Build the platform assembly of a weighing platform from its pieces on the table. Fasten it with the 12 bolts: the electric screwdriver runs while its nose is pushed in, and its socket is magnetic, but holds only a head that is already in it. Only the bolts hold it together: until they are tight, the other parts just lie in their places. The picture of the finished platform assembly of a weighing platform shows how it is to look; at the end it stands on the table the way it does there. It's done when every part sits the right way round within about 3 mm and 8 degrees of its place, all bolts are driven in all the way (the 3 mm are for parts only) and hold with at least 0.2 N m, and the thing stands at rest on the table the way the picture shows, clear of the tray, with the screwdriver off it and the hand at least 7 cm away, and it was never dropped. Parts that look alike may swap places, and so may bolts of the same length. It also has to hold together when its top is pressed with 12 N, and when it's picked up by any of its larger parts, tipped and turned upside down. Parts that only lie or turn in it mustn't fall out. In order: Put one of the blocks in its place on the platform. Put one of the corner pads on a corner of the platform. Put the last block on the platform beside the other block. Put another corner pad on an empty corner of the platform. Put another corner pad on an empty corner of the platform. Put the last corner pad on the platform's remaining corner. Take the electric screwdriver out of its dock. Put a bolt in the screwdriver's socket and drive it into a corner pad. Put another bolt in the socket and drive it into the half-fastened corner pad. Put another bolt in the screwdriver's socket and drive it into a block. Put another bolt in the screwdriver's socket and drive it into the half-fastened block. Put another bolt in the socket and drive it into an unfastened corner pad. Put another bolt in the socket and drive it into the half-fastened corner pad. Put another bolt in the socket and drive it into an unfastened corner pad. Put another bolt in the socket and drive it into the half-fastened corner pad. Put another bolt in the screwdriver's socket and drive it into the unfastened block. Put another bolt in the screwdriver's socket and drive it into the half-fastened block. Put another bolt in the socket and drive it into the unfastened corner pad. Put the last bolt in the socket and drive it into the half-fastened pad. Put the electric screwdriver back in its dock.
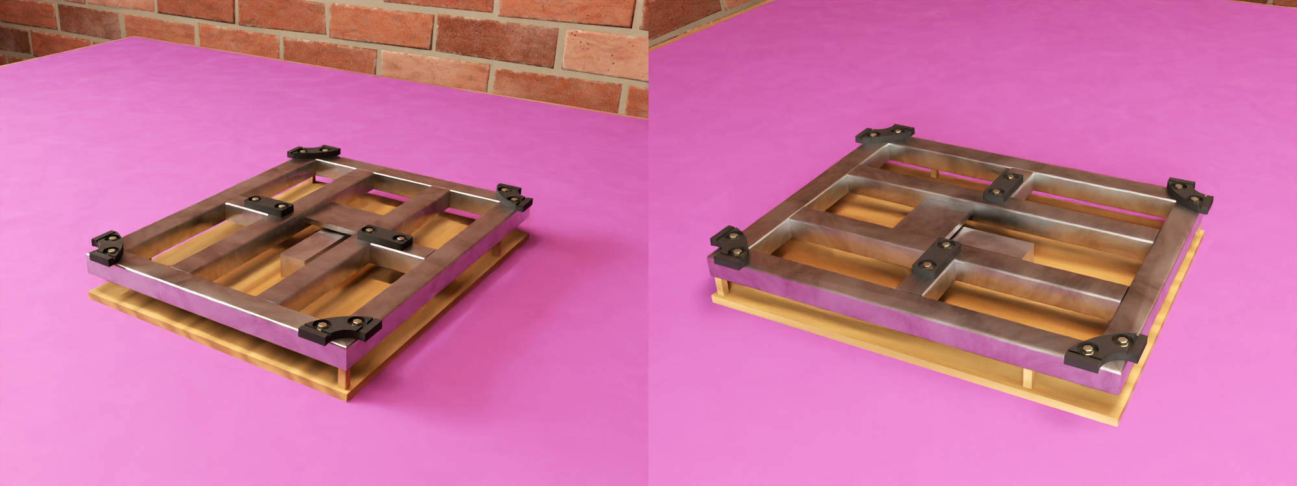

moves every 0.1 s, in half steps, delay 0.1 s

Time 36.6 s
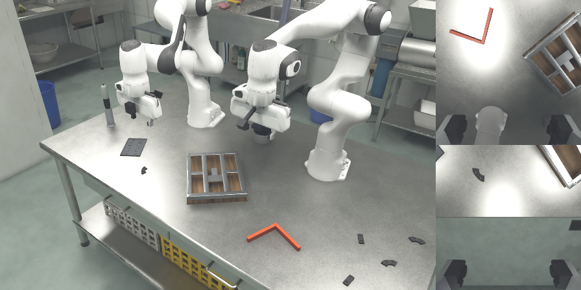C534 R430668543500600500578500438080e468585652 L534654498499600500421499562080e624581575

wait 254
L506502498
L517506492500498500500
L533514484500494500500
L551524478500492500500
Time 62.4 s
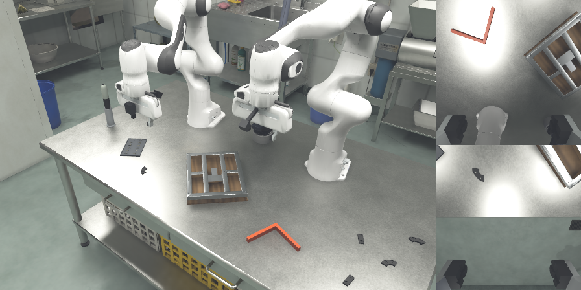C534 R430668542500600500578500438080e468585652 L537655497499600500421499561080e625581575

L569538475500490500500
L578548470500490500460
L582558465500490500500
L581562461500488500500
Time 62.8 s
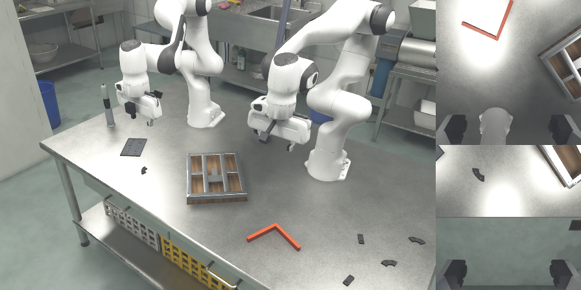C534 R430668543500600500578500438080e468585652 L551663491499600500417499555080e628582578

L577566459500488500500
L571572455499488498500
L570576456499488498500
L568576460499488498500
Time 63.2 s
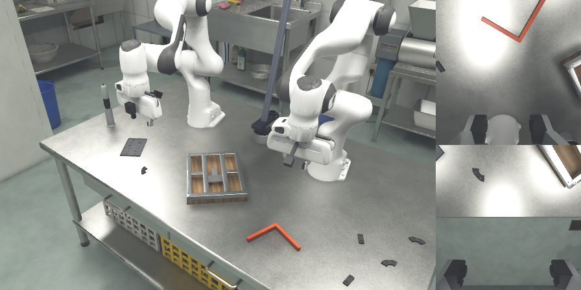C534 R430668542500600500578500438080e468585652 L567677482499600501412499548040e627582576

L570576464497488500500
L574578466497486500500
L577578469498486501500
L576576472500488500500
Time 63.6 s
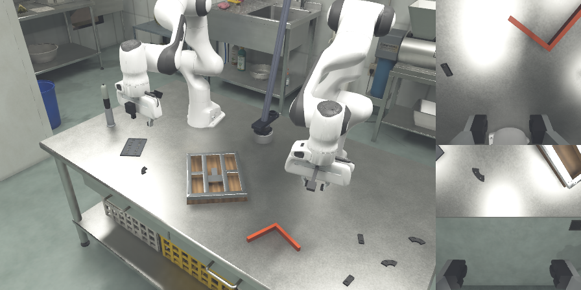C534 R430668542500600500578500438080e468585652 L582693475499600500408499540040e624581568

L576574474499488498500
L578572480499488498500
L581570483497488500500
L583570484497488500500
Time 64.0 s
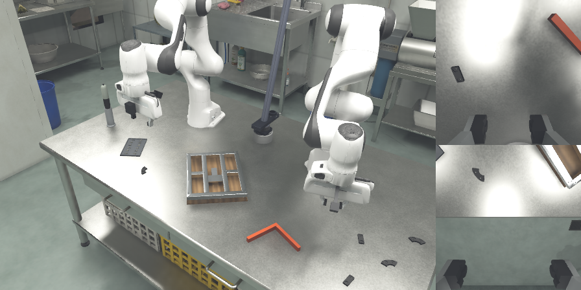C534 R430668542500600500578500438080e468585652 L598709470499600500405499532040e620581557

L585570490500488500500
L586568497500488500500
L578564503499488498500
L566564507499488498500
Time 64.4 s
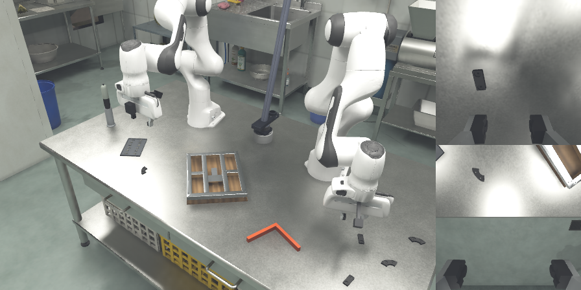C534 R430668543500600500578500438080e468585652 L616723468499600500403499524040e616584543

L550560509499492498500
L535552513499494498500
L521538511
L512524506
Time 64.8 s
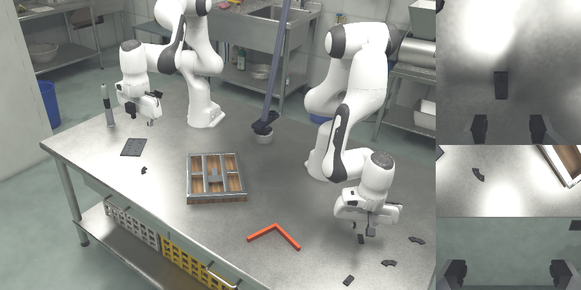C534 R430668542500600500578500438080e468585652 L626734471499600500402499518040e614589531

L506514501
hold
hold
hold
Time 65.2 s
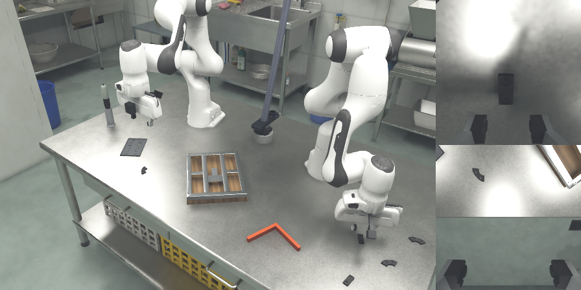C534 R430668542500600500578500438080e468585652 L627737471500600500402500518040e614590527

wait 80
L500500500500498500496
L502506499
L504514495500500500500
L505526491
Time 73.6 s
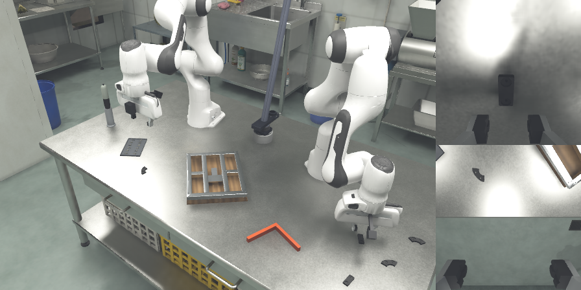C534 R430668542500600500578500438080e468585652 L627737471500600500401500517036e614591527

L504532489
L502532493
L499522496
L499512498
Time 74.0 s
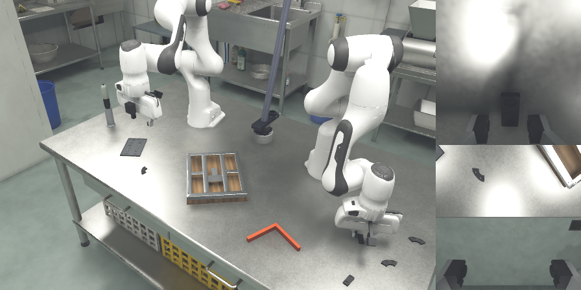C534 R430668542500600500578500438080e468585652 L628744469500600500402500517036e614595520

L499506498
hold
L499502498
L499500498500500500464
hold
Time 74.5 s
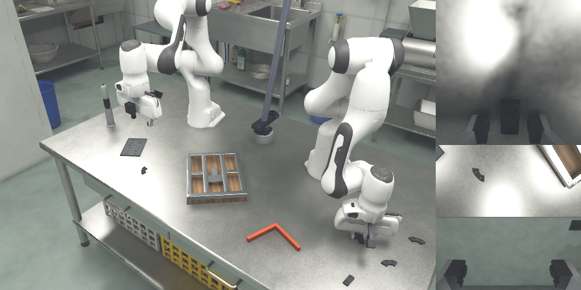C534 R430668542500600500578500438080e468585652 L628745469500600500402500517036e615596518

L500500500
hold
hold
hold
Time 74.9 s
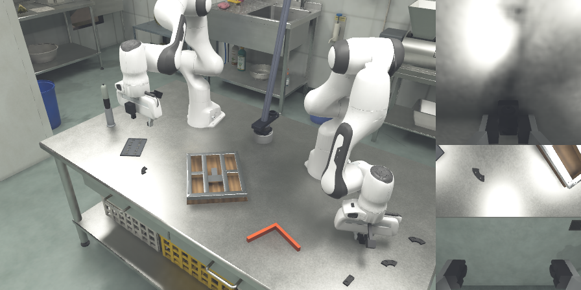C534 R430668542500600500578500438080e468585652 L628745469500600500402500517016e615596518

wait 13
R500500500499502498500 L498500501
R504498499495508494500 L497494500
R510500500490516487500 L492484499501500502500
R519504498485528477500 L485466497502502503500
R528512496482538466500 L472452496505504506500
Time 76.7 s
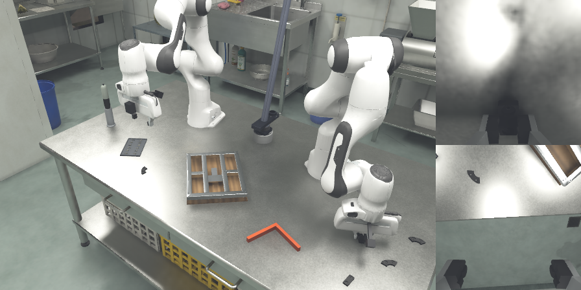C534 R432668542507600495573492432080e468585654 L626743469499600500402499517016e614594522

R538522496480544457500 L456438496509504511500
R544530494479548450500 L439438499513506517500
R542540493483550445500 L423442501516508521500
R541542491488548441500 L412454507518510524500
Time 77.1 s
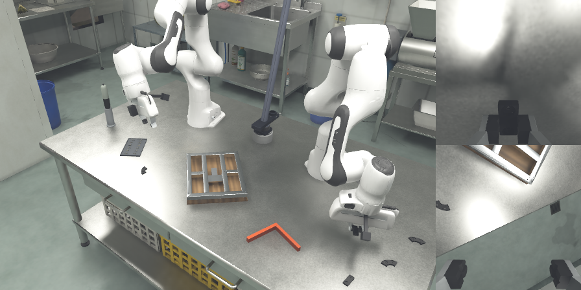C534 R439672541529593478545466418080e469584656 L618732468492600505402491520016e614589531

R541544494490544437500 L404464513519510525500
R543540497493542435500 L397474521520510530500
R543540500497538434500 L393484524519510531500
R543538500500534432500 L391488528519510531500
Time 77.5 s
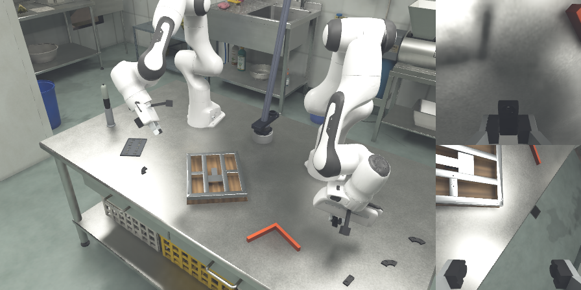C534 R447681540555572457497450413080e467585653 L599724471475595519407471524016e613586537

R540538500501530429500 L390490534519510531500
R539536498502524428500 L395488540517510532500
R540538497506520425500 L403488544518508534500
R536538498507514427500 L409484549518508534500
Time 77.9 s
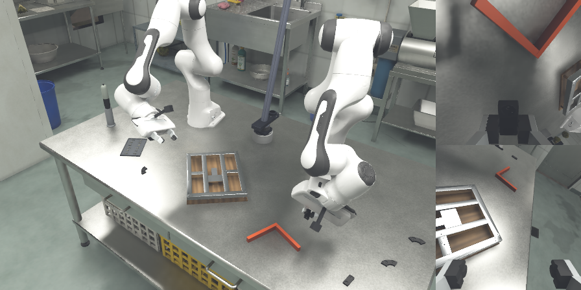C534 R456688540572540443456463418080e462588647 L576722478458585533418449526016e610587535

R534534499504510434500 L412476550517508532500
R526528501503506445500 L409470549514506532500
R520520503502502460500 L407466546514506532500
R510512503502500476500 L406468542513506530500
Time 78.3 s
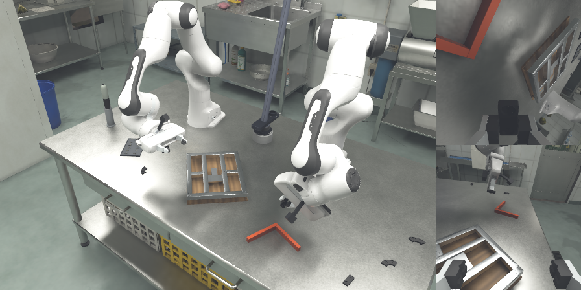C534 R463695539578508438438492422080e453596637 L558717488443569545433429523016e607588535

R506504501 L402472537513506530500
L400478534514504527500
L400482534512502526500
L400480537511502527500
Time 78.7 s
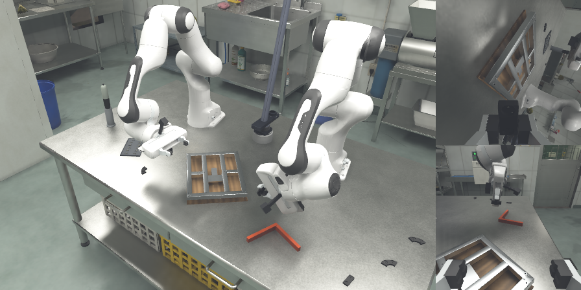C534 R464697539578500438438500422080e451598635 L538711496433552553450416518016e603589533

L398478541511502527500
L397478544509502525500
L401476548510502523500
L405478550510500523500
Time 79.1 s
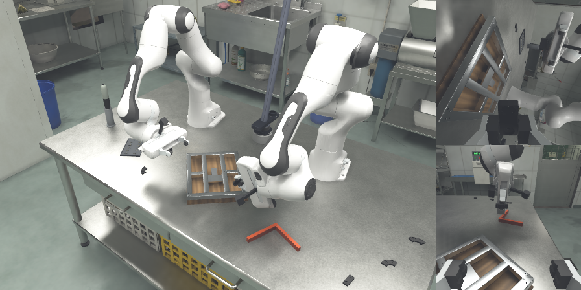C534 R464697539578500438438499422080e451598635 L514706505426533559468406512016e596593529

L406480552510500523500
L409482552508500524500
L414480556509500521500
L418478558507498520500
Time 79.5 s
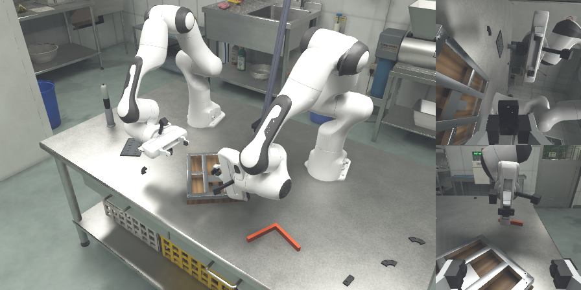C534 R464697539578500438438499422080e451598635 L497702515423519561482402507016e591596527

L424480556506498518500
L434486548507498515500
L448492540505500514500
L462494532505500509500
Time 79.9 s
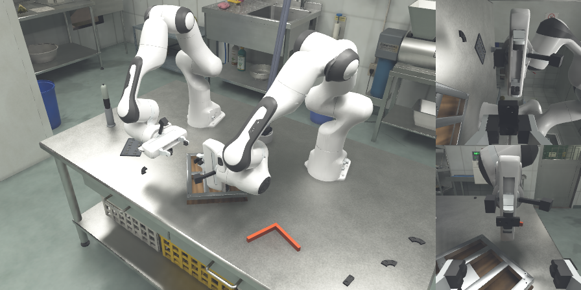C534 R464697539578500438438499422080e451598635 L480698527421505562495400502016e584600526

L476496521503498508500
L487496513
hold
L498500501
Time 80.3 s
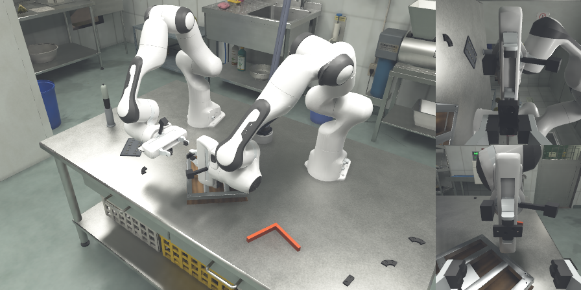C534 R464697539578500438438499422080e451598635 L476697531421500561500400500016e583601526

hold
hold
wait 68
R497500502500500503500 L504500499499500498500
R489500506498500507500 L510498497495500496500
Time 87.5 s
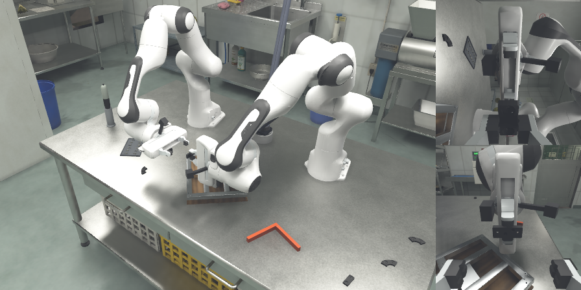C534 R464697539578500438438499422080e451598635 L476697531421500561500400500016e583601526

R480502513495498519500 L516498498485500487500
R472504519490498533500 L518498501473502478500
R466510521485494552500 L521502511460504468500
R463520524480490566466 L525510516448506459500
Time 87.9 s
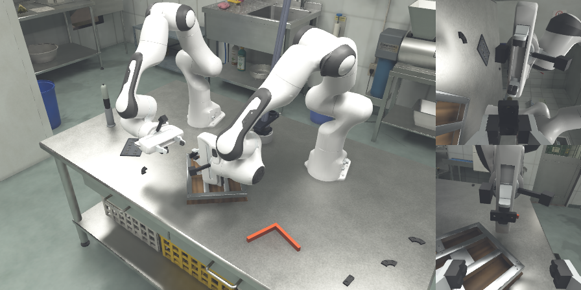C534 R460698543578510438440484421080e452596637 L479697531422517561489402513016e585597531

R457528526479484574500 L527516519442508454500
R454536528480480576500 L529524521438510452500
R454540525482474575500 L534532524438514452500
R454542525483468573500 L537532525438518452500
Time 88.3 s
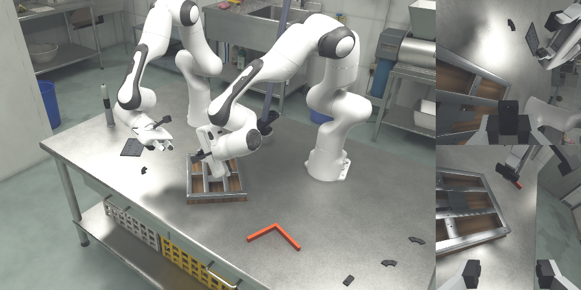C534 R451704548572541444469446422047e456592642 L485701535439563549462423551016e589589546

R460540523487466568500 L539534525441520457500
R464538522490466563500 L540532530448522462500
R465538524492464559500 L544538534453526465500e497496535
R460540523493456560500 L549544541455534464500
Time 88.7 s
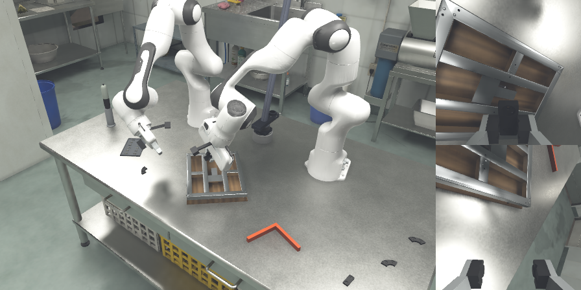C534 R442712553559567454517435426046e458591642 L494708540469592525454463581016e590586555

R453544524498450562500 L554550544459540466500e488502527
R455544524500446563500 L561558546468542472500
R454542525502444559500 L560560545480540480500
R455540527507440555500 L551556537487534487500
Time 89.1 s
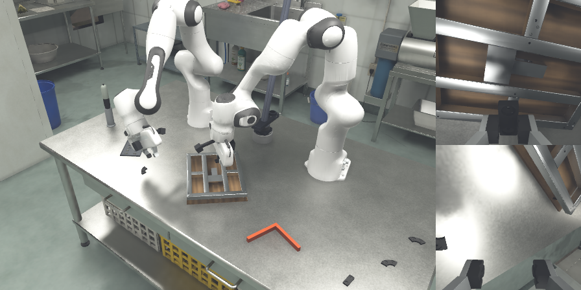C534 R433721559538588471568452445046e459592640 L505719549495600504475495597016e588587561

R455540527512438551500 L536546528495526494500
R460540526515438546500 L522534516499516496500
R464542525516444541500 L512520509
R471542522514454532500 L504510505500502500500
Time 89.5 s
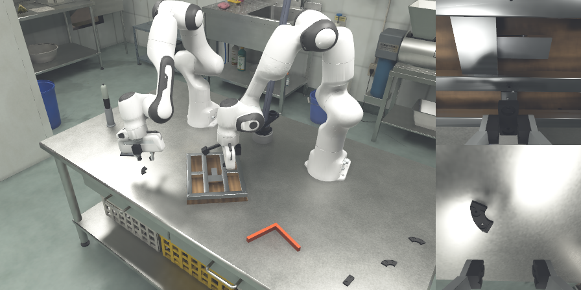C534 R423729564514599490597484480046e460594636 L512728554500600500491500600016e584588561

R479538516513466523500
R486530511510478513500
R492520506505488506500
R497508502502496503500
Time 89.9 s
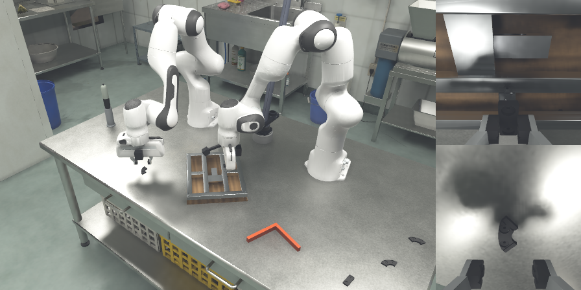C534 R419736567501600500600499502046e461598630 L512728555500600500492500600016e583589561

hold
hold
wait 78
L499502498
L499508498
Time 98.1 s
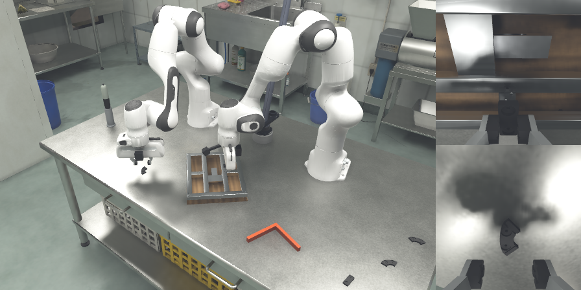C534 R419736567500600500600500503046e461599629 L512728555500600500491500600016e583589561

L500516500500500497500
L503524500
L503524500500500497500
L502522499
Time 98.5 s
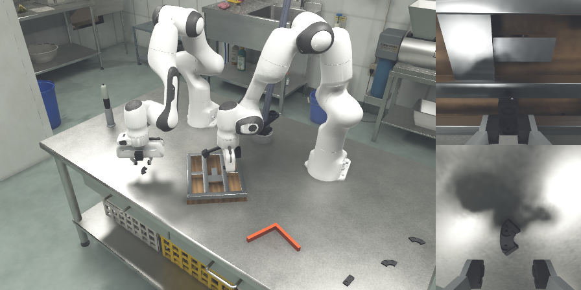C534 R419736567500600500600500503046e461599629 L512731555501600500492500600016e581590560

L499516498
L499510498
L499506498
hold
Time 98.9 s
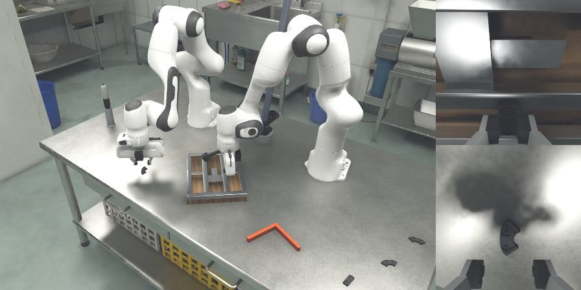C534 R419736567500600500600500503046e461599629 L512735554502600501492500600016e577592560

L500504500
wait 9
L500504497
hold
hold
hold
L502504499
L500504500
hold
L498504501
hold
L499502498
L499504498
hold
hold
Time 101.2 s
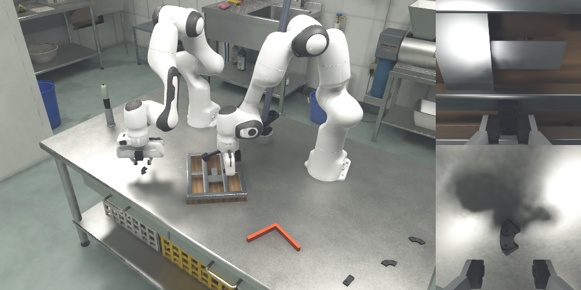C534 R419736567500600500600500503046e461599629 L512735554501600501492500600016e577592560

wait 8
L500502497
hold
L502502499
hold
hold
L501502502
L498504501
hold
L496504501
hold
L496504498
hold
L497502500
hold
hold
L499504498
hold
hold
hold
hold
hold
hold
L499504498502500499515
L499504498502500499514
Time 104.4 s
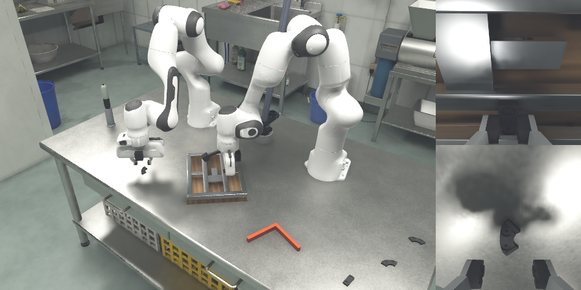C534 R419736567500600500600500503046e461599629 L512735554501600501492500600016e577592560

hold
hold
hold
hold
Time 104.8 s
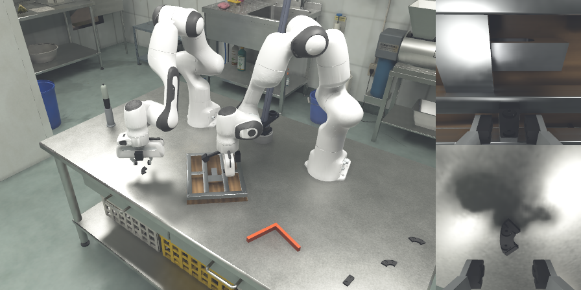C534 R419736567500600500600500503046e461599629 L512736554502600501492499600030e577593559

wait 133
R500504500500500500496
R501514502500502500500
R502524503500506500500
R501532504500508500500
R500532503500506500500e499518478
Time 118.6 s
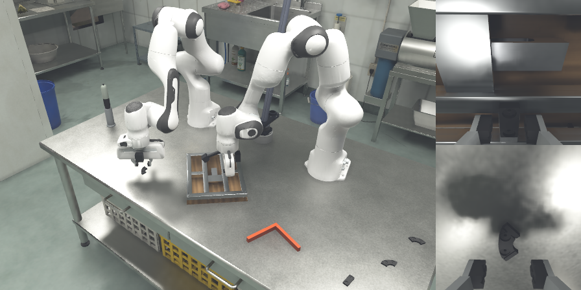C534 R419739568500600500600500501042e460600628 L512736554502600501492499600030e577593559

R500524503
R500514500
R497508500
R500508500
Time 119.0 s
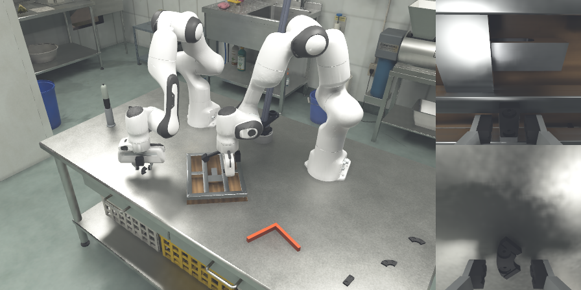C534 R419744568500600500600500498042e460603624 L512736554502600501492499600030e577593559

hold
R500502500
R499500498498500501460
R500500500498500501460
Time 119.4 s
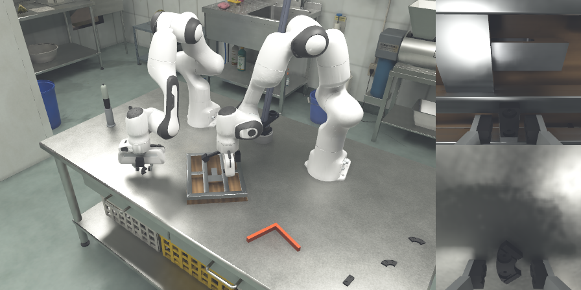C534 R419745568500600500600500498042e459604624 L512736554502600501492499600030e577593559

R501500502500500500460
R500500500
R500500500500500500473
hold
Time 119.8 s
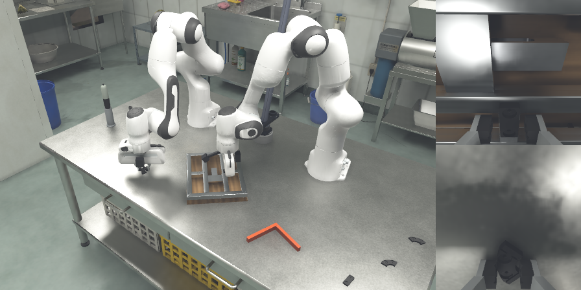C534 R419745568500600500600500498021e459604624 L512736554502600501492499600030e577593559

hold
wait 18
R500496500 L500496500
R500490500 L502490499
R506476501500492500500 L507480490500498500500
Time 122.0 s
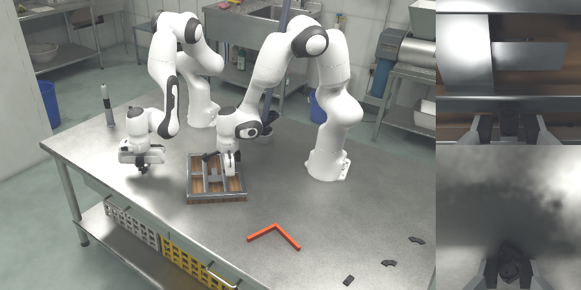C534 R419744568500600500600500498020e459604624 L512735554502600501492499600030e577592559

R512460503500484500500 L513472477500496500500
R526446505500470500500 L524464459500494500500
R538442506502454499500 L537460444500490500500
R550448509502440499500 L545464427500488500500
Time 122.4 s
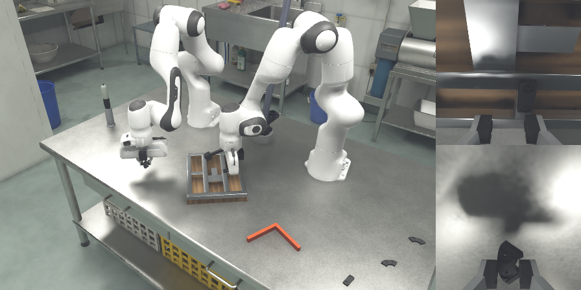C534 R423736569500600500599500515020e462598629 L516729548502600501488499599030e583589559

R558460516502432499500 L551472418499486498510
R562472518500426500500 L553480409499484498500
R562480515500422500500 L550484404500484500500
R559488515502422499500 L551490403500484500500
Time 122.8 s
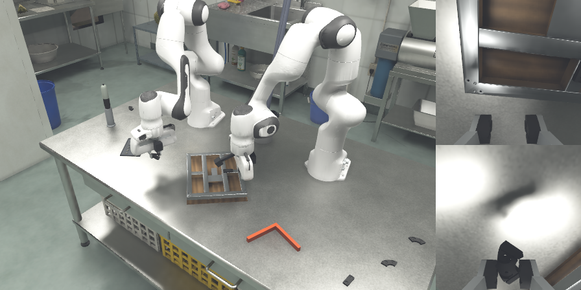C534 R435728572499600500579501562020e465591640 L526723531501600501478499598038e594585557

R557494519502424499500 L552492404497484500500
R554496521499424498500 L555496407497482500500
R554500521499424498500 L557498411500482500500
R555502519502424499500 L563500414500484500500
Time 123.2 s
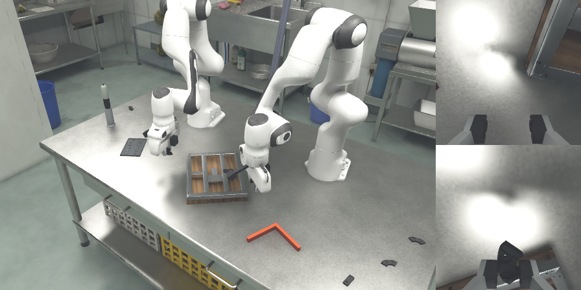C534 R447726576500600499532501595020e468588645 L538722511501600501467500594040e598584554

R552504518503422500500 L564500416499484498500
R549502515500422500500 L563502418497484500500
R547502512500424500500 L563504418498484501500
R545500509502426499500 L561504415500484500500
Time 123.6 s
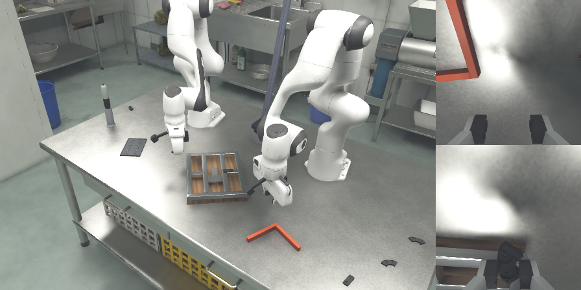C534 R458727579499600500476500597020e470587648 L551722493500600501456500590040e601584549

R542500508502430499500 L557502411499484498500
R537502515500440500500 L553504409497486500500
R531506521500452500500 L552506410498486501500
R521508521500468497500 L553506411500486500500
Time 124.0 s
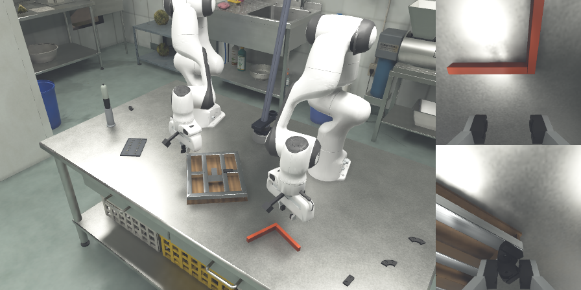C534 R467728583499600500430500572020e472586650 L564723472500600501446500584040e600587541

R513506520502482499500 L556506412499486498500
R505502514500492500500 L561510412497488500500e485520461
L565512414498488501500
L565514417498488501500
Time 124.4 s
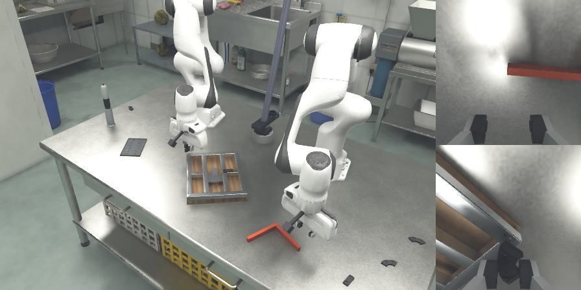C534 R468728585500600500424500565020e472585651 L576725456500600500439500580040e598590534

L563514421499488498500
L564518426499488498500
L568522428497490500500
L568526435498490501500
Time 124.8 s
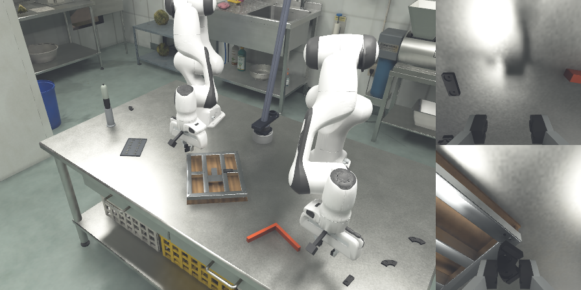C534 R468728585500600500424500565020e472585651 L591729438500600500432500574040e597597521

L559526445498492501500
L547526459498494501500
L536526472499496498500
L525522481499496498500
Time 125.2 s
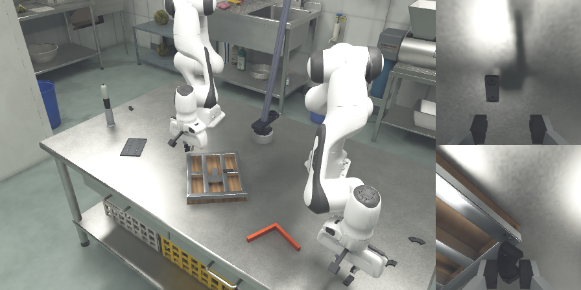C534 R468728585500600500424500565020e472585651 L601733430499600500429499571040e599602515

L515516486
L510508493
hold
L500500500
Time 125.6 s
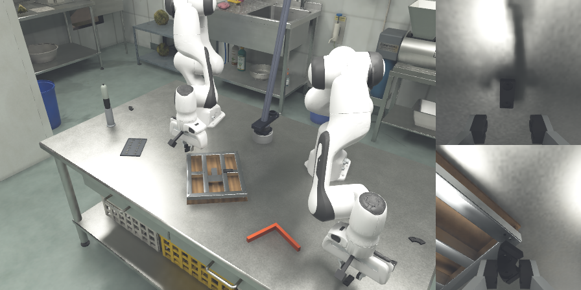C534 R468728585500600500424500565020e472585651 L604736427500600500428500570040e599605511

hold
hold
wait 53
R500502500
R500506500
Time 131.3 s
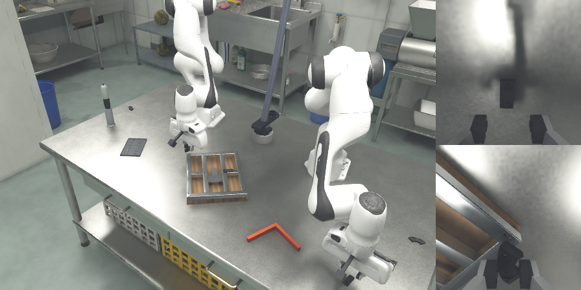C534 R468728585500600500424500565020e472585651 L604736427500600500428500570040e599605511

R500512497500502500500
R500518497501506502500
R502526499501508502500
R502524499
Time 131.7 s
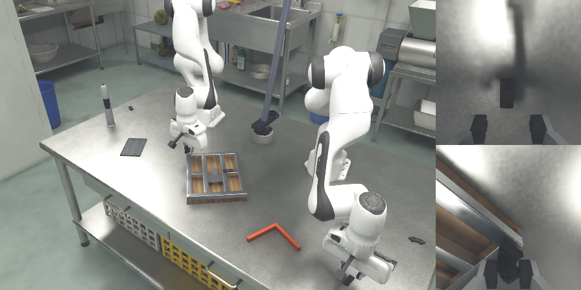C534 R468731585499600501426499567020e471586648 L604736427500600500428500570040e599605511

R503520500500502500500
R502512499
R502508499
hold
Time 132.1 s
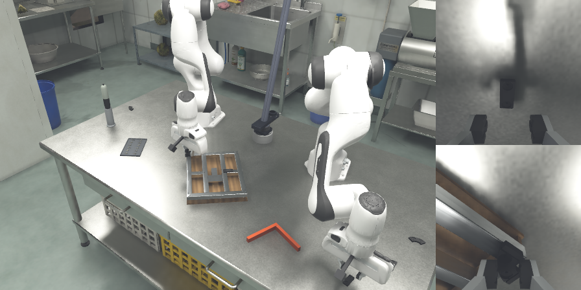C534 R469735585499600501427499569020e470589643 L604736427500600500428500570040e599605511

R500504500
hold
Re508502494
hold
hold
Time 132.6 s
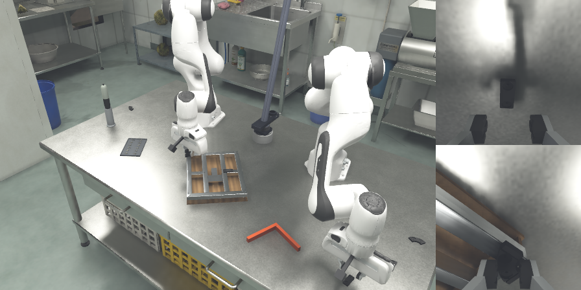C534 R469735585499600501427499569020e471589643 L604736427500600500428500570040e599605511

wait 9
R502502499
hold
R503502500
hold
R501502502500500500500
R500502503
R497502502
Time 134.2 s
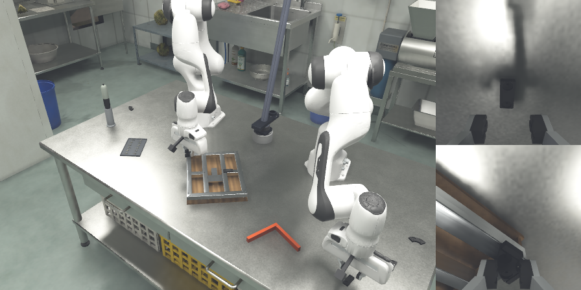C534 R469735585499600501428499569020e471589643 L604736427500600500428500570040e599605511

hold
R497502500
R500502500
hold
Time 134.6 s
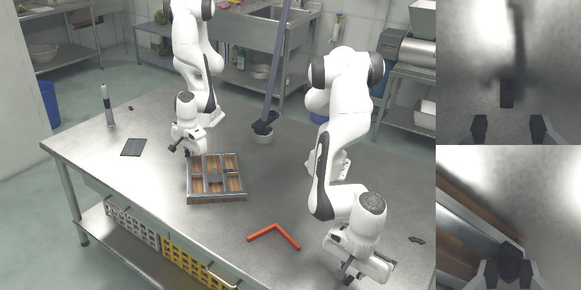C534 R469735585499600501428499569020e471589643 L604736427500600500428500570040e599605511

hold
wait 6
R500502500500500500515
R500502500500500500514
hold
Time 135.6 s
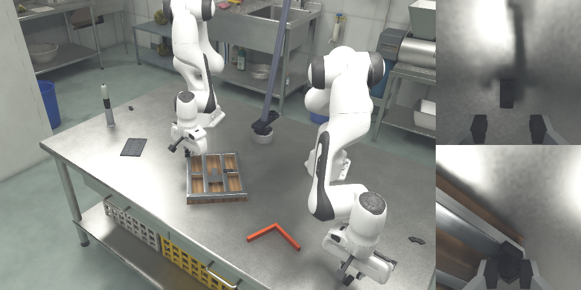C534 R469735585499600501428499569023e471589642 L604736427500600500428500570040e599605511

hold
hold
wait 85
L500504500500500500496
L500512497500502500500
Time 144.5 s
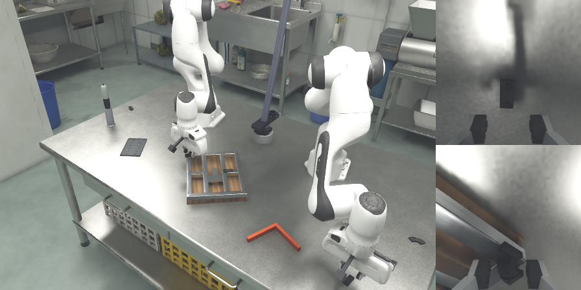C534 R469735585499600501428499569034e471589642 L604736427500600500428500570036e599605511

L500522497500504500500
L503532498501506502500
L503536498501506502500
L503528498500504500500
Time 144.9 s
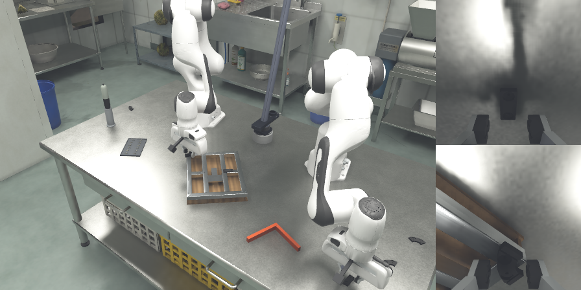C534 R469735585499600501428499569034e471589642 L604742427500600500431499572036e599608509

L498516497
L497508500
L500506503
hold
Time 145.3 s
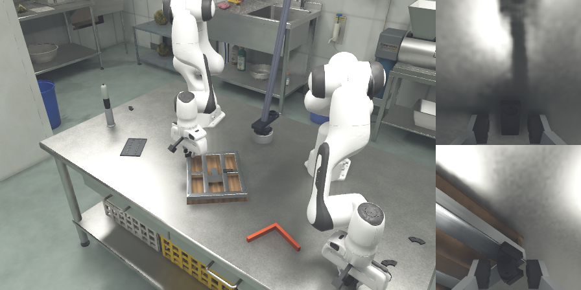C534 R469735585499600501428499569034e471589642 L604745426500600500431500573036e599611506

L501502502
L500502500500500500464
hold
hold
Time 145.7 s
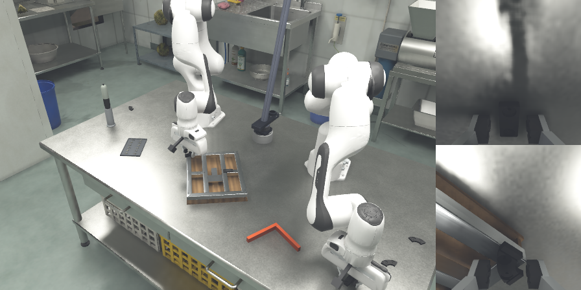C534 R469735585499600501428499569034e471589642 L604745427500600500431500573027e599611506

L500498500
hold
hold
hold
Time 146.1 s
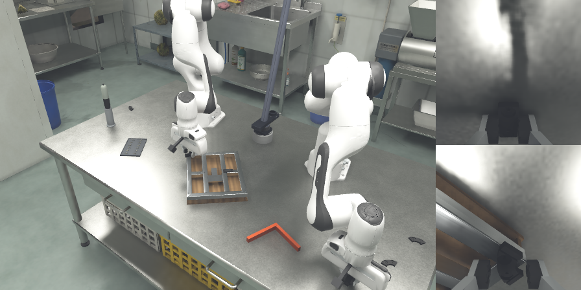C534 R469735585499600501428499569034e471589642 L604745427500600500431500573017e599611506

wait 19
R500496497500502500500 L498496501
R500490497500504500500 L496488505
R500480490500514500500 L487472510502500503500
R501472484500526500500 L478456517505500506500
R497464477500544500500 L462442526507500510500
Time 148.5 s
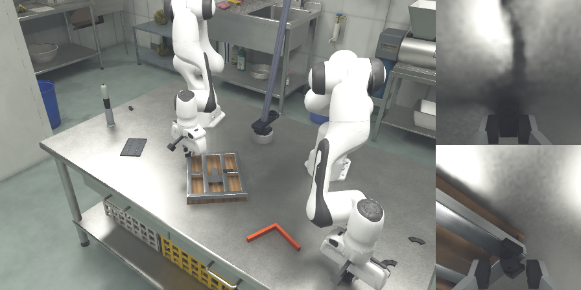C534 R469733584499600501433499574034e472588644 L602741428498600501431498573017e599609508

R496464475500560500500 L451440538511498511500
R496466475499570498500 L437442549515498516500
R499472483499576498500 L428450558517498519500
R499476483498578497500 L420458564519498521500
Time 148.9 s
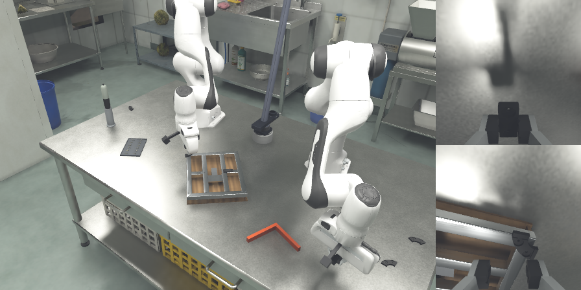C534 R468726579500600501472499596034e474586649 L591729437488599509431486571017e601600516

R499480478498578497500 L418470568520498523500
R497482477498576494500 L414480571521498524500
R497484477497576492500 L412488573521496524500
R496484475497576492500 L415492573521498524500
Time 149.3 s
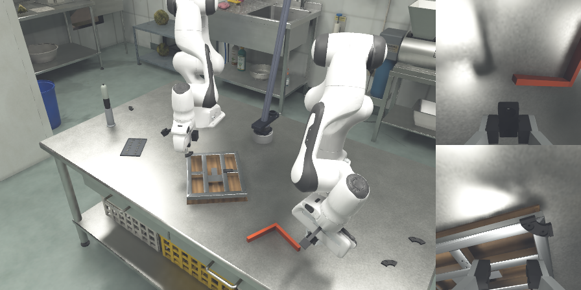C534 R468721575503600498529501596034e474585651 L574724451473594521434466567017e603594524

R496484472497576490500 L422492573522498526500
R496484472499576486500 L420490569522498526500
R495484474498576484500 L414490566521498524500
R496482475498574481500 L411488568520498523500
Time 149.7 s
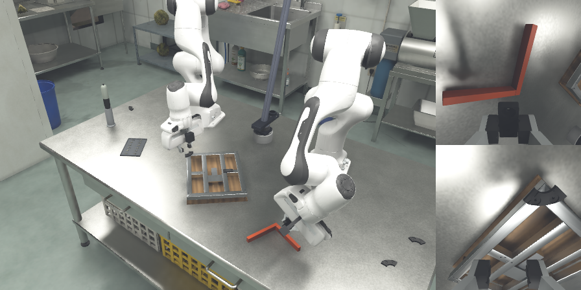C534 R467718569509599494576497565034e474585651 L557722465457584534440445559017e602593526

R498482474499574478500 L411484571521496524500
R499482473499574476500 L409478572521498524500
R499484473502572473500 L411474571521498524500
R498484474502570470500 L412472570521498524500
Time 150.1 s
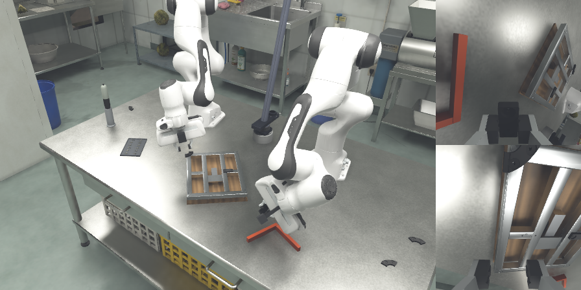C534 R467714564520597485597483515034e474585651 L538718480444570544450429549017e600592528

R498484474502568466500 L417472569521498524500
R502484476504568462500 L415472570520498523500
R502484473507566460500 L412472573521498521500
R500484474509562455500 L410472574523498523500
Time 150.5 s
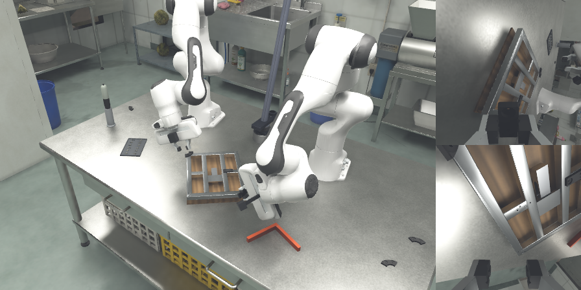C534 R467711558534590474585459466034e473585651 L521712494433553552462415537017e597592530

R496482475509560453500 L414472571521498524500
R497480477509558450500 L418472568520498523500
R497480477511554446500 L421472568521498521500
R497482477512550443500 L418472568523498523500
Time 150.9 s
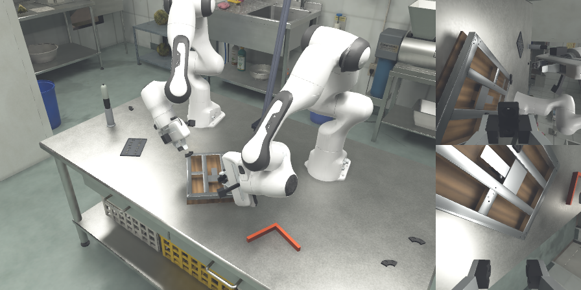C534 R467707553549578461543440433034e471586649 L503706509426534558475406523017e593594530

R495482476514546439500 L416470567521498524500e466516496
R497480477514542436500 L419470562520498523500
R495480476514538433500 L427472559519500521500
R496482478518532431500 L439478549516498518500
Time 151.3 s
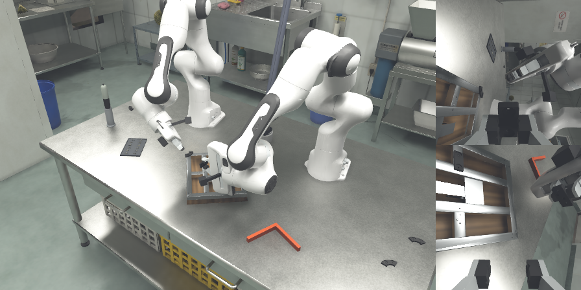C534 R466702547566554448484442420034e466588646 L485699524422511561493401508017e586598529

R493484478518528428500 L449484542513498513500
R496484478517522427500 L464490528509498508500
R495486481516518425500 L478494517506500505500
R497486482515512431500 L490498507
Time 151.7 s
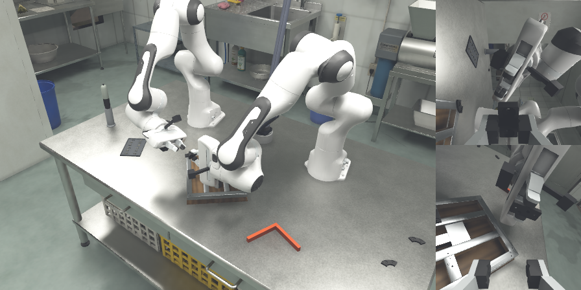C534 R465699543576527441449468420034e461591641 L477697530421501561499400501017e583600528

R496488488512506440500e470530465
R498492491509502455500
R499496496504500469500 L500500500
R500498497501500484500
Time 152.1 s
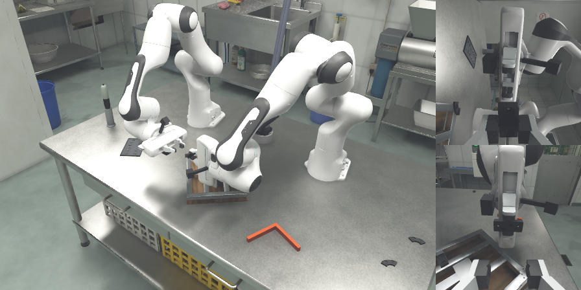C534 R464697540578503438438497422034e455597635 L476697531421500561500400500017e582600527

hold
R500500500
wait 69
R497498502 L500500500498500501500
R490496507501500502500 L500500497496500501500
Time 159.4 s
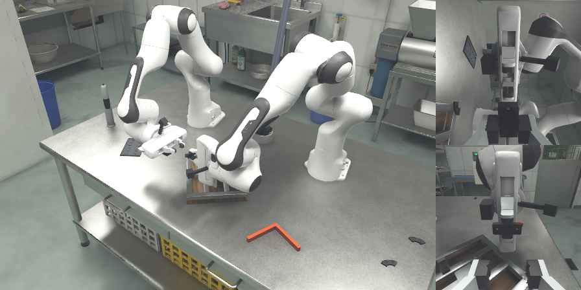C534 R464697540579500438438500421034e453598633 L476697531421500561500400500017e582600527

R481492517502500503500 L499498496487500503500
R468482530506500505500 L494496495472502504500
R453472541512500509500 L488498497455504504500
R440464554517500515500 L480502500439506506500
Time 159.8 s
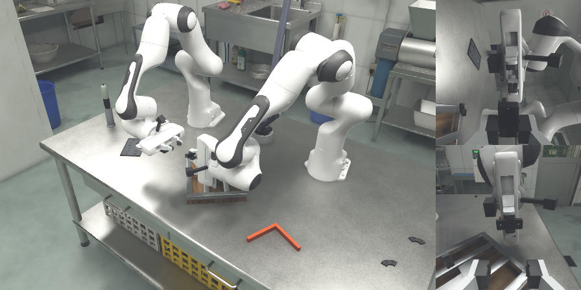C534 R460695543578503438438501422034e453596637 L476696530421505562502401510017e583599529

R432462565519500518500 L477506503428510508500
R429466572521500521500 L475512507423516509500
R432474575524500522534 L477516510423522508500
R434476578525500523500 L481520512423526508500
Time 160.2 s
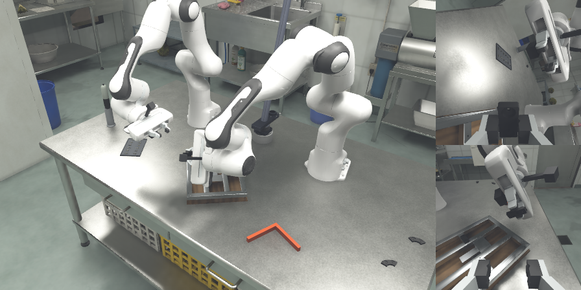C534 R447688556577520439437503422034e457588650 L471698530425530559510417556017e582596536

R434478581525500523500 L483520511425530507500
R433480580524500525500 L486522511428536508500
R432484582527502525500 L487524513429540506500
R435480586528502526500 L490524513432544504500
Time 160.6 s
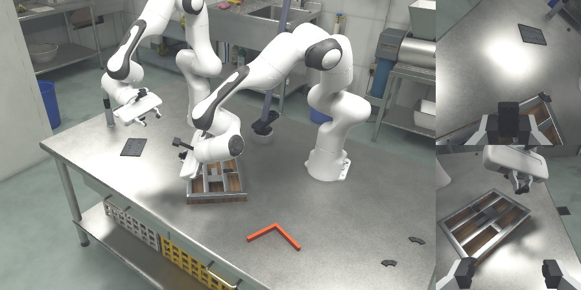C534 R433683573571542444435507424068e463583664 L468702532435556551531458585017e579595541

R437476589529502528500 L492524516435548504500
R441476591529502528500 L495524514437552503500
R441474591530504530500 L498522514441556502500
R439472592532504531500 L501522514444558500500
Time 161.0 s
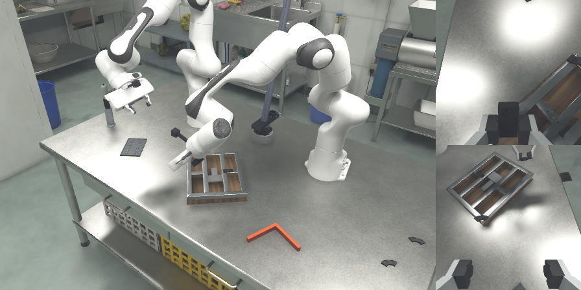C534 R420679591560565453432509427068e470581676 L466707535449576540562500578017e575596545

R437470589531504534500 L503522518447560500500
R434470588531504534500 L505522519452564499500
R433470587533504533500 L506522518455568497500
R433470590533506533500 L509524515458568494500
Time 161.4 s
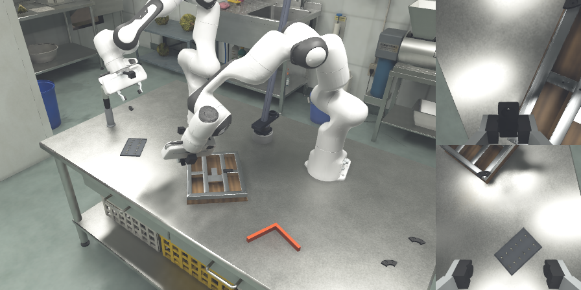C534 R407673610541585467427508432068e479581685 L466711538464589528589524538017e573597549

R434472588531506534500 L512522519462570494500
R440476586530506535500 L515522519465572494500
R448482580528506534500 L517522519470572493500
R455488570525506529500 L520522520474574492500
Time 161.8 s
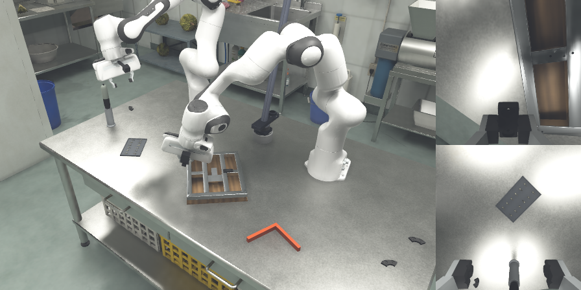C534 R394668628519597485422505437068e486582689 L468715542479597516595523481017e570598552

R463494556520504523500 L522520519477574493500e495502514
R472498536514502515500 L526520521480576490500
R485500519509500508500 L529522521483576491500
R492502506 L532528518485576491500
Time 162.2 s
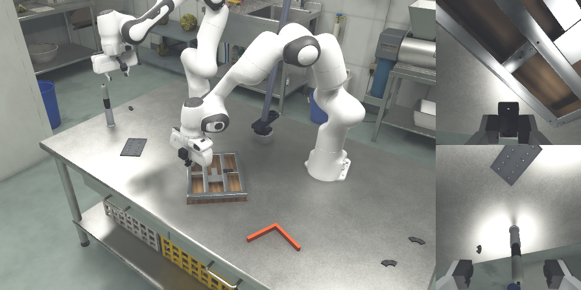C534 R386666640502600498420501440068e490582689 L473720546491599506571511430017e569598554

R498500501502500503500 L533532520490572493500
R500500500 L535530519492562493500
L531528514496550495500
L523520510499534496500
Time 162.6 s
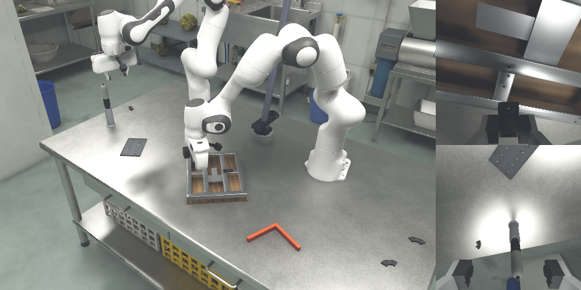C534 R385666641500600500420500440068e491582689 L480726550498600499526500404017e569599554

L515514506500520497500
hold
L501502502500502500500
hold
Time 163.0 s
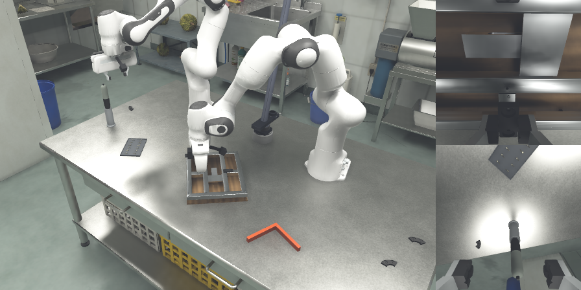C534 R385666641500600500420500440068e491582689 L483729552500600499509499400017e569599553

hold
hold
hold
hold
L500500500500502500500
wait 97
L500504500
L500508500
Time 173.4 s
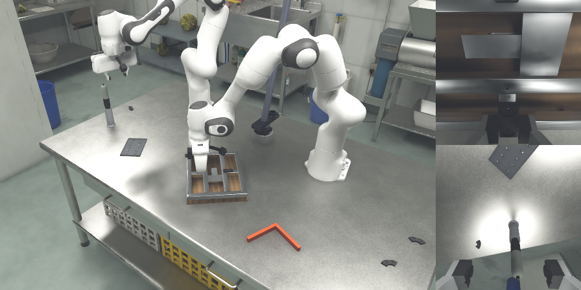C534 R385666641500600500420500440068e491582689 L483729552500600499508499400017e568599553

L502516499
L502522499
L502524499
L500518500
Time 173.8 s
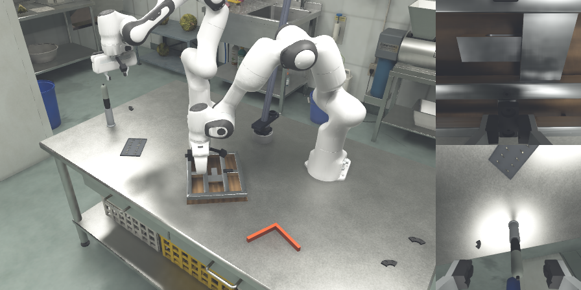C534 R385666641500600500420500440068e491582689 L483732552500600499508499400017e567601552

L497512500
L498508501
L498508501
hold
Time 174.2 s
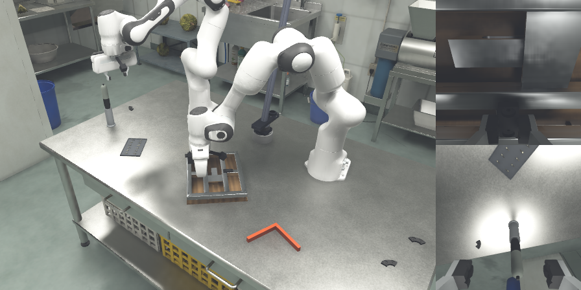C534 R385666641500600500420500440068e491582689 L483735552500600499508499400017e565602552

L498506501
hold
hold
L500506500500500500500
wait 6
L499504498
hold
L502504499
L503504500
hold
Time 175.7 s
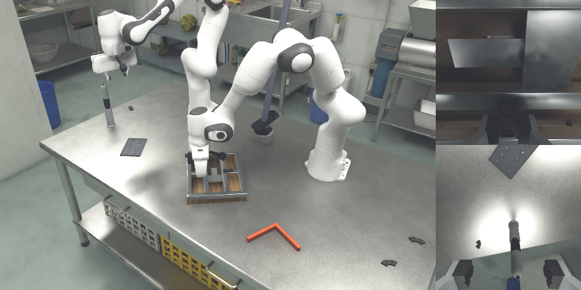C534 R385666641500600500420500440068e491582689 L483735552500600499508499400017e565602552

hold
L502504503e497502510
L501504504
L500504503
hold
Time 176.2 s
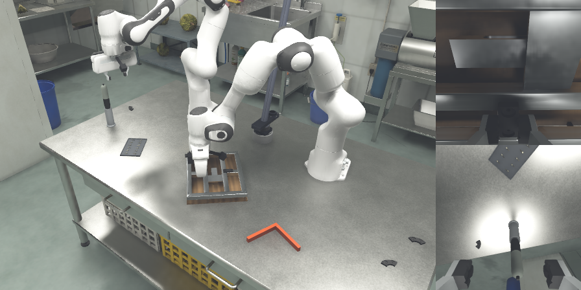C534 R385666641500600500420500440068e491582689 L483735552500600499508499400017e565602553

L502504499
hold
L500506497
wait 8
L500504497
L502504496
hold
L503504498
L503504500
L501502502
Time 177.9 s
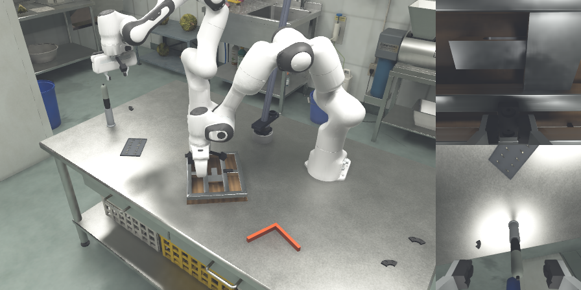C534 R385666641500600500420500440068e491582689 L483735552500600499508499400017e565602553

L500500503
L497500502
hold
L497500500
hold
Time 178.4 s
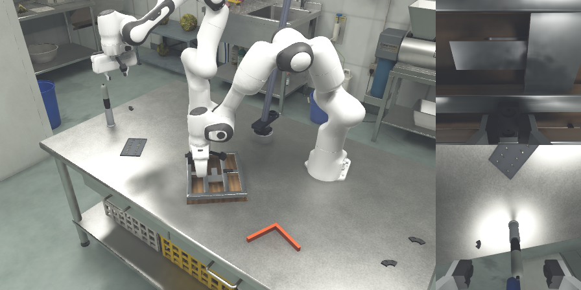C534 R385666641500600500420500440068e491582689 L483736552500600499508499400017e565602553

L499500498
L499502498
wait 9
L500502500500500500514
hold
hold
hold
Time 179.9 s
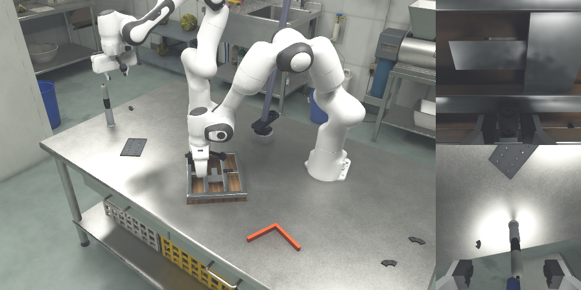C534 R385666641500600500420500440068e491582689 L483736552500600499508499400031e564603553

hold
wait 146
R498494504
R497492512
R495494529500502500500
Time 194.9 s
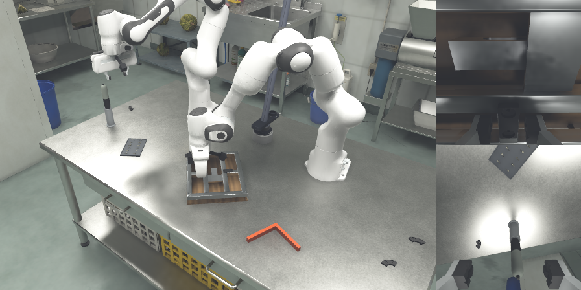C534 R385665642500600500420500440068e491582689 L483736552500600499508499400031e564603553

R493502546500504500478
R488506570500506500500
R483510589500508500500
R480508601500508500500
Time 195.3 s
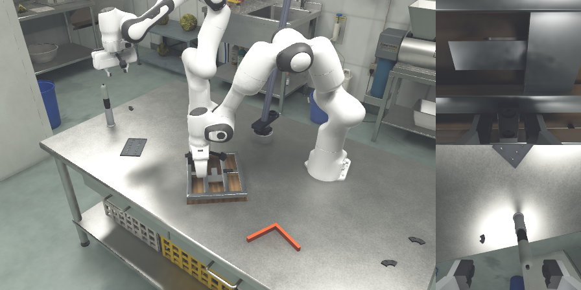C534 R383666653500600500418500443058e493583690 L483736552500600499508499400031e564603553

R479506604500508500500
R482500605500508500500
R488502603502508499500
R492510602502508499500
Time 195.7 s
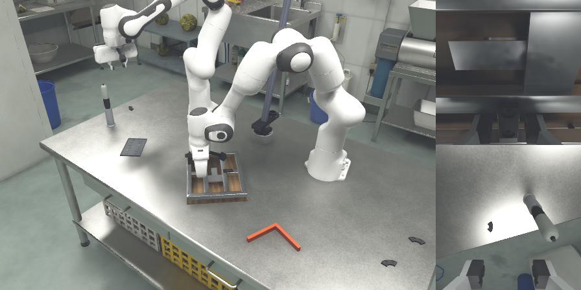C534 R379667675500600499415500447046e494583691 L483736552500600499508499400031e564603553

R496522599501508502500
R492532597501508502500
R491542593501508502500
R490556586502508499500
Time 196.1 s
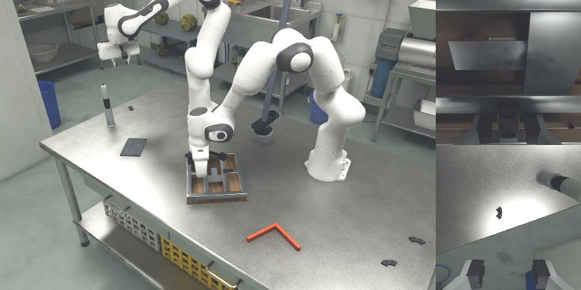C534 R377672695500600499412500452046e492583691 L483736552500600499508499400031e564603553

R493568576
R496582561503504500500
R498588547501504502500
R499594531
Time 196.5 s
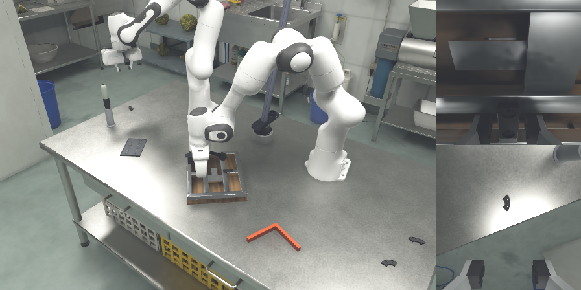C534 R376686710501600499410500456046e482582690 L483736552500600499508499400031e564603553

R497594520501502502500
R498592507
R494586502
R494580499
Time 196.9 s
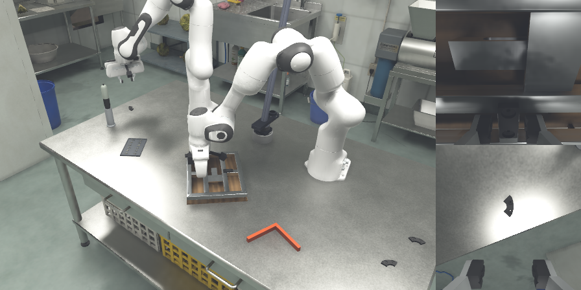C534 R376705714500600499410500457046e466582687 L483736552500600499508499400031e564603553

R496572501
R497566500
R498564501
R500566500
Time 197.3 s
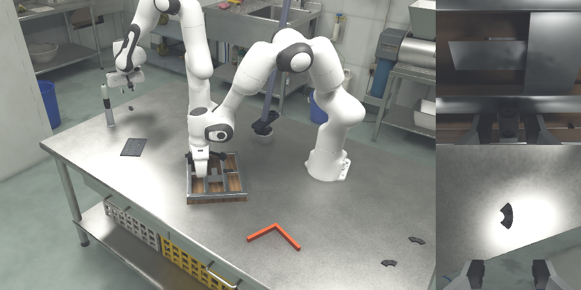C534 R375720714500600499410500457046e449586682 L483736552500600499508499400031e564603553

R500564500
R500556500
R498546501
R500534500
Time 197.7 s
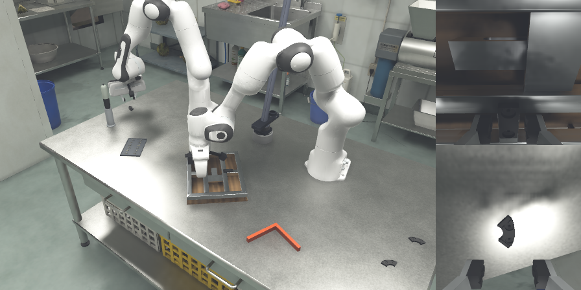C534 R375732715500600499410500457046e436592679 L483736552500600499508499400031e564603553

R502522499
hold
hold
hold
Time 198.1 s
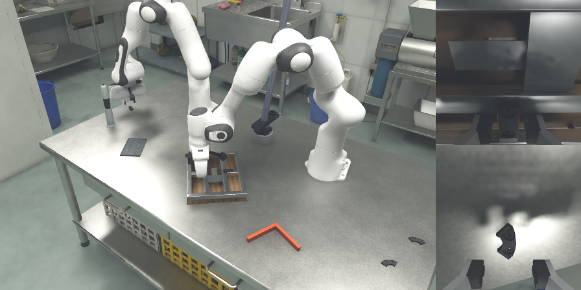C534 R375736715500600500410500457046e432595679 L483736552500600499508499400031e564603553

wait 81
R500506500500500500496
R500514503
R501526504
R501534504
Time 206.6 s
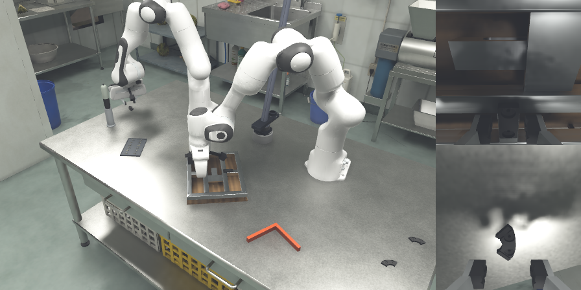C534 R375738715500600500410500457042e431595679 L483736552500600499508499400031e564603553

R502534503
R501526502
R498516501
R499508498
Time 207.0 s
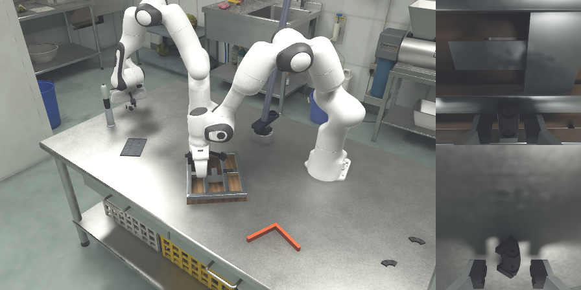C534 R375744715500600499410500457042e425600681 L483736552500600499508499400031e564603553

R500504500
hold
hold
R500500500500500500460
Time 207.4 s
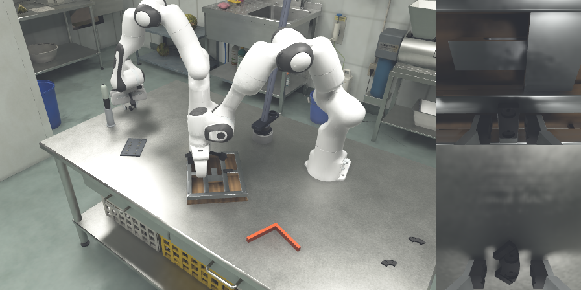C534 R375745715500600500410500457042e424600681 L483736552500600499508499400031e564603553

R502500499500500500460
R502500499500500500460
R500500500500500500467
hold
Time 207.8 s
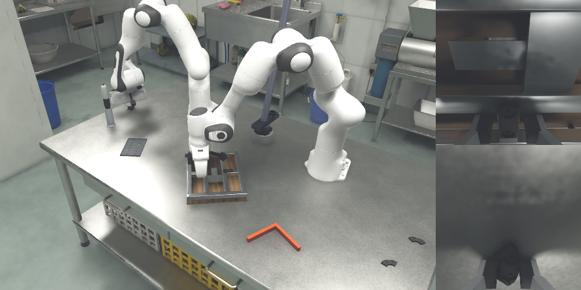C534 R375745715500600500410500457021e424600681 L483736552500600499508499400031e564603553

hold
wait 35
R500496500 L500496497
R502490499 L502492496500498500500
R499474498 L510482487500494500500
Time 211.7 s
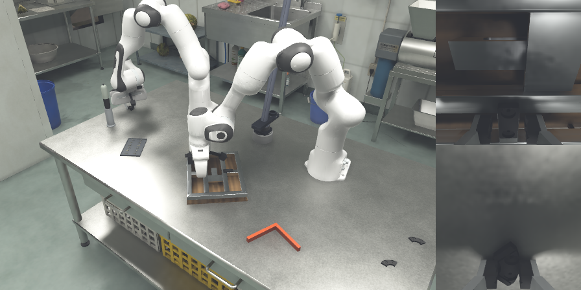C534 R375745715500600500410500457020e424600681 L483736552500600499508499400031e565603553

R498460501 L523476477500488500500
R497442502 L540468457500480500500
R498432501 L554466446500474500500
R498420501 L564466433500468500500
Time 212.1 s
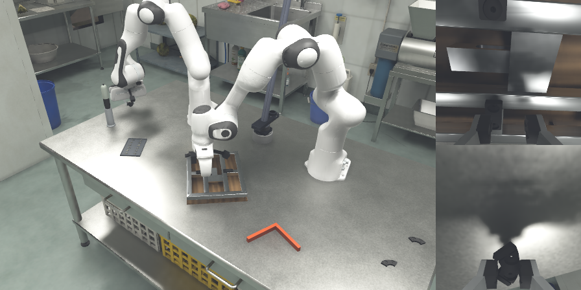C534 R375737715500600500410500457020e431595679 L488731547500600499516499401031e570598552

R500414503 L571470428500464500500
R502406503 L577478426499460498500
R502402503 L580486431499460498515
R503396500 L584492435500458500500
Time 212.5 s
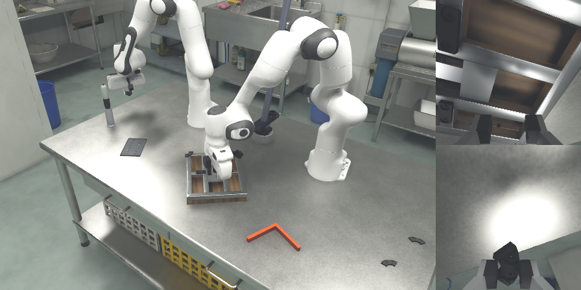C534 R375720716500600500410500457020e448586681 L502725533500600499541499409031e581591552

R502394496 L585494440500456500500
R501394492499498498500 L586498441502456499500
R501400484499494498500 L589500439502454499500
R504414466500484500500 L590498436499452498500
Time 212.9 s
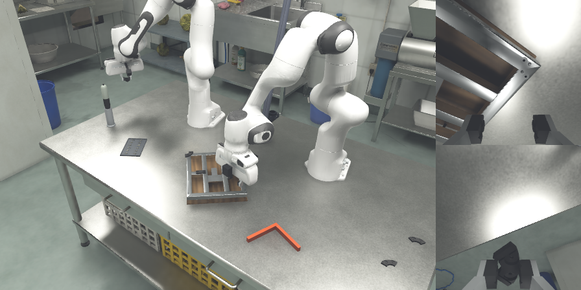C534 R375698715500600500410500456020e470582690 L520723520499600499567500426046e590587551

R510432447500476500500 L587494436499450498500
R516446425500466500500 L583494434500448500500
R518454408499458498500 L582494432500444500500
R515460398499452498500 L579498432499442498500
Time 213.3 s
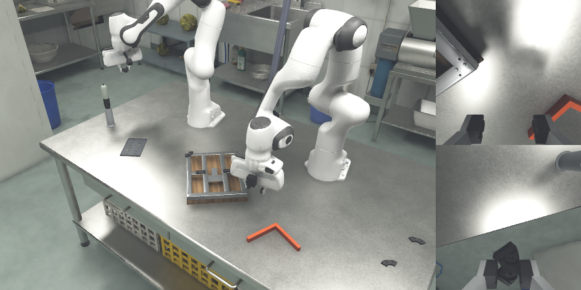C534 R377683705500600500418500443020e486582693 L539722506499600499589500455046e598585551

R508464395499448498500 L575502430499442498500
R502466395499446498500 L578502430500442500500
R498468396499444498500 L582500429500442500500
R498472396499444498500 L587500436500442500500
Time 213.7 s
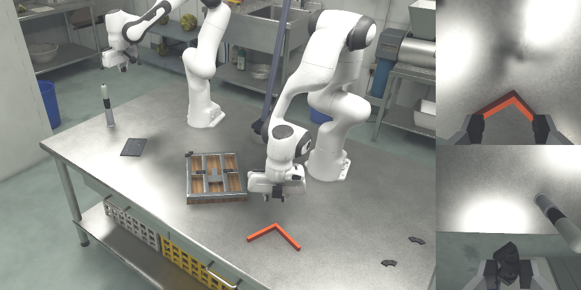C534 R380675684500600501444501417020e492584696 L555722492500600499600500496046e603584548

R503474392497442500500 L587500443499442498500
R508478393498442501500 L588502447499442498500
R514482396498442501500 L589504449500442500500
R521486396499442498500 L593508454500442500500
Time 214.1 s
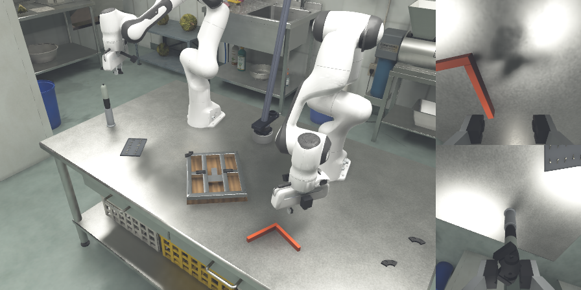C534 R380669663500600500483500401020e490584698 L573722479500600499593500538046e607584545

R528488395499442498500 L600508459500442500500
R536490396500442500500 L602506459500444500500
R543492401500442500500 L600504456499444498500
R550492404499442498500 L595508450499446498500e497512470
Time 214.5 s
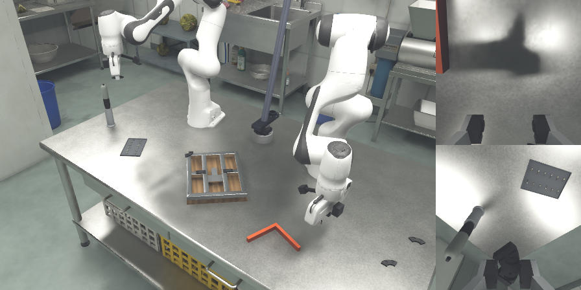C534 R387666638500600501531501405020e486583698 L597724469499600500565501576046e610585540

R555492407499444498500 L592512442500450500500
R562494410497444500500 L589514439500454500500
R565498410497442500500 L588516440500454497500
R563504411499442498500 L585520447500458497500
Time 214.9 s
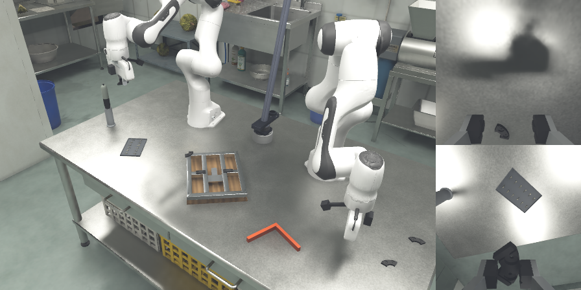C534 R397665621500600501563501422020e485583698 L614726459499600500537500593046e609588533

R560510414500444500500 L581522455499460498500
R557512413500446500500 L576524462497466500500
R553510409499448498500 L566526467497470500500
R550512404499450498500 L555528476500478500500
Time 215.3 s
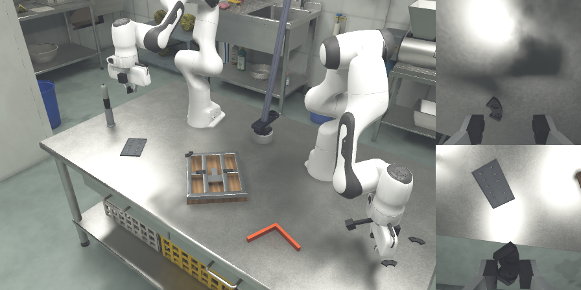C534 R410666603500600501589501455020e480582695 L631730449500600500508500600046e609594523

R548514402499452498500 L541526481500484500500
R547514403500456500500 L527520486500488500500
R547514403498460501500 L515514491499492498500
R547516403497460500500 L508506494
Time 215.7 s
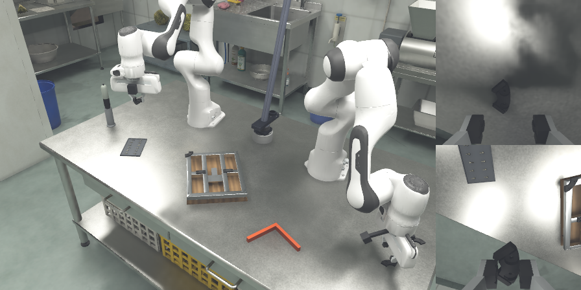C534 R420669583500600501599500489020e475581683 L640735445500600500495500600046e610599515

R548520402499462498500
R552520407499464498500 L500500500500500500500
R556520412498464501500
R557518413498464501500
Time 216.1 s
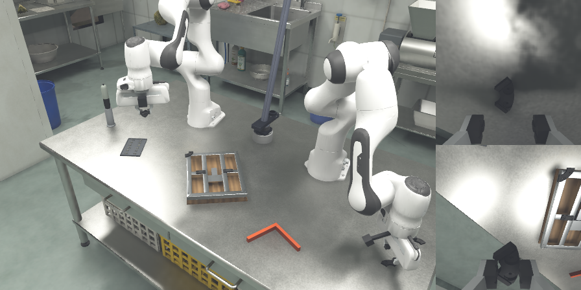C534 R432673561500600501598499520020e472582665 L641736444500600500493500600046e611600514

R560522414500466500500
R564526416499468498500
R571528418497468500500
R574526426497468500500
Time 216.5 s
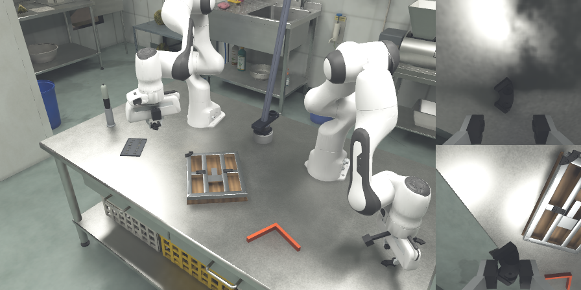C534 R444677545500600501591499541020e472584654 L641736444500600500493500600046e611600514

R576524432498468501500
R577526433500468500500
R580532433500470500500e518530441
R571544438499474498500
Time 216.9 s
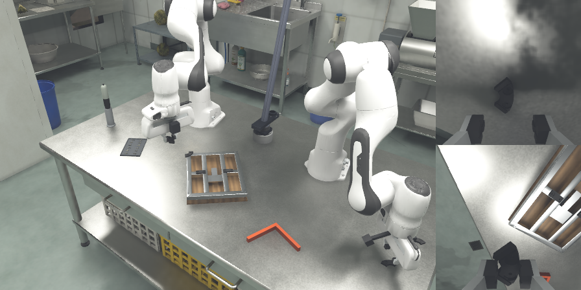C534 R460682530500600501579500562020e473589641 L641736444500600500493500600046e611600514

R558554448497478500500
R538566464497484500500
R526572478497488500500
R510576490
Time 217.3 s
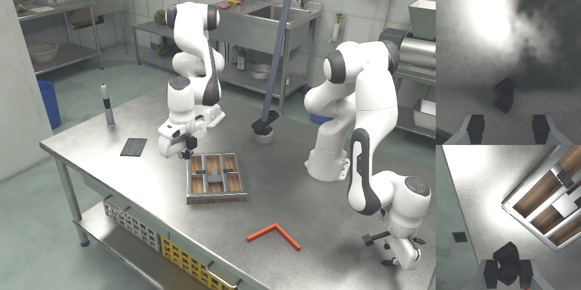C534 R472693519500600501567500574020e476596630 L641736444500600500493500600046e610600514

R499578496
R494574499
R496570501
R501566502
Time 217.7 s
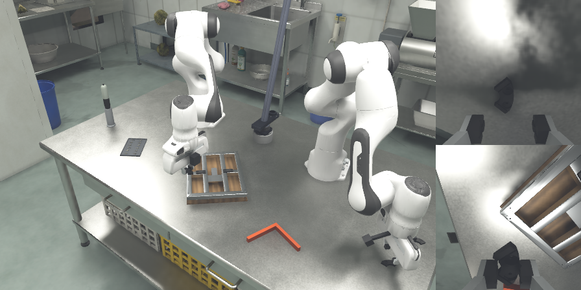C534 R473711517500600500565500576020e476603621 L641736444500600500493500600046e611600514

R502566503
R502560503
R501550502500500500500
R500536500
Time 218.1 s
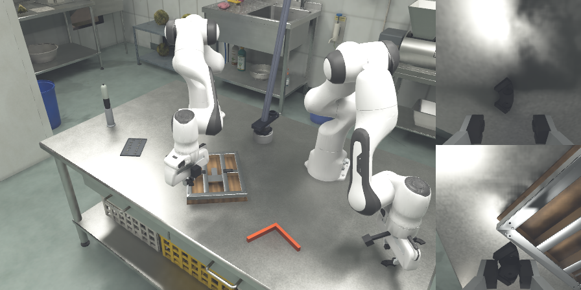C534 R474722518500600500565500576020e476607617 L641736444500600500493500600046e610600514

R499524498
R500510497
R500504500
hold
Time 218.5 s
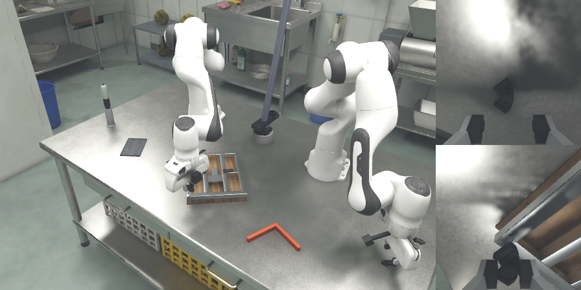C534 R474728518500600500565500576020e475610615 L641736444500600500493500600046e611600514

hold
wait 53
R500502500
R502508499500498500500
R502516499498496501500
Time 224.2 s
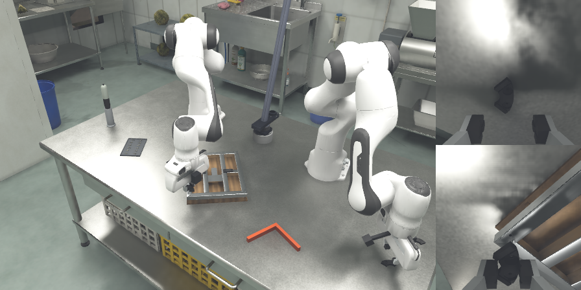C534 R474728517500600500565500576020e475610615 L641736444500600500493500600046e611600514

R503524500500494503500
R501526502500496503500
R501524502498496501500
R500518500
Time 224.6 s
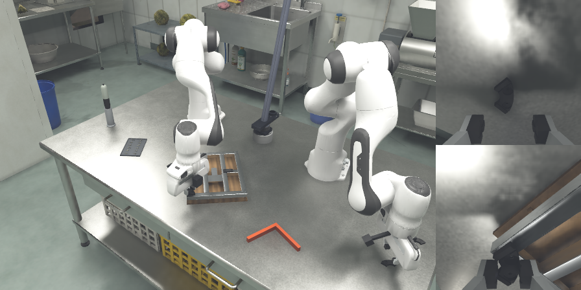C534 R474733518499600500563501578020e476613613 L641736444500600500493500600046e611600514

R500512500
R499506498
R499502498
hold
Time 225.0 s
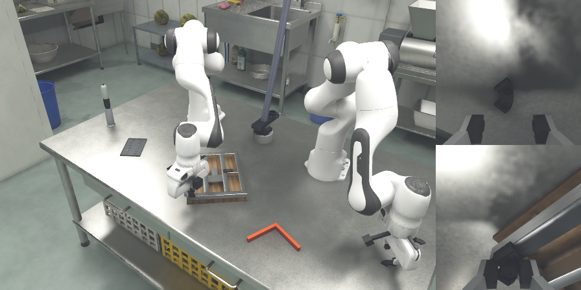C534 R474735517499600499562502579020e476614612 L641736444500600500493500600046e611600514

R500504500
hold
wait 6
R499502498500500500515
R499502498500500500514
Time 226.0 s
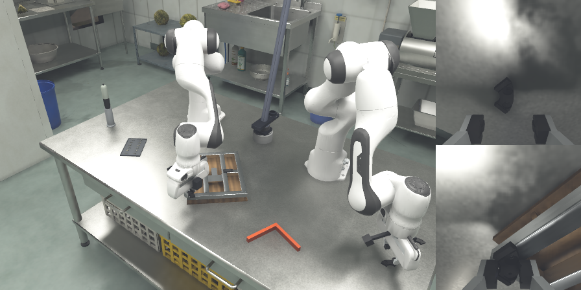C534 R474736517499600499562502579020e475614612 L641736444500600500493500600046e611600514

hold
hold
R500500500
hold
hold
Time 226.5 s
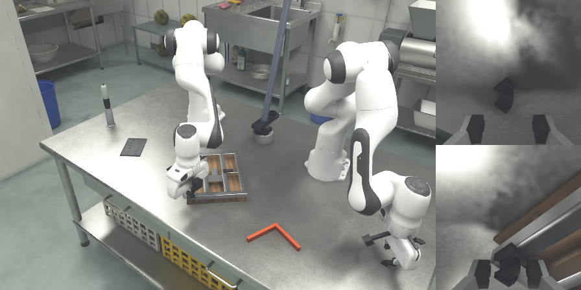C534 R474736517499600499562502579034e475614612 L641736444500600500493500600046e611600514

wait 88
L500504500500500500496
L503514498500502500500
L505524496500506500500
L505532496501506502500
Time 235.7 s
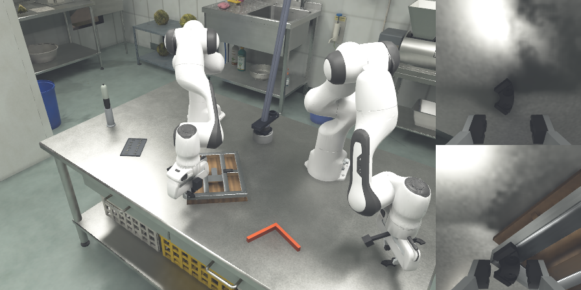C534 R474736517499600499562502579034e475614612 L641737444500600500494500600042e611601513

L505532496501504502500
L502526499500502500500
L500514500
L500508500
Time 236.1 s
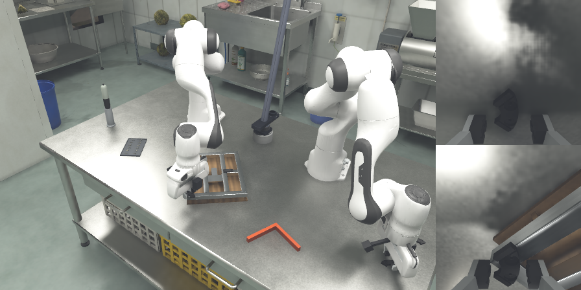C534 R474736517499600499562502579034e475614612 L642744443500600501497499600042e612605509

hold
L500504500
hold
hold
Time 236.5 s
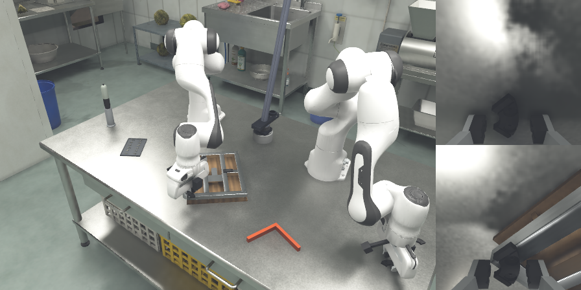C534 R474736517499600499562502579034e475614612 L642745443500600500497500600042e612605508

L500500500500500500460
L500500500500500500460
L499500498500500500462
hold
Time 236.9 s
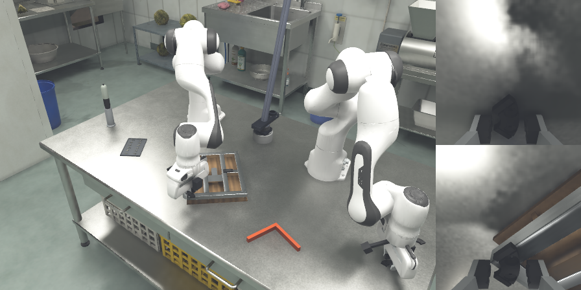C534 R474736517499600499562502579034e475614612 L642745443500600500497500600023e612606508

hold
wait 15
R500498500
R500492500 L498494501
R498482504500502500500 L494486502e490490510
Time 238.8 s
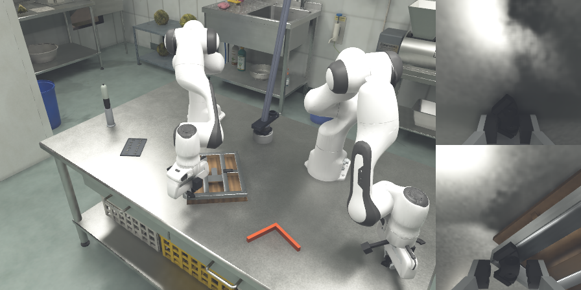C534 R474736517499600499562502579034e475614612 L642745443500600500497500600020e612606508

R489470516500508500500 L484470505500498500500
R479462529500514500500 L470456513500496500500
R467454546500522500500e502452542 L453444521500494500500
R457452559500530500500 L436442529500492500500
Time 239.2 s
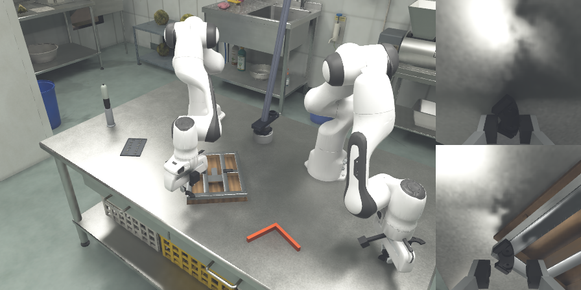C534 R471729521499600499567502574034e475610616 L638738445500600500495500600020e610601513

R446460571500538500500 L424446539502488499500
R439470578502542499534 L417454546502486499500
R435476580502544499500 L413466551502486499500
R433472580502544499500 L413476554500486500500
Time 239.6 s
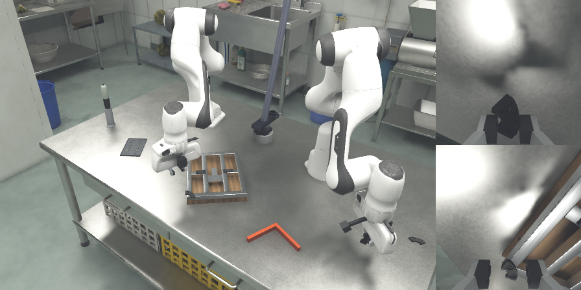C534 R460721536499600499585502552034e474599627 L622727453500600500485500599020e606592527

R431470584502544499500 L414484561501486502500
R429468585502544499500 L412490563501486502500
R432468585502542499500 L408492558500484500500
R435466586502542499500 L405494553500482500500
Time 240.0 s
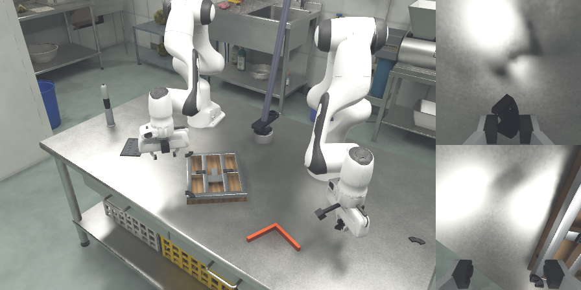C534 R445715554499600499597501523068e471591639 L603724466500600500475500597020e607586538

R436468584502544499500 L401492546501482502500
R435470583503544500500 L400490541501482502500
R432472582503544500500 L400492544501482502500
R434470581502544499500 L401494548501480502500
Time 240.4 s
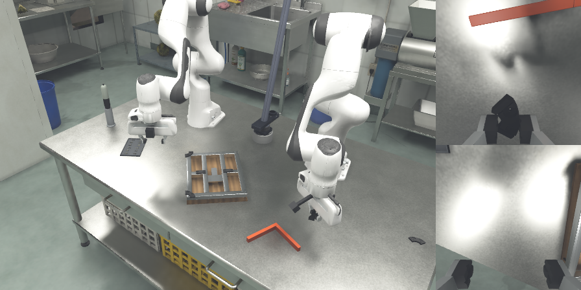C534 R432708571499600499600501491068e469585653 L583723475500600500461500592020e607584544

R435472583502544499500 L405496553501480502500
R438472583502542499500 L407498556500480500500
R436478584502542499500 L408498558500482500500
R438484580502540499500 L409500559501482502500
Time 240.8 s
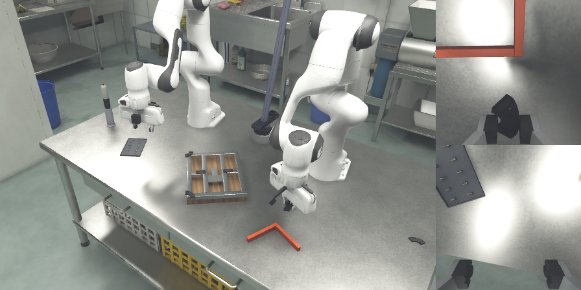C534 R419703589500600500592499460068e468582668 L563722487500600500447500585020e604584548

R446492567503534500500 L417502566501480502500
R456496554501526502500 L425504573501480502500
R468500534501518502500 L428506578500482500500
R482500519500510500500 L430510579500482500500
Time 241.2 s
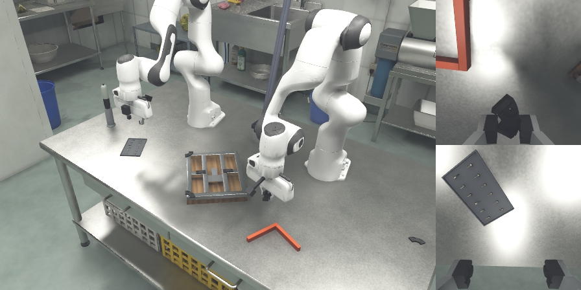C534 R408701602500600500580500440068e468581676 L546723501500600500435500576020e599584551

R493502508 L431512578501482502500
L438514570501484502500
L450516556501488502500e463510518
L463516541501492502500
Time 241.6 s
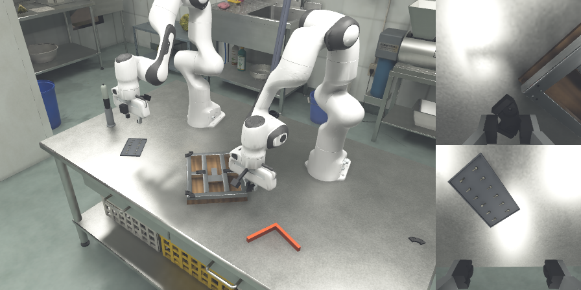C534 R407701604500600500578499438068e468581677 L532726516500600500426500567020e593586554

L477514525500494500500
L487510515
hold
hold
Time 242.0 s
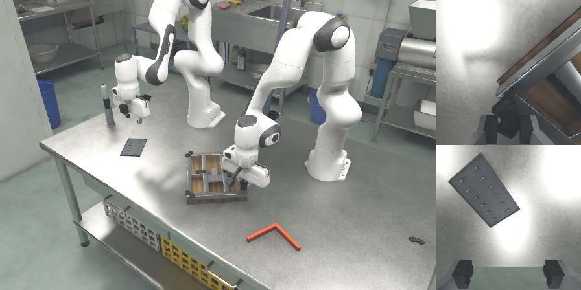C534 R407701604500600500578500438068e468581676 L527728521500600500424500565020e588587556

hold
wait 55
L500502500
L500508500500504500500
L500514500500506500500
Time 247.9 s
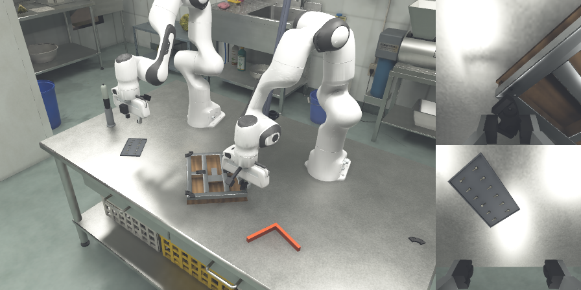C534 R407701604500600500578500438068e468581676 L527729521500600500424500566020e587588556

L500522500503508500500
L501526502503510500500
L501522502
L500516500500504500500
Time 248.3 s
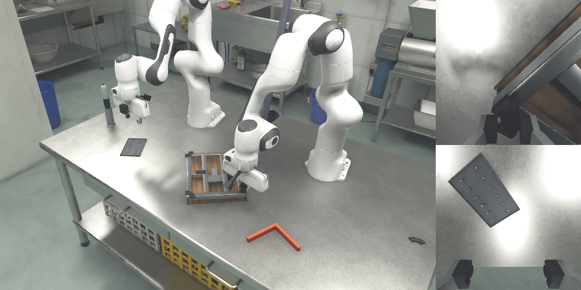C534 R407701603500600500578500438068e468581676 L527733522500600501428499570020e583589555

L500510500
L500508500
L498506501
L497506500
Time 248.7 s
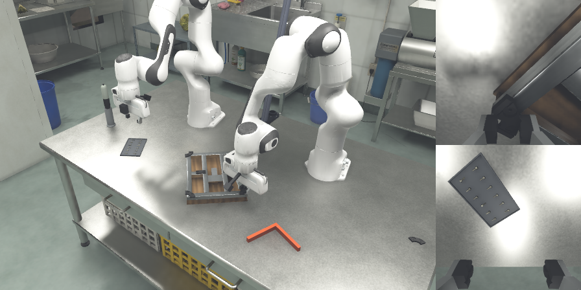C534 R407701603500600500578500438068e468581676 L527735521500600501429499570020e581591554

L500506500
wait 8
L499504498
L498502497
L499502496
hold
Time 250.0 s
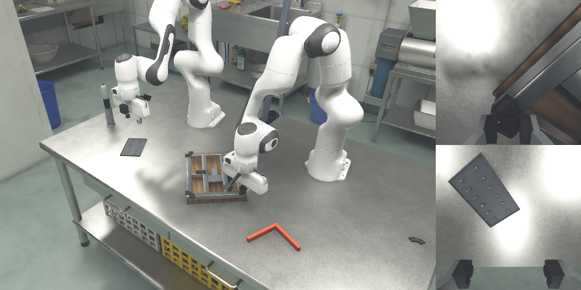C534 R407701603500600500578500438068e468581676 L527735522500600502429499571020e581591554

L500502497
L500502500
hold
L498504501
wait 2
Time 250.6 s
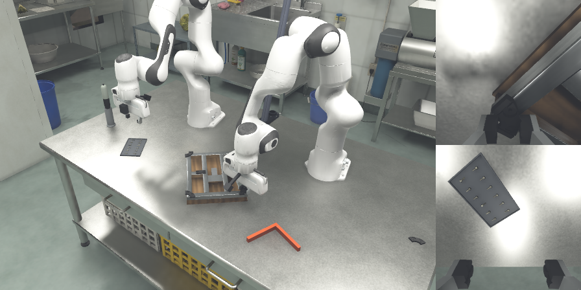C534 R407701603500600500578500438068e468581676 L527735522500600501429499570020e580591554

hold
L500504500
L499504498
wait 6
L499502498500500500515
L499502498500500500514
hold
hold
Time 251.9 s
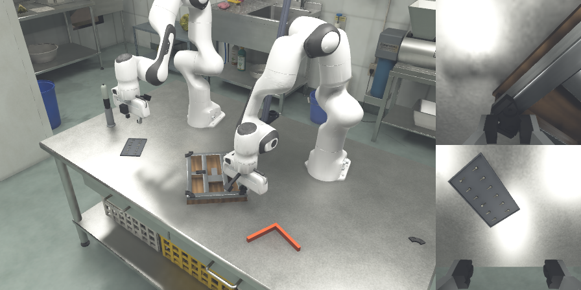C534 R407701603500600500578500438068e468581676 L527735522500600501429499571026e580591554

hold
hold
L500500500
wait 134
L502496499
L502490496500496500500
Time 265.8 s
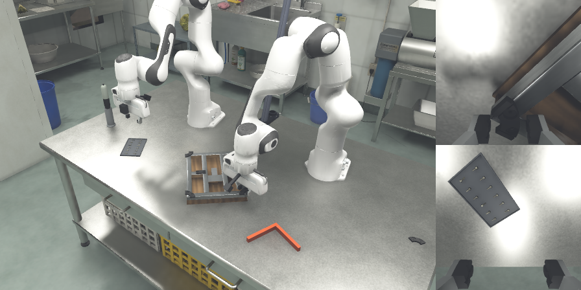C534 R407701603500600500578500438068e468581676 L527736522500600501429499570034e580591554

L510480490500488500500
L518470481500476500500
L536464465500460500500
L551462451499446498500
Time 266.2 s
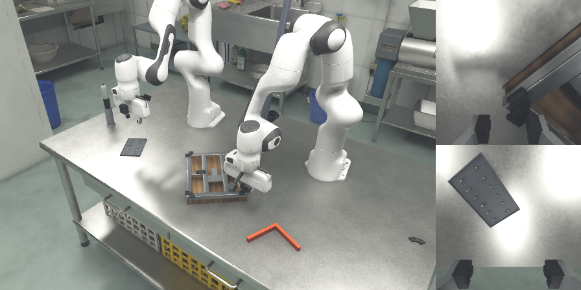C534 R407701603500600500578500438068e468581676 L530731519499600501421499561034e584589555

L558468435499436498500
L558474425500434500512
L562484420500434500500
L566492422502438499500
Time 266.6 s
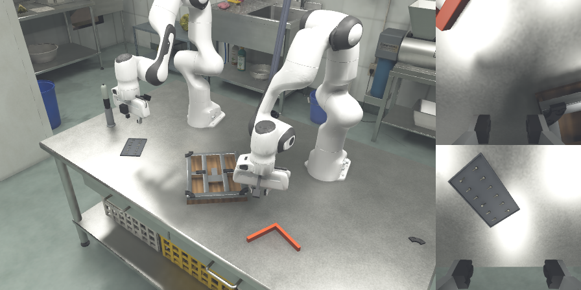C534 R407701604500600500578500438068e468581676 L542724505499600501402499519034e594585553

L572496427500442497500
L577498433499444498500
L581498438499446498500
L586498441500448500500
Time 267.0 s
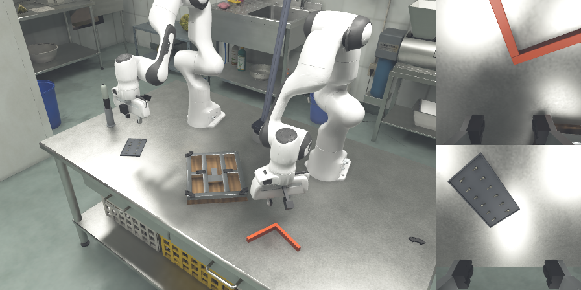C534 R407701603500600500578500438068e468581676 L557724490500600501403500476046e599585549

L587498443500448500500
L588498447499450498500
L589498452499450498500
L593498457499450498500
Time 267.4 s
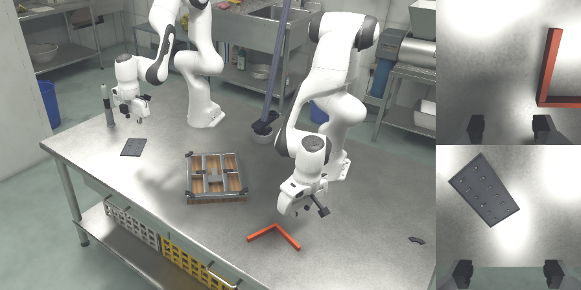C534 R407701604500600500578500438068e468581676 L576723478500600500418500442046e603585546

L599500462499452498500
L604504465499454498500
L606504474500458500500
L604502481500462500500
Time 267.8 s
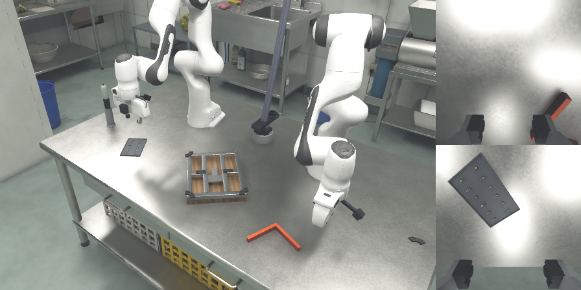C534 R407701603500600500578500438068e468581676 L600723470500600500446500416046e607585543

L603502486499470498500
L604504494499480498500e506502488
L606508500499488498500
L605510502499492498500
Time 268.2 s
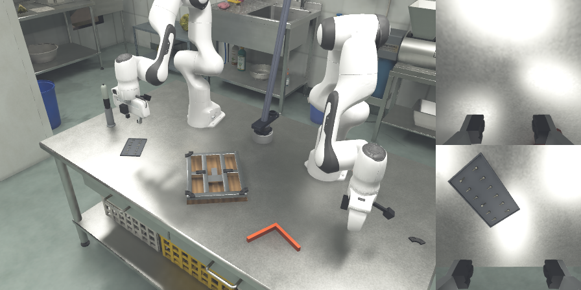C534 R407701604500600500578500438068e468581676 L619724468499600500460499408046e610585541

L605510505
L604508508
L604510508
L604512504
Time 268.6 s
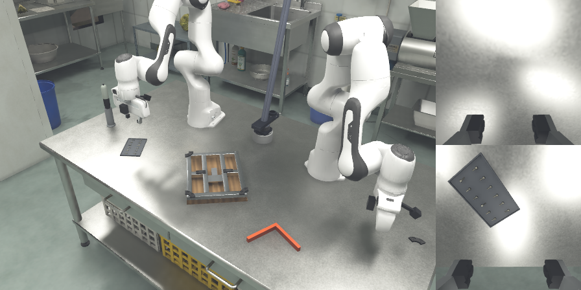C534 R407701604500600500578500438068e468581676 L641726470500600499463499407046e612586537

L600516496
L597522488
L586528487
L577530489
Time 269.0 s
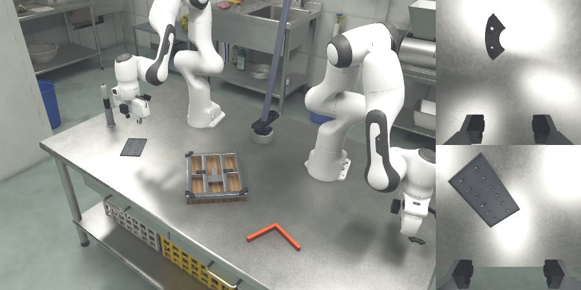C534 R407701603500600500578500438068e468581676 L662729469500600499462500407046e614591527

L561526491
L548524496
L532518498
L520514500
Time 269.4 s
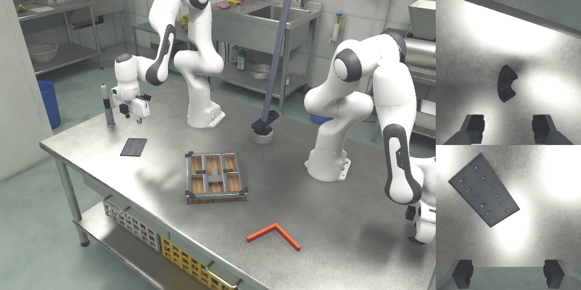C534 R407701603500600500578500438068e468581676 L674735467500600500462500407046e618597517

L510506500
hold
hold
hold
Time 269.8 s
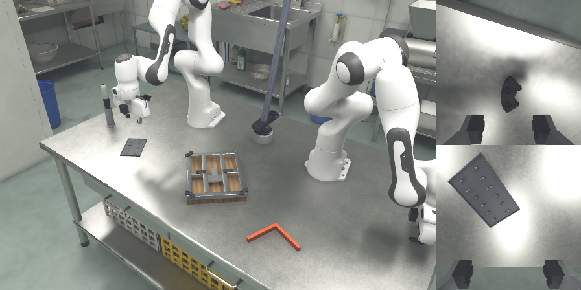C534 R407701603500600500578500438068e468581676 L676736467501600499463500407046e619599515

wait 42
L500504500500502500496
L500514500500504500500
L500526500501508502500
L497534500501510502500
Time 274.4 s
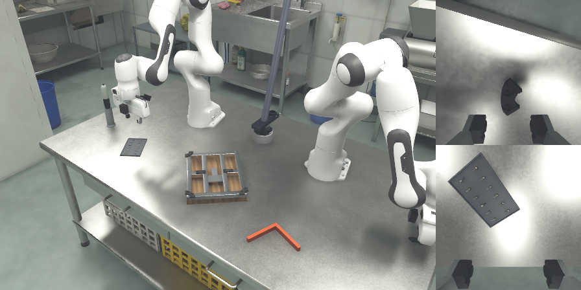C534 R407701603500600500578500438068e468581676 L676738467501600499461500408042e619599514

L500532500500508500500
L500526500
L502514499
L499508498
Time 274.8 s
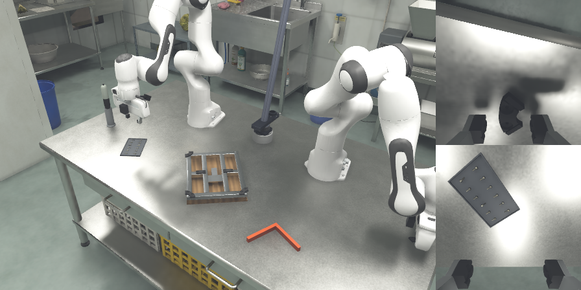C534 R407701603500600500578500438068e468581676 L676744467500600500456500410042e621603510

hold
hold
L500500500500500500460
L500500500500500500460
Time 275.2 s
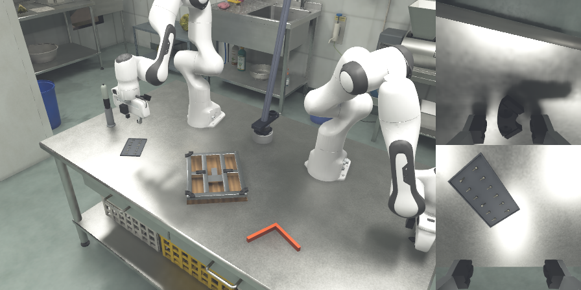C534 R407701603500600500578500438068e468581676 L676745467500600500457500410042e621604509

L500500500500500500464
hold
hold
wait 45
R500490500 L497496500
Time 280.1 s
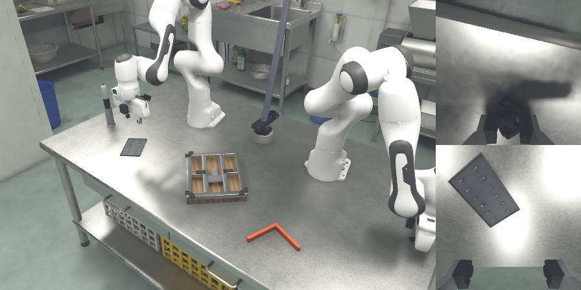C534 R407701603500600500578500438068e468581676 L676745467500600500457500410020e621604509

R497476500 L493490500500502500500
R499454498e509500538 L481478502500506500500
R500434497 L468468504500510500500
R498418504498506501500 L448456507500516500500
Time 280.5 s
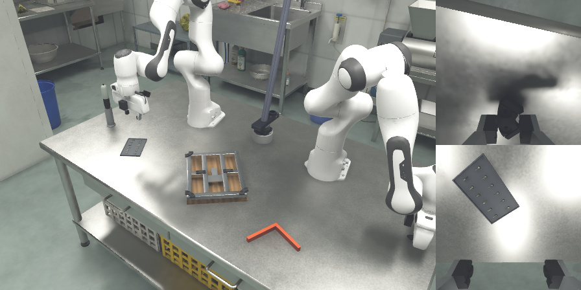C534 R407695604500600500578500438068e469581680 L673742467500600500454500411020e620602511

R494412515494512499500 L433452514500524500500
R486418531487524500500 L417452513500530500500
R476428541477536500494 L409458512501534502500
R467446553469550496500 L400466504501536502500
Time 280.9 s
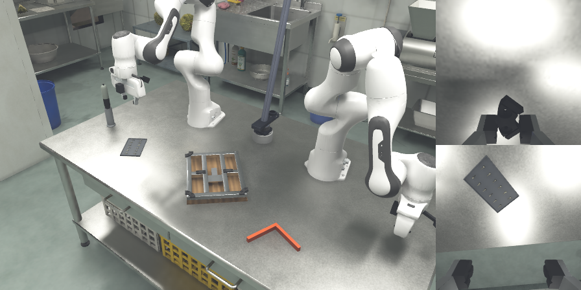C534 R405678608499600493570496429068e475582695 L658732470500600499439499421020e616593523

R462460562462560494500 L395474498500540500500
R459468564459564489500 L390480491500544500500
R459470562458564484500 L391482490500544500500
R459476559457560480500e529528554 L390484491501544502500
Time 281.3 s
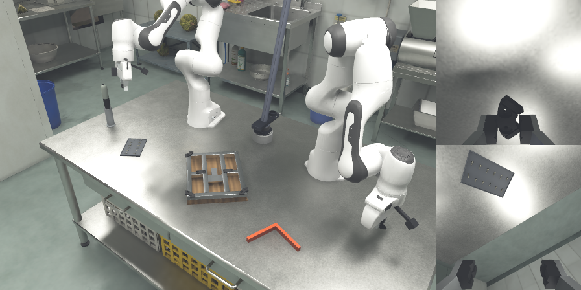C534 R397669620496594466533469411062e485587710 L636727469500600500418500443020e613587535

R461482560457560477500 L390486491500546503500
R462486565458558472500 L389488497498548501500
R463490566457554467500 L390490504498546501500
R461492568455550464500 L390488511500546500500
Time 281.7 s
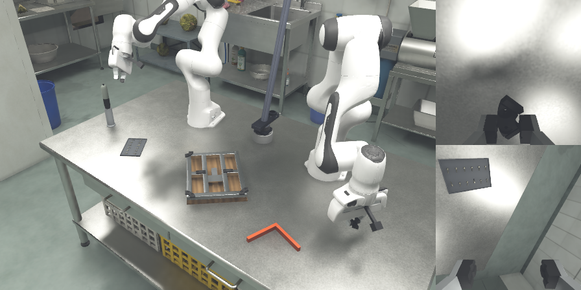C534 R389665633493580441486441421062e491593720 L613724468500600500404500473020e611585540

R458496567454548460500 L392488517501546502500
R457500569454544457500e492526539 L394492523500546503500
R458508570455542454500 L396500532500546503500
R456512574454538450500 L398502538501546502500
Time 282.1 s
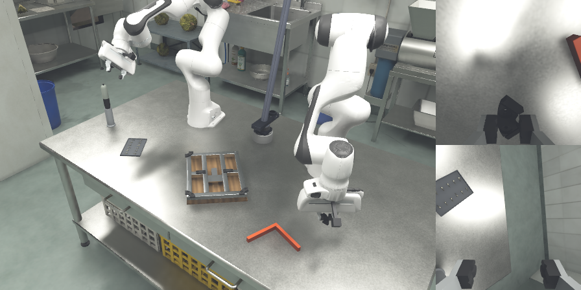C534 R379665649489556418439431461062e490600729 L588723473500600499401500511020e608585544

R456516574453532448500 L400502541501546502500
R455524580453528445500e460524533 L405500547500546500500
R457532581452524444500 L407498556498548501500
R461538583453518445500 L409496562500548503500
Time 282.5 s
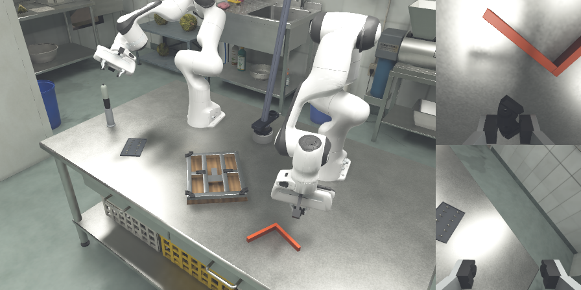C534 R371669663488533406413450494062e485603734 L570723481501600500408501539020e604585545

R463542584456514446500 L411494568501546502500
R466552574461508452500 L416496572501546502500
R469564562467504460500e447566546 L422498575501546502500
R476576541477502470500 L427500579501546502500
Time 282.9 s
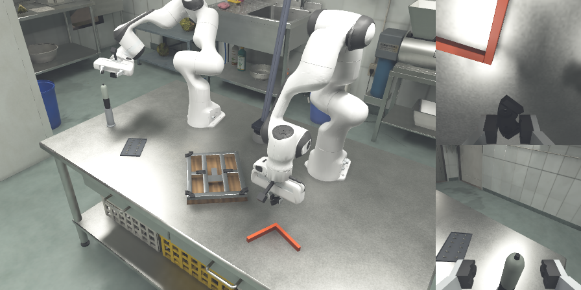C534 R362680681487505401401490513062e471615744 L549722497500600500430500571020e601584550

R485582524485502481500 L428502583501546502500
R493578508494500492500 L434504588501546502500
R498574504 L441504591501546502500
R498568501 L448502596501546502500
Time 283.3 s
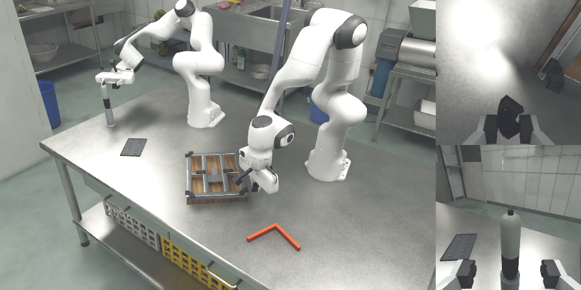C534 R360695684487499401401500513062e465625749 L537723513500600500454500589020e598584553

R498568501 L450502599500548500500
R498560501 L456502600500548500500
R500552500 L461500600503546500500
R499538498 L468500603503546500500
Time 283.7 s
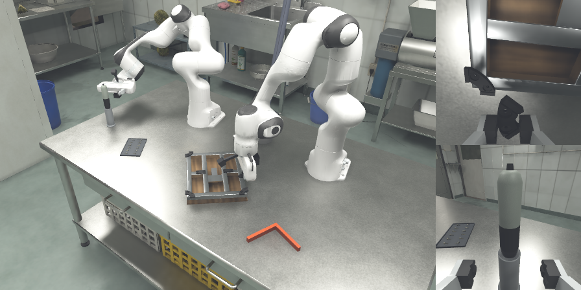C534 R360708685487499401401500513062e460633752 L527723534500600499486500599020e596584558

R499526498 L474498604500546500500
R500512500 L482500605500546500500
L487502608501546502500
L493506609503546500500
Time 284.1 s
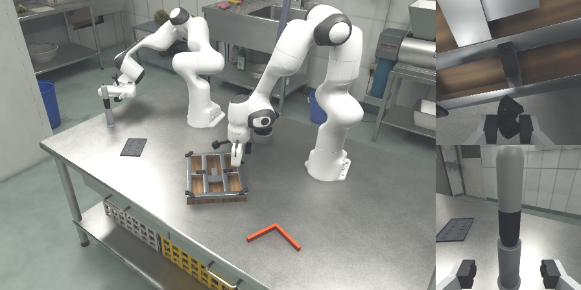C534 R360713684487499401401500513062e458637753 L522723556500600500520500598020e595584563

L496510606502544499500
L497512598500542500500
L497514591501538502500
L500514576503532500500
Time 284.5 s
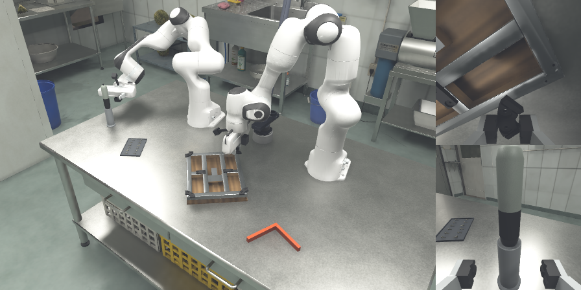C534 R360713684487499401401500513062e458636753 L521725577500600499550501587020e592585567

L505516559502524499500
L505512539500516500500
L505510526501510502500
L501504512501506502500e497502510
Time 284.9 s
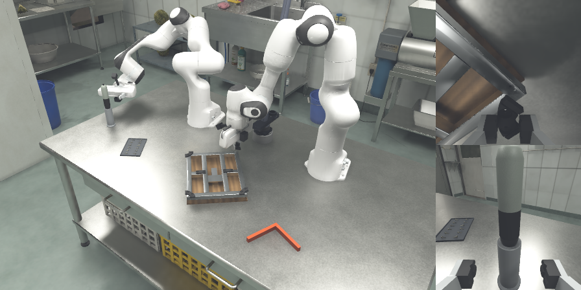C534 R360713684487499401401500513062e458636753 L522728589500600500563500577020e588587570

L501502504
hold
hold
hold
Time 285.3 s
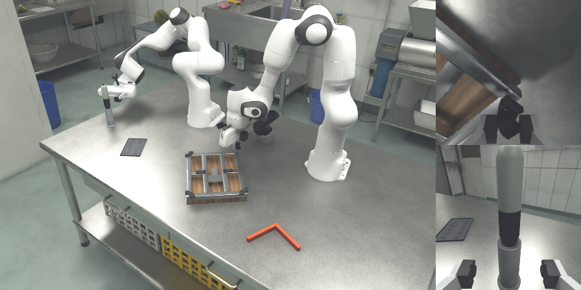C534 R360713684487499401401500513062e458636753 L522728590500600500565500576020e588587571

hold
Re494492495
Re473466478
Re452442461
R499500498500500500500e443434448
Re442440444
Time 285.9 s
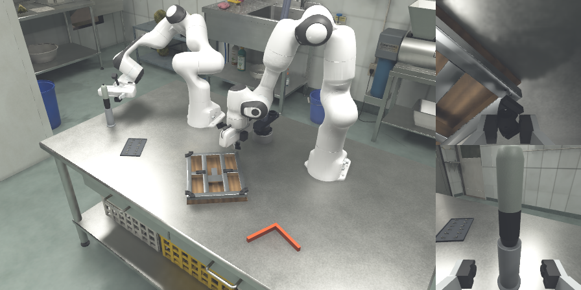C534 R360713684487499401401500513062e453630749 L522728590500600500565500576020e588587571

Re443448443
R500500500e446456440
Re448462439
Re451468439
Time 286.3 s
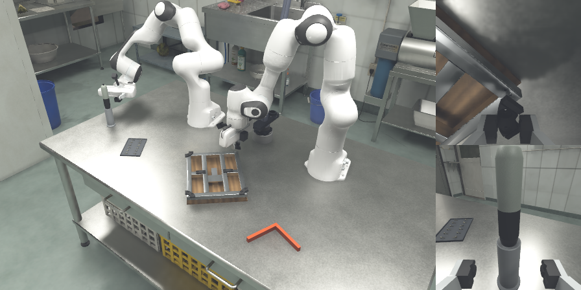C534 R360713684486499401401500514062e441619737 L522728590500600500565500576020e588587571

Re454476440
Re456480443
R500500500e469488456
R500500500
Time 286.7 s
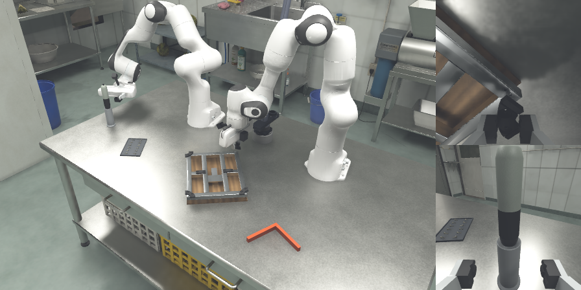C534 R360713684486499401401500514062e432613724 L522728590500600500565500576020e588587571

hold
hold
hold
R500500500
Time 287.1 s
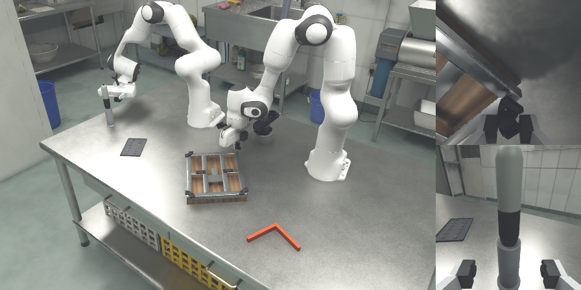C534 R360713684486499401401500514062e430612722 L522728590500600500565500576020e588587571

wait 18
L500504500
L500510500502502499500
L498518501
L498522501502504499500
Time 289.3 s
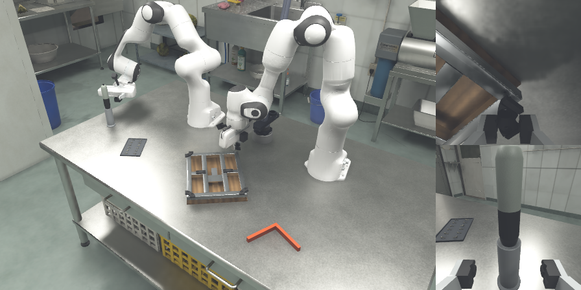C534 R360713684486499401401500514062e430612722 L522730590500600501565499576020e587587571

L498522501
L499518498
L499514498
L500510500
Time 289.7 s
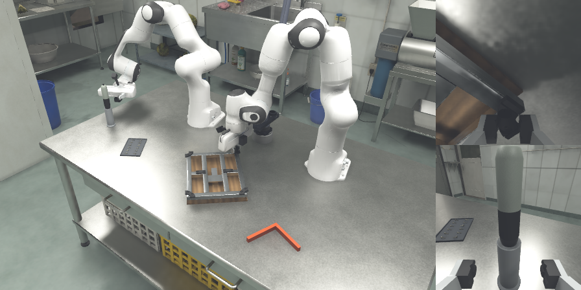C534 R360713684486499401401500514062e430612722 L521734589501600501566499575020e582590571

L500506500
L500504500
L502504499
hold
L500506497
hold
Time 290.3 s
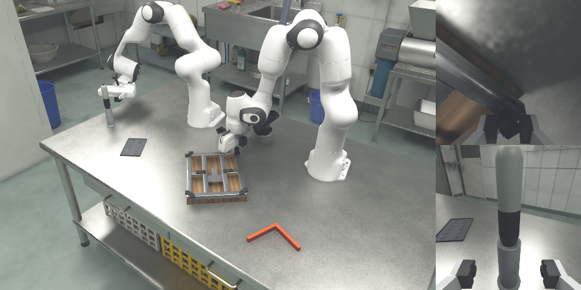C534 R360713684486499401401500514062e430612722 L521735590501600502567499575020e580590571

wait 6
L500502497
hold
L502502499
L504502499
hold
L503502500
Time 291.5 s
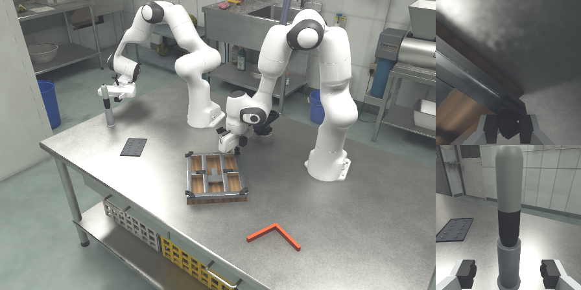C534 R360713684486499401401500514062e430612722 L522735589500600501566499575020e580590571

L501502502
L498502501
L497502500
hold
hold
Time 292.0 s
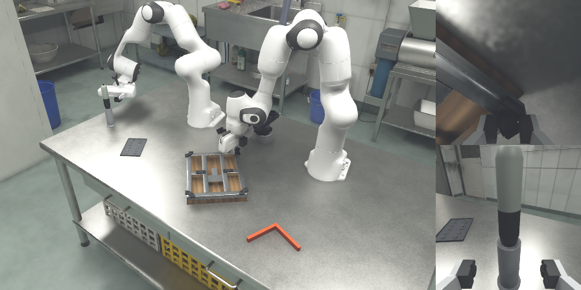C534 R360713684486499401401500514062e430612722 L522735589501600501566499575020e580590571

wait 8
L499502498500500500514
hold
hold
hold
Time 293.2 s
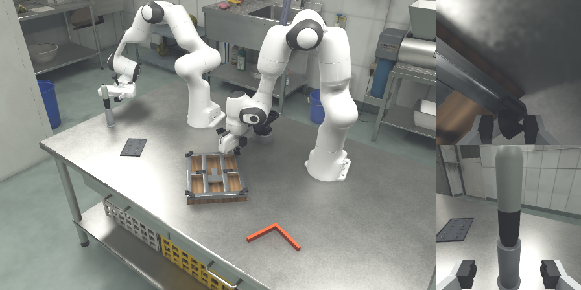C534 R360713684486499401401500514062e430612722 L521735589501600501566499575034e580590571

hold
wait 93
R498498494
R497498487e504498502
R496498472e506498505
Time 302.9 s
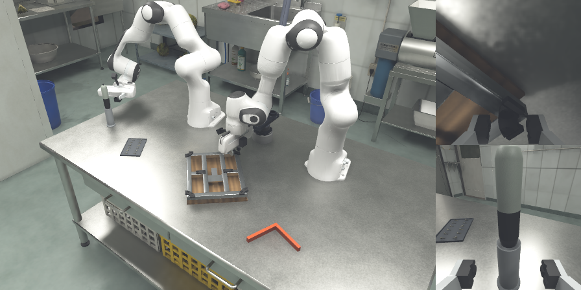C534 R360713684487499401401500513062e430612722 L521735589501600501566499575034e580591571

R495500461e509500508
R494500449e506500508
R494502446e506502508
R493500448e506504511
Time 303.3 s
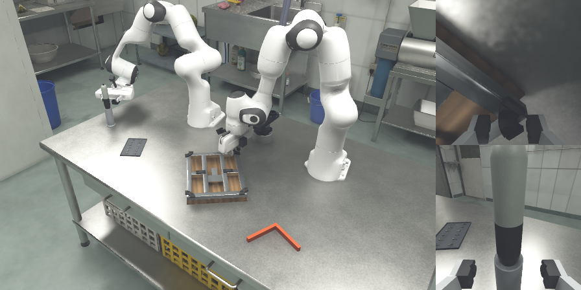C534 R359713675487499401401500513062e431612723 L521735589501600501566499575034e580591571

R493498455e507506512
R495498471e507506512
R498500481
R498500491e505502506
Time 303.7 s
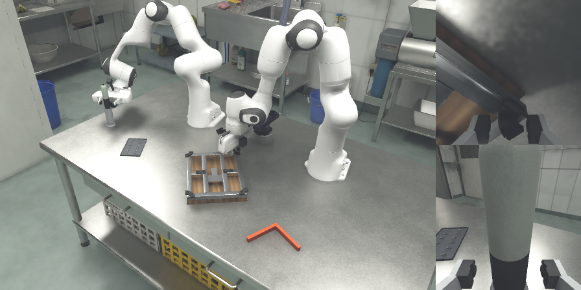C534 R358713667487499401401500513062e432614726 L521735589501600501566499575034e580591571

hold
hold
hold
R500500500500500500460
R500500500500500500460
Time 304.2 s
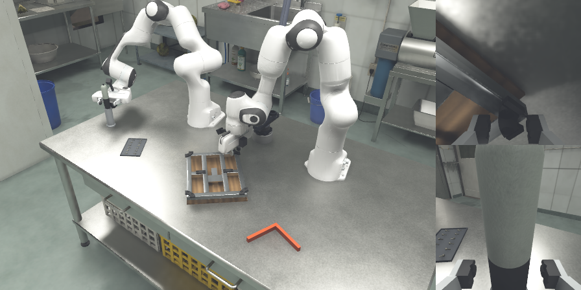C534 R357713666486499401401500514062e433614727 L521735589501600501566499575034e580591571

R500500500500500500460
R500500500500500500460
R500500500500500500460
hold
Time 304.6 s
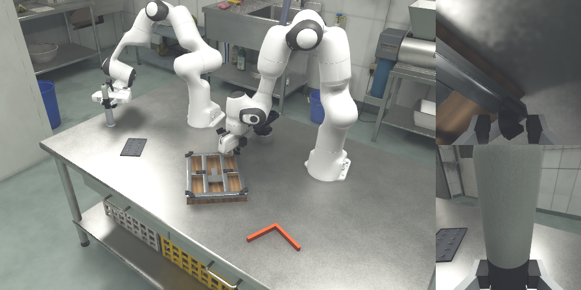C534 R357713666486499401401500514031e433614727 L521735589501600501566499575034e580591571

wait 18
R501496502
R501492502
R501484502
R501476502
R501464502
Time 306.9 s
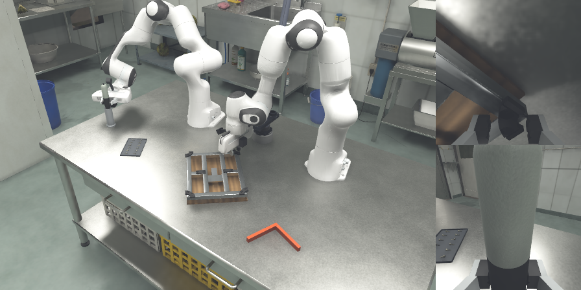C534 R357711666486499401401500514031e433613726 L521735589501600501566499575034e580591571

R500450500
R499436498
R499428498e529450462
R500424497
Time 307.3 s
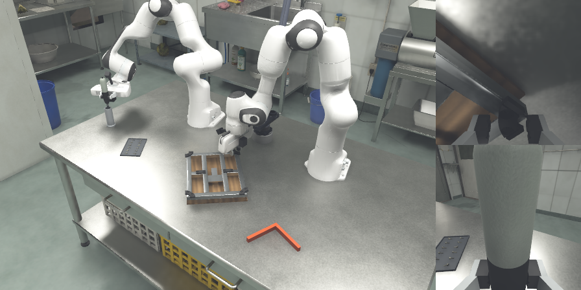C534 R358702666486500401401500514031e438607723 L521735589501600501566499575034e580591571

R502422496
R505430486500498500500
R505438474500494500500e520466454
R509454453500490500500
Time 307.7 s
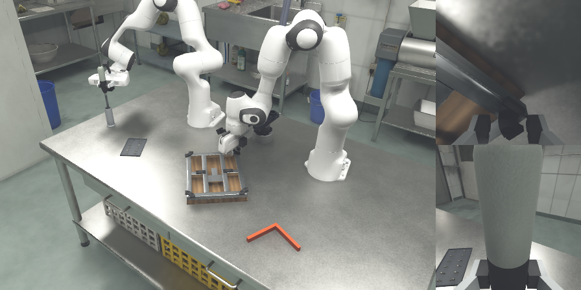C534 R358686665487500401401500513031e445596714 L521735589501600501566499575034e580591571

R514466433498486501500
R520476414498482501500
R526484402500480500500e492490466 L500498500
R534490396500478500500 L500490500
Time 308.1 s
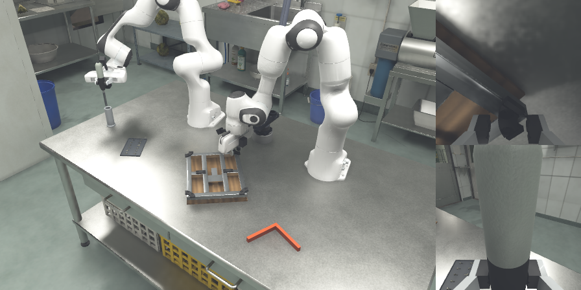C534 R361679652496500400400500504031e446592706 L521735589501600501566499575034e580591571

R538496398500478500500e488494469 L497480500
R542498404500480500500 L489462496
R548500408500480500500 L480446493
R549500412500480500500 L466432488
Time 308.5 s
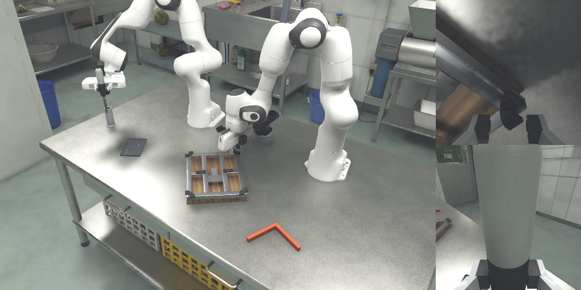C534 R369677630512500401401500488031e444591699 L521731589501600501566499575034e584589570

R551500413500478500500e487500477 L455426487499500498528
R558500415500478500500 L443420481500498500500
R567502416500480500500e495496471 L437416480500498500500
R572500420500480500500 L433416478
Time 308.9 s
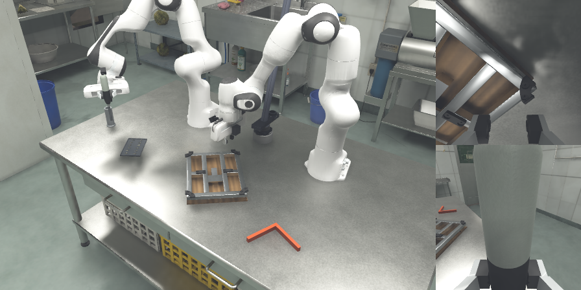C534 R380678612527500404404500473031e442591695 L512716586501600501566499575038e593585570

R574496423500478500500e501494469 L432420477500498500500
R575496430500478500500 L430422478
R577498433500478500500 L430422478498498501500
R578500435500480500500e498498474 L433422481497498500500
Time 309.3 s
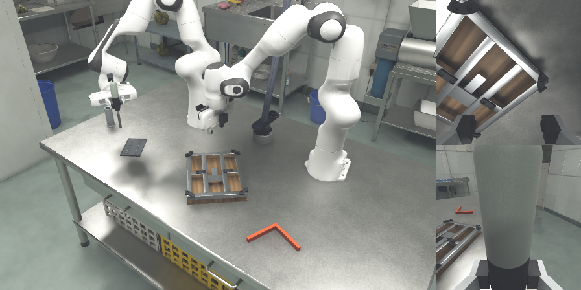C534 R395677596542500409409500458031e441590689 L498699581500600502565498576062e596584569

R580502436500478500500 L435422482
R583502441500478500500e496500475 L434420483500498500500
R588500447500478500500 L431420482
R592500452500478500500 L431418480498496501500
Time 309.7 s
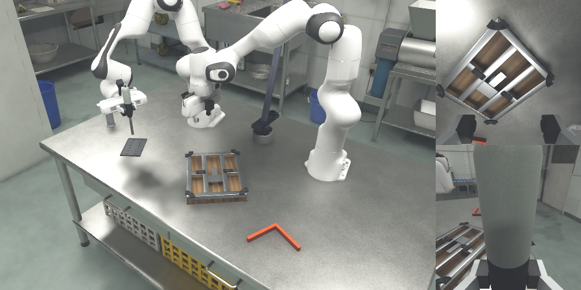C534 R412678583555499417417500445031e440590685 L484683578501600501565499576062e593585568

R590500456500480500500e502498476 L434418480
R589502462500480500500 L434422480
R588504467500480500500 L430426481501498502500
R582508472500482500500e491504482 L430428481
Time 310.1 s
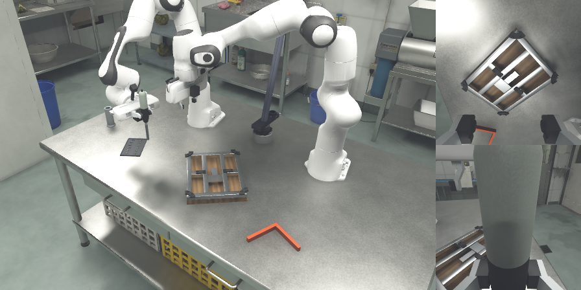C534 R431678573567500426426500433031e440590680 L470665573500600500563500577062e587587566

R576508474500484500500 L437428480500498500500
R564506478500486500500 L447434483
R552502485500488500500e496502485 L453444488
R540500492500492500500 L464460492
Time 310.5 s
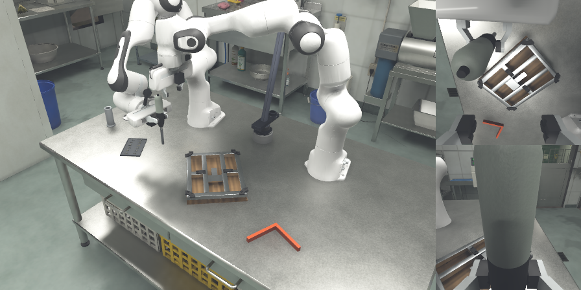C534 R447680568576499435435500424031e437591677 L457650569500600501562499578062e577592564

R525500496500496500500 L476478495498498501500
R512502499500498500500 L486492498
L494498499500500500500
hold
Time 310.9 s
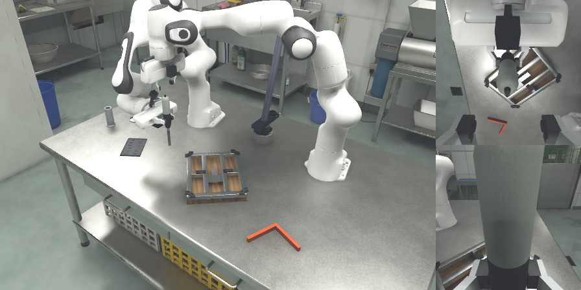C534 R453680567578499438438500422031e437591675 L451644568500600500561500579062e571596564

hold
R500498500
hold
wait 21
L500504500
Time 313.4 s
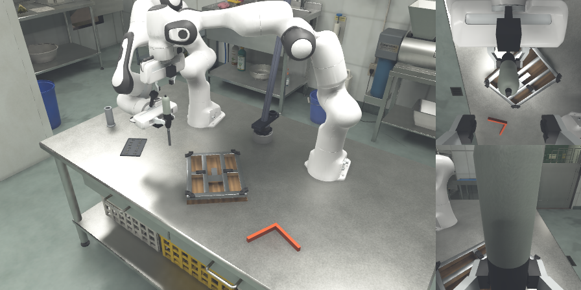C534 R453680567578499438438500422031e438591675 L451645568500600501562500579062e571596564

L500510500
L500520500
L500534497
L500546497
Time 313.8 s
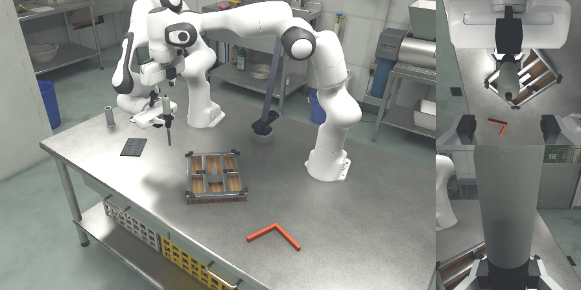C534 R453680567578499438438500422031e438591675 L451649568500600501562500579062e571596564

L499552498
L498550501
L498546501
L501536502
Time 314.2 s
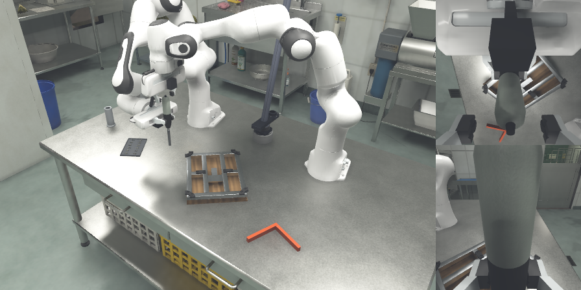C534 R453680567578499438438500422031e438591675 L451658568500600501562499579062e570596564

L501524502
L498514501
L500506500
hold
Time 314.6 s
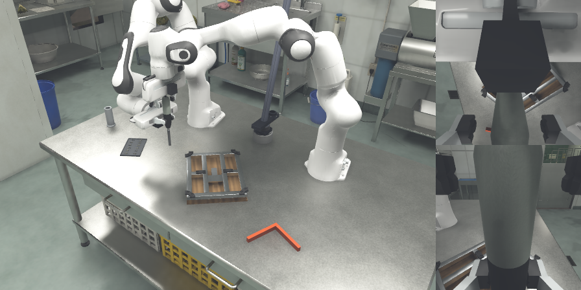C534 R453680567578499438438500422031e438591675 L451663568500600501562500579062e570597563

hold
L500500500
L500500500500500500460
L500500500500500500460
L500500500500500500460
hold
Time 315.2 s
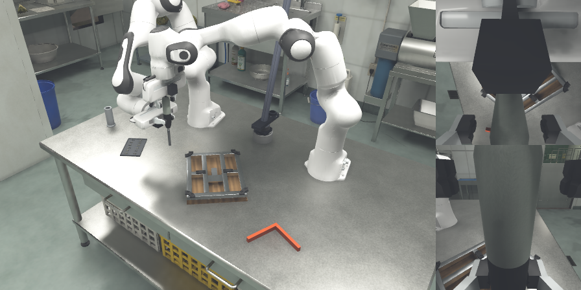C534 R453680567578499438438500422031e438591675 L451663568500600501562500579061e570597563

L500500500500500500460
L500500500498500501468
hold
hold
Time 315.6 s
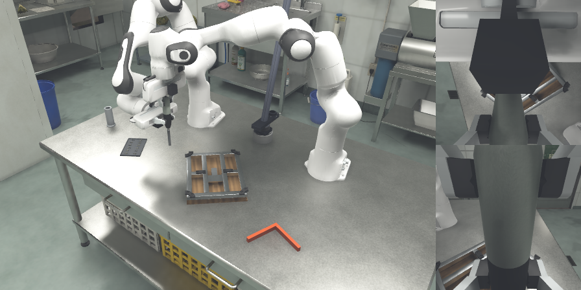C534 R453680567578499438438500422031e438591675 L451663568500600500562500579031e570596563

L500500500500500500500
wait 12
R500500500500500500529
R502500499
hold
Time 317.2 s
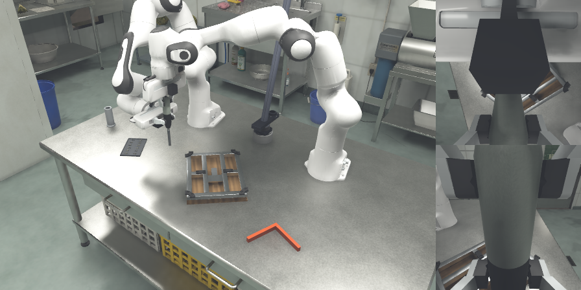C534 R453680567578499438438500422043e438591675 L451663568500600500562500579031e570596564

R502500499
hold
hold
hold
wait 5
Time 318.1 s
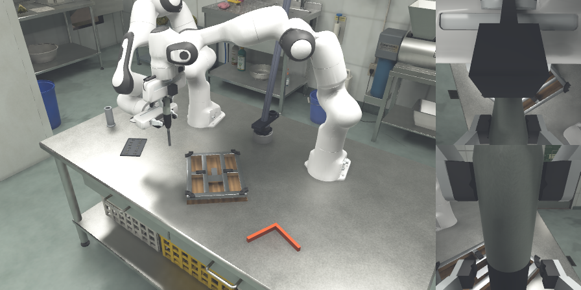C534 R453680566578499438438500422060e437591675 L451663568500600500562500579031e570596564

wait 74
R495500504
R489500509
R479500516
R471502525
R458502534501500502500e507496510
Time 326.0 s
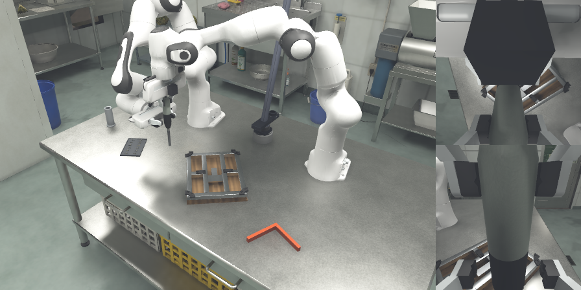C534 R451680568578500438438500422060e438591676 L451663568500600500562500579031e570596564

R448502540504500505500
R443506544510498513500
R438516548519500521470e555474486
R435530550527500535500
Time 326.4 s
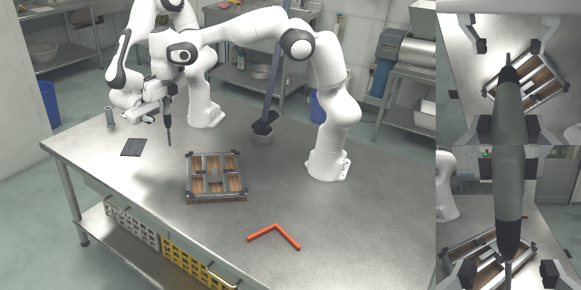C534 R441681576578505438438500422060e441589678 L451663568500600500562500579031e570596564

R435546553534498547500
R435560557538496556500 L500498500
R438572560538494562500
R439576559533488566500e569498445
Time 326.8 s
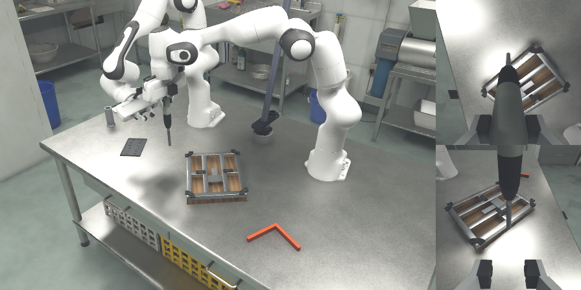C534 R427690587571542444439499421030e459583667 L451663568500600500562500579031e570597564

R440576556530482568500
R441574555529474571500e536504468
R441574558529470571500
R439568559528466566500e509506475
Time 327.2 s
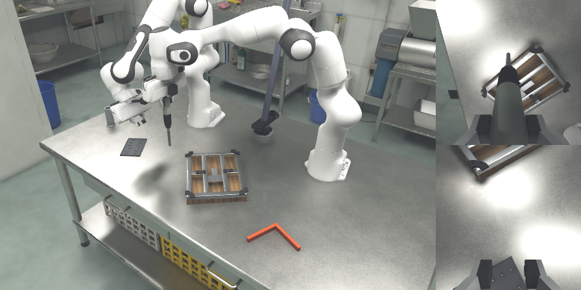C534 R415706600547580464451490413030e469583659 L451663568500600500562500579031e570596564

R441564558529462561500e515514448
R448560547527464552500
R455558537524468542500
R467546526518476529500
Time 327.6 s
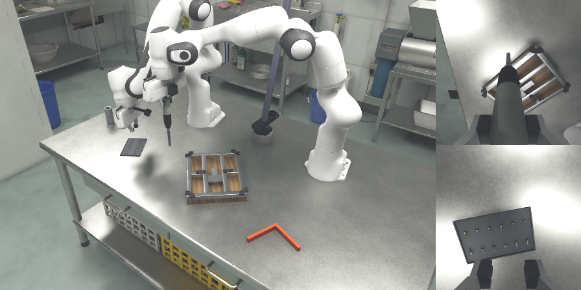C534 R403719611515598489479492402030e471586649 L451663568500600500562500579031e570596563

R481530515512484519500
R489516506507492510500
R496506501504496505500
hold
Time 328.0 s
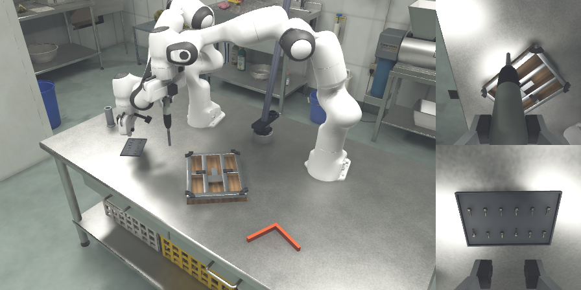C534 R398726615501600499493500400030e473591638 L451663568500600500562500579031e570596564

hold
hold
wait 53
R501500502
R502500503500502500500
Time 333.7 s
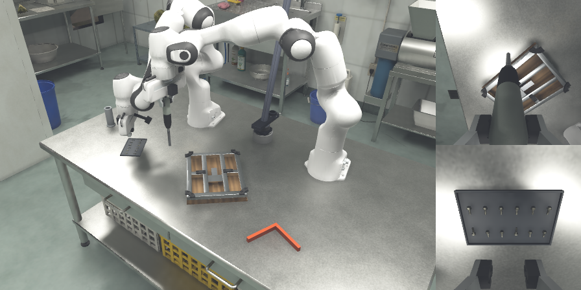C534 R398726615501600500493500400030e473591637 L451663568500600500562500579031e570596564

R503502508500504500479
R503512513500508500500
R502524519500512500500
R504540522500514500500
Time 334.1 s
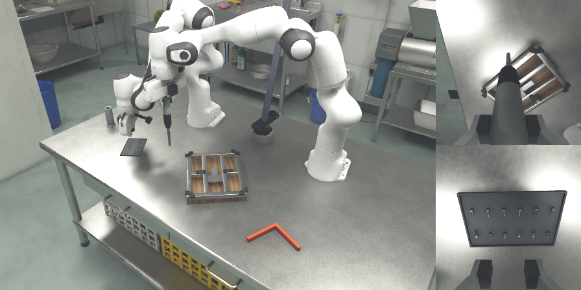C534 R398727616501600500490500400028e473591637 L451663568500600500562500579031e570596564

R508550524500512500500
R514548525500510500500
R516538521500506500500
R514524515500504500500
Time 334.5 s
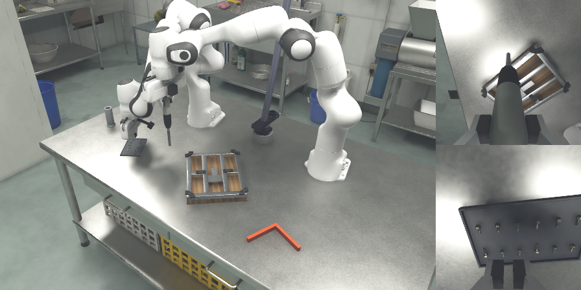C534 R400736621501600500482500402009e469596631 L451663568500600500562500579031e570596564

R512512509
R506504505
hold
hold
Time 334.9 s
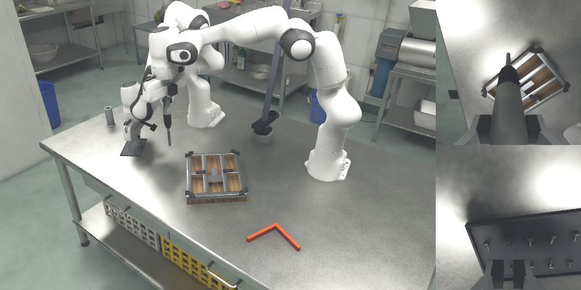C534 R402739623500600500480500402009e468597629 L451663568500600500562500579031e570596564

hold
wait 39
Re487496510
Re475490519
Re470488526
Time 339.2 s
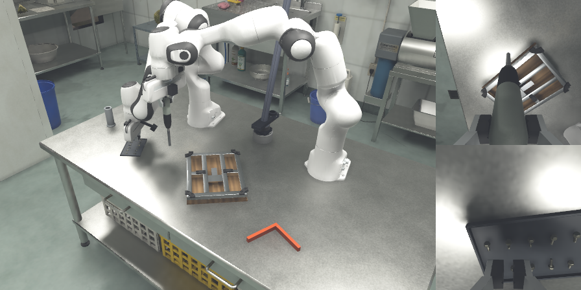C534 R403740623501600500480500402009e465596631 L451663568500600500562500579031e570596564

R500500500e471490525
R499504498501500502500
R499510498501500504500
R497516500501500504500
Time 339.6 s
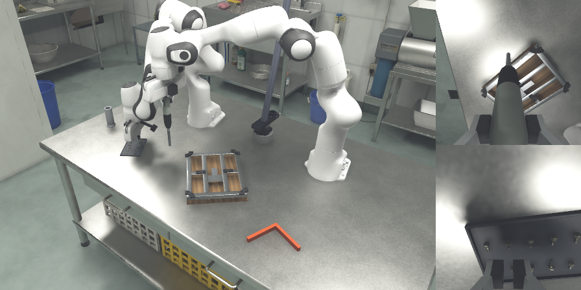C534 R402740623500600501480500402009e462595634 L451663568500600500562500579031e570596564

R496518501501500504500 L500498500
R497516500502500503500
R500512500
R500508500
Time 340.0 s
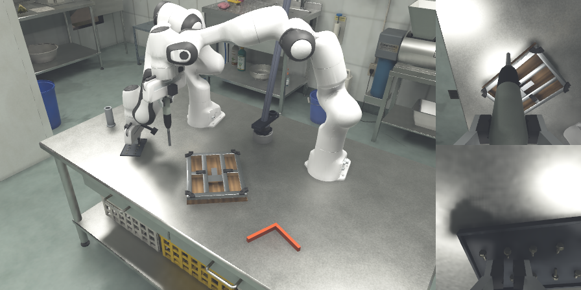C534 R402744623497600502480501402009e460598630 L451663568500600500562500579031e570596564

R498504501
R498504501
R498504501
R500504500
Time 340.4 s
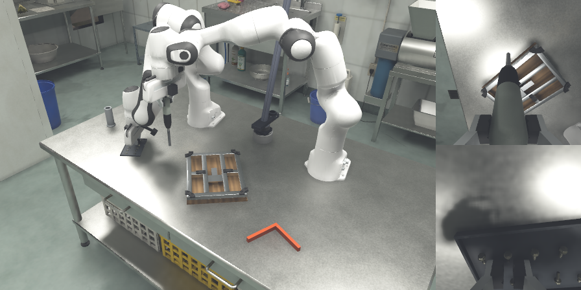C534 R402745623497600502480501402009e459599629 L451663568500600500562500579031e570596563

R502504499
hold
hold
hold
R503504500
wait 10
R502502499
hold
R502500499
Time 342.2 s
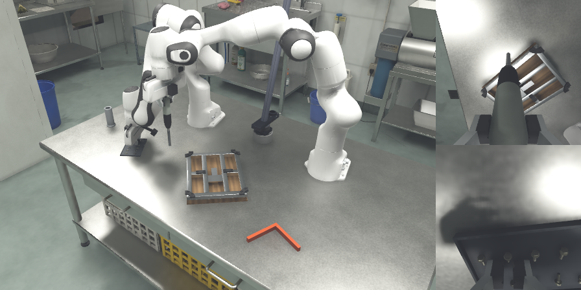C534 R402745623497600501480501402009e459599629 L451663568500600500562500579031e570596564

R500498500
hold
R500500500
hold
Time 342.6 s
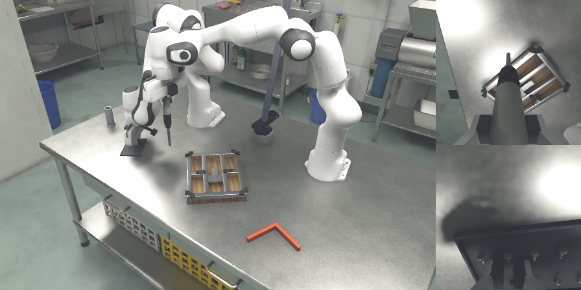C534 R402745623497600502480501402009e459599629 L451663568500600500562500579031e570596564

R500500500
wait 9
R501500502
hold
hold
hold
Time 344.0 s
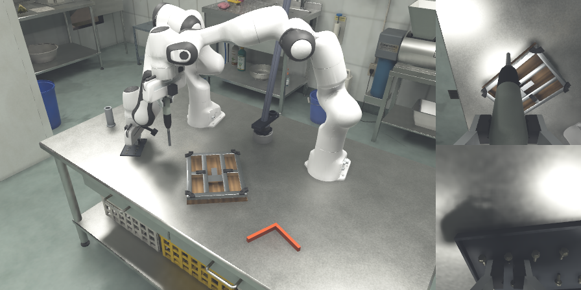C534 R402745623497600502480501402009e459599629 L451663568500600500562500579031e570596564

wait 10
R499502498
hold
R498502501
hold
hold
hold
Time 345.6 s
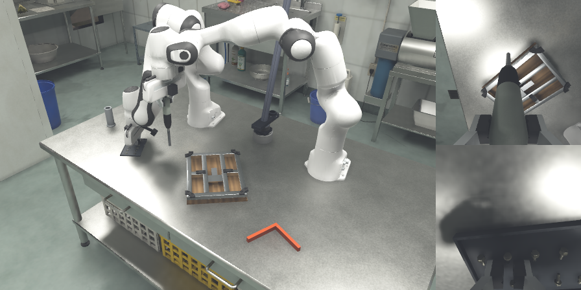C534 R402745623497600501480501402009e459599629 L451663568500600500562500579031e570596564

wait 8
R500502500500500500491
hold
hold
hold
hold
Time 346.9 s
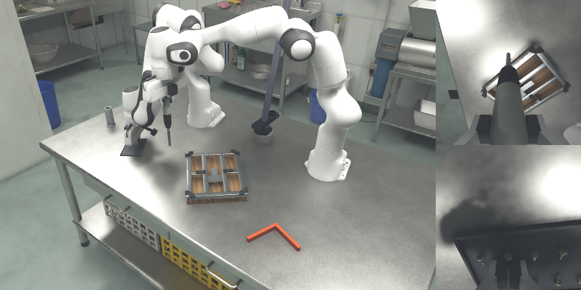C534 R402745623497600501480501402002e459599629 L451663568500600500562500579031e570596564

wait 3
R501498502
R501492502
R500486500
R500482500
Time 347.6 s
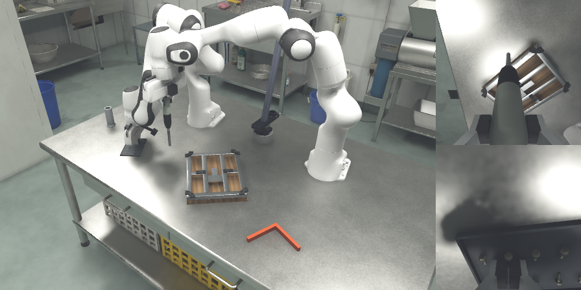C534 R402744624497600501480501402002e459599630 L451663568500600500562500579031e570596564

R500484500
hold
hold
hold
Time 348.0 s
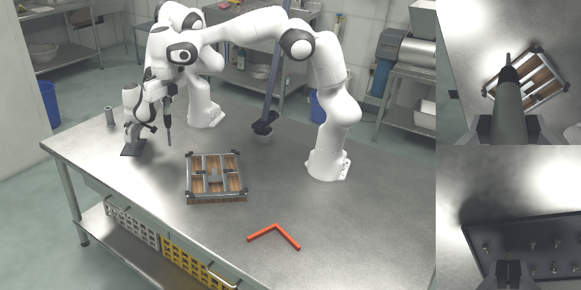C534 R402741624497600501480501402002e461597632 L451663568500600500562500579031e570596563

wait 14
R499492496499500498500 L502488499
R497482490498502497500 L503476498
R499466476493504490500 L506466495
R505454464487506483500 L511462491
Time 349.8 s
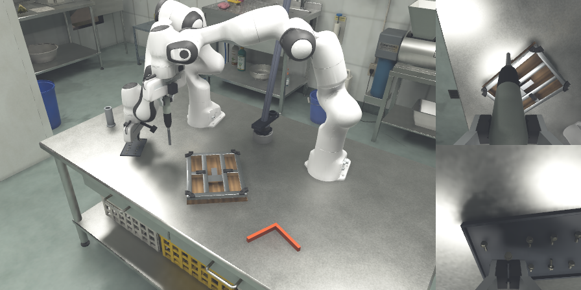C534 R401740623498600501479500402002e462596633 L451661568500600500562500579031e571596564

R519446445478512471500 L511468491
R536448435472516461500 L508476491500500497500
R555456427468520449500 L505488496500500497500
R568464425464522440500
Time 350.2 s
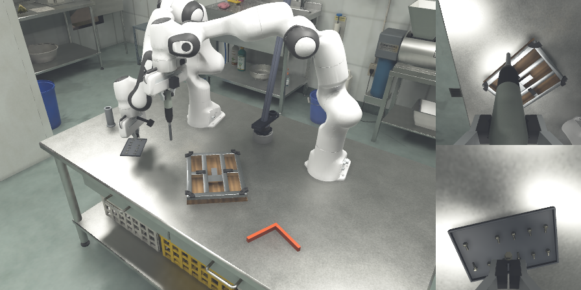C534 R405730612516598487471492405002e462589645 L453655566500600500562500579031e573595563

R577462426463522435500 L500498500
R580456426464520434500
R578450425466516433500
R576448424469514433500
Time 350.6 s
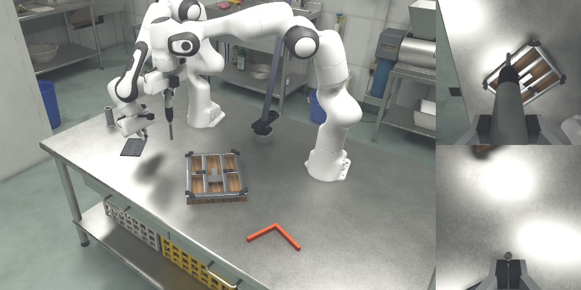C534 R421722597550576460451487414002e460588649 L453654566501600500562499579031e573595563

R572452427472512438500
R569460429476510443500
R562474432482506453500
R555486440486504465500e499526453
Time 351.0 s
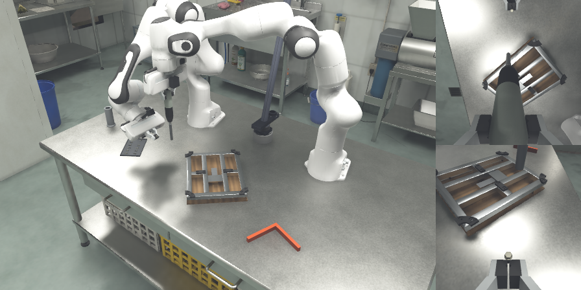C534 R436712582572540443440495420002e457591643 L453654566501600500562499579031e573595563

R549498449490504480500
R547508459495502491500
R542512466
R538514471 L502498499
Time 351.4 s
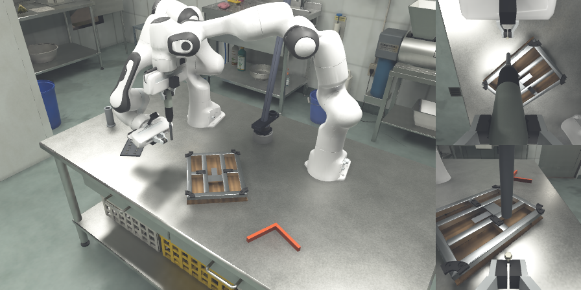C534 R447710571576524440438500421002e458595636 L453654566501600500562499579031e573595563

R528510481
R519506488
R508502494 L500500500
hold
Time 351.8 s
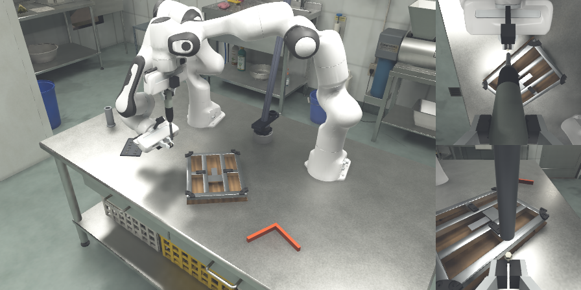C534 R453712566576523440438500421002e460596634 L454654566501600500562499579031e573594563

hold
R500500500
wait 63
L499504498
L497512500
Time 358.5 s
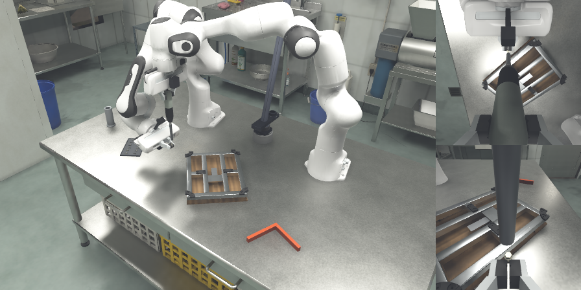C534 R453712566576524440438500421002e460596634 L454655566500600500562499579031e573595563

L499516498
L500514500
L500510500
L500510503
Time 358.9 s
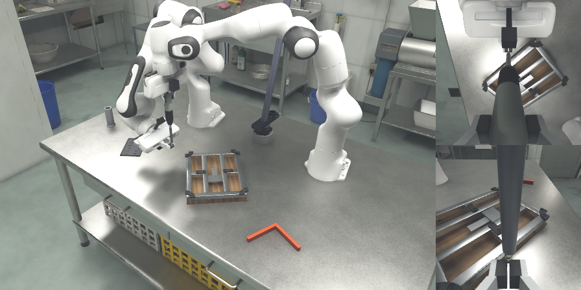C534 R453712566576524440438500421002e460596634 L453658565501600500562499579031e573595563

L500506500
L500502500
L499502498
L499502498
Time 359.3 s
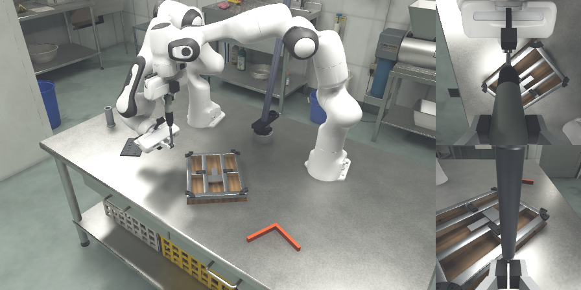C534 R453713566576524440438500421002e460596634 L453659566501600500562499579031e572595563

L500504497
L504502499
L504502502
L502502506
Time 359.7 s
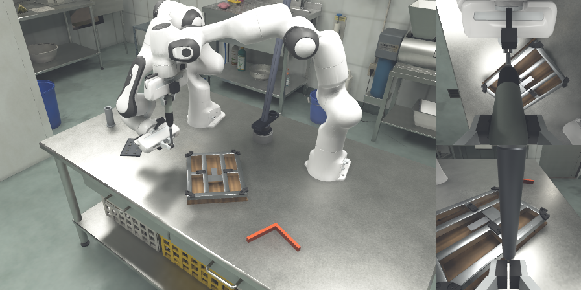C534 R453713566576524440438500421002e460596634 L454659565500600501562499579031e573595563

L498502507
L495502504
L494500499
L495500494
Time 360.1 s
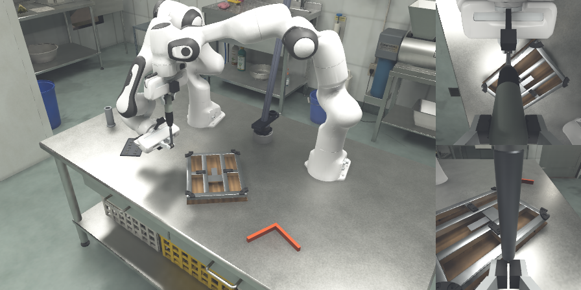C534 R453713566576524440438500421002e460596634 L453660566501600500562500579031e572595563

L501502492
L507502492
L509502498
L507502502
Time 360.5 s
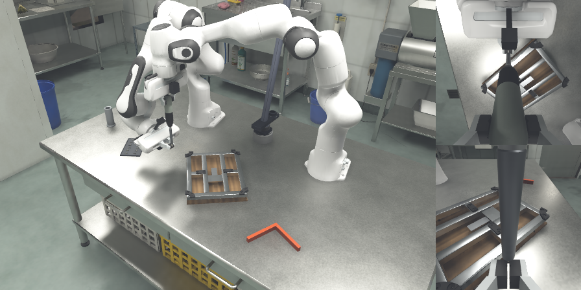C534 R453713566576524440438500421002e460596634 L453660565500600502562499579031e573595563

L503502508
L499504508
L494502505
L493502500
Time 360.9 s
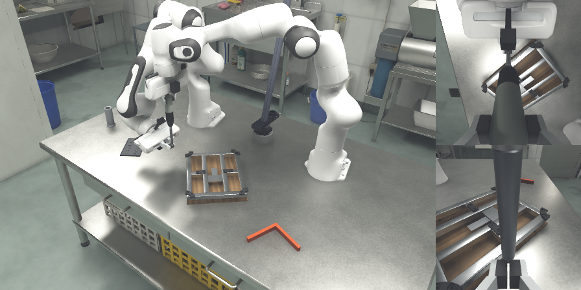C534 R453713566576524440438500421002e460596634 L454660566500600499562500579031e573594563

L496502495
hold
L502502496
hold
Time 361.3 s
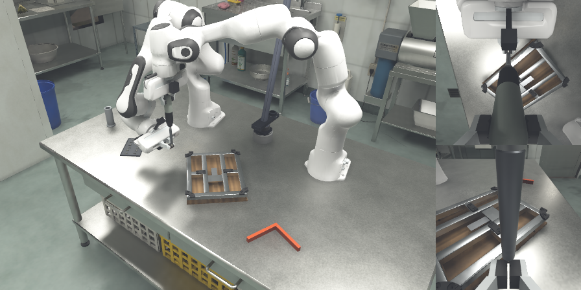C534 R453713566576524440438500421002e460596634 L453660566501600500562499579031e572595563

hold
hold
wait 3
L500500500500472500500
L500500500500432500500
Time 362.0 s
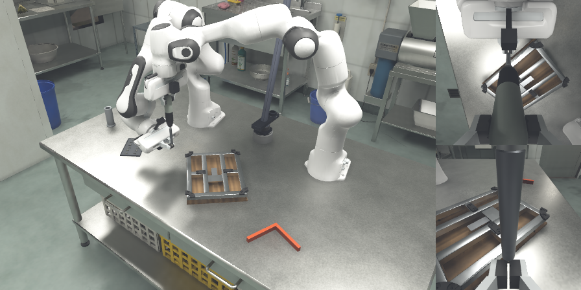C534 R453713566576524440438500421002e460596634 L453660565500600501556499583031e572595563

L500498500498402501500
L500498497500394500500e501498514
L502496496500392500500
L500498497499392498500
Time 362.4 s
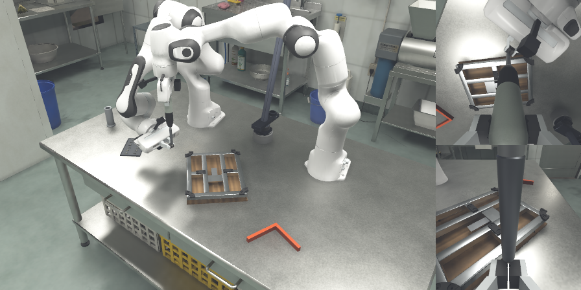C534 R453712566576524440438500421001e460596634 L453660565500600502484498599031e573595565

L500498500497428500500
L500500500497480500500
L500498500497508500500
hold
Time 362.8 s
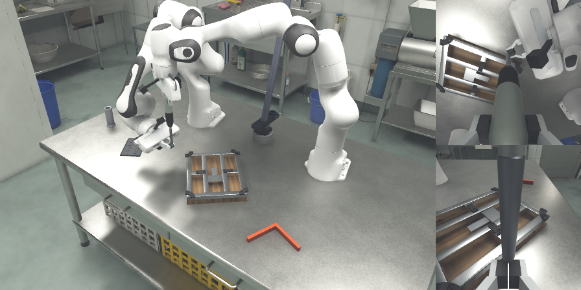C534 R453712566576524440438500421001e460596634 L453660566500600501456499590031e573595566

hold
hold
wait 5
L502498499498486501500
L502500499498446501500
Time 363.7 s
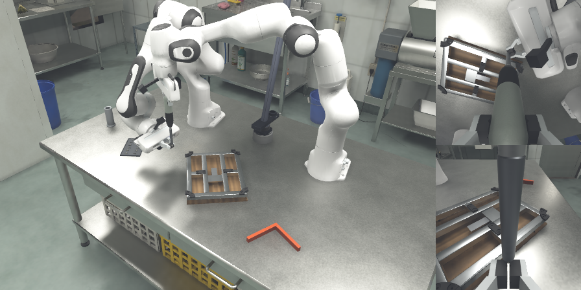C534 R453712566576524440438500421002e460596634 L453660566500600501457499590031e573595566

L502500499497410500500
L502500499499394498500
L502498499499394498500
L502498499499392498500
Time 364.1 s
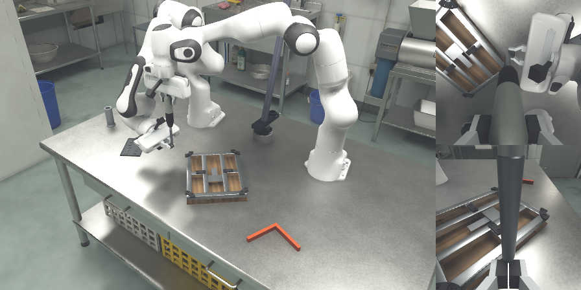C534 R453712566576524440438500421002e460596634 L454660565499600502407499537031e573594567

L501498502497412500500
L500498500497462500500
L500498500499502498500
L500498497499510498500
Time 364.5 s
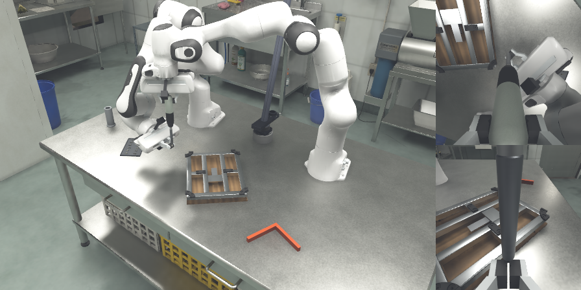C534 R453712566576524440438500421002e460596634 L454660566499600501400499501031e574594568

hold
hold
L500498500
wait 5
L502496499
L502492499
L500486497
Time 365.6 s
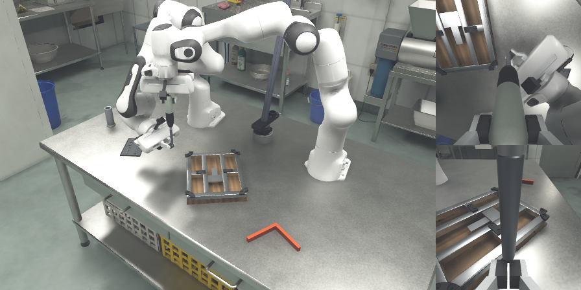C534 R453712566576524440438500421002e460596634 L454660566499600501400499504031e574594568

L499480498
L499476498
L501478502
L501480502
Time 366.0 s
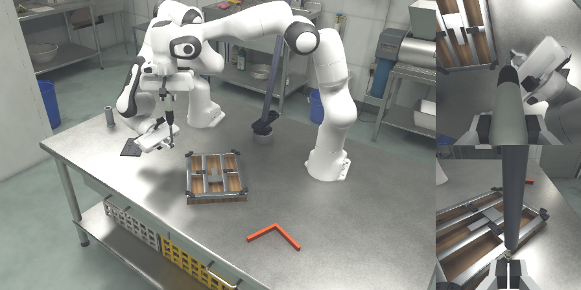C534 R453712566576524440438500421002e460596634 L454657565500600500400500504031e573594568

L501486502
hold
hold
L500498500
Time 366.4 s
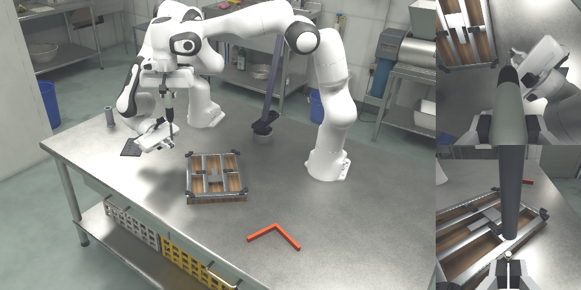C534 R453712566576524440438500421002e460596634 L454654565500600500400500504031e574594568

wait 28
L498502501
L495512504
L496518505
L498516504
L500510503501500502500
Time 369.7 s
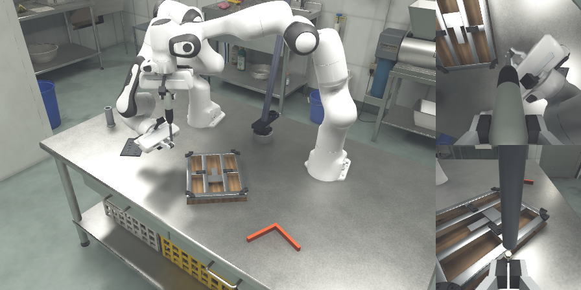C534 R453712566576524440438500421002e460596634 L453657566500600500400500504031e573594568

L501508502
L500506500
L500504500
L499504498
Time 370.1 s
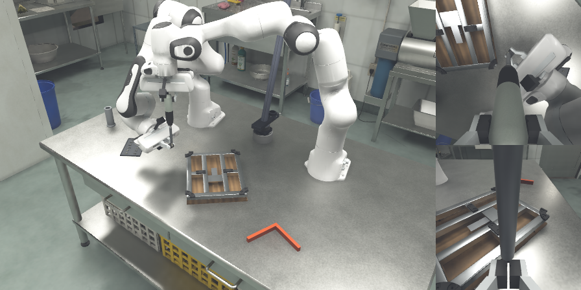C534 R453712566576524440438500421002e460596634 L453659566499600501400499504031e573594568

L499502496
hold
L503500498
L504500502
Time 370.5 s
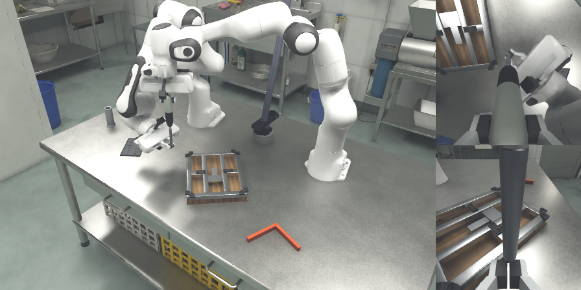C534 R453713566576524440438500421002e460596634 L453659566499600501400499504031e573595568

L504500505
L500500507
L495500506
L492500503
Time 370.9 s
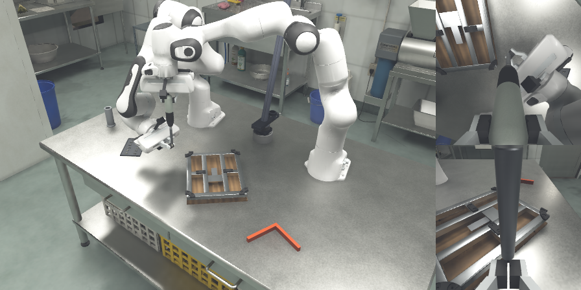C534 R453713566576524440438500421002e460596634 L454659566499600500400499503031e574594568

L494500499
L500500493
L504500492
L508500497
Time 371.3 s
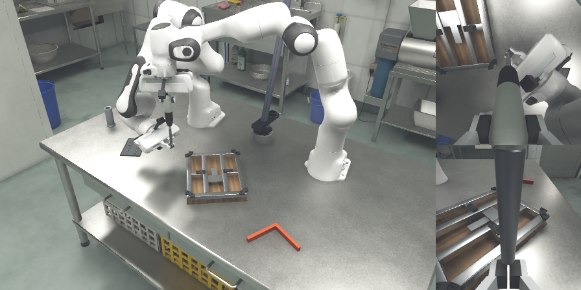C534 R453713566576524440438500421002e460596634 L453659566499600501400499504031e572595568

L508500504
L505500509
L499500508
L495498506
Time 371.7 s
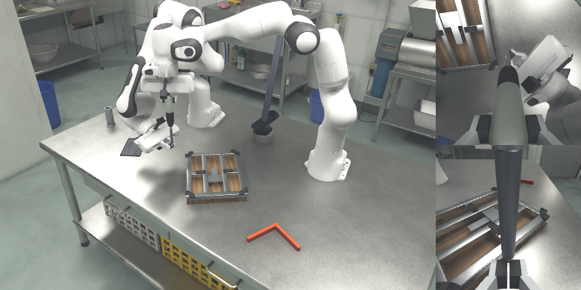C534 R453713566576524440438500421002e460596634 L454660566499600500400499503031e574594568

L493500500
L495500496
L500500497
L502498499
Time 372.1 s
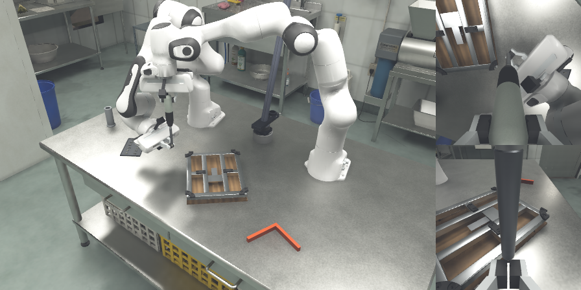C534 R453713566576524440438500421002e460596634 L453660566500600500400500504031e572595568

hold
hold
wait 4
L500498500501522502500
L500500500503560500500
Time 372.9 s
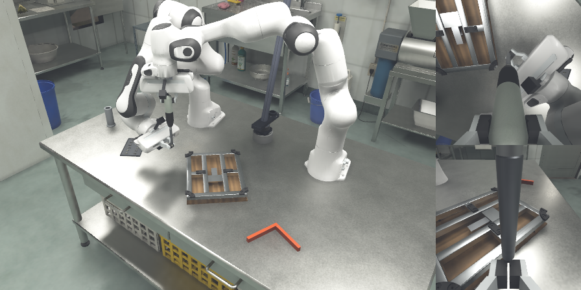C534 R453712566576524440438500421002e460596634 L453660566500600500400500504031e573595568

L500500500503590500500
L500500500502598499500
L500500500500572500500
L502500499501522502500
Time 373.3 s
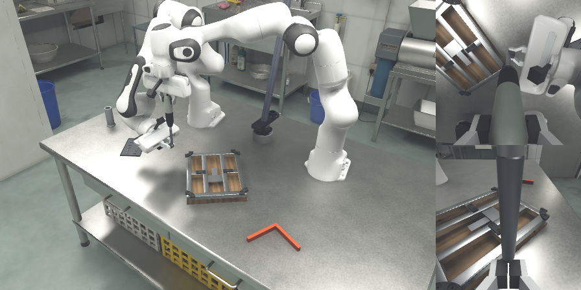C534 R453712566576524440438500421001e460596634 L453660566500600500422500563031e573595566

L502498499503492500500
hold
hold
L498498501500500500500
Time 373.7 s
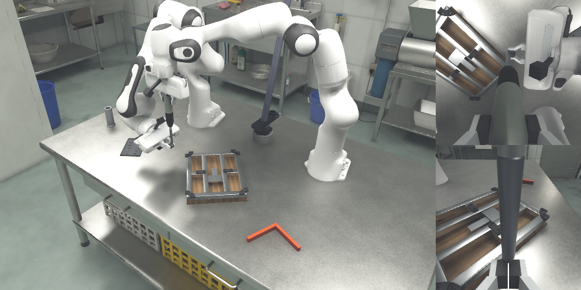C534 R453712566576524440438500421001e460596634 L454660566500600501422499563031e573595566

hold
hold
hold
hold
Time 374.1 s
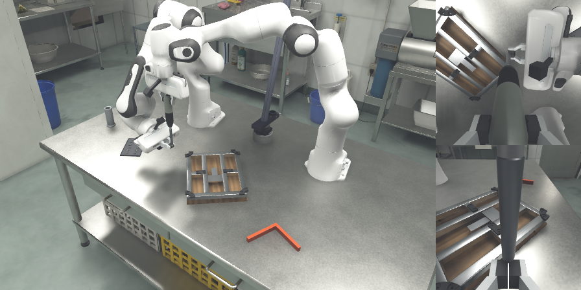C534 R453712566576524440438500421001e460596634 L453660566500600501422500563031e573595566

R500500500500500500514
R500500500500500500511
hold
hold
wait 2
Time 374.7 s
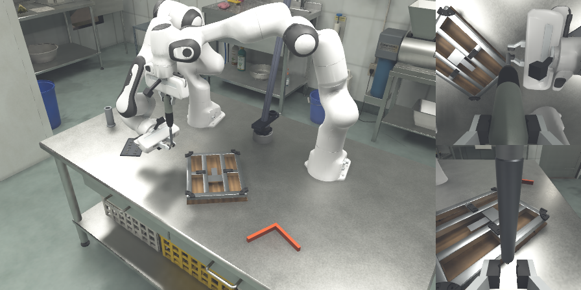C534 R453712566576524440438500421015e460596634 L453660566500600501422499563031e573595566

hold
hold
hold
hold
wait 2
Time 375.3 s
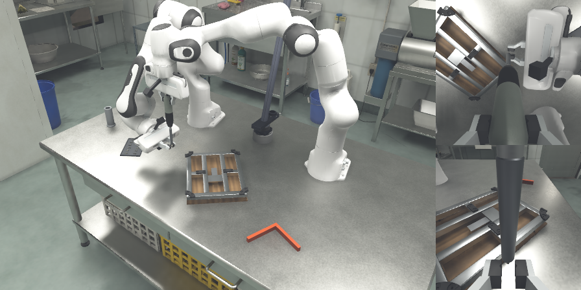C534 R453712566576524440438500421012e460596634 L453660566500600501422499563031e573595566

hold
hold
hold
hold
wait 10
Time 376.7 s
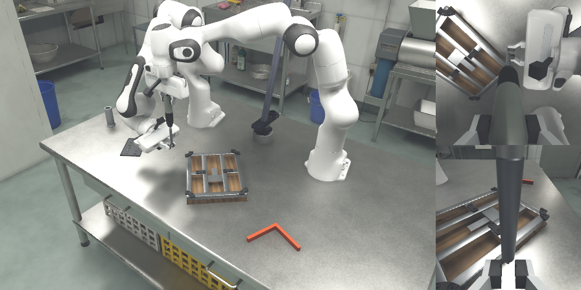C534 R453712566576524440438500421012e460596634 L453660566500600501422499563031e573595566

R498500501 L501494502
R496500505 L503490500
R485498514 L500484500
R471496522 L499480498
R456496534502500506500 L502478499
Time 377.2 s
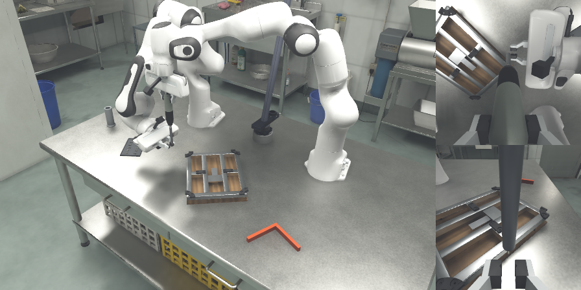C534 R450712569576524440438500421012e459595635 L454657566500600501422499563031e573594566

R444496545504498515500 L508478497
R433504554510496530500 L521486491
R426518562516494543503 L538498481
R426530564518488557500 L560504469
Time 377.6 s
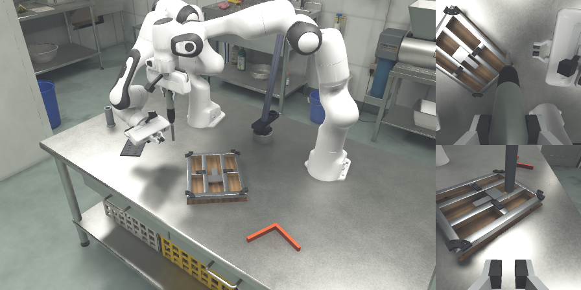C534 R439713578573538443440495420012e457593640 L457655565500600501422499563031e575593566

R426540564523484566500 L578510460
R424546566528480572496 L587516453
R421548568530478572500 L591522451
R420546569534476570500e520496497 L589520449
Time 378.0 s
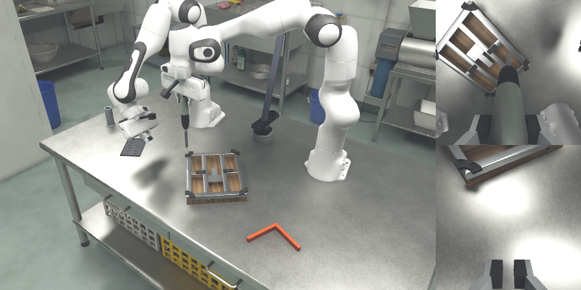C534 R423721592552575459455483412010e460589647 L473658556499600501423499563031e589586565

R421542571537476568500 L588516450
R429544565535476562500 L588518450
R439546555531476554500 L589522449
R455548540528482539500 L588524450
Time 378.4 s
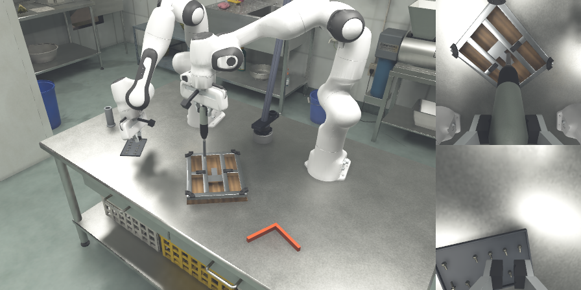C534 R406732607514598489480492402010e463591641 L494664544499600501423499563031e608581564

R468546527519488528500 L585522450e565496493
R479538516512492519500 L585522450
R490526510507496510500 L586524451
R497514502 L586528454
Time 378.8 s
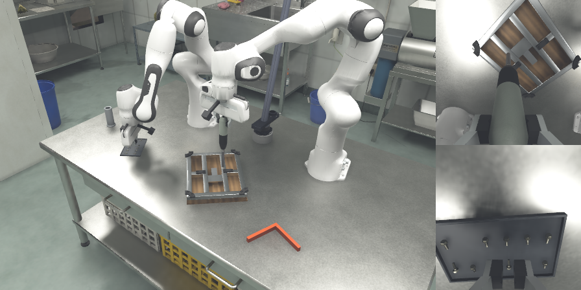C534 R401739611502600499487499401010e464596632 L509668535499600501422499563031e619581563

L584530458
L570526464
L553522467
L533516477
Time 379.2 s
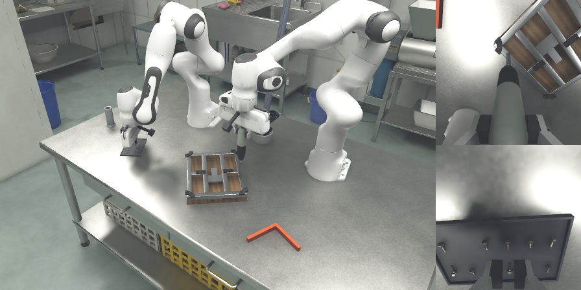C534 R401740611501600500487500401010e463597630 L525674527499600501423499563031e631581564

L517512487
L506506495
hold
hold
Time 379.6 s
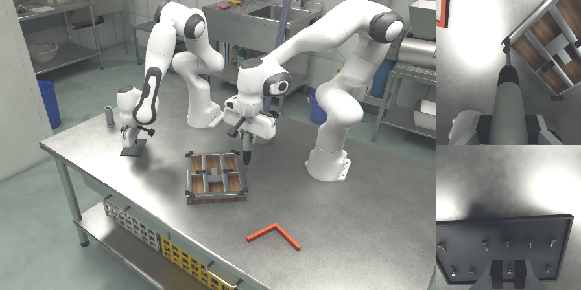C534 R401740611501600500487500401010e463597630 L529677524500600501422499563031e632582564

hold
hold
hold
hold
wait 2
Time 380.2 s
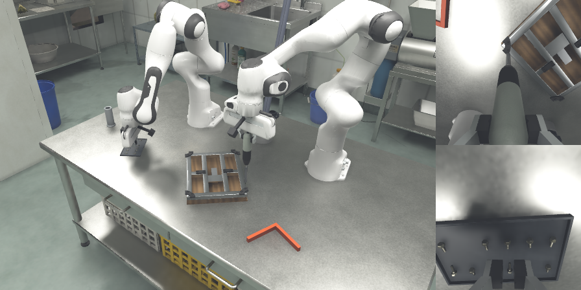C534 R401740611501600500487500401010e463597630 L529677524500600501422499563031e632582564

hold
hold
hold
hold
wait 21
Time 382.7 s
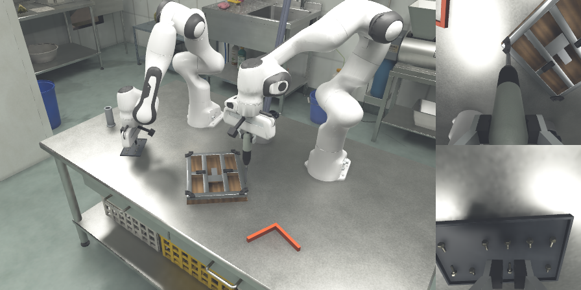C534 R401740611501600500487500401010e463597630 L529677524500600501422499563031e632582564

hold
hold
hold
hold
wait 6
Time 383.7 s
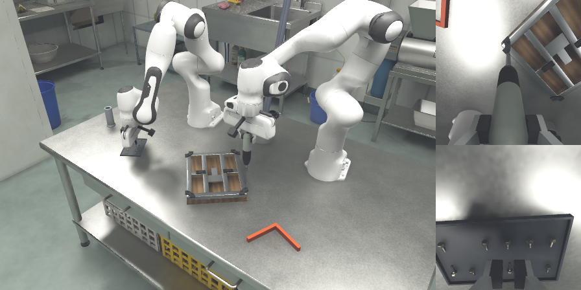C534 R401740611501600500487500401010e463597630 L529677524500600501422499563031e632582564

hold
hold
hold
hold
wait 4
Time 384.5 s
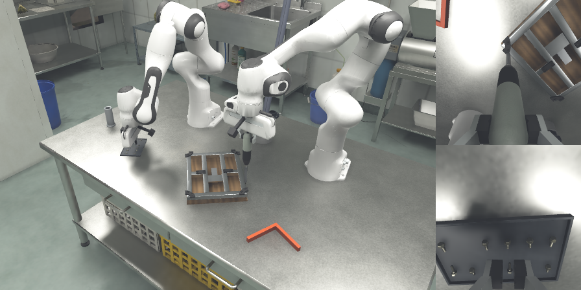C534 R401740611501600500487500401010e463597630 L529677524500600501422499563031e632582564

hold
hold
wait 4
L500500500
R498506501501500504500 L500506500
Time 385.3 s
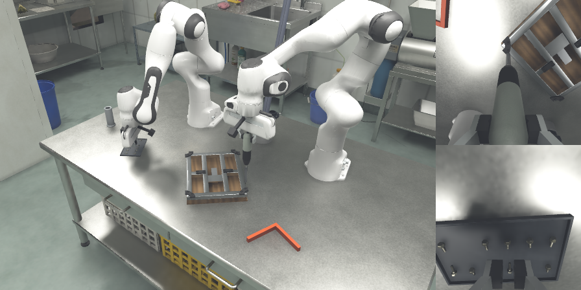C534 R401740611501600500487500401010e463597630 L529677524500600501422499563031e632582564

R497512502502498506500 L502514499
R498518501 L500518497
R499518498502498503500 L499518496
R500516500 L499516498
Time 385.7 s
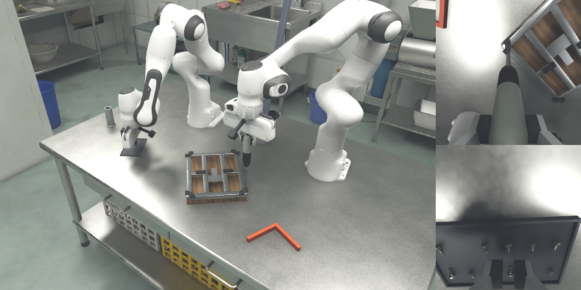C534 R401743612498600501488500401010e463600627 L529680524500600501422499563031e630581564

R501510502 L499514498
R500506503 L500510500
R502504499 L500506500
R500502500 L500504500
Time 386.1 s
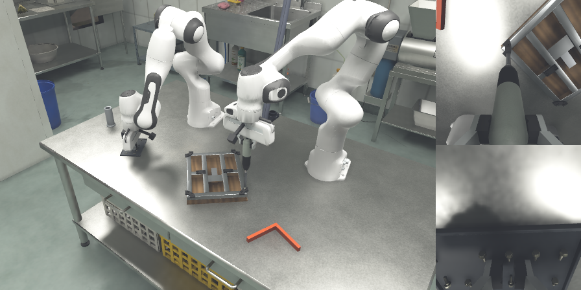C534 R401745612497600501488501401010e462601626 L529683524500600501422499563031e629581563

R500502500 L500504500
hold
L500502500
L500504500
L501506502
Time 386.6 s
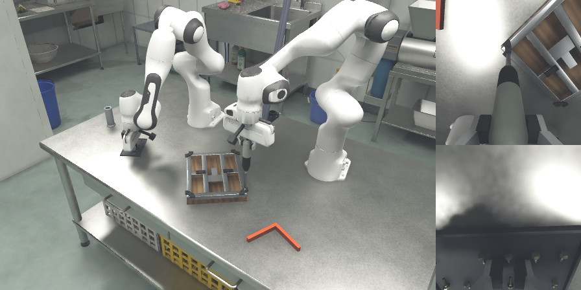C534 R401745612497600501488501401010e462601626 L529684524500600501422499563031e628581563

hold
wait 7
L500502500
L502498499
L502498499
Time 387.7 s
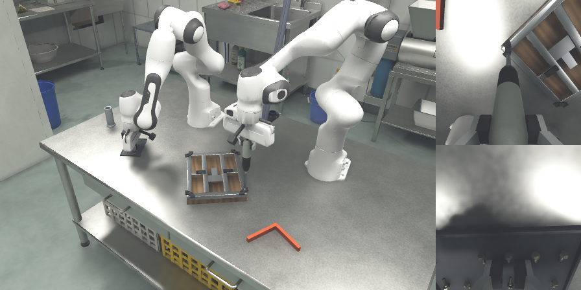C534 R401745612497600501488501401010e462601626 L529684524500600501422499563031e628581563

L503498500
L501498502
hold
L498500501499500498500
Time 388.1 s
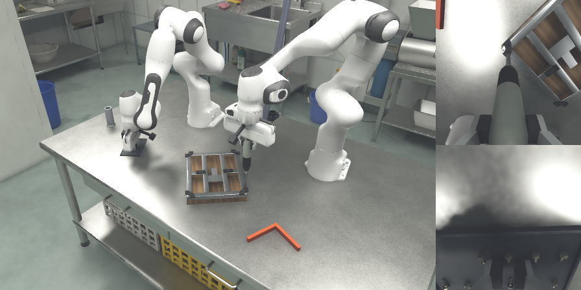C534 R401745612497600501488501401010e462601626 L529684524500600501422499563031e629581563

L498502501
hold
L499502498
hold
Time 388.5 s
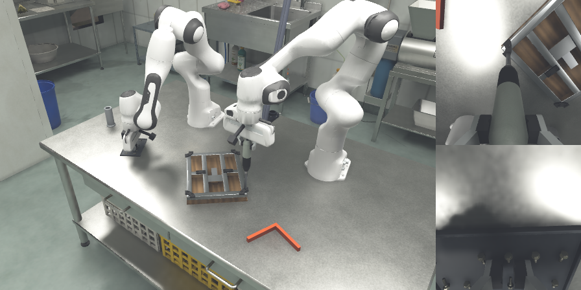C534 R401745612497600501488501401010e462601626 L529684524500600500422500563031e628581563

L500500500
hold
hold
hold
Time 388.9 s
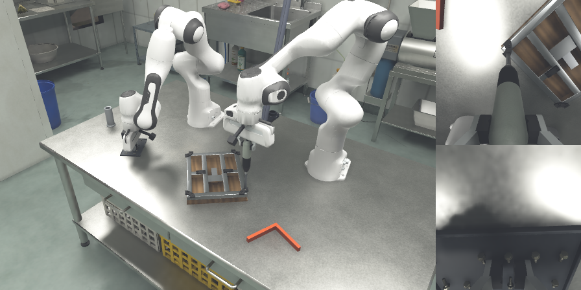C534 R401745612497600501488501401010e462601626 L529685524500600500422500563031e628581563

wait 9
R498502501498500501490
L499500498
L499504498
L499504498
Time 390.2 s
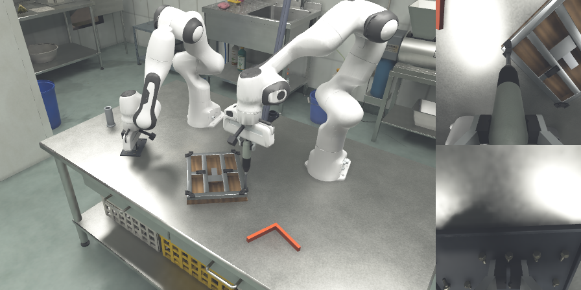C534 R401745612497600500488500401002e461601626 L529685524500600501422500563031e628581563

L500504500
L500508500498500501500
L502510499
R502498499 L502510499
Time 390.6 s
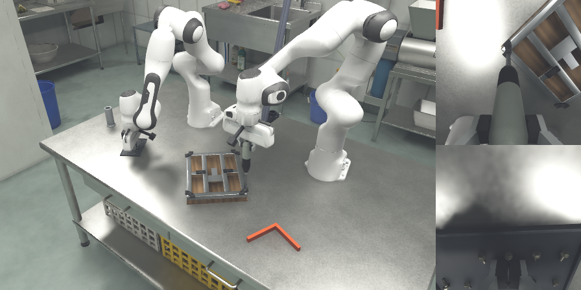C534 R401745612497600501488500401002e461601626 L528686524500600501422500563031e627581563

R502490499
R502484499 L500510500
R500482500
R503488500 L502508499
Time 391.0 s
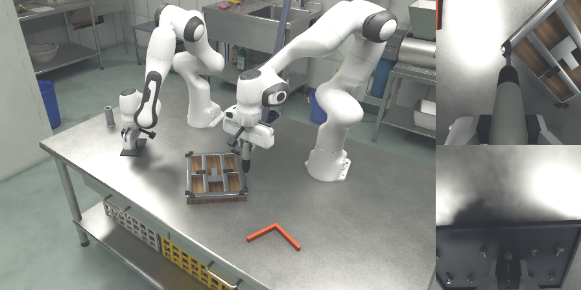C534 R401742612497600501488500401002e463599628 L528686524500600501422500563031e626581563

hold
R500500500
hold
hold
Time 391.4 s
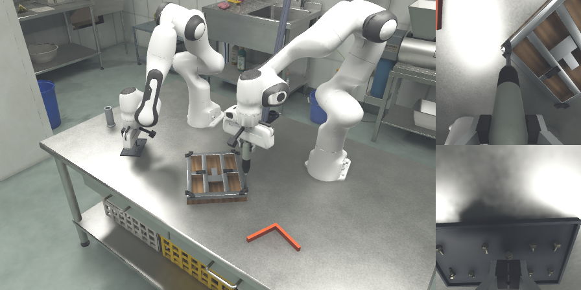C534 R401742612497600501488500401002e463599629 L529686524500600501422499563031e627581563

hold
hold
hold
hold
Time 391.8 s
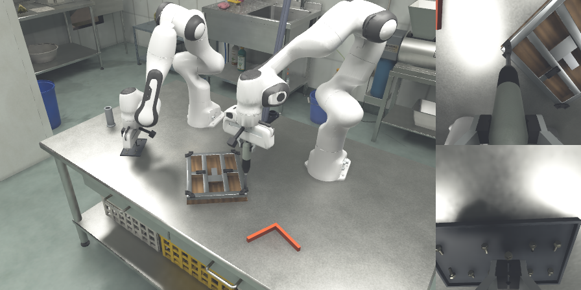C534 R401742612497600501488500401002e463599629 L529686524500600501422499563031e627581563

hold
hold
hold
hold
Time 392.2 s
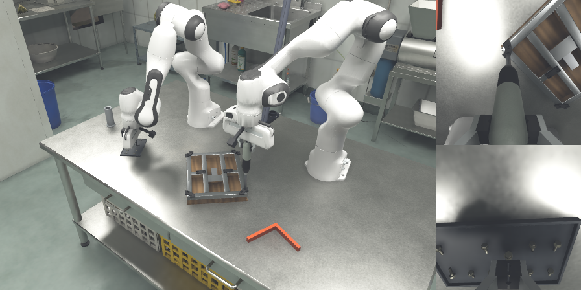C534 R401742612497600501488500401002e463599629 L529686524500600501422499563031e627581563

hold
hold
hold
hold
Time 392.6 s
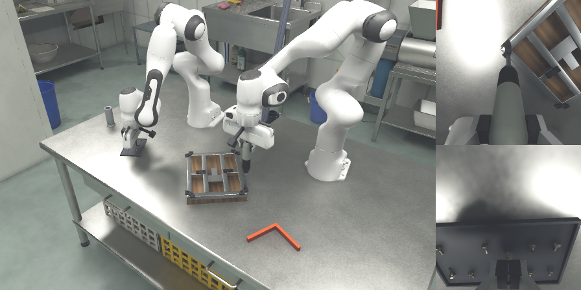C534 R401742612497600501488500401002e463599629 L529686524500600501422499563031e627581563

hold
hold
R502496499
R503486498499502498500 L503506500
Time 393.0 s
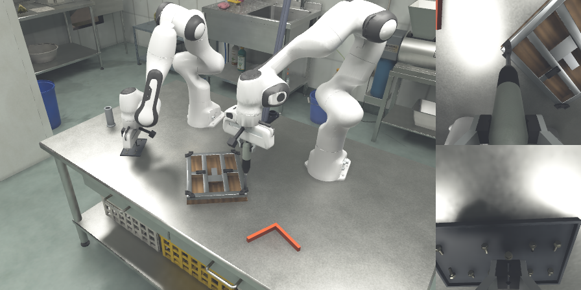C534 R401741612497600501488500401002e463599629 L529686524500600501422499563031e627581563

R510470493494504492500
R519456485488508481500 L503506500
R533448474481514472500 L503506500
R547448459475518461500
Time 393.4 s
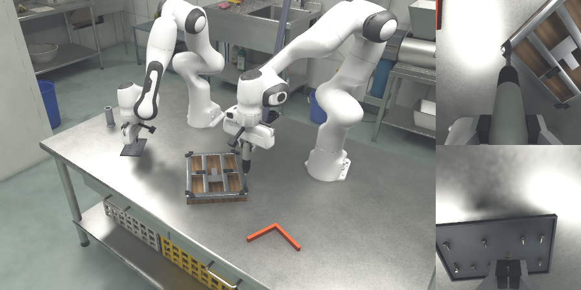C534 R404735609505600495484496401002e464594635 L529687524500600501422499563031e627581563

R558456448469522450500
R568464440468524442500 L502506499
R572462437466524436500
R573454434466524433500e488502501 L502508499
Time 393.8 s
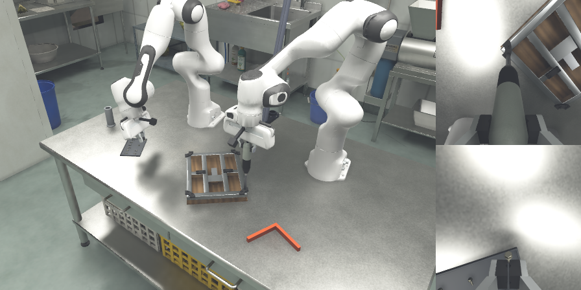C534 R417726598536589471464485408002e462588647 L529687524499600501422499563031e627581563

R569448432469522430500
R569448432471518429500
R562450437473514432500
R557454446477512437500
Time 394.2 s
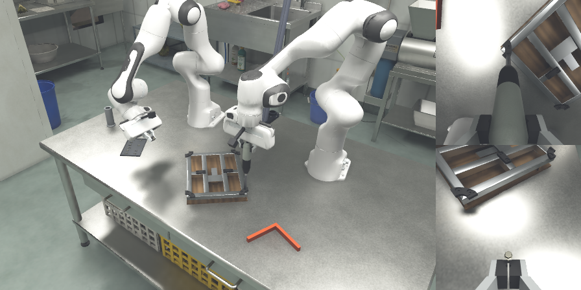C534 R431716585565555448444489418002e460589646 L529687524499600501422499562031e627581563

R544462459483508448500
R529474472486506463500 L500508500
R516486485490502477500
hold
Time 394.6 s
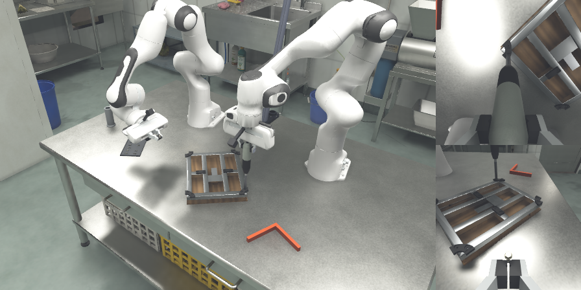C534 R440709577576526440438499421002e456593640 L529687524500600501422499563031e627581563

R502500499499500496500
hold
R500500500
L500508500
hold
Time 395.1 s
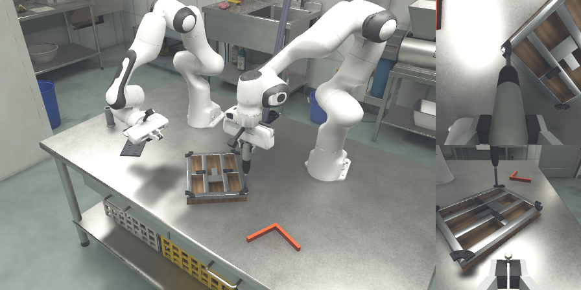C534 R440708577576523440438500421002e455594639 L529687524500600501422499563031e626581563

L501508502
hold
hold
L502508499
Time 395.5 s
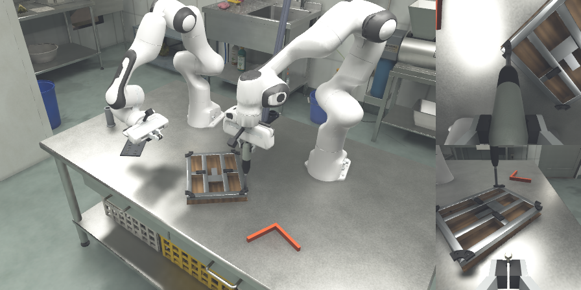C534 R440708577576523440438500421002e455594639 L529687524500600501422500563031e626581563

hold
hold
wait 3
R498500501
hold
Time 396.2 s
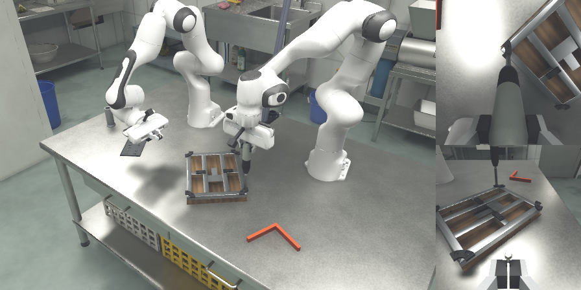C534 R440708577576523440438500421002e455594639 L529687524500600501422499563031e626581563

hold
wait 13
L502504499
L502500499
L502496499
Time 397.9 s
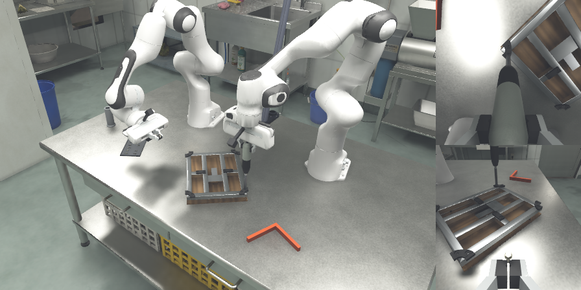C534 R440708577576523440438500421002e455594639 L529687524500600501422499563031e627581563

L498486501
L494470505e516502498
L480452513
L465446520
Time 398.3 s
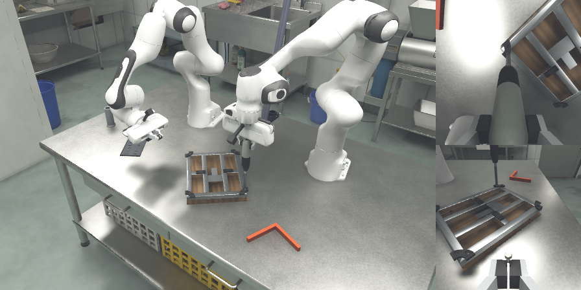C534 R440708577576523440438500421002e455594639 L528683524500600500422500563031e628581563

L449448529
L437450536
L427456543
L419462545
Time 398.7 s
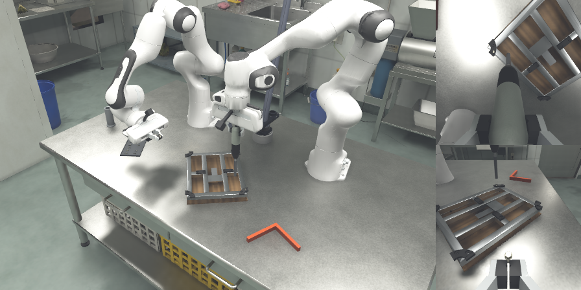C534 R440708577576524440438500421002e455594639 L517672531500600500422500563031e626581563

R503500498 L417468546
R506502495 L415472547
R513504490 L414472546
R521508481 L409474549
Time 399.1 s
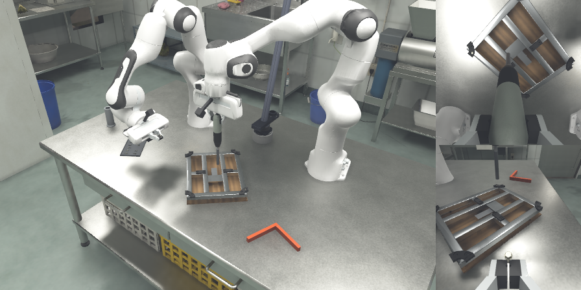C534 R441708576576524440438500421002e455594639 L499666541500600500422500563031e614581563

R533510474 L409474549
R540512470 L414476549
R542512470 L417476546
R536512472 L415474547
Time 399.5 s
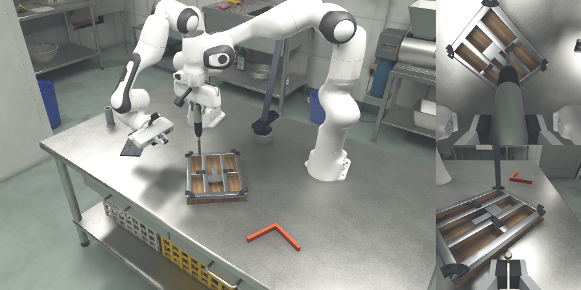C534 R448711571577523440438500421002e457595637 L481661551501600500422500563031e599583564

R529510478 L414476546
R518508484 L414478546
R511504491 L422484540
L434486538
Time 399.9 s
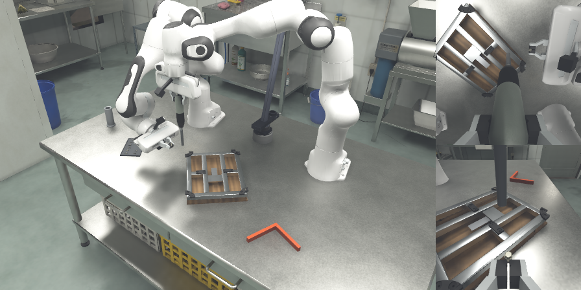C534 R453713566576523440438500421002e459596634 L463656560501600500422500563031e584588565

L454490528
R500500500 L472494519
L486496508
hold
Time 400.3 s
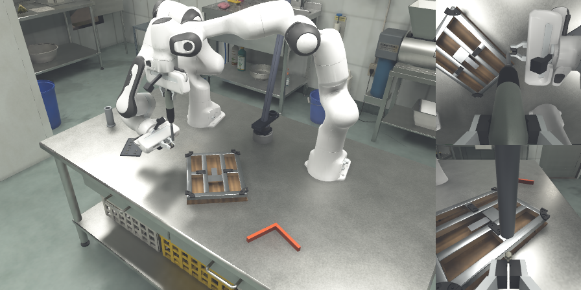C534 R453713566576523440438500421002e459596634 L454655566500600500422500563031e574594566

hold
hold
hold
L500498500
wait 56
L500502500
L498510501
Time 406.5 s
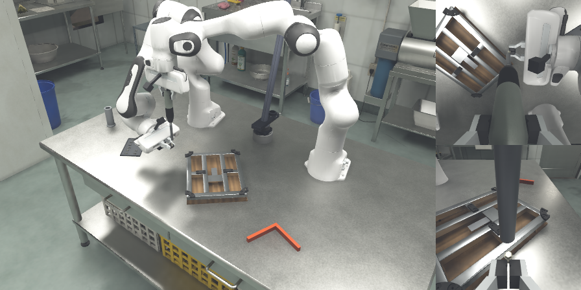C534 R453713566576523440438500421002e459596634 L454655566500600500422500563031e574594566

L498516501
L498518501
L498512501
L498508501
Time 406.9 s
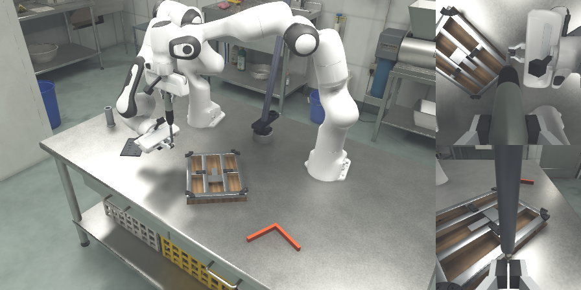C534 R453713566576523440438500421002e459596634 L454658566500600500422500563031e573594566

L500506500
L500506500
L500504500
L499502498
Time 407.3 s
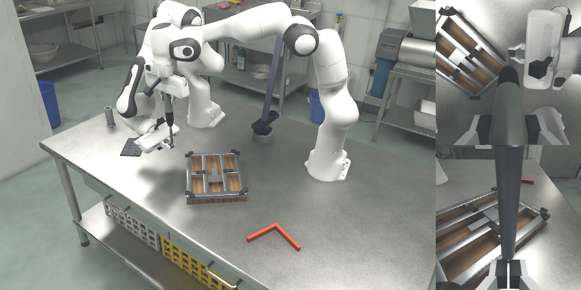C534 R453713566576524440438500421002e459596634 L454659566500600500422500563031e573595566

L499502496
L502502496
L504502499
L504502502
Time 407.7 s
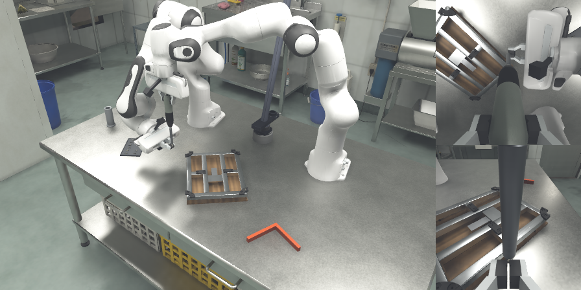C534 R453713566576524440438500421002e459596634 L454660566500600501422499563031e573595566

L501502504
L496502505
L495502504
L494504499
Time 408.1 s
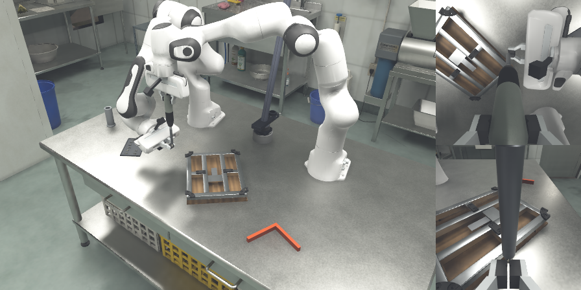C534 R453713566576524440438500421002e459596634 L453660566500600500422500563031e573594566

L499502496
L502502493
R500496500 L506500495
L507502500
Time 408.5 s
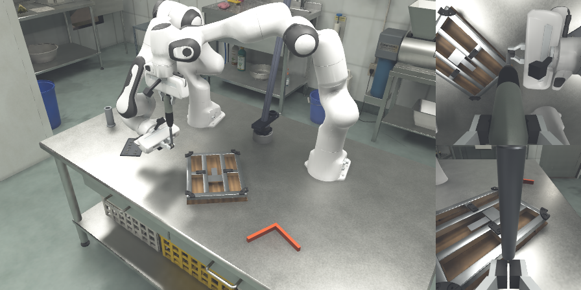C534 R453713566576524440438500421002e459596634 L453660566500600501422499563031e573595566

L507502502
L502504506
L496504505
L492504503e487508510
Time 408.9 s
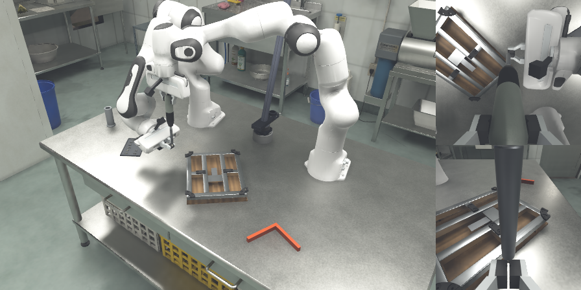C534 R454713566576524440438500421002e460596634 L454660566499600500422499563031e574594566

L494502499
L499502498
L502502499
hold
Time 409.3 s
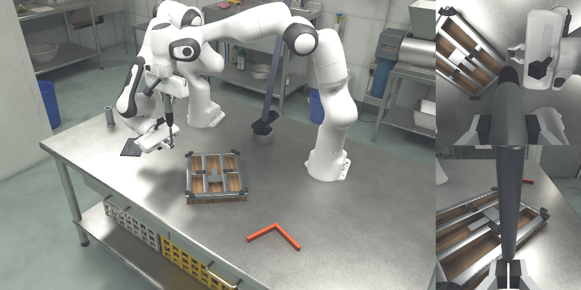C534 R453713566576524440438500421002e459596634 L453660566500600500422500563031e573595567

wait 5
L501502502500506500500
L501500502500542500500
L500498500500582500500
L500500500500604500500
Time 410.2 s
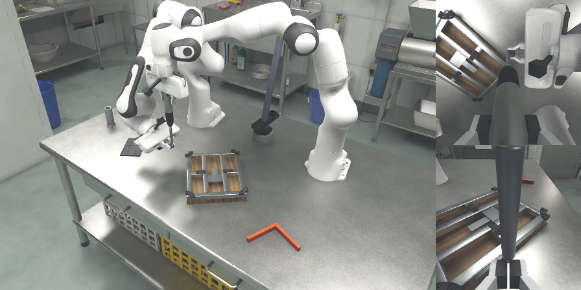C534 R453713566576524440438500421002e459596634 L454659566500600500437500578031e573594567

L502502499500606500500
L503502500500608500500
L500500500499600498500
L500502500
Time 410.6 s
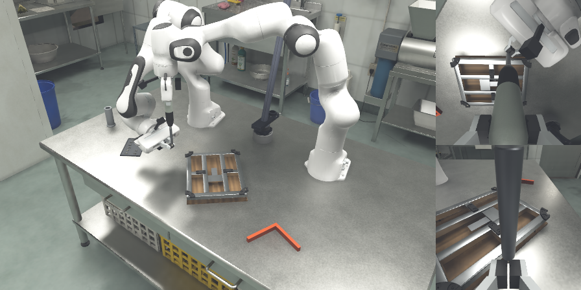C534 R453713566576524440438500421001e459596634 L454659566500600500501500600031e573594565

L500502500499506498500
L502502499502488499500
hold
hold
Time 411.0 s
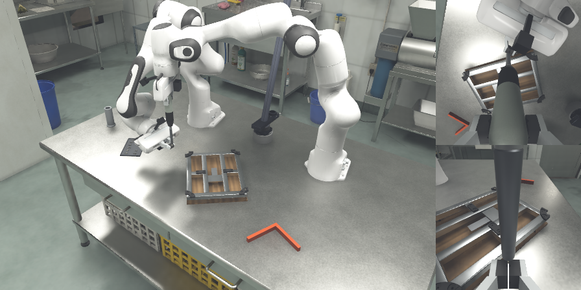C534 R453713566576524440438500421001e459596634 L454660566500600500521500598031e573594565

hold
hold
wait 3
L500502500500502500500
L500502500500534500500
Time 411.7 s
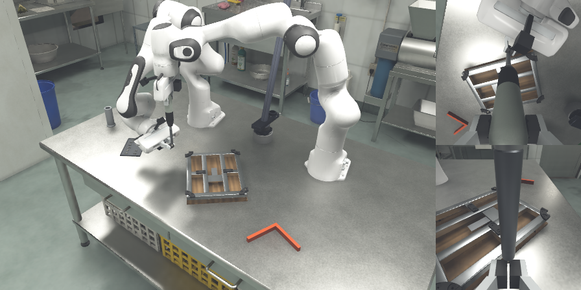C534 R453713566576524440438500421002e459596634 L454660566500600500521500598031e573594565

L500500500500576500500
L502500499502600499500
L500498500500606500500
L501498502499608498500
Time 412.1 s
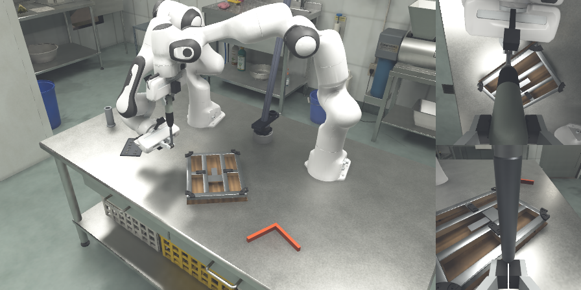C534 R453713566576523440438500421001e459596634 L454660566500600500562500578031e573594564

L501498502499606498500
L502498499500564500500
L502498499502512499500
L500498500500490500500
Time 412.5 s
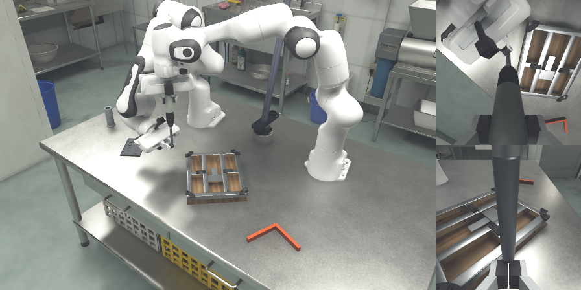C534 R453712566576523440438500421001e459596634 L454660566499600500598501521031e574594562

L500500503499494498500
L500498500
hold
hold
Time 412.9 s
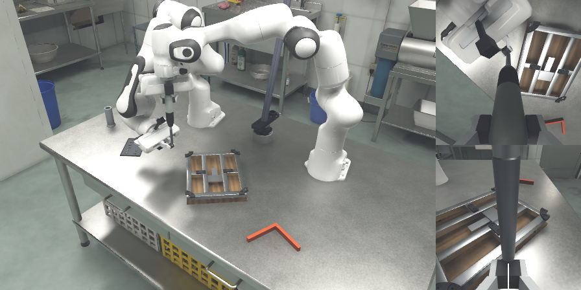C534 R453713566576523440438500421001e459596634 L454660566499600500597501525031e573594562

hold
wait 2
R500502500500500500514
R500500500500500500511
R498500501
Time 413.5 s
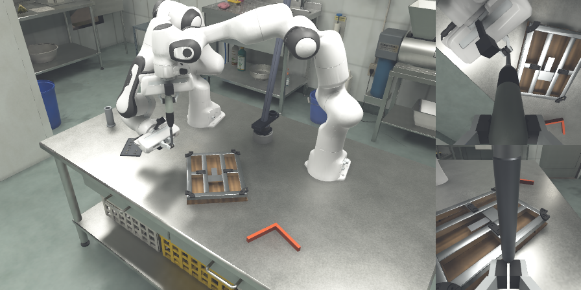C534 R453713566576523440438500421015e459596634 L454660566500600500597500526031e573594562

hold
hold
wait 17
R497500500 L500494500
R494498502 L501490502
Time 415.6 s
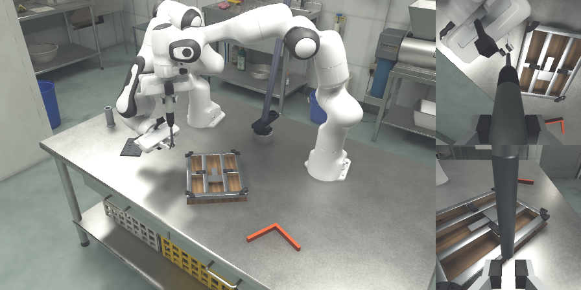C534 R453713566576523440438500421012e459596634 L454660566500600500597500526031e573594562

R487498510 L501482502
R477498520 L502478499
R463494531501500504500e496494511 L503478498
R452490542503500510500 L508482497
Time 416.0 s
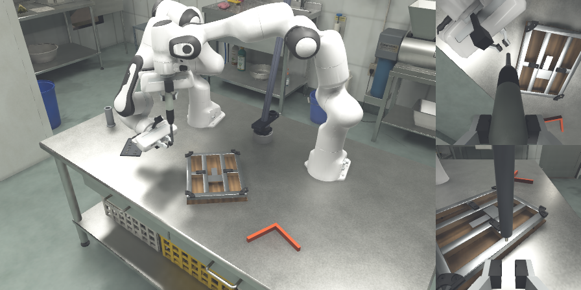C534 R450712569576524440438500421012e458596635 L454657566500600500597500525031e574594562

R442494549506498521500 L519488488
R437506556509496531503 L533496477500498500500
R435518563514492545500 L552506463
R433526567519488554500 L569514455
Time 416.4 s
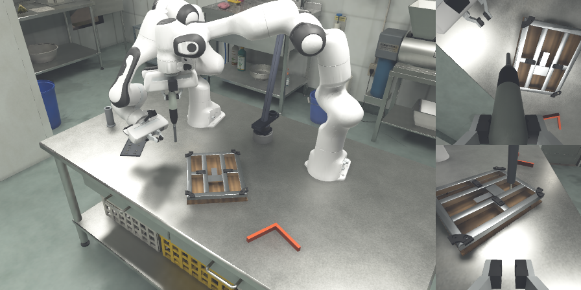C534 R437712580572539443440493420012e458592641 L459655563500600500596500526031e578592562

R434536568522484561495 L578518448
R433544567523482563500 L581520445
R430546569526480563500 L583520444502498499500
R425544570529478564500 L584520445
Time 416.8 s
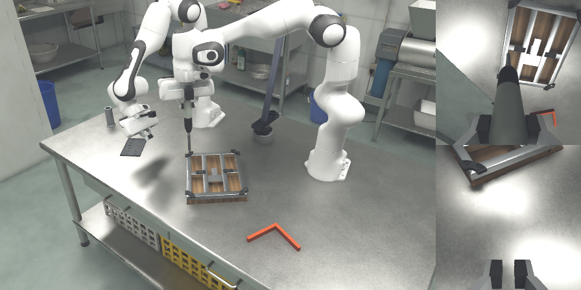C534 R423720594553573458455483412010e460588649 L475660552499600500596501526031e591585563

R424540568532476564500 L585522443499498498500
R429536565535476562500 L585524443
R441538561533476553500e515514461 L586524441
R450540553527480545500 L587520443500498497500
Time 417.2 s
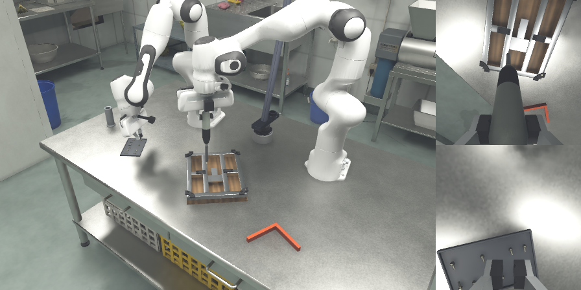C534 R408728609522596483477488403010e461588649 L493665540499600500596501527031e605582565

R467546543521484534500 L586518441
R480546530515490523500 L584518445
R493538520511494514500 L579522449500498500500e549500505
R497524512 L575526453
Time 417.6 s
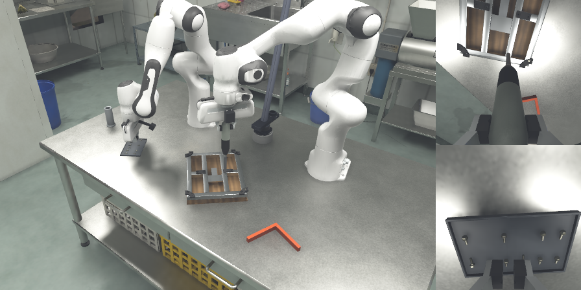C534 R402737617503600498489498401010e462593637 L511669528500600500596500528031e617581567

R499512506502500503500 L565528460
L552526470
L535520480
L519514488
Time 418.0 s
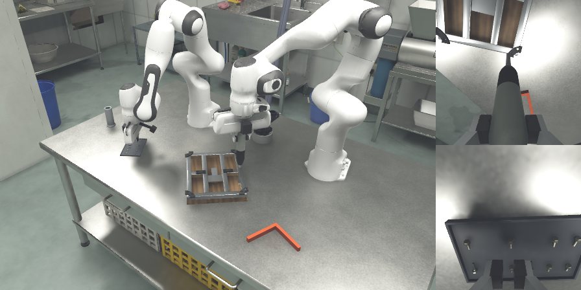C534 R402740618500600500489500401010e462595634 L523675521499600500596501529031e624581568

L508506494
hold
hold
hold
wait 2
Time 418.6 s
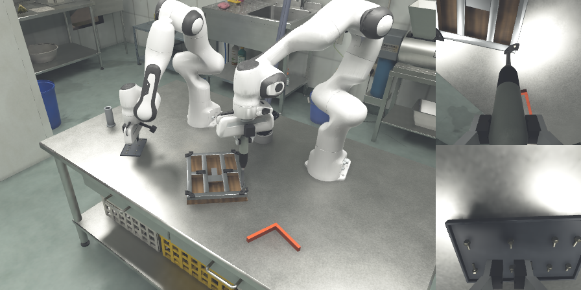C534 R402740618500600500489500401010e462595634 L525677520500600500596500529031e625581568

hold
hold
hold
hold
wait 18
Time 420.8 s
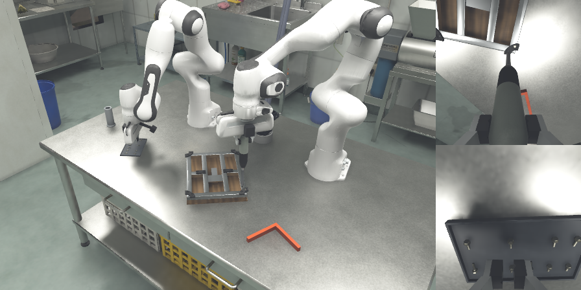C534 R402740618500600500489500401010e462595634 L525677520500600500596500529031e625581568

hold
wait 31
R499502498 L500502500
R499506498502498503500 L499508498
R499514498502498506500 L499516498
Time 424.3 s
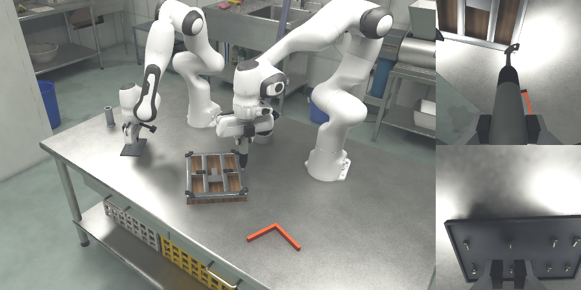C534 R402740618500600500489500401010e462596633 L525677520500600500596500529031e625581568

R497522500502498506500 L500518497
R497522500 L499518498
R500516497 L497514500
R500508497 L498512501
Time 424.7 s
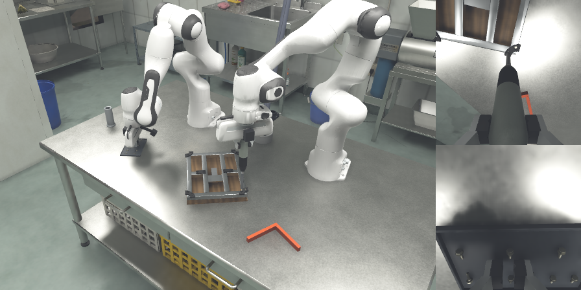C534 R401744618497600501490501400010e460599630 L525681519500600500596500529031e623581567

L500508500
R498502501 L500506500
R499502498 L499504498
L500504500
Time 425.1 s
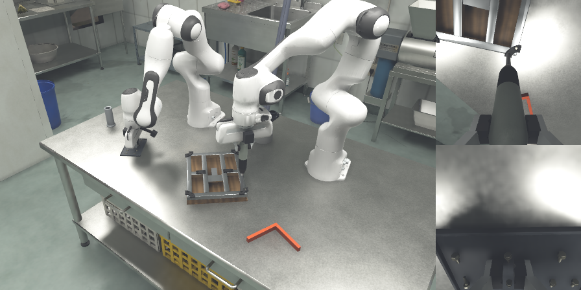C534 R401745617497600501490501400010e460600629 L525683519500600500596500529031e621581567

L500502500
R500500500 L501504502
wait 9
L501500502
L501496502
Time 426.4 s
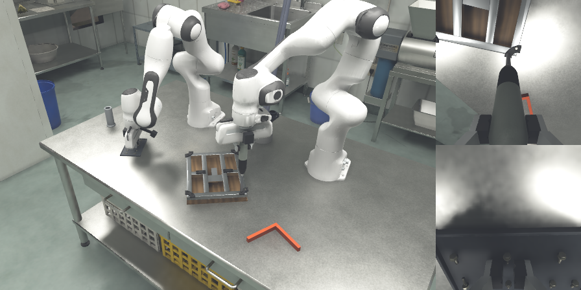C534 R401745617497600501490501400010e459600628 L525684519500600500596500529031e621581567

L501496502
L501494502
L500496503
L498500501
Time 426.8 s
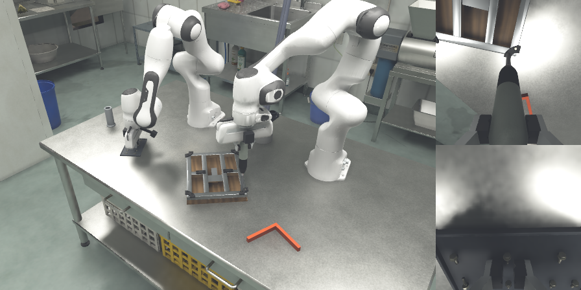C534 R401745617497600501490501400010e459600628 L525683520500600500596500529031e622581567

hold
L499502498
L500502500
hold
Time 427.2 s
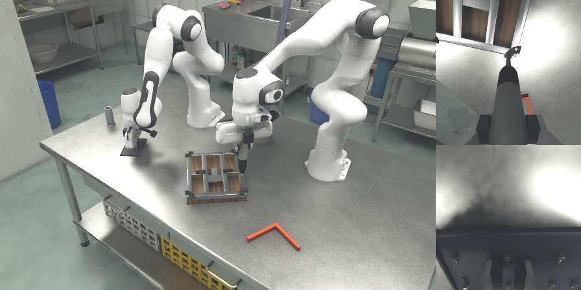C534 R401745617497600501490501400010e459600628 L525684520500600500596500529031e621581567

hold
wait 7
L500498500
L502494499
hold
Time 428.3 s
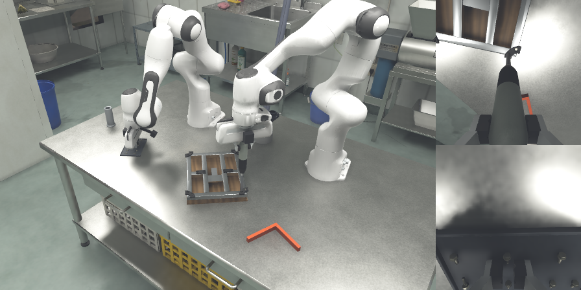C534 R401745617497600501490501400010e459600628 L525684520500600500596500529031e621581567

L499496498500498500500
L500500500
L500502500
L500502500
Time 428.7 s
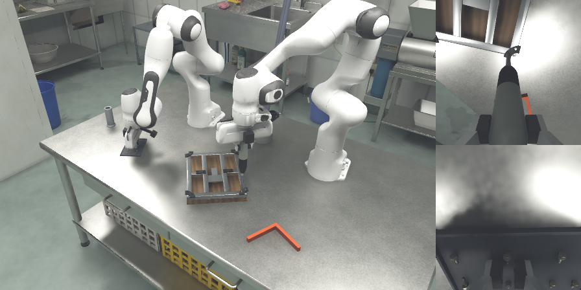C534 R401745617497600501490501400010e459600628 L525684520500600500595500530031e621581567

hold
L500500500
L500500500
hold
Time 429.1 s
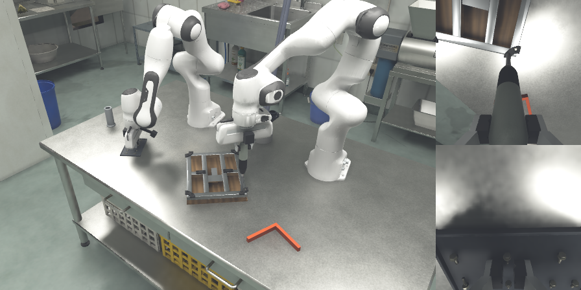C534 R401745617497600501490501400010e459600628 L525684520500600500595500530031e621581567

hold
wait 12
R500500500500500500490
L500502500
L500506500
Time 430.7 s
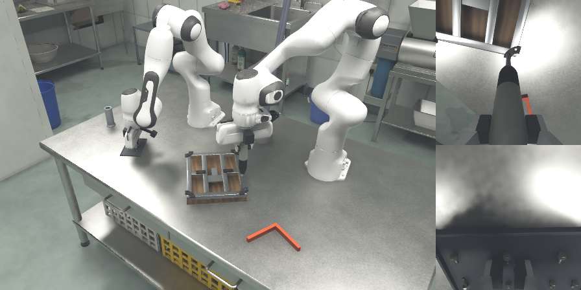C534 R401745617497600501490501400010e459600628 L525684520500600500595500530031e621581567

L500508500
L500506500
L500508500
R500498500 L500508500
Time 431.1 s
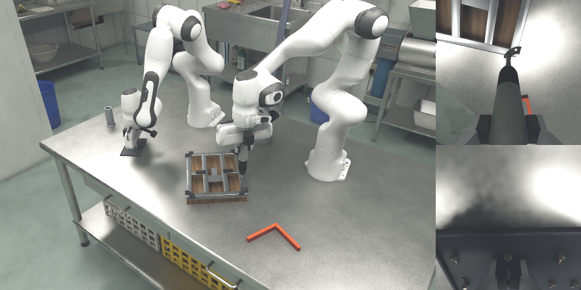C534 R401745617497600501490501400002e459600628 L525685520500600500595500530031e620581566

R500492500 L500508500
R500486500 L500508500
R501484502
R503486500
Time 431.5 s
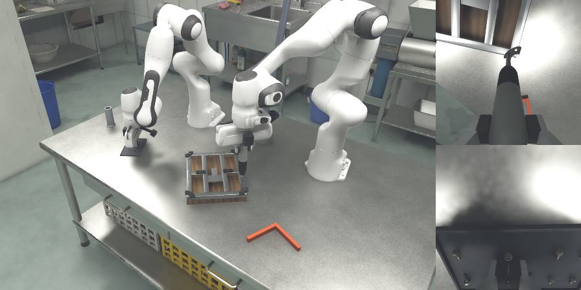C534 R401743617497600501490501400002e460599629 L525686519500600500595500530031e620581566

R500490500
L503508500
hold
hold
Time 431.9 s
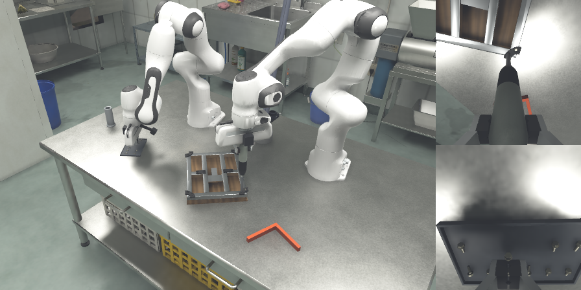C534 R402741617497600501491501400002e462597631 L525686519500600500595500530031e620581566

hold
hold
hold
hold
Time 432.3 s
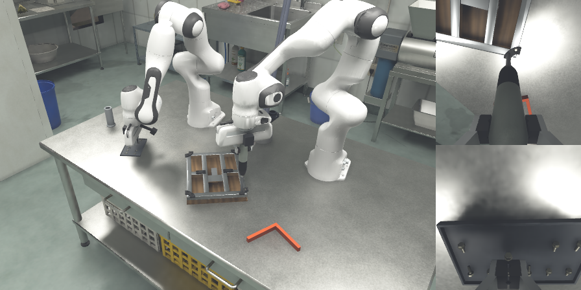C534 R402741617497600501490501400002e462597631 L525686519500600500596500530031e620581566

hold
hold
hold
hold
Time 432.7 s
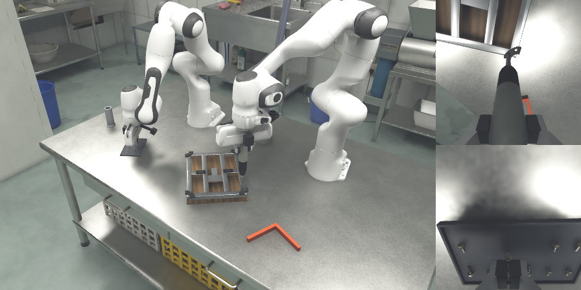C534 R402741617497600501490501400002e462597631 L525686519500600500595500530031e620581566

hold
hold
L500506500
hold
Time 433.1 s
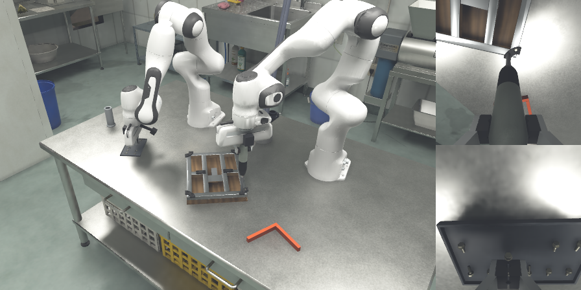C534 R402741617497600501490501400002e462597631 L525686519500600500595500530031e620581566

hold
hold
hold
R500494497
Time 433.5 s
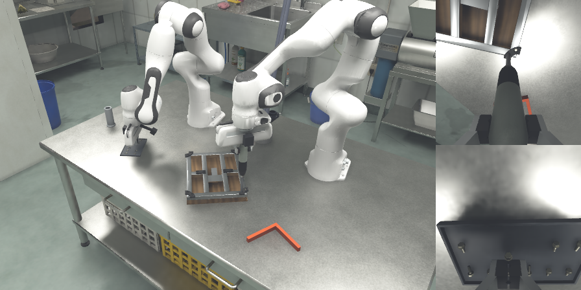C534 R402741617497600501490501400002e462597631 L525686519500600500595500530031e620581566

R502484493498502497500
R508468484493504490500 L501506502
R516454475487508483500
R529448462479514473500
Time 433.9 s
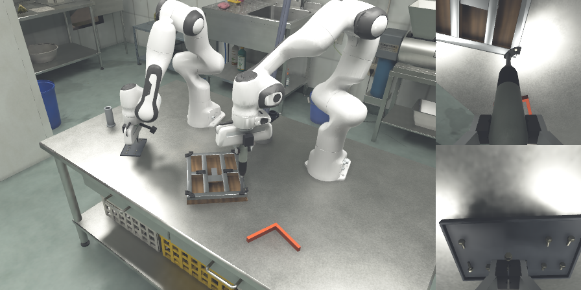C534 R402738616500600499489499401002e463595635 L525686519500600500595500530031e620581566

R544450449474520460500 L501506502
R558454441469524446500
R567456436465526438500
R570456431464526434500 L500508500
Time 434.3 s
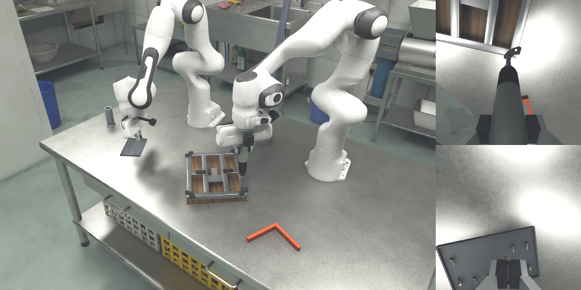C534 R411728606524595480474487404002e462588648 L525686520500600500595500530031e620581566

R570454426468524432500
R570452426471522429500
R570450426472518428500e485520461
R565452430475514431500
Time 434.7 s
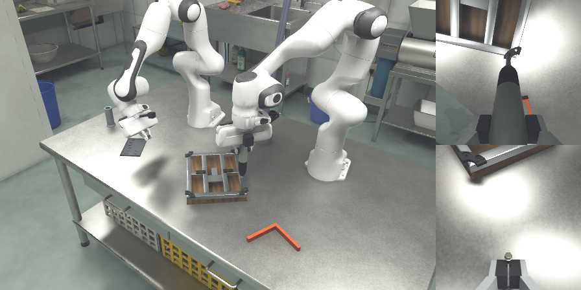C534 R426719591557568454450485415002e459588649 L525687519500600500595500530031e619581566

R559460439478512439500 L502508499
R546470455483508452500
R532480470489504466500 L500508500
R517488482493502480500
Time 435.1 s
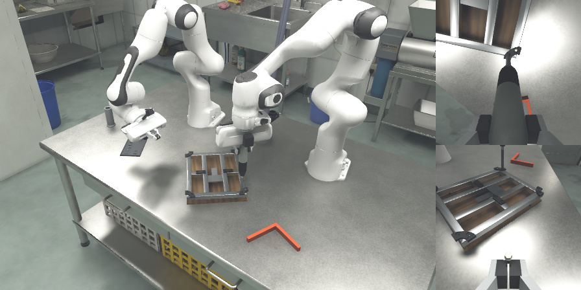C534 R438710579574533442439497421002e457592641 L525687519500600500596500530031e619581566

R507496492495502491500 L501508502
L503508500
hold
hold
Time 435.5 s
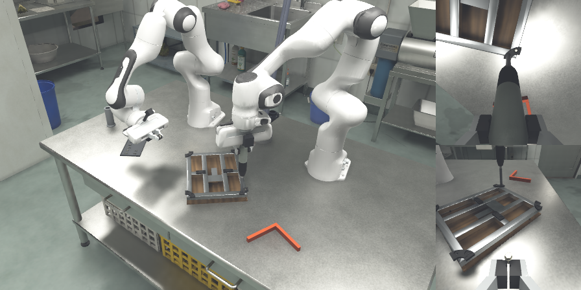C534 R440708577576524440438500422002e455594639 L525687519500600500595500530031e619581566

hold
hold
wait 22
L501506502
hold
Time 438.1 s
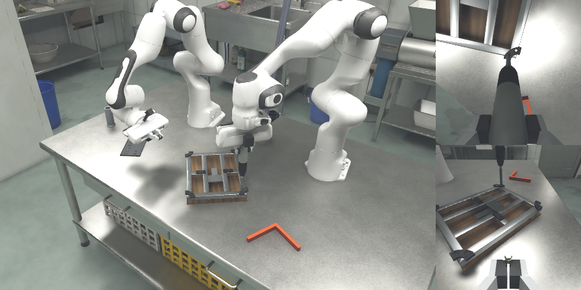C534 R440708577576524440438500421002e455594639 L525687519500600500595500530031e619581566

L501504502
L500500500
L500494500
L495480504
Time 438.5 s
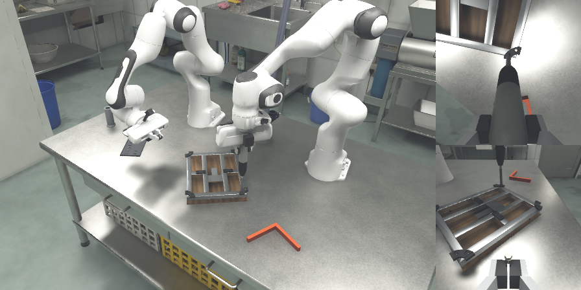C534 R440708577576524440438500421002e455594639 L525686519500600500595500530031e620581566

L486464508
L471446518
L460442526
L442442539
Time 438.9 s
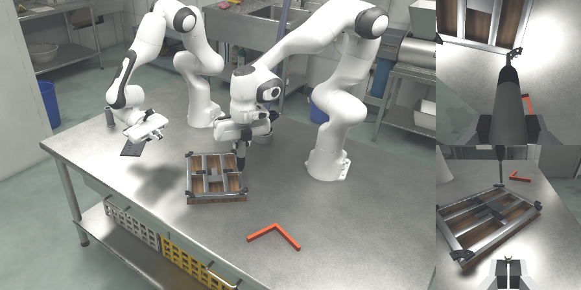C534 R440708577576524440438500421002e455594639 L522680521500600500595500530031e621581567

L427450549
L415458557
L411464561
R503500498 L409466562500502500500
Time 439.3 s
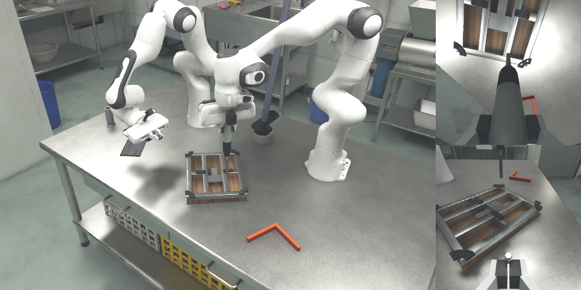C534 R440708577576524440438500421002e455594639 L508670531500600500595500530031e616581566

R508502494 L408468558
R516504488 L408468558
R522506483 L410470557
R532510476 L413472557
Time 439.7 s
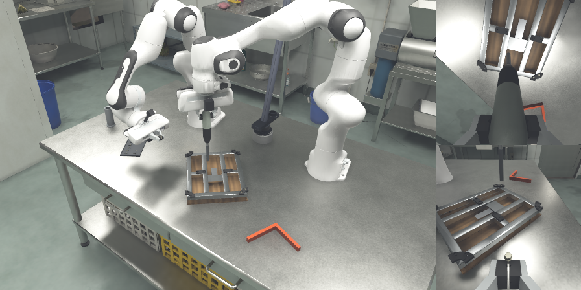C534 R442709575576524440438500421002e456594638 L486662545501600500596499529031e599583564

R537514469 L414472559
R540516467 L413474557
R535514470 L411476555
R529510478 L420482547
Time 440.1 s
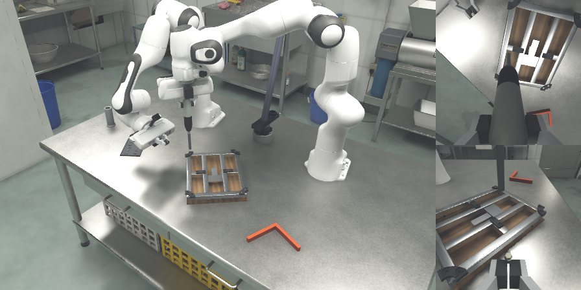C534 R449711569576524440438500421002e458595636 L470657555501600500596499529031e588586563

R519504485 L430484541
R510502493 L450490531
R503500498 L470498523
L485500514
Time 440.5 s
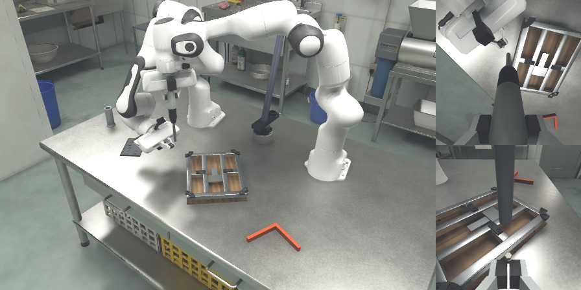C534 R453713566576524440438500421002e460596634 L456654564501600500596499529031e575593562

hold
hold
L500498500
hold
hold
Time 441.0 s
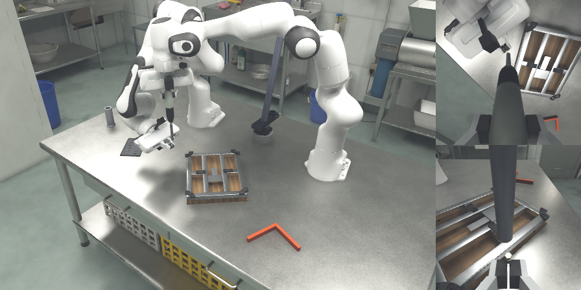C534 R453713566576524440438500421002e459596634 L454655566501600500596499529031e574594562

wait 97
L500500500
L497510500
L496518498
L496520498
L499514498
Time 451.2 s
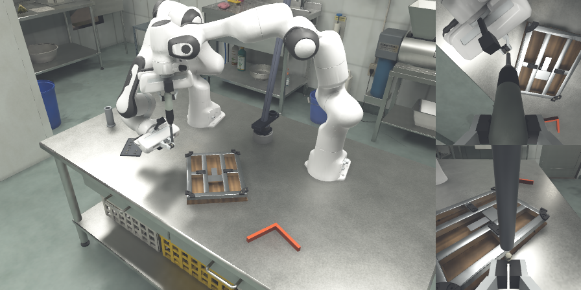C534 R453713566576524440438500421002e460596634 L453658566501600500596499529031e573595562

L500508500
L500506500
L498502501
L498502501
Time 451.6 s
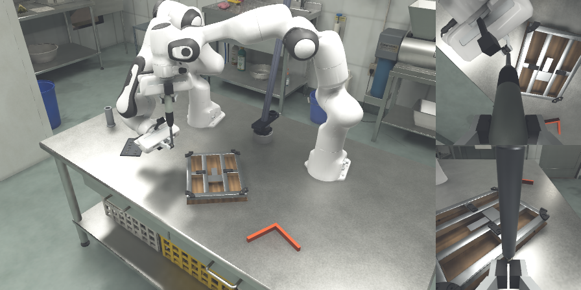C534 R453713566576524440438500421002e460596634 L453660565501600500596499529031e573595562

R500498500 L497502500
hold
L502502499
L504502499
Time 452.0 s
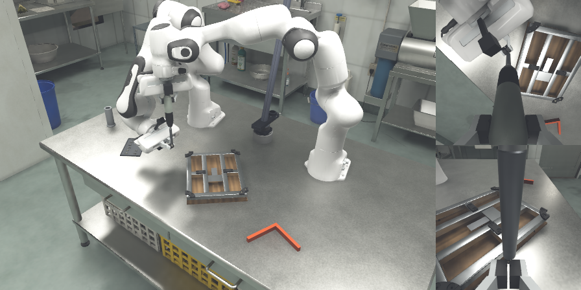C534 R453713566576524440438500422002e460596634 L453660565501600500596499529031e572595562

L506502501
L504504505
L499502506
L495502504
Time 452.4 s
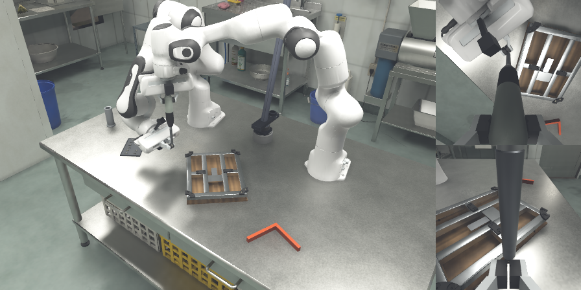C534 R453713566576524440438500421002e460596634 L454660566500600500596500529031e573595562

L494502499
L496504495
L500504493
L505502494
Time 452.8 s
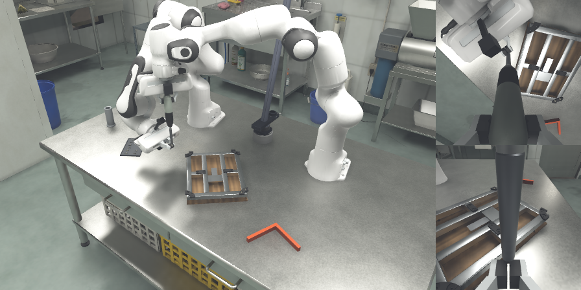C534 R453713566576524440438500422002e460596634 L453660566501600500596499529031e572595562

R500498500 L507502500
L505504504
L502504506
L496504505
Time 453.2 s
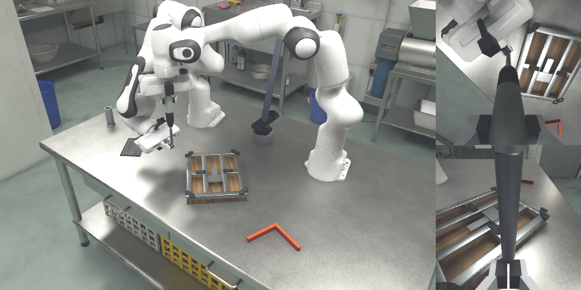C534 R453713566576524440438500421002e460596634 L454660566500600500596500529031e573594562

L494504502
L493506500
L499504498
hold
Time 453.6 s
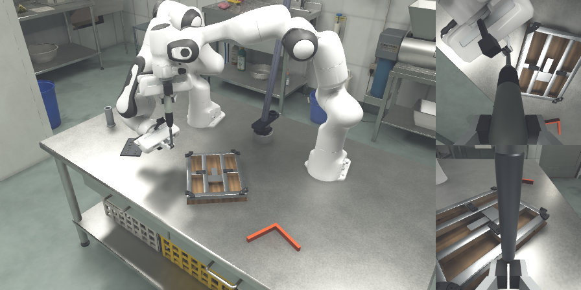C534 R453713566576524440438500422002e459596634 L453660566501600500596499529031e572595562

L503504500
hold
hold
hold
L500504500
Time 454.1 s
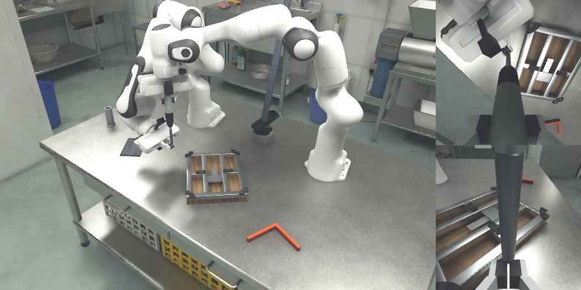C534 R453713566576524440438500421002e460596634 L453660566500600500596500529031e572595562

hold
L500504500500496500500
L500502500500466500500
L502502499500426500500
L502502499500400500500
L500502497500392500500
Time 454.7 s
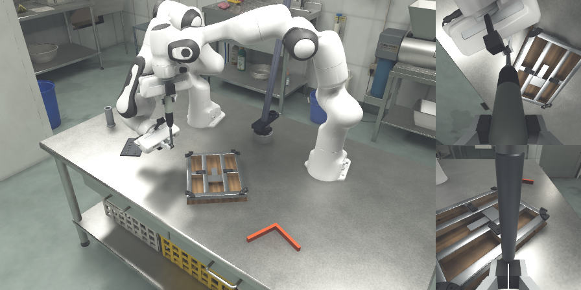C534 R453713566576524440438500421001e460596634 L453660566500600500585500553031e572595562

L500502497500390500500
L500502497500394500500
L500502500500434500500
L500502500500486500500
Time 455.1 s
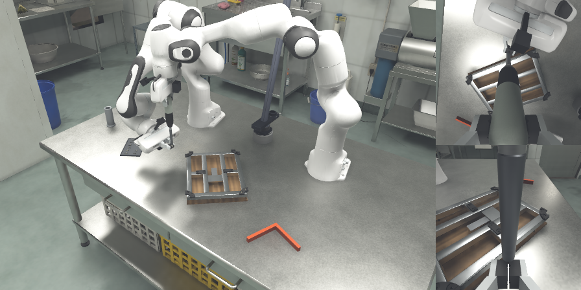C534 R453713566576524440438500421001e460596634 L453660565500600501522499597031e573595564

L500502500500510500500
hold
hold
hold
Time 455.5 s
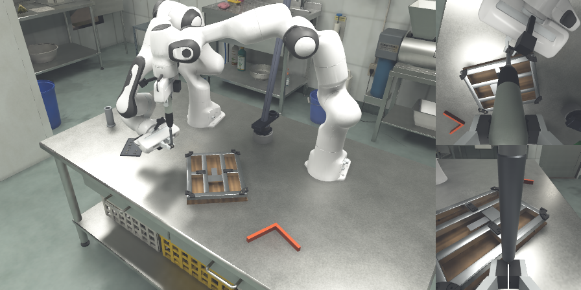C534 R453713566576524440438500421001e460596634 L453660565500600501518499598031e573595564

hold
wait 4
L500502500500478500500
L500500500500436500500
L500500497500404500500
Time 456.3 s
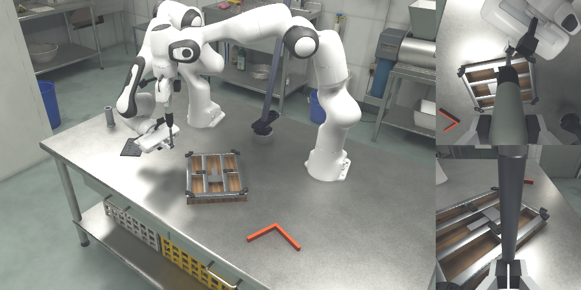C534 R453713566576524440438500421002e460596634 L453660565500600501506499600031e573595564

L500500497500394500500
L502500499497394500500e501500514
L502500499497392500500
L502502499497420500500
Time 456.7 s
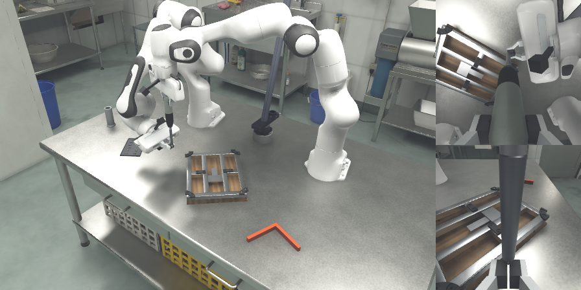C534 R453713566576524440438500421002e460596634 L454660565500600502434498575031e573595565

L500502497499474498500
L499502498497508500500
hold
hold
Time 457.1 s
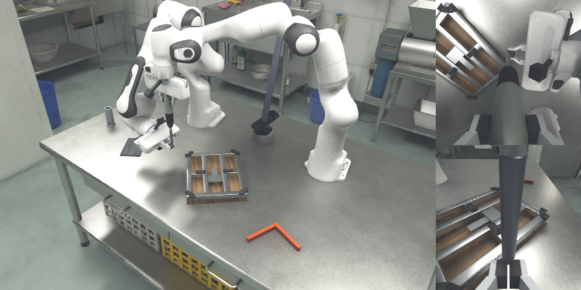C534 R453713566576524440438500422002e460596634 L454660565499600502420498560031e573594566

hold
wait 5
L502500499497490500500
L502500499497454500500
L503500500497416500500
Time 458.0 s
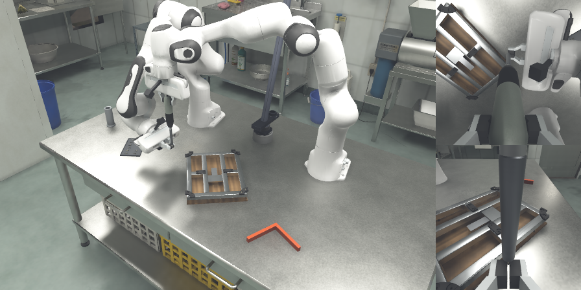C534 R453713566576524440438500422002e460596634 L454660565499600502419498558031e573594566

L501500502497396500500
L501498502497392500500
L500498500499392498500
L500498500499404498500
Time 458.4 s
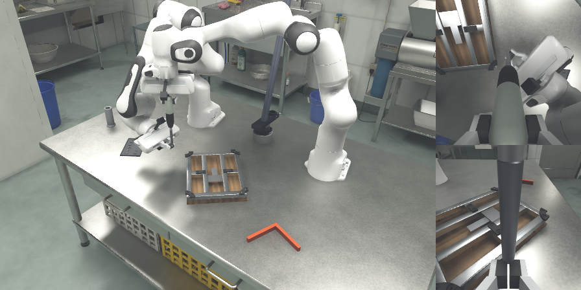C534 R453713566576524440438500421001e460596634 L454660566499600501402499482031e574594568

L500500500499452498500
L501500502497498500500
hold
hold
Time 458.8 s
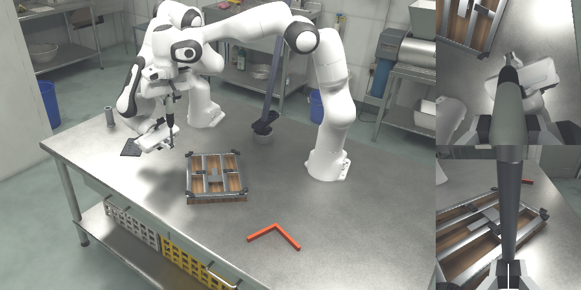C534 R453713566576524440438500421001e460596634 L454661566499600501411499454031e574594568

L500498500499502498500
hold
hold
hold
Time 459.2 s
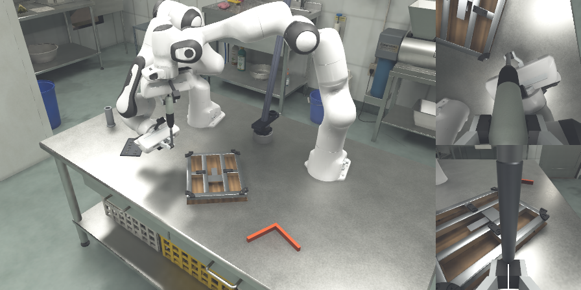C534 R453713566576524440438500421001e460596634 L454661566499600501410499456031e574594568

hold
hold
R500500500500500500515
R500500500500500500511
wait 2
L500498500
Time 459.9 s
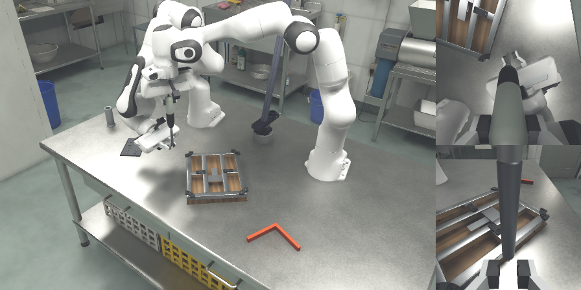C534 R453713566576524440438500421014e460596634 L454661566499600500410500456031e573594568

hold
hold
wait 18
R498498501
R497498502 L500494500
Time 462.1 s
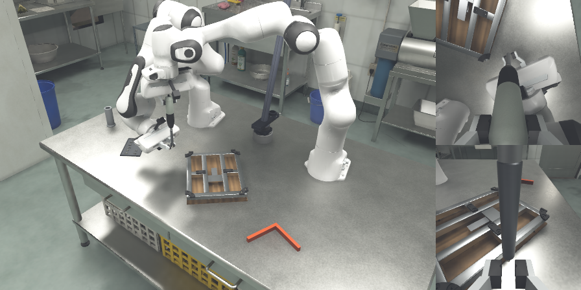C534 R453713566576524440438500421012e460596634 L454661566499600500410499456031e574594568

R494500505 L500488500
R484500512 L500480500
R470496523501500502500 L500474500
R454494535502500509500 L504474499
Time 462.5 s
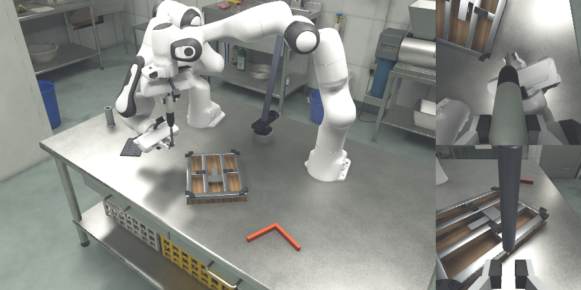C534 R452712567576524440438500421012e459596634 L454659566499600500410499456031e574594568

R444494543505496519500 L513482497500504500500
R435504550508494534500 L531494494500510500500
R430516554511490547503 L550506489500516500500
R429532555515484562500 L571518484500522500500
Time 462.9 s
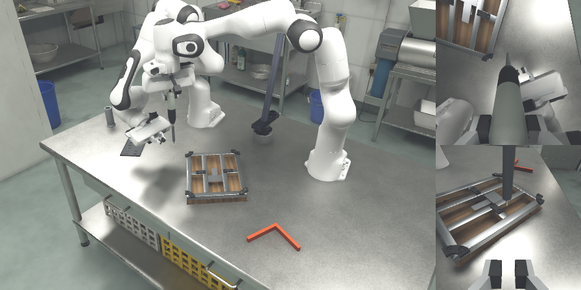C534 R441712576573535442440494420012e457592640 L457656565499600500409499460031e577592568

R427542553520478573500 L585528480500526500500
R426548554523474576495e525486516 L596532477500528500500
R424550558526472576500 L600534476499530498500
R419546559530468572500 L603534476500530497500
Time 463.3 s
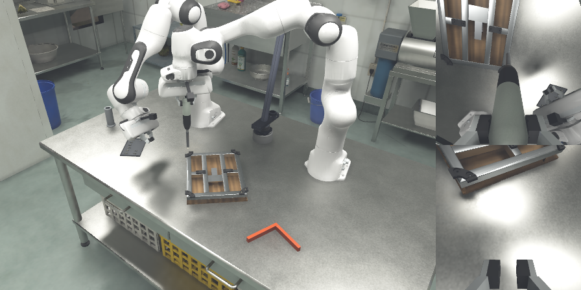C534 R425720588555572458459479411015e461589646 L474661561498600500403498477031e592585566

R420542557532468568500 L601534478500530497500
R425544550532468561500 L597538478499528498500
R437550543529472551500e518532435 L589540482499526498500
R453550534525478539500 L575538486500522497500e551496488
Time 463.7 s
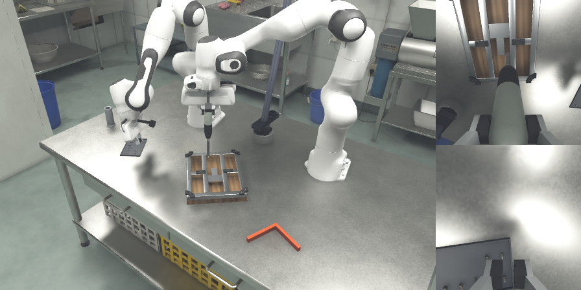C534 R409729600521597484489487402010e463590642 L495669556498600500400498499031e609581564

R470546523518484527500 L557532489500518497500
R484534512511490517500 L538524496500512497500
R494522505 L522516499499506498500
R497510502
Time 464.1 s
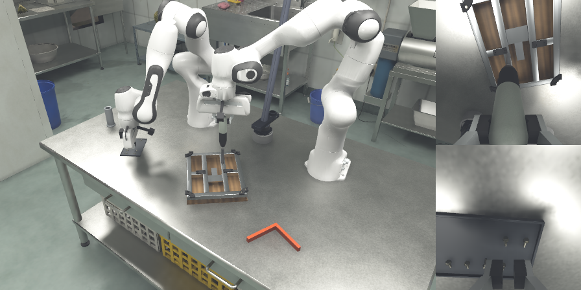C534 R402739605502600499503499400010e465598629 L508677554499600500401499513031e619581562

R498504501501500502500 L503500500
L500498500
hold
R500500500
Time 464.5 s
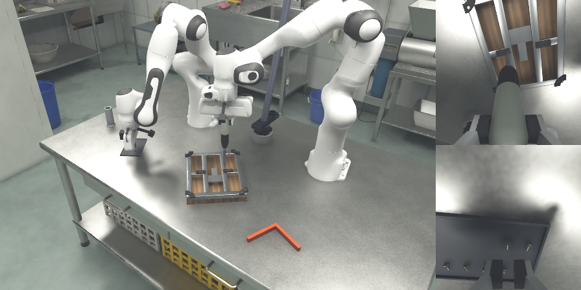C534 R401740605501600500503500400010e465598628 L509678554499600500401499514031e619581562

hold
hold
hold
hold
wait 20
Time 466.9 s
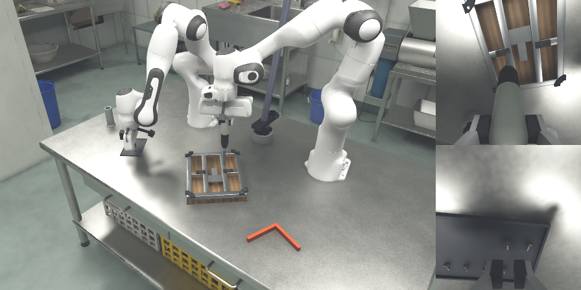C534 R401740605501600500503500400010e465598628 L508678554499600500401499514031e619581562

hold
hold
hold
hold
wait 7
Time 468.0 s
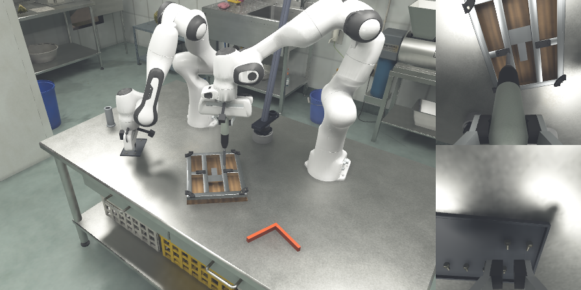C534 R401740605501600500503500400010e465598628 L508678554499600500401499514031e619581562

hold
hold
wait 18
R500504500500500503500 L501504502
R497510500501500504500 L501512502
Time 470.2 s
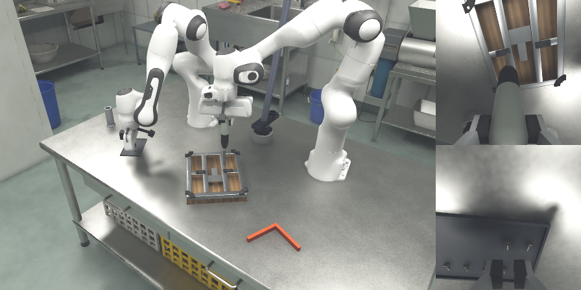C534 R401740605501600500503500400010e465598628 L508678554499600500401499514031e619581562

R497518500502500506500 L501516502
R497520500502500506500 L500516500
R500516500 L500514500
R498510501 L500512500
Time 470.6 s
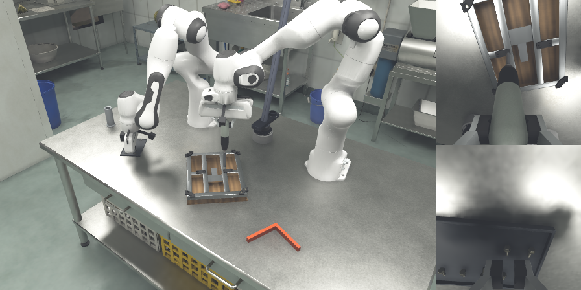C534 R401743605497600501503501400010e464601625 L509681554499600500401499514031e617581563

R498506501 L499508498
L500506500
R500502500 L500504500
L501502502
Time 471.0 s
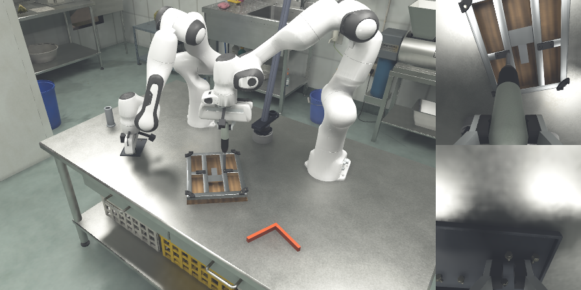C534 R401744605496600501503501400010e464602624 L509683554499600500401499514031e616581563

R498502501 L501502502
R500502500
R500502500 L500504500
hold
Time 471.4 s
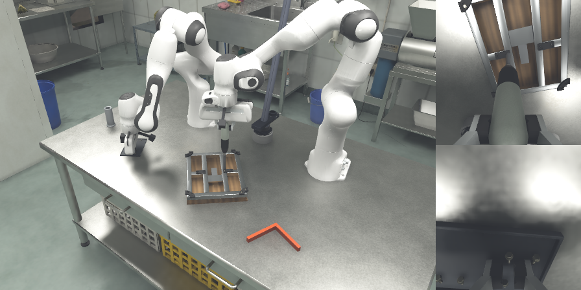C534 R400745605496600501503501400010e463602624 L509684554499600499401499514031e616581563

L502506499
hold
hold
L500504500
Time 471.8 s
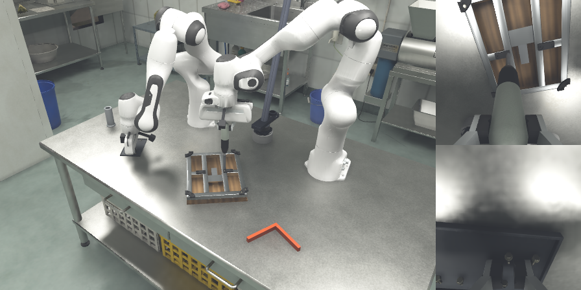C534 R401745605496600501503501400010e463602624 L509684554499600500401499514031e616581563

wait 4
L500500500
L500496500
L501496502
L501496502
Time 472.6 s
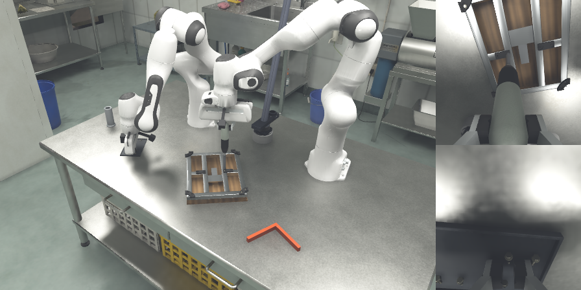C534 R401745605496600501503501400010e463602624 L509684554500600500401500514031e616581563

hold
L502500499
hold
L500502500
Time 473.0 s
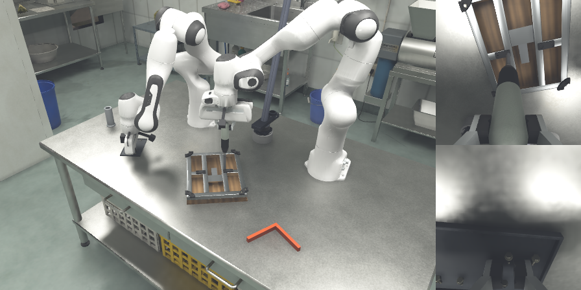C534 R401745605496600501503501400010e463602624 L509684555499600500401499514031e616581563

hold
L500502500
L500500500
hold
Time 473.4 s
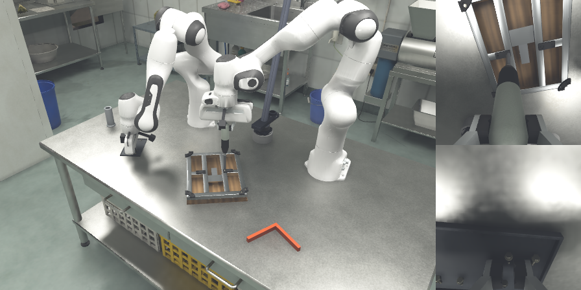C534 R401745605496600501503501400010e463602624 L509684554499600500401500514031e616581563

hold
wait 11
R500502500500500500490
L500502500
L502504499
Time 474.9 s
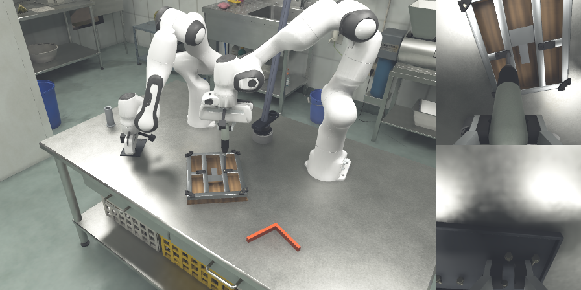C534 R401745605496600501503501400010e463602624 L509684554499600500401500514031e616581563

L502506499
L500506497
L499508498
R500500500 L500508500
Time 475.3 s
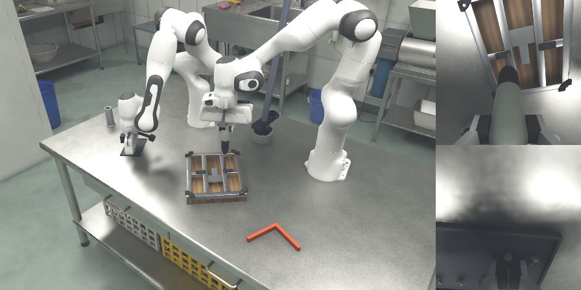C534 R401745605496600501503501400002e463602624 L509685554500600500401500514031e615581563

R500494500 L501508502
R502486499
R500482500 L503508500
R500484500 L503508500
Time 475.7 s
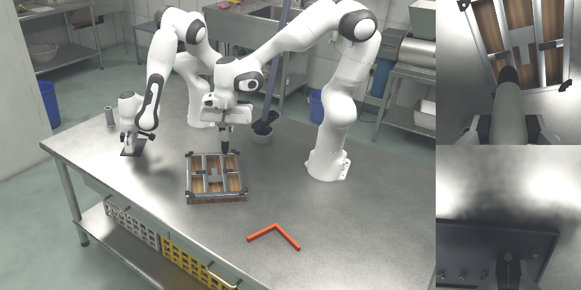C534 R401743605496600501503501400002e464601626 L509686554500600500401500513031e615581563

hold
L500508500
R500500500
hold
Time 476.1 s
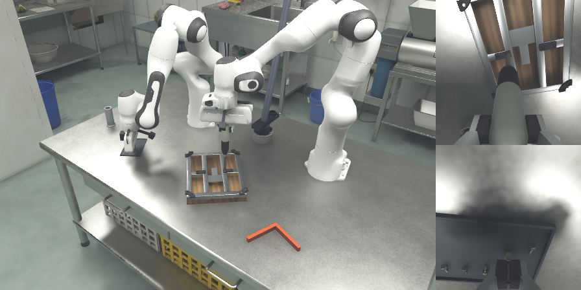C534 R401742605496600501503501400002e465600626 L509686554500600500401500514031e615581563

L503508500
hold
hold
hold
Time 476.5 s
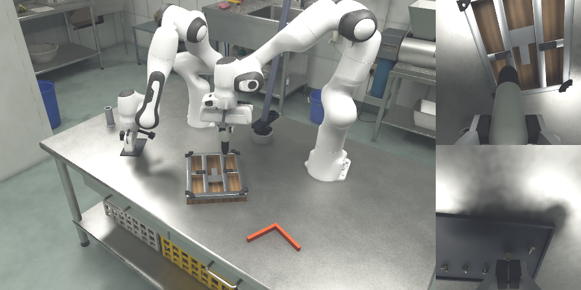C534 R400741605496600501503501400002e465600626 L509686554499600500401499513031e615581563

hold
hold
hold
hold
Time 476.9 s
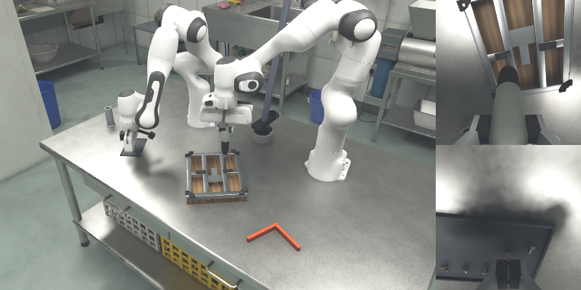C534 R400741605496600501503501400002e465600626 L509686554499600500401499513031e615581563

hold
hold
hold
hold
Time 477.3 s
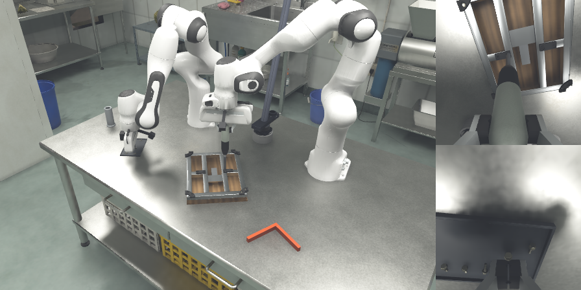C534 R400741605496600501503501400002e465600626 L509686554499600500401499513031e615581563

hold
hold
R502496499
R504486495498502497500
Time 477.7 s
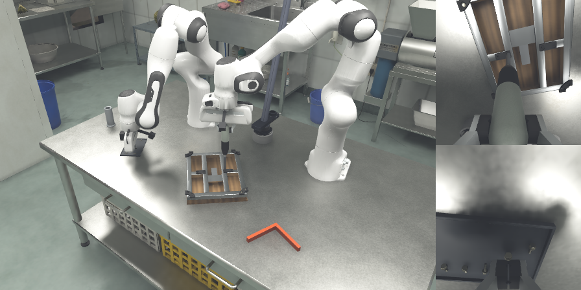C534 R400741605496600501503501400002e465600626 L509686554499600500401499513031e615581563

R510474490493506490500 L501508502
R521460484487512483500
R536452475481516472500
R550450464474522460500
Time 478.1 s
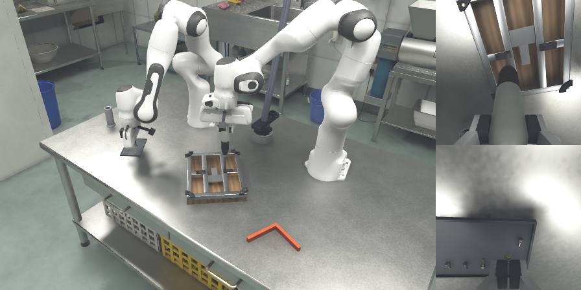C534 R404735603505600494497494400002e465596632 L509686555499600500401500514031e614581563

R561452458471528449500 L501508502
R565456453469532440500
R567458449470530435500
R569456449472528431500
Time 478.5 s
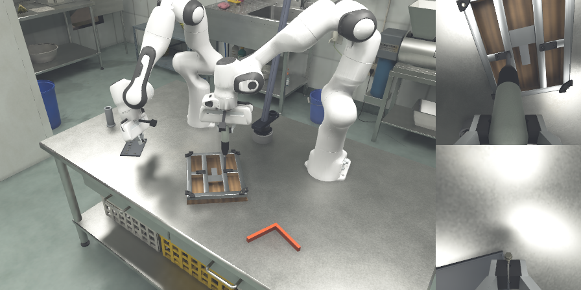C534 R416726594536589471472480406002e462589645 L509687555499600500401500513031e614581563

R571452451474526430500 L502508499
R570448454476524425500
R564448456480520427500e481516475
R557452459482514433500
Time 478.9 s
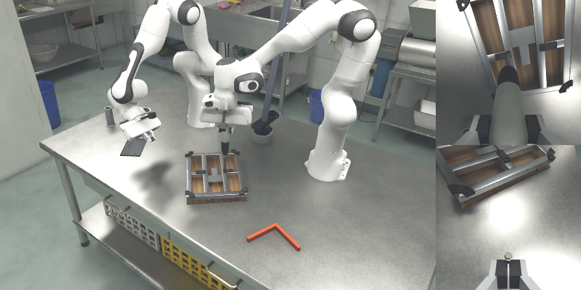C534 R431716584565556448446486417002e459589646 L509687554499600500401499513031e614581563

R546462465486510445500 L500508500
R530474477490506460500
R519484485493502475500
R508492494496502488500 L502508499
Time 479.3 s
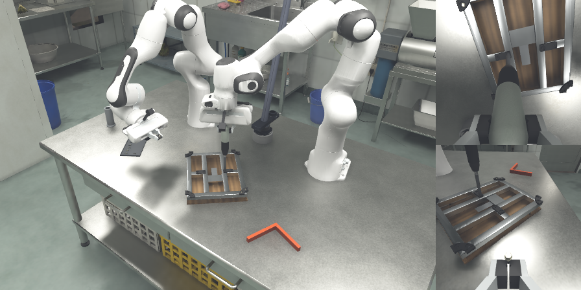C534 R439709578576527440438499421002e456593641 L509687555500600500401500513031e614581563

L502510499
hold
hold
hold
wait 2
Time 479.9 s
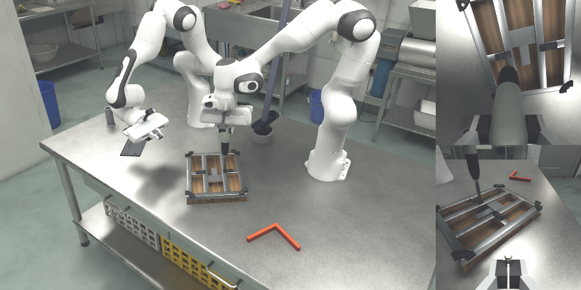C534 R440708577576524440438500422002e455593640 L509687554500600500401500513031e614581563

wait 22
L503506500
L503504500
L503500500
L502494499
L497482500
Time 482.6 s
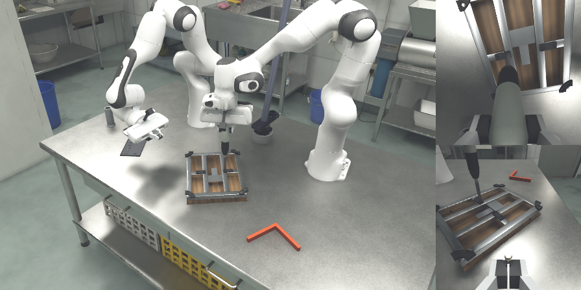C534 R440708577576524440438500422002e455593640 L509686554499600500401499513031e615581563

L491466502
R503500498 L476444505
R506502495 L459436512
R513504490 L438436515
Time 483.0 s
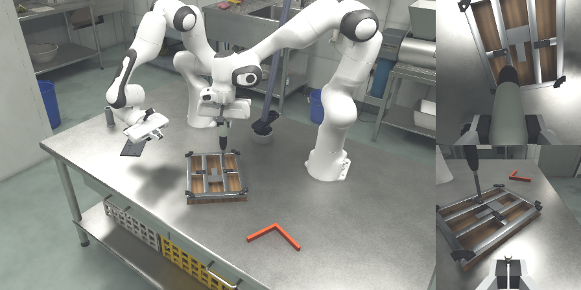C534 R441708577576524440438500422002e455593640 L504677555499600500401499514031e615581563

R521506484 L419442517
R532510473 L408450518
R540514467 L404458523
R540516467 L405462520
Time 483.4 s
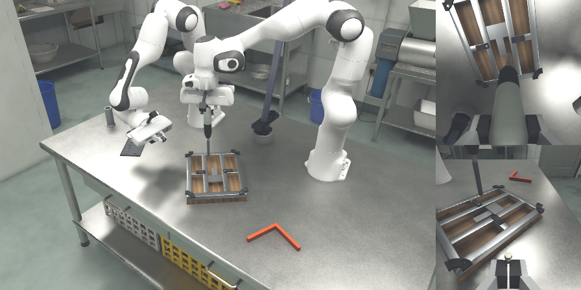C534 R446710573576524440438500421002e457594638 L489667559500600500401500513031e606582564

R535514470 L403464514
R529510478 L403462512
R519506485 L403460519501500502500
R510502493 L413466521e427534516
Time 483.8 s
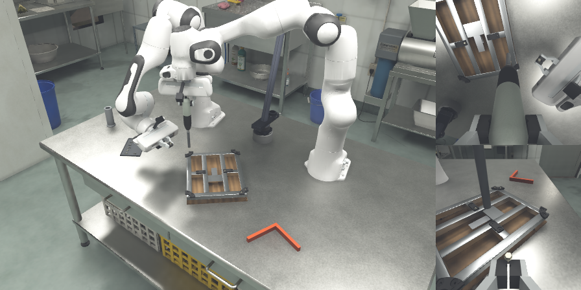C534 R453712567576524440438500422002e459595635 L466658563500600500401500514031e585588567

R505502496 L426476519
L445486514
L463490508
L481496502
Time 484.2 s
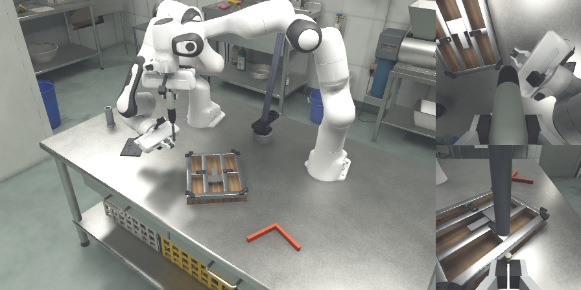C534 R453713566576524440438500422002e459595635 L455655566500600500401500514031e575593569

hold
hold
hold
L500496500
hold
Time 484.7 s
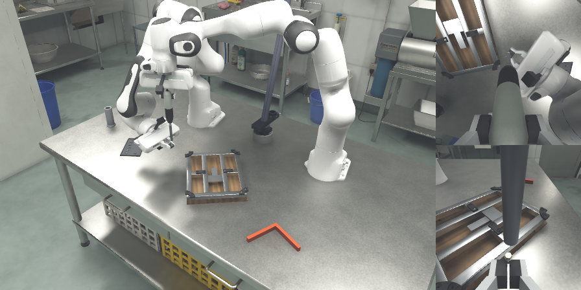C534 R453713566576524440438500422002e459595635 L454655566499600500401499514031e573594569

hold
hold
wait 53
L500504503
L498512507
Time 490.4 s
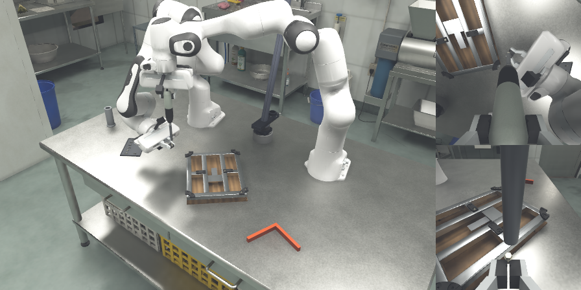C534 R453713566576524440438500422002e459595635 L453655566499600500401499514031e573594569

L498516507
L501514502
L502510499
L502508499
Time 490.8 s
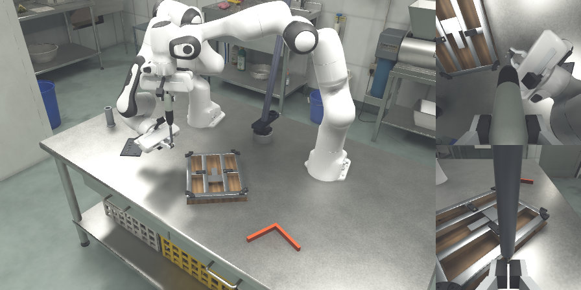C534 R453713566576524440438500422002e459595635 L453658567500600500401500514031e573595569

L500506500
L500504500
L500502500
R500498500 L499502498
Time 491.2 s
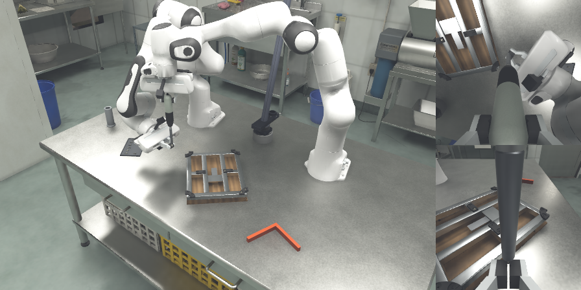C534 R453713566576524440438500422002e459595635 L453660567499600500401499514031e573595569

L500502497
L503502498
L506502501
L504502505
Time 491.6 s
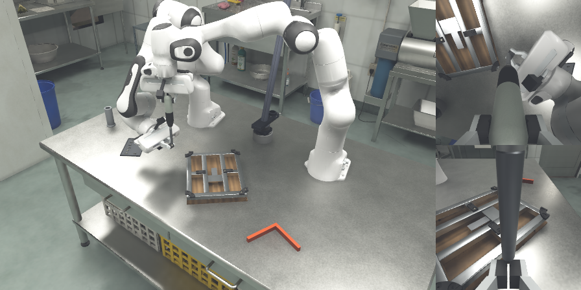C534 R453713566576524440438500422002e459595635 L454660566499600501401499514031e573594569

L499502506
L495502506
L494502502
L495502496
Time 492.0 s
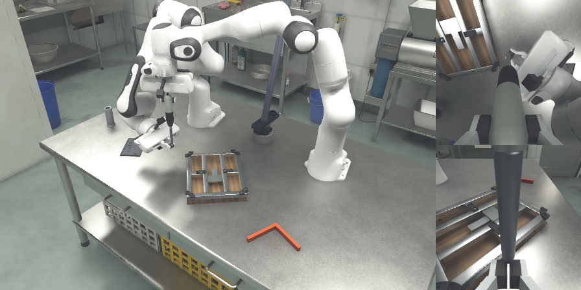C534 R453713566576524440438500422002e459595635 L453660567500600499401500514031e573595570

L498502491
L501502492
L505504496
L507504502
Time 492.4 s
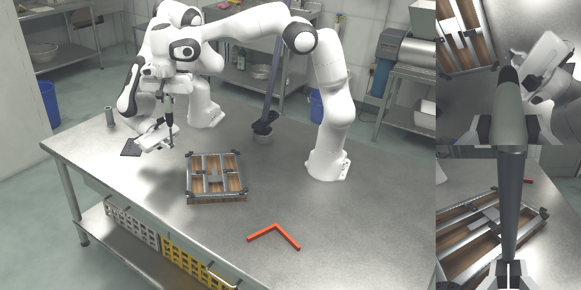C534 R453713566576524440438500422002e459595635 L453660566500600501401500514031e572595569

L506504505
L502502506
L497502502
L493502500
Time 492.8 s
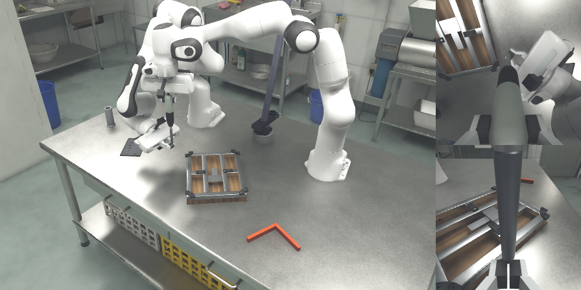C534 R453713566576524440438500422002e459595635 L454660567499600500401499514031e574594569

L495504496
hold
hold
L502502499
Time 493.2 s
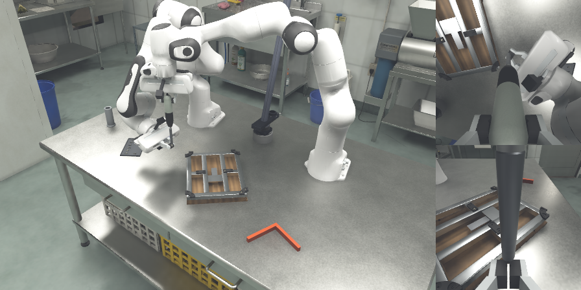C534 R453713566576524440438500422002e459595635 L453660566500600500401500514031e572595569

hold
hold
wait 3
L500504500500510500500
L500502500500548500500
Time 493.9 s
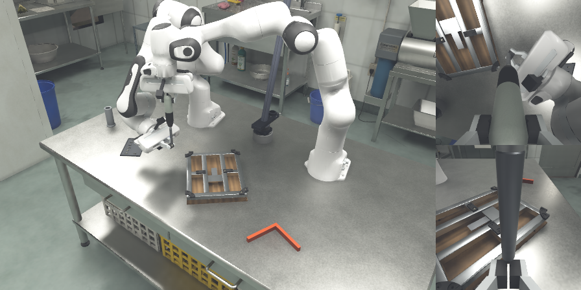C534 R453713566576524440438500422002e459595635 L453660566500600500401500514031e573595569

L501500502500586500500
L502498499500604500500
L502498499500606500500
L502498499500606500500
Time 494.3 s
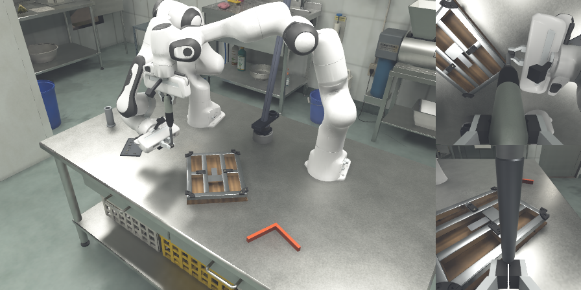C534 R453712566576524440438500422002e459595635 L453660566500600500422500562031e573595568

L502498499500596500500
L500500500500548500500
L500500500500502500500
L500500500
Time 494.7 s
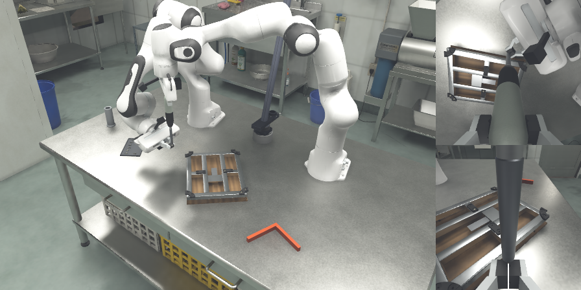C534 R453712566576524440438500422001e459595635 L454660566499600501472499596031e573594566

hold
hold
hold
hold
hold
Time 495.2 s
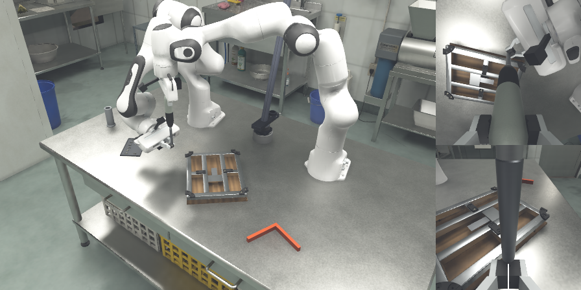C534 R453712566576524440438500422001e459595635 L454660566499600501468499595031e573594567

hold
hold
R500500500500500500514
R500500500500500500511
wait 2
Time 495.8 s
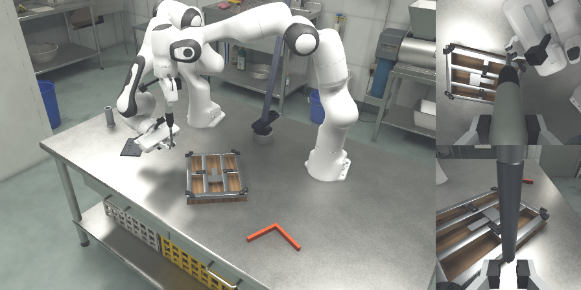C534 R453712566576524440438500422013e459595635 L454660566499600500468499595031e573594567

hold
hold
hold
hold
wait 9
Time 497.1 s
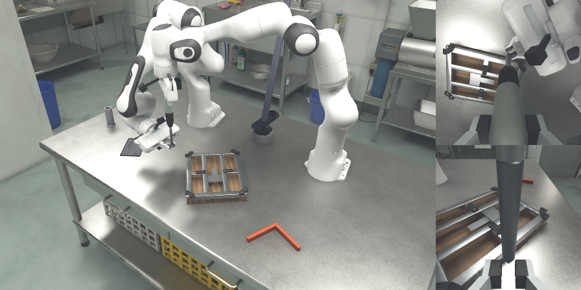C534 R453712566576524440438500422012e459595635 L454660566499600500468499595031e573594567

hold
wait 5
R498500501
L500494500
R495498504 L500488500
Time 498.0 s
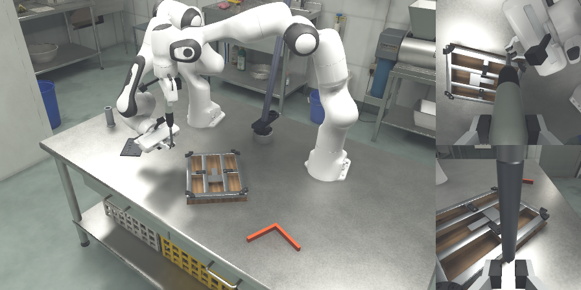C534 R453712566576524440438500422012e459595635 L454660566499600500468499595031e573594567

R486496511 L500482500
R473494521 L501478502
R460492530496498505500 L503478500
R452492537491494515500 L509480498
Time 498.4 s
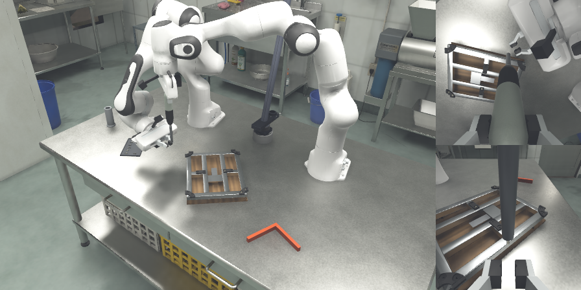C534 R449712569576524440438500422012e458595636 L454657566499600500468499595031e574594567

R452494537484490528500 L525492493
R457496533476486538500 L544502489
R464498528469480552500e509484525 L566514487
R465502527465474560503 L583522487
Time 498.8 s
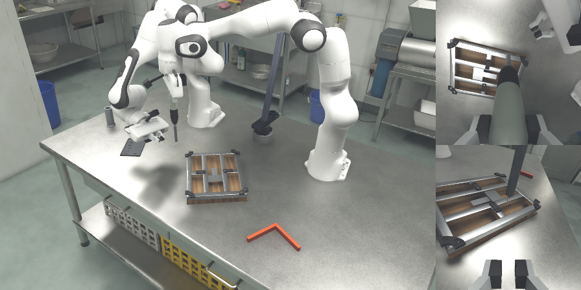C534 R440711577574533442447475419012e456593640 L460656565499600500468499595031e578591566

R467508526465470562500 L593526487
R467516526465466562500 L598526483
R470522526466462561495 L598528483
R471522525469460562500 L597530481500498497500
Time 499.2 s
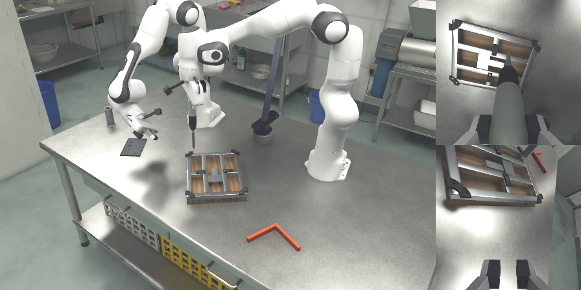C534 R433713582568550447486437423015e458590645 L480662561499600500468499595031e595584566

R471522528471458560500 L595530482
R471522528471456558500 L595528480
R470524526473452556500 L594530481
R468522524474450555500 L591534483e572498492
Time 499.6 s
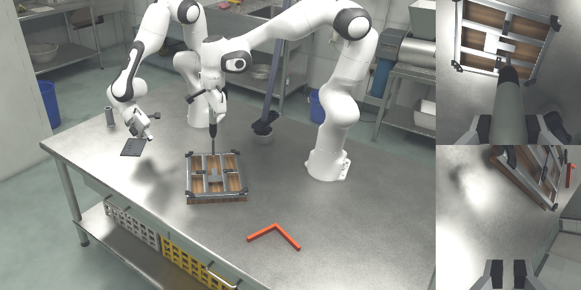C534 R426718589558568454544427448010e459588648 L502670557499600501467499594031e616581566

R467522526479446554500 L577534486
R464522525480444553500 L560532489
R467522526482442549500 L538524494
R467520526485440547500 L520514497
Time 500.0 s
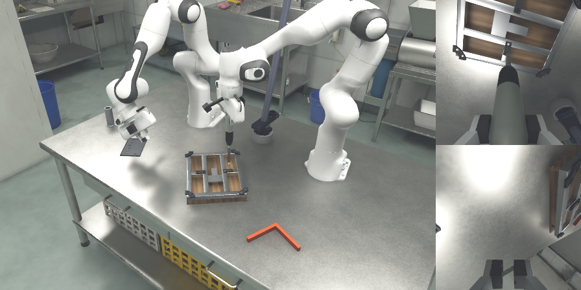C534 R419722593547580462580443480010e459588648 L515676555499600501467499594031e625581565

R467518526487438545500 L507504500
R467514526489436544500
R466510528492434542500e508500497 L500498500
R468508527495432539500
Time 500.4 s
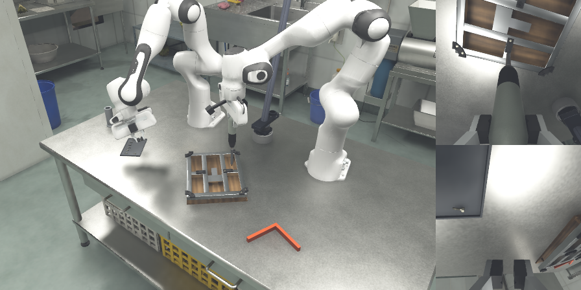C534 R412726599534590473593473526010e459588648 L516678555500600501467499594031e626581565

R468510527498432537500
R466510528500430536500
R466514528503428533500
R466520528504428532500
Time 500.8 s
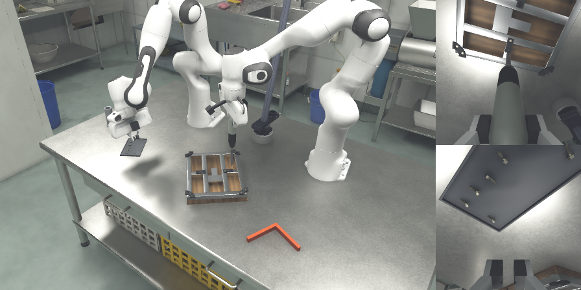C534 R405727605520597485571497570010e460589647 L516678555500600501467499594031e626581565

R469530526506432528500
R473536524508438524500
R477540520509450518500
R482540516508462514500
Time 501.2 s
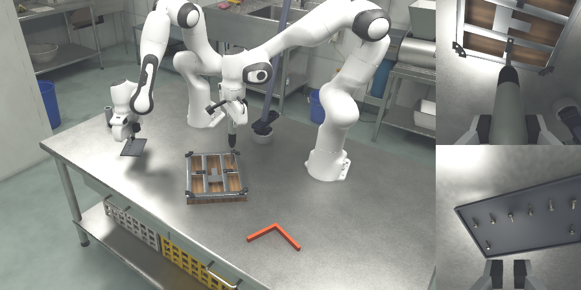C534 R399734610506600495530503595010e458591642 L516678555500600501467499594031e626581565

R489532509506474508500
R494522505504486505500
R494510502502494503500e501510484
hold
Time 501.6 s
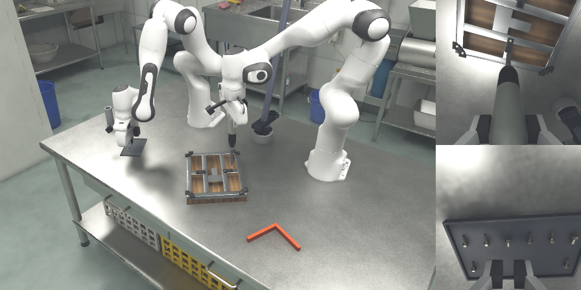C534 R396740612501600500512500599010e455596635 L516678555500600501467499594031e626581565

hold
R501500502
hold
hold
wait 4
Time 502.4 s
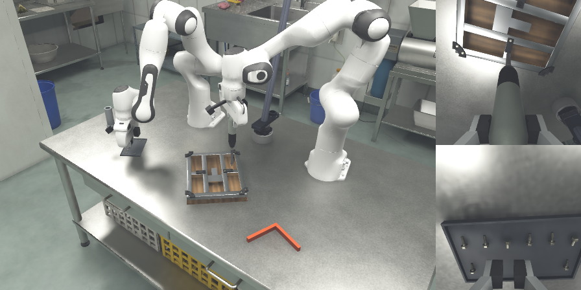C534 R396740612500600500512500599010e456596635 L516678555500600501467499594031e626581565

hold
hold
hold
hold
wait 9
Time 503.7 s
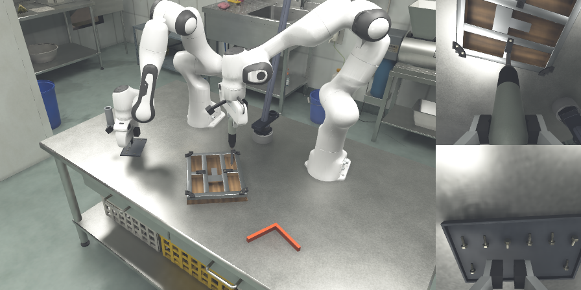C534 R396740612500600500512500599010e456596635 L516678555500600501467499594031e626581565

hold
hold
hold
hold
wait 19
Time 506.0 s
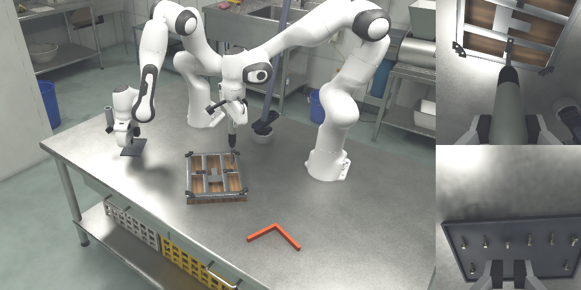C534 R396740612500600500512500599010e456596635 L516678555500600501467499594031e626581565

hold
hold
hold
hold
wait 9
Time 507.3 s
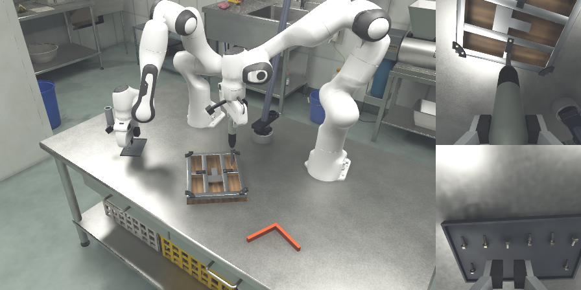C534 R396740612500600500512500599010e456596635 L516678555500600501467499594031e626581565

R500502500 L500500500
R502506499499500498500 L500504500
R502512499498500497500 L500512497
R502518499496502495500 L499516498
R500522500 L500516500
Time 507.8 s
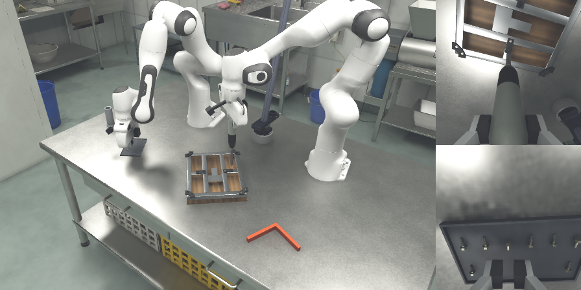C534 R397741611502600499512501599010e454597635 L516679555500600501467499594031e626581565

R500516500500500497500 L498514501
R502510499 L500512500
R502504499 L500510500
L500506500
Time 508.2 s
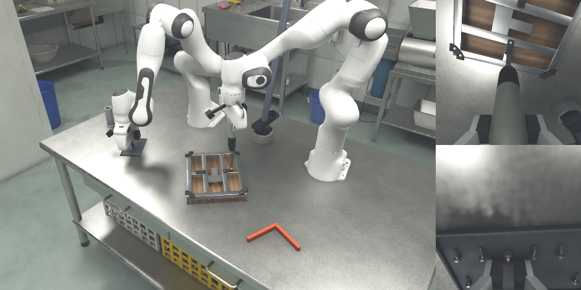C534 R397744611504600499513501599010e452599633 L516683555500600501467499594031e623581565

R500502500 L500504500
R500502500
R500502500 L502500499
L502500499
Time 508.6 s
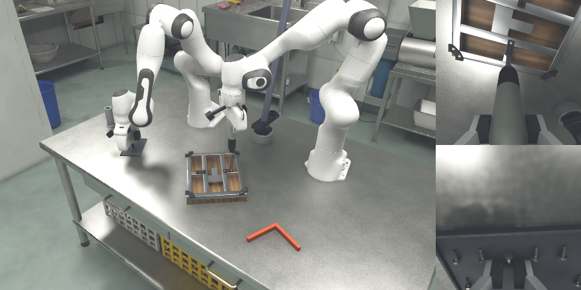C534 R397745611504600499513501599010e452599632 L516684555500600501467499594031e623581565

L500502497
hold
hold
hold
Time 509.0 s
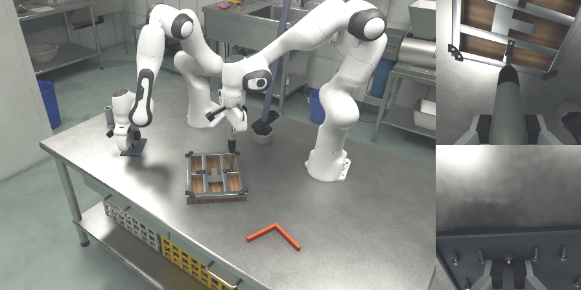C534 R397745611504600499513501599010e452599632 L516684554500600501467499594031e623581564

L500498500497500500500
hold
L500498500
hold
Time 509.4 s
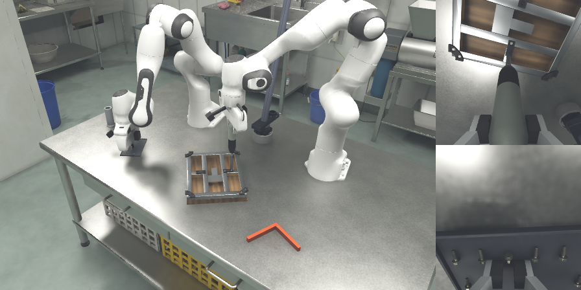C534 R397745611504600499513501599010e452599632 L516684554500600500467499594031e623581565

hold
hold
hold
hold
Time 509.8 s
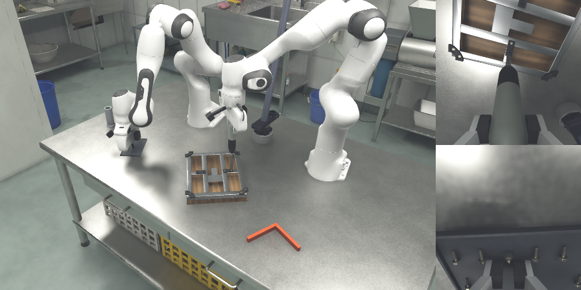C534 R397745611504600499513501599010e452599632 L516684554500600500467499594031e623581565

hold
hold
hold
hold
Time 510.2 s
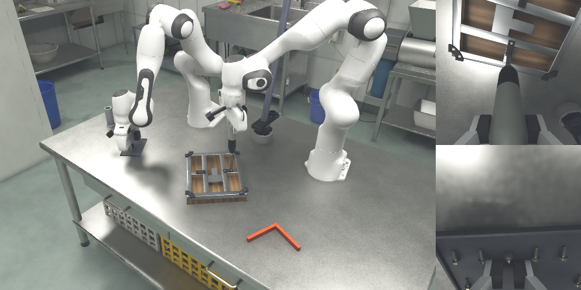C534 R397745611504600499513501599010e452599632 L516684554500600501467499594031e623581565

hold
R500500500498500501490
L500500500
R500500500500500500500 L500502500
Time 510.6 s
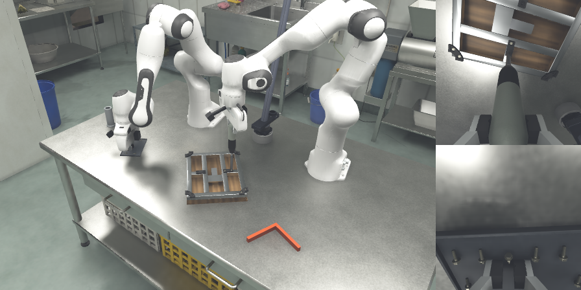C534 R397745611503600498513501599010e452599633 L516684554500600501467499594031e623581564

L500506500
L502506499
L502506499
L500508500
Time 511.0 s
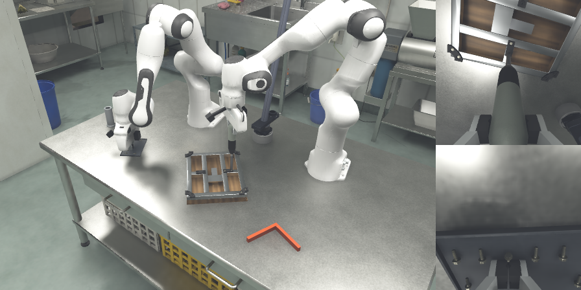C534 R397745611503600498513501599002e452599633 L516685554500600501467499594031e622581564

R500496500 L500510500
R500490500 L500508500
R499484498 L500508500
R499484498
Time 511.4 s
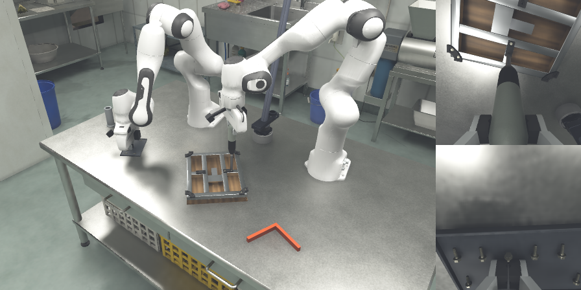C534 R397744611503600498513501599002e452599633 L516686554500600501467499594031e621581564

R500488500
hold
L502508499
hold
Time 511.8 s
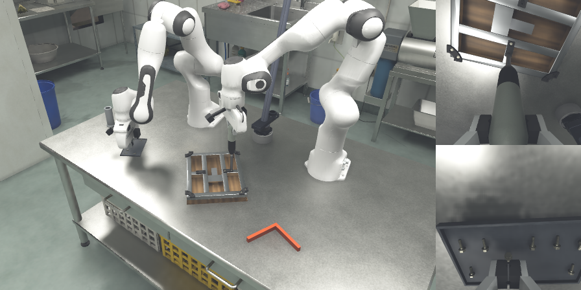C534 R397742611503600498513501599002e453597635 L516686555500600501467499594031e621581565

hold
hold
hold
hold
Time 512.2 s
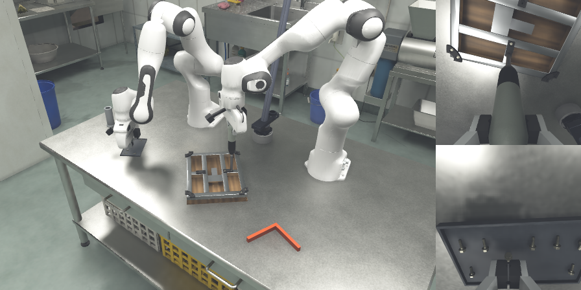C534 R397742611503600498513501599002e453597635 L516686554500600501467499594031e621581564

hold
hold
hold
hold
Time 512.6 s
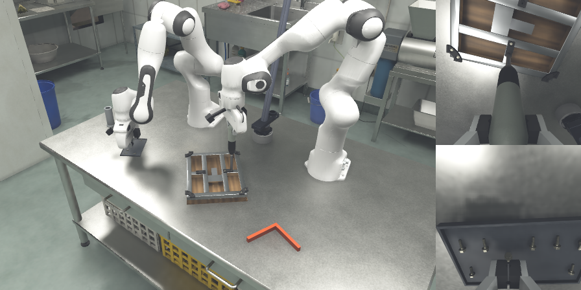C534 R397742611503600498513501599002e453597635 L516686554500600501467499594031e621581564

hold
hold
hold
hold
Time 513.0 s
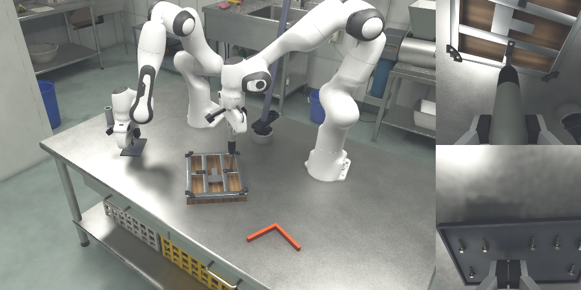C534 R397742611503600498513501599002e453597635 L516686554500600501467499594031e621581564

hold
hold
hold
hold
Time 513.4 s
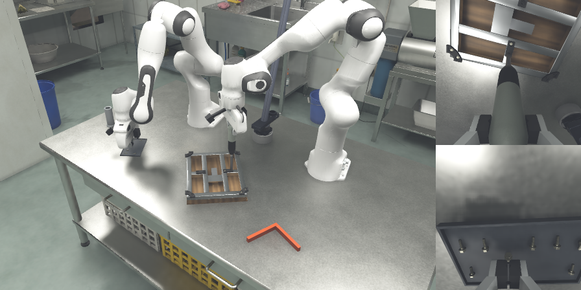C534 R397742611503600498513501599002e453597635 L516686554500600501467499594031e621581564

R500494500499504498500
R502484496498510497500
R507472492496520495500
R515462486494532489500 L502506499
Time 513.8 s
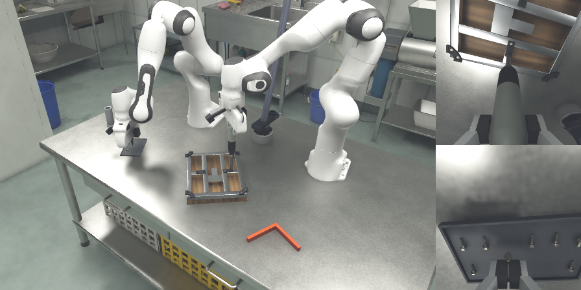C534 R397740611504600497516502599002e454596636 L516686554500600501467499594031e621581564

R521456481495546484500
R526458478495558476500 L499506498
R529466478495566474500
R529476478495570471500 L502506499
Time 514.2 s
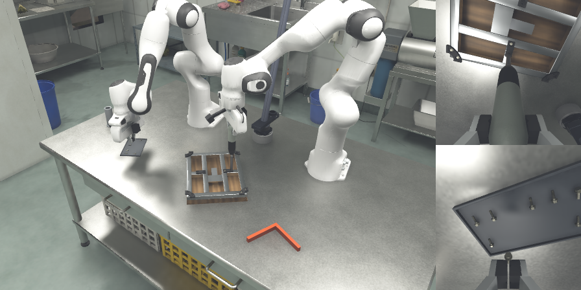C534 R401732607513599491547502588002e458591643 L516686554500600501467499594031e621581564

R530484477498568468500e507494510 L502506499
R529488475500568467500 L502508499
R529490475503568465500
R527492476506566462500
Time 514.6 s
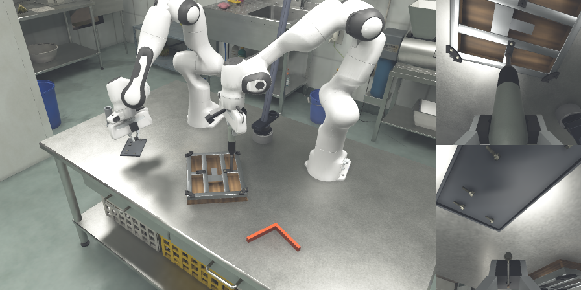C534 R407728603527594480583488554002e459589646 L516687554500600501467499594031e621581564

R530492477508564461500
R530492477510562460500
R530488477513562457500 L501508502
R531486478516560455500
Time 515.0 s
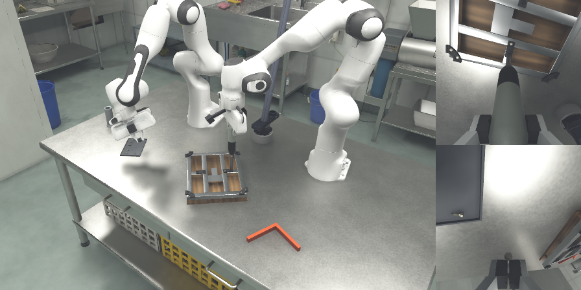C534 R413726598540586469592461509002e458589646 L516687554500600501466499594031e621581564

R531482478517558454500
R529478475519554453500
R526476475521552451500 L500508500
R527478476522550450500
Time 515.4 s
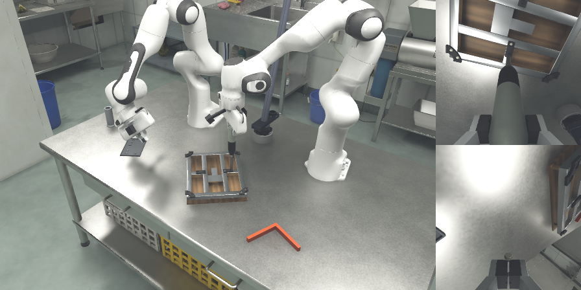C534 R420722593552575460568435466002e458589647 L516687555500600501467500594031e621581565

R530480477525550448500
R532480476526546445500 L502508499
R532480476527544444500
R530480477530542444500
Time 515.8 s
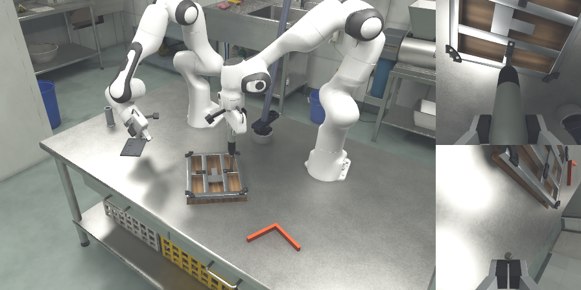C534 R426718587562562452523427436002e457590647 L516687555500600501467500594031e620581565

R529480475532538443500e499508483
R527482476532534443500
R527484476532532440500
R529482478534530439500
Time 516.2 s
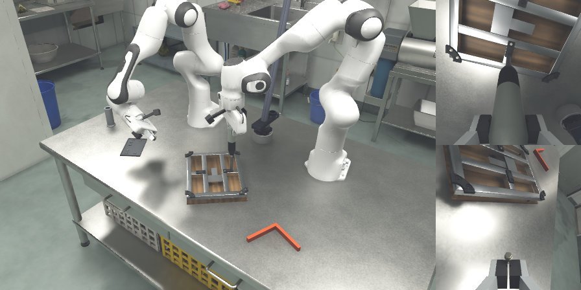C534 R432713582570546445474445420002e457591644 L516687554500600501467499594031e620581564

R527480479533524442500
R524482482531520448500
R517486487526514458500
R514492489517510469500
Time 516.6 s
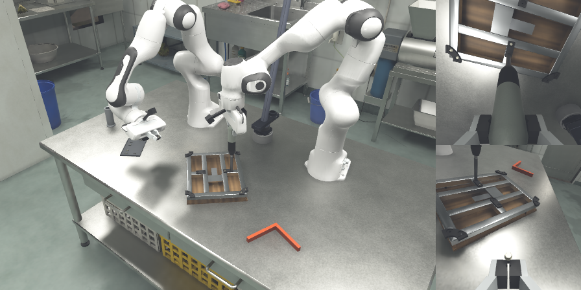C534 R438710578575530441443484419002e455593641 L516687554500600501467499594031e620581564

R508496494509506483500
R503498498504502492500
hold
hold
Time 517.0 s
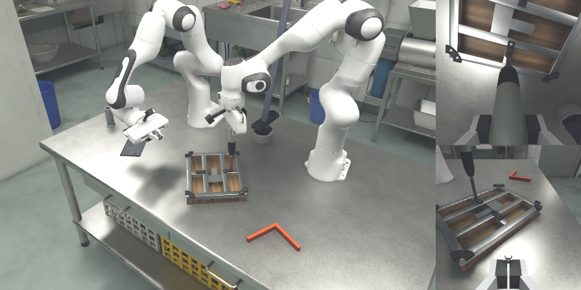C534 R440708576576524440438500421002e454594640 L516687554500600501467499594031e620581564

hold
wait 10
L503504500
L502500499
L502494499
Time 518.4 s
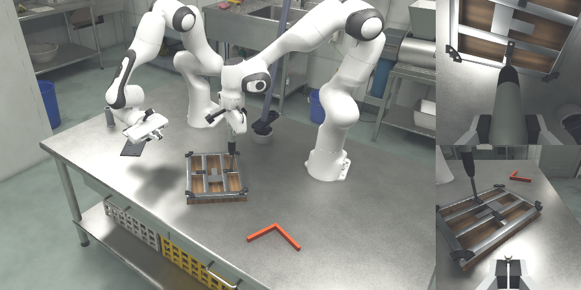C534 R440708576577524440438500421002e454594640 L516687555500600501467500594031e621581565

L497484500
L491470502
L478450504
L466442508
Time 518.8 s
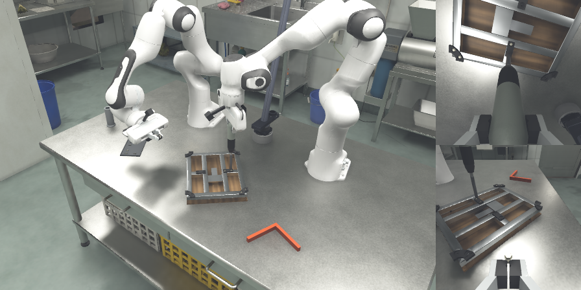C534 R440708576577524440438500421002e454594640 L515682555500600500467500594031e622581565

R504502499 L447442510
R508502497 L430448511
R514504489 L417454511
R524508482 L411460513
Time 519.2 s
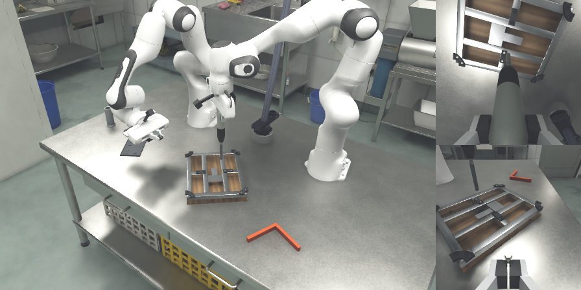C534 R441709576576524440438500421002e454594640 L503671557500600500467500594031e617581565

R533512474 L409464517
R540514470 L407470521
R540514470 L405470520
R538512474 L405470518
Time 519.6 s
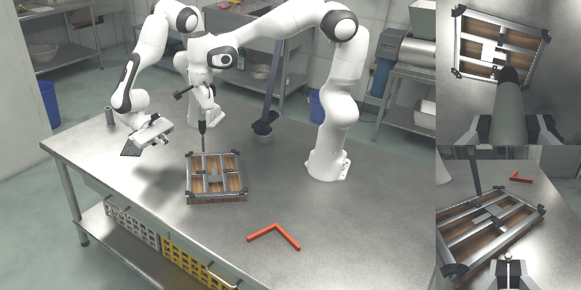C534 R448711570577524440439500421002e456595637 L484664560501600500467500594031e602582565

R527508479 L407466516
R519504485 L408464518
R510500493 L417468516
R505500496 L427478513
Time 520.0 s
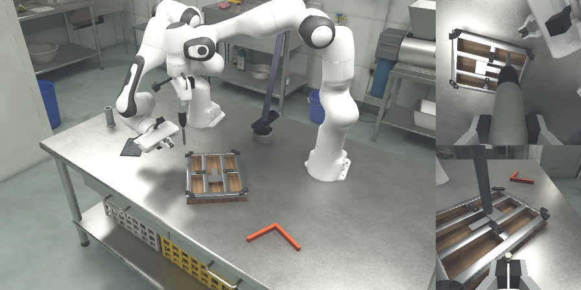C534 R453712566577524440438500421002e458595635 L464657564501600500467500594031e585588566

L446488509
L466492508500502500500
L484494505
hold
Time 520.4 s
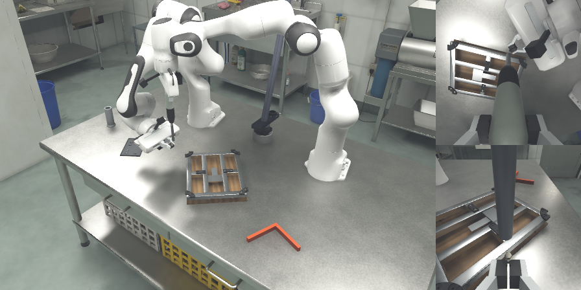C534 R453712566576524440438500421002e458595635 L454655566501600500468500595031e574594566

hold
L500498500
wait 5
L500498500501500502500
hold
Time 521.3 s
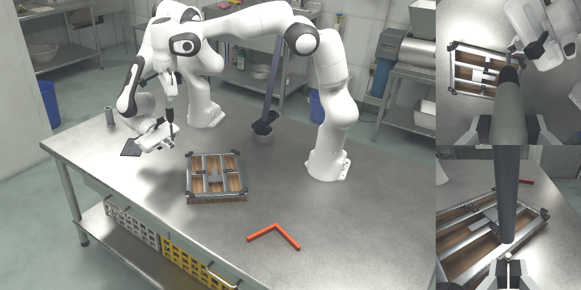C534 R453712566577524440438500421002e458595635 L454655566500600500468500595031e574594566

hold
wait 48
L500500500
L498508501
L497514500
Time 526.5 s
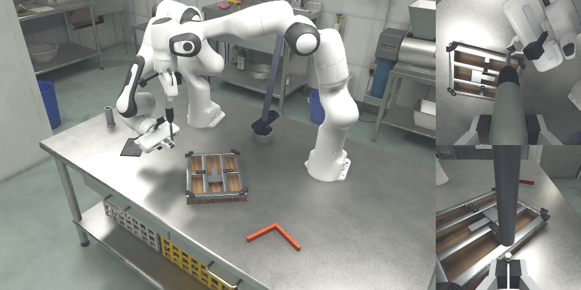C534 R453712566577524440438500421002e458595635 L454655566500600500468500595031e574594566

L498516501
L500512500
R500498500 L498508501
L500506500
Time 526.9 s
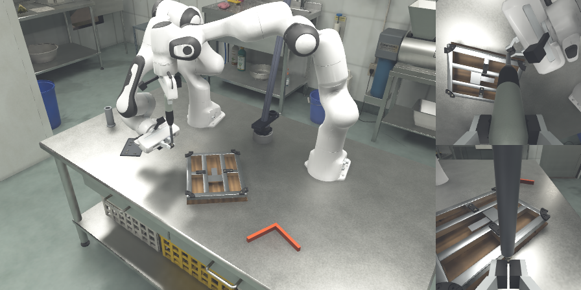C534 R453712566577524440438500421002e458595635 L454659566500600500468500595031e573594566

L500504500
L499502498
L498502497
hold
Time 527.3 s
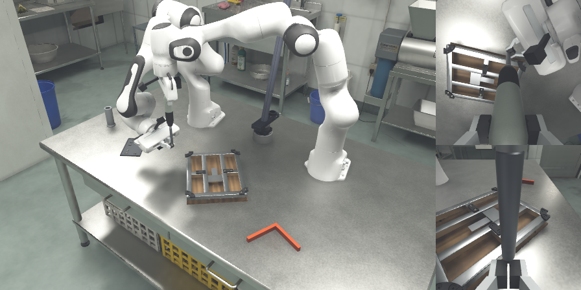C534 R453712566576524440438500421002e458595635 L453659566500600501468499595031e573595566

L503502498
L506502501
L505500504
L502500506
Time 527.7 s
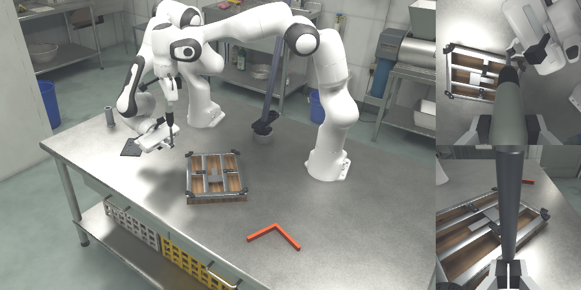C534 R453712566577524440438500421002e458595635 L454660566499600501468499595031e573594566

L498500507
L495500504
L494502499
L496502495
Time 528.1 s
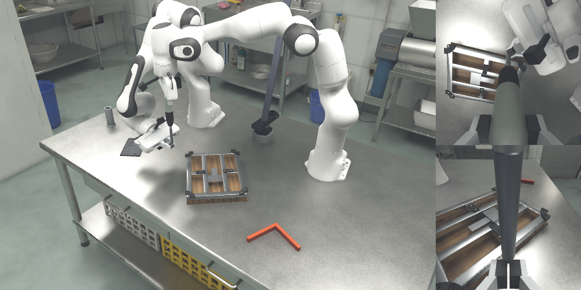C534 R453712566577524440438500421002e458595635 L454659567500600500468500595031e573594566

L501500492
L505500494
L507500500
L506502505
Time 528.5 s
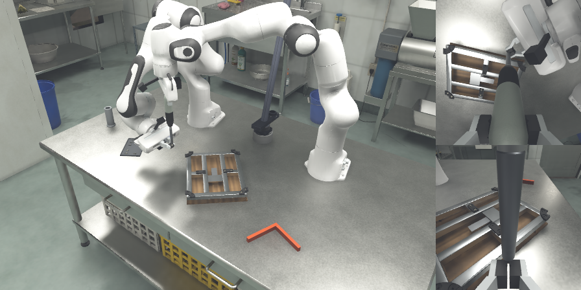C534 R453712566576524440438500421002e458595635 L454659566499600501468499595031e573594566

L503502508
L498504507
L494502502
L494502499
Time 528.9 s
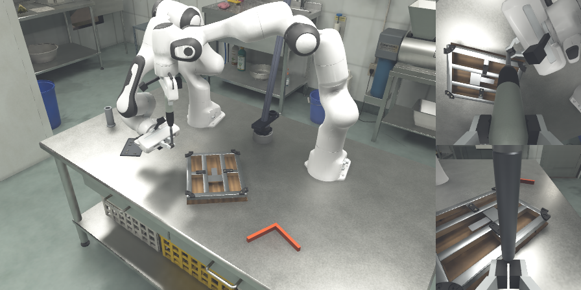C534 R454712566577524440438500421002e459595635 L454660567499600499468500595031e574594566

L498502497
L502502499
hold
hold
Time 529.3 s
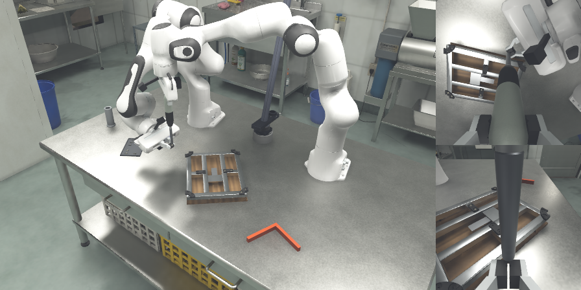C534 R453712566576524440438500421002e458595635 L454659566500600500468500595031e573594566

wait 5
L500502500502504499500
L500502500502538499500e498502504
L500500500500578500500
L500500500500602500500
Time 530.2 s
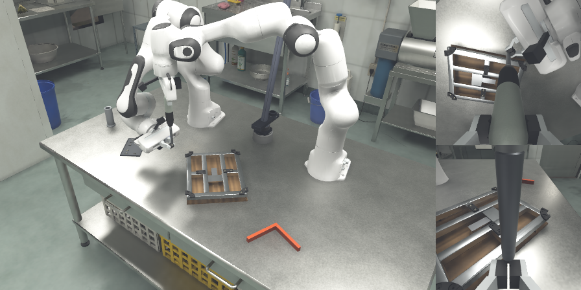C534 R453712566576524440438500421002e458595635 L454660566500600501478499598031e573595566

L499500498500606500500
L499500498500608500500
L500498500500602500500
L500498500500558500500
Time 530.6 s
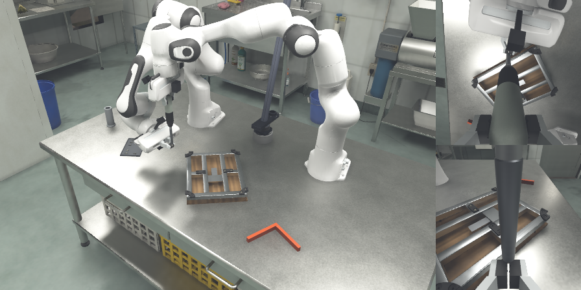C534 R453712566576524440438500421001e458595635 L453660566500600500561500579031e573595565

L500498500500508500500
L500498500500490500500
hold
hold
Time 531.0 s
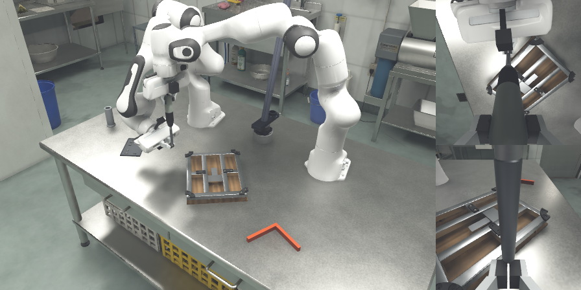C534 R453712566577524440438500421002e458595635 L453660566500600500570500572031e573595565

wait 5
R500502500500500500514
R500502500500500500510
hold
hold
hold
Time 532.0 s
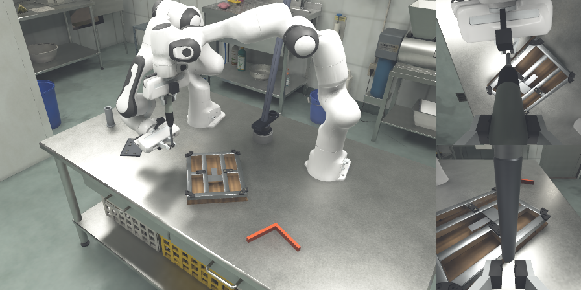C534 R453712566577524440438500421012e458595635 L453660566500600500570500572031e573595565

hold
hold
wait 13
R498500501
R497500502 L502494499
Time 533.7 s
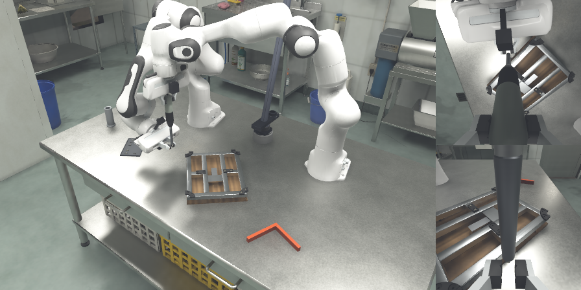C534 R453712566577524440438500421012e458595635 L453660566500600500570500572031e573595565

R494500505 L502488499
R484498512 L502480499
R473496521 L500478500
R459492532501500504500e495494514 L502478496
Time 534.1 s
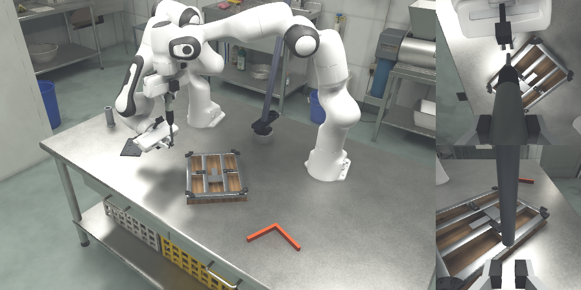C534 R451712568576524440438500421012e458595635 L454657566500600500570500572031e573594565

R450490541503500510500 L507482490
R439492549506498521500 L515494471
R431500558509496531497 L522506453
R430512564512492541505 L530518434
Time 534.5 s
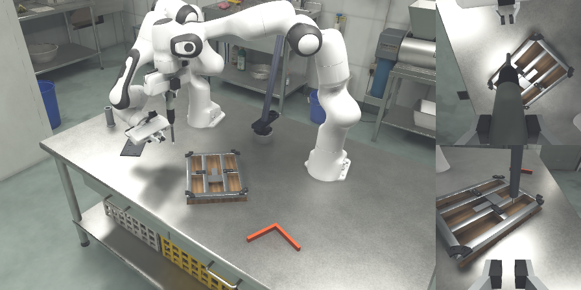C534 R440711577574533441439496421012e457593640 L456655562500600500570500572031e575593564

R431524568515490549500 L536526425
R432536572519486554500 L539532412500498500500
R430542574520484555500 L539534410
R429540572523482556500 L541534406
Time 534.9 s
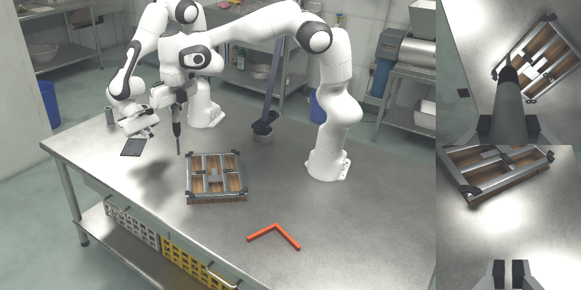C534 R426717592562562452449485415007e458589649 L463661545500600500570500572031e580590561

R426534572525482556500 L542536407
R424528571525480556500 L542538410
R422526570527478555500 L538540418
R424526571529476554500 L530538431
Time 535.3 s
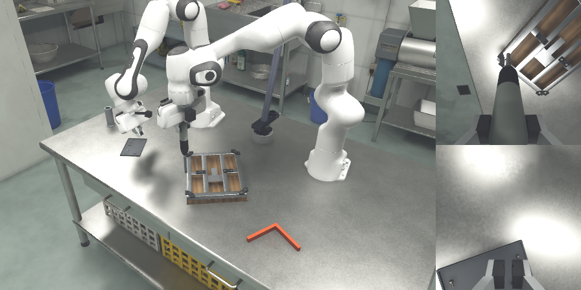C534 R410723607537588471467483407007e459587653 L472670526500600500569500572031e584589557

R427530569529478551500e504510469 L523532447
R435542557527480542500 L516524465
R446550544523484533500 L511516479
R463552531515490523500 L504508492
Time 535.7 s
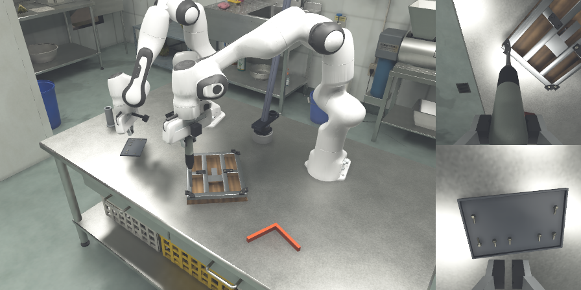C534 R396731620510599492486494401007e459589647 L476676516500600500569500572031e584589555

R479546521512494516500
R490534510507496510500
R496522505504498505500
R497512502
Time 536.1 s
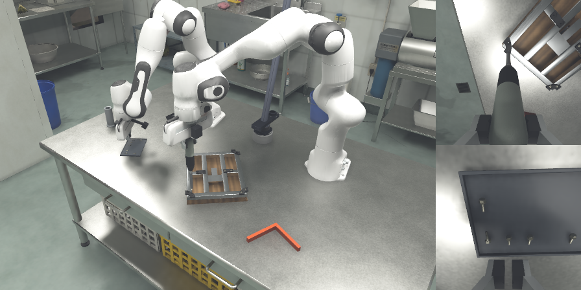C534 R391739624501600499491499400007e455596636 L477677515500600500569500572031e584589554

hold
R500500500
hold
hold
hold
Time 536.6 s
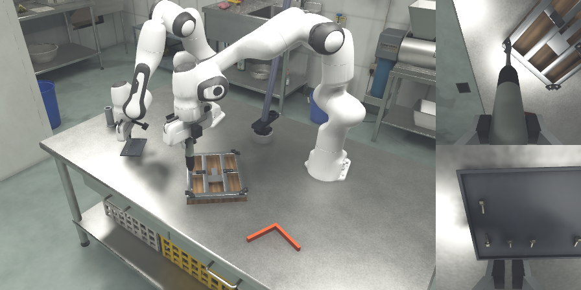C534 R391740624501600500491500400007e455597635 L477677516500600500569500572031e584589554

hold
hold
hold
hold
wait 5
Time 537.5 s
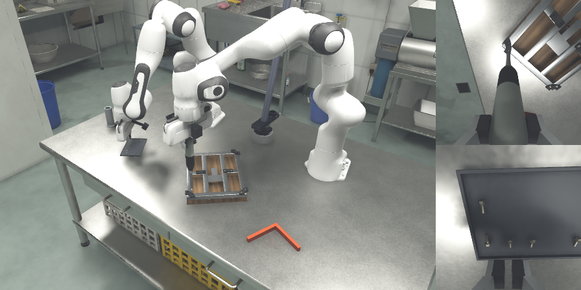C534 R391740624501600500491500400007e455597635 L477677516500600500569500572031e584589554

hold
hold
hold
hold
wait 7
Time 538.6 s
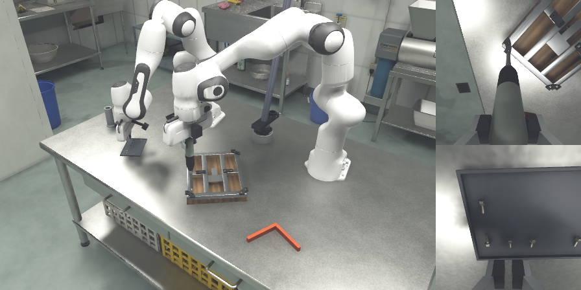C534 R391740624501600500491500400007e455597635 L477677516500600500569500572031e584589554

hold
hold
hold
hold
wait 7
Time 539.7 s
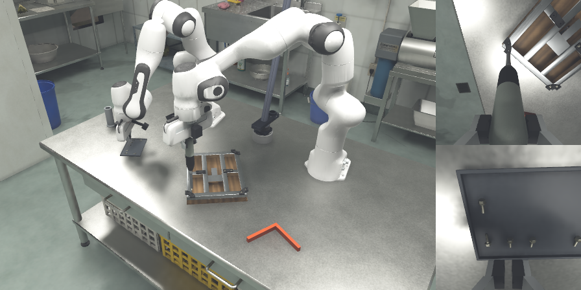C534 R391740624501600500491500400007e455597635 L477677516500600500569500572031e584589554

hold
hold
hold
hold
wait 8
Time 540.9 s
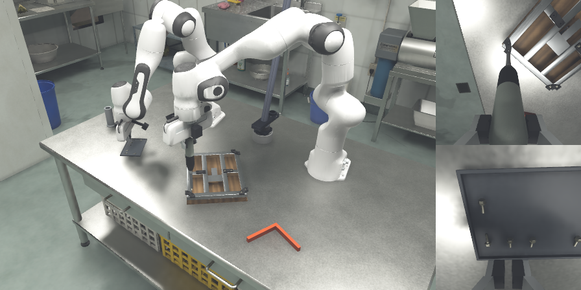C534 R391740624501600500491500400007e455597635 L477677516500600500569500572031e584589554

hold
hold
hold
hold
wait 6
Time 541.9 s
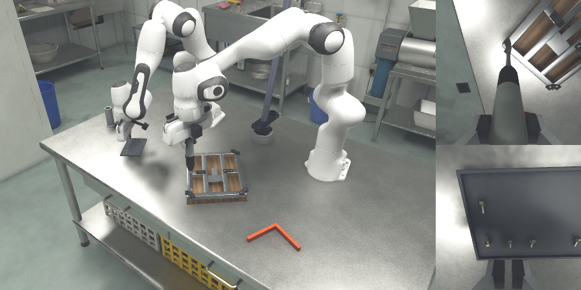C534 R391740624501600500491500400007e455597635 L477677516500600500569500572031e584589554

R500502500501498502500 L501500502
R499506498502498503500 L501508502
R499512498501498504500 L501514504
R499518498501500504500 L501518502
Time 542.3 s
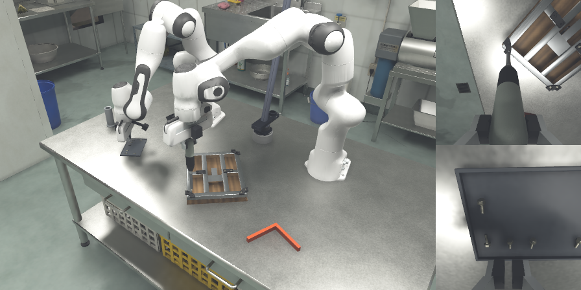C534 R391741624499600501492500400007e455597634 L477678516500600500569500572031e584589554

R500518500501500504500 L500516500
R503514500 L500514497
R502510503501500502500 L502512499
L500508500
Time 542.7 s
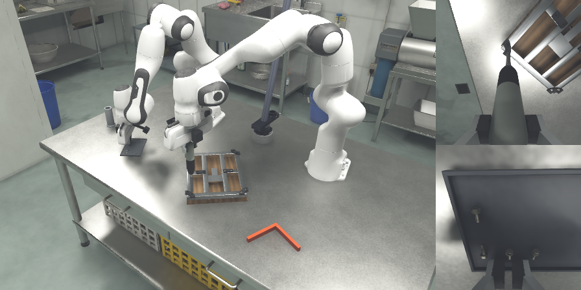C534 R391744624497600501492501400007e453600631 L477682516500600500569500572031e583590554

R500502497 L500506500
R499502498 L498504501
L500504500
L500504500
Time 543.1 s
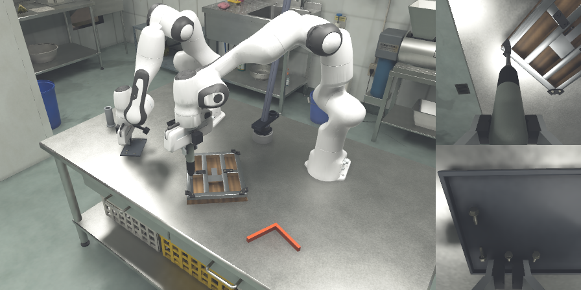C534 R391745624496600501492501400007e452600631 L477684516500600500569500572031e582590554

R502500499
L500502500
R502500499 L499500498
hold
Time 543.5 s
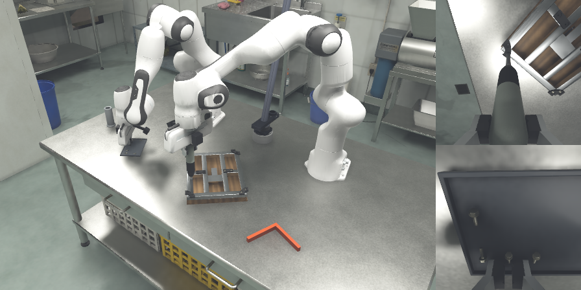C534 R391745624496600501492501400007e452600631 L477684516500600500569500572031e582590554

hold
hold
hold
hold
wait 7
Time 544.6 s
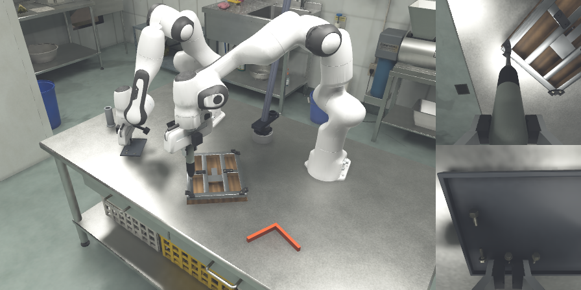C534 R391745624496600501492501400007e452600631 L477684516500600500569500572031e582590553

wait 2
L500500500
R499500498 L500502500
L501506502
L498506501
L498506501
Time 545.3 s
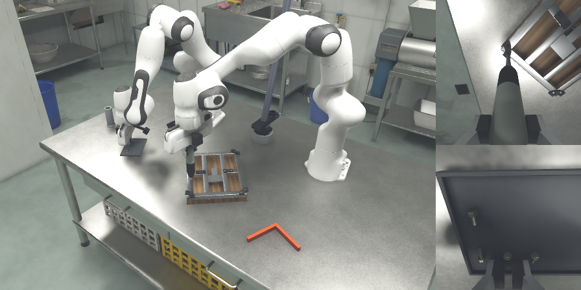C534 R391745624496600501492501400007e452601631 L477685516500600500569500572031e582590553

L501510502
L503510500
L503510500
hold
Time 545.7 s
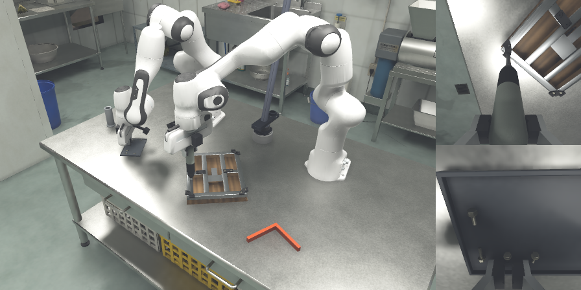C534 R391745624496600501492501400007e452601631 L477685516500600499569500572031e582591553

hold
hold
L503510500
hold
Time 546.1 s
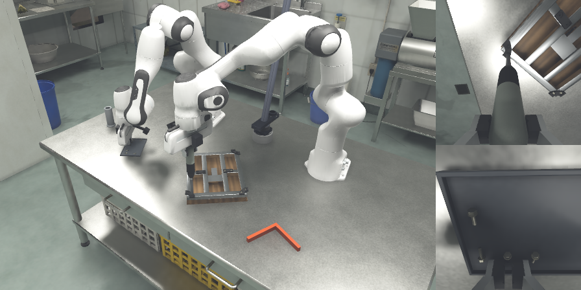C534 R391745624496600501492501400007e452601631 L477686516500600500569500572031e582591553

hold
hold
L500510500
hold
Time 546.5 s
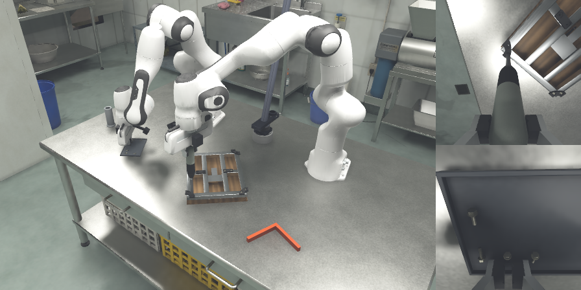C534 R391745624496600501492501400007e452601631 L477686516500600500569500572031e582591553

hold
hold
hold
hold
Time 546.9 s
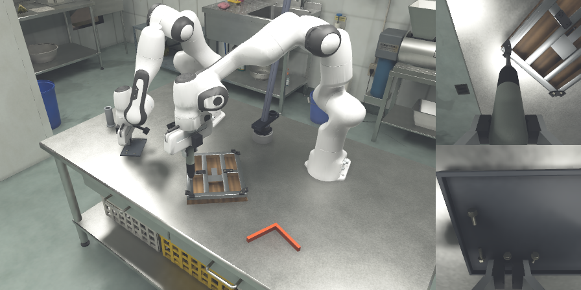C534 R391745624496600501492501400007e452601631 L477686516500600500569500572031e581591553

hold
hold
hold
hold
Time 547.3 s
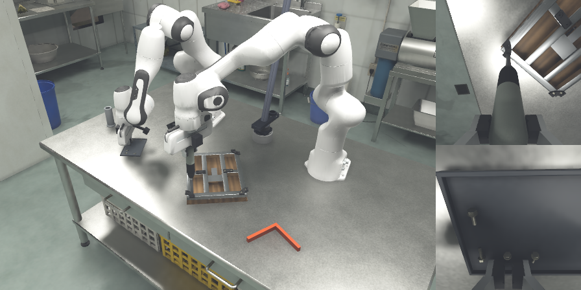C534 R391745624496600501492501400007e452601631 L477686516500600500569500572031e581591553

hold
hold
hold
R500502500
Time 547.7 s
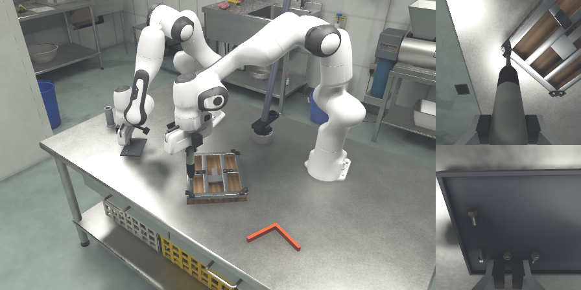C534 R391745624496600501492501400007e452601631 L477686516500600500569500572031e581591553

hold
hold
L501512502
hold
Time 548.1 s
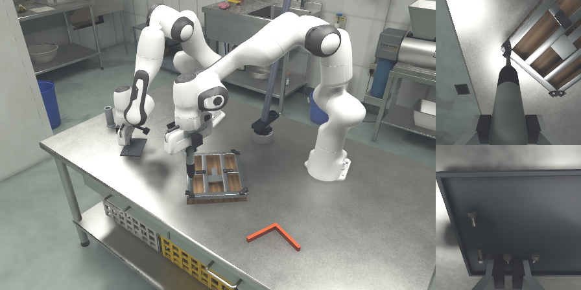C534 R391745624496600501492501400007e452601630 L477686516500600500569500572031e581591553

hold
hold
L502512499
hold
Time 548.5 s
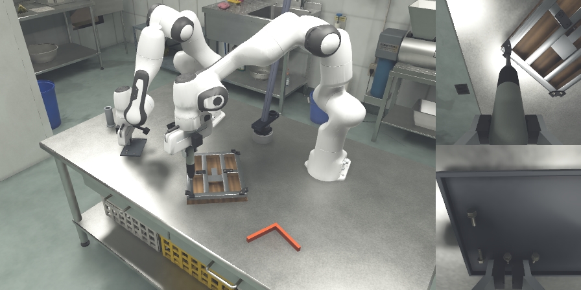C534 R391745624496600501492501400007e452601630 L477686516500600500569500572031e581591553

hold
L501512502
hold
hold
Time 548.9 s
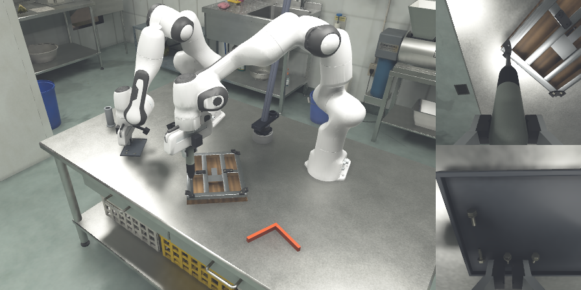C534 R391745624496600501492501400007e452601630 L476686516500600500569500572031e581591553

R500502500
hold
hold
hold
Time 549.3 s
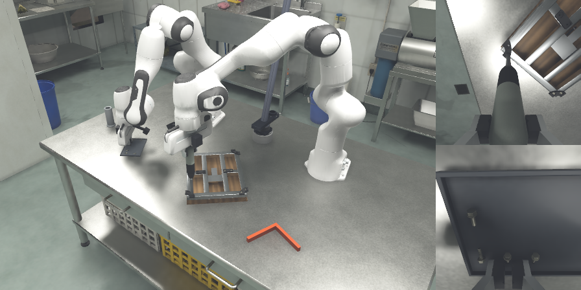C534 R391745624496600501492501400007e452601630 L476686516500600500569500572031e581591553

L503514500
hold
hold
L501514502
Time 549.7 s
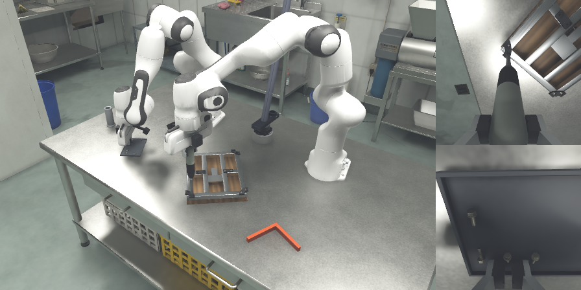C534 R391745624497600501492501400007e452601630 L477686516500600500569500572031e581591553

hold
hold
hold
hold
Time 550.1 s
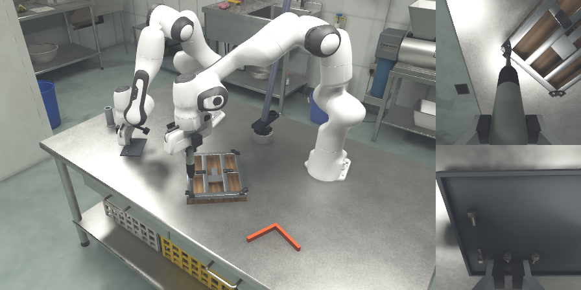C534 R391745624497600501492501400007e452601630 L476686516500600499569500572031e581591553

hold
hold
hold
hold
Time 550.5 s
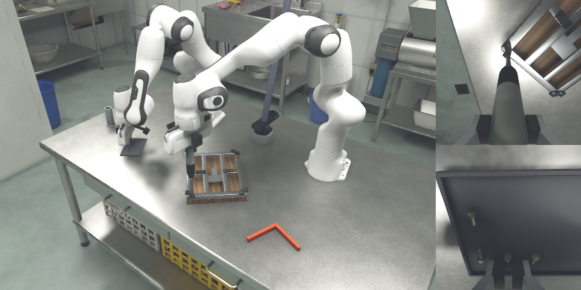C534 R391745624497600501492501400007e452601630 L476686516500600500569500572031e581591553

hold
hold
hold
hold
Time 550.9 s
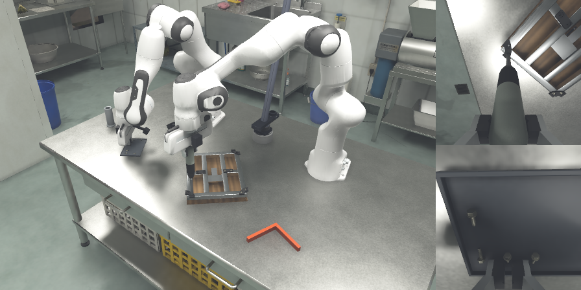C534 R391745624497600501492501400007e452601630 L476686516500600500569500572031e581591553

hold
hold
hold
hold
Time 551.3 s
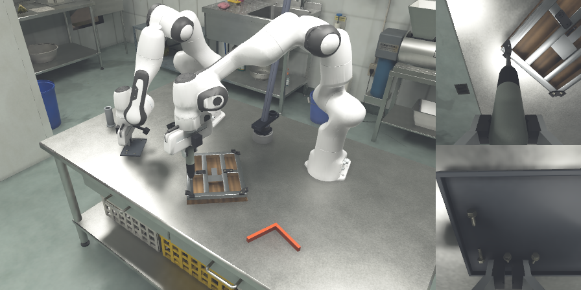C534 R391745624497600501492501400007e452601630 L476686516500600499569500572031e581591553

hold
hold
L503516500
hold
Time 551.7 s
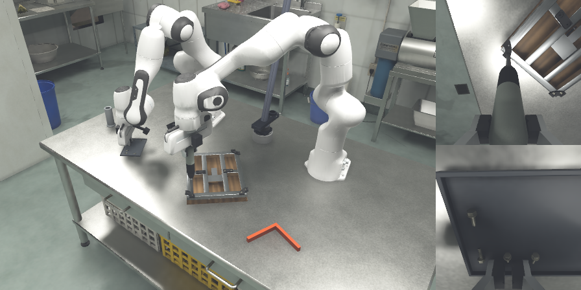C534 R391745624497600501492501400007e452601630 L476686516500600500569500572031e581591553

L503518500
hold
hold
hold
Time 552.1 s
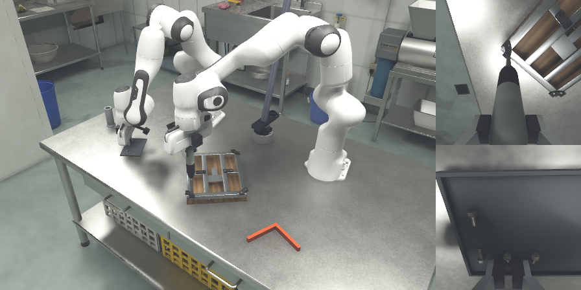C534 R391745624497600501492501400007e452601630 L477686516500600500569500572031e581591553

hold
hold
hold
hold
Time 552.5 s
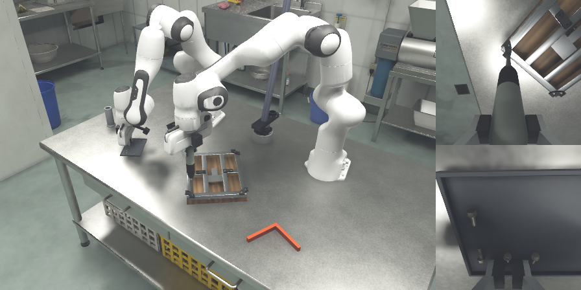C534 R391745624497600501492501400007e452601630 L476686516500600500569500572031e581591553

hold
hold
hold
hold
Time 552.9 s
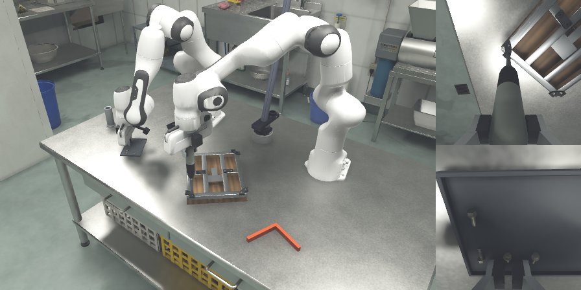C534 R391745624497600501492501400007e452601630 L476686516500600500569500572031e581591553

hold
hold
hold
hold
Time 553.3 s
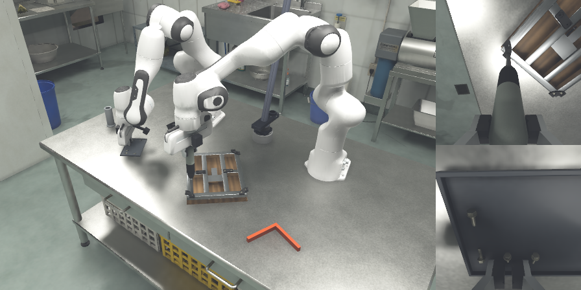C534 R391745624497600501492501400007e452601630 L477686516500600500569500572031e581591553

hold
hold
hold
hold
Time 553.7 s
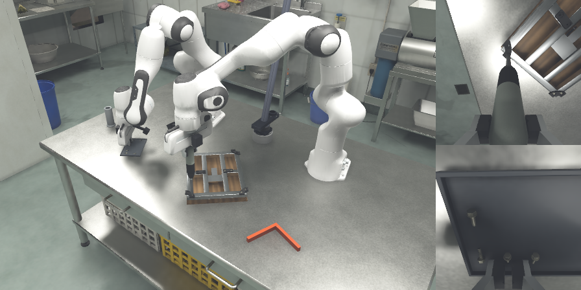C534 R391745624497600501492501400007e452601630 L476686516500600500569500572031e581591553

L504516502
L504510502
L504506502
L503502500
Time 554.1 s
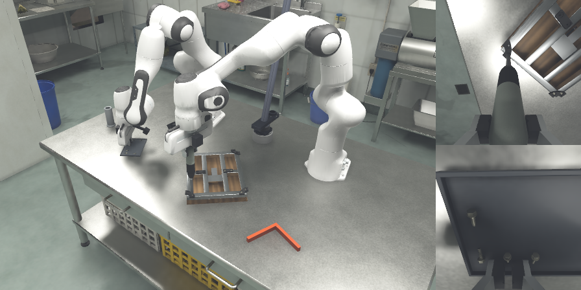C534 R391745624497600501492501400007e452601630 L477686516500600499569501572031e582591553

L500502500
hold
L500506500
L503510500
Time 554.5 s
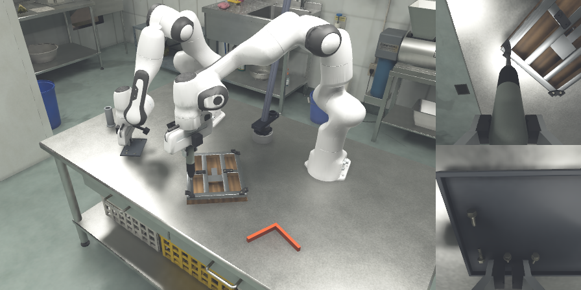C534 R391745624497600501492501400007e452601630 L477685516500600500569500572031e582591553

L503514500
L502516499
L500518500
hold
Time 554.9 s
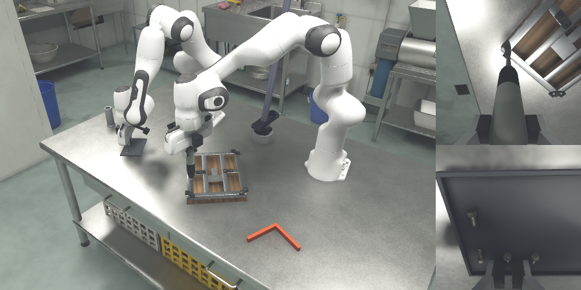C534 R391745624497600501492501400007e452601630 L477686516500600500569500572031e582591553

L503516500
hold
hold
hold
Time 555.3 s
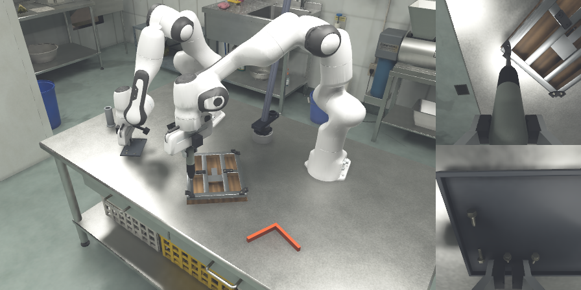C534 R391745624497600501492501400007e452601630 L477686516500600500569500572031e581591553

hold
L501514502
L500514503
L498514501
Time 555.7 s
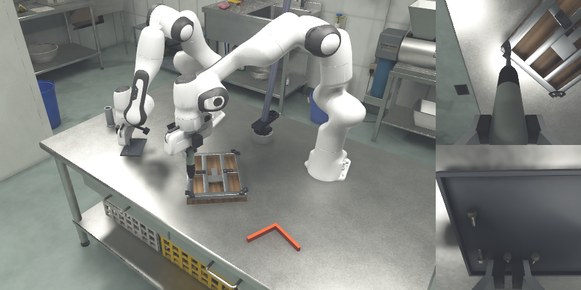C534 R391745624497600501492501400007e452601630 L477687516500600500569500572031e581591553

hold
hold
hold
L503514500
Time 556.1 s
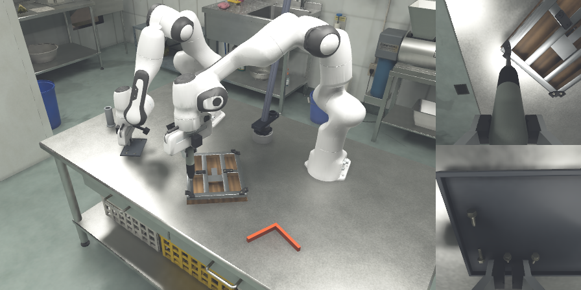C534 R391745624497600501492501400007e452601630 L476687516501600500569500572031e581591553

hold
hold
hold
hold
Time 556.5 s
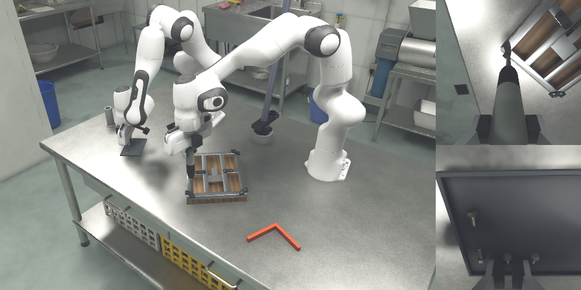C534 R391745624497600501492501400007e452601630 L477687516500600500569500572031e581591553

hold
hold
hold
hold
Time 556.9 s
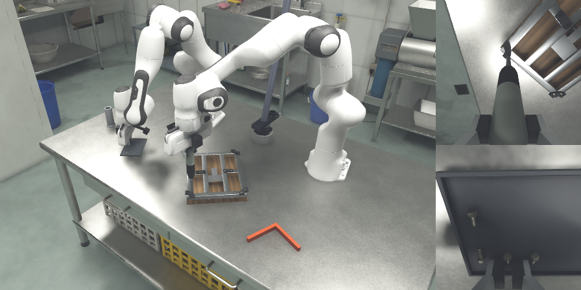C534 R391745624497600501492501400007e452601630 L477687516500600500569500572031e581591553

hold
hold
hold
hold
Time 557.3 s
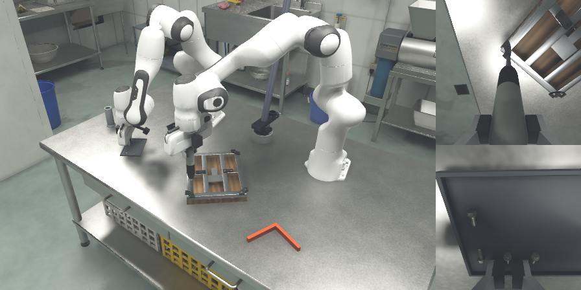C534 R391745624497600501492501400007e452601630 L477687516500600500569500572031e581591553

L500508500
L500502500
L500498500
L503498500
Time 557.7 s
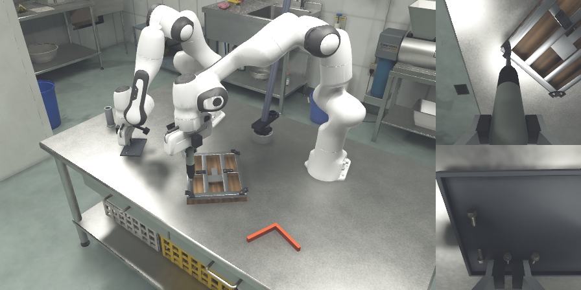C534 R391745624497600501492501400007e452601630 L476686516500600500569500572031e581591553

L502498499
hold
L500500500
L500504500
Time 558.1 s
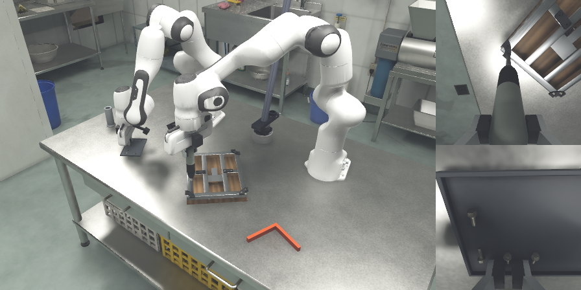C534 R391745624497600501492501400007e452601630 L477686516500600500569500572031e581591553

L500508500
L499516498
L500518500
L502514499
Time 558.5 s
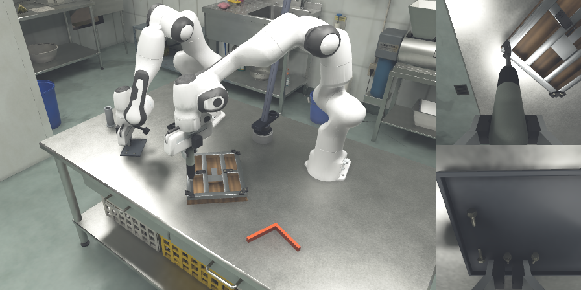C534 R391745624497600501492501400007e452601630 L476687516500600500569500572031e581591553

L504512499
hold
L503512500
L502512503
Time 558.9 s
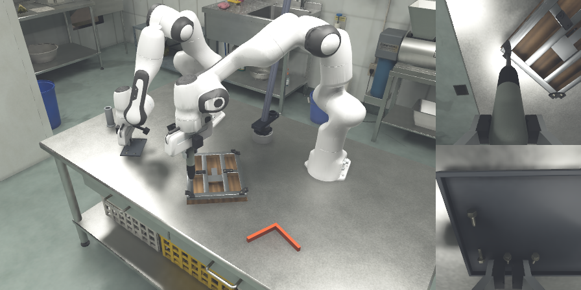C534 R391745624497600501492501400007e452601630 L477687516500600500569500573031e581591553

hold
L501512502
L498512501
hold
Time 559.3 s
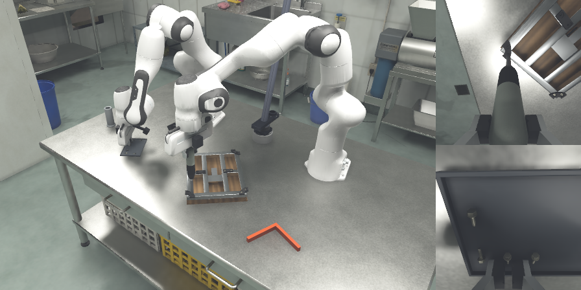C534 R391745624497600501492501400007e452601630 L477687516500600500569500572031e581591553

L498512501
hold
L500512500
L503510500
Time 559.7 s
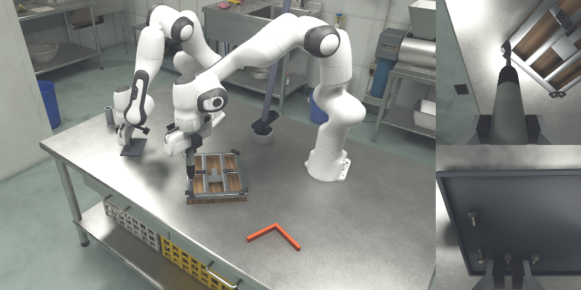C534 R391745624497600501492501400007e452601630 L476687516501600500569500572031e581591553

hold
hold
hold
hold
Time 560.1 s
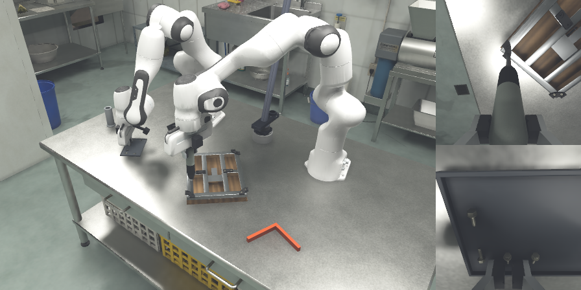C534 R391745624497600501492501400007e452601630 L477687516500600500569500572031e581591553

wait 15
R498502501500500500493
hold
hold
hold
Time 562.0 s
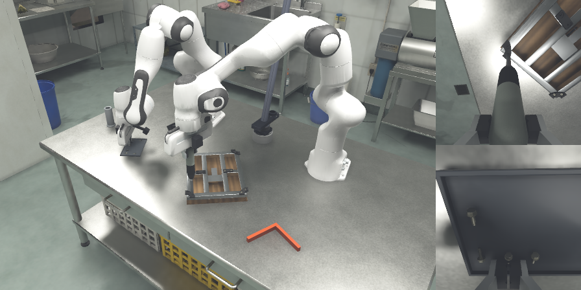C534 R391745624497600501492501400002e452601631 L477687516500600500569500572031e581591553

hold
R501502502
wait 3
R500496500
R500488500
R500482497
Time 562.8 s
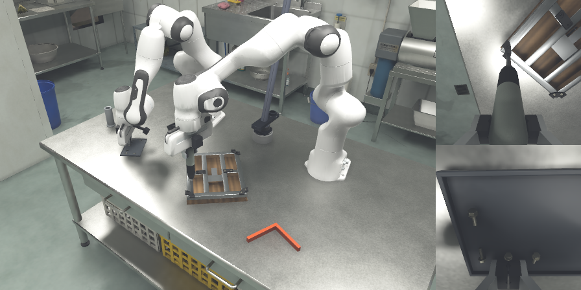C534 R391745624497600501492501400002e452601631 L477687516500600500569500572031e581591553

R500484497
R500490500
R500496500
hold
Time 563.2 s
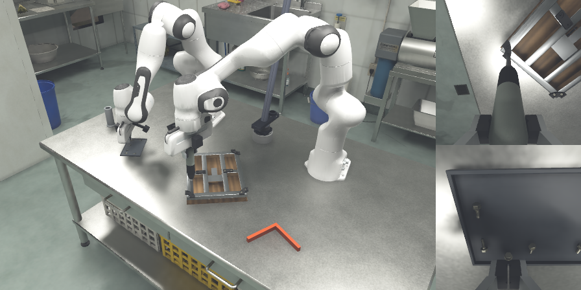C534 R391742624497600501492501400002e454598632 L477687516500600500569500572031e581591553

hold
hold
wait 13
R502494499 L502510499
R503484498499500498500 L502508499
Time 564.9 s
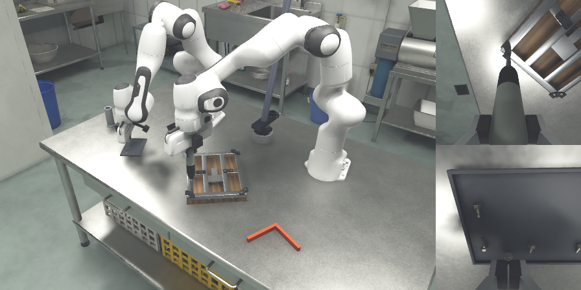C534 R391742624497600501492501400002e454598632 L477687516500600500569500572031e581591553

R510470490495502494500 L502504499
R519456483490506487500 L503500500
R531446471484512479500 L501492502
R544444459480516470500 L499478506
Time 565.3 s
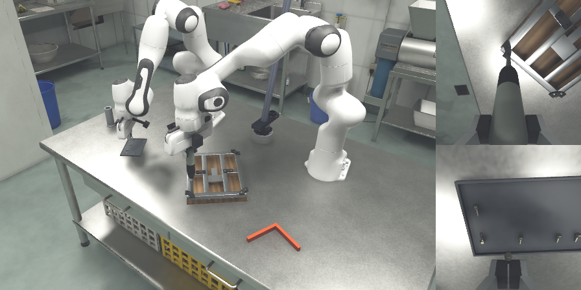C534 R394734621502600496489497401002e458594638 L477686516500600500569500572031e581591553

R557452446474518460500 L495462514
R567466436471522452500 L488438524
R574476428471524446500 L480436540
R574478426472522444500 L471436558
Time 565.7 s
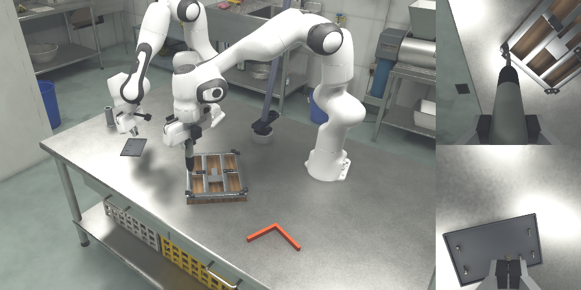C534 R409725607532591473468484406002e459587651 L475676521500600500569500572031e584589555

R571474425472520441500 L466442574
R572470427474520440500 L461448583
R572462430475518438500e489514473 L458452590
R572456432476516440500 L458456596
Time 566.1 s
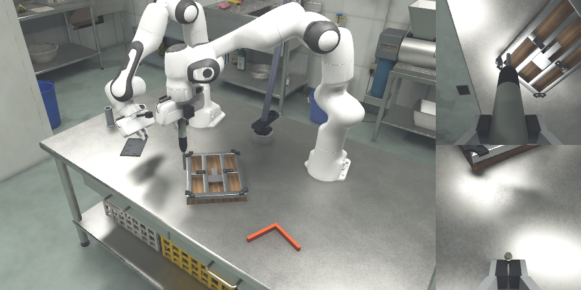C534 R422720594557569455451485414002e457589649 L468666535500600500569500572031e584589558

R570456436478512441500 L458458593e478510524
R566460439481510446500 L458458593
R563470444485508454500 L459462584
R557482449489506466500 L465468572
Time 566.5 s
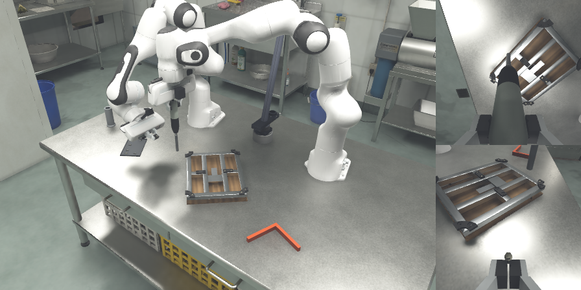C534 R436711581573536442440495420002e456591644 L459658554500600500569500572031e579591562

R553496454493502478500 L473478556
R548506458 L484488538
R544512461 L491496522
R539512465 L497498510
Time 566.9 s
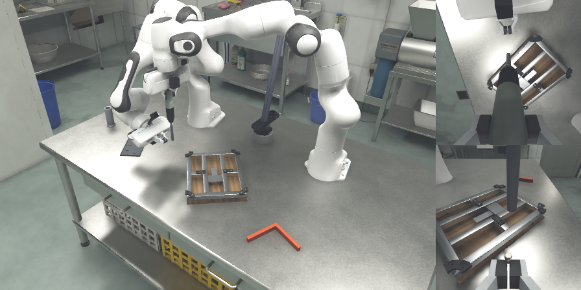C534 R447710572577524440439500421002e456594638 L454654565500600500569500572031e574594565

R531510471500502500500
R523508480 L500498500
R513506490
hold
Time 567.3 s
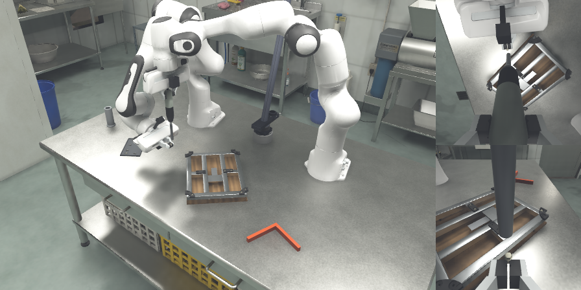C534 R453712566576524440438500421002e458595636 L454654566500600500569500572031e574594565

hold
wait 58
L498500501
L494508502
L492516503
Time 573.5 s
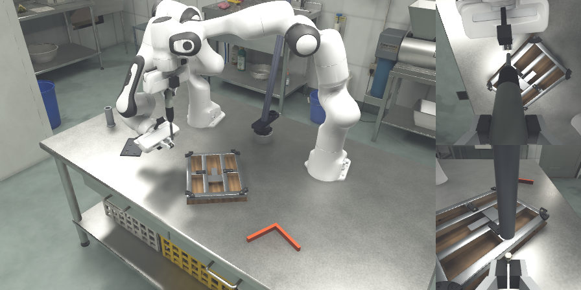C534 R453712566576524440438500422002e458595635 L454654566500600500569500572031e574594565

L495518504
L498514501
L502510499
L502508499
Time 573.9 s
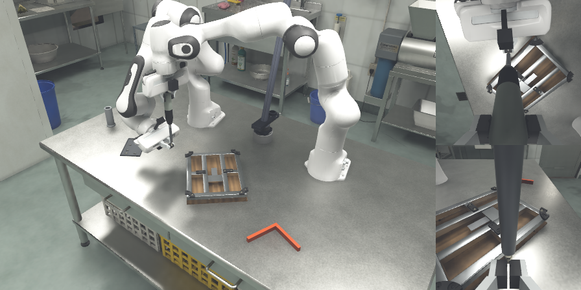C534 R453713566576524440438500422002e458595635 L453658566500600500569500572031e573595565

L500504500
L500502500
L499502498
L499502498
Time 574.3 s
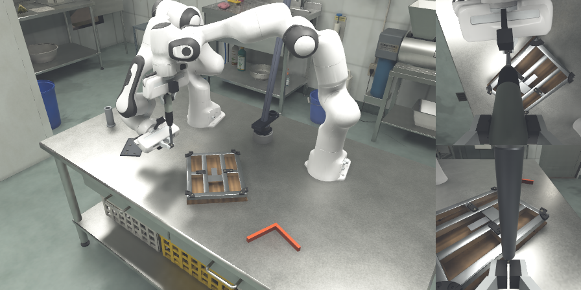C534 R453713566576524440438500422002e458595635 L453659566500600500569500572031e573595565

L502502499
L504502499
L504502502
L501502504
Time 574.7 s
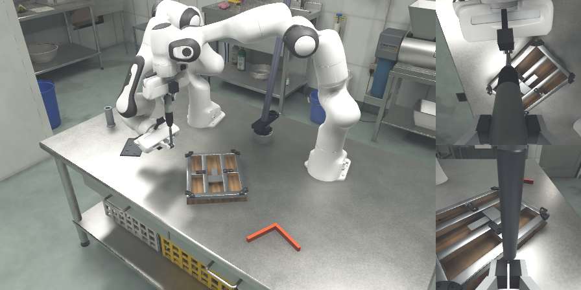C534 R453713566576524440438500422002e458595635 L453660566500600500569500572031e573595565

L499502506
L495504504
L494502499
L495502496
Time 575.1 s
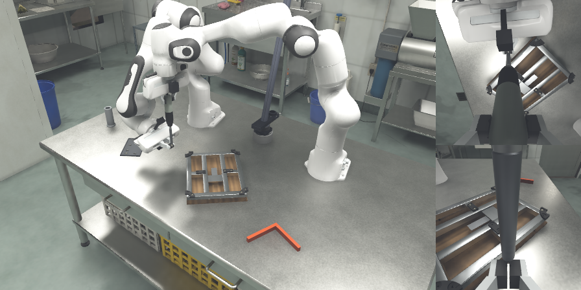C534 R453713566576524440438500422002e458595635 L453660567500600499569500572031e573595565

L501502494
L504502495501500502500
L508502497
L507502502
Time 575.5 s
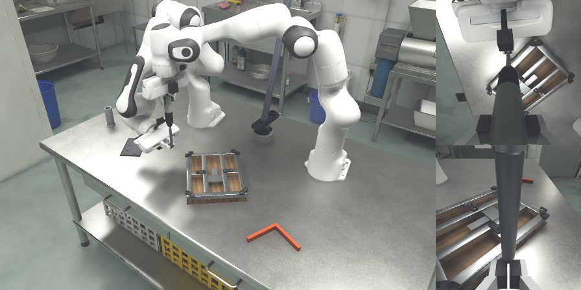C534 R453713566576524440438500422002e458595635 L453660566500600501569500572031e572595565

L505502506
L498502507
L494502502
L494502499
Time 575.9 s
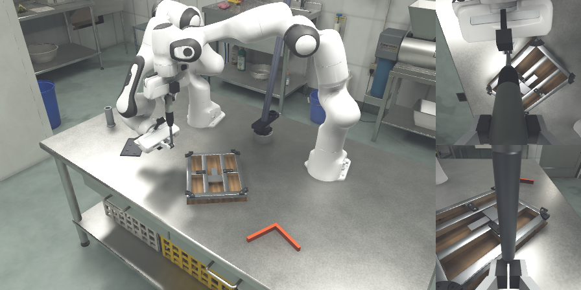C534 R453713566576524440438500421002e458595635 L453660567499600499569501572031e573594565

L499502498
L502502499
hold
hold
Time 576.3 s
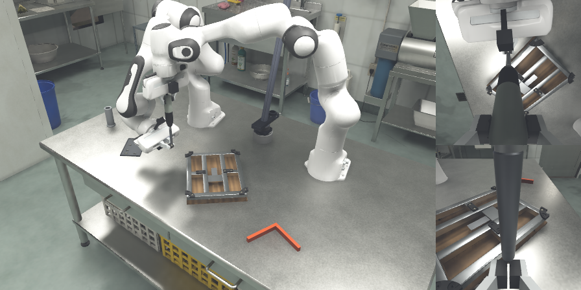C534 R453713566576524440438500422002e458595635 L453660566500600500569500572031e572595565

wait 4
L500502500502494499500
L500500500502458499500
L499500498500418500500
L499498498500396500500
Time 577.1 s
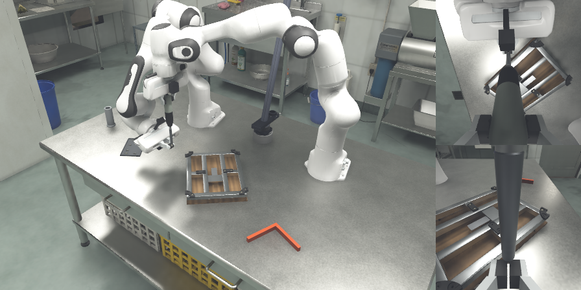C534 R453713566576524440438500422002e458595635 L453660566500600500560500580031e572595565

R500498500 L499498498500392500500
L499500498500392500500
L500500500500402500500
hold
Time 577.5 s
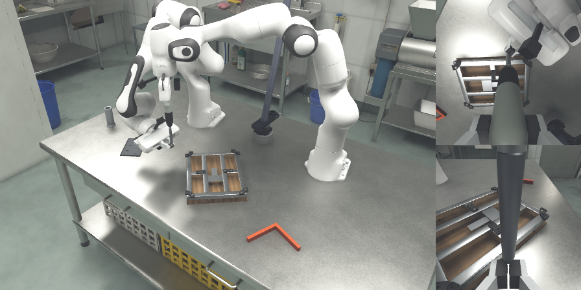C534 R453713566576524440438500422001e458595635 L453660566500600501486499599031e572595566

L502502499500494500500
L500502500500510500500
hold
hold
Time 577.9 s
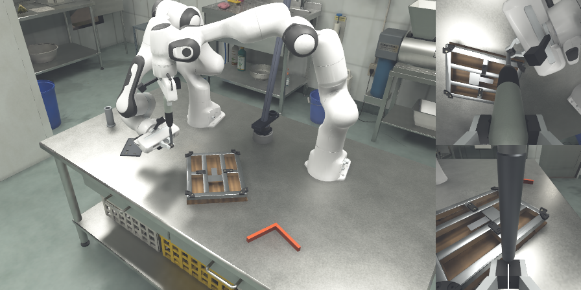C534 R453713566576524440438500422001e458595635 L453660566500600501467499594031e572595566

hold
hold
hold
hold
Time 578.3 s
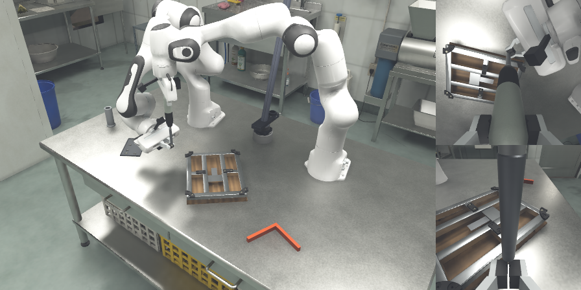C534 R453713566576524440438500422002e458595635 L453660566500600501467499594031e572595566

hold
L500500500500498500500
L500500500500466500500
L500500500500426500500
L502500499500400500500
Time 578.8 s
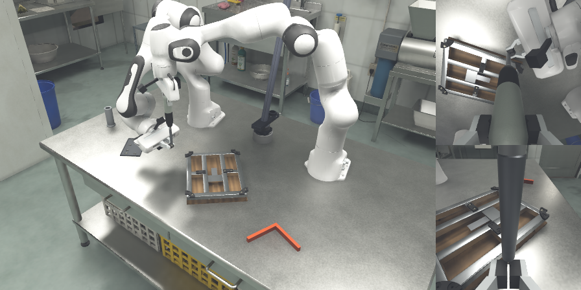C534 R453713566576524440438500422002e458595635 L453660566500600501451499587031e572595567

L500498497500394500500
L500498497500392500500
L502498499500396500500
L502498499498436501500
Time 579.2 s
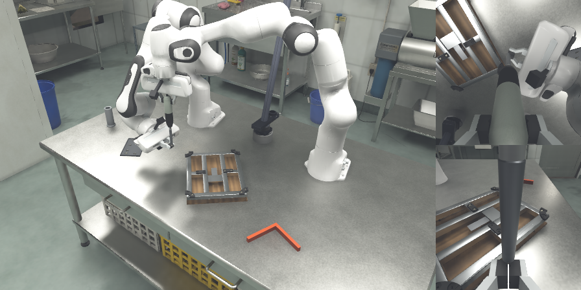C534 R453712566576524440438500422002e458595635 L453660566500600501404499527031e572595568

L500498500498486501500e500500510
L499498498499510498500
hold
L500498500498502501500
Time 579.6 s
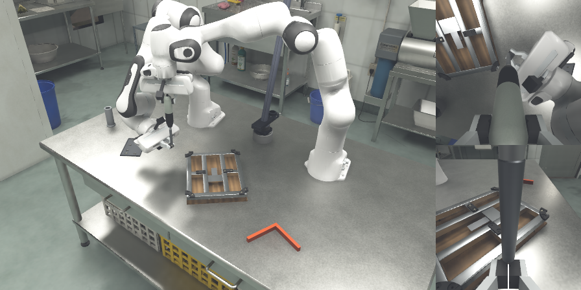C534 R453712566576524440438500422001e458595635 L453660566500600501401500514031e573595569

hold
L500498500
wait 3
R500500500500500500514
R500500500500500500511
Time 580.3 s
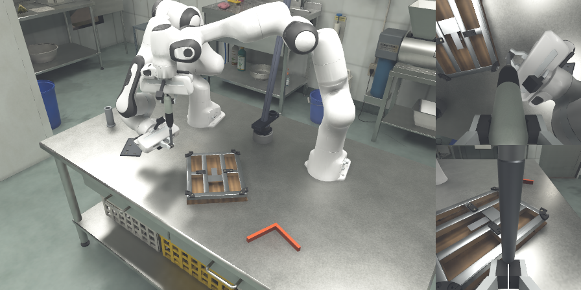C534 R453712566576524440438500422001e458595635 L453660566499600501401499514031e573595569

hold
hold
hold
hold
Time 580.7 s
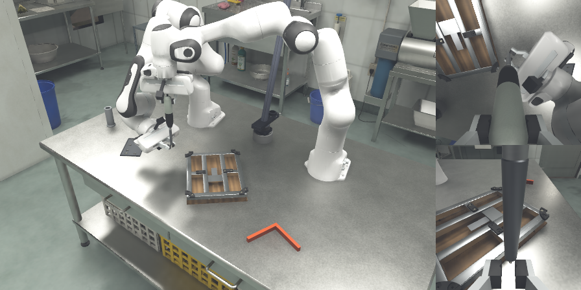C534 R453712566576524440438500422012e458595635 L453660566499600501401499514031e573595569

hold
hold
hold
hold
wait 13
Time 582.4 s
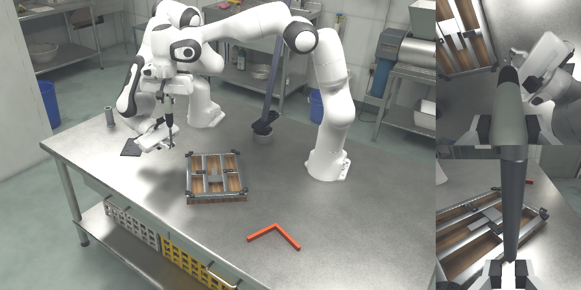C534 R453712566576524440438500422012e458595635 L453660566499600501401499514031e573595569

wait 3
R498500501 L500496500
R497500502 L500492500
R489500509 L501486502
R476498518 L500480503
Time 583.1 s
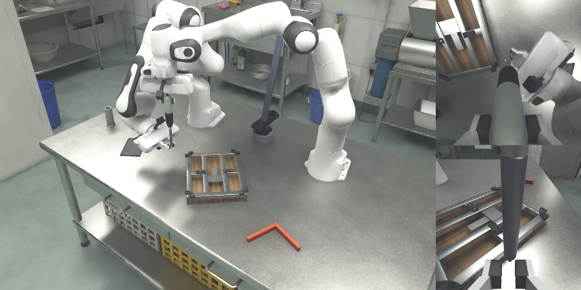C534 R453712566576524440438500422012e458595635 L453660566499600501401499514031e573595569

R459498529501500504500 L500478500
R446496541503498510500 L502480496
R435500553506496521500e497486525 L507486482
R428506560510494533496 L511498469
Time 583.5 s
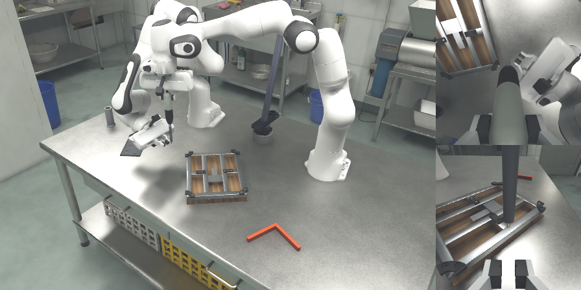C534 R445712572575527440438498421012e456594638 L453656566499600501401499514031e573594569

R425516563515492546500 L518514448
R423526567518488557500 L527524434
R422534565521484560500 L533528419
R419536565523482560500 L539530412
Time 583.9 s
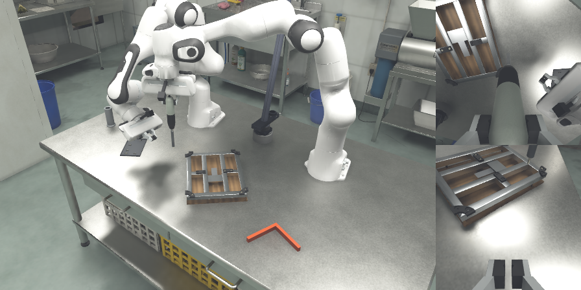C534 R430715586566554448445488418006e457590646 L457658556499600501401499514031e576592567

R417534566525480562500 L539532412
R417528566528478562500 L539532412499500498500
R416526567529478561500 L536536412
R414528569532476558500 L534542416
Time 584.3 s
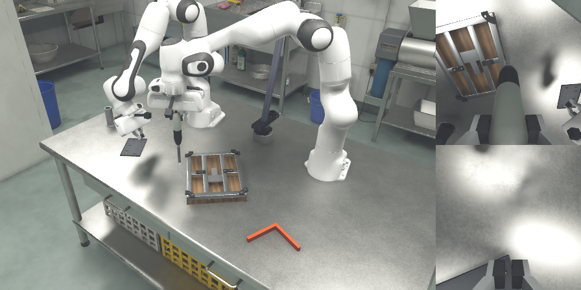C534 R412722600543584467463483409006e459588650 L465665538499600501401499514031e580590563

R420536564530476552500e505514461 L531544428
R431546555529480544500 L525540443
R447552543524484535500 L518530461
R465552530517488525500 L510520477
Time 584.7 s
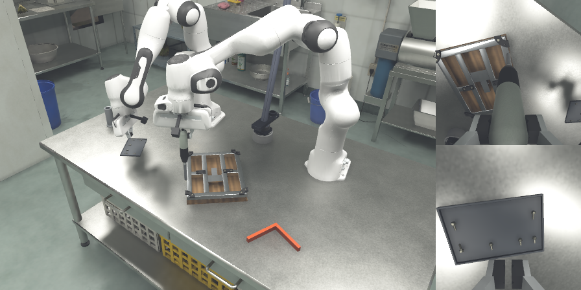C534 R396729613513599490483493402006e459591643 L471674522499600500401499514031e581590559

R482544519509494515500 L505510491
R493534510506498508500
R498520504504498505500
hold
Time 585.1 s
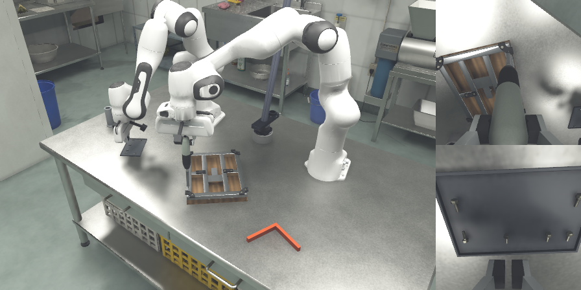C534 R391738618501600499490499401006e457597633 L473678519499600500401499514031e580590558

hold
hold
hold
hold
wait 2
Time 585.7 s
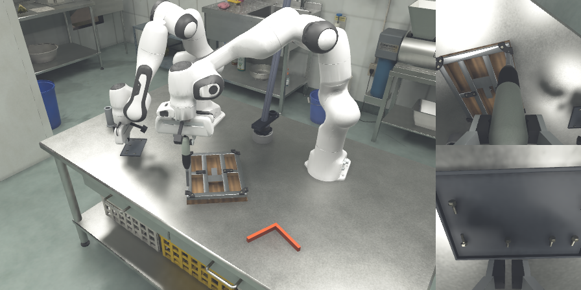C534 R391739618500600500490500400006e456598632 L473677519499600500401499514031e580590558

hold
hold
hold
hold
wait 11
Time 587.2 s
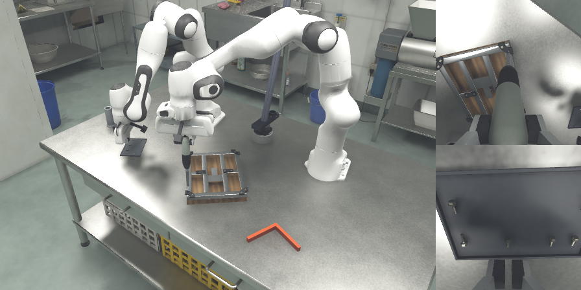C534 R391739618500600500490500400006e456598632 L473677519499600500401499514031e580590558

hold
hold
hold
hold
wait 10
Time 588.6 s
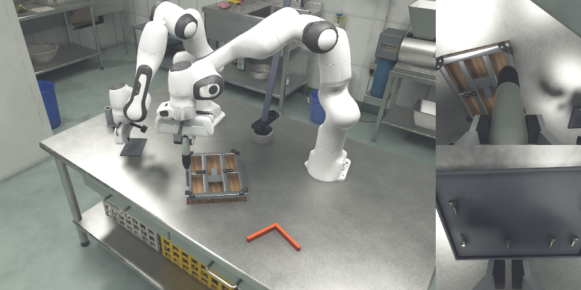C534 R391739618500600500490500400006e456598632 L473677519499600500401499514031e580590558

hold
hold
hold
hold
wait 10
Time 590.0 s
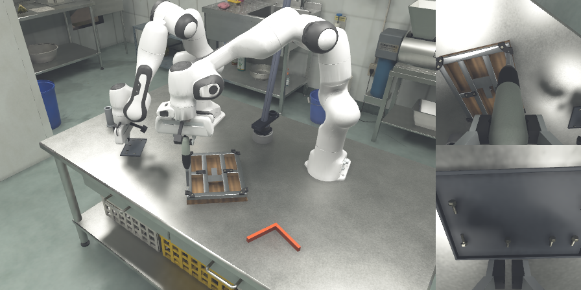C534 R391739618500600500490500400006e456598632 L473677519499600500401499514031e580590558

hold
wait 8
R500502500 L500500500
R500508500501502504500 L498506501
R500516500502502506500 L498514501
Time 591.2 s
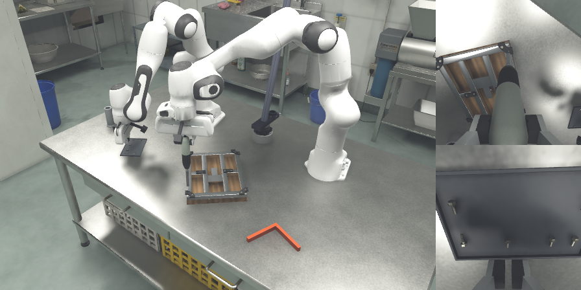C534 R391740618500600500490500400006e456598632 L473678519499600500401499514031e580590558

R502522499 L500516500
R500520500502500503500 L500516500
R500514500 L500514500
R500508500 L500514500
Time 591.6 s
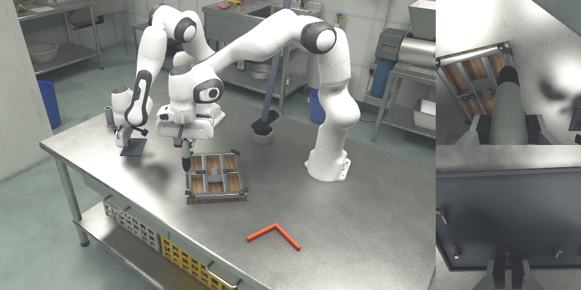C534 R391744618497600502489501401006e455601629 L473681520499600500401499514031e579591558

R498504501 L500510500
R500502500 L500508500
L500504500
L500502497
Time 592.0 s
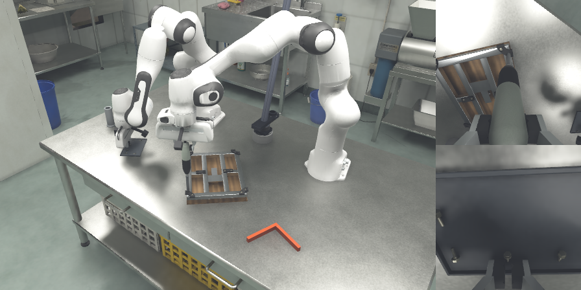C534 R391745618497600502489501401006e454602628 L473684519499600500401499514031e578592558

R500502503
L500502500
hold
L501504502
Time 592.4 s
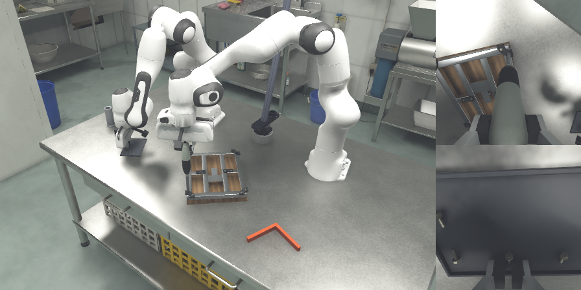C534 R391745618497600502489501401006e454602628 L472684519499600500401499514031e578592558

hold
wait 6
L500500500
L498496501
L498494501
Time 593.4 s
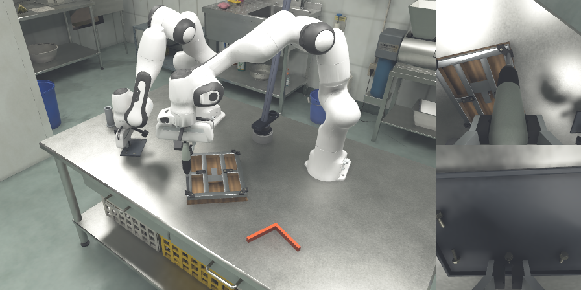C534 R391745618497600502489501401006e454602628 L473684519499600500401499514031e578592558

hold
hold
L501500502
L501502502
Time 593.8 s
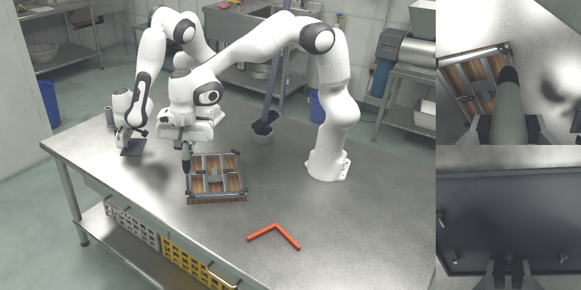C534 R391745618497600502489501401006e454602628 L472683520499600500401499514031e578592558

L500502500
L500502500
hold
hold
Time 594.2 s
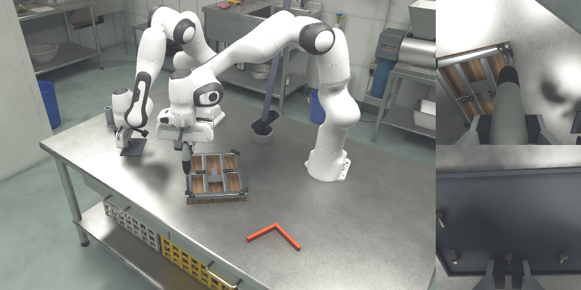C534 R391745618497600502489501401006e454602628 L473684520500600500401500514031e578592558

L500498500
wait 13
R500500500500502500494 L500500500
L500502500
R500500500500500500500 L500506500
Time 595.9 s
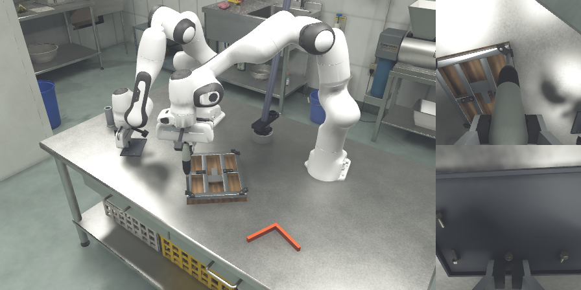C534 R391745618497600502488501401003e454602628 L473685520499600500401499514031e578592558

L500506500
L500504500
L500508500
R500498500 L500510500
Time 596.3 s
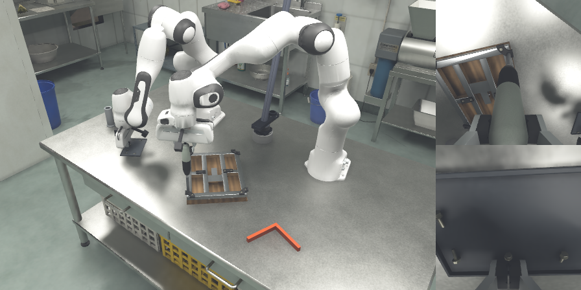C534 R391745618497600502489501401002e454602628 L473685520499600500401499514031e578592558

R500492500
R500486500 L500508500
R500484500 L502510499
R500488500
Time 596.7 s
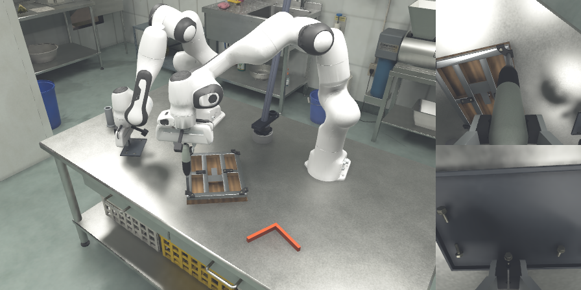C534 R391743618497600501489501401002e455601629 L472686520500600500401500514031e578592558

hold
R500498500
L501508502
hold
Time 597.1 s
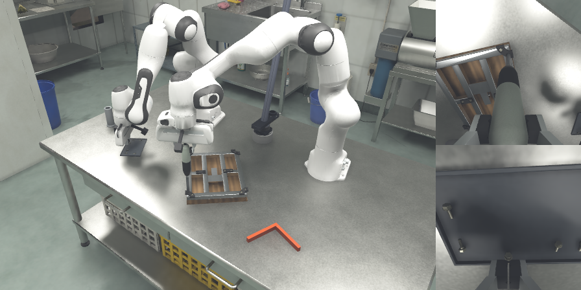C534 R391742618497600502489501401002e456600630 L472686520499600500401499514031e578592558

hold
hold
hold
hold
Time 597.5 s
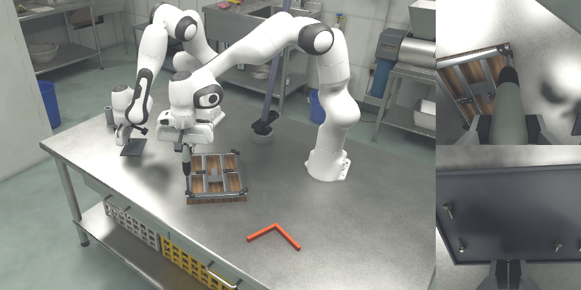C534 R391742618497600502489501401002e456600630 L472686520500600500401500514031e578592558

hold
hold
hold
hold
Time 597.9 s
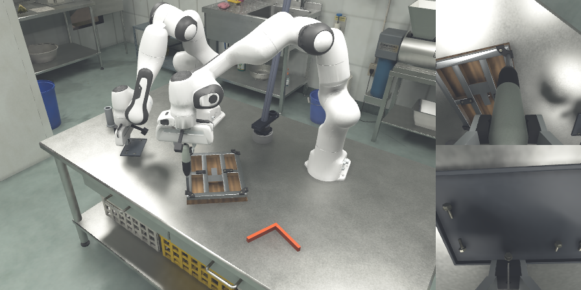C534 R391742618497600502489501401002e456600630 L472686520499600500401499514031e578592558

hold
hold
hold
hold
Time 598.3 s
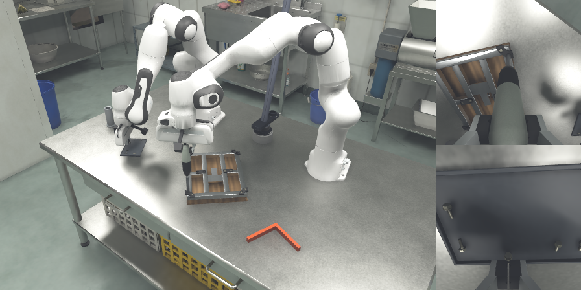C534 R391742618497600502489501401002e456600630 L472686520499600500401499514031e578592558

hold
hold
R503490498499500498500
R505478494498502497500
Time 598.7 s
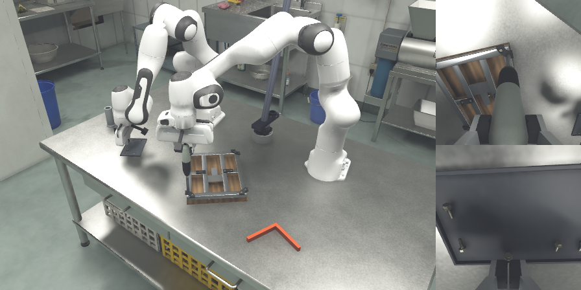C534 R391742618497600502489501401002e456600630 L472686520499600500401499514031e578592558

R513462487493506490500 L501508502
R525452481488508484500
R541446468482512476500
R554450456476516465500 L501508502
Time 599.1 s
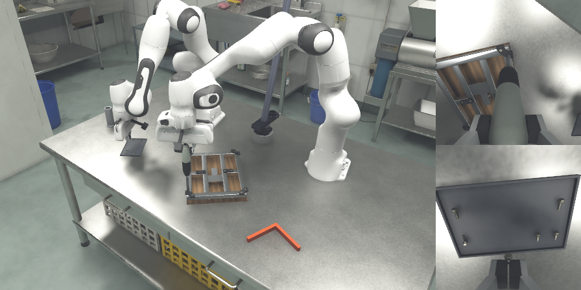C534 R395733615504600495484496401002e459594637 L472686520499600500401500514031e577592558

R564460446473520455500
R572470440470522448500
R578476435469520443500 L500508500
R577474436471520442500
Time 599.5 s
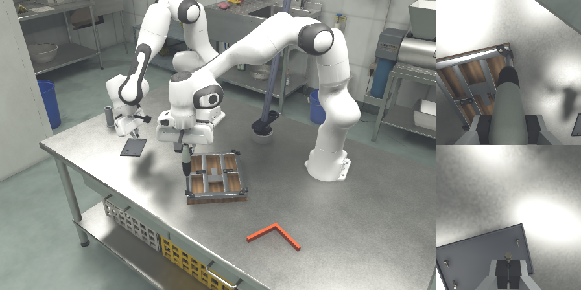C534 R409726604533591473467485407002e459588648 L472686520500600499401500514031e577592558

R575468437472520441500 L501508502
R570460436474518440500 L501508504
R572456437475516438500e490512477 L501510504500500500500
R574454436476514440500
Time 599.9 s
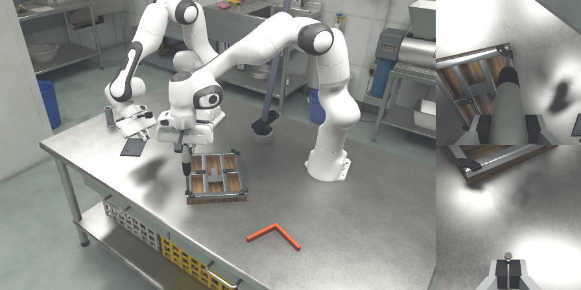C534 R424718590560564453448486416002e457589648 L472686520500600499401500514031e577592558

R567458443480510445500 L502510499
R552466453482508451500
R537476466488506461500
R525482476489504473500
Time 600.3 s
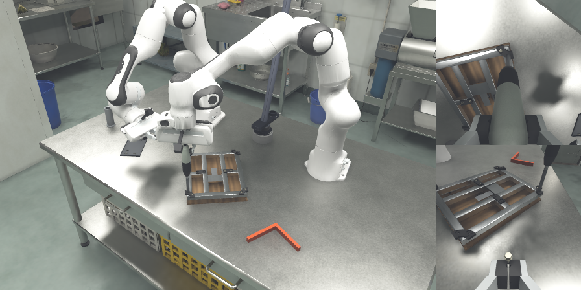C534 R437710579574533441439497421002e455592643 L472687519500600500401500514031e577592558

R515490486493502485500
hold
hold
L501508502
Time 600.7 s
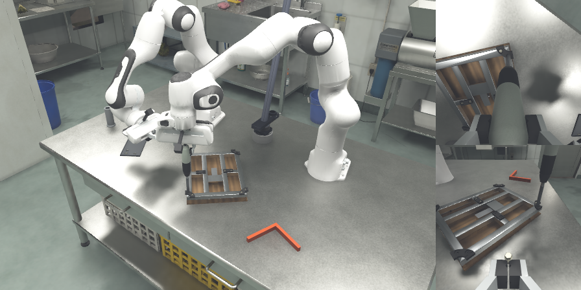C534 R440708577576524440438500422002e454594640 L472687519500600500401500514031e577592558

hold
hold
hold
hold
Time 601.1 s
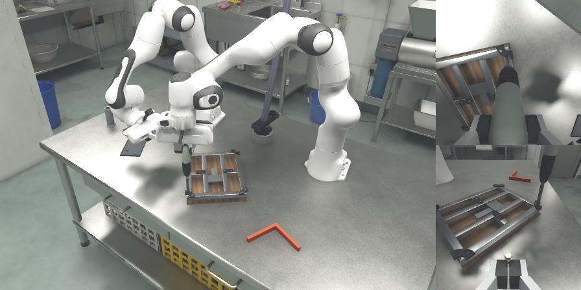C534 R440708577576524440438500422002e454594640 L472687519500600500401500513031e577592558

hold
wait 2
R502500499
hold
hold
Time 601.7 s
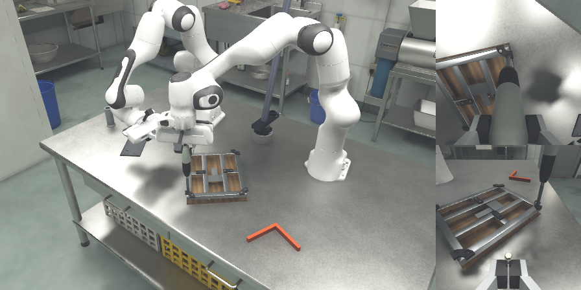C534 R440708577576524440438500422002e454594640 L472687520500600499401500514031e577592558

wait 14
L503506500
L502502499
L502496499
L500486503
L498472507
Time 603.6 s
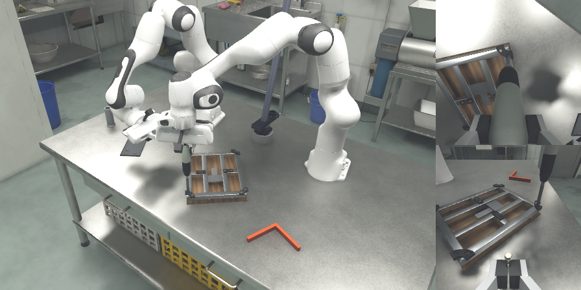C534 R440708577576524440438500422002e454594640 L472686519499600500401499514031e577592558

R503500498 L491450515
R506502495 L487440523
R514506489 L482440539
R522510483 L479440554
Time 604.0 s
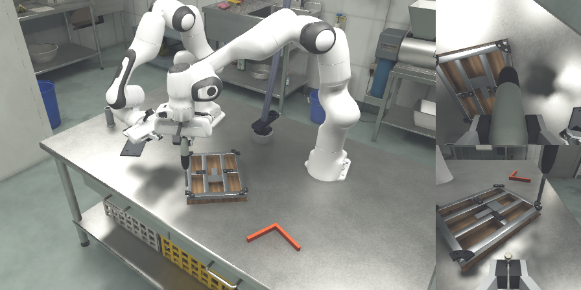C534 R441709576576524440438500422002e454594640 L471677523500600500401500514031e580591559

R535510476 L474442568
R540510470 L470446576
R542510470 L468454583
R538510474 L467458586
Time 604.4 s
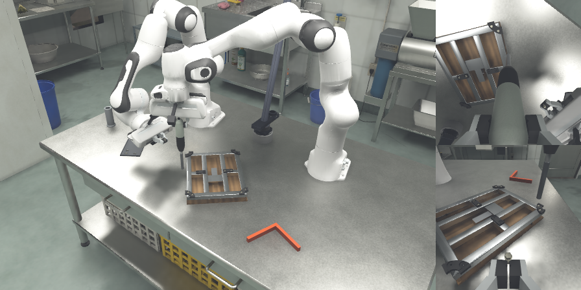C534 R447710571576523440438500422002e456594638 L466666536500600500401500514031e580590562

R527508479 L464462588
R517506487 L462462585
R510504493 L464468575
L472474565
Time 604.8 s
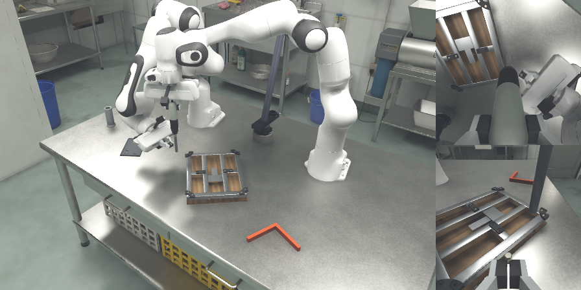C534 R453712567576524440438500422002e458595636 L459658553500600500401500514031e577592566

L481484547
R500500500 L487490535
L493494518
hold
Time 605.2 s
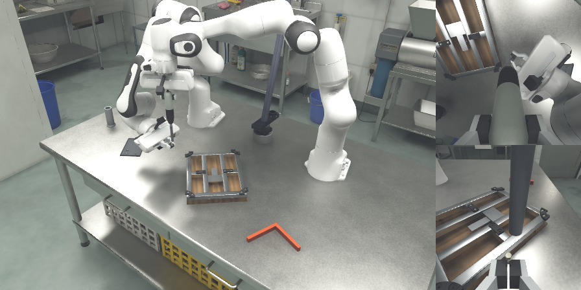C534 R453712567576524440438500422002e458595636 L454655564500600500401500514031e574594568

hold
L500498500
hold
hold
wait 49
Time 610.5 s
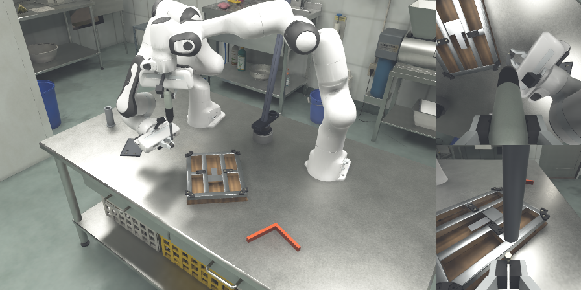C534 R453712567576524440438500422002e458595636 L454654565500600500401500514031e574594568

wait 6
L498504501
L497512502
L500518503
L501518502
L501512502
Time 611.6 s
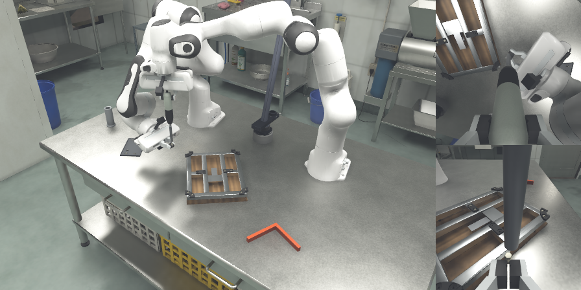C534 R453712567576524440438500422002e458595636 L453657566500600500401500514031e573594568

L498508501
L500504500
L501504502
L500502500
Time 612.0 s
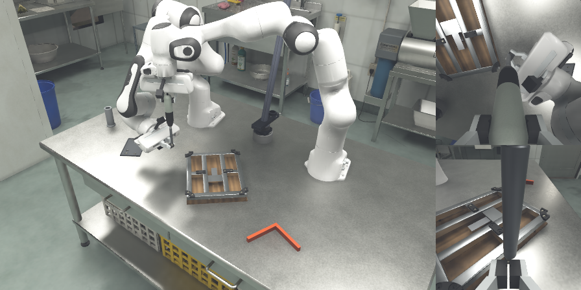C534 R453712567576524440438500422002e458595636 L453659566500600500401500514031e573595568

L497500500
L499500498
L502500499
L503500500
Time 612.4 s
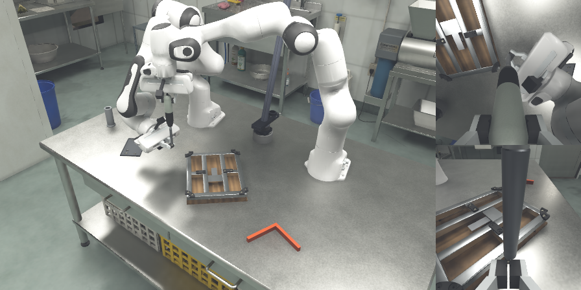C534 R453713567576524440438500422002e458595635 L453660566500600500401500514031e573595568

L504500505
L500500507
L498500507e495504509
L494502502
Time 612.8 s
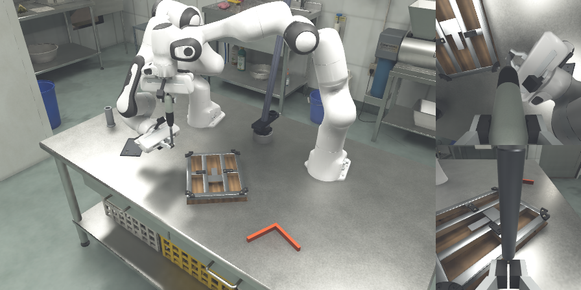C534 R453713567576524440438500422002e458595635 L454660566499600500401499514031e573594569

L493500498
L498500494
L504500492
R500498500 L508500497
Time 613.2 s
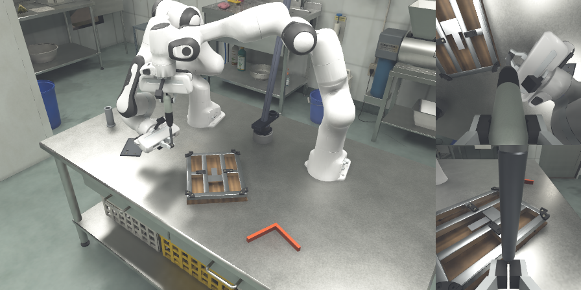C534 R453713567576524440438500422002e458595635 L453660566500600500401500514031e572595569

L508500501
L506502505
L500502507
L495502504
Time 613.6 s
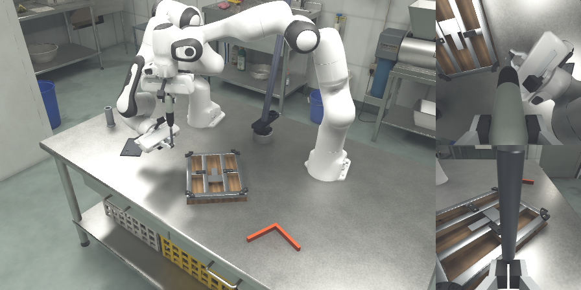C534 R453713567576524440438500421002e458595635 L454660566498600500401498514031e574594569

L493502500
hold
L500502497
hold
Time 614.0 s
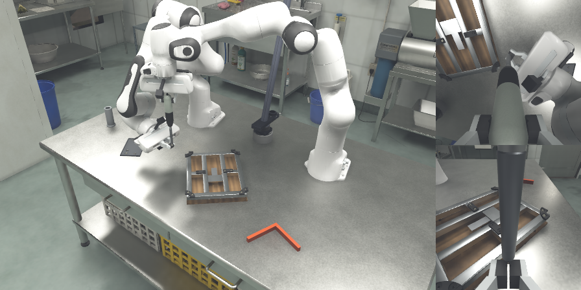C534 R453713567576524440438500422002e458595635 L453660566500600500401500514031e572595570

hold
hold
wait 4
L500502500500522500500
L500500500500564500500
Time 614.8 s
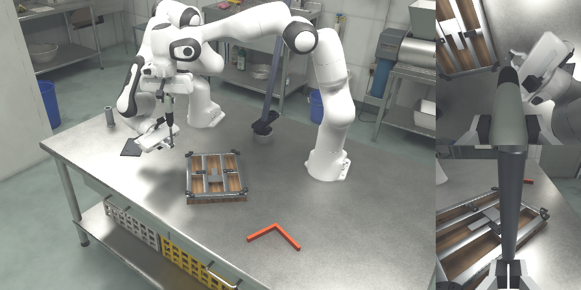C534 R453713567576524440438500422002e458595635 L453660566500600500401500514031e573595569

L500500500500596500500
L500500500500606500500
L498498501500606500500
L498498501499608498500
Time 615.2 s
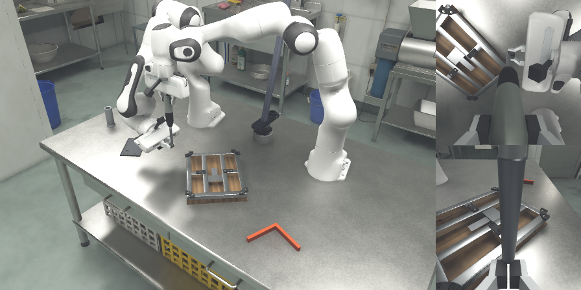C534 R453712566576524440438500422001e458595636 L453660566499600500427499568031e573595568

L500498503499580498500
L500498500500526500500
L502498499500492500500
hold
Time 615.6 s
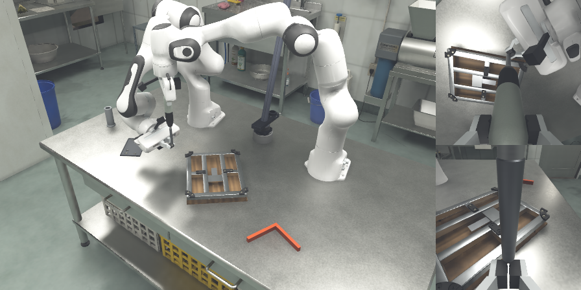C534 R453712566576524440438500422002e458595636 L453660566499600500472500596031e573595567

hold
hold
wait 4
R500502500500500500514
R500500500500500500510
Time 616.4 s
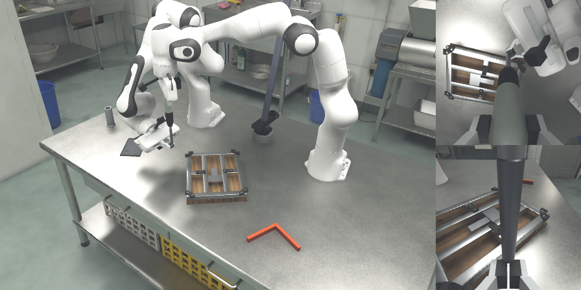C534 R453712566576524440438500422002e458595636 L453660566499600500468500595031e573595567

hold
hold
hold
hold
hold
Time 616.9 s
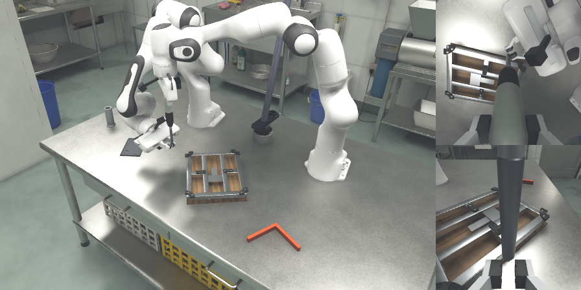C534 R453712567576524440438500422012e458595636 L453660566500600500468500595031e573595567

hold
hold
hold
hold
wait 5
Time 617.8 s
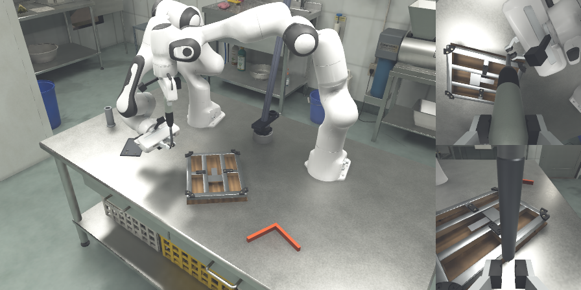C534 R453712566576524440438500422012e458595636 L453660566500600500468500595031e573595567

hold
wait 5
R496500501 L500492500
R491500505 L500486500
R481500512 L500480500
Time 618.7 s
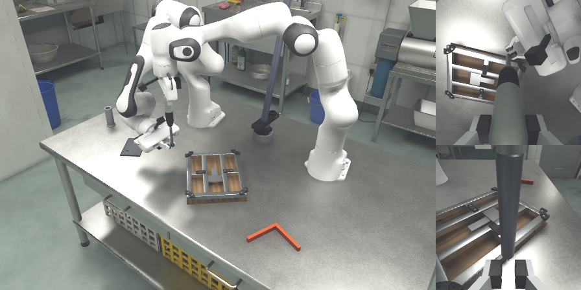C534 R452712567576524440438500422012e458595636 L453659566500600500468500595031e573595567

R470498520501500502500 L503478500
R458494530502498506500 L507478502
R446492539503498513500 L518482507
R433498547507496525500 L535494513
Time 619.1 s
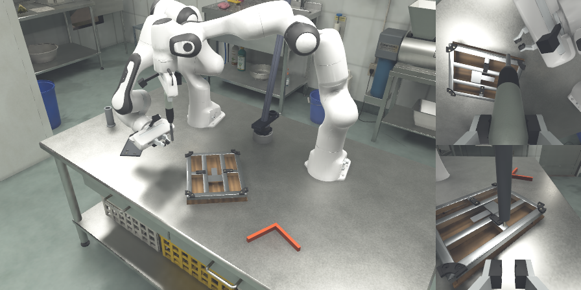C534 R446712572576526440438499421012e456595637 L454655567499600500468500595031e574594567

R425510550512494539503e509482531 L556504520
R417526549518492549500 L578512526
R416538545521488557500 L593518532
R414542543523484563494 L600524539
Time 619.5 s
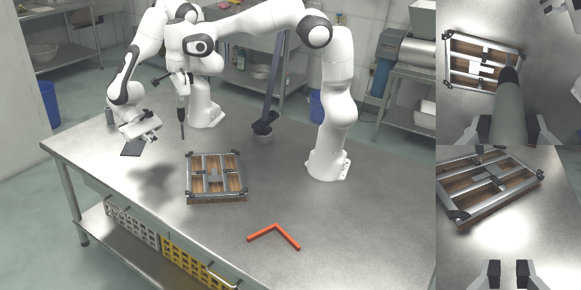C534 R427716583565557449445488417015e457591644 L470658572499600500468500595031e589586568

R416542545526482563500 L603530539
R415542550528480562500 L603530539
R413540554529478561500 L599530537
R410534554532476561500 L596532537
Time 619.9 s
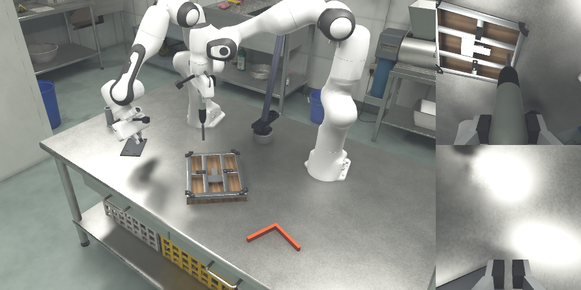C534 R410725594539587470465484408007e459591643 L491664580499600500468500595031e607581568

R415532550531476557500e515516463 L595534535
R430538544528478549500 L594534534
R446544539526482541500 L589534530e567500489
R464546528520488530500 L572532525500500500500
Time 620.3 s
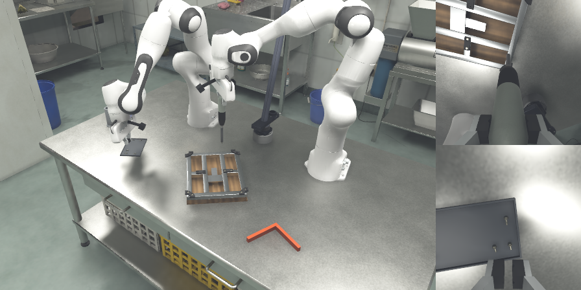C534 R396731602513599490482493402007e460594637 L508671587499600500467500595031e619581568

R475542520513492520500 L555530519
R486534511507496512500 L533520513
R492520506 L516512508
R498510501 L505504504
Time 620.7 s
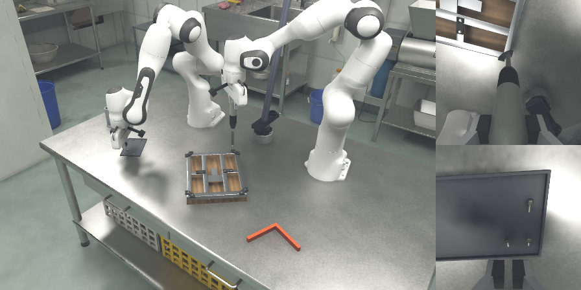C534 R391739606501600499488499401007e460600628 L518677590499600500467500594031e627581566

hold
R502500499
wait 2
R500500500
hold
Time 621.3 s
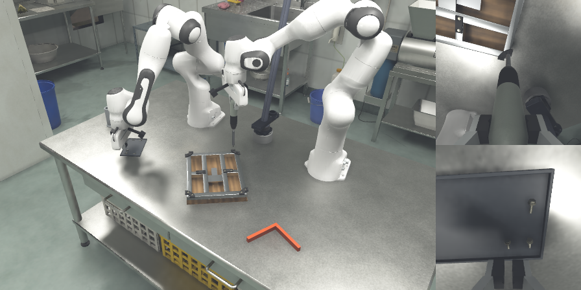C534 R391740606500600499488499401007e460601627 L519677591499600500467500595031e627581566

hold
hold
hold
hold
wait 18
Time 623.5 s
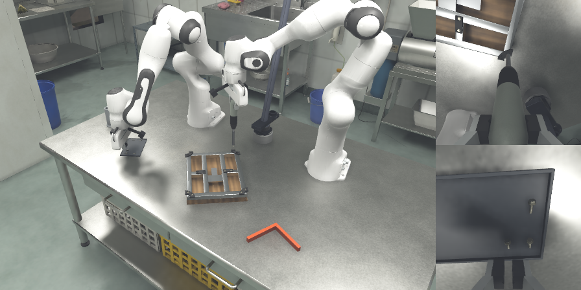C534 R391740606500600499488499401007e460601627 L519677591499600500467500595031e627581566

hold
hold
hold
hold
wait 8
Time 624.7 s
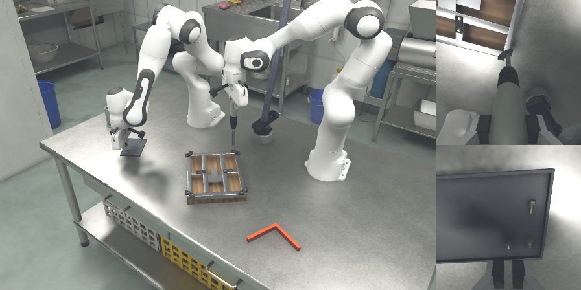C534 R391740606500600499488499401007e460601627 L519677591499600500467500595031e627581566

hold
hold
hold
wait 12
R500506500501494502500 L500504500
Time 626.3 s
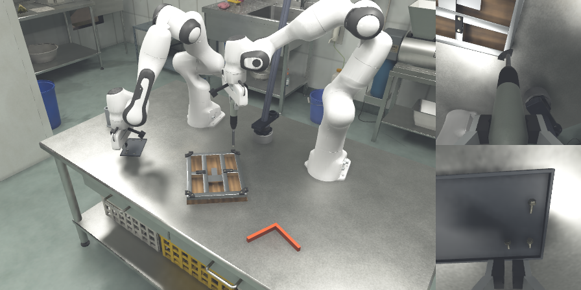C534 R391740606500600499488499401007e460601627 L519677591499600500467500595031e627581566

R498512501504488505500 L500510500
R498518501504484505500 L502516499
R499520498501486504500 L503518500
R499518498501492504500 L503516500
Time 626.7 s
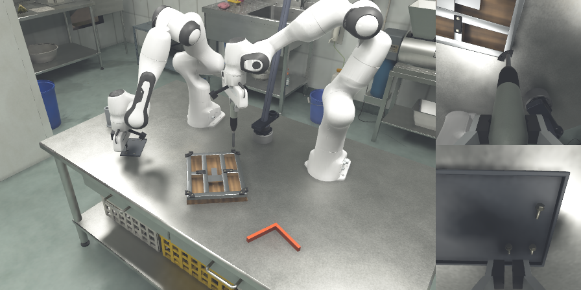C534 R390742606498600501496501400007e459602625 L519680590499600500467500595031e626581567

R500512500 L501512502
L500508500
R498502501 L500506500
L500504500
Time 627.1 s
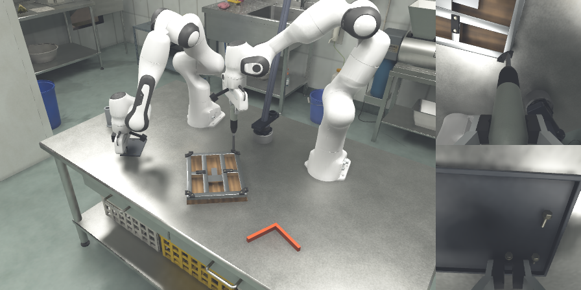C534 R390744606496600501499501400007e458604624 L519683591499600500467500595031e625581567

R500502500 L500504500
hold
R502502499 L502500499
L502500499
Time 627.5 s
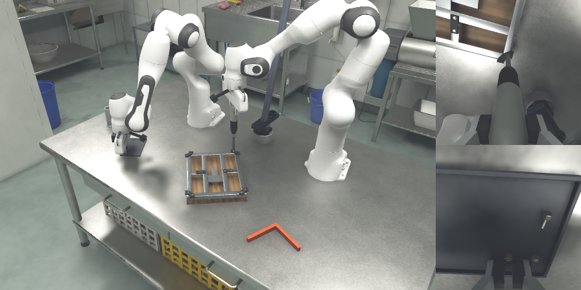C534 R390745606496600501499501400007e458604624 L519684591499600500467500595031e624581567

hold
hold
hold
hold
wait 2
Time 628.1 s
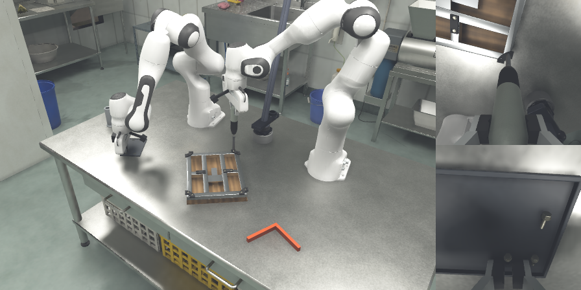C534 R390745606496600501498501400007e458604624 L519684590499600500467500595031e624581567

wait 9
R500502500500500500493 L500500500
L500502500
L498506501
L500506503
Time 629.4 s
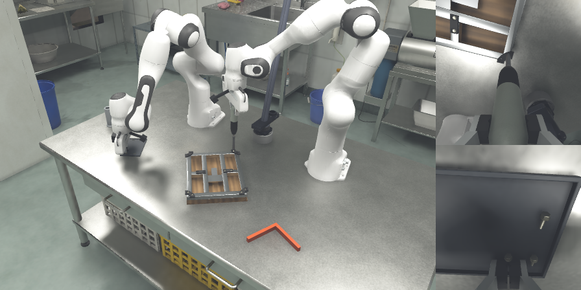C534 R390745606496600501499501400001e458604624 L519684591499600500467500595031e624581567

L500506503
L500506500
R498500501 L500508500
R498492501 L502508499
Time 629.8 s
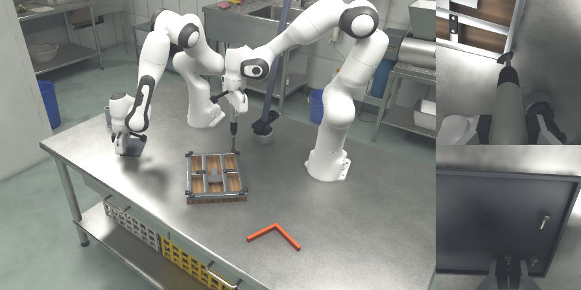C534 R390745606496600501498501400002e458604624 L519685591499600499467500595031e623581567

R498486501 L502508499
R498482501 L502508499
R500486500
L500508500
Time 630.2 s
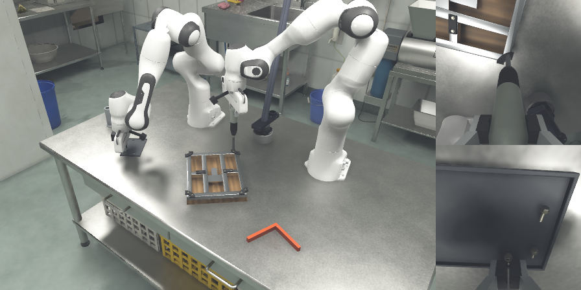C534 R390743606496600501499501400002e459603625 L519686591499600500467500595031e623581567

hold
R500500500
hold
hold
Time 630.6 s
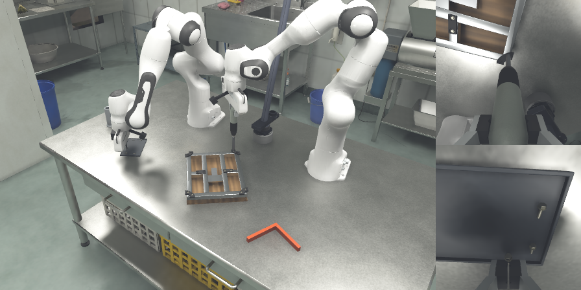C534 R390742606496600501498501400002e459602626 L519686591499600500467500595031e622581568

hold
hold
hold
hold
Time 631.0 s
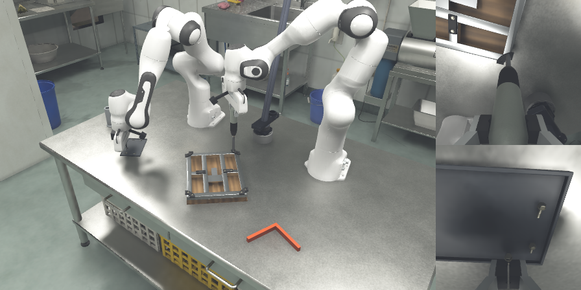C534 R390741606496600501498501400002e459602626 L519686591499600500467500595031e622581568

hold
L502506499
hold
hold
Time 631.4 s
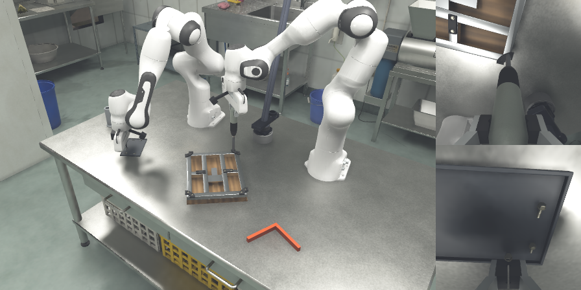C534 R390741606496600501498501400002e459602626 L519686591499600500467500595031e622581568

hold
hold
hold
hold
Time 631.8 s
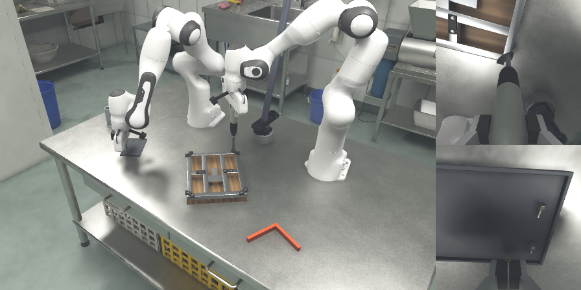C534 R390741606496600501498501400002e459602626 L519686591499600500467500595031e623581567

hold
R502494499499500498500
R503482498498500497500
R510468493494504492500 L502506499
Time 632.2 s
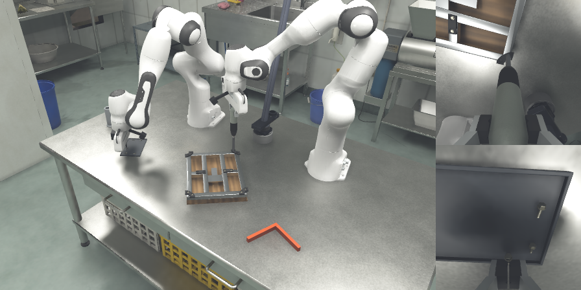C534 R390741606496600501498501400002e459602626 L519686591499600500467500595031e622581567

R522458483487510483500
R540452474481516472500 L500508500
R560450466474522460500
R578452460471526449500
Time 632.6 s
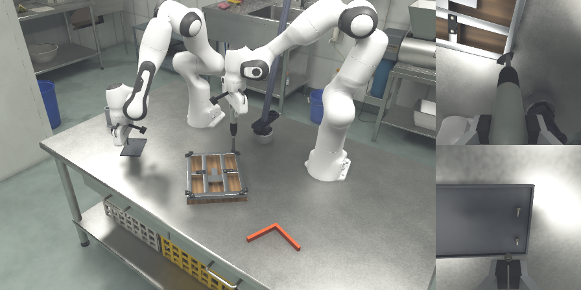C534 R395733603507599492492493401002e460595635 L519686591499600500467500595031e622581567

R586458451468528439500 L502506499
R590460446469528433500
R593458444469528430500 L502508499
R593452444472526428500
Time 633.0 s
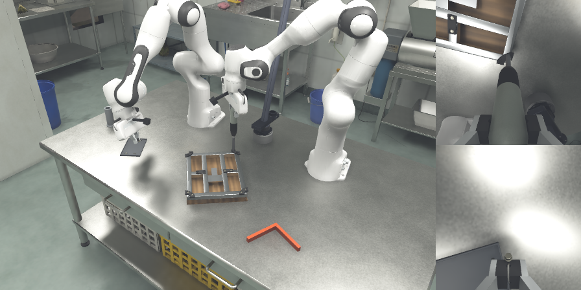C534 R412724593541585467467481408002e459590645 L519687591499600500467500595031e622581568

R588448447476522425500
R582448452478518429500e487514480
R574454458480514435500
R560464467484508447500
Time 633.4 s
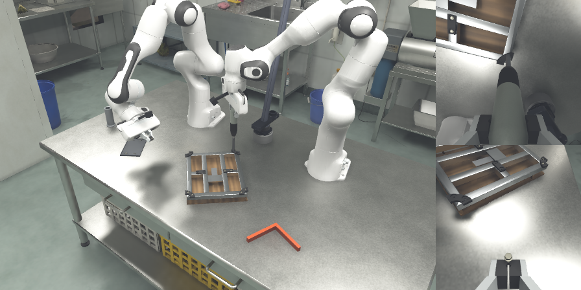C534 R432713581570546445442491419002e456591644 L519687591499600500467500595031e622581568

R539474478489506463500 L500508500
R523484487493502478500
R511494494496502488500
R503500498
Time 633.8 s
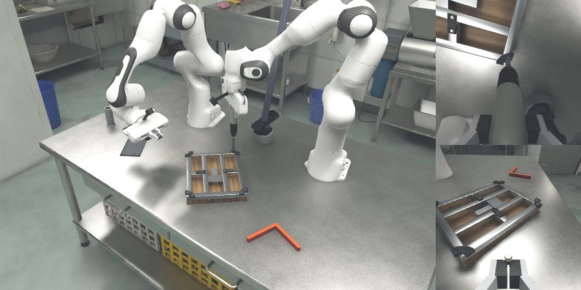C534 R440708577576526440438499421002e455593641 L519687591499600500467500594031e622581568

hold
hold
L502508499
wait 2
R500502500
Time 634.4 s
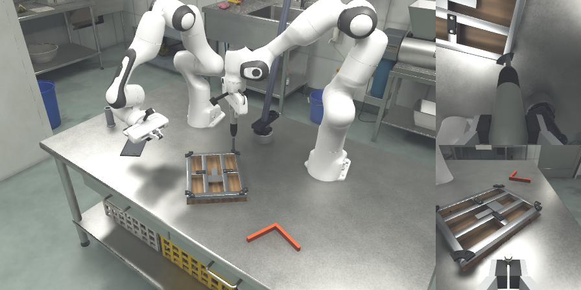C534 R440708577576524439438500422002e454593641 L519687591499600500467500595031e622581568

hold
hold
hold
hold
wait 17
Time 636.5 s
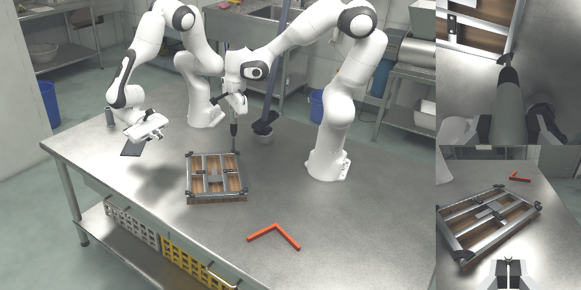C534 R440708577576524439438500422002e454593641 L519687591499600500467500595031e622581568

L500506500
L500502500
L503496500
L502490499
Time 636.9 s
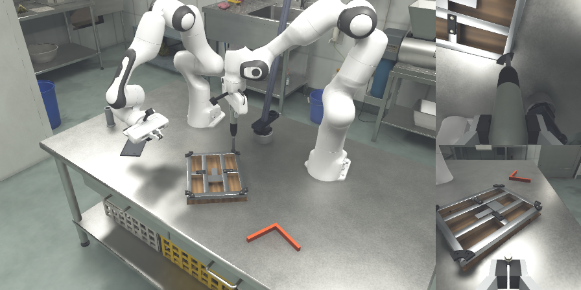C534 R440708577576524439438500422002e454593641 L519687591499600500467500595031e622581568

L495476496
L484456492
L467442487
L451442482
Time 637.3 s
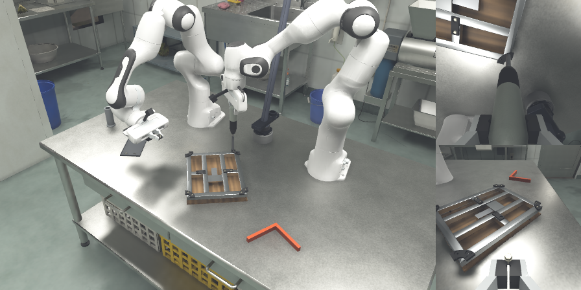C534 R440708577576524439438500422002e454593641 L518682590499600500467500595031e624581567

R502500499 L433444476
R505502494 L418448469
R516506488 L408458465
R527508482 L402464464
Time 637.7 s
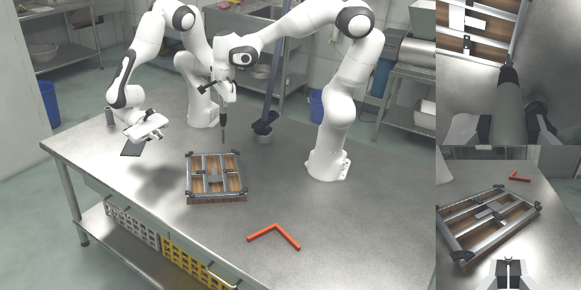C534 R440708576576524439438500422002e454593640 L505671585499600500468500595031e617581568

R536510475 L403464466
R540512467 L404460468
R539514465 L405462465
R532512470 L405464462
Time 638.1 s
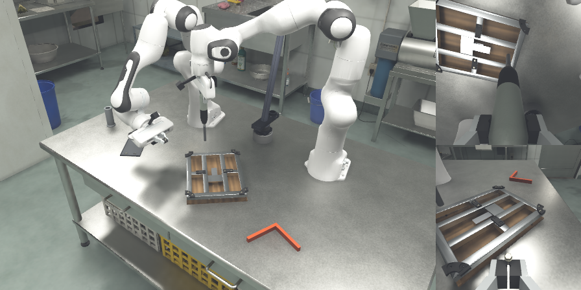C534 R447710571576523440438500422002e456594638 L485663578500600500467500595031e601582568

R524510479 L405470462
R517506487 L407474461
L417484468
L433486476
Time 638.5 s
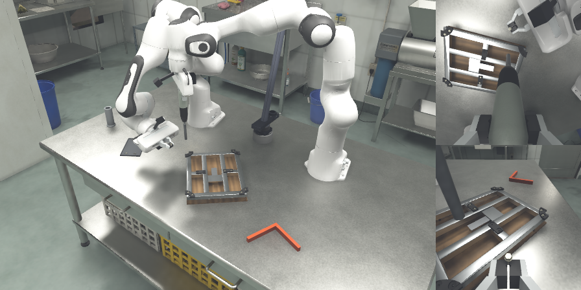C534 R453712566576524440438500422002e458595635 L465657570500600500468500595031e584588567

R500500500 L453492485
L471494489
L486498495
L496498498500500500500
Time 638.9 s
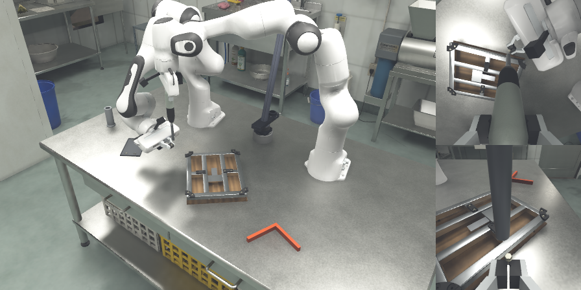C534 R453712566576524439438500422002e458595635 L454655566499600500467500595031e574594566

hold
hold
hold
hold
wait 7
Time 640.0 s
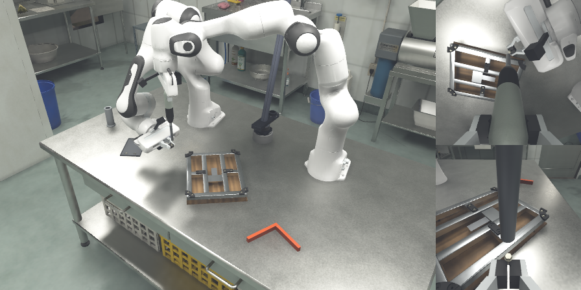C534 R453713566576524439438500422002e458595635 L454655566499600500467500595031e574594566

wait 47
L498502501
L498510504
L496516505
L498516504
L498512501
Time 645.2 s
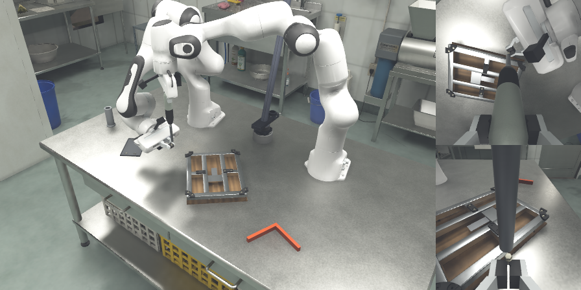C534 R453713566576524439438500422002e458595635 L453657566499600500467500595031e573594566

L497508500
L497506500
L500506500
L500504500
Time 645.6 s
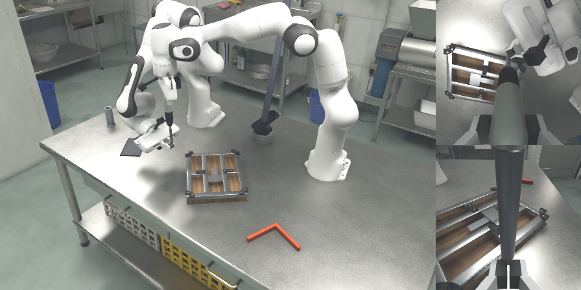C534 R453713566576524439438500422002e458595635 L453660566499600500467500595031e573595566

R500498500 L499502498
L499502496
L502502496
L503502498
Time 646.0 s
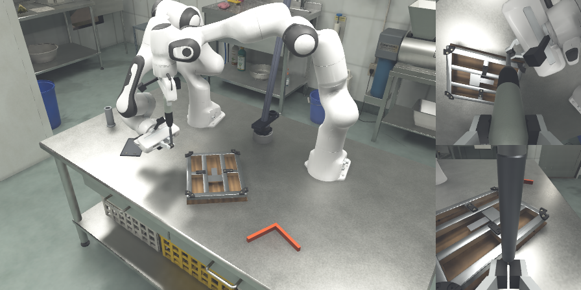C534 R453713566576524439438500422002e458595635 L453660566499600500467499595031e572595566

L504500502
L501500504
L496502505
L492502503
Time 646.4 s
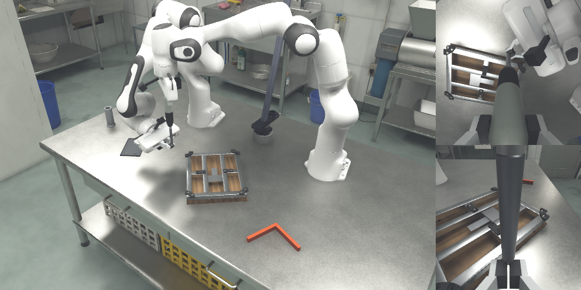C534 R453712566576524440438500422002e458595635 L453660566499600500467500595031e573594566

L494502499
L496500495
L502500493
L506502495
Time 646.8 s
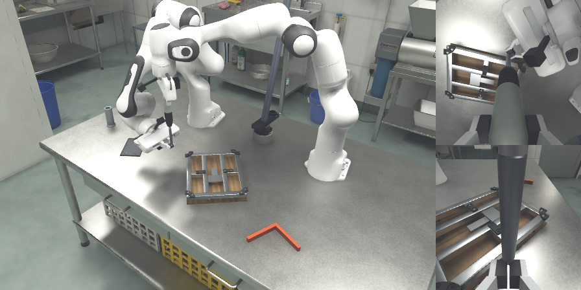C534 R453713566576524439438500422002e458595635 L452660566500600500468500595031e572595566

L507502500
L504504505
L499504508
L495504506
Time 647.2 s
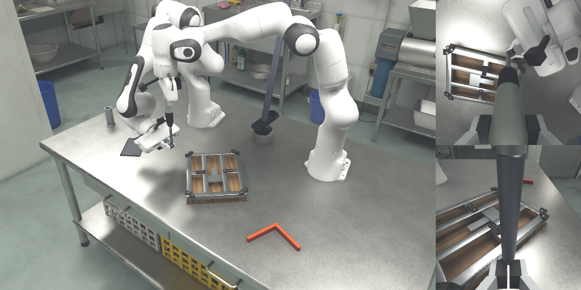C534 R453713566576524440438500422002e458595635 L453660566499600500467500595031e573594566

L494504502
L496504498
L500502497
L503502498
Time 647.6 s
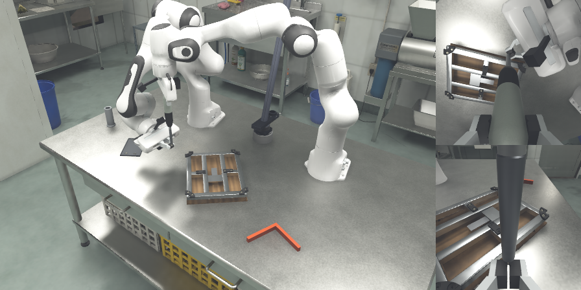C534 R453713566576524439438500422002e458595635 L453660566500600500468500595031e572595566

hold
hold
L500502500
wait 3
L500502500500504500500
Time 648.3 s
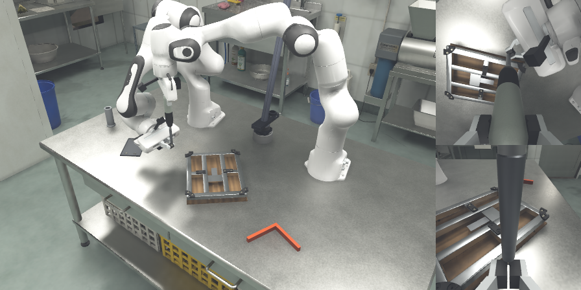C534 R453713566576524440438500422002e458595635 L453660566499600500467500595031e573595566

L500502500500538500500e501500504
L501502502500578500500
L500502503500602500500
L501502502500608500500
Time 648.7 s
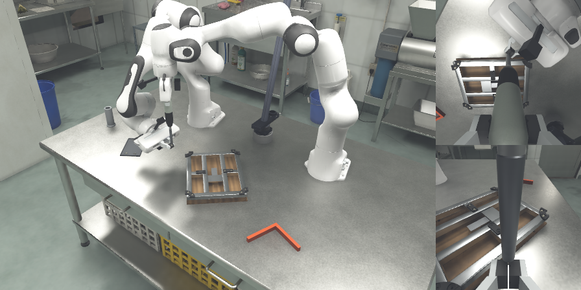C534 R453713566576524439438500422001e458595635 L453660566499600500504500600031e573595567

L501502502500608500500
L503500500500602500500
L501502502500560500500
L500502500500510500500
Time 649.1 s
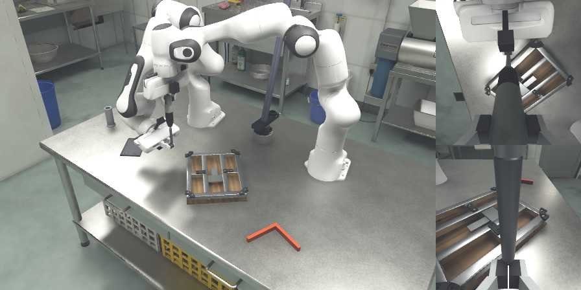C534 R453713566576524439438500422001e458595635 L453660566499600500572500570031e573594565

L497502500500488500500
hold
L500500500
hold
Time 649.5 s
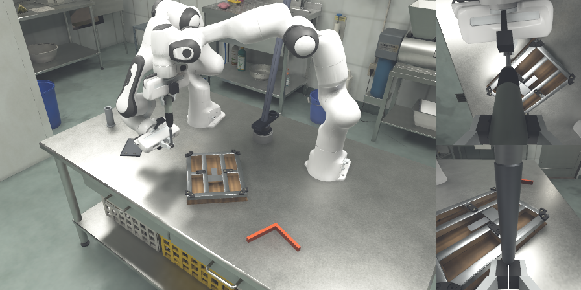C534 R453712566576524439438500422001e458595635 L453660566499600500569500572031e573595565

hold
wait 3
R500500500500500500514
R500500500500500500511
hold
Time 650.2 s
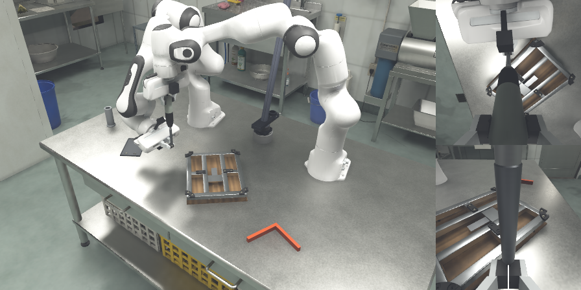C534 R453712566576524440438500422002e458595636 L453660566499600500569500572031e573594565

hold
hold
hold
hold
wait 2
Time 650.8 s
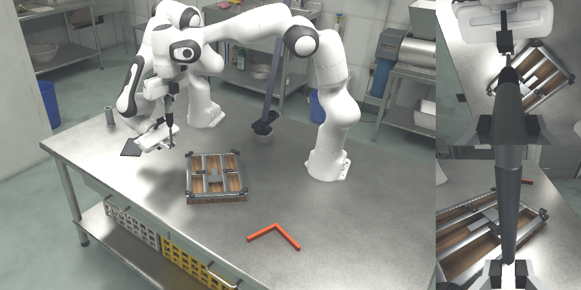C534 R453712566576524440438500422012e458595636 L453661566499600500569500572031e573594565

hold
hold
hold
hold
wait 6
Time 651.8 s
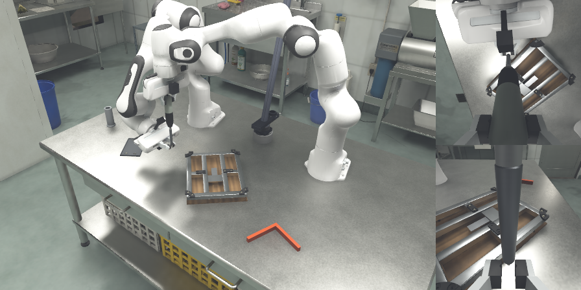C534 R453712566576524440438500422012e458595635 L453661566499600500569500572031e573594565

hold
hold
R498500501 L500494500
R495500504 L500488500
R486498511 L500482500
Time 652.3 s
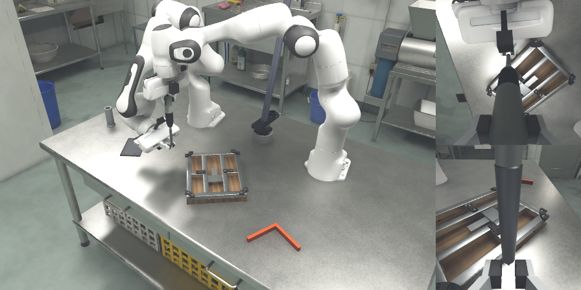C534 R453712566576524440438500422012e458595636 L453660566499600500569500572031e573594565

R475496519 L500478500
R462492529499498506500 L504478499
R454492535497496512500 L510480503
R451492538491492525500 L523488510
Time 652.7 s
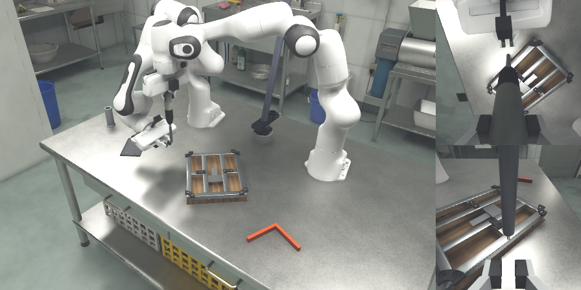C534 R448712570576525440438499421012e456595637 L453657566499600500569500572031e574594565

R454498535488488537500 L537498519
R456506531483482551500 L555508526
R458516527481476560507 L572518531
R458524524480470566500 L584522534502500499500
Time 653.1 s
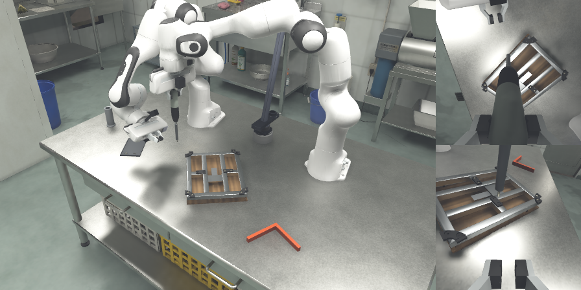C534 R437712578572541444451473417012e457591644 L463657570499600500569501572031e584588566

R459528522483466566500 L592524535
R461532522484462565500 L598522533
R463532524488460563500 L602522530
R461530525489456561500 L600522529
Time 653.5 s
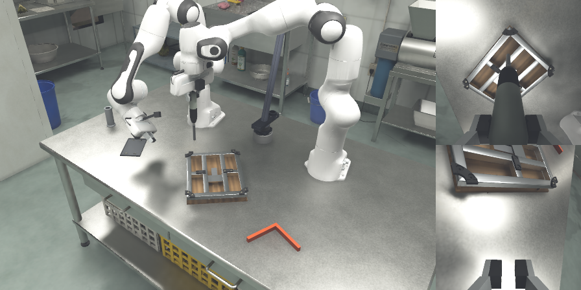C534 R430717583562562452486449415012e458589646 L479662577499600501569500572031e597583568

R458528524492452559500 L598524526
R460528526494450558500 L594526524
R461528525497448555500e514502489 L590528522
R461528525500444553500 L589530520e570500496
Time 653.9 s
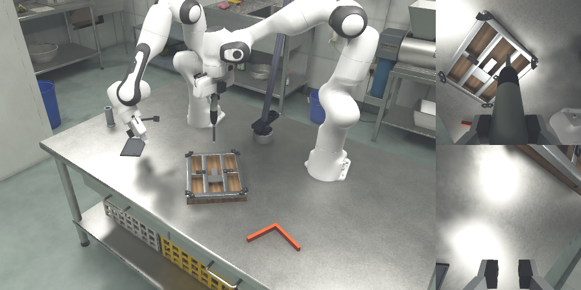C534 R421723588545582465536447423019e460589646 L500667582498600501569500572031e615581570

R458528524503442550500 L585530518
R458524527508440547500 L574528514
R459522529511440544500 L559524508
R460526526512442539500 L538520504
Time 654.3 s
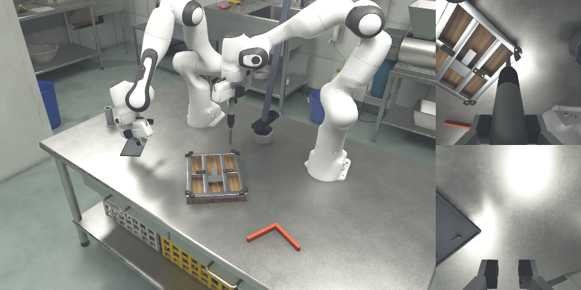C534 R412729594525595481579469448019e462590643 L517674586499600501569500572031e629581569

R466534521513446533500 L520514503
R471538515512456526500 L508506501
R480536510512466519500
R486530505510480513500 L500498500
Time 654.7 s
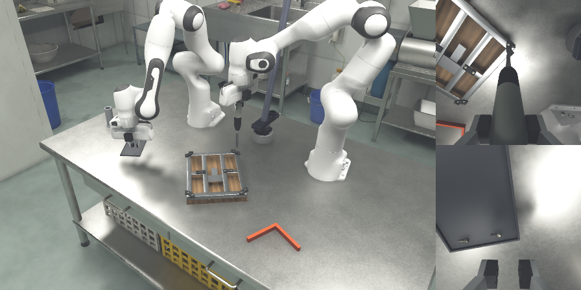C534 R405735599506600495598493481019e462594636 L523677587499600501569500572031e633582569

R494522502505490506500
R497512500501496504500
R498504501
hold
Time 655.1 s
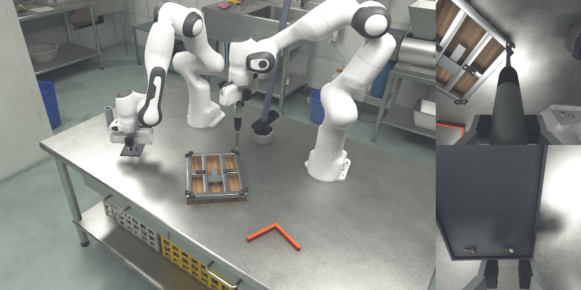C534 R403740599500600500600500492019e461597631 L523677587499600501569500572031e633582569

hold
hold
hold
hold
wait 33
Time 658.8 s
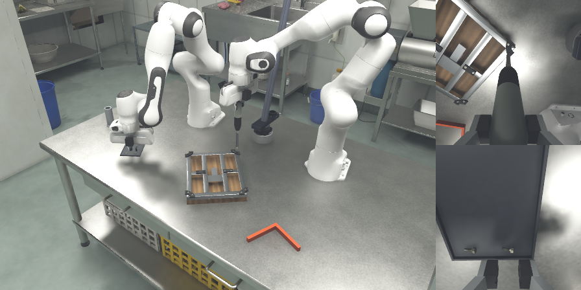C534 R403740600500600500600500491019e461597631 L523677587499600501569500572031e633582569

hold
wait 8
R500502500 L500502500
R500508500497500502500 L500508500
R498514501494500502500e491510489 L502516499
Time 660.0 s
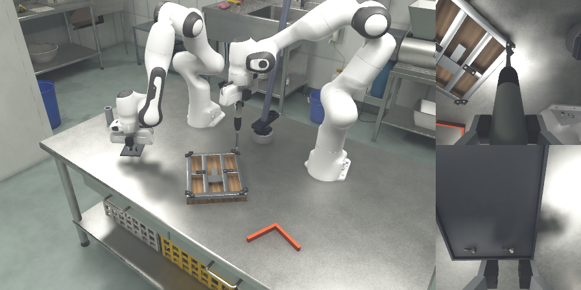C534 R403740599500600500600500492019e461597631 L523678587499600501569500572031e633582569

R500520500 L502518499
R500520500498500501500 L501518502
R502516499498500501500 L501514502
R500510500 L501510502
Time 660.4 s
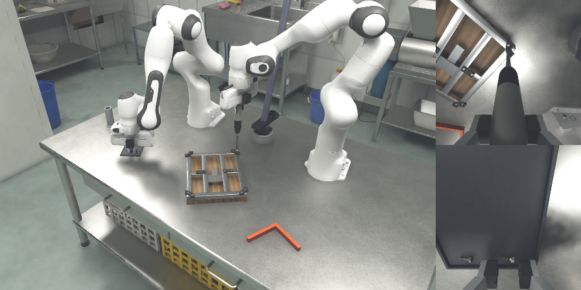C534 R403743599499600497600501492019e459600629 L523681587499600501569500572031e631582569

L500506500
L500504500
R500500500500500500481 L502502499
L502502499
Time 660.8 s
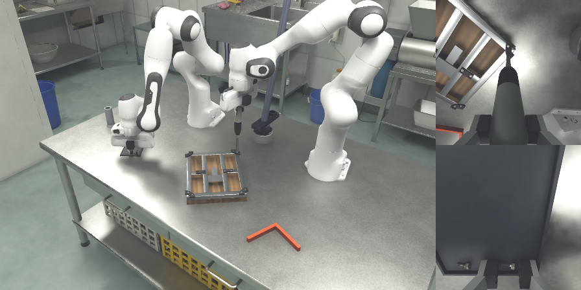C534 R403745599498600496600501491019e458601628 L523683587499600501569500572031e630581569

L500502500
L500502500
hold
R500500503 L499500498
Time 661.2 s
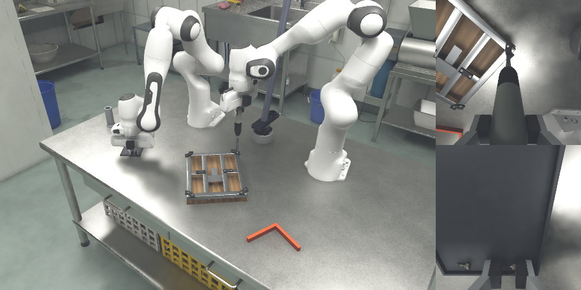C534 R403745599498600496600501491012e458601628 L523684587499600501569500572031e630581569

R499498506
R499498506
R500498507 L501498502
R500500507
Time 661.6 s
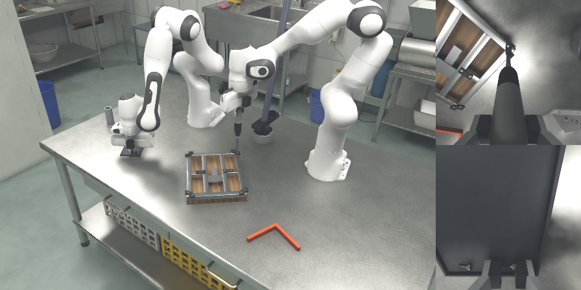C534 R403744600498600496600501491012e458600628 L523684587500600501569499572031e629581569

hold
hold
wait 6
R500500500500500500514
R500500500500500500505 L500502500
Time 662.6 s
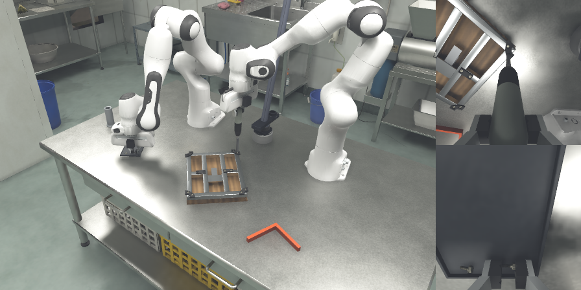C534 R403744601498600496600501491012e458600629 L523684587499600501569500572031e630581569

L500506500
L502508499
L500506500
R500498500 L500506497
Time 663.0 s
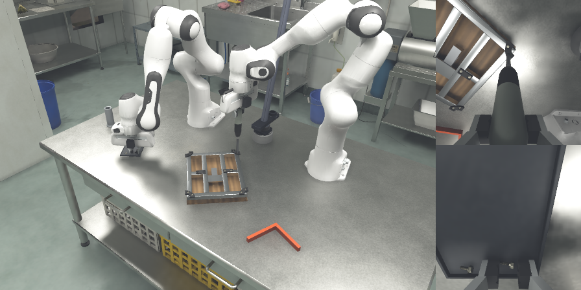C534 R403744601498600496600501491017e458600629 L523685587499600501569500572031e629581569

R502496499 L499508498
R502488499500504500500 L502508499
R500484500502512499493 L501508502
R497484502500534497500
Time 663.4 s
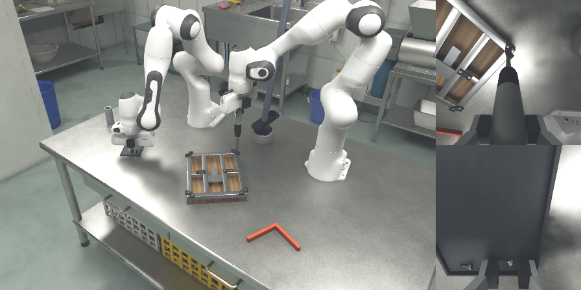C534 R403743601498600496600501491017e458599629 L523686587500600501569499572031e629581569

R497490502500556497500 L500508500
R496494501500570497500 L502508499
R496496498502576499500
R496498501502576499500
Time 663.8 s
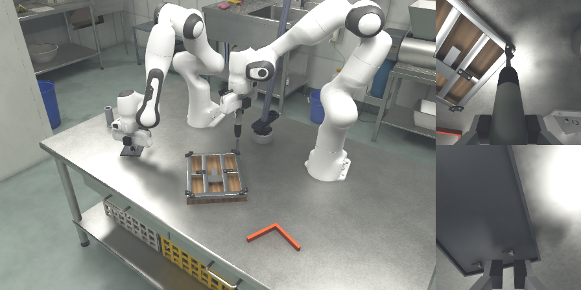C534 R402741601499600497590499456010e462599629 L523686587500600501569499572031e628581569

R496498501500576497500
R495498504500576497500
R498496501502576499500e525508486
R498496501502576499500
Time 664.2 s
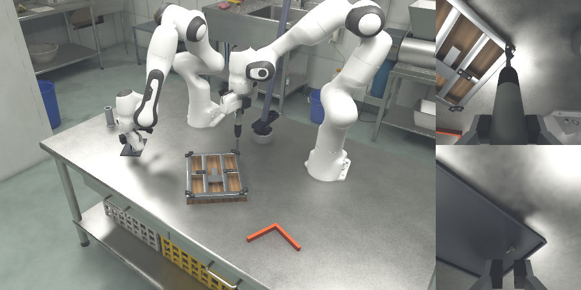C534 R401740602500600498552498415010e465600627 L523686587500600501569499572031e628581569

R497496500502574499500
R496498501502562499500
R499498498502544499500
R498498501500522500500
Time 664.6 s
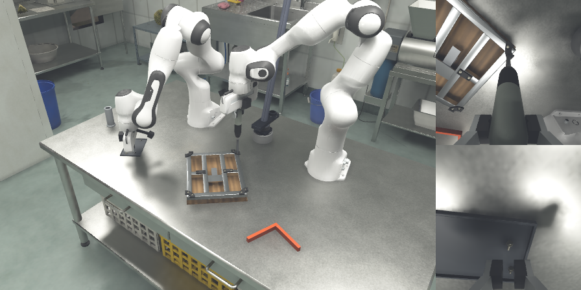C534 R401740602500600499502499400010e469601624 L523686587500600501569499572031e628581569

R500500500500506500500
hold
R500500500
hold
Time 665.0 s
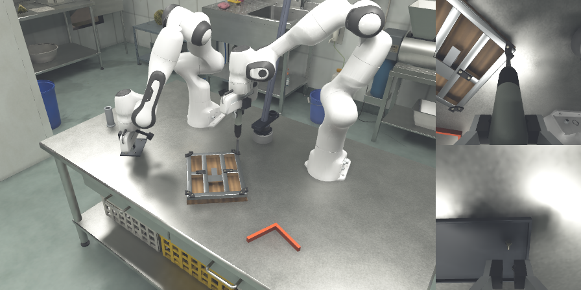C534 R401740602501600500491500400010e470601624 L523686587500600501569499572031e628581569

hold
hold
hold
hold
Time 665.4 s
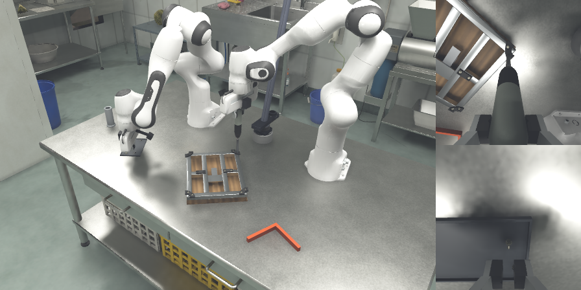C534 R401739602501600500492500400010e470601624 L523686587500600501569499572031e628581569

hold
hold
hold
hold
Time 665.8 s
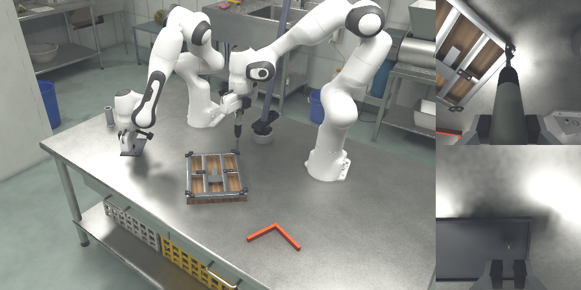C534 R401739602501600500492500400010e470601624 L523686587500600501569499572031e628581569

hold
hold
hold
hold
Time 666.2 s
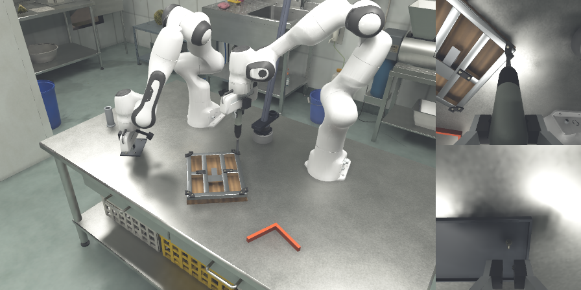C534 R401739602501600500492500400010e470601624 L523686587500600501569499572031e628581569

hold
hold
hold
hold
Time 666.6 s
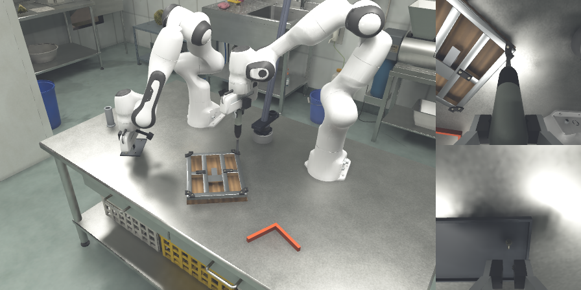C534 R401739602501600500492500400010e470601624 L523686587500600501569499572031e628581569

hold
hold
hold
hold
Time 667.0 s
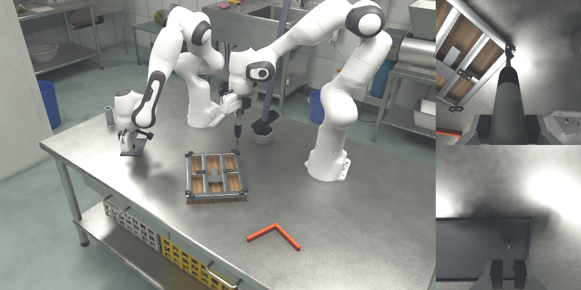C534 R401739602501600500492500400010e470601624 L523686587500600501569499572031e628581569

hold
hold
hold
R500504500501502502500
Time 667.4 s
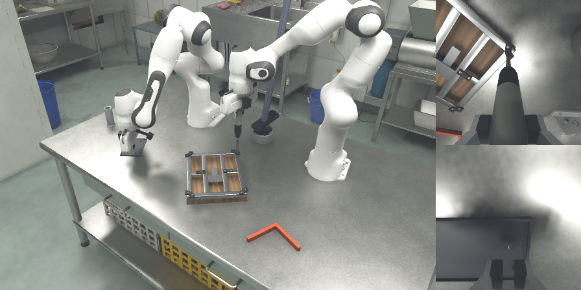C534 R401739602501600500492500400010e470601624 L523686587500600501569499572031e628581569

R498510501502504503500
R497516502502504506500 L502506499
R497520502502504506500
R498518501501504504500
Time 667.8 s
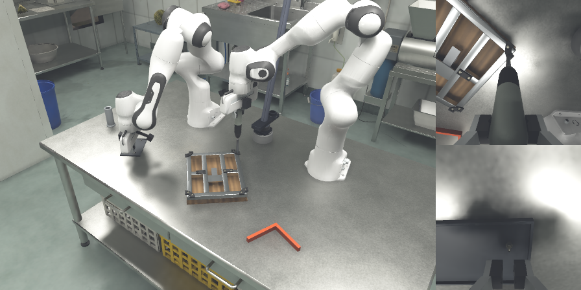C534 R400741602498600501490501401010e470603622 L523686587499600501569499572031e628581569

R499514498e502514486
R497506500
R500504500 L501506502
R500502500
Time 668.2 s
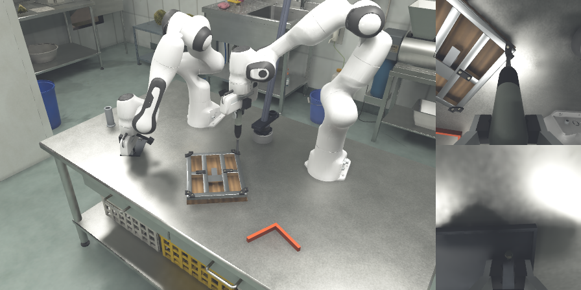C534 R400744602496600501488501401010e470606619 L523687587499600501569499572031e628581569

R500504497 L500508500
hold
hold
hold
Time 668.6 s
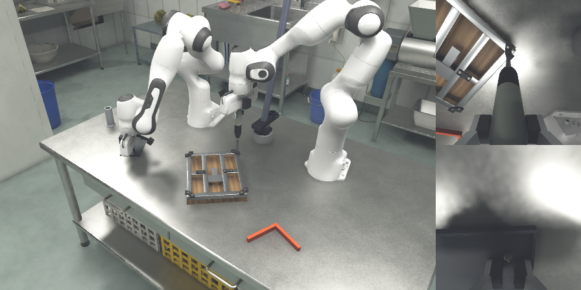C534 R400745602496600501488501401010e470606619 L523687587500600501569499572031e628581570

hold
hold
hold
L500508500
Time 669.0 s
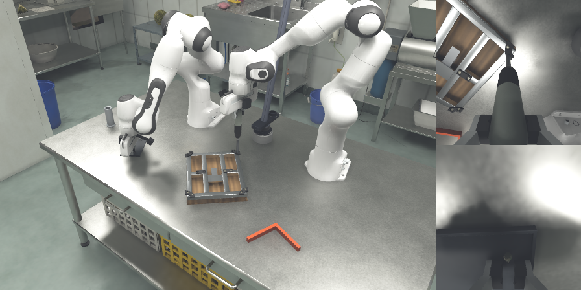C534 R400745602496600501488501401010e470606619 L523687587500600501569499572031e628581570

hold
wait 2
L502508499
hold
hold
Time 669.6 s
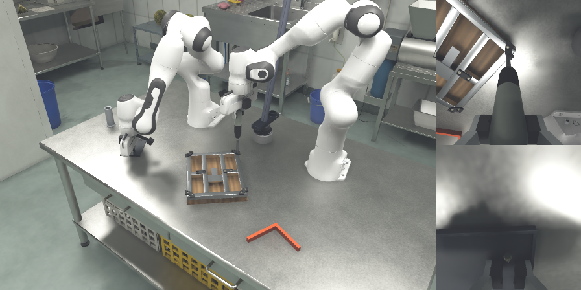C534 R400745602496600501488501401010e470606619 L523687587500600501569499572031e628581570

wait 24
R500500500500500500490
hold
hold
hold
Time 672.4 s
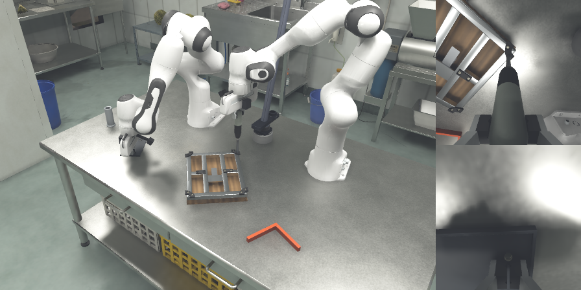C534 R400745602496600501488501401002e470606619 L523687587500600501569499572031e628581570

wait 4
R500498500
R501492502
R503486500
R502484499
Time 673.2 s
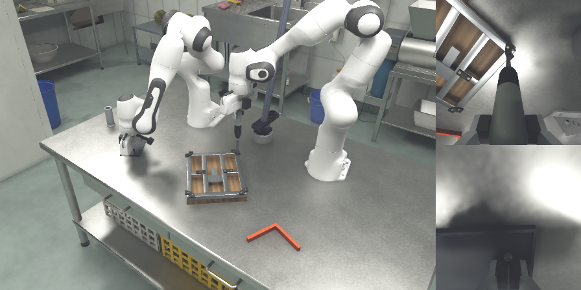C534 R400744602496600501488501401002e470606619 L523687587500600501569499572031e628581570

R500486500
R501492502
hold
hold
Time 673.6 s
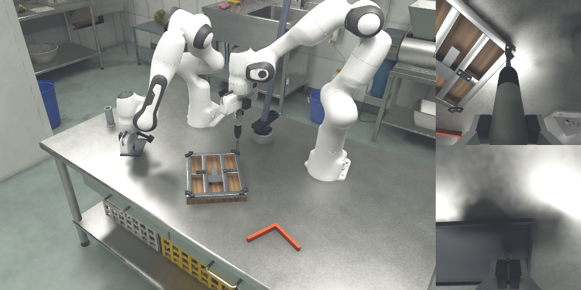C534 R400741602496600501488501401002e472603621 L523687587500600501569499572031e628581570

hold
hold
hold
hold
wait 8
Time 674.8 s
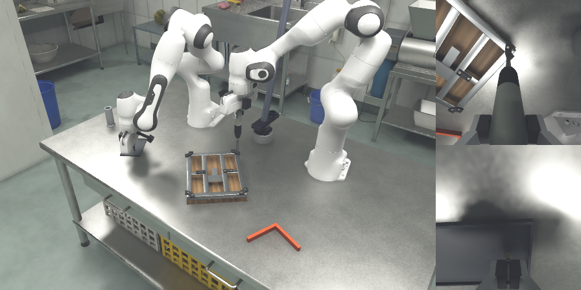C534 R400741602496600501488501401002e472603621 L523687587500600501569499572031e628581570

hold
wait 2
L501506502
R499496498 L501502502
R503486498498502497500 L502496499
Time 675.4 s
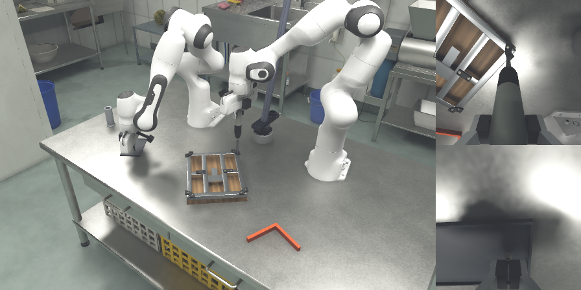C534 R400741602496600501488501401002e472603621 L523687587500600501569500572031e628581570

R511472494493504490500 L499488496
R523458485485508481500 L494474495
R536452475480514470500 L482454493
R553450464473520455500 L463442488
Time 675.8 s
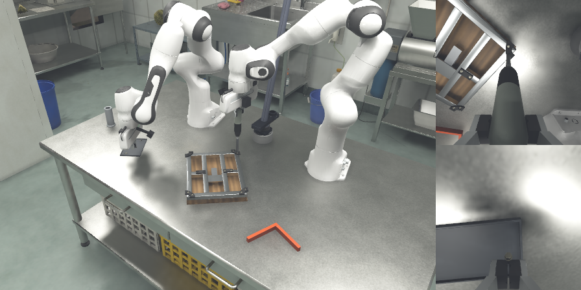C534 R404735599506600494483495402002e471598627 L523683586499600501569499572031e629581569

R566452457466524443500 L444442483
R575454453463526435500 L422448477
R579454452464526430500 L408452472
R578446450467524424500e477500510 L401456470
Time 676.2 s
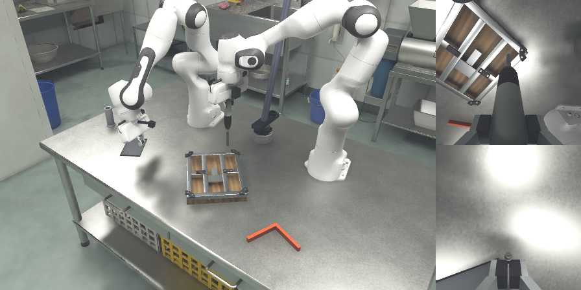C534 R418725591540586468462484409002e465591641 L510672582500600501569499572031e624581569

R575440450469522423500 L398456470
R575444453471516426500 L397460471
R571452455474512430500 L396464474
R566464457479508443500 L396466474
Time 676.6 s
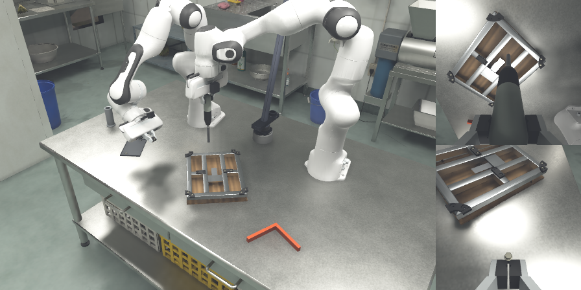C534 R434714581569548446442491419002e461591642 L488664576500600501569499572031e607581568

R557478459486506458500 L397468471
R552496460492502476500 L400470471
R549508462496500488500 L405472472
R547514466 L416478476
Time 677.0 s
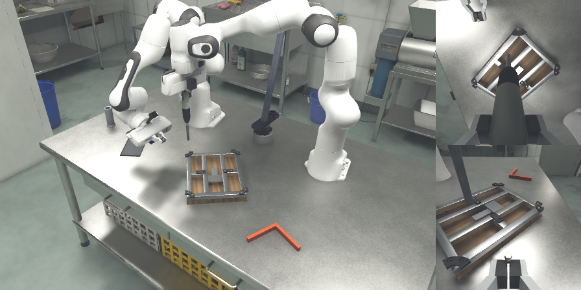C534 R445710572576525440438499421002e459594636 L467657570500600501569499572031e588586566

R539512472 L431484482
R528510481 L453492488
R516506488 L471494492
R508504494
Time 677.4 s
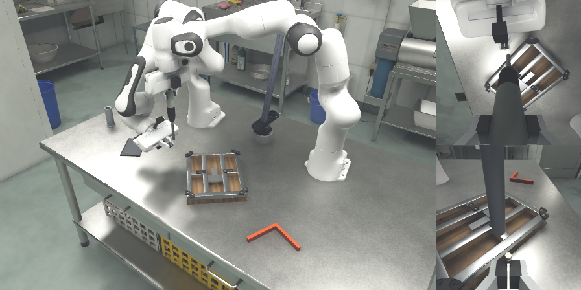C534 R452712567576524440438500421002e461596633 L455655566500600501569500572031e575593565

L497498500
hold
hold
hold
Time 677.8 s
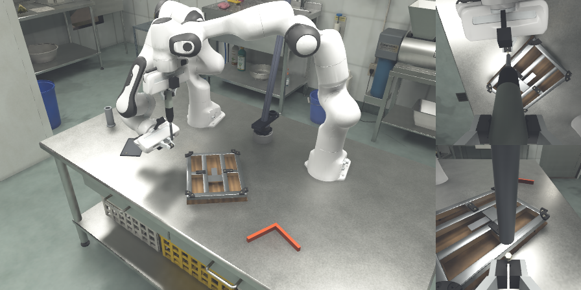C534 R453713566576524440438500421002e462596633 L454655566499600501569500572031e574594565

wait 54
L498502501
L496510501
L497518500
L500518500
L500512500
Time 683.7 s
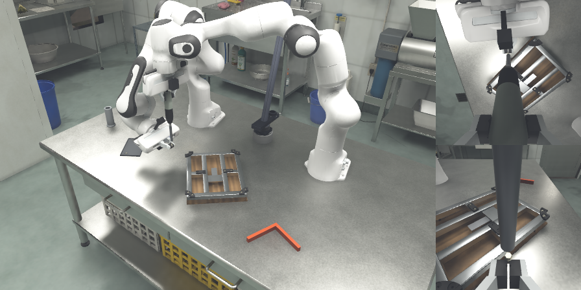C534 R453713566576524440438500421002e462596633 L453657566499600501569500572031e573594565

R500498500 L497508500
L499508498
L500506500
R500500500 L500502500
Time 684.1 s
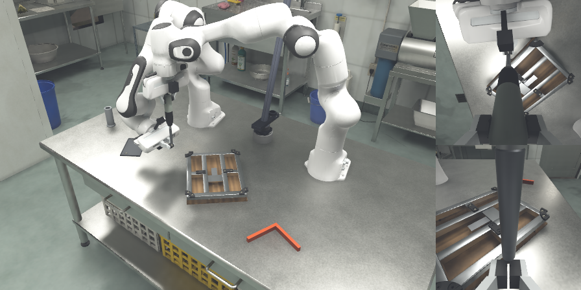C534 R453712566576524440438500421002e462596633 L453660566499600501569500572031e573595564

L499502498
hold
L503502498
L504502499
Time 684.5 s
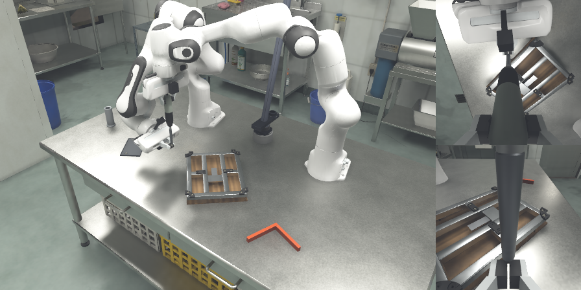C534 R453713566576524440438500421002e462596633 L453660566499600501569499572031e573595564

L505502504
L501502504
L498502507
L496502501
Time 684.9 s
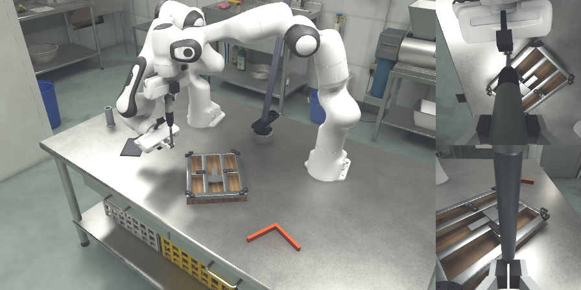C534 R453713566576524440438500421002e462596633 L453660566499600500569501572031e574594565

L495502496
L498502494
L502502493
L506502495
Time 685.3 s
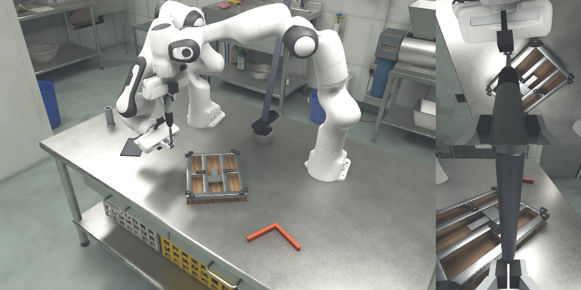C534 R453713566576524440438500421002e462596633 L453660566500600501569499572031e572595564

L509502498
L505502504
L500502507
L495502506
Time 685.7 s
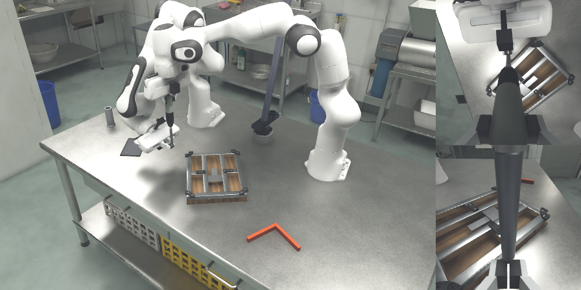C534 R453713566576524440438500421002e462596633 L454660566498600501569500572031e574594564

L494502502
L496500498
L499500496
hold
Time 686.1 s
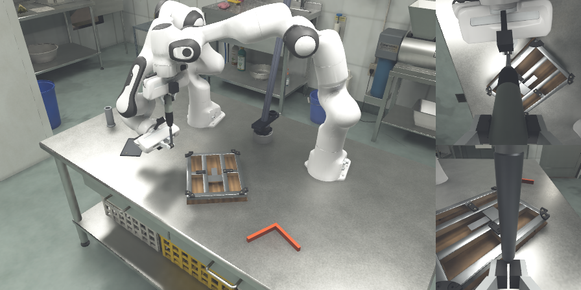C534 R453713566576524440438500421002e462596633 L453660566499600501569500572031e573595564

hold
hold
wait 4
L502500499499488498500
L502500499499450498500
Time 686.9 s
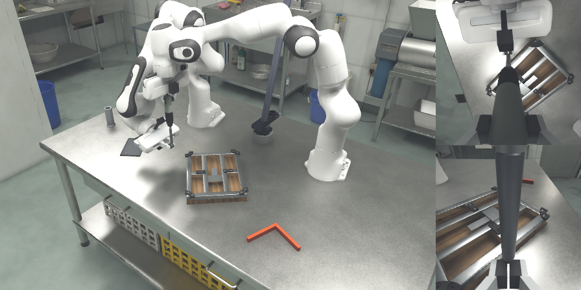C534 R453713566576524440438500421002e462596633 L453660566499600501569500573031e573595564

L502500499499412498500
L499500498499394498500
L499500498500392500500
L499500498500394500500
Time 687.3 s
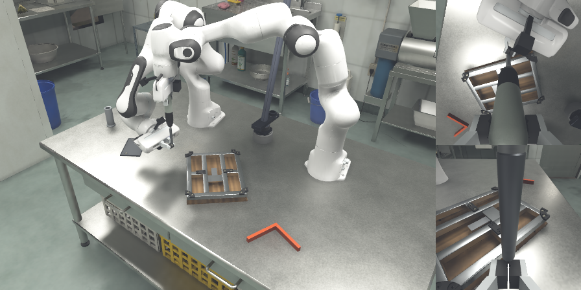C534 R453713566576524440438500421002e462596633 L453660566499600501512499599031e573594565

L502500499499410498500
L502500499499456498500
L501500502497498500500
L500498500500512500500
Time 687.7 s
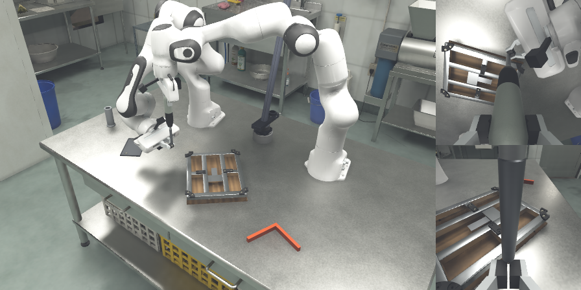C534 R453712566576524440438500421002e462596633 L453660566499600501463499593031e573594566

L500498500500506500500
hold
hold
L500498500499500498500
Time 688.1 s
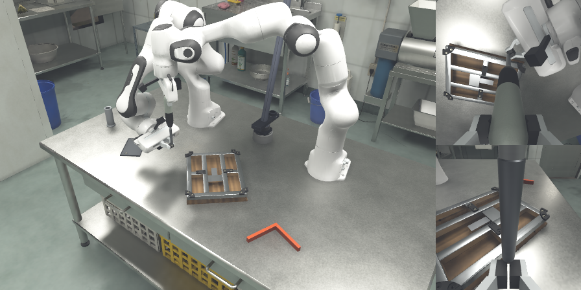C534 R453712566576524440438500421002e462596633 L453660566499600501467499594031e573594566

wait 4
R500500500500500500514
R500500500500500500510
hold
R498500501
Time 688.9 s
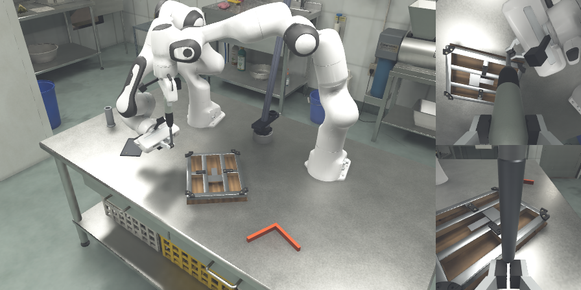C534 R453712566576524440438500421010e462596633 L453660566499600500467499594031e573594566

hold
hold
hold
hold
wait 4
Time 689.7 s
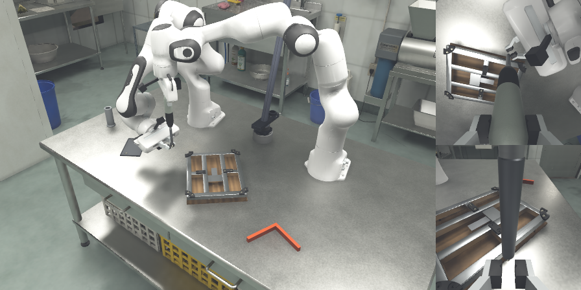C534 R453712566576524440438500421012e462596633 L453660566499600500467499594031e573595566

hold
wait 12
L500494500
R497500502 L500490500
R486498511e500502497 L500484500
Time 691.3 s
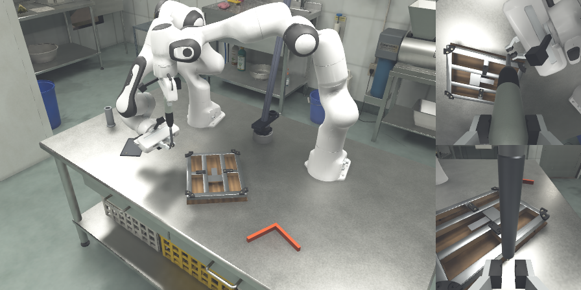C534 R453712566576524440438500421012e462596633 L453660566499600500467499594031e573595566

R473496521 L500480500
R464494532499500506500 L503478498
R456492539496498511500 L509482495
R450492546491492525500 L523496487
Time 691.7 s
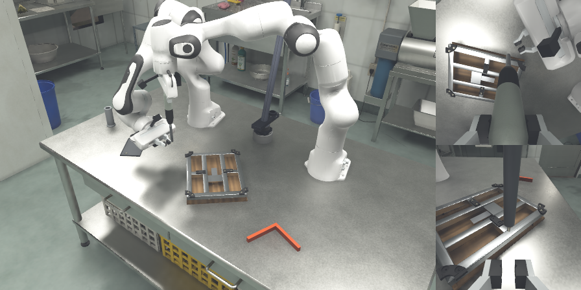C534 R447711571576525440438497421012e461596634 L454656566499600500467500594031e573594566

R443498554488488540500 L537514479
R443504557483482553500 L554532469
R447514559482474562508 L568546463
R448524560484468568500 L575554463
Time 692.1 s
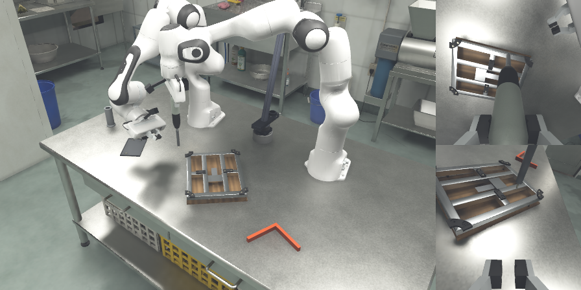C534 R436712583571542444451472417012e459592641 L463661561499600500467499594031e580590565

R448532560485466569500 L574554466
R446534554486460567500 L564550468
R444534548489456564500 L551544471
R442532542492454562500 L532536483
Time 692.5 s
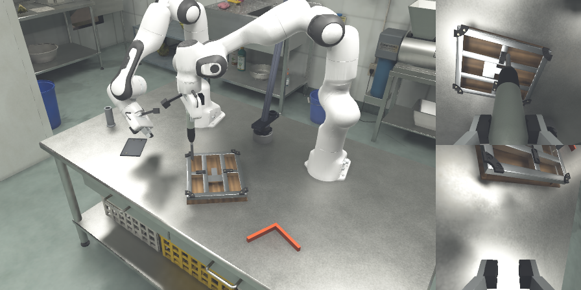C534 R424718595559567454494447415020e460588648 L477672553499600500467499594031e591585564

R443530541495450562500 L517524489
R445524543498446560500e510498500 L506512495
R447518546500444556500
R448516550505442552500 L500498500498500501500
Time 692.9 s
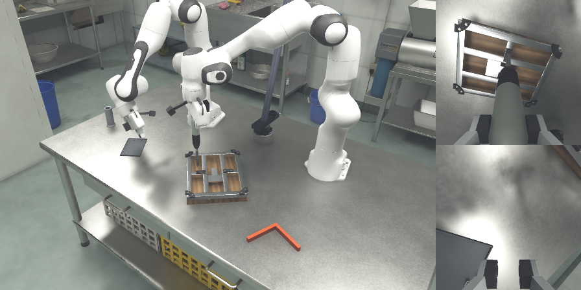C534 R411724605537588471552454428020e461588649 L480677551499600500467499594031e592585564

R449514552508442550500
R459518554511442544500
R468526557513442540500
R485538557514448535500
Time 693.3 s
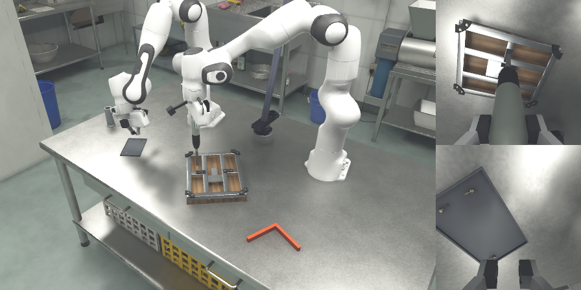C534 R403727615518597486585477453020e461587650 L480677551499600500467500594031e593585564

R499544554514458527500
R508546547513468520500
R514542537510478513500
R511532524506488508500
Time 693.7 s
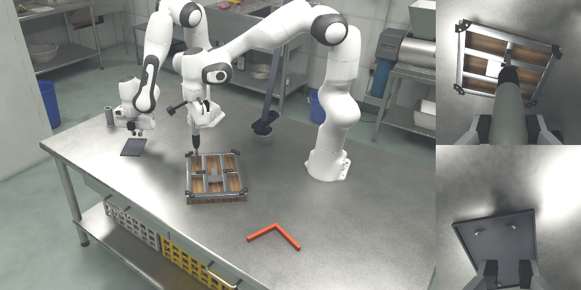C534 R403736625503600498598497478020e461590643 L480677551499600500467500594031e593585564

R508522514504494505500e496516475
R504512505
hold
hold
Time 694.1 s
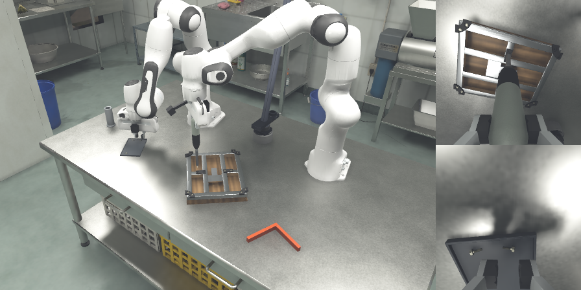C534 R404740628500600500598500483020e459593638 L480677551499600500467500594031e593585564

hold
hold
hold
hold
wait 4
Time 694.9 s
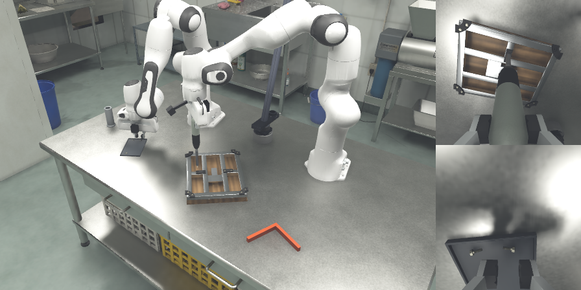C534 R404740628500600500598500482020e460593638 L480677551499600500467500594031e593585564

hold
hold
hold
hold
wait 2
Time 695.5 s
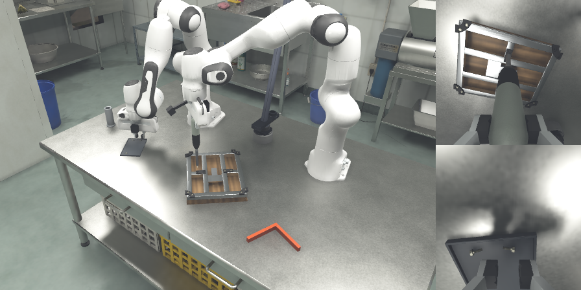C534 R404740628500600500598500482020e460593638 L480677551499600500467500594031e593585564

hold
hold
hold
hold
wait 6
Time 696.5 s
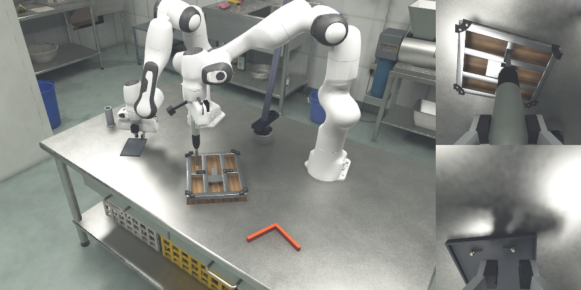C534 R404740628500600500598500482020e460593638 L480677551499600500467500594031e593585564

hold
hold
hold
hold
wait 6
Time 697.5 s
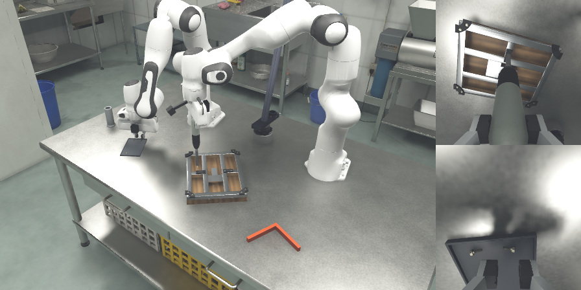C534 R404740628500600500598500482020e460593638 L480677551499600500467500594031e593585564

hold
hold
hold
hold
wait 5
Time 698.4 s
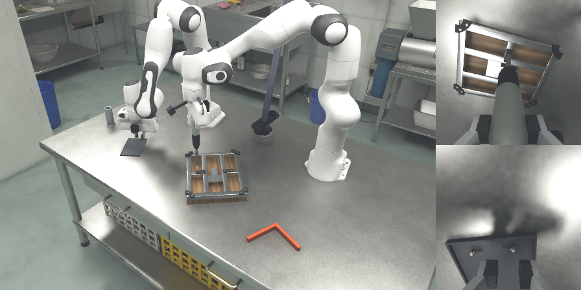C534 R404740628500600500598500482020e460593638 L480677551499600500467500594031e593585564

R500502500 L500500500
R499506498498502501500 L498508501
R498510497497504502500 L498516501
R496516495495504504500 L498520501
R499518496 L499518498
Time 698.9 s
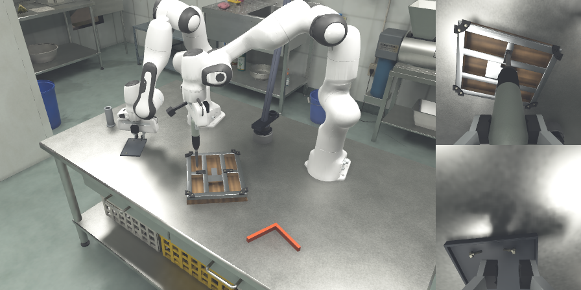C534 R404741628499600499598500481020e458594637 L480679552499600500467500594031e592585564

R502516499497502500500 L502516499
R502510499 L502512499
R500506500 L500508500
L500506500
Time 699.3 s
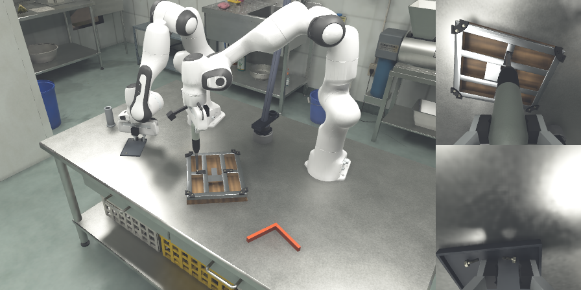C534 R404744627498600496598501480020e455597634 L480683551499600500467500594031e590586564

L501504502
R501500502500500500480
L500502503
hold
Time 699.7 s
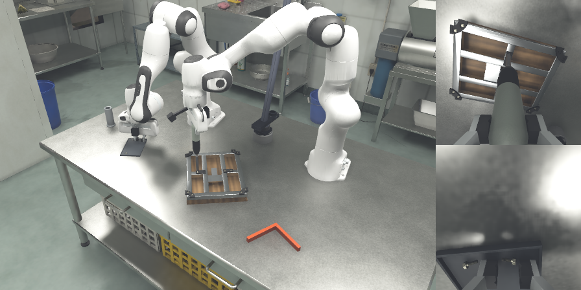C534 R404744627498600496598501480020e455597634 L480684551499600500467500594031e590586564

L498502501
L500504500
hold
R499500498
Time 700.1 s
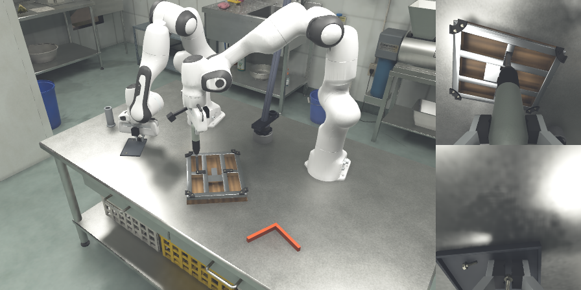C534 R404744627498600496598501480006e455597634 L480684552499600499467500594031e590586564

R500500493
R500498490
R499498488
R498500491
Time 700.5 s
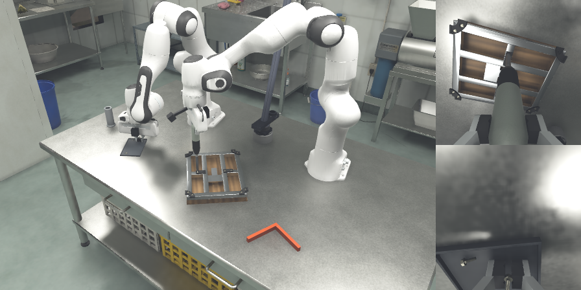C534 R404744626498600497598501479006e456597634 L480684552499600499467500594031e590586564

R500502493
hold
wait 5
L501500502
L501496502
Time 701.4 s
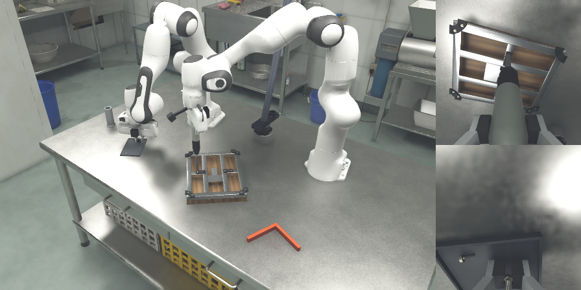C534 R404744625498600496598501480006e456597633 L480684552499600499467500594031e590586564

L500494500
hold
hold
L498500501
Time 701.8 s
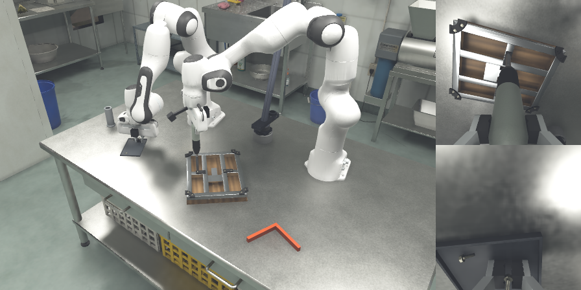C534 R404744625498600496598501480006e456597633 L480683552499600500467500594031e590586564

L497502500
hold
L499500498
L499502498
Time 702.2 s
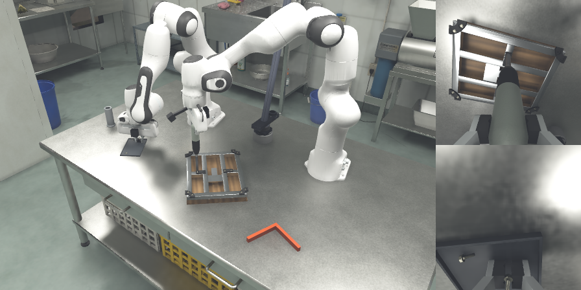C534 R404744625498600496598501480006e456597633 L480684552499600500467500594031e590586564

hold
hold
hold
hold
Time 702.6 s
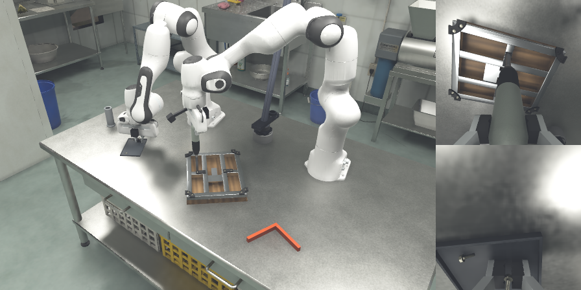C534 R404744625498600496598501480006e456597633 L480684552499600500467500594031e589586563

hold
hold
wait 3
R500500500500500500514
R500500500500500500511 L500500500
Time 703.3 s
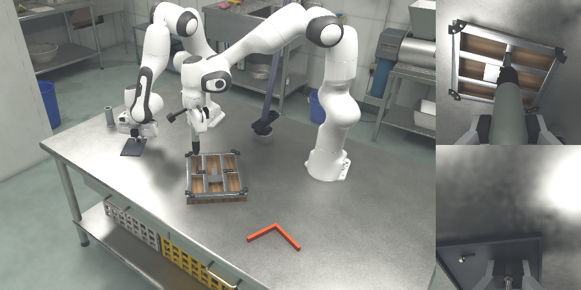C534 R404744625498600496598501480006e456597633 L480684552499600500467500594031e589586563

L500504500
L500506500
L499506498
R500498500 L500504500
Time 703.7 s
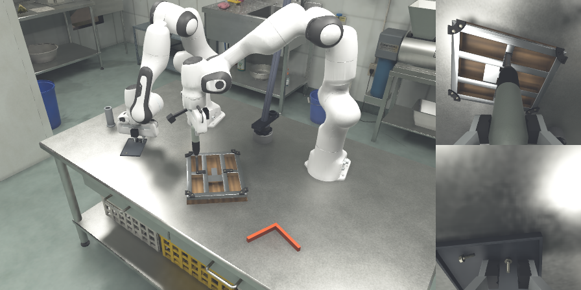C534 R404744625498600496598501480017e456597633 L480685552499600500467500594031e589586563

R500496500 L502508499
R500488500500504500500 L503508500
R501484502500512500493 L500508500
R500484503500534500500 L500508500
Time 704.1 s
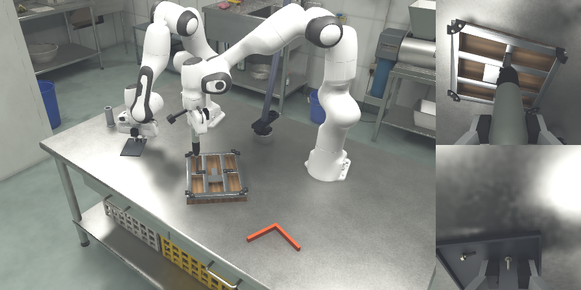C534 R404743625498600496597501477017e457596635 L480686552499600500467500594031e589586563

R500490503500556497500
R498494501500570497500
R498498504500574497500 L501508502
R498498504500576497500e517504487
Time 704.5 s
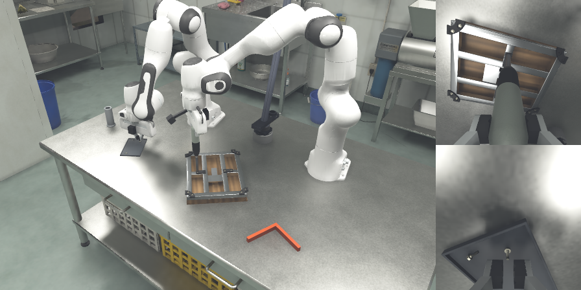C534 R404741625499600497584499445010e459595635 L480686552499600500467500594031e588586563

R497496502502578499500
R497496502502578499500
R498498504502576499500
R498496504502576499500
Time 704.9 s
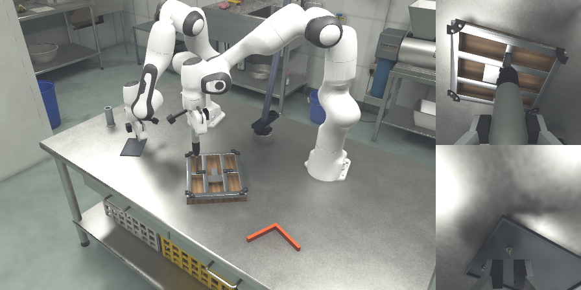C534 R403740626499600499541499409010e463596633 L480686552499600500467500594031e588586563

R497496502502574499500
R498498504500560500500
R498498501500544500500e511504491
R500498500500522500500
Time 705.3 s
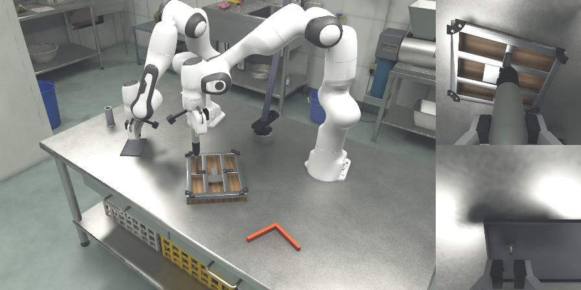C534 R403740627500600500490500401010e465596631 L480686552499600500467500594031e588586563

R500500500500506500500
hold
hold
hold
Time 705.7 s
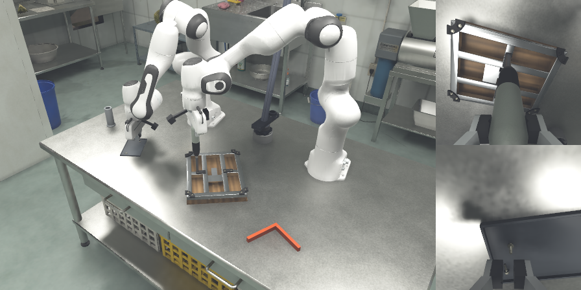C534 R403740627500600500480500402010e466597631 L480686552499600500467500594031e588586563

hold
hold
hold
hold
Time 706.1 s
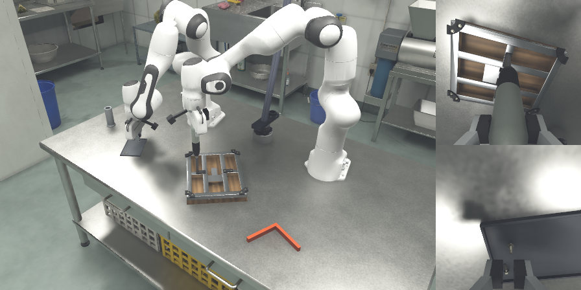C534 R403740627500600500480500402010e466597631 L480686552499600500467500594031e588586563

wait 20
R497504500
R496510501502500503500 L502508499
R493516500504500505500
R493520498504500505500
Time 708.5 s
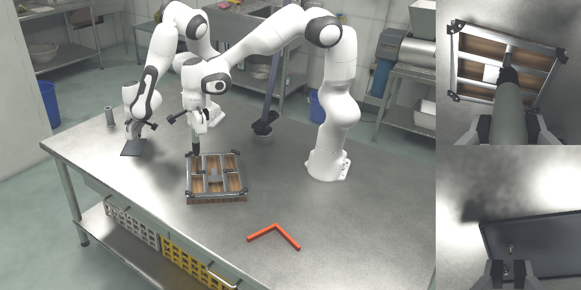C534 R402741627499600500480500402010e466598629 L480686552499600500467500594031e588586563

R494520499
R497514500 L500508500
R497506500
R500502500
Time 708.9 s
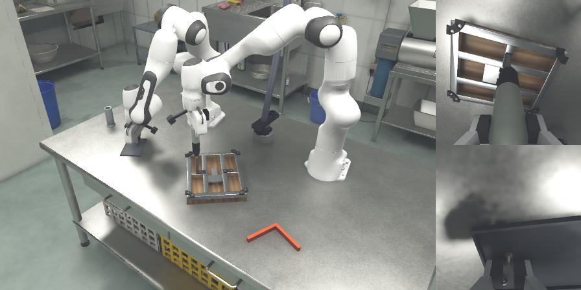C534 R401744627497600502480501402010e465601625 L480686552499600500467500594031e588586563

R502502499 L501508502
R501502502
hold
R500500500 L500508500
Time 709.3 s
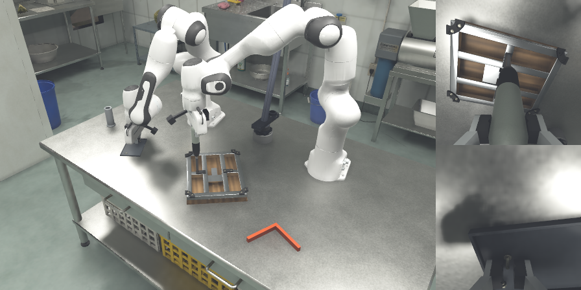C534 R401745627497600502480501402010e465602625 L480687552499600500467500594031e588586563

hold
L502508499
hold
hold
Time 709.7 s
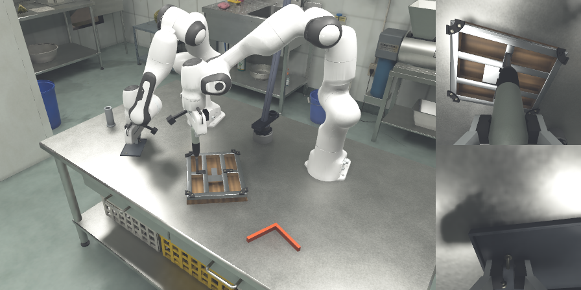C534 R401745627497600502480501402010e465602625 L480687552500600500467500594031e588587563

L500508500
hold
hold
hold
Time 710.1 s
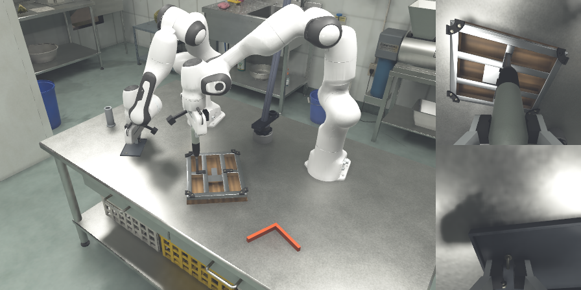C534 R401745627497600502480501402010e465602625 L480687552500600500467500594031e588587563

hold
L503506500
hold
hold
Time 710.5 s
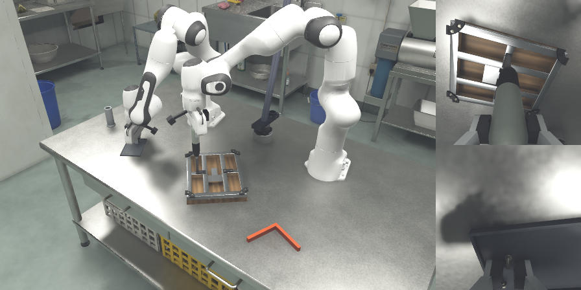C534 R401745627497600502480501402010e465602625 L480687552499600500467500594031e588587563

hold
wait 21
R500498500
R501496502
R500490500
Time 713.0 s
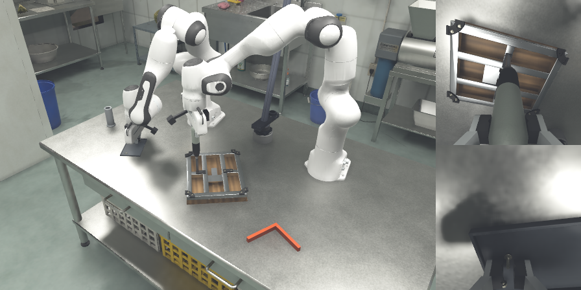C534 R401745627497600502480501402010e465602625 L480687552499600500467500594031e588586563

R498480501
R498476501
R500478500
R502486499
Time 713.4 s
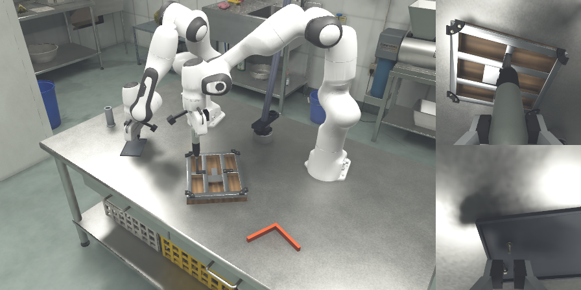C534 R401741627497600502480501402010e466599628 L480687552499600500467500594031e588586563

hold
hold
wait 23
R500504500500504500500
R500510500500508500500
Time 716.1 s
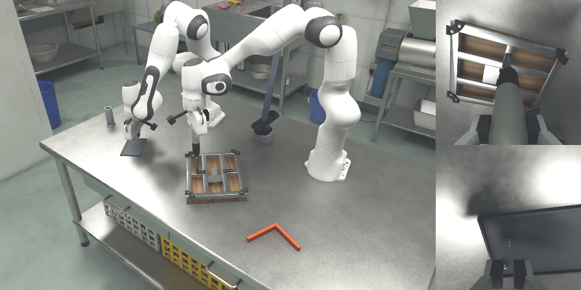C534 R401739627497600502480501402010e467597630 L480687552499600500467500594031e588586563

R500516503500508500500
R500520503500508500500
R501518502500506500500
R500514500
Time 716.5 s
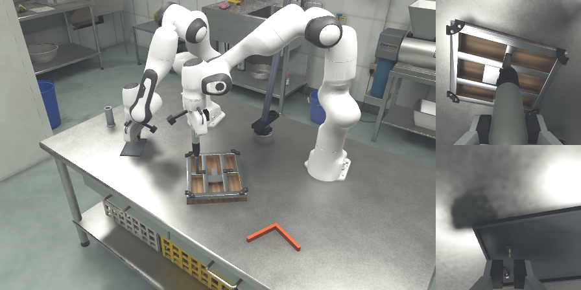C534 R401743627497600502474501404010e466600627 L480687552499600500467500594031e588586563

hold
R500504500
hold
R500504500
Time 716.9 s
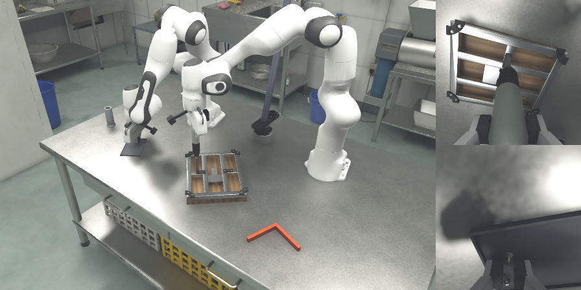C534 R401744627497600502473501404010e465601625 L480687552499600500467500594031e588586563

R500504500
hold
R501500502
hold
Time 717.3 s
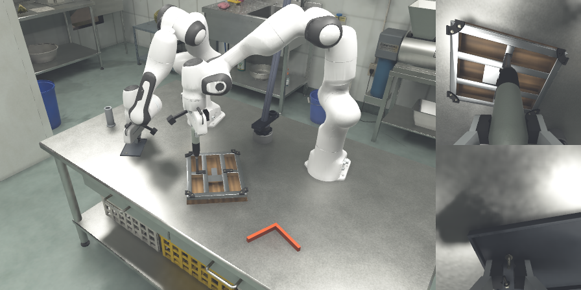C534 R401745627497600502473501404010e465602625 L480687552499600500467500594031e588586563

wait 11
R500498500
R499490498
R497480500
R497476500
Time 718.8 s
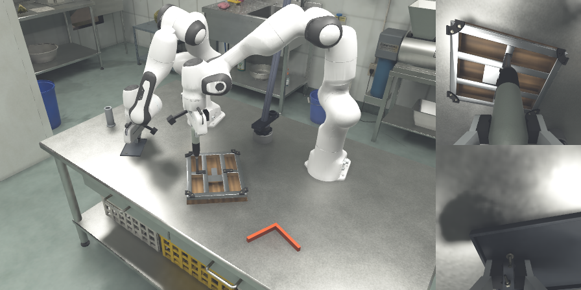C534 R401744627497600502473501404010e465601625 L480687552499600500467500594031e588586563

R500478500
R502484499
hold
hold
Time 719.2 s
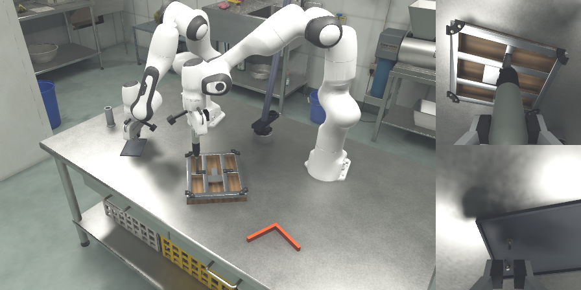C534 R401740627497600502473501404010e467597629 L480687552499600500467500594031e588586563

hold
hold
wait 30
R500502500500502500500
R500508500500504500500
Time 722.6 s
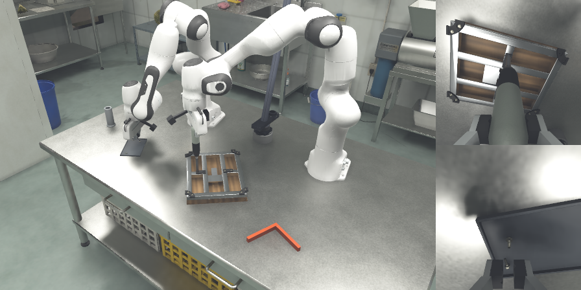C534 R401739627497600502473501404010e467597629 L480687552499600500467500594031e588586563

R500514500500504500500
R502520499500504500500
R502520499500504500500
R500514500
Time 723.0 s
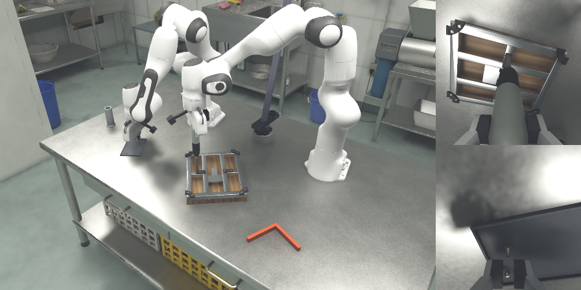C534 R401743627497600502470501405010e466599627 L480687552499600500467500594031e588586563

R500508500
R500504500
hold
R498502501
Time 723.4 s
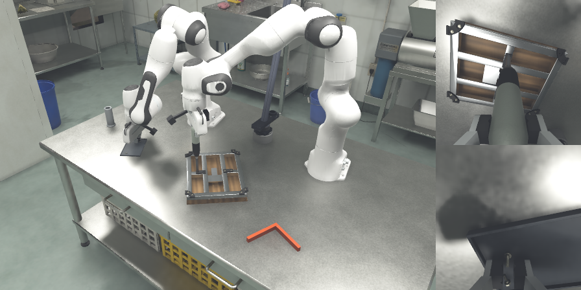C534 R401744627497600502470501405010e465601625 L480687552499600500467500594031e588586563

hold
hold
R502500499
hold
hold
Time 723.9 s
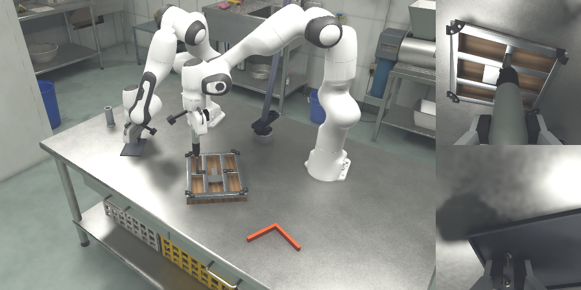C534 R401745627497600502470501405010e464601625 L480687552499600500467500594031e588586563

hold
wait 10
R498496501
R498488501
R500480500
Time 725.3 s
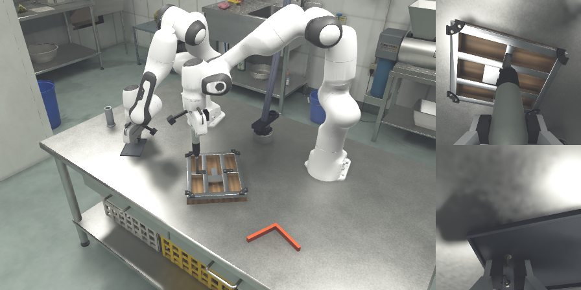C534 R401744627497600502470501405010e465601625 L480687552499600500467500594031e588586563

R502478499
R502480499
R503488500
R500494500
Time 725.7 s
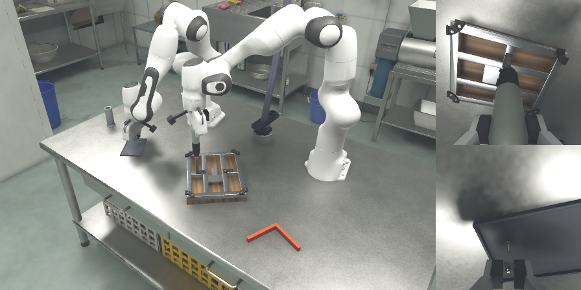C534 R401740627497600502470501405010e466598629 L480687552499600500467500594031e588586563

hold
hold
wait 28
R500502500
R500506500500502500500
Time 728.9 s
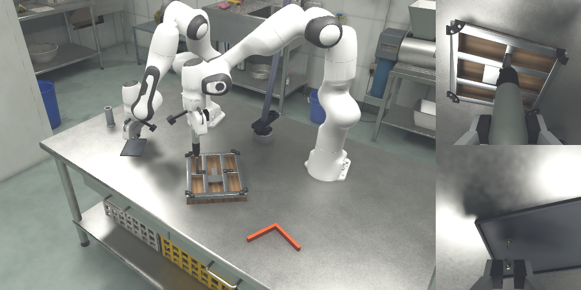C534 R401739627497600502470501405010e467597630 L480687552499600500467500594031e588586563

R500512500500504500500
R500518500500504500500e499518478
R501520502500504500500
R501518502
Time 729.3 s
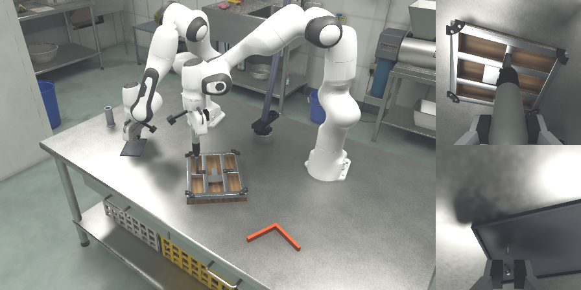C534 R401742627497600502468501405010e466599627 L480687552499600500467500594031e588586563

R502512499
R499506498
R498504501
hold
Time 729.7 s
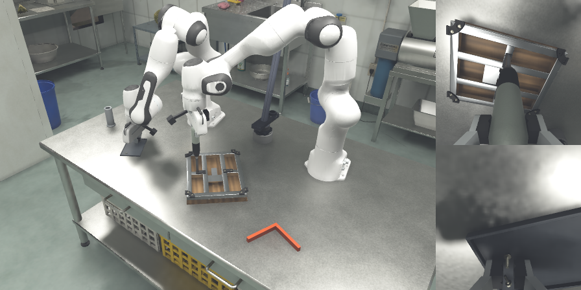C534 R402744627497600502467501406010e465602625 L480687552499600500467500594031e588586563

R500502500
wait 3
R501502502
hold
hold
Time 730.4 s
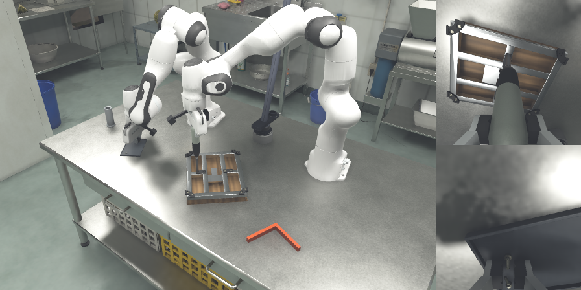C534 R401745627497600502467501406010e465602624 L480687552499600500467500594031e588586563

hold
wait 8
R500498500
R500494500
R502484499
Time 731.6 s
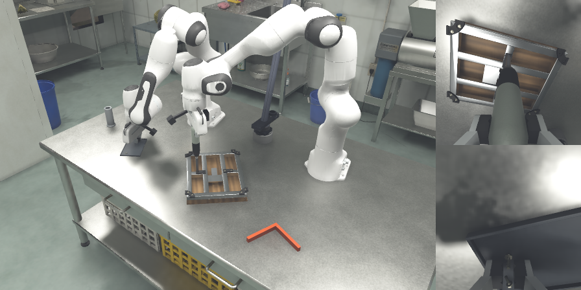C534 R401745627497600502467501406010e465602624 L480687552499600500467500594031e588586563

R502478499
R502476499
R500480500
R500488500
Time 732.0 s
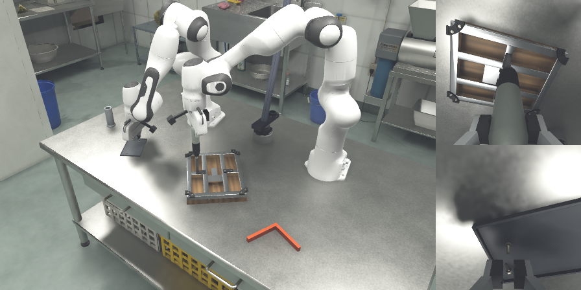C534 R402740627497600502467501406010e467598628 L480687552499600500467500594031e588586563

hold
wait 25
R500500500500500500503
R500506500500502500503
R498514501500504500503
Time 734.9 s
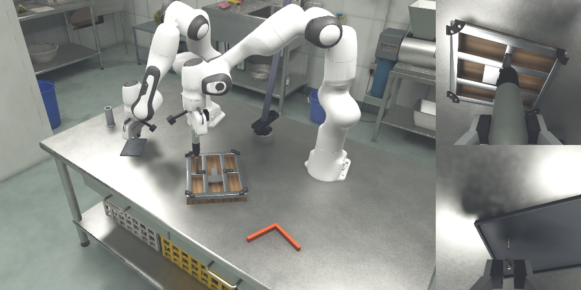C534 R402739627497600502467501406010e468597629 L480687552499600500467500594031e588586563

R498520501500504500503
R498520501500504500496
R500516500
R500510503
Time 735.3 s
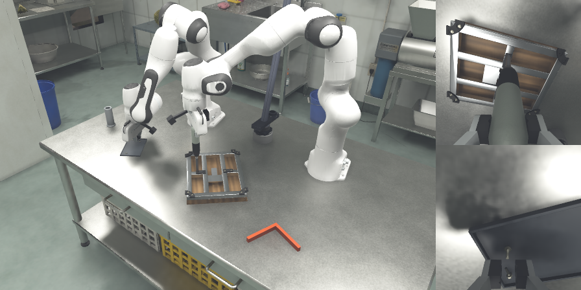C534 R401743627497600502464501407013e466600626 L480687552499600500467500594031e588586563

R500506500
R500504500
hold
hold
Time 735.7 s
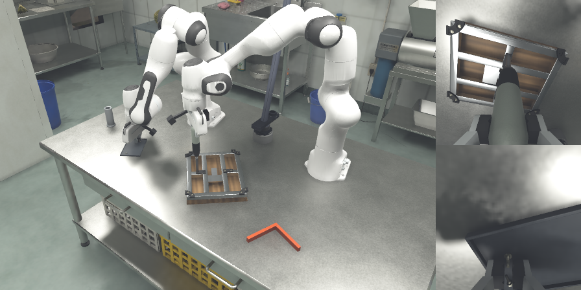C534 R401744627497600502464501407007e465601625 L480687552499600500467500594031e588586563

R498502501
hold
hold
hold
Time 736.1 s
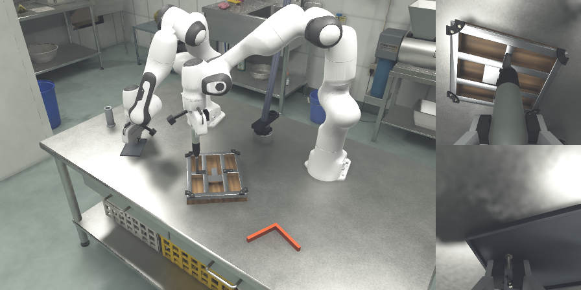C534 R401745627497600502464501407007e465602624 L480687552499600500467500594031e588586563

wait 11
R500496500
R500492500
R500484500
R501480502
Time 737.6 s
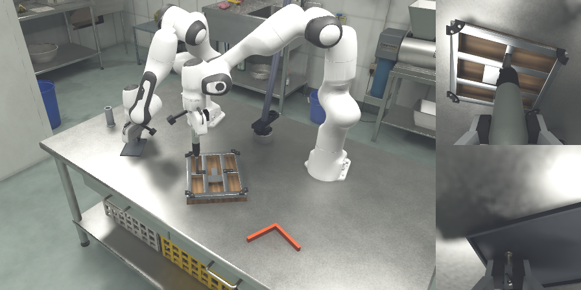C534 R401744627497600502464501407007e465601625 L480687552499600500467500594031e588586563

R500478500
R500482497
R499490498
hold
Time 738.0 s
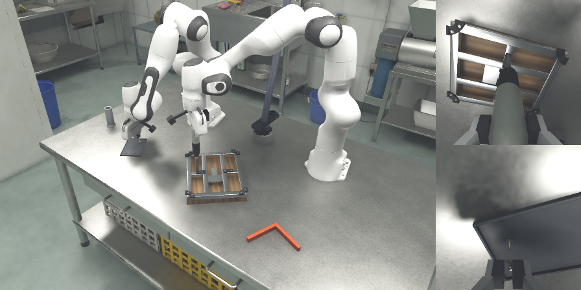C534 R401740627497600502464501407007e467598629 L480687552499600500467500594031e588586563

R500500500
hold
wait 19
R501506502500502500500
R503512500500504500500
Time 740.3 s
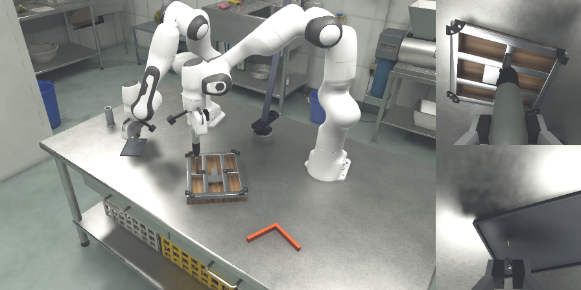C534 R401739627497600502464501407007e467597629 L480687552499600500467500594031e588586563

R501518502500506500500
R497520500
R498518501500502500500
R500512500
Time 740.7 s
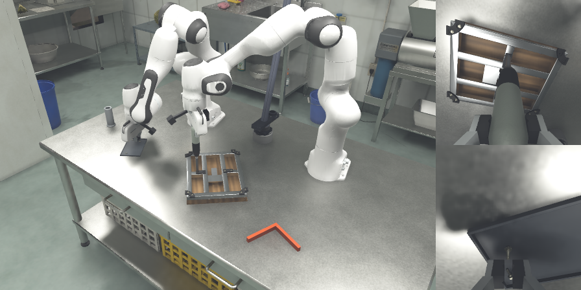C534 R401743627497600502461501408007e466600626 L480687552499600500467500594031e588586563

R500506500
R500504500
hold
R502502499
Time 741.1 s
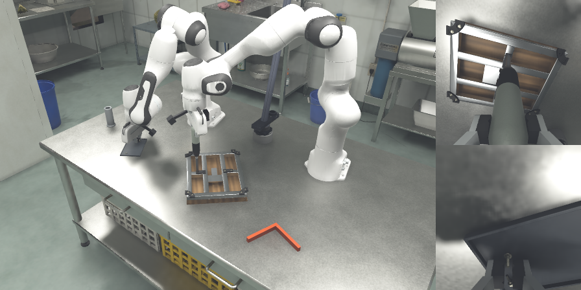C534 R401745627497600502461501408007e465601625 L480687552499600500467500594031e588586563

hold
R500500500
R498500501
hold
hold
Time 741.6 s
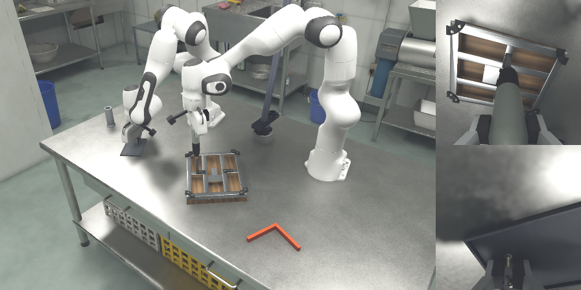C534 R401745627497600502461501408007e465602625 L480687552499600500467500594031e588586563

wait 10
R500498500
R500496503
R500490503
R500480500
R499476498
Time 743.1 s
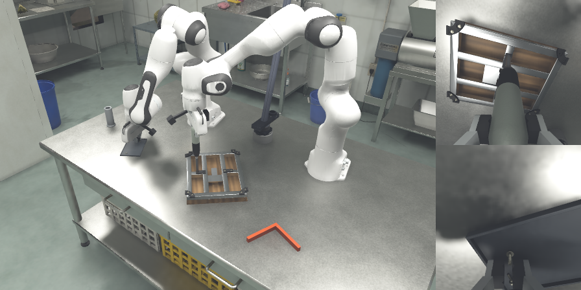C534 R401743628497600502461501408007e466600627 L480687552499600500467500594031e588586563

R500478500
R501488502
hold
hold
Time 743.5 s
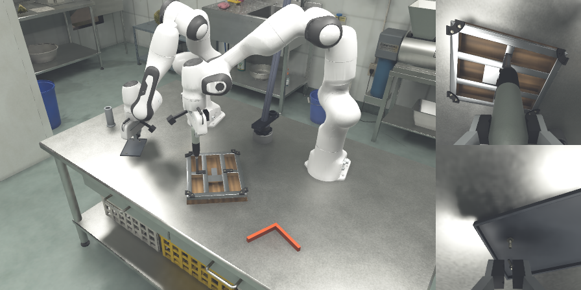C534 R401740627497600502461501408007e467597629 L480687552499600500467500594031e588586563

hold
hold
R500498500
hold
R500500500
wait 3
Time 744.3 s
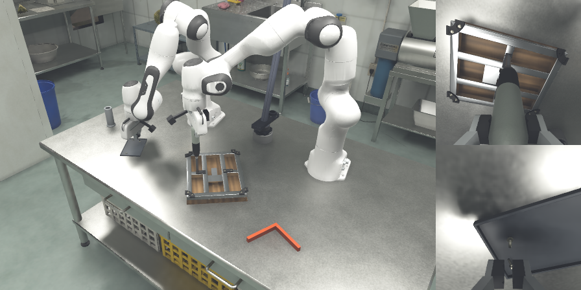C534 R401740627497600502461501408007e467597630 L480687552499600500467500594031e588586563

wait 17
R500506500
R500512500
R499518498
R498520497
R499518498
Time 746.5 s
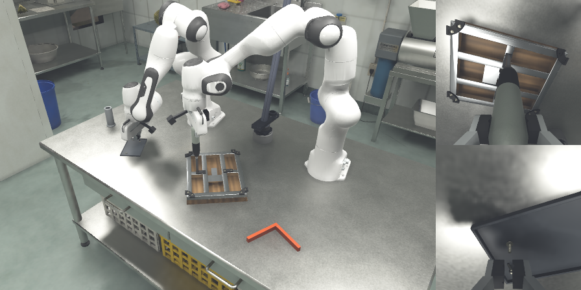C534 R401742627497600502461501408007e466599628 L480687552499600500467500594031e588586563

R500512500
R500506500
R500504500
hold
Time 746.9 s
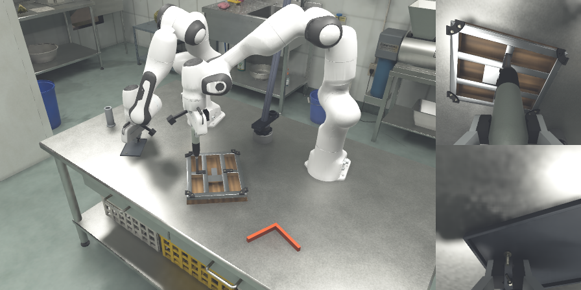C534 R401744627497600502461501408007e464601625 L480687552499600500467500594031e588586563

R501502502
hold
hold
R500502500
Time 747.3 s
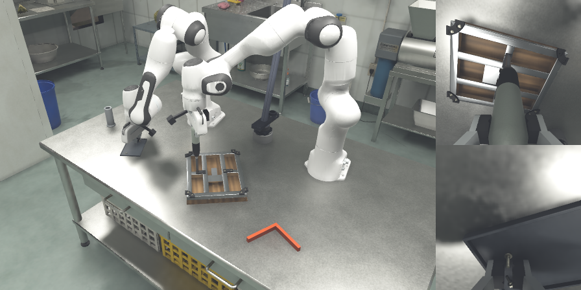C534 R401745627497600502461501408007e464602625 L480687552499600500467500594031e588586563

hold
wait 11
R500500500
R502498499
R502490499
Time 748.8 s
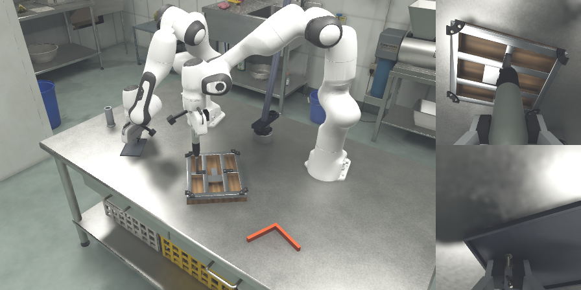C534 R401745627497600502461501408007e464602625 L480687552499600500467500594031e588586563

R500480500
R498476501
R500478500
R500484500
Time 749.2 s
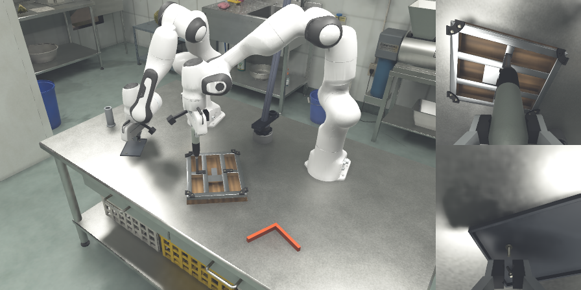C534 R401742627497600502461501408007e466599628 L480687552499600500467500594031e588586563

hold
hold
hold
R500500500
hold
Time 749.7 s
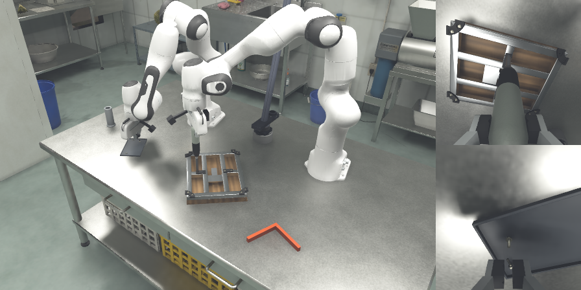C534 R401740627497600502461501408007e467597630 L480687552499600500467500594031e588586563

hold
hold
hold
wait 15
R500502500500500500505
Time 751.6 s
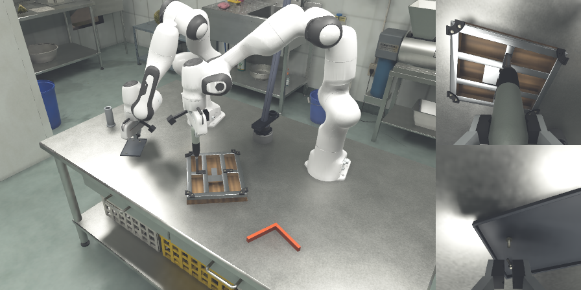C534 R401740627497600502461501408007e467597630 L480687552499600500467500594031e588586563

R503508500
R503514500
R503518500
R501518502500502500497
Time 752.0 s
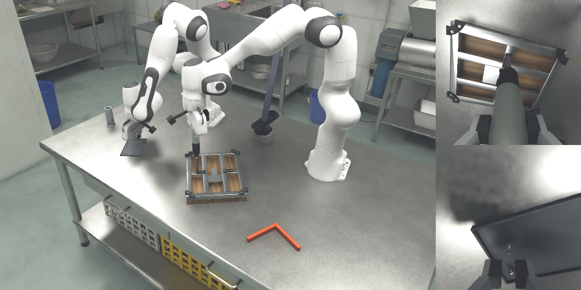C534 R402741627497600502461501408012e466598629 L480687552499600500467500594031e588586563

R500514500
R498510501
R499506498
hold
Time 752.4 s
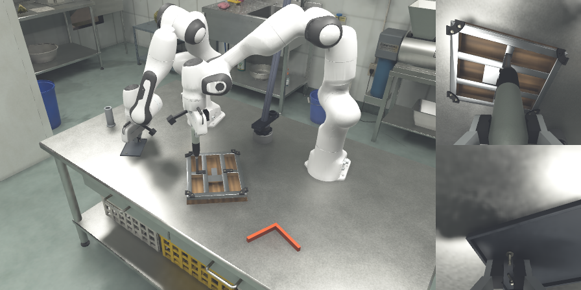C534 R402744627497600502460501408009e464601626 L480687552499600500467500594031e588586563

R500502500
R500502500
hold
hold
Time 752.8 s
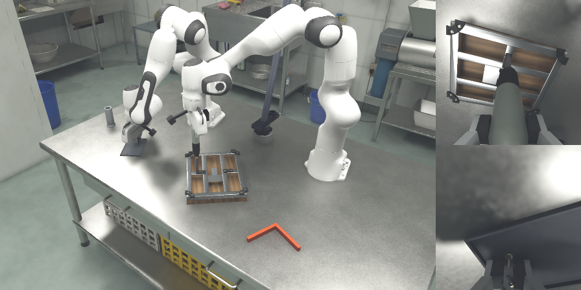C534 R401745627497600502460501408009e464601625 L480687552499600500467500594031e588586563

hold
hold
hold
hold
hold
hold
hold
hold
hold
R500502500
hold
hold
hold
R500500500
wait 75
R500496500 L501506502
R501492502 L501504502
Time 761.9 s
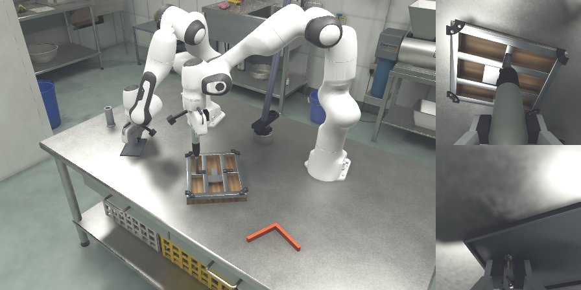C534 R402745627497600502460501408009e464601625 L480687552499600500467500594031e588586563

hold
hold
hold
R500498500 Le498500491
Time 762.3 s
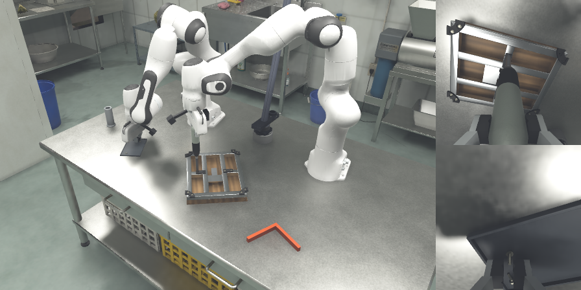C534 R402744627497600502460501408009e464600626 L480687552499600500467500594031e588586563

hold
hold
Re489496509
R500500500500500500513e479492516
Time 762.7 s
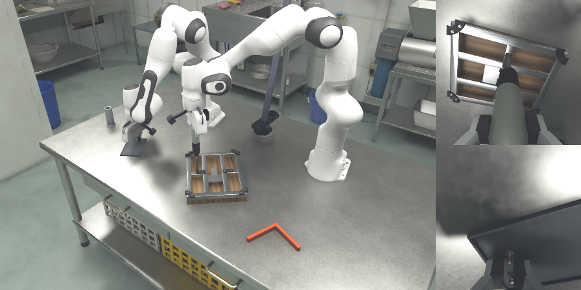C534 R402744627497600502460501408009e464600627 L480687552499600499467500594031e588586562

R502498499 L500502500
R505494496 L500494500
R508492497 L498482501
R510496497 L497466502
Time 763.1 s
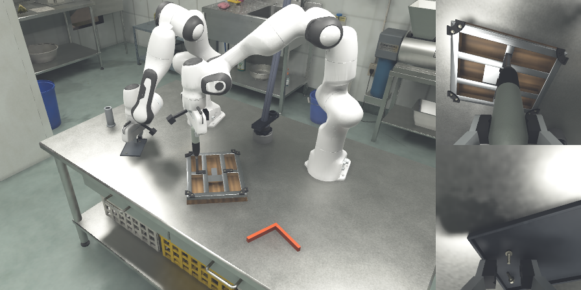C534 R402743627497600502460501408022e463599629 L480686552499600500467500594031e589586562

R510498493 L487446510
R504500489 L477436515
R501500489 L461430525
R499502488 L446424529
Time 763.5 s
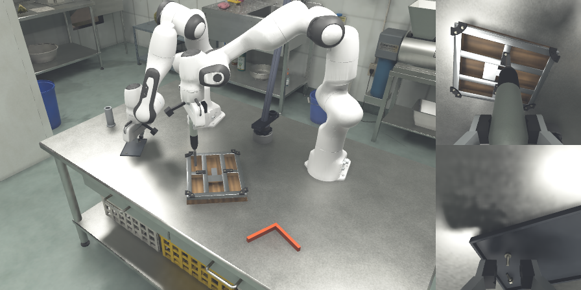C534 R404742626497600502460501408022e464598630 L477677554499600500467500594031e590586563

R497500490 L436428534
R497500492 L430434536
R495500494 L433444534
R495500494 L439450532e450528488
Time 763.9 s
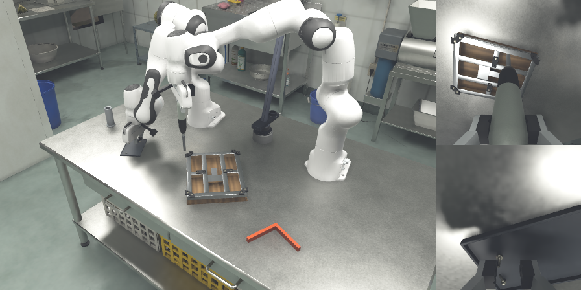C534 R403742623497600502460501408022e464598629 L463661561499600500467500594031e580590563

R497500492 L453464524
R498498494 L468480514
R498494494500498500500 L484492505
R499488496500494500488 L494496502
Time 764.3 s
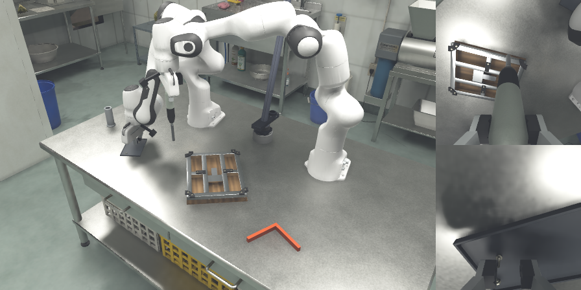C534 R403742622497600502460501408022e465599628 L455655565499600500467500594031e575594562

R500488497500478500500
R500490500500456497500
R500496500500436497500
R501498502500426497500 L500498500
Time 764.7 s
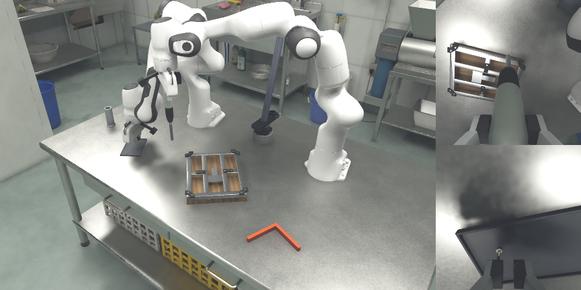C534 R402740622498600502476501403010e465597631 L454654566499600500467500594031e574594562

R501500502500422497500
R500498500500422497500
R500498500500422497500
R500498500500424497500
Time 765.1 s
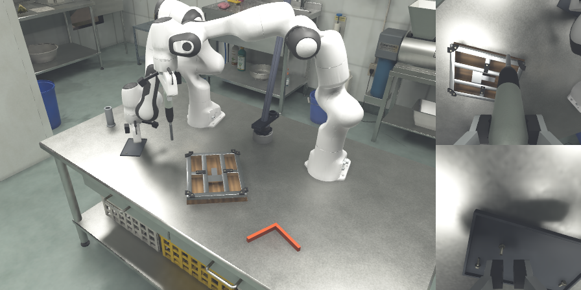C534 R403740622499600501532502405010e460595635 L454654566499600500467500594031e574594562

R501500502499424498500
R500498500499424498500
R500498500499432498500
R502500499499448498500
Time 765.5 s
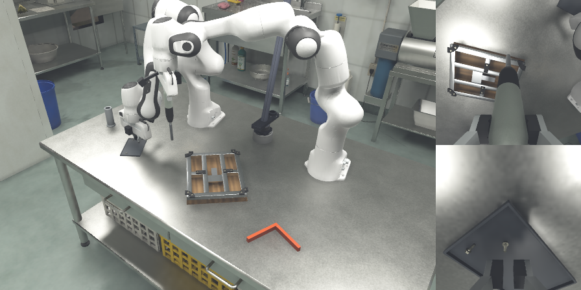C534 R403740622499600500578501437010e457593639 L454654566499600500467500594031e574594562

R500500500499470498500
R499498498500488500500
hold
hold
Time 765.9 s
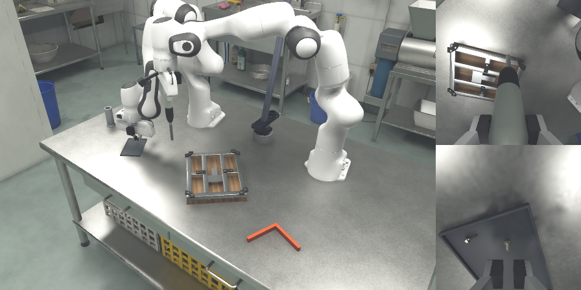C534 R403739622500600500592500460010e455593641 L454654566499600500467500594031e574594562

hold
hold
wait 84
Re493498508
Re483496518
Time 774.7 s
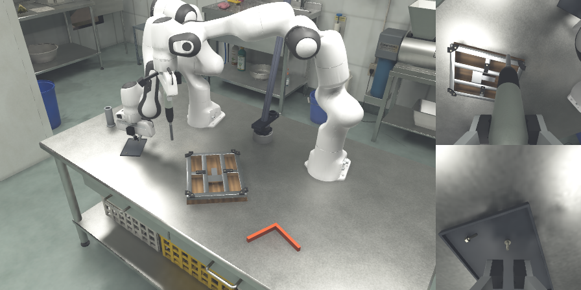C534 R403739622500600500592500460010e455593641 L454654566499600500467500594031e574594562

Re478496524
Re478496524
R501500502e478496524
Re479496526
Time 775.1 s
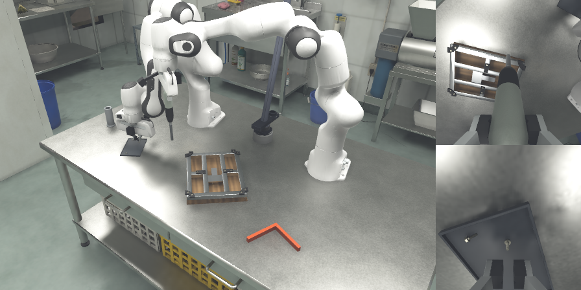C534 R403739622500600501591501460010e452592645 L454654566499600500467500594031e574594562

R500500500500508500504
R500500503498522501500
R502500503501542504500
R501500504503562508500
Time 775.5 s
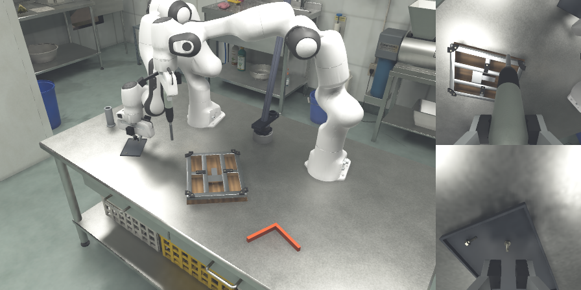C534 R403740622499600501586501450014e450592647 L454654566499600500467500594031e574594562

R501500502503572510500
R501500504501574512500
R502502503501574512500
R502502503500574513500
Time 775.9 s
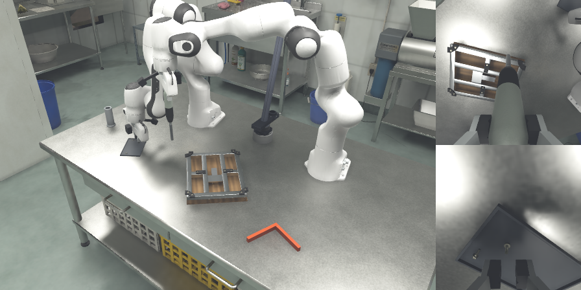C534 R403739623493600504549507413014e454592642 L454654566499600500467500594031e574594562

R501502502500574513500
R502500503497574512500
R501500502497572515500
R502500503497572515500
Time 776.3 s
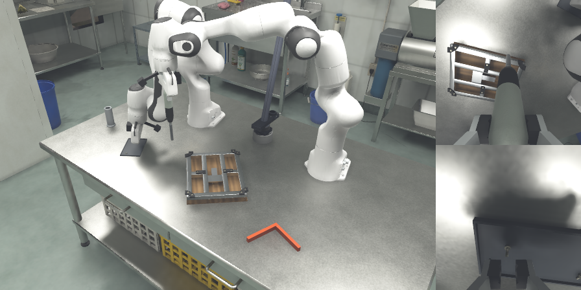C534 R403740623488599508495507400014e460594636 L454654566499600500467500594031e574594562

R501504502495568514500
R500504503495560514500
R500508503496544511500
R501512502498522507500
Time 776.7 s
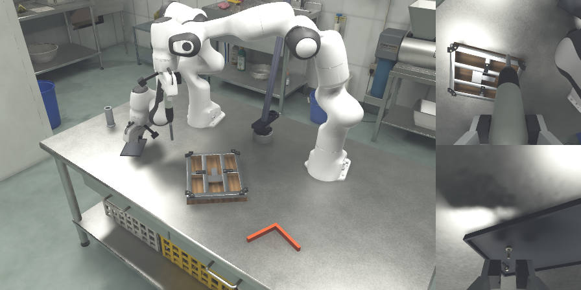C534 R404740624482598512450501414014e467597629 L454654566499600500467500594031e574594562

R501514502
R502512499
R500510500
R499506498500500500500
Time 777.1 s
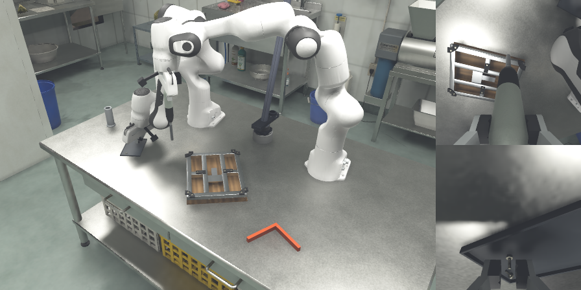C534 R404743624481597512445500417014e465600626 L454654566499600500467500594031e574594562

hold
R500500500
hold
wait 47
R500500500500500500487
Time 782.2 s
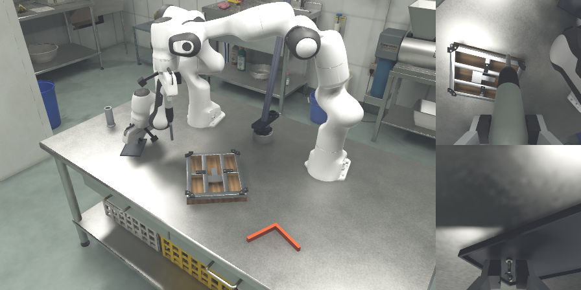C534 R404743624481597512445500417014e465600626 L454654566499600500467500594031e574594562

hold
hold
hold
hold
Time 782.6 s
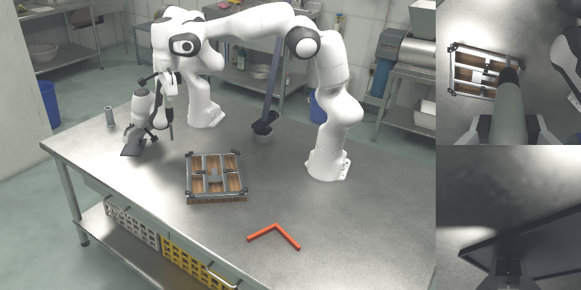C534 R404743624481597512445500417002e465600626 L454654566499600500467500594031e574594562

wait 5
R499500498
R497498500499500498500
R497496500497500492500
R498494501488500481500
R499496498481500472500
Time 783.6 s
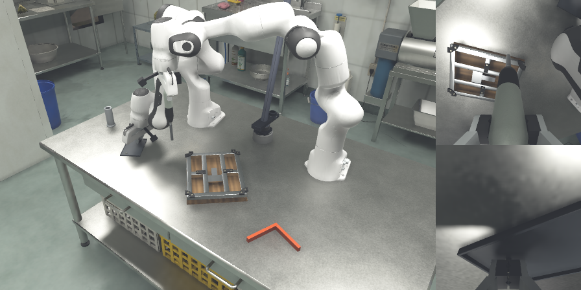C534 R403743624483598511445500417002e464600627 L454654566499600500467500594031e574594562

R499496498476502463500
R499496496474502459500 L500498500
R498496497473500458500
R496498495470500458500
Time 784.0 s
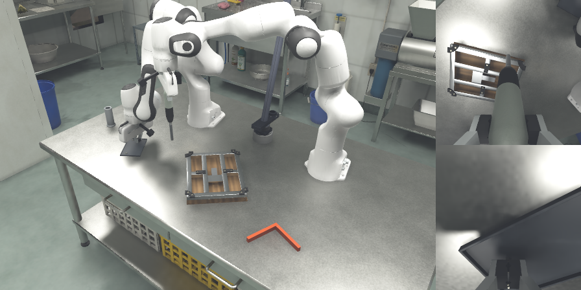C534 R403743623506600497445501417002e454595638 L454654566499600500467500594031e574594562

R496498495470500458500
R498498497471502456500
R498500497473502458500
R499500498474502459500
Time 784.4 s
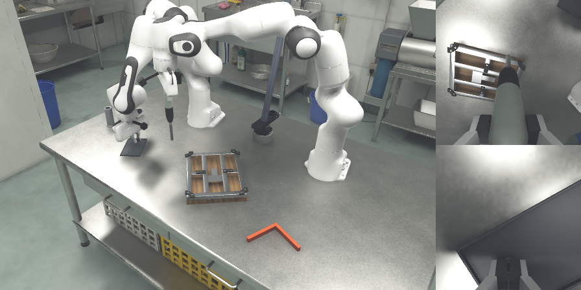C534 R403742622535591477445500416002e445596643 L454654566499600500467500594031e574594562

R500500497477500467500
R500500497483500475500
hold
R500500500496500495500
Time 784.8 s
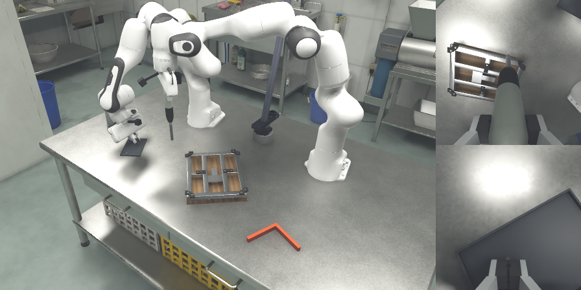C534 R403742622554576464445500416002e436601643 L454654566499600500467500594031e574594562

hold
hold
R500500500
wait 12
R500502500
hold
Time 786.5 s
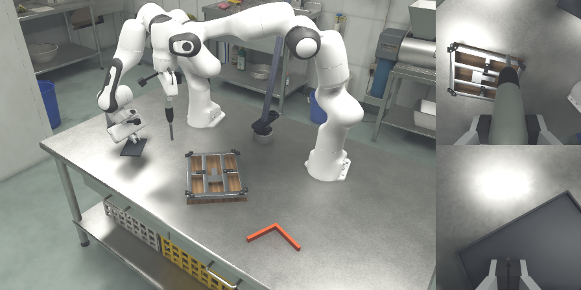C534 R402742622556574463445500416002e435601643 L454654566499600500467500594031e574594562

R497502500
R497502500
hold
R500502500
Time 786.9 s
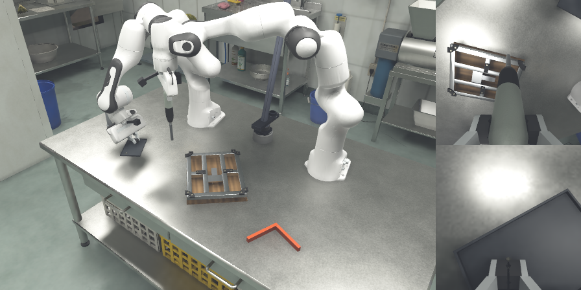C534 R402743622556574463445500416002e435602643 L454654566499600500467500594031e574594562

hold
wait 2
R500500500500500500514
R500500500500500500509
hold
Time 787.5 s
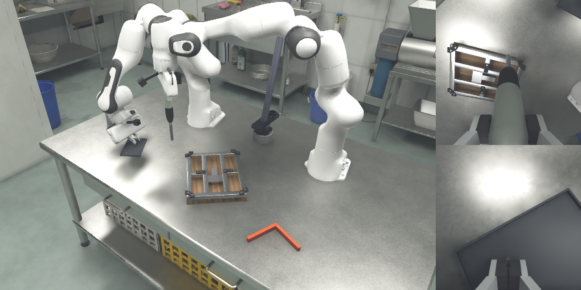C534 R402743622556574463445500416004e435602643 L454654566499600500467500594031e574594562

hold
hold
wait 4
R500498500
R500494500501500502500
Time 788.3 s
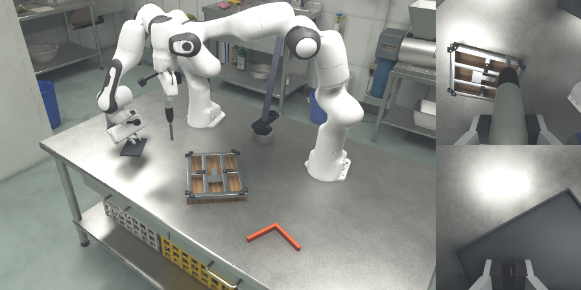C534 R402743622556574463445500416011e435602643 L454654566499600500467500594031e574594562

R500486500504500505500
R497484500512500519500
R495488504525500539500
R494492505537500555500
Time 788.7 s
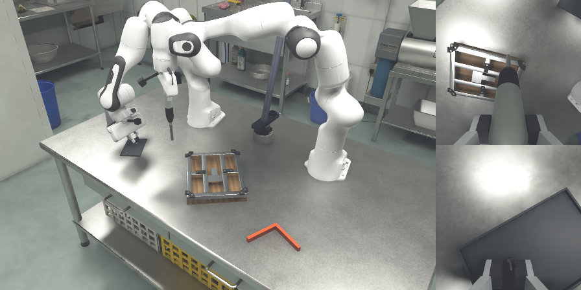C534 R402741622549581467445500417011e438599644 L454654566499600500467500594031e574594562

R492496506544500564500
R491496505540500562500
R495496504533498550500
R497498502523498533500
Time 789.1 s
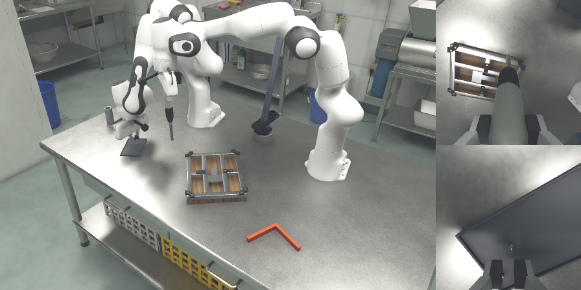C534 R400739623511599493444500417011e451593643 L454654566499600500467500594031e574594562

R497500500
R498502501502500506500
hold
hold
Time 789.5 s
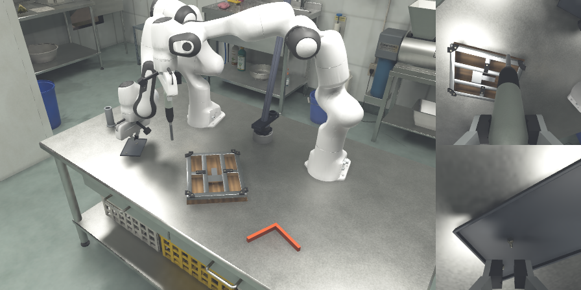C534 R400739623500600500445500417011e455593640 L454654566499600500467500594031e574594562

hold
R500500500
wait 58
R500500500500500500503
R499504498501496502500
R499508498504490502500
R496516498504488502496
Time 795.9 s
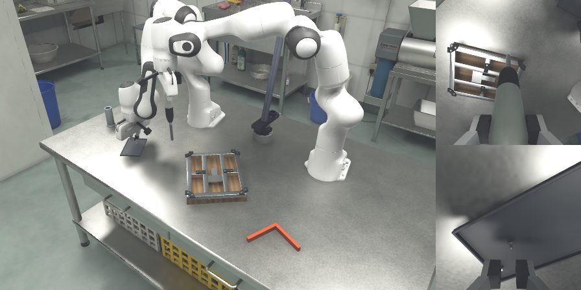C534 R400740623500600500446500416014e455594639 L454654566499600500467500594031e574594562

R493520498502486503500
R496520498502490503500
R499514498
R502508499
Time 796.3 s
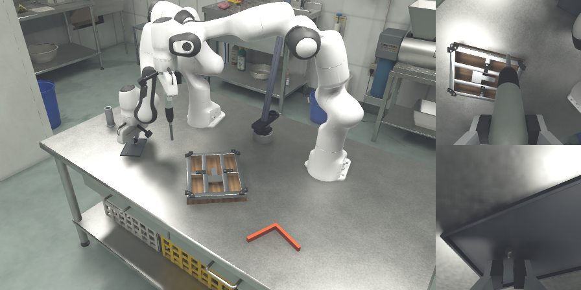C534 R399744623498600502453501412009e453597636 L454654566499600500467500594031e574594562

R502504499
R500502500
hold
R500502500
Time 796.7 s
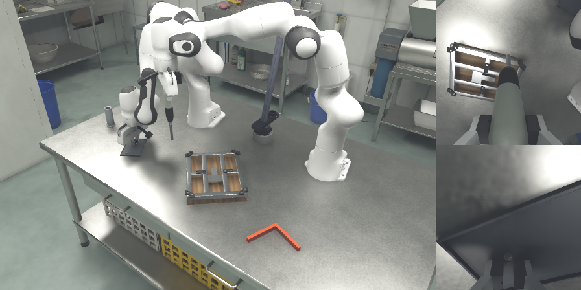C534 R399745623497600502453501412009e452598635 L454654566499600500467500594031e574594562

R499502498500498500500
R500502500
R500502500
hold
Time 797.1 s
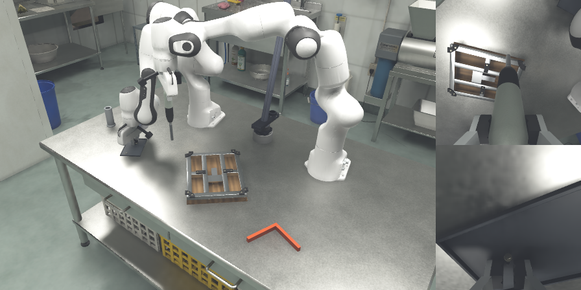C534 R399745623497600502454501411009e452598635 L454654566499600500467500594031e574594562

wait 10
R500502500500500500491
hold
hold
hold
hold
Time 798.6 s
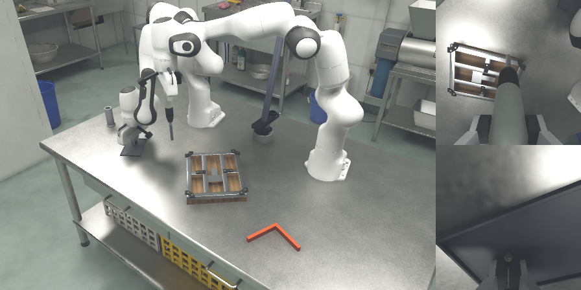C534 R399745623497600502454501411001e451598635 L454654566499600500467500594031e574594562

hold
hold
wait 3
R502498499
R502492499
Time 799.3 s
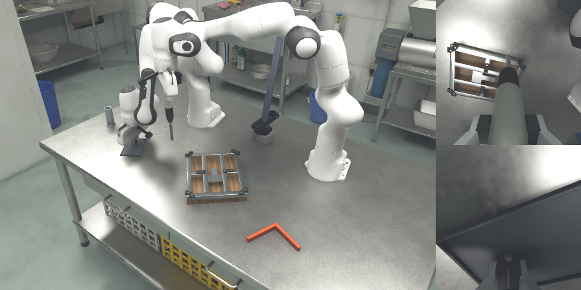C534 R399745623497600502454501411002e451598635 L454654566499600500467500594031e574594562

R500486500
R498482501
R498486501
R501494502
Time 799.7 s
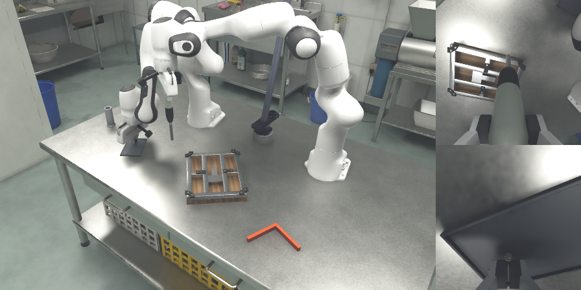C534 R399742623497600502454501411002e454596636 L454654566499600500467500594031e574594562

hold
hold
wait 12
R498494497
R498484491498502497500
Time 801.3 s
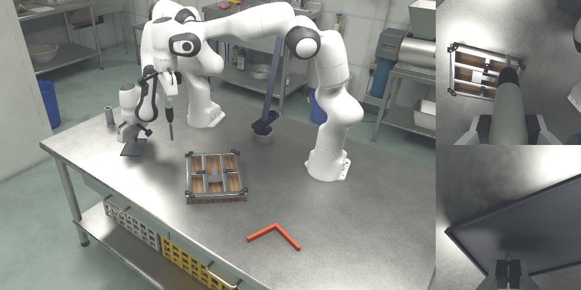C534 R399742623497600502454501411002e454596637 L454654566499600500467500594031e574594562

R501468482494502492500
R509454473488502484500
R521446459481504475500
R539446445472506464500
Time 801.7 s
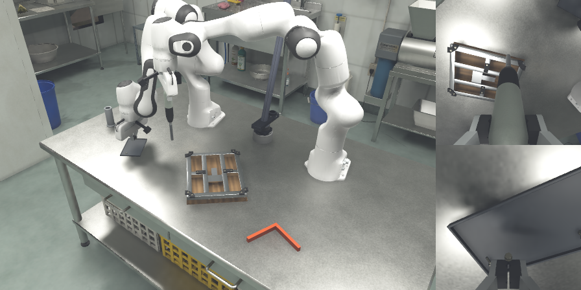C534 R399736619503600498453500412002e457592642 L454654566499600500467500594031e574594562

R557452433466508453500
R570462426460510445500
R576464422458508439500
R577458423458508439500
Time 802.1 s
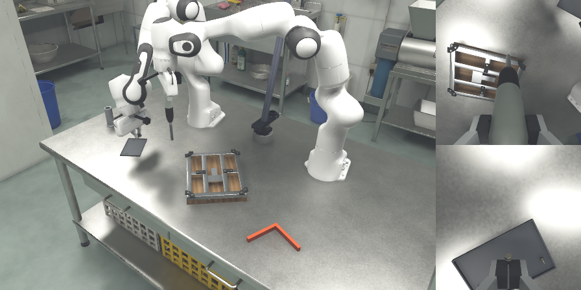C534 R410726606532592475447495415002e458587652 L454654566499600500467500594031e574594562

R577452426461508439500
R577452426462506441500
R577456426463504442500
R574458426467504447500
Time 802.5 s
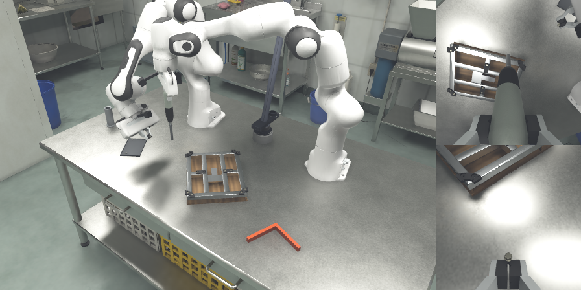C534 R426717591562561452441496419002e455588651 L454654566499600500467500594031e574594562

R568466430471504456500
R561480438479504466500
R554494449486502478500e500518464
R553506457493502488500
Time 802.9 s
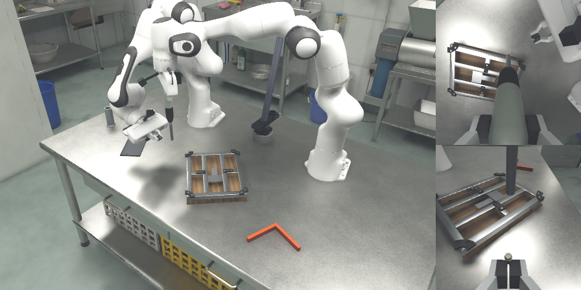C534 R441710576575530441439499421002e452592644 L454654566499600500467500594031e574594562

R549512462
R542514470
R531512478
R519508485
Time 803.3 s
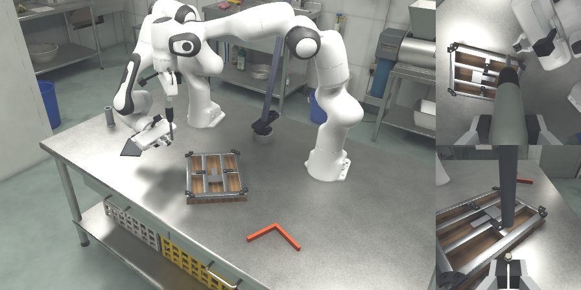C534 R451712568576523440438500421002e454594639 L454654566499600500467500594031e574594562

R510504490
hold
hold
hold
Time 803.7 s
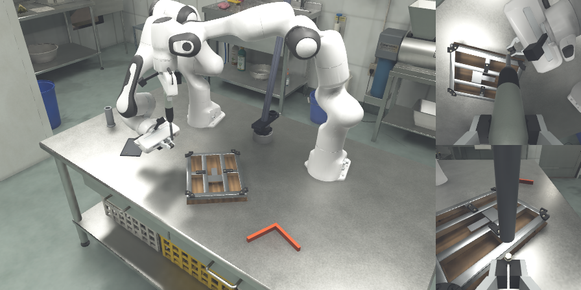C534 R453713566576524440438500422002e455595637 L454654566499600500467500594031e574594562

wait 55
L500502500
L498510501
L498516501
L498518501
L498512501
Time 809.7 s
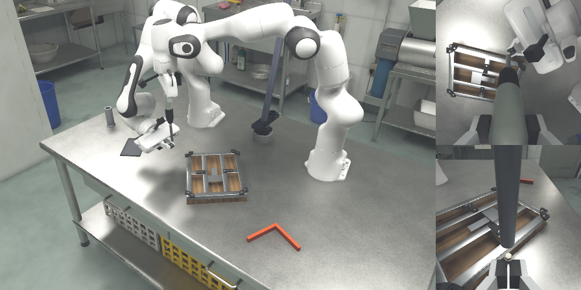C534 R453713566576524440438500422002e455595637 L454657566499600500467500594031e574594562

R500498500 L498508501
L498506501
L500506500
L500504500
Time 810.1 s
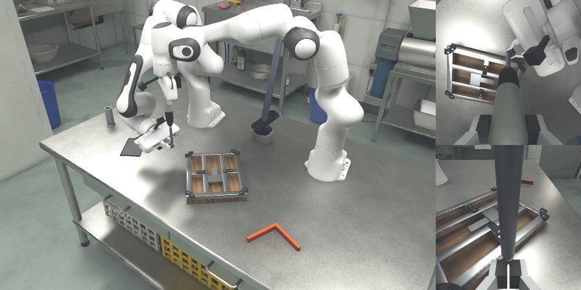C534 R453712566576524440438500422002e455595638 L453659566499600500467500594031e573595562

L500502497
hold
L503500498
L504500499
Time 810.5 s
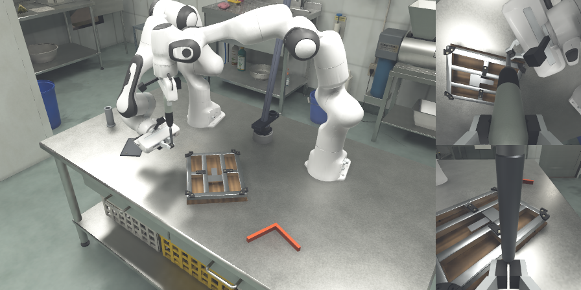C534 R453712566576524440438500422002e455595638 L453660566499600500467499594031e573595562

L504500502
L501500504
L498500507
L495500504500500497500
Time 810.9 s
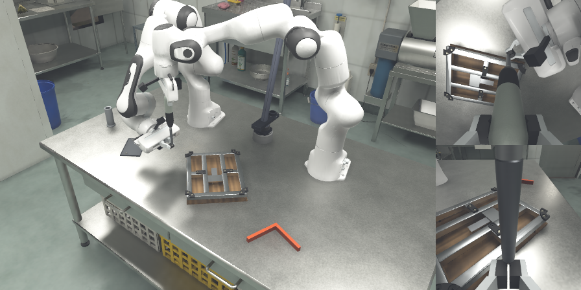C534 R453712566576524440438500422002e455595638 L454660566498600500467500594031e574594562

L496500498
L498500494
L502500493
L506500495
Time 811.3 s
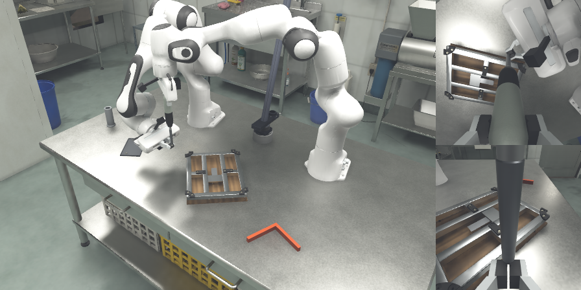C534 R453712566576524440438500422002e455595638 L453660566499600500467500594031e573595562

L509500498
L507500502
L502500509
L497500510
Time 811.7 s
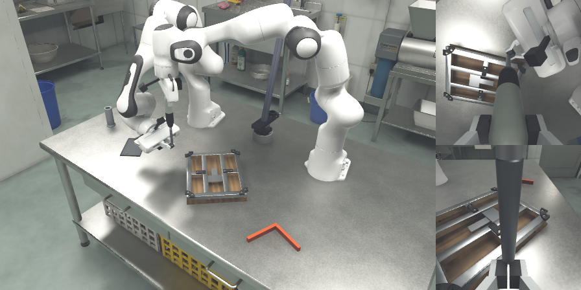C534 R453712566576524440438500422002e455595638 L454660566497600500467499594031e574594562

L494500505
hold
L499500498
L502500499
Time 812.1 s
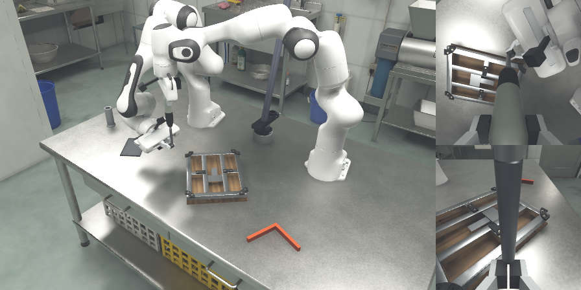C534 R453713566576524440438500422002e455595638 L453660566499600499467501594031e573595562

hold
hold
hold
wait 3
L500500500502506499500
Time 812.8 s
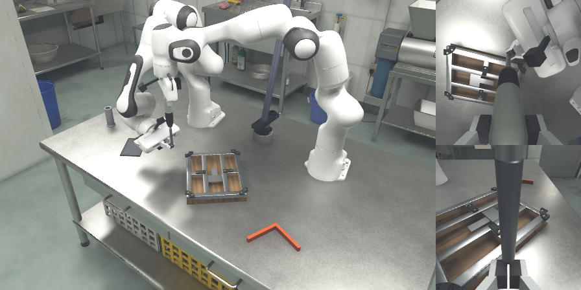C534 R453712566576524440438500422002e455595638 L453660566499600499467500594031e573595562

L500500500502542499500
L501500502502582499500
L501500502502602499500
L503500500502606499500
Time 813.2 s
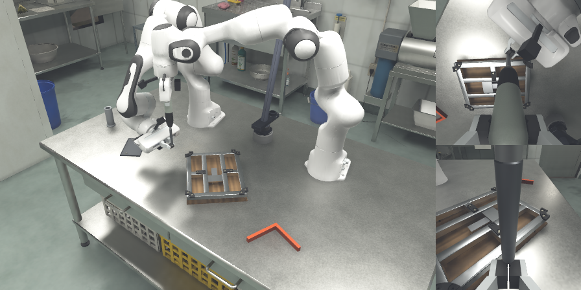C534 R453712566576524440438500422002e455595638 L453660566499600500507500600031e573595561

L503500500502608499500
L503500500502600499500
hold
L502500499500506497500
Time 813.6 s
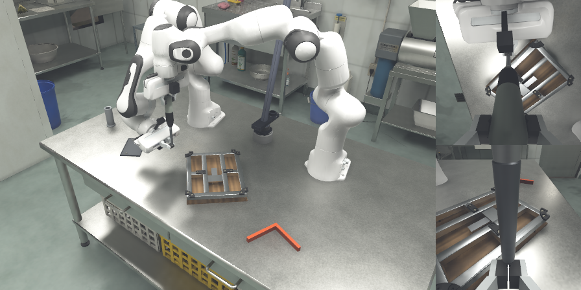C534 R453712566576524440438500422002e455595638 L453660566499600501572500569031e573595559

L502500499500488497500
hold
hold
hold
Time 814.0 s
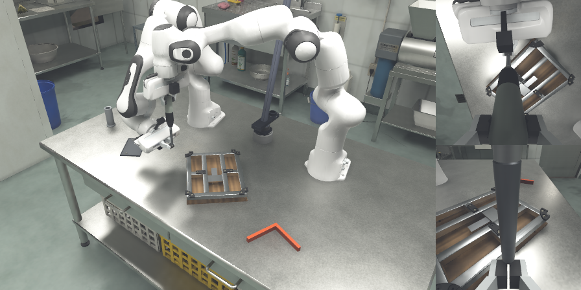C534 R453712566576524440438500422002e455595638 L453660566499600501569500572031e573595559

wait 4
R498500501500500500514
R498500501500500500510
hold
L498496501500500500500
R500500500
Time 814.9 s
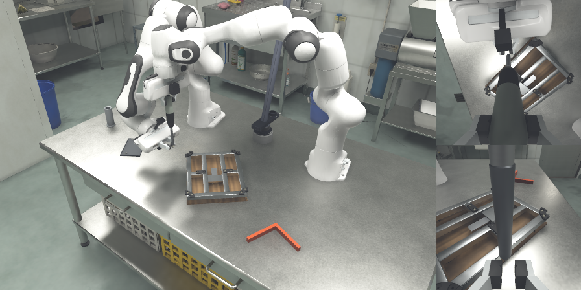C534 R453712566576524440438500422012e455595638 L454661566500600501569499572031e573595559

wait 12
R498500501 L500496500
R497500502 L500494500
R487498510 L501486502
R477494520 L501480502
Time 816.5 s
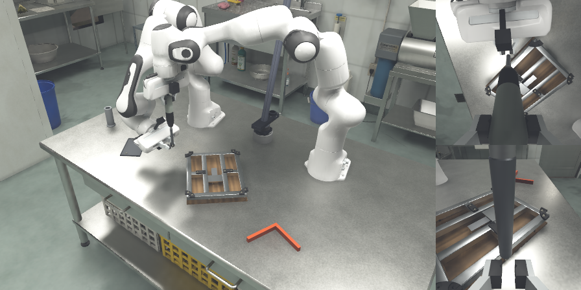C534 R453712566576524440438500422012e455595638 L454660566500600501569500572031e573595559

R463492531498498504500 L501476502
R452494539496496511500 L503478498
R444496548491494525500 L512486493
R441498555486490538500 L527500486
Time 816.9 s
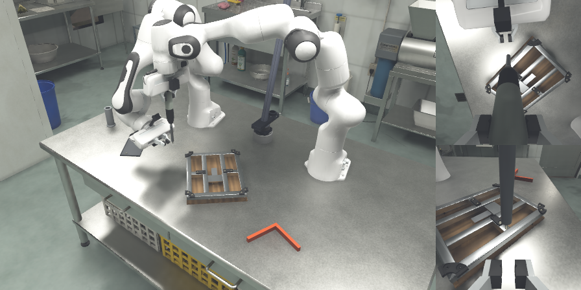C534 R446711572576526440439497421012e453594641 L454656566500600501569499572031e574594559

R444502558482482552500 L547518482
R445512557479474561508 L561534478
R447520559478468567500 L572542472
R448528557480464569500 L578548470
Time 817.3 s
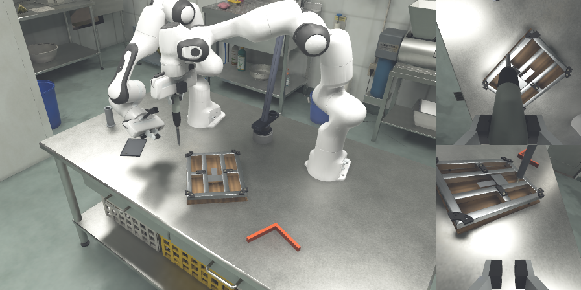C534 R434712584571544444455467417012e454590649 L463659563499600501569500572031e582590560

R446530554482460569500 L578548467
R444532548486456567500 L571548468
R441530545489452564500 L561542471
R441528545492448562500 L551536478
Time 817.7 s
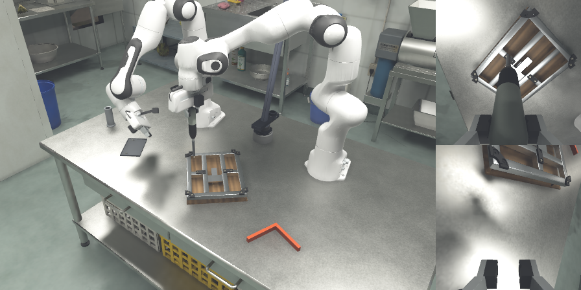C534 R423718596558568454501444417020e456587653 L478670556499600501569500572031e594585563

R443522547494444560500 L538528484500500500500
R444518548495442556500 L523520490
R445514553500440553500 L511510494
R446512554503438550500 L504502499
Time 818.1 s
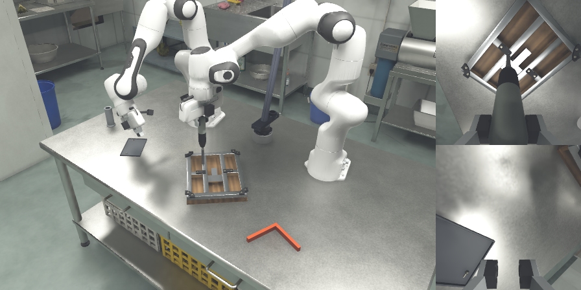C534 R411723606540586469555450433020e456587655 L486677553499600501569500573031e598583564

R447516556507436548500
R451526558510436545500
R459536554512440539500
R471546550514446532500e484520457 L500500500
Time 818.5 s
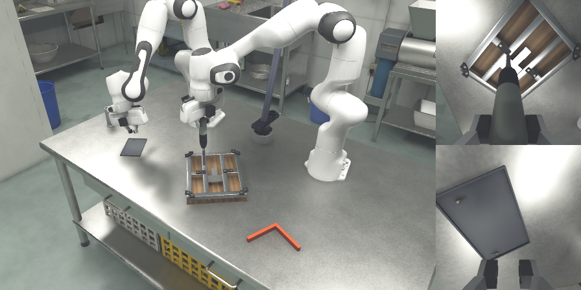C534 R400726617518597486592478466020e456587656 L487677553499600501569500572031e599583564

R483550543514458525500
R494550535511470517500
R500540523509482511500
R504528515505490506500
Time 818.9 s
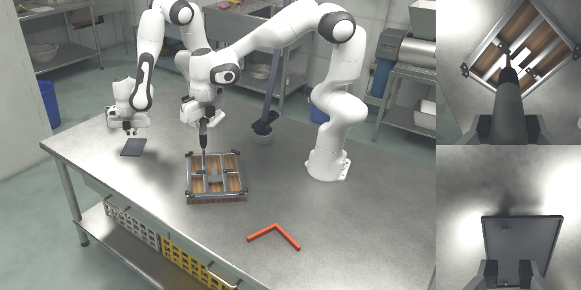C534 R395736627503600497600497496020e452591647 L487677553499600501569500572031e599583564

R503514508502496503500
R502506503
hold
hold
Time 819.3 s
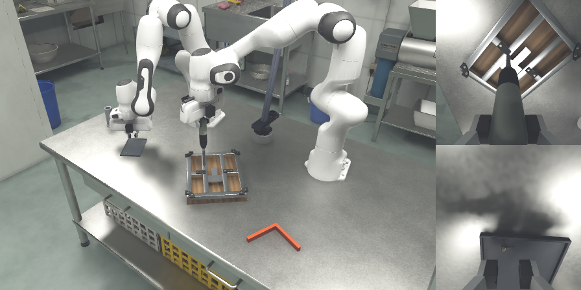C534 R396740629500600500600500501020e450593644 L487677553499600501569500572031e599583564

hold
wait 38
R500502500
R500506500498498501500 L498502501
R500510500497498502500 L496510501
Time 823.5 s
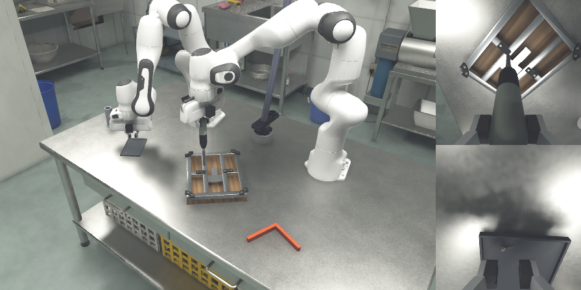C534 R396740628500600500600500501020e450593644 L487677553499600501569500572031e599583564

R499514498496498501500 L496514501
R499518498496500501500 L500516500
R497516500 L502514499
R500510500498500501500 L503514500
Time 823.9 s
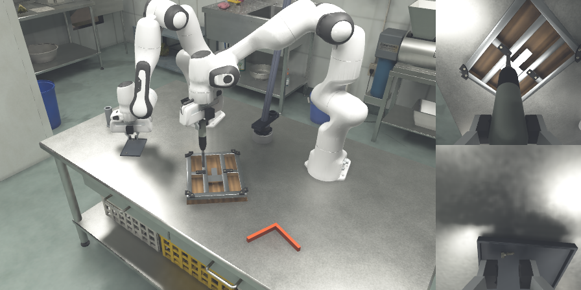C534 R396743628499600497600501502020e446595644 L486680553499600501569500572031e597583564

R500506500 L500510500
R500504500 L498506501
L500504500
R502502499500500500480 L500502500
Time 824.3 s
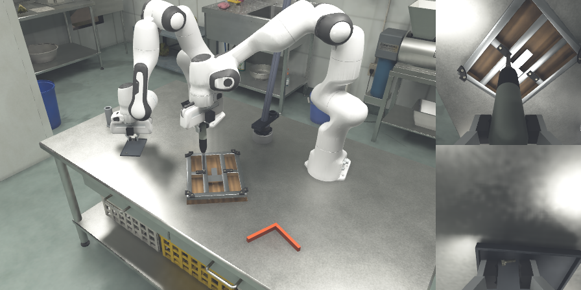C534 R395744628498600496600502502020e444596643 L487683553499600501569500572031e596584563

L500502500
L499502498
L499502498
hold
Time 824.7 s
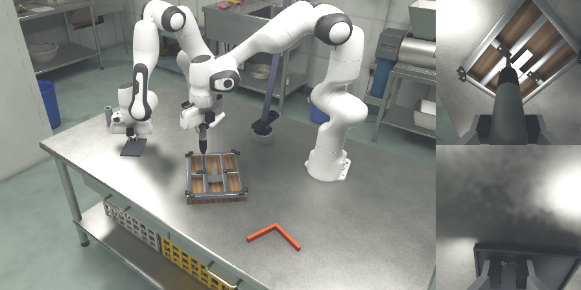C534 R396745628498600496600502502012e443596643 L487684553499600501569500572031e595584563

L500502500
R499498498
R499498496
R500498490
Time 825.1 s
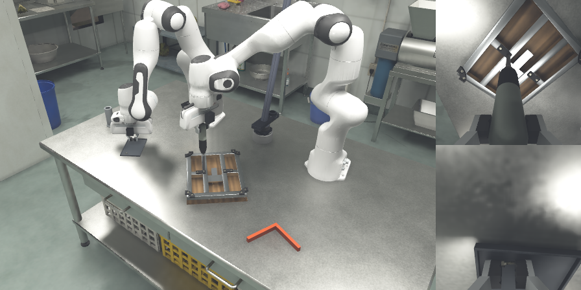C534 R395744628498600496600502502012e444596643 L486684552499600501569500572031e595584563

R500498487
R499500488
hold
hold
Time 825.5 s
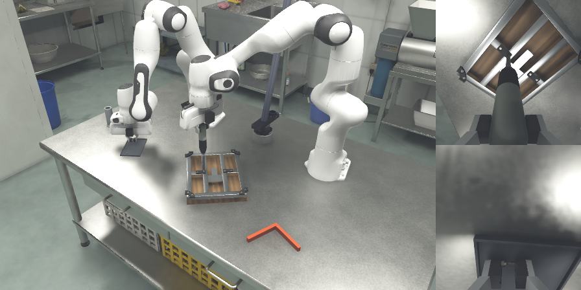C534 R395744626499600497600501502012e444596642 L486684553499600501569500572031e595584563

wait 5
L500500500
L500496500
L500492500
L500492500
hold
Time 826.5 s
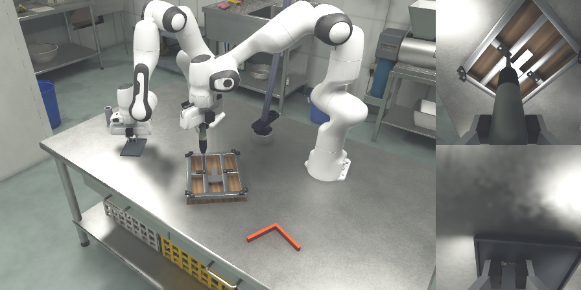C534 R395744626498600496600502502012e444597642 L487683553499600501569500572031e596584563

L502500499
L500502500
hold
L500500500
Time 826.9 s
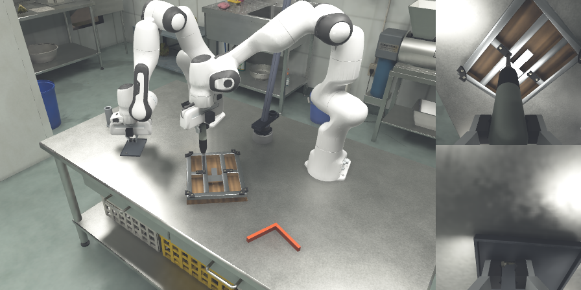C534 R395744626498600496600502502012e444597642 L487684552499600501569500573031e596584563

L500500500
L500502500
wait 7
L500498500
L500494500
L500492500
hold
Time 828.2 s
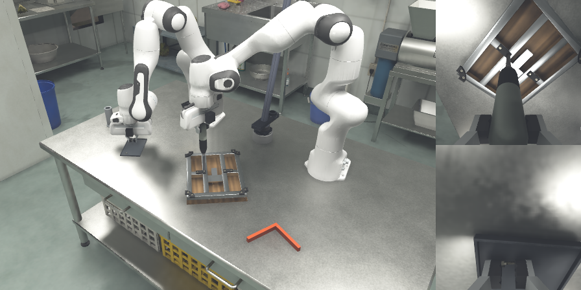C534 R395744626498600496600502502012e444597642 L487683553499600501569500572031e596584563

L500498500
L500502500
L502502499
L502502499
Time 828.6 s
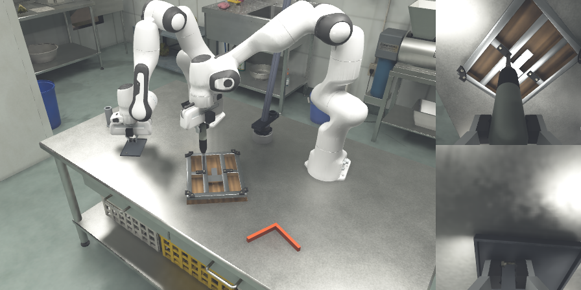C534 R395744626498600496600502502012e444597642 L487684553499600501569500572031e596584563

L502502499
hold
L500500500
hold
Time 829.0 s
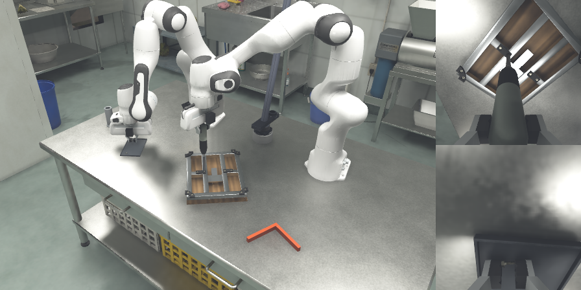C534 R395744626498600496600502502012e444597642 L487684552499600501569500572031e596584563

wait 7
R500500500500500500515 L500500500
R500500500500500500505 L500502500
L500506500
L500506500
L500504500
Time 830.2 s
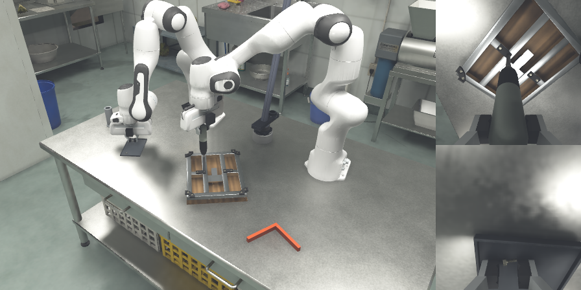C534 R395744626498600496600502502017e444597642 L487685552499600501569500572031e595584563

R500498500 L500506500
R500494500500498500500 L501508502
R500488500500494500500 L502510499
R500484500500482500493 L500510500
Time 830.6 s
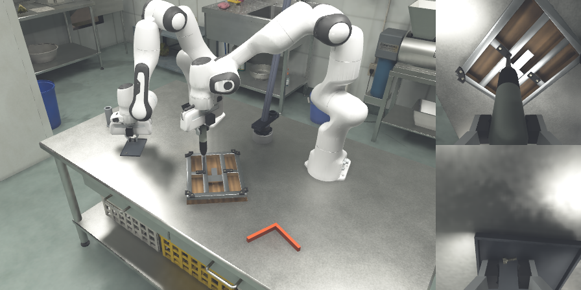C534 R395744626499600496600502503017e445596643 L487686552499600501569500572031e595584563

R501486502500460500500
R504492502503440500500
R504496502503428500500
R504496502503424500500 L500508500
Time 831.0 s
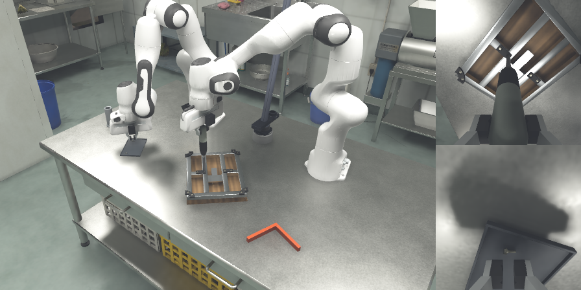C534 R396741626499600497593502536010e446594645 L487686552499600501569500572031e595584562

R504496505501422502500e499496511
R504496502501422502500
R502498503501424502500
R501498502503424500500
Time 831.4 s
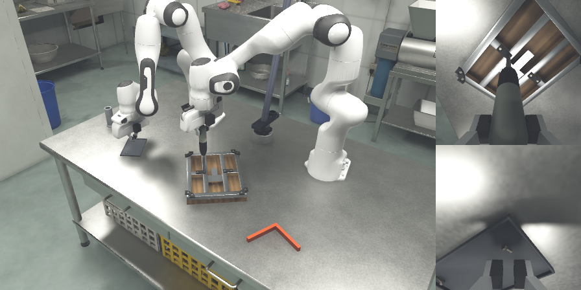C534 R397740627499600498559502581010e446593648 L487686552499600501569500572031e595584562

R504496502502424499500
R504496502502430499500
R502498503500446500500
R503498500500464500500
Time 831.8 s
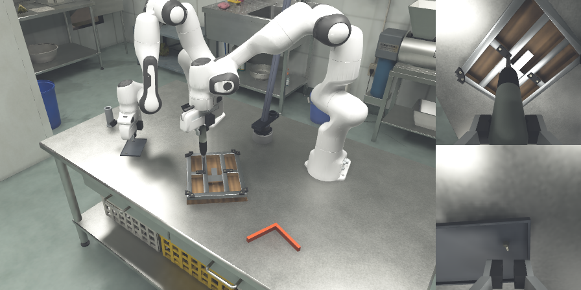C534 R397740627500600500509500600010e445592651 L487686552499600502569499573031e594584562

R500498500500484500500
R499498498500496500500
R500500500
hold
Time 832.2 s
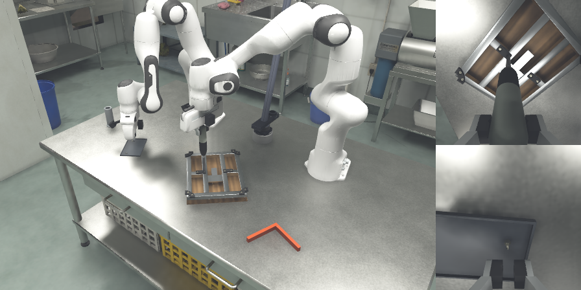C534 R397739627500600500497500600010e445592652 L487686552499600501569499572031e594584562

hold
hold
hold
hold
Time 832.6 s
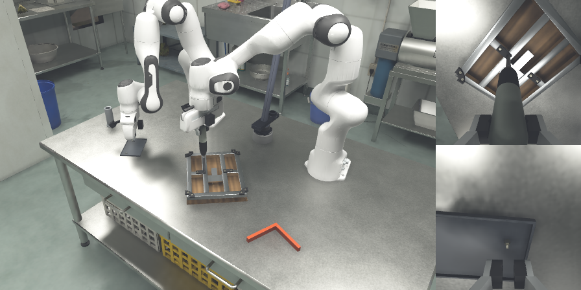C534 R397739627500600500498500600010e445592653 L487686552499600501569499572031e594584562

hold
hold
hold
hold
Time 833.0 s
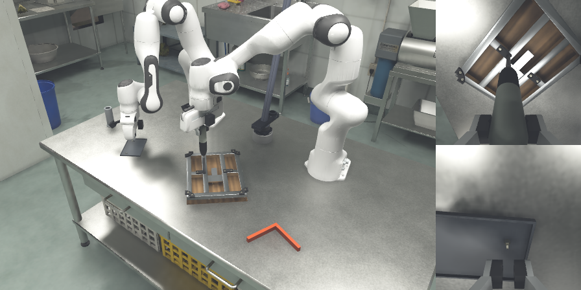C534 R397739627500600500498500600010e445592652 L487686552499600501569499572031e594584562

hold
hold
hold
hold
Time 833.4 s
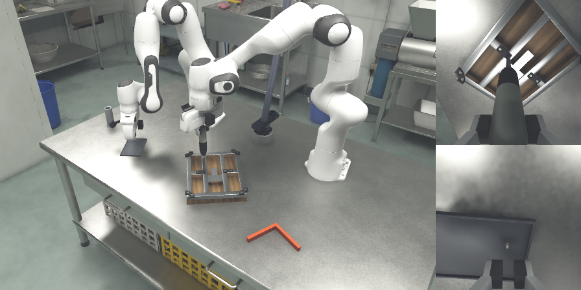C534 R397739627500600500498500600010e445592652 L487686552499600501569499572031e594584562

hold
hold
hold
hold
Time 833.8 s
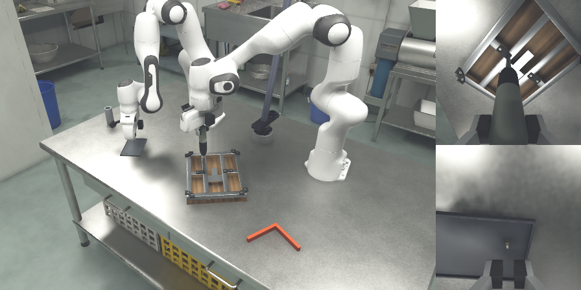C534 R397739627500600500498500600010e445592652 L487686552499600501569499572031e594584562

hold
hold
hold
hold
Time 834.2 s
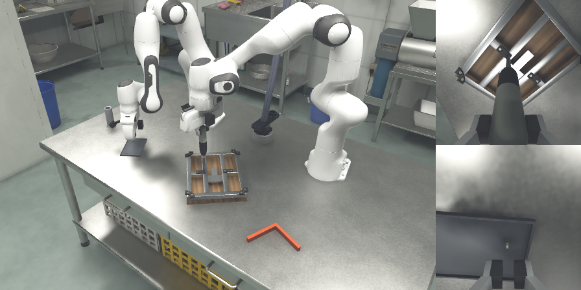C534 R397739627500600500498500600010e445592652 L487686552499600501569499572031e594584562

hold
hold
hold
hold
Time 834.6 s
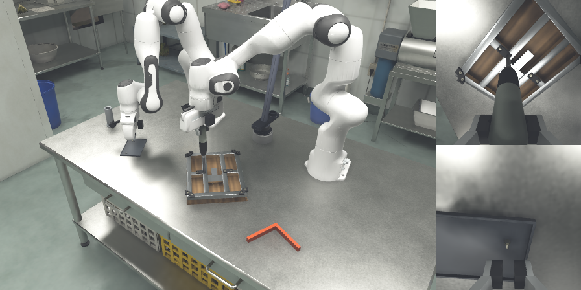C534 R397739627500600500498500600010e445592652 L487686552499600501569499572031e594584562

R500502500
R502506499500500497500 L503506500
R502514499499500496500
R504518499498500494500
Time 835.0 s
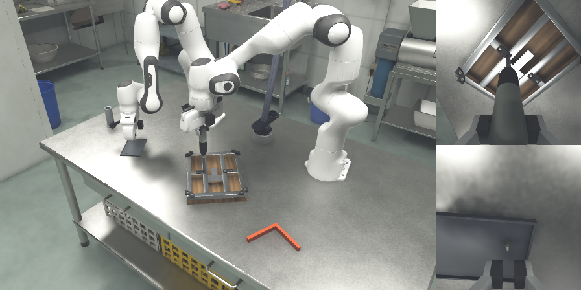C534 R398740627501600500498500600010e444592652 L487686552499600501569500572031e595584562

R504522502 L503506500
R503516500
R500510500
hold
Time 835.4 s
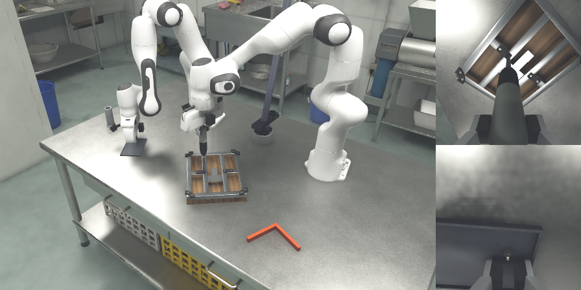C534 R398744627503600499498501600010e440595651 L487686552499600501569500572031e595584563

R500502500 L501508502
hold
R500502500 L503508500
R499502498
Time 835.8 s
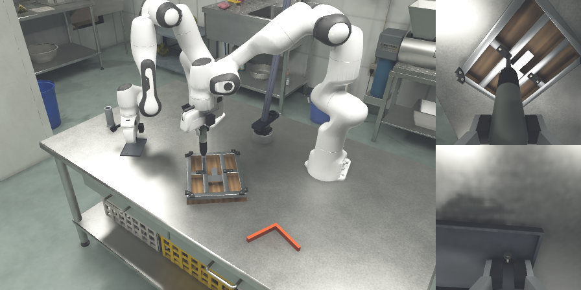C534 R398744627503600499498501600010e440595651 L487686553499600501569500572031e595584562

L503508500
L500508500
L500508500
hold
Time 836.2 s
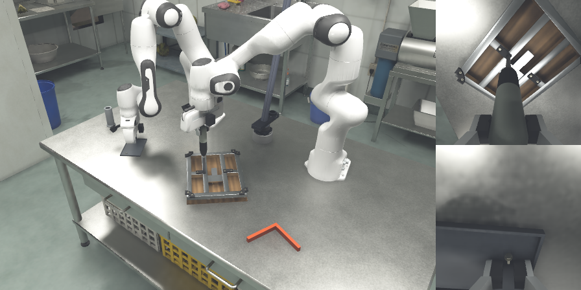C534 R398745627503600499498501600010e439595651 L487686552499600501569500572031e595584562

hold
hold
hold
hold
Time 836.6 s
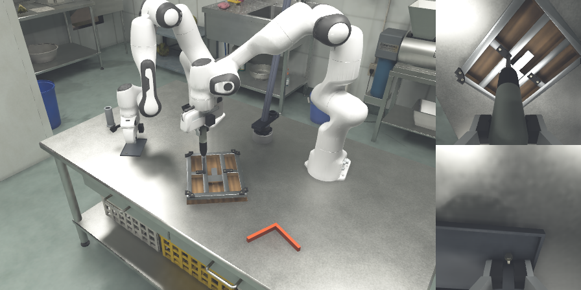C534 R398745627503600499498501600010e439595651 L487687553499600501569500572031e595584562

L501508502
L500508500
hold
L502508499
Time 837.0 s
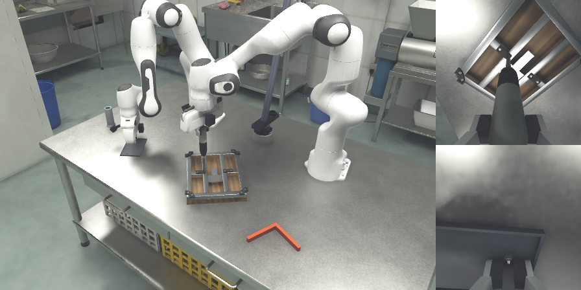C534 R398745627503600499498501600010e439595651 L487687553499600501569500572031e594584562

hold
hold
hold
hold
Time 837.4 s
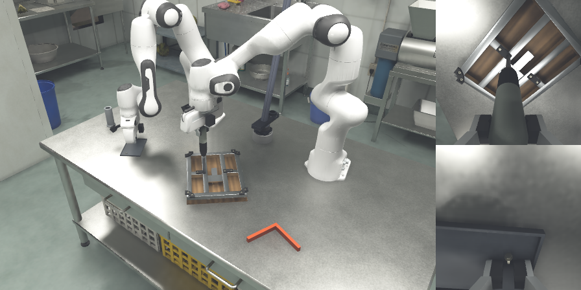C534 R398745627503600499498501600010e439595651 L487687552499600501569500573031e594584562

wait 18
R500500500500500500490
hold
hold
hold
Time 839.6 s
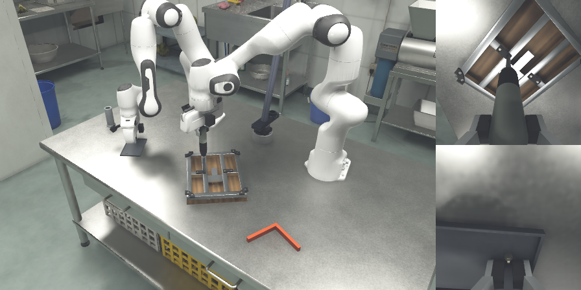C534 R398745627503600499498501600003e439595651 L487687553499600501569500572031e594584562

hold
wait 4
R500496500
R500490500
R500484500
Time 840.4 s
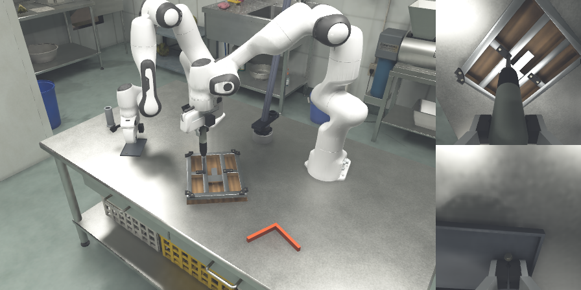C534 R398745627503600499498501600002e440595651 L487687553499600501569500572031e594584562

R500484500
R500488500
hold
hold
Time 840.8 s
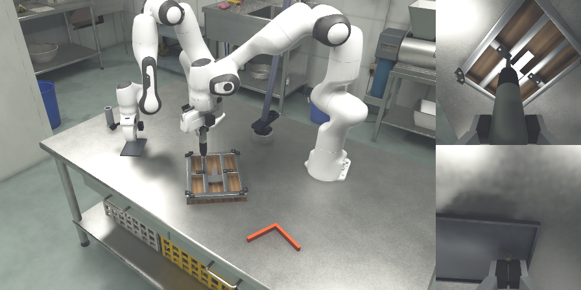C534 R398742627503600499498501600002e442593653 L487687553499600501569500572031e594584562

hold
hold
hold
hold
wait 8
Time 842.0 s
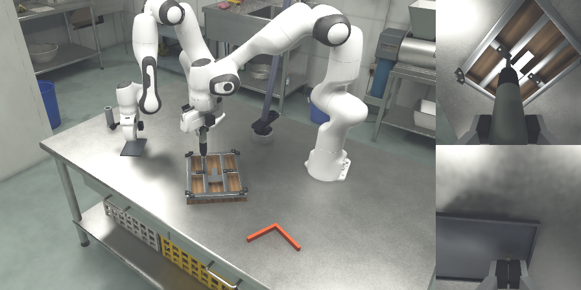C534 R398741627503600499498501600002e442593653 L487687553499600501569500572031e594584562

R500498500
R496490495499506498500 L501506502
R496480488496514495500 L501504502
R496466478495526491500 L503498500
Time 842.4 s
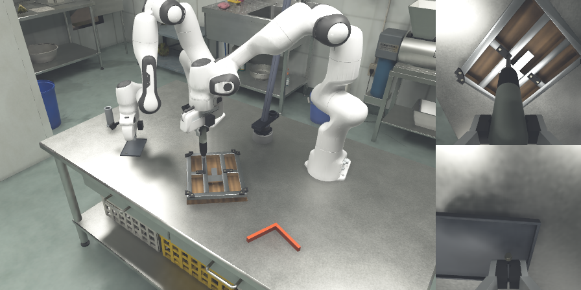C534 R398740626504600498501502600002e443592653 L487687553499600501569500573031e594584562

R500456470496538488500 L504492499
R504452466494552482500 L502484499
R512456466493562478500 L497468500
R519464465495570474500 L485448504
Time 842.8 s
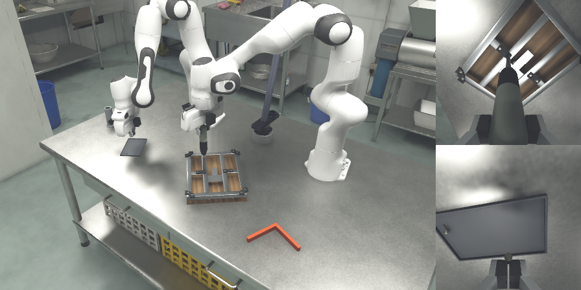C534 R398732620512599492533504594002e449589657 L487685552499600501569500572031e595584563

R526474465498572471500 L475438509
R529484465500570467500 L461434518
R528488464502570466500 L447434523
R529492465505570464500 L434438526
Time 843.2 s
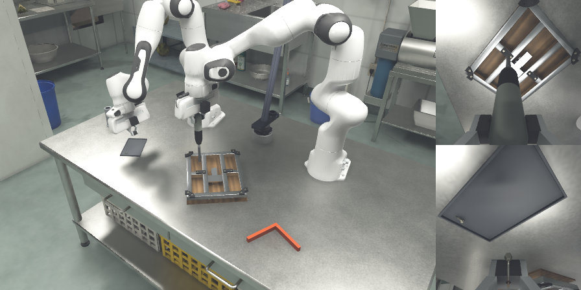C534 R403726613526595481575493565002e452587659 L481672555499600501569500572031e596584563

R530494470506568462500 L425444527
R531496471510566460500 L422448530
R531496471513564457500 L422448530
R534492472514562456500 L431456525
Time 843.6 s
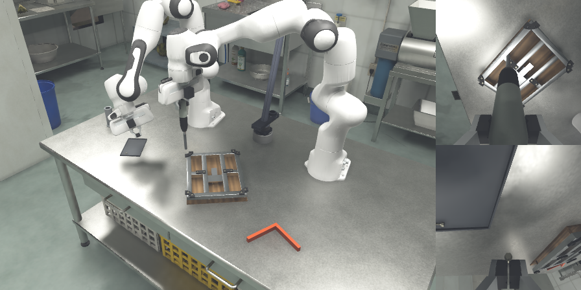C534 R410725606539587470592466520002e452587658 L466661561500600501569499572031e586588561

R532488473516560455500 L445470520
R533486474517560454500 L459482516
R535486476521558451500 L474490512
R535484476522554450500 L488496507
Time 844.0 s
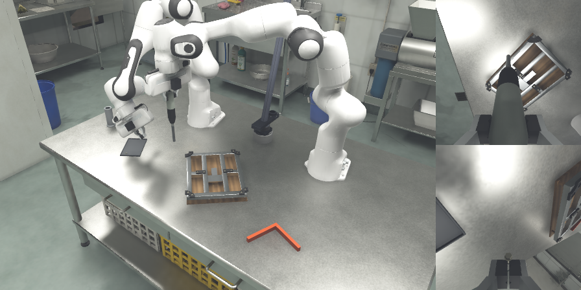C534 R417722600550577460574438475002e451588657 L455655565499600501569500572031e576593559

R531480474524552446500
R531478471526550445500
R531478471529548445500
R532478470530544444500
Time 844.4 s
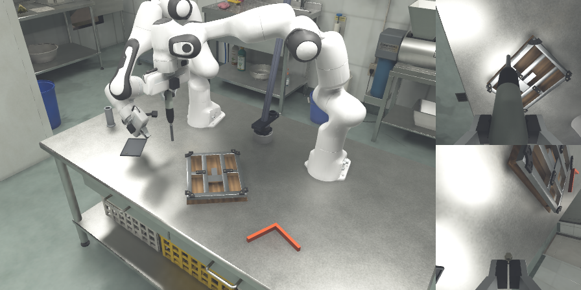C534 R424718594561563452530426440002e450588657 L454655565499600501569500572031e574594559

R531478468532542443500 L498498501
R532478466533538442500
R533478464534536439500
R530480464534532439500
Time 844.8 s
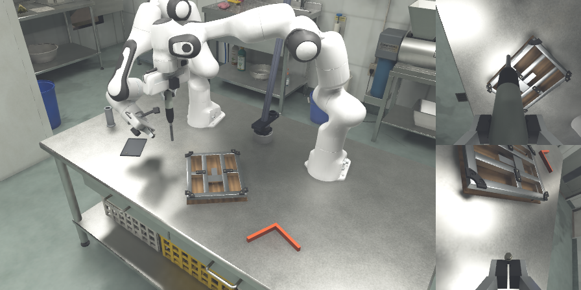C534 R430713587569548446480441422002e449589655 L454655565499600501569500572031e574594559

R529482462535530440500
R532486463536526442500
R535490463533522447500
R536494465524514459500
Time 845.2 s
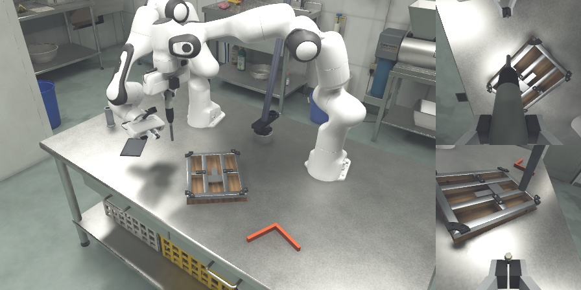C534 R437710580575532442445480419002e447591652 L454655566499600501569500572031e574594559

R540498464517510469500
R543504464509506483500e506508475
R543510464
R540512467
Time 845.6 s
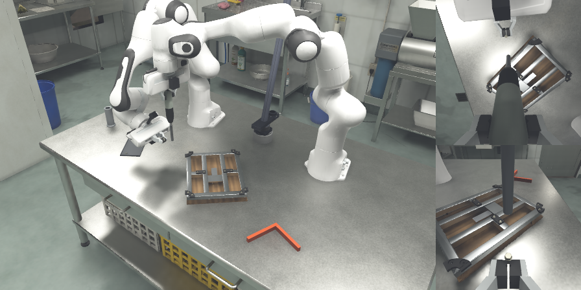C534 R446710572576524440438500421002e446593648 L454655565499600501569500572031e574594559

R534512472
R525510480
R519506488
R508502494
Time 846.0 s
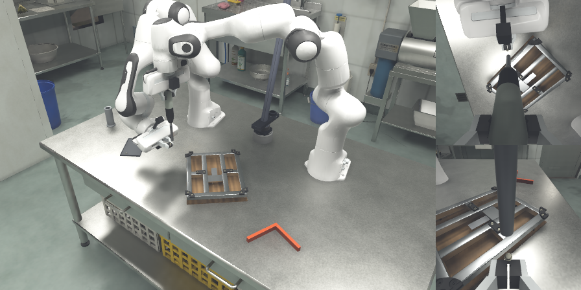C534 R452712567576524440438500421002e447594644 L454655566499600501569500572031e574594559

hold
R500500500
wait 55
L498502501
L494512502
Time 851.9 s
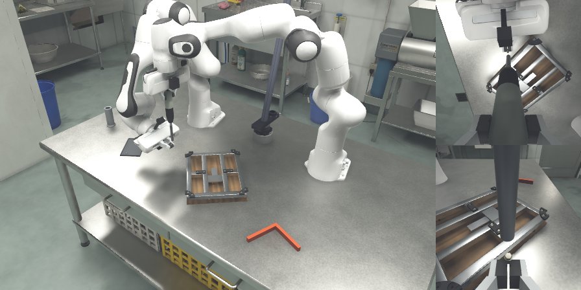C534 R453712566576524440438500422002e447595643 L454655566499600501569500572031e574594559

L492518503
L496516501
L498510501
L500510500
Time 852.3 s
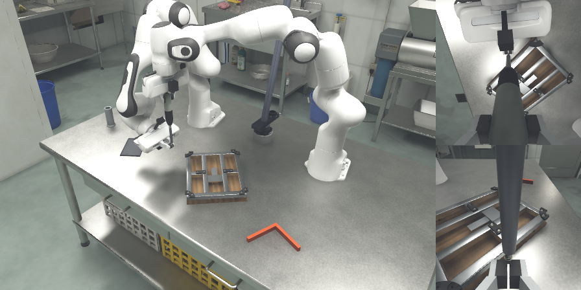C534 R453712566576524440438500422002e447595643 L453658566499600501569500572031e573595559

L500508500
L500504500
hold
R500498500 L497502500
L499502498
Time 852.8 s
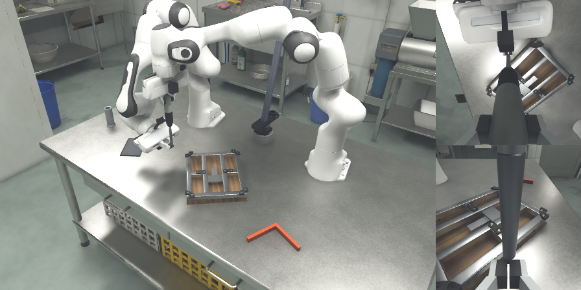C534 R453713566576524440438500422002e447595643 L453660566499600501569500572031e572595558

L502502499
L506502501
L504502505
L500502507
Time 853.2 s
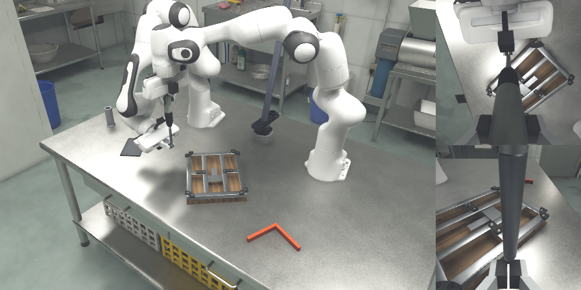C534 R453713566576524440438500422002e447595643 L453660566498600501569500572031e573595559

L496502505
L494500502
L495500496
L498500494
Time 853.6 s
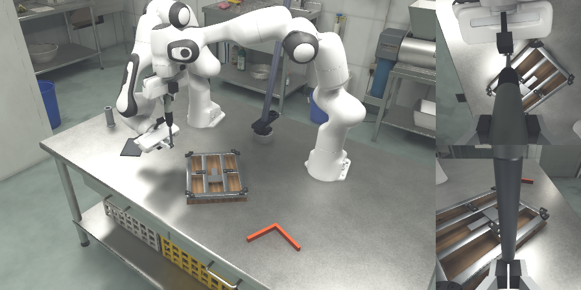C534 R453712566576524440438500421002e447594643 L452660567499600501569500572031e572596559

L501498492501498502500
L506498495
L508500501
L506500505
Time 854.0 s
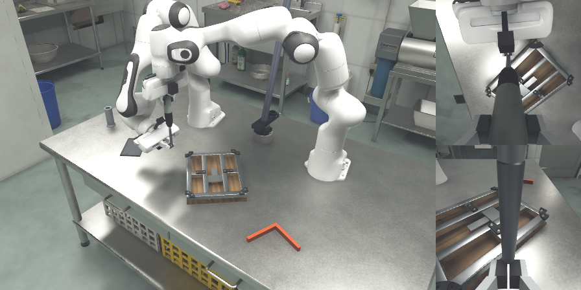C534 R453712566576524440438500422002e447594644 L453660566499600502568499573031e572595558

L500500507
L496500505
L494500502
L494500499
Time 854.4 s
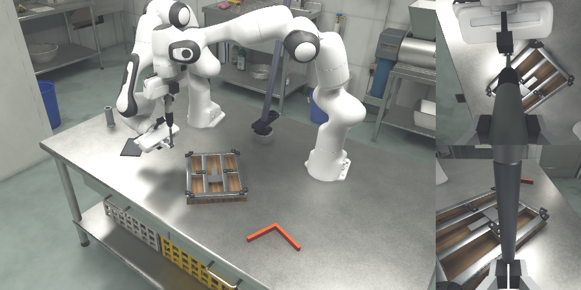C534 R453712566576524440438500421002e447594643 L453660567499600501568501573031e573595559

L499500496
hold
L503498498
hold
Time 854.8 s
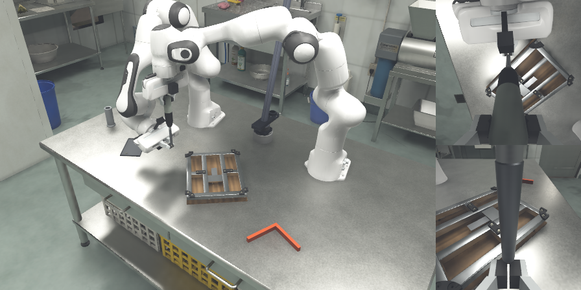C534 R453712566576524440438500422002e447595643 L453660566499600502568499573031e572595558

hold
hold
hold
hold
L500500500499482498500
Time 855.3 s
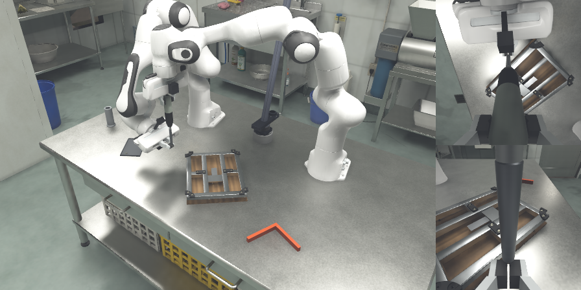C534 R453712566576524440438500422002e447594644 L453660566499600502568500573031e573595558

L499500498499442498500
L500500497499408498500
L500500497500394500500
L500500497500392500500
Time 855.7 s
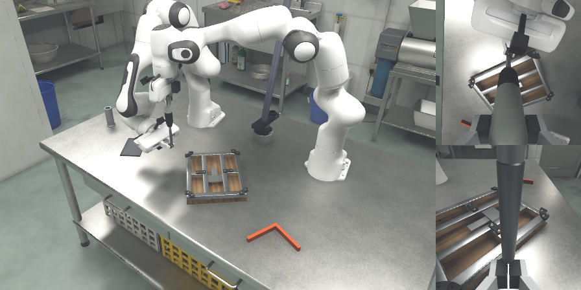C534 R453712566576524440438500421002e447594643 L453660566499600501527499596031e572595559

L500498497499392498500
L500498497499416498500
L502496499499468498500
L500496500499504498500
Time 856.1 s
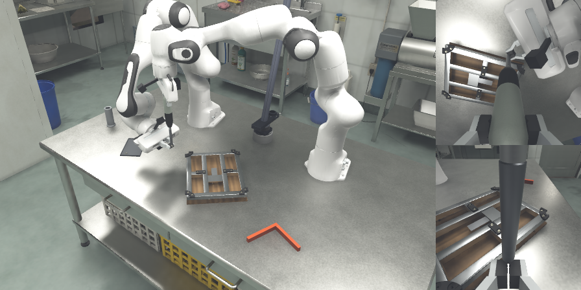C534 R453712566576524440438500421002e447594643 L453660565499600500461499592031e573595561

L500498500500510500500
hold
hold
hold
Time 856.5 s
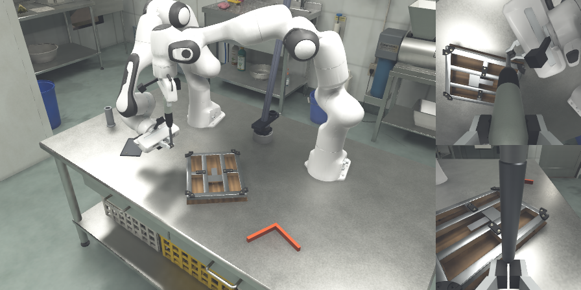C534 R453712566576524440438500422002e447594644 L453660565499600501466499594031e573595561

hold
hold
hold
R500500500500500500514
R500500500500500500510
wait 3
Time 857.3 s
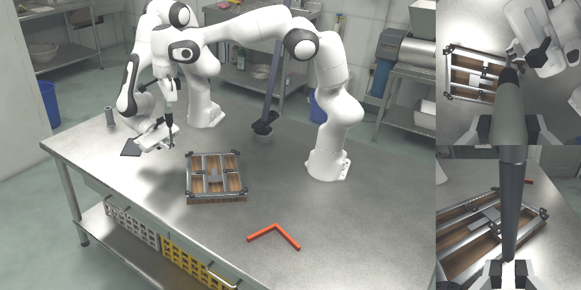C534 R453712566576524440438500422012e447594644 L453660565499600501466499594031e573595561

hold
hold
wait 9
L500496500
R500500503 L500494500
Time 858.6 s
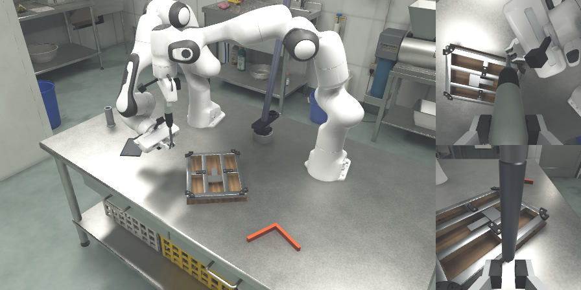C534 R453712566576524440438500422012e447594644 L453660565499600501466499594031e573595561

R496500505 L500490500
R486498511 L500484500
R475498519 L500478500
R459498529498498504500 L501478502
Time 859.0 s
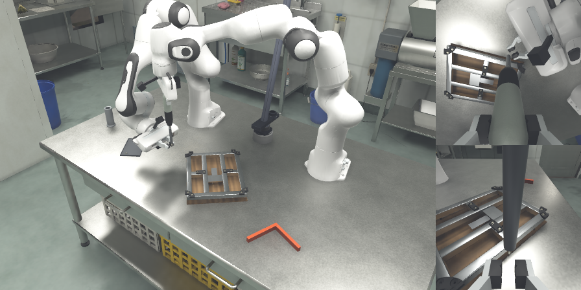C534 R451712568576524440438500422012e447594644 L453658565499600501466499594031e573595561

R451496535496496511500 L502482506
R445492537491492525500 L507496512
R447494536486488538500 L516512521
R448502530482482552500 L527532532498500501500
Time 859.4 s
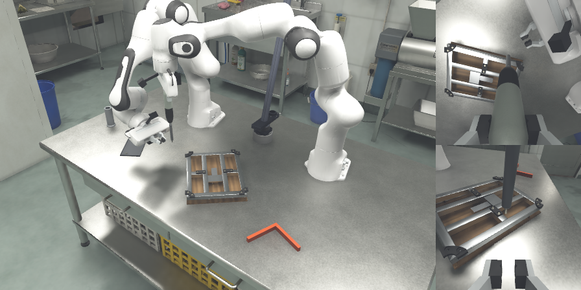C534 R441711575575531441442488419012e446593648 L454656567499600501466499594031e574594561

R448514525480476563505 L539544544
R450524523478470567500 L545554549
R449530526481464567500 L548560549
R451534528483460566500 L539560544
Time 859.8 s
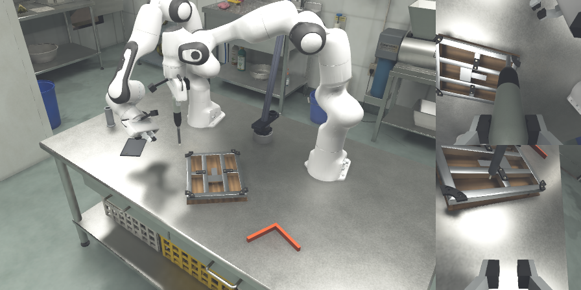C534 R430715581567553448470455416017e450590652 L462666576498600500466499594031e579591564

R450530526484458565500 L530552535
R450530526488454563500 L517538519
R450528526491450560500 L510524513
R450528523494448558500 L504510505
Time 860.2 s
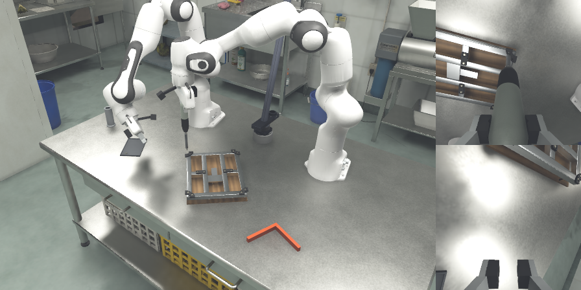C534 R419721587552575460521443420017e451589652 L467677582498600500466499594031e581590566

R448528525497446555500 L502504503
R447524526500442553500
R445520527503440550500 L500498500
R445518527507438548500
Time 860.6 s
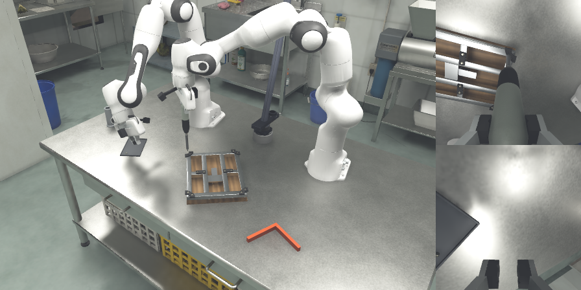C534 R408726592533591475569459441017e451590651 L467678583498600500466499594031e581590566

R447520526510438545500
R450528523512440539500
R456536521514446532500
R465542517512456526500
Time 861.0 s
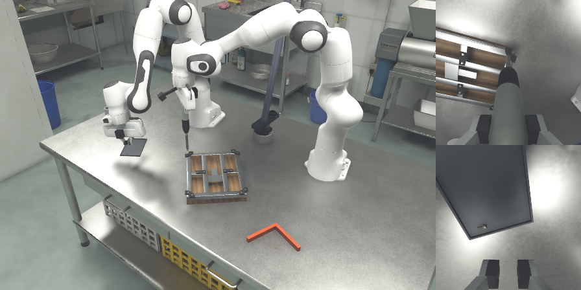C534 R397731598512599491596486476017e450591648 L467678583498600500466499594031e581590566

R473540508510468520500
R484534505507480512500
R491524502505488506500
R497514502
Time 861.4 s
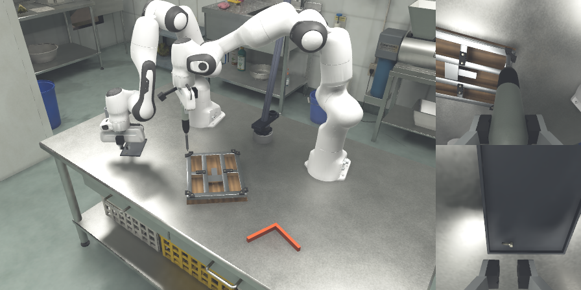C534 R392739600501600500600499497017e445597641 L467678583498600500466499594031e581590566

hold
hold
hold
hold
hold
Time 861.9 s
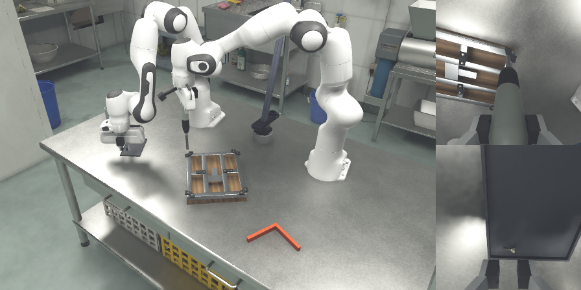C534 R392740600500600500600500498017e445597640 L467678583498600500466499594031e581590566

hold
hold
hold
hold
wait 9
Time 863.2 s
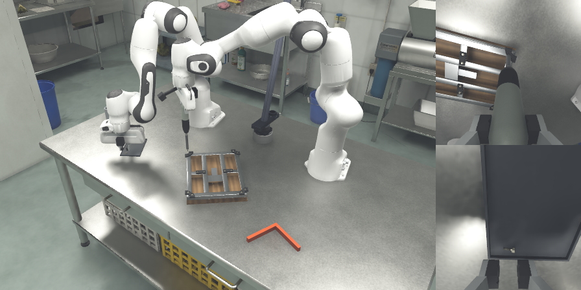C534 R392740600500600500600500498017e445597640 L467678583498600500466499594031e581590566

hold
hold
hold
hold
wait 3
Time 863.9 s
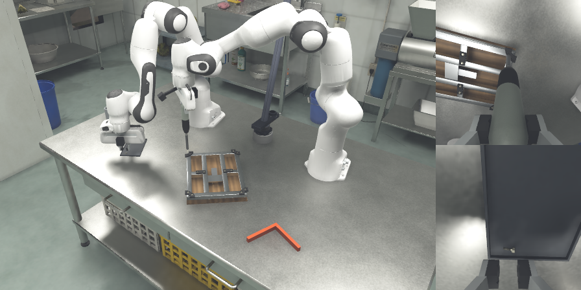C534 R392740600500600500600500498017e445597640 L467678583498600500466499594031e581590566

hold
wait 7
R502504499497500502500 L499504498
R502510499 L499510498
R503516500496500501500 L500516497
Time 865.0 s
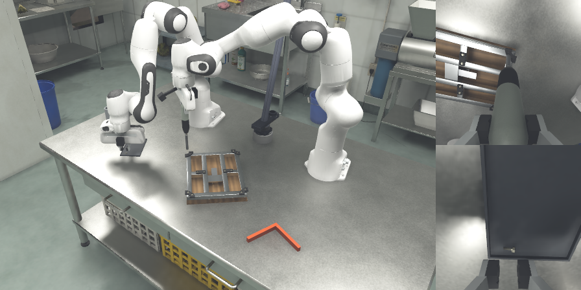C534 R392740600499600499600501498017e445597640 L467678583498600500466499594031e581590566

R500518500496500501500 L499516498
R501516502 L499516498
R500512500498500501500 L500516500
R497506500 L500510500498500501500
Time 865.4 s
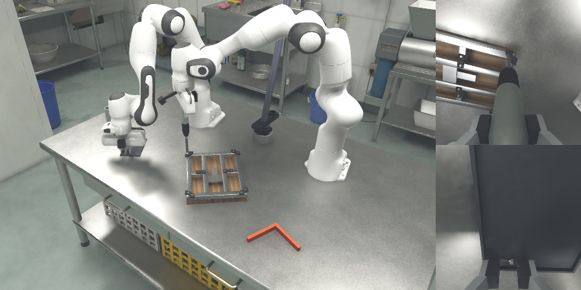C534 R392743600499600497600501498017e442599639 L467682582498600500466499594031e580590565

R499504498 L500506500
R499502498 L500502500
R500502500500500500483 L500502500
hold
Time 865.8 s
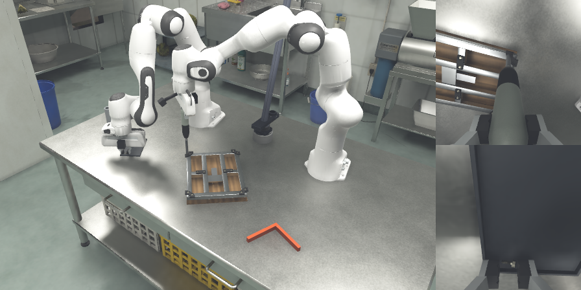C534 R392744600499600496600501498017e442600639 L467684582498600499466500594031e579591565

L499502498
hold
hold
hold
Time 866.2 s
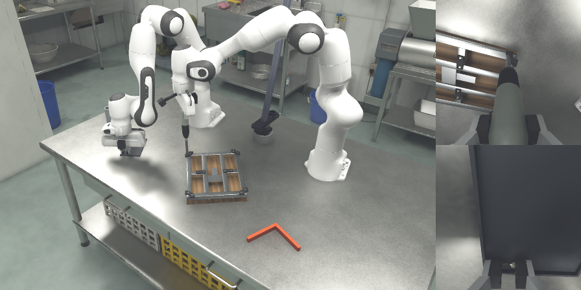C534 R392744600499600496600501498012e441600639 L467684582498600499466500594031e579591565

R501500502
R503498508
R505498514
R504500512
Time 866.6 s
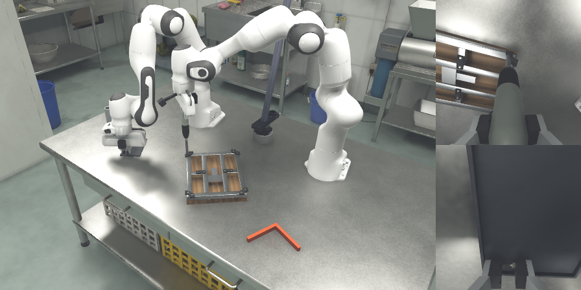C534 R393744601498600496600501498012e442600639 L467684582498600499466500594031e579591565

R503502508
hold
hold
hold
R500500500
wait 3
L500500500
L500496500
hold
L501494502
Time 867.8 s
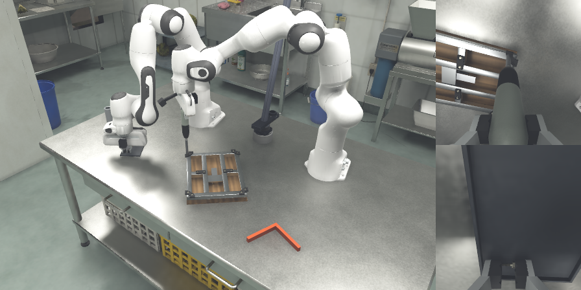C534 R393744602499600496600501498012e441600640 L467684582498600499466500594031e579591565

L501496502
hold
L500500500
L500500500
L500502500
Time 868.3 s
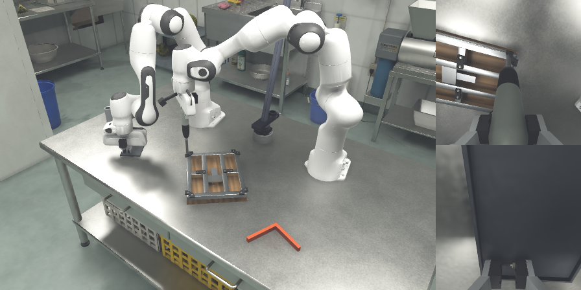C534 R393744602499600496600501498012e441600640 L467684582498600499466500594031e579591565

hold
L500502500
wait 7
L500498500
L499494498
L497494500
L497494502
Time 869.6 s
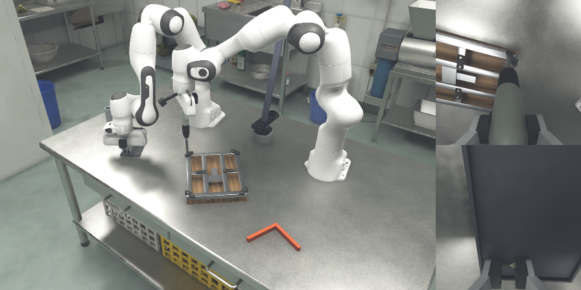C534 R393744602499600496600501498012e441600640 L467684582498600499466500594031e579591565

hold
L500500503
hold
L502502499
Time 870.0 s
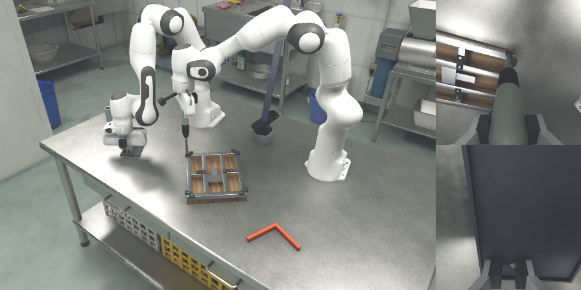C534 R393744602499600496600501498012e441600640 L467684583498600499466500594031e579591565

L502500499
L502502499
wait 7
L500500500
L498496501
hold
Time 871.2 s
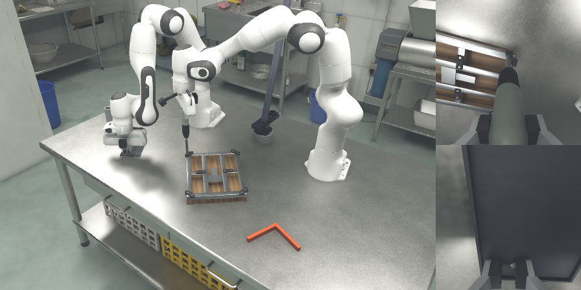C534 R393744602499600496600501498012e441600640 L467684582498600499466500594031e579591565

hold
hold
L500498500
L500500500
hold
L500500500
L500502500
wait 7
L500500500
L500496500
L502494499
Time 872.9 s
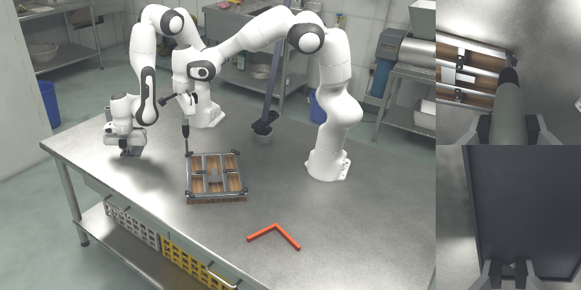C534 R393744602499600496600501498012e441600640 L467684583498600499466500594031e579591565

hold
L499496498
L497500500
hold
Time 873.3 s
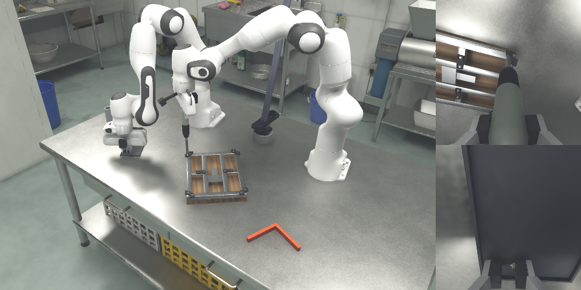C534 R393744602499600496600501498012e441600640 L467683582498600499466500594031e579591565

L500502500
L500502500
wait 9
L500498500
L500494500
hold
hold
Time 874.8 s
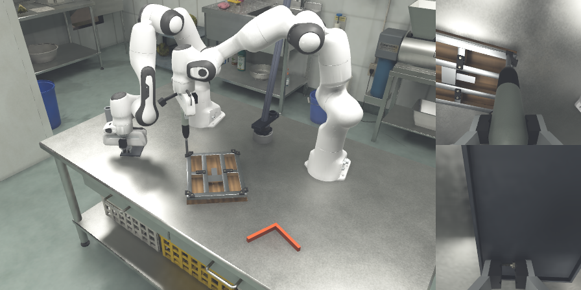C534 R393744602499600496600501498012e441600640 L467684582498600499466500594031e579591565

L500498500
L500500500
L500502500
L500502500
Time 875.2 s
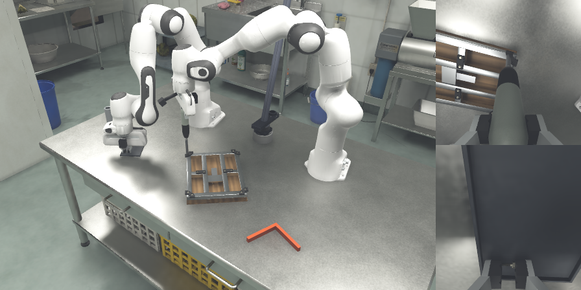C534 R393744602499600496600501498012e441600640 L467684582498600499466500594031e579591565

L502502499
hold
hold
hold
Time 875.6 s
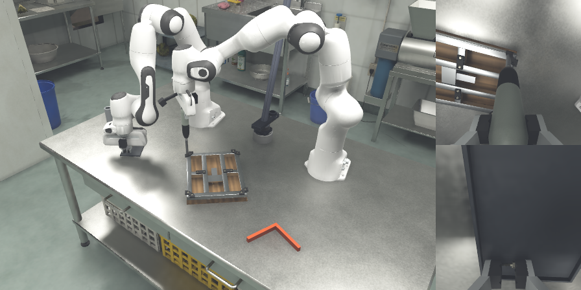C534 R393744602499600496600501498012e441600640 L467684582498600499466500594031e579591565

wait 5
L500500500
L500496500
L498496501
hold
hold
hold
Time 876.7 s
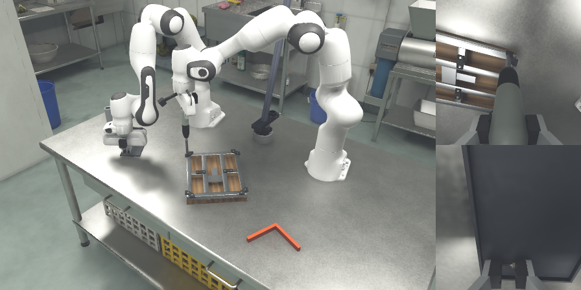C534 R393744602499600496600501498012e441600640 L467684582498600499466500594031e579591565

L497498500
L497500500
L498502501
hold
L500502500
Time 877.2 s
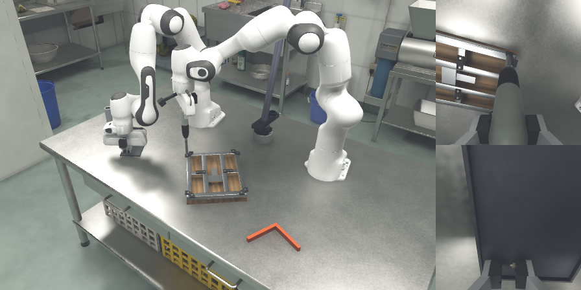C534 R393744602499600496600501498012e441600640 L467684582498600499466500594031e579591565

hold
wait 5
L500500500
L501498502
L501494502
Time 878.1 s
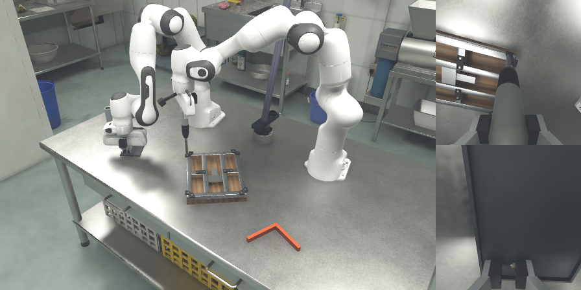C534 R393744602499600496600501498012e441600640 L467684582498600499466500594031e579591565

L502494499
hold
L500498497
L500500497
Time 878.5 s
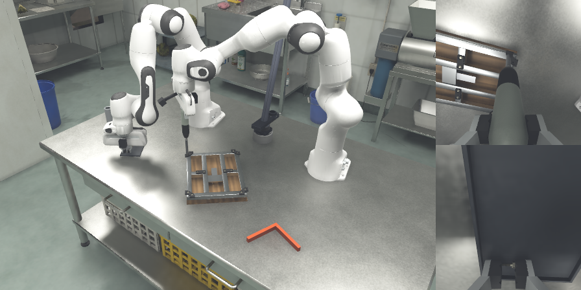C534 R393744602499600496600501498012e441600640 L467683582498600499466500594031e579591565

L500500497
L500502500
L501502502
hold
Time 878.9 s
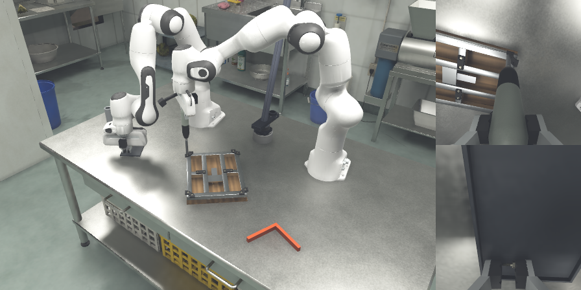C534 R393744602499600496600501498012e441600640 L467684582498600499466500594031e579591565

hold
L500502500
hold
hold
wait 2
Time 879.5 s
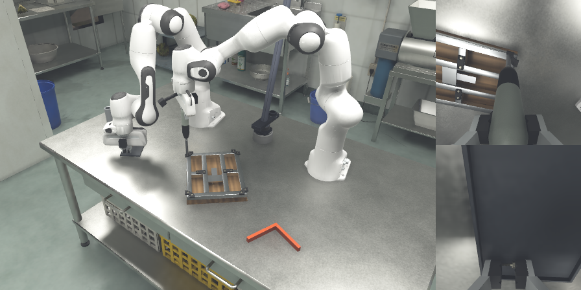C534 R393744602499600496600501498012e441600640 L467684582498600499466500594031e579591565

hold
L500498500
L500494500
L501494502
L501494504
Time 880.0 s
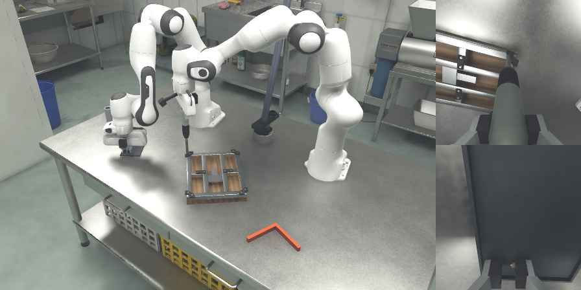C534 R393744602499600496600501498012e441600640 L467684582498600499466500594031e579591565

hold
L501500502
L500502500
L502502499
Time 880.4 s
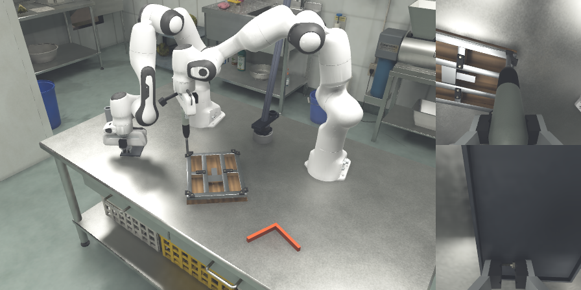C534 R393744602499600496600501498012e441600640 L468684582498600499466500594031e579591565

L500502497
hold
hold
hold
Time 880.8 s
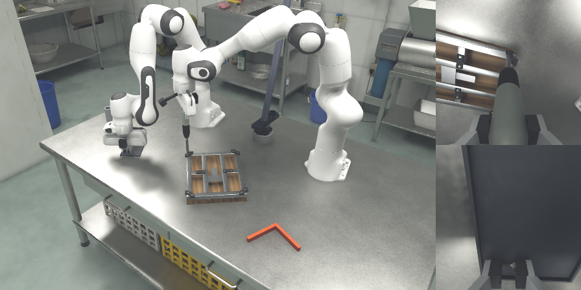C534 R393744602499600496600501498012e441600640 L468684582498600500466500594031e579591565

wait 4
L500500500
L497496500
L497490500
L498480501
L498472501
L498468501
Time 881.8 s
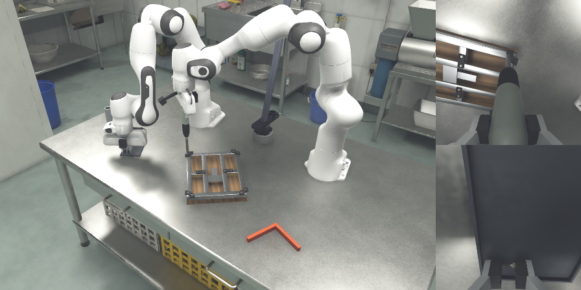C534 R393744602499600496600501498012e441600640 L467682582498600499466500594031e580590565

L497474500
hold
L500496500
hold
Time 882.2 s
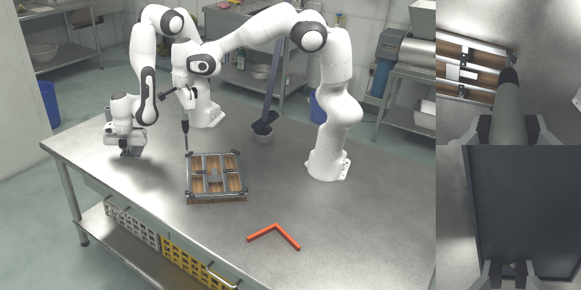C534 R393744602499600496600501498012e441600640 L467678582498600499466500594031e581590566

hold
hold
hold
hold
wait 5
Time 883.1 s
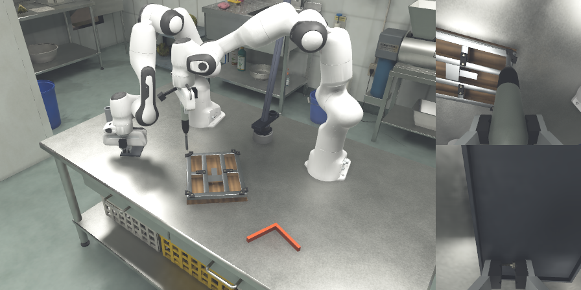C534 R393744602499600496600501498012e441600640 L467678582498600499466500594031e581590566

hold
hold
hold
hold
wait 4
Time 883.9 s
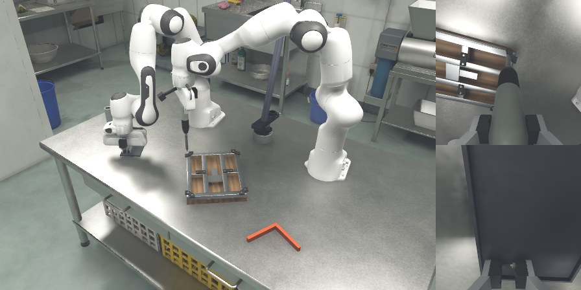C534 R393744602499600496600501498012e441600640 L467678582498600499466500594031e581590566

hold
hold
hold
hold
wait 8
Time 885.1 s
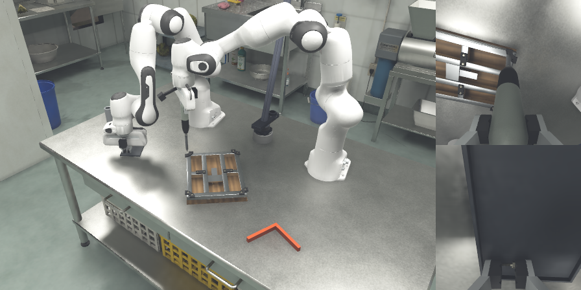C534 R393744602499600496600501498012e441600640 L467678582498600499466500594031e581590566

hold
hold
hold
hold
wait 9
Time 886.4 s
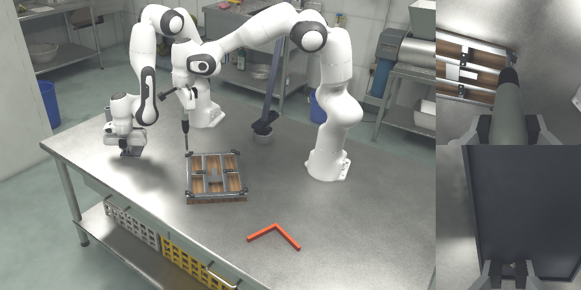C534 R393744602499600496600501498012e441600640 L467678582498600499466500594031e581590566

hold
hold
hold
hold
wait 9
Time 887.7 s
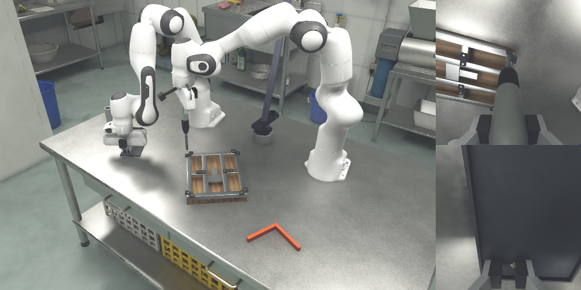C534 R393744602499600496600501498012e441600640 L467678582498600499466500594031e581590566

hold
hold
hold
hold
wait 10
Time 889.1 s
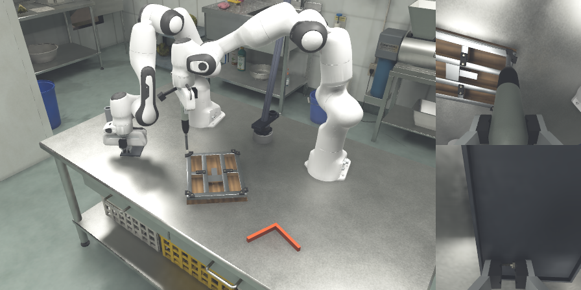C534 R393744602499600496600501498012e441600640 L467678582498600499466500594031e581590566

hold
hold
hold
hold
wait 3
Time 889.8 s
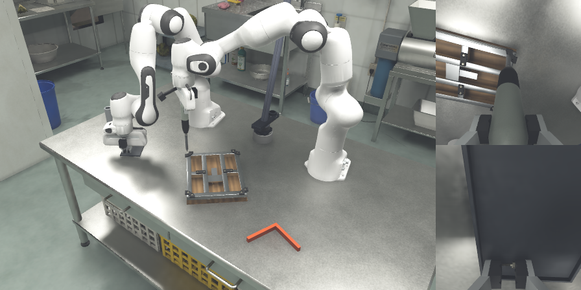C534 R393744602499600496600501498012e441600640 L467678582498600499466500594031e581590566

hold
hold
hold
hold
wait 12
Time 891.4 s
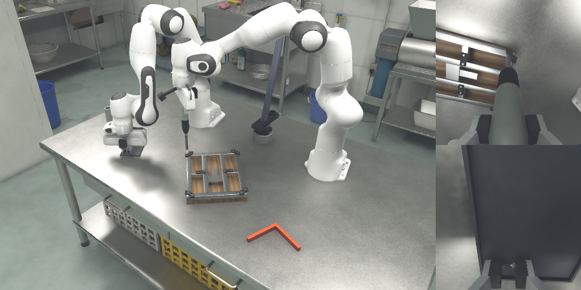C534 R393744602499600496600501498012e441600640 L467678582498600499466500594031e581590566

hold
hold
hold
hold
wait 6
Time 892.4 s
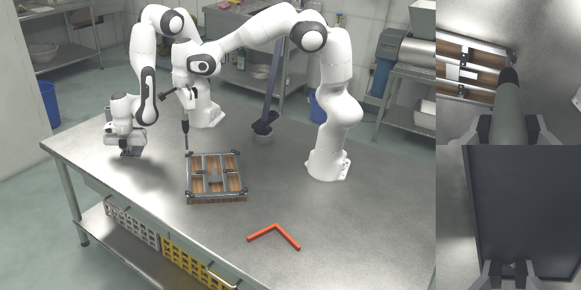C534 R393744602499600496600501498012e441600640 L467678582498600499466500594031e581590566

hold
hold
hold
hold
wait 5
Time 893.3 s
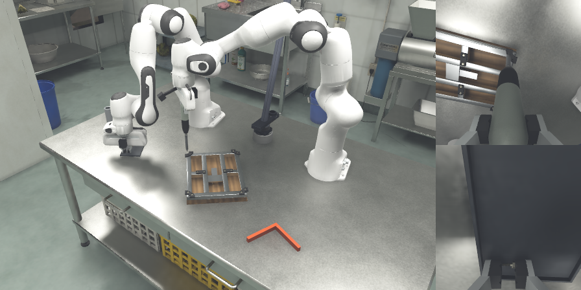C534 R393744602499600496600501498012e441600640 L467678582498600499466500594031e581590566

hold
hold
hold
hold
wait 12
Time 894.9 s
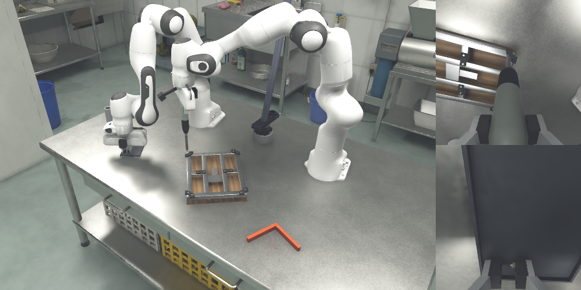C534 R393744602499600496600501498012e441600640 L467678582498600499466500594031e581590566

hold
hold
hold
hold
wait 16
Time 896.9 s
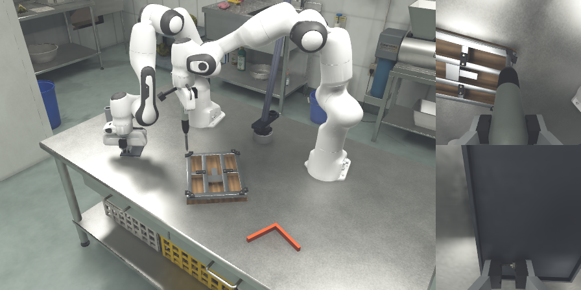C534 R393744602499600496600501498012e441600640 L467678582498600499466500594031e581590566

hold
hold
hold
hold
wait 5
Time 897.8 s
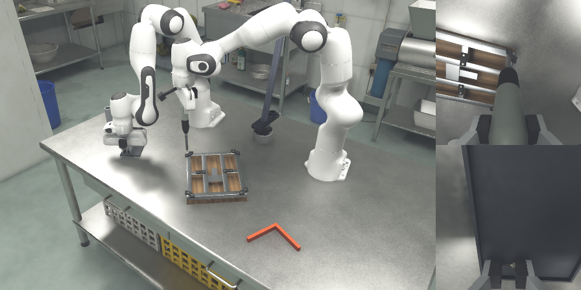C534 R393744602499600496600501498012e441600640 L467678582498600499466500594031e581590566

hold
hold
hold
hold
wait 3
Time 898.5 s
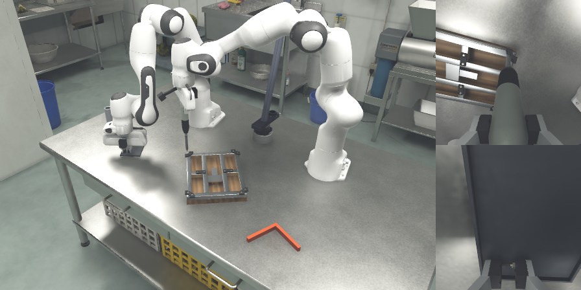C534 R393744602499600496600501498012e441600640 L467678582498600499466500594031e581590566

hold
hold
hold
hold
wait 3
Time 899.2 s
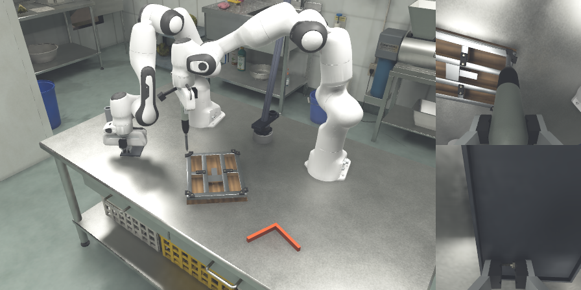C534 R393744602499600496600501498012e441600640 L467678582498600499466500594031e581590566

hold
hold
hold
hold
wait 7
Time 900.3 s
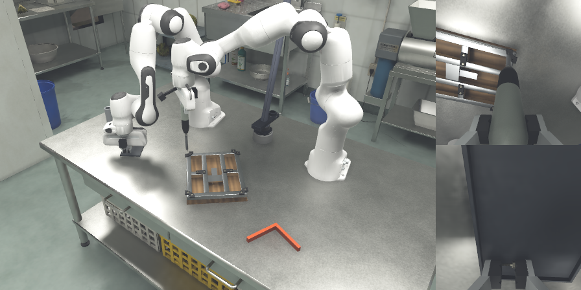C534 R393744602499600496600501498012e441600640 L467678582498600499466500594031e581590566

hold
hold
hold
hold
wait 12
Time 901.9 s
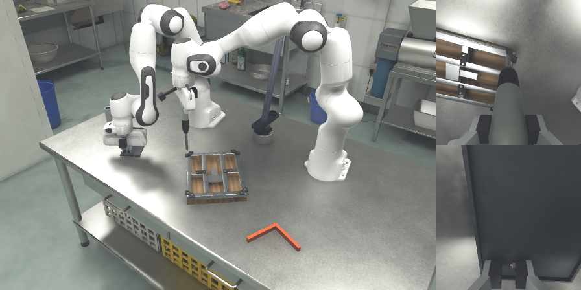C534 R393744602499600496600501498012e441600640 L467678582498600499466500594031e581590566

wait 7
R500500500500500500515 L500500500
R500500500500500500505 L500506503
L501512504
L502514503
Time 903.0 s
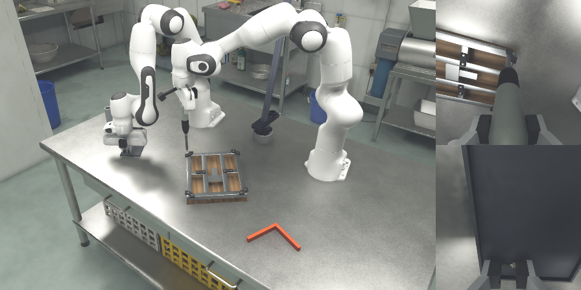C534 R393744602499600496600501498021e441600640 L467678582498600499466500594031e581590566

L501514502
R498498501 L500514500
R498494501500502500500 L500512500
R500486500500506500500 L500508500
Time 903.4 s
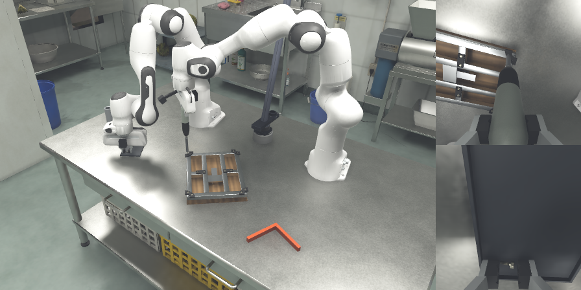C534 R393744602499600496600501498017e441600640 L467682583498600499466500594031e580590565

R502484499500518500493 L500506500
R498486501500540497500
R496490501500560497500 L500502500
R494492499500572497500
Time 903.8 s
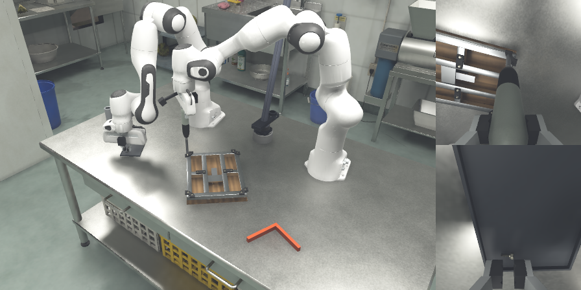C534 R393742603499600497599501483010e444598640 L467684583498600499466500594031e579591565

R497496500502576496500 L500502500
R496496501503576498500 L499502498
R498498501502576499500 L500502497
R497498500502576499500
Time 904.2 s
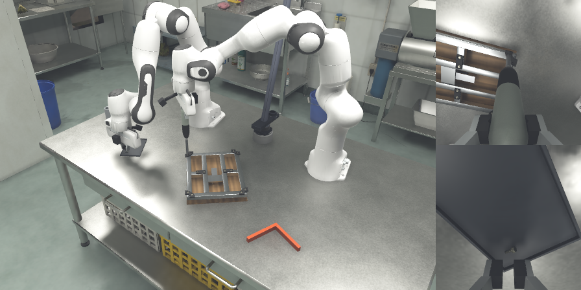C534 R392740603500600498575499434010e448598638 L467684583498600499466500594031e579591565

R498500501502576499500
R497498500502576499500e523506477
R498498501502570499500
R497496500502556499500
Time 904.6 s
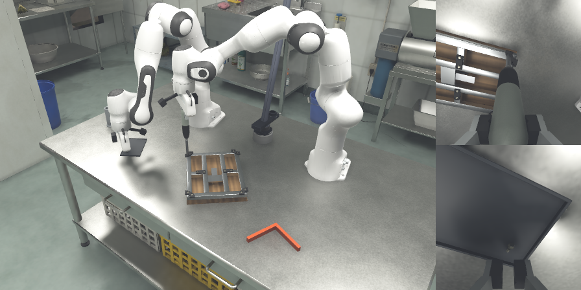C534 R392740603500600499527499404010e452598634 L467684582498600499466500594031e579591565

R498496501503538500500
R498498501503518500500 L501498502
hold
hold
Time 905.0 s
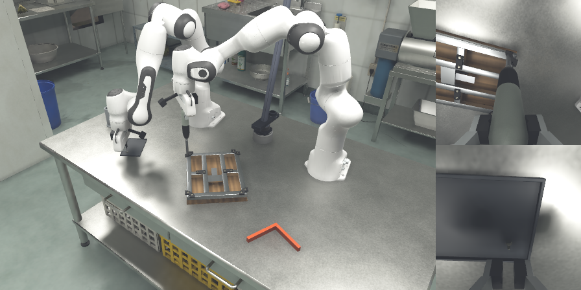C534 R391739603500600500497500400010e454599632 L467684582498600499466500594031e579591565

hold
hold
hold
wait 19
R499504498498498501500 L500500500
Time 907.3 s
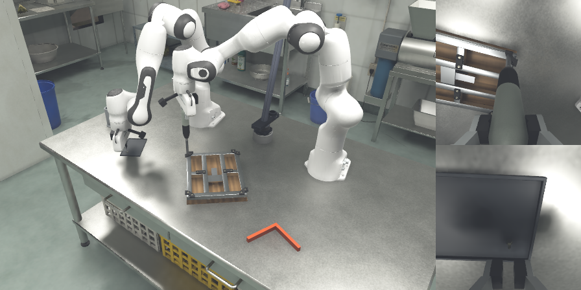C534 R391740603500600500498500400010e454599632 L467684583498600499466500594031e579591565

R499510498500496503500 L500504500
R497516500502496506500 L500508500
R497520500502496506500 L500506500
R500518500 L500506500
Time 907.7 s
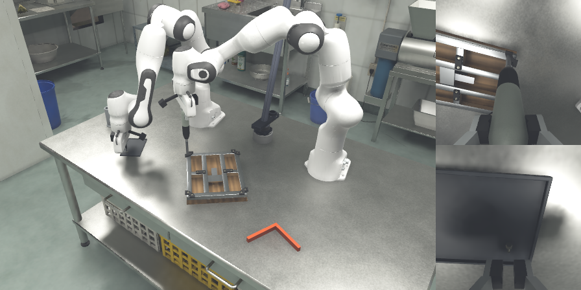C534 R391742603497600501500501400010e454600630 L467685583498600499466500594031e579591565

R500514500 L500508500
L499510498
hold
R500502500 L500510497
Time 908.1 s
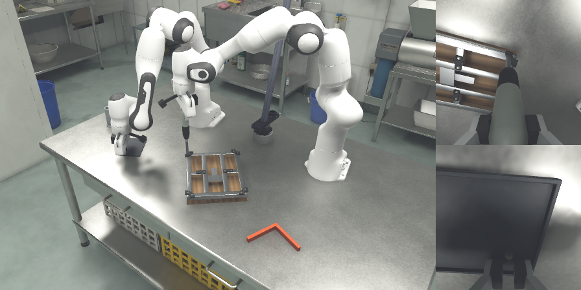C534 R391744603497600501501501400010e452602629 L467686583498600499466500594031e578591565

L502510499
hold
R498502501
hold
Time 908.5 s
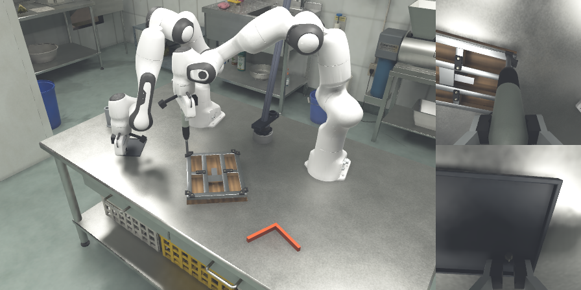C534 R391745603497600501501501400010e452602628 L467686583498600499466500594031e578591565

hold
hold
hold
hold
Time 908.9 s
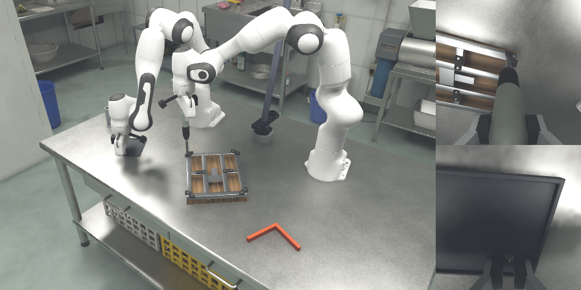C534 R390745603497600501501501400010e452603628 L467686583498600499466500594031e578591565

hold
hold
hold
hold
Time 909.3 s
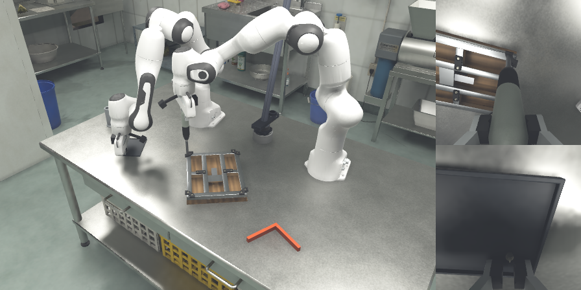C534 R390745603497600501501501400010e452603628 L467686583498600499466500594031e578591565

hold
hold
hold
hold
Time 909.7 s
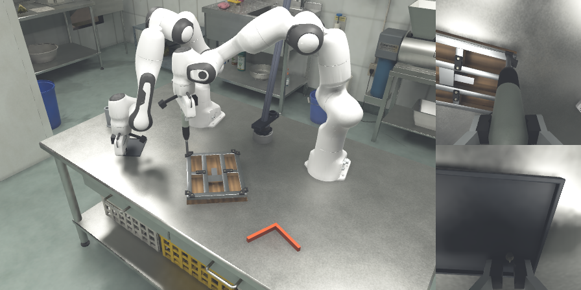C534 R390745603497600501501501400010e452603628 L467686583498600499466500594031e578591565

hold
hold
R500500500500500500490
hold
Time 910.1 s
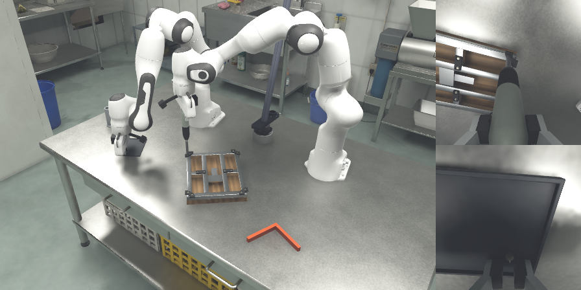C534 R390745603497600501501501400006e452603628 L467686583498600499466500594031e578591565

L500506500
hold
hold
hold
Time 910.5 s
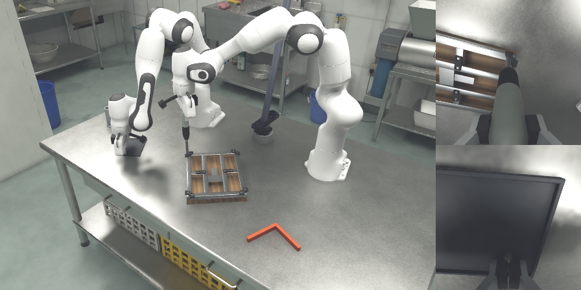C534 R390745603497600501501501400002e452603628 L467686583498600499466500594031e578591565

hold
L500508500
R500496500
R500490500 L500508497
R500484500 L502508499
R500482500
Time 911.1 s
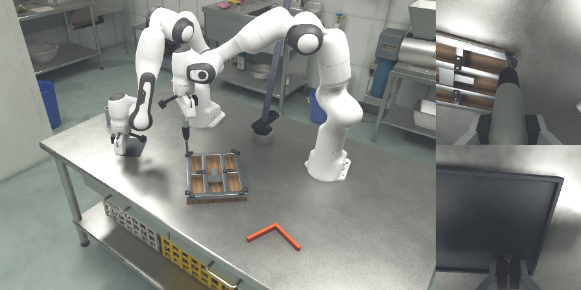C534 R390744603497600501501501400002e452602629 L467686583498600499466500594031e578591565

R499486498
L500508500
hold
hold
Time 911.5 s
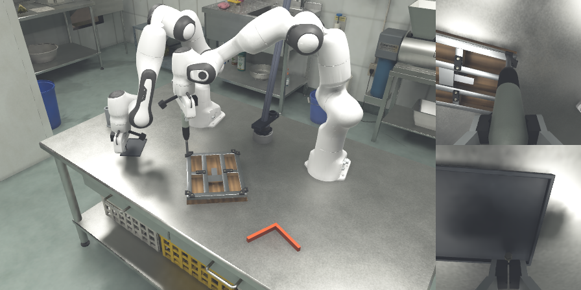C534 R390741603497600501501501400002e454600630 L467687583498600499466500594031e578591565

hold
L502508499
hold
hold
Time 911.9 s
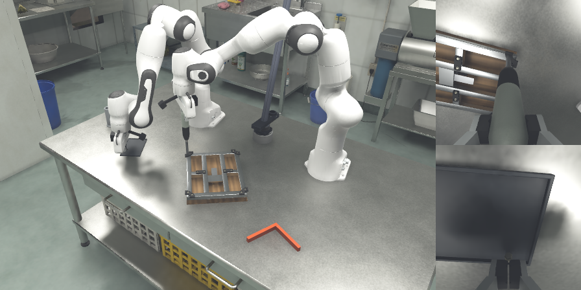C534 R390741603497600501501501400002e454600630 L467687583498600499466500594031e578591565

hold
L500508500
hold
hold
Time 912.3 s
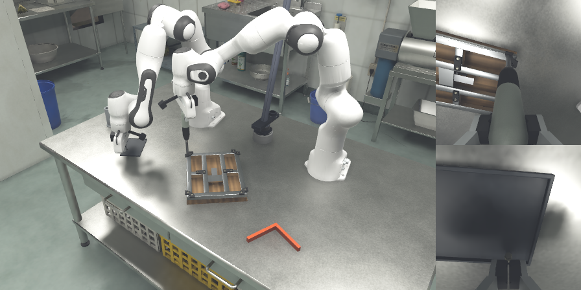C534 R390741603497600501501501400002e454600630 L467687583498600499466500594031e578591565

L502508499
hold
hold
hold
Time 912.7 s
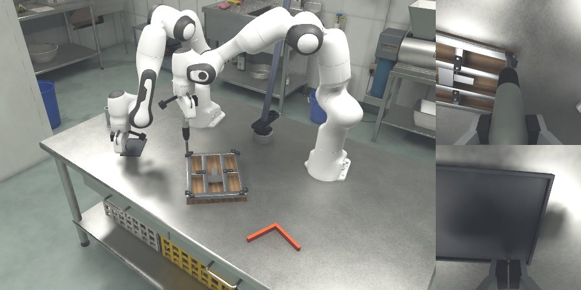C534 R390741603497600501501501400002e454600630 L467687583498600499466500594031e578591565

hold
hold
R500498500
hold
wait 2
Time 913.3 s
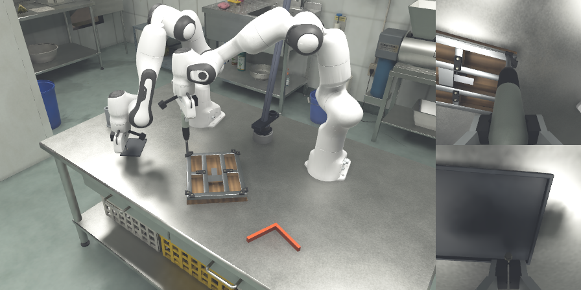C534 R390741603497600501501501400002e454600630 L467687583498600499466500594031e578591565

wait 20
R502494499
R503484498498500497500 L500506500
R512470493494504492500 L500502500
R526458488489510483500 L500498500
R545452476482516473500 L502490499
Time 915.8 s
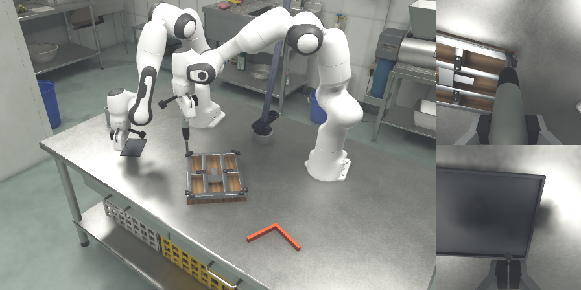C534 R391738602499600499500499400002e455598633 L467687583498600499466500594031e578592565

R560450469475522461500 L499476498
R576454464471526452500 L496454495
R585460463471528442500 L491436492
R590464459470528435500 L484428482
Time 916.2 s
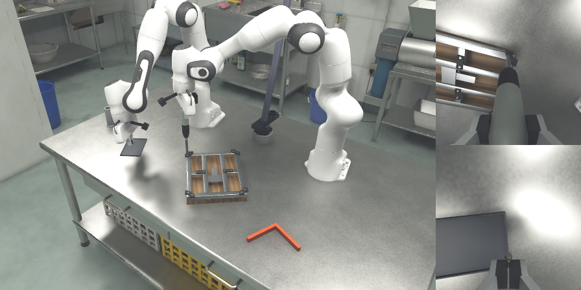C534 R403728596521596481483485403002e456591645 L467682582498600499466500594031e580591565

R586460457470528432500 L472424471
R585454453474526430500 L464424460
R585450450476522425500 L461428452
R583450451478518429500 L461436452
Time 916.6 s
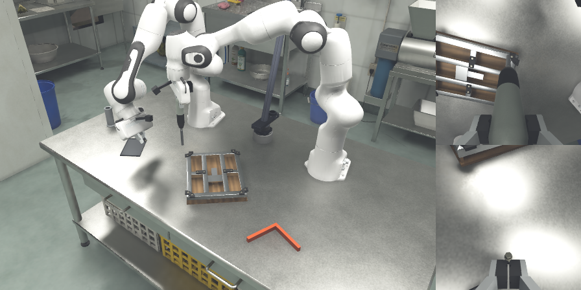C534 R421720588554572456455481413002e455589649 L462667577498600499466500594031e580590564

R580452453482516433500 L463446458
R576464457485510444500 L470460468
R566480462487506457500 L477474477
R558494463491504472500 L486488485
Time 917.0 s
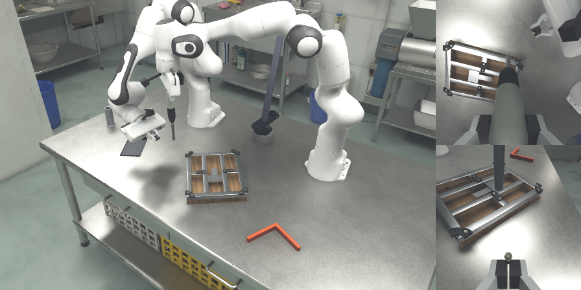C534 R438710578573536442440495420002e452591647 L455656568498600499466500594031e575593562

R550504464496502485500 L492496493
R546512465
R537514469
R530512477e513506480
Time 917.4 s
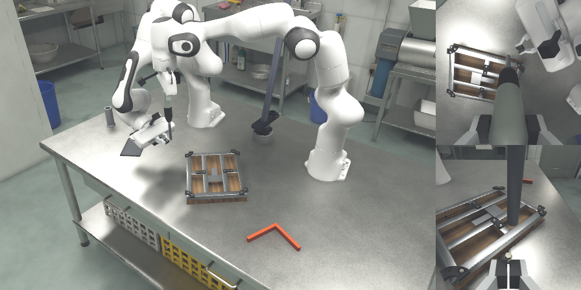C534 R449710570576524440438500421002e452594642 L453654566498600499466500594031e573594561

R521508484
R513506490
hold
hold
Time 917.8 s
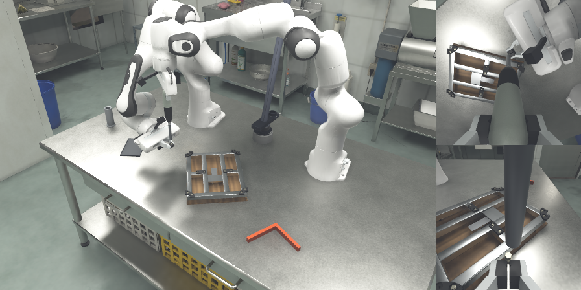C534 R454713566576524440438500421002e454595639 L453654566498600499466500594031e573594561

hold
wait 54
L503502500
L505510504
L505516504
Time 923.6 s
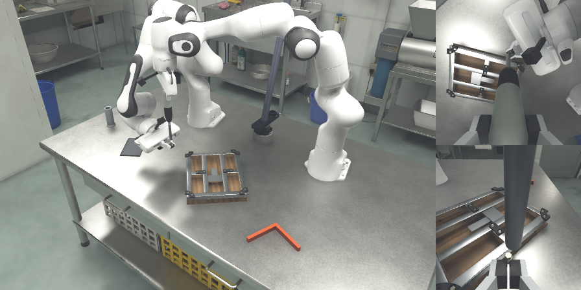C534 R454712566576524440438500422002e454595639 L453655566498600499466500594031e574594561

L501518502
L500514500
L499510498
L500504497
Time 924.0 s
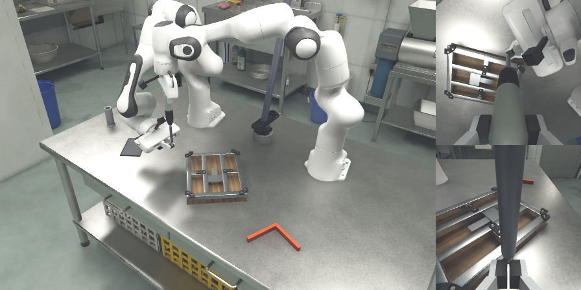C534 R454712566576524440438500422002e454595639 L453658567498600499466500594031e574594561

L502504499
L502502499
L499502498
L500500497
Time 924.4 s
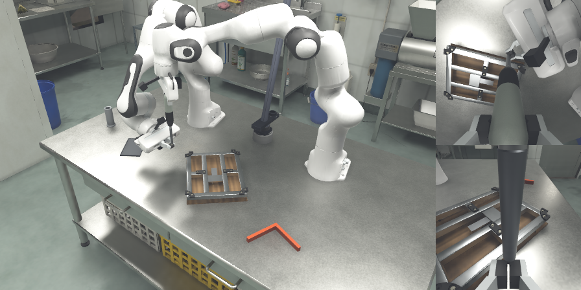C534 R454713566576524440438500422002e454595639 L454659566497600499466500594031e574594561

L505502496
L507500500
L505502504
L499500506
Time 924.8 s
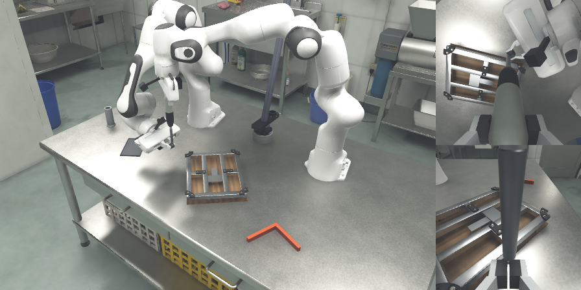C534 R454713566576524440438500421002e454595639 L454660566497600500466499594031e575593561

L496498505
L494498502
L493498498502500499500
L496498495
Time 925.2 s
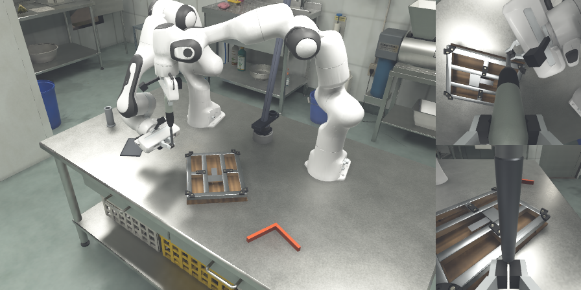C534 R454712566576524440438500422002e454595639 L454660567498600499466500594031e574594561

L502498493
L506496495
L507496500
L506498505
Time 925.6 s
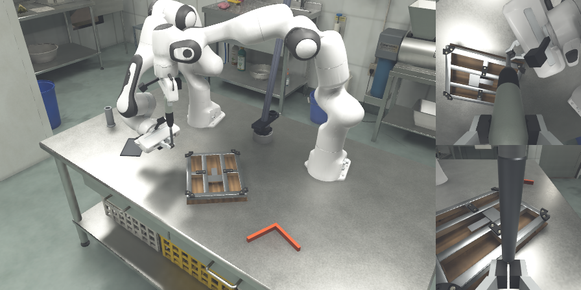C534 R454712566576524440438500422002e454595639 L454660566498600500466499594031e574594561

L502500509
L498500507
L494500502
L496500498
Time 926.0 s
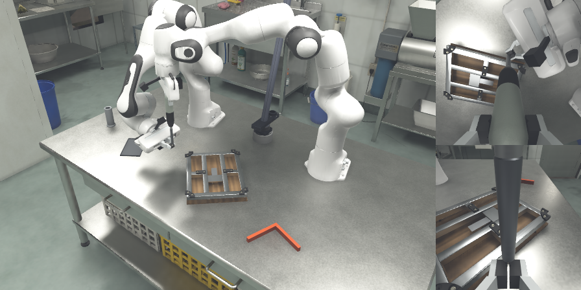C534 R454713566576524440438500421002e454595639 L454660567497600498466501594031e574594562

L500500497
hold
L502498499
hold
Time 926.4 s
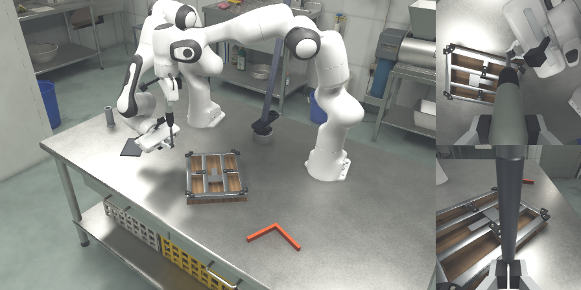C534 R454713566576524440438500422002e454595639 L454660566498600499466500594031e574594561

hold
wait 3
L501500502500530500500
L501500502500572500500
L501500502500600500500
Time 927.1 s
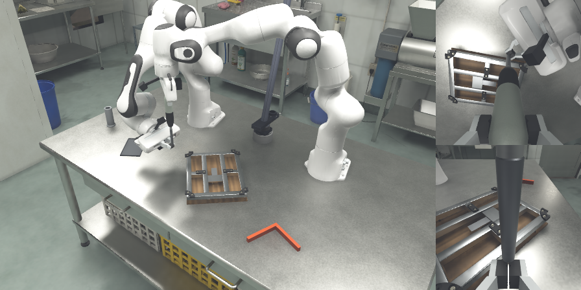C534 R454713566576524440438500422001e454595639 L454660566497600500481500598031e574594561

L502500499502606499500
L502500499502606499500
L503500500502606499500
L501500502499570498500
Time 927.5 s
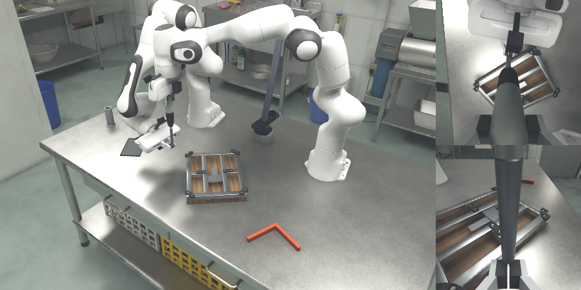C534 R454713566576524440438500422001e454595639 L454660566498600502564500577031e574594559

L501498502500518500500
L503498500502490499500
hold
hold
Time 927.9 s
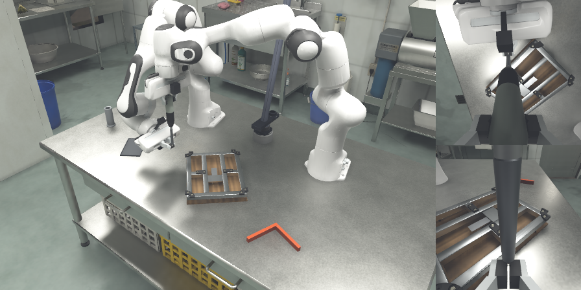C534 R454713566576524440438500421002e454595639 L454660566497600502568501573031e575594559

hold
L500498500
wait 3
R499500498500500500514
R499500498500500500510
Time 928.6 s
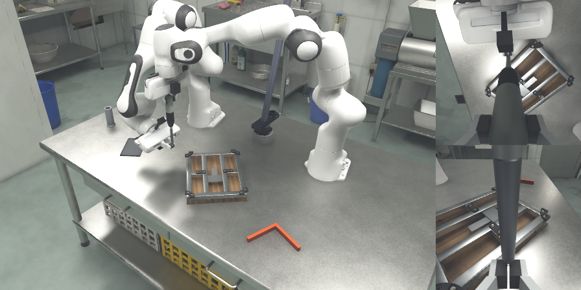C534 R454712566576524440438500421002e454595639 L454660566497600502568501573031e575594559

hold
hold
hold
hold
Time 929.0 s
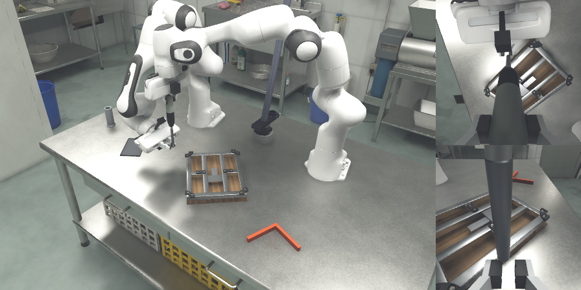C534 R453712566576524440438500421012e454595639 L454660566498600502568500573031e574594558

L500498500
hold
hold
hold
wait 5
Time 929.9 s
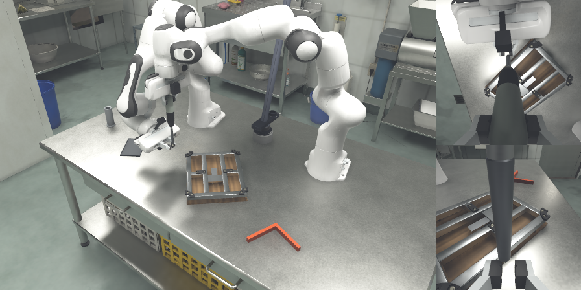C534 R454713566576524440438500421012e454595639 L454660566498600502568500573031e574594558

hold
R498498501 L500496500
R495498504 L500492500
R489498511 L500486500
R481498517 L498480501
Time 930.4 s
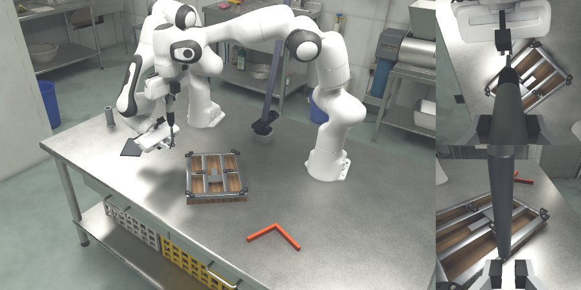C534 R453712567576524440438500421012e454594639 L454659566498600502568500573031e574594558

R468492527 L500478503
R457486536499500498540 L504478505
R449478542498500497540 L511490511
R443472544496500495540 L520504523
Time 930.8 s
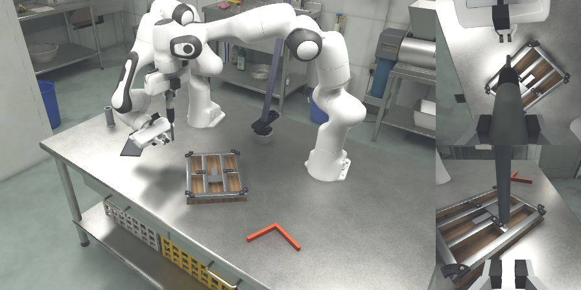C534 R446710573576523439438500422012e452594642 L455655567498600502568500573031e575594559

R439460545494500492540 L532524538
R434452548493498490535 L545538549
R435446550491498489500 L550552555
R441442551490500487500 L547560555
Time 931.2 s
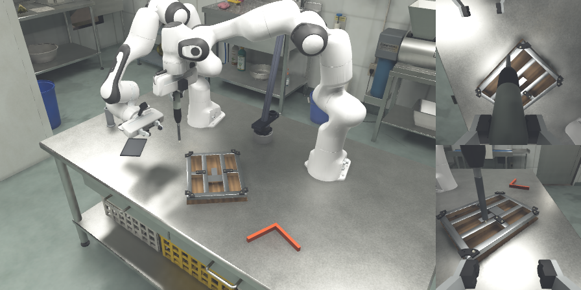C534 R431700584578515439438500421062e447592649 L463663577498600502568500573031e582589562

R443440551490500487500 L539558551
R441438548490498487500 L532552541
R440442543491498489500 L522540529
R446446539491500489500 L513528517
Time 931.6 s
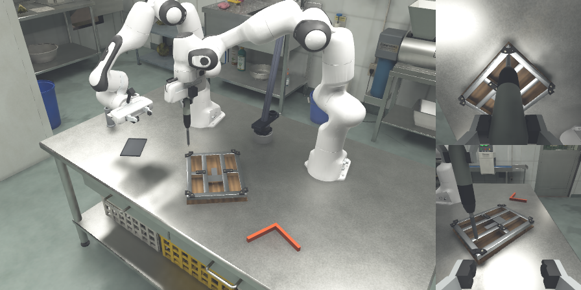C534 R421689593578506438438500421062e445591654 L470674585498600502568500573031e584588564

R459456532494500492500 L506514508
R473470521495500494500
R486484511
L500498500
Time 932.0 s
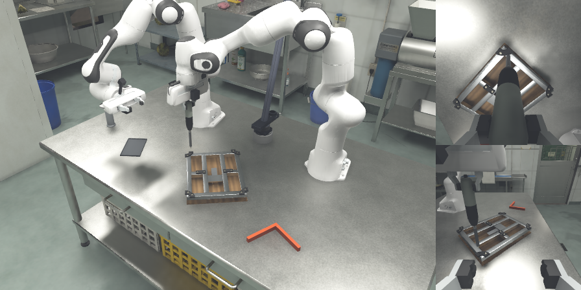C534 R413681599578501438438500422062e443591657 L471677587498600502568500573031e584588565

R497498500
hold
hold
hold
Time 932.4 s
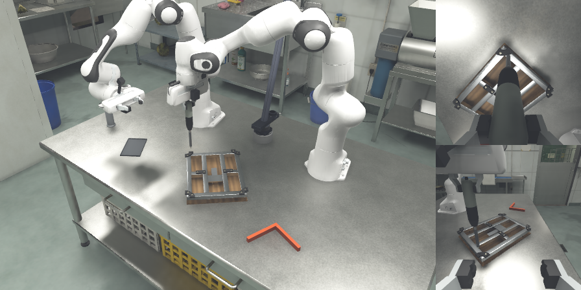C534 R412681599578500438438500422062e443591657 L471677587498600502568500573031e584588565

hold
hold
hold
hold
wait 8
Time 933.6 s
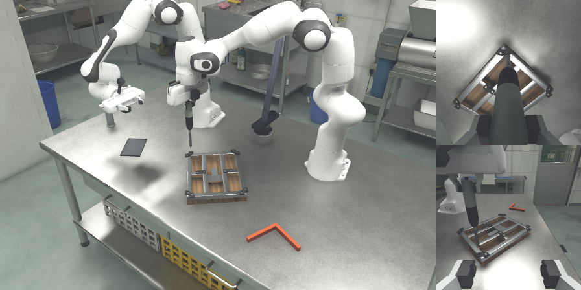C534 R412681599578500438438500422062e443591657 L471677587498600502568500573031e584588565

hold
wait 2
L500504500
L500512500
L500518500
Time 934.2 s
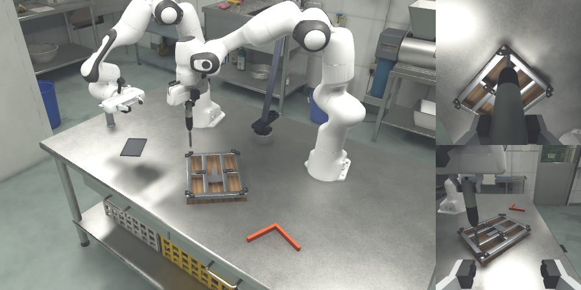C534 R412681599578500438438500422062e443591657 L471677587498600502568500573031e583589565

L498518501
L498514501
L500512500
L500510500
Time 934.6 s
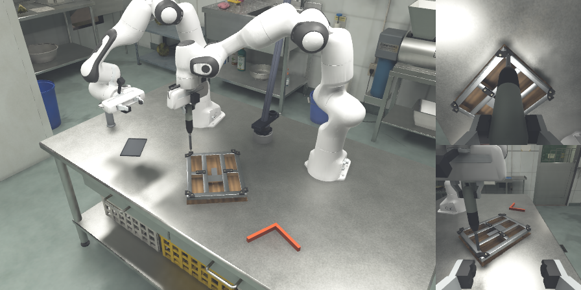C534 R412681599578500438438500422062e443591657 L471681587499600502568500573031e582589564

L500510500
L500506500
L500504500
L500502500
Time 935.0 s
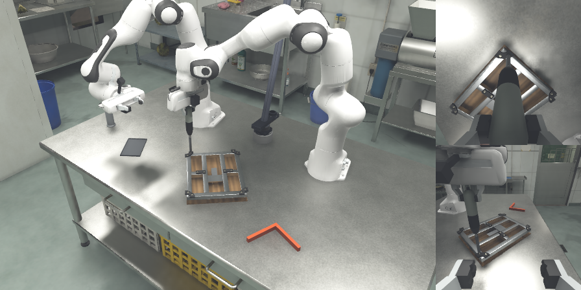C534 R412681599578500438438500422062e443591657 L471683587498600502568500573031e581590564

L500502500
L500502500
L501502502
hold
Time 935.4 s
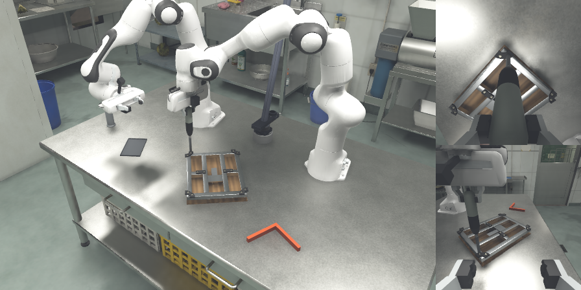C534 R412681599578500438438500422062e443591657 L471684587498600502568500573031e581590564

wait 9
L500498500
L499494498
hold
L499494498
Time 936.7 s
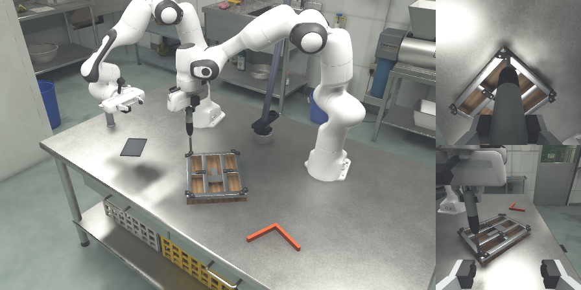C534 R412681599578500438438500422062e443591657 L471683587498600502568500573031e581590564

L502498499
L502500499
L500502500
L500502500
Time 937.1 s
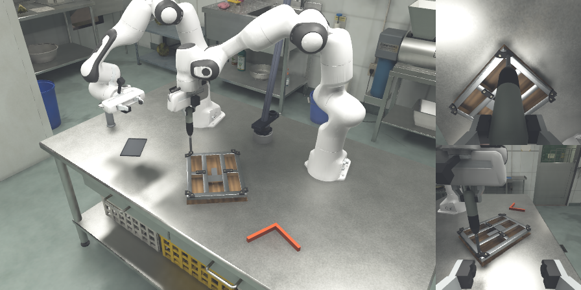C534 R412681599578500438438500422062e443591657 L471684587498600502568500573031e581590564

hold
L500500500
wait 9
L500502500
L500506500
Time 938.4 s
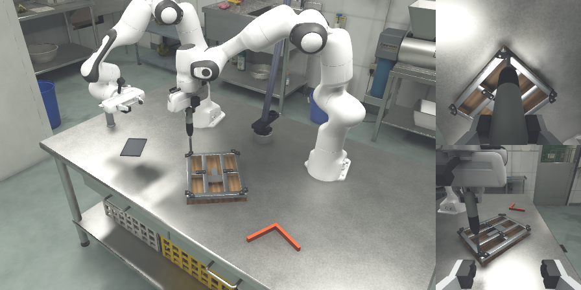C534 R412681599578500438438500422062e443591657 L471684587498600502568500573031e581590564

L500506500
L500506500
L500506500
L503508500
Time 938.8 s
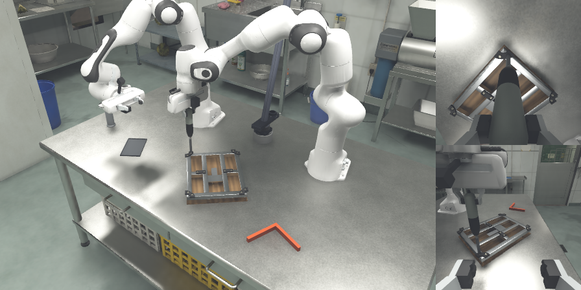C534 R412681599578500438438500422062e443591657 L471685587499600502568500573031e581590564

L501508502
L501508502
L500508500
hold
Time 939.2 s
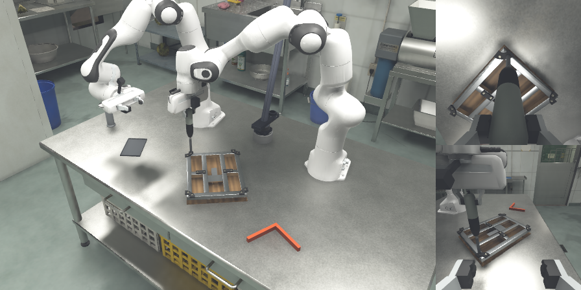C534 R412681599578500438438500422062e443591657 L471686587499600502568500573031e580590564

L499508498
hold
L502508499
L502508499
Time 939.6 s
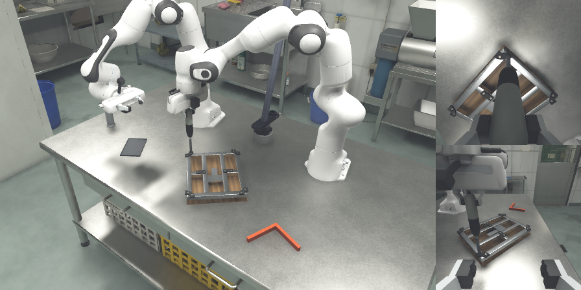C534 R412681599578500438438500422062e443591657 L471686587499600502568499573031e580590564

hold
hold
hold
hold
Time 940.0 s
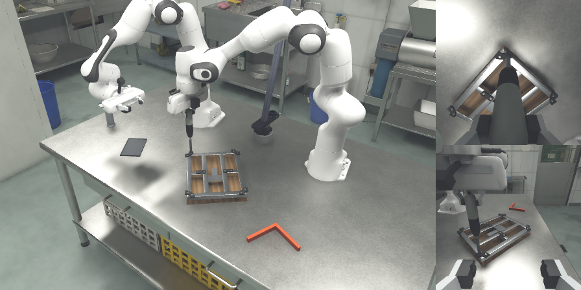C534 R412681599578500438438500422062e443591657 L471686587499600502568499573031e580590564

hold
hold
hold
hold
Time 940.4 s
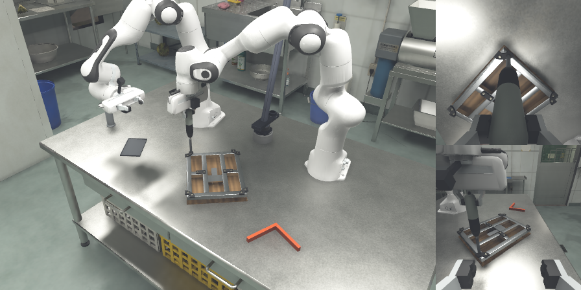C534 R412681599578500438438500422062e443591657 L471686587499600502568499573031e580590564

hold
hold
hold
hold
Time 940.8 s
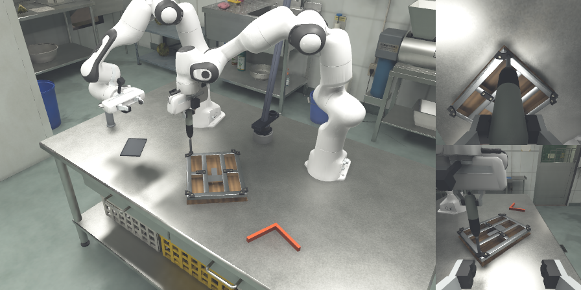C534 R412681599578500438438500422062e443591657 L471686587499600502568499573031e580590564

L503508500
hold
hold
L500506500
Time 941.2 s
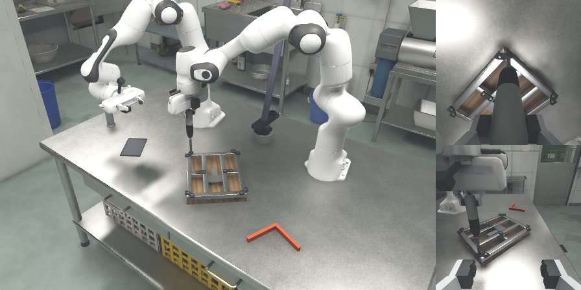C534 R412681599578500438438500422062e443591657 L471686587498600502568500573031e580590564

hold
hold
L502508499
hold
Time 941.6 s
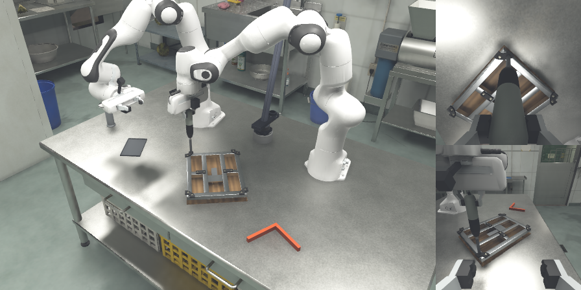C534 R412681599578500438438500422062e443591657 L471686587499600502568500573031e580590564

hold
hold
hold
hold
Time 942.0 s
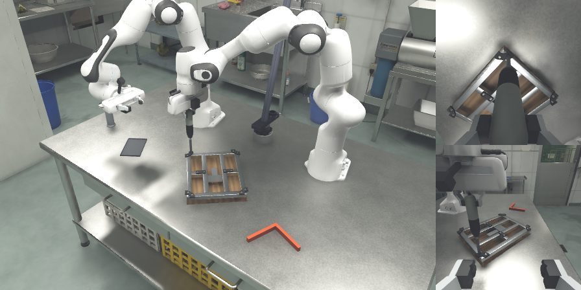C534 R412681599578500438438500422062e443591657 L471687587499600502568499573031e580590564

hold
hold
L500508500
hold
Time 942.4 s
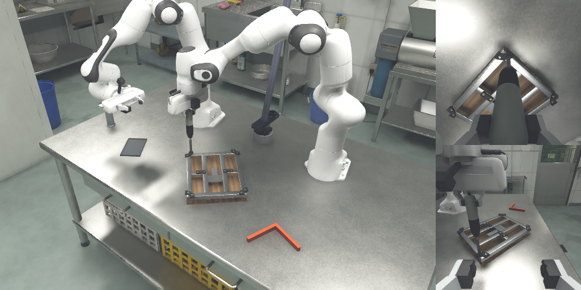C534 R412681599578500438438500422062e443591657 L471687587498600502568500573031e580590564

hold
L501506502
hold
hold
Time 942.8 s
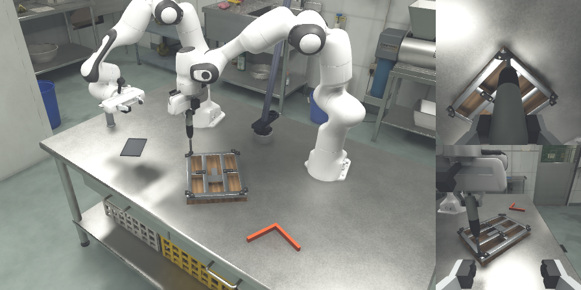C534 R412681599578500438438500422062e443591657 L471687587499600502568500573031e580590564

L500506500500500500500
hold
hold
hold
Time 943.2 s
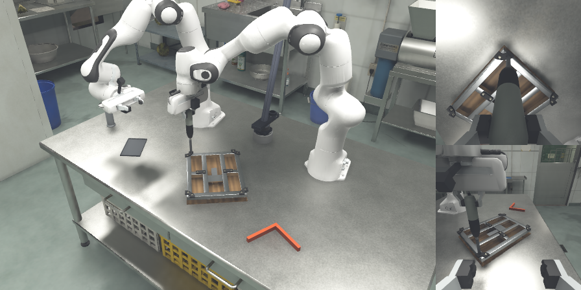C534 R412681599578500438438500422062e443591657 L471687587499600502568500573031e580590564

hold
hold
hold
hold
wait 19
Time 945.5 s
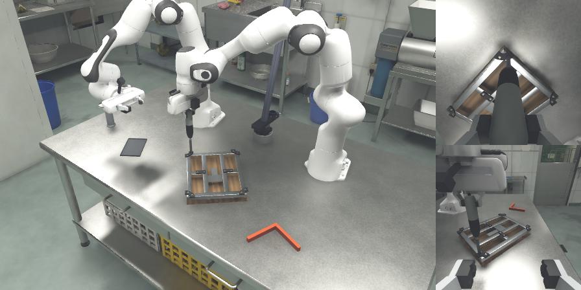C534 R412681599578500438438500422062e443591657 L471687587499600502568500573031e580590564

hold
hold
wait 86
R502498499
L502504499
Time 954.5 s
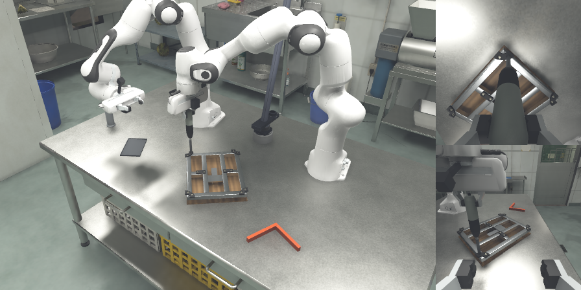C534 R412681599578500438438500422062e443591657 L471687587499600502568500573031e580590564

R506498495 L502500499
R513500490 L502496499
R524500482 L502488499
R535500473 L499472498
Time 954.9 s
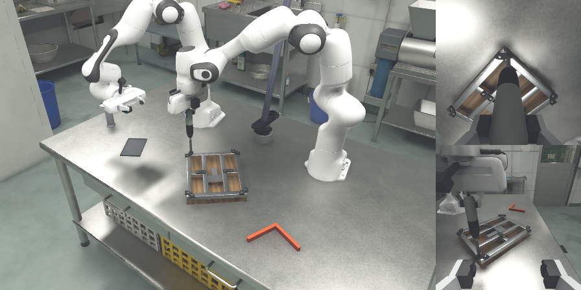C534 R414680598578500438438500422062e444591657 L471686587498600502568500573031e580590564

R543498467 L492454493
R546500465 L487444487500498500500
R546502462 L476444475500496500500
R547502459500500500500 L460442465500494500500
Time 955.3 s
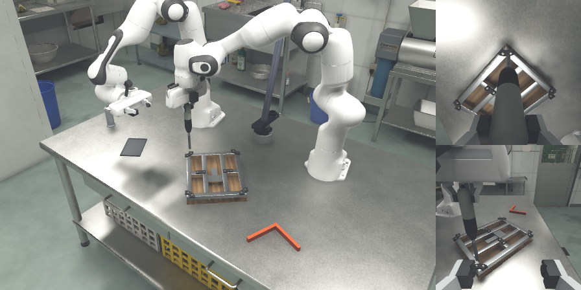C534 R423680591579500438438500421062e448589657 L469677585498600502568500574031e582589564

R548500458 L447448455500494500500
R547498459 L441454447500492500500
R543498464 L444462447500492500500
R540500470 L451468452500494500500
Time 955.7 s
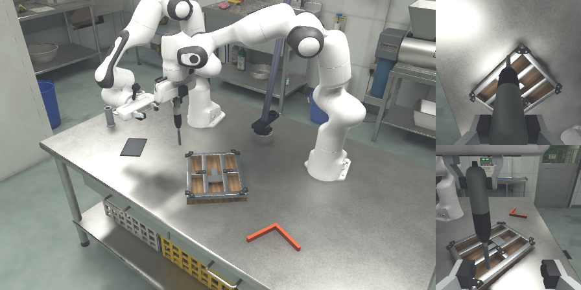C534 R433680582579499438438500421062e452588657 L458667575499600502564499577031e577592561

R530498477 L463476465498496501500
R519498485 L476484475
R507498492 L487494490
R503500498 L495496496
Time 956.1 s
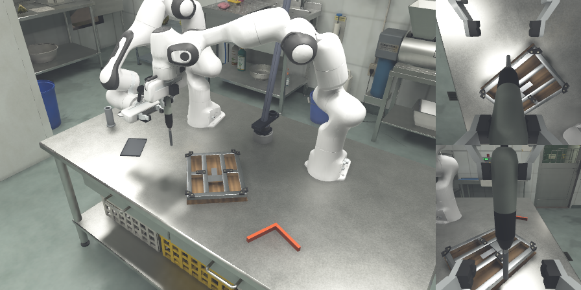C534 R438680578579500438438500421062e454587657 L452663568499600501562500579031e571596559

hold
L500498500
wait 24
R505500496
R511500491
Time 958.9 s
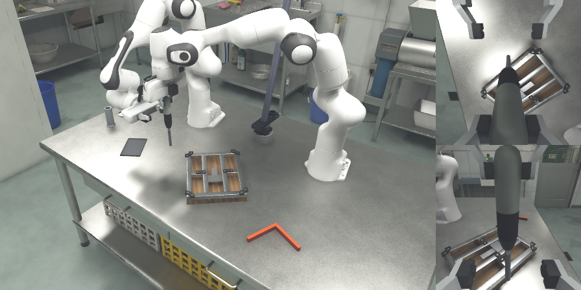C534 R439680578579500438438500421062e455587657 L451663568498600501562500579031e571596558

R523498485
R533498477
R540498470
R539498465
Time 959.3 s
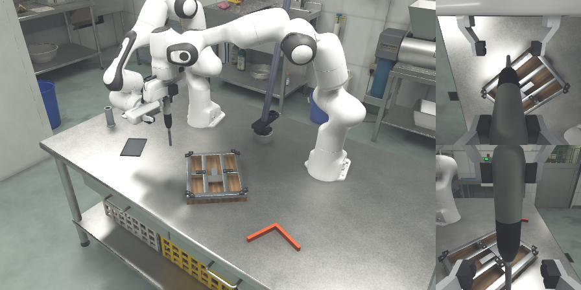C534 R444680574579500438438500421062e456586657 L451663568499600501562500579031e571596558

R538500468
R535500473
R528500481
R516500488
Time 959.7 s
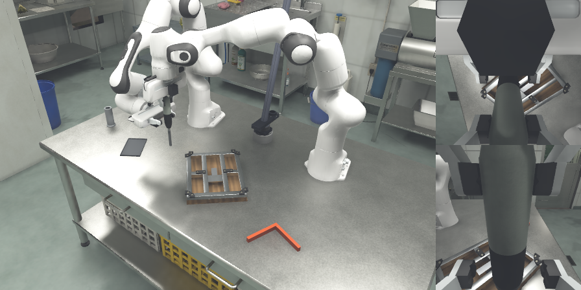C534 R452680567579499438438500421062e459586656 L451663568499600501562500579031e571596558

R508500494
hold
R500500500
R500500500500500500460
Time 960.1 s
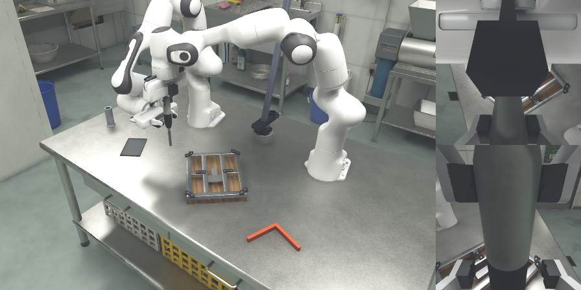C534 R453680566579500438438500421062e460586655 L451663568498600501562500579031e571596558

R500500500500500500460
R500500500500500500460
R500500500500500500460
R500500500500500500468
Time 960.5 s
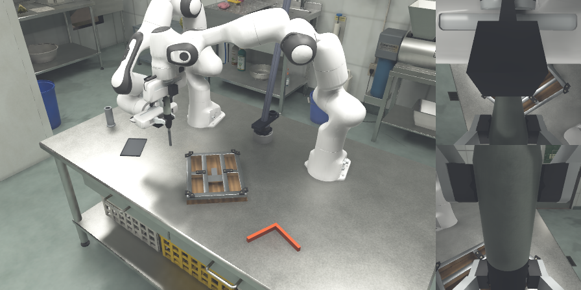C534 R453680566579500438438500421031e460586655 L451663568498600501562500579031e571596558

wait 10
L500500500500498500529
hold
R500500500
hold
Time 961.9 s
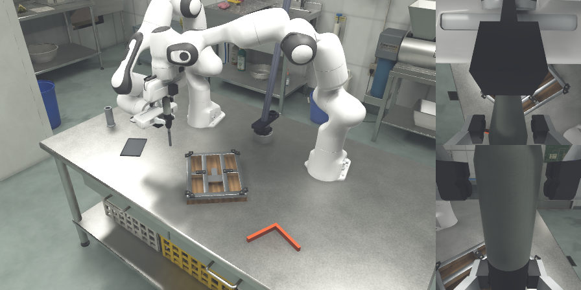C534 R453680566579500438438500421031e459586655 L451663568498600501561500579051e571596558

hold
hold
L498500501
hold
hold
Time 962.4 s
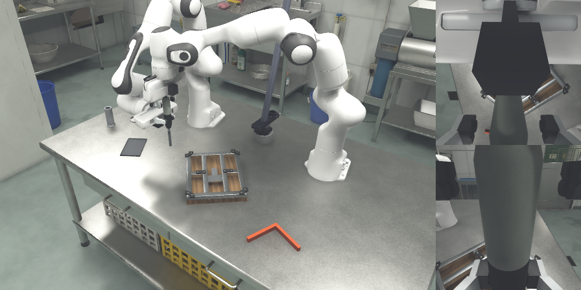C534 R453680566579500438438500421031e459586655 L451663568498600501561500579060e571596558

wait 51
L500498500
L502492499
L500480500
L499468498
R498498501 L498458501
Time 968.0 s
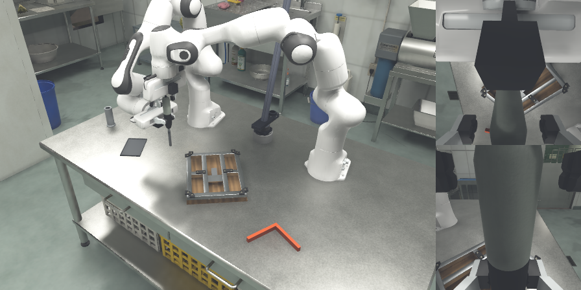C534 R453680566579500438438500421031e459586655 L451661568498600501561500579060e571596558

R494496502500502500500 L501452502
R478494504500506500500 L501450502
R458494507500508500500 L502454499
R432492517500514500500 L502466499
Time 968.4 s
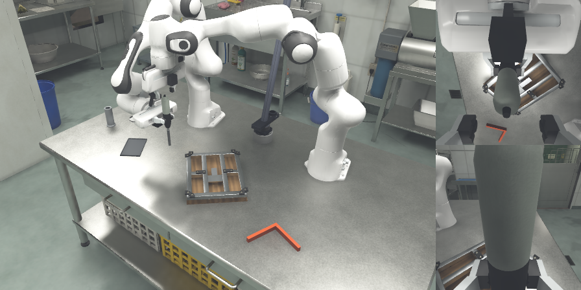C534 R452679567577500437437500423031e459586656 L451652568498600501561500579060e572596559

R413488524500518500500 L502478499
R400488531500522500500 L500488500
R400494537500522500500
R400498541500522500500 L500500500
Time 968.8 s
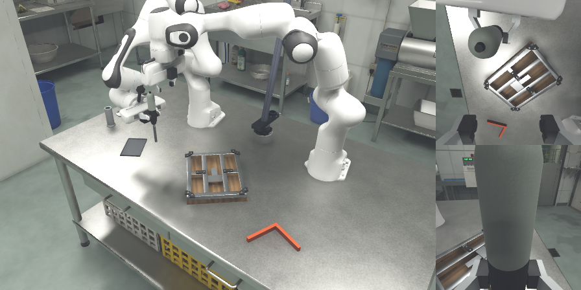C534 R435678571569500428428500431031e457586659 L451646568498600501561500579060e572596559

R403500544500522500500
R404498549500524500500
R404496556500524500500
R406496565500524500500
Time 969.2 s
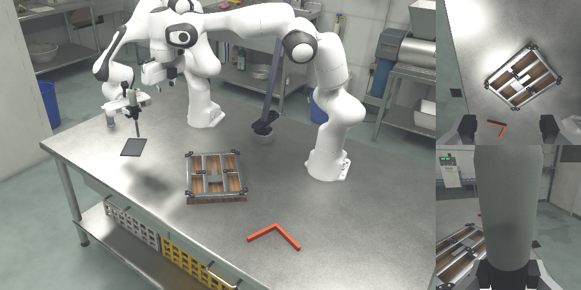C534 R414677581557500418418500443031e453586661 L451646568498600501561500579060e572596559

R408502571500522500500
R413504574500522500500
R417504576499522498500
R421502578497524500500
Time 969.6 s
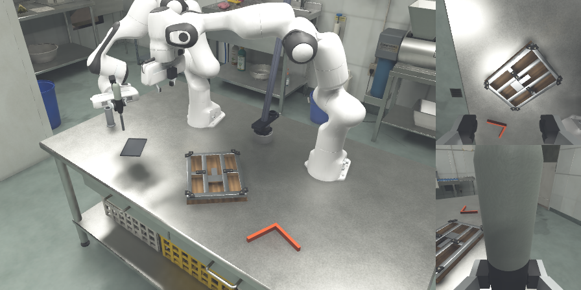C534 R393678597540500409409500460031e447588665 L451646568498600501561500579060e572596559

R428506580500522500500e479508506
R435502586500522500500
R435498590500522500500
R436498594500524500500
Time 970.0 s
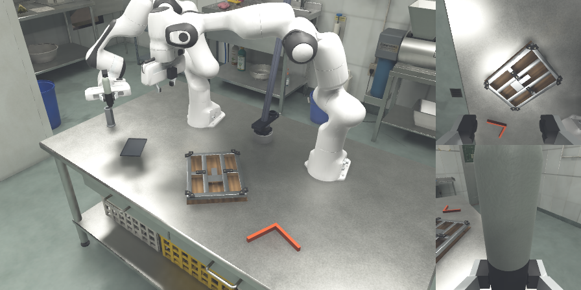C534 R380679612527500404404500473031e444589666 L451646568498600501561500579060e572596559

R441502594500522500500
R449506597500522500500
R456506597500522500500
R463504596500522500500
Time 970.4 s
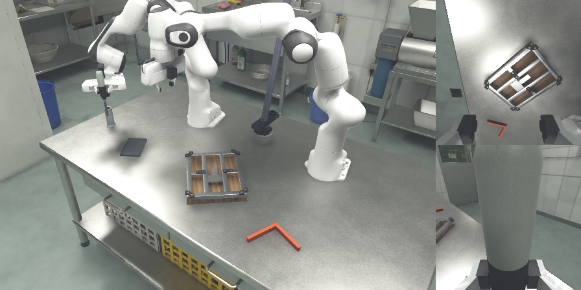C534 R367679632511500401401500489031e439590670 L451646568498600501561500579060e572596559

R471504593500520500500
R477504588500518500500
R482504582500516500500
R487504568499514498500
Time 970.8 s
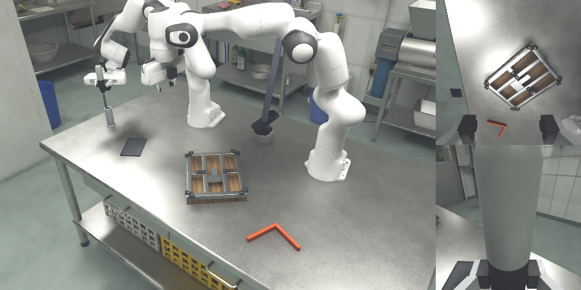C534 R361680652496500400400500504031e436592674 L451646568498600501561500579060e572596559

R488506557499512498500
R492506539498508501500
R494502528498506501500
R497500515
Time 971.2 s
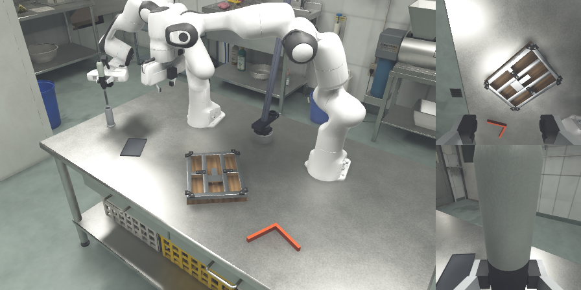C534 R358681665487500401401500513031e433594677 L451646568498600501561500579060e572596559

R498500507
hold
hold
hold
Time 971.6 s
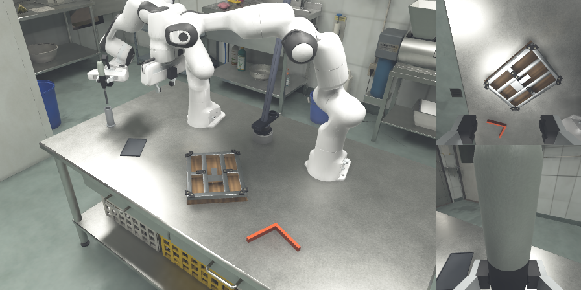C534 R358682666486499401401501514031e432594677 L451646568498600501561500579060e572596559

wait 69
R500502500
R499508498
R499520498503500500500
R499532498
R499544498e466526486
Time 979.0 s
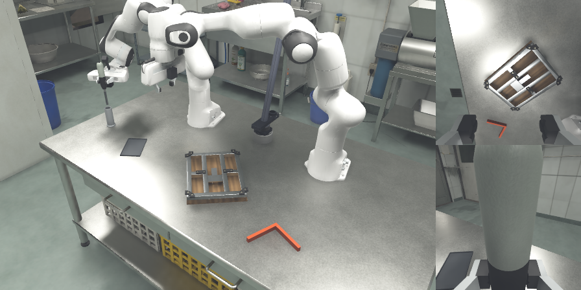C534 R357683666486500401401500514031e431595677 L451646568498600501561500579060e572596559

R499552498
R500556500
R501558504
R501558502
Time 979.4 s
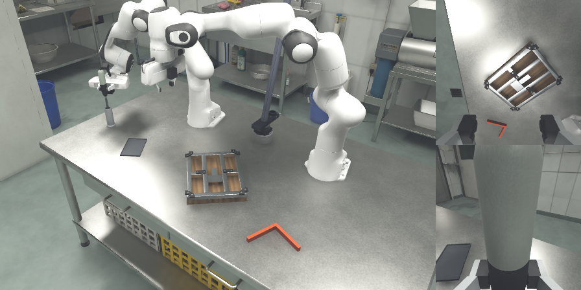C534 R357694666486501401401500514031e423601675 L451646568498600501561500579060e572596559

R500556500
R500546497
R500536500
R500526500
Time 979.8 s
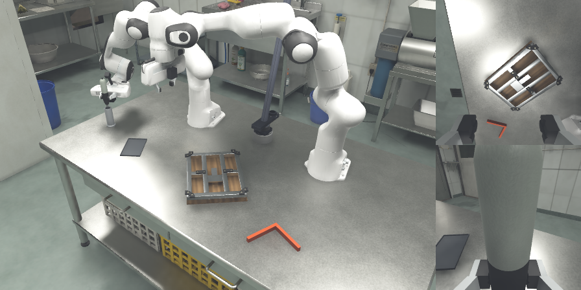C534 R357705666487500401401500513031e416609674 L451646568498600501561500579060e572596559

R500518497
R500512497
R499506498
R498504501
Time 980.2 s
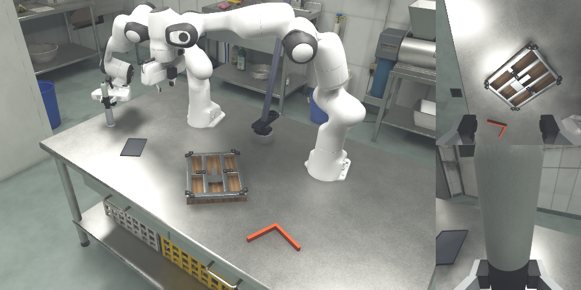C534 R357710666486501401401500514031e413612674 L451646568498600501561500579060e572596559

R500502500
R500502500
hold
hold
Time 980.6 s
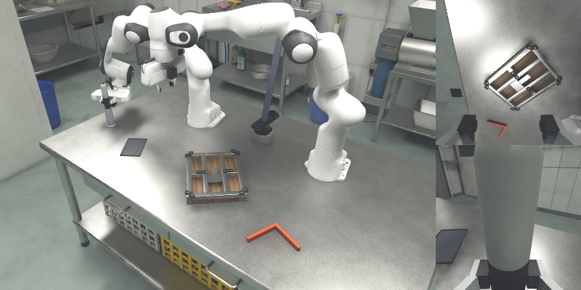C534 R357711666486501401401500514031e413612674 L451646568498600501561500579060e572596559

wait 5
R500500500
R500504500
R502508499
R502508499
R500506497
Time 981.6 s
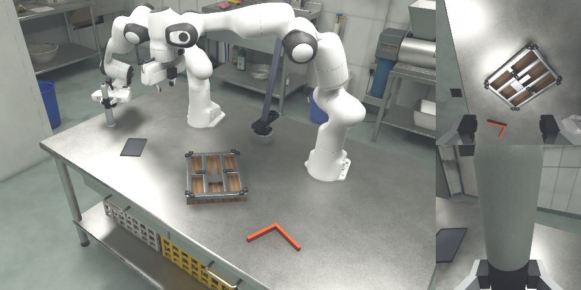C534 R357712666486501401401500514031e412613674 L451646568498600501561500579060e572596559

hold
R500504497
R500504497500500500529
hold
hold
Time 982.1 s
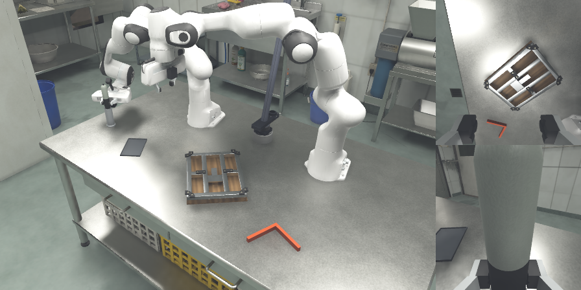C534 R357712666486501401401500514037e412614674 L451646568498600501561500579060e572596559

hold
R500500500
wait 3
R500500503
R500500507
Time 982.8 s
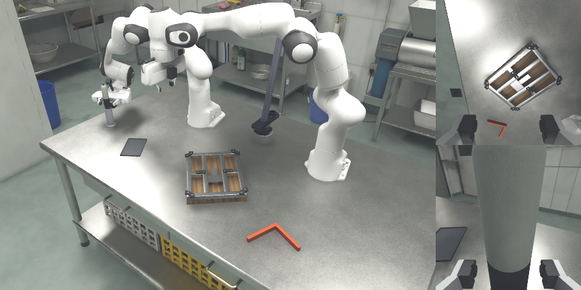C534 R357713665486501401401500514060e412614674 L451646568498600501561500579060e572596559

R503500518
R508498540
R508498560e490514520
R510496573
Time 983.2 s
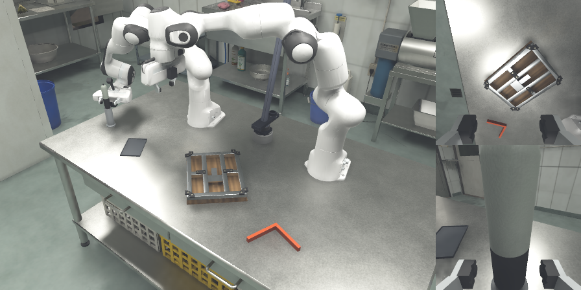C534 R358713669486501401401500514060e411614676 L451646568498600501561500579060e572596559

R512496574
R511496577
R512500569
R507500552
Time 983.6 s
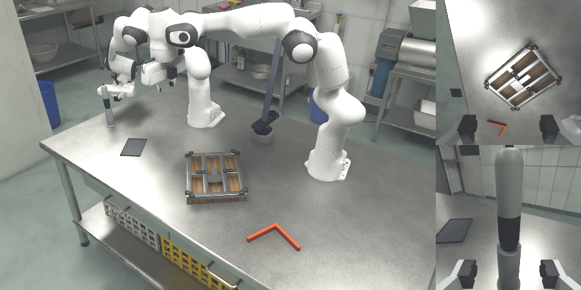C534 R360712685486501401401500514060e409617682 L451646568498600501561500579060e572596559

R503500530
R500502510
L500500500
R499500498
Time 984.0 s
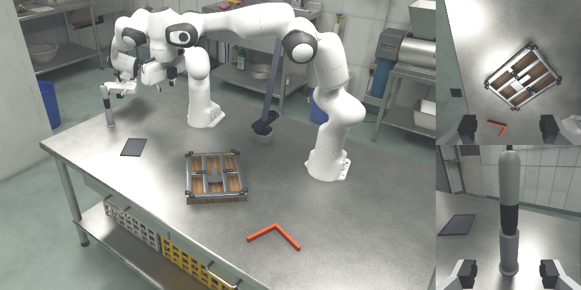C534 R361712693486501401401500514060e408619686 L451646568498600501561500579060e572596559

R500500500
hold
hold
hold
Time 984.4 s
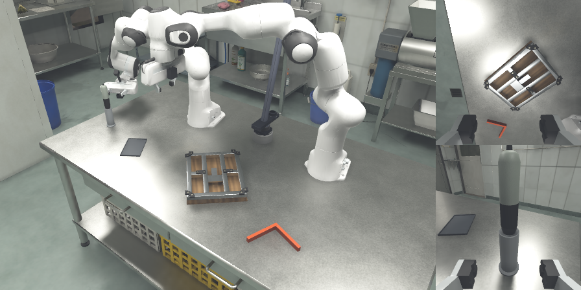C534 R361712692486501401401500514060e408620686 L451646568498600501561500579060e572596559

hold
hold
hold
hold
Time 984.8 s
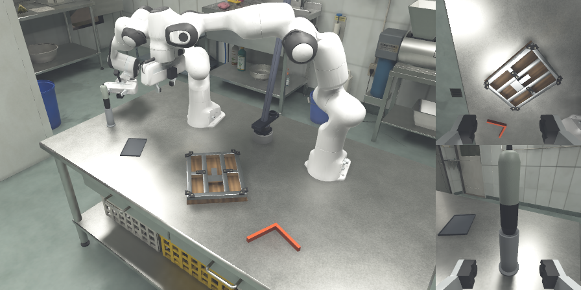C534 R361712692486501401401500514060e408620686 L451646568498600501561500579060e572596559

done
